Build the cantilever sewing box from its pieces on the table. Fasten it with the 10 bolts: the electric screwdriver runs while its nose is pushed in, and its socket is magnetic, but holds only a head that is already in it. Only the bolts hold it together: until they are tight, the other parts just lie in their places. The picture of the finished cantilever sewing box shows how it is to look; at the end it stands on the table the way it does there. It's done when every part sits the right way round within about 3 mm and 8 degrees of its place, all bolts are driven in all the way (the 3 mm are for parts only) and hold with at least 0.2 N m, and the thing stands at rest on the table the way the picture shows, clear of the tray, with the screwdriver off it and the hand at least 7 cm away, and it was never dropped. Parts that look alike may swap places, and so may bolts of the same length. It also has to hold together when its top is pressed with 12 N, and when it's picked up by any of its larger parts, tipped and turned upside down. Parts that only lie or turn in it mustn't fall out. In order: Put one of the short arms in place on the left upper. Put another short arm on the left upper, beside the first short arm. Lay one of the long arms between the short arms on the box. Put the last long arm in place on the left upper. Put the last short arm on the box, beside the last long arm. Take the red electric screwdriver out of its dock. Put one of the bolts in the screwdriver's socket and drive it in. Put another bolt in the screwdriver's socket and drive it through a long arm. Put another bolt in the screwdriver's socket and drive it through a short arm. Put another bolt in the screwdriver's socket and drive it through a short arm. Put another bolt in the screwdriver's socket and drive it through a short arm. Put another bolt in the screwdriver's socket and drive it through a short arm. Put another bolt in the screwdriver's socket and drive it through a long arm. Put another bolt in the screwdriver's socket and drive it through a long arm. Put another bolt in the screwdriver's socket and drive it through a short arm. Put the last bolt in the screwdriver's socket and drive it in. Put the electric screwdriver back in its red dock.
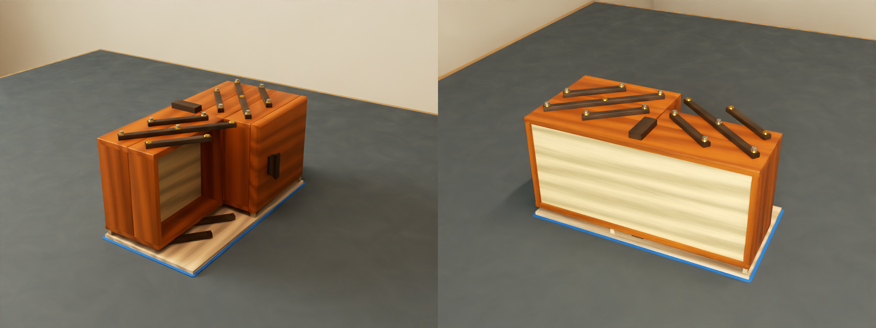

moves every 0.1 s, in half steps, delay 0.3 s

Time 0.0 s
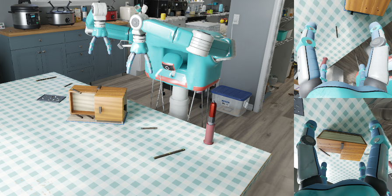C522 R439581618500600500577500436126t500427623i572500623m500572623r428500623e418559679 L494587558501600500424500565126t500573623i573500623m500427623r427500623e557550526

R502498502 L502498502
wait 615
R500496502t500503500i497500500m500497500r503500500 L502496500
R496504508t500512500i489500500m500489500r511500500e502494516 L512498494e514490494
R488516516i488500500m500488500r512500500e504486536 L528502486500498500500e532482484
R482530528t500510499i489500499m500489499r511500499e509482558 L548506475500492500500
R474544540500502500500t500507499i490500499m500490499r510500499e515478576 L566510463500484500500
R467556550500504500500t500506500i489500500m500489500r511500500e519482584 L579516455500476500500
R463560554500504500500t500505500i488500500m500488500r512500500 L585514451500470500500
R461564554500504500500t500505500i488500500m500488500r512500500 L587516451500466500500
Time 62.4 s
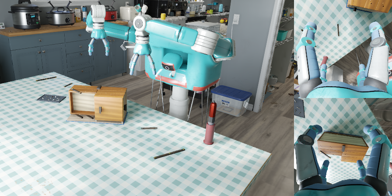C522 R436585621500600500577500436107t500439623i560500624m500560624r440500624e419556687 L499589554500600500422500563126t500573623i573500623m500427623r427500623e563548523

R459568553500504500500t500507500i488500500m500488500r512500500 L587518449500466500500
R457566553498504502500t500508500i488500500m500488500r512500500 L589516447500466498500
R459564557498504502500t500509500i488500500m500488500r512500500 L591514447500466498500
R461562556500504500500t500509500i488500500m500488500r512500500 L591516447500466500500
R461562554500506500500t500511500i488500500m500488500r512500500 L591518447500468500500e610500507
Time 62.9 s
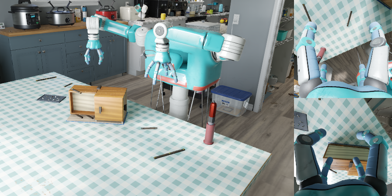C522 R426603635500600500574500433082t500448623i544500623m500544623r456500623e425554707 L521594541500600500408500539126t500573623i573500623m500427623r427500623e588551512

R459562555t500512500i488500500m500488500r512500500 L583516451500472500500
R455562557500504502500t500512500i488500500m500488500r512500500 L574514459500478500500
R455562555500506500500t500512500i494500500m500494500r506500500 L554510469500488498500
R455564553t500512500i494500500m500494500r506500500 L538504478500494498500
R457566553500504500500t500509500i499500499m500499499r501500499 L520500488
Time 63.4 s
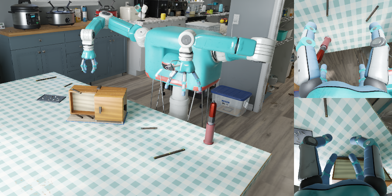C522 R414621650500600500572500430050t500463623i527500623m500527623r473500623e432551718 L546599526500600500400500509126t500573623i573500623m500427623r427500623e617552512

R459564553500504502500t500506497i487500495m500487495r513500495
R465560544500504502500t500514492i475500486m500475486r525500486
R470556534t500520488i467500478m500467478r533500478 L500498500
R482546522t500516491i477500484m500477484r523500484
R492534510t500506498i486500491m500484490r514500491
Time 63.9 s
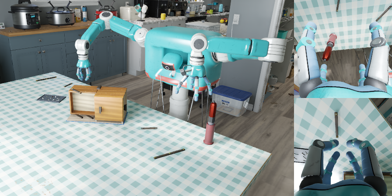C522 R402639664500600500569500427025t500479623i518500622m500518622r482500622e433552721 L554601521500600500400500503126t500573623i573500623m500427623r427500623e626552515

R500520504t500502500i490500494m500488493r510500494
Rt500490507i513500507m500512506r487500507
Rt500491506i513500506r487500506
hold
hold
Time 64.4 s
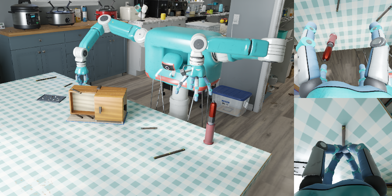C522 R398651669500600500568500427003t500491617i505500617m500507618r495500617e432558720 L554601520501600500400501503126t500573623i573500623m500427623r427500623e626552515

hold
hold
hold
hold
hold
hold
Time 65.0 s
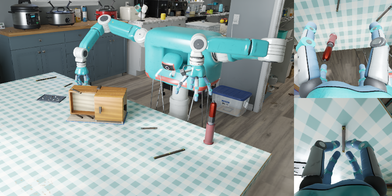C522 R398651669500600500568500427023t500482623i518500623m500518623r482500623e432558720 L554601520501600500400501503126t500573623i573500623m500427623r427500623e626552515

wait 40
R500504500
R500516500
R502528500
R502534498500502500500
R502530498
R502520500
R502510502
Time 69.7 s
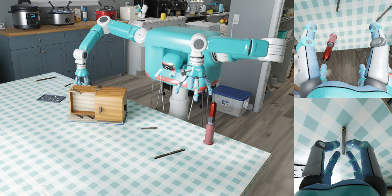C522 R398655669500600500568500427023t500482623i518500623m500518623r482500623e431560719 L554601520501600500400501503126t500573623i573500623m500427623r427500623e626552515

hold
hold
hold
hold
hold
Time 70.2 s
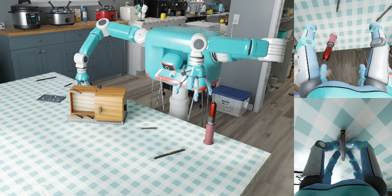C522 R398660669500600500567500426023t500482623i518500623m500518623r482500623e430564718 L554601520501600500400501503126t500573623i573500623m500427623r427500623e626552515

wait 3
R500498502
R500500502
hold
R502500500
R502502500
hold
hold
R500500502
Ri501500501
hold
Rt500500501r499500501
hold
Rm500501501
hold
Rt500499500i502500501m500500501r499500500
Rt500505500i496500500m500496500r504500500
R502500500i495500500m500495500r505500500
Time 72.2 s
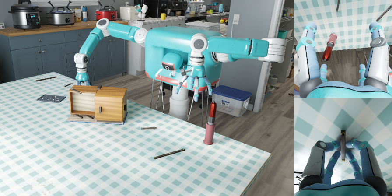C522 R398661669500600500567500426022t500482623i518500623m500518623r482500623e430564718 L554601520500600500400500503126t500573623i573500623m500427623r427500623e626552515

Rt500505500i494500500m500494500
Rt500506497i491500496m500491496r509500496
Rt500507496i489500495m500489495r510500495
Rt500506497i492500496m500493496r508500496
Rt500504498r505500497
Rm500493497r506500497
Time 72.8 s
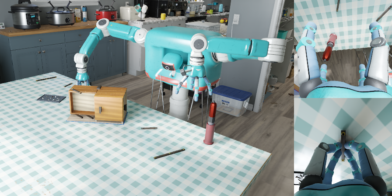C522 R398661669500600500567500426011t500488623i513500623m500512623r488500622e430564718 L554601520500600500400500503126t500573623i573500623m500427623r427500623e626552515

Rt500504498i492500496m500492496r508500496
Ri490500495m500491495r509500495
Rt500505497i489500494m500490494r510500494
Rt500506497i488500494m500488494r512500494
Rt500507496i487500492m500487493r513500493
Rt500508496i485500492m500486492r514500492
Rt500509495i484500491m500485491r515500491
Ri483500490m500484490r516500490
Rt500510494i482500489m500483489r517500489
Ri483500490m500483490r517500490e504518510
Rt500509495
R500500502
hold
Rm500484490r516500490
hold
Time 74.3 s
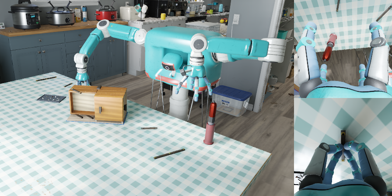C522 R398661669500600500567500426007t500491621i512500622m500512622r488500622e430566720 L554601520501600500400501503126t500573623i573500623m500427623r427500623e626552515

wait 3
R500496502
R500484500
R502466496
R512448482500494500500
R524440466500484500500
R535442444500464500500i484500490r516500491
R543448429500448500500
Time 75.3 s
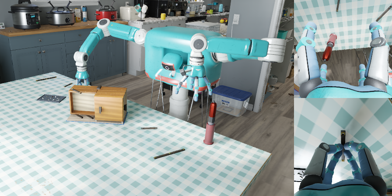C522 R399656668500600500568500426007t500491621i512500622m500512622r488500622e431564720 L554601520501600500400501503126t500573623i573500623m500427623r427500623e626552515

R547452425500440500500m500484491
R547452427500438500500
R549452427500436500500
R549450427500436500500m500485491r515500491
R551450429500436500500i485500491
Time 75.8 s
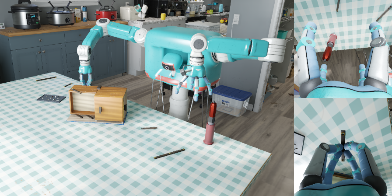C522 R409643651500600500592500460007t500491621i512500622m500512622r489500622e429563717 L554601520501600500400501503126t500573623i573500623m500427623r427500623e626552515

R551450429500436500500t500508495
R551448427500436498500
R549446425500436498500
R549448425500436500500
R549454425500438500500
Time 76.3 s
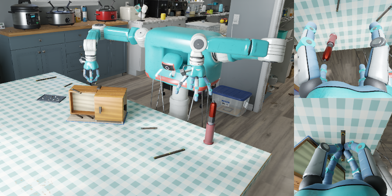C522 R422630631499600500598501520007t500491621i512500622m500512622r489500622e423569706 L554601520501600500400501503126t500573623i573500623m500427623r427500623e626552515

R551460423500436500500e489506406
R551466421500434500500t500509495i484500491
R551474419500436500500
R551482417498436500500
R551488417498440500500
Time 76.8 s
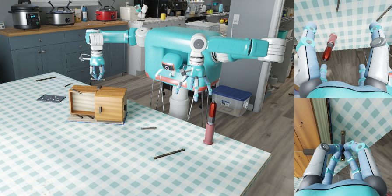C522 R435618610500600500569500572007t500491621i512500622m500511622r489500622e418574683 L554601520501600500400501503126t500573623i573500623m500427623r427500623e626552515

R549494423500450500500t500508495i485500491e517484414
R541504437500466500500
R529510458498482500500m500486492r514500492
R516520480t500508496 L500494502
R506522494
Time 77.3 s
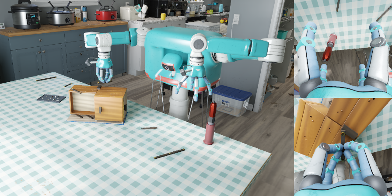C522 R448616588499600501523500597007t500491621i511500622m500511622r489500622e420574656 L554602520501600500400501503126t500573623i573500623m500427623r427500623e626552515

R502514500500500500500
hold
Rt500507496i486500492
Ri487500492m500487492r513500492
Ri487500493m500488493r512500493
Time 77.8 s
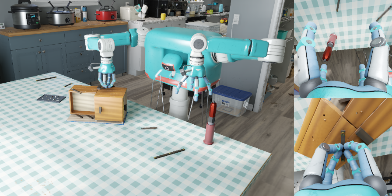C522 R451621584500600500518500598007t500491622i511500622m500511622r489500622e422576650 L554601520501600500400501503126t500573623i573500623m500427623r427500623e626552515

Rt500506496i488500493
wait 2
Rt500507496i487500492m500487492r513500492
Rt500508495i485500491m500485491r515500491
Rt500509495
Ri484500491
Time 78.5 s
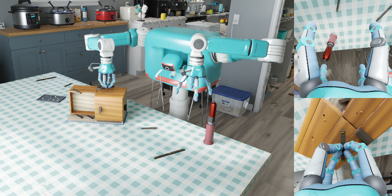C522 R451621584500600500518500598007t500491621i511500622m500511622r489500622e422576650 L554601520501600500400501503126t500573623i573500623m500427623r427500623e626552515

hold
hold
hold
Ri485500491
Rt500508495
hold
Rm500486492r514500492
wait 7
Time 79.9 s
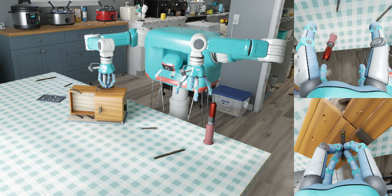C522 R451621584500600500518500598007t500491621i511500622m500511622r489500622e422576650 L554601520501600500400501503126t500573623i573500623m500427623r427500623e626552515

hold
hold
hold
hold
hold
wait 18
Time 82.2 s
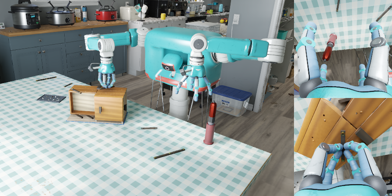C522 R451621584500600500518500598007t500491621i511500622m500511622r489500622e422576650 L554601520501600500400501503126t500573623i573500623m500427623r427500623e626552515

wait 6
R500498500
R500504500
R500510500
R502506500500498500500
R502500500
hold
hold
hold
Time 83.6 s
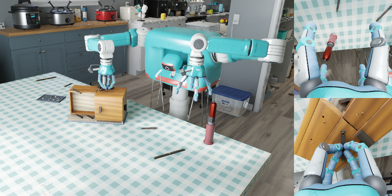C522 R451622584500600500517500599007t500491621i511500622m500511622r489500622e423577650 L554601520501600500400501503126t500573623i573500623m500427623r427500623e626552515

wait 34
R500496502t500506497i489500494m500489494r511500494
Rt500504498i491500495m500491495r509500495
R500498502t500503499i493500496m500493496r507500496
R500500502500502500500t500502499i494500497m500494497r506500497
Rt500501499i495500497m500495497r505500497
R500500502i496500498m500496498r504500498
Rt500501500
Ri497500498m500497498r503500498
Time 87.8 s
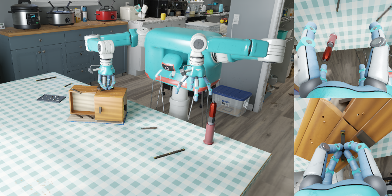C522 R451623584500600500517500598008t500490622i511500622m500512622r489500622e423577650 L554601520501600500400501503126t500573623i573500623m500427623r427500623e626552515

R500500500m500497499
Rr503500499
R500500498i497500499
Rt500500499
R502498500m500497499
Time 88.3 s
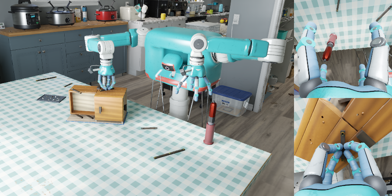C522 R451623584500600500518500598008t500490622i512500622m500512622r488500622e423577650 L554601520501600500400501503126t500573623i573500623m500427623r427500623e626552515

Ri497500499r502500499
R502498502
R500498502t500500501
Rm500498499
R498498502
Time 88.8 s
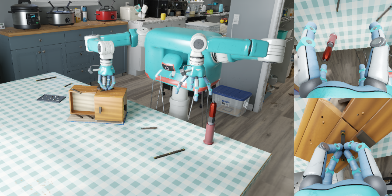C522 R451623584500600500518500598008t500490621i511500622m500511622r489500622e423577650 L554601520501600500400501503126t500573623i573500623m500427623r427500623e626552515

R498498500
hold
Ri500500499m500499499r501500499
R502498502t500497500i503500500m500503500r498500500
Rt500493501i507500501m500506501r494500501
R502496502t500492501i508500502m500507502r493500502
R500494502
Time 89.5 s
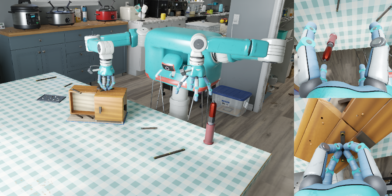C522 R451624584500600500518500598007t500490622i510500621m500511622r489500622e423577650 L554601520501600500400501503126t500573623i573500623m500427623r427500623e626552515

R500492502i503500501
Rm500502500r499500500
hold
R502496500
hold
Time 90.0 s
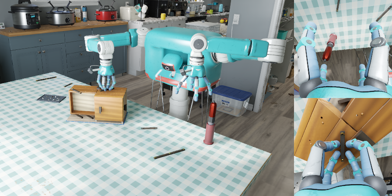C522 R451623584500600500518500598022t500482623i518500623m500517623r482500624e422577650 L554601520501600500400501503126t500573623i573500623m500427623r427500623e626552515

hold
hold
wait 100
R500486502
R498470504
R498448504
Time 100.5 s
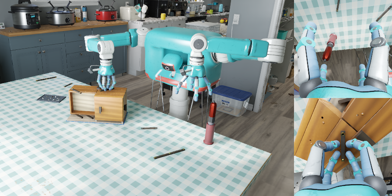C522 R451623584500600500518500598023t500482623i518500623m500518623r482500623e423577650 L554601520501600500400501503126t500573623i573500623m500427623r427500623e626552515

R500432502
R502424500e502444496
R502422500e502434498
R500434502
R500456502e502468500
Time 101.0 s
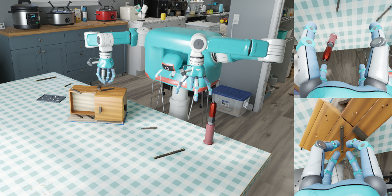C522 R450612584500600500518500598023t500482623i518500623m500518623r482500623e422572650 L554601520501600500400501503126t500573623i573500623m500427623r427500623e626552515

R500472500
hold
R502498502
hold
hold
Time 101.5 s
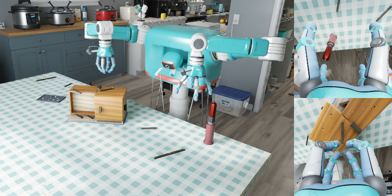C522 R450600584500600500518500598023t500482623i518500623m500518623r482500623e423560650 L554601520501600500400501503126t500573623i573500623m500427623r427500623e626551515

hold
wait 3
R500496504 L500496502 B500500496
R496496508500502500500 L494496502500502500500 B500500490
R492498516500504500500 L484496502500506500500 B500500481
R490498526500506500500 L476496504500506500500 B500499474
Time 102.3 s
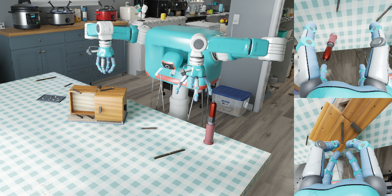C522 R450600584500600500518500598023t500482623i518500623m500518623r482500623e423560650 L554601520501600500400501503126t500573623i573500623m500427623r427500623e626551515

R488496528500506500500 L472498504500506500500 B500499467
R488496526500506500500 L472498504498506500500 B500497462
R488498526500506500500 L474498506498506500500 B500496456
R488498526500506500500 L474496508500506500500 B500495451
R490498526500506500500 L476498510 B500493445
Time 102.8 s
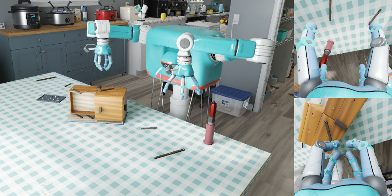C522 R445599598500600500530500595023t500482623i518500623m500518623r482500623e423560663 L539601521501600500401501516126t500573623i573500623m500427623r427500623e613552508

R492496526500504500500 L478498512500504500500 B500491441
R492496526500504500500 L478496512500506500500 B500489437
R494498526500504500500 L478496514 B500487432
R494498526500504500500 L480496516500504502500 B501485428
R496496526500504500500 L482498518500504502500 B502482423
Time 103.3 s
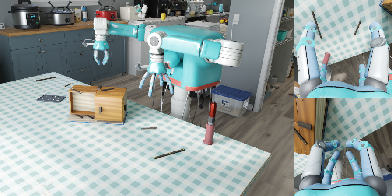C522 R438600627500600500553500585023t500482623i518500623m500518623r482500623e432560694 L511601529501600500408501540126t500573623i573500623m500427623r427500623e580553498

R496496524500504500500 L484498518500504500500 B503480422
R498498520 L488496516 B504477422
R500498514 L494496514 B504474425
R498498508 L500498510 B504472429
R496496504 L506498504 B504469429
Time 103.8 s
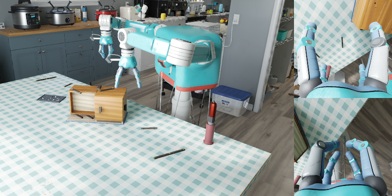C522 R441600666500600500578500563023t500482623i518500623m500518623r482500623e456559731 L478601550501600500426501568126t500573623i573500623m500427623r427500623e534554498

R498494508 L504496508 B504466427
R498498512500498500500 L500496512500498500500 B504463433
R494498506 L504498506500496500500 B503461439
R494496498500496500500 L510498498 B502458443
R492496496500496500500 L510496496500496500500 B502455447
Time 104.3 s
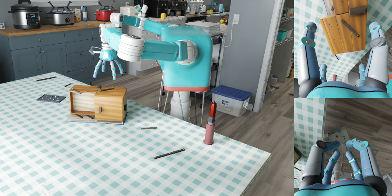C522 R455600701500600500594500534023t500482623i518500623m500518623r482500623e492559757 L453601580501600500452500588126t500573623i573500623m500427623r427500623e487554512

R494498502500496500500 L508496500 B502452447
R496498506 L506498504500498500500 B501450451
R496498504500498500500 L508498502500498500500 B501447456
R494496500500496500500 L510496494500496500500 B500445461
R490496498500496500500 L508498492500494500500 B500443466
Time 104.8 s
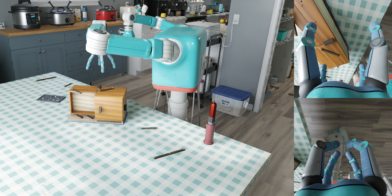C522 R472600726500600500600500510023t500482623i518500623m500518623r482500623e526560768 L440601608501600500476501597126t500573623i573500623m500427623r427500623e451553534

R490496496500496500500 L508498492 B500441470
R490498498500496500500 L508496492500496500500 B499438477
R488498496500494500500 L506496488500494500500 B498437483
R488496494502494500500 L506496484500494500500 B498435488
R488496494502494500500 L508496484500496500500 B498434495
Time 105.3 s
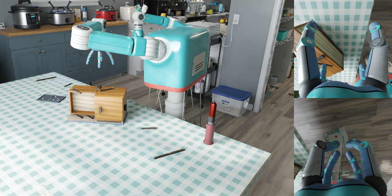C522 R488600740500600500600500492023t500482623i518500623m500518623r482500623e551560769 L436601630500600499493501600126t500573623i573500623m500427623r427500623e429553557

R482498494500494500500 L506498482500494500500 B497432504
R480496490500494500500 L504498478500494500500 B496432508
R488494488500496502500 L506496480502496500500 B496432505
R502496496 L506496496 B502433498
R508498506 L502498508 B514432502
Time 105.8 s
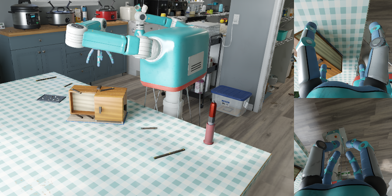C522 R488600743501600500600499491023t500482623i518500623m500518623r482500623e557560768 L435601634500600499494501600126t500573623i573500623m500427623r427500623e421553564

R490502502 L494500502498498500500 B527433514
R474500490500496498500 L492500482498496500500 B538434519
R476496486500494498500 L496498476500496500500 B546435520
R488496490500496500500 L500496484 B553436521
R492498496 L500498492500498500500 B557437522
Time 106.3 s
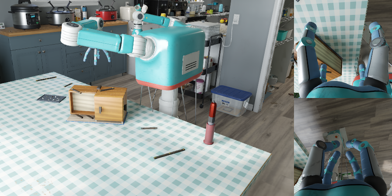C522 R482600750500600500599500489023t500482623i518500623m500518623r482500623e552560772 L427601642500600499495501600126t500573623i573500623m500427623r427500623e413553571

R494498496 L498496494 B559438522
R496498496 L498496494 B556439521
R500496494 L500496494 B551440522
R502494492 L502496492 B544441523
R500494492 L502496492 B535441523
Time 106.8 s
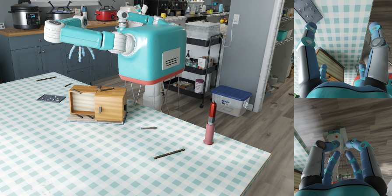C522 R454600768500600500600500491023t500482623i518500623m500518623r482500623e524561789 L400601658500600500494500600126t500573623i573500623m500427623r427500623e389552585

R498496494 L500496494 B522442523
R502496494 L502496492 B509442523
R504494490502498502500 L506494488 B501442527
R496496488 L504496486500498500500 B497442531
R492498490500498500500 L498498490 B495443524
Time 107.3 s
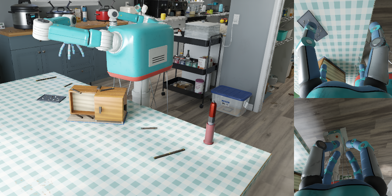C522 R437600779501600500600499491023t500482623i518500623m500518623r482500623e505561802 L383601670500600499494501600126t500573623i573500623m500427623r427500623e371552598

R506498502500502500500 L498500504500502500500e500494504 B494446509
R524496514500506500500 L502496520500506500500 B495447513
R508496500500502500500 L502494502500500500500 B495447531
R474496474500492500500 L500496466500492500500 B494447548
R463496458500488500500 L503498448502490500500 B493449546
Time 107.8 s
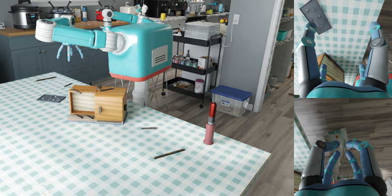C522 R429600773500600501600500500023t500482623i518500623m500518623r482500623e492561803 L385601659500600500485500599126t500573623i573500623m500427623r427500623e379551586

R486496478500496500500 L506498474 B492453534
R500498498 L498496498498500500500 B493455542
R492498486500498500500 L498498484498498500500 B494457553
R484496468500494500500 L506498466500496500500 B495459560
R484496466500494500500 L510498466500494500500 B494462561
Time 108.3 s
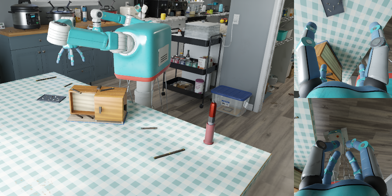C522 R409600754500600500597500523023t500482623i518500623m500518623r482500623e467561798 L393601633500600500462500593126t500573623i573500623m500427623r427500623e401551563

R490498476 L508496476500496500500 B494465565
R494498474500496500500 L508496476500496500500 B495468568
R496496474 L508498478 B496471570
R496496476 L508496478500498500500 B497473575
R498496478500498502500 L510496480500498500500 B497476577
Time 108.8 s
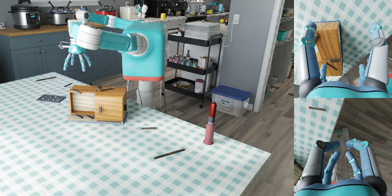C522 R391600722500600500586500551023t500482623i518500623m500518623r482500623e433561782 L412601601501600500436500577126t500573623i573500623m500427623r427500623e441550539

R500498474500496500500 L512498480500496500500 B497479582
R502498476500496500500 L512498482 B498482579
R504498484 L508496486 B499485579
R504496486 L506496488 B500487581
R506496486 L508498488 B500490581
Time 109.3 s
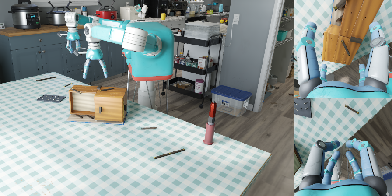C522 R383600683500600500565500576023t500482623i518500623m500518623r482500623e405561755 L441601576501600500415500553126t500573623i573500623m500427623r427500623e490549528

R506496490 L506498488 B501493576
R504496498500502500500 L498496492 B502495571
R500498504500504500500 L492496494500502500500 B502498568
R502498506500504500500 L492498494500504500500 B503499566
R504496506500504500500 L494498496498504500500 B503502558
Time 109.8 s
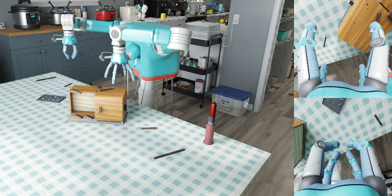C522 R388599649500600500541500591023t500482623i518500623m500518623r482500623e387561723 L473601562500600500404500527126t500573623i573500623m500427623r427500623e536548534

R500498510500504500500 L488498496498504500500 B502504552
R498498514500504500500 L484496496500506500500 B502506546
R496496516498506500500 L482496496500506500500 B502507538
R494496518500506500500 L480498496500506500500 B501509531
R492498522500506500500 L478496498500506500500 B501510524
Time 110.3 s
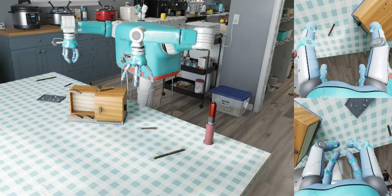C522 R394600628500600500524500597023t500482623i518500623m500518623r482500623e377561698 L494601558500600500400500509126t500573623i573500623m500427623r427500623e564549545

R494496522500506500500 L480496498500506500500 B500511517
R494496522500508500500 L478496498500506500500 B500512508
R494498524500508500500 L476496500500508500500
R494498520500506500500 L480498500
R494496516500504500500 L484498500500504500500
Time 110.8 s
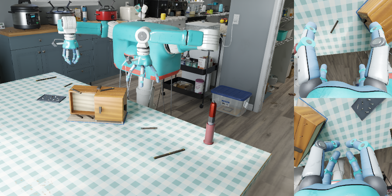C522 R396600623500600500521500598023t500482623i518500623m500518623r482500623e372561690 L498601556501600500400501506126t500573623i573500623m500427623r427500623e571550550

R496496510 L490498502
R498498506
L500496502
hold
hold
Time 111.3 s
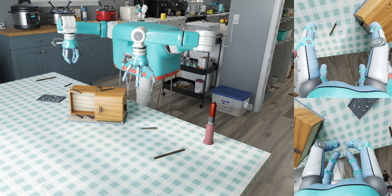C522 R395600626500600500524500597023t500482623i518500623m500518623r482500623e370561693 L494601556501600501400501509126t500573623i573500623m500427623r427500623e566552549

hold
hold
B500500500
hold
hold
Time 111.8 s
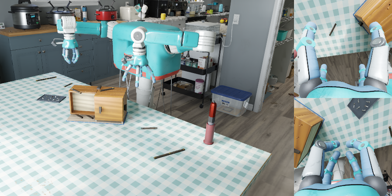C522 R395600626500600500524500597023t500482623i518500623m500518623r482500623e370561693 L494601556501600501400501509126t500573623i573500623m500427623r427500623e566552549

hold
B505500501
B514500500
B519500500
R498500500 L496500498 B515500498
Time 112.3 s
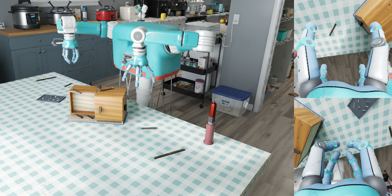C522 R395600626500600500524500597023t500482623i518500623m500518623r482500623e370561693 L494601556501600500400501509126t500573623i573500623m500427623r427500623e566552549

R502496508 L500496504
R504492512 L502494508
L502496504
R500500494 L502500498
L504498498
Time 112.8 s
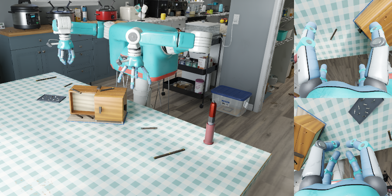C522 R390600622500600500524500597023t500482623i518500623m500518623r482500623e365561689 L489601551501600501400501509126t500573623i573500623m500427623r427500623e561552544

hold
hold
hold
hold
hold
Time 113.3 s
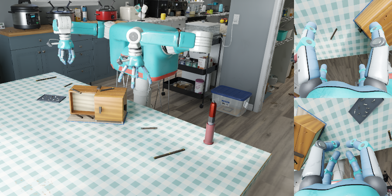C522 R390600622500600500524500597023t500482623i518500623m500518623r482500623e365561688 L490601551501600500400501509126t500573623i573500623m500427623r427500623e561552544

hold
hold
hold
hold
hold
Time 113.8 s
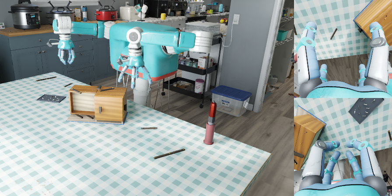C522 R390600622500600500524500597023t500482623i518500623m500518623r482500623e365561688 L489601551501600501400501509126t500573623i573500623m500427623r427500623e561552544

hold
hold
hold
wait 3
L502498502t500497500i497500500m500503500r503500500
R498498514e496490514 L506508502t500489500i489500500m500511500r511500500
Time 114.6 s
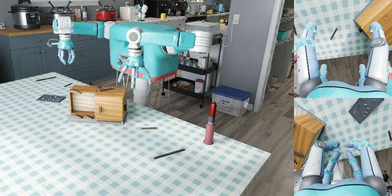C522 R390600622500600500524500597023t500482623i518500623m500518623r482500623e365561688 L489601551501600501400501509126t500573623i573500623m500427623r427500623e561552544

R492500530500502500500e492480534 L512522502500502500500t500488500i488500500m500512500r512500500
R485500552500510500500 L518542502500510500500t500490500i489500500m500511500r511500500e518516504
R479500568500518500500 L526560502500520500500t500493500i489500500m500511500r511500500
R473494578500526500500 L528566502498528502500t500494500i489500500m500511500r511500500
R473500588500534500500 L532574504500534500500t500495500i489500500m500511500r511500500
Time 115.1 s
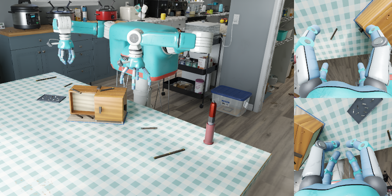C522 R389600624500600500525500597023t500482623i518500623m500518623r482500623e365559692 L490604551501600501400501510114t500564623i564500624m500436624r436500624e562553544

R473498588500532500500 L530574500500536500500t500495500i489500500m500511500r511500500
R471500582500526500500 L530574498500536500500t500494500i489500500m500511500r511500500
R477500564500516500500 L530574498500538502500t500492500i489500500m500511500r511500500
R485498546 L530574498500538502500t500491500i488500500m500512500r512500500
R492496526502502500500 L528574500500530500500t500491500i488500500m500512500r512500500
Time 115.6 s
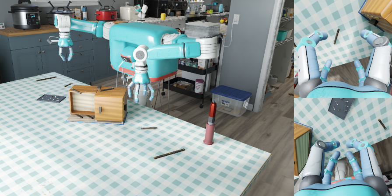C522 R382601646500600500548500588023t500482623i518500623m500518623r482500623e362557715 L498623551501600501407500536089t500554624i548500623m500452623r452500623e569558545

L526574502500520500500t500491500i487500500m500513500r513500500
L516562504t500488500i487500500m500513500r513500500
L508542504498502500500t500488500i487500500m500513500r513500500
L502522504t500487499i494500499m500506499r506500499
Lt500487499i494500499m500506499r506500499
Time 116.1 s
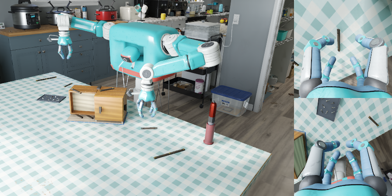C522 R378601656500600500554500584023t500482623i518500623m500518623r482500623e363555727 L505645551500600501421500561060t500541624i532500624m500468624r468500624e573566546

hold
Lt500492496i483500493m500517493r517500493
Lt500483490i470500482m500530482r530500482
Lt500477485i465500473m500535473r535500473
Lt500483490i477500482m500523482r523500482
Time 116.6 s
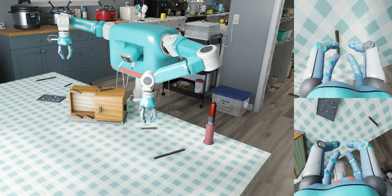C522 R378601656500600500554500584023t500482623i518500623m500518623r482500623e363555727 L506651551500600500422500562029t500523623i520500623m500480623r480500623e572569546

Lt500493497i483500488m500519487r517500488
Lt500496499i486500490m500517489r514500490
Lt500498500i488500493m500514492r512500493
Lt500500501i491500495m500511494r509500495
Lt500509507i513500507m500489506r487500507
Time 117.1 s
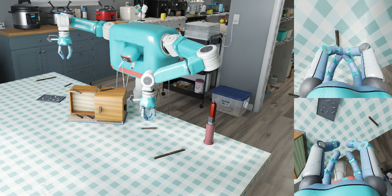C522 R378601656500600500554500584023t500482623i518500623m500518623r482500623e363555727 L506651551500600500422500562001t500508615i505500616m500494617r495500616e573569546

Li513500506m500489505r487500506
hold
hold
hold
hold
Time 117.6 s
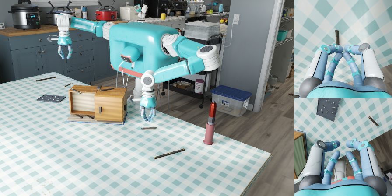C522 R378601656500600500554500584023t500482623i518500623m500518623r482500623e363555727 L506651551500600500422500562014t500515622i512500621m500488621r488500621e573569546

hold
hold
hold
R500498502 L500496500
hold
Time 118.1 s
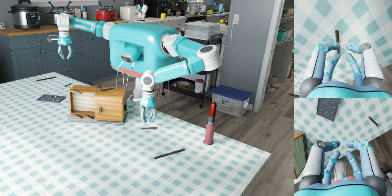C522 R378601656500600500554500584023t500482623i518500623m500518623r482500623e363555727 L506651551500600500422500562022t500518623i518500623m500482623r482500623e573569546

hold
hold
hold
hold
hold
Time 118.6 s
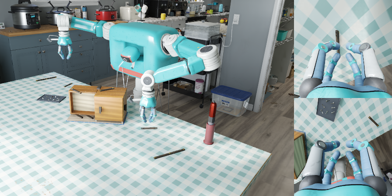C522 R378601656500600500554500584023t500482623i518500623m500518623r482500623e363555727 L506651551500600500422500562022t500518623i518500623m500482623r482500623e572569546

hold
hold
hold
hold
hold
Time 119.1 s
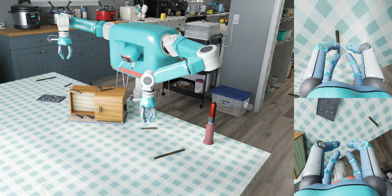C522 R378601656500600500554500584023t500482623i518500623m500518623r482500623e363555727 L506651551500600500422500562022t500518623i518500623m500482623r482500623e572569546

hold
hold
hold
hold
hold
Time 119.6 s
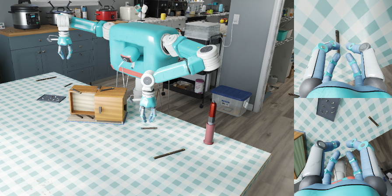C522 R378601656500600500554500584023t500482623i518500623m500518623r482500623e363555727 L506651551500600500422500562022t500518623i518500623m500482623r482500623e572569546

hold
hold
hold
hold
hold
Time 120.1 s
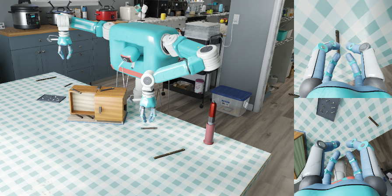C522 R378601656500600500554500584023t500482623i518500623m500518623r482500623e363555727 L506651551500600500422500562022t500518623i518500623m500482623r482500623e572569546

hold
hold
hold
hold
hold
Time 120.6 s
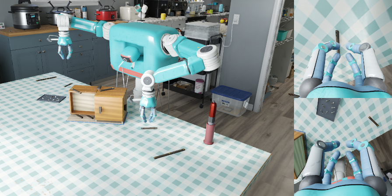C522 R378601656500600500554500584023t500482623i518500623m500518623r482500623e363555727 L506651551500600500422500562022t500518623i518500623m500482623r482500623e572569546

hold
hold
hold
hold
L502500502
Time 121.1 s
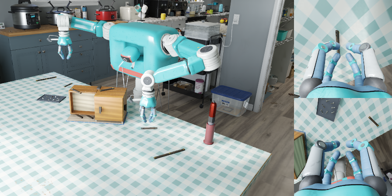C522 R378601656500600500554500584023t500482623i518500623m500518623r482500623e363555727 L506651551500600500422500562022t500518623i518500623m500482623r482500623e572569546

L506508502e500496500
L510516504
L510522502
L508526502
L504518498
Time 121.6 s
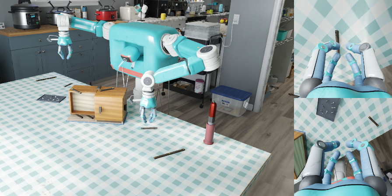C522 R378601656500600500554500584023t500482623i518500623m500518623r482500623e363555727 L507652551501600500422500562022t500518623i518500623m500482623r482500623e572569546

L502508500
hold
L500498500
hold
hold
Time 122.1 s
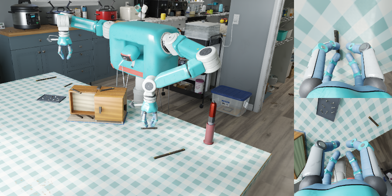C522 R378602656500600500554500584023t500482623i518500623m500518623r482500623e363554727 L508658551500600500422500562022t500518623i518500623m500482623r482500623e572571546

R502496502
hold
hold
hold
hold
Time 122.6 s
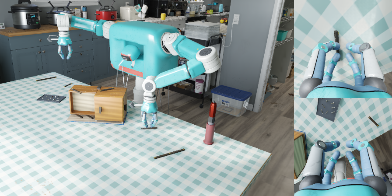C522 R378601656500600500554500584023t500482623i518500623m500518623r482500623e363554727 L508658551500600500422500562022t500518623i518500623m500482623r482500623e572571546

L502500500
L502502500
L502502502
hold
hold
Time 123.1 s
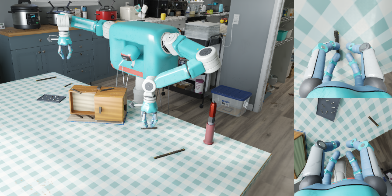C522 R378601656500600500554500584023t500482623i518500623m500518623r482500623e363554727 L508658551500600500422500562022t500518623i518500623m500482623r482500623e572571546

Lm500499501
L502504502i501500501
hold
L502502502502500500500
Li502500501
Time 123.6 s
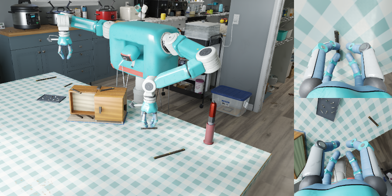C522 R378601656500600500554500584023t500482623i518500623m500518623r482500623e363554727 L508658551500600500422500562022t500518623i518500623m500482623r482500623e572571546

Lm500498501
Le510524506
hold
hold
hold
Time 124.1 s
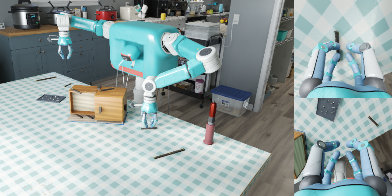C522 R378601656500600500554500584023t500482623i518500623m500518623r482500623e363554727 L508658551500600500422500562022t500518623i518500623m500482623r482500623e572571546

L502504500
L502504492
L504504486i503500501
L504502484i502500501
L504498484m500497501
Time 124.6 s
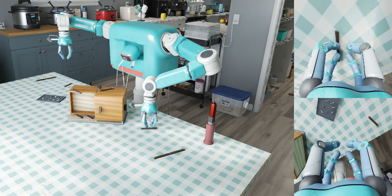C522 R378601656500600500554500584023t500482623i518500623m500518623r482500623e363554727 L508658550500600500422500562022t500518623i518500623m500482623r482500623e574574547

L504492486
L502486492
L500482496i499500500m500501500
L500484498
hold
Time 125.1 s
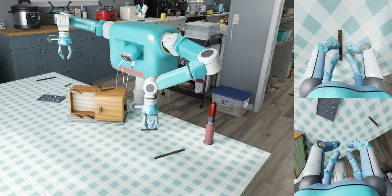C522 R378601656500600500554500584023t500482623i518500623m500518623r482500623e363554727 L509658547500600501422500562024t500518623i519500624m500481624r482500623e574573547

L502496500
hold
hold
hold
hold
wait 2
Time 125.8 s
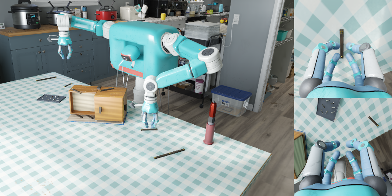C522 R378601656500600500554500584023t500482623i518500623m500518623r482500623e363554727 L509656546500600501422500562023t500518623i518500624m500482623r482500623e575572547

hold
hold
hold
hold
hold
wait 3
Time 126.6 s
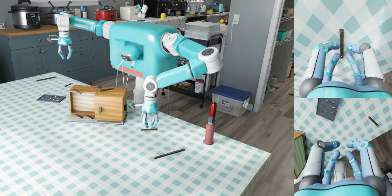C522 R378601656500600500554500584023t500482623i518500623m500518623r482500623e363554727 L509656546500600501422500562023t500518623i518500624m500482623r482500623e575572547

hold
hold
hold
hold
hold
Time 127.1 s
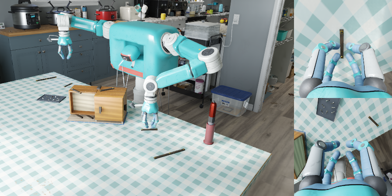C522 R378601656500600500554500584023t500482623i518500623m500518623r482500623e363554727 L509656546500600501422500562023t500518623i518500624m500482623r482500623e575572547

hold
hold
hold
hold
hold
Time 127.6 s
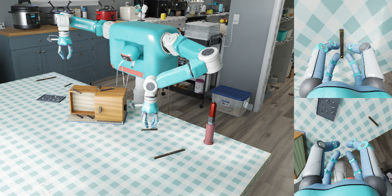C522 R378601656500600500554500584023t500482623i518500623m500518623r482500623e363554727 L509656546500600501422500562023t500518623i518500624m500482623r482500623e575572547

hold
hold
hold
hold
hold
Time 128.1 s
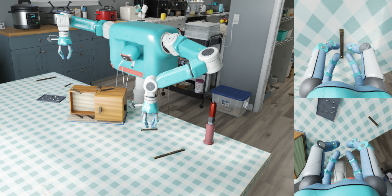C522 R378601656500600500554500584023t500482623i518500623m500518623r482500623e363554727 L509656546500600501422500562023t500518623i518500624m500482623r482500623e575572547

hold
hold
hold
hold
hold
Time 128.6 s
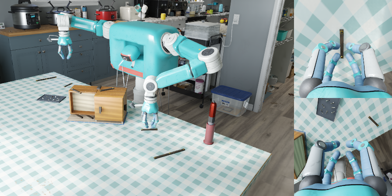C522 R378601656500600500554500584023t500482623i518500623m500518623r482500623e363554727 L509656546500600501422500562023t500518623i518500624m500482623r482500623e575572547

hold
hold
hold
hold
hold
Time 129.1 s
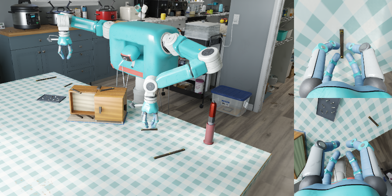C522 R378601656500600500554500584023t500482623i518500623m500518623r482500623e363554727 L509656546500600501422500562023t500518623i518500624m500482623r482500623e575572547

hold
hold
hold
hold
hold
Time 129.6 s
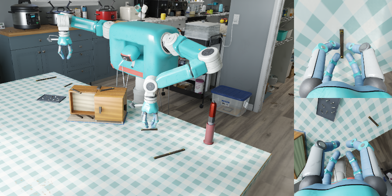C522 R378601656500600500554500584023t500482623i518500623m500518623r482500623e363554727 L509656546500600501422500562023t500518623i518500624m500482623r482500623e575572547

hold
hold
hold
hold
hold
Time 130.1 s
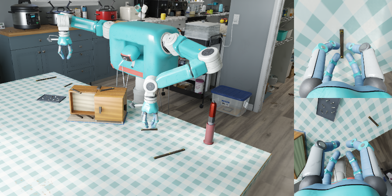C522 R378601656500600500554500584023t500482623i518500623m500518623r482500623e363554727 L509656546500600501422500562023t500518623i518500624m500482623r482500623e575572547

L500506500
L500518498
L502520498
L502514498
L500504500
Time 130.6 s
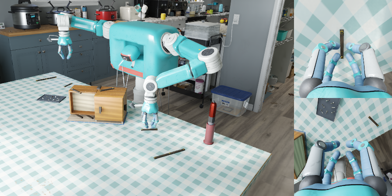C522 R378601656500600500554500584023t500482623i518500623m500518623r482500623e363554727 L509657546500600501422500562023t500518623i518500624m500482623r482500623e574572547

hold
L500498502
hold
hold
hold
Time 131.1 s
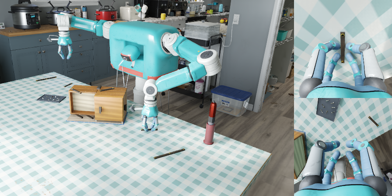C522 R378601656500600500554500584023t500482623i518500623m500518623r482500623e363554727 L509660546500600501422500562023t500518623i518500623m500482623r482500623e574575547

Li501500500
hold
hold
hold
L500498500
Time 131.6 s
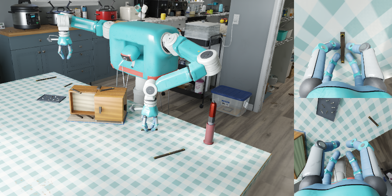C522 R378601656500600500554500584023t500482623i518500623m500518623r482500623e363554727 L509660546500600500422500562023t500518623i518500623m500482623r482500623e574575547

L500500500
hold
Lm500500499
Lt500501500
hold
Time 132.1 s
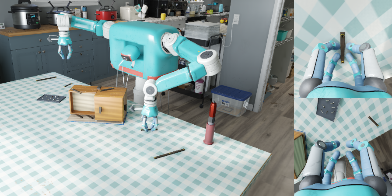C522 R378601656500600500554500584023t500482623i518500623m500518623r482500623e363554727 L509661546500600501422500562023t500518623i518500623m500482623r482500623e574575547

hold
Lm500500501
hold
hold
Le506514504
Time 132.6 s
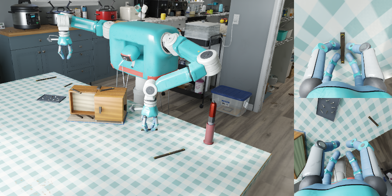C522 R378601656500600500554500584023t500482623i518500623m500518623r482500623e363554727 L509661546500600501422500562023t500518623i518500623m500482622r482500623e574575547

hold
hold
hold
Lt500495500i495500500m500505500r505500500
hold
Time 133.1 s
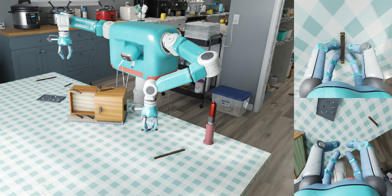C522 R378601656500600500554500584023t500482623i518500623m500518623r482500623e363554727 L509661546500600501422500562023t500518623i518500623m500482623r482500623e574576547

Lt500495500m500505500r505500500
Lt500497499i496500498m500504498r504500498
Lt500489494i483500491m500517491r517500491
L502498500t500487492i481500488m500520488r519500488
L502498500t500492496i489500495m500511495r511500495
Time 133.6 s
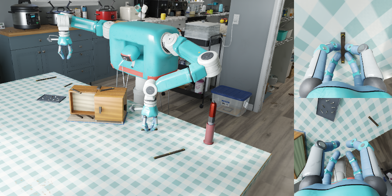C522 R378601656500600500554500584023t500482623i518500623m500518623r482500623e363554727 L509661546500600500422500562015t500514623i514500623m500485623r486500623e574576547

Lt500494497i488500493m500512493r513500493
Lt500493496i487500492m500514492r514500492
Li485500491m500515491r515500491
Lt500492495m500516490r516500490
Lt500491495i483500490m500517490r517500490
Lt500490494i482500489m500518489r519500489
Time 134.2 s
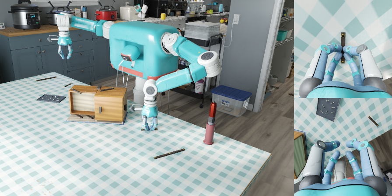C522 R378601656500600500554500584023t500482623i518500623m500518623r482500623e363554727 L509661546500600501422500562008t500510621i511500622m500488622r488500622e574576547

Lt500489494i481500488m500520488r520500488
Lt500488493i480500487m500521487r521500487
Lt500488492i479500486m500521485r522500485
Lt500488493i480500487m500521486r521500486
Lt500489493m500520487r520500487e510524508
hold
L502500502
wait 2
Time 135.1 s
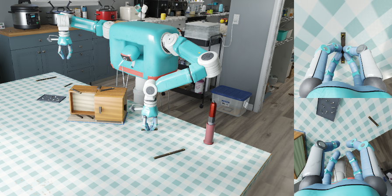C522 R378601656500600500554500584023t500482623i518500623m500518623r482500623e363554727 L509661546500600501422500562008t500510621i511500622m500489622r489500622e575578548

L502490502
L500476502
L496454502
L490436506500498500500
L482420512500492500500
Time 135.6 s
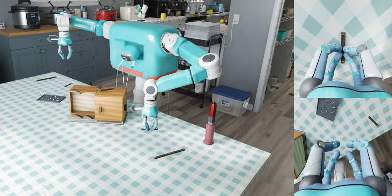C522 R378601656500600500554500584023t500482623i518500623m500518623r482500623e363554727 L509660546500600501422500562008t500510621i511500622m500489622r489500622e576579548

L474412518500486500500
L468406518500484500500
L466408518500482500500
L462410522500480500500
L454414527502478500500
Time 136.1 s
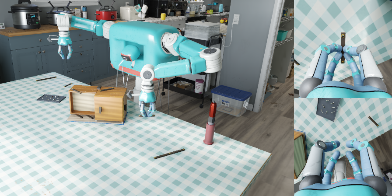C522 R378601656500600500554500584023t500482623i518500623m500518623r482500623e363554727 L504641548500600500417500556008t500510621i511500622m500489622r489500622e575572547

L442426533502478500500
L430442539500478500500e420500475
R500496500 L423462545500478500500
L419480547500478500500
L417492547500480500500
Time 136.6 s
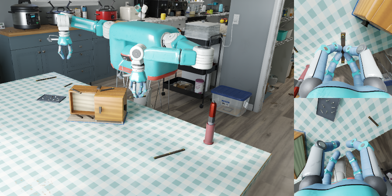C522 R378601656499600500554500584023t500482623i518500623m500518623r482500623e363554727 L491619556500600501408500539008t500510621i511500622m500489622r489500622e565568543

L417492545500482500500
L430498541500486500500
L448506533498492502500
L468516520
L486522510
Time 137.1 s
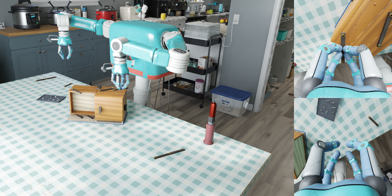C522 R378601656500600500554500584023t500482623i518500623m500518623r482500623e363553727 L469615568501600501402500522008t500510621i511500622m500489622r489500622e537572539

L496518504
hold
L500498500
L502496500
hold
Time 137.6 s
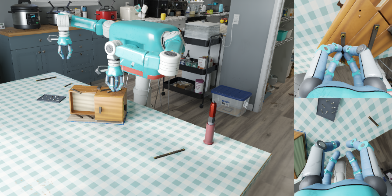C522 R378601656500600500554500584023t500482623i518500623m500518623r482500623e363553727 L463620572500600500402500519008t500510621i511500622m500489622r489500622e528575541

hold
hold
hold
hold
hold
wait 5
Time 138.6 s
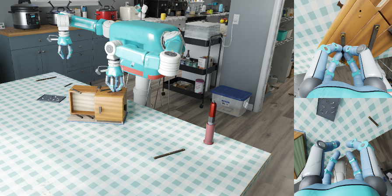C522 R378601656500600500554500584023t500482623i518500623m500518623r482500623e363553727 L463620572500600500402500520008t500510621i511500622m500489622r489500622e528576541

hold
hold
hold
hold
hold
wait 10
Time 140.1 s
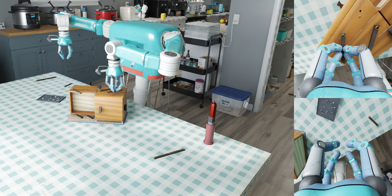C522 R378601656500600500554500584023t500482623i518500623m500518623r482500623e363553727 L463620572500600500402500520008t500510621i511500622m500489622r489500622e528576541

hold
hold
hold
hold
hold
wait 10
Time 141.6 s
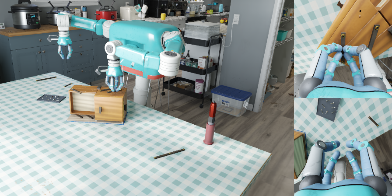C522 R378601656500600500554500584023t500482623i518500623m500518623r482500623e363553727 L463620572500600500402500520008t500510621i511500622m500489622r489500622e528576541

hold
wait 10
L502498502
L506502502500498500500
L508504502
L508506502500496500500
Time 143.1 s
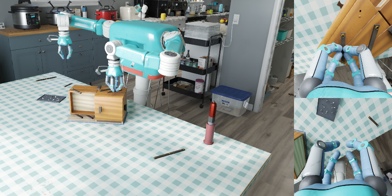C522 R378601656500600500554500584023t500482623i518500623m500518623r482500623e363553727 L463620572500600500402500520008t500510621i511500622m500489622r489500622e528576541

L506506500
L504502500
hold
hold
hold
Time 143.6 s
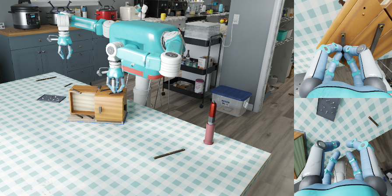C522 R378601656500600500554500584023t500482623i518500623m500518623r482500623e363553727 L464622572500600500401500517008t500510621i511500622m500489622r489500622e529577541

hold
hold
hold
hold
hold
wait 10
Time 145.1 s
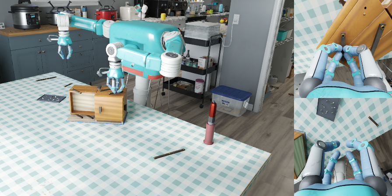C522 R378601656500600500554500584023t500482623i518500623m500518623r482500623e363553727 L464622572500600500402500517008t500510621i511500622m500489622r489500622e529577541

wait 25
Lt500491494i483500489m500517489r518500489
Lt500493496i487500493m500513492r514500492
Lt500496497i490500494m500510494r511500494
Lt500497499i492500496m500508496r508500496
L502498500t500498499i494500497m500507496r507500496
Lt500499499i495500497m500505497r505500497
L502498502t500499500i496500498m500504498
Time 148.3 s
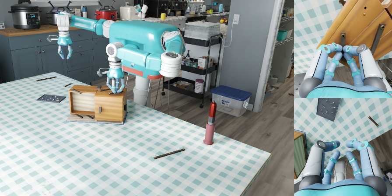C522 R378601656500600500554500584023t500482623i518500623m500518623r482500623e363553727 L464622572500600500402500517008t500510621i511500622m500489622r489500622e529577541

Li497500498r504500498
L500498502t500499500i498500499
Lm500502499r503500499
L500498500i499500500
hold
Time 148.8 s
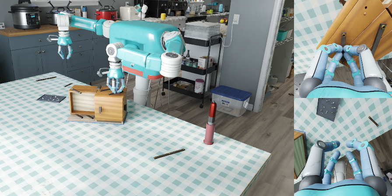C522 R378601656500600500554500584023t500482623i518500623m500518623r482500623e363553727 L464623572500600500402500517007t500510621i510500621m500489621r489500622e530577541

Lm500501500
L502498502
hold
hold
L500496502
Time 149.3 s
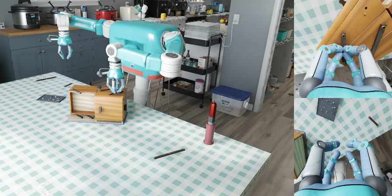C522 R378601656500600500554500584023t500482623i518500623m500518623r482500623e363553727 L464623571500600500402500517005t500510621i509500621m500491621r492500621e530577541

hold
hold
L500496500
L500498500
Lt500502501i502500501m500498501r498500501
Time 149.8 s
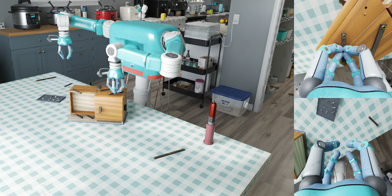C522 R378601656500600500554500584023t500482623i518500623m500518623r482500623e363553727 L464623572500600500402500517005t500510621i509500621m500491621r492500621e529577541

Lt500506502i506500502m500494502r493500502
L502496502t500508502i508500502m500491502r490500502
Lt500507501i507500501
L502494500i505500501
hold
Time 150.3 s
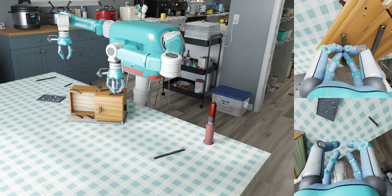C522 R378601656500600500554500584023t500482623i518500623m500518623r482500623e363553727 L464623571500600500402500517008t500511622i511500622m500489622r491500621e529577541

L500494502
hold
hold
hold
hold
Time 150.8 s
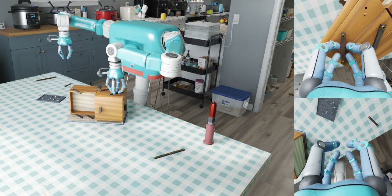C522 R378601656500600500554500584023t500482623i518500623m500518623r482500623e363553727 L464623572500600500402500517023t500518623i518500623m500482623r482500623e529577541

hold
hold
hold
hold
hold
L502496500
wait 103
L500492502
L500480502
L502464498
L512448486
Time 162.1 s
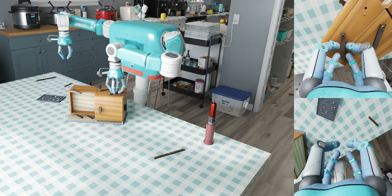C522 R378601656500600500554500584023t500482623i518500623m500518623r482500623e363553727 L464623571500600500402500517023t500518623i518500623m500482623r482500623e529577541

L526444470
L543460449500502500500
L559484431
L565500423500504500500
L565506423500504500500
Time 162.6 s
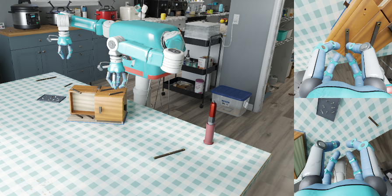C522 R378601656500600500554500584023t500482623i518500623m500518623r482500623e363553727 L466613568500600500401500517023t500518623i518500623m500482623r482500623e532571540

L561512425500504500500
L559518425500504500500
L561528427
L561536431500504500500
L559540433
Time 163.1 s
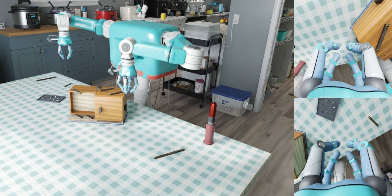C522 R378601656500600500554500584023t500482623i518500623m500518623r482500623e363553727 L483613548499600500402499521023t500518623i518500623m500482623r482500623e555568540

L557540431498504498500
L555540429
L555540429500504500500
L557540429
L557540431500504500500
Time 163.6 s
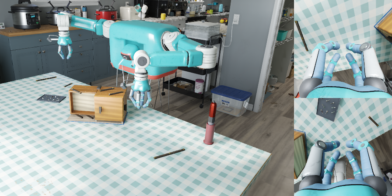C522 R378601656500600500554500584023t500482623i518500623m500518623r482500623e363553727 L498624529500600501403500524023t500518623i518500623m500482623r482500623e569567545

L557538433498504500500
L555540435498504500500
L555540433
L553540433500504500500
L547540441
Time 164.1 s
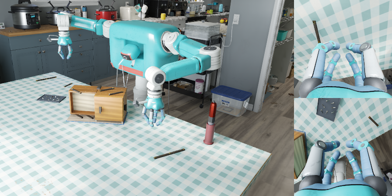C522 R378601656500600500554500584023t500482623i518500623m500518623r482500623e363553727 L513636509500600501404500527023t500518623i518500623m500482623r482500623e574569547

L535538456
L518534478
L506526494
L502512500
hold
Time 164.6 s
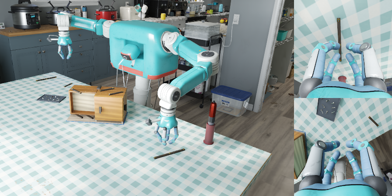C522 R378601656500600500554500584023t500482623i518500623m500518623r482500623e363553727 L526648493500600501404499529023t500518623i518500623m500482623r482500623e572576546

hold
hold
hold
hold
hold
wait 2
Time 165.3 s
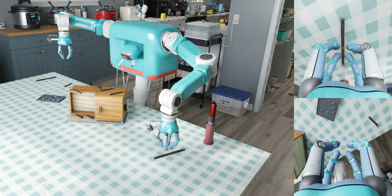C522 R378601656500600500554500584023t500482623i518500623m500518623r482500623e363553727 L527652492500600501404500529023t500518623i518500623m500482623r482500623e571578546

hold
hold
hold
hold
hold
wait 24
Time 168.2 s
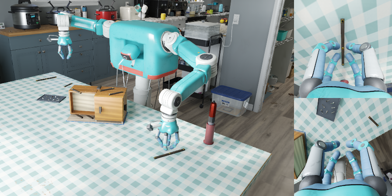C522 R378601656500600500554500584023t500482623i518500623m500518623r482500623e363553727 L527652492500600501404500529023t500518623i518500623m500482623r482500623e571578546

hold
hold
hold
hold
hold
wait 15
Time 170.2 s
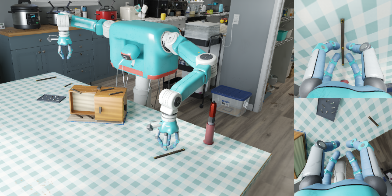C522 R378601656500600500554500584023t500482623i518500623m500518623r482500623e363553727 L527652492500600501404500529023t500518623i518500623m500482623r482500623e571578546

hold
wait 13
L502500502
L504512502
L506524504
L506530504
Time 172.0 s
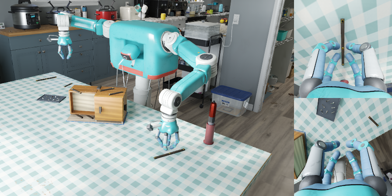C522 R378601656500600500554500584023t500482623i518500623m500518623r482500623e363553727 L527652492500600501404500529023t500518623i518500623m500482623r482500623e571578546

L506528504
L504522502
L502514502
hold
hold
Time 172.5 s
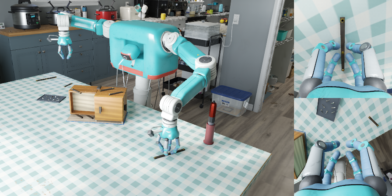C522 R378601656500600500554500584023t500482623i518500623m500518623r482500623e363553727 L528659493500600501404500529023t500518623i518500623m500482623r482500623e570581546

hold
hold
hold
hold
hold
hold
L500498500
L500500500
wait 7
Lm500499500
Li502500500
Li502500500
Li502500501m500499501
L502500500
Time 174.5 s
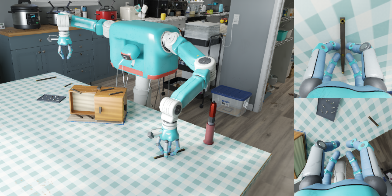C522 R378601656500600500554500584023t500482623i518500623m500518623r482500623e363553727 L528661493500600501404500529023t500518623i518500623m500482623r482500623e570582546

hold
Lt500498501i499500501m500501501r502500501
L502500502500498500500t500496500i496500500m500505500r504500500
Lt500495500i495500500r505500500
L500502502500500500500t500495500i495500500m500505500r505500500
Lt500491496i487500494m500513494r513500494
L500500502t500484490i477500485m500524485r524500485
Lr521500485
Lt500489493i481500487m500520487r519500487
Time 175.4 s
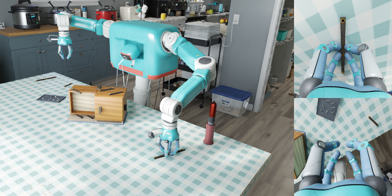C522 R378601656500600500554500584023t500482623i518500623m500518623r482500623e363553727 L528661492500600500404500529014t500514623i515500623m500486623r486500623e570582546

Lt500490494i481500488m500519488r518500488
Li482500488
L500500502
hold
Li482500489
Lt500491494m500518488
hold
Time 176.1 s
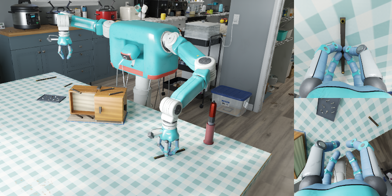C522 R378601656500600500554500584023t500482623i518500623m500518623r482500623e363553727 L528661492500600500404500529008t500509621i512500622m500488622r489500622e570582546

hold
Lt500490494i482500488m500519488
Li481500487m500520487r519500487
Lt500489493i480500487
hold
Lr520500487
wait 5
L500498502
L500488502
L498472504
L488452514
L474442528
L459442547500498500500
L447448559
L441450567500498500500
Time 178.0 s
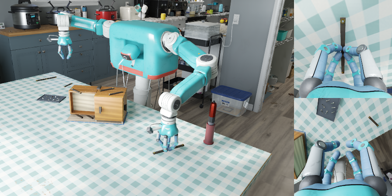C522 R378601656500600500554500584023t500482623i518500623m500518623r482500623e363553727 L526654495500600500404500529008t500509621i512500622m500488622r489500622e572579547

L439450569502496500500
L443452571502496500500
L445452571
L445452569500498500500
L443454569500496500500
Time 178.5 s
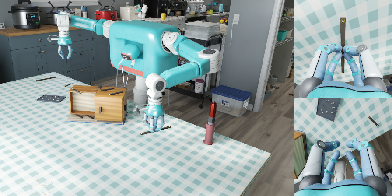C522 R378601656500600500554500584023t500482623i518500623m500518623r482500623e363553727 L511641511500600501404500526008t500509621i512500622m500488622r489500622e573573546

L441454569
L443456567502498500500
L441454567502498500500
L443454567500496500500
L441456569
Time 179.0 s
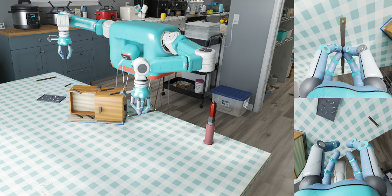C522 R378601656500600500554500584023t500482623i518500623m500518623r482500623e363553727 L496629530500600500403500524008t500509621i512500622m500488622r489500622e568571544

L441460567500498500500
L439466571502498500500e428500489
L437476573502496500500
L437484573
L437490575500498500500
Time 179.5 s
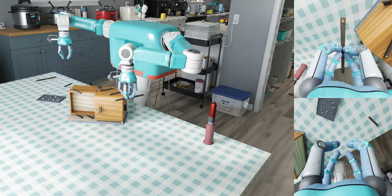C522 R378601656499600500554500584023t500482623i518500623m500518623r482500623e363553727 L480618548501600500402501522007t500509621i512500622m500488622r489500622e553572540

L437494573500496502500
L439498569
L451504557
L465508542
L480518524
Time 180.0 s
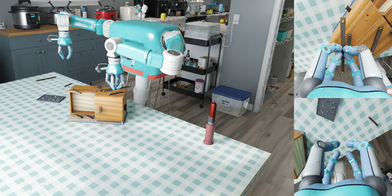C522 R378601656500600500554500584023t500482623i518500623m500518623r482500623e363553727 L462616568500600500402500519007t500509621i512500622m500488622r489500622e531574540

L492522510
L500514502
hold
hold
hold
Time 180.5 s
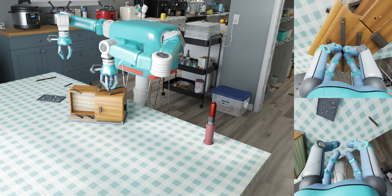C522 R378601656500600500554500584023t500482623i518500623m500518623r482500623e363553727 L455620576500600500402500518007t500509621i512500622m500488622r489500622e519577543

hold
hold
hold
hold
hold
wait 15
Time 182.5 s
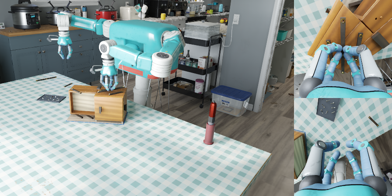C522 R378601656500600500554500584023t500482623i518500623m500518623r482500623e363553727 L456621576500600501402500519007t500509621i512500622m500488622r489500622e519578543

hold
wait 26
L500500502
L500508502500498500500
L502510504
hold
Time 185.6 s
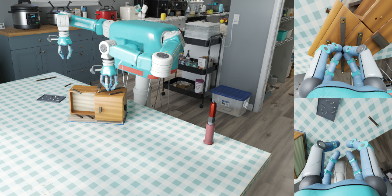C522 R378601656500600500554500584023t500482623i518500623m500518623r482500623e363553727 L456621576500600501402500519007t500509621i512500622m500488622r489500622e519578543

hold
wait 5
L500496500
hold
hold
hold
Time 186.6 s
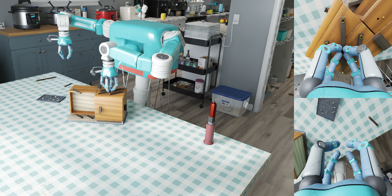C522 R378601656500600500554500584023t500482623i518500623m500518623r482500623e363553727 L456623576500600501402500518007t500509621i512500622m500488622r489500622e520579543

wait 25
Lt500492496i485500491m500516491r515500491
Lt500495497i489500493m500512493r511500493
Lt500497498i491500495m500509495r509500495
L502498502t500498499i493500496m500507496r507500496
Lt500499500i495500497m500506497r505500497
L500498502t500499500i496500498m500505498r504500498
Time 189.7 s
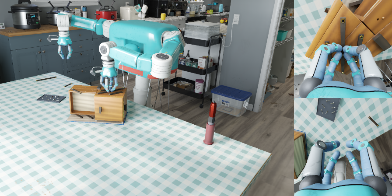C522 R378601656500600500554500584023t500482623i518500623m500518623r482500623e363553727 L455623576500600501402500518008t500509621i512500622m500488622r489500622e519579543

Lt500500499i498500499m500504498
L498498502t500501500m500503499r502500499
Li499500500m500502499
hold
L500498500
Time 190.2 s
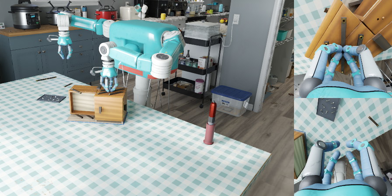C522 R378601656500600500554500584023t500482623i518500623m500518623r482500623e363553727 L455623576500600501402500518007t500510621i510500621m500489622r489500622e519579543

L502498500
L504498500
L504498502
hold
L500496504
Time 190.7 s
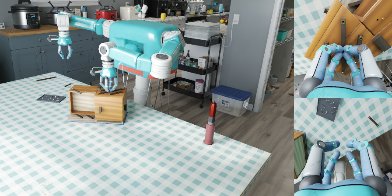C522 R378601656500600500554500584023t500482623i518500623m500518623r482500623e363553727 L455623576500600501402500518007t500510621i509500621m500490621r491500621e519579543

hold
L498496502
hold
L500498500
L502498498i501500500m500499500r499500500
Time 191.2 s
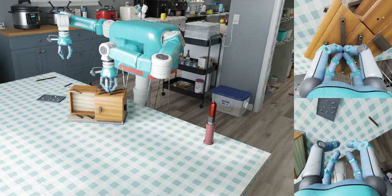C522 R378601656500600500554500584023t500482623i518500623m500518623r482500623e363553727 L455623576500600501402500518006t500510621i509500621m500491621r491500621e519579543

L504498500t500503501i504500501m500496501r496500501
L504496502t500506502i507500502m500493502r493500502
L502494502t500507501i508500502m500492502r492500502
Lt500505501i507500502
L500494502i504500501m500496501r496500501
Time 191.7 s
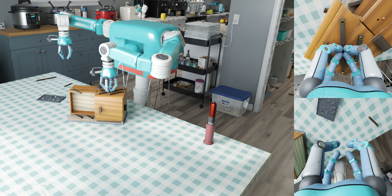C522 R378601656500600500554500584023t500482623i518500623m500518623r482500623e363553727 L455623576500600501402500518009t500512622i511500621m500489621r489500621e519579543

hold
hold
hold
hold
hold
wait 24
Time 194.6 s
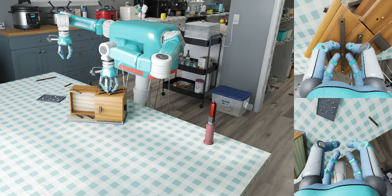C522 R378601656500600500554500584023t500482623i518500623m500518623r482500623e363553727 L455623576500600501402500518022t500518623i518500623m500482623r482500623e519579543

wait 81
R496500508 L500488500
R488508518 L500474502
R476518532500498500500 L508456498500498500500e504464492
R463526548500494500500 L522438490500496500500e520440488
R451532559500490500500 L544440477500488500500
R445536563498486500500 L568458465500474500500
R443544567500484500500 L583476457500466500500
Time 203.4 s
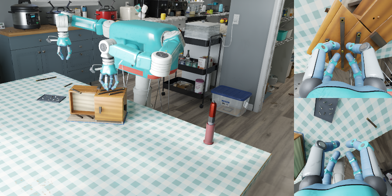C522 R375604660500600501554500584023t500482623i518500623m500518623r482500623e364554731 L456618576500600501401500517022t500518623i518500623m500482623r482500623e519576543

R441544569500482500500 L585478453500464500500
R439544571500482502500 L585478453500462498500
R437542573500484502500 L585480455500462498500
R439542571500484500500 L585482457500464500500
R439542569500484500500 L583482455500464500500
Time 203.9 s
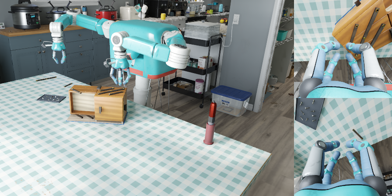C522 R360615677500600500542500591023t500482623i518500623m500518623r482500623e371552748 L473608566499600500400499494022t500518623i518500623m500482623r482500623e540566539

R439544567500482500500 L581482457500466500500
R439546567500482500500 L576480461500472500500
R439544569500484502500 L564482467500482500500
R439542571500484502500 L550486475500490498500
R439542569498482500500 L530490486
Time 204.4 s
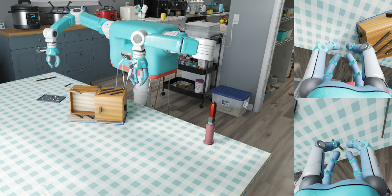C522 R343628696500600501527499596023t500482623i518500623m500518623r482500623e376551756 L496604553499600500408499460022t500518623i518500623m500482623r482500623e568558544

R441540565498482500500 L512494494
R445542563500486502500
R449542559502490502500
R463540542500494500500
R482538520
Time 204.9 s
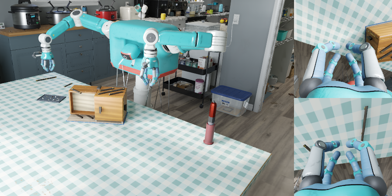C522 R327641715500600500512500599023t500482623i518500623m500518623r482500623e376555758 L507601548500600500412500452022t500518623i518500623m500482623r482500623e579551551

R494528506
hold
hold
hold
hold
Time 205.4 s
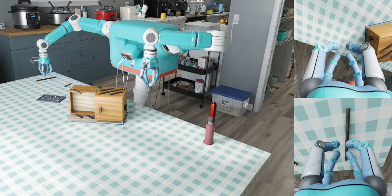C522 R319652724500600500507500600023t500482623i518500623m500518623r482500623e373563755 L507601548500600500412500452022t500518623i518500623m500482623r482500623e579552551

hold
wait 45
R502498500
R500504498
R498514494
R496520492
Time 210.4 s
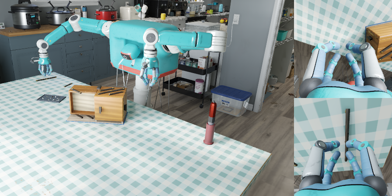C522 R319652724500600500507500600023t500482623i518500623m500518623r482500623e373563755 L507601548500600500412500452022t500518623i518500623m500482623r482500623e579552551

R496522492e492512484
R498518496500498502500 Le502494502
R498512500
R502508500
hold
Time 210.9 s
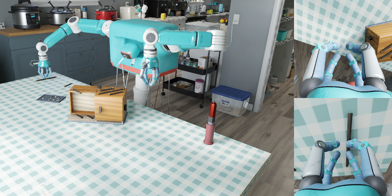C522 R318656722500600500507500600023t500482623i518500623m500518623r482500623e372566753 L506601547500600500412500452022t500518623i518500623m500482623r482500623e579551551

hold
hold
Ri501500500
hold
hold
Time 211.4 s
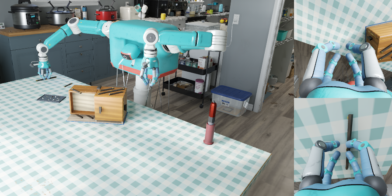C522 R318658722499600500506500600023t500482623i518500623m500518623r482500623e372567753 L507601548500600500412500452022t500518623i518500623m500482623r482500623e579551551

hold
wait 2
R500500500
R500502500
R500504500m500501501
hold
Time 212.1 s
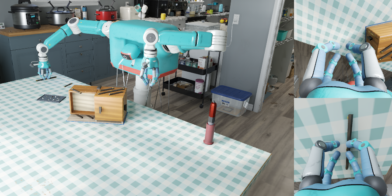C522 R318658722499600500506500600023t500482623i518500623m500518623r482500623e372567753 L507601548500600500412500452022t500518623i518500623m500482623r482500623e579551551

R502504500500500498500
Ri500500501
R502504498
hold
hold
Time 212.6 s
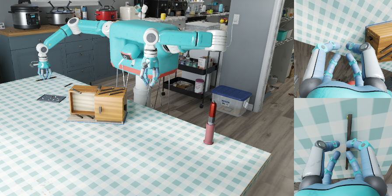C522 R317658722499600501506500600023t500482623i518500623m500518623r482500623e371568753 L507601548500600500412500452022t500518623i518500623m500482623r482500623e579551551

Ri501500501m500501501
hold
hold
hold
hold
hold
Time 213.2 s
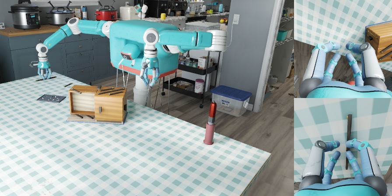C522 R317658722499600501506499600023t500482623i518500623m500518623r482500623e371568753 L507601548500600500412500452022t500518623i518500623m500482623r482500623e579551551

hold
R500504502
R496506508
R492506510
R490504514
R490500516i503500501
R490494514i504500501
R494486508
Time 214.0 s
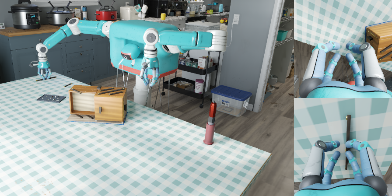C522 R316659723500600500506500600022t500482623i516500623m500517623r482500623e371568752 L507601547500600500412500452022t500518623i518500623m500482623r482500623e579551551

R496480504i501500500 L502496500
R498482502i499500499m500500499
hold
Ri499500500
hold
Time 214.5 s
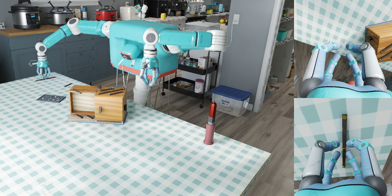C522 R314657726500600500506500600024t500482623i519500624m500519624r482500623e371568753 L507601548500600500412500452022t500518623i518500623m500482623r482500623e579551551

hold
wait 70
R500498502
R500508502
R500518500
R500518500
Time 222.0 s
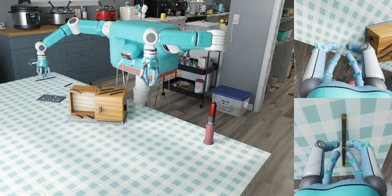C522 R314656726500600500506500600023t500482623i518500623m500518623r482500623e371568753 L507601548500600500412500452022t500518623i518500623m500482623r482500623e579551551

R500512502
R500506502
hold
hold
hold
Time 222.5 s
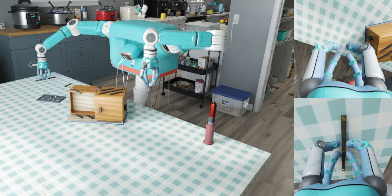C522 R314660726500600500506500600023t500482623i518500623m500518623r482500623e371570752 L507601548500600500412500452022t500518623i518500623m500482623r482500623e579551551

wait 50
R500498500
R500500500
R502502500
hold
R502504500
hold
R502502500i501500500
Rr499500500
hold
hold
hold
hold
Rr499500501e502512506
Rm500499501 Le500502502
Rt500500501
hold
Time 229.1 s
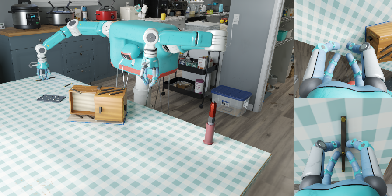C522 R314661726500600500506500600023t500482623i518500623m500519623r482500623e371571751 L507601548500600500412500452022t500518623i518500623m500482623r482500623e579551551

Rt500505500i496500500m500495500r505500500
Rt500506500m500494500
Ri495500500r506500499
Rt500501499i499500499m500498499r502500499
R500502500t500507496i490500495m500489494r510500495
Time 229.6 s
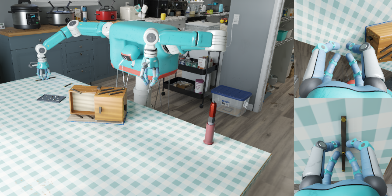C522 R314661726500600500506500600022t500482624i518500623m500518624r482500624e371572752 L507601547500600500412500452022t500518623i518500623m500482623r482500623e579551551

Rt500506497i492500496m500491495r508500496
hold
Ri495500498m500494498
hold
hold
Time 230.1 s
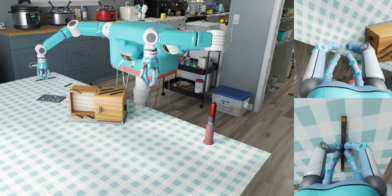C522 R314661726500600500506500600009t500489622i512500622m500512622r488500622e371572752 L507601548500600500412500452022t500518623i518500623m500482623r482500623e579551551

R502502502m500494497
hold
Rt500502499
hold
hold
hold
hold
Re504514506
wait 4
R502492500
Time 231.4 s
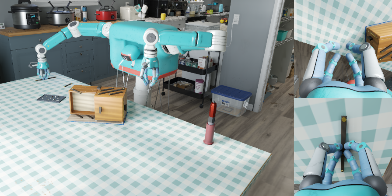C522 R314661726500600500506500600009t500489622i512500622m500511622r488500622e372573753 L507601548500600500412500452022t500518623i518500623m500482623r482500623e579551551

R502476500
R512460488500498500500t500503498i495500497
R526450470500494500500t500504498i494500497m500492496r508500496
R539454448500486500500i493500496m500491495r509500495
R551464431500480500500t500505498i491500496m500490495r510500495
R557468423500476500500t500506497i490500495m500488494r512500494
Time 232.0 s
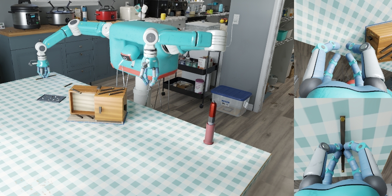C522 R316656724500600500505500600008t500490622i511500621m500511622r488500622e372570754 L507601548500600500412500452022t500518623i518500623m500482623r482500623e579551551

R559468421500474500500t500507496i489500494m500487493r513500493
R561468421500472500500t500508495i488500493m500486492r514500492
R561468421500472498500t500509495i487500492m500485491r515500491
R559468421500474498500t500510494i485500491m500484490r516500490
R557466421498474500500
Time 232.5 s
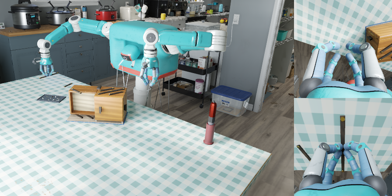C522 R330647704499600501484499599007t500490622i511500622m500511622r488500622e373564755 L507601548500600500412500452022t500518623i518500623m500482623r482500623e579551551

R557464423498472500500i486500491
R559466425500472500500t500509494
R559468423500474500500
R557468423500474498500
R555470425500472498500t500510494i484500490m500483489r518500489
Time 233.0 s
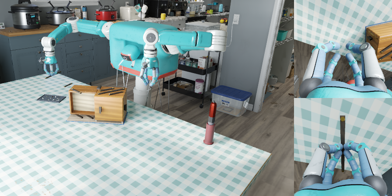C522 R345638683500600500459500591007t500490622i511500621m500511622r488500622e370565749 L507601548500600500412500452022t500518623i518500623m500482623r482500623e579551551

R557470425500472500500t500511493i483500489m500481488r519500488e481512438
R559468425500474500500t500512493
R559466425500474500500
R559468427500472500500
R559468425500472500500
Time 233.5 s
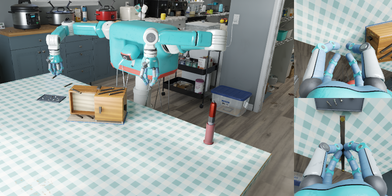C522 R360630662500600500438500578007t500490621i511500621m500511622r488500622e364569736 L507601547500600500412500452022t500518623i518500623m500482623r482500623e579551551

R561470425500474500500t500511493
R559470421498474500500i483500490
R557470419498472500500
R557474423500472500500
R559478423500472500500m500482488
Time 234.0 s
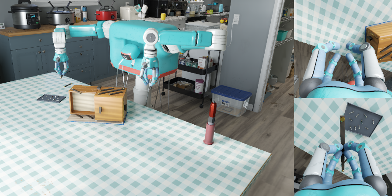C522 R377623641500600500420499560007t500490621i511500621m500511622r488500622e361572714 L507601548500600500412500452022t500518623i518500623m500482623r482500623e579550551

R561480421500474500500i484500490r518500489
R563484419500474500500
R563488417498472500500
R561492419498472500500t500511494
R561494421498474500500
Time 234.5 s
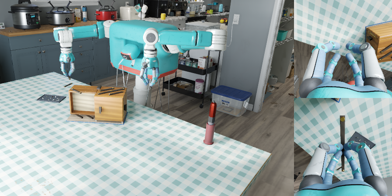C522 R392617619500600501407499537007t500490621i511500621m500511622r488500622e366572689 L507601548500600500412500452022t500518623i518500623m500482623r482500623e579550551

R561496421500474500500
R561496419500472500500t500510494m500483489
R561494421498474500500i485500491r517500490
R559492425498476500500t500509494i486500491m500484490r516500490
R551498439498482500500i486500492
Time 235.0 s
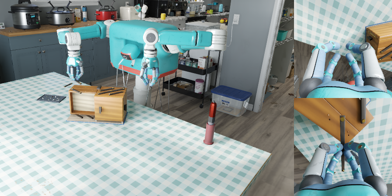C522 R408617596500600501401500512007t500490622i511500621m500511622r488500622e378571665 L507601547500600500412500452022t500518623i518500623m500482623r482500623e579550551

R541506453498490500500t500509495r516500491
R526516472t500509494i486500491r516500490
R510524488500498502500t500510494i485500491m500483489r517500490
R502520498
R500506502498500500500
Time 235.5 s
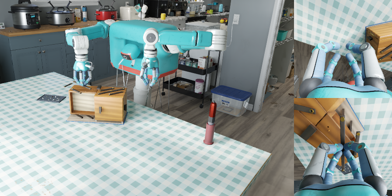C522 R422618579500600500400500496007t500490621i511500621m500511622r488500622e396568648 L507601547500600500412500452022t500518623i518500623m500482623r482500623e579550551

hold
hold
hold
hold
hold
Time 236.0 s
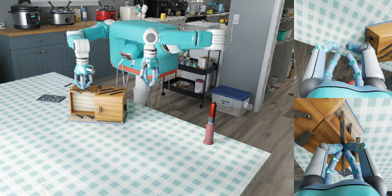C522 R422621578499600500400499495007t500490621i511500621m500511622r488500622e398570647 L507601548500600500412500452022t500518623i518500623m500482623r482500623e579550551

hold
hold
R502496500
hold
hold
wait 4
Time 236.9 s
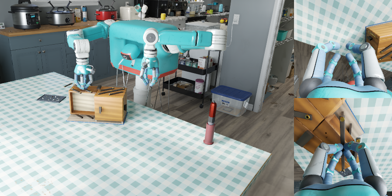C522 R422621578499600500400499495007t500490621i511500621m500511622r488500622e398570647 L507601547500600500412500452022t500518623i518500623m500482623r482500623e579550551

hold
hold
hold
hold
hold
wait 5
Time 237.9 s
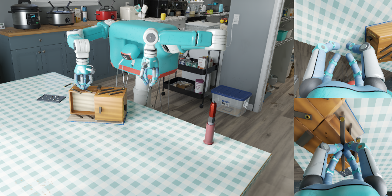C522 R422621578499600500400499495007t500490621i511500621m500511622r488500622e398570647 L507601547500600500412500452022t500518623i518500623m500482623r482500623e579550551

hold
hold
hold
hold
hold
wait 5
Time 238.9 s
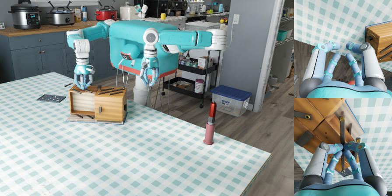C522 R422621578499600500400499495007t500490621i511500621m500511622r488500622e398570647 L507601547500600500412500452022t500518623i518500623m500482623r482500623e579550551

hold
hold
hold
hold
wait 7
R500502504502502500500
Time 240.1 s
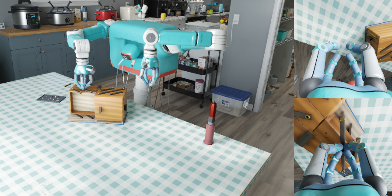C522 R422621578499600500400499495007t500490621i511500621m500511622r488500622e398570647 L507601547500600500412500452022t500518623i518500623m500482623r482500623e579550551

R498506506502504500500
R498504504500504500500
hold
hold
Rm500485490
Ri488500493m500487492
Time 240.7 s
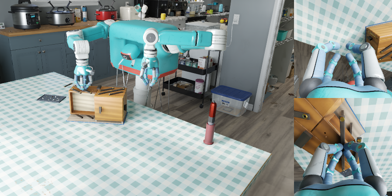C522 R422623579499600500400499498006t500491621i510500621m500510622r489500622e398571647 L507601547500600500412500452022t500518623i518500623m500482623r482500623e579550551

Rt500505497i492500495m500489494r513500492
Rm500490495r512500493
Rt500504498i493500496
Rm500492495r510500494
Rt500502499i495500497m500494496r508500495
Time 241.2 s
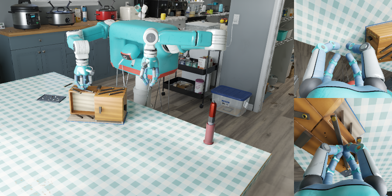C522 R422623579499600500400499498000t500494619i506500619m500506620r491500621e398571647 L507601547500600500412500452022t500518623i518500623m500482623r482500623e579550551

Ri497500498m500495497r507500496
Rt500493504i507500505m500507504r494500504
Rr494500504
hold
Rm500505502
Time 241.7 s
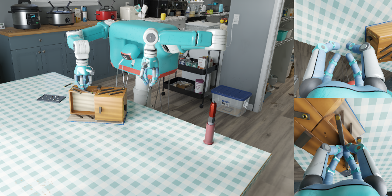C522 R422623579499600500400499498000t500495619i505500618m500505619r494500619e398571647 L507601547500600500412500452022t500518623i518500623m500482623r482500623e579550551

R500500502m500504502
hold
hold
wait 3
Rm500503502
hold
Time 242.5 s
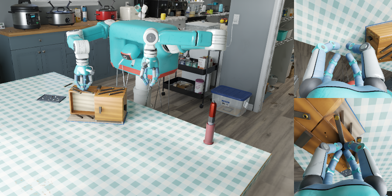C522 R422623579499600500400499498009t500488623i512500623m500510622r489500623e398571647 L507601548500600500412500452022t500518623i518500623m500482623r482500623e579550551

hold
Rm500502501
hold
hold
Rm500499500
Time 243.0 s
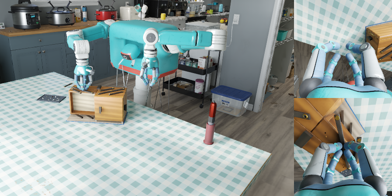C522 R422622579499600500400499498010t500488623i512500623m500512624r489500623e398571647 L507601548500600500412500452022t500518623i518500623m500482623r482500623e579550551

Rm500499499
hold
hold
Rm500499499
hold
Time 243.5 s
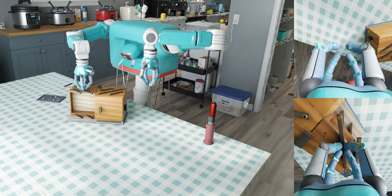C522 R422623579499600500400499498011t500488623i512500623m500513624r489500623e398571647 L507601547500600500412500452022t500518623i518500623m500482623r482500623e579550551

Rm500499500
hold
hold
hold
hold
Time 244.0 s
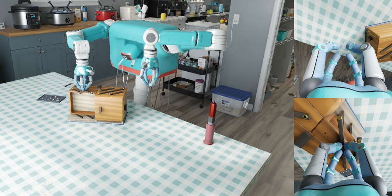C522 R422623579499600500400499498011t500488623i512500623m500512623r489500623e398571647 L507601547500600500412500452022t500518623i518500623m500482623r482500623e579550551

hold
hold
hold
hold
hold
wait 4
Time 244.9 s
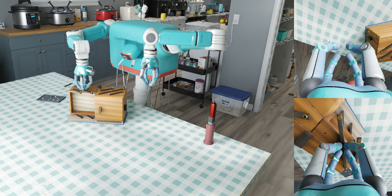C522 R422623579499600500400499498010t500488623i512500623m500512623r489500623e398571647 L507601547500600500412500452022t500518623i518500623m500482623r482500623e579550551

hold
hold
hold
hold
hold
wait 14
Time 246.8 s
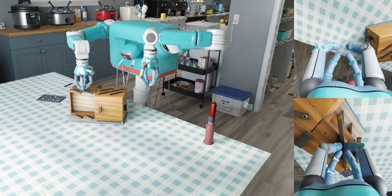C522 R422623579499600500400499498010t500488623i512500623m500512623r489500623e398571647 L507601547500600500412500452022t500518623i518500623m500482623r482500623e579550551

hold
hold
hold
hold
hold
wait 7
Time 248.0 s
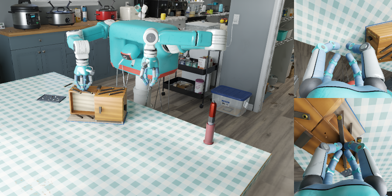C522 R422623579499600500400499498011t500488623i512500623m500512623r489500623e398571647 L507601547500600500412500452022t500518623i518500623m500482623r482500623e579550551

hold
hold
hold
hold
hold
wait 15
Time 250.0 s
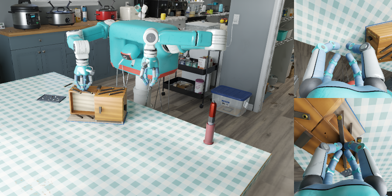C522 R422623579499600500400499498011t500488623i512500623m500512623r489500623e398571647 L507601547500600500412500452022t500518623i518500623m500482623r482500623e579550551

hold
hold
hold
hold
hold
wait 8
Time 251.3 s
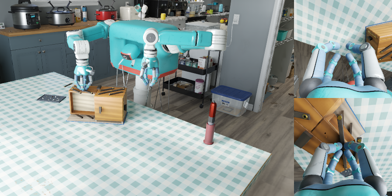C522 R422623579499600500400499498011t500488623i512500623m500512623r489500623e398571647 L507601547500600500412500452022t500518623i518500623m500482623r482500623e579550551

hold
hold
hold
hold
hold
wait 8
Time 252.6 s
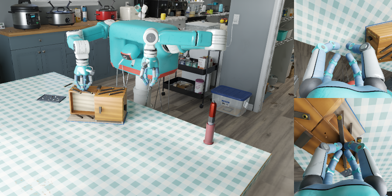C522 R422623579499600500400499498011t500488623i512500623m500512623r489500623e398571647 L507601547500600500412500452022t500518623i518500623m500482623r482500623e579550551

hold
hold
hold
hold
hold
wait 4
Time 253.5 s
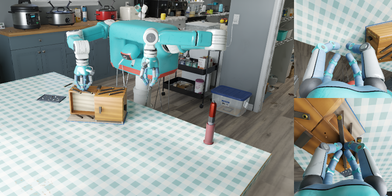C522 R422623579499600500400499498011t500488623i512500623m500512623r489500623e398571647 L507601547500600500412500452022t500518623i518500623m500482623r482500623e579550551

hold
hold
hold
hold
hold
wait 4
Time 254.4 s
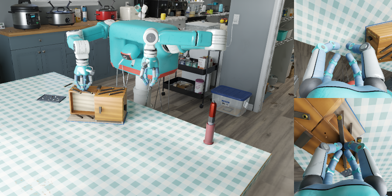C522 R422623579499600500400499498011t500488623i512500623m500512623r489500623e398571647 L507601547500600500412500452022t500518623i518500623m500482623r482500623e579550551

hold
hold
hold
hold
hold
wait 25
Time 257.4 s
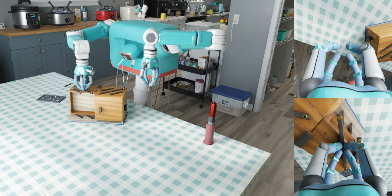C522 R422623579499600500400499498011t500488623i512500623m500512623r489500623e398571647 L507601547500600500412500452022t500518623i518500623m500482623r482500623e579550551

hold
hold
hold
hold
hold
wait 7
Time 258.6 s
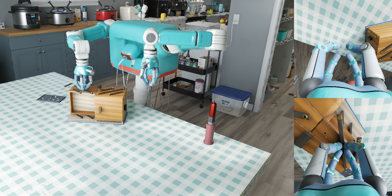C522 R422623579499600500400499498011t500488623i512500623m500512623r489500623e398571647 L507601547500600500412500452022t500518623i518500623m500482623r482500623e579550551

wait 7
Rt500494500i506500500m500506500r493500500
hold
Rm500506500
R502494500m500503500
Rt500499500
hold
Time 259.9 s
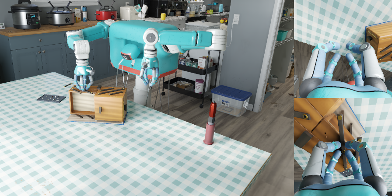C522 R422623579499600500400499498019t500483623i516500623m500516623r484500623e398571647 L507601547500600500412500452022t500518623i518500623m500482623r482500623e579550551

hold
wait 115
R502496500500496500500t500501499i498500499m500498499r502500499
R504502500500488500500t500505498i492500497m500493497r507500497
R504504500500484500500t500508496i488500494m500488494r512500494
R502502500500488500500t500510495i484500492m500484492r515500492
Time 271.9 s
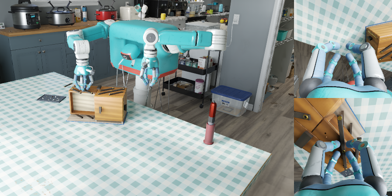C522 R422623579499600500400499497023t500482623i518500623m500518623r482500623e398571647 L507601547500600500412500452022t500518623i518500623m500482623r482500623e579550551

Rt500497502i504500502m500504502r496500502
Ri507500504r494500504
Rt500493504i509500504m500508504r492500504
Ri505500502m500504502r496500502
Rt500499500i501500500r499500500
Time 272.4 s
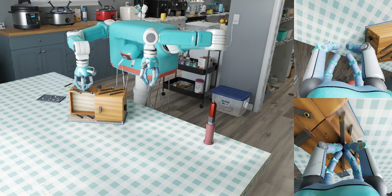C522 R422624578500600500401500488011t500488621i511500621m500512621r488500620e398571647 L507601547500600500412500452022t500518623i518500623m500482623r482500623e579550551

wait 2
Rt500505500i494500500m500495500r505500500
R500498500
Rm500495500r505500500
R502494500t500503499i494500497m500494498r505500498
R502492502t500505498i492500496m500492496r508500496
R500490502
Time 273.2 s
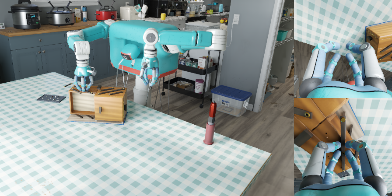C522 R422624578500600500401500488015t500486623i514500624m500515624r485500623e398571647 L507601548500600500412500452022t500518623i518500623m500482623r482500623e579550551

R500492502498504500500
R500492502498514500500
R500496502500516500500
R500496502m500495498r505500498
R500498502500502500500
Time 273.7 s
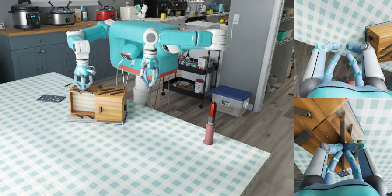C522 R422623578499600500401499489007t500490622i510500622m500510622r489500622e398571647 L507601547500600500412500452022t500518623i518500623m500482623r482500623e579550551

hold
Rt500501499i495500498m500496498r504500498
Ri497500499
R502498500i498500499m500498499r502500499
R502500502i499500500
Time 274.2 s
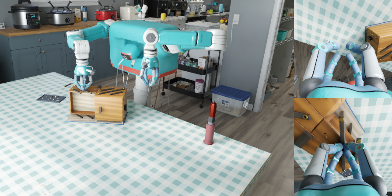C522 R422623579500600500400500497006t500490622i509500622m500510622r490500622e398571647 L507601548500600500412500452022t500518623i518500623m500482623r482500623e579550551

R500500502t500501500i498500499m500498499r502500499
hold
R500498500m500498499
Rm500499500r501500500
Ri499500500r500500501
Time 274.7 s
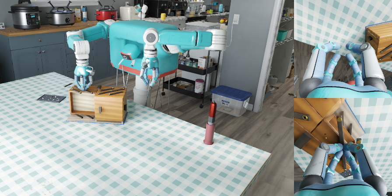C522 R422623578500600500400500497005t500491621i508500622m500509622r491500621e398571647 L507601547500600500412500452022t500518623i518500623m500482623r482500623e579550551

R504498502t500499501i500500501m500500501r499500501
R502500504i501500501m500501501
hold
R498500504
Ri501500500r499500500
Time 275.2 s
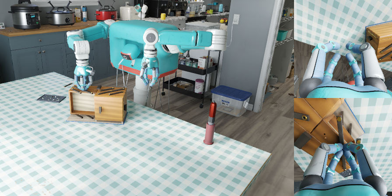C522 R422623578499600500400499497005t500490622i508500622m500509622r491500622e398571647 L507601547500600500412500452022t500518623i518500623m500482623r482500623e579550551

R498498502i499500500
Ri501500500m500501500
Rt500499500i501500500r498500501
R500498502t500497500i504500500m500504500r496500501
Rt500494500i507500500m500507500r493500501
R502496502t500493501i508500501m500507501r493500501
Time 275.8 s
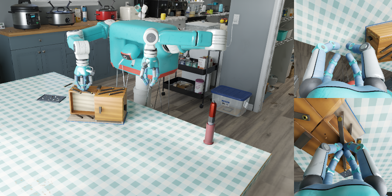C522 R422623579500600500400500497007t500490623i510500623m500510622r491500622e398571647 L507601547500600500412500452022t500518623i518500623m500482623r482500623e579550551

hold
R502492500t500497500
Ri501500500r498500500
hold
hold
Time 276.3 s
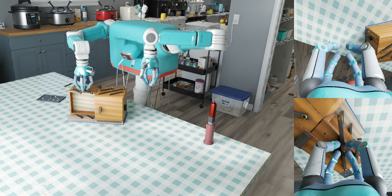C522 R422623579500600500400500497021t500482624i517500623m500517623r483500623e398571647 L507601547500600500412500452022t500518623i518500623m500482623r482500623e579550551

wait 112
R500496502i499500500m500499500r501500500
R498490504t500504499i494500498m500494498r506500498
R494486508t500508497i489500495m500488495r511500495
R488488510500498500500t500510495i485500492m500485492r515500492
R484494514t500498501i503500501m500504501r497500501
R484498514500496500500i508500504
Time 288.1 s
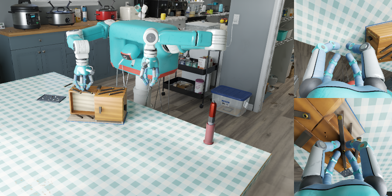C522 R421622579500600500400500497018t500483623i515500623m500515623r484500622e397571647 L507601547500600500412500452022t500518623i518500623m500482623r482500623e579550551

R484498514500496500500
R482496514500496500500t500498501r496500502
R482496514500496500500
R482496514500496500500
R484496514500496500500
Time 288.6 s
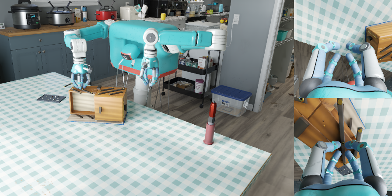C522 R417622582500600500400500494019t500483623i516500623m500516622r484500622e393571650 L507601547500600500412500452022t500518623i518500623m500482623r482500623e579550551

R484496514500496500500
R484498514500496500500
R490504510
R496510504
R500508502
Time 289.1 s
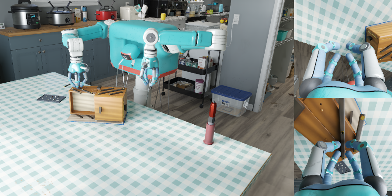C522 R412622586500600500401500490020t500483623i517500623m500517623r484500623e388571654 L507601547500600500412500452022t500518623i518500623m500482623r482500623e579550551

hold
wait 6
Rt500504500i495500500m500496500r504500500
R500498502
R500496502t500504500r504500500
R500494502t500502499i496500498m500497499r503500499
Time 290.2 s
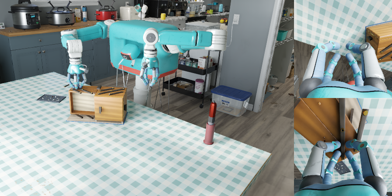C522 R411624587500600500401500489020t500483623i517500623m500517623r484500623e387572655 L507601547500600500412500452022t500518623i518500623m500482623r482500623e579550551

R500492502t500504498i493500497m500493497r507500497
R500490502t500504498
R502490504
R502490504500502500500
R504492504500506500500
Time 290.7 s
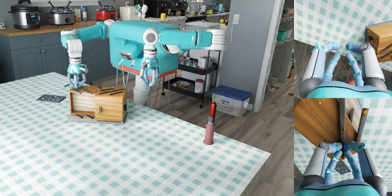C522 R411623587500600500401500489010t500488622i511500622m500512622r488500622e387572656 L507601547500600500412500452022t500518623i518500623m500482623r482500623e579550551

R506496506500510500500i496500498
R504498506500508502500
R502500504500504502500
R502500502500502500500
Rt500497502i505500503m500504503r495500503
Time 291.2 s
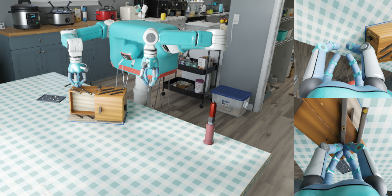C522 R412622588500600500400500494004t500490621i508500621m500508620r493500620e386571656 L507601547500600500412500452022t500518623i518500623m500482623r482500623e579550551

Rm500504503
hold
hold
Rt500499501i501500500
Rr498500501
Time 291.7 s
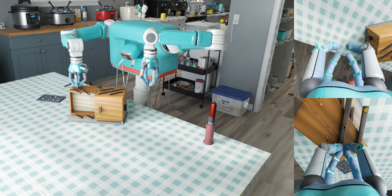C522 R412623588499600500400499496007t500490622i509500622m500510622r491500622e386571656 L507601548500600500412500452022t500518623i518500623m500482623r482500623e579550551

hold
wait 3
Rt500496500i504500500m500504500r495500501
R500498500t500494500i507500500m500507500r492500501
hold
Rr493500501
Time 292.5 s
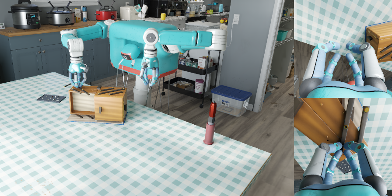C522 R412623588499600500400499496010t500488624i512500623m500512623r488500623e386571656 L507601548500600500412500452022t500518623i518500623m500482623r482500623e579550551

hold
Rr498500500
hold
Rr501500500
R502494502
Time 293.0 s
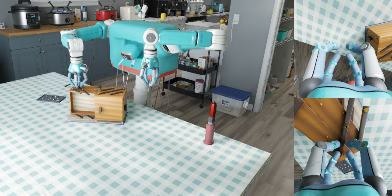C522 R412623588499600500400499496023t500482624i518500623m500518623r481500623e386571656 L507601548500600500412500452022t500518623i518500623m500482623r482500623e579550551

Rr501500500
Rr501500500
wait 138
R502492498t500498500i502500500m500502500r498500500
R506484494
R514480484500504500500
R526486470500506500500
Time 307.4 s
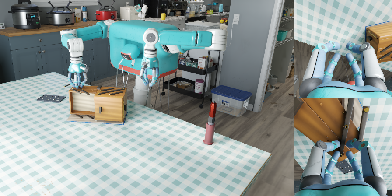C522 R412623588499600500400499496023t500482624i518500623m500518623r482500623e386571656 L507601547500600500412500452022t500518623i518500623m500482623r482500623e579550551

R534494462500508500500
R534498460500512500500
R534498460500514502500
R534500460498514502500
R535498458498514500500
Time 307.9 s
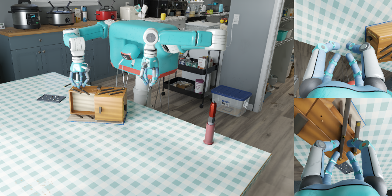C522 R417620582500600500400500500027t500480624i520500623m500520623r480500623e393569650 L507601547500600500412500452022t500518623i518500623m500482623r482500623e579550551

R535498458500512500500
R530498466500506500500
R518498480
R508498492
hold
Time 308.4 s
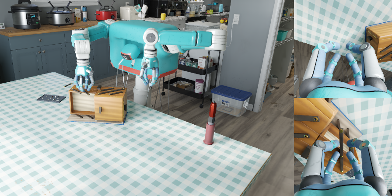C522 R425621570499600501401499512027t500480624i520500623m500520623r480500623e409568641 L507601547500600500412500452022t500518623i518500623m500482623r482500623e579550551

hold
hold
hold
hold
hold
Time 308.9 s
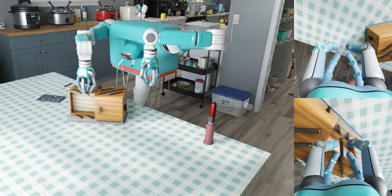C522 R428621567499600500401499513027t500480624i520500623m500520623r480500623e415567639 L507601547500600500412500452022t500518623i518500623m500482623r482500623e579550551

hold
hold
hold
hold
hold
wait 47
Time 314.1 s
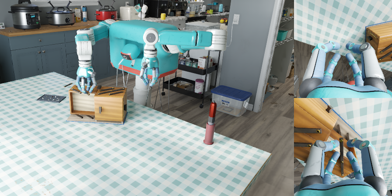C522 R428621567499600500401499513027t500480624i520500623m500520623r480500623e415567639 L507601547500600500412500452022t500518623i518500623m500482623r482500623e579550551

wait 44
R502496502
R504496506 B502500500
R508496510 B506500500
R512498512 B509500500
R514498516500502500500 B510500500
R516496518 B511500500
R516496518 B511500501
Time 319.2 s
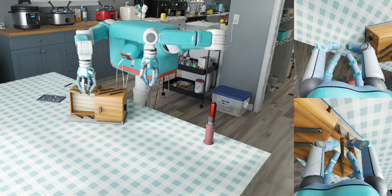C522 R428621568499600500401499513027t500480624i520500623m500520623r480500623e413568638 L506601547500600500412500452022t500518623i518500623m500482623r482500623e578550550

R512496512 B508500501
R506496508 L502498502 B505500501
hold
hold
R502498500
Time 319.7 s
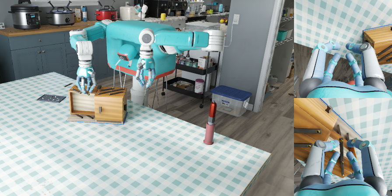C522 R428621567499600500401499514027t500480624i520500623m500520623r480500623e405568636 L502601543500600500412500452022t500518623i518500623m500482623r482500623e575550546

hold
hold
hold
hold
hold
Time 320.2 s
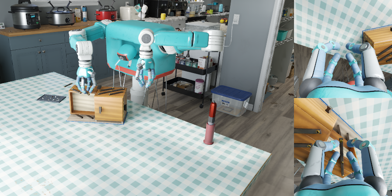C522 R428621567499600500401499514027t500480624i520500623m500520623r480500623e404568636 L502602542500600500412500452022t500518623i518500623m500482623r482500623e574550546

R500496502 L500496500
hold
L502498502
R502498500
hold
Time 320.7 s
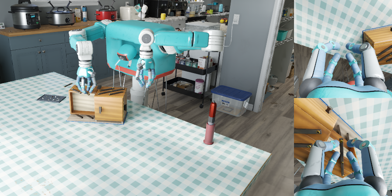C522 R428621567499600500401499514027t500480624i520500623m500520623r480500623e404568636 L502602542500600500412500452022t500518623i518500623m500482623r482500623e574550546

hold
hold
hold
hold
hold
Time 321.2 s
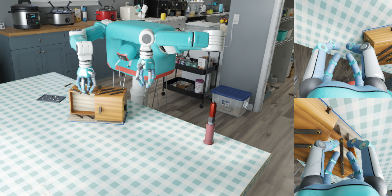C522 R428621567499600500401499514027t500480624i520500623m500520623r480500623e405569636 L502602543500600500412500452022t500518623i518500623m500482623r482500623e575550546

hold
hold
hold
hold
hold
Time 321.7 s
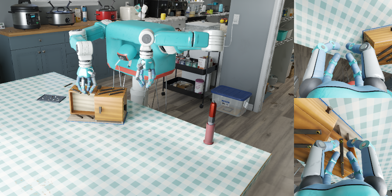C522 R428621567499600500401499514027t500480624i520500623m500520623r480500623e405569636 L502602543500600500412500452022t500518623i518500623m500482623r482500623e575550546

hold
hold
hold
hold
hold
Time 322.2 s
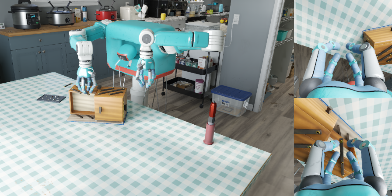C522 R428621567499600500401499514027t500480624i520500623m500520623r480500623e405569636 L502602543500600500412500452022t500518623i518500623m500482623r482500623e575550546

hold
hold
hold
hold
hold
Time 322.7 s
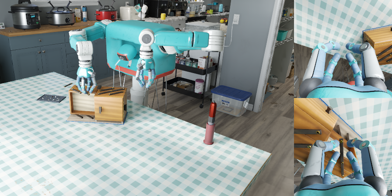C522 R428621567499600500401499514027t500480624i520500623m500520623r480500623e405569636 L502602543500600500412500452022t500518623i518500623m500482623r482500623e575550546

hold
hold
hold
hold
hold
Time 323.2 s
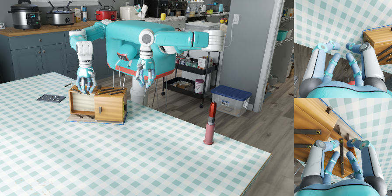C522 R428621567499600500401499514027t500480624i520500623m500520623r480500623e405569636 L502602543500600500412500452022t500518623i518500623m500482623r482500623e575550546

hold
hold
hold
hold
hold
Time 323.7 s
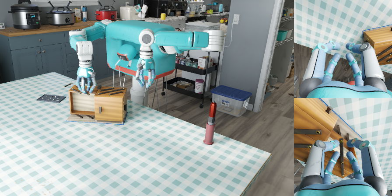C522 R428621567499600500401499514027t500480624i520500623m500520623r480500623e405569636 L502602543500600500412500452022t500518623i518500623m500482623r482500623e575550546

hold
hold
hold
hold
hold
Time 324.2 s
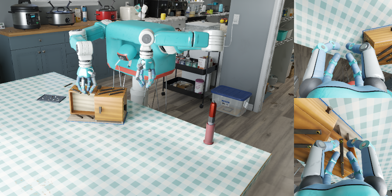C522 R428621567499600500401499514027t500480624i520500623m500520623r480500623e405569636 L502602543500600500412500452022t500518623i518500623m500482623r482500623e575550546

hold
hold
hold
hold
hold
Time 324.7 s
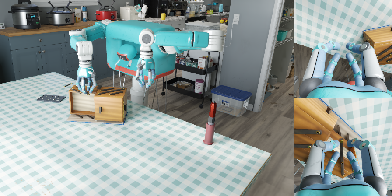C522 R428621567499600500401499514027t500480624i520500623m500520623r480500623e405569636 L502602543500600500412500452022t500518623i518500623m500482623r482500623e575550546

hold
hold
hold
hold
hold
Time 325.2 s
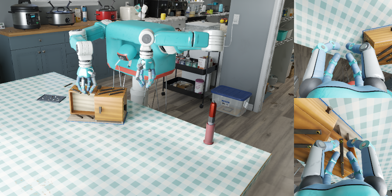C522 R428621567499600500401499514027t500480624i520500623m500520623r480500623e405569636 L502602543500600500412500452022t500518623i518500623m500482623r482500623e575550546

hold
hold
hold
hold
hold
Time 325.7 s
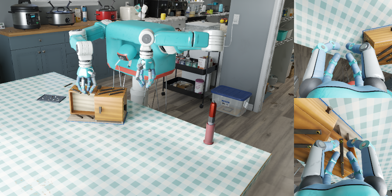C522 R428621567499600500401499514027t500480624i520500623m500520623r480500623e405569636 L502602543500600500412500452022t500518623i518500623m500482623r482500623e575550546

hold
hold
hold
hold
hold
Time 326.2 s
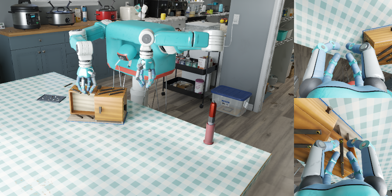C522 R428621567499600500401499514027t500480624i520500623m500520623r480500623e405569636 L502602543500600500412500452022t500518623i518500623m500482623r482500623e575550546

hold
hold
hold
hold
hold
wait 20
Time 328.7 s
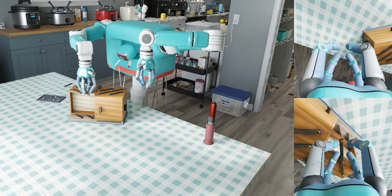C522 R428621567499600500401499514027t500480624i520500623m500520623r480500623e405569636 L502602543500600500412500452022t500518623i518500623m500482623r482500623e575550546

hold
hold
hold
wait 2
R508500500
R512506498500498500500
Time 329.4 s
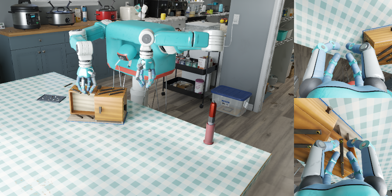C522 R428621567499600500401499514027t500480624i520500623m500520623r480500623e405569636 L502602543500600500412500452022t500518623i518500623m500482623r482500623e575550546

R510510498
R504510500
R500506500
hold
hold
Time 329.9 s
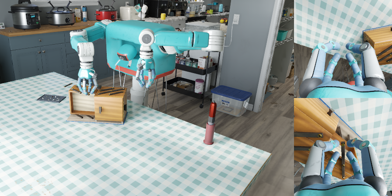C522 R430623567499600500401499513027t500480624i520500623m500520623r480500623e406569635 L502602542500600500412500452022t500518623i518500623m500482623r482500623e575550546

R502496502
hold
hold
hold
hold
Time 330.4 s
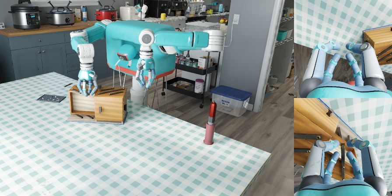C522 R430624567499600500401499513027t500480624i520500623m500520623r480500623e406570635 L502602543500600500412500452022t500518623i518500623m500482623r482500623e575550546

hold
hold
hold
hold
hold
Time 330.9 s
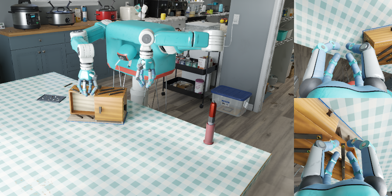C522 R430624567499600500401499513027t500480624i520500623m500520623r480500623e406570635 L502602543500600500412500452022t500518623i518500623m500482623r482500623e575550546

hold
hold
hold
hold
hold
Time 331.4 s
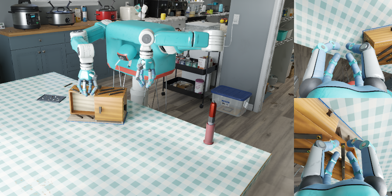C522 R430624567499600500401499513027t500480624i520500623m500520623r480500623e406570635 L502602543500600500412500452022t500518623i518500623m500482623r482500623e575550546

hold
hold
hold
hold
hold
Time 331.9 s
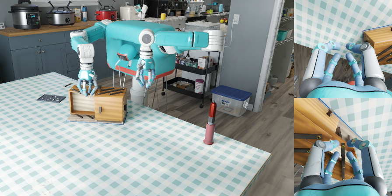C522 R430624567499600500401499513027t500480624i520500623m500520623r480500623e406570635 L502602543500600500412500452022t500518623i518500623m500482623r482500623e575550546

hold
hold
hold
hold
hold
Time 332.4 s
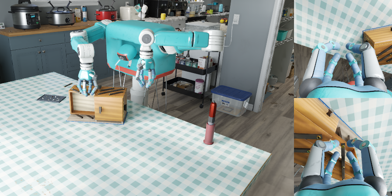C522 R430624567499600500401499513027t500480624i520500623m500520623r480500623e406570635 L502602543500600500412500452022t500518623i518500623m500482623r482500623e575550546

hold
hold
Rt500504500i497500500m500496500r503500500
Rt500506500i495500500m500495500r505500500
Rt500506500m500495500r505500500
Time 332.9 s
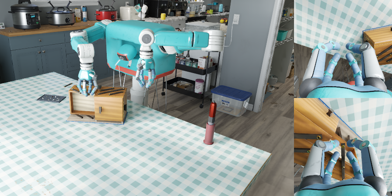C522 R430624567499600500401499513027t500480624i520500623m500520623r480500623e406570635 L502602543500600500412500452022t500518623i518500623m500482623r482500623e575550546

Rt500505500i495500500m500494500r505500500
Rt500502500m500497500
Rt500505497i493500497m500493497r507500497
Rt500509495i488500494m500488494r512500494
Rt500511494i486500492m500486492r514500492
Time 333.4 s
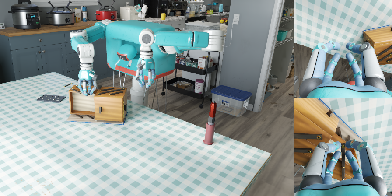C522 R430624567499600500401499513016t500486624i516500623m500515624r484500623e406570635 L502602543500600500412500452022t500518623i518500623m500482623r482500623e575550546

Rt500508496
Ri492500496
Rr509500495
Ri494500497m500494497
R502494502t500504498r507500496
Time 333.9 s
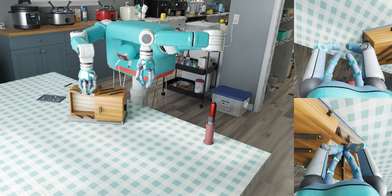C522 R430624567499600500401499513000t500493620i507500619m500507620r492500620e406570635 L502602543500600500412500452022t500518623i518500623m500482623r482500623e575550546

R502490502t500503499i497500498m500496498r505500497
R500488502t500502499i497500499m500497499r504500498
R500488502500498500500t500501500i499500500m500499500r503500499
R502488502500496500500t500499501i500500501m500500501r501500500
R504492506500492500500t500498501i502500501m500502501r499500500
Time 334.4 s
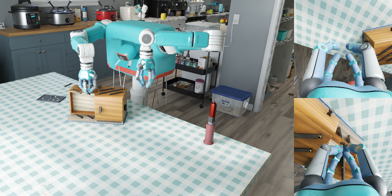C522 R430624567499600500401499513000t500495620i506500619m500505619r493500620e406570635 L502602543500600500412500452022t500518623i518500623m500482623r482500623e575550546

R506494510500488500500t500498501i503500502m500503502r498500501
R506496512500486500500t500497501i503500501m500503502r497500501
R508496514500484500500i504500501m500504502
R508498512500486500500i502500501m500502501r499500501
R506500508500490500500t500498501i502500501r499500501
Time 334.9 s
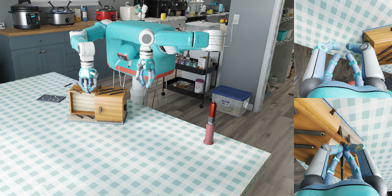C522 R430622568499600500400499507000t500493621i507500620m500507620r492500621e405569636 L502602543500600500412500452022t500518623i518500623m500482623r482500623e575550546

R504498504500494500500t500499500i499500500m500499500r501500500
Rt500501500r502500499
Rt500501500
Rt500502500
Rr501500500
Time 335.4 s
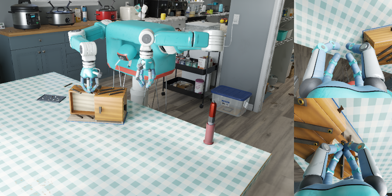C522 R432623570499600500400499496006t500490622i511500622m500510622r489500622e403569636 L502602543500600500412500452022t500518623i518500623m500482623r482500623e575550546

Rt500499500i501500500m500501500r499500500
Ri501500501
Rt500498501m500501501r499500501
hold
Rt500499500
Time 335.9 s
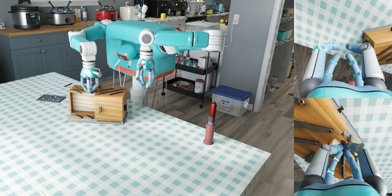C522 R432623570499600500400499496004t500492622i510500621m500509622r490500622e403569636 L502602543500600500412500452022t500518623i518500623m500482623r482500623e575550546

hold
hold
hold
hold
hold
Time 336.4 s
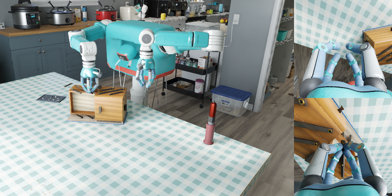C522 R432622570499600500400499496007t500490623i511500622m500510623r489500623e403569636 L502602543500600500412500452022t500518623i518500623m500482623r482500623e575550546

Ri501500500
hold
Rm500501500
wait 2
Ri499500500m500499499
Ri498500500r501500499
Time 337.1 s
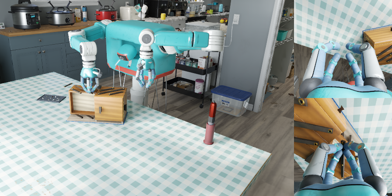C522 R432623570499600500400499496007t500490622i511500622m500510623r489500623e403569636 L502602543500600500412500452022t500518623i518500623m500482623r482500623e575550546

Rt500501500m500498499r502500499
Rt500502500
hold
Rm500499500r501500500
hold
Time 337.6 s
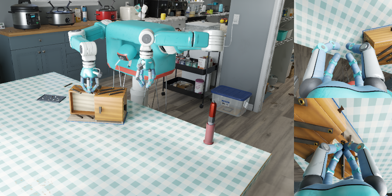C522 R432623570499600500400499496007t500490622i511500623m500510622r489500623e403569636 L502602543500600500412500452022t500518623i518500623m500482623r482500623e575550546

Ri501500500m500500501
Rr500500499
Rt500499500
Rt500498500
hold
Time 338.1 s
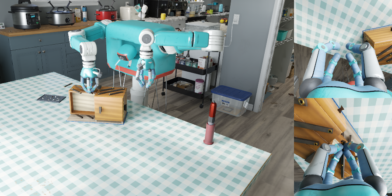C522 R432623570500600500400500496006t500491623i510500623m500510623r489500623e403569636 L502602543500600500412500452022t500518623i518500623m500482623r482500623e575550546

hold
hold
hold
hold
hold
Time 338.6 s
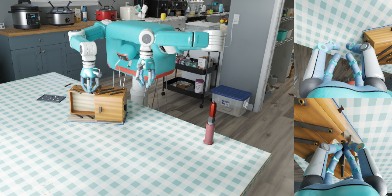C522 R432623570499600500400499496008t500489623i511500623m500510623r489500622e403569636 L502602543500600500412500452022t500518623i518500623m500482623r482500623e575550546

hold
Rm500500499r501500500
Ri499500500
hold
Rm500499500
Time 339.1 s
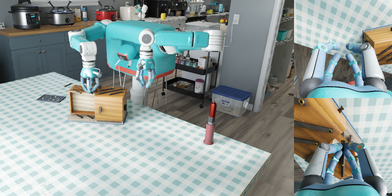C522 R432623570499600500400499496008t500489623i511500623m500510623r489500622e403569636 L502602543500600500412500452022t500518623i518500623m500482623r482500623e575550546

Rt500501500m500499500r501500500
hold
hold
hold
Rt500499500m500501500
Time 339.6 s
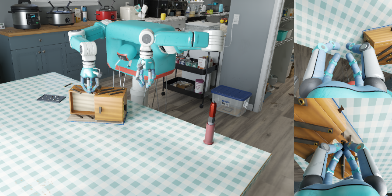C522 R432623570499600500400499496007t500489623i511500623m500510623r489500622e403569636 L502602543500600500412500452022t500518623i518500623m500482623r482500623e575550546

hold
hold
hold
hold
hold
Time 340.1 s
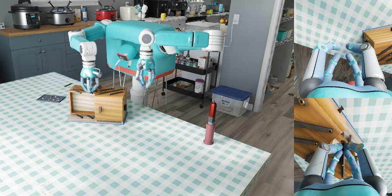C522 R432623570499600500400499496007t500489623i510500623m500510622r490500623e403569636 L502602543500600500412500452022t500518623i518500623m500482623r482500623e575550546

hold
hold
hold
Rr499500500
hold
hold
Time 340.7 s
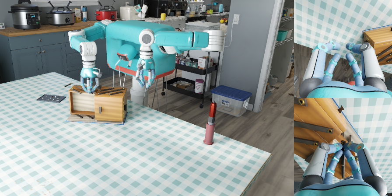C522 R432623570499600500400499496008t500489623i510500623m500511623r490500623e403569636 L502602543500600500412500452022t500518623i518500623m500482623r482500623e575550546

hold
Rr501500500
Rt500501500m500499500
hold
hold
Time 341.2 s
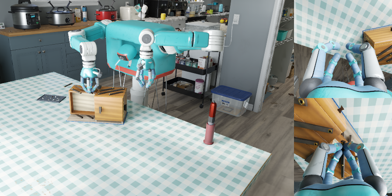C522 R432623570499600500400499496008t500489623i510500623m500511623r489500623e403569636 L502602543500600500412500452022t500518623i518500623m500482623r482500623e575550546

hold
hold
Rt500499500m500501500
hold
hold
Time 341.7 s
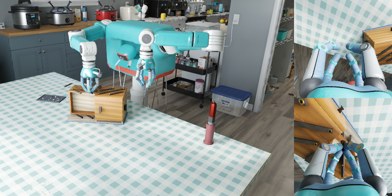C522 R432623570499600500400499496007t500490623i510500623m500510623r489500623e403569636 L502602543500600500412500452022t500518623i518500623m500482623r482500623e575550546

hold
hold
hold
hold
hold
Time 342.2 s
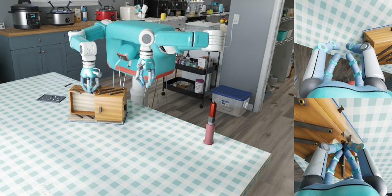C522 R432623570499600500400499496008t500489623i510500623m500511623r489500623e403569636 L502602543500600500412500452022t500518623i518500623m500482623r482500623e575550546

hold
hold
hold
hold
hold
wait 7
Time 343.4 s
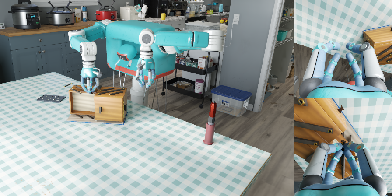C522 R432623570499600500400499496009t500489623i510500623m500511623r489500623e403569636 L502602543500600500412500452022t500518623i518500623m500482623r482500623e575550546

hold
hold
hold
hold
hold
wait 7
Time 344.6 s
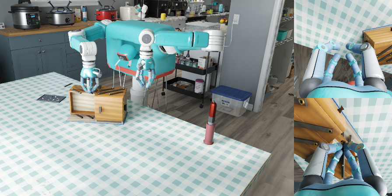C522 R432623570499600500400500496009t500489623i510500623m500511623r489500623e403569636 L502602543500600500412500452022t500518623i518500623m500482623r482500623e575550546

hold
hold
hold
hold
hold
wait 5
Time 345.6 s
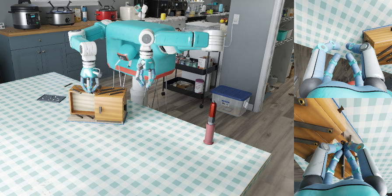C522 R432623570499600500400499496009t500489623i510500623m500511623r489500623e403569636 L502602543500600500412500452022t500518623i518500623m500482623r482500623e575550546

hold
hold
hold
hold
hold
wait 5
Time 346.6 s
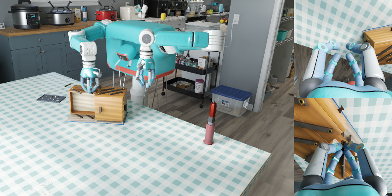C522 R432623570499600500400499496009t500489623i510500623m500511623r489500623e403569636 L502602543500600500412500452022t500518623i518500623m500482623r482500623e575550546

hold
hold
hold
hold
hold
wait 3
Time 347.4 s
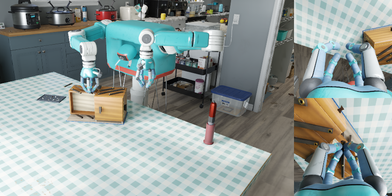C522 R432623570500600500400500496009t500489623i510500623m500511623r489500623e403569636 L502602543500600500412500452022t500518623i518500623m500482623r482500623e575550546

hold
hold
hold
hold
hold
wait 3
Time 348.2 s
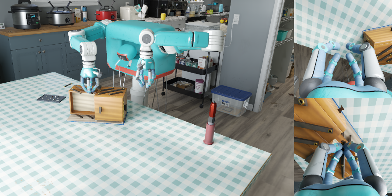C522 R432623570499600500400499496009t500489623i510500623m500511623r489500623e403569636 L502602543500600500412500452022t500518623i518500623m500482623r482500623e575550546

hold
hold
hold
hold
hold
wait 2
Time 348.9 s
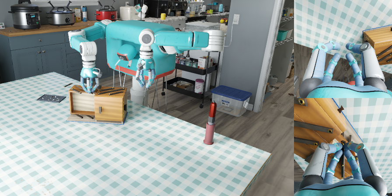C522 R432623570499600500400499496009t500489623i510500623m500511623r489500623e403569636 L502602543500600500412500452022t500518623i518500623m500482623r482500623e575550546

hold
hold
hold
hold
hold
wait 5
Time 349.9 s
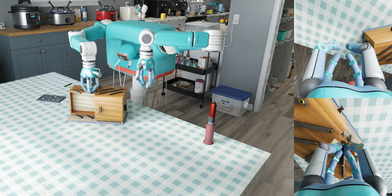C522 R432623570499600500400499496009t500489623i510500623m500511623r489500623e403569636 L502602543500600500412500452022t500518623i518500623m500482623r482500623e575550546

hold
hold
hold
hold
hold
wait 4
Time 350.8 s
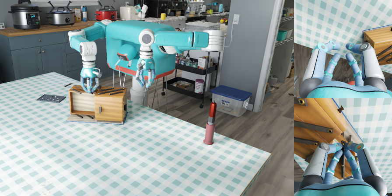C522 R432623570499600500400499496009t500489623i510500623m500511623r489500623e403569636 L502602543500600500412500452022t500518623i518500623m500482623r482500623e575550546

hold
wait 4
R500498504
R500498506500498500500
hold
R500496506
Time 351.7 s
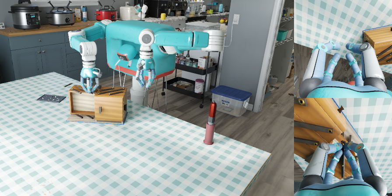C522 R432623570499600500400500496009t500489623i510500623m500511623r489500623e403569636 L502602543500600500412500452022t500518623i518500623m500482623r482500623e575550546

hold
hold
hold
hold
hold
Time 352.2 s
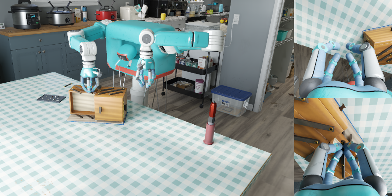C522 R431623571500600500400500495009t500489623i510500623m500511623r489500623e402570637 L502602543500600500412500452022t500518623i518500623m500482623r482500623e575550546

hold
hold
hold
hold
hold
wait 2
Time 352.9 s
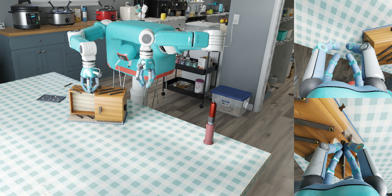C522 R431623571500600500400500495009t500489623i510500623m500511623r489500623e402570637 L502602543500600500412500452022t500518623i518500623m500482623r482500623e575550546

hold
hold
hold
hold
hold
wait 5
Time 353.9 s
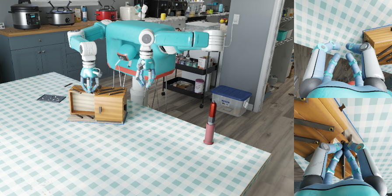C522 R432623571500600500400500495009t500489623i510500623m500511623r489500623e402570637 L502602543500600500412500452022t500518623i518500623m500482623r482500623e575550546

hold
hold
hold
hold
hold
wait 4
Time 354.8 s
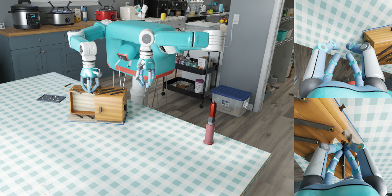C522 R432623571500600500400500495009t500489623i510500623m500511623r489500623e402570637 L502602543500600500412500452022t500518623i518500623m500482623r482500623e575550546

hold
hold
hold
hold
hold
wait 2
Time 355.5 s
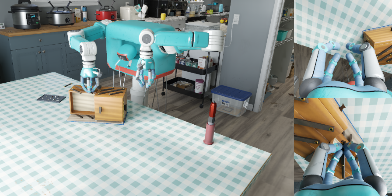C522 R432623571500600500400500495009t500489623i510500623m500511623r489500623e402570637 L502602543500600500412500452022t500518623i518500623m500482623r482500623e575550546

hold
hold
hold
hold
hold
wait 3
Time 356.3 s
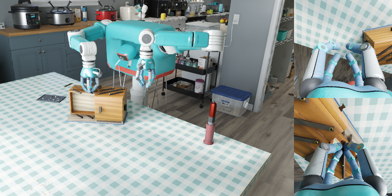C522 R432623571500600500400500495009t500489623i510500623m500511623r489500623e402570637 L502602543500600500412500452022t500518623i518500623m500482623r482500623e575550546

hold
hold
hold
hold
hold
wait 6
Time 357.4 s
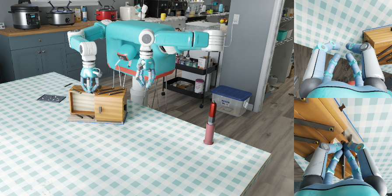C522 R432623571500600500400500495009t500489623i510500623m500511623r489500623e402570637 L502602543500600500412500452022t500518623i518500623m500482623r482500623e575550546

hold
hold
hold
hold
hold
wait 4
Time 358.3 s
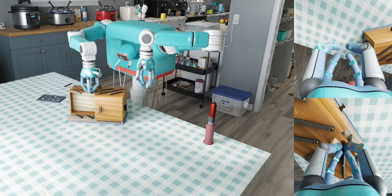C522 R432623571500600500400500495009t500489623i510500623m500511623r489500623e402570637 L502602543500600500412500452022t500518623i518500623m500482623r482500623e575550546

hold
hold
hold
hold
hold
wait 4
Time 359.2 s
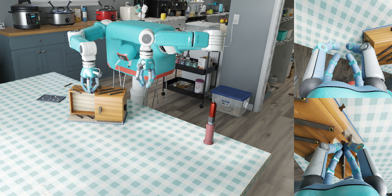C522 R432623571500600500400500495009t500489623i510500623m500511623r489500623e402570637 L502602543500600500412500452022t500518623i518500623m500482623r482500623e575550546

hold
hold
hold
hold
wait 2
R500496500500502502500
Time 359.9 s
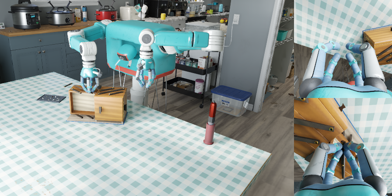C522 R432623571500600500400500495009t500489623i510500623m500511623r489500623e402570637 L502602543500600500412500452022t500518623i518500623m500482623r482500623e575550546

hold
R502496500500502500500
Ri501500500r499500500
Rt500498500i502500500m500502500r498500500
Rt500497500i504500500m500503500r496500500
Rm500504500
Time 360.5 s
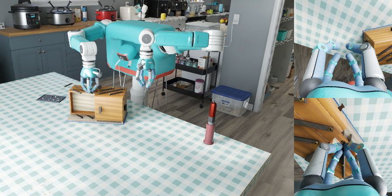C522 R431623571499600500400499497009t500489623i510500623m500511623r489500623e402569637 L502602543500600500412500452022t500518623i518500623m500482623r482500623e575550546

hold
Rt500499500i502500500r498500500
Rt500496500i504500500m500504500r496500500
R500496504
hold
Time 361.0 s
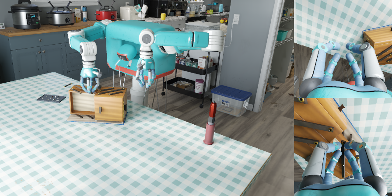C522 R432623571499600500400499497015t500486623i514500623m500514622r486500623e402569637 L502602543500600500412500452022t500518623i518500623m500482623r482500623e575550546

Rm500502501
hold
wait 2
R502494500
hold
hold
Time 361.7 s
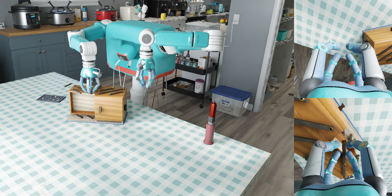C522 R431623571499600500400499497023t500482623i518500623m500519623r482500623e402569637 L502602543500600500412500452022t500518623i518500623m500482623r482500623e575550546

hold
hold
hold
hold
hold
R500496502
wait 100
R502484502
R502468502
R490454512500502500500
R474446526500504500500
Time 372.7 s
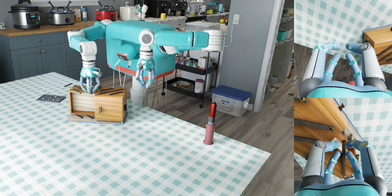C522 R431622571499600500400499497023t500482623i518500623m500519623r482500623e402569637 L502602543500600500412500452022t500518623i518500623m500482623r482500623e575550546

R453456545500512500500
R437478563500520500500
R427492573500524500500
R423496575500526500500
R427496575500526500500e427514571
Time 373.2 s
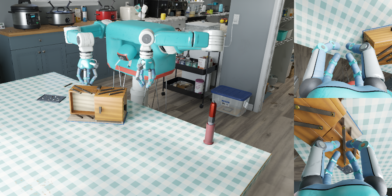C522 R426612576499600500400499501023t500482623i518500623m500519623r482500623e394564641 L502602542500600500412500452022t500518623i518500623m500482623r482500623e575550546

R431498577500524500500
R435504581502526500500
R441510585502526500500
R449518589500526500500
R455524591500526500500
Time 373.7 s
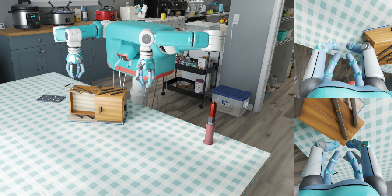C522 R406612596499600499403499524023t500482623i518500623m500519623r482500623e373567660 L502602542500600500412500452022t500518623i518500623m500482623r482500623e575550546

R461526594502526500500
R463528594502526500500
R467530594500526500500
R469530594500526500500
R471530596500526500500
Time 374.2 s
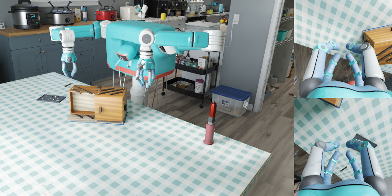C522 R393618621499600500412499547023t500482623i518500623m500519623r482500623e360570685 L502602543500600500412500452022t500518623i518500623m500482623r482500623e575550546

R471530596500526500500
R471532594502524500500
R469532592502524500500
R467534592500526500500
R467532592500526500500
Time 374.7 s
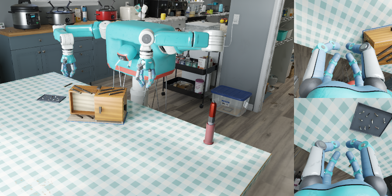C522 R384627647499600500426500568023t500482623i518500623m500519623r482500623e357572714 L502602543500600500412500452022t500518623i518500623m500482623r482500623e575550546

R467530592500524500500
R467530594500526500500
R467530596500526500500
R467530594500524500500
R469532588500520500500
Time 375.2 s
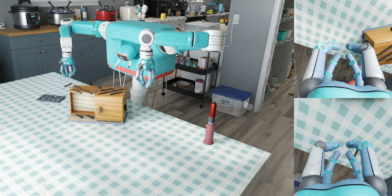C522 R376636672499600500444500583023t500482623i518500623m500519623r482500623e363565741 L502602543500600500412500452022t500518623i518500623m500482623r482500623e575550546

R475534578500514500500
R485534554500508500500
R492534524
R498524506
R500508500
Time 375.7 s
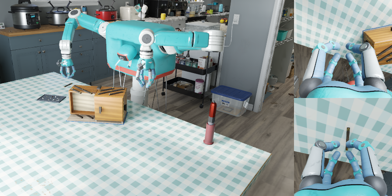C522 R368646696500600500462500592023t500482623i518500623m500519623r482500623e374553756 L502602543500600500412500452022t500518623i518500623m500482623r482500623e575550546

hold
hold
hold
hold
hold
hold
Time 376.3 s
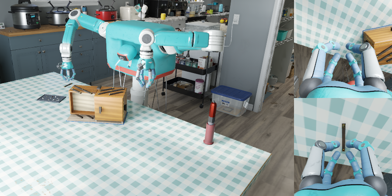C522 R366651699499600500463500593023t500482623i518500623m500519623r482500623e374554757 L502602543500600500412500452022t500518623i518500623m500482623r482500623e575550546

hold
hold
hold
hold
hold
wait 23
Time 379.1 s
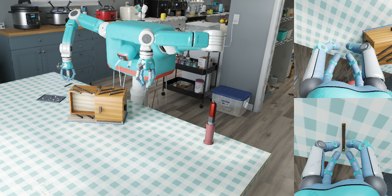C522 R366651699499600500463500593023t500482623i518500623m500519623r482500623e374554757 L502602543500600500412500452022t500518623i518500623m500482623r482500623e575550546

hold
hold
hold
hold
hold
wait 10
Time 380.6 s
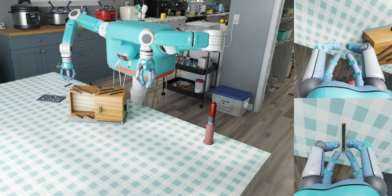C522 R366651699499600500463500593023t500482623i518500623m500519623r482500623e374554757 L502602543500600500412500452022t500518623i518500623m500482623r482500623e575550546

R500502500
R498512498
R496522496
R498530496
R498532498
R500522500
R500510500
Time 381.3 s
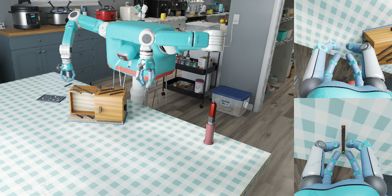C522 R366654698500600500463500593023t500482623i518500623m500519623r482500623e373557756 L502602543500600500412500452022t500518623i518500623m500482623r482500623e575550546

R500502500
hold
hold
hold
hold
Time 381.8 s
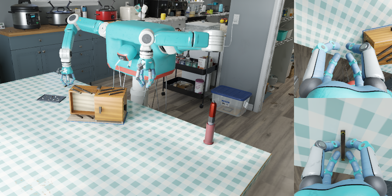C522 R366660698499600500463500593023t500482623i518500623m500519623r482500623e371562755 L502602543500600500412500452022t500518623i518500623m500482623r482500623e575550546

hold
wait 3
R500500500
hold
R502500502
R502500502
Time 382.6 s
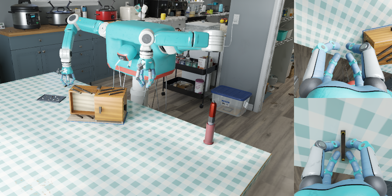C522 R366660698499600500463500593023t500482623i518500623m500519623r482500623e371562755 L502602543500600500412500452022t500518623i518500623m500482623r482500623e575550546

R502502502
hold
R502502500
hold
hold
Rt500500501r499500501
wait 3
Rt500499500
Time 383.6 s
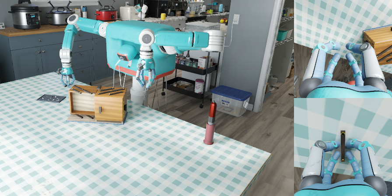C522 R366661698499600500463500593022t500482623i518500623m500518623r482500623e371562755 L502602543500600500412500452022t500518623i518500623m500482623r482500623e575550546

hold
Rt500505500i496500500m500495500r504500500
Rr505500500
Rm500495500
R500500502t500503499i497500499m500496499r504500499
Rt500506497i491500496m500490496r509500496
Ri492500496m500492496r507500496
R500500500i493500497r507500497
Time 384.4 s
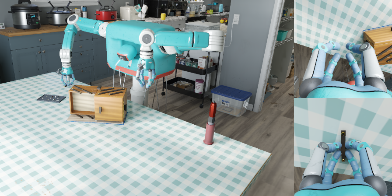C522 R366661698499600500463500593015t500487623i515500623m500515623r486500623e371562755 L502602543500600500412500452022t500518623i518500623m500482623r482500623e575550546

hold
hold
Rr506500497
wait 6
Rt500502499
Re506522512
Le500498500
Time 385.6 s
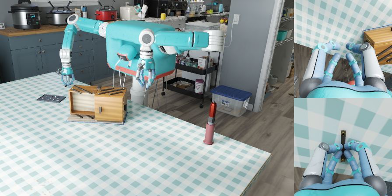C522 R366661698499600500463500593009t500490622i512500622m500512622r488500622e371562755 L502602543500600500412500452022t500518623i518500623m500482623r482500623e575550546

Rt500503499i494500497m500493497
Rt500504498i493500496m500492496r508500496
Rt500505498i492500496m500491496r509500496
R500490502t500506497i490500495m500490495r510500495
R502476500t500507497i489500494m500488494r512500494
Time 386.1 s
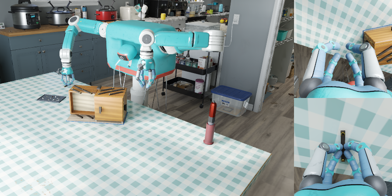C522 R366661698499600500463500593008t500490621i512500622m500512622r488500622e372565756 L502602543500600500412500452022t500518623i518500623m500482623r482500623e575550546

R510458484500504500500t500507496i488500494m500487493r513500493
R522446466500510500500t500508496i487500493m500486492r514500492
R533446444500520500500t500509495i486500492m500485491r515500491
R543452427500534500500i486500491r516500490
R547456419500542500500t500508495i487500492r515500491
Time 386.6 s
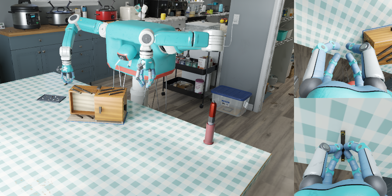C522 R367655696499600500465500594007t500491622i511500622m500511622r489500622e372562756 L502602543500600500412500452022t500518623i518500623m500482623r482500623e575550546

R547456417500544500500i488500493m500486492r514500492e467552440
R547456417500544500500t500507496m500487493
R549456419500544500500i489500494r513500493
R549456419500546498500
R545454417500546500500m500488493
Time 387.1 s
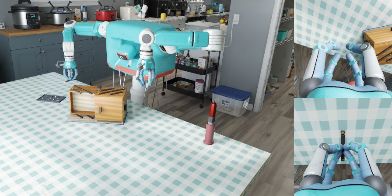C522 R378643675499600500498500600007t500491621i510500621m500511622r489500622e366571747 L502601543500600500412500452022t500518623i518500623m500482623r482500623e575550546

R545456419500544500500i490500494r512500493
R547456421500544500500t500506496
R547458419500546500500e493506384
R547458417500546500500e497480386
R547458417500544500500t500507496i489500494m500488493r513500492e503460390
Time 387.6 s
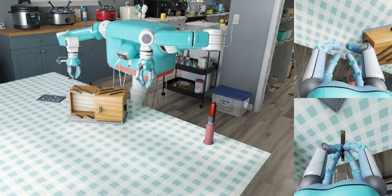C522 R391632653500600500539500592007t500491622i510500621m500511622r489500622e360584721 L502602543500600500412500452022t500518623i518500623m500482623r482500623e575549546

R547456415498546500500t500508496i488500493m500486492r514500492e511458394
R549464417498546500500t500508495r514500491e521468398
R551468417500546498500e529462402
R551472415500546498500
R549478413498546500500
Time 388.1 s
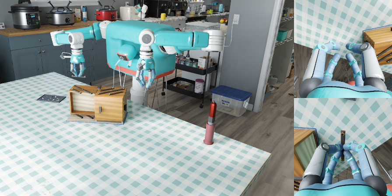C522 R403621630500600500573500568007t500491621i510500621m500511622r489500622e360579690 L502602543500600500412500452022t500518623i518500623m500482623r482500623e575550546

R551486413498544500500t500509495i487500492m500485491r515500491
R551490411500544500500
R551494413500544500500
R551498415498540500500
R543502429498530500500
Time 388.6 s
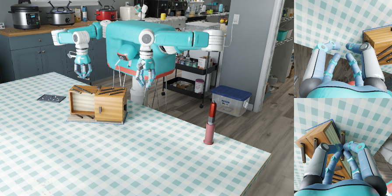C522 R417616606500600500595500532007t500491621i510500621m500511622r489500622e370573664 L502602543500600500412500452022t500518623i518500623m500482623r482500623e575550546

R531506446498518500500
R520512466498508500500
R510520484t500508495
R504516496i487500493m500486492
hold
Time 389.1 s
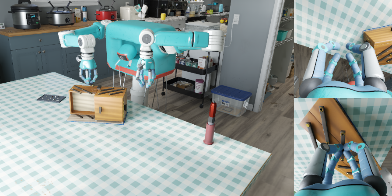C522 R427618587500600500600500504006t500491621i510500621m500511622r489500622e386571647 L502602542500600500412500452022t500518623i518500623m500482623r482500623e575550546

R500498502
hold
Ri488500493
Rr514500492
hold
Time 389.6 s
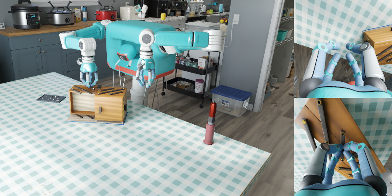C522 R428621585500600500600500504006t500491621i510500621m500511622r489500622e388573646 L502602543500600500412500452022t500518623i518500623m500482623r482500623e575550546

Rt500508496
hold
Rm500487492
hold
Rt500507496i489500494m500488493r513500493
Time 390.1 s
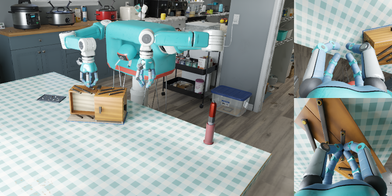C522 R428621585500600500600500504006t500491621i510500621m500511622r489500622e388573646 L502602543500600500412500452022t500518623i518500623m500482623r482500623e575550546

Rr512500493
Ri490500494
Rt500506496
Rm500489494
Ri491500495
Ri490500494
Rt500508496i489500493m500487492r513500492
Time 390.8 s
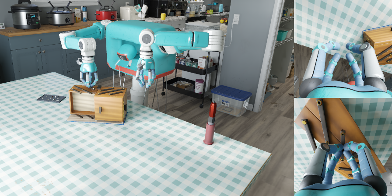C522 R428621585500600500600500504006t500491621i510500621m500511622r489500622e388573646 L502602543500600500412500452022t500518623i518500623m500482623r482500623e575550546

Ri488500493r514500492
hold
hold
Rr513500492
Rt500507496i489500494m500488493
hold
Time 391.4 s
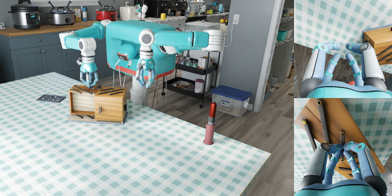C522 R428621585500600500600500504006t500491621i510500621m500511622r489500622e388573646 L502602543500600500412500452022t500518623i518500623m500482623r482500623e575550546

Ri490500494r512500493
hold
Rt500506496
hold
Rm500489493
Rt500507496i489500494m500488493
Rt500508496i488500493m500487492r514500492
Rm500486491r515500491
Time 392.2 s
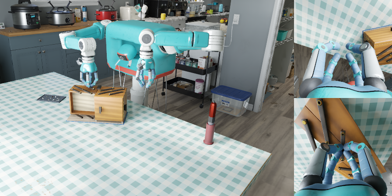C522 R428621585500600500600500504006t500491621i510500621m500511622r489500622e388573646 L502602543500600500412500452022t500518623i518500623m500482623r482500623e575550546

Rt500508495i487500492
Ri488500493m500486492r514500491
Rm500487492
Rt500508496r514500492
hold
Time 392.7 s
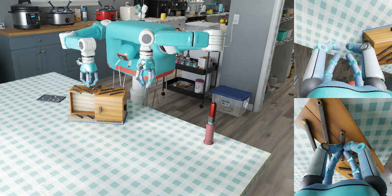C522 R428621585500600500600500504006t500491621i510500621m500511622r489500622e388573646 L502602543500600500412500452022t500518623i518500623m500482623r482500623e575550546

Rt500508495i487500492m500486491r515500491
Rm500486492
Ri488500493m500487492r514500491
Rt500508496r514500492
Rm500486492
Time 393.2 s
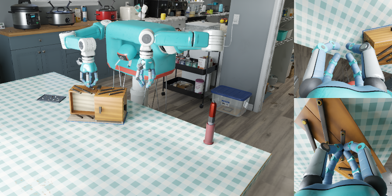C522 R428621585500600500600500504006t500491621i510500621m500511622r489500622e388573646 L502602543500600500412500452022t500518623i518500623m500482623r482500623e575550546

Rt500508495i487500492r515500491
hold
Ri488500493m500487492r514500491
R500498502t500508496r513500492
R498504504500496502500m500486492r514500492
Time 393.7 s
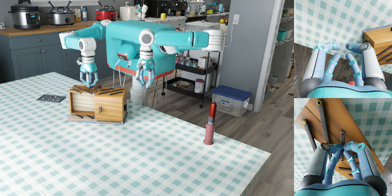C522 R428621585500600500600500504006t500491621i510500621m500511622r489500622e388573646 L502602543500600500412500452022t500518623i518500623m500482623r482500623e575550546

R498506504t500508495r515500491
R500502502500498500500r514500491
Rm500487492
Rt500508496r514500492
Rm500486492
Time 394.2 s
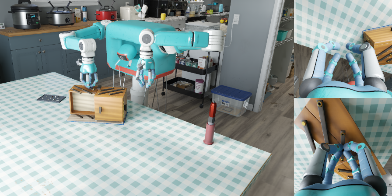C522 R427622586500600500600500506006t500491621i510500621m500511622r489500622e388574646 L502602543500600500412500452022t500518623i518500623m500482623r482500623e575550546

Rt500509495i487500492r515500491
Rt500508495
Ri488500493m500487492r514500492
Rt500507496r513500492
Rm500487493
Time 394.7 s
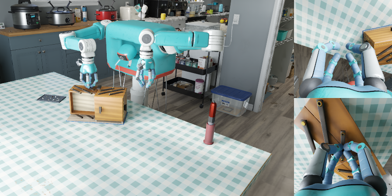C522 R427622586500600500600500506006t500491621i510500621m500511622r489500622e388574646 L502602543500600500412500452022t500518623i518500623m500482623r482500623e575550546

hold
hold
Ri489500494
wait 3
Rm500488493
hold
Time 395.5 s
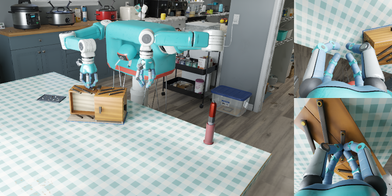C522 R427622586500600500600500506006t500491621i510500621m500511622r489500622e388574646 L502602543500600500412500452022t500518623i518500623m500482623r482500623e575550546

hold
hold
Rr513500493
hold
hold
hold
Rr512500493
Ri490500494
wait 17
Rt500505498i492500496m500491495r509500495
R498498500t500503498i494500497m500493496r507500496
R498500500t500502499i496500498m500495497r506500497
R500500502i497500498m500496498r505500497
R500500502t500501500i498500499r504500498
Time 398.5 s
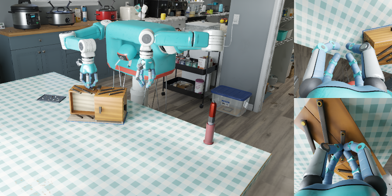C522 R427622586500600500600500506006t500491622i510500621m500511622r489500622e388574646 L502602543500600500412500452022t500518623i518500623m500482623r482500623e575550546

Rm500497499r503500498
Ri499500500
R502498500m500499499r502500499
Ri499500500m500499500
R502500502r501500500
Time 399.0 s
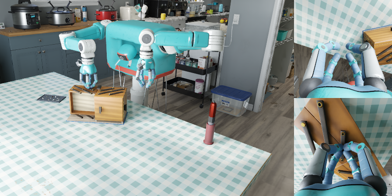C522 R427623586500600500600500506005t500491622i509500621m500510621r490500621e387574646 L502602543500600500412500452022t500518623i518500623m500482623r482500623e575550546

hold
R500500502
R500500500
R502500500
R504502502
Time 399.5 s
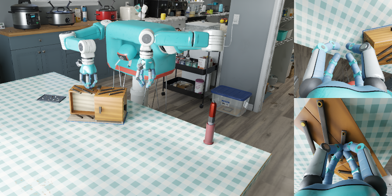C522 R427623586500600499600500506003t500492622i509500621m500508621r492500620e387574646 L502602543500600500412500452022t500518623i518500623m500482623r482500623e575550546

hold
R502500504
hold
R500500504
R498500502
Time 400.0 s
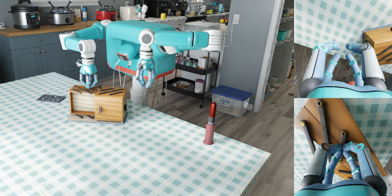C522 R427623585500600499600500506003t500492621i508500621m500508621r492500620e388574646 L502602543500600500412500452022t500518623i518500623m500482623r482500623e575550546

R498500500
hold
Rt500499501i501500501m500501500r499500501
R502500500t500495501i505500501m500504501r495500502
Rt500491502i509500503m500508502r491500503
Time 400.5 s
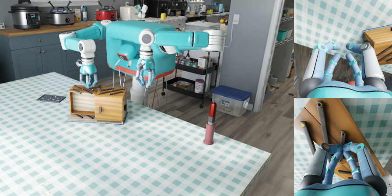C522 R427623586500600500600500506003t500492621i508500621m500509621r492500620e387574647 L502602543500600500412500452022t500518623i518500623m500482623r482500623e575550546

R502498500t500491502i510500503m500509502r490500503
R502496500t500494501i507500502r490500503
Rr491500502
Rr493500502
R500494502r498500500
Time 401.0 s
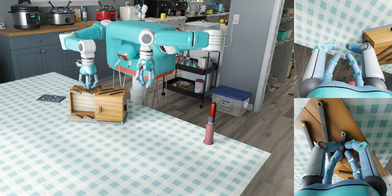C522 R427623585500600500600500506019t500484623i516500623m500516623r487500622e387574646 L502602543500600500412500452022t500518623i518500623m500482623r482500623e575550546

R500494502r501500500
hold
Rr502500500
hold
hold
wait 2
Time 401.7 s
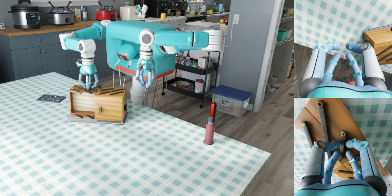C522 R427623586500600500600500506023t500482623i518500623m500518623r482500623e387574646 L502602543500600500412500452022t500518623i518500623m500482623r482500623e575550546

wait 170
Rt500498500i502500500m500502500r498500500
R500496498500502500500
R500496496500504500500
R500496496
R500498500
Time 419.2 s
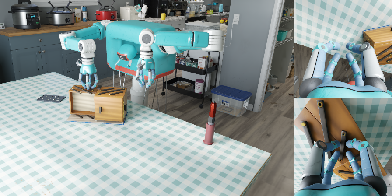C522 R427623586500600500600500506024t500482623i518500623m500519623r482500623e387574646 L502602543500600500412500452022t500518623i518500623m500482623r482500623e575550546

hold
R502500504
hold
R502496502
R502496502
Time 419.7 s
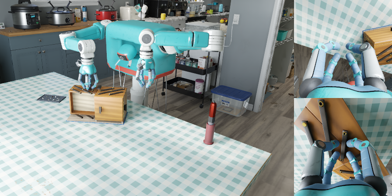C522 R427623585500600500600500504027t500480623i520500623m500520623r480500623e388574646 L502602543500600500412500452022t500518623i518500623m500482623r482500623e575550546

R504496502
hold
R502496504
hold
hold
R502496504
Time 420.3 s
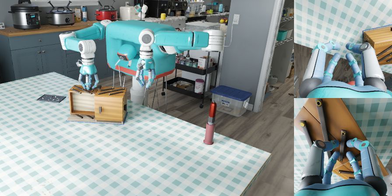C522 R427623585500600500600500504027t500480623i520500623m500520623r480500623e388574646 L502602543500600500412500452022t500518623i518500623m500482623r482500623e575550546

hold
R502498504
hold
R502496502
R502496502
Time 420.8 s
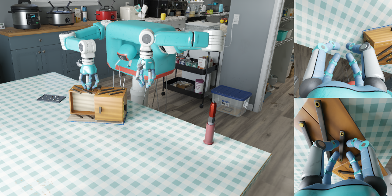C522 R427623586500600500600500504027t500480623i520500623m500520623r480500623e387574646 L502602543500600500412500452022t500518623i518500623m500482623r482500623e575550546

hold
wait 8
R500494498
R498490494
hold
hold
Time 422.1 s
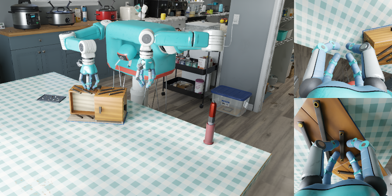C522 R428623586500600500600500504027t500480623i520500623m500520623r480500623e387574646 L502602543500600500412500452022t500518623i518500623m500482623r482500623e575550546

hold
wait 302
Lt500501500i501500500m500499500r499500500
R500486502 L510496500t500510500i509500500m500491500r491500500
R500472500 L522494496500502500500t500518500i518500500m500482500r482500500
R490456508 L540494490500508500500t500524500i525500500m500475500r475500500
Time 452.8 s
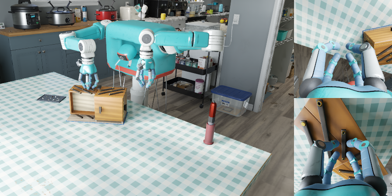C522 R427623585500600500600500504027t500480623i520500623m500520623r480500623e388574646 L502602543500600500412500452022t500518623i518500623m500482623r482500623e575550546

R474444518 L558496483500518500500t500521500i522500500m500478500r478500500
R452452535 L566496481500526500500t500513500
R431478551 L566494483500532500500
R419496561 L564494483500534500500
R415504567 L564496483500536500500
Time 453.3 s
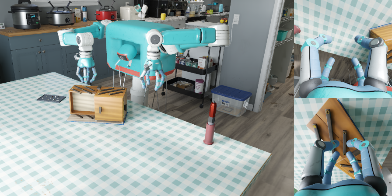C522 R423613588500600500600500504027t500480623i520500623m500520623r480500623e385570648 L512602539500600501408500460072t500543623i542500623m500458623r458500623e581545552

R415508567 L564496485498536500500
R415512563 L566496485500536500500
R417516561 L564496485500536500500
R417520559 L562496481500536500500
R419520559 L560496481500536500500
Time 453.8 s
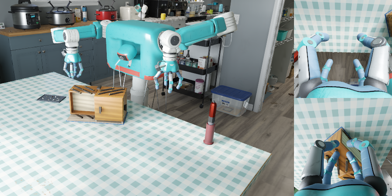C522 R401614605500600499600500504027t500480623i520500623m500520623r480500623e369570666 L529601535500600500400500491079t500547623i546500623m500454623r454500623e591534567

R419520561 L560496483500536500500e512492532
R419520559 L562494483498536500500
R417520557 L566494483500536500500
R419520555 L566496481500536498500
R429520553 L564496481500536498500
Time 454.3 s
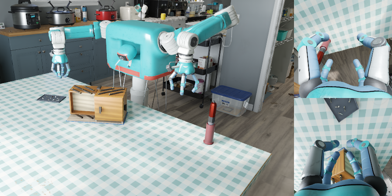C522 R378620621500600500600500504027t500480623i520500623m500520623r480500623e359572689 L545601529500600501403499525079t500547623i546500623m500454623r454500623e595528578

R443516543 L564494481500536500500
R458510531 L566494483500538500500
R476502516 L568496483498532500500
R492498506 L570496481498526500500
L558502485500518500500
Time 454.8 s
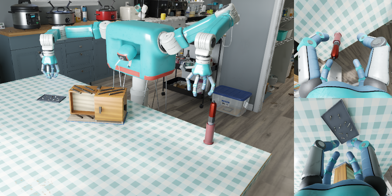C522 R359626635500600500600500504027t500480623i520500623m500520623r480500623e357573706 L563601524500600501417499555079t500547623i546500623m500454623r454500623e597527584

L536512492
R500498502 L516512496
hold
hold
L500498502
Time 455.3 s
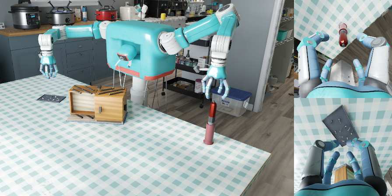C522 R358627636500600500600500504027t500480623i520500623m500520623r480500623e357573709 L577603520500600501428499569079t500547623i546500623m500454623r454500623e599527587

hold
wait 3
L500496500500502500500
hold
hold
hold
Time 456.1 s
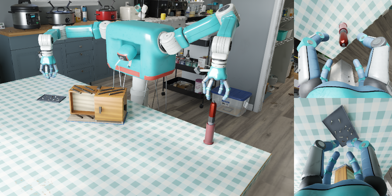C522 R357627636500600500600500504027t500480623i520500623m500520623r480500623e357573709 L577603520500600501427499569079t500547623i546500623m500454623r454500623e599528586

hold
hold
hold
hold
hold
hold
R500496500
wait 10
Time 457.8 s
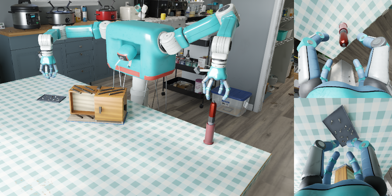C522 R357627636500600500600500504027t500480623i520500623m500520623r480500623e357573709 L577603520500600501428499569079t500547623i546500623m500454623r454500623e599528586

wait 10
L502500502500498500500
L502512502
L504528504500494500500
L504546504500484500500
L502558504500476500500
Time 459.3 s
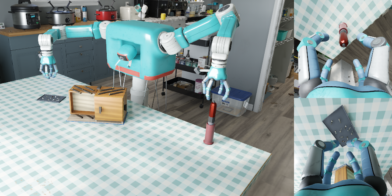C522 R357627636500600500600500504027t500480623i520500623m500520623r480500623e357573709 L577604520500600501428499569079t500547623i546500623m500454623r454500623e598528586

L500560504500470500500
L500556504500470500500
L500554502498474500500e500516478
L502552500498480500500
L500538500500490500500
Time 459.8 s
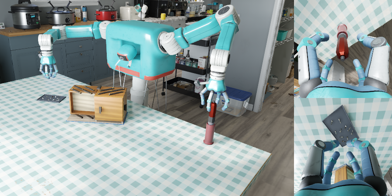C522 R357627636500600500600500504027t500480623i520500623m500520623r480500623e357573709 L577618521500600501416499554079t500547623i546500623m500454623r454500623e597529582

L500524500
L500510500
hold
hold
hold
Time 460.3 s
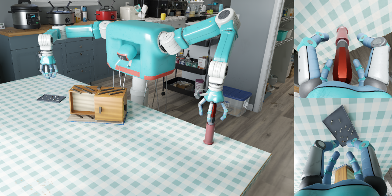C522 R357627636500600500600500504027t500480623i520500623m500520623r480500623e357573709 L577629521500600501410499543079t500547623i546500623m500454623r454500623e597532576

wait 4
L502498500
L502502500
L502504502
L502502502
L502502502
L500504500
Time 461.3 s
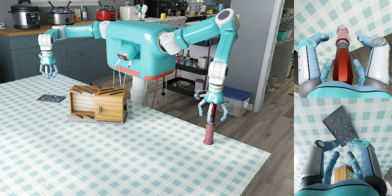C522 R357627636500600500600500504027t500480623i520500623m500520623r480500623e357573709 L577630521500600501410499543079t500547623i546500623m500454623r454500623e596533576

L500498500
hold
hold
hold
hold
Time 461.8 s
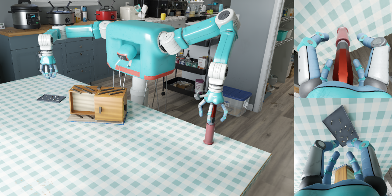C522 R357627636500600500600500504027t500480623i520500623m500520623r480500623e357573709 L578630521500600501410500543079t500547623i546500623m500454623r454500623e596533576

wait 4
Lt500499500i499500500m500501500r501500500
Lt500495500i495500500m500505500r505500500
hold
Lt500495500i495500500m500505500r505500500
Lt500495500i495500500m500505500r505500500
Lt500495500i495500500m500505500r505500500
Lt500495500i495500500m500505500r505500500
Lt500495500i495500500m500505500r505500500
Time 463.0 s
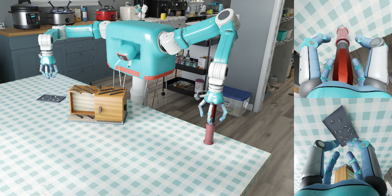C522 R357627636500600500600500504027t500480623i520500623m500520623r480500623e357573709 L577630521500600501410500543070t500542623i542500623m500459623r459500623e596533576

Lt500495500i495500500m500505500r505500500
Lt500494500i495500500m500505500r505500500
Lt500494500i495500500m500505500r505500500
Lt500494500i495500500m500505500r505500500
Lt500494500i495500500m500505500r505500500
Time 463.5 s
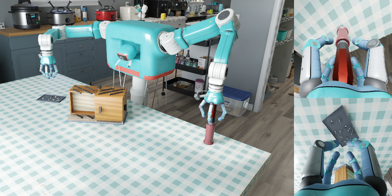C522 R357627636500600500600500504027t500480623i520500623m500520623r480500623e357573709 L577630521500600501410500543055t500534623i535500623m500465623r465500623e596533576

Lt500494500i495500500m500505500r505500500
Lt500494500i495500500m500505500r505500500
Lt500494500i495500500m500505500r505500500
Lt500494500i495500500m500505500r505500500
Lt500494500i495500500m500505500r505500500
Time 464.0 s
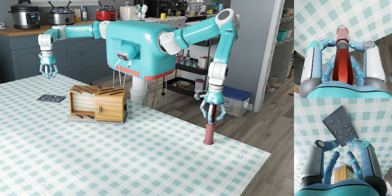C522 R357627636500600500600500504027t500480623i520500623m500520623r480500623e357573709 L577630521500600501410500543039t500525623i528500623m500472623r472500623e596533576

Lt500494500i495500500m500505500r505500500
Lt500496500i495500500m500505500r505500500
Lt500500499i495500500m500505500r505500500
L502498500i495500500m500501500r505500500
Lt500497499i499500499m500503499r502500499
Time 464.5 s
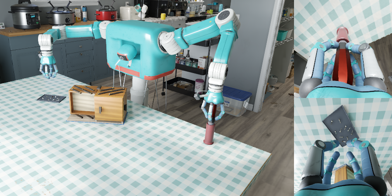C522 R357627636500600500600500504027t500480623i520500623m500520623r480500623e357573709 L577630521500600501410499543025t500517624i521500623m500479623r479500623e596533576

Lt500484493i482500490m500519490r518500490
Lt500474484i468500477m500533477r532500477
Lt500469477i461500468m500540467r539500467
Lt500470478i463500469m500539468r538500469
Li463500470m500539469
hold
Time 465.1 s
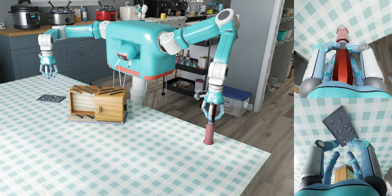C522 R357627636500600500600500504027t500480623i520500623m500520623r480500623e357573709 L577630521500600501410499543021t500516623i517500622m500481623r482500622e596533576

hold
Lt500471479
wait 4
L502492500
L502480500
L502462500
L500444502
L500430502
L498420500
L498418500
L500422500
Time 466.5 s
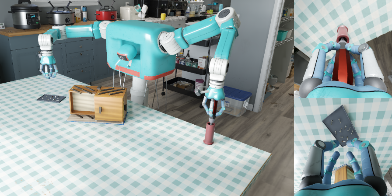C522 R357627636500600500600500504027t500480623i520500623m500520623r480500623e357573709 L578624521500600501410500543020t500515623i517500622m500481623r483500622e597531579

L500432498
L500450500
L502468500
L502482500
hold
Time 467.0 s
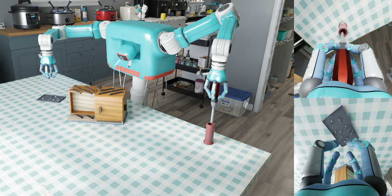C522 R357627636500600500600500504027t500480623i520500623m500520623r480500623e357573709 L577604520500600501410500543020t500515623i517500622m500481623r483500622e598526586

hold
hold
hold
hold
hold
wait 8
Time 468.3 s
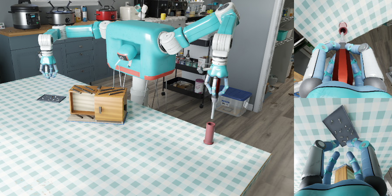C522 R357627636500600500600500504027t500480623i520500623m500520623r480500623e357573709 L577600520500600501410499543020t500515623i517500622m500481623r483500622e598526587

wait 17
Li463501470r537501469
Li463501470r537501469
Li463501470r537501469
Li463501470r537501469
Li463501470r537501469
Li463501470r537501469
Li463501470r537501469
Li463501470r537501469
Li463501470r537501469
Li463501470r537501469
Li463501470r537501469
Li463501470r537501469
Li463501470r537501469
Li463501470r537501469
Li463501470r537501469
Li463501470r537501469
Li463501470r537501469
Li463501470r537501469
Li463501470r537501469
Li463501470r537501469
Li463501470r537501469
Li463501470r537501469
Li463501470r537501469
Li463501470r537501469
Li463501470r537501469
Li463501470r537501469
Li463501470r537501469
Li463501470r537501469
Li463501470r537501469
Li463501470r537501469
Li463501470r537501469
Li463501470r537501469
Li463501470r537501469
Li463501470r537501469
Li463501470r537501469
Li463501470r537501469
Li463501470r537501469
Li463501470r537501469
Li463501470r537501469
Li463501470r537501469
Li463501470r537501469
Li463501470r537501469
Li463501470r537501469
Li463501470r537501469
Li463501470m499539469r537501469
Li463501470m499539469r537501469
Li463501470m499539469r537501469
Li463501470m499539469r537501469
Li463501470m499539469r537501469
Li463501470m499539469r537501469
Li463501470m499539469r537501469
Li463501470m499539469r537501469
Li463501470m499539469r537501469
Li463501470m499539469r537501469
Li463501470m499539469r537501469
Li463501470m499539469r537501469
Li463501470m499539469r537501469
Li463501470m499539469r537501469
Li463501470m499539469r537501469
Li463501470m499539469r537501469
Li463501470m499539469r537501469
Li463501470m499539469r537501469
Li463501470m499539469r537501469
Li463501470m499539469r537501469
Li463501470m499539469r537501469
Li463501470m499539469r537501469
Li463501470m499539469r537501469
Li463501470m499539469r537501469
Li463501470m499539469r537501469
Li463501470m499539469r537501469
Li463501470m499539469r537501469
Rt500499500i501500500r499500500 Li463501470m499539469r537501469
Rt500492502i512500503m500507502r488500503 Li463501470m499539469r537501469
Rt500475505i529500505m500524505r463500504 Li463501470m499539469r537501469
Rt500460503i561500494m500542502r443500496 Li463501470m499539469r537501469
Rt500459499i563500485m500545498r443500488 Li463501470m499539469r537501469
Rt500469495i548500482m500533495r456500482 Li463501470m499539469r537501469
Li463501470m499539469r537501469
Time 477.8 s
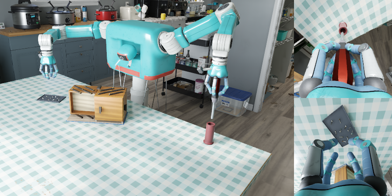C522 R357627636500600500600500504042t500471626i530500626m500527626r469500627e357573709 L577600520500600501410499543020t500515623i517500622m500481623r483500622e598526587

Rr486500490 Li463501470m499539469r537501469
Ri505500496 Li463501470m499539469r537501469
Li463501470m499539469r537501469
Li463501470m499539469r537501469
Li463501470m499539469r537501469
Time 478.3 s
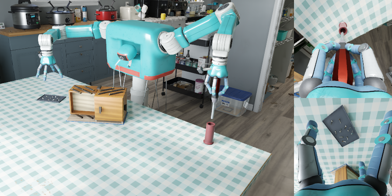C522 R357627636500600500600500504126t500427624i593500611m500572624r407500611e357573709 L577600520500600501410499543020t500515623i517500622m500481623r483500622e598526587

Rt500501500 Li463501470m499539469r537501469
Li463501470m499539469r537501469
Li463501470m499539469r537501469
Li463501470m499539469r537501469
Li463501470m499539469r537501469
Li463501470m499539469r537501469
Li463501470m499539469r537501469
Li463501470m499539469r537501469
Li463501470m499539469r537501469
Li463501470m499539469r537501469
Li463501470m499539469r537501469
Li463501470m499539469r537501469
Li463501470m499539469r537501469
Li463501470m499539469r537501469
Lt500471480i463501470m499539469r537501469
Li463501470m499539469r537501469
Li463501470m499539469r537501469
Li463501470m499539469r537501469
Li463501470m499539469r537501469
Li463501470m499539469r537501469
Li463501470m499539469r537501469
Li463501470m499539469r537501469
Li463502470m499539469r537501469
Li463502470m499539469r537501469
Li463502470m499539469r537501469
Li463502470m499539469r537502469
Li463502470m499539469r537502469
Li463502470m499539469r537502469
Li463502470m499539469r537502469
Li463502470m499539469r537502469
Li463502470m499539469r537502469
Li463502470m499539469r537502469
Li463502470m499539469r537502469
Li463502470m499539469r537502469
Li463502470m499539469r537502469
Li463502470m499539469r537502469
Li463502470m499539469r537502469
Li463502470m499539469r537502469
Li463502470m499539469r537502469
Li463502470m499539469r537502469
L500486502i463502470m499539469r537502469
L498472500i463502470m499539469r537502469
L478462506500502500500i463502470m499539469r537502469e504502506
L450462517500508500500i463502470m499539469r537502469
L426468523500518500500i463502470m499539469r537502469
L410476527500528500500i463502470m499539469r537502469
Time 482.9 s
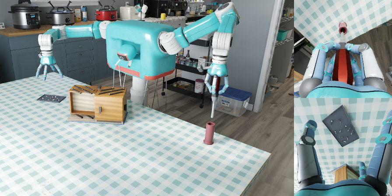C522 R357627636500600500600500504126t500428623i595500609m500572623r404500609e357573709 L577598520500600501410500543020t500515623i517500622m500481623r483500622e598526587

L402480527500532500500i463502470m499539469r537502469
L404480525500534500500i463502470m499539469r537502469
L404478527502534502500i463502470m499539469r537502469
L404478529502534502500i463502470m499539469r537502469
L402478529500534502500i463502470m499539469r537502469
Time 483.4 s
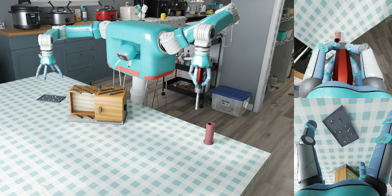C522 R357627636500600500600500504126t500428623i595500609m500572623r404500609e357573709 L557591526501600501420500560020t500515623i517500622m500481623r483500622e598526585

L400480529500536500500i463502470m499539469r537502469
L402480529502534500500i463502470m499539469r537502469
L402478529502534500500i463502470m499539469r537502469
L402476529500534502500i463502470m499539469r537502469
L404478529500534502500i463502470m499539469r537502469e423550415
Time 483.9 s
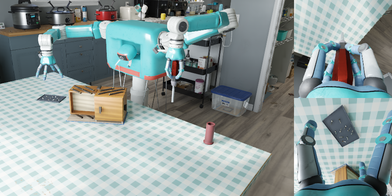C522 R357627636500600500600500504126t500428623i595500609m500572623r404500609e357573709 L531587534501600501443499583020t500515623i517500622m500481623r483500622e593532571

L404480529502534500500i463502470m499539469r537502469
L404482529500536500500i463502470m499539469r537502469
L408482527500532500500i463502470m499539469r537502469
L416482527500524500500i463502470m499539469r537502469e408504463
L430484523500514500500i463502470m499539469r537502469e428484479
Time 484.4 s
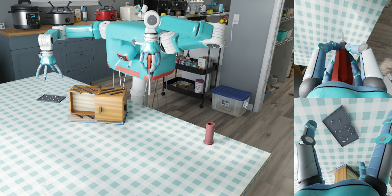C522 R357627636500600500600500504126t500428623i595500609m500572623r404500609e357573709 L504582542501600502473498596020t500515623i517500622m500481623r483500622e574546547

L450486517500506502500i463502470m499539469r537502469e454478491
L472490510i463502470m499539469r537502469
Li463502470m499539469r537502469
Li463502470m499539469r537502469
Li463502470m499539469r537502469
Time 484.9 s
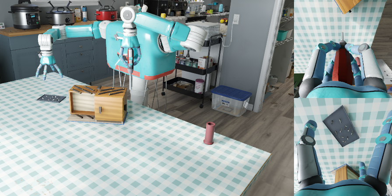C522 R357626636500600500600500504126t500428623i595500609m500572623r404500609e357572709 L483579548502600502492499600020t500515623i517500622m500481623r483500622e551547538

Li463502470m499539469r537502469
Li463502470m499539469r537502469
Li463502470m499539469r537502469
Li463502470m499539469r537502469
Li463502470m499539469r537502469
Li463502470m499539469r537502469
Li463502470m499539469r537502469
Li463502470m499539469r537502469
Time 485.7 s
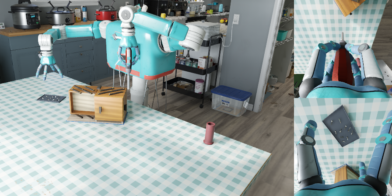C522 R357627636500600500600500504126t500428623i595500609m500572623r404500609e357572709 L482579548501600502492498600020t500515623i517500622m500481623r483500622e550546538

Li463502470m499539469r537502469
Li463502470m499539469r537502469
Li463502470m499539469r537502469
Li463502470m499539469r537502469
Li463502470m499539469r537502469
Li463502470m499539469r537502469
Li463502470m499539469r537502469
Li463502470m499539469r537502469
Li463502470m499539469r537502469
Li463502470m499539469r537502469
Li463502470m499539469r537502469
Li463502470m499539469r537502469
Li463502470m499539469r537502469
Li463502470m499539469r537502469
Li463502470m499539469r537502469
Li463502470m499539469r537502469
Li463502470m499539469r537502469
Li463502470m499539469r537502469
R504496502 Li463502470m499539469r537502469
R512492506 Li463502470m499539469r537502469
R522488510 Li463502470m499539469r537502469
R536480518 Li463502470m499539469r537502469
R552474525 Li463502470m499539469r537502469
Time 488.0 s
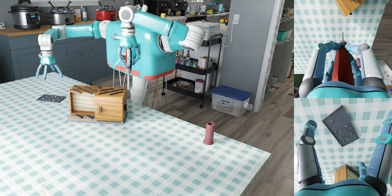C522 R358627636500600500600500504126t500428623i595500609m500572623r404500609e357572709 L482579548501600502492498600020t500515623i517500622m500481623r483500622e550546538

R566468531 Li463502470m499539469r537502469
R570468535 Li463502470m499539469r537502469
R564468531 Li463502470m499539469r537502469
R554472527 Li463502470m499539469r537502469
R542478519 Li463502470m499539469r537502469
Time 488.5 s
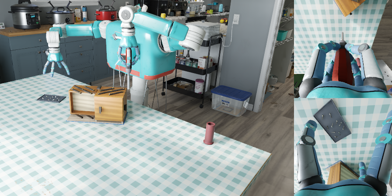C522 R369622641500600500600500504126t500428623i595500609m500572623r404500609e357570713 L482579548501600502492498600020t500515623i517500622m500481623r483500622e550546538

R530486514 Li463502470m499539469r537502469
R514492508 Li463502470m499539469r537502469
R504494502 Li463502470m499539469r537502469
Li463502470m499539469r537502469
Li463502470m499539469r537502469
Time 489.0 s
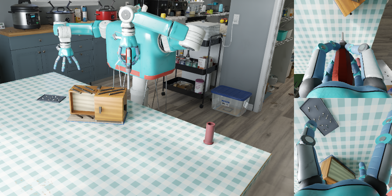C522 R382616647500600500600500504126t500428623i595500609m500572623r404500609e357567715 L482579548501600502492498600020t500515623i517500622m500481623r483500622e550546538

Li463502470m499539469r537502469
Li463502470m499539469r537502469
Li463502470m499539469r537502469
Li463502470m499539469r537502469
Li463502470m499539469r537502469 B500500501
R502496500 L504494502i463502470m499539469r537502469 B500500505
R504496494500498500500 L510494502500498500500i463502470m499539469r537502469 B500500512
R506496484500496500500 L522496500500496500500i463502470m499539469r537502469 B500500521
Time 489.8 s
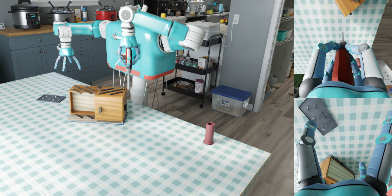C522 R383616647500600500600500504126t500428623i595500609m500572623r404500609e357567715 L482579548501600502492498600020t500515623i517500622m500481623r483500622e550546538

R510498478500494500500 L530496500500494500500i463502470m499539469r537502469 B500501528
R510498476500492500500 L532496500500494500500i463502470m499539469r537502469 B500502534
R510498476500494500500 L528496500500494500500i463502470m499539469r537502469 B500503540
R510498478500494500500 L526496500500494500500i463502470m499539469r537502469 B500504546
R514496478500494500500 L528496500500494500500i463502470m499539469r537502469 B500505550
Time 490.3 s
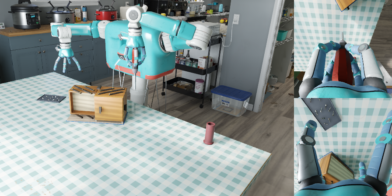C522 R384616638500600500599500512126t500428623i595500609m500572623r404500609e354568704 L491578548501600502484498599020t500515623i517500622m500481623r483500622e560546542

R514496480498496500500 L526494502500496500500i463502470m499539469r537502469 B500507556
R514496482498496500500 L526494502500496500500i463502470m499539469r537502469 B500509560
R516498482500494500500 L526496504500496500500i463502470m499539469r537502469 B500511566
R520496482500494502500 L528496504500496500500i463502470m499539469r537502469 B500513570
R520496484 L526496504500496500500i463502470m499539469r537502469 B501515574
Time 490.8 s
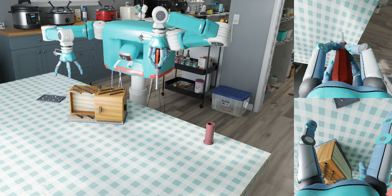C522 R393616615500600500594500534126t500428623i595500609m500572623r404500609e350569673 L518579551500600502462498593020t500515623i517500622m500481623r483500622e587545562

R518498488500496500500 L524496506500496500500i463502470m499539469r537502469 B501517578
R520498490 L522494506500496500500i463502470m499539469r537502469 B502520579
R516496494 L518494506i463502470m499539469r537502469 B503522581
R518496494498498500500 L518494506500498498500i463502470m499539469r537502469 B505525582
R514498498 L514496502i463502470m499539469r537502469 B505527577
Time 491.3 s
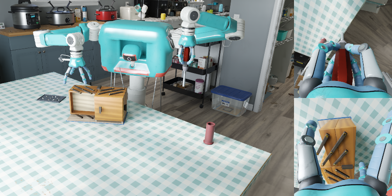C522 R414616588500600500579500562126t500428623i595500609m500572623r404500609e356570631 L552579566500600502436498577020t500515623i517500622m500481623r483500622e614544599

R504498504500502500500 L506496494500502500500i463502470m499539469r537502469 B505530568
R494498508500504500500 L498496486500504500500i463502470m499539469r537502469e496498492 B504533566
R500496508 L502496490i463502470m499539469r537502469 B503535567
R504496506500502500500 L506496496i463502470m499539469r537502469 B503537567
R506496506 L508494502i463502470m499539469r537502469 B503540564
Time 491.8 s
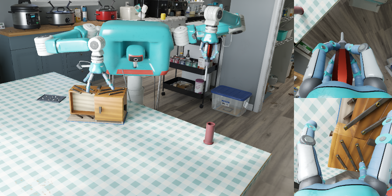C522 R445616567500600500554500584126t500428623i595500609m500572623r404500609e376571586 L583578592499600502414498551020t500515623i517500622m500481623r483500622e628543646

R504498506500502500500 L508496498500502500500i463502470m499539469r537502469 B502542557
R496498506500504500500 L504496490500504500500i463502470m499539469r537502469 B502545550
R492496506500506500500 L502496486500506500500i463502470m499539469r537502469 B502547547
R494496506 L504496486i463502470m499539469r537502469 B501550543
R494498506500504500500 L504496488500504500500i463502470m499539469r537502469 B501552538
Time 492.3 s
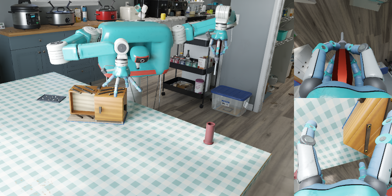C522 R476616557500600500528500596126t500428623i595500609m500572623r404500609e404571553 L601579620499600502403498524020t500515623i517500622m500481623r483500622e626542685

R492498506500504500500 L502494488500504500500i463502469m499539468r537502468 B501554532
R488498504500504500500 L502494484500506500500i463502469m499539468r537502468 B500556525
R486496504500506500500 L504496482500506500500i463502470m499539469r537502469 B499558520
R486496504500506500500e484492500 L502496484500506500500i463502470m499539468r537502469 B498559513
R484496502500506500500 L500494484500506498500i463502470m499539468r537502469e508504482 B498560508
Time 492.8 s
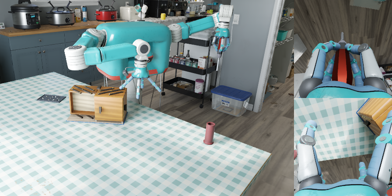C522 R498616556500600500510500600126t500428623i595500609m500572623r404500609e429571533 L609579640498600502400498506020t500515623i517500622m500481623r483500622e618544709

R484498502 L500494484498504498500i463502470m499539468r537502469 B497561507
R488498504500502500500 L500496492500502500500i463502470m499539468r537502469 B497562501
R488496498500504500500 L498494484500504500500t500472480i463502470m499539468r537502469 B496563497
R486498500500504500500 L498494486500504500500i463502470m499539468r537502469 B491563496
R490496504 Li463502470m499539468r537502469 B480562500
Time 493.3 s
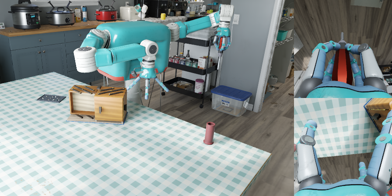C522 R505616556500600500505500600126t500428623i595500609m500572623r404500609e439571526 L612579646499600501400499501020t500515623i517500622m500481623r483500622e615545715

R506494508500498498500 L496492520500496498500i463502470m499539469r537502469 B467559522
R520494512500494498500 L497494542498492498500i463502470m499539469r537502469 B457557526
R520496506500492500500 L498496536498494500500i463502470m499539468r537502469 B449556526
R510498500 L496496518500496500500i463502470m499539468r537502469 B441555526
Li463502470m499539468r537502469 B435554526
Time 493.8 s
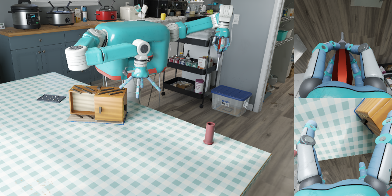C522 R495616560500600500512500599126t500428623i595500609m500572623r404500609e427570535 L608579643499600502400498508020t500515623i517500622m500481623r483500622e615545712

R496496500 L494494504i463502470m499539469r537502469 B431552526
L494494502i463502470m499539469r537502469 B429551526
R496496498 L492496500i463502469m499539468r537502469 B432550526
R496498496 L496498496i463502469m499539468r537502469 B435549526
R496498494500498500500 L498496494i463502469m499539468r537502469 B439548526
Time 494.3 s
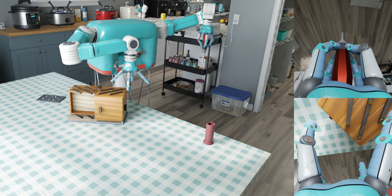C522 R480616585500600500508500600126t500428623i595500609m500572623r404500609e412571558 L590579671499600502400499504020t500515623i517500622m500481623r483500622e595544741

R494496498 L494494498i463502469m499539468r537502469 B448547527
R496496498 Li463502469m499539468r537502469 B458546527
R498500494 L500498492i463502469m499539468r537502469 B469546526
R498500494 L498496494i463502469m499539468r537502469 B481546526
R496498496 L498496494i463502469m499539468r537502469 B490546524
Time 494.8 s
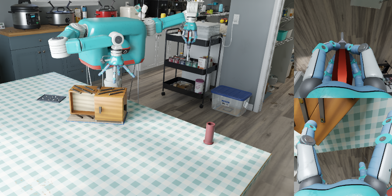C522 R460616608501600500507500600126t500428623i595500609m500572623r404500609e393571582 L570578695499600501400499504020t500515623i517500622m500481623r483500622e577544764

R494498496500502500500 L498496490i463502469m499539468r537502469 B494546517
R480496498500506500500 L498496478500504502500i463502469m499539468r537502469 B495547494
R454496493500512500500 L491494448500512500500i463502469m499539468r537502469 B495548474
R442498493500514500500 L483494436500516500500i463502469m499539468r537502469 B495547469
R460496498500510500500 L485494456500512500500i463502469m499539468r537502469 B494545469
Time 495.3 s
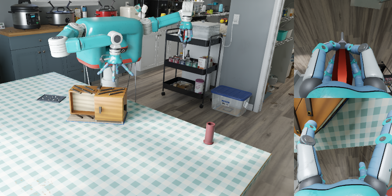C522 R460616613500600500503500600126t500428623i595500609m500572623r404500609e393571585 L566579704499600501400499500020t500515623i517500622m500481623r483500622e571544773

R474496500500508500500 L492496474500506500500i463502469m499539468r537502469 B494544458
R470496498500506500500 L484494476500506498500i463502469m499539468r537502469 B494542458
R476498498500504500500 L486494482i463502469m499539468r537502469 B494540457
R480498498500504500500 L488498484500504500500i463502469m499539468r537502469 B495538446
R474496500500504500500 L482496478500504500500i463502469m499539468r537502469 B495536442
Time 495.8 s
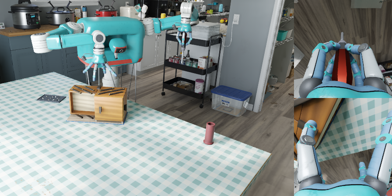C522 R435616613500600499528500596126t500428623i595500609m500572623r404500609e363569598 L559579676498600502403498524020t500515623i517500622m500481623r483500622e580547741

R470496500500504500500 L478496476500504500500i463502469m499539468r537502469 B495534435
R470498502500506500500 L476496478500506500500i463502470m499539468r537502469 B495531432
R476498504 L478494486i463502470m499539468r537502469 B495528432
R480496504500502500500 L480496488498504500500i463502469m499539468r537502469 B496526428
R478496504500502500500 L480496490i463502470m499539468r537502469 B497523426
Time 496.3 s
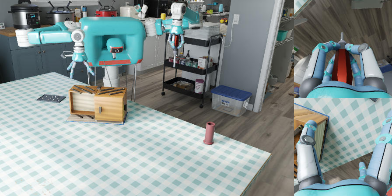C522 R405616620500600500552500586126t500428623i595500609m500572623r404500609e333567625 L543579648500600503413498549020t500515623i517500622m500481623r483500622e581547705

R478498504500504500500 L480494492500502500500i463502470m499539468r537502469 B497520421
R478498506500504500500 L478494492500504500500i463502470m499539468r537502469 B498518417
R478498508 L476496494i463502470m499539468r537502469 B499515418
R484496506e490484518 L482496498t500473481i463502469m499539468r537502469 B499512417
R486496504500502500500 L486496500i463502469m499539468r537502469 B500510417
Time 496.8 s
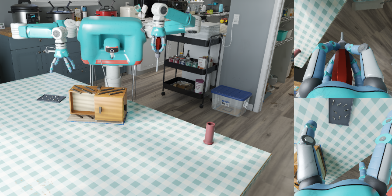C522 R375616639500600499576500565126t500428623i595500609m500572623r404500609e308565668 L514579623500600502432499574020t500515623i517500622m500481623r483500622e569548664

R490496504 L490496506i463502469m499539468r537502469 B501507422
R494498498500498500500 L496498506i463502470m499539468r537502469 B501504424
R494498498 L496496506500498500500i463502470m499539468r537502469 B502502424
R494496500500498500500 L498494506i463502469m499539468r537502469 B503500429
R496498494500498500500 L502494506500498500500i463502469m499539468r537502469 B503498434
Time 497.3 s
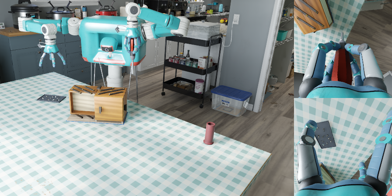C522 R353616666500600499592500538126t500428623i595500609m500572623r404500609e299562716 L480579608501600502458499591020t500515623i517500622m500482622r483500622e545547629

R498498490500496500500 L508496508500496500500i463502469m499539468r537502469 B503496439
R498496490500496500500 L512496508500494500500i463502469m499539468r537502469 B502494446
R498496486500494500500 L516496506500494500500i463502469m499539468r537502469 B501492453
R500496484500494500500 L518494506500494500500i463502469m499539468r537502469 B501490460
R500498482500494502500 L520496506500494500500i463502469m499539468r537502469 B501489467
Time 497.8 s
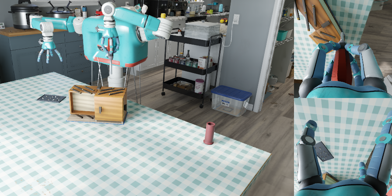C522 R341616689500600499599500517126t500428623i595500609m500572623r404500609e304562752 L452579604501600502480499598020t500515623i517500622m500482622r483500622e521547606

R502498480500494500500 L520496506500494500500i463502469m499539468r537502469 B501488474
R502496480500494500500 L524494504500494500500i463502469m499539468r537502469 B500487482
R504496478500494500500 L526494504500494500500i463502469m499539468r537502469 B499486490
R506496480500492500500 L528494506500494500500i463502469m499539468r537502469
R506496484500494500500 L522496506500494500500i463502469m499539468r537502469
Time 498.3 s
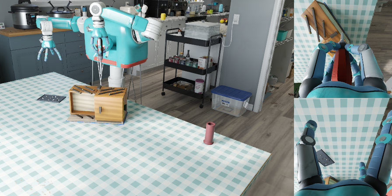C522 R337616699500600500600500508126t500428623i595500609m500572623r404500609e309564766 L440579604502600501489499599020t500515623i517500622m500482622r483500622e508547595

R502498490 L514496502i463502469m499539468r537502469
R502498494500498500500 L508496500500498500500i463502469m499539468r537502469
R502498496 L506496502i463502469m499539468r537502469
Li463502469m499539468r537502469
Li463502469m499539468r537502469
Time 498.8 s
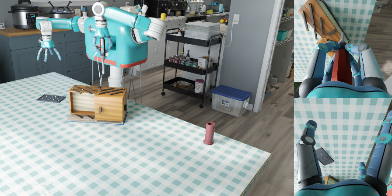C522 R338616695500600500599500511126t500428623i595500609m500572623r404500609e310566762 L444579604501600502485499599020t500515623i517500622m500482622r483500622e512546595

R500496500 L502496502500498500500i463502469m499539468r537502469
Li463502469m499539468r537502469
Li463502469m499539468r537502469
Li463502469m499539468r537502469 B500500500
Li463502469m499539468r537502469
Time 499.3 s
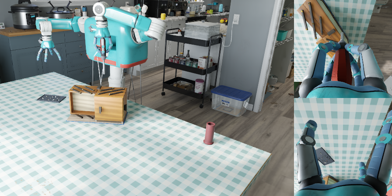C522 R338616695500600500599500511126t500428623i595500609m500572623r404500609e310566762 L444579604502600502484499599020t500515623i517500622m500482622r483500622e513546595

R500498502 Li463502469m499539468r537502469
Li463502469m499539468r537501469
Li463501469m499539468r537501469 B507500500
Li463501469m499539468r537501469 B520500500
R498500494 L498498496i463501469m499539468r537501469 B528500504
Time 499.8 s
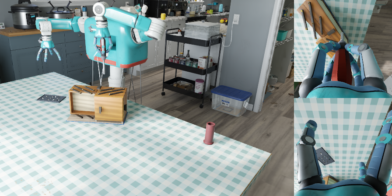C522 R338616695500600500599500511126t500428623i595500609m500572623r404500609e310566762 L444579604502600502484498599020t500515623i517500622m500482622r483500622e513546595

R498500486 L500500492i463501469m499539468r537501469 B527501508
R504496492500498500500 L512496500500498500500i463501469m499539468r537501469 B517501508
R508492502 L516490508i463501469m499539468r537501469
R506494510 L508492510i463501469m499539468r537501469
R500496510 L494496502i463501469m499539468r537501469
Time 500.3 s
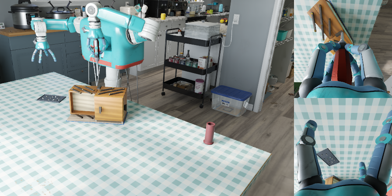C522 R331617687501600500599499510126t500428623i595500609m500572623r404500609e304566755 L437579596502600502485498599020t500515623i517500622m500482622r483500622e506546587

R496500504500502500500 L488498496500502500500i463501469m499539468r537501469
Li463501469m499539468r537501469
L502494504i463501469m499539468r537501469
Li463501469m499539468r537501469
R500498502 Li463501469m499539468r537501469
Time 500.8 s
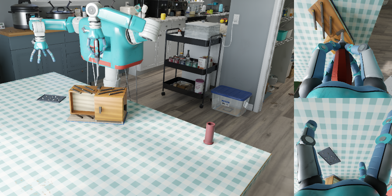C522 R330616685500600500599500512126t500428623i595500609m500572623r404500609e302566752 L437579595502600502484498599020t500515623i517500622m500482622r483500622e506547587

Li463501469m499539468r537501469
Li463501469m499539468r537501469
Li463501469m499539468r537501469 B500500500
Li463501469m499539468r537501469
Li463501469m499539468r537501469
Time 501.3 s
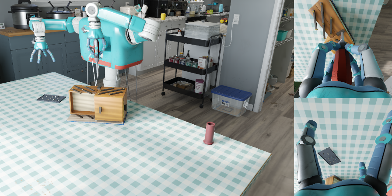C522 R330616686500600500599500512126t500428623i595500609m500572623r404500609e302566753 L437579595501600502484499599020t500515623i517500622m500482622r483500622e506547587

R502492502 L502490502i463501469m499539468r537501469
R502478502 L502476502i463501469m499539468r537501469e492506494
R500460500e502486498 L502460502i463501469m499539468r537501469
R500452500 L500452502i463501469m499539468r537501469e488488492
R502454502 L500450502i463501469m499539468r537501469
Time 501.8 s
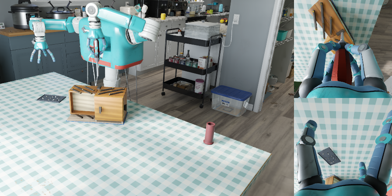C522 R331616686500600500599500512126t500428623i595500609m500572623r404500609e302566753 L437579595502600502484499599020t500515623i517500622m500482622r483500622e506546587

R500462502 L502460502i463501469m499539468r537501469
R500476502e504500500 L502476500i463501469m499539467r537501469e490500494
Li463501469m499539467r537501469
Li463501469m499539467r537501469
Li463501469m499539468r537501469
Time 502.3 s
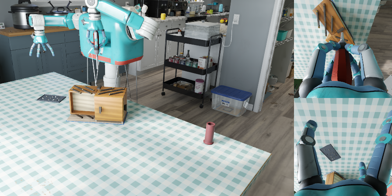C522 R330606686500600500599500512126t500428623i595500609m500572623r404500609e302560752 L437568595501600501484499599020t500515623i517500622m500482622r483500622e503544586

Li463501469m499539468r537501469
Li463501469m499539467r537501469
R502496502 Li463501469m499539467r537501469
Li463501469m499539467r537501469
Li463501469m499539467r537501469
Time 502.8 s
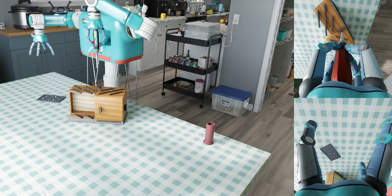C522 R330605686500600500599500512126t500428623i595500609m500572623r404500609e302561752 L437567595501600502484499599020t500515623i517500622m500482622r483500622e502545585

Li463501469m499539467r537501469
Li463501469m499539467r537501469
Li463501469m499539467r537501469
Li463501469m499539467r537501469
Li463501469m499539467r537501469
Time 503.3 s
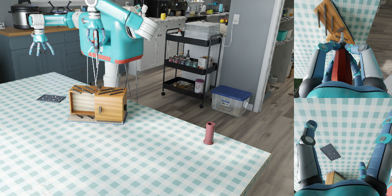C522 R330605686500600500599500512126t500428623i595500609m500572623r404500609e302561752 L437567595501600501484499599020t500515623i517500622m500482622r483500622e502545585

Li463501469m499539467r537501469
Li463501469m499539467r537501469
Li463501469m499539467r537501469
Li463501469m499539467r537501469
Li463501469m499539467r537501469
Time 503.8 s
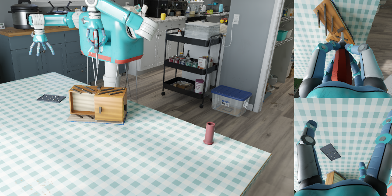C522 R330604686500600500599500512126t500428623i595500609m500572623r404500609e302561752 L437567595501600501484499599020t500515623i517500622m500482622r483500622e502545585

Li463501469m499539467r537501469
Li463501469m499539467r537501469
Li463501469m499539467r537501469
Li463501469m499539467r537501469
Li463501469m499539467r537501469
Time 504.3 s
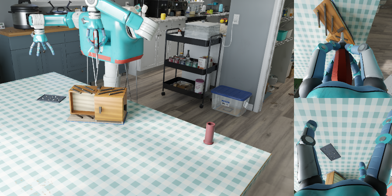C522 R330604686500600500599500512126t500428623i595500609m500572623r404500609e302561752 L437567595501600501484499599020t500515623i517500622m500482622r483500622e502545585

Li463501469m499539467r537501469
Li463501469m499539467r537501469
Li463501469m499539467r537501469
Li463501469m499539467r537501469
Li463501469m499539467r537501469
Li463501469m499539467r537501469
Li463501469m499539467r537501469
Li463501469m499539467r537501469
Li463501469m499539467r537501469
Li463501469m499539467r537501469
Li463501469m499539467r537501469
Li463501469m499539467r537501469
Li463501469m499539467r537501469
Li463501469m499539467r537501469
Li463501469m499539468r537501470
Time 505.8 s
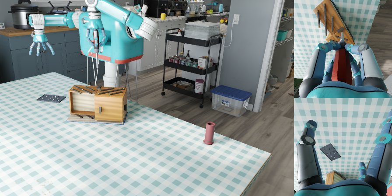C522 R330604686500600500599500512126t500428623i595500609m500572623r404500609e302561752 L437567595501600501484499599020t500514623i517500622m500482622r483500622e502545585

Lt500473482i463501469m499539468r537501470
Li463501469m499539468r537501470
Li463501469m499539467r537501469
Li463501469m499539467r537501469
Li463501469m499539467r537501469
Li463501469m499539467r537501469
Li463501469m499539467r537501469
Li463501469m499539467r537501469
Li463501469m499539467r537501469
Li463501469m499539467r537501469
Li463501469m499539467r537501469
Li463501469m499539467r537501469
Li463501469m499539467r537501469
Li463501469m499539467r537501469
Lm499539467r537501469
Lm499539467r537501469
Lm499539467r537501469
Lm499539467r537501469
Lm499539467r537501469
Lm499539467r537501469
Lm499539467r537501469
Rt500502500m500498500 Lm499539467r537501469
R508504494500496500500t500511500m500489500 Lm499539467r537501469
R514514484500492500500t500512500m500489500 Lm499539467r537501469
R522524474500476500500t500511500m500490500 Lm499539467r537501469
R528532468500456500500t500507499m500490499 Lm499539467r537501469
R528532468500440500500t500506500m500490500 L492500500m499539467r537501469e496494500
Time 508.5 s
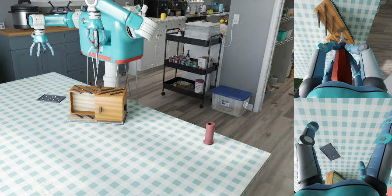C522 R331606685500600500599500514119t500434624i595500609m500566624r404500609e302561751 L437567595501600501484499599020t500514623i517500622m500482622r483500622e502545585

R524528472498432500500t500505500m500489500 L480508498504498500500m499539467e490490500
R522526474498428500500t500506500m500488500 L466516496510494498500m499539467e478490498
R522526476500428500500t500506500m500489499 L456522495518488496500m499539467e466494496
R524526474500428502500t500507500m500489495 L456522493524484496500m499539467e464496496
R524524476498428500500t500508500m500488491 L462520492526482496500m499539467e470498496
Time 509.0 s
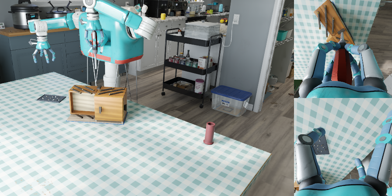C522 R338615676501600500581500559092t500446623i595500609m500551624r404500609e304568741 L434569595502600504483497598020t500514623i517500622m500482622r483500622e501544585

R524524476498428500500t500508499m500487489 L466518494528482496500m499539467e472498498
R522524474500428500500t500507497m500489492 L468518496528482498500m499539467e476500498
R522526472500428500500t500509494m500489496 L468518494530482500500m499539467
R522522472498428500500t500511491m500490499 L468516490530480500500m499539467
R522528476500428500500t500512491m500487500 L468520492530480500500m499539467
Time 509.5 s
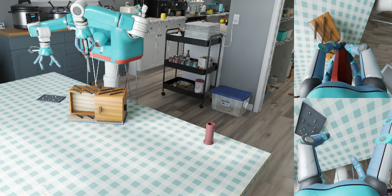C522 R344623669500600500526500597062t500457623i595500609m500532614r404500609e306572732 L423577593504596528468475591020t500514623i517500622m500482622r483500622e492543584

R520524476500428500500t500510493m500487499 L468518494528482502500m499539467
R520524476498428500500t500507497m500494499 L468520494528482504500m499539467
R522526476498428500500t500505499m500494499 L468518494530480504500m499539467
R522528476498428500500t500505500 L468518496530480504500m499539467
R522528474500428500500t500505500 L468520496528482506500m499539467
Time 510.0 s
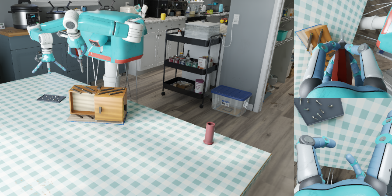C522 R349630661500600501459499591030t500473612i595500609m500516612r404500609e310575723 L414582592497584554453452574020t500514623i517500622m500481622r483500622e485549584

R522526474500428500500t500512500 L468520496528482508500m499539467
R524526474498428500500t500504498m500494497 L470518494528482508500m499539467
R524526474498428500500t500509494i498500501m500486490r503500502 L468518494528482510500m499539467
R524528474500428500500t500512489i496500504m500479482r505500505 L468520496528480510500m499539467
R528534468500434500500t500511493i494500505m500485487r505500504 L466524496528480512500m499539467
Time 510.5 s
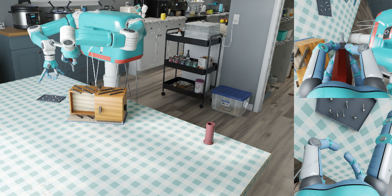C522 R355638654500600500411500546016t500483611i595500609m500512611r404500609e314577714 L404588590482566573444432548020t500514623i517500622m500481622r483500622e479559584

R532540462498446500500t500497505i501500499m500511508r497500498 L464526500526482512500m499539467
R524540472498466500500t500498506i504500496 L464530518520486510500m499539467
R512536490500486500500i503500497 L468532536514490506500
R504522500i503500497 L481526542
R502506502 L492516538502498502500
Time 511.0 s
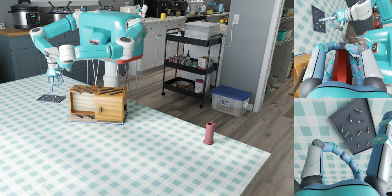C522 R362649645500600500401500489000t500489608i591500613m500503606r407500611e321580705 L394595590464543583446418519020t500514623i517500622m500481622r483500622e475570586

L500506524
hold
L502496502
hold
hold
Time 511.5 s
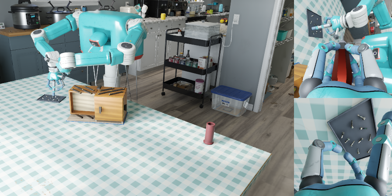C522 R362653644500600500401500486010t500488611i591500613m500512611r404500609e324582703 L390601598460538583447416513020t500514623i517500622m500481622r483500622e476577587

hold
hold
hold
hold
hold
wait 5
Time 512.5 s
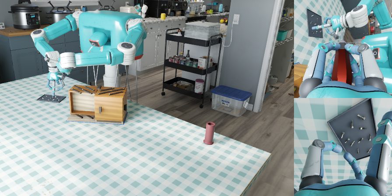C522 R362653644500600500401500486010t500488611i591500613m500512611r404500609e324582703 L390601598460538583447416513020t500514623i517500622m500481622r483500622e477577587

hold
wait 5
Lr537500470
hold
hold
hold
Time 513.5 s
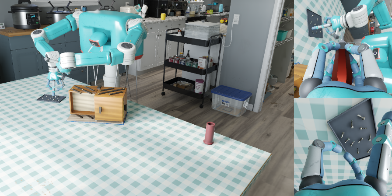C522 R362653644500600500401500486010t500488611i591500613m500512611r404500609e324582703 L390601598460538583447416513020t500514623i517500622m500481622r483500622e477577587

hold
hold
hold
hold
hold
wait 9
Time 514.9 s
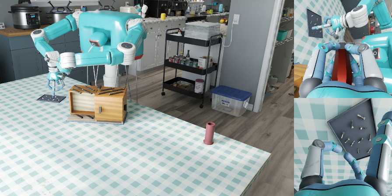C522 R362653644500600500401500486010t500488611i591500613m500512611r404500609e324582703 L390601598460538583447416513020t500514623i517500622m500481622r483500622e477577587

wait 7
Lr537499470
Lr537499470
Lr537499470
Lr537499470
Lr537499470
Lr537499470
Li463499469r537499470
Li463499469r537499470
Li463499469r537499470
Li463499469r537499470
Li463499469r537499470
Li463499469r537499470
Li463499469r537499470
Li463499469r537499470
Li463499469r537499470
Li463499469r537499470
Li463499469r537499470
Li463499469r537499470
Li463499469r537499470
Li463499469r537499470
R500508500 Li463499469r537499470
R500520496 Li463499469r537499470
R500530492 Li463499469r537499470
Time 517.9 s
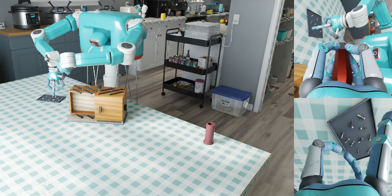C522 R362653644500600500401500486010t500488611i591500613m500512611r404500609e324582703 L390601598460538583447416513020t500514623i517500622m500481622r483500622e477577587

R498536490500502500500 Li463499469r537499470
R496532496 Li463499469r537499470
R498520500 Li463499469r537499470
R500508502 Li463499469r537499470
R502502502 Li463499469r537499470
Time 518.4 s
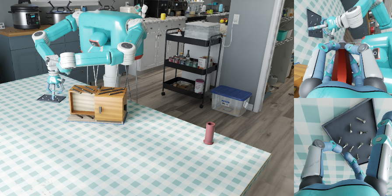C522 R362659642500600500401500487010t500488611i591500613m500512611r404500609e326585702 L390601598460538583447416513020t500514623i517500622m500481622r483500622e477577587

Li463499469r537499470
Li463499469r537499470
Li463499469r537499470
Li463499469r537499470
Li463499469r537499470
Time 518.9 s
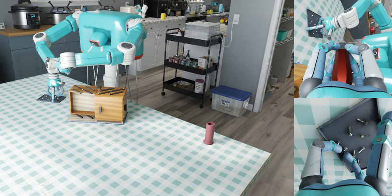C522 R362663642500600500401500487010t500488611i591500613m500512611r404500609e327587702 L390601598460538583447416513020t500514623i517500622m500481622r483500622e477577587

Li463499469r537499470
Li463499469r537499470
R500498500 Li463499469r537499470
R500500500 Li463499469r537499470
Li463499469r537499470
R502502502 Li463499469r537499470
Li463499469r537499470
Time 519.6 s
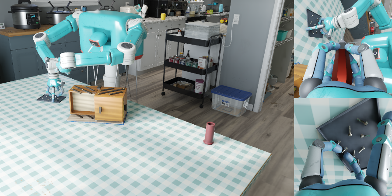C522 R361663642500600500401500487010t500488611i591500613m500512611r404500609e327587702 L390601598460538583447416513020t500514623i517500622m500481622r483500622e477577587

Rt500499501 Li463499469r537499470
Li463499469r537499470
Rt500498502 Li463499469r537499470
Li463499469r537499470
Rt500497502 Li463499469r537499470
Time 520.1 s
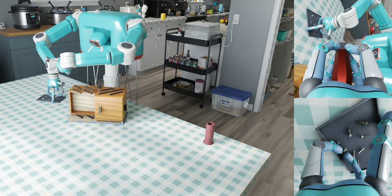C522 R361663642500600500401500487009t500489610i591500613m500512611r404500609e327587702 L390601598460538583447416513020t500514623i517500622m500481622r483500622e477577587

Li463499469r537499470
Rt500497503 Li463499469r537499470
Li463499469r537499470
Rt500501502i505500495m500497500 Li463499468r537499470
Rt500504501m500495500 Li463499468r537499470
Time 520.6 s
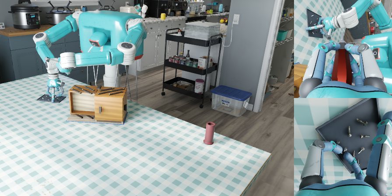C522 R361663642500600500401500487009t500489610i591500613m500512611r404500609e327587702 L390601598460538583447416513020t500514623i517500622m500481622r483500622e477577587

Rt500504501 Li463499469r537498470
Rt500504501m500495500 Li463499469r537498470
Rt500504501m500495500 Li463498469r537498470
Rt500501499m500498498 Li463498469r537498470
Rt500502497i502500499m500496496r503500503 Li463498469r537498470
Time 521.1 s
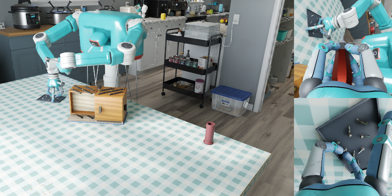C522 R361663642500600500401500487002t500493611i592500612m500508611r404500609e327587702 L390601598460538583447416513020t500514623i517500622m500481622r483500622e477577587

Rt500502497i499500500m500495496r505500504 Li463498469r537498470
Rt500503499i498500502r505500504 Li463498469r537498470
Ri496500503r505500504e496488496 Li463498469r537498470
Ri495500504r505500504 Li463498469r537498470
R500498502m500494497r505500504 Li463498469r537498470
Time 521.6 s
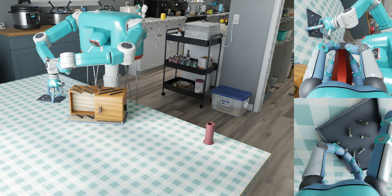C522 R361663642500600500401500487000t500495610i592500612m500506611r406500610e327587702 L390601598460538583447416513020t500514623i517500622m500481622r483500622e477577587

Ri497500502 Li463498469r537498470
R500496502i498500501r501500501 Li463498469r537498470
R500486502 Li463498469r537498470
R500474502i497500502 Li463498469r537498470
R500468502i495500503 Li463498469r537498470
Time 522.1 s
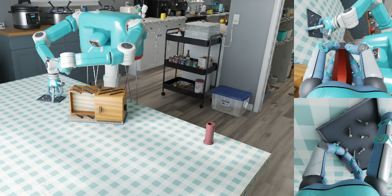C522 R362663642500600500401500487000t500495611i589500615m500506611r412500615e327586701 L390601598460538583447416513020t500514623i517500622m500481622r483500622e477577587

R502468500 Li463498469r537498470
R500478500 Li463498469r537498470
Ri497500501 Li463498469r537498470
Ri498500501 Li463498469r537498470
Li463498469r537498470
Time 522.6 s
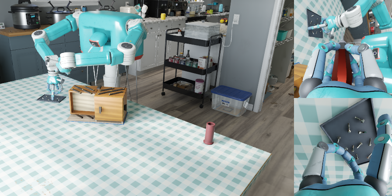C522 R361658642500600500401500487000t500495611i585500617m500506612r412500616e325583701 L390601598460538583447416513020t500514623i517500622m500481622r483500622e477577587

Li463498469r537498470
Rt500503497 Li463498469r537498470
Li463498469r537498470
Li463498469r537498470
Li463498469r537498470
Li463498469r537498470
Li463498469r537498470
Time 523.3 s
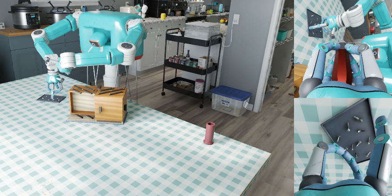C522 R361657642500600500401500487000t500495611i582500618m500506611r412500616e325582701 L390601598460538583447416513020t500514623i517500622m500481622r483500622e477577587

Li463498469r537498470
Li463498469r537498470
Li463498469r537498470
Li463498469r537498470
Li463498469r537498470
Li463498469r537498470
Li463498469r537498470
Li463498469r537498470
Li463498469r537498470
Li463498469r537498470
Li463498469r537498470
Li463498469r537498470
Li463498469r537498470
Li463498469r537498470
Li463498469r537498470
Li463498469r537498470
Li463498469r537498470
Li463498468r537498470
Li463498468r537498470
Li463498469r537498470
Li463498469r537498470
Li463498469r537498470
Li463498468r537498470
L506494502i463498468r537498470
L518488500498500498500i463498469r537498470
L534480498494498496500i463498469r537498470
L548472497486494492500i463498469r537498470
L552470497478490488500i463498468r537498470
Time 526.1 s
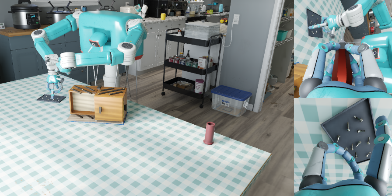C522 R361657642500600500401500487000t500495611i582500618m500506611r412500616e325582701 L391601598460538583447416513020t500514623i517500622m500481622r483500622e477577587

L548474499472490486500i463498468r537498470
L542476499470490484500i463498468r537498470
L540476500472488482500i463498468r537498470
L540476500472488480500i463498468r537498470
L540474500472490480500i463498468r537497470
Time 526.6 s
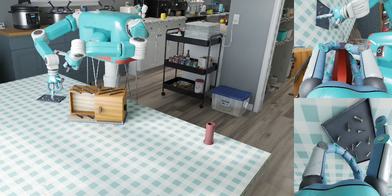C522 R361657642500600500401500487000t500495611i582500618m500506611r412500616e325582701 L403595597459557571438426524020t500514623i517500622m500481622r483500622e492569585

L540474500472490480500i463498468r537497470
L540476500472488478500i463498468r537497470
L540476500472488478500i463498468r537497470
L540476502474490478500i463498468r537497470
L540476502474490478500i463498468m500540466r537497470
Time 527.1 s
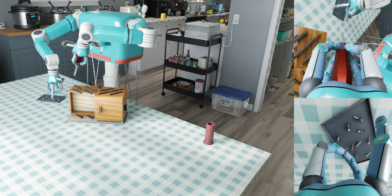C522 R361657642500600500401500487000t500495611i582500618m500506611r412500616e325582701 L414590596465581548423446534020t500514623i517500622m500481622r483500622e503555585

L538474500474488476500i463498468r537497470
L540474500474488476500i463498468r537497470
L540476500476490476500i463498468r537497470
L542476501478490476500i463498468r537497470e502464508
L548474501480490476500i463497468r537497470
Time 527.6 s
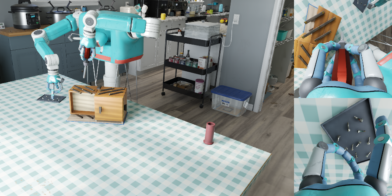C522 R361657642500600500401500487000t500495611i582500618m500506611r412500616e325582701 L425585595480596522410473535020t500514623i517500622m500482622r483500622e507544586

L550472499484492482500i463497468r537497470
L544476497490496488500i463497468r537497470
L532482498494498494500i463497469r537497470
L514488502i463497469r537497470
L504492502i463497469r537497470
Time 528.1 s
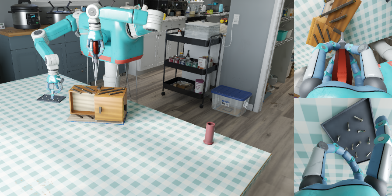C522 R361657642500600500401500487000t500495611i582500618m500506611r412500616e325583701 L437580594498600503405497530020t500514623i517500622m500482622r483500622e510536589

Li463497468r537497470
Li463497468r537497470
Li463497469r537497470
Li463497469r537497470
Li463497469r537497470
Li463497469r537497470
R502490502 Li463497469r537497470
R502476504 Li463497469r537497470
R504460508496496500500 Li463497469r537497470
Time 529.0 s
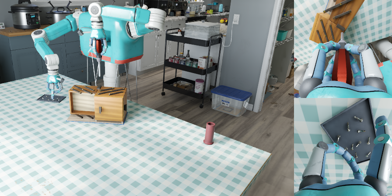C522 R361657642500600500401500487000t500495611i582500618m500506611r412500616e325583701 L440579593500600501405499530020t500514623i517500622m500482622r483500622e512534590

R512446514490490500500 Li463497469r537497470
R516440520486484500500 Li463497469r537497470
R514444522482478500500 Li463497469r537497470
R512450522480474498500 Li463497469r537497470
R512456520478474496500t500503498 Li463497469r537497470
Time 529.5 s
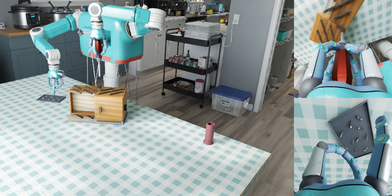C522 R363648644500600495402499482000t500495611i582500618m500506611r412500616e322579703 L440579593500600501405499530020t500514623i517500622m500482622r483500622e512534590

R512458518478474496500 Li463497469r537497470
R512458518480474496500 Li463497469r537497470
R512458520480474494500 Li463497469r537497470
R512458520480474492500 Li463497469r537497470
R514456516480476492500 Li463497469r537497470
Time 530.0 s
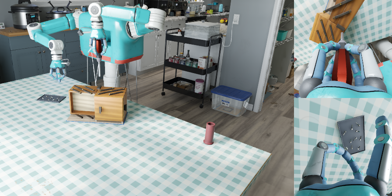C522 R366636649505597476409495460000t500495611i582500618m500506611r412500616e314573711 L440579593500600501405499530020t500514623i517500622m500482622r483500622e512534590

R518454508484480492500 Li463497469r537497470
R518468496490486494500 Li463497469r537497470
R512492482 Li463497469r537497470
R508504482498498500500 Li463497469r537497470
R504502492 Li463497469r537497470
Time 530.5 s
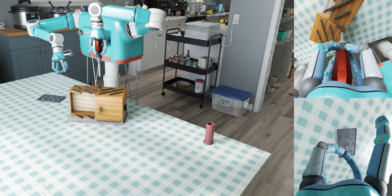C522 R370625651518591463419492442000t500495611i582500618m500505611r412500616e309569721 L440579593500600501405499530020t500514623i517500622m500482622r483500622e512534590

R500498500 Li463497469r537497470
Li463497469r537497470
Li463497469r537497471
Li463497469r537497471
Li463497469r537497470
Li463497469r537497470
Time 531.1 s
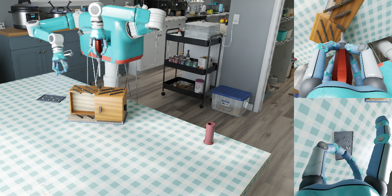C522 R372626648519590462420491441000t500495611i582500618m500505611r412500616e310569719 L440579593500600501405499530020t500514623i517500622m500482622r483500622e512534590

Li463497469r537497471
Li463497469r537497471
Li463497469r537497471
Li463497469r537497470
Li463497469r537497470
Li463497469r537497471
Li463497469r537497471
Li463497469r537497471
Li463497469r537497470
Li463497469r537497470
Li463497469r537497471
Li463497469r537497471
Li463497469r537497471
Li463497469r537497470
Li463497469r537497470
Li463497469r537497471
Li463497469r537497471
Li463497469r537497471
Li463497469r537497471
Li463497469r537497471
Li463497469r537497471
Li463497469r537497471
Li463497469r537497471
Li463497469r537497471
Li463497469r537497471
Li463497469r537497471
Li463497469r537497471
Rt500503497 Li463497469r537497471
Li463497469r537497471
Li463497469r537497471
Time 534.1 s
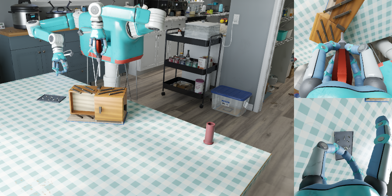C522 R372626648519590462420491441000t500495611i582500618m500505611r412500616e310569719 L440579593500600501405499530020t500514623i517500622m500482622r483500622e512534590

Li463497469r537497471
Rm500496497 Li463497469r537497471
Li463497469r537497470
Li463497469r537497470
Li463497469r537497470
Li463497469r537497471
Li463497469m500540465r537497470
Li463497469r537497470
Li463497469r537497470
Rt500503498 Li463497469r537497471
Li463497469r537497471
Li463497469r537497470
Li463497469r537497470
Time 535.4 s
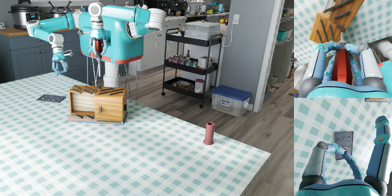C522 R372626648519590462420491441000t500494611i582500618m500505611r412500616e310569719 L440579593500600501405499530020t500514623i517500622m500482622r483500622e512534590

Li463497469r537497470
Li463497469r537497470
Li463497469r537497470
Li463497469r537497470
Li463497469r537497470
Li463497469r537497470
Li463497469r537497470
Li463497469r536497470
Li463497469r536497470
Li463497469r537497470
Li463497469r537497470
Li463497469r536497470
Li463497469r536497470
Li463497469r536497470
Li463497469r536497471
Li463497469r536497471
Li463497469r537497471
Li463497469r537497470
Li463497469r537497470
Li463497469r536497470
Li463497469r536497471
Li463497469r536497471
Li463497469r536497471
Li463497469r537497471
Li463497469r537497471
Li463497469r537497471
Li463497469r536497471
Li463497469r536497471
Li463497469r536497471
Li463497469r537497471
Li463497469r537497471
Li463497469r536497471
Li463497469r536497471
Li463497469r536497471
Li463497469r536497471
Li463497469r536497471
Li463497469r536497471
Li463497469r536497471
Li463497469r536497471
Li463497469r536497471
Li463497469r536497471
Li463497469r536497471
Li463497469r536497471
Li463497469r536497471
Li463497469r536497471
Li463497469r536497471
Li463497469r536497471
Li463497469r536497471
Li463497469r536497471
Li463497469r536497471
Li463497469r536497471
Li463497469r536497471
Li463497469r536497471
Li463497469r536497471
Li463497469r536497471
Li463497469r536497471
Li463497469r536497471
Li463497469r536497471
L498496502i463497469r536497471
L488500500502500502500i463497469r536497471
L474504498504502504500i463497469r536497471
L460510496508506510500i463497469r536497471
L452514495514508516500i463497469r536497471
L454514493518508520500i463497469r536497471
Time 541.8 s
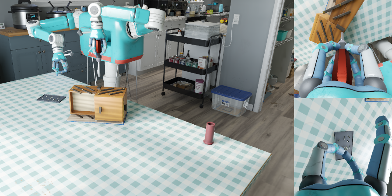C522 R372626648519590462420491441000t500495611i582500618m500505611r412500616e310569719 L439579593499600502405499530020t500514623i517500622m500482622r483500622e511535589

L458512495522510524500i463497469r536497471
L462510496524512524500i463497469r536497471
L464510494524510524500i463497469r536497471
L464510494524510524500t500474482i463497469r536497471
L464512496524510524500i463497469r536497471
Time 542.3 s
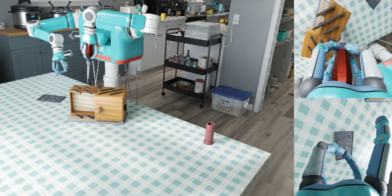C522 R372626648519590462420491441000t500495611i582500618m500505611r412500616e310569719 L426584592485597517408480535020t500514623i517500622m500482622r483500622e506541587

L462512496524510522500i463497469r536497471
L462512494526512520500i463497469r536497471
L462510494526512520500i463497469r536497471
L464512494526510520500i463497469r536497471
L464512494526510520500i463497469r536497471
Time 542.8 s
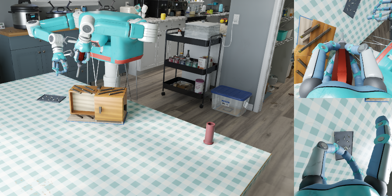C522 R372626648519590462420491441000t500495611i582500618m500505611r412500616e310569719 L416588591469586541419453535020t500514623i517500622m500482622r483500622e503550585

L464510496528512520500i463497469r536497471
L462512496528512518500i463497469r536497471
L460514496528510518500i463497469r536497471
L456516499528510518500i463497469r536497471
L454518507526510516500i463497469r536497471
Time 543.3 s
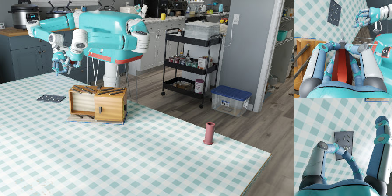C522 R372626648519590462420491441000t500495611i582500618m500505611r412500616e310569719 L405592590461565565433431528020t500514623i517500622m500482622r483500622e493562584

L458524527520508510500i463497469r536497471
L469526542512504506500i463497469r536497471
L485520542i463497469r536496471
L496512532i463497469r536496471
L500504516500500500500i463497469r536496471
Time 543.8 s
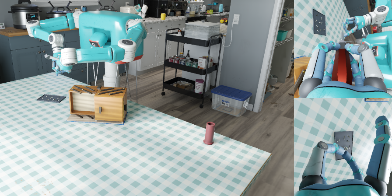C522 R371626648519590462420491441000t500495611i582500618m500505611r412500616e310569719 L393597592461541582446417515020t500514623i517500622m500482622r483500622e476574587

L500498506i463497469r536496471
Li463497469r536496471
R502498502 Li463497469r536496471
Li463497469r536496471
Li463497469r536496471
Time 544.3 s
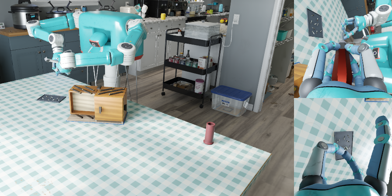C522 R372626648519590462420491441000t500495611i582500618m500505611r412500616e310569719 L390601598460538583447416513020t500514623i517500622m500482622r483500622e476577587

Li463497469r536496471
Li463497469r536496471
Li463497469r536496471
Li463497469r536496471
Li463497469r536496471
Li463497469r536496471
Li463497469r536496471
Li463497469r536496471
L502496502i463497469r536496471
Li463497469r536496471
Li463497469r536496471
Li463497469r536496471
Li463496469r536496471
Li463496469r536496471
Li463496469r536496471
Li463496469r536496471
Li463496469r536496471
Li463496469r536496471
Li463496469r536496471
Li463496469r536496471
Li463496469r536496471
Li463496469r536496471
Li463496469r536496471
Li463496469r536496471
Li463496469r536496471
Li463496469r536496471
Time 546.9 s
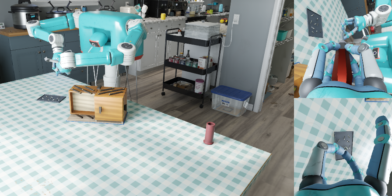C522 R372626648519590462420491441000t500495611i582500618m500505611r412500616e310569719 L391601598460538583447416513020t500514623i517500622m500482622r483500622e477577587

Li463496469r536496471
Li463496469r536496471
Li463496469r536496471
Li463496469r536496471
Li463496469r536496471
Li463496469r536496471
Li463496469r536496471
Li463496469r536496471
Li463496469r536496471
Li463496469r536496471
Li463496469r536496471
L502496504i463496469r536496471
L500502514498502504500i463496469r536496471e504498500
L498506524496504508500i463496469r536496471
L498508528492508516500i463496469r536496471
Rt500504497 L498510530490510522500i463496469r536496471
L498508530488512526500i463496469r536496471
L498508530486514528500i463496469r536496471
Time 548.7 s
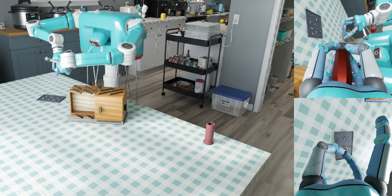C522 R372626648519590462420491441000t500495611i582500618m500505611r412500616e310569719 L390602601461538583449415515020t500514623i517500622m500482622r483500622e477577588

L498508530486514526500i463496469r536496471
L498510530488512524500i463496469m501540465r536496471
L498510530492508516500i463496469m501540465r536496471
L498506528496504510500i463496469r536496471
L500502518i463496469m501540465r536496471
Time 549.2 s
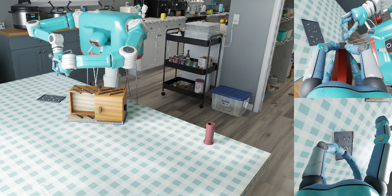C522 R372626648519590462420491441000t500495611i582500618m500506611r412500616e310569719 L390605609461538584473408530020t500514623i517500622m500482622r483500622e479582589

L502498506i463496469m501540465r536496471
Li463496469r536496471
Li463496469m501540465r536496471
Li463496469m501540465r536496471
Li463496469m501540465r536496471
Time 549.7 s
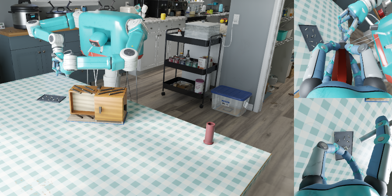C522 R372626648519590462420491441000t500495611i582500618m500506611r412500616e310569719 L389608614461538584482408534020t500514623i517500622m500482622r483500622e480585590

Li463496469m501540465r536496471
Li463496469m501540465r536496471
Li463496469m501540465r536496471
Li463496469m501540465r536496471
Li463496469m501540465r536496471
Li463496469m501540465r536496471
Li463496469m501540465r536496471
Li463496469m501540465r536496471
Li463496469m501540465r536496471
Li463496469m501540465r536496471
Li463496469m501540465r536496471
Li463496469r536496471
Li463496469r536496471
Li463496469r536496471
Li463496469r536496471
Li463496469r536496471
Li463496469r536496471
Li463496469r536496471
Li463496469r536496471
Li463496469r536496471
Li463496469r536496471
Li463496469r536496471
Li463496469r536496471
Li463496469r536496471
Li463496469r536496471
Li463496469r536496471
Li463496469r536496471
Li463496469r536496471
Li463496469r536496471
Li463496469r536496471
Li463496469r536496471
Li463496469r536496471
Li463496469r536496471
Li463496469r536496471
Rt500503498 Li463496469r536496471
Li463496469r536496471
Li463496469r536496471
Li463496469r536496471
Li463496469r536496471
Li463496469r536496471
Li463496469r536496471
Li463496469r536496471
Li463496469r536496471
Li463496469r536496471
Li463496469r536496471
Li463496469r536496471
R506492494 Li463496469r536496471
R512486486 Li463496469r536496471
R516482480 Li463496469m501540464r536496471
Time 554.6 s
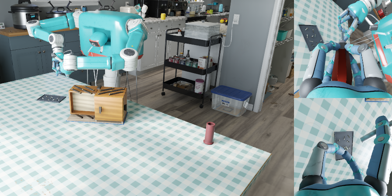C522 R372626648519590462420491441000t500495611i582500618m500506611r412500616e310569719 L389608614461538584482408534020t500514623i517500622m500482622r483500622e480585590

R514482480 Li463496469m501540464r536496471
R510486486 Li463496469m501540465r536496471
R504492496 Li463496469m501540466r536496471
Li463496469m501540466r536496471
Li463496469m501540465r536496471
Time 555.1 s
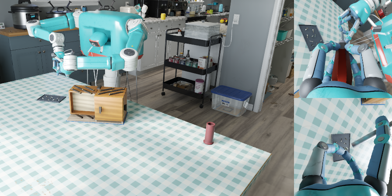C522 R374623644519591462420492441000t500495611i582500618m500506611r412500616e312568714 L389608614461538584482408534019t500514623i517500622m500482622r483500622e480585590

Li463496469m501540465r536496471
Li463496469m501540465r536496471
Li463496469m501540466r536496471
Li463496469m501540466r536496471
Li463496469m501540465r536496471
Li463496469m501540465r536496471
Li463496469m501540465r536496471
Li463496469m501540466r536496471
Li463496469m501540466r536496471
Li463496469m501540465r536496471
Li463496469m501540465r536496471
Li463496469m501540465r536496471
Rt500503497 Li463496469m501540466r536496471
Li463496469m501540466r536496471
Li463496469m501540465r536496471
Li463496469m501540465r536496471
Li463496469m501540465r536496471
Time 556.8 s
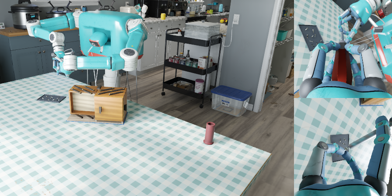C522 R374623644519590462420491441000t500495611i582500618m500506611r412500616e312568714 L389608614461538584482408534020t500514623i517500622m500482622r483500622e480585590

Li463496469m501540466r536496471
Li463496469m501540466r536496471
Li463496469r536496471
R502494500 Li463496469m501540465r536496471
R504494498 Li463496469m501540465r536496471
R504494496 Li463496469r536496471
Li463496469m501540466r536496471
R504496500 Li463496469m501540466r536496471
R504496500 Li463496469r536496471
R502496498 Li463496469m501540465r536496471
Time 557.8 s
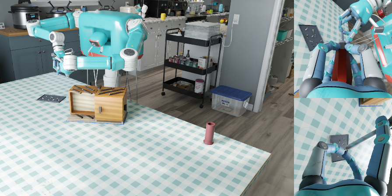C522 R375622643519590462420491441000t500495611i582500618m500506611r412500616e312568713 L389608614461538584482408534020t500514623i517500622m500482622r483500622e480585590

R502496498 Li463496469m501540465r536496471
R502496498 Li463496469m501540465r536496471
Li463496469r536496471
R502496500 Li463496469m501540466r536496471
Li463496469m501540466r536496471
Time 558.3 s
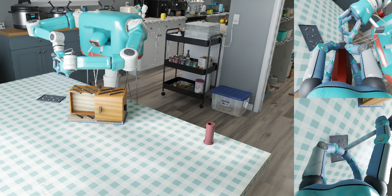C522 R375622642519590462420491441000t500495611i582500618m500506611r412500616e313568712 L389607614461538584482408534020t500514623i517500622m500482622r483500622e480585590

Li463496469m501540466r536496471
Li463496469m501540465r536496471
Li463496469m501540465r536496471
R500498504 Li463496469r536496471
R498498506t500503498 Li463496469m501540466r536496471
R496500506 Li463496469m501540465r536496471
R496500508 Li463496469m501540465r536496471
R498502510 Li463496469m501540465r536496471
R498502512 Li463496469m501540465r536496471
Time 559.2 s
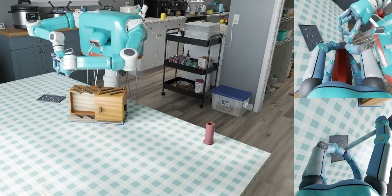C522 R375622642519590462420491441000t500494611i582500618m500506611r412500616e313568712 L389608614461538584482408534020t500514623i517500622m500482622r483500622e480585590

R496502514 Li463496469m501540465r536496471
R494502514m500496497 Li463496469m501540465r536496471
R492506516 Li463496469m501540466r536496471
R494506518 Li463496469m501540466r536496471
R496506518 Li463496469m501540466r536496471
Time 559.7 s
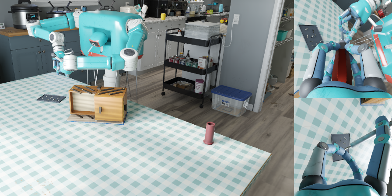C522 R374623645519590462420491441000t500496610i582500618m500504610r412500616e312568714 L389608614461538584482408534020t500514623i517500622m500482622r483500622e480585590

R498502512 Li463496469m501540465r536496471
Li463496469m501540465r536496471
Li463496469r536496471
Li463496469m501540466r536496471
Li463496469m501540466r536496471
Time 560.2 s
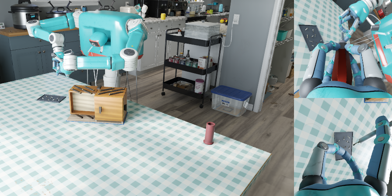C522 R372625648519590462420491441000t500496610i582500618m500504610r412500616e310569718 L389608614461538584482408534020t500514623i517500622m500482622r483500622e480585590

Li463496469m501540466r536496471
Li463496469m501540465r536496471
Li463496469m501540465r536496471
Li463496469m501540466r536496471
Li463496469m501540466r536496471
Li463496469m501540466r536496471
Li463496469m501540465r536495471
Li463496469m501540465r536495471
Li463496469m501540466r536495471
Li463496469m501540466r536495471
Li463496469m501540466r536495471
Li463496469m501540465r536495471
Li463496469m501540465r536495471
Li463496469m501540466r536495471
Li463496469m501540466r536495471
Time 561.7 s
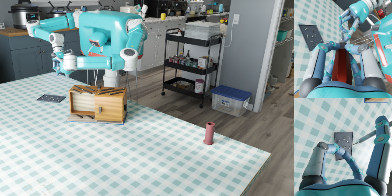C522 R372625648519590462420491441000t500496610i582500618m500504610r412500616e310569718 L389608614461538584482408534020t500514623i517500622m500482622r483500622e480585590

Li463496469m501540466r536495471
Li463496469m501540465r536495471
Li463496469m501540465r536495471
Li463496469m501540466r536495471
Li463496469m501540466r536495471
Li463496469m501540466r536495471
Li463496469m501540465r536495471
Li463496469m501540465r536495471
Li463496469m501540466r536495471
Li463496469m501540466r536495471
Li463496469m501540466r536495471
Li463496469r536495471
Li463496469m501540465r536495471
Li463496469r536495471
Li463496469m501540466r536495471
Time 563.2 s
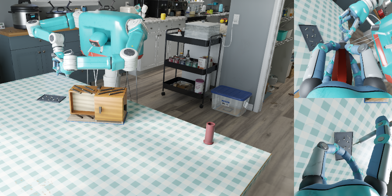C522 R372625648519590462420491441000t500496610i582500618m500504610r412500616e310569718 L389608614461538584482408534020t500514623i517500622m500482622r483500622e480585590

Li463496469m501540466r536495471
Li463496469m501540466r536495471
Li463496469r536495471
Li463496469r536495471
Li463496469r536495471
Li463496469r536495471
Li463496469r536495471
Li463495469r536495471
Li463495469r536495471
Li463495469r536495471
Li463495469r536495471
Li463495469r536495471
Li463495469r536495471
Li463495469r536495471
Li463495469r536495471
Li463495469r536495471
Li463495469r536495471
Li463495469r536495471
Li463495469r536495471
Li463495469r536495471
Li463495469r536495471
Li463495469r536495471
Li463495469r536495471
Li463495469r536495471
R500490510 L506492494i463495469r536495471
R498482520r499500499 L512486482i463495469r536495471
R498474512502512500500t500501499i502500499m500498498r498500499 L512478462496500500500i463495469r536495471
R498474492508530502500t500497500i508500495m500502500r497500497 L507474444492500496500i463495469r536495471
R498484470514548504500t500493501i511500493m500507501r491500493 L499470436484500492500i463495469r536495471
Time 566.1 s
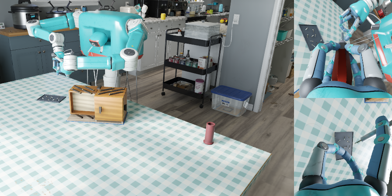C522 R372624650519590462420491441000t500496610i582500618m500504610r412500616e310569719 L390607613461538584482408534020t500514623i517500622m500482622r483500622e480585590

R497496456516562504500t500493501i511500492m500508501 L493470438476500488500i463495469m501540466r536495471
R497512456518566504500i508500493 L491470448470500486500i463495469m501540466r536495471
R498524462518568502500 L493468456468500484500i463495469m501540466r536495471
R500534468518568498500t500499500i502500498 L500466460468500484500i463495469m501540466r536495471
R502542474518568496500i502500498 L508464464468500484500i463495469m501540466r536495471
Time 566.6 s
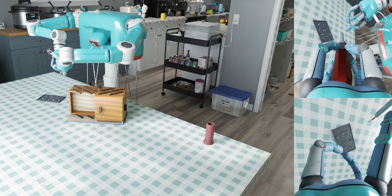C522 R371621643503594467403494475007t500489611i593500611m500510611r405500610e314567710 L390601597464552577476415546020t500514623i517500622m500482622r483500622e476576587

R502546478518568494500i502500498 L514460468468500484500i463495469m501540466r536495471
R500544478516568492500i502500498 L522456474468500484500i463495469r536495471
R500546476514568488500i504500496 L524452478468500484500i463495469m501540465r536495471
R500548476512568488500 L524450480468500484500i463495469m501540465r536495471
R498554474510560488500 L524452484468500486500i463495469r536495471
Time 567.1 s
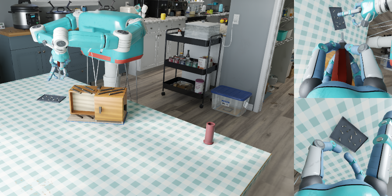C522 R370633636491599487407497537011t500488611i592500612m500512611r404500609e325574697 L391593586474577558466437569020t500514623i517500622m500482622r483500622e471561586

R496560472506546490500 L526458490468500486500i463495469r536495471
R498554478502528494500 L526464502470500484500i463495469r536495471
R500540490500512498500 L524472514470500484500i463495469m501540465r536495471
R500522498 L524480530468500484500i463495469m501540465r536495471
L527486544468500484500i463495469m501540465r536495471
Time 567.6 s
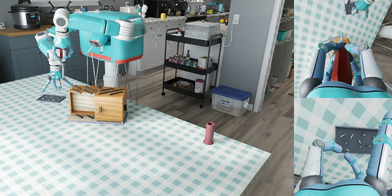C522 R369648629499600500439499579011t500488611i592500612m500512611r404500609e335583692 L398583581486594531459466584020t500515623i517500622m500482622r483500622e474547585

L527496550476500488500i463495469m501540465r536495471
R500498502 L525510548484500492500i463495469m501540465r536495471e514486502
R500498502 L518522534490500494500i463495469m501540465r536495471
L508526518i463495469m501540465r536495471
L502518508i463495469m501540465r536495471
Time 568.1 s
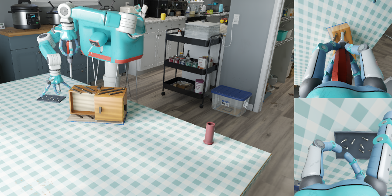C522 R369653628500600500441500581011t500488611i592500612m500512611r404500609e338586692 L405580590498600505456494590020t500515623i517500622m500482622r483500622e477539586

L502506504i463495469m501540465r536495471
Li463495469m501540465r536495471
Li463495469m501540465r536495471
Li463495469m501540465r536495471
Li463495469m501540465r536495471
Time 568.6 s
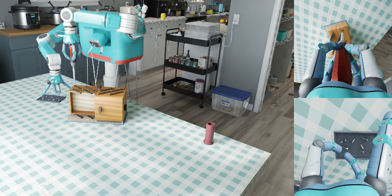C522 R369653628499600500441500581011t500488611i592500612m500512611r404500609e337587692 L407586593500600502456498590020t500515623i517500622m500482622r483500622e479540585

Li463495469m501540465r536495471
Li463495469m501540465r536495471
Li463495469m501540465r536495471
Li463495469m501540465r536495471
Li463495469m501540465r536495471
Li463495469m501540465r536495471
Li463495469m501540465r536495471
Li463495469m501540465r536495471
Li463495469m501540465r536495471
Li463495469m501540465r536495471
Li463495469m501540465r536495471
Li463495469m501540465r536495471
Li463495469m501540465r536495471
Li463495469m501540465r536495471
Li463495469m501540465r536495471
Li463495469m501540465r536495471
Li463495469m501540465r536495471
Li463495469m501540465r536495471
Li463495469m501540465r536495471
Li463495469m501540465r536495471
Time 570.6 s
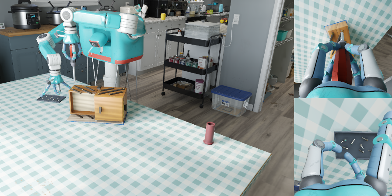C522 R369653628499600500441500581011t500488611i592500612m500512611r404500609e337587692 L406586593500600502456498590020t500515623i517500622m500482622r483500622e479540585

Li463495469m501540465r536495471
Li463495469m501540465r536495471
Li463495469m501540465r536495471
Li463495469m501540465r536495471
Li463495469m501540465r536495471
Li463495469m501540465r536495471
Li463495469m501540465r536495471
Li463495469m501540465r536495471
Li463495469m501540465r536495471
Li463495469m501540465r536495471
Li463495469m501540465r536495471
Li463495469m501540465r536495471
Li463495469m501540465r536495471
Li463495469m501540465r536495471
Li463495469m501540465r536495471
Li463495469m501540465r536495471
Li463495469m501540465r536495471
Li463495469m501540465r536495471
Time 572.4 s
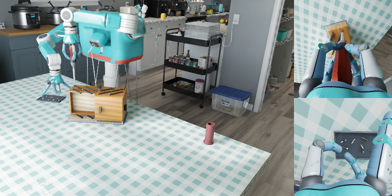C522 R369653628499600500441500581011t500488611i592500612m500512611r404500609e337587692 L406586593500600502456498590020t500515623i517500622m500482622r483500622e479540585

Li463495469m501540465r536495471
Li463495469m501540465r536495471
Li463495469m501540465r536495471
Li463495469m501540465r536495471
Li463495469m501540465r536495471
Li463495469m501540465r536495471
Li463495469m501540465r536495471
Li463495469m501540465r536495471
Li463495469m501540465r536495471
Li463495469m501540465r536495471
Li463495469m501540465r536495471
Li463495469m501540465r536495471
Li463495469m501540465r536495471
Li463495469m501540465r536495471
Li463495469m501540465r536495471
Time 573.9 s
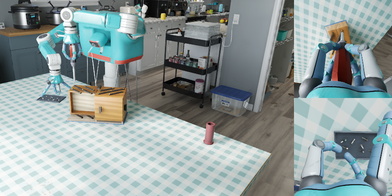C522 R369653628499600500441500581011t500488611i592500612m500512611r404500609e337587692 L406586593500600502456498590020t500515623i517500622m500482622r483500622e479540585

Li463495469m501540465r536495471
Li463495469m501540465r536495471
Li463495469m501540465r536495471
Li463495469m501540465r536495471
Li463495469m501540465r536495471
Li463495469m501540465r536495471
Li463495469m501540465r536495471
Li463495469m501540465r536495471
Li463495469m501540465r536495471
Li463495469m501540465r536495471
Li463495469m501540465r536495471
Li463495469m501540465r536495471
Li463495469m501540465r536495471
Li463495469m501540465r536495471
L502500500i463495469m501540465r536495471
L502506500i463495469m501540465r536495471
L502508500i463495469m501540465r536495471
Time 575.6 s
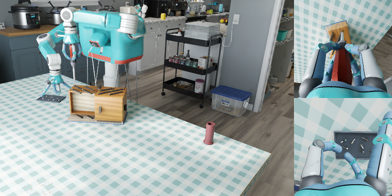C522 R369653628499600500441500581011t500488611i592500612m500512611r404500609e337587692 L406586593500600502456498590020t500515623i517500622m500482622r483500622e479540585

L500506502i463495469m501540465r536495471
L500502502i463495469m501540465r536495471
Li463495469m501540465r536495471
Li463495469m501540465r536495471
Li463495469m501540465r536495471
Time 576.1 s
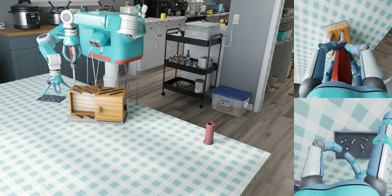C522 R369653628499600500441500581011t500488611i592500612m500512611r404500609e337587692 L406588592500600502456498590020t500515623i517500622m500482622r483500622e479541585

Li463495469m501540465r536495471
Li463495469m501540465r536495471
Li463495469m501540465r536495471
Li463495469m501540465r536495471
L500496502i463495469m501540465r536495471
L500500502i463495469m501540465r536495471
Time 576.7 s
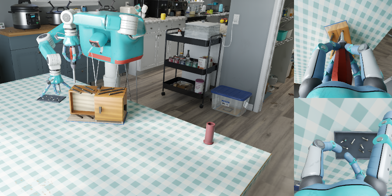C522 R369653628499600500441500581011t500488611i592500612m500512611r404500609e337587692 L406588592500600502456498590020t500515623i517500622m500482622r483500622e479541585

L502504504i463495469m501540465r536495471
L502508504i463495469m501540465r536495471
L502510502i463495470m501540466r536495471
Li463495470m501539467r536495471
Li463495470m501539467r536495471
L502506502i463495469m501539466r536495471
L502500502i463495469m501540465r536495471
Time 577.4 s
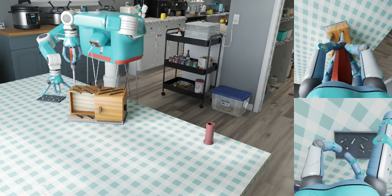C522 R369653628499600500441500581011t500488611i592500612m500512611r404500609e337587692 L406590593499600502456498590019t500515623i517500622m500482622r483500622e479542585

L502500502i463495470m501540465r536495471
L500504502i463495470m501540466r536495471
L500506502i463495469m501539466r536495471
L502506500i463495470m501539467r536495471
L502504500i463495470m501539467r536495471
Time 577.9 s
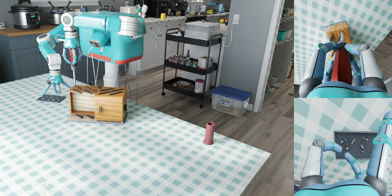C522 R369653628499600500441500581011t500488611i592500612m500512611r404500609e337587692 L407591593500600502456498590020t500515623i517500622m500482622r483500622e479543585

L502506500i463495470m501539467r536495472
Li463495470r536495472
Li463495470m501539467r536495472
Li463495470m501539467r536495472
Li463495470m501539467r536495472
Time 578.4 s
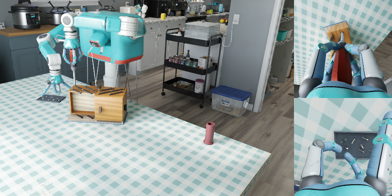C522 R369653628499600500441500581011t500488611i592500612m500512611r404500609e337587692 L406592593500600502456498590019t500515623i517500622m500482622r483500622e479543585

Li463495470m501539467r536495472
Li463495470m501539467r536495472
L502504502i463495470m501539467r536495472e496532496
L502506502i463495470m501539467r536495472
Li463495470m501539467r536495471
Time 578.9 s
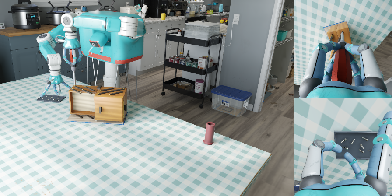C522 R369653628499600500441500581011t500488611i592500612m500512611r404500609e337587692 L406592593500600502456498590019t500515623i517500622m500482622r483500622e479543585

Li463495470m501539467r536495472
Li463495470m501539467r536495472
L500506500i463495470m501539467r536495472
Li463495470m501539467r536495472
L502506502i463495470m501539467r536495472
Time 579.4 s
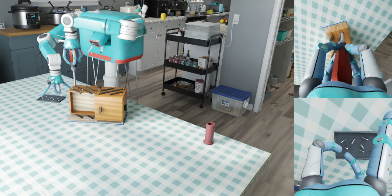C522 R369653628499600500441500581011t500488611i592500612m500512611r404500609e337586692 L406592593499600502456498590019t500515623i517500622m500482622r483500622e479547584

Li463495470m501539467r536495472
Li463495470m501539467r536495471
Li463495470m501539467r536495471
L502506500i463495470m501539467r536495471
Li463495470m501539467r536495472
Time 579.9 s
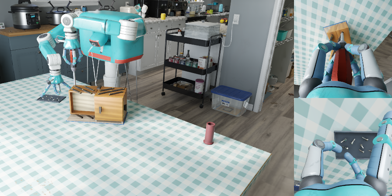C522 R369653628499600500441500581011t500488611i592500612m500512611r404500609e337586692 L406592593500600502456498590019t500515623i517500622m500482622r483500622e478547584

Li463495470m501539467r536495472
L502506502i463495470m501539467r536495472
Li463495470m501539467r536495472
Li463495470m501539467r536495471
R502504500 L502506500i463495469m501539467r536495471
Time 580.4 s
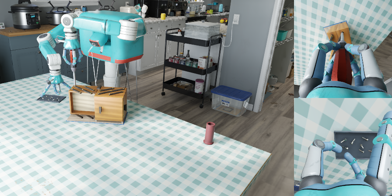C522 R369653628499600500441500581011t500488611i592500612m500512611r404500609e337586692 L406593593500600502456498590019t500515623i517500622m500482622r483500622e479547584

R502516500500502500500 Li463495469m501539467r536495471
R502528498500506500500 Li463495470m501539467r536495472
R500536496500512500500 L500506502i463495470m501539467r536495472
R500534498500510500500 Li463495470m501539467r536495472
R500524500498506500500 L502506500i463495470r536495472
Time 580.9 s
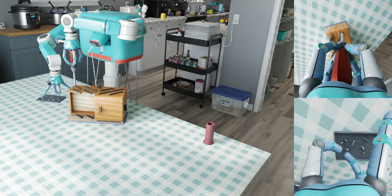C522 R369655628499600500442500581011t500488611i592500612m500512611r404500609e338587692 L406593593499600502456498590019t500515623i517500622m500482622r483500622e479547584

R500512500 Li463495470m501539468r536495472
R502504502500500500500 L502506502i463495470m501539467r536495471
Li463495470m501539467r536495472
R500496500 Li463495470m501539467r536495472
Li463495470r536495472
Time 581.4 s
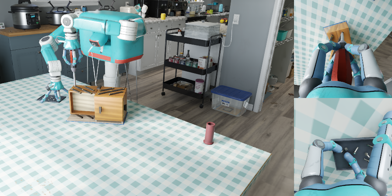C522 R369663627500600500448500585011t500488611i592500612m500512611r404500609e341591692 L406593593500600502456498590019t500515623i517500622m500482622r483500622e478547584

L502508500i463495470r536495472
Li463495470r536495472
Li463495469m501539467r536495471
Li463495469m501539467r536495471
R500500500 Li463495469m501539467r536495471
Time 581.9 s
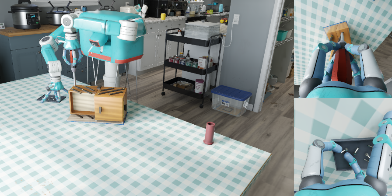C522 R369663627500600500447500585011t500488611i592500612m500512611r404500609e341591692 L406593593500600502456498590019t500515623i517500622m500482622r483500622e479548584

R500502500 Li463495470r536495472
Li463495470r536495472
R500500502 L502508502i463495469m501539467r536495471
Li463495469m501539467r536495471
Li463495470m501539468r536495472
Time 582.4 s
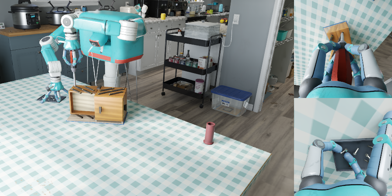C522 R369663627500600500447500585011t500488611i592500612m500512611r404500609e341591692 L406593593500600502456498590019t500515623i517500622m500482622r483500622e479548584

R500500500 Li463495470m501539468r536495472
Li463495470m501539468r536495472
Li463495470m501539468r536495472
Rt500499501 Li463495470m501539468r536495472
Re498494496 Li463495470m501539468r536495472
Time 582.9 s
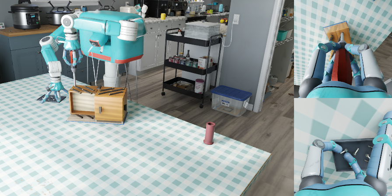C522 R369663627500600500447500585010t500488611i592500612m500512611r404500609e341591692 L406593593499600502456498590020t500515623i517500622m500482622r483500622e479548584

Li463495470m501539468r536495472
Li463495470m501539468r536495472
Rt500501501m500499501 Li463495470m501539468r536495472
Rt500504501m500496501 Li463495470m501539468r536495472
Li463495470m501539468r536495472
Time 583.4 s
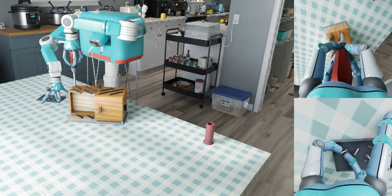C522 R369663627500600500447500585010t500488611i592500612m500512611r404500609e341591691 L406594593499600502456498590020t500515623i517500622m500482622r483500622e479548584

Rt500505500m500495500 Li463495470m501539468r536495472
Rt500505500m500495500 Li463495470m501539468r536495472
Rt500505500m500495500 Li463495470m501539468r536495472
Rt500500499m500499499 Li463495470m501539468r536495472
R500500502t500501498i502500498m500496497r502500502 Li463495470m501539468r536495472
Ri499500500m500496496r505500504 Li463495470m501539468r536495472
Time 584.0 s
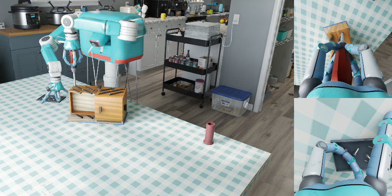C522 R369663627500600500447500585000t500494611i592500612m500507611r404500609e341590691 L406593593499600502456498590020t500515623i517500622m500482622r483500622e479548584

Rt500503498i498500501m500496497 Li463495470m501539468r536495472
Rt500503499i499500501m500496498r505500504 Li463495470m501539468r536495472
R500492500r505500504 Li463495470m501539468r536495472
R500480502i499500500r505500504 Li463495470m501539468r536495472
R500470500 Li463495469m501539468r536495471
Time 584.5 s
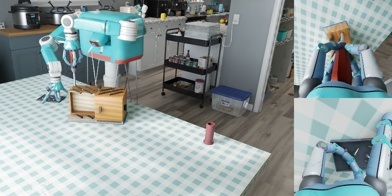C522 R369663627500600500447500585000t500494610i589500614m500506610r408500612e341591691 L406593593499600502456498590020t500515623i517500622m500482622r483500622e479548584

R500466498r501500501 Li463495469m501539468r536495471
R502474498i496500502r499500499 Li463495469m501539468r536495471
R502486500i495500503 Li463495470m501539468r536495472
Li463495469m501539468r536495471
R500496500 Li463495469m501539468r536495471
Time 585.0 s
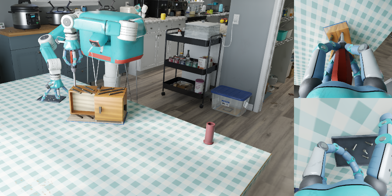C522 R369659627499600500447500585000t500495611i587500615m500506611r413500616e339588691 L406593593499600502456498590020t500515623i517500622m500482622r483500622e479548584

Li463495469m501539468r536495471
Ri499500501 Li463495469m501539468r536495471
Lt500474481i463495469m501539468r536495471
Li463495469m501539468r536495471
L502504500i463495470r536495472
L502494500i463495470m501539468r536495472
L502482500i463495470m501539468r536495472
L500466502i463495470m501539468r536495472
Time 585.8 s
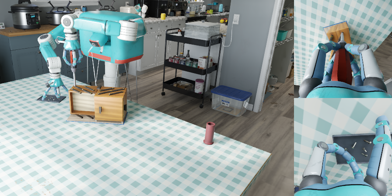C522 R369657627500600500447500585000t500495611i582500619m500506611r415500617e339588691 L406593593499600502456498590020t500515623i517500622m500482622r483500622e479548584

L500448502i463495469m501540466r536495471
L500450504i463495470m501539467r536495472
L500466502i463495470m501539468r536495472
L500484502i463495470m501539468r536495472
Li463495469m501539467r536495471
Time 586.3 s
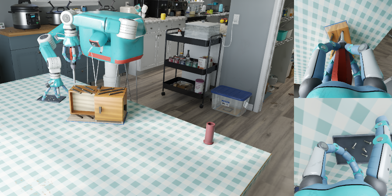C522 R369657627500600500447500585000t500495611i582500619m500506611r415500617e339587691 L406587593500600502456498590020t500515623i517500622m500482622r483500622e478545585

Lt500474482i463495470m501539467r536495472
Li463495470r536495472
Li463495470m501539468r536495472
Li463495470m501539468r536495472
Li463495469m501539467r536495471
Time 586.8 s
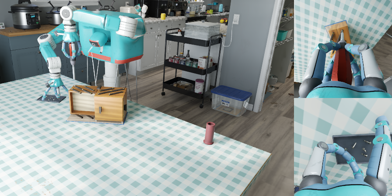C522 R369657627500600500447500585000t500495611i582500619m500506611r415500617e339587691 L406584593500600502456498590020t500515623i517500622m500482622r483500622e478543585

Rm500495497 Li463495470m501539467r536495472
Li463495469m501539467r536495471
Li463495470m501539468r536495472
Li463495470m501539468r536495472
Li463495469m501539467r536495471
Li463495470m501539467r536495472
Li463495469m501539467r536495471
Li463495470m501539468r536495472
Li463495470m501539468r536495472
Li463495469m501539467r536495471
Li463495470m501539467r536495472
Li463495469m501539467r536495471
Li463495470m501539468r536495472
Li463495470m501539468r536495472
Li463495469m501539467r536495471
Li463495470m501539467r536495472
Li463495469m501539467r536495471
Li463495470m501539468r536495472
Li463495470m501539468r536495472
Li463495469m501539467r536495471
Li463495469m501539467r536495471
Li463495469m501539467r536495471
Li463495470m501539468r536495472
Li463495470m501539468r536495472
Li463495469m501539467r536495471
Li463495469m501539467r536495471
Li463495469m501539467r536495471
Li463495470m501539468r536495472
Li463495470m501539468r536495472
Li463495469m501539467r536495471
Li463495469m501539467r536495471
Li463495469m501539467r536495471
Li463495470m501539468r536495472
Li463495470m501539468r536495472
Li463495469m501539467r536495471
Li463495469m501539467r536495471
Li463495469m501539467r536495471
Li463495470m501539468r536495472
Li463495470m501539468r536495472
Li463495469m501539467r536495471
Li463495469m501539467r536495471
Li463495469m501539467r536495471
Li463495470m501539468r536495472
Li463495470m501539468r536495472
Li463495469m501539467r536495471
Li463495469m501539467r536495471
Li463495469m501539467r536495471
Li463495470m501539468r536495472
Li463495470m501539468r536495472
Li463495469m501539467r536495471
Li463495469m501539467r536495472
Li463495469m501539467r536495471
Li463495470m501539468r536495472
Li463495470m501539468r536495472
Li463495469m501539467r536495471
Li463495469m501539467r536495472
Li463495469m501539467r536495471
Li463495470m501539468r536495472
Li463495470m501539468r536495472
Li463495469m501539467r536495471
Li463495469m501539467r536495472
Li463495469m501539467r536495471
Li463495470m501539468r536495472
Li463495470m501539468r536495472
Li463495469m501539467r536495471
Li463495469m501539467r536495472
Li463495469m501539467r536495471
Li463495470m501539468r536495472
Li463495470m501539468r536495472
Li463495469m501539467r536494471
Li463495469m501539467r536494472
R500490502 L500490502i463495469m501539467r536494471
R500476504 L498478500502500500500i463495469m501539468r536494472
R500462514498492502500 L486472492506498500500i463495469m501539468r536494472
R502452530498474506500 L468480478514496502500i463495469m501539467r536494471
R503448542496456510500 L458492473522494504500i463495469m501539467r536494472
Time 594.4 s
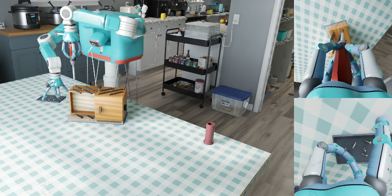C522 R369657627500600500447500585000t500495611i582500619m500506611r413500616e339587691 L406583593500600502456498590020t500515623i517500622m500482622r483500622e478543585

R504452540492442512500 L462500474528492504500i463495469m501539467r536494471
R504456536488434514500 L470502482532490506500i463495469m501539468r536494472
R504460534486432512500 L476506492532488508500i463495469m501539468r536494472
R504464532486430510500 L482510498532488508500i463495470m501539468r536494472
R502466532486430508500 L486514504534490508500i463495469m501539467r536494472
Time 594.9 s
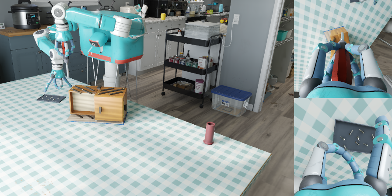C522 R369645634494600495425499566000t500495611i582500619m500506611r413500616e330580695 L398580588498598518452483586020t500515623i517500622m500482622r483500622e470544586

R502464532484432506500 L490518512534490508500i463495469m501539467r536494472
R502464532482432504500 L494524518532490510500i463495469m501539468r536494472
R500462530482432502500 L496526520530490510500i463495469m501539468r536494472
R500460532482430500500 L498528522532488510500i463495469m501539468r536494472
R500460532484434498500 L498528524532488512500i463495469m501539468r536494472
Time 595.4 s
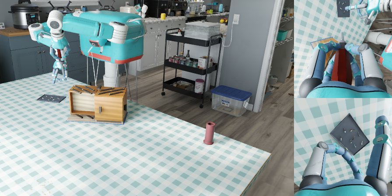C522 R370636643494597476400495507000t500495611i582500619m500506611r413500616e320572703 L392584588489587548446454571020t500515623i517500622m500482622r483500622e466552587

R502460530486440496500 L498528526532490512500i463495469m501539468r536494472
R504470518490456494500 L498526526532490512500i463495469m501539468r536494472
R506492496496478496500 L498528526532490514500i463495469m501539468r536494472
R506506482 L498534528530490514500i463495469m501539468r536494472
L498538534530490514500i463495469m501539468r536494472
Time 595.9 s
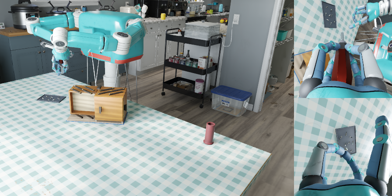C522 R371626650514592462415492448000t500495611i582500619m500506611r413500616e310563717 L391593594475568570445431548020t500515623i517500622m500482622r483500622e471565586

Rm500495496 L497538544526490512500i463495469m501539468r536494472
L497540558518494508500i463495469m501539468r536494472
L497534560i463495469m501539468r536494472
L497522546502500502500i463495469m501539468r536494472
L498510530i463495469m501539468r536494472
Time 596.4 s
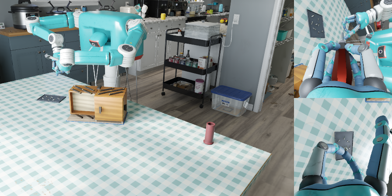C522 R372626648519591463420492440000t500495611i582500619m500506611r413500616e310563717 L390602603462542582451415521020t500515623i517500622m500482622r483500622e477581589

Li463495469m501539468r536494472
L502498504i463495469m501539468r536494472
Li463495469m501539468r536494472
Li463495469m501539468r536494472
Li463495469m501539468r536494472
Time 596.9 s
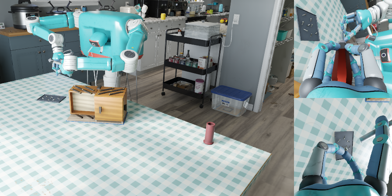C522 R372626649519591462420492441000t500495611i582500619m500506611r413500616e310563717 L389608614460538583453414517020t500515623i517500622m500482622r483500622e480588591

Li463495469m501539468r536494472
Li463495469m501539468r536494472
Li463495469m501539468r536494472
Li463495469m501539468r536494472
Li463495469m501539468r536494472
Li463495469m501539468r536494472
Li463495469m501539468r536494472
Li463495469m501539468r536494472
Li463495469m501539468r536494472
Li463495469m501539468r536494472
Li463495469m501539468r536494472
Li463495469m501539468r536494472
Li463495469m501539468r536494472
Li463495469m501539468r536494472
Li463495469m501539468r536494472
Li463495469m501539468r536494472
Li463495469m501539468r536494472
Li463495469m501539468r536494472
Li463495469m501539468r536494472
Li463495469m501539468r536494472
Li463495469m501539468r536494472
Li463495469m501539468r536494472
Li463495469m501539468r536494472
Li463495469m501539468r536494472
Li463495469m501539468r536494472
Li463495469m501539468r536494472
Li463495469m501539468r536494472
Li463495469m501539468r536494472
Li463495469m501539468r536494472
Li463495469m501539468r536494472
Li463495469m501539468r536494472
Li463495469m501539468r536494472
Li463495469m501539468r536494472
Li463495469m501539468r536494472
Li463495469m501539468r536494472
Li463495469m501539468r536494472
Li463495469m501539468r536494472
Li463495469m501539468r536494472
Li463495469m501539468r536494472
Li463495469m501539468r536494472
Li463495469m501539468r536494472
Li463495469m501539468r536494472
Li463495469m501539468r536494472
Li463495469m501539468r536494472
Li463495469m501539468r536494472
R502496500 Li463495469m501539468r536494472
R504494492 Li463495469m501539468r536494472
R508490484 Li463495469m501539468r536494472
R512486478 Li463495469m501539468r536494472
R516486478 Li463495469m501539468r536494472
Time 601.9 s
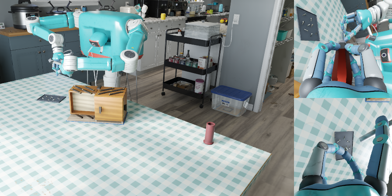C522 R372626648519591463420492441000t500495611i582500619m500506611r413500616e310563717 L389608614460538583453414517020t500515623i517500622m500482622r483500622e480588591

R510490486 Li463495469m501539468r536494472
R504494496 Li463495469m501539468r536494472
Li463495469m501539468r536494472
Li463495469m501539468r536494472
R502496502 Li463495469m501539468r536494472
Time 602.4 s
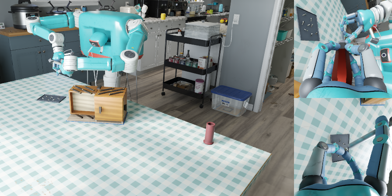C522 R374624643519591463420492441000t500495611i582500619m500506611r413500616e312562712 L389608614460538583453414517020t500515623i517500622m500482622r483500622e480588591

Li463495469m501539468r536494472
Li463495469m501539468r536494472
Li463495469m501539468r536494472
Li463495469m501539468r536494472
Li463495469m501539468r536494472
Li463495469m501539468r536494472
Li463495469m501539468r536494472
Li463495469m501539468r536494472
Li463494469m501539468r536494472
Li463494469m501539468r536494472
Li463494469m501539468r536494472
Li463494468m501539468r536494471
Li463494469m501539469r536494472
Li463494469m501539469r536494472
Li463494469m501539468r536494472
Li463494469m501539468r536494472
Li463494469m501539468r536494472
Li463494469m501539468r536494472
Li463494469m501539468r536494472
R504496500 Li463494469m501539468r536494472
R506496498 Li463494469m501539468r536494472
R506496498 Li463494469m501539468r536494472
R504496500 Li463494469m501539468r536494472
R504494500 Li463494469m501539468r536494472
Li463494469m501539468r536494472
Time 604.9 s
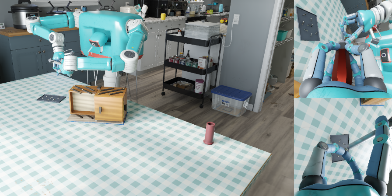C522 R375623643519591463420492441000t500495611i582500619m500506611r413500616e312562711 L389608614460538583453414517020t500515623i517500622m500482622r483500622e480588591

R502496498 Li463494469m501539468r536494472
Li463494469m501539468r536494472
R502496500 Li463494469m501539468r536494472
R502496500 Li463494469m501539468r536494472
R502494500 Li463494469m501539468r536494472
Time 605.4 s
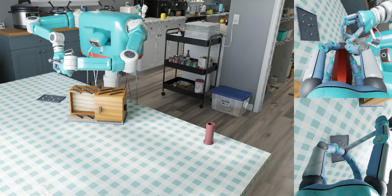C522 R375623642519591463420492441000t500495611i582500619m500506611r413500616e313562711 L389608614460538583453414517020t500515623i517500622m500482622r483500622e480588591

R502496500 Li463494469m501539468r536494472
Li463494469m501539468r536494472
Li463494469m501539468r536494472
Li463494469m501539468r536494472
R502498504 Li463494469m501539468r536494472
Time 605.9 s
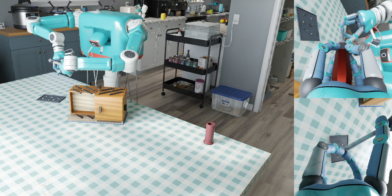C522 R375623642519591463420492441000t500495611i582500619m500506611r413500616e313562710 L389608614460538583453414517020t500515623i517500622m500482622r483500622e480588591

R500498506 Li463494469m501539468r536494472
R498500506 Li463494469m501539468r536494472
R498502508 Li463494469m501539468r536494472
R496504512 Li463494469m501539468r536494472
R494504514 Li463494469m501539468r536494472
R494502514 Li463494469m501539468r536494472
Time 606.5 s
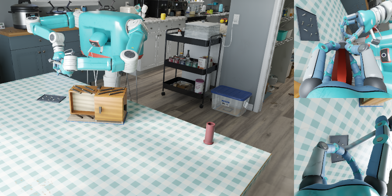C522 R375623642519591462420492441000t500495611i582500619m500506611r413500616e313562711 L389608614460538583453414517020t500515623i517500622m500482622r483500622e480588591

R494502516m500496498 Li463494469m501539468r536494472
R494506518t500502499m500497498 Li463494469m501539468r536494472
R494506516 Li463494469m501539468r536494472
R494504512m500497498 Li463494469m501539468r536494472
R498500508 Li463494469m501539468r536494472
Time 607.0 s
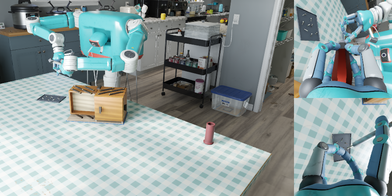C522 R373625646519591462420492441000t500496610i582500619m500504610r413500616e311563714 L389608614460538583453414517020t500515623i517500622m500482622r483500622e480588591

Li463494469m501539468r536494472
Li463494469m501539468r536494472
Li463494469m501539468r536494472
Li463494469m501539468r536494472
Li463494469m501539468r536494472
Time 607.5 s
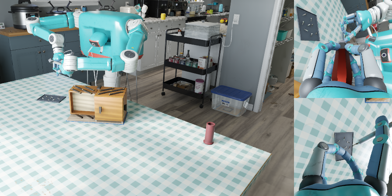C522 R372626648519591463420492441000t500496610i582500619m500504610r413500616e310564716 L389608614460538583453414517020t500515623i517500622m500482622r483500622e480588591

Li463494469m501539468r536494472
Li463494469m501539468r536494472
Li463494469m501539468r536494472
Li463494469m501539468r536494472
Li463494469m501539468r536494472
Li463494469m501539468r536494472
Li463494469m501539468r536494472
Li463494469m501539468r536494472
Li463494469m501539468r536494472
Li463494469m501539468r536494472
Li463494469m501539468r536494472
Li463494469m501539468r536494472
Li463494469m501539468r536494472
Li463494469m501539468r536494472
Li463494469m501539468r536494472
Li463494469m501539468r536494472
Li463494469m501539468r536494472
Li463494469m501539468r536494472
Li463494469m501539468r536494472
Li463494469m501539468r536494472
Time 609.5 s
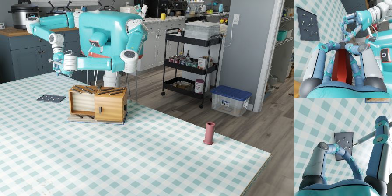C522 R372626648519591463420492441000t500496610i582500619m500504610r413500616e310564716 L389608614460538583453414517020t500515623i517500622m500482622r483500622e480588591

Lt500475483i463494469m501539468r536494472
Li463494469m501539468r536494472
Li463494469m501539468r536494472
Li463494469m501539468r536494472
Li463494469m501539468r536494472
Li463494469m501539468r536494472
Li463494469m501539468r536494472
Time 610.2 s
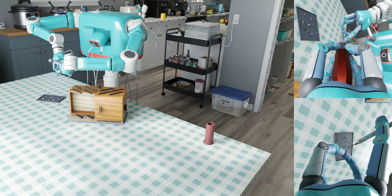C522 R372626648519591463420492441000t500496610i582500619m500504610r413500616e310564716 L389608614460538583453414517020t500515623i517500622m500482622r483500622e480588591

Li463494469m501539468r536494472
Li463494469m501539468r536494472
Li463494469m501539468r536494472
Li463494469m501539468r536494472
Li463494469m501539468r536494472
Li463494469m501539468r536494472
Li463494469m501539468r536494472
Li463494469m501539468r536494472
Li463494469m501539468r536494472
Li463494469m501539468r536494472
Li463494469m501539468r536494472
Li463494469m501539468r536494472
Li463494469m501539468r536494472
Li463494469m501539468r536494472
Li463494469m501539468r536494472
Li463494469m501539468r536494472
Li463494469m501539468r536494472
Li463494469m501539468r536494472
Li463494469m501539468r536494472
Li463494469m501539468r536494472
Li463494469m501539468r536494472
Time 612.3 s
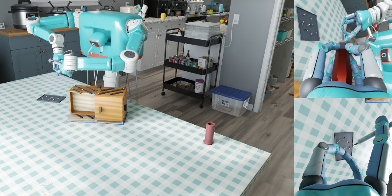C522 R372626648519591463420492441000t500496610i582500619m500504610r413500616e310564716 L389608614460538583453414517020t500515623i517500622m500482622r483500622e480588591

Li463494469m501539468r536494472
Li463494469m501539468r536494472
Li463494469m501539468r536494472
Li463494469m501539468r536494472
R500492508e498490502 L506490494i463494469m501539468r536494472
R500482520 L512484480i463494469m501539468r536494472
R490474522502510500500t500501499i502500499m500498498r497500498 L522472466496500498500i463494469m501539468r536494472e512472488
R474472514504526502500t500497500i507500495m500502500 L533458458490500494500i463494469m501539468r536494472
R464478498506544502500t500493501i511500492m500507501r492500493 L537450458480500490500i463494469m501539468r536494472
R462488480510560502500t500492501i511500492m500508501 L536454468472500486500i462494469m501539468r535494472
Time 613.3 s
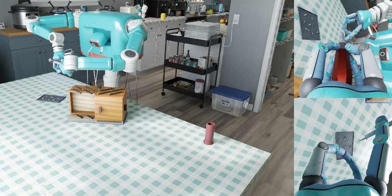C522 R372624650518591462419492441000t500496610i582500619m500504610r413500616e309562717 L390607610460539583452414517020t500515623i517500622m500482622r483500622e480587590

R462494468512568502500i508500494r494500495 L530458476468500484500i463494468m501539468r535494472
R462496468510570502500i505500496 L526460480466500484500i463494468m501539468r536494472
R464496470510570500500r495500496 L524458480466500482500i463494468m501539468r536494472
R464496472510568498500 L524458482466500482500i463494469m501539468r536494472
R466500474510570496500 L526460482466500484500i463494469m501539468r536494472
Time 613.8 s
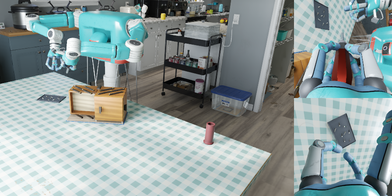C522 R361621646499594466401494487010t500488611i594500610m500511611r408500612e310560715 L399596600466561571443426536020t500515623i517500622m500482622r483500622e486573585

R470506476510570496500 L526462480466500484500i463494469m501539468r536494472
R474510478510570494500 L524462480466502482500i463494469m501539468r535494472
R478512482508570492500 L522460482468502482500i463494469m501539468r535494472
R484516488506570492500 L522462482468500482500i463494469m501539468r536494472
R488520490506568492500 L526466480466500484500i463494469m501539468r536494472
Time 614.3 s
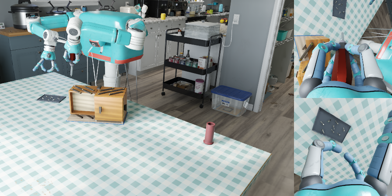C522 R352622639484597481413495549011t500488611i596500609m500512611r404500609e315561707 L406587594477585547434451556020t500515623i517500622m500482622r483500622e488557583

R492524494504568490500 L530472478466500484500i463494469m501539468r535494472
R496528496502570490500 L532476476466500484500i463494469m501539468r535494472
R498534502502570490500 L536490472470500484500i463494468m501539467r536494472
R502540504500570490500 L540506470476500488500i463494468m501539467r536494472
R506544508498570490500 L532520476486500492500i463494469m501539468r536494472
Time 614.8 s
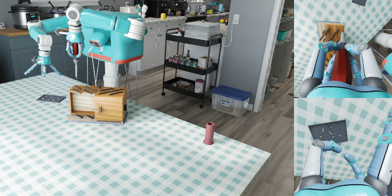C522 R348628636487599497461497592011t500488611i596500609m500512611r404500609e319567701 L413580587491598518429481567020t500515623i517500622m500482622r483500622e488546584

R508546510496570490500 L518528490494500496500i463494469m501539468r536494472
R508552512496562490500 L506522500i463494468m501539467r536494472
R510562512496550492500 Li463494468m501540467r536494472
R510558510496532496500 Li463494468m501539467r536494472
R504544506498514500500 Li463494469m501539468r536494472
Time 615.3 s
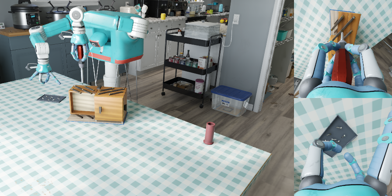C522 R349640638497600502525499597011t500488611i596500609m500512611r404500609e321576702 L420584581499600503428497569020t500515623i517500622m500482622r483500622e492544584

R502526502 Li463494469m501539468r536494472
R502508500 Li463494468m501539467r536494472
Li463494468m501539467r536494472
Li463494468m501539467r536494472
Li463494469m501539468r536494472
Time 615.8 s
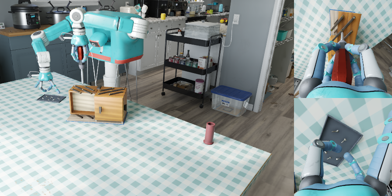C522 R350653639499600500544500590011t500488611i596500609m500512611r404500609e323585705 L420585581499600503428497569020t500515623i517500622m500482622r483500622e492544584

R500498502 Li463494469m501539468r536494472
Li463494468m501539467r536494472
Li463494468m501539467r536494472
Li463494468m501539467r536494472
Li463494469m501539468r536494472
Li463494469m501539468r536494472
Li463494468m501539467r536494472
Li463494468m501539467r536494472
Li463494468m501539467r536494472
Li463494469m501539468r536494472
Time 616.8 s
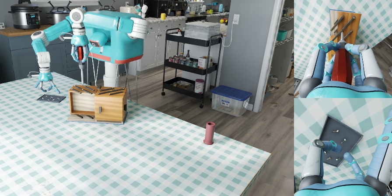C522 R350653639499600500544500590011t500488611i596500609m500512611r404500609e323585705 L420585581499600503428497569020t500515623i517500622m500482622r483500622e492544584

Li463494469m501539468r536494472
Li463494468m501539467r536494472
Li463494468m501539467r536494472
Li463494468m501539467r536494472
Li463494469m501539468r536494472
Li463494469m501539468r536494472
Li463494468m501539467r536494472
Li463494468m501539467r536494472
Li463494468m501539467r536494472
Li463494469m501539468r536494472
Li463494469m501539468r536494472
Li463494468m501539467r536494472
Li463494468m501539467r536494472
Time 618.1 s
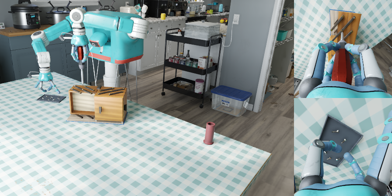C522 R350653639499600500544500590011t500488611i596500609m500512611r404500609e323585705 L420585581499600503428497569020t500515623i517500622m500482622r483500622e492544584

Li463494468m501539467r536494472
Li463494469m502539468r536494472
Li463494469m502539468r536494472
Li463494469m501539468r536494472
Li463494468m501539467r536494472
Li463494468m501539467r536494472
Li463494468m502539467r536494471
Li463494469m502539468r536494472
Li463494469m502539468r536494472
Li463494469m502539468r535494472
Li463494468m502539467r536494472
Li463494468m502539467r536494472
Li463494469m502539468r536494472
Li463494469m502539468r536494472
Li463494469m502539468r536494472
Li462494468m502539467r536494472
Li462494468m502539467r536494472
Li463494468m502539467r536494471
Li463494469m502539468r536494472
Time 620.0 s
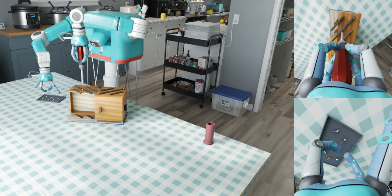C522 R350653639499600500544500590011t500488611i596500609m500512611r404500609e323585705 L420585581499600503428497569020t500515623i517500622m500482622r483500622e492544584

Li463494469m502539468r536494472
Li463494469m502539468r535494472
Li462494468m502539467r536494472
Li462494468m502539467r536494472
Li463494468m502539467r536494471
Li463494469m502539468r536494472
Li463494469m502539468r536494472
Li463494469m502539468r535494472
Li462494468m502539467r536494472
Li462494468m502539467r536494472
Li463494468m502539467r536494471
Li463494469m502539468r536494472
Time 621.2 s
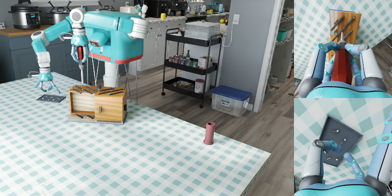C522 R350653639499600500544500590011t500488611i596500609m500512611r404500609e323585705 L420585581499600503428497569020t500515623i517500622m500482622r483500622e492544584

Li463494469m502539468r536494472
Li462494469m502539468r535494472
Li462494468m502539467r536494472
Li462494468m502539467r536494472
Li463494468m502539467r536494471
Li463494469m502539468r536494472
Li463494469m502539468r536494472
Li462494469m502539468r535494472
Li462494468m502539467r536494472
Li462494468m502539467r536494472
Li463494468m502539467r536494471
Li463494469m502539468r536494472
Li463494469m502539468r536494472
Li462494469m502539468r535494472
L502500502i462494468m502539467r535494472
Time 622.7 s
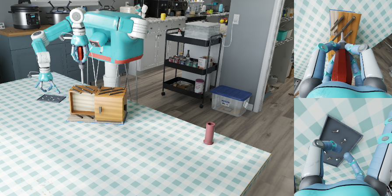C522 R350653639499600500544500590011t500488611i596500609m500512611r404500609e323585705 L420585581499600503428497569020t500515623i517500622m500482622r483500622e492544584

L502504502i462494468m502539467r536494472
L500508500498500500500i463494468m502539467r536494471
L500510502i463494469m502539468r536494472
L500506504i463494469m502539468r536494472
L502500502i462494469m502539468r535494472
Li462494468m502539467r535494472
Li462494468m502539467r536494472
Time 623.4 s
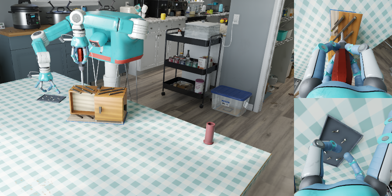C522 R350653639499600500544500590011t500488611i596500609m500512611r404500609e323585705 L420588581499600502428498569020t500515623i517500622m500482622r483500622e492545584

Li463494468m502539467r536494471
Li463494469m502539468r536494472
Li463494469m502539468r536494472
Li462494469m502539468r535494472
L500496502i462494468m502539467r535494472
L500500502i462494468m502539467r536494472
L500504502i463494468m502539467r536494471
L502508502i463494469m502539468r536494472
L502508502i463494469m502539468r535494472
L500508504i462494469m502539468r535494472
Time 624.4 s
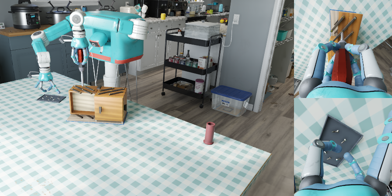C522 R350653639499600500544500590011t500488611i596500609m500512611r404500609e323585705 L420588581499600502428498569020t500515623i517500622m500482622r483500622e492546584

L500506504i462494468m502539467r535494472
L502508502i463494468m502539468r535494472
L502508502i463494469m502539469r536494472
L502506502i463494469m502539469r536494472
Li463494469m502539469r535494472
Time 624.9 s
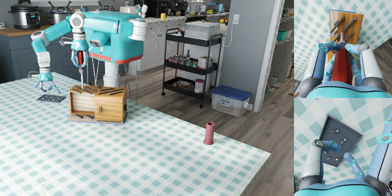C522 R350653639499600500544500590011t500488611i596500609m500512611r404500609e323585705 L420591581499600502428498569020t500515623i517500622m500482622r483500622e492547584

L502506502i463494469m502539469r535494472
Li463494469m502539469r535494472
Li463494469m502539469r535494472
L500506500i463494469m502539469r535494472
Li463494469m502539469r535494472
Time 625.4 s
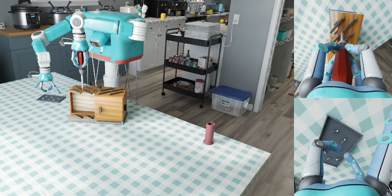C522 R350653639499600500544500590011t500488611i596500609m500512611r404500609e323585705 L420592581499600501428498569020t500515623i517500622m500482622r483500622e492547584

L502506502i463494469m502539469r535494472
L502506502i463494469m502539469r536494472
Li463494469m502539469r535494472
Li463494469m502539469r535494472
Li463494469m502539469r535494472
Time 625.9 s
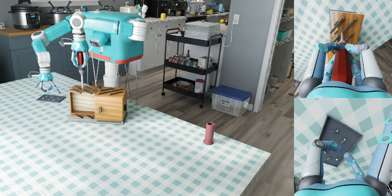C522 R350653639499600500544500590011t500488611i596500609m500512611r404500609e323585705 L420592581499600502428498569020t500515623i517500622m500482622r483500622e492548584

Li463494469m502539469r535494472e498522498
L502506502i463494469m502539469r535494472
Li463494469m502539469r535494472
L502506502i463494469m502539469r535494472
Li463494469m502539469r535494472
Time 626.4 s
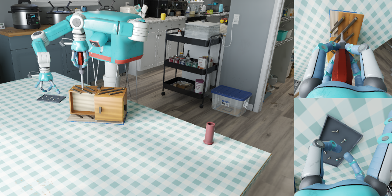C522 R350653639499600500544500590011t500488611i596500609m500512611r404500609e323585705 L420592581499600501428498569020t500515623i517500622m500482622r483500622e492549584

Li463494469m502539469r535494472
Li463494469m502539469r535494472
L502508502i463494469m502539469r535494472
Li463494469m502539469r535494472
Li463494469m502539469r535494472
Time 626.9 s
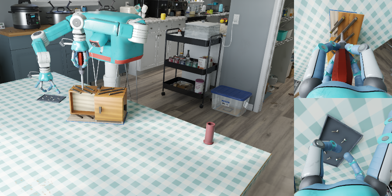C522 R350653639499600500544500590011t500488611i596500609m500512611r404500609e323585705 L420592581499600501428498569020t500515623i517500622m500482622r483500622e492550584

Li463494469m502539469r535494472
Li463494469m502539469r535494472
Li463494469m502539469r535494472
L502508500i463494469m502539469r535494472
Li463494469m502539469r535494472
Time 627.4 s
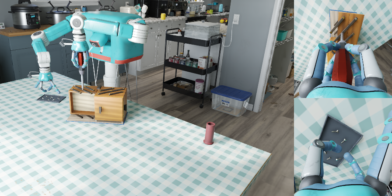C522 R350653639499600500544500590011t500488611i596500609m500512611r404500609e323585705 L420593581499600501428498569020t500515623i517500622m500482622r483500622e492550584

R500504500 Li463494469m502539469r535494472
R502516500500498500500 Li463494469m502539469r535494472
R502528502500494500500 Li463494469m502539468r535494472
R500536500500490500500 Li463494469m502539469r535494472
R500532500500492500500 L502508502i463494469m502539469r535494472
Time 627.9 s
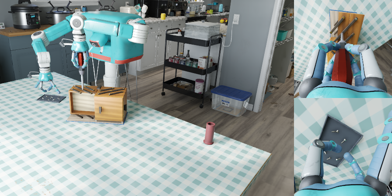C522 R350653639499600500544500590011t500488611i596500609m500512611r404500609e323586705 L420593581499600501428498569020t500515623i517500622m500482622r483500622e492550584

R500522500500496500500 Li463494469m502539469r535494472
R500510500 Li463494469m502539469r535494472
Li463494469m502539469r535494472
Li463494469m502539469r535494472
Li463494469m502539469r535494472
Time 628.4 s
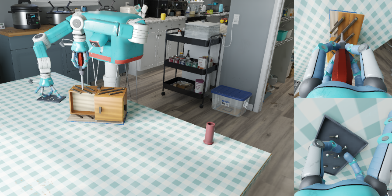C522 R350662639500600500538500592011t500488611i596500609m500512611r404500609e325589705 L420593581499600502428498569020t500515623i517500622m500482622r483500622e492550584

Li463494469m502539469r535494472
Li463494469m502539469r535494472
L502508502i463494469m502539469r535494472
Li463494469m502539469r535494472
Li463494469m502539469r535494472
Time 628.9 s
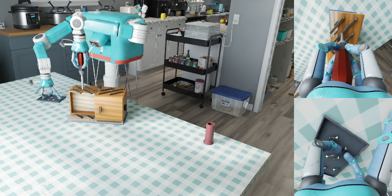C522 R350662639500600500538500592011t500488611i596500609m500512611r404500609e326590705 L420593581499600501428498569020t500515623i517500622m500482622r483500622e492550584

R500498500 Li463494469m502539469r535494472
Li463494469m502539469r535494472
R500500502 Li463494469m502539469r535494472
Li463494469m502539469r535494472
R500500500 L502508502i463494470m502539469r535494472
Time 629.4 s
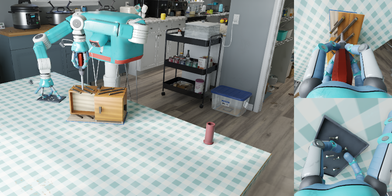C522 R350662639499600500538500592011t500488611i596500609m500512611r404500609e326590705 L420593581499600501428498569020t500515623i517500622m500482622r483500622e492550584

R502500500 Li463494469m502539469r535494472
Li463494469m502539469r535494472
Li463494469m502539469r535494472
Li463494469m502539469r535494472
Li463494469m502539469r535494472
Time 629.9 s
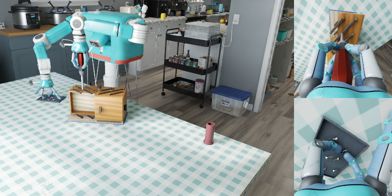C522 R350663639499600500538500592011t500488611i596500609m500512611r404500609e326590705 L420593581499600501428498569020t500515623i517500622m500482622r483500622e492551584

Li463494469m502539469r535494472
Li463494469m502539469r535494472
Li463494469m502539469r535494472
Li463494469m502539469r535494472
R500498500 Li463494469m502539469r535494472
R500498498498498498500 Li463494469m502539469r535494472
Li463494469m502539469r535494472
R500500500 Li463494469m502539469r535494472
Li463494469m502539469r535494472
Li463494469m502539469r535494472
Li463494469m502539469r535494472
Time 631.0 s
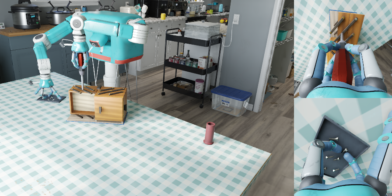C522 R350663639500600499537500593010t500488611i596500609m500512611r404500609e326590705 L420593581499600501428498569020t500515623i517500622m500481622r483500622e492551584

Rm500501501 Li463494469m502539469r535494472
Li463494469m502539469r535494472
Rt500499501e502492496 Li463494469m502539469r535494472
Li463494469m502539469r535494472
Li463494469m502539469r535494472
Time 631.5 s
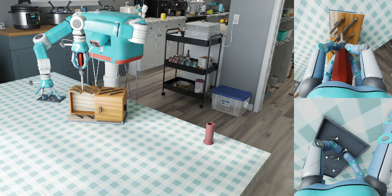C522 R350663639500600499537500593010t500488611i596500609m500512611r404500609e326590705 L420593581499600501428498569020t500515623i517500622m500481622r483500622e492551584

Rt500501501m500499501 Li463494469m502539469r535494472
Rt500504501m500496501 Li463494470m502539469r535494472
Li463494469m502539469r535494472
Rt500505500m500495500 Li463494469m502539469r535494472
Rt500505500m500495500 Li463494469m502539469r535494472
Rt500505500m500495500 Li463494469m502539469r535494472
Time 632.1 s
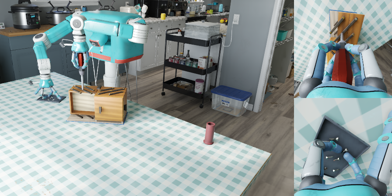C522 R350663639500600499537501593008t500489611i596500609m500511611r404500609e326589705 L420593581499600501428498569020t500515623i517500622m500481622r483500622e492550584

Rt500500499m500499500 Li463494469m502539469r535494472
Rt500501498i497500502m500496497r502500502 Li463494470m502539469r535494473
Ri495500504m500496496r504500504 Li463494470m502539469r535494473
R500498500t500503498i495500504m500496497r506500505 Li463494469m502539469r535494472
Ri495500504 Li463494469m502539469r535494472
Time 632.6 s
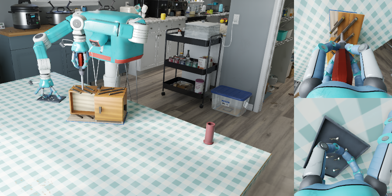C522 R350663639500600499537501593000t500495611i596500609m500506612r404500609e326589705 L420593581499600501428498569020t500515623i517500622m500481622r483500622e492550584

R500494500t500503499i495500504m500496498r504500503 Li463494469m502539469r535494472
R500484500i494500504r504500503 Li463494469m502539469r535494472
R500472502i494500504r504500503 Li463494469m502539469r535494472
R500466502r504500503 Li463494469m502539469r535494472
R500470500i496500502 Li463494469m502539469r535493472
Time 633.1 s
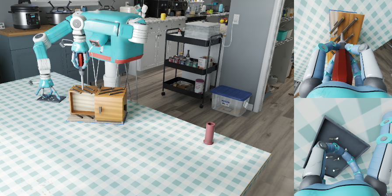C522 R350663639500600499537500593000t500494610i590500614m500506610r408500612e326589705 L420593581499600501428498569020t500515623i517500622m500481622r483500622e492550584

R502482500 Li463494469m502539469r535493472
Li463494470m502539469r535493473
Li463494469m502539469r535493472
R500496500 Li463494469m502539469r535493472
Rm500495497 Li463494469m502539469r535493472
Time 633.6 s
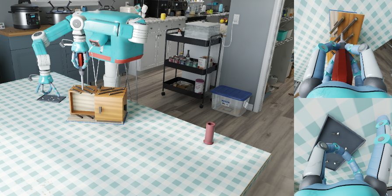C522 R350657639500600499537501593000t500495611i583500618m500506611r413500616e324586705 L420593581499600501428498569020t500515623i517500622m500482622r483500622e492550584

Li463494469m502539468r535493472
Li463494469m502539468r535493472
Li463494469m502539469r535493472
L502498500i463494469m502539469r535493472
L502486502i463494469m502539469r535493472
L502470502i463494469m502539469r535493472
L500454500i463494469m502539468r535493472
L500448500i463494468m502539467r535493472
L500462502i463494469m502539468r535493472
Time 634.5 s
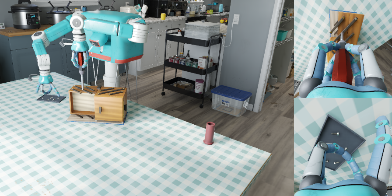C522 R350657639500600499537500593000t500495611i582500618m500506611r414500617e324586705 L420592581499600502428498569020t500515623i517500622m500482622r483500622e492550584

L502478502i463494469m502539468r535493472
Li463494469m502539468r535493472
Li463494469m502539468r535493472
Li463494469m502539468r535493472
Li463494469m502539468r535493472
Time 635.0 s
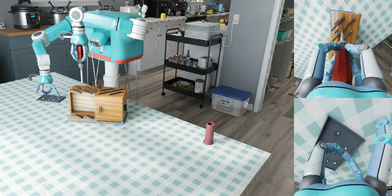C522 R350657639500600499537500593000t500495611i582500618m500506611r414500617e324586705 L419584581499600502428498569020t500515623i517500622m500482622r483500622e491546584

Li463494469m502539468r535493472
L500496502i463494469m502539468r535493472
Li463494469m502539468r535493472
Li463494469m502539468r535493472
Li463494469m502539468r535493472
Li463494469m502539468r535493472
Li463494469m502539468r535493472
Li463494469m502539468r535493472
Li463494469m502539468r535493472
Li463494469m502539468r535493472
Li463494469m502539468r535493472
Li463494469m502539468r535493472
Li463494469m502539468r535493472
Li463494469m502539468r535493472
Li463494469m502539468r535493472
Li463494469m502539468r535493472
Li463494469m502539468r535493472
Li463494469m502539468r535493472
Li463494469m502539468r535493472
Li463494469m502539468r535493472
Li463494469m502539468r535493472
Rm500495496 Li463494469m502539468r535493472
Li463494469m502539468r535493472
Li463494469m502539468r535493472
Lt501474482i463494469m502539468r535493472
Li463494469m502539468r535493472
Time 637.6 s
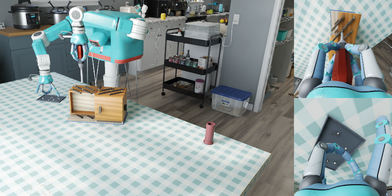C522 R350657639500600500537500593000t500495611i582500618m500506611r414500617e324586705 L419583581499600502428498569020t500515623i517500622m500482622r483500622e491546584

Li463494469m502539468r535493472
Li463494469m502539468r535493472
Li463494469m502539468r535493472
Li463494469m502539468r535493472
Li463494469m502539468r535493472
Li463494469m502539468r535493472
Li463494469m502539468r535493472
Li463494469m502539468r535493472
Li463494469m502539468r535493472
Li463494469m502539468r535493472
Li463494469m502539468r535493472
Li463494469m502539468r535493472
Li463494469m502539468r535493472
Li463494469m502539468r535493472
Li463494469m502539468r535493472
Li463494469m502539468r535493472
Li463494469m502539468r535493472
Li463494469m502539468r535493472
Li463494469m502539468r535493472
Li463494469m502539468r535493472
Li463494469m502539468r535493472
Li463494469m502539468r535493472
Li463494469m502539468r535493472
Li463494469m502539468r535493472
Li463494469m502539468r535493472
Li463494469m502539468r535493472
Li463494469m502539468r535493472
Li463494469m502539468r535493472
Li463494469m502539468r535493472
Li463494469m502539468r535493472
Li463494469m502539468r535493472
Li463494469m502539468r535493472
Li463494469m502539468r535493472
Li463494469m502539468r535493472
Li463494469m502539468r535493472
Li463494469m502539468r535493472
Li463494469m502539468r535493472
Li463494469m502539468r535493472
Li463494469m502539468r535493472
Li463494469m502539468r535493472
Li463494469m502539468r535493472
Li463494469m502539468r535493472
Li463494469m502539468r535493472
Li463494469m502539468r535493472
R502488502 L502496502i463494469m502539468r535493472
R504474504502498500500 L502498500500500498500i463494469m502539468r535493472
R512460508502484504500 Li463494469m502539468r535493472
R522454516502464506500 Li463494469m502539468r535493472
R526456520504444508500 L500488504i463494469m502539468r535493472
R524464520504434512500 L498476506i463494469m502539468r535493472
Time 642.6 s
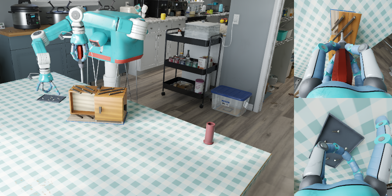C522 R350654639500600500536500593000t500495611i582500618m500506611r414500617e323585705 L420584580500600502428498569020t500515623i517500622m500482622r483500622e491546584

R522468516502430512500 L484478514506498502500i463494469m502539468r535493472
R518472514500428512500 L468494526516496504500i463494469m502539468r535493472
R516474512500426512500 L462508530524496506500i463494469m502539468r535493472
R516474512498428512500 L468516526530494508500i463494469m502539468r535493472
R518472512496428510500 L474518520532492510500i463494469m502539468r535493472
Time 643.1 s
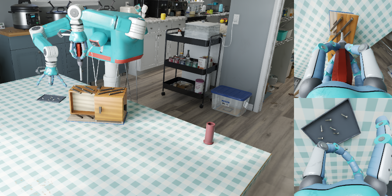C522 R356644644490600500481498598000t500495611i582500618m500506611r414500617e321577703 L417581582499600506427496568020t500515623i517500622m500482622r483500622e489545584

R518474514494428510500 L476518518532492510500i463494469m502539468r535493472
R516476514492430510500 L476518518532494512500i463494469m502539468r535493472
R516476514492428508500 L476518520532494512500i463494469m502539468r535493472
R514474516490428506500 L476518520532492512500i463494469m502539468r535493472
R516474516488428506500 L476520520532492512500i463494469m502539468r535493472
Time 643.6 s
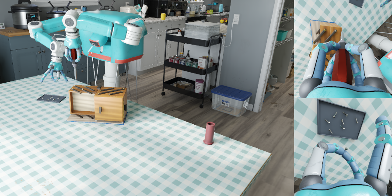C522 R361638646483598487423496564000t500495611i582500618m500506611r414500617e319569703 L408587589491594533424472559020t500515623i517500622m500482622r483500622e483552584

R514474516488428504500 L476520520532492512500i463494469m502539468r535493472
R514474512488428502500 L476520518532494512500i463494469m502539468r535493472
R516474512488428500500 L476518518532494512500i463494469m502539468r535493472
R518472514488428500500 L476518518530492514500i463494469m502539468r535493472
R520470512490432498500e484466528 L478520518530492514500i463494469m502539468r535493472
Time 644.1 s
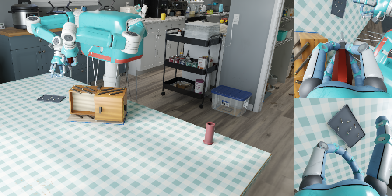C522 R365631650493595468400494501000t500495611i582500618m500506611r414500617e314562709 L401593595479578559425448541020t500515623i517500622m500481622r483500622e482562584

R524468508490440496500 L478520520532492514500i463494469m502539468r535493472
R520480496492458498500 L476526522532494514500i463494469m502539468r535493472
R512500482498480500500 L472534524530494516500i463494469m502539468r535493472
R508508480 L474536534524494512500i463494469m502539468r535493472
R504502490500500500500 L485532550514496508500i463494469m502539468r535493472
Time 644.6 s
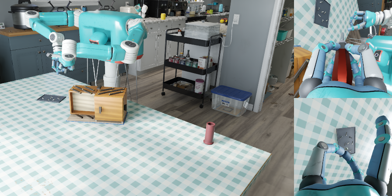C522 R370624652517591461417492445000t500495611i582500618m500506611r414500617e309554717 L394598600466554577430430518020t500515623i517500622m500481622r483500622e480575586

L493522554506498504500i463494469m502539468r535493472
L499516544i463494469m502539468r535493472
L500508524i463494469m502539468r535493472
L502500510i463494469m502539468r535493472
Li463494469m502539468r535493472
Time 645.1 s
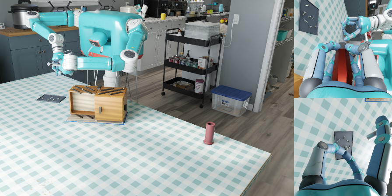C522 R372625648518591462420491441000t500495611i582500618m500506611r414500617e310554714 L389607611460538583436424504020t500515623i517500622m500481622r483500622e479587591

Li463494469m502539468r535493472
Li463494469m502539468r535493472
Li463494469m502539468r535493472
Li463494469m502539468r535493472
Li463494469m502539468r535493472
Li463494469m502539468r535493472
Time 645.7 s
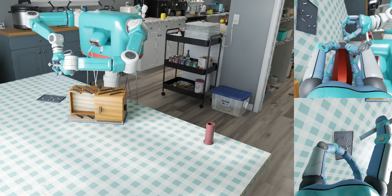C522 R371626648518591462420491441000t500495611i582500618m500506611r414500617e310555715 L389608613460538583436424504020t500515623i517500622m500481622r483500622e480589591

Li463494469m502539468r535493472
Li463494469m502539468r535493472
Li463494469m502539468r535493472
Li463494469m502539468r535493472
Li463494469m502539468r535493472
Li463494469m502539468r535493472
Li463494469m502539468r535493472
Li463494469m502539468r535493472
Li463494469m502539468r535493472
Li463494469m502539468r535493472
Li463494469m502539468r535493472
Li463494469m502539468r535493472
Li463494469m502539468r535493472
Li463494469m502539468r535493472
Li463494469m502539468r535493472
Li463494469m502539468r535493472
Li463494469m502539468r535493472
Li463494469m502539468r535493472
Li463494469m502539468r535493472
Li463494469m502539468r535493472
Li463494469m502539468r535493472
Li463494469m502539468r535493472
Li463494469m502539468r535493472
Li463494469m502539468r535493472
Li463494469m502539468r535493472
Li463494469m502539468r535493472
Li463494469m502539468r535493472
Li463494469m502539468r535493472
Li463494469m502539468r535493472
Li463494469m502539468r535493472
Li463494469m502539468r535493472
Li463493469m502539468r535493472
Li463493469m502539468r535493472
Li463493469m502539468r535493472
Li463493469m502539468r535493472
Li463493469m502539468r535493472
Li463493469m502539468r535493472
Li463493470m502539469r535493473
Li463493470m502539469r535493473
Li463493469m502539468r535493472
Li463494469m502539468r535493472
Li463493469m502539468r535493472
Li463493470m502539469r535493473
R502496500 Li463493470m502539469r535493473
R508492492 Li463493469m502539468r535493472
R514488482502500502500 Li463493469m502539468r535493472
R516488478 Li463493469m502539468r535493472
R514488480502500502500t500502499 Li463493469m502539468r535493472
R508490488 Li463493470m502539469r535493473
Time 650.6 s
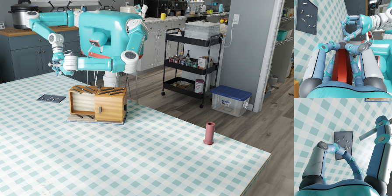C522 R372625648518591462420491441000t500495611i582500618m500506611r414500617e311555714 L389608613460538583436424504020t500515623i517500622m500481622r483500622e480589591

R504492498 Li463493470m502539469r535493473
Li463493469m502539468r535493472
R500496502 Li463493469m502539468r535493472
Li463493469m502539468r535493472
Li463493470m502539469r535493473
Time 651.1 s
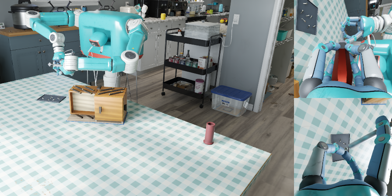C522 R375624643517592464420491441000t500495611i582500618m500506611r414500617e313553709 L389608613460538583436424504020t500515623i517500622m500481622r483500622e480589591

Li463493470m502539469r535493473
Li463493469m502539468r535493472
Li463493469m502539468r535493472
Li463493469m502539468r535493472
Li463493470m502539469r535493473
Li463493470m502539469r535493473
Li463493469m502539468r535493472
Li463493469m502539468r535493472
Li463493469m502539468r535493472
Li463493470m502539469r535493473
Li463493470m502539469r535493473
Li463493469m502539468r535493472
Li463493469m502539468r535493472
Li463493469m502539468r535493472
Li463493470m502539469r535493473
Li463493470m502539469r535493473
R502498500 Li463493469m502539468r535493472
R504496498 Li463493469m502539468r535493472
R506496498 Li463493469m502539468r535493472
R506496498 Li463493470m502539469r535493473
R506496498 Li463493470m502539469r535493473
R504494498 Li463493469m502539468r535493472
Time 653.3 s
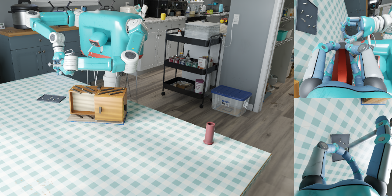C522 R375623643517592464420491441000t500495611i582500618m500506611r414500617e314553708 L389608613460538583436424504020t500515623i517500622m500481622r483500622e480589591

Li463493469m502539468r535493472
R502496500 Li463493469m502539468r535493472
R502496500 Li463493470m502539469r535493473
R502494500 Li463493470m502539469r535493473
R502494500 Li463493469m502539468r535493472
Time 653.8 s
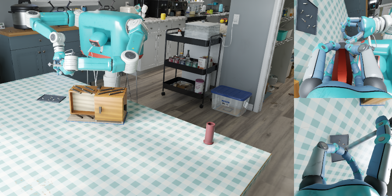C522 R375623642517592464420491441000t500495611i582500618m500506611r414500617e314553707 L389608613460538583436424504020t500515623i517500622m500481622r483500622e480589591

R502496498 Li463493469m502539468r535493472
Li463493469m502539468r535493472
Li463493470m502539469r535493473
R502496502 Li463493470m502539469r535493473
Li463493470m502539469r535493473
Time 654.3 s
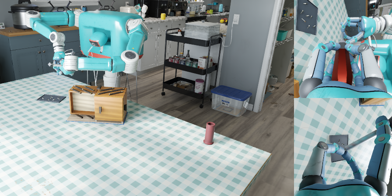C522 R376623641517592464420491441000t500495611i582500618m500506611r414500617e314553707 L389608613460538583436424504020t500515623i517500622m500481622r483500622e480589591

R500498504 Li463493469m502539468r535493472
R498500506 Li463493469m502539468r535493472
R498500508 Li463493469m502539468r535493472
R498502508 Li463493470m502539469r535493473
R498502510t500503498 Li463493470m502539469r535493473
R496502512 Li463493469m502539468r535493472
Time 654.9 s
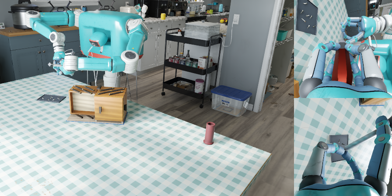C522 R375623642517591463420491441000t500494612i582500618m500506611r414500617e314553707 L389608613460538583436424504020t500515623i517500622m500481622r483500622e480589591

R494504514 Li463493469m502539468r535493472
R494504516t500503498m500496498 Li463493469m502539468r535493473
R494506518t500503498 Li463493470m502539469r535493473
R494506518 Li463493470m502539469r535493473
R494504514 Li463493469m502539468r535493472
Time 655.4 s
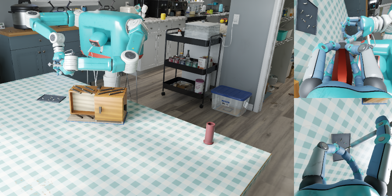C522 R374624645517592464420491441000t500495611i582500618m500504610r414500617e313554709 L389608613460538583436424504020t500515623i517500622m500481622r483500622e480589591

Li463493469m502539468r535493472
R500498504 Li463493470m502539469r535493473
Li463493470m502539469r535493473
Lt501475483i463493470m502539469r535493473
R502496502 Li463493469m502539468r535493472
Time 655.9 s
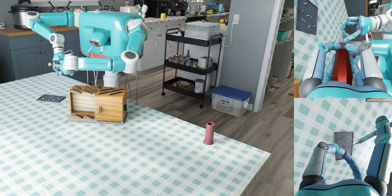C522 R373626648517591463420491441000t500496611i582500618m500504610r414500617e311555712 L389608613460538583436424504020t500515623i517500622m500481622r483500622e480589591

Li463493469m502539468r535493473
Li463493470m502539468r535493473
Li463493470m502539469r535493473
Li463493469m502539468r535493472
Li463493469m502539468r535493472
Li463493470m502539468r535493473
Li463493470m502539469r535493473
Li463493469m502539468r535493472
Li463493470m502539468r535493473
Li463493470m502539468r535493473
Li463493469m502539468r535493472
Li463493469m502539468r535493472
Li463493469m502539468r535493472
Li463493470m502539469r535493473
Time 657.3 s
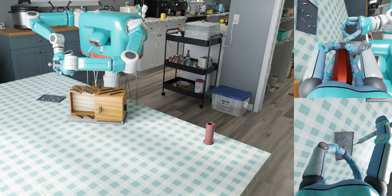C522 R373626648517592464420491441000t500496611i582500618m500504610r414500617e311555712 L389608613460538583436424504020t500515623i517500622m500482622r483500622e480589591

Li463493470m502539469r535493473
Li463493470m502539468r535493473
Li463493470m502539468r535493473
Li463493470m502539468r535493473
Li463493469m502539468r535493472
Li463493469m502539468r535493472
Li463493470m502539468r535493473
Li463493470m502539468r535493473
Li463493470m502539468r535493473
Li463493469m502539468r535493472
Li463493469m502539468r535493472
Li463493470m502539468r535493473
Li463493470m502539468r535493473
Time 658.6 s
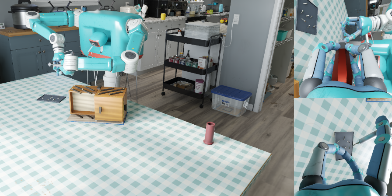C522 R373626648517592464420491441000t500496611i582500618m500504610r414500617e311555712 L389608613460538583436424504020t500515623i517500622m500482622r483500622e480589591

Li463493470m502539468r535493473
Li463493469m502539468r535493472
Li463493469m502539468r535493472
Li463493470m502539468r535493473
Li463493470m502539468r535493473
Li463493470m502539468r535493473
Li463493469m502539468r535493472
Li463493469m502539468r535493472
Li463493470m502539468r535493473
Li463493470m502539468r535493473
Li463493470m502539468r535493473
Li463493469m502539468r535493472
Li463493469m502539468r535493472
Li463493470m502539468r535493473
Li463493470m502539468r535493473
Li463493470m502539468r535493473
Li463493470m502539468r535493473
Li463493470m502539468r535493473
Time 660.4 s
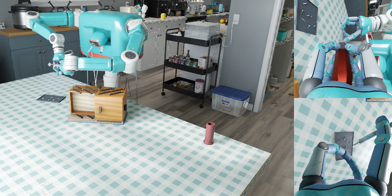C522 R373626648517592464420491441000t500496611i582500618m500504610r414500617e311555712 L389608613460538583436424504020t500515623i517500622m500482622r483500622e480589591

Li463493470m502539468r535493473
Li463493470m502539468r535493473
Li463493470m502539468r535493473
Li463493470m502539468r535493473
Li463493470m502539468r535493473
Li463493470m502539468r535493473
Li463493470m502539468r535493473
Li463493470m502539468r535493473
R500494504e500492500 L504496498i463493470m502539468r535493473
R500486514 L510490486i463493470m502539468r535493473
R496478520500506500500 L520482472498502498500i463493470m502539468r535493473
R482474510500522500500t500499499i505500497m500500499r497500497 L532466464492502496500i463493469m502539468r535493472
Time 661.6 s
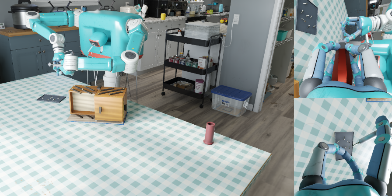C522 R373626648517592464420491441000t500496611i582500618m500504610r414500617e311555712 L389608613460538583436424504020t500515623i517500622m500482622r483500622e480589591

R470476494502540502500t500495500i509500495m500505500r493500495 L538458464484500492500t501475483i463493470m502539469r535493473
R466484476506556502500t500492500i513500491m500508501r490500492 L538460474474500488500t501475483i463493470m502539468r535493473
R466494464506566500500i510500492 L534466484470500484500t501475483i463493470m502539468r535493473
R466496460506570500500 L528468488468500484500t501475483i463493470m502539468r535493473
R468496460506572500500e524500460 L526468490466500484500i463493469m502539468r535493473
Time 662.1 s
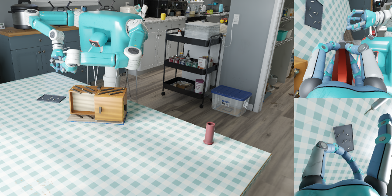C522 R368621649509592462409491459000t500493611i589500615m500506610r410500614e310551715 L396602605462547579432427511020t500515623i517500622m500481622r483500622e484583588

R470496462506572500500i502500498r498500498 L526470490466500482500i463493469m502539468r535493473
R470496462506572500500i502500498 L526470490466500482500i463493470m502539468r535493473
R470496460506572498500i502500498 L526470490468500484500i463493470m502539468r535493473
R470496460504572496500i504500496 L526470490468500484500i463493470m502539468r535493473
R470496462504572496500 L526468492466500484500i463493470m502539468r535493473
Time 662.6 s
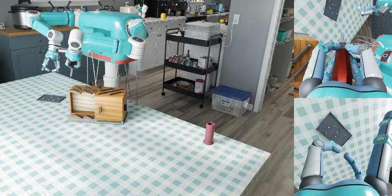C522 R358621638486594470403493524011t500488611i592500612m500512611r405500610e315552706 L404595600471575560422445531020t500515623i517500622m500482622r483500622e489569584

R468496462502572496500 L524468494466500484500i463493470m502539468r535493473
R466494462502572496500 L524470492468500482500i463493469m502539468r535493473
R466494462502570496500 L526472492468500482500i463493469m502539468r535493473
R468496462500570494500 L528470490468500484500i463493470m502539468r535493473
R470498464500572494500 L530470488468500484500i463493470m502539468r535493473
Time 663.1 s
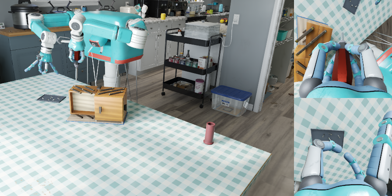C522 R348621628475596488440494579011t500488611i592500612m500512611r406500610e323555695 L411589597484593533416470545020t500515623i517500622m500482622r483500622e490556583

R474502468500570494500 L532474488474500486500i463493469m502539468r535493473
R478504470498570494500 L532484488480500490500i463493469m502539467r535493473
R484506476498572496500 L522506492490500494500i463493469m502539467r535493473
R488508482496572496500 L510520498i463493470m502539468r535493473
R494512488496570496500 L502514502500502500500i463493470m502539468r535493473
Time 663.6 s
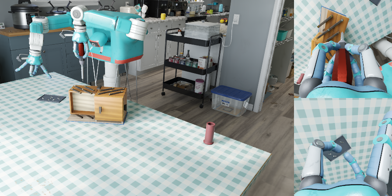C522 R340621618479598505502495600011t500488611i592500612m500512611r406500610e334558686 L419583592497600506413495550020t500515623i517500622m500482622r483500622e490546584

R498514494496570496500 Li463493469m502539467r535493472
R506514498494572496500 Li463493469m502539467r535493473
R512516502494572498500 Li463493469m502539467r535493473
R516520508494570498500 Li463493470m502539468r535493473
R522524512494570498500 Li463493470m502539468r535493473
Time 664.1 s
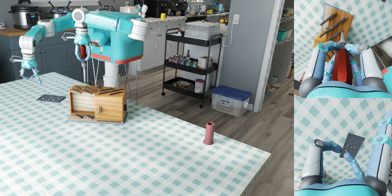C522 R338625614490599513564496577011t500488611i592500612m500512611r406500610e344562680 L420586592499600503414497551020t500515623i517500622m500482622r483500622e492547584

R526526518494572500500 Li463493469m502539467r535493472
R530526520492572500500 L502496502i463493469m502539467r535493473
R532528522492574500500 Li463493469m502539467r535493473
R534530524494574500500 Li463493470m502539468r535493473
R536528524494572502500 Li463493470m502539468r535493473
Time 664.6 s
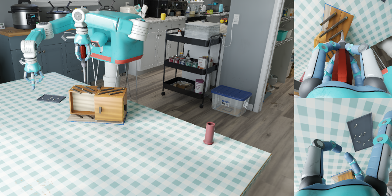C522 R344632617499599510598499521011t500488611i592500612m500512611r406500610e341567682 L420586592499600503414497551020t500515623i517500622m500482622r483500622e492547584

R536528522494572504500 Li463493469m502539467r535493472
R536530524496572504500 Li463493469m502539467r535493473
R540534524496570504500 Li463493469m502539467r535493473
R544538527496560504500 Li463493470m502539468r535493473
R544540527498546502500 Li463493470m502539468r535493473
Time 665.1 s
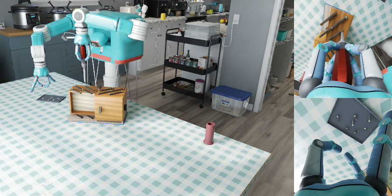C522 R353640622502600503589500454011t500488611i592500612m500512611r406500610e333572689 L420586592499600503414497551020t500515623i517500622m500482622r483500622e492547584

R528540520498526500500 Lt501475482i463493469m502539467r535493472
R514532508 Lt501475482i463493469m502539467r535493473
Li463493469m502539467r535493473
R502502502 Li463493469m502539467r535493473
Li463493470m502539467r535493473
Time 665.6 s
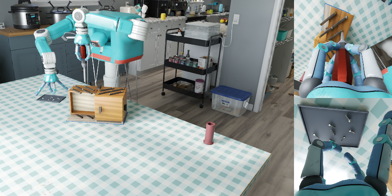C522 R362652628500600500563500422011t500488611i592500612m500512611r406500610e333580692 L421586592499600503414497551020t500515623i517500622m500482622r483500622e492547584

Li463493470m502539467r535493473
Li463493469m502539467r535493473
Li463493469m502539467r535493473
Li463493469m502539467r535493473
Li463493470m502539467r535493473
Li463493470m502539467r535493473
Li463493470m502539467r535493473
Li463493469m502539467r535493473
Li463493469m502539467r535493473
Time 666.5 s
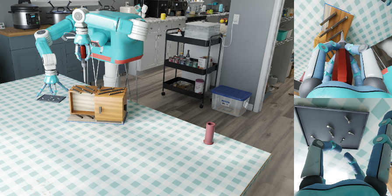C522 R363653628500600500563499423011t500488611i592500612m500512611r406500610e334581692 L420586592499600503414497551020t500515623i517500622m500482622r483500622e492547584

Li463493470m502539467r535493473
Li463493470m502539467r535493473
Li463493470m502539467r535493473
Li463493469m502539467r535493473
Li463493469m502539467r535493473
Li463493470m502539467r535493473
Li463493470m502539467r535493473
Li463493470m502539467r535493473
Li463493470m502539467r535493473
Li463493469m502539467r535493473
Li463493470m502539467r535493473
Li463493470m502539467r535493473
Li463493470m502539467r535493473
Li463493470m502539467r535493473
Li463493470m502539467r535493473
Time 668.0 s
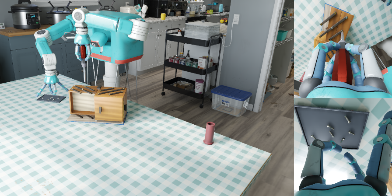C522 R363653628500600500563499423011t500488611i592500612m500512611r406500610e334581692 L420586592499600503414497551020t500515623i517500622m500482622r483500622e492547584

Li463493470m502539467r535493473
Li463493470m502539467r535493473
Li463493470m502539467r535493473
Li463493470m502539467r535493473
Li463493470m502539467r535493473
Li463493470m502539467r535493473
Li463493470m502539467r535493473
Li463493470m502539467r535493473
Li463493470m502539467r535493473
Li463493470m502539467r535493473
Li463493470m502539467r535493473
Li463493470m502539467r535493473
Li463493470m502539467r535493473
Li463493470m502539467r535493473
Li463493470m502539467r535493473
Li463493469m502539467r535493472
Li463493469m502539467r535493472
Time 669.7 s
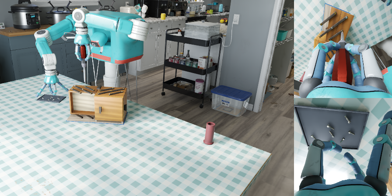C522 R363653628500600500563499423011t500488611i592500612m500512611r406500610e334581692 L420586592499600503414497551020t500515623i517500622m500482622r483500622e492547584

Li463493470m502539467r535493473
Li463493470m502539467r535493473
Li463493470m502539467r535493473
Li463493469m502539467r535493472
Li463493470m502539467r535493473
L500498502i463493470m502539467r535493473
L500506502i463493470m502539467r535493473
L502514502498500498500i463493470m502539467r535493473
L502510502i463493470m502539467r535493473
Li463493469m502539467r535493472
Li463493470m502539467r535493473
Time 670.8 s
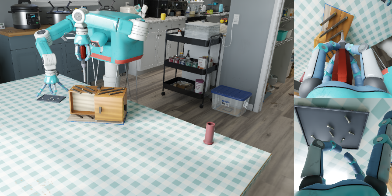C522 R363653628500600500563499423011t500488611i592500612m500512611r406500610e334581692 L420587591499600503414497551020t500515623i517500622m500482622r483500622e492547584

Li463493470m502539467r535493473
Li463493470m502539467r535493473
Li463493470m502539467r535493473
Li463493470m502539467r535493473
Li463493470m502539467r535493473
L502498502i463493470m502539467r535493473
L502502502i463493470m502539467r535493473
L502506504i463493470m502539467r535493473
L502508504i463493470m502540467r535493473
L500508502i463493470m502540467r535493473
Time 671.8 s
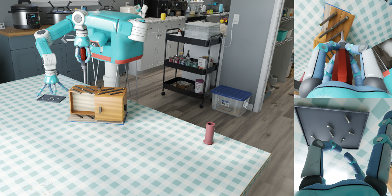C522 R363653628500600500563499423011t500488611i592500612m500512611r406500610e334581692 L420589591499600502414498551020t500515623i517500622m500482622r483500622e492548584

L500508502i463493470m502539467r535493473
L502510502i463493469m502539468r535493472
Li463493470m502539469r535493473
Lt501475483i463493470m502539469r535493473
Lt501475483i463493470m502539468r535493473
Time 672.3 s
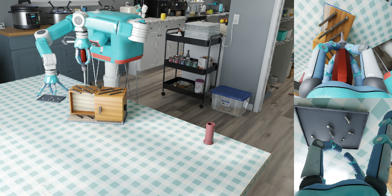C522 R363653628500600500563499423011t500488611i592500612m500512611r406500610e334581692 L420591592499600502414498551020t500515623i517500622m500482622r483500622e492549584

Lt501475483i463493470m502539468r535493473
L500506502t501475483i463493470m502539469r535493473
L500506502t501475483i463493471m502539469r535493473
Lt501475483i464493471m502539469r535493473
Li464493471m502539468r535493473
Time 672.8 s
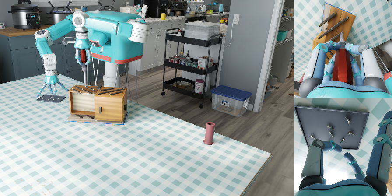C522 R363653628500600500563499423011t500488611i592500612m500512611r406500610e334581692 L420592592499600502414499551020t500515623i517500622m500482622r483500622e492549584

Li463493470m502539467r535493473
Li463493470m502539468r535493473
Li463493470m502539469r535493473
Li463493470m502539469r535493473
Li463493470m502539469r535493473
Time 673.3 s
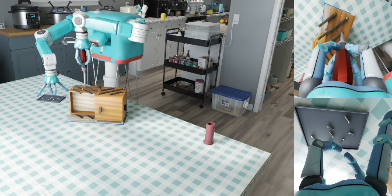C522 R363653628500600500563499423011t500488611i592500612m500512611r406500610e334581692 L420592592499600502414498551020t500515623i517500622m500482622r483500622e492549584

Li463493470m502539469r535493473
L502506502i463493470m502539469r535493473e500522498
Li463493470m502539469r535493473
Li463493470m502539469r535493473
Li463493471m502539469r535493473
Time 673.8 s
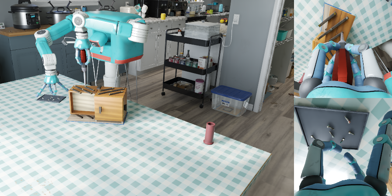C522 R363653628500600500563499423011t500488611i592500612m500512611r406500610e334581692 L420592592499600502414498551020t500515623i517500622m500482622r483500622e492549584

Li463493470m502539469r535493473
L504506500i463493470m502539469r535493473
Li463493470m502539469r535493473
L502506500i463493470m502539469r535493473
Li463493470m502539468r535493473
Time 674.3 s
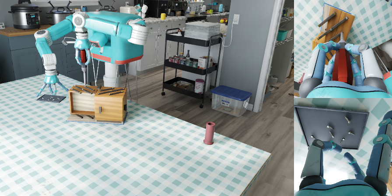C522 R363653628500600499563499423011t500488611i592500612m500512611r406500610e333581692 L420592592499600502414498551020t500515623i517500622m500482622r483500622e492552584

Li463493470m502539469r535493473
Li463493470m502539469r535493473
L502506500i463493470m502539469r535493473
Li463493470m502539469r535493473
Li463493470m502539469r535493473
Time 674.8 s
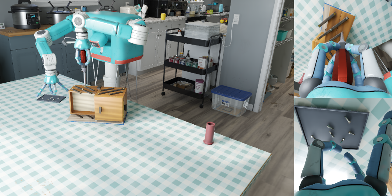C522 R363653628500600500563499423011t500488611i592500612m500512611r406500610e333581692 L420592592499600502414498551020t500515623i517500622m500482622r483500622e492552584

L504506502i463493470m502539469r535493473
Li463493470m502539469r535493473
Li463493470m502539469r535493473
R500498500 L502506500i463493470m502539468r535493472
R502508500500494500500 Li463493470m502539468r535493472
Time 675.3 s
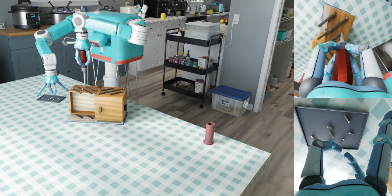C522 R363653628500600500563499423011t500488611i592500612m500512611r406500610e333581692 L420592592499600502414498551020t500515623i517500622m500482622r483500622e492552584

R502518502500486500500 Li463493470m502539469r535493473
R500520502500480500500 Li463493470m502539469r535493473
R500516500500474500500 Li463493470m502539469r535493473
R500514500500470500500 L502506500i463493470m502539469r535493473
R500514500500470500500 Li463493470m502539469r535493473
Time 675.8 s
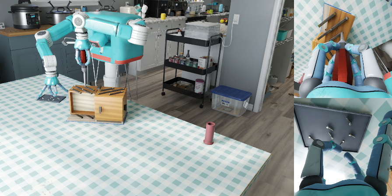C522 R363656628500600500569499427011t500488611i592500612m500512611r406500610e334582692 L420592592499600502414498551020t500515623i517500622m500482622r483500622e492552584

R500514500500472502500 Li463493470m502539469r535493473
R500514500500478502500 L504506500i463493470m502539469r535493473
R500512500500486500500 Li463493470m502539469r535493473
R500510500500492500500 Li463493470m502539469r535493473
L502506502i463493470m502539468r535493472
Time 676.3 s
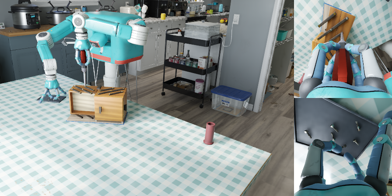C522 R363661628500600500585500448011t500488611i592500612m500512611r406500610e336584691 L420592592499600502414498551020t500515623i517500622m500482622r483500622e492552584

Li463493470m502539469r535493473
Li463493470m502539469r535493473
L502506500i463493470m502539469r535493473
Li463493470m502539469r535493473
Li463493470m502539469r535493473
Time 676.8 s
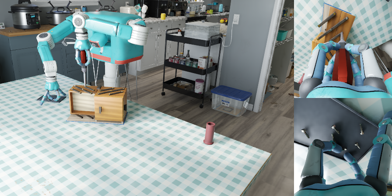C522 R363663628500600500588500452011t500488611i592500612m500512611r406500610e337585691 L420593592499600502414498551020t500515623i517500622m500482622r483500622e492552584

L504506500i463493470m502539469r535493473
Li463493470m502539469r535493473
R500498500 Li463493470m502539469r535493473
R500500502 L502506500i463493470m502539468r535493472
Li463493470m502539468r535493472
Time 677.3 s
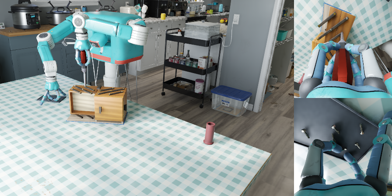C522 R362663628500600500588500452011t500488611i592500612m500512611r406500610e337585691 L420593592499600502414498551020t500515623i517500622m500482622r483500622e492552584

Li463493470m502539469r535493473
R500500500 Li463493470m502539469r535493473
L502508502i463493470m502539469r535493473
Li463493470m502539469r535493473
Li463493470m502539469r535493472
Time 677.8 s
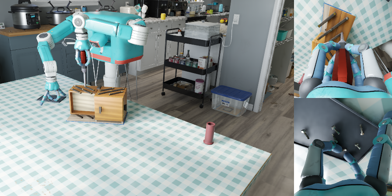C522 R362663628500600500588500452011t500488611i592500612m500512611r406500610e337586691 L420593592499600502414498551020t500515623i517500622m500482622r483500622e492552584

Rt500500501 Li463493470m502539469r535493472
Li463493470m502539469r535493472
Rm500501501 Li463493470m502539469r535493472
Li463493470m502539468r535493472
Lt501474483i464493472m502539469r535493473
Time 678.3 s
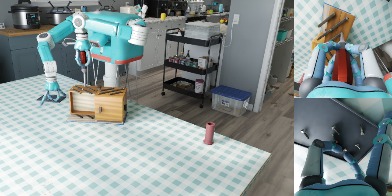C522 R362663628500600500588500452010t500488611i592500612m500512611r406500610e337586691 L420593592499600502414498551020t500515623i517500622m500482622r483500622e492552584

Li463493471m502539469r535493473
Rt500505500m500496500 Li463493470m502539468r535493472
Li463493470m502539469r535493473
Rm500495500 Li463493470m502539468r535493472
Rt500504500m500496500 Li463493471m502539469r535493473
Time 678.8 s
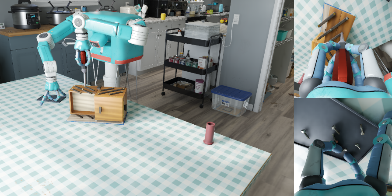C522 R362663628500600500588500452010t500488611i592500612m500512611r406500610e337586691 L420593592499600502414498550020t500515623i517500622m500482622r483500622e492552584

Rt500504501m500496501 Li463493471m502539469r535493473
Rm500496501 Li463493470m502539468r535493472
Rt500500499i504500497m500498498r499500499 Lt501474482i463493470m502539468r535493472
Rt500501497i501500499m500496496r501500501 Li463493471m502539469r535493473
Ri499500501r503500503 Li463493471m502539469r535493473
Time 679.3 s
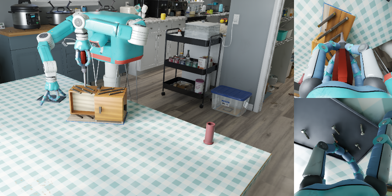C522 R362663628500600500588500452000t500495611i592500612m500506611r406500610e337586691 L420593592499600502414498551020t500515623i517500622m500482622r483500622e492552584

Rt500504498i496500503m500495497r504500503 L504506500i463493470m502539468r535493472
R500496500i495500504m500495498r504500503 Li463493470m502539468r535493472
R500484500t500504499r503500502 Li463493471m502539469r535493473
R500472500i496500503r504500503 Li463493471m502539469r535493473
R500466500r504500503 Li463493470m502539468r535493472
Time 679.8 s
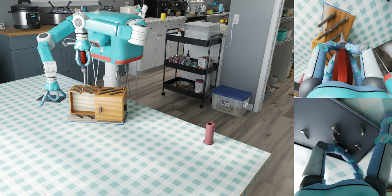C522 R362663628500600500588500452000t500495610i591500613m500506610r409500613e337586691 L420593592499600502414498551020t500515623i517500622m500482622r483500622e492552584

R502468500r504500503 Li463493470m502539468r535493472
R502480498r502500501 Li463493471m502539469r535493473
Li463493471m502539469r535493473
Lt501474482i463493470m502539468r535493472
Rr502500501 Lt501474482i463493470m502539468r535493472
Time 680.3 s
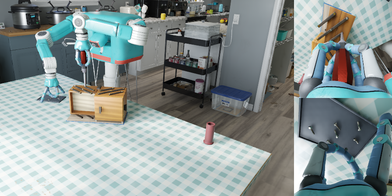C522 R362657628500600500588500452000t500495611i587500616m500506611r414500617e335583691 L420593592499600502414498551020t500515623i517500622m500482622r483500622e492552584

Rr503500502 Lt501474482i463493470m502539469r535493472
Li463493471m502539469r535493473
Li463493471m502539469r535493473
Lt501474482i463493470m502539468r535493472
L502500500t501474482i463493470m502539469r535493472
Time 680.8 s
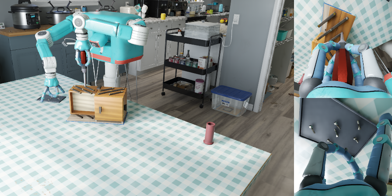C522 R362657627500600500588500452000t500495611i587500616m500506611r417500618e335582691 L420593592499600502414498551020t500515623i517500622m500482622r483500622e492552584

L502490502t501474482i463493470m502539469r535493472
Rm500494496 L502474502t501474482i463493470m502539469r535493472
L502458500t501474482i463494470m502539468r535493472
L500448500t501474482i463494469m502539467r535493472
L502460502t501474482i463494469m502539467r535493472e498472502
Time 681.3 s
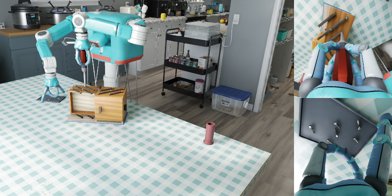C522 R362657627500600500588500452000t500495611i587500616m500506611r418500619e335582691 L420592592499600502414498551020t500515623i517500622m500482622r483500622e492552584

L502474502t501474482i463494470m502539468r535493472
Lt501474482i463494470m502539468r535493472
L500496502t501474482i463494470m502539468r535493472
Lt501474482i463494469m502539467r535493472
Lt501474482i463494469m502539467r535493472
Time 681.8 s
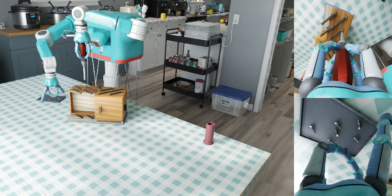C522 R362657627500600500588500452000t500495611i587500616m500506611r418500619e335582691 L420583592499600502414498551020t500515623i517500622m500482622r483500622e491546584

Lt501474482i463494470m502539468r535493472
Lt501474482i463494470m502539468r535493472
Lt501474482i463494470m502539468r535493472
Lt501474482i463494470m502539468r535493472
Lt501474482i463494469m502539467r535493472
Lt501474482i463494469m502539467r535493472
Lt501474482i463494470m502539468r535493472
Lt501474482i463494470m502539468r535493472
Lt501474482i463494470m502539468r535493472
Lt501474482i463494470m502539468r535493472
Lt501474482i463494470m502539468r535493472
Lt501474482i463494470m502539468r535493472
Lt501474482i463494470m502539468r535493472
Lt501474482i463494470m502539468r535493472
Lt501474482i463494470m502539468r535493472
Lt501474482i463494470m502539468r535493472
Lt501474482i463494470m502539468r535493472
Lt501474482i463494470m502539468r535493472
Lt501474482i463494470m502539468r535493472
Lt501474482i463494470m502539468r535493472
Lt501474482i463494470m502539468r535493472
Lt501474482i463494470m502539468r535493472
Lt501474482i463494470m502539468r535493472
Lt501474482i463494470m502539468r535493472
Lt501474482i463494470m502539468r535493472
Lt501474482i463494470m502539468r535493472
Lt501474482i463494470m502539468r535493472
Lt501474482i463494470m502539468r535493472
Lt501474482i463494470m502539468r535493472
Lt501474482i463494470m502539468r535493472
Rm500494495 Lt501474482i463494470m502539468r535493472
Lt501474482i463494470m502539468r535493472
Lt501474482i463494470m502539468r535493472
Lt501474482i463494470m502539468r535493472
Lt501474482i463494470m502539468r535493472
Lt501474482i463494470m502539468r535493472
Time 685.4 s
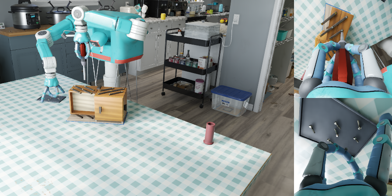C522 R362657627500600500588500452000t500495611i587500616m500506611r418500619e335582691 L420583592499600502414498551020t500515623i517500622m500482622r483500622e491546584

Lt501474482i463494470m502539468r535493472
Lt501474482i463494470m502539468r535493472
Lt501474482i463494470m502539468r535493472
R502494502 Lt501474482i463494470m502539468r535493472
R502482504 Lt501474482i463494470m502539468r535493472
R502468506500492500500 Lt501474482i463494470m502539468r535493472
R504460514502472498500 Lt501474482i463494470m502539468r535493472
R506460520504452498500 Lt501474482i463494470m502539468r535493472
R506466520506438498500 Lt501474482i463494470m502539468r535493472
R506472520508430498500 Lt501474482i463494470m502539467r535493472
R506478518508426498500 Lt501474482i463494470m502539468r535493472
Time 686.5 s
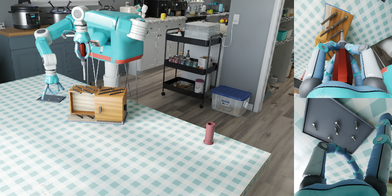C522 R363652629500600501592500461000t500495611i587500616m500506611r418500619e333579692 L420583592499600502414498551020t500515623i517500622m500482622r483500622e491546584

R506480518508426500500 Lt501474482i463494470m502539468r535493472
R506482518508428500500 Lt501474482i463494470m502539468r535493472
R506484514506428502500 Lt501474482i463494470m502539468r535493472
R506484514506426502500 Lt501474482i463494470m502539468r535493472
R508482514508426502500 Lt501474482i463494470m502539468r535493472
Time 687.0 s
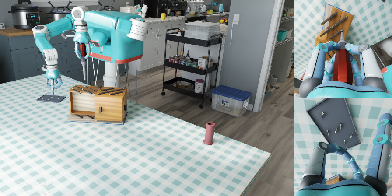C522 R364645634499600508597499523000t500495611i587500616m500506611r418500619e331573691 L420583592499600502414498551020t500515623i517500622m500482622r483500622e491546584

R506482514506426504500 Lt501474482i463494470m502539468r535493472
R506484514504428506500 Lt501474482i463494470m502539468r535493472
R504482514504428506500 Lt501474482i463494470m502539468r535493472
R504484514504428506500 Lt501474482i463494470m502539467r535493472
R504484514502428506500 Lt501474482i463494470m502539468r535493472
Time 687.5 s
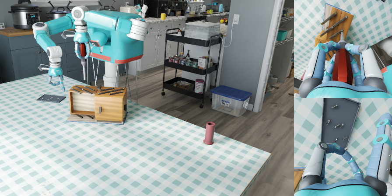C522 R366642637490599511560497580000t500495611i587500616m500506611r418500619e332569689 L420583592499600502414498551020t500515623i517500622m500482622r483500622e491546584

R506484514502426508500 L502492502t501474482i463494470m502539468r535493472
R506482514502426508500 L498480500t501474482i463494470m502539468r535493472
R506484514500428508500 L492472496502500502500t501474482i463494470m502539468r535493472
R504484514498428506500 L470478486510498502500t501474482i463494470m502539468r535493472
R506484516498428506500 L452486477520494504500t501474482i463494470m502539468r535493472
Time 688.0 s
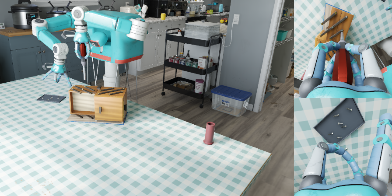C522 R367638640479598503496496600000t500495611i587500616m500506611r418500619e331563689 L420583592500600502414498551020t500515623i517500622m500482622r483500622e491546584

R504482516498428506500 L448492477528492506500t501474482i463494470m502539468r535493472
R504482514496428506500 L454496483530492508500t501474482i463494470m502539467r535494472
R504482516494428506500 L462500488532492510500t501474482i463494470m502539467r535494472
R504484516494428504500 L464506494532492510500t501474482i463494470m502539468r535494472
R504484516494428504500 L468512498532492510500t501474482i463494470m502539468r535494472
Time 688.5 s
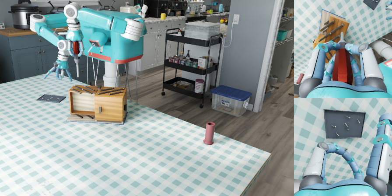C522 R368634644476596486434494575000t500495611i587500616m500506611r418500619e327556692 L411580588497599516412489546020t500515623i517500622m500482622r483500622e483547584

R502484516494428504500 L472516504532492510500t501474482i463494470m502539468r535494472
R504482516494428502500 L476518510532492512500t501474482i463494470m502539468r535494472
R504480516494428500500 L478522516532492512500t501474482i463494470m502539468r535494472
R504478518492428500500e475468542 L482528522532490512500t501474482i463494470m502539468r535494472
R504478520492428500500 L484530526530490512500t501474482i463494470m502539468r535494472
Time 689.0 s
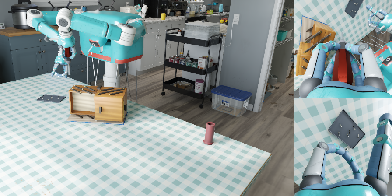C522 R369630647488594468402493517000t500495611i587500616m500506611r418500619e320550700 L401583587487588545411470533020t500515623i517500622m500482622r483500622e475554585

R506476516494434498500t500502498 L488532528530492512500t501474482i463494470m502539468r535494472
R508480508496446498500 L488530528532492514500t501474482i463494470m502539468r535494472
R508494490498468498500 L488534528532492514500t501474482i463494470m502539468r535494472
R508506478500488500500 L488536528530492514500t501474482i463494470m502539468r535494472
R506506484 L484540536530492514500t501474482i463494470m502539468r535494472
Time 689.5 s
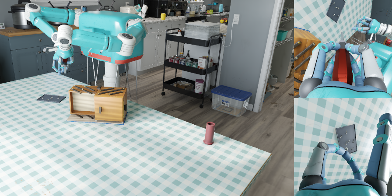C522 R371625651512591461412492453000t500495611i587500616m500506611r418500619e313541711 L396591593474569567413453514020t500515623i517500622m500482622r483500622e476566585

L485542548528492514500t501474482i463494471m502539468r535494472
L487540558520494510500t501474482i463494471m502539468r535494472
L493534560510498506500t501474482i463494470m502539468r535494472
L497524550t501474482i463494470m502539468r535494472
R500498502 L498514536t501474482i463494470m502539468r535494472
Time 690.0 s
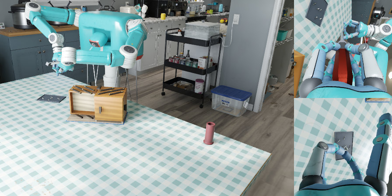C522 R372625648518591463420492441000t500495611i587500616m500506611r418500619e315541709 L391601603461543581419442492020t500515623i517500622m500482622r483500622e479583589

R500498502498500500500 L500504518t501474482i463494470m502539468r535494472
Lt501474482i463494470m502539468r535494472
Lt501474482i463494470m502539468r535494472
Lt501474482i463494470m502539468r535494472
Lt501474482i463494470m502539468r535494472
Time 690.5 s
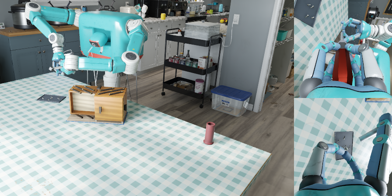C522 R372625648518591462420492441000t500495611i587500616m500506611r418500619e314541709 L390608614459539583421440489020t500515623i517500622m500482622r483500622e481590591

Lt501474482i463494470m502539468r535494472
Lt501474482i463494470m502539468r535494472
Rm500494495 Lt501474482i463494470m502539468r535494472
Lt501474482i463494470m502539468r535494472
Lt501474482i463494470m502539468r535494472
Lt501474482i463494470m502539468r535494472
Lt501474482i463494470m502539468r535494472
Lt501474482i463494470m502539468r535494472
Lt501474482i463494470m502539468r535494472
Rt500503499 Lt501474482i463494470m502539468r535494472
Lt501474482i463494470m502539468r535494472
Lt501474482i463494470m502539468r535494472
Rt500502499 Lt501474482i463494470m502539468r535494472
Lt501474482i463494470m502539468r535494472
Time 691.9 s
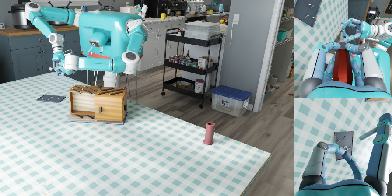C522 R372625648518591462420492441000t500495611i587500616m500506611r418500619e314541710 L390608614459539583421440489020t500515623i517500622m500482622r483500622e481590591

Lt501474482i463494470m502539468r535494472
Lt501474482i463494470m502539468r535494472
Lt501474482i463494470m502539468r535494472
Lt501474482i463494470m502539468r535494472
Lt501474482i463494470m502539468r535494472
Lt501474482i463494470m502539468r535494472
Lt501474482i463494470m502539468r535494472
Lt501474482i463494470m502539468r535494472
Lt501474482i463494470m502539468r535494472
Lt501474482i463494470m502539468r535494472
Lt501474482i463494470m502539468r535494472
Lt501474482i463494470m502539468r535494472
Lt501474482i463494470m502539468r535494472
Lt501474482i463494470m502539468r535494472
Lt501474482i463494470m502539468r535494472
Lt501474482i463494470m502539468r535494472
Lt501474482i463494470m502539468r535494472
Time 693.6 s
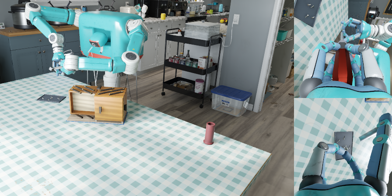C522 R372625648518591462420491441000t500495611i587500616m500506611r418500619e314541710 L390608614459539583421440489020t500515623i517500622m500482622r483500622e481590591

Lt501474482i463494470m502539468r535494472
Lt501474482i463494470m502539468r535494472
Lt501474482i463494470m502539468r535494472
Lt501474482i463494470m502539468r535494472
Lt501474482i463494470m502539468r535494472
Lt501474482i463494470m502539468r535494472
Lt501474482i463494470m502539468r535494472
Lt501474482i463494470m502539468r535494472
Lt501474482i463494470m502539468r535494472
Lt501474482i463494470m502539468r535494472
Lt501474482i463494470m502539468r535494472
Lt501474482i463494470m502539468r535494472
Lt501474482i463494470m502539468r535494472
Lt501474482i463494470m502539468r535494472
Lt501474482i463494470m502539468r535494472
R506494496 Lt501474482i463494470m502539468r535494472
R512492488e512492484 Lt501474482i463494470m502539468r535494472
R516490482 Lt501474482i463494470m502539468r535494472
R516486478 Lt501474482i463494470m502539468r535494472
R512488484 Lt501474482i463494470m502539468r535494472
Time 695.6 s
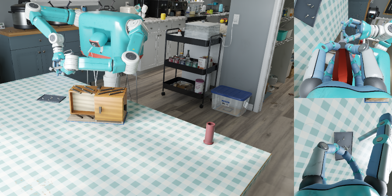C522 R373625647518591462420492441000t500495611i587500616m500506611r418500619e314541709 L390608614459539583421440489020t500515623i517500622m500482622r483500622e481590591

Lt501474482i463494470m502539468r535494472
R502496502 Lt501474482i463494469m502539468r535494472
Lt501474482i463494469m502539468r535494472
R502496502 Lt501474482i463494470m502539468r535494472
Lt501474482i463494470m502539468r535494472
Lt501474482i463494470m502539468r535494472
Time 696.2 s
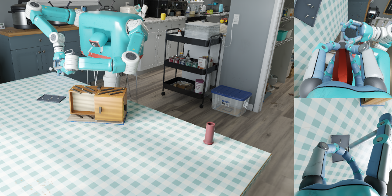C522 R375623644518591462420491441000t500495611i587500616m500506611r418500619e317539705 L390608614459539583421440489020t500515623i517500622m500482622r483500622e481590591

Lt501474482i463494469m502539468r535494472
Lt501474482i463494469m502539468r535494472
Lt501474482i463494470m502539468r535494472
Lt501474482i463494470m502539468r535494472
Lt501474482i463494470m502539468r535494472
Lt501474482i463494469m502539468r535494472
Lt501474482i463494469m502539468r535494472
Lt501474482i463494470m502539468r535494472
Lt501474482i463494470m502539468r535494472
Lt501474482i463494470m502539468r535494472
Lt501474482i463494469m502539468r535494472
Lt501474482i463494469m502539468r535494472
Lt501474482i463494470m502539468r535494472
Lt501474482i463494470m502539468r535494472
Rm500493494 Lt501474482i463494470m502539468r535494472
Lt501474482i463494469m502539468r535494472
Lt501474482i463494469m502539468r535494472
R502496500 Lt501474482i463494470m502539468r535494472
R504496498 Lt501474482i463494470m502539468r535494472
R504496498 Lt501474482i463494470m502539468r535494472
R502496498 Lt501474482i463494469m502539468r535494472
Lt501474482i463494469m502539468r535494472
R502496500 Lt501474482i463494470m502539468r535494472
R502494500 Lt501474482i463494470m502539468r535494472
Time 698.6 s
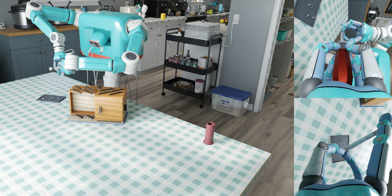C522 R376623643518591462420492441000t500495611i587500616m500506611r418500619e318539705 L390608614459539583421440489020t500515623i517500622m500482622r483500622e481590591

R502494498 Lt501474482i463494470m502539468r535494472
Lt501474482i463494469m502539468r535494472
R502496498 Lt501474482i463494469m502539468r535494472
Lt501474482i463494469m502539468r535494472
R502496500 Lt501474482i463494470m502539468r535494472
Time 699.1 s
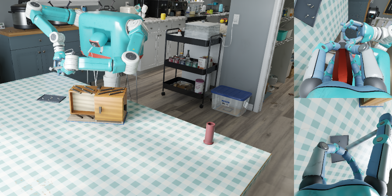C522 R376623642518591462420491441000t500495611i587500616m500506611r418500619e318539704 L390608614459539583421440489020t500515623i517500622m500482622r483500622e481590591

R502496500 Lt501474482i463494470m502539468r535494472
Lt501474482i463494470m502539468r535494472
R500496502 Lt501474482i463494470m502539468r535494472
R500498504 Lt501474482i463494470m502539468r535494472
R500498506 Lt501474482i463494469m502539467r535494472
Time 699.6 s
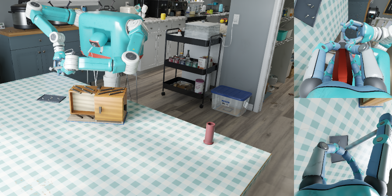C522 R376623642518591462420491441000t500495611i587500616m500506611r418500619e318539704 L390608613459539583421440489020t500515623i517500622m500482622r483500622e481590591

R498500506 Lt501474482i463494469m502539468r535494472
R498502508 Lt501474482i463494469m502539468r535494472
R498502510m500494495 Lt501474482i463494470m502539468r535494472
R496502510t500503497m500497498 Lt501474482i463494470m502539468r535494472
R494504512 Lt501474482i463494470m502539468r535494472
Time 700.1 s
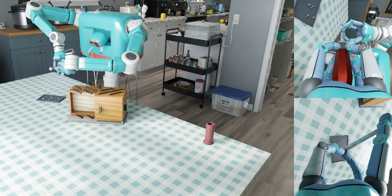C522 R376623642518591462420491441000t500495612i587500616m500506611r418500619e318539704 L390608614459539583421440489020t500515623i517500622m500482622r483500622e481590591

R494504518 Lt501474482i463494470m502539468r535494472
R494506520 Lt501474482i463494469m502539468r535494472
R494506518 Lt501474482i463494469m502539468r535494472
R496504514 Lt501474482i463494470m502539468r535494472
R498500508 Lt501474482i463494470m502539468r535494472
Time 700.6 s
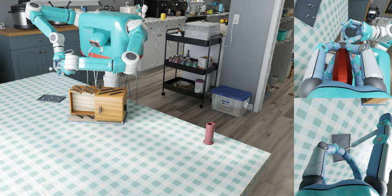C522 R374624645518591462420492441000t500496610i587500616m500504610r418500619e316540707 L390608614459539583421440489020t500515623i517500622m500482622r483500622e481590591

Lt501474482i463494470m502539468r535494472
Lt501474482i463494469m502539468r535494472
Lt501474482i463494469m502539468r535494472
Lt501474482i463494470m502539468r535494472
Lt501474482i463494470m502539468r535494472
Lt501474482i463494470m502539468r535494472
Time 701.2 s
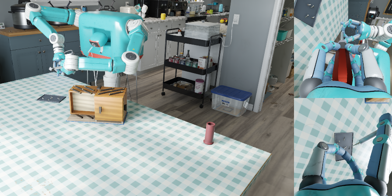C522 R373626648518591462420491441000t500496610i587500616m500504610r418500619e315541709 L390608614459539583421440489020t500515623i517500622m500482622r483500622e481590591

Lt501474482i463494469m502539468r535494472
Lt501474482i463494469m502539468r535494472
Lt501474482i463494470m502539468r535494472
Lt501474482i463494470m502539468r535494472
Lt501474482i463494470m502539468r535494472
Lt501474482i463494469m502539468r535494472
Lt501474482i463494469m502539468r535494472
Lt501474482i463494470m502539468r535494472
Lt501474482i463494470m502539468r535494472
Lt501474482i463494470m502539468r535494472
Lt501474482i463494469m502539468r535494472
Lt501474482i463494469m502539468r535494472
Lt501474482i463494470m502539468r535494472
Lt501474482i463494470m502539468r535494472
Lt501474482i463494470m502539468r535494472
Lt501474482i463494469m502539468r535494472
Lt501474482i463494469m502539468r535494472
Lt501474482i463494470m502539468r535494472
Lt501474482i463494470m502539468r535494472
Lt501474482i463494470m502539468r535494472
Lt501474482i463494469m502539468r535494472
Lt501474482i463494469m502539468r535494472
Lt501474482i463494470m502539468r535494472
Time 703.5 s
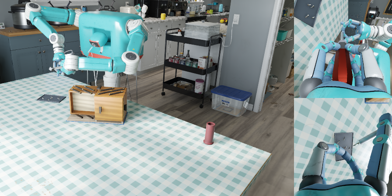C522 R373626648518591462420491441000t500496610i587500616m500504610r418500619e315541709 L390608614459539583421440489020t500515623i517500622m500482622r483500622e481590591

Lt501474482i463494470m502539468r535494472
Lt501474482i463494470m502539468r535494472
Lt501474482i463494469m502539468r535494472
Lt501474482i463494469m502539468r535494472
Lt501474482i463494470m502539468r535494472
Lt501474482i463494470m502539468r535494472
Lt501474482i463494470m502539468r535494472
Lt501474482i463494469m502539468r535494472
Lt501474482i463494469m502539468r535494472
Lt501474482i463494470m502539468r535494472
Lt501474482i463494470m502539468r535494472
Lt501474482i463494470m502539468r535494472
Lt501474482i463494469m502539468r535494472
Lt501474482i463494469m502539468r535494472
Lt501474482i463494470m502539468r535494472
Lt501474482i463494470m502539468r535494472
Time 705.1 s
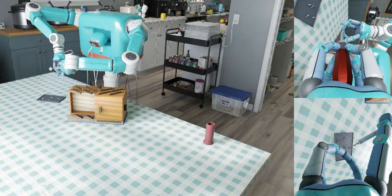C522 R373626648518591462420491441000t500496610i587500616m500504610r418500619e315541709 L390608614459539583421440489020t500515623i517500622m500482622r483500622e481590591

Lt501474482i463494470m502539468r535494472
Lt501474482i463494469m502539468r535494472
Lt501474482i463494469m502539468r535494472
Lt501474482i463494470m502539468r535494472
Lt501474482i463494470m502539468r535494472
Lt501474482i463494470m502539468r535494472
Lt501474482i463494469m502539468r535494472
Lt501474482i463494469m502539468r535494472
Lt501474482i463494470m502539468r535494473
Lt501474482i463494470m502539468r535494472
Lt501474482i463494469m502539468r535494472
Lt501474482i463494469m502539468r535494472
R500496504 Lt501474482i463494470m502539468r535494473
R500488514 L508490492t501474482i463494470m502539468r535494472
R500478524500502500500 L514486480t501474482i463494469m502539468r535494472
R500474520502516502500t500500499i502500499m500499499r497500498 L518478460498500498500t501474482i463494469m502539468r535494472
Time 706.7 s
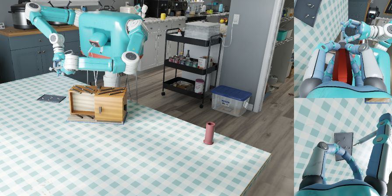C522 R373626648518591462420491441000t500496610i587500616m500504610r418500619e315541709 L390608614459539583421440489020t500515623i517500622m500482622r483500622e481590591

R498474510504534502500t500496500i506500495m500504500r491500494 L517470442494500496500t501474482i463494469m502539468r535494472
R498486492508552502500t500493501i506500495m500507501r487500490e516496474 L513466428484500492500t501474482i463494470m502539468r535494472
R498500476510566502500t500493501m500507502r490500492 L509464424474500488500t501474482i463494470m502539468r535494472
R500510474510572502500r493500494 L513466430468500486500t501474482i463494469m502539468r535494472
R500514482510572500500m500503501 L521468438468500484500t501474482i463494469m502539468r535494472
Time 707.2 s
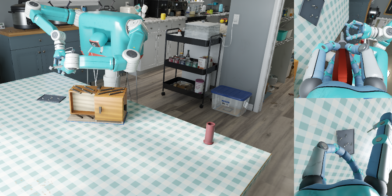C522 R372621652513591462413492451000t500495610i589500615m500505610r415500617e314539711 L393604605460541582420441490020t500515623i517500622m500482622r483500622e481586590

R500514486508572498500e531518458 L533464446468500484500t501474482i463494469m502539468r535494472
R502516486508574498500 L541462453468500484500t501474482i463494469m502539468r535494472
R502518488508574496500 L548462461468500484500t501474482i463494469m502539468r535494472
R502518490508572494500 L552458467468500484500t501474482i463494469m502539468r535494472
R500518488508572494500 L556456469468500484500t501474482i463494469m502539468r535494472
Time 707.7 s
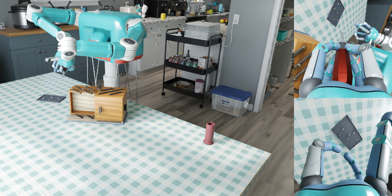C522 R371624646490595470401494513011t500488611i590500614m500512611r404500609e322543699 L398597586467566567413451505020t500515623i517500622m500482622r483500622e479570585

R500518488506572492500 L558456469468500484500t501474482i463494469m502539468r535494472
R500520488504572492500 L560458467468500484500t501474482i463494469m502539467r535494472
R500518488504574492500 L558460467468500484500t501474482i463494469m502539467r535494472
R500518490502572490500e512524490 L554464477468500484500t501474482i463494469m502539468r535494473
R500520488500572490500 L552468491468500482500t501474482i463494469m502539468r535494472
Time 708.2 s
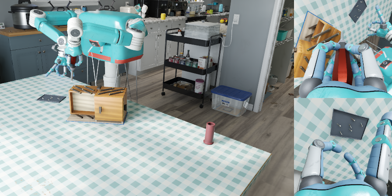C522 R371630643481597488431495573011t500488611i590500614m500512611r404500609e328551691 L412587575478587543407468518020t500515623i517500622m500482622r483500622e488556583

R496520488500572490500 L550476517470500482500t501474482i462494469m502539468r535494473
R496518490498572490500 L549486541470500484500t501474482i462494469m502539467r535494472
R496518492496572490500 L543500551476500488500t501474482i462494469m502539467r535494472
R498518490496572492500 L533512548486500494500t501474482i463494469m502539467r535494472
R498524488494574492500 L518524532t501474482i463494469m502539467r535494472
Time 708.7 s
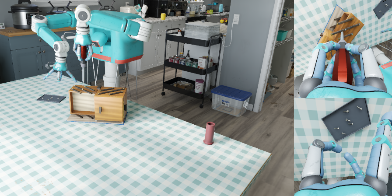C522 R370636639487599502493497600011t500488611i590500614m500512611r404500609e331558688 L426580571492599515404489524020t500515623i517500622m500482622r483500622e498547584

R498528486494572492500 L506528514t501474482i462494469m502539467r535494472
R496532484494566494500 L502516504t501474482i462494468m502539467r535494472
R498538482492558496500 Lt501474482i462494469m502539467r535494472
R502538486494536498500 Lt501474482i463494469m502539467r535494472
R502534492498514498500 Lt501474482i463494469m502539467r535494472
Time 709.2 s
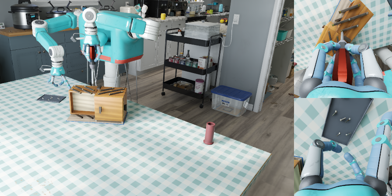C522 R369643636497600503557499582011t500488611i590500614m500512611r404500609e330566690 L434585580497600502403497525020t500515623i517500622m500482622r483500622e506547586

R500520498 Lt501474482i462494469m502539468r535494473
R500504500 Lt501474482i462494468m502539467r535494472
Lt501474482i462494469m502539467r535494472
L502496502t501474482i463494469m502539467r535494472
Lt501474482i463494469m502539467r535494472
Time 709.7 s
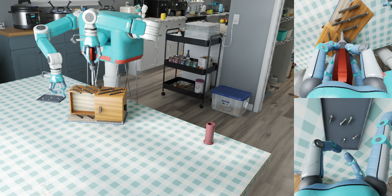C522 R369653632500600500578499562011t500488611i590500614m500512611r404500609e333573690 L434586579497600502403497525020t500515623i517500622m500482622r483500622e506547586

Lt501474482i462494469m502539467r535494472
Lt501474482i462494468m502539467r535494472
Lt501474482i462494469m502539468r535494473
Lt501474482i463494469m502539467r535494472
Lt501474482i463494469m502539467r535494472
Lt501474482i462494469m502539467r535494472
Lt501474482i462494469m502539468r535494473
Lt501474482i462494469m502539468r535494473
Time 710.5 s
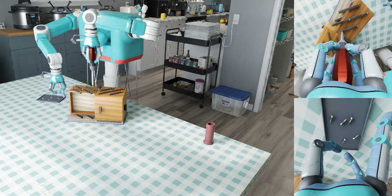C522 R369653632500600500578500562011t500488611i590500614m500512611r404500609e333573690 L434586579497600502403497525020t500515623i517500622m500482622r483500622e506547586

Lt501474482i463494469m502539467r535494472
Lt501474482i462494469m502539467r535494472
Lt501474482i462494469m502539467r535494472
Lt501474482i462494469m502539468r535494473
Lt501474482i463494469m502539467r535494472
Lt501474482i463494469m502539467r535494472
Lt501474482i462494469m502539467r535494472
Lt501474482i462494469m502539468r535494473
Lt501474482i462494469m502539468r535494473
Lt501474482i462494469m502539467r535494472
Lt501474482i462494469m502539467r535494472
Lt501474482i462494469m502539467r535494472
Lt501474482i463494469m502539467r535494472
Lt501474482i463494469m502539468r535494473
Lt501474482i462495469m502539468r535494473
Lt501474482i462495468m502539467r535494472
Lt501474482i462495469m502539467r535494473
Lt501474482i463494469m502539467r535494472
Lt501474482i463494469m502539467r535494472
Lt501474482i462495469m502539468r535494473
Lt501474482i462495469m502539468r535494473
Lt501474482i462495468m502539467r535494472
Lt501474482i462495469m502539467r535494472
Lt501474482i463495469m502539467r535494472
Lt501474482i463495469m502539467r535494472
Lt501474482i462495469m502539468r535494473
Lt501474482i462495469m502539468r535494473
Lt501474482i462495468m502539467r535494472
Lt501474482i462495469m502539467r535494472
Lt501474482i463495469m502539467r535494472
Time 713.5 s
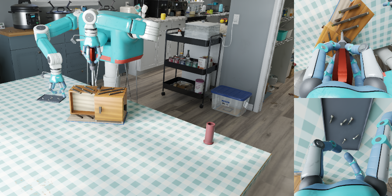C522 R369653632500600500578500562011t500488611i590500614m500512611r404500609e333573690 L434586579497600502403497525020t500515623i517500622m500482622r483500622e506547586

Lt501474482i463495469m502539467r535494472
Lt501474482i462495469m502539468r535494473
Lt501474482i462495469m502539468r535494473
Lt501474482i462495469m502539468r535494473
Lt501474482i462495469m502539467r535494473
Lt501474482i462495469m502539467r535494473
Lt501474482i462495469m502539467r535494472
Lt501474482i462495469m502539468r535494473
L500496502t501474482i462495469m502539468r535494473
L502502502500500498500t501474482i462495469m502539467r535494472
L502506502t501474482i462495469m502539467r535494472
L502506502t501474482i462495469m502539467r535494472
L502504502t501474482i462495469m502539468r535494473
Lt501474482i462495469m502539468r535494473
Lt501474482i462495469m502539467r535494472
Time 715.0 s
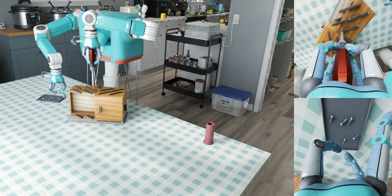C522 R369653632500600500578500562011t500488611i590500614m500512611r404500609e333573690 L434587579498600503403498525020t500515623i517500622m500482622r483500622e506547586

Lt501474482i462495469m502539467r535494473
Lt501474482i462495469m502539467r535494472
Lt501474482i462495469m502539468r535494473
Lt501474482i462495469m502539468r535494473
Lt501474482i462495469m502539468r535494473
L502496502t501474482i462495469m502539467r535494473
L500502502500500498500t501474482i462495469m502539467r535494473
L500506502t501474482i462495469m502539467r535494472
L500506502t501474482i463495469m502539467r535494472
L502506502t501474482i463495469m502539467r535494472
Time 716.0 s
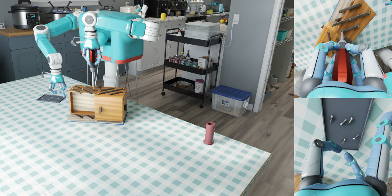C522 R369653632500600500578500562011t500488611i590500614m500512611r404500609e333573690 L434588579498600503403498525020t500515623i517500622m500482622r483500622e506548586

L502508504t501474482i462495469m502539468r535494473
L502508502t501474482i462495469m502539468r535494473
L502510502t501474482i463495470m503539468r535494473
Lt501474482i463495470m503539468r535494473
Lt501474482i463495469m503539468r535494472
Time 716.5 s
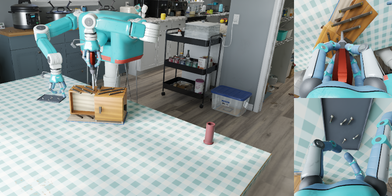C522 R369653632500600500578500562011t500488611i590500614m500512611r404500609e333573690 L434591580499600502403498525020t500515623i517500622m500482622r483500622e506549586

Lt501474482i463495469m503539468r535494473
L502506502t501474482i463495469m503539468r535494473
Lt501474482i463495470m503539468r535494472
Lt501474482i463495470m503539468r535494472
Lt501474482i463495470m503539468r535494473
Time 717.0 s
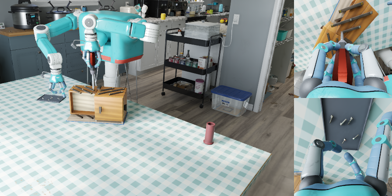C522 R369653632500600500578500562011t500488611i590500614m500512611r404500609e333573690 L434592580499600502403498525020t500515623i517500622m500482622r483500622e506549586

L502506502t501474482i463495470m503539468r535494473
Lt501474482i463495470m503539468r535494473
Lt501474482i463495470m503539468r535494472
Lt501474482i463495470m503539468r535494473
Lt501474482i463495470m503539468r535494473
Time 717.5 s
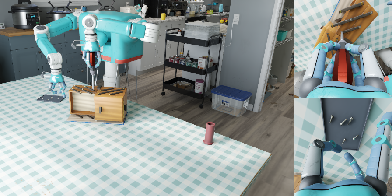C522 R369653632500600500578500562011t500488611i590500614m500512611r404500609e333573690 L434592580499600502403498525020t500515623i517500622m500482622r483500622e506550586

L502506502502500500500t501474482i463495470m503539468r535494473
Lt501474482i463495470m503539468r535494473
Lt501474482i463495470m503539468r535494472
Lt501474482i463495470m503539469r535494473e496520498
Re500496498 Lt501474482i463495471m503539469r535494473
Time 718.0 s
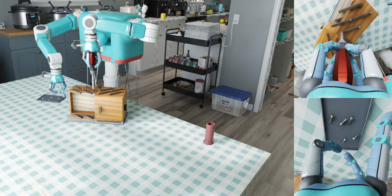C522 R369653632500600500578500562011t500488611i590500614m500512611r404500609e333573690 L434592580498600502403498525020t500515623i517500622m500482622r483500622e506550586

Li463495470m503539468r535494472
Lt501474482i463495470m503539468r535494473
L502508502t501474482i463495470m503539468r535494473
Lt501474482i463495470m503539468r535494473
Lt501474482i463495470m503539468r535494472
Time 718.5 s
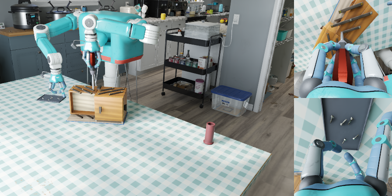C522 R369652632500600500578500562011t500488611i590500614m500512611r404500609e333573690 L434592580498600502403498525020t500515623i517500622m500482622r483500622e506551585

L502506502t501474482i463495470m503539469r535494473
Lt501474482i463495470m503539468r535494473
Lt501474482i463495470m503539468r535494473
Lt501474482i463495470m503539468r535494473
L502506502t501474482i463495470m503539468r535494472
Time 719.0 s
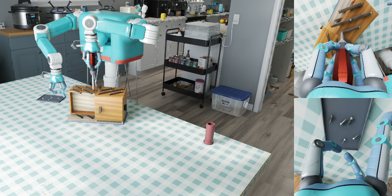C522 R369653633500600500578500562011t500488611i590500614m500512611r404500609e333573690 L434592580498600502403498525020t500515623i517500622m500482622r483500622e506551585

Lt501474482i463495470m503539468r535494472
L502508502i463495470m503539468r535494472
Li463495470m503539468r535494472
R502502500500498500500 Lt501474482i463495471m503539469r535494473
R502512500500492500500 Lt501474482i463495471m503539469r535494473
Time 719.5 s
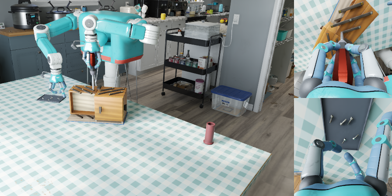C522 R369653632500600500578500562011t500488611i590500614m500512611r404500609e333573690 L434592580498600502403498525020t500515623i517500622m500482622r483500622e506551585

R502522502500484500500 Li463495470m503539468r535494472
R502524500500474500500 Lt501474482i463495470m503539468r535494473
R502522500500468500500 Lt501474482i463495470m503539468r535494473
R502522502500470500500 Lt501474482i463495471m503539469r535494473
R500522502498476500500 Li463495470m503539468r535494472
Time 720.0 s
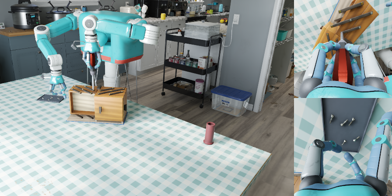C522 R369656633500600500574500567011t500488611i590500614m500512611r404500609e334575689 L434593580498600502403498525020t500515623i517500622m500482622r483500622e506551585

R500518500498486500500 L502508502t501474482i463495470m503539468r535494473
R500510500500494502500 Lt501474482i463495470m503539468r535494473
R502502500 L502506500t501474482i463495471m503539469r535494473
R502498500i505500496 Lt501474482i463495471m503539469r535494473
L500506502t501474482i463495470m503539468r535494473
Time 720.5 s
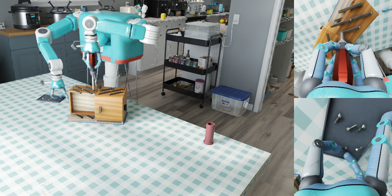C522 R369662633500600500557500582011t500488611i590500614m500512611r404500609e335578689 L434593580498600502403498525020t500515623i517500622m500482622r483500622e506552585

Ri505500495 Lt501474482i463495470m503539468r535494473
L502506502t501474482i463495470m503539469r535494473
Ri503500497 Lt501474482i463495471m503539469r535494473
Li463495470m503539468r535494472
Li463495470m503539468r535494472
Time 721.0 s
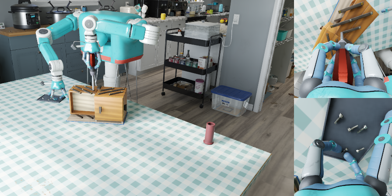C522 R369663632499600500556500583011t500488611i594500611m500512611r404500609e336579689 L434593580498600502403498525020t500515623i517500622m500482622r483500622e506552585

R500498500 Li463495470m503539468r535494472
R500500500 L502506502t501473482i464495472m503539469r535494473
Lt501473482i463495471m503539469r535494473
R502502502 Lt501473482i463495471m503539469r535494473
Lt501474482i463495471m503539469r535494473
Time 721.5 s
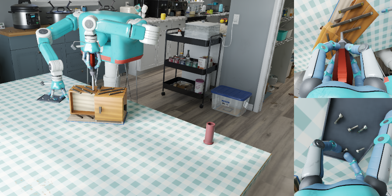C522 R369663632499600500556500583011t500488611i594500611m500512611r404500609e336579689 L434593580498600502403498525020t500515623i517500622m500482622r483500622e506552585

Lt501474482i463495471m503539469r535494473
Lt501473482i463495471m503539469r535494473
Lt501473482i463495471m503539469r535494473
Rm500501501 Lt501473482i463495471m503539469r535494473
Lt501473482i463495471m503539469r535494473
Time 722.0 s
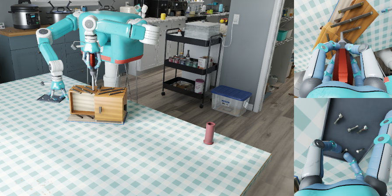C522 R369663632499600500556501583010t500488611i594500611m500512611r404500609e336579689 L434593580498600502403498525020t500515623i517500622m500482622r483500622e506552585

Lt501473482i463495471m503539469r535494473
Lt501473482i463495471m503539469r535494473
Lt501473482i463495471m503539469r535494473
Rt500501501i502500498m500500501 Lt501473482i463495471m503539469r535494473
Rt500504501m500496501 Lt501473482i463495471m503539469r535494473
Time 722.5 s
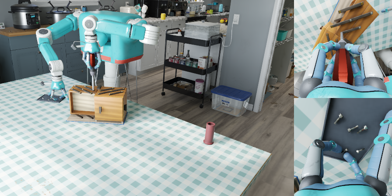C522 R369663632499600500556501583010t500488611i594500611m500512611r404500609e336579689 L434593580498600502403498525020t500515623i517500622m500482622r483500622e506552585

Lt501473482i463495471m503539469r535494473
R500500500t500504500m500496500 Lt501473482i463495471m503539469r535494473
Rt500504500m500495500 Lt501473482i463495471m503539469r535494473
Rt500504500 Lt501473482i463495471m503539469r535494473
Rt500504501m500496501 Lt501473482i463495471m503539469r535494473
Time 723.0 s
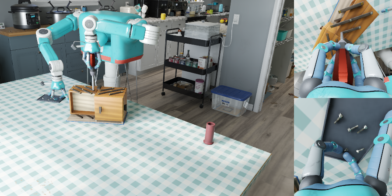C522 R369663633499600500556500583004t500491611i593500611m500509611r404500609e336579689 L434593580498600502403498525020t500515623i517500622m500482622r483500622e506552585

Rt500501499i502500498m500498498r501500501 Lt501473482i463495471m503539469r535494473
Rt500501498i499500500m500497497r503500503 L502508500t501473482i463495471m503539469r535494473
Ri498500502m500496496r505500504 Lt501473482i463495471m503539469r535494473
Ri497500502m500497497r505500504 Lt501473482i463495471m503539469r535494473
Ri497500502m500497498r505500504 Lt501473482i463495471m503539469r535494473
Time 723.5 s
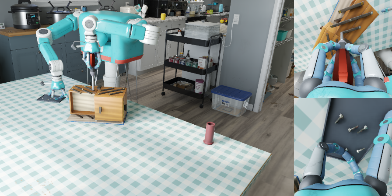C522 R369663632499600500556501583000t500495612i593500611m500506612r404500609e336579689 L434593580498600502403498525020t500515623i517500622m500482622r483500622e506552585

R500490502r505500504 Lt501473482i463495471m503539469r535494473
R500478502i495500504r506500504 Lt501473482i463495471m503539469r535494473
R500470500t500502499i495500504 Lt501473482i463495471m503539469r535494473
R502468500i495500504r504500502 Lt501473482i463495471m503539469r535494473
R502474500i498500501r504500502 Lt501473482i463495471m503539469r535495473
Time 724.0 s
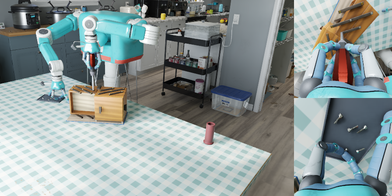C522 R369663633499600500556500583000t500494610i591500613m500506610r410500614e336578689 L434593580498600502403498525020t500515623i517500622m500482622r483500622e506552585

R500486500500500498500i501500499m500496498 Lt501473482i463495471m503539469r535495473
L502506502t501473482i463495471m503539469r535495473
R502498500 Lt501473482i463495471m503539469r535495473
Rt500503498 Lt501473482i463495471m503539469r535495473
Lt501473482i463495471m503539469r535495473
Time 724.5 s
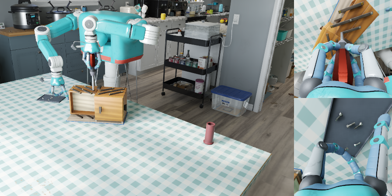C522 R369657633500600500556500583000t500494610i585500617m500506610r417500618e334575689 L434593580498600502403498525020t500515623i517500622m500482622r483500622e506552585

Lt501473482i463495471m503539469r535495473
Lt501473482i463495471m503539469r535495473
Rm500496497 L502502502t501473482i463495471m503539469r535495473
L502490502t501473482i463495471m503539469r535495473
L502476500i463495471m503539469r535495473
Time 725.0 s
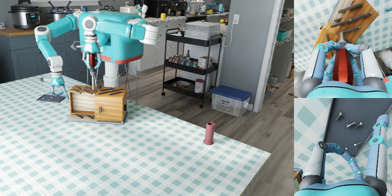C522 R369657633500600500556500583000t500494611i585500618m500506611r418500618e334575689 L434593580498600502403498525020t500515623i517500622m500482622r483500622e506552585

L502462500t501473481i463495470m503539468r535495472
L502450502t501473481i462495469m503540467r535495472
L500456504t501473481i462495468m503539467r535495472
L500470502t501473481i462495468m503539467r535495472
Lt501473481i462495469m503539468r535495472
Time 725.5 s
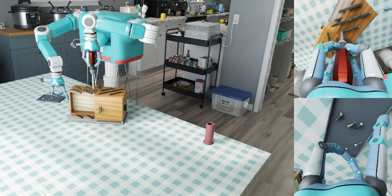C522 R369657632500600500556500583000t500494611i585500618m500506611r418500618e334575689 L434589579499600503403498525020t500515623i517500622m500482622r483500622e505550585

Lt501473481i463495469m503539467r535495472
Lt501473481i462495469m503539467r535495472
Lt501473481i462495468m503539467r535495472
L502496502t501473481i462495468m503539467r535495472
Lt501473481i462495469m503539468r535495472
Lt501473481i463495469m503539467r535495472
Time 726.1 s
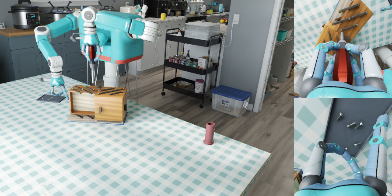C522 R369657632500600500556500583000t500494611i585500618m500506611r418500618e334575689 L434583580499600503403498525020t500515623i517500622m500482622r483500622e505548585

Lt501473481i462495469m503539467r535495472
Lt501473481i462495468m503539467r535495472
Lt501473481i462495469m503539468r535495472
Lt501473481i462495469m503539468r535495472
Lt501473481i462495469m503539467r535495472
Lt501473481i462495469m503539467r535495472
Lt501473481i462495469m503539467r535495472
Lt501473481i462495469m503539468r535495472
Lt501473481i462495469m503539468r535495472
Lt501473481i462495469m503539467r535495472
Lt501473481i462495469m503539467r535495472
Lt501473481i462495469m503539467r535495472
Lt501473481i462495469m503539468r535495472
Lt501473481i462495469m503539468r535495472
Lt501473481i462495469m503539468r535495473
Lt501473481i462495469m503539467r535495472
Lt501473481i462495469m503539467r535495472
Lt501473481i462495469m503539468r535495472
Lt501473481i462495469m503539468r535495472
Lt501473481i462495469m503539468r535495473
Lt501473481i462495469m503539467r535495472
Lt501473481i462495469m503539467r535495472
Lt501473481i462495469m503539468r535495472
Lt501473481i462495469m503539468r535495472
Lt501473481i462495469m503539468r535495472
Lt501473481i462495469m503539467r535495472
Lt501473481i462495469m503539467r535495472
Lt501473481i462495469m503539468r535495472
Lt501473481i462495469m503539468r535495472
Lt501473481i462495469m503539468r535495472
Lt501473481i462495469m503539467r535495472
Lt501473481i462495469m503539467r535495472
Lt501473481i462495469m503539468r535495472
Lt501473481i462495469m503539468r535495472
Lt501473481i462495469m503539468r535495472
Lt501473481i462495469m503539468r535495473
Lt501473481i462495469m503539468r535495473
Lt501473481i462495469m503539468r535495473
Lt501473481i462495469m503539467r535495472
Lt501473481i462495469m503539467r535495472
Lt501473481i462495469m503539468r535495472
Lt501473481i462495469m503539468r535495472
Lt501473481i462495469m503539468r535495472
Lt501473481i462495469m503539468r535495473
Lt501473481i462495469m503539468r535495473
Lt501473481i462495469m503539468r535495472
Lt501473481i462495469m503539468r535495472
Lt501473481i462495469m503539468r535495472
Lt501473481i462495469m503539468r535495472
Lt501473481i462495469m503539468r535495472
Lt501473481i462495469m503539468r535495472
Lt501473481i462495469m503539468r535495472
Lt501473481i462495469m503539468r535495472
Lt501473481i462495469m503539468r535495472
Lt501473481i462495469m503539468r535495472
Rt500502499 Lt501473481i462495469m503539468r535495472
Lt501473481i462495469m503539468r535495472
Lt501473481i462495469m503539468r535495472
Lt501473481i462495469m503539468r535495472
Lt501473481i462495469m503539468r535495472
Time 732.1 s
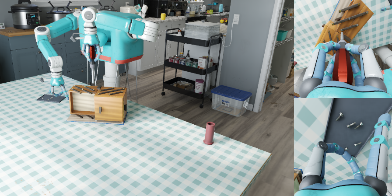C522 R369657632500600500556500583000t500494611i586500617m500506611r418500618e334575689 L434583580499600503403498525020t500515623i517500622m500482622r483500622e505548585

Lt501473481i462495469m503539468r535495472
Lt501473481i462495469m503539468r535495472
Rt500502498 Lt501473481i462495469m503539468r535495472
Lt501473481i462495469m503539468r535495472
Lt501473481i462495469m503539468r535495472
Lt501473481i462495469m503539468r535495472
Lt501473481i462495469m503539468r535495472
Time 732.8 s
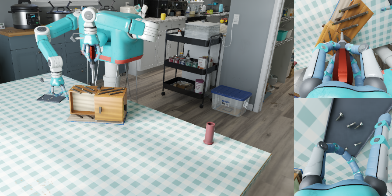C522 R369657632500600500556500583000t500494611i586500617m500506611r418500618e334575689 L434583580499600503403498525020t500515623i517500622m500482622r483500622e505548585

Lt501473481i462495469m503539468r535495472
R500488502 Lt501473481i462495469m503539468r535495472
R502474504500498500500 Lt501473481i462495469m503539468r535495472
R502460512502484502500 Lt501473481i462495469m503539468r535495472
R500454522504464504500 Lt501473481i462495469m503539468r535495472
R500456524504448506500 L498486502t501473481i462495469m503539468r535495472
R502464524504436508500 L492474502t501473481i462495469m503539468r535495472e492480500
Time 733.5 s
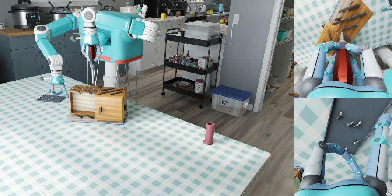C522 R370654633500600500554500584000t500494611i586500616m500506611r418500618e333574689 L434583580499600503403498525020t500515623i517500622m500482622r483500622e505548585

R502470522504430510500 L474474498504502506500t501473481i462495469m503539468r535495472
R502472518504430512500 L448482495508506512500t501473481i462495469m503539468r535495472
R502476516502430512500 L436492493514510518500t501473481i462495469m503539468r535495472
R502478514500430510500 L438494493520512524500t501473481i462495469m503539468r535495472
R504478516498430510500t500502499 L448498497522514526500t501473480i462495469m503539467r535495472
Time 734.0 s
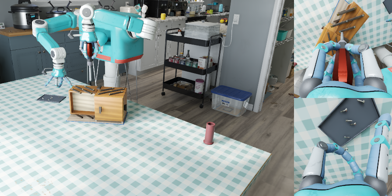C522 R370645639492600502502498600000t500494611i587500616m500506611r418500618e331565690 L430580579496600505404495526020t500515623i517500622m500482622r483500622e502545585

R504476518496428510500 L452502501522514526500t501473481i462495469m503539468r535495472
R502476518496428510500 L454508507522512526500t501473480i462495469m503539468r535495472
R500476516494430510500m500495497 L458512513524512526500t501473480i462495469m503539468r535495472
R502476516492430508500 L464518518524514524500t501473481i462495469m503539468r535495472
R502478518492430508500 L466522524524514522500t501473481i462495469m503539469r535495472
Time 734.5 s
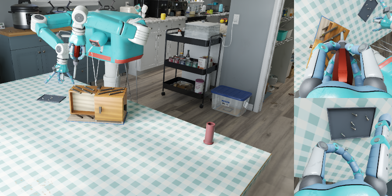C522 R370639643483598492440496580000t500494611i587500616m500506611r418500618e329557690 L413581578477594526411469534020t500515623i517500622m500482622r483500622e493551584

R502478518492430506500 L466526530526514522500t501473481i462495469m503539469r535495472
R502478516490430504500t500503498 L470530534526514522500t501473481i462495469m503539469r535495472
R500478514490430504500 L472532536526512522500t501473481i462495469m503539468r535495472
R500476516490430502500 L472532538528512520500t501473481i462495469m503539468r535495472
R500474518490430500500e473466542 L474532540528514520500t501473481i463495469m503539469r535495472
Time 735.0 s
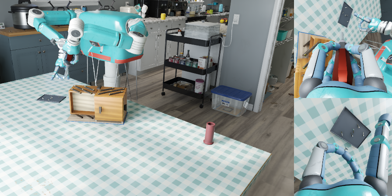C522 R370634646487596475404494526000t500494611i587500616m500505611r418500618e324549695 L403587585464578551425443533020t500515623i517500622m500481622r483500622e488562584

R500472520488430498500 L475532542528514520500t501473481i463495469m503539469r535495472e480550512
R500468518490432498500 L475538544530514518500t501473481i462495469m503539469r535495472
R502466514490438498500 L471538548528512518500t501473481i462495469m503539469r535495472
R504484502494458498500 L473544556524510512500t501473481i462495469m503539469r535495472
R504500482498482498500 L479538560514506508500t501473481i463495469m503539469r535495472
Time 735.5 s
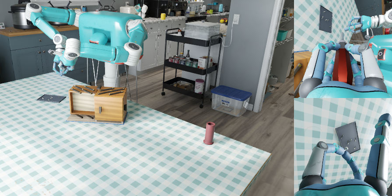C522 R371627650508592462408493462000t500494611i587500616m500505611r418500618e317541705 L395596596459554574441423523020t500515623i517500622m500481622r483500622e483577586

R504506478 L487528558506504504500t501473481i463495469m503539469r535495472
L495516546t501473481i462495469m503539469r535495472
L500506530t501473481i462495469m503539469r535495472
Lt501473481i462495469m503539469r535495472
Lt501473481i463495469m503539469r535495472
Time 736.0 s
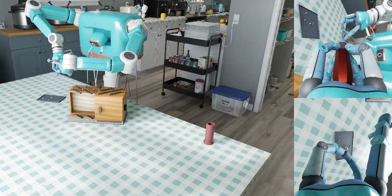C522 R372626648519591463420492440000t500495611i587500616m500505611r418500618e316537708 L389606611461538584449415515020t500515623i517500622m500481622r483500622e478589592

Lt501473481i463495469m503539469r535495472
R502496502 Lt501473481i462495469m503539469r535495472
Rm500495496 Lt501473481i462495469m503539469r535495472
Lt501473481i462495469m503539469r535495472
Lt501473481i463495469m503539469r535495472
Lt501473481i463495469m503539469r535495472
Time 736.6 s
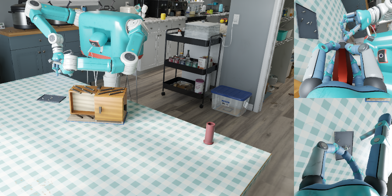C522 R372626648519591463420492441000t500495611i587500616m500505611r418500618e316537708 L389608613461538584449416515020t500515623i517500622m500481622r483500622e479591592

Lt501473481i462495469m503539469r535495472
Lt501473481i462495469m503539469r535495472
Lt501473481i462495469m503539469r535495472
Lt501473481i463495469m503539469r535495472
Lt501473481i463495469m503539469r535495472
Lt501473481i462495469m503539469r535495472
Lt501473481i462495469m503539469r535495472
Lt501473481i462495469m503539469r535495472
Lt501473481i463495469m503539469r535495472
Lt501473481i463495469m503539469r535495472
Lt501473481i462495469m503539469r535495472
Lt501473481i462495469m503539469r535495472
Rt500502499 Lt501473481i462495469m503539469r535495472
Lt501473481i463495469m503539469r535495472
Lt501473481i463495469m503539469r535495472
Lt501473481i462495469m503539469r535495472
Lt501473481i462495469m503539469r535495472
Lt501473481i462495469m503539469r535495472
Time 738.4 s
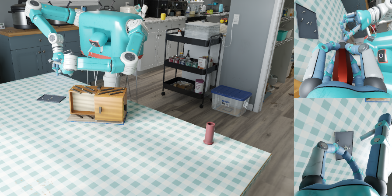C522 R372626648519591463420492441000t500495611i587500616m500505611r418500618e316537708 L390607613461538584449415515020t500515623i517500622m500481622r483500622e479591592

Lt501473481i463495469m503539469r535495472
Lt501473481i463495469m503539469r535495472
Lt501473481i462495469m503539469r535495472
Lt501473481i462495469m503539469r535495472
Lt501473481i462495469m503539469r535495472
Lt501473481i463495469m503539469r535495472
Lt501473481i463495469m503539469r535495472
Lt501473481i462495469m503539469r535495472
Lt501473481i462495469m503539469r535495472
Lt501473481i462495469m503539469r535495472
Lt501473481i463495469m503539469r535495472
Lt501473481i463495469m503539469r535495472
Lt501473481i462495469m503539469r535495472
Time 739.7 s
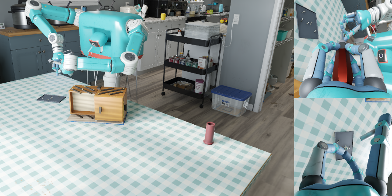C522 R372626648519591463420492441000t500495611i587500616m500505611r418500618e316537708 L390607613461538584449415515020t500515623i517500622m500481622r483500622e479591592

Lt501473481i462495469m503539469r535495472
Lt501473481i462495469m503539469r535495472
Lt501473481i463495469m503539469r535495472
Lt501473481i463495469m503539469r535495472
Lt501473481i462495469m503539469r535495472
Lt501473481i462495469m503539469r535495472
R502498500 Lt501473481i462495469m503539469r535495472
R506494492 L502496502502498498500t501473481i463495469m503539469r535495472
R512490482 L502498502502498496500t501473481i463495469m503539469r535495472
R516486478502500502500 L502498500502498494500t501473481i462495469m503539469r535495472
R516484480 L502494500502498494500t501473481i462495469m503539469r535495472
R510488488 L502494502502498496500t501473481i462495469m503539469r535495472
R504494498 Lt501473481i463495469m503539469r535495472
Lt501473481i463495469m503539469r535495472
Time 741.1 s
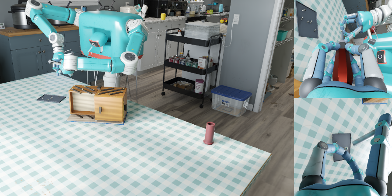C522 R374624644518591463420492441000t500495611i587500616m500505611r418500618e318536705 L390608613461539584445417513020t500515623i517500622m500481622r483500622e479590592

Lt501473481i462495469m503539469r535495472
Lt501473481i462495469m503539469r535495472
Lt501473481i462495469m503539469r535495472
Lt501473481i463495469m503539469r535495472
Lt501473481i463495469m503539469r535495472
Lt501473481i462495469m503539469r535495472
Lt501473481i462495469m503539469r535495472
Lt501473481i462495469m503539469r535495472
Lt501473481i463495469m503539469r535495472
Lt501473481i463495469m503539469r535495472
Lt501473481i462495469m503539469r535495472
Lt501473481i462495469m503539469r535495472
Lt501473481i462495469m503539469r535495472
Lt501473481i463495469m503539469r535495472
Lt501473481i463495469m503539469r535495472
Lt501473481i462495469m503539469r535495472
Lt501473481i462495469m503539469r535495472
Lt501473481i462495469m503539469r535495472
Lt501473481i463495469m503539469r535495472
Lt501473481i463495469m503539469r535495472
R502496500 Lt501473481i462495469m503539469r535495472
R504496500 Lt501473481i462495469m503539469r535495472
R506496498 Lt501473481i462495469m503539469r535495472
R506496498 Lt501473481i462495469m503539469r535495472
Lt501473481i463495469m503539469r535495472
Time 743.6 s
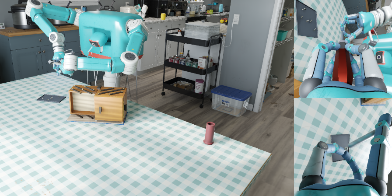C522 R375623643518591463420492441000t500495611i587500616m500505611r418500618e319535704 L390608613461539584444418512020t500515623i517500622m500481622r483500622e479590592

R504496500 Lt501473481i463495469m503539469r535495472
Lt501473481i462495469m503539469r535495472
R502496500 Lt501473481i462495469m503539469r535495472
R502494500 Lt501473481i462495469m503539469r535495472
R502494498 Lt501473481i463495469m503539469r535495472
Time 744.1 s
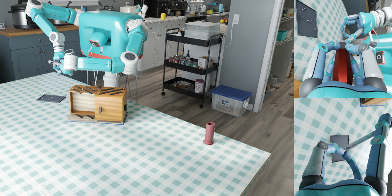C522 R375623642518591463420492441000t500495611i587500616m500505611r418500618e320535703 L390608613461539584444418512020t500515623i517500622m500481622r483500622e479590592

Lt501473481i462495469m503539469r535495472
Lt501473481i463495469m503539469r535495472
R502496500 Lt501473481i463495469m503539469r535495472
Lt501473481i462495469m503539469r535495472
Lt501473481i462495469m503539469r535495472
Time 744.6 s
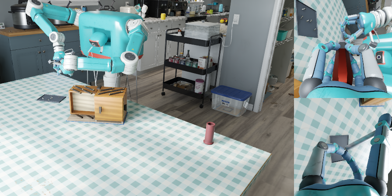C522 R376622642518591463420492441000t500495611i587500616m500505611r418500618e320535703 L390608613461539584444418512020t500515623i517500622m500481622r483500622e479590592

R502498502 Lt501473481i463495469m503539469r535495472
Lt501473481i463495469m503539469r535495472
R500500506e502496498 Lt501473481i463495469m503539469r535495472
R498500508t500503498m500496496 Lt501473481i462495469m503539469r535495472
R496500510 Lt501473482i462495469m503539469r535495472
R496504510 Lt501473482i462495469m503539469r535495472
R496502510t500503498m500497499 Lt501473482i463495470m503539469r535495472
R496504512 Lt501473481i463495469m503539468r535495471
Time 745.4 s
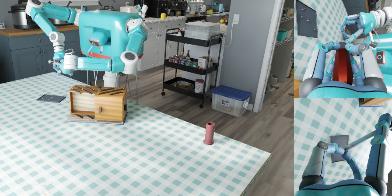C522 R376623642518591463420492441000t500494612i587500616m500505611r418500618e320534702 L390608613461539584444418512020t500515623i517500622m500481622r483500622e479590592

R494504516 Lt501473481i462495469m503539468r535495472
R492506518m500496498 Lt501473481i462495468m503539468r535495472
R492506518 Lt501473481i462495469m503539469r535495472
R496504514 Lt501473481i463495469m503539469r535495472
R498502510t500503498 Lt501473481i463495469m503539468r535495472
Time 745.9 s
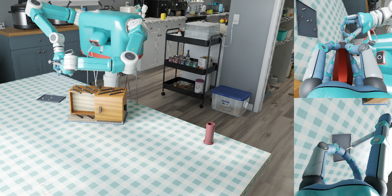C522 R374624645518591463420492441000t500496611i587500616m500504610r418500618e319536704 L390608613461539584444418512020t500515623i517500622m500481622r483500622e479590592

Lt501473481i462495469m503539468r535495472
Lt501473481i462495469m503539469r535495472
Lt501473481i462495469m503539469r535495472
Lt501473481i462495469m503539468r535495472
Lt501473481i462495469m503539468r535495472
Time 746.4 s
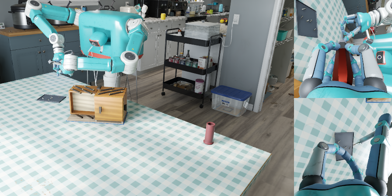C522 R373626648518591463420492441000t500496611i587500616m500504610r418500618e317537706 L390608613461539584444418512020t500515623i517500622m500481622r483500622e479590592

Lt501473481i462495469m503539468r535495472
Lt501473481i462495469m503539469r535495472
Lt501473481i462495469m503539469r535495472
Lt501473481i462495469m503539468r535495472
Lt501473481i462495469m503539468r535495472
Lt501473481i462495469m503539468r535495472
Lt501473481i462495469m503539469r535495472
Lt501473481i462495469m503539469r535495472
Lt501473481i462495469m503539468r535495472
Lt501473481i462495469m503539468r535495472
Lt501473481i462495469m503539468r535495472
Lt501473481i462495469m503539469r535495472
Lt501473481i462495469m503539469r535495472
Lt501473481i462495469m503539468r535495472
Lt501473481i462495469m503539468r535495472
Lt501473481i462495469m503539468r535495472
Lt501473481i462495469m503539469r535495472
Lt501473481i462495469m503539469r535495472
Lt501473481i462495469m503539468r535495472
Lt501473481i462495469m503539468r535495472
Lt501473481i462495469m503539468r535495472
Lt501473481i462495469m503539469r535495472
Lt501473481i462495469m503539469r535495472
Lt501473481i462495469m503539468r535495472
Lt501473481i462495469m503539468r535495472
Lt501473481i462495469m503539468r535495472
Lt501473481i462495469m503539469r535495472
Lt501473481i462495469m503539469r535495472
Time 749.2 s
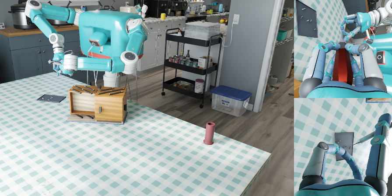C522 R373626648518591463420492441000t500496611i587500616m500504610r418500618e317537706 L390608613461539584444418512020t500515623i517500622m500481622r483500622e479590592

Lt501473481i462495469m503539468r535495472
Lt501473481i462495469m503539468r535495472
Lt501473481i462495469m503539468r535495472
Lt501473481i462495469m503539469r535495472
Lt501473481i462495469m503539469r535495472
Lt501473481i462495469m503539468r535495472
Lt501473481i462495469m503539468r535495472
Lt501473481i462495469m503539468r535495472
Lt501473481i462495469m503539469r535495472
Lt501473481i462495469m503539469r535495472
Lt501473481i462495469m503539468r535495472
Lt501473481i462495469m503539468r535495472
Lt501473481i462496469m503539468r535495472
Lt501473481i462496469m503539469r535495472
Lt501473481i462496469m503539469r535495472
Lt501473481i462496469m503539469r535495472
Lt501473481i462496469m503539468r535495472
Lt501473481i462496469m503539468r535495472
Lt501473481i462496469m503539468r535495472
Lt501473481i462496469m503539469r535495472
Lt501473481i462496469m503539469r535495472
Lt501473481i462496469m503539469r535495472
Lt501473481i462496469m503539468r535495472
Lt501473481i462496469m503539468r535495472
R502496504 L502494500t501473481i462496469m503539469r535495472
R500488512 L508490490t501473481i462496469m503539469r535495472
R496478520500502500500i502500498 L518484478t501473481i462496469m503539469r535495472
R484472514502516502500t500500499i504500497m500499499r496500498 L532480464496500498500t501473481i462496469m503539468r535495472
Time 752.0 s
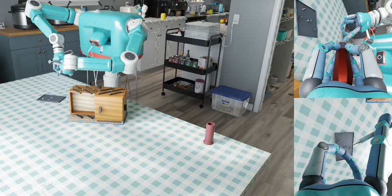C522 R373626648518591463420492441000t500496611i587500616m500504610r418500618e317537706 L390608613461539584444418512020t500515623i517500622m500481622r483500622e479590592

R472472498504534502500t500496500i507500495m500504500r490500494 L545480457490500496500t501473481i462496469m503539468r535495472
R466480480508552502500t500493500i506500495m500508500r488500491e508486494 L554476459482500492500t501473481i462496469m503539469r535495472
R464490466510566502500t500493500i504500497m500508501r490500492 L558472467474500486500t501473481i462496469m503539469r535495472
R468494460510570502500i505500495 L554464475470500484500t501473481i462496469m503539469r535495472
R468494462510570500500i505500496 L548462477468500484500t501473481i462496468m503539468r535495472
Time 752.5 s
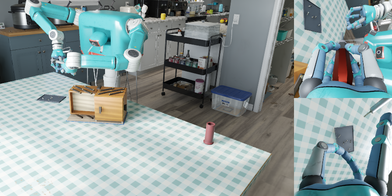C522 R368621649511592463411493456000t500494611i590500614m500505610r412500615e316534710 L397604605462544581443420516020t500515623i517500622m500481622r483500622e484586590

R468496464508570498500e524502468 L546464479468500484500t501473481i462496469m503539468r535495472
R468498462508570498500i503500497 L546464479468500484500t501473481i462496469m503539469r535495472
R468498462508570498500i502500498 L546464479468500484500t501473481i462496469m503539469r535495472
R470500464508570496500 L546464479470500484500t501473481i462496468m503539468r535495472
R472502466508570494500i502500498 L546464479470500484500t501473481i462496468m503539468r535495472
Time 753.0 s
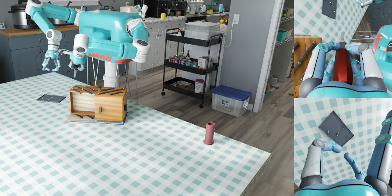C522 R358621639489595472402495519011t500488611i595500610m500512611r404500609e321534702 L411597597470570564432437537020t500515623i517500622m500481622r483500622e494573586

R476506468506570492500 L546464479468500486500t501473481i462496469m503539468r535495472
R480510474504570492500 L546466479468500486500t501473481i462496469m503539468r535495472
R484516478504570492500 L548466479468502484500t501473481i462496468m503539468r535495472
R490520482504570492500 L546464479470500484500t501473481i462496468m503539468r535495472
R496524486502570492500 L546466479470500484500t501473481i462496468m503539468r535495472
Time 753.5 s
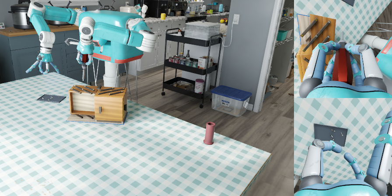C522 R350622630482598490434496575011t500488611i594500610m500512611r404500609e327539694 L423589590481590540425460553020t500515623i517500622m500482622r483500622e502560585

R502526490500570490500e516524484 L550468479470500484500t501473481i462496469m503539468r535495472
R504532496498570490500 L552470479470500484500t501473481i462496469m503539468r535495472
R510536500496568492500 L548488479478500488500t501473481i462496468m503539468r535495472
R516542506496568492500 L542510481486500492500t501473481i462496468m503539468r535495472
R518544506496570492500 L526522488t501473481i462496468m503539468r535495472
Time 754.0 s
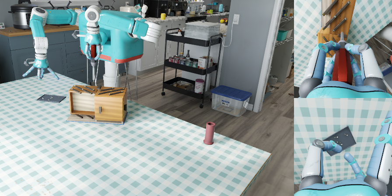C522 R348629626489599502495497600011t500488611i594500610m500512611r404500609e331547688 L436581583494599512421488561020t500515623i517500622m500482622r483500622e508549586

R520546506494568492500 L510522498t501473481i462496469m503539468r535495472
R524554510494560494500 L502514504t501473481i462496469m503539468r535495472
R526558512494546496500 Lt501473481i462496468m503539468r535495472
R518550510496526498500 Lt501473481i462496468m503539468r535495472
R508536506 Lt501473481i462496468m503539468r535495472
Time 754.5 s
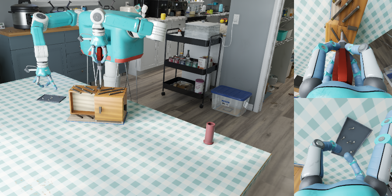C522 R353642627498600502555500583011t500488611i594500610m500512611r404500609e333555687 L444585579499600503421497561020t500515623i517500622m500482622r483500622e514547588

R504518504 L500494502t501473481i462496469m503539468r535495472
R502502502 Lt501473481i462496469m503539468r535495472
R500496502500500500500 Lt501473481i462496468m503539468r535495472
Lt501473481i462496468m503539468r535495472
Lt501473481i462496468m503539468r535495472
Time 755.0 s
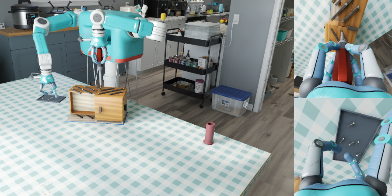C522 R356653628500600500568500573011t500488611i594500610m500512611r404500609e334562687 L443586579499600503421497561020t500515623i517500622m500482622r483500622e514548588

Lt501473481i462496469m503539468r535495472
Lt501473481i462496469m503539468r535495472
Lt501473481i462496468m503539468r535495472
Lt501473481i462496468m503539468r535495472
Lt501473481i462496468m503539468r535495472
Lt501473481i462496469m503539468r535495472
Lt501473481i462496469m503539468r535495472
Lt501473481i462496468m503539468r535495472
Lt501473481i462496468m503539468r535495472
Lt501473481i462496468m503539468r535495472
Lt501473481i462496469m503539468r535495472
Lt501473481i462496469m503539468r535495472
Lt501473481i462496468m503539468r535495472
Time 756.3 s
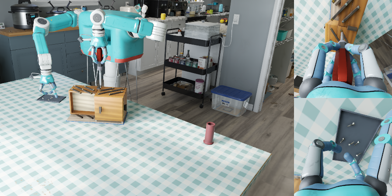C522 R356653628500600500568500573011t500488611i594500610m500512611r404500609e334562687 L443586579499600503421497561020t500515623i517500622m500482622r483500622e514548588

Lt501473481i462496468m503539468r535495472
Lt501473481i462496468m503539468r535495472
Lt501473481i462496469m503539468r535495472
Lt501473481i462496469m503539468r535495472
Lt501473481i462496468m503539468r535495472
Lt501473481i462496468m503539468r535495472
Lt501473481i462496468m503539468r535495472
Lt501473481i462496469m503539468r535495472
Lt501473481i462496469m503539468r535495472
Lt501473481i462496468m503539468r535495472
Lt501473481i462496468m503539468r535495472
Lt501473481i462496468m503539468r535495472
Lt501473481i462496469m503539468r535495472
Lt501473481i462496469m503539468r535495472
Lt501473481i462496468m503539468r535495472
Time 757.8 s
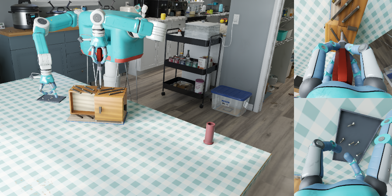C522 R356653628500600500568500573011t500488611i594500610m500512611r404500609e334562687 L443586579499600503421497561020t500515623i517500622m500482622r483500622e514548588

Lt501473481i462496468m503539468r535495472
Lt501473481i462496468m503539468r535495472
Lt501473481i462496469m503539468r535496472
Lt501473481i462496469m503539468r535496472
Lt501473481i462496468m503539468r535496472
Lt501473481i462496468m503539468r535496472
Lt501473481i462496468m503539468r535496472
Lt501473481i462496469m503539468r535496472
Lt501473481i462496469m503539468r535496472
Lt501473481i462496468m503539468r535496472
Lt501473481i462496468m503539468r535496472
Lt501473481i462496468m503539468r535496472
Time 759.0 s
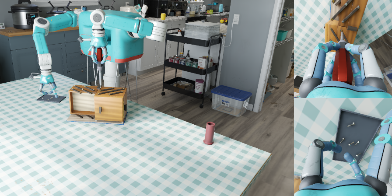C522 R356653628500600500568500573011t500488611i594500610m500512611r404500609e334562687 L443586579499600503421497561020t500515623i517500622m500482622r483500622e514548588

Lt501473481i462496469m503539468r535496472
Lt501473481i462496469m503539468r535496472
Lt501473481i462496468m503539468r535496472
Lt501473481i462496468m503539468r535496472
Lt501473481i462496468m503539468r535496472
L500498502t501473481i462496469m503539468r535496472
L500506500498500500500t501473481i462496469m503539468r535496472
L502512500t501473481i462496468m503539468r535496472
L502506502t501473481i462496468m503539468r535496472
Lt501473481i462496468m503539468r535496472
Lt501473481i462496469m503539468r535496472
Lt501473481i462496469m503539468r535496472
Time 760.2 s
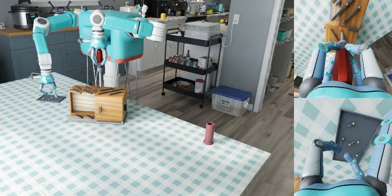C522 R356653628500600500568500573011t500488611i594500610m500512611r404500609e334562687 L443588579499600502421498561020t500515623i517500622m500482622r483500622e515548588

Lt501473481i462496468m503539468r535496472
Lt501473481i462496468m503539468r535496472
Lt501473481i462496468m503539468r535496472
Lt501473481i462496469m503539468r535496472
L500498502t501473481i462496469m503539468r535496472
L500504502t501473481i462496468m503539468r535496472
L502508502500500498500t501473481i462496468m503539468r535496472
R502496500 L502508502t501473481i462496469m503539469r535496472
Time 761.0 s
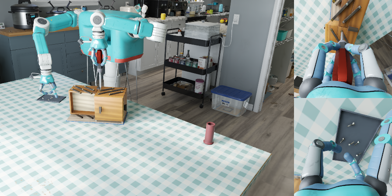C522 R356653628500600500568500573011t500488611i594500610m500512611r404500609e334562687 L443588579499600502421498561020t500515623i517500622m500482622r483500622e515549588

Lt501473480i463496469m503539468r535496472
L502506500t501473480i463496469m503539468r535496472
Lt501473481i463496469m503539469r535496472
Lt501473481i463496470m503538469r535496472
L504506502t501473481i463496470m503539469r535496472
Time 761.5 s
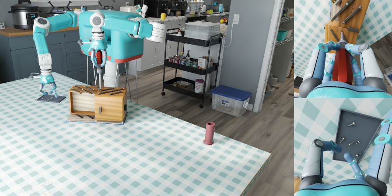C522 R356653628500600500568500573011t500488611i594500610m500512611r404500609e334562687 L443589579500600502421498561020t500515623i517500622m500482622r483500622e514549588

Lt501473481i463496469m503539469r535496472
L502506502t501473481i463496469m503539469r535496472
L500500502t501473481i462496469m503539468r535496472
L500500504t501473481i463496469m503539469r535496472
L502502502t501473481i463496469m503539469r535496472
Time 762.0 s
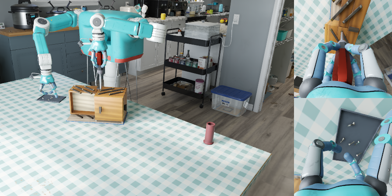C522 R356653628500600500568500573011t500488611i594500610m500512611r404500609e334562687 L443591579500600502421499561020t500515623i517500622m500481622r483500622e514550588

L502504502t501473481i463496470m503539469r535496472
Lt501473481i463496469m503539469r535496472
L502502502t501473481i463496469m503539469r535496472
Lt501473481i463496469m503539469r535496472
Lt501473481i463496470m503539469r535496472
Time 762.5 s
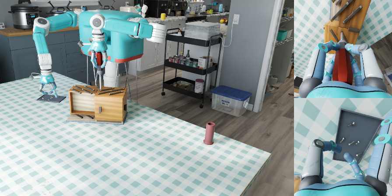C522 R356653628500600500568500573011t500488611i594500610m500512611r404500609e334562687 L443591579500600502421499561020t500515623i517500622m500481622r483500622e514550588

Lt501473481i463496470m503539469r535496472
Lt501473481i463496469m503539469r535496472e498522498
L502504502t501473481i463496469m503539469r535496472
Lt501473481i463496469m503539469r535496472
L502502500t501473481i463496470m503539469r535496472
Lt501473481i463496469m503539469r535496472
L502506502t501473481i463496469m503539469r535496472
Lt501473481i463496469m503539469r535496472
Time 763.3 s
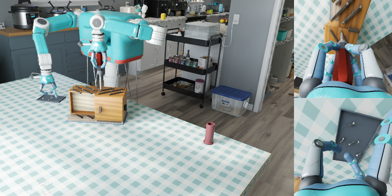C522 R356653628500600500568500573011t500488611i594500610m500512611r404500609e334562687 L443591579500600502421499561020t500515623i517500622m500481622r483500622e514552588

Lt501473481i463496469m503539469r535496472
Lt501473481i463496469m503539469r535496472
L502506500t501473481i463496470m503539469r535496472
Lt501473481i463496470m503539469r535496472
Lt501473481i463496469m503539469r535496472
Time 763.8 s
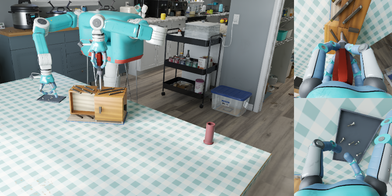C522 R356653628500600500568500573011t500488611i594500610m500512611r404500609e334562687 L443592579500600502421499561020t500515623i517500622m500481622r483500622e514553588

Lt501473481i463496469m503539469r535496472
L502506502t501473481i463496469m503539469r535496472
Lt501473481i463496469m503539469r535496472
Lt501473481i463496470m503539469r535496472
Lt501473481i463496470m503539469r535496472
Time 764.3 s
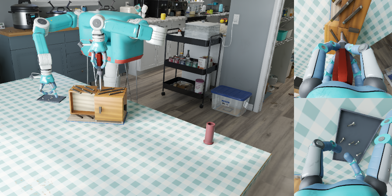C522 R356653628500600500568500573011t500488611i594500610m500512611r404500609e334562687 L443592579500600502421499561020t500515623i517500622m500481622r483500622e514553588

R500498500 Lt501473481i463496469m503539469r535496472
R500510500 L502506502t501473481i463496469m503539469r535496472
R500522500 Lt501473481i463496469m503539469r535496472
R498534500500498500500 Lt501473481i463496470m503539469r535496472
R498536500 Lt501473481i463496470m503539469r535496472
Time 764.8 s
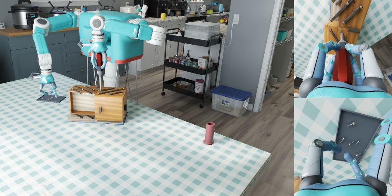C522 R356653628500600500568500573011t500488611i594500610m500512611r404500609e334562687 L443592579500600502421499561020t500515623i517500622m500481622r483500622e514553588

R500528500 L502506500t501473481i463496469m503539469r535496472
R500516500 Lt501473481i463496469m503539469r535496472
R500506500 Lt501473481i463496469m503539469r535496472
Lt501473481i463496469m503539469r535496472
L502506502t501473481i463496469m503539469r535496472
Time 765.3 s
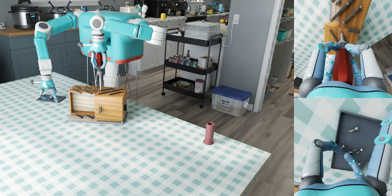C522 R355661628500600500568500574011t500488611i594500610m500512611r404500609e336569686 L443592579500600502421499561020t500515623i517500622m500481622r483500622e514553588

Lt501473481i463496469m503539469r535496472
Lt501473481i463496470m503539469r535496472
Lt501473481i463496470m503539469r535496472
Lt501473481i463496469m503539469r535496472
L502506502t501473481i463496469m503539469r535496472
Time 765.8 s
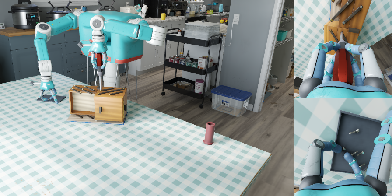C522 R355663628500600500568500574011t500488611i594500610m500512611r404500609e336570686 L443592579500600502421499561020t500515623i517500622m500481622r483500622e514553588

Lt501473481i463496469m503539469r535496472
R502498500 Lt501473481i463496470m503539469r535496472
R502500500 Lt501473481i463496470m503539469r535496472
L502506500t501473481i463496470m503539469r535496472
R502500502 Lt501473481i463496469m503539469r535496472
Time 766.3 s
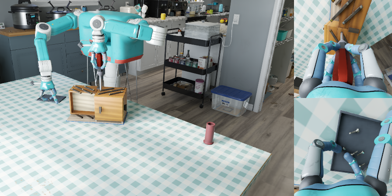C522 R355663628500600500568500574011t500488611i594500610m500512611r404500609e336570686 L443593579500600502421499561020t500515623i517500622m500481622r483500622e514553588

Rt500500501 Lt501473481i463496469m503539469r535496472
R504500504 Lt501473481i463496469m503539469r535496472
L502506502t501473481i463496470m503539469r535496472
R502498504 Lt501473481i463496470m503539469r535496472
Lt501473481i463496470m503539469r535496472
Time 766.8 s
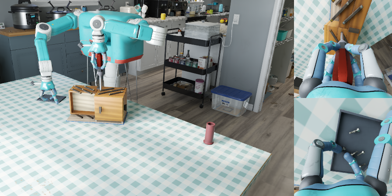C522 R356663628500600500568500574011t500488610i594500610m500512611r404500609e336570686 L443593579500600502421499561020t500515623i517500622m500481622r483500622e514553588

R502498502 Lt501473481i463496470m503539469r535496472
Lt501473481i463496469m503539469r535496472
Rt500499501 L502506500t501473481i463496469m503539469r535496472
Lt501473481i463496470m503539469r535496472
Lt501473481i463496470m503539469r535496472
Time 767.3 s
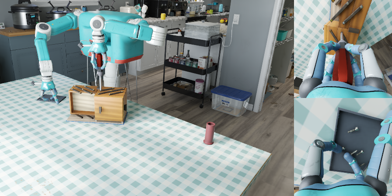C522 R356663629500600500568500574011t500488611i594500610m500512611r404500609e336570686 L443593579500600502421499561020t500515623i517500622m500481622r483500622e514553588

Re498510504 Lt501473481i463496469m503539469r535496472
L502506502t501473481i463496469m503539469r535496472
Lt501473481i464496471m503539469r535496472
Rt500501500i502500498m500499500 Lt501473481i463496471m503539469r535496472
Rt500505500m500495500 Lt501473481i463496470m503539469r535496472
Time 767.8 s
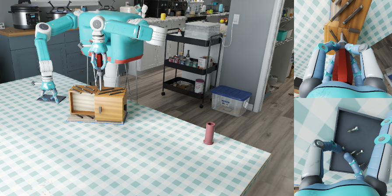C522 R356663629500600500568500574011t500488611i594500610m500512611r404500609e336570687 L443593579500600502421499561020t500515623i517500622m500481622r483500622e514553588

Lt501473481i463496470m503539469r535496472
Rt500505500m500495500 Lt501473481i463496470m503539469r535496472
Rt500505500m500495500 Lt501473481i463496470m503539469r535496472
R502498500t500505500m500495500 Lt501473481i463496470m503539469r535496472
R502500500t500502499i502500498m500497498 Lt501473481i463496470m503539469r535496472
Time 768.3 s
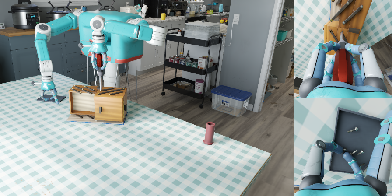C522 R356663629500600500568500574004t500492611i594500610m500509611r404500609e336571687 L443593579500600502421499561020t500515623i517500622m500481622r483500622e514553588

Rt500502497i499500500m500495496r502500502 Lt501473482i463496471m503539469r535496473
Ri497500502r504500503 Lt501473482i463496471m503539469r535496473
Ri497500503m500496497r505500504 Lt501473481i463496470m503539469r535496472
Ri496500503r505500504 Lt501473481i463496470m503539469r535496472
R502498500r504500503 Lt501473481i463496470m503539469r535496472
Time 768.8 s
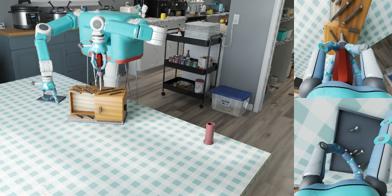C522 R356663629500600500568500574000t500495611i594500611m500506611r404500609e336571687 L443593579500600502421499561020t500515623i517500622m500481622r483500622e514553588

Ri496500503m500497498r504500503 Lt501473481i463496470m503539469r535496472
Ri495500504r505500503 Lt501473481i463496470m503539469r535496472
Rr504500503 Lt501473481i463496470m503539469r535496472
Rr504500503 Lt501473481i463496470m503539469r535496472
Ri496500503 Lt501473481i463496470m503539469r535496472
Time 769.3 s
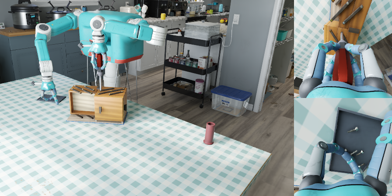C522 R356663629499600500568500574000t500495611i592500612m500506611r411500614e336571687 L443593579500600502421499561020t500515623i517500622m500481622r483500622e514553588

R502496500r505500503 Lt501473481i463496470m503539469r535496472
R502484502r505500503 Lt501473481i463496470m503539469r535496472
R502472502i496500503 Lt501473481i463496470m503539469r535496472
R500466500i496500503 Lt501473481i463496470m503539469r535496472
R498468498i496500503 Lt501473481i463496470m503539469r535496472
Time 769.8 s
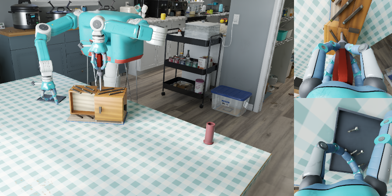C522 R356663629500600500568500574000t500495610i592500612m500506611r413500616e336571687 L443593579500600502421499561020t500515623i517500622m500481622r483500622e514553588

R500480498t500502499 Lt501473481i463496470m503539469r535496472
Ri498500501 Lt501473481i463496470m503539469r535496472
Lt501473481i463496470m503539469r535496472
Lt501473481i463496470m503539469r535496472
Ri498500501 Lt501473481i463496470m503539469r535496472
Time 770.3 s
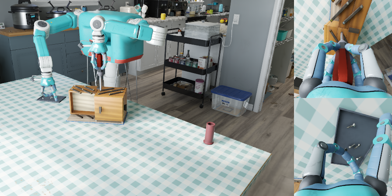C522 R356657629500600500568500574000t500495610i587500616m500506611r417500618e334566687 L443593579500600502421499561020t500515623i517500622m500481622r483500622e514553588

Ri497500502 Lt501473481i463496470m503539469r535496472
Lt501473481i463496470m503539469r535496472
Lt501473481i463496470m503539469r535496472
Rm500496497 L500498500t501473481i463496470m503539468r535496472
L500486500t501473481i463496470m503539468r535496472
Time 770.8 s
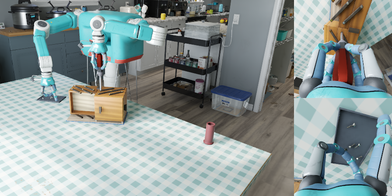C522 R356657629500600500568500574000t500495611i584500617m500506611r417500618e334566687 L443593579500600502421499561020t500515623i517500622m500481622r483500622e514553588

L500470502t501473481i463496470m503539469r535496473
L500456502t501473481i462496469m503539469r535496472
L502450502t501473481i462496469m503539468r535496472
L504460502t501473481i463496469m503539468r535496472e500478502
L504476500t501473481i463496469m503539468r535496472
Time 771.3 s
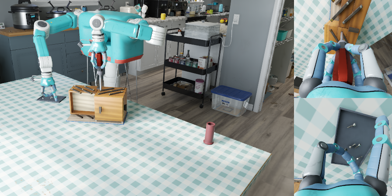C522 R356657629500600500568500574000t500495611i583500619m500506611r417500618e334566687 L443591579500600502421499561020t500515623i517500622m500481622r483500622e514552588

L502488500t501473481i463496469m503539468r535496472
Lt501473481i462496469m503539468r535496472
Lt501473481i462496469m503539468r535496472
Lt501473481i463496469m503539468r535496472
Lt501473481i463496469m503539468r535496472
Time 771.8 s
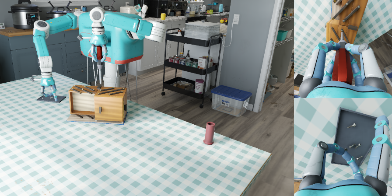C522 R356657629500600500568500574000t500495611i583500619m500506611r417500618e334567687 L443583579500600502421499561020t500515623i517500622m500481622r483500622e513548588

Lt501473481i463496469m503539468r535496472
Lt501473481i462496469m503539469r535496473
Lt501473481i462496469m503539469r535496473
Lt501473481i463496469m503539468r535496472
Lt501473481i463496469m503539468r535496472
Lt501473481i463496469m503539468r535496472
Lt501473481i462496469m503539469r535496473
Lt501473481i462496469m503539469r535496473
Lt501473481i463496469m503539468r535496472
Lt501473481i463496469m503539468r535496472
Lt501473481i463496469m503539468r535496472
Lt501473481i462496469m503539469r535496473
Lt501473481i462496469m503539469r535496473
Lt501473481i463496469m503539468r535496472
Lt501473481i463496469m503539468r535496472
Lt501473481i463496469m503539468r535496472
Lt501473481i462496469m503539469r535496473
Lt501473481i462496469m503539469r535496473
Lt501473481i463496469m503539468r535496472
Lt501473481i463496469m503539468r535496472
Lt501473481i463496469m503539468r535496472
Lt501473481i462496469m503539469r535496473
Lt501473481i462496469m503539469r535496473
Lt501473481i463496469m503539468r535496472
Lt501473481i463496469m503539468r535496472
Lt501473481i463496469m503539468r535496472
Lt501473481i462496469m503539469r535496473
Lt501473481i462496469m503539469r535496473
Lt501473481i463496469m503539469r535496473
Lt501473481i463496469m503539468r535496472
Lt501473481i463496469m503539468r535496472
Lt501473481i462496469m503539469r535496473
Lt501473481i462496469m503539469r535496473
Lt501473481i463496469m503539469r535496473
Lt501473481i463496469m503539468r535496472
Lt501473481i463496469m503539468r535496472
R502488502 Lt501473481i462496469m503539469r535496473
R502474504 Lt501473481i462496469m503539469r535496473
R506462510500488500500 Lt501473481i463496469m503539469r535496473
R512458520502468502500 Lt501473481i463496469m503539468r535496472
R516460526504450506500 Lt501473481i463496469m503539468r535496473
R514466526506438508500 Lt501473481i462496469m503539468r535496473
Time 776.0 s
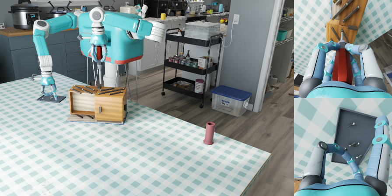C522 R356655629500600500568500574000t500495611i583500619m500506611r417500618e333565688 L443583579500600502421499561020t500515623i517500622m500481622r483500622e513548588

R512472524506432508500 Lt501473482i462496469m503539469r535496473
R512474520506432508500 Lt501473481i462496469m503539469r535496473
R512476518504432510500 L498488504t501473481i463496469m503539468r535496472
R514476518502432510500 L496474506t501473481i463496469m503539468r535496473e496486500
R512476518500432510500 L482474510504500504500t501473481i462496469m503539468r535496473e488478498
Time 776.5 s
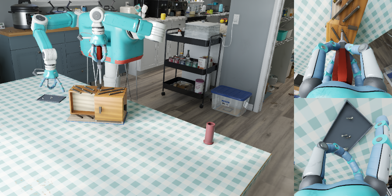C522 R360646634494600502527499596000t500495611i583500619m500506611r417500618e331557688 L443583579500600502421499561020t500515623i517500622m500481622r483500622e513548588

R508476518498432510500 L460486520510502510500t501473482i462496469m503539469r535496473
R508478518498432510500 L446502527516504516500t501473481i462496469m503539468r535496473
R510480518498432510500 L448514525522506518500t501473481i463496469m503539468r535496473
R510478518496432508500 L452516523526508520500t501473481i463496469m503539468r535496473
R510478518494432508500 L452516523528508522500t501473481i462496469m503539468r535496473
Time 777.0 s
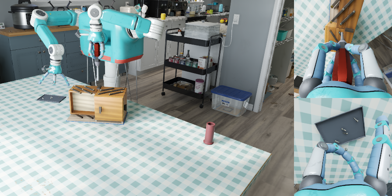C522 R362640639484599497464497593000t500495611i583500619m500506611r417500618e331549688 L439580581497600506422494562020t500515623i517500622m500481622r483500622e510546587

R510478520492432508500 L450518523528506522500t501473482i462496469m503539469r535496473
R512478520492432506500 L450520523528506522500t501473481i462496469m503539468r535496473
R510478518492432504500 L452520523528508522500t501473481i463496469m503539468r535496473e480536496
R508478518492432504500e482472526 L452518523528508522500t501473481i463496469m503539468r535496473
R508478518490432504500 L450518523528506520500t501473481i462496469m503539468r535496473
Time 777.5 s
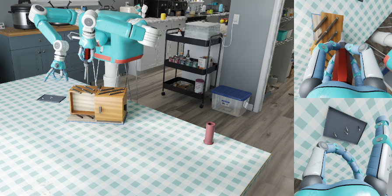C522 R365635643483597481415495553000t500495611i583500619m500506611r417500618e328542692 L424586588480593531429465561020t500515623i517500622m500481622r483500622e504554585

R510474518490432502500 L450518521528506520500t501473482i462496469m503539469r535496473
R510476522490432500500e478472534 L452520521528508520500t501473481i462496469m503539468r535496473
R510474522490434498500 L452522521528508518500t501473481i463496469m503539468r535496473
R512472518492436498500 L452522523530506518500t501473481i463496469m503539468r535496473
R514474514492444498500 L454522523530506518500t501473481i463496469m503539468r535496473
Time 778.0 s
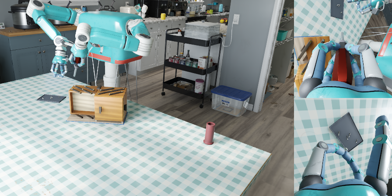C522 R368630647496594466401493491000t500495611i583500619m500506611r417500618e323535699 L410592594467576556442437552020t500515623i517500622m500481622r483500622e496566584

R514482502494460498500 L452524523530506518500t501473481i462496469m503539468r535496473
R512500486498482498500 L446530525530506516500t501473481i462496469m503539468r535496473
R508506480500494500500e516500480 L450534537524506514500t501473481i463496469m503539468r535496473
L467532550514504508500t501473481i463496469m503539468r535496473
L485524554506502504500t501473481i463496469m503539468r535496473
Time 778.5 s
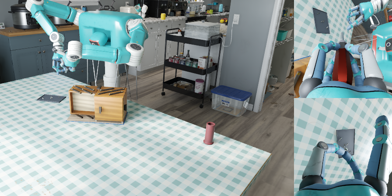C522 R371624651517591462419492443000t500495611i583500619m500506611r417500618e321528706 L397599601461551577457416534020t500515623i517500622m500481622r483500622e485579587

Rm500496496 L495514546t501473481i462496469m503539468r535496473
Rt500501499 L498508530t501473481i462496469m503539468r535496473
Lt501473481i462496469m503539468r535496473
Lt501473481i463496469m503539468r535496473
Rm500496497 Lt501473481i463496469m503539468r535496473
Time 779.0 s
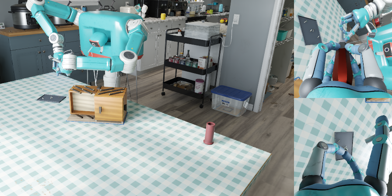C522 R372625648518591463420492440000t500495611i583500619m500506611r417500618e323527703 L389607613461538584464410524020t500515623i517500622m500481622r483500622e478589592

L502496502t501473481i462496469m503539468r535496473
L502496502t501473481i462496469m503539468r535496473
Lt501473481i462496469m503539468r535496473
Lt501473481i463496469m503539468r535496473
Lt501473481i463496469m503539468r535496473
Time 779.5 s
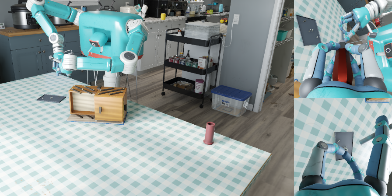C522 R372626648518591463420492440000t500495610i583500619m500506610r417500618e323527703 L389607614461538584464410524020t500515623i517500622m500481622r483500622e479590592

Lt501473481i462496469m503539468r535496473
Lt501473481i462496469m503539468r535496473
Lt501473481i462496469m503539468r535496473
Lt501473481i463496469m503539468r535496473
Lt501473481i463496469m503539468r535496473
Lt501473481i462496469m503539468r535496473
Lt501473481i462496469m503539468r535496473
Lt501473481i462496469m503539468r535496473
Lt501473481i463496469m503539468r535496473
Lt501473481i463496469m503539468r535496473
Lt501473481i462496469m503539468r535496473
Lt501473481i462496469m503539468r535496473
Lt501473481i462496469m503539468r535496473
Lt501473481i463496469m503539468r535496473
Lt501473481i463496469m503539468r535496473
Lt501473481i462496469m503539468r535496473
Lt501473481i462496468m503539468r535496473
Lt501473481i462496469m503539468r535496473
Lt501473481i463496469m503539468r535496473
Lt501473481i463496469m503539468r535496473
Lt501473481i462496469m503539468r535496473
Lt501473481i462496468m503539468r535496473
Lt501473481i462496469m503539468r535496473
Lt501473481i463496469m503539468r535496473
Lt501473481i463496469m503539468r535496473
Lt501473481i462496469m503539468r535496473
Lt501473481i462496468m503539468r535496473
Lt501473481i462496469m503539468r535496473
Lt501473481i463496469m503539468r535496473
Lt501473481i463496469m503539468r535496473
Rt500501500 Lt501473481i462496469m503539468r535496473
Lt501473481i462496468m503539468r535496473
Lt501473481i462496469m503539468r535496473
Lt501473481i463496469m503539468r535496473
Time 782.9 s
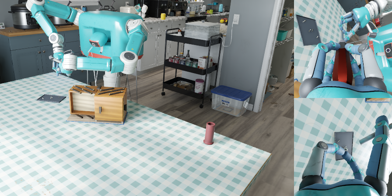C522 R372626648518591463420492441000t500495610i583500619m500506610r417500618e323527703 L389607614461538584464410524020t500515623i517500622m500481622r483500622e479590592

Rt500502499m500496497 Lt501473481i463496469m503539468r535496473
Rt500503498m500497499 Lt501473481i462496469m503539468r535496473
Lt501473481i462496468m504539468r535496473
Lt501473481i462496469m504539468r535496473
R502496496 L502496502502498498500t501473481i463496469m504539468r535496473
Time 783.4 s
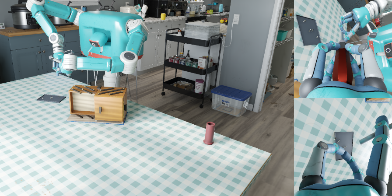C522 R372626648518591463420492441000t500495611i583500619m500504609r417500618e323527703 L389607614461538584464410524020t500515623i517500622m500481622r483500622e479590592

R508492488502500500500 L500496504502498496500t501473481i463496469m504539468r535496473
R512488482504500502500 L500496504502498496500t501473481i462496469m504539468r535496473
R512484480504502502500 L500496502502498498500t501473481i462496468m504539468r535496473
R508486484e524482484 Lt501473481i462496469m504539468r535496473
R506490492 Lt501473481i463496469m504539468r535496473
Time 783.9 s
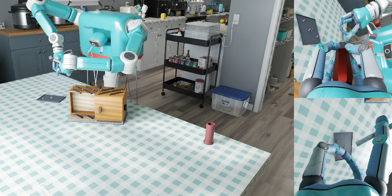C522 R373625646518591464420492440000t500496611i583500619m500504610r417500618e324527702 L388607614461538584462410523020t500515623i517500622m500481622r483500622e479590592

Lt501473481i463496469m504539468r535496473
Lt501473481i462496469m504539468r535496473
Lt501473481i462496468m504539468r535496473
Lt501473481i462496469m504539468r535496473
Lt501473481i463496469m504539468r535496473
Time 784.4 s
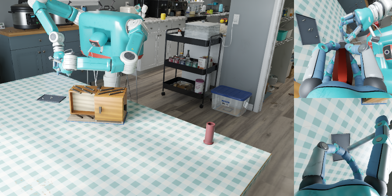C522 R374623643517592465420493441000t500496611i583500619m500504610r417500618e328523699 L388607614460538584461411522020t500515623i517500622m500481622r483500622e479590592

Lt501473481i463496469m504539468r535496473
Lt501473481i462496469m504539468r535496473
Lt501473481i462496468m504539468r535496473
Lt501473481i462496468m504539468r535496473
Lt501473481i463496469m504539468r535496473
Lt501473481i463496469m504539468r535496473
Lt501473481i463496469m504539468r535496473
Lt501473481i462496468m504539468r535496473
Lt501473481i462496468m504539468r535496473
Lt501473481i463496469m504539468r535496473
Lt501473481i463496469m504539468r535496473
Lt501473481i463496469m504539468r535496473
Lt501473481i462496468m504539468r535496473
Lt501473481i462496468m504539468r535496473
Lt501473481i463496469m504539468r535496473
Lt501473481i463496469m504539468r535496473
Lt501473481i463496469m504539468r535496473
Lt501473481i462496468m504539468r535496473
Lt501473481i462496468m504539468r535496473
Lt501473481i463496469m504539468r535496473
Lt501473481i463496469m504539468r535496473
Lt501473481i463496469m504539468r535496473
Lt501473481i462496468m504539468r535496473
Lt501473481i462496468m504539468r535496473
Lt501473481i463496469m504539468r535496473
Lt501473481i463496469m504539468r535496473
Lt501473481i463496469m504539468r535496473
Lt501473481i462496468m504539468r535496473
Lt501473481i462496468m504539468r535496473
Lt501473481i463496469m504539468r535496473
Lt501473481i463496469m504539468r535496473
Lt501473481i463496469m504539468r535496473
Lt501473481i462496468m504539468r534496473
Lt501473481i462496468m504539468r534496473
Lt501473481i462496468m504539468r535496473
Lt501473481i463496469m504539468r535496473
Lt501473481i463496469m504539468r535496473
Lt501473481i463496469m504539468r534496473
Lt501473481i462496468m504539468r534496473
Lt501473481i462496468m504539468r534496473
Lt501473481i462496468m504539468r534496473
Lt501473481i463496469m504539468r535496473
Lt501473481i463496469m504539468r534496473
Lt501473481i462496468m504539468r534496473
Lt501473481i462496468m504539468r534496473
Lt501473481i462496468m504539468r534496473
Lt501473481i463496469m504539468r534496473
Lt501473481i463496469m504539468r534496473
Lt501473481i462496468m504539468r534496473
Lt501473481i462496468m504539468r534496473
Lt501473481i462496468m504539468r534496473
Lt501473481i463496469m504539468r534496473
Lt501473481i463496469m504539468r534496473
Lt501473481i462496468m504539468r534496473
Lt501473481i462496468m504539468r534496473
Lt501473481i462496468m504539468r534496473
Lt501473481i463496469m504539468r534496473
Lt501473481i463496469m504539468r534496473
Lt501473481i462496468m504539468r534496473
Lt501473481i462496468m504539468r534496473
Lt501473481i462496468m504539468r534496473
Lt501473481i463496469m504539468r534496473
Lt501473481i463496469m504539468r534496473
Lt501473481i462496468m504539468r534496473
Lt501473481i462496468m504539468r534496473
Lt501473481i462496468m504539468r534496473
Lt501473481i463496469m504539468r534496473
Lt501473481i463496469m504539468r534496473
Lt501473481i462496468m504539468r534496473
Lt501473481i462496468m504539468r534496473
Lt501473481i462496468m504539468r534496473
Lt501473482i463496469m504539468r534496474
Lt501473482i463496469m504539468r534496474
Lt501473481i462496468m504539468r534496473
Lt501473481i462496468m504539468r534496473
Lt501473481i462496468m504539468r534496473
Lt501473481i463496469m504539468r534496474
Lt501473481i463496469m504539468r534496474
Lt501473481i462496468m504539468r534496473
Lt501473481i462496468m504539468r534496473
Lt501473481i462496468m504539468r534496473
Lt501473481i463496469m504539468r534496474
Lt501473481i463496469m504539468r534496474
Lt501473481i462496468m504539468r534496473
Lt501473481i462496468m504539468r534496473
Lt501473481i462496468m504539468r534496473
Lt501473481i463496469m504539468r534496474
Lt501473481i463496469m504539468r534496474
Lt501473481i462496468m504539468r534496473
Lt501473481i462496468m504539468r534496474
Lt501473481i462496468m504539468r534496473
Lt501473481i463496469m504539468r534496474
Lt501473481i463496469m504539468r534496474
Lt501473481i462496468m504539468r534496473
Lt501473481i462496468m504539468r534496474
Lt501473481i462496468m504539468r534496473
Lt501473481i463496469m504539468r534496474
Lt501473481i463496469m504539468r534496474
Lt501473481i462496468m504539468r534496474
Lt501473481i462496468m504539468r534496474
Lt501473481i462496468m504539468r534496474
Lt501473481i463496469m504539468r534496474
Lt501473481i463496469m504539468r534496474
Lt501473481i462496468m504539468r534496474
Lt501473481i462496468m504539468r534496474
Lt501473481i462496468m504539468r534496474
Lt501473481i463496469m504539468r534496474
Lt501473481i463496469m504539468r534496474
Lt501473481i462496468m504539468r534496474
Lt501473481i462496468m504539468r534496474
Lt501473481i462496468m504539468r534496474
Lt501473481i463496469m504539468r534496474
Lt501473481i463496469m504539468r534496474
Lt501473481i462496468m504539468r534496474
Lt501473481i462496468m504539468r534496474
Lt501473481i462496468m504539468r534496474
Lt501473481i463496469m504539468r534496474
Lt501473481i463496469m504539468r534496474
Lt501473481i462496468m504539468r534496474
Lt501473481i462496468m504539468r534496474
Lt501473481i462496468m504539468r534496474
Lt501473481i463496469m504539468r534496474
Lt501473481i463496469m504539468r534496474
Lt501473481i462496468m504539468r534496474
R500492508 L504492494t501473481i462496468m504539468r534496474
R502486518 L510486484t501473481i462496468m504539468r534496474
R498480530502500502500i501500499m500498498r499500500 L518476466t501473481i463496469m504539468r534496474
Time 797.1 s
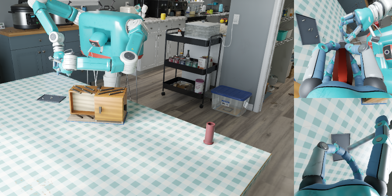C522 R374623643517592465420493441000t500496611i583500619m500504610r417500618e328523699 L388607614460538584461411522020t500515623i517500622m500481622r483500622e479590592

R491474542504502502500t500498500i507500496m500502500r494500496 L523468444t501473481i463496469m504539468r534496474
R486496540508506504500t500494501i510500493m500506501r490500493 L523464428t501473481i462496468m504539468r534496474
R486540526518510508500t500492500i511500492m500508501r489500492 L521466424500498500500t501473481i462496468m504539468r534496474
R490568514526514512500t500494500i508500494m500506501 L515472434t501473481i462496468m504539468r534496474
R492568506528516512500t500497500i506500495r495500496 L509478452t501473481i462496469m504539468r534496474
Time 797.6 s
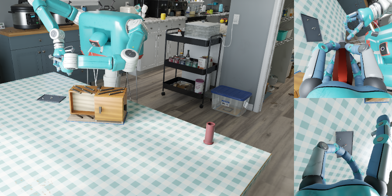C522 R373619650516593466419493442000t500495611i586500617m500505610r415500617e327520703 L392602604460538584461411522020t500515623i517500622m500481622r483500622e480586590

R492566508528518512500 L504484474t501473481i462496469m504539468r534496474
R492566508528518510500i501500499e529548454 Lt501473481i462496468m504539468r534496474
R492566508524514508500r499500499 Lt501473481i462496468m504539468r534496474
R492568508518510506500 Lt501473481i462496468m504539468r534496474
R492560508510506504500 L502496502t501473481i462496469m504539468r534496474
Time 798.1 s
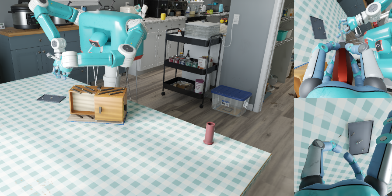C522 R370637654504599489412498453010t500488611i596500609m500512611r405500609e331528693 L394597591459538583461410521020t500515623i517500622m500481622r483500622e476580588

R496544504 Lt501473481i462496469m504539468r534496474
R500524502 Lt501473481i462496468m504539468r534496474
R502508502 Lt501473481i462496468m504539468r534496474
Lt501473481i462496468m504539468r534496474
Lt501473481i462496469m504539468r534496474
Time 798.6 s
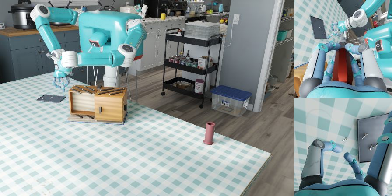C522 R368653656500600500409500459011t500488611i596500609m500512611r404500608e335542686 L395597591460538583461411522020t500515623i517500622m500481622r483500622e476580588

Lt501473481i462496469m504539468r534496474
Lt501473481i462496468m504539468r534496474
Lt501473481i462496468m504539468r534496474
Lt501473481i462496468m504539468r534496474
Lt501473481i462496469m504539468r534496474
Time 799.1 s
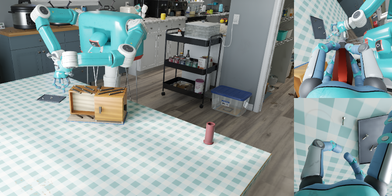C522 R368654656500600500409500459011t500488611i596500609m500512611r404500608e335543686 L395597591460538583461411522020t500515623i517500622m500481622r483500622e476580588

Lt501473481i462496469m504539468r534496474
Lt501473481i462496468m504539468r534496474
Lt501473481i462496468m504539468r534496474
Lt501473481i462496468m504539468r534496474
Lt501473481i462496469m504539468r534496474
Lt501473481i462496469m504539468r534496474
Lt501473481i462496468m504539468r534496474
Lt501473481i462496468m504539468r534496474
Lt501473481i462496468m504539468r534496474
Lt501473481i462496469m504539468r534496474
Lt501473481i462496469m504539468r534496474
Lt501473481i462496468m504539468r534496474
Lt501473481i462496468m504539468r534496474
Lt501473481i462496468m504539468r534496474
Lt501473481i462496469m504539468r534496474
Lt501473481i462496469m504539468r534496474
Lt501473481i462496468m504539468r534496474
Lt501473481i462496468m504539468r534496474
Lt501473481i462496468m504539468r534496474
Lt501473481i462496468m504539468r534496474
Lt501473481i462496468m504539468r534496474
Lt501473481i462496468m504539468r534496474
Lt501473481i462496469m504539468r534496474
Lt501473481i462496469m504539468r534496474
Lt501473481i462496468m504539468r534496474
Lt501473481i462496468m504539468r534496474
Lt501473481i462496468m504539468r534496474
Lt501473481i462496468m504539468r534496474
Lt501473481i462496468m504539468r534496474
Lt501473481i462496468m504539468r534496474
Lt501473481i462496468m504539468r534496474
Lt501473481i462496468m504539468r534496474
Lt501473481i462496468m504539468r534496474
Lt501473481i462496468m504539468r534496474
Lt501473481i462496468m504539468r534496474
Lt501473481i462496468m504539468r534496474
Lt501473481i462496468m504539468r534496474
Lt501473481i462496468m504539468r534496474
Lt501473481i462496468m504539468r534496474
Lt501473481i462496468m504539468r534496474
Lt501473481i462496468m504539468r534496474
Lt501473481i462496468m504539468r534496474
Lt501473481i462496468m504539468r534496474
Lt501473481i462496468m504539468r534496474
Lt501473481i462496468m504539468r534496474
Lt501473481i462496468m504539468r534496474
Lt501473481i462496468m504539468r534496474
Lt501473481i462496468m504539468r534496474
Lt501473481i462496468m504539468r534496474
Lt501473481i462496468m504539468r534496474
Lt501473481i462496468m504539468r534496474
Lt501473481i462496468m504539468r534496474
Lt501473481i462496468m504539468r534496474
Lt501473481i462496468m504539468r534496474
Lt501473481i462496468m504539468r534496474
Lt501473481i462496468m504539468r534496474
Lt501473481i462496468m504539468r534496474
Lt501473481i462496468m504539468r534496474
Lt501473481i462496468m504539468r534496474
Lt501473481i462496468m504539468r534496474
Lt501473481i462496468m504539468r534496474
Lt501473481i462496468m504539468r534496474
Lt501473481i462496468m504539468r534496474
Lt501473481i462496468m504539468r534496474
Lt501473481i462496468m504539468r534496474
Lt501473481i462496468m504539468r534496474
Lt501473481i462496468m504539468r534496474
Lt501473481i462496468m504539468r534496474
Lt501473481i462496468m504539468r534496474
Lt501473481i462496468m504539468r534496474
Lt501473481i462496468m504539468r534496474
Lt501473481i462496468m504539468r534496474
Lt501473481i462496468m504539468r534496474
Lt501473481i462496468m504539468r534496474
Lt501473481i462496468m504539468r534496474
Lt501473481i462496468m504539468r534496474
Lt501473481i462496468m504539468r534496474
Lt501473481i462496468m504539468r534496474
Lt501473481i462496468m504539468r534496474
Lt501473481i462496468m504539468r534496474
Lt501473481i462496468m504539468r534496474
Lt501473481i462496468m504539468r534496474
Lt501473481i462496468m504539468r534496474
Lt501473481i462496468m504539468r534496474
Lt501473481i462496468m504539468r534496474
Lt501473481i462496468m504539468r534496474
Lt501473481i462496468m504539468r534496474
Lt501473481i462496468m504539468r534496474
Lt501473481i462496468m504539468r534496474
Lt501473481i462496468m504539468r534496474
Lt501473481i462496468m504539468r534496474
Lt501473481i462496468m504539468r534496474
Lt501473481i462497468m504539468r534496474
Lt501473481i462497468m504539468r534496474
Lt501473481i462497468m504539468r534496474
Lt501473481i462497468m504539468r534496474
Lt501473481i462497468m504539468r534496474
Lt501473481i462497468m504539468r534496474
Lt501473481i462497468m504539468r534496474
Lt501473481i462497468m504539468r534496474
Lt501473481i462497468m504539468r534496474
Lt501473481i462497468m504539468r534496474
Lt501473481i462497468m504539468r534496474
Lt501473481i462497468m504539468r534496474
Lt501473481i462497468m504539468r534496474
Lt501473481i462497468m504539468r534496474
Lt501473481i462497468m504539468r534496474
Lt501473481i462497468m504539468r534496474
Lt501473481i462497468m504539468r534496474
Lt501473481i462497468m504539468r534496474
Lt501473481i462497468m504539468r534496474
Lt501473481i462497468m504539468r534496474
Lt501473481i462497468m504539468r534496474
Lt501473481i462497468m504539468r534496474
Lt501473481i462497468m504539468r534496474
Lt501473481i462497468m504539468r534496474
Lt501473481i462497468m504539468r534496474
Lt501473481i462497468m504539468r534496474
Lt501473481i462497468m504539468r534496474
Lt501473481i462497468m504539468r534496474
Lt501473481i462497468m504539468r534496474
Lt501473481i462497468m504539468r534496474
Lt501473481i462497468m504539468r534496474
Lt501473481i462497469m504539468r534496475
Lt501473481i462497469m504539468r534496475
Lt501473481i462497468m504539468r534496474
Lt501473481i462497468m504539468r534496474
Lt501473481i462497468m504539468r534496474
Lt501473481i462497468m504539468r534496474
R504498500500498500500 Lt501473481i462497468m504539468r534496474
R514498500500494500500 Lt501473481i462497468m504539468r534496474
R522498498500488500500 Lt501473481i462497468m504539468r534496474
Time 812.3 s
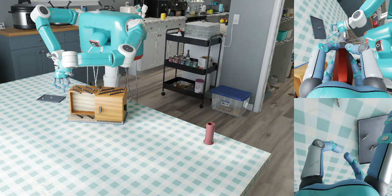C522 R368653656500600500409500459011t500488611i596500609m500512611r404500608e335543686 L395597591460538583461411522020t500515623i517500622m500481622r483500622e476580588

R526498496500480500500 Lt501473481i462497468m504539468r534496474
R524498496500472500500 Lt501473481i462497468m504539468r534496474
R522498496500466500500 Lt501473481i462497468m504539468r534496474
R520496496500464500500 Lt501473481i462497468m504539468r534496474
R518496498500462500500 Lt501473481i462497468m504539468r534496474
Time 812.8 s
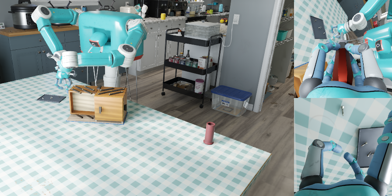C522 R372654655500600500415500448011t500488611i596500609m500512611r404500608e337544684 L395597591460538583461411522020t500515623i517500622m500481622r483500622e476580588

R518496498500462500500e514498492 Lt501473481i462497468m504539468r534496474
R516496496498464500500 Lt501473481i462497468m504539468r534496474
R516496496498464500500 Lt501473481i462497468m504539468r534496474
R518498498500464500500 Lt501473481i462497468m504539468r534496474
R518498498500464500500 Lt501473481i462497468m504539468r534496474
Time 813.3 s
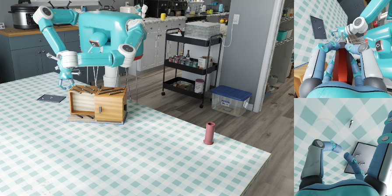C522 R377654653500600500437500422011t500488611i596500609m500512611r404500608e340544682 L394598591460538583461411522020t500515623i517500622m500481622r483500622e476580588

R520496496500464500500 Lt501473481i462497468m504539468r534496474
R520496496500464500500 Lt501473481i462497468m504539468r534496474
R522498496500466500500 Lt501473481i462497468m504539468r534496474
R524498496500472500500 Lt501473481i462497468m504539468r534496474
R526496496500482500500 Lt501473481i462497468m504539468r534496474
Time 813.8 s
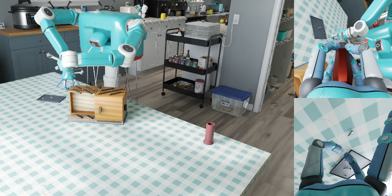C522 R382653652500600500467500405011t500488611i596500609m500512611r404500608e343545681 L395597591460538583461411522020t500515623i517500622m500481622r483500622e476580588

R524496496500490500500 Lt501473481i462497468m504539468r534496474
Lt501473481i462497468m504539468r534496474
Lt501473481i462497468m504539468r534496474
Lt501473481i462497468m504539468r534496474
Lt501473481i462497468m504539468r534496474
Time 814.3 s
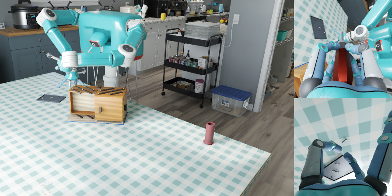C522 R388653650500600500486500401011t500488611i596500609m500512611r404500608e347547679 L395597591460538583461411522020t500515623i517500622m500481622r483500622e476580588

Lt501473481i462497468m504539468r534496474
Lt501473481i462497468m504539468r534496474
Lt501473481i462497468m504539468r534496474
Lt501473481i462497468m504539468r534496474
Lt501473481i462497468m504539468r534496474
Lt501473481i462497468m504539468r534496474
Lt501473481i462497468m504539468r534496474
Lt501473481i462497468m504539468r534496474
Lt501473481i462497468m504539468r534496474
Lt501473481i462497468m504539468r534496474
Lt501473481i462497468m504539468r534496474
Lt501473481i462497468m504539468r534496474
Lt501473481i462497468m504539468r534496474
Lt501473481i462497468m504539468r534496474
Lt501473481i462497468m504539468r534496474
Lt501473481i462497468m504539468r534496474
Lt501473481i462497468m504539468r534496474
Lt501473481i462497468m504539468r534496474
Lt501473481i462497468m504539468r534496474
Lt501473481i462497468m504539468r534496474
Lt501473481i462497468m504539468r534496474
R502500502 Lt501473481i462497468m504539468r534496474
R502514502 Lt501473481i462497468m504539468r534496474
R502528502500502500500 Lt501473481i462497468m504539468r534496474
R500536502500506500500 Lt501473481i462497468m504539468r534496474
R500536502498506500500 Lt501473481i462497468m504539468r534496474
R502528500 Lt501473481i462497468m504539468r534496474
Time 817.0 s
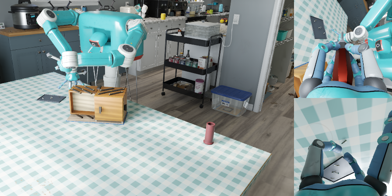C522 R388656650500600500485500401011t500488611i596500609m500512611r404500608e347548678 L395597591460538583461411522020t500515623i517500622m500481622r483500622e476580588

R502518500 Lt501473481i462497468m504539468r534496474
Lt501473481i462497468m504539468r534496474
Lt501473481i462497468m504539468r534496474
Lt501473481i462497468m504539468r534496474
Lt501473481i462497468m504539468r534496474
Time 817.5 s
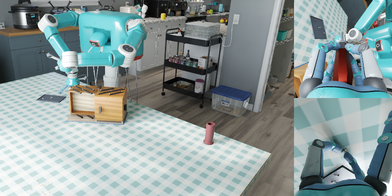C522 R388664650500600500483500402011t500488611i596500609m500512611r404500608e349555677 L395597591460538583461411522020t500515623i517500622m500481622r483500622e476580588

Lt501473481i462497468m504539468r534496474
Lt501473481i462497468m504539468r534496474
Lt501473481i462497468m504539468r534496474
Lt501473481i462497468m504539468r534496474
R500498502 Lt501473481i462497468m504539468r534496474
R500500502500502500500 Lt501473481i462497468m504539468r534496474
Lt501473481i462497468m504539468r534496474
R502500502 Lt501473481i462497468m504539468r534496474
R502500502 Lt501473481i462497468m504539468r534496474
Lt501473481i462497468m504539468r534496474
Lt501473481i462497468m504539468r534496474
Rm500501501 Lt501473481i462497468m504539468r534496474
Rt500500501 Lt501473481i462497468m504539468r534496474
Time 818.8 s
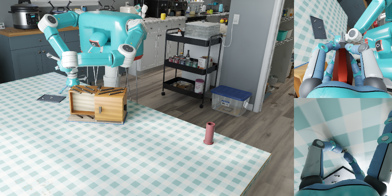C522 R388664650500600500482500402010t500488611i596500609m500512611r404500608e349556677 L395597591460538583461411522020t500515623i517500622m500481622r483500622e476580588

Lt501473481i462497468m504539468r534496474
Lt501473481i462497468m504539468r534496474
Re492512504 Lt501473481i462497468m504539468r534496474
Rt500499501 Lt501473481i462497468m504539468r534496474
Lt501473481i462497468m504539468r534496474
Rt500504501m500496501 Lt501473481i462497468m504539468r534496474
Rm500495500 Lt501473481i462497468m504539468r534496474
Rt500505500 Lt501473481i462497468m504539468r534496474
Rt500505500m500495500 Lt501473481i462497468m504539468r534496474
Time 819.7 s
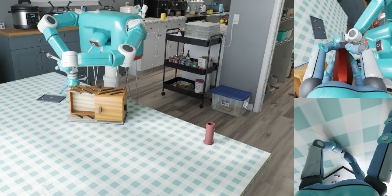C522 R388664650500600500482500402010t500488611i596500609m500512611r404500608e347557678 L395597591460538583461411522020t500515623i517500622m500481622r483500622e476580588

Rt500505500m500495500 Lt501473481i462497468m504539468r534496474
Rt500500499m500499500 Lt501473481i462497468m504539468r534496474
Rt500501498i498500502m500497497r502500502 Lt501473481i462497468m504539468r534496474
Ri495500504m500496496r505500504e496510502 Lt501473481i462497468m504539468r534496474
Rt500503498m500496497 Lt501473481i462497468m504539468r534496474
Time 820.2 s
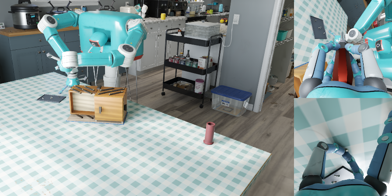C522 R388664650500600499482499402000t500495611i596500609m500506612r404500608e347557678 L395597591460538583461411522020t500515623i517500622m500481622r483500622e476580588

Rt500503499i495500504m500496498r505500504 Lt501473481i462497468m504539468r534496474
Ri495500504r505500504 Lt501473481i462497468m504539468r534496474
R502494502i495500504r505500504 Lt501473481i462497468m504539468r534496474
R502484502i495500504r505500504 Lt501473481i462497468m504539468r534496474
R502472502i495500503r505500504 Lt501473481i462497468m504539468r534496474
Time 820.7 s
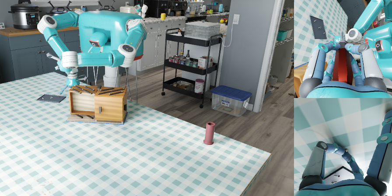C522 R388664650500600499482500402000t500495610i593500612m500506610r407500611e347558678 L395597591460538583461411522020t500515623i517500622m500481622r483500622e476580588

R502466500i497500502r505500503 Lt501473481i462497468m504539468r534496474
R500470500i498500501r503500502 Lt501473481i462497468m504539468r534496474
Ri497500502r501500501 Lt501473481i462497468m504539468r534496474
Rr502500501 Lt501473481i462497468m504539468r534496474
Ri497500502r501500501 Lt501473481i462497468m504539468r534496474
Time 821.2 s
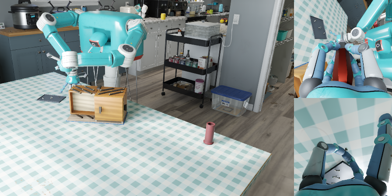C522 R388659650500600499482499402000t500495611i586500616m500506611r414500617e346554679 L395597591460538583461411522020t500515623i517500622m500481622r483500622e476580588

Rr499500499 Lt501473481i462497468m504539468r534496474
R502496502r500500499 Lt501473481i462497468m504539468r534496474
Rr498500498 Lt501473481i462497468m504539468r534496474
Lt501473481i462497468m504539468r534496474
Lt501473481i462497468m504539468r534496474
Lt501473481i462497468m504539468r534496474
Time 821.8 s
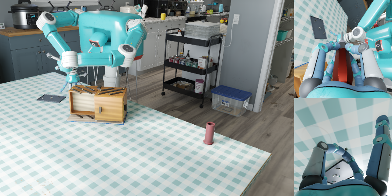C522 R388658650500600500482500402000t500495611i583500618m500506611r415500618e346553679 L395597591460538583461411522020t500515623i517500622m500481622r483500622e476580588

Lt501473481i462497468m504539468r534496474
Lt501473481i462497468m504539468r534496474
Lt501473481i462497468m504539468r534496474
Lt501473481i462497468m504539468r534496474
Lt501473481i462497468m504539468r534496474
Lt501473481i462497468m504539468r534496474
Lt501473481i462497468m504539468r534496474
Lt501473481i462497469m504539468r534496475
Lt501473481i462497469m504539468r534496475
Lt501473481i462497468m504539468r534496474
Lt501473481i462497468m504539468r534496474
Lt501473481i462497468m504539468r534496474
Lt501473481i462497468m504539468r534496474
Lt501473481i462497468m504539468r534496474
Lt501473481i462497468m504539468r534496474
Lt501473481i462497468m504539468r534496474
Lt501473481i462497468m504539468r534496474
Lt501473481i462497468m504539468r534496474
Lt501473481i462497468m504539468r534496474
Lt501473481i462497468m504539468r534496474
Lt501473481i462497468m504539468r534496474
Lt501473481i462497468m504539468r534496474
Lt501473481i462497468m504539468r534496474
Lt501473481i462497468m504539468r534496474
Lt501473481i462497468m504539468r534496474
Lt501473480i462497468m504539468r534496474
Lt501473480i462497468m504539468r534496474
Lt501473481i462497468m504539468r534496474
Lt501473481i462497468m504539468r534496474
Lt501473481i462497468m504539468r534496474
Lt501473481i462497468m504539468r534496474
Lt501473481i462497468m504539468r534496474
Lt501473481i462497468m504539468r534496474
Lt501473481i462497468m504539468r534496474
Lt501473481i462497468m504539468r534496474
Lt501473481i462497468m504539468r534496474
Lt501473481i462497468m504539468r534496474
Lt501473481i462497468m504539468r534496474
Lt501473481i462497468m504539468r534496474
Lt501473481i462497468m504539468r534496474
Lt501473481i462497468m504539468r534496474
Lt501473481i462497468m504539468r534496474
Lt501473481i462497468m504539468r534496474
Lt501473481i462497468m504539468r534496474
Lt501473481i462497468m504539468r534496474
Lt501473481i462497468m504539468r534496474
Lt501473481i462497468m504539468r534496474
Lt501473481i462497468m504539468r534496474
Rm500495497 Lt501473481i462497468m504539468r534496474
Lt501473481i462497468m504539468r534496474
R500492500 L500498504t501473481i462497468m504539468r534496474
R500480500 L496502514502498496500t501473481i462497468m504539468r534496474
R496466504500502500500 L492506522504496492500t501473481i462497468m504539468r534496474
R486450508498510496500 L492508526506492486500t501473481i462497468m504539468r534496474
R478442508496518490500 L494508526508490480500t501473481i462497468m504539468r534496474
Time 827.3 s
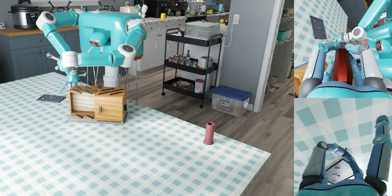C522 R388657650500600500482500402000t500495611i583500618m500506611r416500618e346552679 L394598591460538583460411521020t500515623i517500622m500481622r483500622e476580588

R474446506494526486500 L494506524510488476500t501473481i462497468m504539468r534496474
R476456506492530484500 L492506522512486474500t501473481i462497468m504539468r534496474
R480462506490530484500 L492506522514486474500t501473481i462497469m504539468r534496474
R482464506490530486500 L494506524516486472500t501473481i462497469m504539468r534496474
R484464504490530486500e468474534 L494506528516486474500t501473481i462497468m504539468r534496474
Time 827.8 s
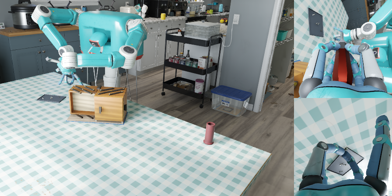C522 R383644651507600495467498406000t500495611i583500618m500506611r416500618e337543685 L392601598459539582444418511020t500515623i517500622m500481622r483500622e478582589

R484464506488530486500 L496510534514488478500t501473481i462497468m504539468r534496474
R482464508488530488500 L495516546510492484500t501473481i462497468m504539468r534496474
R482464508486530488500 L495516552506496492500t501473481i463497469m504539468r534496474
R482462508486530488500 L497512546t501473481i463497469m504539468r534496474
R480462506486530490500 L500506530500500500500t501473481i462497468m504539468r534496474
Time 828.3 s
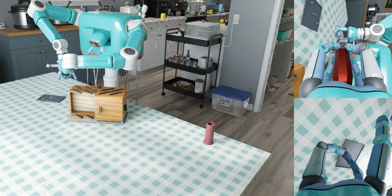C522 R378635652517597481441495419000t500495611i583500618m500506611r416500618e327536695 L390604605458538582426433494020t500515623i517500622m500481622r483500622e479584589

R476462500488526492500 L502500514t501473481i462497468m504539468r534496474
R480470490490520494500 L502498504t501473481i462497468m504539468r534496474
R492490478 Lt501473481i463497469m504539468r534496474
R502504476 Lt501473481i463497469m504539468r534496474
Lt501473481i462497468m504539468r534496474
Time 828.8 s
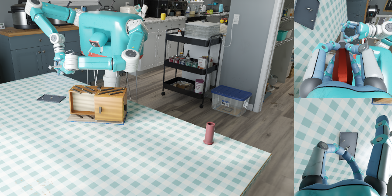C522 R372626653519592465422492438000t500495611i583500618m500506611r416500618e317534707 L389607613458538583424435492020t500515623i517500622m500481622r483500622e481587590

R502498498 Lt501473481i462497468m504539468r534496474
Lt501473481i462497468m504539468r534496474
Lt501473481i463497469m504539468r534496474
Lt501473481i463497469m504539468r534496474
Lt501473481i462497468m504539468r534496474
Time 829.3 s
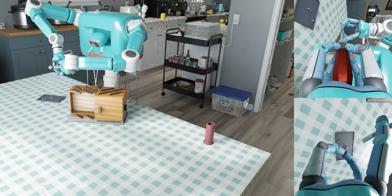C522 R372626649519591463420492440000t500495611i583500618m500506611r416500618e317535707 L389607613458538583424435492020t500515623i517500622m500481622r483500622e481587590

R500496502 Lt501473481i462497468m504539468r534496474
Lt501473481i462497468m504539468r534496474
Lt501473481i463497469m504539468r534496474
Lt501473481i463497469m504539468r534496474
Lt501473481i462497468m504539468r534496474
Lt501473481i462497468m504539468r534496474
Lt501473481i462497468m504539468r534496474
Lt501473481i463497469m504539468r534496474
Lt501473481i463497469m504539468r534496474
Lt501473481i462497468m504539468r534496474
Lt501473481i462497468m504539468r534496474
Lt501473481i462497468m504539468r534496474
Lt501473481i463497469m504539468r534496474
Lt501473481i463497469m504539468r534496474
Lt501473481i462497468m504539468r534496474
Lt501473481i462497468m504539468r534496474
Lt501473481i462497468m504539468r534496474
Lt501473481i463497469m504539468r534496474
Lt501473481i463497469m504539468r534496474
Lt501473481i462497468m504539468r534496474
Lt501473481i462497468m504539468r534496474
Lt501473481i462497468m504539468r534496474
Lt501473481i463497469m504539468r534496474
Rm500495496 Lt501473481i463497469m504539468r534496474
Lt501473481i462497468m504539468r534496474
Lt501473481i462497468m504539468r534496474
Lt501473481i462497468m504539468r534496474
Lt501473482i463497469m504539468r534496475
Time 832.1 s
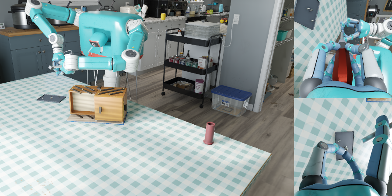C522 R372626649519591463420492440000t500495611i583500618m500506611r415500617e317535707 L389607613458538583424435492020t500515623i517500622m500481622r483500622e481587590

Lt501473482i463497469m504539468r534496475
Lt501473481i462497468m504539468r534496474
Lt501473481i462497468m504539468r534496474
Lt501473481i462497468m504539468r534496474
Lt501473481i462497469m504539468r534496474
Lt501473481i462497469m504539468r534496474
Lt501473481i462497468m504539468r534496474
Lt501473481i462497468m504539468r534496474
Lt501473481i462497468m504539468r534496474
Lt501473481i462497469m504539468r534496474
Lt501473481i462497469m504539468r534496474
Lt501473481i462497468m504539468r534496474
Lt501473481i462497468m504539468r534496474
Lt501473481i462497468m504539468r534496474
Lt501473481i462497469m504539468r534496474
Lt501473481i462497469m504539468r534496474
Lt501473481i462497468m504539468r534496474
Lt501473481i462497468m504539468r534496474
Lt501473481i462497468m504539468r534496474
Lt501473481i462497469m504539468r534496474
Lt501473481i462497469m504539468r534496474
Lt501473481i462497468m504539468r534496474
Lt501473481i462497468m504539468r534496474
Lt501473481i462497468m504539468r534496474
Lt501473481i462497469m504539468r534496474
Lt501473481i462497469m504539468r534496474
Lt501473481i462497468m504539468r534496474
R504494498 Lt501473481i462497468m504539468r534496474
R508490488502500502500 Lt501473481i462497468m504539468r534496474
R512486478504498502500e524480476 Lt501473481i462497469m504539468r534496474
R512482476504498502500 Lt501473481i462497469m504539468r534496474
R510482482 Lt501473481i462497468m504539468r534496474
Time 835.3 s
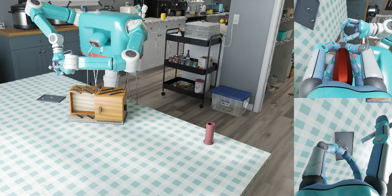C522 R372626648518591463420492440000t500495611i583500618m500506611r414500617e318535707 L389607613458538583424435492020t500515623i517500622m500481622r483500622e481587590

Lt501473481i462497468m504539468r534496474
R502494500 Lt501473481i462497468m504539468r534496474
Lt501473481i462497469m504539468r534496474
Lt501473481i462497469m504539468r534496474
Lt501473481i462497468m504539468r534496474
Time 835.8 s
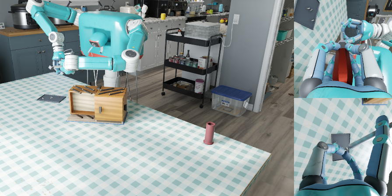C522 R374623643518592465421492439000t500495611i583500618m500506611r414500617e322531702 L389607613458538583424435492020t500515623i517500622m500481622r483500622e481587590

Lt501473481i462497468m504539468r534496474
Lt501473481i462497468m504539468r534496474
Lt501473481i462497469m504539468r534496475
Lt501473481i462497469m504539468r534496474
Lt501473481i462497468m504539468r534496474
Lt501473481i462497468m504539468r534497474
Lt501473481i462497468m504539468r534497474
Lt501473481i462497469m504539468r534497475
Lt501473481i462497469m504539468r534497475
Lt501473481i462497468m504539468r534497474
Lt501473481i462497468m504539468r534497474
Lt501473481i462497468m504539468r534497474
Lt501473481i462497469m504539468r534497475
Lt501473481i462497469m504539468r534497475
Lt501473481i462497468m504539468r534497474
Lt501473481i462497468m504539468r534497474
Lt501473481i462497468m504539468r534497474
Lt501473481i462497469m504539468r534497475
Lt501473481i462497469m504539468r534497475
R504496500 Lt501473481i462497468m504539468r534497474
R506496498 Lt501473481i462497468m504539468r534497474
R504496496 Lt501473481i462497468m504539468r534497474
R502496498 Lt501473481i462497469m504539468r534497475
R502496500 Lt501473481i462497469m504539468r534497475
R504496500 Lt501473481i462497468m504539468r534497474
R502494498 Lt501473481i462497468m504539468r534497474
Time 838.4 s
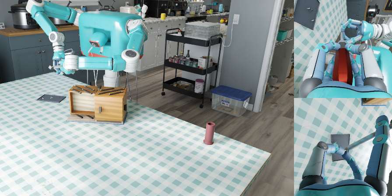C522 R375623643518592465421492439000t500495611i583500618m500506611r414500617e323531702 L389607613458538583424435492020t500515623i517500622m500481622r483500622e481587590

Lt501473481i462497468m504539468r534497474
R500496500 Lt501473481i462497469m504539468r534497475
R502496500 Lt501473481i462497469m504539468r534497475
R502496500 Lt501473481i462497468m504539468r534497474
Lt501473481i462497468m504539468r534497474
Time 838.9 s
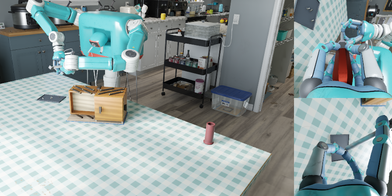C522 R375622642518592465421492439000t500495611i583500618m500506611r414500617e323531701 L389607613458538583424435492020t500515623i517500622m500481622r483500622e481587590

Lt501473481i462497468m504539468r534497474
Lt501473481i462497469m504539468r534497475
Lt501473481i463497469m504539468r534497475
R500498502 Lt501473481i462497468m504539468r534497474
R498500504 Lt501473481i462497468m504539468r534497474
R498500506 Lt501473481i462497468m504539468r534497474
R498500510t500502499 Lt501473481i462497469m504539468r534497474
R498502510 Lt501473481i462497469m504539468r534497475
R496504512 Lt501473481i462497468m504539468r534497474
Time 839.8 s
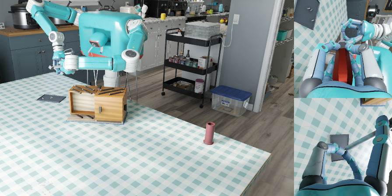C522 R375622642518592465421492439000t500495611i583500618m500506611r414500617e323531701 L389607613458538583425435492020t500515623i517500622m500481622r483500622e481587590

R496504514 Lt501473481i462497468m504539468r534497474
R494502516t500503498m500497498 Lt501473481i462497468m504539468r534497474
R494506516 Lt501473481i462497469m504539468r534497475
R494506516 Lt501473481i462497469m504539468r534497475
R494506516 Lt501473481i462497468m504539468r534497474
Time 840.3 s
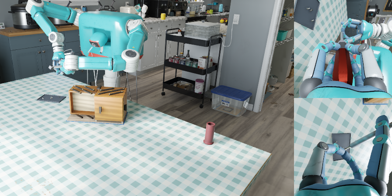C522 R374623644518592465421492439000t500495611i583500618m500504610r414500617e321532703 L389607613458538583424435492020t500515623i517500622m500481622r483500622e481587590

Lt501473481i462497468m504539468r534497474
Lt501473481i462497468m504539468r534497474
R502496502 Lt501473481i462497469m504539468r534497475
Lt501473481i462497469m504539468r534497475
Lt501473481i462497468m504539468r534497474
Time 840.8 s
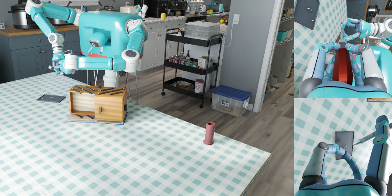C522 R372625648518592465421492439000t500496610i583500618m500505610r414500617e319533705 L389607613458538583424435492020t500515623i517500622m500481622r483500622e481587590

Lt501473481i462497468m504539468r534497474
Lt501473481i462497468m504539468r534497474
Lt501473481i462497469m504539468r534497475
Lt501473481i462497469m504539468r534497475
Lt501473481i462497468m504539468r534497474
Lt501473481i462497468m504539468r534497474
Lt501473481i462497468m504539468r534497474
Lt501473481i462497469m504539468r534497475
Lt501473481i462497469m504539468r534497475
Lt501473481i462497468m504539468r534497474
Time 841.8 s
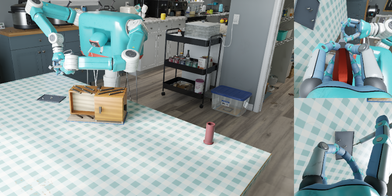C522 R372625648518592465421492439000t500496610i583500618m500505610r414500617e319533705 L389607613458538583424435492020t500515623i517500622m500481622r483500622e481587590

Lt501473481i462497468m504539468r534497474
Lt501473481i462497468m504539468r534497474
Lt501473481i462497469m504539468r534497475
Lt501473481i463497469m504539468r534497475
Lt501473481i462497468m504539468r534497474
Lt501473481i462497468m504539468r534497474
Lt501473481i462497468m504539468r534497474
Lt501473481i462497469m504539468r534497475
Lt501473481i463497469m504539468r534497475
Lt501473481i462497469m504539468r534497475
Lt501473481i462497468m504539468r534497474
Lt501473481i462497468m504539468r534497474
Lt501473481i462497468m504539468r534497474
Lt501473481i462497469m504539468r534497475
Lt501473481i463497469m504539468r534497475
Lt501473481i462497469m504539468r534497475
Lt501473481i462497468m504539468r534497474
Lt501473481i462497468m504539468r534497474
Lt501473481i462497468m504539468r534497474
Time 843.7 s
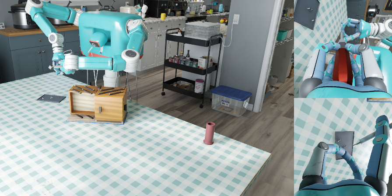C522 R372625648518592465421492439000t500496610i583500618m500505610r414500617e319533705 L389607613458538583424435492020t500515623i517500622m500481622r483500622e481587590

Lt501473481i462497469m504539468r534497475
Lt501473481i463497469m504539468r534497474
Lt501473481i462497469m504539468r534497475
Lt501473481i462497468m504539468r534497474
Lt501473481i462497468m504539468r534497474
Lt501473481i462497468m504539468r534497474
Lt501473481i462497469m504539468r534497474
Lt501473481i463497469m504539468r534497474
Lt501473481i462497469m504539468r534497475
Lt501473481i462497468m504539468r534497474
Lt501473481i462497468m504539468r534497474
Lt501473481i462497469m504539468r534497475
Lt501473481i463497469m504539468r534497474
Lt501473481i462497469m504539468r534497475
Lt501473481i462497468m504539468r534497474
Lt501473481i462497468m504539468r534497474
Lt501473481i462497469m504539468r534497475
Lt501473481i463497469m504539468r534497474
Lt501473481i462497469m504539468r534497475
Lt501473481i462497468m504539468r534497474
Lt501473481i462497468m504539468r534497474
Lt501473481i462497469m504539468r534497475
Lt501473481i463497469m504539468r534497474
Lt501473481i462497469m504539468r534497475
Lt501473481i462497468m504539468r534497474
Lt501473481i462497468m504539468r534497474
R500494506 L504494498t501473481i462497469m504539468r534497475
R500486516 L510488488t501473481i463497469m504539468r534497474
R494478520502506500500t500501499r497500498 L522480476t501473481i462497469m504539468r534497475
R478472514502522502500t500498499i505500497m500501499r496500497e494476518 L538472470496500498500t501473481i462497468m504539468r534497474
R466476502504542502500t500494501i510500493m500505501r492500493 L554468467488500494500t501473481i462497468m504539468r534497474
R464484484506558502500t500492501i510500493m500508501 L566466473478500490500t501473481i462497469m504539468r534497475
R466494474510568502500i508500494r494500495 L570466479472500486500t501473481i462497469m504539468r534497475
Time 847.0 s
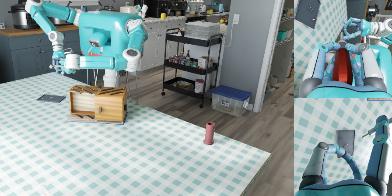C522 R371622651516592465419493442000t500496610i583500618m500505610r413500616e318531708 L392605610458538582424435492020t500515623i517500622m500481622r483500622e483586589

R468496470510572502500i506500495e520500472 L566466483470500484500t501473481i462497468m504539468r534497474
R468496470508572500500r495500496 L562468487470500484500t501473481i462497468m504539468r534497474
R468496472508572498500r495500495 L562468489470500482500t501473481i462497468m504539468r534497474
R470496472508574498500r497500497 L562468489468500482500t501473481i462497469m504539468r534497475
R470496470506572498500r497500497e522506472 L562470487468500484500t501473481i462497468m504539468r534497474
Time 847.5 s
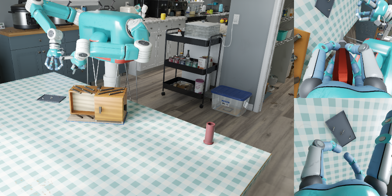C522 R360620645495595469400494496011t500488611i595500610m500512611r408500612e320529706 L409598602464561571418444506020t500515623i517500622m500481622r483500622e497573586

R470496470506572496500 L562470487470502484500t501473481i462497468m504539468r534497474
R472498474506572494500 L560470487470502484500t501473481i462497468m504539468r534497474
R474502478504570494500 L558470489470500484500t501473481i462497468m504539468r534497474
R476506480504570494500 L560470489470500484500t501473481i462497468m504539468r534497474
R478510482502572492500 L562470489468500484500t501473481i462497468m504539468r534497474
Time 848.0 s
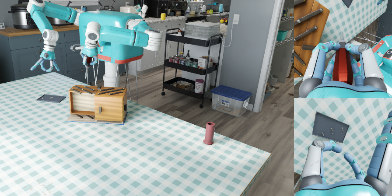C522 R351620637482597484421495561011t500488611i596500609m500512611r406500611e325532699 L426591598475583549410461521020t500515623i517500622m500481622r483500622e509559586

R482512484502572492500e512520482 L562470489468500484500t501473481i462497468m504539468r534497474
R486516488500570492500 L562470489470500484500t501472481i462497468m504539468r534497474
R490520490498572492500 L566470487470500484500t501472481i462497468m504539468r534497474
R492526496498572492500 L564474487472500484500t501472481i462497468m504539468r534497474
R494528498498572492500 L560482489480500488500t501472481i462497468m504539468r534497474
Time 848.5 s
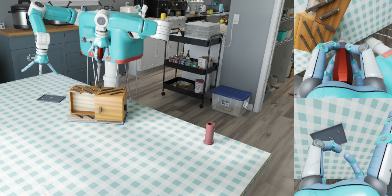C522 R345624632484599499476497597011t500488611i596500609m500512611r406500610e328538693 L443585594488597522406481529020t500515623i517500622m500481622r483500622e520547590

R496532500496572492500 L548498491488500492500t501472481i462497468m504539468r534497475
R500534502494572494500 L528516496t501472481i462497468m504539468r534497475
R504538504494572494500 L508522500t501472481i462497468m504539468r534497475
R504540506494572494500e498518500 Lt501472480i462497467m504539467r534497474
R506548508494568494500 L500498502t501472480i462497467m504539467r534497474
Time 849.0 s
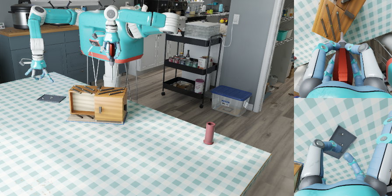C522 R343632631494600504542499591011t500488611i596500609m500512611r406500610e329545691 L458582590498600503405497531020t500515623i517500622m500481622r483500622e530539597

R508554510492558496500 Lt501472481i462497468m504539468r534497475
R510558508494544498500 L502496502t501472481i462497468m504539468r534497474
R506546504498522500500 Lt501472481i462497468m504539468r534497474
R502530502 Lt501472480i462497467m504539467r534497474
R500512502 Lt501472480i462497467m504539467r534497474
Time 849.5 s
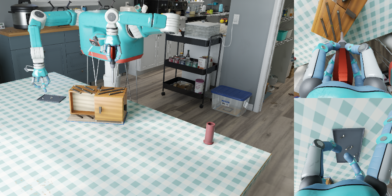C522 R345646633500600500586500551011t500488611i596500609m500512611r406500610e328552691 L458585590498600503405497531020t500515623i517500622m500481622r483500622e531539598

R500502502498500500500 Lt501472481i462497468m504539468r534497474
Lt501472481i462497468m504539468r534497474
Lt501472481i462497468m504539468r534497474
Lt501472480i462497467m504539467r534497474
Lt501472480i462497467m504539467r534497474
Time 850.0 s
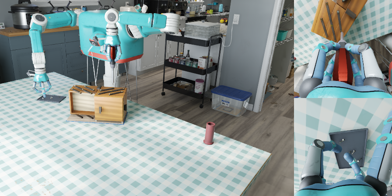C522 R345653633500600500589500546011t500488611i596500609m500512611r406500610e329557690 L458585590498600503405497531020t500515623i517500622m500481622r483500622e531539598

Lt501472481i462497468m504539468r534497474
Lt501472480i462497468m504539468r534497474
Lt501472481i462497468m504539468r534497474
Lt501472480i462497467m504539467r534497474
Lt501472480i462497467m504539467r534497474
Lt501472480i462497468m504539468r534497474
Lt501472480i462497468m504539468r534497474
Lt501472480i462497468m504539468r534497474
Lt501472481i462497468m504539468r534497474
Lt501472481i462497468m504539468r534497474
Lt501472481i462497468m504539468r534497474
Lt501472481i462497468m504539468r534497474
Lt501472480i462497467m504539467r534497474
Lt501472480i462497468m504539468r534497474
Lt501472480i462497468m504539468r534497474
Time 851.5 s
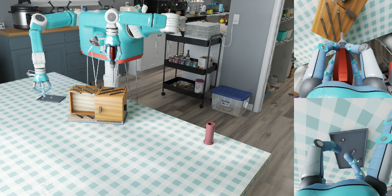C522 R345653633500600499589500546011t500488611i596500609m500512611r406500610e329557690 L458585590498600503405497531020t500515623i517500622m500481622r483500622e531539598

Lt501472480i462497468m504539468r534497474
Lt501472481i462497468m504539468r534497474
Lt501472481i462497468m504539468r534497474
Lt501472480i462497468m504539468r534497474
Lt501472480i462497468m504539468r534497474
Lt501472480i462497468m504539468r534497474
Lt501472480i462497468m504539468r534497474
Lt501472480i462497468m504539468r534497474
Lt501472480i462497468m504539468r534497474
Lt501472480i462497468m504539468r534497474
Lt501472480i462497468m504539468r534497474
Lt501472480i462497468m504539468r534497474
Lt501472480i462498468m504539468r534497474
Lt501472480i462498468m504539468r534497474
Lt501472480i462498468m504539468r534497474
Lt501472480i462498468m504539468r534497474
Lt501472480i462498468m504539468r534497474
Lt501472480i462498468m504539468r534497474
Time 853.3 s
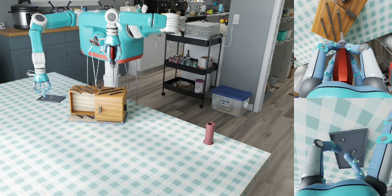C522 R345653633500600499589500546011t500488611i596500609m500512611r406500610e329557690 L458585590498600503405497531020t500515623i517500622m500481622r483500622e531539598

Lt501472480i462498468m504539468r534497474
Lt501472480i462498468m504539468r534497474
Lt501472480i462498468m504539468r534497474
Lt501472480i462498468m504539468r534497474
Lt501472480i462498468m504539468r534497474
Lt501472480i462498468m504539468r534497474
Lt501472480i462498468m504539468r534497474
Lt501472480i462498468m504539468r534497474
L502498502t501472480i462498468m504539468r534497474
L502502502t501472480i462498468m504539468r534497474
L502506500t501472480i462498468m504539468r534497474
L502506500t501472480i462498468m504539468r534497474
L500504500t501472480i462498468m504539468r534497474
Lt501472480i462498468m504539468r534497474
Lt501472480i462498468m504539468r534497474
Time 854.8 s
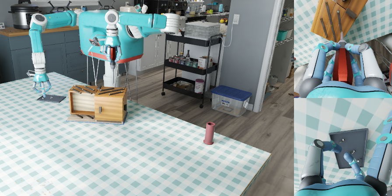C522 R345653633500600499589500546011t500488611i596500609m500512611r406500610e329557690 L458587590498600503405497531020t500515623i517500622m500481622r483500622e531540598

Lt501472480i462498468m504539468r534497474
Lt501472480i462498468m504539468r534497474
Lt501472480i462498468m504539468r534497474
Lt501472480i462498468m504539468r534497474
Lt501472480i462498468m504539468r534497474
Lt501472480i462498468m504539468r534497474
L502496500498500498500t501472480i462498468m504539468r534497474
Lt501472480i462498468m504539468r534497474
Lt501472480i462498468m504539468r534497474
Lt501472480i462498468m504539468r534497474
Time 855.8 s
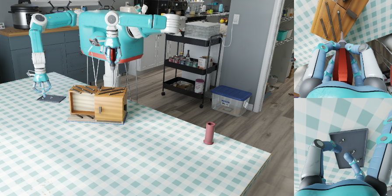C522 R345653633500600499589500546011t500488611i596500609m500512611r406500610e329557690 L458588589498600503405497531020t500515623i517500622m500481622r483500622e531540597

L502494502t501472480i462498468m504539468r534497474
Lt501472480i462498468m504539468r534497474
Lt501472480i462498468m504539468r534497474
Lt501472480i462498468m504539468r534497474
Lt501472480i462498468m504539468r534497474
Lt501472480i462498468m504539468r534497474
L500498502t501472480i462498468m504539468r534497474
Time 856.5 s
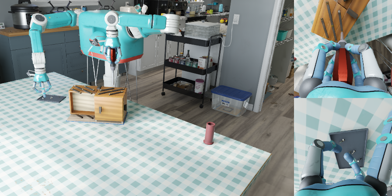C522 R345653633500600499589500546011t500488611i596500609m500512611r406500610e329557690 L458588589499600502405498531020t500515623i517500622m500481622r483500622e531540597

L500502502t501472480i462498468m504539468r534497474
L502504502t501472480i462498468m504539468r534497474
L502504502t501472480i462498468m504539468r534497474
L502506502t501472480i462498468m504539468r534497474
L500506502t501472480i462498468m504539468r534497474
L500506502t501472480i462498468m504539468r534497474
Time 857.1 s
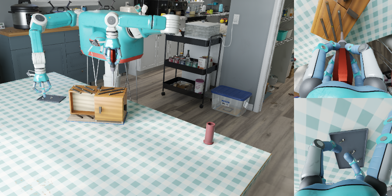C522 R345653633500600499589500546011t500488611i596500609m500512611r406500610e329557690 L458589589499600502405498531020t500515623i517500622m500481622r483500622e531541597

L500506502t501472480i462498468m504539468r534497473
R502496500 L502506502t501472480i462498469m504539469r534497474
Lt501472480i462498469m504539469r534497474
Lt501472480i463498469m504539469r534497474
Lt501472480i462498469m504539468r534497474
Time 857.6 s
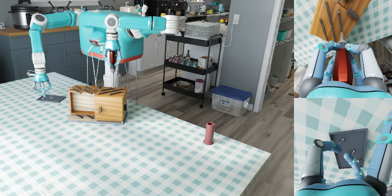C522 R345653633500600499589500546011t500488611i596500609m500512611r406500610e329557690 L458591589499600502405498531020t500515623i517500622m500481622r483500622e531541597

L502504502t501472480i462498469m504539469r534497474
Lt501472480i462498469m504539469r534497474
L502504502t501472480i462498469m504539469r534497474
Lt501472480i462498469m504539469r534497474
Lt501472480i462498469m504539469r534497474
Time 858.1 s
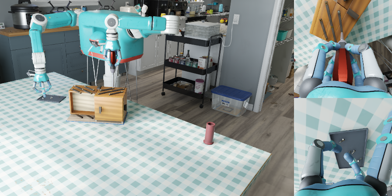C522 R345653633500600499589500546011t500488611i596500609m500512611r406500610e329557690 L458592589499600502405498531020t500515623i517500622m500481622r483500622e531541597

L502504500t501472480i462498469m504539469r534497474
Lt501472480i462498469m504539469r534497474
L502504502t501472480i462498469m504539469r534497474
Lt501472480i462498469m504539469r534497474
Lt501472480i462498469m504539469r534497474e498534494
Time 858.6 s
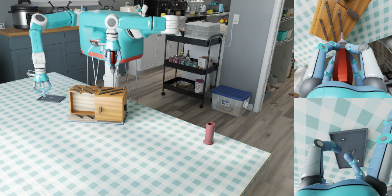C522 R345653633500600499589500546011t500488611i596500609m500512611r406500610e329557690 L458592589499600502405498531020t500515623i517500622m500481622r483500622e531541597

L502504502t501472480i462498469m504539469r534497474
Lt501472480i462498469m504539469r534497474
Lt501472480i462498469m504539469r534497474
L502504502t501472480i462498469m504539469r534497474
Lt501472480i462498469m504539469r534497474
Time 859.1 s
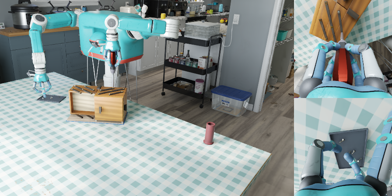C522 R345653633500600499589500546011t500488611i596500609m500512611r406500610e329557690 L458592589498600502405498531020t500515623i517500622m500481622r483500622e531546597

Lt501472480i462498469m504539469r534497474
L502506502t501472480i462498469m504539469r534497474
Lt501472480i462498469m504539469r534497474
Lt501472480i462498469m504539469r534497474
Lt501472480i462498469m504539469r534497474
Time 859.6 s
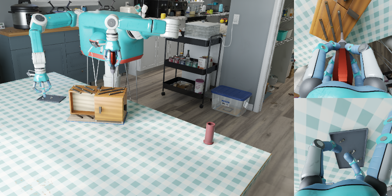C522 R345653633500600499589500546011t500488611i596500609m500512611r406500610e329557690 L458592589498600502405498531020t500515623i517500622m500481622r483500622e531546597

Lt501472480i462498469m504539469r534497474
Lt501472480i462498469m504539469r534497474
L502506502t501472480i462498469m504539469r534497474
Lt501472480i462498469m504539469r534498474
R500502500 Lt501472480i462498469m504539469r534498474
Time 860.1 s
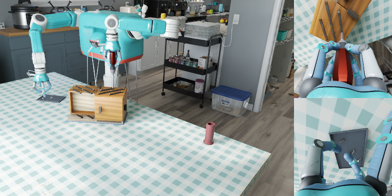C522 R345653633500600499589500546011t500488611i596500609m500512611r406500610e329557690 L458592589498600502405498531020t500515623i517500622m500481622r483500622e531546596

R500514498 Lt501472480i462498469m504539469r534498474
R500528496500502500500 Lt501472480i462498469m504539469r534498474
R500536494500504500500 Lt501472480i462498469m504539469r534498474
R500536494500504500500 L502506502t501472480i462498469m504539469r534498474
R500528498 Lt501472480i462498469m504539469r534498474
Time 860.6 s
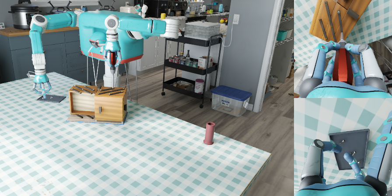C522 R345655633500600499589500545011t500488611i596500609m500512611r406500610e329558690 L458593589498600502405498531020t500515623i517500622m500481622r483500622e531546596

R500516500 Lt501472480i462498469m504539469r534498474
Lt501472480i462498469m504539469r534498474
Lt501472480i462498469m504539469r534498474
Lt501472480i462498469m504539469r534498474
L502506502t501472480i462498469m504539469r534498474
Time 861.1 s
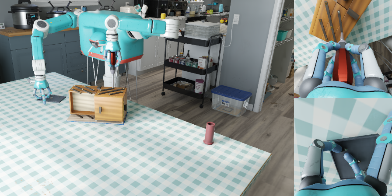C522 R345663632500600500590500544011t500488611i596500609m500512611r406500610e332566689 L458593589498600502405498531020t500515623i517500622m500481622r483500622e531546597

Lt501472480i462498469m504539469r534498474
Lt501472480i462498469m504539469r534498474
Lt501472480i462498469m504539469r534498474
Lt501472480i462498469m504539469r534498474
R502498500 Lt501472480i462498469m504539469r534498474
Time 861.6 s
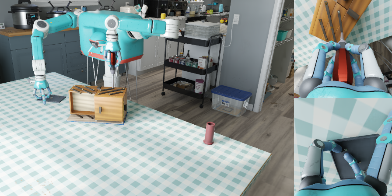C522 R345663632500600499590500544011t500488611i596500609m500512611r406500610e332566689 L458593589498600502405498531020t500515623i517500622m500481622r483500622e531546597

R500500500502502502500 L502506500t501472480i462498469m504539469r534498474
R500500500 Lt501472480i462498469m504539469r534498474
R502500500500500500500 Lt501472480i462498469m504539469r534498474
Lt501472480i463498470m504539469r534498474
Lt501472480i463498470m504539469r534498474
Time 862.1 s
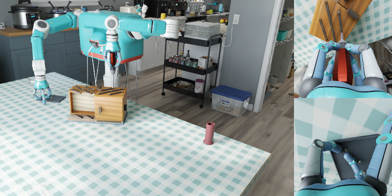C522 R345663632499600500590500543011t500488611i596500609m500512611r406500610e332566688 L458593589498600502405498531020t500515623i517500622m500481622r483500622e531546597

Rm500500501 Lt501472480i462498469m504539469r534498474
Lt501472480i462498469m504539469r534498474
Lt501472480i462498469m504539469r534498474
Lt501472480i463498470m504539469r534498474
Lt501472480i463498470m504539469r534498474
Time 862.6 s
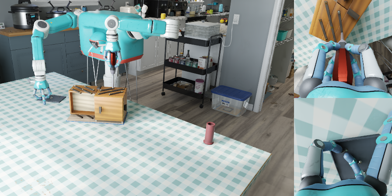C522 R345663632500600500590501543011t500488611i596500609m500512611r406500610e332566688 L458593589498600502405498531020t500515623i517500622m500481622r483500622e531546596

Lt501472480i462498469m504539469r534498474
Rt500500501 Lt501472480i462498469m504539469r534498474
Lt501472480i462498469m504539469r534498474
Rt500505501m500496501r498500498 Lt501472480i463498470m504539469r534498474
Rt500505500m500495500 Lt501472480i463498470m504539469r534498474
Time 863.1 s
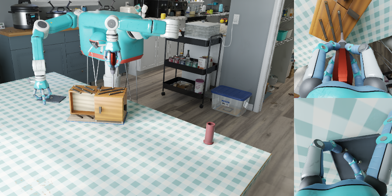C522 R345663632500600500590500543010t500488611i596500609m500512611r406500610e332566688 L458593589498600502405498531020t500515623i517500622m500481622r483500622e531546596

Rt500505500 Lt501472480i462498469m504539469r534498474
Rt500505500m500495500 Lt501472480i462498469m504539469r534498474
Rt500504500m500495500 Lt501472480i462498469m504539469r534498474
Rt500500499m500499500 Lt501472480i463498470m504539469r534498474
Rt500501498i498500501m500497497r499500499 Lt501472480i463498470m504539469r534498474
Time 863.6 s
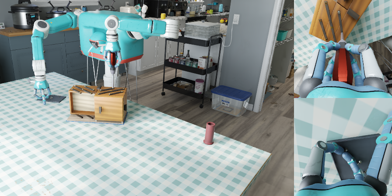C522 R345663632500600500590500543000t500493611i596500609m500507611r406500611e332566688 L458593589498600502405498531020t500515623i517500622m500481622r483500622e531546596

Ri496500503m500497496r501500501 Lt501472480i463498469m504539469r534498474
Rt500503498i495500504m500496497r503500502 Lt501472480i462498469m504539469r534498474
Rt500503499i495500504m500496498r503500502 Lt501472480i462498469m504539469r534498474
Ri495500504r503500502 Lt501472480i463498469m504539469r534498474
R500488500i495500504r505500503 Lt501472480i463498470m504539469r534498474
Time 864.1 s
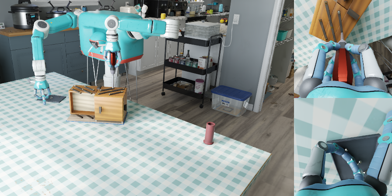C522 R345663632500600500590500543000t500494610i593500611m500506610r408500612e332566688 L458593589498600502405498531020t500515623i517500622m500481622r483500622e531546596

R502476500i494500504r506500504 Lt501472480i463498469m504539469r534498474
R502468500r506500504 Lt501472480i462498469m504539469r534498474
R500466500r505500503 L502504502t501472480i462498469m504539469r534498474
R500474500i497500502 Lt501472480i463498469m504539469r534498474
L502506502t501472480i463498470m504539469r534498474
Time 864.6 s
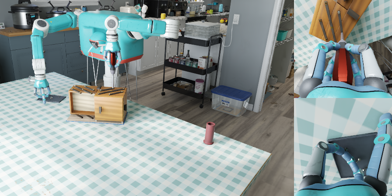C522 R345661632500600500590500543000t500495611i586500616m500506611r414500616e332565688 L458593589499600502405498531020t500515623i517500622m500481622r483500622e531546596

Lt501472479i463498469m504539468r534498474
Lt501472480i462498469m504539469r534498474
Lt501472480i462498469m504539469r534498474
Rm500495497 Lt501472480i463498470m504539469r534498474
R500496500 Lt501472480i463498470m504539469r534498474
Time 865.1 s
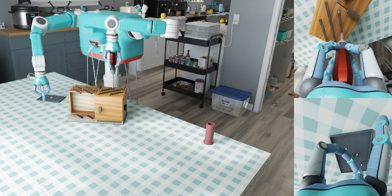C522 R345657632500600500590500543000t500495611i583500619m500506611r418500619e331561689 L458593589498600502405498531020t500515623i517500622m500481622r483500622e531546596

Lt501472480i463498470m504539469r534498474
Lt501472480i462498469m504539469r534498474
L502496502t501472480i462498469m504539469r534498474
L502484502t501472480i463498470m504539469r534498474
L500468502t501472480i463498470m504539469r534498474
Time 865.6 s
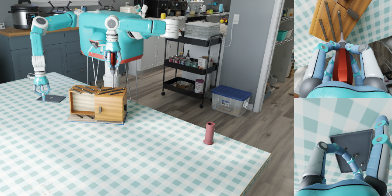C522 R345657632500600500590500543000t500495611i582500619m500506611r418500619e331561689 L458593589498600502405498531020t500515623i517500622m500481622r483500622e531546596

L500452502t501472479i462498468m504539468r534498473
L500450502t501472480i462498468m504539468r534498474
L500462502t501472480i462498469m504539468r534498474
L500478502t501472480i463498469m504539468r534498474
Lt501472480i462498469m504539468r534498474
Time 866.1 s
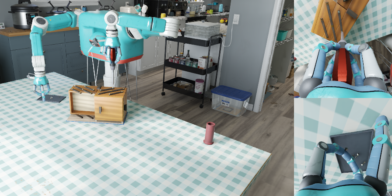C522 R345657632500600500590500543000t500495611i582500619m500506611r418500619e331561689 L458586589499600502405498531020t500515623i517500622m500481622r483500622e530544596

Lt501472480i462498469m504539468r534498474
Lt501472480i462498469m504539468r534498474
Lt501472480i462498469m504539468r534498474
Lt501472480i462498469m504539468r534498474
Lt501472480i462498469m504539468r534498474
Lt501472480i462498469m504539468r534498474
Lt501472480i462498469m504539468r534498474
Lt501472480i462498469m504539468r534498474
Lt501472480i462498469m504539468r534498474
Lt501472480i462498469m504539468r534498474
L502494500t501472480i462498469m504539468r534498474
Lt501472480i462498469m504539468r534498474
Lt501472480i462498469m504539468r534498474
Rm500495496 Lt501472480i462498469m504539468r534498474
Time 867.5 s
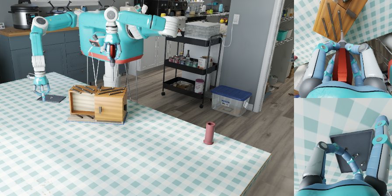C522 R345657632500600500590500543000t500495611i582500619m500506611r418500619e331561689 L458583589499600502405498531020t500515623i517500622m500481622r483500622e530543596

Lt501472480i462498469m504539468r534498474
Lt501472480i462498469m504539468r534498474
Lt501472480i462498469m504539468r534498474
Lt501472480i462498469m504539468r534498474
Lt501472480i462498469m504539468r534498474
Lt501472480i462498469m504539468r534498474
Lt501472480i462498469m504539468r534498474
Lt501472480i462498469m504539468r534498474
Lt501472480i462498469m504539468r534498474
Lt501472480i462498469m504539468r534498474
Lt501472480i462498469m504539468r534498474
Lt501472480i462498469m504539468r534498474
Lt501472480i462498469m504539468r534498474
Lt501472480i462498469m504539468r534498474
Lt501472480i462498469m504539468r534498474
Lt501472480i462498469m504539468r534498474
Lt501472480i462498469m504539468r534498474
Lt501472480i462498469m504539468r534498474
Lt501472480i462498469m504539468r534498474
Lt501472480i462498469m504539468r534498474
Lt501472480i462498469m504539468r534498474
Lt501472480i462498469m504539468r534498474
Lt501472480i462498469m504539468r534498474
Lt501472480i462498469m504539468r534498474
Lt501472480i462498469m504539468r534498474
Lt501472480i462498469m504539468r534498474
Lt501472480i462498469m504539468r534498474
Lt501472480i462498469m504539468r534498474
Lt501472480i462498469m504539468r534498474
Lt501472480i462498469m504539468r534498474
Lt501472480i462498469m504539468r534498474
Lt501472480i462498469m504539468r534498474
Lt501472480i462498469m504539468r534498474
Lt501472480i462498469m504539468r534498474
Lt501472480i462498469m504539468r534498474
Lt501472480i462498469m504539468r534498474
Lt501472480i462498469m504539468r534498474
Lt501472480i462498469m504539468r534498474
Lt501472480i462498469m504539468r534498474
Lt501472480i462498469m504539468r534498474
Lt501472480i462498469m504539468r534498474
Lt501472480i462498469m504539468r534498474
Lt501472480i462498469m504539468r534498474
Lt501472480i462498469m504539468r534498474
Lt501472480i462498469m504539468r534498474
Lt501472480i462498469m504539468r534498474
Lt501472480i462498469m504539468r534498474
Lt501472480i462498469m504539468r534498474
Lt501472480i462498469m504539468r534498474
Lt501472480i462498469m504539468r534498474
Lt501472480i462498469m504539468r534498474
Lt501472480i462498469m504539468r534498474
Lt501472480i462498469m504539468r534498474
Lt501472480i462498469m504539468r534498474
Lt501472480i462498469m504539468r534498474
Lt501472480i462498469m504539468r534498474
Lt501472480i462498469m504539468r534498474
Lt501472480i462498469m504539468r534498474
Lt501472480i462498469m504539468r534498474
Lt501472480i462498469m504539468r534498474
Lt501472480i462498469m504539468r534498474
R500492502 Lt501472480i462498469m504539468r534498474
R502478502 L500496502t501472480i462498469m504539468r534498474
R506466506502492500500 Lt501472480i462498469m504539468r534498474
R516460516504472502500 L500496502502500500500t501472480i462498469m504539468r534498474
R524460524506452502500 Lt501472480i462498469m504539468r534498474
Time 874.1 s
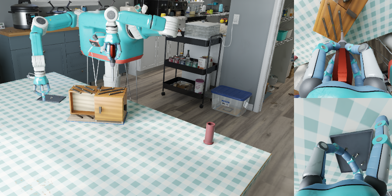C522 R345656632500600500590500543000t500495611i582500619m500506611r418500619e331561689 L458583589499600502405498531020t500515623i517500622m500481622r483500622e530543596

R526464522506438504500 Lt501472480i462498469m504539468r534498474
R520472518506432506500 L502496504t501472480i462498469m504539468r534498474
R518476518508430506500 Lt501472480i462498469m504539468r534498474
R518478516508430506500 L500490502t501472480i462498469m504539468r534498474
R520480514506430508500 L496478502t501472480i462498469m504539468r534498474
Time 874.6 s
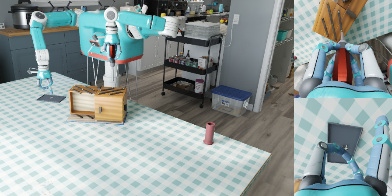C522 R350647636496600504568500574000t500495611i582500619m500506611r418500619e329553690 L458583589499600503405498531020t500515623i517500622m500481622r483500622e529544596

R518480514504428508500 L484472506500502502500t501472480i462498469m504539468r534498474
R516480516502430508500 L460480510504504508500t501472480i462498469m504539468r534498474
R514478516500430508500 L442494513508508514500t501472480i462498469m504539468r534498474
R516478516500430508500 L438510513512512520500t501472480i462498469m504539468r534498474
R516480516500430510500 L444518513516516526500t501472480i462498469m504539468r534498474
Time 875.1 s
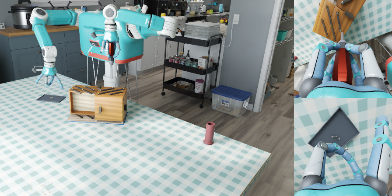C522 R355643640487599504507497600000t500495611i582500619m500506611r418500619e331548688 L455580590498600504405497532020t500515623i517500622m500481622r483500622e528544595

R516480516498430510500 L448520513518516526500t501472480i462498469m504539468r534498474
R516478516496430508500e502466506 L448520513518516526500t501472480i462498469m504539468r534498474
R516478516496430508500 L446522511518516526500t501472480i462498469m504539468r534498474e482534490
R516478516494430508500t500502499 L446522511520516526500t501472480i462498469m504539468r534498474
R516478516494430506500 L448520511520516524500t501472480i462498469m504539468r534498474
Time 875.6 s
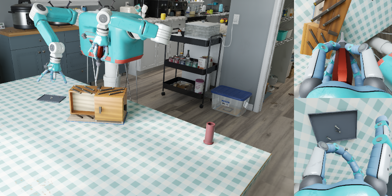C522 R359638643479597491444496583000t500495611i582500619m500506611r418500619e331541689 L439585594479596519413473541020t500515623i517500622m500481622r483500622e520551590

R514476514494430504500e488468518 L448520509520516522500t501472480i462498469m504539468r534498474
R512478516492430504500 L446524509522516522500t501472480i462498469m504539468r534498474
R512480514490430504500 L446524511522516524500t501472480i462498469m504539468r534498474
R514482516492430502500 L448526513522516522500t501472480i462498469m504539467r534498474
R514478516492430500500e486472526 L448524511524516520500t501472480i462498469m504539468r534498474
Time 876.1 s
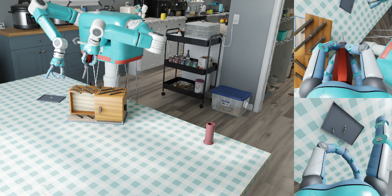C522 R363632647485595473405494530000t500495611i582500619m500506611r418500619e330533693 L424591596464583542429447545020t500515623i517500622m500481622r483500622e514562588

R516476518490430500500 L448524511524516518500t501472480i462498469m504539468r534498474
R520474518490432498500 L446524509524516520500t501472480i462498469m504539468r534498474
R524476514494438498500e510462514 L444526509526516518500t501472480i462498469m504539467r534498474
R524478504494452498500 L442522511526516516500t501472480i462498469m504539467r534498474
R518494490496474498500 L436514513526516516500t501472480i462498469m504539467r534498474
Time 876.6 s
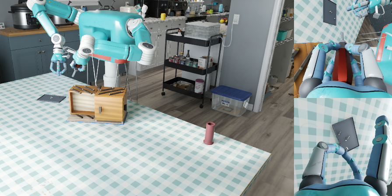C522 R367627650506592462406492466000t500495611i582500619m500506611r418500619e325526701 L409599600458564565448425540020t500515623i517500622m500481622r483500622e501576587

R506506482500492500500 L436510521522514514500t501472480i462498469m504539468r534498474
R502506488 L450516539514510510500t501472480i462498469m504539468r534498474
L471518550508504506500t501472481i462498469m504539468r534498474
L489514546t501472480i462498469m504539467r534498474
L496508534500500500500t501472480i462498469m504539467r534498474
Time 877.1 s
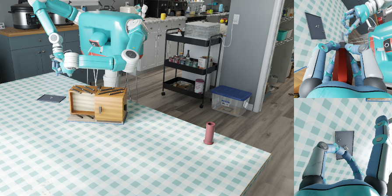C522 R371626649519591463420492440000t500495611i582500619m500506611r418500619e328521701 L392605604462540583464411527020t500515623i517500622m500481622r483500622e480587591

R500498500 Lt501472480i462498468m504539467r534498474
L502498504t501472480i462498468m504539467r534498474
Lt501472480i462498469m504539467r534498474
Lt501472480i463498469m504539467r534498474
Lt501472480i462498469m504539467r534498474
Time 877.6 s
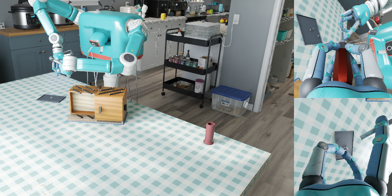C522 R371626648518591463420492441000t500495611i582500619m500506611r418500619e329521700 L389608613462538584465410525020t500515623i517500622m500481622r483500622e478592593

Lt501472480i462498468m504539467r534498474
Lt501472480i462498468m504539467r534498474
Lt501472480i462498469m504539467r534498474
Lt501472480i463498469m504539467r534498474
Lt501472480i462498469m504539467r534498474
Lt501472480i462498468m504539467r534498474
Lt501472480i462498468m504539467r534498474
Lt501472480i462498469m504539467r534498474
Lt501472480i463498469m504539467r534498474
Lt501472480i462498469m504539467r534498474
Rt500502498 Lt501472481i462498469m504539468r534498474
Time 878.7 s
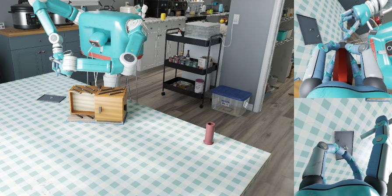C522 R371626648518591463420492441000t500495611i582500619m500506611r418500619e329521700 L389608613462538584465410525020t500515623i517500622m500481622r483500622e478592593

Lt501472480i462498468m504539467r534498474
Lt501472480i462498469m504539467r534498474
Lt501472480i462498469m504539467r534498474
Lt501472480i462498469m504539467r534498474
Lt501472480i462498469m504539467r534498474
Lt501472480i462498469m504539467r534498474
Lt501472480i462498469m504539467r534498474
Lt501472480i462498469m504539467r534498474
Lt501472480i462498469m504539467r534498474
Lt501472480i462498469m504539467r534498474
Lt501472480i462498469m504539467r534498474
Lt501472480i462498469m504539467r534498474
Lt501472480i462498469m504539467r534498474
Lt501472480i462498469m504539467r534498474
Lt501472480i462498469m504539467r534498474
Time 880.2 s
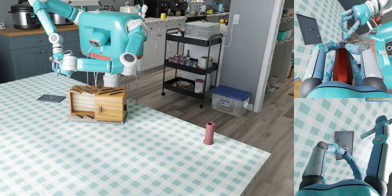C522 R371626648518591463420492441000t500495611i582500619m500506611r418500619e329521700 L389608613462538584465410525020t500515623i517500622m500481622r483500622e478592593

Lt501472480i462498469m504539467r534498474
Lt501472480i462498469m504539467r534498474
Lt501472480i462498469m504539467r534498474
Lt501472480i462498469m504539467r534498474
Lt501472480i462498469m504539467r534498474
Lt501472480i462498469m504539467r534498474
Lt501472480i462498469m504539467r534497474
Lt501472480i462498469m504539467r534497474
Lt501472480i462498469m504539467r534497474
Lt501472480i462498469m504539467r534497474
Lt501472480i462498469m504539467r534497474
Lt501472480i462498469m504539467r534497474
Lt501472480i462498469m504539467r534497474
Lt501472480i462498469m504539467r534497474
Lt501472480i462498469m504539467r534497474
Lt501472480i462498469m504539467r534497474
Lt501472480i462498469m504539467r534497474
Lt501472480i462498469m504539467r534497474
Lt501472480i462498469m504539467r534497474
Lt501472480i462498469m504539467r534497474
Lt501472480i462498469m504539467r534497474
Lt501472480i462498469m504539467r534497474
Lt501472480i462498469m504539467r534497474
Lt501472480i462498469m504539467r534497474
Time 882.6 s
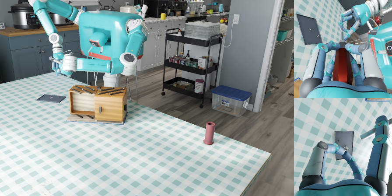C522 R371626648518591463420492441000t500495611i582500619m500506611r418500619e329521700 L389608613462538584465410525020t500515623i517500622m500481622r483500622e478592593

Lt501472480i462498469m504539467r534497474
R504494496 L502496502500502502500t501472481i462498469m504539467r534497474
R510492486502500500500 L502500500498504504500t501472481i462498469m504539467r534497474
R516490476504502502500e552472469 L502500500498504506500t501472480i462498469m504539467r534497474
R520486474504502502500 L502498500496504508500t501472480i462498469m504539467r534497474
R516486482 Lt501472480i462498469m504539467r534497474
R508492492 L502496502498502502500t501472480i462498468m504539467r534497474
Lt501472480i462498468m504539467r534497474
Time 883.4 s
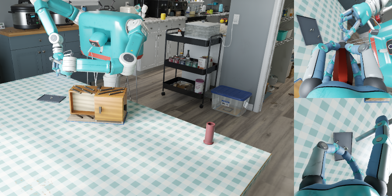C522 R373625645518592464420492441000t500495611i582500619m500506611r418500619e335518696 L389609613463538585468409527020t500515623i517500622m500481622r483500622e477592593

R500496502 L500494502t501472480i462498469m504539467r534497474
Lt501472480i462498469m504539467r534497474
R502494502 Lt501472480i462498469m504539467r534497474
Lt501472480i462498468m504539467r534497474
Lt501472480i462498468m504539467r534497474
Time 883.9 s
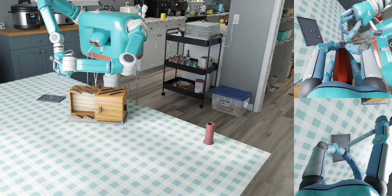C522 R375624643517592465419493441000t500495611i582500619m500506611r418500619e340515694 L390609612463538585471409529020t500515623i517500622m500481622r483500622e477592593

Lt501472480i462498469m504539467r534497474
Lt501472480i462498469m504539467r534497474
Lt501472480i462498469m504539467r534497474
Lt501472480i462498468m504539467r534497474
Lt501472480i462498468m504539467r534497474
Lt501472480i462498469m504539467r534497474
Lt501472480i462498469m504539467r534497474
Lt501472480i462498469m504539467r534497474
Lt501472480i462498468m504539467r534497474
Lt501472480i462498468m504539467r534497474
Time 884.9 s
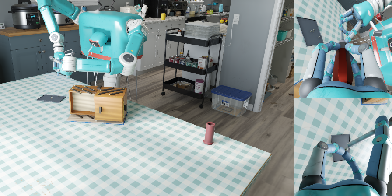C522 R375624643517592465419493441000t500495611i582500619m500506611r418500619e341514694 L390609613463538585471409529020t500515623i517500622m500481622r483500622e477592593

Lt501472480i462498469m504539467r534497474
Lt501472480i462498469m504539467r534497474
Lt501472480i462498469m504539467r534497474
Lt501472480i462498468m504539467r534497474
Lt501472480i462498468m504539467r534497474
Lt501472480i462498469m504539467r534497474
R502498502 Lt501472480i462498469m504539467r534497474
R504502502 Lt501472480i462498469m504539467r534497474
R506502502 Lt501472480i462498468m504539467r534497474
Lt501472480i462498468m504539467r534497474
Lt501472480i462498469m504539467r534497474
Lt501472480i462498469m504539467r534497474
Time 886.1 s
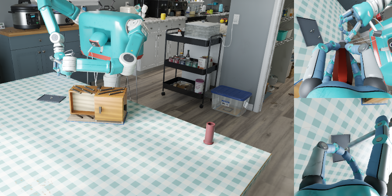C522 R375624643517592465419493441000t500495611i582500619m500506611r418500619e340515693 L390609613463538585471409529020t500515623i517500622m500481622r483500622e477592593

Lt501472480i462498469m504539467r534497474
Lt501472480i462498468m504539467r534497474
Lt501472480i462498468m504539467r534497474
Lt501472480i462498469m504539467r534497474
Lt501472480i462498469m504539467r534497474
Lt501472480i462498469m504539467r534497474
Lt501472480i462498468m504539467r534497474
Lt501472480i462498468m504539467r534497474
Lt501472480i462498469m504539467r534497474
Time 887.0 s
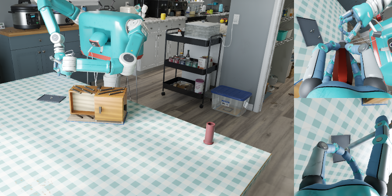C522 R376625643517592465419493441000t500495611i582500619m500506611r418500619e340516693 L390609613463538585471409529020t500515623i517500622m500481622r483500622e477592593

Lt501472480i462498469m504539467r534497474
Lt501472480i462498469m504539467r534497474
Lt501472480i462498468m504539467r534497474
Lt501472480i462498468m504539467r534497474
Lt501472480i462498469m504539467r534497474
Lt501472480i462498469m504539467r534497474
Lt501472480i462498469m504539467r534497474
Lt501472480i462498468m504539467r534497474
Lt501472480i462498468m504539467r534497474
Lt501472480i462498469m504539467r534497474
Lt501472480i462498469m504539467r534497474
Lt501472480i462498469m504539467r534497474
R504494500 Lt501472480i462498469m504539467r534497474
Lt501472480i462498469m504539467r534497474
R504494500 Lt501472480i462498469m504539467r534497474
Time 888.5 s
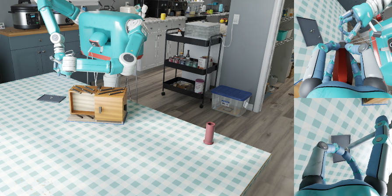C522 R376625643517592465419493441000t500495611i582500619m500506611r418500619e340516693 L390609613463538585471409529020t500515623i517500622m500481622r483500622e477592593

R502496498 Lt501472480i462498468m504539467r534497474
Lt501472480i462498469m504539467r534497474
R502496500 Lt501472480i462498469m504539467r534497474
R502494500 Lt501472480i462498469m504539467r534497474
Lt501472480i462498469m504539467r534497474
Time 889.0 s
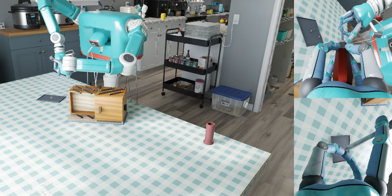C522 R376624642517592465419493441000t500495611i582500619m500506611r418500619e341515693 L390609613463538585471409529020t500515623i517500622m500481622r483500622e477592593

R502496500 Lt501472480i462498468m504539467r534497474
R502498500 Lt501472480i462498468m504539467r534497474
R502496500 Lt501472480i462498469m504539467r534497474
R502496500 Lt501472480i462498469m504539467r534497474
Lt501472480i462498469m504539467r534497474
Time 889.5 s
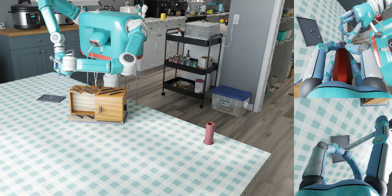C522 R376624642517592465419493441000t500495611i582500619m500506611r418500619e342515693 L390609613463538585471409529020t500515623i517500622m500481622r483500622e477592593

Lt501472480i462498469m504539467r534497474
R500498504 Lt501472480i462498469m504539467r534497474
R500498506 Lt501472480i462498469m504539467r534497474
R498498506 Lt501472480i462498468m504539467r534497474
R498500508 Lt501472480i462498468m504539467r534497474
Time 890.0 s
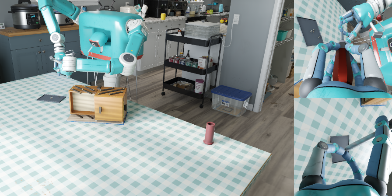C522 R376624641517592465419493441000t500495611i582500619m500506611r418500619e342515692 L390609612463538585471409529020t500515623i517500622m500481622r483500622e477592593

R496502510 L502496500t501472480i462498469m504539467r534497474
R496502510 Lt501472480i462498469m504539467r534497474
R496500512 Lt501472480i462498469m504539467r534497474
R496502514t500502499m500497498 Lt501472480i462498469m504539467r534497474
R494504516 Lt501472480i462498469m504539467r534497474
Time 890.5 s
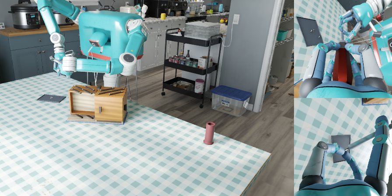C522 R375625643517592465419493441000t500495610i582500619m500505610r418500619e340516693 L389609613463538585471409529020t500515623i517500622m500481622r483500622e477592593

R492506518 Lt501472480i462498469m504539467r534497474
R494504518 Lt501472480i462498469m504539467r534497474
R496500512t500502499 Lt501472480i462498469m504539467r534497474
Rm500497498 Lt501472480i462498469m504539467r534497474
Lt501472480i462498469m504539467r534497474
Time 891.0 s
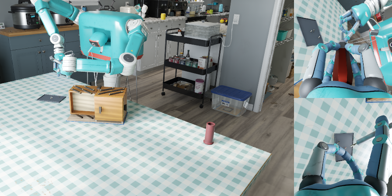C522 R374627647517592465419493441000t500496610i582500619m500504610r418500619e334519696 L390609613463538585471409529020t500515623i517500622m500481622r483500622e477592593

Lt501472480i462498469m504539467r534497474
Lt501472480i462498469m504539467r534497474
Lt501472480i462498469m504539467r534497474
Lt501472480i462498469m504539467r534497474
Lt501472480i462498469m504539467r534497474
Lt501472480i462498469m504539467r534497474
Lt501472480i462498469m504539467r534497474
Lt501472480i462498469m504539467r534497474
Lt501472480i462498469m504539467r534497474
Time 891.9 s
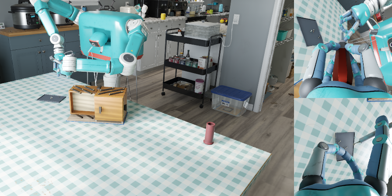C522 R373627648517592465419493441000t500496610i582500619m500504610r418500619e332520697 L390609613463538585471409529020t500515623i517500622m500481622r483500622e477592593

Lt501472480i462498469m504539467r534497474
Lt501472480i462498469m504539467r534497474
Lt501472480i462498469m504539467r534497474
Lt501472480i462498469m504539467r534497474
Lt501472480i462498469m504539467r534497474
Lt501472480i462498469m504539467r534497474
Lt501472480i462498469m504539467r534497474
Lt501472480i462498469m504539467r534497474
Lt501472480i462498469m504539467r534497474
Lt501472480i462498469m504539467r534497474
Lt501472480i462498469m504539467r534497474
Lt501472480i462498469m504539467r534497474
Lt501472480i462498469m504539467r534497474
Lt501472480i462498469m504539467r534497474
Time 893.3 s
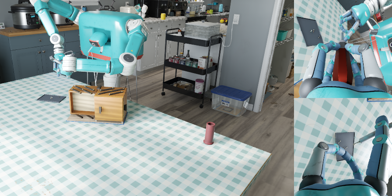C522 R373627648517592465419493441000t500496610i582500619m500504610r418500619e333520697 L390609613463538585471409529020t500515623i517500622m500481622r483500622e477592593

Lt501472480i462498469m504539467r534497474
Lt501472480i462498469m504539467r534497474
Lt501472480i462498469m504539467r534497474
Lt501472480i462498469m504539467r534497474
Lt501472480i462498469m504539467r534497474
Lt501472480i462498469m504539467r534497474
Lt501472480i462498469m504539467r534497474
Lt501472480i462498469m504539467r534497474
Lt501472480i462498469m504539467r534497474
Lt501472480i462498469m504539467r534497474
Lt501472480i462498469m504539467r534497474
Lt501472480i462498469m504539467r534497474
Lt501472480i462498469m504539467r534497474
Lt501472481i462498469m504539467r534497475
Lt501472481i462498469m504539467r534497475
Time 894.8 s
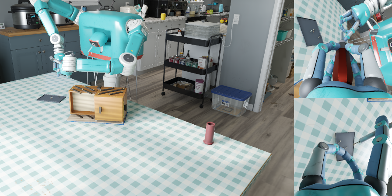C522 R373627648517592465419493441000t500496610i582500619m500504610r418500619e332520697 L390609613463538585471409529020t500515623i517500622m500481622r483500622e477592593

Lt501472480i462498469m504539467r534497474
Lt501472480i462498469m504539467r534497474
Lt501472480i462498469m504539467r534497474
Lt501472480i462498469m504539467r534497474
Lt501472480i462498469m504539467r534497474
Lt501472481i462498469m504539467r534497475
Lt501472481i462498469m504539467r534497475
Lt501472480i462498469m504539467r534497474
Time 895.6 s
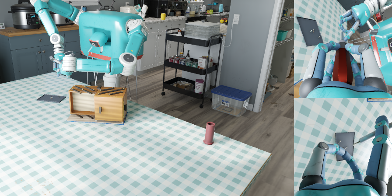C522 R373627648517592465419493441000t500496610i582500619m500504610r418500619e333520697 L390609613463538585471409529020t500515623i517500622m500481622r483500622e477592593

Lt501472480i462498469m504539467r534497474
Lt501472480i462498469m504539467r534497474
Lt501472480i462498469m504539467r534497474
Lt501472480i462498469m504539467r534497474
Lt501472480i462498469m504539467r534497474
Lt501472480i462498469m504539467r534497474
Lt501472480i462498469m504539467r534497474
Lt501472480i462498469m504539467r534497474
Lt501472480i462498469m504539467r534497474
Lt501472480i462498469m504539467r534497474
Lt501472480i462498469m504539467r534497474
R502496504 L502496500t501472480i462498469m504539467r534497474
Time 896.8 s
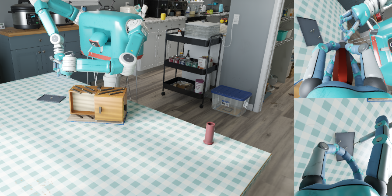C522 R373627648517592465419493441000t500496610i582500619m500504610r418500619e332520697 L390609613463538585471409529020t500515623i517500622m500481622r483500622e477592593

R500488512 L506492490t501472481i462498469m504539467r534497475
R498478522500502500500 L514484480t501472480i462498469m504539467r534497474
R484472518502514500500t500500499i503500498m500499499r497500498 L532476472498500498500t501472481i462498469m504539467r534497475
R468472504504532502500t500496500i509500494m500504500r491500494e504470516 L552470469492500496500t501472480i462498469m504539467r534497474
R460480482508550504500t500492501i511500493m500507501r487500491 L568468471484500492500t501472481i462498469m504539467r534497475
R462492466510564502500i510500493m500508501r488500491 L580468479476502488500t501472480i462498469m504539467r534497474
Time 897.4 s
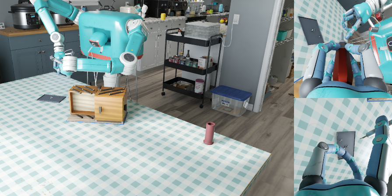C522 R373624651517592465418493443000t500496610i582500619m500504610r418500619e331518699 L392607609463539585471409529020t500515623i517500622m500481622r483500622e478591593

R462498460510570500500i506500495 L580468483470502486500t501472480i462498468m504539466r534497474
R460498460510570500500m500503501r497500497 L576466485468500486500t501472480i462498468m504539466r534497474
R462498460510570500500i503500498e522512476 L576464487468500484500t501472480i462498469m504539467r534497474
R464498462510570498500 L578464489468500484500t501472480i462498469m504539467r534497474
R464500466510570496500 L580464487468500484500t501472480i462498469m504539467r534497474
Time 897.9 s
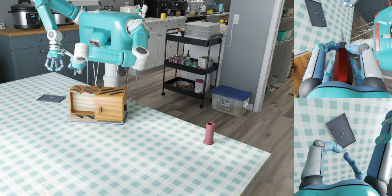C522 R361622644498595468400495492010t500488611i594500610m500512611r404500609e334515698 L411600602468558575463420547020t500515623i517500622m500481622r483500622e493582588

R468502470508570496500i501500499 L580466487468500484500t501472480i462498468m504539467r534497474
R476508476508570494500 L580468489468502484500t501472480i462498468m504539467r534497474
R482510480506570492500 L580466487468502486500t501472481i462498469m504539467r534497475
R488516486506570492500 L580464487470500486500t501472480i462498469m504539467r534497474
R492522492504570492500e514526478 L580466489470500484500t501472480i462498468m504539467r534497474
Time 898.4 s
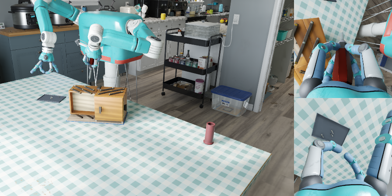C522 R351623634485598484417496555011t500488611i595500610m500512611r404500608e338520692 L432593597478582552453444568020t500515623i517500622m500481622r483500622e511568587

R500526496502570492500 L580468489468500484500t501472480i462498468m504539467r534497474
R504530500502570490500 L580468489468500484500t501472480i462498468m504539467r534497474
R510536508500570490500 L578470489468500484500t501472480i462498469m504539467r534497474
R518540514498570490500 L576472487470500484500t501472480i462498469m504539467r534497474
R524542516498570490500 L570480487478500488500t501472480i462498468m504539467r534497474
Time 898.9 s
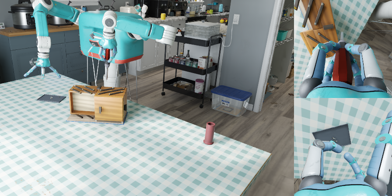C522 R349630632488599498469498595011t500488611i595500610m500512611r404500608e340528686 L454585593490596525447474581020t500515623i517500622m500481622r483500622e527552593

R524546520496568490500 L560492491486500494500t501472480i462498468m504539467r534497474
R526552522496560492500 L538510496492500496500t501472480i462498468m504539467r534497474
R528556526496546494500 L516520500t501472480i462498469m504539467r534497474
R520550518498526496500 L504516500t501472480i462498469m504539467r534497474
R510538508500510500500 Lt501472480i462498468m504539467r534497474
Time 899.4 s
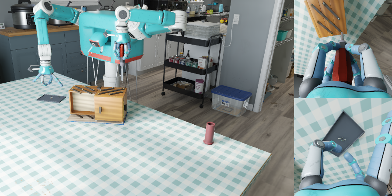C522 R354642635498600501532500595011t500488611i595500610m500512611r404500608e342536683 L472582589500600504446497584020t500515623i517500622m500481622r483500622e541537606

R502520502 Lt501472480i462498468m504539467r534497474
R500504502498500500500 Lt501472480i462498468m504539467r534497474
Lt501472480i462498469m504539467r534497474
Lt501472480i462498469m504539467r534498474
Lt501472480i462498468m504539467r534498474
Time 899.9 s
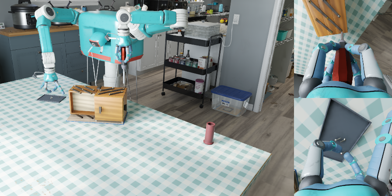C522 R358653638500600500548500588011t500488611i595500610m500512611r404500608e345542680 L473585589500600504446497584020t500515623i517500622m500481622r483500622e542535608

Lt501472480i462498468m504539467r534498474
Lt501472480i462498468m504539467r534498474
Lt501472480i462498469m504539467r534498474
Lt501472480i462498469m504539467r534498474
Lt501472480i462498468m504539467r534498474
Lt501472480i462498468m504539467r534498474
Lt501472480i462498468m504539467r534498474
Lt501472480i462498469m504539467r534498474
Lt501472480i462498469m504539467r534498474
Lt501472480i462498468m504539467r534498474
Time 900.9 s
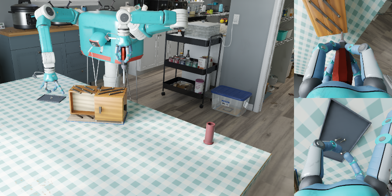C522 R358653638500600500548500588011t500488611i595500610m500512611r404500608e344542680 L473585589500600504446497584020t500515623i517500622m500481622r483500622e542535608

Lt501472480i462498468m504539467r534498474
Lt501472480i462498468m504539467r534498474
Lt501472480i462498469m504539467r534498474
Lt501472480i462498469m504539467r534498474
Lt501472480i462498468m504539467r534498474
Lt501472480i462498468m504539467r534498474
Lt501472480i462498468m504539467r534498474
Lt501472480i462498469m504539467r534498474
Lt501472480i462498469m504539467r534498474
Lt501472480i462498468m504539467r534498474
Lt501472480i462498468m504539467r534498474
Lt501472480i462498468m504539467r534498474
Lt501472480i462498469m504539467r534498474
Lt501472480i462498469m504539467r534498474
Lt501472480i462498468m504539467r534498474
Lt501472480i462498468m504539467r534498474
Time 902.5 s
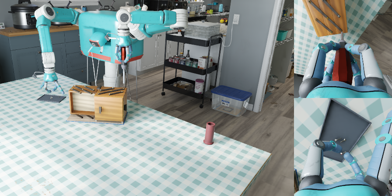C522 R358653638500600500548500588011t500488611i595500610m500512611r404500608e344542680 L473585589500600504446497584020t500515623i517500622m500481622r483500622e542535608

Lt501472480i462498468m504539467r534498474
Lt501472480i462498469m504539467r534498474
Lt501472480i462498469m504539467r534498474
Lt501472480i462498469m504539467r534498475
Lt501472480i462498468m504539467r534498474
Lt501472480i462498468m504539467r534498474
Lt501472480i462498468m504539467r534498474
Lt501472480i462498469m504539467r534498474
Lt501472480i462498469m504539467r534498474
Lt501472480i462498469m504539467r534498475
Lt501472480i462498468m504539467r534498474
Lt501472480i462498468m504539467r534498474
Lt501472480i462498468m504539467r534498474
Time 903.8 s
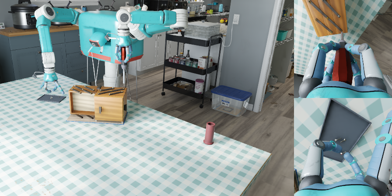C522 R358653638500600500548500588011t500488611i595500610m500512611r404500608e344542680 L473585589500600504446497584020t500515623i517500622m500481622r483500622e542535608

Lt501472480i462498469m504539467r534498474
Lt501472480i462498469m504539467r534498474
Lt501472480i462498469m504539467r534498475
L500498500t501472480i462498468m504539467r534498474
L498502500t501472480i462498468m504539467r534498474
L498506500t501472480i462498469m504539467r534498474
L498508500t501472480i462498469m504539467r534498474
L498504500t501472480i462498469m504539467r534498475
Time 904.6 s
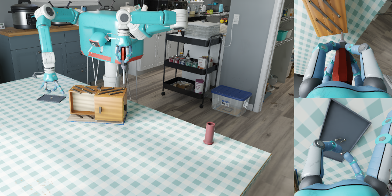C522 R358653638500600500548500588011t500488611i595500610m500512611r404500608e344542680 L473586589500600504446497584020t500515623i517500622m500481622r483500622e542535608

L500500500t501472480i462498468m504539467r534498474
Lt501472480i462498468m504539467r534498474
L502494502t501472480i462498469m504539467r534498475
Lt501472480i462498469m504539467r534498474
Lt501472480i462498469m504539467r534498475
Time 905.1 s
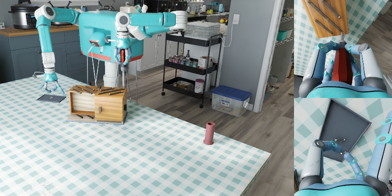C522 R358653638500600500548500588011t500488611i595500610m500512611r404500608e344542680 L472588588500600504446497584020t500515623i517500622m500481622r483500622e542537607

Lt501472480i462498468m504539467r534498474
Lt501472480i462498468m504539467r534498474
L500496502t501472480i462498469m504539467r534498475
L500502502t501472480i462498469m504539467r534498474
L502506502t501472480i462498469m504539467r534498475
L502508502t501472480i462498469m504539467r534498474
Lt501472480i462498469m504539467r534498474
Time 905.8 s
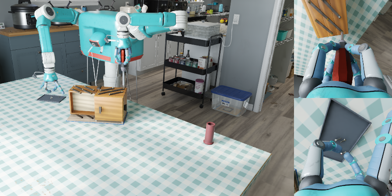C522 R358653638500600500548500588011t500488611i595500610m500512611r404500608e344542680 L472588588500600504446497584020t500515623i517500622m500481622r483500622e542537607

Lt501472480i462498469m504539467r534498474
L502504502t501472480i463498469m504539467r534498474
L502502502t501472480i462498469m504539467r534498474
R502496502 L500498502t501472480i462498469m504539467r534498475
L500500502t501472480i462498469m504539467r534498474
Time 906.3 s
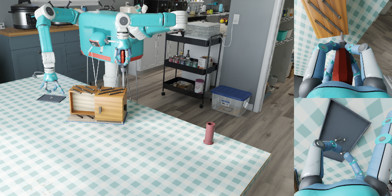C522 R358653638500600500548500588011t500488611i595500610m500512611r404500608e344542680 L472590588500600503446497584020t500515623i517500622m500481622r483500622e542537607

L502504500t501472480i462498469m504539467r534498474
L502506502t501472480i462498469m504539467r534498474
Lt501472480i463498469m504539467r534498474
L502504502t501472480i463498469m504539467r534498474
Lt501472480i462498469m504539467r534498474
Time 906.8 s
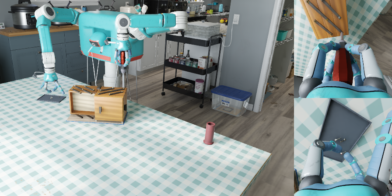C522 R358653638500600500548500588011t500488611i595500610m500512611r404500608e344542680 L472591588500600503446497584020t500515623i517500622m500481622r483500622e542537607

L502504502t501472480i463498469m504539467r534498474
L502504502t501472480i463498470m504539468r534498475
Lt501472480i463498470m504539468r534498475
Lt501472480i463498469m504539467r534498474
Lt501472480i462498469m504539467r534498474
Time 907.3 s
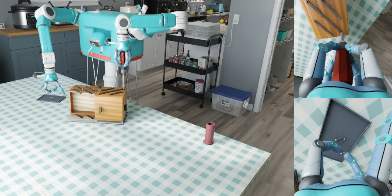C522 R358653638500600500548500588011t500488611i595500610m500512611r404500608e344542680 L472591588500600503446497584020t500515623i517500622m500481622r483500622e542537607

Lt501472480i462498469m504539467r534498474
L502504502t501472480i463498470m504539468r534498475e502514496
Lt501472480i463498470m504539467r534498474
L502506500t501472479i463498469m504539467r534498474
Lt501472479i463498469m504539467r534498474
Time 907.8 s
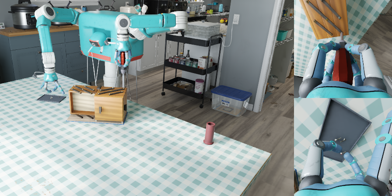C522 R358653638500600500548500588011t500488611i595500610m500512611r404500608e344542680 L472592588500600503446497584020t500515623i517500622m500481622r483500622e542537607

Lt501472479i463498469m504539467r534498474
Lt501472480i463498470m504539467r534498474
L502504502t501472480i463498470m504539467r534498474
Lt501472480i463498470m504539467r534498474
L502506502t501472480i463498470m504539467r534498474
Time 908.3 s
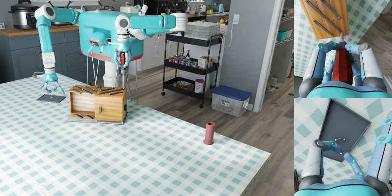C522 R358653638500600500548500588011t500488611i595500610m500512611r404500608e344542680 L472592588500600503446497584020t500515623i517500622m500481622r483500622e542539607

Lt501472480i463498470m504539467r534498474
Lt501472480i463498470m504539467r534498474
Lt501472480i463498470m504539467r534498474
Lt501472480i463498470m504539467r534498474
Lt501472480i463498470m504539467r534498474
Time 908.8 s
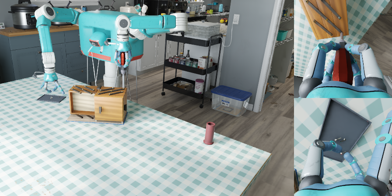C522 R358653638500600500548500588011t500488611i595500610m500512611r404500608e344542680 L472592588500600503446498584020t500515623i517500622m500481622r483500622e542539607

L502506502t501472480i463498470m504539467r534498474
Lt501472480i463498470m504539467r534498474
R500504500 Lt501472480i463498470m504539467r534498474
R500518500e494524500 Lt501472480i463498470m504539467r534498474
R500530500500498500500 Lt501472480i463498470m504539467r534498474
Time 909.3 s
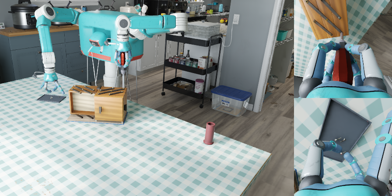C522 R358653638500600500548500588011t500488611i595500610m500512611r404500608e344542680 L472592588500600503446498584020t500515623i517500622m500481622r483500622e542539607

R500536500 Lt501472480i463498470m504539467r534498474
R502530498500498500500 L502504500t501472480i463498470m504539467r534498474
R502522500e496530500 Lt501472480i463498470m504539467r534498474
R500510500 Lt501472480i463498470m504539467r534498474
Lt501472480i463498470m504539467r534498474
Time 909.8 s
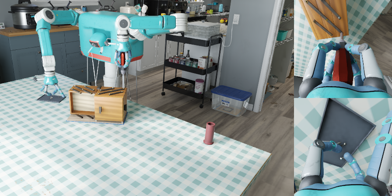C522 R357659638500600500547500588011t500488611i595500610m500512611r404500608e344548680 L472592588500600503446498584020t500515623i517500622m500481622r483500622e542540607

L502506502t501472480i463498470m504539467r534498474
L502506502t501472480i463498470m504539467r534498474
Lt501472480i463498470m504539467r534498474
Lt501472480i463498470m504539467r534498474
Lt501472480i463498470m504539467r534498474
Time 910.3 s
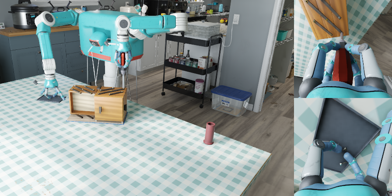C522 R358663638500600500547500588011t500488611i595500610m500512611r404500608e343552680 L472593588500600503446498584020t500515623i517500622m500481622r483500622e542539607

Lt501472480i463498470m504539467r534498474
Lt501472480i463498470m504539467r534498474
R502498500 L502506502t501472480i463498470m504539467r534498474
R502500500 Lt501472480i463498470m504539467r534498474
R502502502 Lt501472480i463498470m504539467r534498474
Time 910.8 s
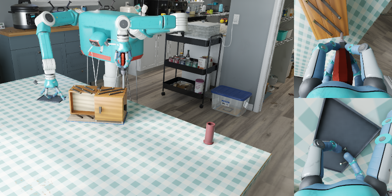C522 R358663638500600500547500588011t500488611i595500610m500512611r404500608e343552680 L472593588500600503446498584020t500515623i517500622m500481622r483500622e542539607

Lt501472480i463498470m504539467r534498474
R502500504 Lt501472480i463498470m504539467r534498474
R502500504t500499501 Lt501472480i463498470m504539467r534498474
R504500506 L500506500t501472480i463498470m504539467r534498474
Rt500498501 Lt501472480i464498472m504539467r534498474
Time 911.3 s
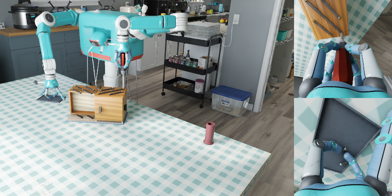C522 R358663638500600500547500588010t500489611i595500610m500512611r404500608e344552680 L472593589500600503446498584020t500515623i517500622m500481622r483500622e542539607

R502498504 Lt501472480i463498470m504539467r534498474
R502500506 L502504502t501472480i463498470m504539467r534498474
R502500504 Lt501472480i463498470m504539467r534498474
Rm500502501 L502506502t501472480i463498470m504539467r534498474
Lt501472480i463498471m504539468r534498474
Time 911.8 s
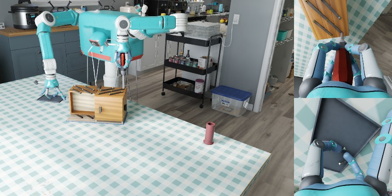C522 R358663639500600500547500588010t500487611i595500610m500511611r404500608e344551680 L472593588500600503446498584020t500515623i517500622m500481622r483500622e542540606

Lt501472480i463498471m504539468r534498474
Rt500501500e490508504 Lt501472480i463498470m504539467r534498474
Rm500502501 Lt501472480i463498470m504539467r534498474e500502500
Lt501472480i463498471m504539468r534498474
Lt500471479i463500470m500539470r537500470
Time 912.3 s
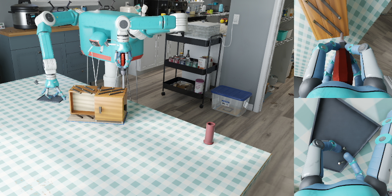C522 R358663639500600500547500589011t500487611i595500610m500512611r404500608e344551680 L472593588500600503446498584020t500515623i517500622m500481622r483500622e542539607

Rt500505500i501500499m500495500 L502506502
hold
Rt500505500 Lm500539469
Rt500505500m500495500 L502506500
Rt500505500m500495500
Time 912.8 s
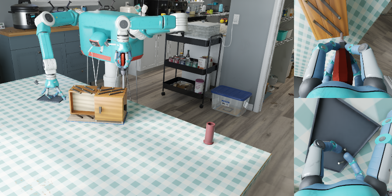C522 R358663640500600500547500588007t500490611i595500610m500511611r404500608e343552680 L472593589500600503446498584020t500515623i517500622m500481622r483500622e542539607

Rm500495500
R500500500t500501499m500499499
Rt500502497i500500499m500496496r501500501
Ri498500502r503500503
Rt500503498i496500503m500495497r504500503
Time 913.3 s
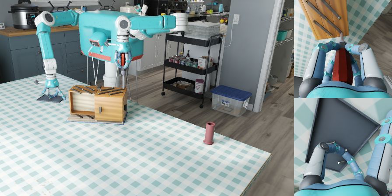C522 R359663640500600500547500588000t500496612i595500610m500507612r404500608e343552680 L472593588500600503446498584020t500515623i517500622m500481622r483500622e542539607

R500496500i497500503m500496498r505500504
R500486500i497500502r505500504
R500474500i496500503r504500503
R502466500m500495497r505500503
R502466500i496500502r505500503
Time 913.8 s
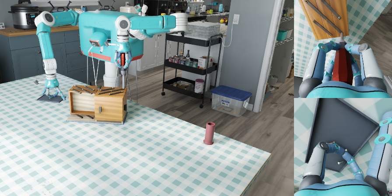C522 R358663640500600500547500588000t500496611i590500614m500507611r408500612e343552680 L472593588500600503446498584020t500515623i517500622m500481622r483500622e542539607

R500478500i498500501r504500503
hold
Ri497500502r502500502
Rr503500502
R502496500
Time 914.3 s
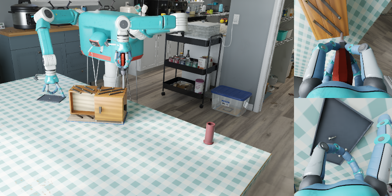C522 R358657640500600500547500588000t500496611i585500617m500507611r414500616e342546681 L472593588500600503446498584020t500515623i517500622m500481622r483500622e542539607

hold
hold
hold
hold
L502496502
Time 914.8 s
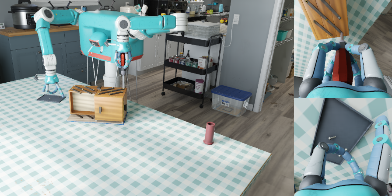C522 R358657640500600500547500588000t500496611i582500619m500507611r417500618e342546681 L472593588500600503446498584020t500515623i517500622m500481622r483500622e542539607

L502484502
L502470502
L500456502
L500452504
L500462502
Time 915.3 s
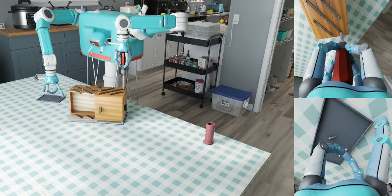C522 R359657639500600500547500588000t500496611i582500619m500507611r417500618e342546681 L473592588500600504446497584020t500515623i517500622m500481622r483500622e542539607

L502476500
L502488500
hold
hold
L500496502
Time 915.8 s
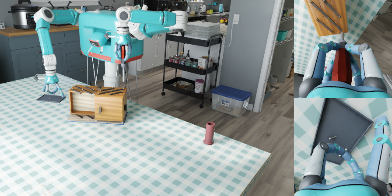C522 R359657639500600500547500588000t500496611i582500619m500507611r417500618e342546681 L473583588500600504446497584020t500515623i517500622m500481623r483500622e542537607

Lm500539468
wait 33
R500486500500498500500
R502472500 L502496500
R504456502500486502500 L502498500
R504444506502466506500
R504444506504448508500 L496486504
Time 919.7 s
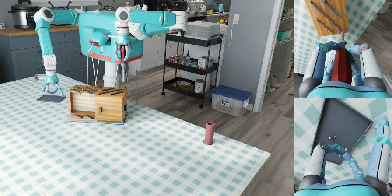C522 R358656639500600500546500589000t500496611i582500619m500507611r417500618e342545681 L472583588500600504446497584020t500515623i517500622m500481622r483500622e542537607

R506452506506438510500 L488474504502500500500
R506460506504432510500 L468484508508496500500
R506464506502430510500 L442504513516492500500
R504466506500432512500 L426516513522490500500e425560437
R504466506498432512500 L420520511528488500500e423544447
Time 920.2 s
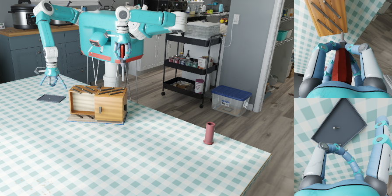C522 R359644640494600502513499599000t500496611i582500619m500507611r417500618e342536683 L471581589500600504446497584020t500515623i517500622m500481622r483500622e541539605

R504466508498432510500 L424520513532484500500m501539467e430528461
R506466508496432510500e500470514 L426520515534484502500e438522471
R506468508494432510500 L426520515534484504500
R506468510494432508500 L424518513534484506500
R506462506492432508500 L424514511532484506500
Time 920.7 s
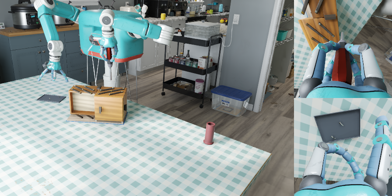C522 R360635641485599494450497586000t500496611i582500619m500507611r417500618e344526684 L452586592500596527437479575020t500515623i517500622m500481622r483500622e522553591

R506468510492432508500e498466526 L426518513532484506500
R506472512492432506500 L426516513532484508500e448540491
R508476514490432504500 L428518513534484510500
R510478516488434502500 L428516513532484510500
R512484520490432502500 L428522515532484510500m501539467
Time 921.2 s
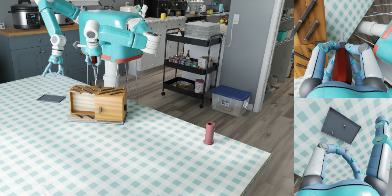C522 R362627643485596478408495539000t500496611i582500619m500507611r417500618e343518690 L431592596490583555428456554020t500515623i517500622m500481622r483500622e505563586

R514488522490432500500 L424520513532484512500m501539467
R520492526488430498500e472498526 L424518511532484512500m501539467
R526498526490438498500 L422518513530484514500m501539467
R530504522492448498500 L420520517530484514500t500472480m501539467r536499471
R526508506496466498500 L432526529524488512500m501539467
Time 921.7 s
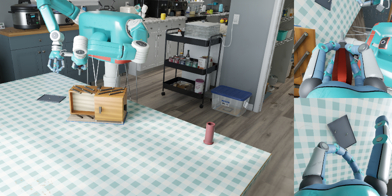C522 R365623647502593464403493476000t500496611i582500619m500507611r417500618e337513698 L411598600475561575427437526020t500515623i517500622m500481622r483500622e492575586

R514510486498486498500 L449528545514492508500m501539467
R508508482 L471522548506496504500m501539467
L489516542m501539467
R502498500500500500500 L498508526m501539467
Lm501539467
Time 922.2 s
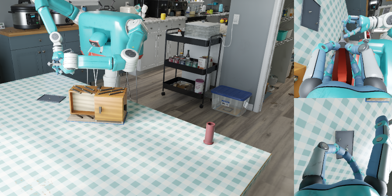C522 R371625649519591462420492440000t500496611i582500619m500507611r417500618e334516698 L391605607460538583432427501020t500515623i517500622m500481622r483500622e480587590

Lm501539467
Lm501539467
R500496502 L500494502m501539467
Lm501539467r536499471
Lm501539467r536499471
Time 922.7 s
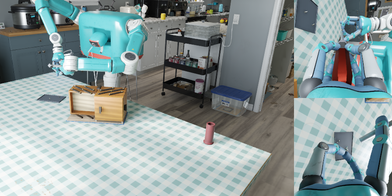C522 R372626648519591462420492440000t500496611i582500619m500507611r417500618e335516697 L389608613460538583432427501020t500515623i517500622m500481622r483500622e480590592

Li463499469m501539467r536499471
Li463499469m501539467r536499471
Lm501539467r536499471
Lm501539467r536499471
Lm501539467r536499471
Lm501539467r536499471
Lm501539467r536499471
Lm501540467r536499471
Lm501540467r536499471
Lm501540467r536499471
Lm501540467r536499471
Lm501540467r536499471
Lm501540467r536499471
Lm501540467r536499471
Lm501540467r536499471
Lm501540467r536499471
Lm501540467r536499471
Lm501540467r536499471
Lm501540467r536499471
Li463499469m501540466r536499471
Li463499469m501540466r536499471
Li463499469m501540466r536499471
Li463499469m501540466r536499471
Li463499469m501540466r536499471
Li463499469m501540466r536499471
Li463499469m501540466r536499471
Li463499469m501540466r536499471
Li463499469m501540466r536499471
Li463499469m501540466r536499471
Li463499469m501540466r536499471
Li463499469m501540466r536499471
Li463499469m501540466r536499471
Li463499469m501540466r536499471
Li463499469m501540466r536499471
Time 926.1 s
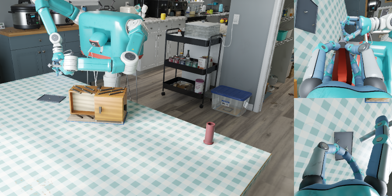C522 R372626648519591462420492440000t500496611i582500619m500507611r417500618e335516697 L389608613460538583432427501020t500515623i517500622m500481622r483500622e480590592

Li463499469m501540466r536499471
Li463499469m501540466r536499471
Li463499469m501540466r536499471
Li463499469m501540466r536499471
Li463499469m501540466r536499471
Li463499469m501540466r536499471
R506494494 L502496502502498498500i463499469m501540466r536499471
R510490484 L504498500504496496500i463499469m501540466r536499471
R514486478 L504498500502498496500i463499469m501540466r536499471
R516486478 Li463499469m501540466r536499471
R510490486502500500500 Li463499469m501540466r536499471
R504492496 Li463499469m501540466r536499471
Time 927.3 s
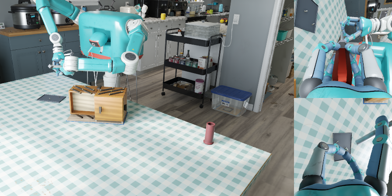C522 R373625646519591462420492440000t500496611i582500619m500507611r417500618e337515696 L390608613459537583431428498020t500515623i517500622m500481622r483500622e480590592

Li463499469m501540466r536499471
Li463499469m501540466r536499471
Li463499469m501540466r536499471
Li463499469m501540466r536499471
Li463499469m501540466r536499471
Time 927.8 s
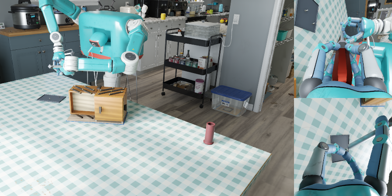C522 R375623643519591463420493440000t500496611i582500619m500507611r417500618e344512693 L390608613460538583430428499020t500515623i517500622m500481622r483500622e480590592

Li463499469m501540466r536499471
Li463499469m501540466r536499471
Li463499469m501540466r536499471
Li463499469m501540466r536499471
Li463499469m501540466r536499471
Li463499469m501540466r536499471
Li463499469m501540465r536499471
Li463499469m501540465r536499471
Li463499469m501540465r536499471
Li463499469m501540465r536499471
Li463499469m501540465r536499471
Li463499469m501540465r536499471
Li463499469m501540465r536499471
Li463499469m501540465r536499471
Li463499469m501540465r536499471
Li463499469m501540465r536499471
R504496500 Li463499469m501540465r536499471
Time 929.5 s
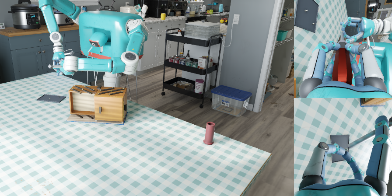C522 R375623643519591463420493440000t500496611i582500619m500507611r417500618e343512693 L390608613460538583430428499020t500515623i517500622m500481622r483500622e480590592

R506496498 Li463499469m501540465r536499471
R506496498 Li463499469m501540465r536499471
R506494498 Li463499469m501540465r536499471
Li463499469m501540465r536499471
R502496500 Li463499469m501540465r536499471
R502496498 Li463499469m501540465r536499471
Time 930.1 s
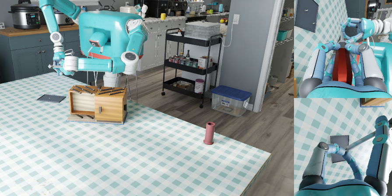C522 R376623642519591463420493440000t500496611i582500619m500507611r417500618e344512693 L390608613460538583430428499020t500515623i517500622m500481622r483500622e480590592

Li463499469m501540465r536499471
R502494498 Li463499469m501540465r536499471
Li463499469m501540465r536499471
Li463499469m501540465r536499471
R502496500 Li463499469m501540465r536499471
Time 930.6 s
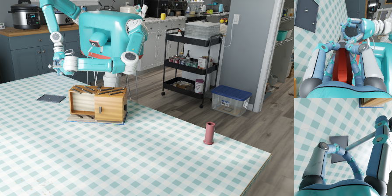C522 R376623642519591463420493440000t500496611i582500619m500507611r417500618e345512692 L390608613460538583430428499020t500515623i517500622m500481622r483500622e480590592

Li463499469m501540465r536499471
Li463499469m501540465r536499471
Li463499469m501540465r536499471
R500496504 Li463499469m501540465r536499471
R500496506 Li463499469m501540465r536499471
R500498506 Li463499469m501540465r536499471
R498500508 Li463499469m501540465r536499471
R496500510 Li463499469m501540465r536499471
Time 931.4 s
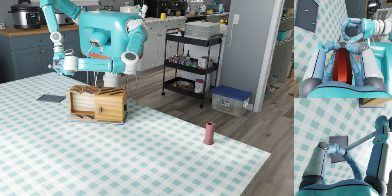C522 R376623641519591463420493440000t500496611i582500619m500507611r417500618e346511692 L390608613460538583430428499020t500515623i517500622m500481622r483500622e480590592

R496502512 Li463499469m501540465r536499471
R496502512 Li463499469m501540465r536499471
R494504516 Li463499469m501540465r536499471
R494504518t500502499 Li463499469m501540465r536499471
R494504518t500502499 Li463499469m501540465r536499471
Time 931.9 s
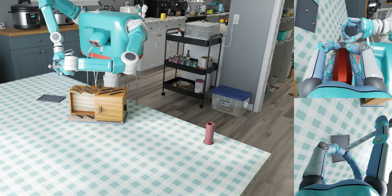C522 R375624643519591463420493440000t500496611i582500619m500506611r417500618e343513693 L390608613460538583430428499020t500515623i517500622m500481622r483500622e480590592

R494504516 Li463499469m501540465r536499471
R496500510 Li463499469m501540465r536499471
Li463499469m501540465r536499471
Li463499469m501540465r536499471
Li463499469m501540465r536499471
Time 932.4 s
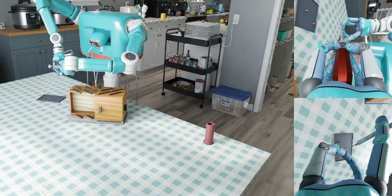C522 R373626647519591463420493440000t500497610i582500619m500505610r417500618e336516696 L390608613460538583430428499020t500515623i517500622m500481622r483500622e480590592

Lt500472481i463499469m501540465r536499471
Li463499469m501540465r536499471
Li463499469m501540465r536499471
Li463499469m501540465r536499471
Li463499469m501540465r536499471
Li463499469m501540465r536499471
Li463499469m501540465r536499471
Li463499469m501540465r536499471
Li463499469m501540465r536499471
Li463499469m501540465r536499471
Li463499469m501540465r536499471
Li463499469m501540465r536499471
Li463499469m501540465r536499471
Li463499469m501540465r536499471
Li463499470m501540465r536499472
Li463499470m501540465r536499472
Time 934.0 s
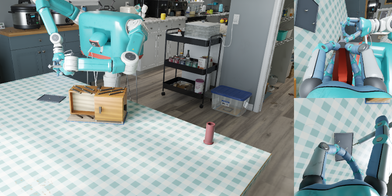C522 R373626647519591463420493440000t500497610i582500619m500505610r417500618e336516696 L390608613460538583430428499020t500515623i517500622m500481622r483500622e480590592

Li463499470m501540465r536499472
Li463499469m501540465r536499471
Li463499470m501540465r536499472
Li463499470m501540465r536499472
Li463499470m501540465r536499472
Li463499470m501540465r536499472
Li463499470m501540465r536499472
Li463499470m501540465r536499472
Li463499470m501540465r536499472
Li463499470m502540465r536499472
Li463499470m502540465r536499472
Li463499470m502540465r536499472
Li463499470m502540465r536499472
Li463499470m502540465r536499472
Li463499470m502540465r536499472
Li463499470m502540465r536499472
Li463499470m502540465r536499472
Li463499470m502540465r536499472
Li463499470m502540465r536499472
Li463499470m502540465r536499472
Li463499470m502540465r536499472
Li463499470m502540465r536499472
Li463499470m502540465r536499472
Li463499470m502540465r536499472
Li463499470m502540465r536499472
Li463499470m502540465r536499472
Li463499470m502540465r536499472
Li463499470m502540465r536499472
Li463499470m502540465r536499472
Li463499470m502540465r536499472
Li463499470m502540465r536499472
Li463499470m502540465r536499472
Li463499470m502540465r536499472
Li463499470m502540465r536499472
Li463499470m502540465r536499472
Li463499470m502540465r536499472
Li463499470m502540465r536499472
Li463499470m502540465r536499472
Li463499470m502540465r536499472
Li463499470m502540465r536499472
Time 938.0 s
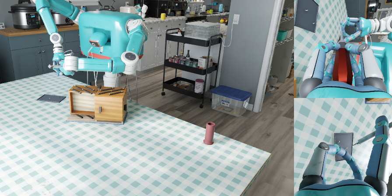C522 R373626647519591463420493440000t500497610i582500619m500505610r417500618e336516696 L390608613460538583430428499020t500515623i517500622m500481622r483500622e480590592

Li463499470m502540465r536499472
Li463499470m502540465r536499472
Li463499470m502540465r536499472
Li463499470m502540465r536499472
Li463499470m502540465r536499472
Li463499470m502540465r536499472
Li463499470m502540465r536499472
Li463499470m502540465r536499472
Li463499470m502540465r536499472
Li463499470m502540465r536499472
Li463499470m502540465r536499472
Li463499470m502540465r536499472
Li463499470m502540465r536499472
Li463499470m502540465r536499472
Li463499470m502540465r536499472
Lt501472480i463499469m502540464r536499472
Lt501472480i463499469m502540464r536499472
Li463499470m502540465r536499472
Li463499470m502540465r536499472
Li463499470m502540465r536499472
Li463499470m502540465r536499472
Li463499470m502540465r536499472
Li463499470m502540465r536499472
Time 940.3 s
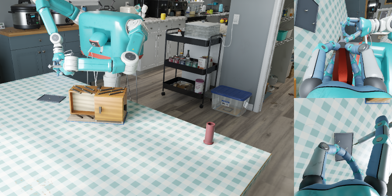C522 R373626647519591463420493440000t500497610i582500619m500505610r417500618e336516696 L390608613460538583430428499020t500515623i517500622m500481622r483500622e480590592

Li463499470m502540465r536499472
Li463499470m502540465r536499472
Li463499470m502540465r536499472
Li463499470m502540465r536499472
Li463499470m502540465r536499472
Li463499470m502540465r536499472
Li463499469m502540464r536499472
Li463499469m502540464r536499472
Li463499470m502540465r536499472
Li463499470m502540465r536499472
Lt501472480i463499469m502540464r536499472
Li463499469m502540464r536499472
Lt501472480i463499469m502540464r536499472
Li463499470m502540465r536499472
Li463499470m502540465r536499472
Lt501472480i463499469m502540464r536499472
Lt501472480i463499469m502540464r536499472
Lt501472480i463499469m502540464r536499472
Re482512506 Lt501472480i463499469m502540464r536499472
Re462526514 Lt501472480i463499469m502540464r536499472
R500498502e454538521 Lt501472480i463499469m502540464r536499472
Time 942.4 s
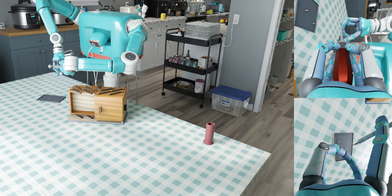C522 R373626647519591463420493440000t500497610i582500619m500505610r417500618e336516696 L390608613460538583430428499020t500515623i517500622m500481622r483500622e480590592

Re450546525 Lt501472480i463499469m502540464r536499472
Re448552527 Lt501472480i463499469m502540464r536499472
Re450558529 Lt501472480i463499469m502540464r536499472
Re456562529 Lt501472480i463499469m502540464r536499472
Lt501472480i463499469m502540464r536499472
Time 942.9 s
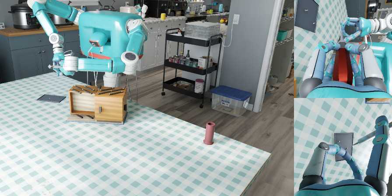C522 R373626647519591463420493440000t500497610i582500619m500505610r417500618e327524700 L390608613460538583430428499020t500515623i517500622m500481622r483500622e480590592

Re490514506 Lt501472480i463499469m502540464r536499472
R502494502 Lt501472480i463499469m502540464r536499472
Lt501472480i463499469m502540464r536499472
Lt501472480i463499469m502540464r536499472
Lt501472480i463499469m502540464r536499472
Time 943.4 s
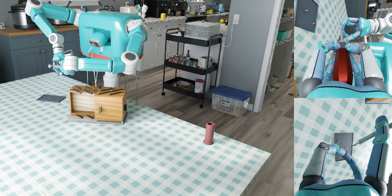C522 R373626647519591463420492440000t500497610i582500619m500505610r417500618e318534706 L390608613460538583430428499020t500515623i517500622m500481622r483500622e480590592

Lt501472480i463499469m502540464r536499472
Lt501472480i463499469m502540464r536499472
Lt501472480i463499469m502540464r536499472
Lt501472480i463499469m502540464r536499472
Lt501472480i463499469m502540464r536499472
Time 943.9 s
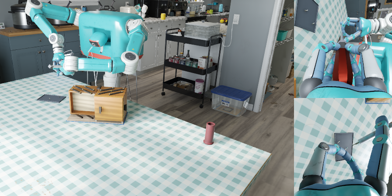C522 R373626648519591463420492440000t500497610i582500619m500505610r417500618e318535706 L390608613460538583430428499020t500515623i517500622m500481622r483500622e480590592

Lt501472480i463499469m502540464r536499472
Lt501472480i463499469m502540464r536499472
Lt501472480i463499469m502540464r536499472
Lt501472480i463499469m502540464r536499472
Lt501472480i463499469m502540464r536499472
Lt501472480i463499469m502540464r536499472
Lt501472480i463499469m502540464r536499472
Lt501472480i463499469m502540464r536499472
Lt501472480m502540464r536499472
Lt501472480m502540464r536499472
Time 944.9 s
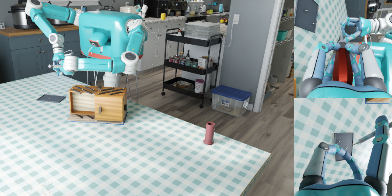C522 R373626648519591463420492440000t500497610i582500619m500505610r417500618e318535706 L390608613460538583430428499020t500515623i517500622m500481622r483500622e480590592

Lt501472480m502540464r536499472
Lt501472480m502540464r536499472
Lt501472480m502540464r536499472
Lt501472480m502540464r536499472
Lt501472480m502540464r536499472
Lt501472480m502540464r536499472
Lt501472480m502540464r536499472
Lt501472480m502540464r536499472
Lt501472480m502540464r536499472
Lt501472480m502540464r536499472
Lt501472480m502540464r536499472
Lt501472480m502540464r536499472
Lt501472480m502540464r536499472
Lt501472480m502540464r536499472
Lt501472480m502540464r536499472
Lt501472480m502540464r536499472
Lt501472480m502540464r536499472
Lt501472480m502540464r536499472
Lt501472480m502540464r536499472
Lt501472480m502540464r536499472
Lt501472480m502540464r536499472
Lt501472480m502540464r536499472
Lt501472480m502540464r536499472
Lt501472480m502540464r536499472
Lt501472480m502540464r536499472
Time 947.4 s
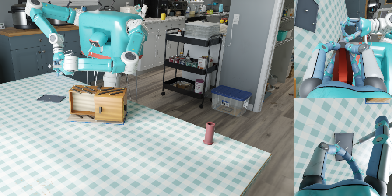C522 R373626648519591463420492440000t500497610i582500619m500505610r417500618e318535706 L390608613460538583430428499020t500515623i517500622m500481622r483500622e480590592

Lt501472480m502540464r536499472
Lt501472480m502540464r536499472
Lt501472480m502540464r536499472
Lt501472480m502540464r536499472
Lt501472480m502540464r536499472
Lt501472480m502540464r536499472
Lt501472480m502540464r536499472
Lt501472480m502540464r536499472
Lt501472480m502540464
Lt501472480m502540464
Lt501472480m502540464
Lt501472480m502540464
Lt501472480m502540464
Lt501472480m502540464
Lt501472480m502540464
Lt501472480m502540464
Lt501472480m502540464
Re492514504 Lt501472480m502540464
Re482536512 Lt501472480m502540464
Re476552520 Lt501472480m502540464
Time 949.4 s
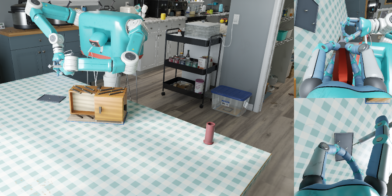C522 R373626648519591463420492440000t500497610i582500619m500505610r417500618e318535706 L390608613460538583430428499020t500515623i517500622m500481622r483500622e480590592

Re476558520 Lt501472480m502540464
Re480558520 Lt501472480m502540464e500496498
Re484558520 L502494502500500500500t501472480m502540464
Re490546514 Lt501472480m502540464
Lt501472480m502540464
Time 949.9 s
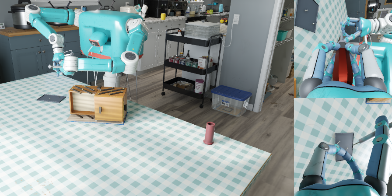C522 R373625647519591463420493440000t500497610i582500619m500505610r417500618e314544709 L389608613460538583430428499020t500515623i517500622m500481622r483500622e480590592

Lt501472480m502540464
Lt501472480m502540464
Lt501472480m502540464
L500494500t501472480m502540464
Lt501472480m502540464
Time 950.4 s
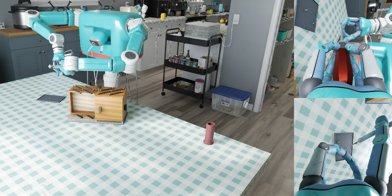C522 R373626648519591463420492440000t500497610i582500619m500505610r417500618e311553712 L390608613460538583430429498020t500515623i517500622m500481622r483500622e480589592

Lt501472480m502540464
Lt501472480m502540464
Lt501472480m502540464
Lt501472480m502540464
Lt501472480m502540464
Lt501472480m502540464
Lt501472480m502540464
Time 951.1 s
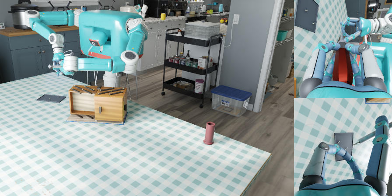C522 R373626648519591463420492440000t500497610i582500619m500505610r417500618e311553712 L390608613460538583430429498020t500515623i517500622m500481622r483500622e480589592

Lt501472480m502540464
Lt501472480m502540464
Lt501472480m502540464
Lt501472480m502540464
Lt501472480m502540464
Lt501472480m502540464
Lt501472480m502540464
Lt501472480m502540464
Lt501472480m502540464
Lt501472480m502540464
Lt501472480m502540464
Lt501472480m502540464
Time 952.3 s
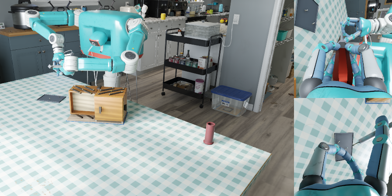C522 R373626648519591463420492440000t500497610i582500619m500505610r417500618e311553712 L390608613460538583430428498020t500515623i517500622m500481622r483500622e480589592

Lt501472480m502540464
Lt501472480m502540464
Lt501472480m502540464
Lt501472480m502540464
Lt501472480m502540464
Lt501472480m502540464
Lt501472480m502540464
Lt501472480m502540464
Lt501472480m502540464
Lt501472480m502540464
Lt501472480m502540464
Lt501472480m502540464
Lt501472480m502540464
Lt501472480m502540464
Lt501472480m502540464
Lt501472480m502540464
Lt501472480m502540464
Lt501472480m502540464
Lt501472480m502540464
Lt501472480m502540464
Lt501472480m502540464
Lt501472480m502540464
L502494494t501472480m502540464
L506488482500498500500t501472480m502540464
L508478464494496496500t501472480m502540464
L509468450486494492500t501472480m502540464
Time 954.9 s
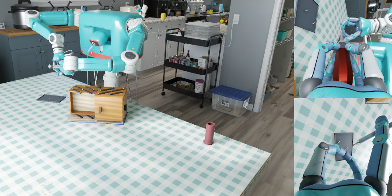C522 R373626648519591463420492440000t500497610i582500619m500505610r417500618e311553712 L390608613460538583430429498020t500515623i517500622m500481622r483500622e480589592

L515462446478490488500t501472480m502540464
L521464448474486486500t501472480m502540464r536500473
L531462454474486484500t501472480m502540465
L538462460474486482500t501472480m502540464
L542462465472486480500t501472480m502540464
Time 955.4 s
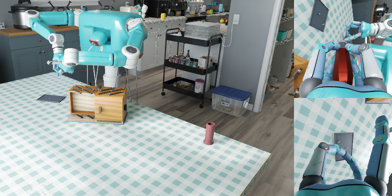C522 R373626648519591463420493440000t500497610i582500619m500505610r417500618e311553712 L392602601458550576425433502020t500515623i517500622m500481622r483500622e481582589

L546462469472486480500t501472480m502540464
L552462475474488480500t501472480m502540464
L558462481476486480500t501472480m502540464
L558460483476486480500t501472480m502540464
L558460481476486478500t501472480m502540464r536500472
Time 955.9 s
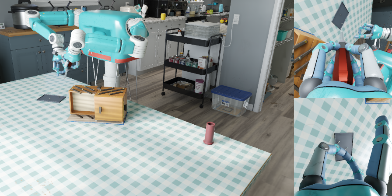C522 R373626648519591463420492440000t500497610i582500619m500505610r417500618e311553712 L403594590460574554415449507020t500515623i517500622m500481622r483500622e491567584

L558462481476486476500t501472480m502540464
L558462483478488476500t501472480m502540464
L556464489478488476500t501472480m502540464
L554470499478486476500t501472480m502540464
L552476511480486474500t501472480m502540464
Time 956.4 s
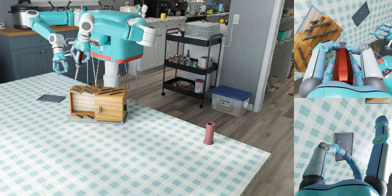C522 R373626648519591463420492440000t500497610i582500619m500505610r417500618e311553712 L418585583471591529405468505020t500515623i517500622m500481622r483500622e502553585

L550480521480486474500t501472480m502540464
L548484535482488476500t501472480m502540464
L547488549486490480500t501472480m502540464
L539492548492494486500t501472480m502540464
L528494538496496494500t501472480m502540464
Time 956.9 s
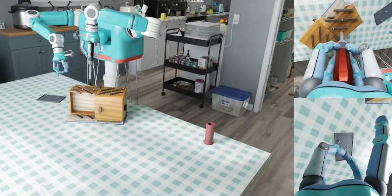C522 R373626648519591463420492440000t500497610i582500619m500505610r417500618e311553712 L433580585491599508400491497020t500515623i517500622m500481622r483500622e508544587

L516496524t501472480m502540464
Lt501472480m502540464
Lt501472480m502540464
Lt501472480m502540464
Lt501472480m502540464
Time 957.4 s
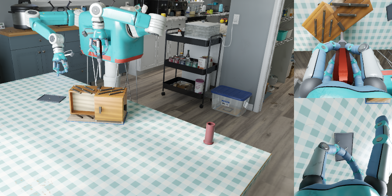C522 R373626648519591463420492440000t500497610i582500619m500505610r417500618e311553712 L441579594498600501400499492020t500515623i517500622m500481622r483500622e513540588

Lt501472480m502540464
Lt501472480m502540464
Lt501472480m502540464
Lt501472480m502540464
R500490508 L504492496t501472480m502540464
R500482520 L512486484t501472480m502540465
R488490518504500502500t500501499i501500499m500498498r499500499 L516484468500504500500t501472480m502540465
R472512504512500506500t500496500i507500495m500502500r493500496 L515484450500510500500t501472480m502540464
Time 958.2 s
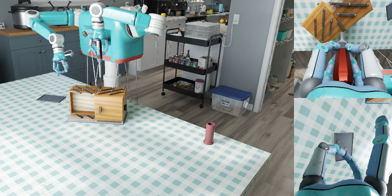C522 R373626648519591463420492440000t500497610i582500619m500505610r417500618e311553712 L441579594499600501400499492020t500515623i517500622m500481622r483500622e512540588

R462538482522502512500t500492501i511500492m500506501r488500492 L509490444500518500500t501472480m502540464
R462556462528502516500t500491501i511500492m500507501r488500491 L505496452500528500500t501472480m502540465
R463564450532502518500i508500494r494500495 L502500462498534500500t501472480m502540465
R461564448532502518500i505500496r496500497 L500500466498534500500t501472480m502540465
R463560452528502516500r497500497 L498500466500534500500t501472480m502540465
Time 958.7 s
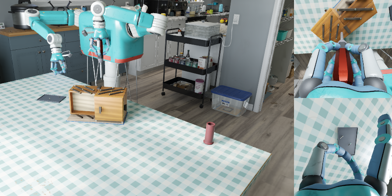C522 R368629649515595471420494440000t500494610i587500615m500507610r411500615e312551712 L443577583499600502400499500020t500515623i517500622m500482622r483500622e515540589

R465558458520502512500 L498500464500532500500t501472480m502540465
R474552470512502506500i501500499r499500499 L500506466500528500500t501472480m502540465
R486542486 L500516468498522500500t501472480m502540465
R494526496 L500524478498514500500t501472480m502540465
R498510500498500502500 L502528492t501472480m502540465
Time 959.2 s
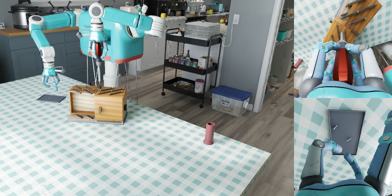C522 R357647636501600498420500440011t500488611i595500609m500512611r404500609e325561695 L443578573499600502405499531020t500515623i517500622m500481622r483500622e512543588

L502520500m502540465
L502506502500500500500m502540465
Lm502540465
Lm502540465
Lm502540465
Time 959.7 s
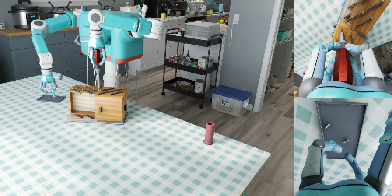C522 R355653634500600500419500441011t500488611i596500608m500512611r404500609e328566693 L443585568500600502409499541020t500515623i517500622m500481622r483500622e511546587

Lm502540465
Li463500470m502540465
Lm502540465
L502496502m502540465
Lm502540465
Lm502540465
Lm502540465
Lm502540465
Lm502540465
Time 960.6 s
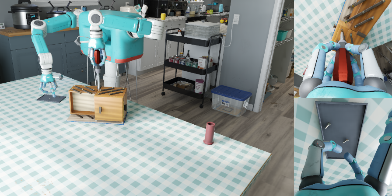C522 R355653634500600500419500441011t500488611i596500608m500512611r404500609e328566693 L443585568500600502409499541020t500515623i517500622m500481622r483500622e511546587

Lm502540465
Lm502540465
Lm502540465
Lm502540465
Lm502540465
Lt501472480m502540465
Lt501472480m502540465
Lt501472480m502540465
Lt501472480m502540465
Lm502540465
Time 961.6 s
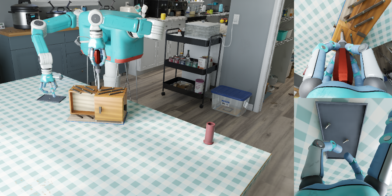C522 R355653634500600500419500441011t500488611i596500608m500512611r404500609e328566693 L443586568500600502409499541020t500515623i517500622m500481622r483500622e511546587

Lm502540465
Lm502540465
Lm502540465
Lm502540465
Lm502540465
Lm502540465
Lm502540465
Lm502540465
Lm502540465
Lm502540465
Li463501470m502540465
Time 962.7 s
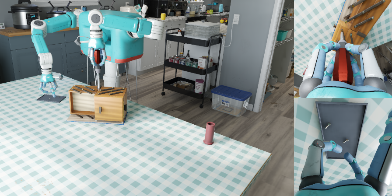C522 R355653634500600500419500441011t500488611i596500608m500512611r404500609e328566693 L443586568500600502409499541020t500515623i517500622m500481622r483500622e511546587

Li463501470m502540465
Lt501472480i463501470m502540465r536501471
Lt501472480i463501470m502540465r536501471
Lt501472480i463501470m502540465r536501471
Li463501470m502540465
Li463501470m502540465
Lt501472480i463501470m502540465r536501471
Lt501472480i463501470m502540465r536501471
Lt501472480i463501470m502540465r536501471
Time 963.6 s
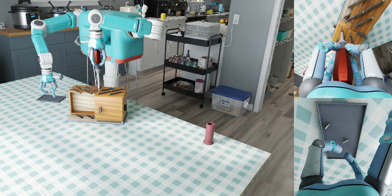C522 R355653634500600500419500441011t500488611i596500608m500512611r404500609e328566693 L443586568500600502409499541020t500515623i517500622m500481622r483500622e511546587

Lt501472480i463501470m502540465r536501471
Lt501472480i463501470m502540465r536501471
Lt501472480i463501470m502540465r536501471
Lt501472480i463501470m502540465r536501471
Lt501472480i463501470m502540465r536501471
Lt501472480i463501470m502540465r536501471
Lt501472480i463501470m502540465r536501471
L500504502t501472480i463501470m502540465r536501471
L500514502502500502500t501472480i463501470m502540465r536501471
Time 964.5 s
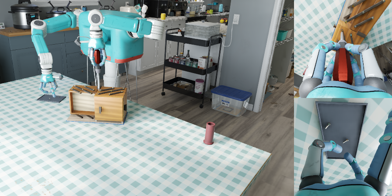C522 R355653634500600500419500441011t500488611i596500608m500512611r404500609e328566693 L443586568500600502409499541020t500515623i517500622m500481622r483500622e511546587

L500512502t501472480i463501470m502540465r536501471
Lt501472480i463501470m502540465r536501471
L500494502t501472480i463501470m502540465r536501471
Lt501472480i463501470m502540465r536501471
Lt501472480i463501470m502540465r536501471
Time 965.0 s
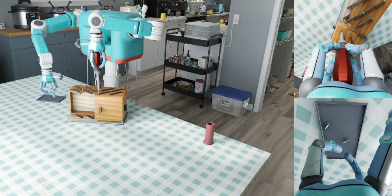C522 R355653634500600500419500441011t500488611i596500608m500512611r404500609e328566693 L443588568499600503409498541020t500515623i517500622m500481622r483500622e512547587

Lt501472480i463501470m502540465r536501471
Lt501472480i463501470m502540465r536501471
Lt501472480i463501470m502540465r536501471
L502496502t501472480i463501470m502540465r536501471
L502502502t501472480i463501470m502540465r536501471
L502506502t501472480i463501470m502540465r536501471
L502510502t501472480i463501470m502540465r536501471
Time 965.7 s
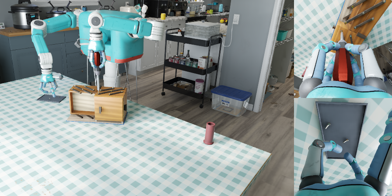C522 R355653634500600500419500441011t500488611i596500608m500512611r404500609e328566693 L442588568499600503409498541020t500515623i517500622m500481622r483500622e512547587

Lt501472480i463501470m502540465r536501471
Lt501472481i463501470m502540466r536501472
Lt501472481i463501470m502540466r536501472
L500506502t501472480i463501469m502540465r536501471
Lt501472480i463501470m502540465r536501471
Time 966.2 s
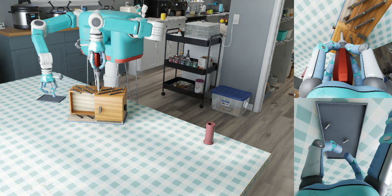C522 R355653634500600500419499441011t500488611i596500608m500512611r404500609e328566693 L442589568499600503409498541020t500515623i517500622m500481622r483500622e512548587

L502500504t501472480i463501470m502540465r536501471
L502502502t501472480i463501470m502540465r536501471
L502504502t501472480i463501470m502540466r536501472
Lt501472480i463501470m502540466r536501472
L502504502t501472480i463501470m502540466r536501472
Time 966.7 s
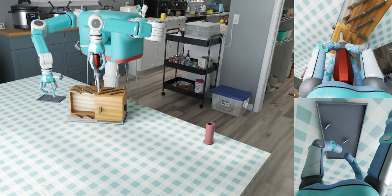C522 R355653634500600500419500441011t500488611i596500608m500512611r404500609e328566693 L442591568499600503409498541020t500515623i517500622m500482622r483500622e512548587

L502506502t501472480i463501470m502540466r536501472
Lt501472480i463501470m502540466r536501472
Lt501472480i463501470m502539466r536501472
Lt501472480i463501470m502539466r536501472
Lt501472480i463501470m502539466r536501472
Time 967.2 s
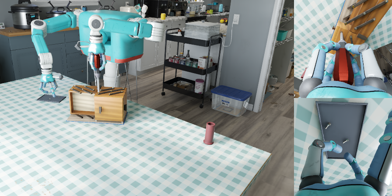C522 R355653634500600500419499441011t500488611i596500608m500512611r404500609e328566693 L442591568499600503409498541020t500515623i517500622m500482622r483500622e512548587

Lt501472480i463501470m502539466r536501472
Lt501472480i463501470m502539466r536501472
Lt501472480i463501470m502539466r536501472e498518498
L502506502t501472480i463501470m502539466r536501472
Lt501472480i463501470m502539466r536501472
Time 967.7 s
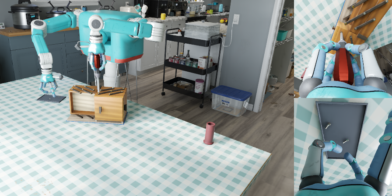C522 R355653635500600500419500441011t500488611i596500608m500512611r404500609e328566693 L442591568499600503409498541020t500515623i517500622m500482622r483500622e512548587

Lt501472480i463501470m502539466r536501472
L502506502t501472480i463501470m502539466r536501472
Lt501472480i463501470m502539466r536501472
Lt501472480i463501470m502539466r536501472
L502506502t501472480i463501470m502539466r536501472
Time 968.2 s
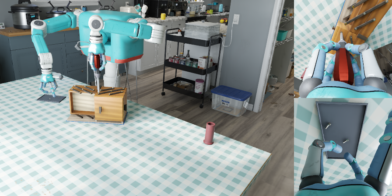C522 R355653635500600500419500441011t500488611i596500608m500512611r404500609e327566693 L442592568499600503409498541020t500515623i517500622m500482622r483500622e512550587

L502508502t501472480i463501470m502539466r536501472
Lt501472480i463501470m502539466r536501472
Lt501472480i463501470m502539466r536501472
Lt501472480i463501470m502539466r536501471
Lt501472480i463501470m502539467r536501472
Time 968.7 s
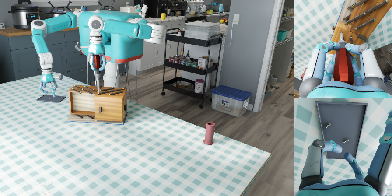C522 R355653635500600500419499441011t500488611i596500608m500512611r404500609e327566693 L442592568498600503409498541020t500515623i517500622m500482622r483500622e512551587

L502508502t501472480i463501470m502539467r536501472
Lt501472480i463501470m502539467r536501472
R502504498500502500500 Lt501472480i463501470m502539467r536501472
R502516498500504500500 Lt501472480i463501470m502539467r536501472
R502528496500508500500 Lt501472480i463501470m502539467r536501472
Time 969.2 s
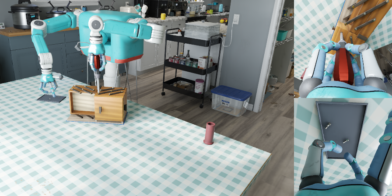C522 R355653635500600500419500441011t500488611i596500608m500512611r404500609e327566693 L442592568498600503409498541020t500515623i517500622m500482622r483500622e512551587

R502534496500514500500 Lt501472480i463501470m502539467r536501472
R502530496500512500500 Lt501472480i463501470m502539467r536501472
R502520498500506500500 L502508502t501472480i463501470m502539467r536501472
R502510500500502500500 Lt501472480i463501470m502539467r536501472
Lt501472480i463501470m502539467r536501472
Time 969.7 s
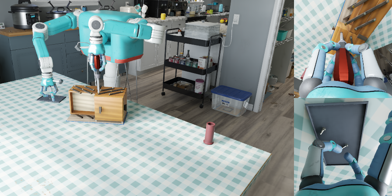C522 R355660634500600500415500447011t500488611i596500608m500512611r404500609e330570692 L442592568499600503409498541020t500515623i517500622m500482622r483500622e512551587

Lt501472480i463501470m502539467r536501472
Lt501472480i463501470m502539467r536502472
Lt501472480i463501470m502539467r536502472
Lt501471480i463501470m502539467r536502472
Lt501471480i463501470m502539467r536502472
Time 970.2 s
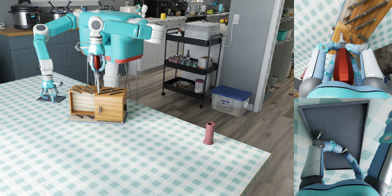C522 R355663633500600500414500449011t500488611i596500608m500512611r404500609e331573691 L442592568499600503409498541020t500515623i517500622m500482622r483500622e512551587

Lt501472480i463502470m502539467r536502472
Lt501472480i463502470m502539467r536502472
L502508502t501472480i463502470m502539467r536502472
R500498500 Lt501471480i463502470m502539467r536502472
L502506502t501471480i463502470m502539467r536502472
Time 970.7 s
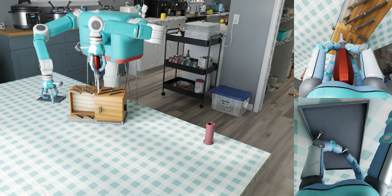C522 R355663633500600500414500448011t500488611i596500608m500512611r404500609e331573691 L442593568499600503409498541020t500515623i517500622m500482622r483500622e512551587

R500500500 Lt501471480i463502470m502539467r536502472
Lt501472480i463502470m502539467r536502472
R502500502 Lt501471480i463502470m502539467r536502472
L502506502t501471480i463502470m502539467r536502472
Lt501471480i463502470m502539467r536502472
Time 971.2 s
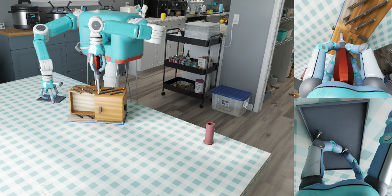C522 R355663633500600500414500448011t500488611i596500608m500512611r404500609e331573691 L442593568499600503409498541020t500515623i517500622m500482622r483500622e512551587

Lt501471480i463502470m502539467r536502472
Li463502469m502539467r536502471
L502508502i463502469m502539467r536502471
L502506502i463502470m502539467r536502471
Lt501471479i463502470m502539467r536502471
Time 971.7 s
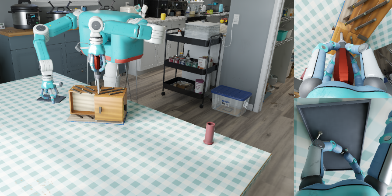C522 R355663634500600500414500448011t500488611i596500608m500512611r404500609e331573691 L442593568499600503409498541020t500515623i517500622m500482622r483500622e512551587

L500506502t501471480i463502470m502539468r536502472
Lt501471480i463502470m502539468r536502472
R500498498500502502500 Lt501471480i463502470m502539468r536502472
R500500498 Lt501471479i463502469m502539467r536502471
Lt501471479i463502469m502539467r536502471
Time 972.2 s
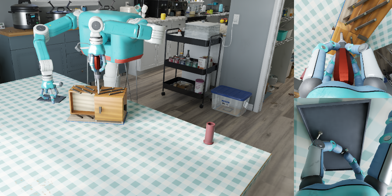C522 R355663634500600500414500448011t500488611i596500608m500512611r404500609e331573691 L442593568499600503409498541020t500515623i517500622m500482622r483500622e512551587

Lt501471480i463502470m502539468r536502472
Lt501471479i463502470m502539467r536502471
Rm500500501 Lt501471479i463502470m502539467r536502471
Rt500499501 Lt501471480i463502470m502539468r536502472
Lt501471480i463502470m503539468r536502472
Rm500501501 Lt501471480i463502470m503539468r536502472
Lt501471480i463502470m503539468r536502472
Rt500499501 Lt501471480i463502470m503539468r536502472
Rt500504501m500496501 Lt501471480i463502470m503539468r536502472
Rm500495500 Lt501471480i463502470m503539468r536502472
Rt500505500 Lt501471480i463502470m503539468r536502472
Rt500505500m500495500 Lt501471480i463502470m503539468r536502472
Rt500505500m500495500 Li463502470m503539468r536502472
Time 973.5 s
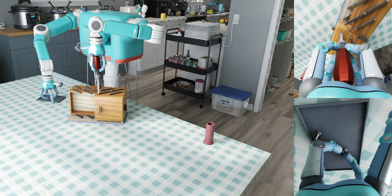C522 R355663633499600500414499449007t500490611i596500608m500510611r404500609e331573691 L442593568499600503409498541020t500515623i517500622m500482622r483500622e512551587

Rt500501500m500499500 Li463502470m503539468r536502472
Rt500501498i497500503m500496497r503500503 Li463502470m503539468r536502472
Ri495500504m500496496r505500504 L502508500t501471479i463502470m503539468r536502471
Rt500503498i495500504m500495497r505500504 Lt501471479i463502470m503539468r536502471
Ri495500504r505500504 Li463502470m503539468r536502472
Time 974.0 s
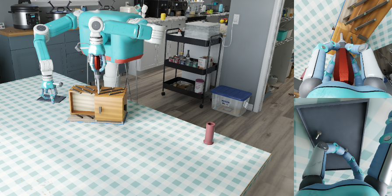C522 R355663633499600500414499449000t500494611i596500608m500506611r404500609e331573691 L442593568499600503409498541020t500515623i517500622m500482622r483500622e512551587

Ri495500504r505500504 L502506502i463502470m503539468r536502472
R500492500i495500504r505500504 Lt501471479i463502470m503539468r536502471
R500480502i494500504 Lt501471479i463502470m503539468r536502471
R500468500i496500503r501500501 Lt501471479i463502470m503539468r536502471
R500464500 Lt501471479i463502470m503539468r536502471
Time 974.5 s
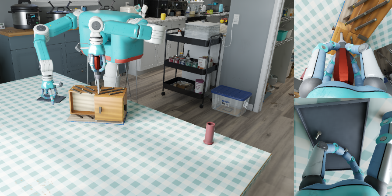C522 R355663633499600500414499449000t500494611i590500614m500506611r411500614e331573691 L442593568499600503409498541020t500515623i517500622m500482622r483500622e512551587

R500474500i498500501r499500499 Lt501471479i463502470m503539468r536502471
R500486500i499500500r499500499 Lt501471479i463502470m503539468r536502471
Lt501471479i463502470m503539468r536502471
Ri499500501 Lt501471479i463502470m503539468r536502471
Ri498500501 Lt501471479i463502470m503539468r536502471
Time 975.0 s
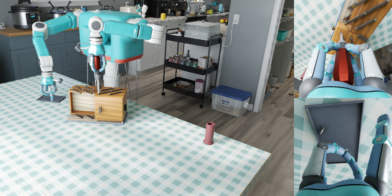C522 R355657633499600500414499449000t500494611i584500618m500506611r413500616e329569692 L442593568499600503409498541020t500515623i517500622m500482622r483500622e512551587

Lt501471479i463502470m503539468r536502471
Ri499500500 Lt501471479i463502470m503539468r536502471
Lt501471479i463502470m503539468r536502471
L502502502t501471479i463502470m503539468r536502471
L502492502t501471479i463502470m503539468r536502471
L502480502t501471479i463502470m503539468r536502471
L502464502t501471479i463502469m503539468r536502471
L500448502t501471479i463502469m503539468r536502471
L500454504t501471479i463502469m503539468r536502471
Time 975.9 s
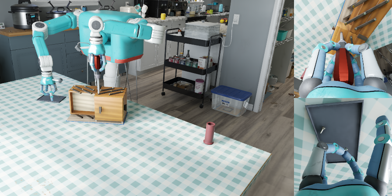C522 R355657633499600500414499449000t500494611i582500618m500506611r415500617e329569692 L442592568499600503409498541020t500515623i517500622m500482622r483500622e512551587

L502470502t501471479i463502469m503539468r536502471
L502484500t501471479i463502469m503539468r536502471
L502490502t501471479i463502469m503539468r536502471
Lt501471479i463502469m503539468r536502471
Lt501471479i463502469m503539468r536502471
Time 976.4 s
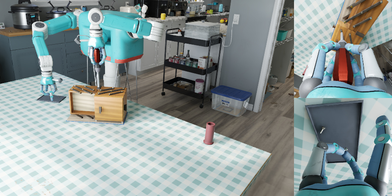C522 R355657633499600500414499449000t500494611i582500618m500506611r415500617e329569692 L442584568499600503409498541020t500515623i517500622m500481622r483500622e511547587

Lt501471479i463502469m503539468r536502471
Lt501471479i463502469m503539468r536502471
Lt501471479i463502469m503539468r536502471
Lt501471479i463502469m503539468r536502471
Lt501471479i463502469m503539468r536502471
Lt501471479i463502469m503539468r536502471
Lt501471479i463502469m503539468r536502471
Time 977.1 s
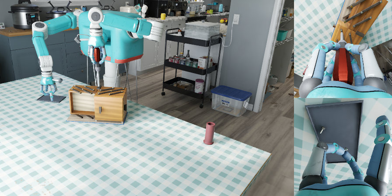C522 R355657633499600500414499449000t500494611i582500618m500506611r415500617e329569692 L443583568499600503409498541020t500515623i517500622m500481622r483500622e511547587

Lt501471479i463502469m503539468r536502471
Lt501471479i463502469m503539468r536502471
Lt501471479i463502469m503539468r536502471
Lt501471479i463502469m503539468r536502471
Lt501471479i463502469m503539468r536502471
Lt501471479i463502469m503539468r536502471
Lt501471479i463502469m503538468r536502471
Lt501471479i463502469m503538468r536502471
Lt501471479i463502469m503538468r536502471
Lt501471479i463502469m503538468r536502471
Lt501471479i463502470m503538469r536502472
Lt501471479i463502470m503538469r536502472
Li463502469m503538468r536502471
Li463502469m503538468r536502471
Li463502469m503538468r536502471
Lt501471479i463502470m503538469r536502472
Lt501471479i463502470m503538469r536502472
Li463502469m503538468r536502471
Li463502469m503538468r536502471
Li463502469m503538468r536502471
Lt501471479i463502470m503538469r536503472
Lt501471479i463502470m503538469r536503472
Lt501471479i463502470m503538469r536503472
Li463502469m503538468r536503471
Li463502469m503538468r536503471
Lt501471479i463502470m503538469r536503472
Lt501471479i463502470m503538469r536503472
Lt501471479i463502470m503538469r536503472
Li463502469m503538468r536503471
Li463502469m503538468r536503471
Lt501471479i463502470m503538469r536503472
Lt501471479i463502470m503538469r536503472
Lt501471479i463502470m503538469r536503472
Lt501471478i463502469m503538468r536503471
Lt501471478i463502469m503538468r536503471
Lt501471479i463502469m503538469r536503471
Lt501471479i463503469m503538469r536503471
Lt501471479i463503469m503538469r536503471
Lt501471479i463503469m503538469r536503471
Lt501471479i463503469m503538469r536503471
Lt501471479i463503469m503538469r536503471
Lt501471479i463503469m503538469r536503471
Lt501471479i463503469m503538469r536503471
Lt501471479i463503469m503538469r536503471
Lt501471479i463503469m503538469r536503471
Lt501471479i463503469m503538469r536503471
Lt501471479i463503469m503538469r536503471
Lt501471479i463503469m503538469r536503471
Lt501471479i463503469m503538469r536503471
Lt501471479i463503469m503538469r536503471
Lt501471479i463503469m503538469r536503471
Lt501471479i463503469m503538469r536503471
Lt501471479i463503469m503538469r536503471
Lt501471479i463503469m503538469r536503471
Lt501471479i463503469m503538469r536503471
Lt501471479i463503469m503538469r536503471
Lt501471479i463503469m503538469r536503471
Lt501471479i463503469m503538469r536503471
Lt501471479i463503469m503538469r536503471
Lt501471479i463503469m503538469r536503471
Lt501471479i463503469m503538469r536503471
Lt501471479i463503469m503538469r536503471
Lt501471479i463503469m503538469r536503471
Lt501471479i463503469m503538469r536503471
Lt501471479i463503469m503538469r536503471
Lt501471479i463503469m503538469r536503471
R502488502 L498484504t501471479i463503469m503538469r536503471
R502476502 L492472508t501471479i463503469m503538469r536503471
R508462512496500498500 L472474520506502506500t501471479i463503469m503538469r536503471
R518452528494498496500 L452486535512506512500t501471479i463503469m503538469r536503471
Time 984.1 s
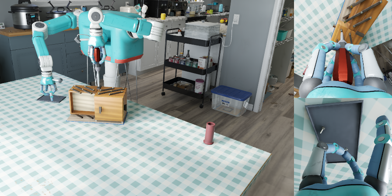C522 R355657633499600500414499449000t500494611i582500618m500506611r413500616e329569692 L443583568499600503409498541020t500515623i517500622m500481622r483500622e511547587

R524442538486494494500 L444496539516508518500t501471479i463503469m503538469r536503471
R529436542478492490500 L446500537520510522500t501471479i463503469m503538469r536503471
R531436546472492488500 L450504535524510524500t501471479i463503469m503538469r536503471
R531438546472492488500 L452510535526510524500t501471479i463503469m503538469r536503471
R533436548472492486500 L452518533526510524500t501471479i463503469m503538469r536503471
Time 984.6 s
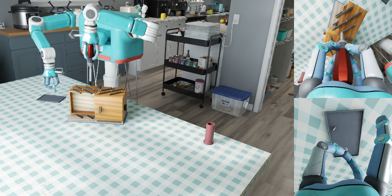C522 R359645639503600492415498447000t500495611i583500618m500506611r413500616e323561696 L432580575489599513412485545020t500515623i517500622m500481622r483500622e505548586

R533438544474492486500 L454522531526510524500t501471479i463503469m503538469r536503471
R532444534478492488500 L454522531526510522500t501471479i463503469m503538469r536503471
R532454520484494492500 L454526533526510522500t501471479i463503469m503538469r536503471
R524478502 L456528529526510522500t501471479i463503469m503538469r536503471
R512498484498500498500 L456528527528512520500t501471479i463503469m503538469r536503471
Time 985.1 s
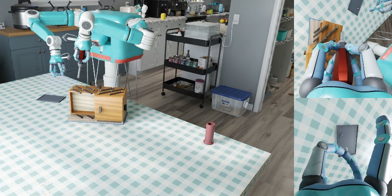C522 R368629650515593467419493442000t500495611i583500618m500506611r413500616e311553713 L418585584472588539423455545020t500515623i517500622m500481622r483500622e501557584

R506504484 L456528529528512520500t501471479i463503469m503538469r536503471
L452528533528510520500t501471479i463503469m503538469r536503471
L454526533528510520500t501471479i463503470m503538469r536503471
L456528531528510518500t501471479i463503470m503538469r536503471
L454532533530510518500t501471479i463503469m503538469r536503471
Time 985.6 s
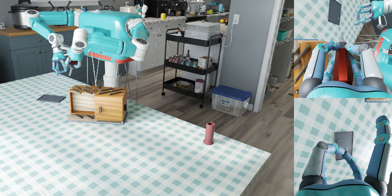C522 R372626648519591462420492441000t500495611i583500618m500506611r413500616e311552714 L405593593462568563438431537020t500515623i517500622m500481622r483500622e493570585

Rm500495496 L450534539530510516500t501471479i463503469m503538469r536503471
L459534549522508512500i463503469m503538469r536503471
L471530558510504506500t501471479i463503470m503538470r536503472
L485524554t501471479i463503470m503538470r536503472
L497514542500500502500t501471478i463503469m503538469r536503471
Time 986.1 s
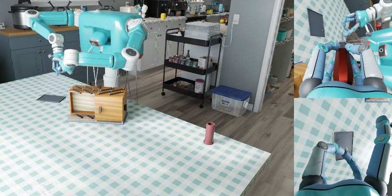C522 R372626648519591462420492441000t500495611i583500618m500506611r413500616e311553714 L392602603461541582452415520020t500515623i517500622m500481622r483500622e480584590

L502506524t501471478i463503469m503538469r536503471
L502500510i463503469m503538469r536503471
Lt501471479i463503469m503538469r536503471
Lt501471479i463503469m503538469r536503471
Lt501471479i463503469m503538469r536503471
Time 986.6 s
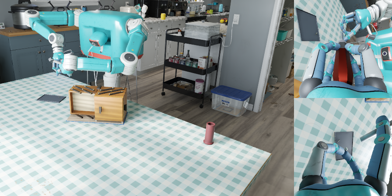C522 R372626648519591462420492441000t500495611i583500618m500505611r413500616e311552714 L389607613461538584455413519020t500515623i517500622m500481622r483500622e479591593

Lt501471479i463503470m503538469r536503471
Lt501471479i463503470m503538469r536503471
Lt501471479i463503469m503538469r536503471
Lt501471479i463503469m503538469r536503471
Lt501471479i463503469m503538469r536503471
Lt501471479i463503469m503538469r536503471
Lt501471479i463503470m503538469r536503471
Lt501471479i463503470m503538469r536503471
Lt501471479i463503469m503538469r536503471
Lt501471479i463503469m503538469r536503471
Lt501471479i463503469m503538469r536503471
Lt501471479i463503469m503538469r536503471
Lt501471479i463503470m503538469r536503471
Lt501471479i463503470m503538469r536503471
Lt501471479i463503469m503538469r536503471
Lt501471479i463503469m503538469r536503471
Lt501471479i463503469m503538469r536503471
Lt501471479i463503470m503538469r536503471
Lt501471479i463503470m503538469r536503471
Lt501471479i463503469m503538469r536503471
Lt501471479i463503469m503538469r536503471
Lt501471479i463503469m503538469r536503471
Lt501471479i463503469m503538469r536503471
Lt501471479i463503470m503538469r536503471
Lt501471479i463503470m503538469r536503471
Lt501471479i463503469m503538469r536503471
Lt501471479i463503469m503538469r536503471
Lt501471479i463503469m503538469r536503471
Lt501471479i463503469m503538469r536503471
Lt501471479i463503469m503538469r536503471
Lt501471479i463503470m503538469r536503471
Lt501471479i463503470m503538469r536503471
Lt501471479i463503469m503538469r536503471
Lt501471479i463503469m503538469r536503471
Lt501471479i463503469m503538469r536503471
Lt501471479i463503469m503538469r536503471
Lt501471479i463503469m503538469r536503471
Lt501471479i463503469m503538469r536503471
Lt501471479i463503469m503538469r536503471
Lt501471479i463503469m503538469r536503471
Lt501471479i463503469m503538469r536503471
Lt501471479i463503469m503538469r536503471
Lt501471479i463503469m503538469r536503471
Lt501471479i463503469m503538469r536503471
Lt501471479i463503469m503538469r536503471
R504494494 Lt501471479i463503469m503538469r536503471
R510490484502500502500 Lt501471479i463503469m503538469r536503471
R514488478504500502500 Lt501471479i463503469m503538469r536503471
R516486476506500502500 Lt501471479i463503469m503538469r536503471
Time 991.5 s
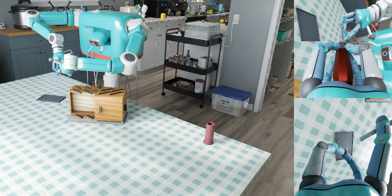C522 R372626648519591462420492441000t500495611i583500618m500505611r413500616e311553714 L389608613461538584455413519020t500515623i517500622m500481622r483500622e479591593

R512488484 Lt501471479i463503469m503538469r536503471
Lt501471479i463503469m503538469r536503471
R502496502 Lt501471479i463503469m503538469r536503471
Lt501471479i463503469m503538469r536503471
Lt501471479i463503469m503538469r536503471
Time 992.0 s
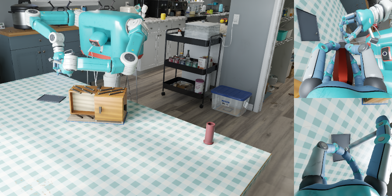C522 R375624643518592465420493441000t500495611i583500618m500505611r413500616e314551708 L389608613461538584455413519020t500515623i517500622m500481622r483500622e479591593

Lt501471479i463503469m503538469r536503471
Lt501471479i463503469m503538469r536503471
Lt501471479i463503469m503538469r536503471
Lt501471479i463503469m503538469r536503471
Lt501471479i463503469m503538469r536503471
Lt501471479i463503469m503538469r536503471
Lt501471479i463503469m503538469r536503471
Lt501471479i463503469m503538469r536503471
Lt501471479i463503469m503538469r536503471
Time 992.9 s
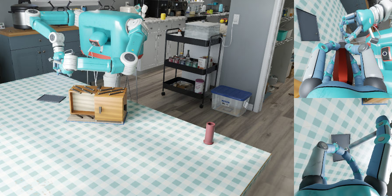C522 R375624643518592465420493441000t500495611i583500618m500505611r413500616e314551708 L389608613461538584455413519020t500515623i517500622m500481622r483500622e479591593

Lt501471479i463503469m503538469r536503471
Lt501471479i463503469m503538469r536503471
Lt501471479i463503469m503538469r536503471
Lt501471479i463503469m503538469r536503471
Lt501471479i463503469m503538469r536503471
Lt501471479i463503469m503538469r536503471
Lt501471479i463503469m503538469r536503471
Lt501471479i463503469m503538469r536503471
R502496498 Lt501471479i463503469m503538469r536503471
R504494498 Lt501471479i463503469m503538469r536503471
R504494498 Lt501471479i463503469m503538469r536503471
R504496498 Lt501471479i463503469m503538469r536503471
Lt501471479i463503469m503538469r536503471
R502496500 Lt501471479i463503470m503538470r536503471
R502494498 Lt501471479i463503470m503538470r536503471
Lt501471479i463503469m503538469r536503471
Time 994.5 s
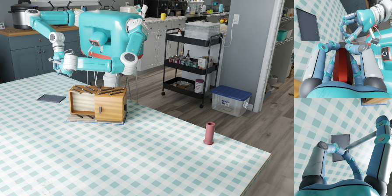C522 R375623642518592465420493441000t500495611i583500618m500505611r413500616e315551707 L389607613461538584455413519020t500515623i517500622m500481622r483500622e479591593

Lt501471479i463503469m503538469r536503471
R500496500 Lt501471479i463503469m503538469r536503471
Lt501471479i463503469m503538469r536503471
R502496500 Lt501471479i463503470m503538469r536503471
Lt501471479i463503470m503538469r536503471
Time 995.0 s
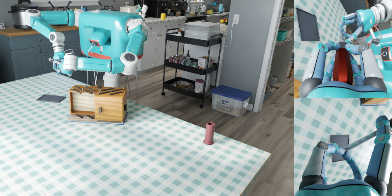C522 R375623642518592465420493441000t500495611i583500618m500505611r413500616e315551706 L389607613461538584455413519020t500515623i517500622m500481622r483500622e479591593

R502498500 Lt501471479i463503470m503538469r536503471
Lt501471479i463503469m503538469r536503471
R500500504 Lt501471479i463503469m503538469r536503471
Lt501471479i463503470m503538469r536503471
R498500508 Lt501471479i463503470m503538469r536503471
R498500510 Lt501471479i463503470m503538470r536503471
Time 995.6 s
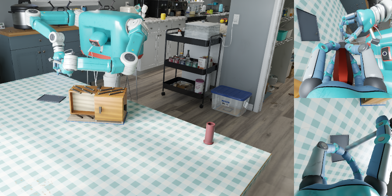C522 R375623641518592465420493441000t500495611i583500618m500505611r413500616e315551706 L389607613461538584455413519020t500515623i517500622m500481622r483500622e479591593

R498502510 Lt501471479i463503469m503538469r536503471
R498502512 Lt501471479i463503469m503538469r536503471
R496504514 Lt501471479i463503469m503538469r536503471
R494504516 Lt501471479i463503470m503538469r536503471
R492506516m500497498 Lt501471479i463503470m503538470r536503471
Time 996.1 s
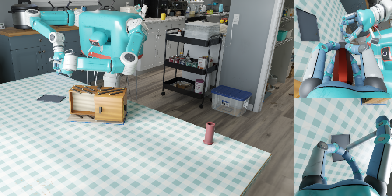C522 R375623643518592465420493441000t500495611i583500618m500506611r413500616e314551707 L389608613461538584455413519020t500515623i517500622m500481622r483500622e479591593

R492506516 Lt501471479i463503469m503538469r536503471
R496504516 Lt501471479i463503469m503538469r536503471
R498500510 Lt501471479i463503469m503538469r536503471
Lt501471479i463503470m503538470r536503471
Lt501471479i463503470m503538470r536503471
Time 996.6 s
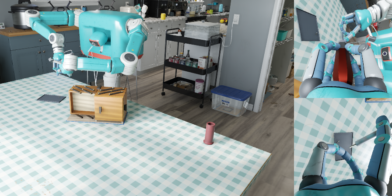C522 R373626647518592465420493441000t500496610i583500618m500504610r413500616e312552711 L389608613461538584455413519020t500515623i517500622m500481622r483500622e479591593

Lt501471479i463503469m503538469r536503471
Lt501471479i463503469m503538469r536503471
Lt501471479i463503469m503538469r536503471
Lt501471479i463503470m503538470r536503471
Lt501471479i463503470m503538470r536503471
Lt501471479i463503469m503538469r536503471
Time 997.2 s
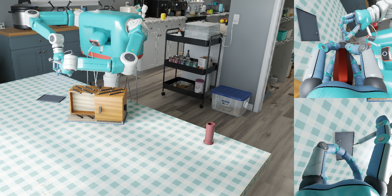C522 R373626648518592465420493441000t500496610i583500618m500504610r413500616e312552711 L389608613461538584455413519020t500515623i517500622m500481622r483500622e479591593

Lt501471479i463503469m503538469r536503471
Lt501471479i463503469m503538469r536503471
Lt501471479i463503470m503538470r536503471
Lt501471479i463503470m503538470r536503471
Lt501471479i463503469m503538469r536503471
Lt501471479i463503469m503538469r536503471
Lt501471479i463503469m503538469r536503471
Lt501471479i463503470m503538470r536503471
Lt501471479i463503470m503538470r536503471
Lt501471479i463503469m503538469r536503471
Lt501471479i463503469m503538469r536503471
Lt501471479i463503469m503538469r536503471
Lt501471479i463503470m503538470r536503471
Lt501471479i463503470m503538470r536503471
Lt501471479i463503469m503538469r536503471
Lt501471479i463503469m503538469r536503471
Lt501471479i463503469m503538469r536503471
Lt501471479i463503470m503538470r536503471
Lt501471479i463503470m503538470r536503471
Lt501471479i463503469m503538469r536503471
Lt501471479i463503469m503538469r536503471
Lt501471479i463503469m503538469r536503471
Lt501471479i463503470m503538470r536503471
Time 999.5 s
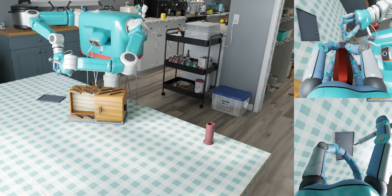C522 R373626648518592465420493441000t500496610i583500618m500504610r413500616e312552711 L389608613461538584455413519020t500515623i517500622m500481622r483500622e479591593

Lt501471479i463503470m503538470r536503471
Lt501471479i463503469m503538469r536503471
Lt501471479i463503469m503538469r536503471
Lt501471479i463503469m503538469r536503471
Lt501471479i463503470m503538470r536503471
Lt501471479i463503470m503538470r536503471
Lt501471479i463503469m503538469r536503471
Lt501471479i463503469m503538469r536503471
Lt501471479i463503469m503538469r536503471
Lt501471479i463503470m503538470r536503471
Lt501471479i463503470m503538470r536503471
Lt501471479i463503469m503538469r536503471
Lt501471479i463503469m503538469r536503471
Lt501471479i463503469m503538469r536503471
Lt501471479i463503470m503538470r536503471
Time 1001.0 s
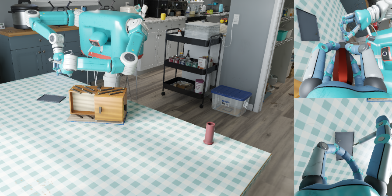C522 R373626648518592465420493441000t500496610i583500618m500504610r413500616e312552711 L389608613461538584455413519020t500515623i517500622m500481622r483500622e479591593

Lt501471479i463503470m503538470r536503471
Lt501471479i463503469m503538469r536503471
Lt501471479i463503469m503538469r536503471
Lt501471479i463503469m503538469r536503471
Lt501471479i463503470m503538470r536503471
Lt501471479i463503470m503538469r536503471
Lt501471479i463503469m503538469r536503471
Lt501471479i463503469m503538469r536503471
L502492492t501471479i463503469m503538469r536503471
L504486480498498500500t501471479i463503470m503538470r536503471
L508476460492496496500t501471479i463503470m503538470r536503471
L509466444486494492500t501471479i463503469m503538469r536503471
L513464442480490490500t501471479i463503469m503538469r536503471
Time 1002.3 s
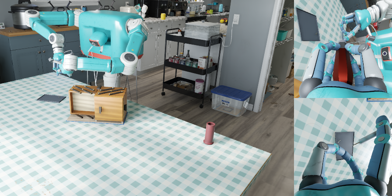C522 R373626648518592465420493441000t500496610i583500618m500504610r413500616e312552711 L389607612461538584454413519020t500515623i517500622m500481622r483500622e479591593

L517466446476486486500t501471479i463503469m503538469r536503471
L527466454472486484500t501471479i463503470m503538469r536503471
L534466462472486482500t501471480i463503470m503538470r536503471
L544464469474486482500t501471479i463503469m503538469r536503471
L552462475474486482500t501471479i463503469m503538469r536503471
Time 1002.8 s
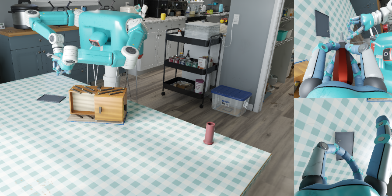C522 R373626648518592465420493441000t500496610i583500618m500504610r413500616e312552711 L392601598458553574446420527020t500515623i517500622m500481622r483500622e480581588

L558462479474486480500t501471479i463503469m503538469r536503471
L560462479474486480500t501471479i463503470m503538470r536503471
L560462481476486480500t501471479i463503470m503538470r536503471
L558462479476486478500t501471479i463503469m503538469r536503471
L558462479478486478500t501471479i462503469m503538469r536503471
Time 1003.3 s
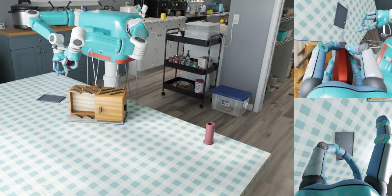C522 R373626648518592465420493441000t500496610i583500618m500504610r413500616e312552711 L404593589461577551430439537020t500515623i517500622m500481622r483500622e492567584

L558460479478486478500t501471479i463503469m503538469r536503471
L558464487478486476500t501471479i463503469m503538469r536503471
L554470499478486476500t501471479i463503469m503538469r536503471
L550476511480486476500t501471479i463503469m503538469r536503471
L550480521480486474500t501471479i463503469m503538469r536503471
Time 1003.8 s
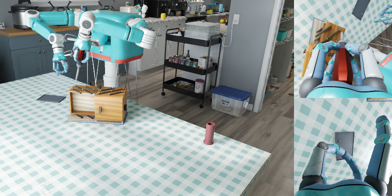C522 R373626648518592465420493441000t500496610i583500618m500504610r413500616e312552711 L420584582472592527415463538020t500515623i517500622m500481622r483500622e502555585

L548484535482488476500t501471479i463503469m503538469r536503471
L545486547486490482500t501471479i463503469m503538469r536503471
L535490546492494488500t501471479i463503469m503538469r536503471
L524494536t501471479i463503469m503538469r536503471
L512496522t501471479i463503469m503538470r536503471
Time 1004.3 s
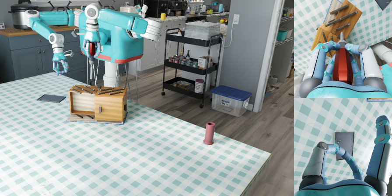C522 R373626648518592465420493441000t500496610i583500618m500504610r413500616e312552711 L434579585492600506405491531020t500515623i517500622m500481622r483500622e508546586

Lt501471479i463503469m503538470r536503471
Lt501471479i463503469m503538469r536503471
Lt501471479i463503469m503538469r536503471
Lt501471479i463503469m503538469r536503471
Lt501471479i463503469m503538470r536503471
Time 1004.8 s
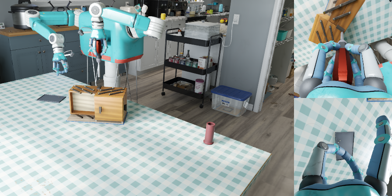C522 R373626648518592465420493441000t500496610i583500618m500504610r413500616e312552711 L440579593497600502404497528020t500515623i517500622m500481622r483500622e511544588

Lt501471479i463503469m503538470r536503471
Lt501471479i463503469m503538469r536503471
Lt501471479i463503469m503538469r536503471
R500490510 L506490492t501471479i463503469m503538469r536503471
R500482522 L512484482t501471479i463503469m503538470r536503471
R498492522504506502500t500500499i502500499m500499499r496500497 L522482466500504500500t501471479i463503469m503538470r536503471e520488508
R494512512510514506500t500496500i508500495m500504500 L531484454500510500500t501471479i463503469m503538470r536503471
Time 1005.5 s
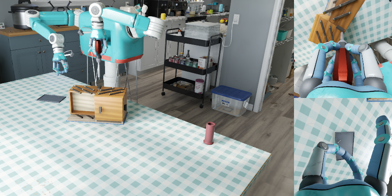C522 R373626648518592465420493441000t500496610i583500618m500504610r413500616e312552711 L440579592497600502404497529020t500515623i517500622m500481622r483500622e511544588

R492530498518522508500t500493501i510500493m500507501r492500493 L537492450498520500500t501471479i463503469m503538469r536503471
R490542488522526508500t500493502i510500493m500508502 L535500454498530500500t501471479i463503469m503538469r536503471
R490542482522528508500t500495501i508500494r494500495 L532502460500534500500t501471479i463503469m503538470r536503471
R492540482522528506500 L528500468500534500500t501471479i463503469m503538470r536503471
R494540480524528506500r495500496 L528500468500534500500t501471479i463503469m503538470r536503471
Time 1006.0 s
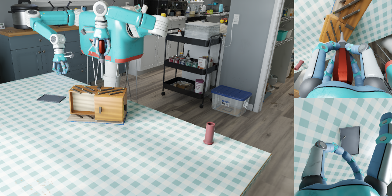C522 R371629650510596473413495450003t500491610i590500614m500508610r410500614e313552710 L447577581497600502408497539020t500515623i517500622m500481622r483500622e517542590

R494542480524528506500 L528502466500534498500t501471479i463503469m503538470r536503471
R492548478522526504500 L528508466498528498500t501471479i463503469m503538469r536503471
R488554476516522502500 L526518468498520500500t501471479i463503469m503538469r536503471
R490550482510512500500 L516524480500512500500t501471479i463503469m503538470r536503471
R496540490504504500500 L506528492t501471479i463503469m503538470r536503471
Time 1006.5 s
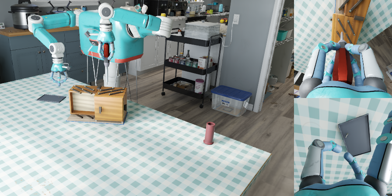C522 R368642645500600493403499474011t500488611i596500609m500512611r404500609e321559698 L454579571499600503425497566020t500515623i517500622m500481622r483500622e521543591

R498522498 L500518500t501471479i463503469m503538470r536503471
R500506500 Lt501471479i463503469m503538470r536503471
Lt501471479i462503469m503538470r536503471
Lt501471479i463503469m503538470r536503471
Lt501471479i463503469m503538470r536503471
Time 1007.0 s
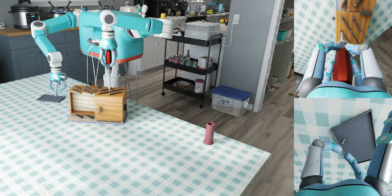C522 R366653642500600500402500482011t500488611i596500609m500512611r404500609e327568694 L457586567499600503430497571020t500515623i517500622m500481622r483500622e524545592

R500496502 Lt501471479i463503469m503538470r536503471
Lt501471479i463503469m503538470r536503471
Lt501471479i463503469m503538470r536503471
Lt501471479i463503469m503538470r536503471
Lt501471479i463503469m503538470r536503471
Lt501471479i463503469m503538470r536503471
Lt501471479i463503469m503538470r536503471
Lt501471479i463503469m503538470r536503471
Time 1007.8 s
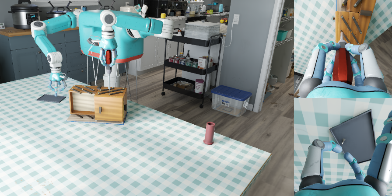C522 R366653642500600500402500482011t500488611i596500609m500512611r404500609e327568694 L457585567499600503430497571020t500515623i517500622m500481622r483500622e524545592

Lt501471479i463503469m503538470r536503471
Lt501471479i463503469m503538470r536503471
Lt501471479i463503469m503538470r536503471
Lt501471479i463503469m503538470r536503471
Lt501471479i463503469m503538470r536503471
Lt501471479i463503469m503538470r536503471
Lt501471479i463503469m503538470r536503471
Lt501471479i463503469m503538470r536503471
Lt501471479i463503469m503538470r536503471
Lt501471479i463503469m503538470r536503471
Lt501471479i463503469m503538470r536503471
Lt501471479i463503469m503538470r536503471
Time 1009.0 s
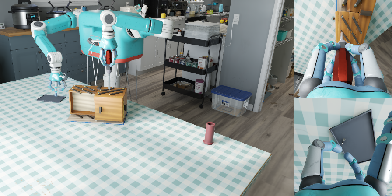C522 R366653642500600500402500482011t500488611i596500609m500512611r404500609e327568694 L457585567499600503430497571020t500515623i517500622m500481622r483500622e524545592

Lt501471479i463503469m503538470r536503471
Lt501471479i463503469m503538470r536503471
Lt501471479i463503469m503538470r536503471
Lt501471479i463503469m503538470r536503471
Lt501471479i463503469m503538470r536503471
Lt501471479i463503469m503538470r536503471
Lt501471479i463503469m503538470r536503471
Lt501471479i463503469m503538470r536503471
Lt501471479i463503469m503538470r536503471
Lt501471479i463503469m503538470r536503471
Lt501471479i463503469m503538470r536503471
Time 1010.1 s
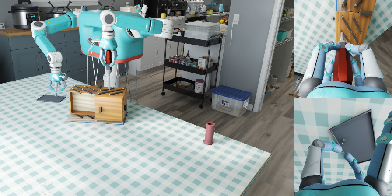C522 R366653642500600500402500482011t500488611i596500609m500512611r404500609e327568694 L457585567499600503430497571020t500515623i517500622m500481622r483500622e524545592

Lt501471479i463503469m503538470r536503471
Lt501471479i463503469m503538470r536503471
Lt501471479i463503469m503538470r536503471
Lt501471479i463503469m503538470r536503471
Lt501471479i463503469m503538470r536503471
Lt501471479i463503469m503538470r536503471
Lt501471479i463503469m503538470r536503471
Lt501471479i463503469m503538470r536503471
Lt501471479i463503469m503538470r536503471
L502498502t501471479i463503469m503538470r536503471
L500506500t501471479i463503469m503538470r536503471
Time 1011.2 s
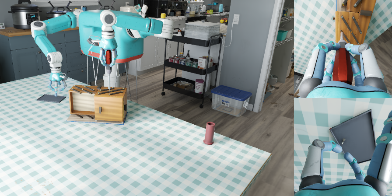C522 R366653642500600500402500482011t500488611i596500609m500512611r404500609e327568694 L457585567499600503430497571020t500515623i517500622m500481622r483500622e524545592

L500512500500500498500t501471479i463503469m503538470r536503471
Lt501471479i463503469m503538470r536503471
Lt501471479i463503469m503538470r536503471
L502496502t501471479i463503469m503538470r536503471
Lt501471479i463503469m503538470r536503471
Lt501471479i463503469m503538470r536503471
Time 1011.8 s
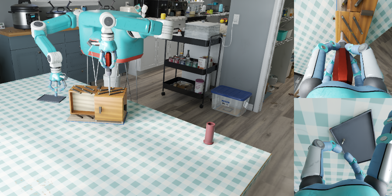C522 R366653642500600500402500482011t500488611i596500609m500512611r404500609e327568694 L456588567500600503430498571020t500515623i517500622m500481622r483500622e523546592

Lt501471479i463503469m503538470r536503471
Lt501471479i463503469m503538470r536503471
Lt501471479i463503469m503538470r536503471
L500498502t501471479i463503469m503538470r536503471
L502502502t501471479i463503469m503538470r536503471
L502506502t501471479i463503469m503538470r536503471
L502508502t501471479i463503470m503538470r536503471
Lt501471479i463503470m503538470r536503471
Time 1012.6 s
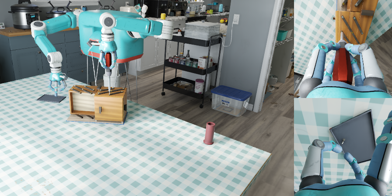C522 R366653642500600500402500482011t500488611i596500609m500512611r404500609e327568694 L456589567500600503430498571020t500515623i517500622m500481622r483500622e523546592

L500506502t501471479i463503470m503538470r536503471
Lt501471479i463503470m503538470r536503471
L500500502t501471479i462503469m503538470r536503471
L502498502t501471479i463503469m503538470r536503471
L502502502t501471480i463503470m503538470r536503471
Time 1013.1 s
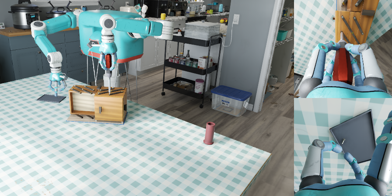C522 R366653642500600500402500482011t500488611i596500609m500512611r404500609e327568694 L457590567500600503430498571020t500515623i517500622m500481622r483500622e524547592

L502504502t501471479i463503470m503538470r536503471
L500504502t501471479i463503470m503538470r536503471
L502504502t501471479i463503470m503538470r536503471
L502504502t501471479i463503470m503538470r536503471
L502506502t501471479i463503470m503538470r536503471
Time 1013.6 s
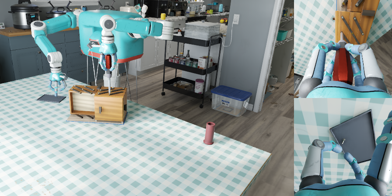C522 R366653642500600500402500482011t500488611i596500609m500512611r404500609e327568694 L456591567500600503430498571020t500515623i517500622m500481622r483500622e524547592

Lt501471479i463503470m503538470r536503471
Lt501471479i463503470m503538470r536503471
Lt501471479i463503470m503538470r536503471
Lt501471479i463503470m503538470r536503471
Lt501471479i463503470m503538470r536503471
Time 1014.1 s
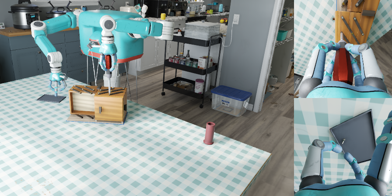C522 R366653642500600500402500482011t500488611i596500609m500512611r404500609e327568694 L456591567500600503430498571020t500515623i517500622m500481622r483500622e524547592

Lt501471479i463503470m503538470r536503471e498522498
Re500498498 Lt501471479i463503470m503538470r536503471
L502506500t501471479i463503470m503538470r536503471e500510498
Lt501471479i463503470m503538470r536503471
Lt501471479i463503470m503538470r536503471
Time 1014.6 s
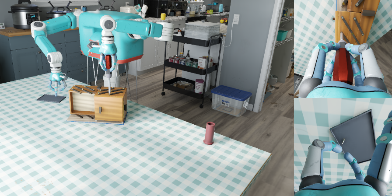C522 R366654642500600500402500482011t500488611i596500609m500512611r404500609e327569694 L456592567500600503430498571020t500515623i517500622m500481622r483500622e524549592

L500506502t501471479i463503470m503538470r536503471
L500506502t501471479i463503470m503538470r536503471
Lt501471479i463503470m503538470r536503471
Lt501471479i463503470m503538470r536503471
Lt501471479i463503470m503538470r536503471
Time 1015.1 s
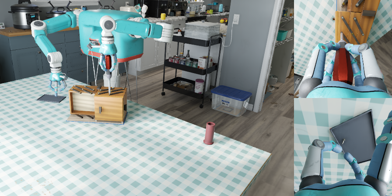C522 R366653642500600500402500482011t500488611i596500609m500512611r404500609e327567694 L456592567500600503430498571020t500515623i517500622m500481622r483500622e524550592

L502506500t501471479i463503470m503538470r536503471
Lt501471479i463503470m503538470r536503471
L502506502t501471479i463503470m503538470r536503471
L502506502t501471479i463503470m503538470r536503471
Lt501471479i463503470m503538470r536503471
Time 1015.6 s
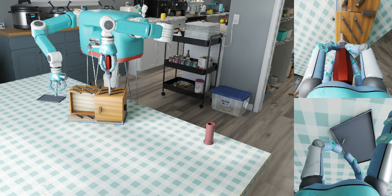C522 R366653642500600500402500482011t500488611i596500609m500512611r404500609e327567694 L456592567500600503430498571020t500515623i517500622m500481622r483500622e524550592

Lt501471479i463503470m503538470r536503471
R500500500 L502506502t501471479i463503470m503538470r536503471
R500510500500494500500 Lt501471479i463503470m503538470r536503471
R500520500500486500500 Lt501471479i463503470m503538470r536503471
R500522500500478500500 L502506500t501471479i463503470m503538470r536503471
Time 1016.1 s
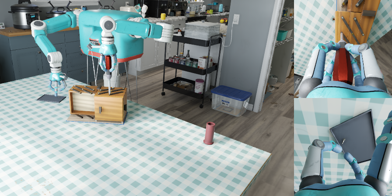C522 R366653642500600500402500482011t500488611i596500609m500512611r404500609e327567694 L456592567500600503430498571020t500515623i517500622m500481622r483500622e524550592

R500520498500474500500 Lt501471479i463503470m503538470r536503471
R502520498500474500500 Lt501471479i463503470m503538470r536503471
R502518498500476500500 L502506502t501471479i463503470m503538470r535503471
R500514500500484500500 Lt501471479i463503470m503538470r535503471
R500510502 Lt501471479i463503470m503538470r535503471
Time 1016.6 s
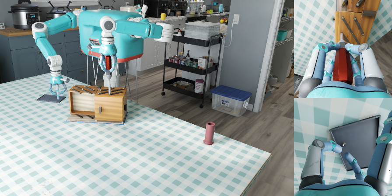C522 R366659642500600500406500465011t500488611i596500609m500512611r404500609e328570693 L456592567500600503430498571020t500515623i517500622m500481622r483500622e524550592

Lt501471479i463503470m503538470r535503471
R500500500 L502506502t501471479i463503470m503538470r535503471
R500498500 Lt501471479i463503470m503538470r535503471
Lt501471479i463503470m503538470r535503471
L502506500t501471479i463503470m503538470r535503471
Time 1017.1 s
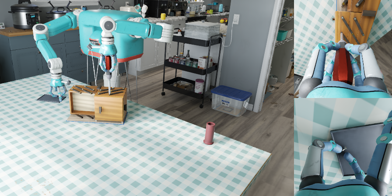C522 R366662642500600500410500456011t500488611i596500609m500512611r404500609e330573693 L456592567500600503430498571020t500515623i517500622m500481622r483500622e524550592

Lt501471479i463503471m504538470r535503472
L502506502t501471479i463503471m504538470r535503472
L502506502t501471479i463503470m504538470r535503472
Lt501471479i463503470m504538470r535503472
R502498500 Lt501471479i463503470m504538470r535503472
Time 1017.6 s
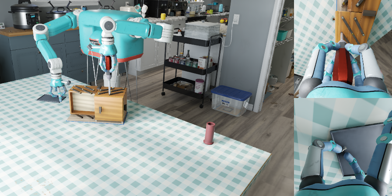C522 R366663642500600500410500456011t500488611i596500609m500512611r404500609e330573693 L456593567500600503430498571020t500515623i517500622m500481622r483500622e524550592

R500500500 L502506502t501471479i463503470m504538470r535503472
R498500498 Lt501471479i463503470m504538470r535503472
R496500498 Lt501471479i463503470m504538470r535503472
L502506500t501471479i463503470m504538470r535503472
R498500500 Lt501471479i463503470m504538470r535503472
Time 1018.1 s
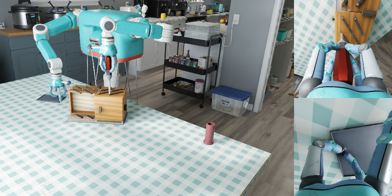C522 R366663642500600500410500456011t500488611i596500609m500512611r404500609e330573693 L456593567500600503430498571020t500515623i517500622m500481622r483500622e524550592

R496500498t500500501 Lt501471479i463503470m504538470r535503472
R496500498 Lt501471479i463503470m504538470r535503472
R496498500 L500506502t501471479i464503471m504538470r535503472
R498498500 Lt501471479i464503471m504538470r535503472
Lt501471479i463503471m504538470r535503472
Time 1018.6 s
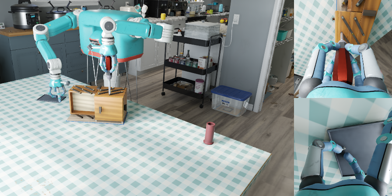C522 R365663641500600500410500456010t500488611i596500609m500512611r404500609e330573693 L457593567500600503429498571020t500515623i517500622m500481622r483500622e524550592

Lt501471479i463503470m504538470r535503472
Lt501471479i463503471m504538470r535503472
Rm500501500 Lt501471479i464503471m504538470r535503472
L502508500t501471479i464503471m504538470r535503472
Rt500499501 Lt501471479i463503471m504538470r535503472
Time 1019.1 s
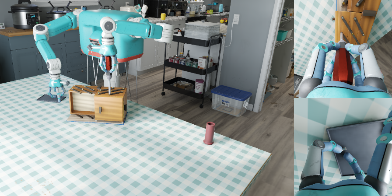C522 R364663641500600500410500456010t500488611i596500609m500512611r404500609e330573693 L456593567500600503430498571020t500515623i517500622m500481622r483500622e524550592

L502506502t501471479i463503470m504538470r535503472
Rt500505500m500495500 Lt501471479i463503471m504538470r535503472
Lt501471479i464503471m504538470r535503472
Rt500505500 Lt501471479i464503471m504538470r535503472
Rt500505500m500495500 Lt501471479i463503471m504538470r535503472
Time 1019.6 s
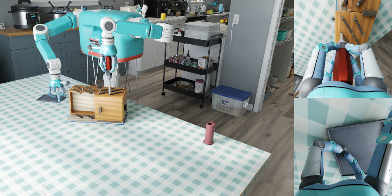C522 R364663641500600500410500456010t500488611i596500609m500512611r404500609e330573693 L456593567500600503430498571020t500515623i517500622m500481622r483500622e524550592

Rt500504500m500495500 Lt501471479i463503470m504538470r535503472
Rt500500501m500497500 Lt501471479i463503471m504538470r535503472
Rt500501498i499500501m500497497r501500501 Lt501471479i464503471m504538470r535503472
Rt500502497i496500503m500496496r503500503 Lt501471479i464503471m504538470r535503472
Rt500504497i495500504m500495496r505500504 Lt501471479i463503471m504538470r535503472
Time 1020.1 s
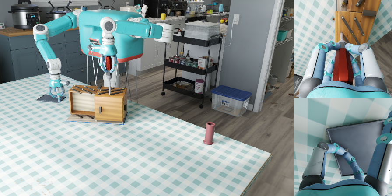C522 R364663641500600500410500456000t500495612i596500609m500507612r404500609e330573693 L457593567500600503430498571020t500515623i517500622m500481622r483500622e524550592

Ri495500504m500496498r506500505 Lt501471479i463503470m504538470r535503472
R500494500i495500504 Lt501471479i463503471m504538470r535503472
R500482500i495500504r505500504 Lt501471479i464503471m504538470r535503472
R500470500i495500504r503500502 Lt501471479i464503471m504538470r535503472
R500466500i495500504m500495497r501500501 Lt501471479i463503471m504538471r535503473
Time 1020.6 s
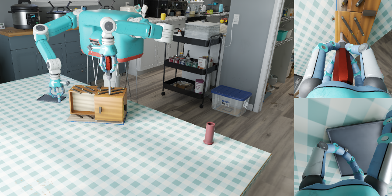C522 R364663641500600500410500456000t500495611i594500611m500506610r409500613e330573693 L457593567500600503430498571020t500515623i517500622m500481622r483500622e524550592

R502472500i495500504 Lt501471479i463503470m504538470r535503472
R502482498i497500502 Lt501471479i463503471m504538471r535503473
Ri499500500 Lt501471479i464503471m504538470r535503472
R500496500i501500499 Lt501471479i464503471m504538470r535503472
Lt501471479i463503471m504538471r535503473
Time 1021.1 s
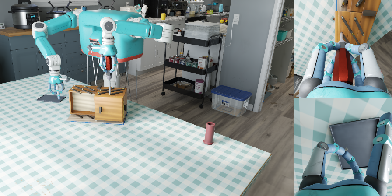C522 R364657641500600500410500456000t500495611i587500616m500506611r412500616e328570693 L456593567500600503430498571020t500515623i517500622m500481622r483500622e524550592

Lt501471479i463503471m504538471r535503473
Lt501471479i463503471m504538471r535503473
Lt501471479i463503471m504538471r535503473
Lt501471479i463503471m504538471r535503473
L500496500t501471479i463503471m504538471r535503473
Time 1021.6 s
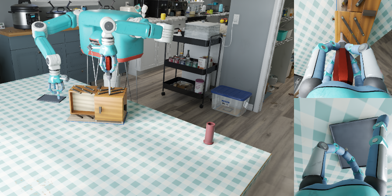C522 R364657641500600500410500456000t500495611i584500618m500506611r412500615e328569693 L456593567500600503430498571020t500515623i517500622m500481622r483500622e524550592

L500484502t501471479i463503471m504538471r535503473
L500470502t501471479i463503471m504538471r535503473
L500454502t501471479i462503468m504538470r535503472
L500448502t501471479i462503468m504538470r535503473
L502460502t501471479i462503468m504538470r535503473
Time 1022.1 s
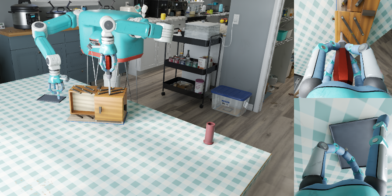C522 R364657641500600500410500456000t500495611i585500618m500506611r412500615e328569693 L456592567500600503430498571020t500515623i517500622m500481622r483500622e523550592

L502476500t501471479i462503468m504538470r535503472
Rt500503498 Lt501471479i462503468m504538470r535503472
Lt501471479i462503468m504538470r535503472
Lt501471479i462503468m504538469r535503472
Lt501471479i462503468m504538469r535503472
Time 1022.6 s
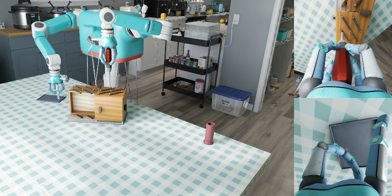C522 R364657641500600500410500456000t500495611i585500618m500506611r412500615e328569693 L456583567500600503430498571020t500515623i517500622m500481622r483500622e522547591

Lt501471479i462503468m504538469r535503472
Lt501471479i462503468m504538470r535503473
Lt501471479i462503468m504538470r535503473
Lt501471479i462503468m504538470r535503473
Lt501471479i462503468m504538469r535503472
Lt501471479i462503468m504538469r535503472
Lt501471479i462503468m504538469r535503472
Lt501471479i462503468m504538470r535503473
Lt501471479i462503468m504538470r535503473
Lt501471479i462503468m504538470r535503473
Lt501471479i462503468m504538469r535503472
Lt501471479i462503468m504538469r535503472
Rm500495496 Lt501471479i462503468m504538469r535503472
Lt501471479i462503468m504538470r535503473
Lt501471479i462503468m504538470r535503473
Lt501471479i462503468m504538470r535503473
Lt501471479i462503468m504538469r535503472
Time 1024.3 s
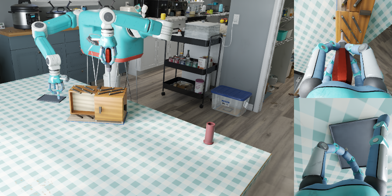C522 R364657641500600500410500456000t500495611i585500617m500506611r412500615e328569693 L456583567500600503430498571020t500515623i517500622m500481622r483500622e522547591

Lt501471479i462503468m504538469r535503472
Lt501471479i462503468m504538469r535503472
Lt501471479i462503468m504538470r535503473
Lt501471479i462503468m504538470r535503473
Lt501471479i462503468m504538469r535503473
Lt501471479i462503468m504538469r535503473
Lt501471479i462503468m504538469r535503473
Lt501471479i462503468m504538469r535503473
Lt501471479i462503468m504538469r535503473
Lt501471479i462503468m504538469r535503473
Lt501471479i462503468m504538469r535503473
Lt501471479i462503468m504538469r535503473
Lt501471479i462503468m504538469r535503473
Lt501471479i462503468m504538469r535503473
Lt501471479i462503468m504538469r535503473
Lt501471479i462503468m504538469r535503473
L500492502t501471479i462503468m504538469r535503473
R500484502 L496482502t501471479i462503468m504538469r535503473
R502470502498498500500 L486474504502500500500t501471479i462503468m504538469r535503473e484488494
R506454510494496500500 L460478506508498502500t501471479i462503468m504538469r535503473e462488484
R510444522490496498500e470470522 L434488507516496502500t501471479i462503468m504538469r535503473e438494477
R510440526482492494500 L420494505526494504500t501471479i462503468m504538469r535503473e424494475
R512442530476488492500 L416498505532490506500t501471479i462503468m504538469r535503473e420496479
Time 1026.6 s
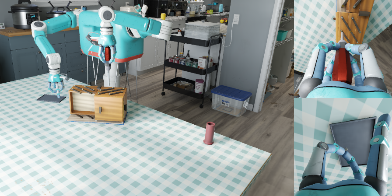C522 R364654641500600500410500456000t500495611i586500617m500506611r412500615e327567694 L455581567500600504430497571020t500515623i517500622m500481622r483500622e521546591

R512440526474486490500 L420498507532490508500t501471479i462503468m504538469r535503473
R514442528474486490500 L426502513534490508500t501471479i462503468m504538469r535503473
R512442526472486488500 L430506521534490510500t501471479i462503468m504538469r535503473
R512446528474486488500 L432514527534490510500t501471479i462503468m504538469r535503473
R512448520480490490500 L436520533532490510500t501471479i462503468m504538469r535503473
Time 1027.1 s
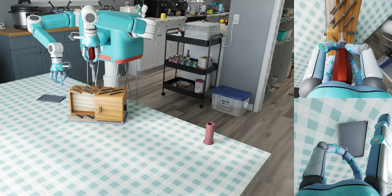C522 R367640647506598482414496449000t500495611i586500617m500506611r412500615e317559704 L434580569495596528426478563020t500515623i517500622m500481622r483500622e501545585

R514454508484492492500 L440526537532490510500t501471479i462503468m504538469r535503473
R510476490 L447532543534490512500t501471479i462503468m504538469r535503473
R506500482 L449534547534490512500t501471479i462503468m504538469r535503473
R504504486500500500500 L451536549532490512500t501471479i462503468m504538469r535503473
L451536553532490514500t501471479i462503468m504538469r535503473
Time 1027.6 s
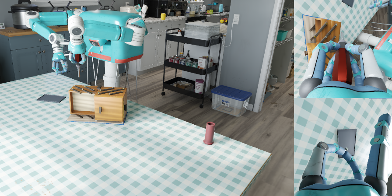C522 R371625651517591463420491441000t500495611i586500617m500506611r412500615e310554716 L416585577484582556423455545020t500515623i517500622m500481622r483500622e486554583

L451536557532488514500t501471479i462503468m504538469r535503473
L451536557532488514500t501471479i462503468m504538469r535503473
L451536557532490516500t501471479i462503468m504538469r535503473e484556518
L451540561528492514500t501471479i462503468m504538469r535503473
L463538564518494510500t501471479i462503468m504538469r535503473
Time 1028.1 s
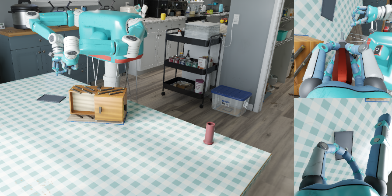C522 R372626648518591462420491441000t500495611i586500617m500506611r412500615e310555714 L401596591470558576426436520020t500515623i517500622m500481622r483500622e482569585

L479534566510496504500t501471479i462503468m504538469r535503473
L489520554504498502500t501471479i462503468m504538469r535503473
L496512540t501471479i462503468m504538469r535503473
L500504522t501471479i462503468m504538469r535503473
Lt501471479i462503468m504538469r535503473
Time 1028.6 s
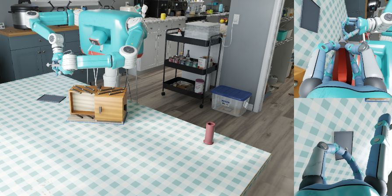C522 R372626648518591462420491441000t500495611i586500617m500506611r412500615e311554714 L390606608460538584432427500020t500515623i517500622m500481622r483500622e479583590

Lt501471479i462503468m504538469r535503473
Lt501471479i462503468m504538469r534503473
Lt501471479i462503468m504538469r534503473
Lt501471479i462503468m504538469r534503473
Lt501471479i462503468m504538469r534503473
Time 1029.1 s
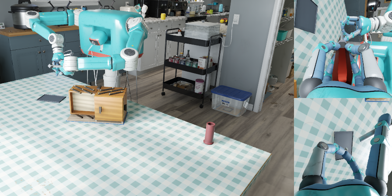C522 R372626648518591462420491441000t500495611i586500617m500506611r412500615e311554714 L389608613460537584432427500020t500515623i517500622m500481622r483500622e480585591

Lt501471479i462503468m504538469r534503473
Lt501471479i462503468m504538469r534503473
Lt501471479i462503468m504538469r534503473
Lt501471479i462503468m504538469r534503473
Lt501471479i462503468m504538469r534503473
Lt501471479i462503468m504538469r534503473
Lt501471479i462503468m504538469r534503474
Lt501471479i462503468m504538469r534503474
Lt501471479i462503468m504538469r534503474
Lt501471479i462503468m504538469r534503473
Lt501471479i462503468m504538469r534503474
Lt501471479i462503468m504538469r534503474
Lt501471479i462503468m504538469r534503474
Lt501471479i462503468m504538469r534503474
Lt501471479i462503468m504538469r534503474
Lt501471479i462503468m504538469r534503474
Lt501471479i462503468m504538469r534503474
Lt501471479i462503468m504538469r534503474
Lt501471479i462503468m504538469r534503474
Lt501471479i462503468m504538469r534503474
Lt501471479i462503468m504538469r534503474
Lt501471479i462503468m504538469r534503474
Lt501471479i462503468m504538469r534503474
Lt501471479i462503468m504538469r534503474
Lt501471479i462503468m504538469r534503474
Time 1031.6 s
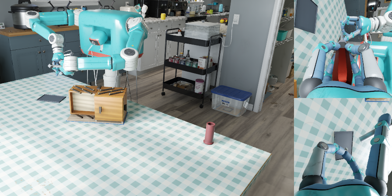C522 R372626648518591462420491441000t500495611i586500617m500506611r412500615e311554714 L389608613460537584432427500020t500515623i517500622m500481622r483500622e480585591

Lt501471479i462503467m504538468r534503473
Lt501471479i462503467m504538468r534503473
Lt501471479i462503468m504538469r534503474
Lt501471480i462503469m504538469r534503474
Lt501471479i462503468m504538468r534503473
Lt501471479i462503468m504538469r534503474
Lt501471479i462503468m504538469r534503474
Lt501471479i462503468m504538469r534503474
Lt501471479i462503468m504538469r534503474
Lt501471480i462503468m504538469r534503474
Lt501471480i462503468m504538469r534503474
Lt501471479i462503468m504538469r534503474
Lt501471479i462503468m504538469r534503474
Lt501471479i462503468m504538469r534503474
Lt501471479i462503468m504538469r534503474
Lt501471479i462503468m504538469r534503474
Lt501471479i462503468m504538469r534503474
Lt501471479i462503468m504538469r534503474
Lt501471479i462503468m504538469r534503474
Lt501471479i462503468m504538469r534503474
Lt501471479i462503468m504538469r534503474
Lt501471479i462503468m504538469r534503474
Lt501471479i462503468m504538469r534503474
Lt501471479i462503468m504538468r534503474
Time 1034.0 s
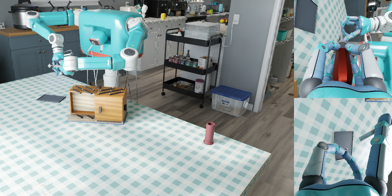C522 R372626648518591462420491441000t500495611i586500617m500506611r412500615e311554714 L389608613460537584432427500020t500515623i517500622m500481622r483500622e480585591

Lt501471479i462503468m504538468r534503474
Lt501471479i462503468m504538468r534503474
Lt501471479i462503468m504538468r534503474
Lt501471480i462503468m504538469r534503474
Lt501471480i462503468m504538469r534503474
R504496500 Lt501471479i462503468m504538469r534503474
R508492490 Lt501471479i462503468m504538469r534503474
R512488482 Lt501471479i462503468m504538469r534503474
R514484480 Lt501471479i462503468m504538469r534503474
R514486482502502502500 Lt501471479i462503468m504538468r534503474
R508490492 Lt501471479i462503468m504538468r534503474
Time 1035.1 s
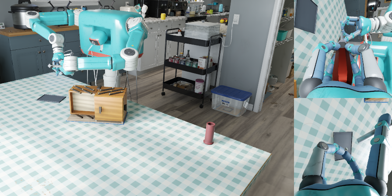C522 R372625647518591462420491441000t500495611i586500617m500506611r412500615e311554713 L389608613460537584432427500020t500515623i517500622m500481622r483500622e480585591

R504494498500500500500 Lt501471479i462503468m504538468r534503474
Lt501471479i462503468m504538469r534503474
Lt501471479i462503468m504538469r534503474
Lt501471479i462503468m504538468r534503474
Lt501471479i462503468m504538468r534503474
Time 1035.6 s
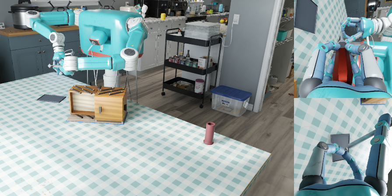C522 R374623643517591463420491441000t500495611i586500617m500506611r412500615e313553709 L389608613460537584432427500020t500515623i517500622m500481622r483500622e480585591

Lt501471479i462503468m504538468r534503474
Lt501471479i462503468m504538469r534503474
Lt501471479i462503468m504538469r534503474
Lt501471479i462503468m504538468r534503474
Lt501471479i462503468m504538468r534503474
Lt501471479i462503468m504538468r534503474
Lt501471479i462503468m504538468r534503474
Lt501471479i462503467m504538468r534503474
Lt501471479i462503467m504538468r534503474
Lt501471479i462503468m504538468r534503474
Lt501471479i462503468m504538468r534503474
Lt501471479i462503468m504538468r534503474
Lt501471479i462503468m504538468r534503474
Lt501471479i462503468m504538468r534503474
Lt501471479i462503468m504538468r534503474
Lt501471479i462503467m504538468r534503474
Lt501471479i462503467m504538468r534503474
Lt501471479i462503468m504538468r534503474
R502496502 Lt501471479i462503468m504538468r534503474
R504496504 Lt501471479i462503468m504538468r534503474
Lt501471479i462503467m504538468r534503474
R502498502 Lt501471479i462503467m504538468r534503474
Lt501471479i462503468m504538468r534503474
Lt501471479i462503468m504538468r534503474
Lt501471479i462503468m504538468r534503474
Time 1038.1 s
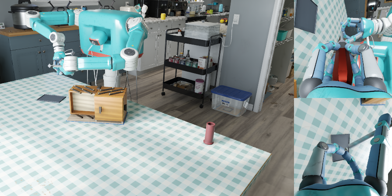C522 R375623644517591463420491441000t500495611i586500617m500506611r412500615e313553709 L389608613460537584432427500020t500515623i517500622m500481622r483500622e480585591

Lt501471479i462502467m504538468r534503474
Lt501471479i462502467m504538468r534503474
Lt501471479i462503468m504538468r534503474
Lt501471479i462503468m504538468r534503474
Lt501471479i462502468m504538468r534503474
Lt501471479i462502467m504538468r534503474
Lt501471479i462502467m504538468r534503474
Lt501471479i462502468m504538468r534503474
Lt501471479i462502468m504538468r534503474
Lt501471479i462502468m504538468r534503474
Lt501471479i462502467m504538468r534503474
Lt501471479i462502467m504538468r534503474
Lt501471479i462502468m504538468r534503474
Lt501471479i462502468m504538468r534503474
Lt501471479i462502468m504538468r534503474
Lt501471479i462502467m504538468r534503474
R502496500 Lt501471479i462502467m504538468r534503474
R504496498 Lt501471479i462502468m504538468r534503474
R506494496 Lt501471479i462502468m504538468r534503474
Lt501471479i462502468m504538468r534503474
R504496500 Lt501471479i462502467m504538468r534503474
R504496498 Lt501471479i462502467m504538468r534503474
R502494498 Lt501471479i462502467m504538468r534503474
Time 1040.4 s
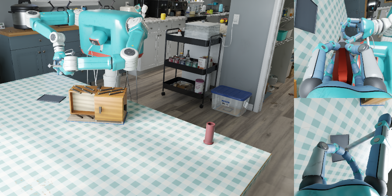C522 R375623643517591463420491441000t500495611i586500617m500506611r412500615e314553709 L389608613460537584432427500020t500515623i517500622m500481622r483500622e480585591

R502494498 Lt501471479i462502468m504538468r534503474
Lt501471480i462502468m504538469r534503475
R502496500 Lt501471480i462502468m504538469r534503475
Lt501471479i462502467m504538468r534503474
R502496500 Lt501471479i462502467m504538468r534503474
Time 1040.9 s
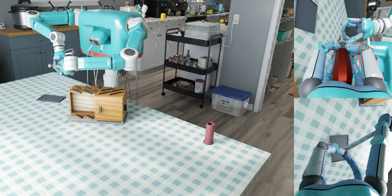C522 R376622642517591463420491441000t500495611i586500617m500506611r412500615e314553708 L389608613460537584432427500020t500515623i517500622m500481622r483500622e480585591

Lt501471480i462502468m504538469r534503475
Lt501472479i462502468m504538468r534503474
Lt501471479i462502468m504538468r534503474
R502498502 Lt501471479i462502467m504538468r534503474
R500498504 Lt501471480i462502468m504538469r534503475
R500500506 Lt501472480i462502468m504538468r534503474
R498500508 Lt501471480i462502468m505538469r534503475
R498502510 Lt501471479i462502467m505538468r534503474
R496502510m500494496 Lt501471479i462502467m505538468r534503474
R496502512 Lt501471479i462502467m505538468r534503474
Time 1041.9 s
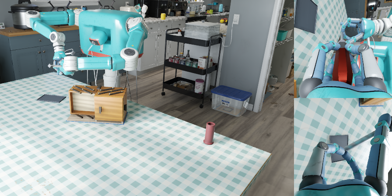C522 R376623642518591463420491441000t500495611i586500617m500506611r412500615e314553708 L389608613460537584432427500020t500515623i517500622m500481622r483500622e480585591

R494504514 Lt501471480i462502468m505538469r534503475
R494504516t500502499 Lt501472480i462502468m505538468r534503474
R494506518t500502499m500497498 Lt501471479i462502468m505538468r534503474
R494506516 Lt501471479i462502468m505538468r534503474
R496502514 Lt501471479i462502467m505538468r534503474
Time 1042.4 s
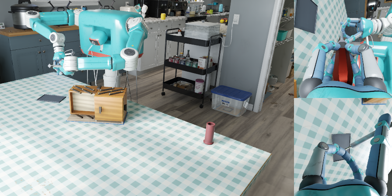C522 R374624645517591463420491441000t500496610i586500617m500504610r412500615e313554710 L389608613460537584432427500020t500515623i517500622m500481622r483500622e480585591

R498500508 Lt501471480i462502468m505538469r534503475
Lt501471479i462502468m505538468r534503474
Lt501471479i462502468m505538468r534503474
Lt501471480i462502468m505538469r534503475
Lt501471480i462502468m505538469r534503475
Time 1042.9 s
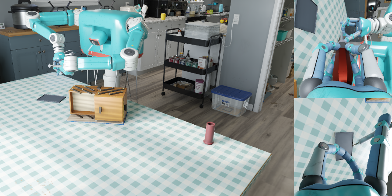C522 R373626648517591463420491441000t500497610i586500617m500504610r412500615e311555713 L389608613460537584432427500020t500515623i517500622m500481622r483500622e480585591

Lt501471480i462502468m505538469r534503475
R502496502 Lt501471479i462502467m505538468r534503474
Lt501471479i462502467m505538468r534503474
Lt501471479i462502468m505538468r534503474
Lt501471479i462502468m505538468r534503474
Lt501471479i462502467m505538468r534503474
Lt501471479i462502467m505538468r534503474
Lt501471480i462502468m505538469r534503475
Lt501471479i462502468m505538468r534503474
Lt501471479i462502468m505538468r534503474
Lt501471479i462502467m505538468r534503474
Lt501471479i462502467m505538468r534503474
Lt501471479i462502467m505538468r534503474
Lt501471479i462502468m505538468r534503474
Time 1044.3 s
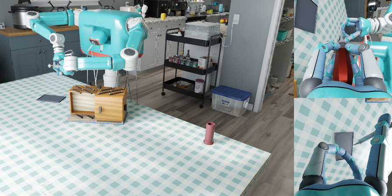C522 R373626648517591463420491441000t500497610i586500617m500504610r412500615e311555713 L389608613460537584432427500020t500515623i517500622m500481622r483500622e480585591

Lt501471479i462502468m505538468r534503474
Lt501471480i462502468m505538469r534503475
Lt501471479i462502467m505538468r534503474
R500496502 L502494500t501471479i462502467m505538468r534503474
R500490512 L508490490t501471479i462502468m505538468r534503475
R500482522i503500498 L516484476t501471479i462502468m505538468r534503474
R494472534t500497500i504500497m500502499r498500498 L532472466496500498500t501471479i462502467m505538468r534503474
R489462542t500488502i506500495m500511501r496500497e484466536 L550460461492500496500t502471479i462502467m505538468r534503474
R479452552t500483502m500517501r493500495 L566452467482500492500t502471479i462502467m505538468r534503474e556454481
R471450556t500485501r493500494 L576454475474500488500t502471479i462502468m505538468r534503474
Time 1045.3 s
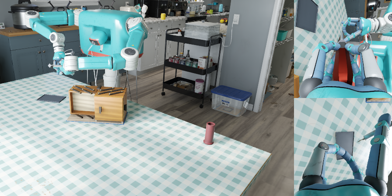C522 R373624650518591463420491441000t500497610i587500616m500504610r412500615e310554715 L391607610460537584432427500020t500515623i517500622m500481622r483500622e481584590

R469454552r494500495e483458566 L580462477470500484500t502471480i462502468m505538469r534503475
R472454538i504500496r497500497 L578460473468502484500t502471479i462502468m505538469r534503475
R480468532r497500497 L580468473468502484500t502471479i462502467m505538468r534503474
R486480522m500501500r498500498 L580468475468500484500t502471479i462502467m505538468r534503474
R492488512 L578468473468500484500t502471479i462502467m505538468r534503474
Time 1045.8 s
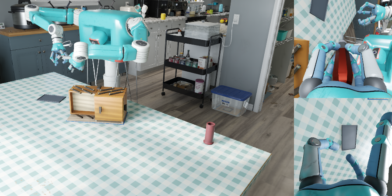C522 R367613663517591462420491441027t500479612i589500615m500520611r407500611e305544729 L408597601463555575426434513020t500515623i517500622m500481622r483500622e496571586

L578468473468500484500t502471479i462502467m505538468r534503474
L578468473468500484500t502471479i462502467m505538468r534503474
L578468473468500484500t502471479i462502467m505538468r534503474
L578468473468500482500t502471479i462502467m505538468r534503474
L578466473468500482500t502471479i462502467m505538468r534503474
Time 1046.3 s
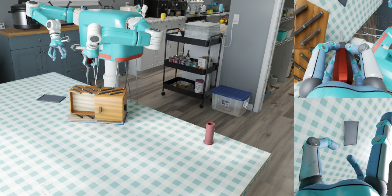C522 R363608668518591463420491441030t500478612i589500614m500521611r404500609e304539737 L429590593474580554418452531020t500515623i517500622m500481622r483500622e512556587

L576468475468502484500t502471479i462502467m505538468r534503474
L578470479468502484500t502471479i462502467m505538468r534503474
L580472479468500484500t502471479i462502467m505538468r534503474
L580478477470500484500t502471479i462502467m505538468r534503474
L570494479478500488500t502471479i462502467m505538468r534503474
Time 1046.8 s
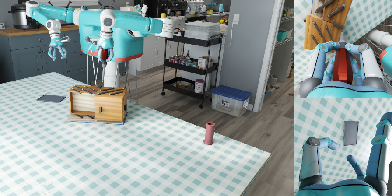C522 R363608668518591463420491441030t500478612i589500614m500522611r404500609e304539737 L451583584487596526412476542020t500515623i517500622m500481622r483500622e526543593

L556510481486500494500t502471480i462502467m505538469r534503475
L534522490t502471480i462502467m505538469r534503475
L514524498498500498500t502471480i462502467m505538469r534503475
L504516502t502471479i462502466m505538468r534503474
Lt502471479i462502467m505538469r534503475
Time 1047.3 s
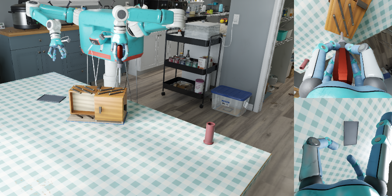C522 R363608668518591463420491441030t500478612i589500614m500522611r404500609e304539737 L470581578498600503411496545020t500515623i517500622m500481622r483500622e538534604

Lt502471479i462502467m505538468r534503474
Lt502471479i462502468m505538468r534503474
Lt502471479i462502467m505538468r534503474
Lt502471479i462502467m505538468r534503474
Lt502471479i462502467m505538468r534503474
L500494502t502471480i462502468m505538469r534503475
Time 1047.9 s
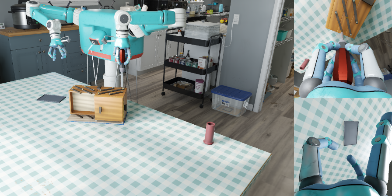C522 R363608668517591463420491441030t500478612i589500614m500522611r404500609e304539737 L472586577498600502411498545020t500515623i517500622m500481622r483500622e539534605

Lt502471480i462502468m505538469r534503475
Lt502471479i462502467m505538468r534503474
Lt502471479i462502468m505538469r534503475
Lt502471479i462502468m505538469r534503475
Lt502471479i462502467m505538468r534503474
Lt502471479i462502467m505538468r534503474
Lt502471479i462502467m505538468r534503474
Lt502471479i462502468m505538468r534503474
Lt502471479i462502468m505538468r534503474
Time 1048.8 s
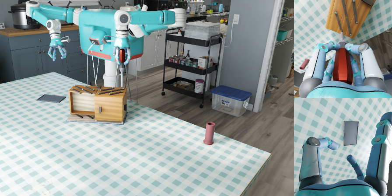C522 R363608668517591463420491441030t500478612i589500614m500522611r404500609e304539737 L472586577498600502411498545020t500515623i517500622m500481622r483500622e539534605

Lt502471480i462502468m505538469r534503475
Lt502471479i462502467m505538468r534503474
Lt502471479i462502467m505538468r534503474
Lt502471479i462502468m505538469r534503475
Lt502471479i462502468m505538468r534503474
Lt502471479i462502467m505538468r534503474
Lt502471479i462502467m505538468r534503474
Lt502471479i462502468m505538468r534503474
Lt501471479i462502468m505538468r534503474
Lt501471479i462502468m505538468r534503474
Lt501471479i462502467m505538468r534503474
Lt501471479i462502467m505538468r534503474
Lt501471479i462502468m505538468r534503474
L502500500t501471479i462502468m505538468r534503474
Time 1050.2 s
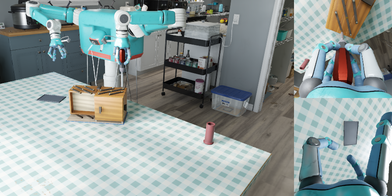C522 R363608668517591463420491441030t500478612i589500614m500522611r404500609e304539737 L472586577498600502411498545020t500515623i517500622m500481622r483500622e539534605

L502510498502500500500t501471479i462502468m505538468r534503474
L502512498t501471479i462502467m505538468r534503474
L500504500502500500500t501471479i462502467m505538468r534503474
Lt501471479i462503468m505538468r534503474
Lt501471479i462503468m505538468r534503474
Lt501471479i462503468m505538468r534503474
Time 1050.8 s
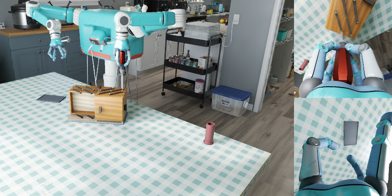C522 R363608668517591463420491441030t500478612i589500614m500522611r404500609e304539737 L472588577499600503411497545020t500515623i517500622m500481622r483500622e539535605

Lt501471479i462503467m505538468r534503474
Lt501471479i462503467m505538468r534503474
Lt501471479i462503468m505538468r534503474
L502498502t501471479i462503468m505538468r534503474
L502502502t501471479i462503468m505538468r534503474
L502506502t501471479i462503468m505538468r534503474
L500508502t501472480i462503469m505538469r534503475
Lt501472480i462503469m505538469r534503475
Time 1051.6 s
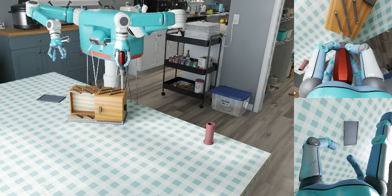C522 R363608668517591463420491441030t500478612i589500614m500522611r404500609e304539737 L472588577499600504411497545020t500515623i517500622m500481622r483500622e539535604

L502504502t501472480i462503469m505538469r534503475
L502502502t501471479i462503468m505538469r534503475
L500498502t501471479i462503468m505538469r534503475
L500500502t501471479i462503468m505538469r534503474
L500504502t501471479i462503468m505538469r534503474
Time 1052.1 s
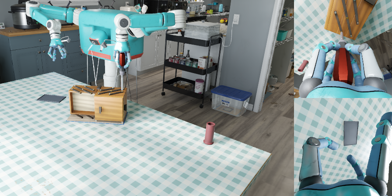C522 R363608668517591463420491441030t500478612i589500614m500522611r404500609e304539737 L472590577499600504411497545020t500515623i517500622m500481622r483500622e539535604

L502508502t501471480i462503469m505538469r534503475
Lt501472480i462503469m505538469r534503475
Lt501472480i462503469m505538469r534503475
L502506502t501471479i462503468m505538469r534503474
Lt501471479i462503468m505538469r534503474
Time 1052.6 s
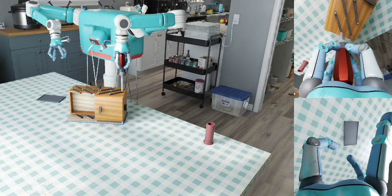C522 R363608668517591463420491441030t500478612i589500614m500522611r404500609e304539737 L472591577498600504411497545020t500515623i517500622m500481622r483500622e539535604

Lt501471479i462503468m505538469r534503474
Lt501472480i463503469m505538469r534503474
Lt501472480i463503469m505538469r534503474
Lt501471480i462503469m505538469r534503474
L502504500t501471479i462503469m505538469r534503474
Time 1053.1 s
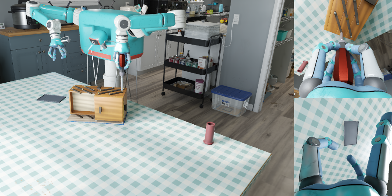C522 R363608668517591463420491441030t500478612i589500614m500522611r404500609e304539737 L472591577498600503411497545020t500515623i517500622m500481622r483500622e539536604

Lt501471479i463503469m505538469r534503474
Lt501472479i463503469m505538469r534503474e502520498
L502506502t501472480i463503469m505538469r534503474
Lt501472480i462503469m505538469r534503474
Lt501472480i463503470m505538469r534503474
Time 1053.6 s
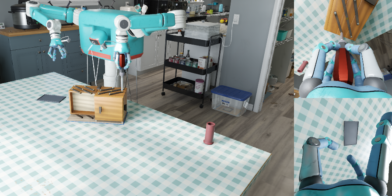C522 R363608668517591463420491441030t500478612i589500614m500522611r404500609e304539737 L472591577498600504411497545020t500515623i517500622m500481622r483500622e539536604

Lt501472480i463503470m505538469r534503474
Lt501472480i463503469m505538469r534503474
L502506502t501472480i463503469m505538469r534503474
Lt501472480i463503469m505538469r534503474
Lt501472480i463503470m505538469r534503474
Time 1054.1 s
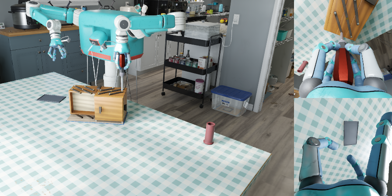C522 R363608668517591463420491441030t500478612i589500614m500522611r404500609e304540737 L472592577498600504411497545020t500515623i517500622m500481622r483500622e539538604

Lt501472480i463503470m505538469r534503474
L502506500t501472480i463503470m505538469r534503474
Lt501472480i463503469m505538469r534503474
Lt501472480i463503469m505538469r534503474
Lt501472479i463503469m505538469r534503474
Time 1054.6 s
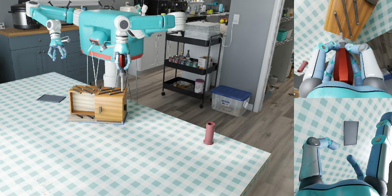C522 R363608668517591463420491441030t500478612i589500614m500522611r404500609e304540737 L472592577498600504411497545020t500515623i517500622m500481622r483500622e539538604

Lt501472480i463503470m505538469r534503474
Lt501472480i463503470m505538469r534503474
L502506502t501472480i463503470m505538469r534503474
Lt501472480i463503469m505538469r534503474
Lt501472480i463503469m505538469r534503474
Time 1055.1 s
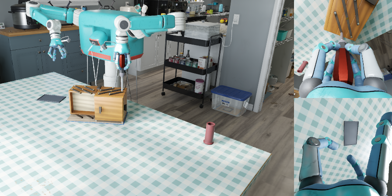C522 R363608668518591463420491441030t500478612i589500614m500522611r404500609e304540737 L472592577498600504411497545020t500515623i517500622m500481622r483500622e539538604

Lt501472480i463503470m505538469r534503474
Lt501472480i463503470m505538469r534503474
L502506500t501472480i463503470m505538469r534503474
Lt501472480i463503470m505538469r534503474
Lt501472480i463503470m505538469r534503474
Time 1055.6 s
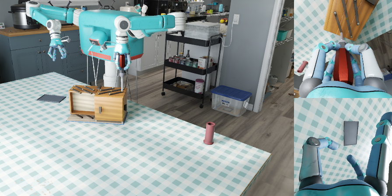C522 R363608668517591463420491441030t500478612i589500614m500522611r404500609e304540737 L472592577498600504411497545020t500515623i517500622m500481622r483500622e539538604

L502506502t501472480i463503469m505538469r534503474
Lt501472480i463503469m505538469r534503474
Lt501472480i463503470m505538469r534503474
Lt501472480i463503470m505538469r534503474
Lt501472480i463503470m505538469r534503474
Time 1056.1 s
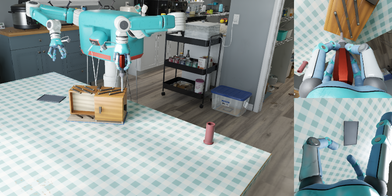C522 R363608668517591463420491441030t500478612i589500614m500522611r404500609e304540737 L472593577498600504411497545020t500515623i517500622m500481622r483500622e539538604

L502506502t501472480i463503470m505538469r534503474
Lt501472480i463503470m505538469r534503474
Lt501472480i463503470m505538469r534503474
L502506500t501472480i463503470m505538469r534503474
Lt501472480i463503470m505538469r534503474
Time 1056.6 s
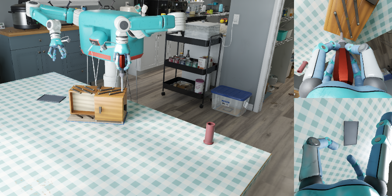C522 R363608668517591463420491441030t500478612i589500614m500522611r404500609e304540737 L472593577498600504411497545020t500515623i517500622m500481622r483500622e539538604

Lt501472480i463503470m505538469r534503474
L502506502t501471480i464503471m505538469r534503474
Lt501472480i463503470m505538469r534503474
Lt501472480i463503470m505538469r534503474
Lt501472480i463503470m505538469r534503474
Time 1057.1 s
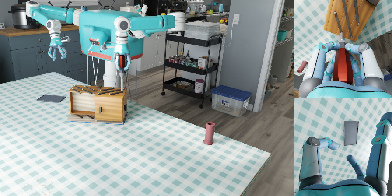C522 R363608668517591463420491441030t500478612i589500614m500522611r404500609e304540737 L472593577498600503411497545020t500515623i517500622m500481622r483500622e539538604

L502508500t501472480i463503470m505538469r534503474
Lt501472480i463503470m505538469r534503474
L502506502t501472480i463503470m505538469r534503474
Lt501472480i463503470m505538469r534503474
Lt501472480i463503470m505538469r534503474
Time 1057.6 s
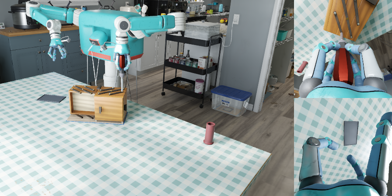C522 R363608668517591463420491441030t500478612i589500614m500522611r404500609e304540737 L472593577498600503411497545020t500515623i517500622m500481622r483500622e539538604

Lt501472480i463503471m505538470r534503474
Lt501472480i463503471m505538470r534503474
Lt501472480i463503470m505538469r534503474
Lt501472480i463503470m505538469r534503474e502532494
Lt501472480i463503470m505538469r534503474
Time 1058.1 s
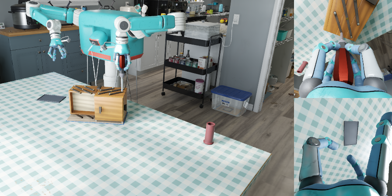C522 R363608668517591463420491441030t500478612i589500614m500522611r404500609e304540737 L472593577498600503411497545020t500515623i517500622m500481622r483500622e539538604

Lt501471480i463503471m505538470r534503474
Lt501471480i463503471m505538470r534503474
L502502500t501471480i463503471m505538470r534503474
L502494502t501471479i463503470m505538469r534503474
L502482502t501471480i463503470m505538470r534503474
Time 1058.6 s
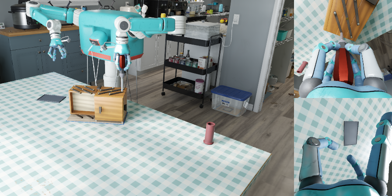C522 R363608668517591463420491441030t500478612i589500614m500522611r404500609e304540737 L472593577498600504411497545020t500515623i517500622m500481622r483500622e540542603

L502466502t501471480i463503470m505538470r534503474
L502452502t501471479i463503469m505538469r534503473
L502454502t501471479i462503469m505538469r534503474
L502464500t501471479i463503469m505538469r534503474
L500480500t501471479i463503469m505538469r534503473
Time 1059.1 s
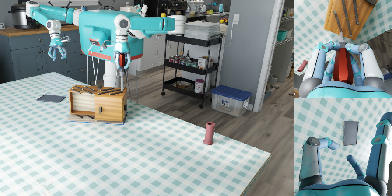C522 R363608668517591463420491441030t500478612i589500614m500522611r404500609e304540737 L472590577498600504411497545020t500515623i517500622m500481622r483500622e539541603

Lt501471479i463503469m505538469r534503473
Lt501471479i463503469m505538469r534503473
Lt501471479i463503469m505538469r534503474
Lt501471479i463503469m505538469r534503474
Lt501471479i463503469m505538469r534503473
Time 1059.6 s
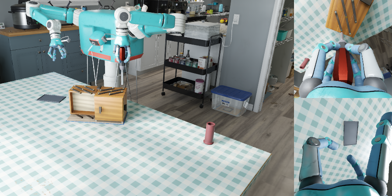C522 R363608668517591463420491441030t500478612i589500614m500522611r404500609e304540737 L472583577499600504411497545020t500515623i517500622m500481622r483500622e539540603

Lt501471479i463503469m505538469r534503473
Lt501471479i463503470m505538470r534503474
Lt501471479i463503470m505538470r534503474
Lt501471479i463503469m505538469r534503474
Lt501471479i462503469m505538469r534503474
Lt501471479i463503469m505538469r534503474
Lt501471479i463503470m505538470r534503474
Lt501471479i463503470m505538470r534503474
Lt501471479i463503470m505538470r534503474
Lt501471479i462503469m505538469r534503474
Lt501471479i462503469m505538469r534503474
Lt501471479i463503470m505538470r534503474
Lt501471479i463503470m505538470r534503474
Lt501471479i462503469m505538470r534503474
Lt501471479i462503469m505538470r534503474
Lt501471479i462503469m505538470r534503474
Lt501471479i463503470m505538470r534503474
Lt501471479i463503470m505538470r534503474
Lt501471479i462503469m505538470r534503474
Lt501471479i462503469m505538470r534503474
Lt501471479i462503469m505538470r534503474
Lt501471479i463503470m505538470r534503474
Lt501471479i463503470m505538470r534503474
Lt501471479i462503469m505538470r534503474
Lt501471479i462503469m505538470r534503474
Lt501471479i462503469m505538470r534503474
Lt501471479i463503470m505538470r534503474
Lt501471479i463503470m505538470r534503474
Lt501471479i462503469m505538470r534503474
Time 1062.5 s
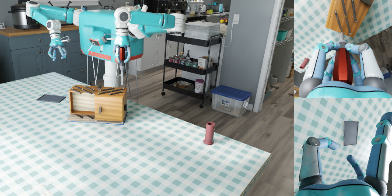C522 R363608668517591463420491441030t500478612i589500614m500522611r404500609e304540737 L472583577499600504411497545020t500515623i517500622m500481622r483500622e539540603

Lt501471479i462503469m505538470r534503474
Lt501471479i462503469m505538470r534503474
Lt501471479i463503470m505538470r534503474
Lt501471479i463503470m505538470r534503474
Lt501471479i462503469m505538470r534503474
Lt501471479i462503469m505538470r534503474
Lt501471479i462503469m505538470r534503474
Lt501471479i463503470m505538470r534503474
Lt501471479i463503470m505538470r534503474
Lt501471479i462503469m505538470r534503474
Lt501471479i462503469m505538470r534503474
Lt501471479i462503469m505538470r534503474
Lt501471479i463503470m505538470r534503474
Lt501471479i463503470m505538470r534503474
Lt501471479i462503469m505538470r534503474
Lt501471479i462503469m505538470r534503474
Lt501471479i462503469m505538470r534503474
Lt501471479i463503470m505538470r534503474
Lt501471479i463503470m505538470r534503474
Lt501471479i462503469m505538470r534503474
Lt501471479i462503469m505538470r534503474
Lt501471479i462503469m505538470r534503474
Lt501471479i463503470m505538470r534503474
Lt501471479i463503470m505538470r534503474
Lt501471479i462503469m505538470r534503474
L502492502t501471479i462503469m505538470r534503474
L502484502t501471479i462503469m505538470r534503474
L500478500t501471479i463503470m505538470r534503474
L500482500t501471479i463503470m505538470r534503474
L500488502t501471479i462503469m505538470r534503474
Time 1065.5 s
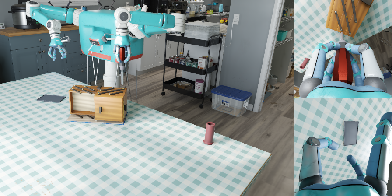C522 R363608668517591463420491441030t500478612i589500614m500522611r404500609e304540737 L472583577499600504411497545020t500515623i517500622m500481622r483500622e539540603

Lt501471479i462503469m505538470r534503474
Lt501471479i462503469m505538470r534503474
Lt501471479i463503470m505538470r534503474
Lt501471479i463503470m505538470r534503474
Lt501471479i462503469m505538470r534503474
Lt501471479i462503469m505538470r534503474
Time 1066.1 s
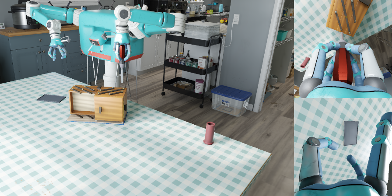C522 R363608668517591463420491441030t500478612i589500614m500522611r404500609e304540737 L472580577499600504411497545020t500515623i517500622m500481622r483500622e539539603

Lt501471479i462503469m505538470r534503474
Lt501471479i463503470m505538470r534503474
R500496502 L500496500t501471479i463503470m505538470r534503474 B500500497
R498496506500502500500 L492496500500502500500t501471479i462503470m505538470r534503474 B500500489
R494496514500504500500 L478494496500506500500t501471479i462503469m505538470r534503474 B500500478
R490496524498508502500 L464494496500508500500t501471479i462503469m505538470r534503474 B500500467
R486498528498508500500 L458496497498508500500t501471479i462503468m505538470r534503474 B500499458
R486498528500508500500 L456496497500508500500t501471478i462503468m505538470r534503474 B500497449
R486498528500508500500 L458496501500508500500t501471478i462503468m505538470r534503474 B500496442
R501528546516500506500e498692540 L460496504500508500500t501471479i462503469m505538470r534503474 B500495435
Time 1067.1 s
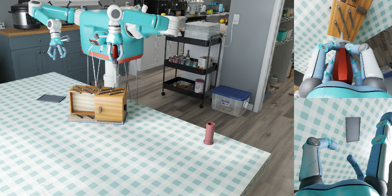C522 R360608675514591461415491448030t500478612i589500614m500522611r404500609e306539747 L460580575499600504415497553020t500515623i517500622m500481622r483500622e528543594

R582540507520450516500e501754430 L466494508500506500500t501471479i462503468m505538470r534503474 B500493431
R723514419484390506500e532784302 L468496510498506500500t501471479i462503468m505538470r534503474 B500491426
R728468365450378513500e547702285 L472498510500506500500t501471479i462503468m505538470r534503474 B500490421
R651460406462424504500 L480496508t501471479i462503468m505538470r534503474 B501487419
R552484479490478498500 L486496510500502502500t501471479i462503468m505538470r534503474 B501484422
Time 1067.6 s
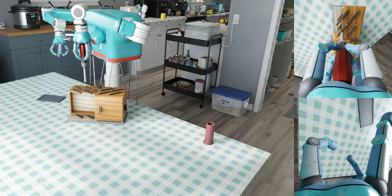C522 R359612697504594465409489460030t500478612i589500614m500522611r404500609e317558776 L420580575500600504434497575020t500515623i517500622m500481622r483500622e489549572

R504500510500496498500 L490494518t501471479i462503468m505538470r534503474 B502482423
R502500506500496500500 L500492514t501471479i462503468m505538470r534503474 B503479423
R504498500500496500500 L504496506500498500500t501471479i462503468m505538470r534503474e500492500 B503477430
R504498502502498498500 L512496500500496500500t501471479i462503468m505538470r534503474 B503475440
R425528611532550488500e511446606 L524494496500494500500t501471479i462503468m505538470r534503474 B503473444
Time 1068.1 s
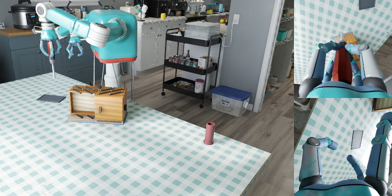C522 R383608696509586450421476443030t500478612i589500614m500522611r404500609e340584780 L377580589501600504462497592020t500515623i517500622m500481622r483500622e441551562

R353540742556606485500e561378711 L524496494500494500500t501471479i462503468m505538470r534503474e524494494 B503470452
R359494734516616482500e621340721 L522494496500494500500t501471479i462503468m505538470r534503474 B503468461
R415452605476572496500e600354625 L528492492500494500500t501471479i462503468m505538470r534503474e532484490 B502467469
R458458513476526504500e534384534 L534496480500492500500t501471479i462503468m505538470r534503474 B501465481
R482482480494498504500e486422486 L534496476500490500500t501471479i462503468m505538470r534503474 B500464486
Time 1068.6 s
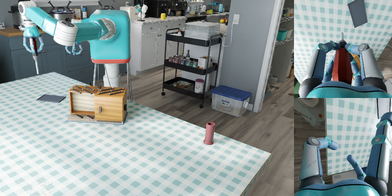C522 R368614733491595469401488493030t500478612i589500614m500522611r404500609e367572821 L351581605502600504482497598020t500515623i517500622m500481622r483500622e407549563

R494500486502492500500e478452478 L528500484t501471479i462503468m505538470r534503474 B500463491
R496498492500494500500e484462482 L520494492500496500500t501471479i462503468m505538470r534503474e526494494 B494463493
R496496492500496500500e488472486 L518494492500496500500t501471479i462503468m505538470r534503474 B482463497
R506492494e494476490 L516490494t501471479i462503468m505538470r534503474 B468465482
R516496510500504500500 L498494510500504502500t501471479i462503468m505538470r534503474 B456467475
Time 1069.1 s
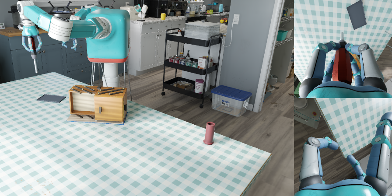C522 R358608749480591464405491529030t500478612i589500614m500522611r404500609e385545837 L350581607502600503483497598020t500515623i517500622m500481622r483500622e405545562

R512498514500506500500e512488508 L484494516t501471479i462503468m505538470r534503474 B448468475
R506496508 L488494508500504500500t501471479i462503468m505538470r534503474 B441470476
R506496500 L498496498t501471479i462503468m505538470r534503474 B438471476
R506496498 Lt501471479i462503468m505538470r534503474 B438472476
R504498498e494494494 L502494498t501471479i462503468m505538470r534503474 B442473475
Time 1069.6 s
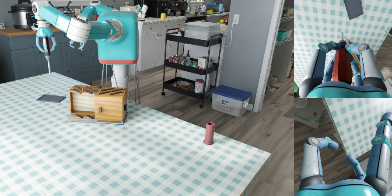C522 R375608747482591463404491526030t500478612i589500614m500522611r404500609e399539835 L372580605502600504479497598020t500515623i517500622m500481622r483500622e428546562

R498500496 L496498496t501471479i462503468m505538470r534503474 B448474475
R498498494 L498498494t501471479i462503468m505538470r534503474 B457474476
R500498494 L500496494t501471479i462503468m505538470r534503474 B468475476
L498494496t501471479i462503468m505538470r534503474 B482475476
R496498494 L498498496t501471479i462503468m505538470r534503474 B493475480
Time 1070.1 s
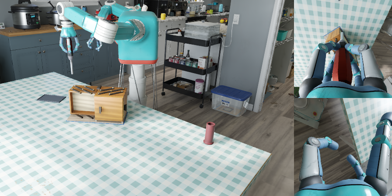C522 R406608747481591463404491526030t500478612i589500614m500522611r404500609e428538835 L402580606502600504480497598020t500515623i517500622m500481622r483500622e458546563

R490500490500498500500 L504500490500496500500t501471479i462503468m505538470r534503474 B497475496
R486498470500492500500 L534496470500490500500t501471479i462503468m505538470r534503474 B498475522
R487492450500484500500 L567492449500484500500t501471479i462503468m505538470r534503474 B499475542
R489494444500482500500e455500453 L575492449500484500500t501471479i462503468m505538470r534503474 B499477554
R487498450500484500500 L562496459500486500500t501471479i462503468m505538470r534503474 B499478566
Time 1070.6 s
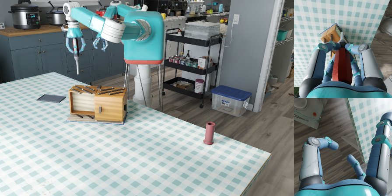C522 R414609748481591463404491527030t500478612i589500614m500522611r404500609e437539835 L408581606502600504481497598020t500515623i517500622m500481622r483500622e466545563

R491498458500488500500 L550496467500488500500t501471479i462503468m505538470r534503474 B499479573
R500496468500492500500 L542494477500490500500t501471478i462503468m505538470r534503474e550442533 B499481572
R504496484 L520492490t501470478i462503468m505538470r534503474 B500484563
R502498496498502500500 L492496494500502500500t501471478i462503468m505538470r534503474 B500486557
R500500504498504500500 L480498496500506500500t501471479i462503468m505538470r534503474 B501487552
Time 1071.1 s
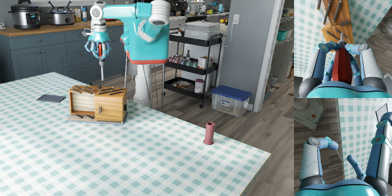C522 R407608718495591459401491492030t500478612i589500614m500522611r404500609e404539809 L451581583501600504449497586020t500515623i516500622m500481622r483500622e522522570

R502496514500506500500 L476494500500506500500t501471479i462503468m505538470r534503474 B501488538
R500496526500510500500 L460494502498508500500t501471479i462503468m505538470r534503474 B502490521
R498498532500512500500 L446496505498512500500t501471479i462503468m505538470r534503474
R496498532500512500500 L444496507500512498500t501471479i462503468m505538470r534503474
R500496524500508500500 L462496506500508500500t501471479i462503468m505538470r534503474
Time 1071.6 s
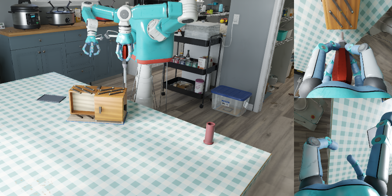C522 R409608701502591459404491475030t500478612i589500614m500522611r404500609e387540789 L476580576500600505434496575020t500515623i516500622m500481622r483500622e549524578

R504496516500504502500 L484494506500504500500t501471479i462503468m505538470r534503474
R504498510 L494494504500502500500t501471479i462503468m505538470r534503474
R500498504500502500500 L494496502t501471479i462503468m505538470r534503474
Lt501471479i462503468m505538470r534503474
R502496502 L500496502t501471479i462503468m505538470r534503474
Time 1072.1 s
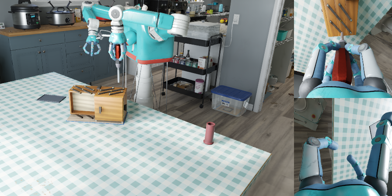C522 R409608707499591459402491482030t500478612i589500614m500522611r404500609e388539795 L467580577500600504439497579020t500515623i516500622m500481622r483500622e538538570

Lt501471479i462503468m505538470r534503474
Lt501471479i462503468m505538470r534503474
Lt501471479i462503468m505538470r534503474 B500500500
Lt501471479i462503468m505538470r534503474
Lt501471479i462503468m505538470r534503474
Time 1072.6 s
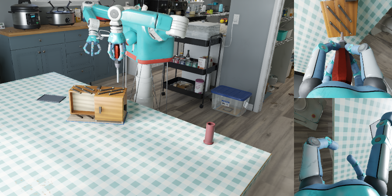C522 R409608707499591459402491483030t500478612i589500614m500522611r404500609e388539796 L466580577500600504440497580020t500515623i516500622m500481622r483500622e537539569

Lt501471479i462503468m505538469r534503474
Lt501471479i462503468m505538469r534503474
L506496498t501471479i462503468m505538469r534503474
L520492494t501471479i462503468m505538469r534503474
L536494486t501471479i462503468m505538469r534503474
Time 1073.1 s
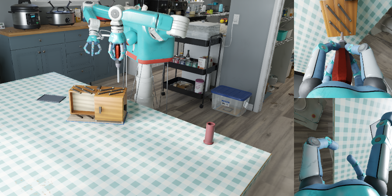C522 R409608707499591459402491482030t500478612i589500614m500522611r404500609e388539796 L466580578500600504440497580020t500515623i516500622m500481622r483500622e538539569

L554500473t501471479i462503468m505538469r534503474
L574506465t501471479i462503468m505538469r534503474
L588510459t501471479i462503468m505538469r534503474
L591510455t501471479i462503468m505538469r534503474
R500498502 L591508455t501471479i462503468m505538469r534503474
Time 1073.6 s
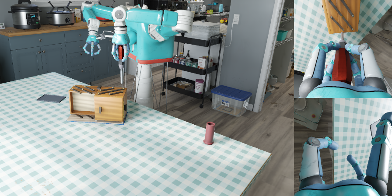C522 R409608707499591459402491482030t500478612i589500614m500522611r404500609e388539795 L473581574500600505440497580020t500515623i516500622m500481622r483500622e545532573

L593508455t501471479i462503468m505538469r534503474
L593508457t501471479i462503468m505538469r534503474
L593508455t501471479i462503468m505538469r534503474
L593510453t501471479i462503468m505538469r534503474
L591512453t501471479i462503468m505538469r534503474
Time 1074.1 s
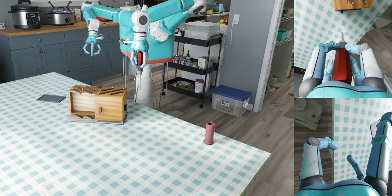C522 R409608707499591459402491482030t500478612i589500614m500522611r404500609e388539796 L497585562500600505439496579020t500515623i516500622m500481622r483500622e558510592

L591512455t501471479i462503468m505538469r534503474
R502496500 L593512455t501471479i462503468m505538469r534503474
L593508455t501471479i462503468m505538469r534503474
L593508455t501471479i462503468m505538469r534503474
L593508455t501471479i462503468m505538469r534503474
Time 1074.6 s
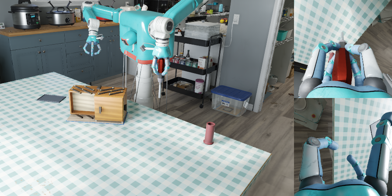C522 R409608707499591459402491482030t500478612i589500614m500522611r404500609e388539796 L522589549500600505439496579020t500515623i516500622m500481622r483500622e564507599

L593510455t501471479i462503468m505538469r534503474
L595512453t501471479i462503468m505538469r534503474
L593514453t501471479i462503468m505538469r534503474
L593512455t501471479i462503468m505538469r534503474
L592510459t501471479i462503468m505538469r534503474
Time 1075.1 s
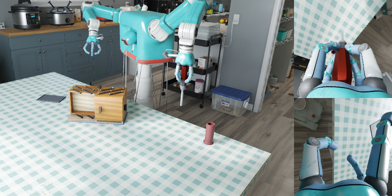C522 R409608707499591459402491482030t500478612i589500614m500522611r404500609e388539795 L547593536500600505439496579020t500515623i516500622m500481622r483500622e566511598

L584510461t501471479i462503468m505538469r534503474
L566514467t501471479i462503468m505538469r534503474
L540520480t501471479i462503468m505538469r534503474
L516520492t501471479i462503468m505538469r534503474
L506510500t501471479i462503468m505538469r534503474
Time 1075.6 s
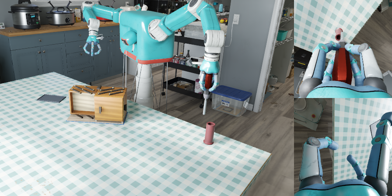C522 R409608707499591459402491482030t500478612i589500614m500522611r404500609e388539795 L571598524500600505440496580020t500515623i516500622m500481622r483500622e565520590

Lt501471479i462503468m505538469r534503474
Lt501471479i462503468m505538469r534503474
Lt501471479i462503468m505538469r534503474
Lt501471479i462503468m505538469r534503474
Lt501471479i462503468m505538469r534503474
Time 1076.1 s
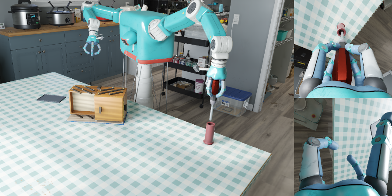C522 R409608707499591459402491482030t500478612i589500614m500522611r404500609e388539795 L577602521500600505440496580020t500515623i516500622m500481622r483500622e563524586

Lt501471479i462503468m505538469r534503474
Lt501471479i462503468m505538469r534503474
Lt501471479i462503468m505538469r534503474
Lt501471479i462503468m505538469r534503474
Lt501471479i462503468m505538469r534503474
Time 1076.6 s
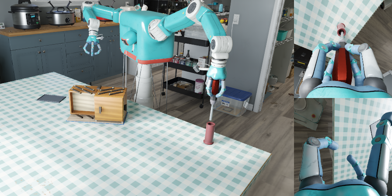C522 R409608707499591459402491482030t500478612i589500614m500522611r404500609e388539795 L576602521500600505440496580020t500515623i516500622m500481622r483500622e563524586

Lt501471479i462503468m505538469r534503474
Lt501471479i462503468m505538469r534503474
Lt501471479i462503468m505538469r534503474
Lt501471479i462503468m505538469r534503474
Lt501471479i462503468m505538469r534503474
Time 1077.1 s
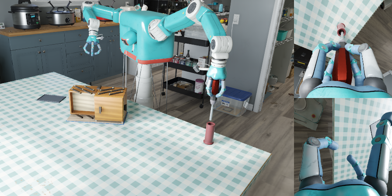C522 R409608707499591459402491482030t500478612i589500614m500522611r404500609e388539795 L576602521500600505440496580020t500515623i516500622m500481622r483500622e563524586

Lt501471479i462503468m505538469r534503474
Lt501471479i462503468m505538469r534503474
Lt501471479i462503468m505538469r534503474
Lt501471479i462503468m505538469r534503474
Lt501471479i462503468m505538469r534503473
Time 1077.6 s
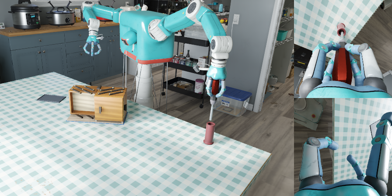C522 R409608707499591459402491482030t500478612i589500614m500522611r404500609e388539795 L576602521500600505440496580020t500515623i516500622m500481622r483500622e563524586

Lt501471479i462503468m505538469r534503473
Lt501471479i462503468m505538469r534503473
Lt501471479i462503468m505538469r534503474
Lt501471479i462503468m505538469r534503474
Lt501471479i462503468m505538469r534503474
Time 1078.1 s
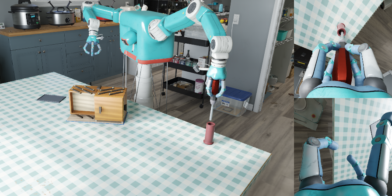C522 R409608707499591459402491482030t500478612i589500614m500522611r404500609e388539795 L576602521500600505440496580020t500515623i516500622m500481622r483500622e563524586

Lt501471479i462503468m505538469r534503474
Lt501471479i462503468m505538469r534503474
Lt501471479i462503468m504538469r534503474
Lt501471479i462503468m504538469r534503474
Lt501471479i462503468m504538469r534503474
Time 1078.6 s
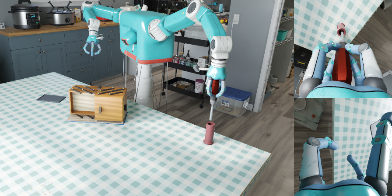C522 R409608707499591459402491482030t500478612i589500614m500522611r404500609e388539795 L576602521500600505440496580020t500515623i516500622m500481622r483500622e563524586

L502498500t501471479i462503468m504538469r534503474
L506508500t501471479i462503468m504538469r534503473
L508522502t501471479i462503468m504538469r534503473
L508538502t501471479i462503468m504538469r534503474
L504548500t501471479i462503468m504538469r534503474
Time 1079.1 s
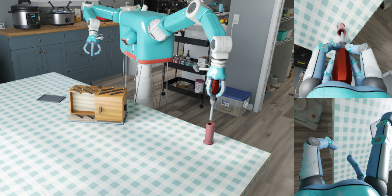C522 R409608707499591459402491482030t500478612i589500614m500522611r404500609e388539795 L577602521500600505440496580020t500515623i516500622m500481622r483500622e563524586

L502554500498500500500t501471479i462503468m504538469r534503474
L502554502t501471479i462503468m504538469r534503474
L502550502498500500500t501471479i462503468m504538469r534503474
L500544500t501471479i462503468m504538469r534503474
L500532498t501471479i462503468m504538469r534503474
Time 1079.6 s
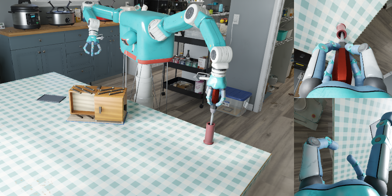C522 R409608707499591459402491482030t500478612i589500614m500522611r404500609e388539796 L578614521500600504440496580020t500515623i516500622m500481622r483500622e560529582

L500518500t501471479i462503468m504538469r534503474
L502504500t501471480i462503468m504538469r534503474
Lt501471479i462503467m504538468r534503473
L500496502t501471479i462503467m504538468r534503473
Lt501472480i462503468m504538469r534503474
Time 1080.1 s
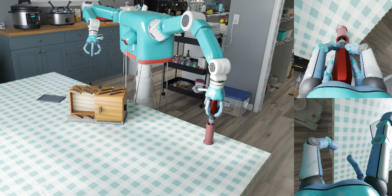C522 R409608707499591459402491482030t500478612i589500614m500522611r404500609e388539796 L578626521500600504440497580020t500515623i516500622m500481622r483500622e556534577

Lt501472479i462503468m504538468r534503473
Lt501471479i462503468m504538468r534503473
Lt501471479i462503468m504538469r534503474
Lt501471480i462503468m504538469r534503474
Lt501472480i462502468m504538469r534503474
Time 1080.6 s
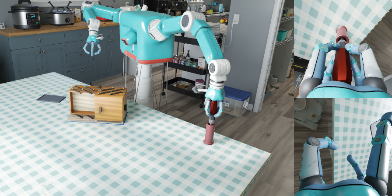C522 R409608707499591459402491482030t500478612i589500614m500522611r404500609e388539796 L578626521500600504440497580020t500515623i516500622m500481622r483500622e556534577

L500496500t501472480i462502468m504538469r534503474
L500500500t501471479i462502467m504538468r534503473
L500504500t501471479i462502468m504538469r534503474
L500506500t501471479i462502468m504538468r534503473
L500506500t501472480i462502468m504538469r534503474
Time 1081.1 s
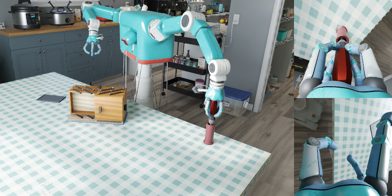C522 R409608707499591459402491482030t500478612i589500614m500522611r404500609e388539796 L578626521500600504440497580020t500515623i516500622m500481622r483500622e556534577

L502504500t501472480i462502468m504538469r534503474
L502502500t501471479i462502467m504538468r534503473
L500504500t501472480i462502468m504538469r534503474
L500494500t501472480i462502468m504538469r534503474
Lt501472480i462502467m504538468r534503473
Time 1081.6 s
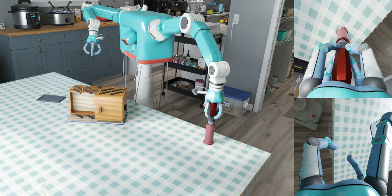C522 R409608707499591459402491482030t500478612i589500614m500522611r404500609e388539796 L577628521500600504440497580020t500515623i516500622m500481622r483500622e555536576

Lt501471479i462502467m504538468r534503473
Lt501472479i462502467m504538468r534503473
L502496500t501472480i462502468m504538469r534503474
Lt501472480i462502468m504538469r534503474
Lt501472480i462502468m504538468r534503473
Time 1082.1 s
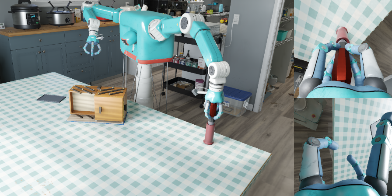C522 R409608707499591459402491482030t500478612i589500614m500522611r404500609e388539796 L577629521500600504440497580020t500515623i516500622m500481622r483500622e555536576

Lt501472480i462502468m504538469r534503474
Lt501472480i462502468m504538468r534503473
Lt501472480i462502468m504538469r534503474
L500496502t501472480i462502468m504538469r534503474
L500498506t501472480i462502468m504538468r534503473
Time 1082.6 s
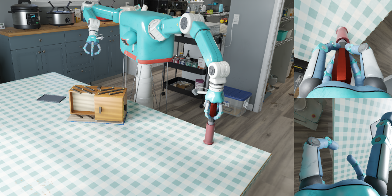C522 R409608707499591459402491482030t500478612i589500614m500522611r404500609e388539796 L578629521500600504440497580020t500515623i516500622m500481622r483500622e555536576

L498498504t501471479i462502467m504538468r534503473
L498496500t501471479i462502467m504538468r534503473
L498496496t501471479i462502467m504538468r534503473
L498498496t501472480i462502468m504538469r534503474
L500498496t501472480i462502467m504538468r534503473
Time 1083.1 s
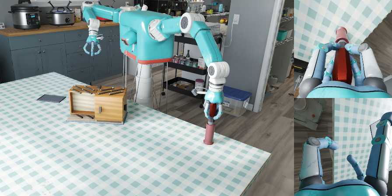C522 R409608707499591459402491482030t500478612i589500614m500522611r404500609e388539796 L577629521500600504440497580020t500515623i516500622m500481622r483500622e555536576

L500498496t501472480i462502467m504538468r534503474
L502498496t501472480i462502467m504538468r534503474
L504498496t501472480i462502467m504538468r534503474
L504498496t501472480i462502467m504538468r534503474
L506498498t501472480i462502467m504538468r534503473
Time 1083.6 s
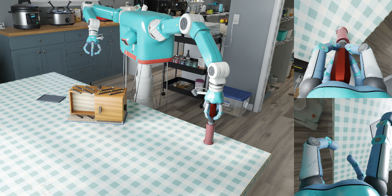C522 R409608707499591459402491482030t500478612i589500614m500522611r404500609e388539796 L577629521500600504440497580020t500515623i516500622m500481622r483500622e554537576

L506498502t501472480i462502467m504538468r534503473
Lt501472480i462502468m504538468r534503474
L504496504t501472480i463502469m504538468r534503474
L502496504t501472480i463502469m504538468r534503474
L500496504t501472480i462502468m504538468r534503474
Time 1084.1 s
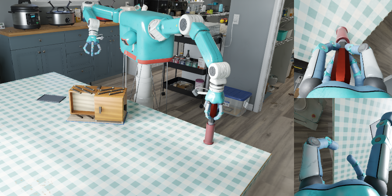C522 R409608707499591459402491482030t500478612i589500614m500522611r404500609e388539796 L578629521500600504440496580020t500515623i516500622m500481622r483500622e554537575

L498496502t501472480i462502468m504538468r534503474
Lt501471479i462502468m504538468r534503473
Lt501471479i462502468m504538468r534503473
L500496502t501472479i462502468m504538468r534503473
Lt501472480i462502468m504538468r534503474
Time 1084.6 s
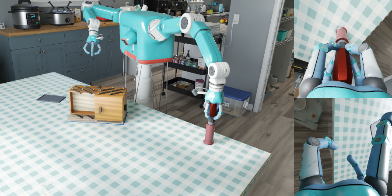C522 R409608707499591459402491482030t500478612i589500614m500522611r404500609e388539796 L578629521500600503440497580020t500515623i516500622m500481622r483500622e555536576

Lt501471479i462502468m504538468r534503473
Lt501471479i462502468m504538468r534503473
Lt501471479i462502468m504538468r534503473
L500498502t501474482i465502472m502536472r532502477
Lt501487493i482501490m502519490r516501492
Lt500501500i500500501m500500501r500500501
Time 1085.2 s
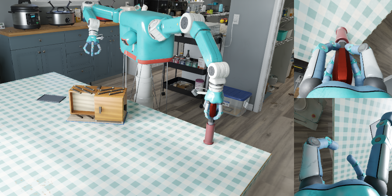C522 R409608707499591459402491482030t500478612i589500614m500522611r404500609e388539796 L577629521500600503440497580020t500515623i516500622m500481622r483500622e555536576

Lt500502500i501500500m500499500r499500500
Lt500503500i502500500m500498500r498500500
Lt500503499i503500499m500497499r497500499
Lt500511500i510500500m500491500r490500500
Lt500518500i520500500m500480500r481500500
Lt500523501i524500501m500476500r476500501
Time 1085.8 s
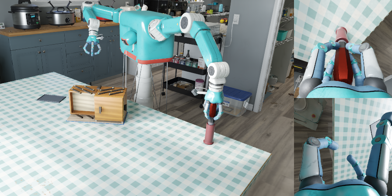C522 R409608707499591459402491482030t500478612i589500614m500522611r404500609e388539796 L577629521500600503440497580026t500518623i519500623m500479623r481500623e555536576

Lt500517500i517500500m500484500r483500500
Lr490500500
Li504500500m500498500
hold
hold
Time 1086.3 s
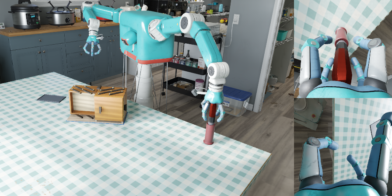C522 R409608707499591459402491482030t500478612i589500614m500522611r404500609e388539796 L577629522500600504440497580070t500541624i540500623m500457623r460500623e555536576

hold
hold
hold
hold
hold
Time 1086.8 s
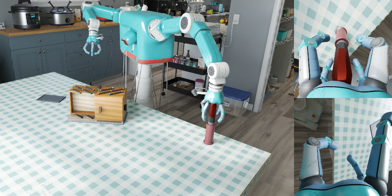C522 R409608707499591459402491482030t500478612i589500614m500522611r404500609e388539796 L577629522500600504440497580075t500544623i544500623m500456623r456500623e555536576

hold
hold
L500492500
L500478500
L500460502
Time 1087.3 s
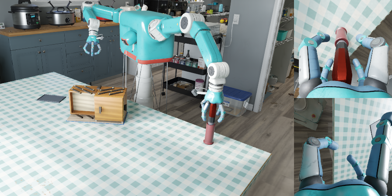C522 R409608707499591459402491482030t500478612i589500614m500522611r404500609e388539796 L577629522500600504440497580075t500544623i544500623m500456623r456500623e555536576

L500440502
L500424502
L500414500
L500414500
L500420500
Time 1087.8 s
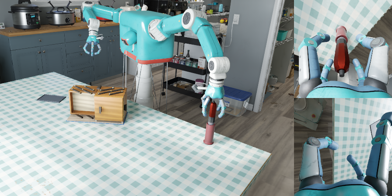C522 R409608707499591459402491482030t500478612i589500614m500522611r404500609e388539795 L577622522500600504440497580075t500544623i544500623m500456623r456500623e558531579

L500432500
L500448500
L500466500
L500484500
hold
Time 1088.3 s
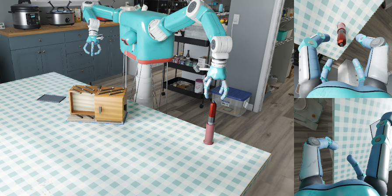C522 R409608707499591459402491482030t500478612i589500614m500522611r404500609e388539795 L577601521500600503440497580075t500544623i544500623m500456623r456500623e563522587

hold
hold
hold
hold
hold
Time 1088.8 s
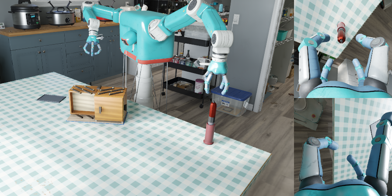C522 R409608707499591459402491482030t500478612i589500614m500522611r404500609e388539795 L577597521500600504440497580075t500544623i544500623m500456623r456500623e564521588

hold
hold
hold
hold
hold
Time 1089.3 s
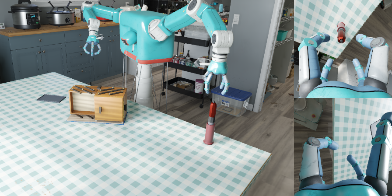C522 R409608707499591459402491482030t500478612i589500614m500522611r404500609e388539796 L577597521500600504440497580075t500544623i544500623m500456623r456500623e564521588

hold
hold
hold
hold
hold
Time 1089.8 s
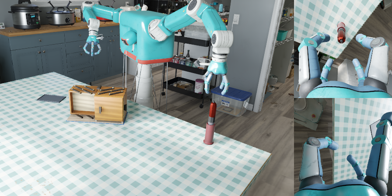C522 R409608707499591459402491482030t500478612i589500614m500522611r404500609e388539796 L577597521500600504440497580075t500544623i544500623m500456623r456500623e564521588

hold
hold
hold
hold
hold
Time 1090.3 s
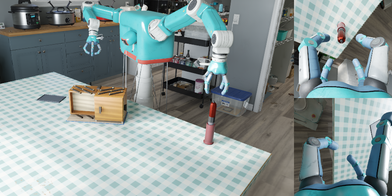C522 R409608707499591459402491482030t500478612i589500614m500522611r404500609e388539796 L577597521500600504440497580075t500544623i544500623m500456623r456500623e564521588

hold
hold
hold
hold
hold
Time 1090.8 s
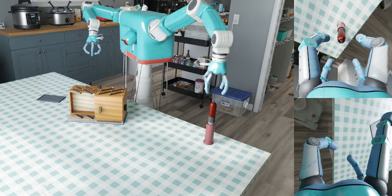C522 R409608707499591459402491482030t500478612i589500614m500522611r404500609e388539795 L577597521500600504440497580075t500544623i544500623m500456623r456500623e564521588

hold
hold
hold
hold
hold
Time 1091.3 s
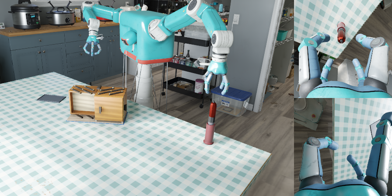C522 R409608707499591459402491482030t500478612i589500614m500522611r404500609e388539795 L577597521500600504440497580075t500544623i544500623m500456623r456500623e564521588

hold
hold
hold
hold
hold
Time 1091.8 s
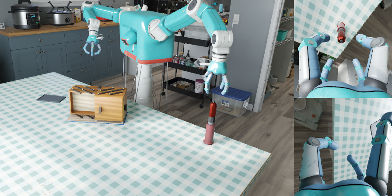C522 R409608707499591459402491482030t500478612i589500614m500522611r404500609e388539795 L577597521500600504440497580075t500544623i544500623m500456623r456500623e564521588

hold
hold
hold
hold
hold
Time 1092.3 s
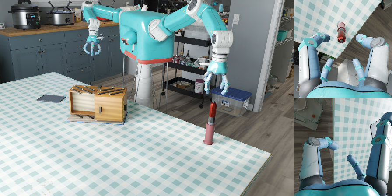C522 R409608707499591459402491482030t500478612i589500614m500522611r404500609e388539795 L577597521500600504440497580075t500544623i544500623m500456623r456500623e564521588

hold
hold
hold
hold
hold
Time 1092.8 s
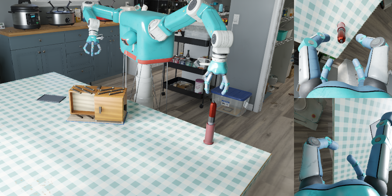C522 R409608707499591459402491482030t500478612i589500614m500522611r404500609e388539795 L577597521500600504440497580075t500544623i544500623m500456623r456500623e564521588

hold
hold
hold
hold
hold
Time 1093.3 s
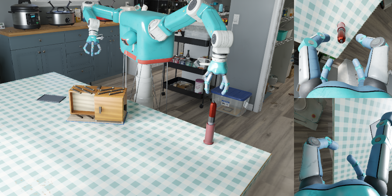C522 R409608707499591459402491482030t500478612i589500614m500522611r404500609e388539795 L577597521500600504440497580075t500544623i544500623m500456623r456500623e564521588

hold
hold
hold
hold
hold
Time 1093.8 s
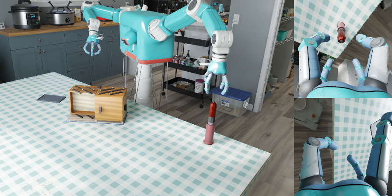C522 R409608707499591459402491482030t500478612i589500614m500522611r404500609e388539795 L577597521500600504440497580075t500544623i544500623m500456623r456500623e564521588

hold
hold
hold
hold
hold
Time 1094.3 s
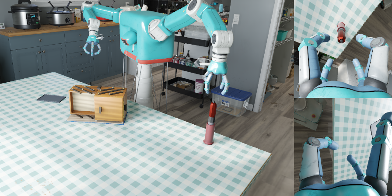C522 R409608707499591459402491482030t500478612i589500614m500522611r404500609e388539795 L577597521500600504440497580075t500544623i544500623m500456623r456500623e564521588

hold
hold
hold
hold
hold
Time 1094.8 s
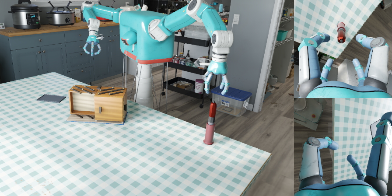C522 R409608707499591459402491482030t500478612i589500614m500522611r404500609e388539795 L577597521500600504440497580075t500544623i544500623m500456623r456500623e564521588

done
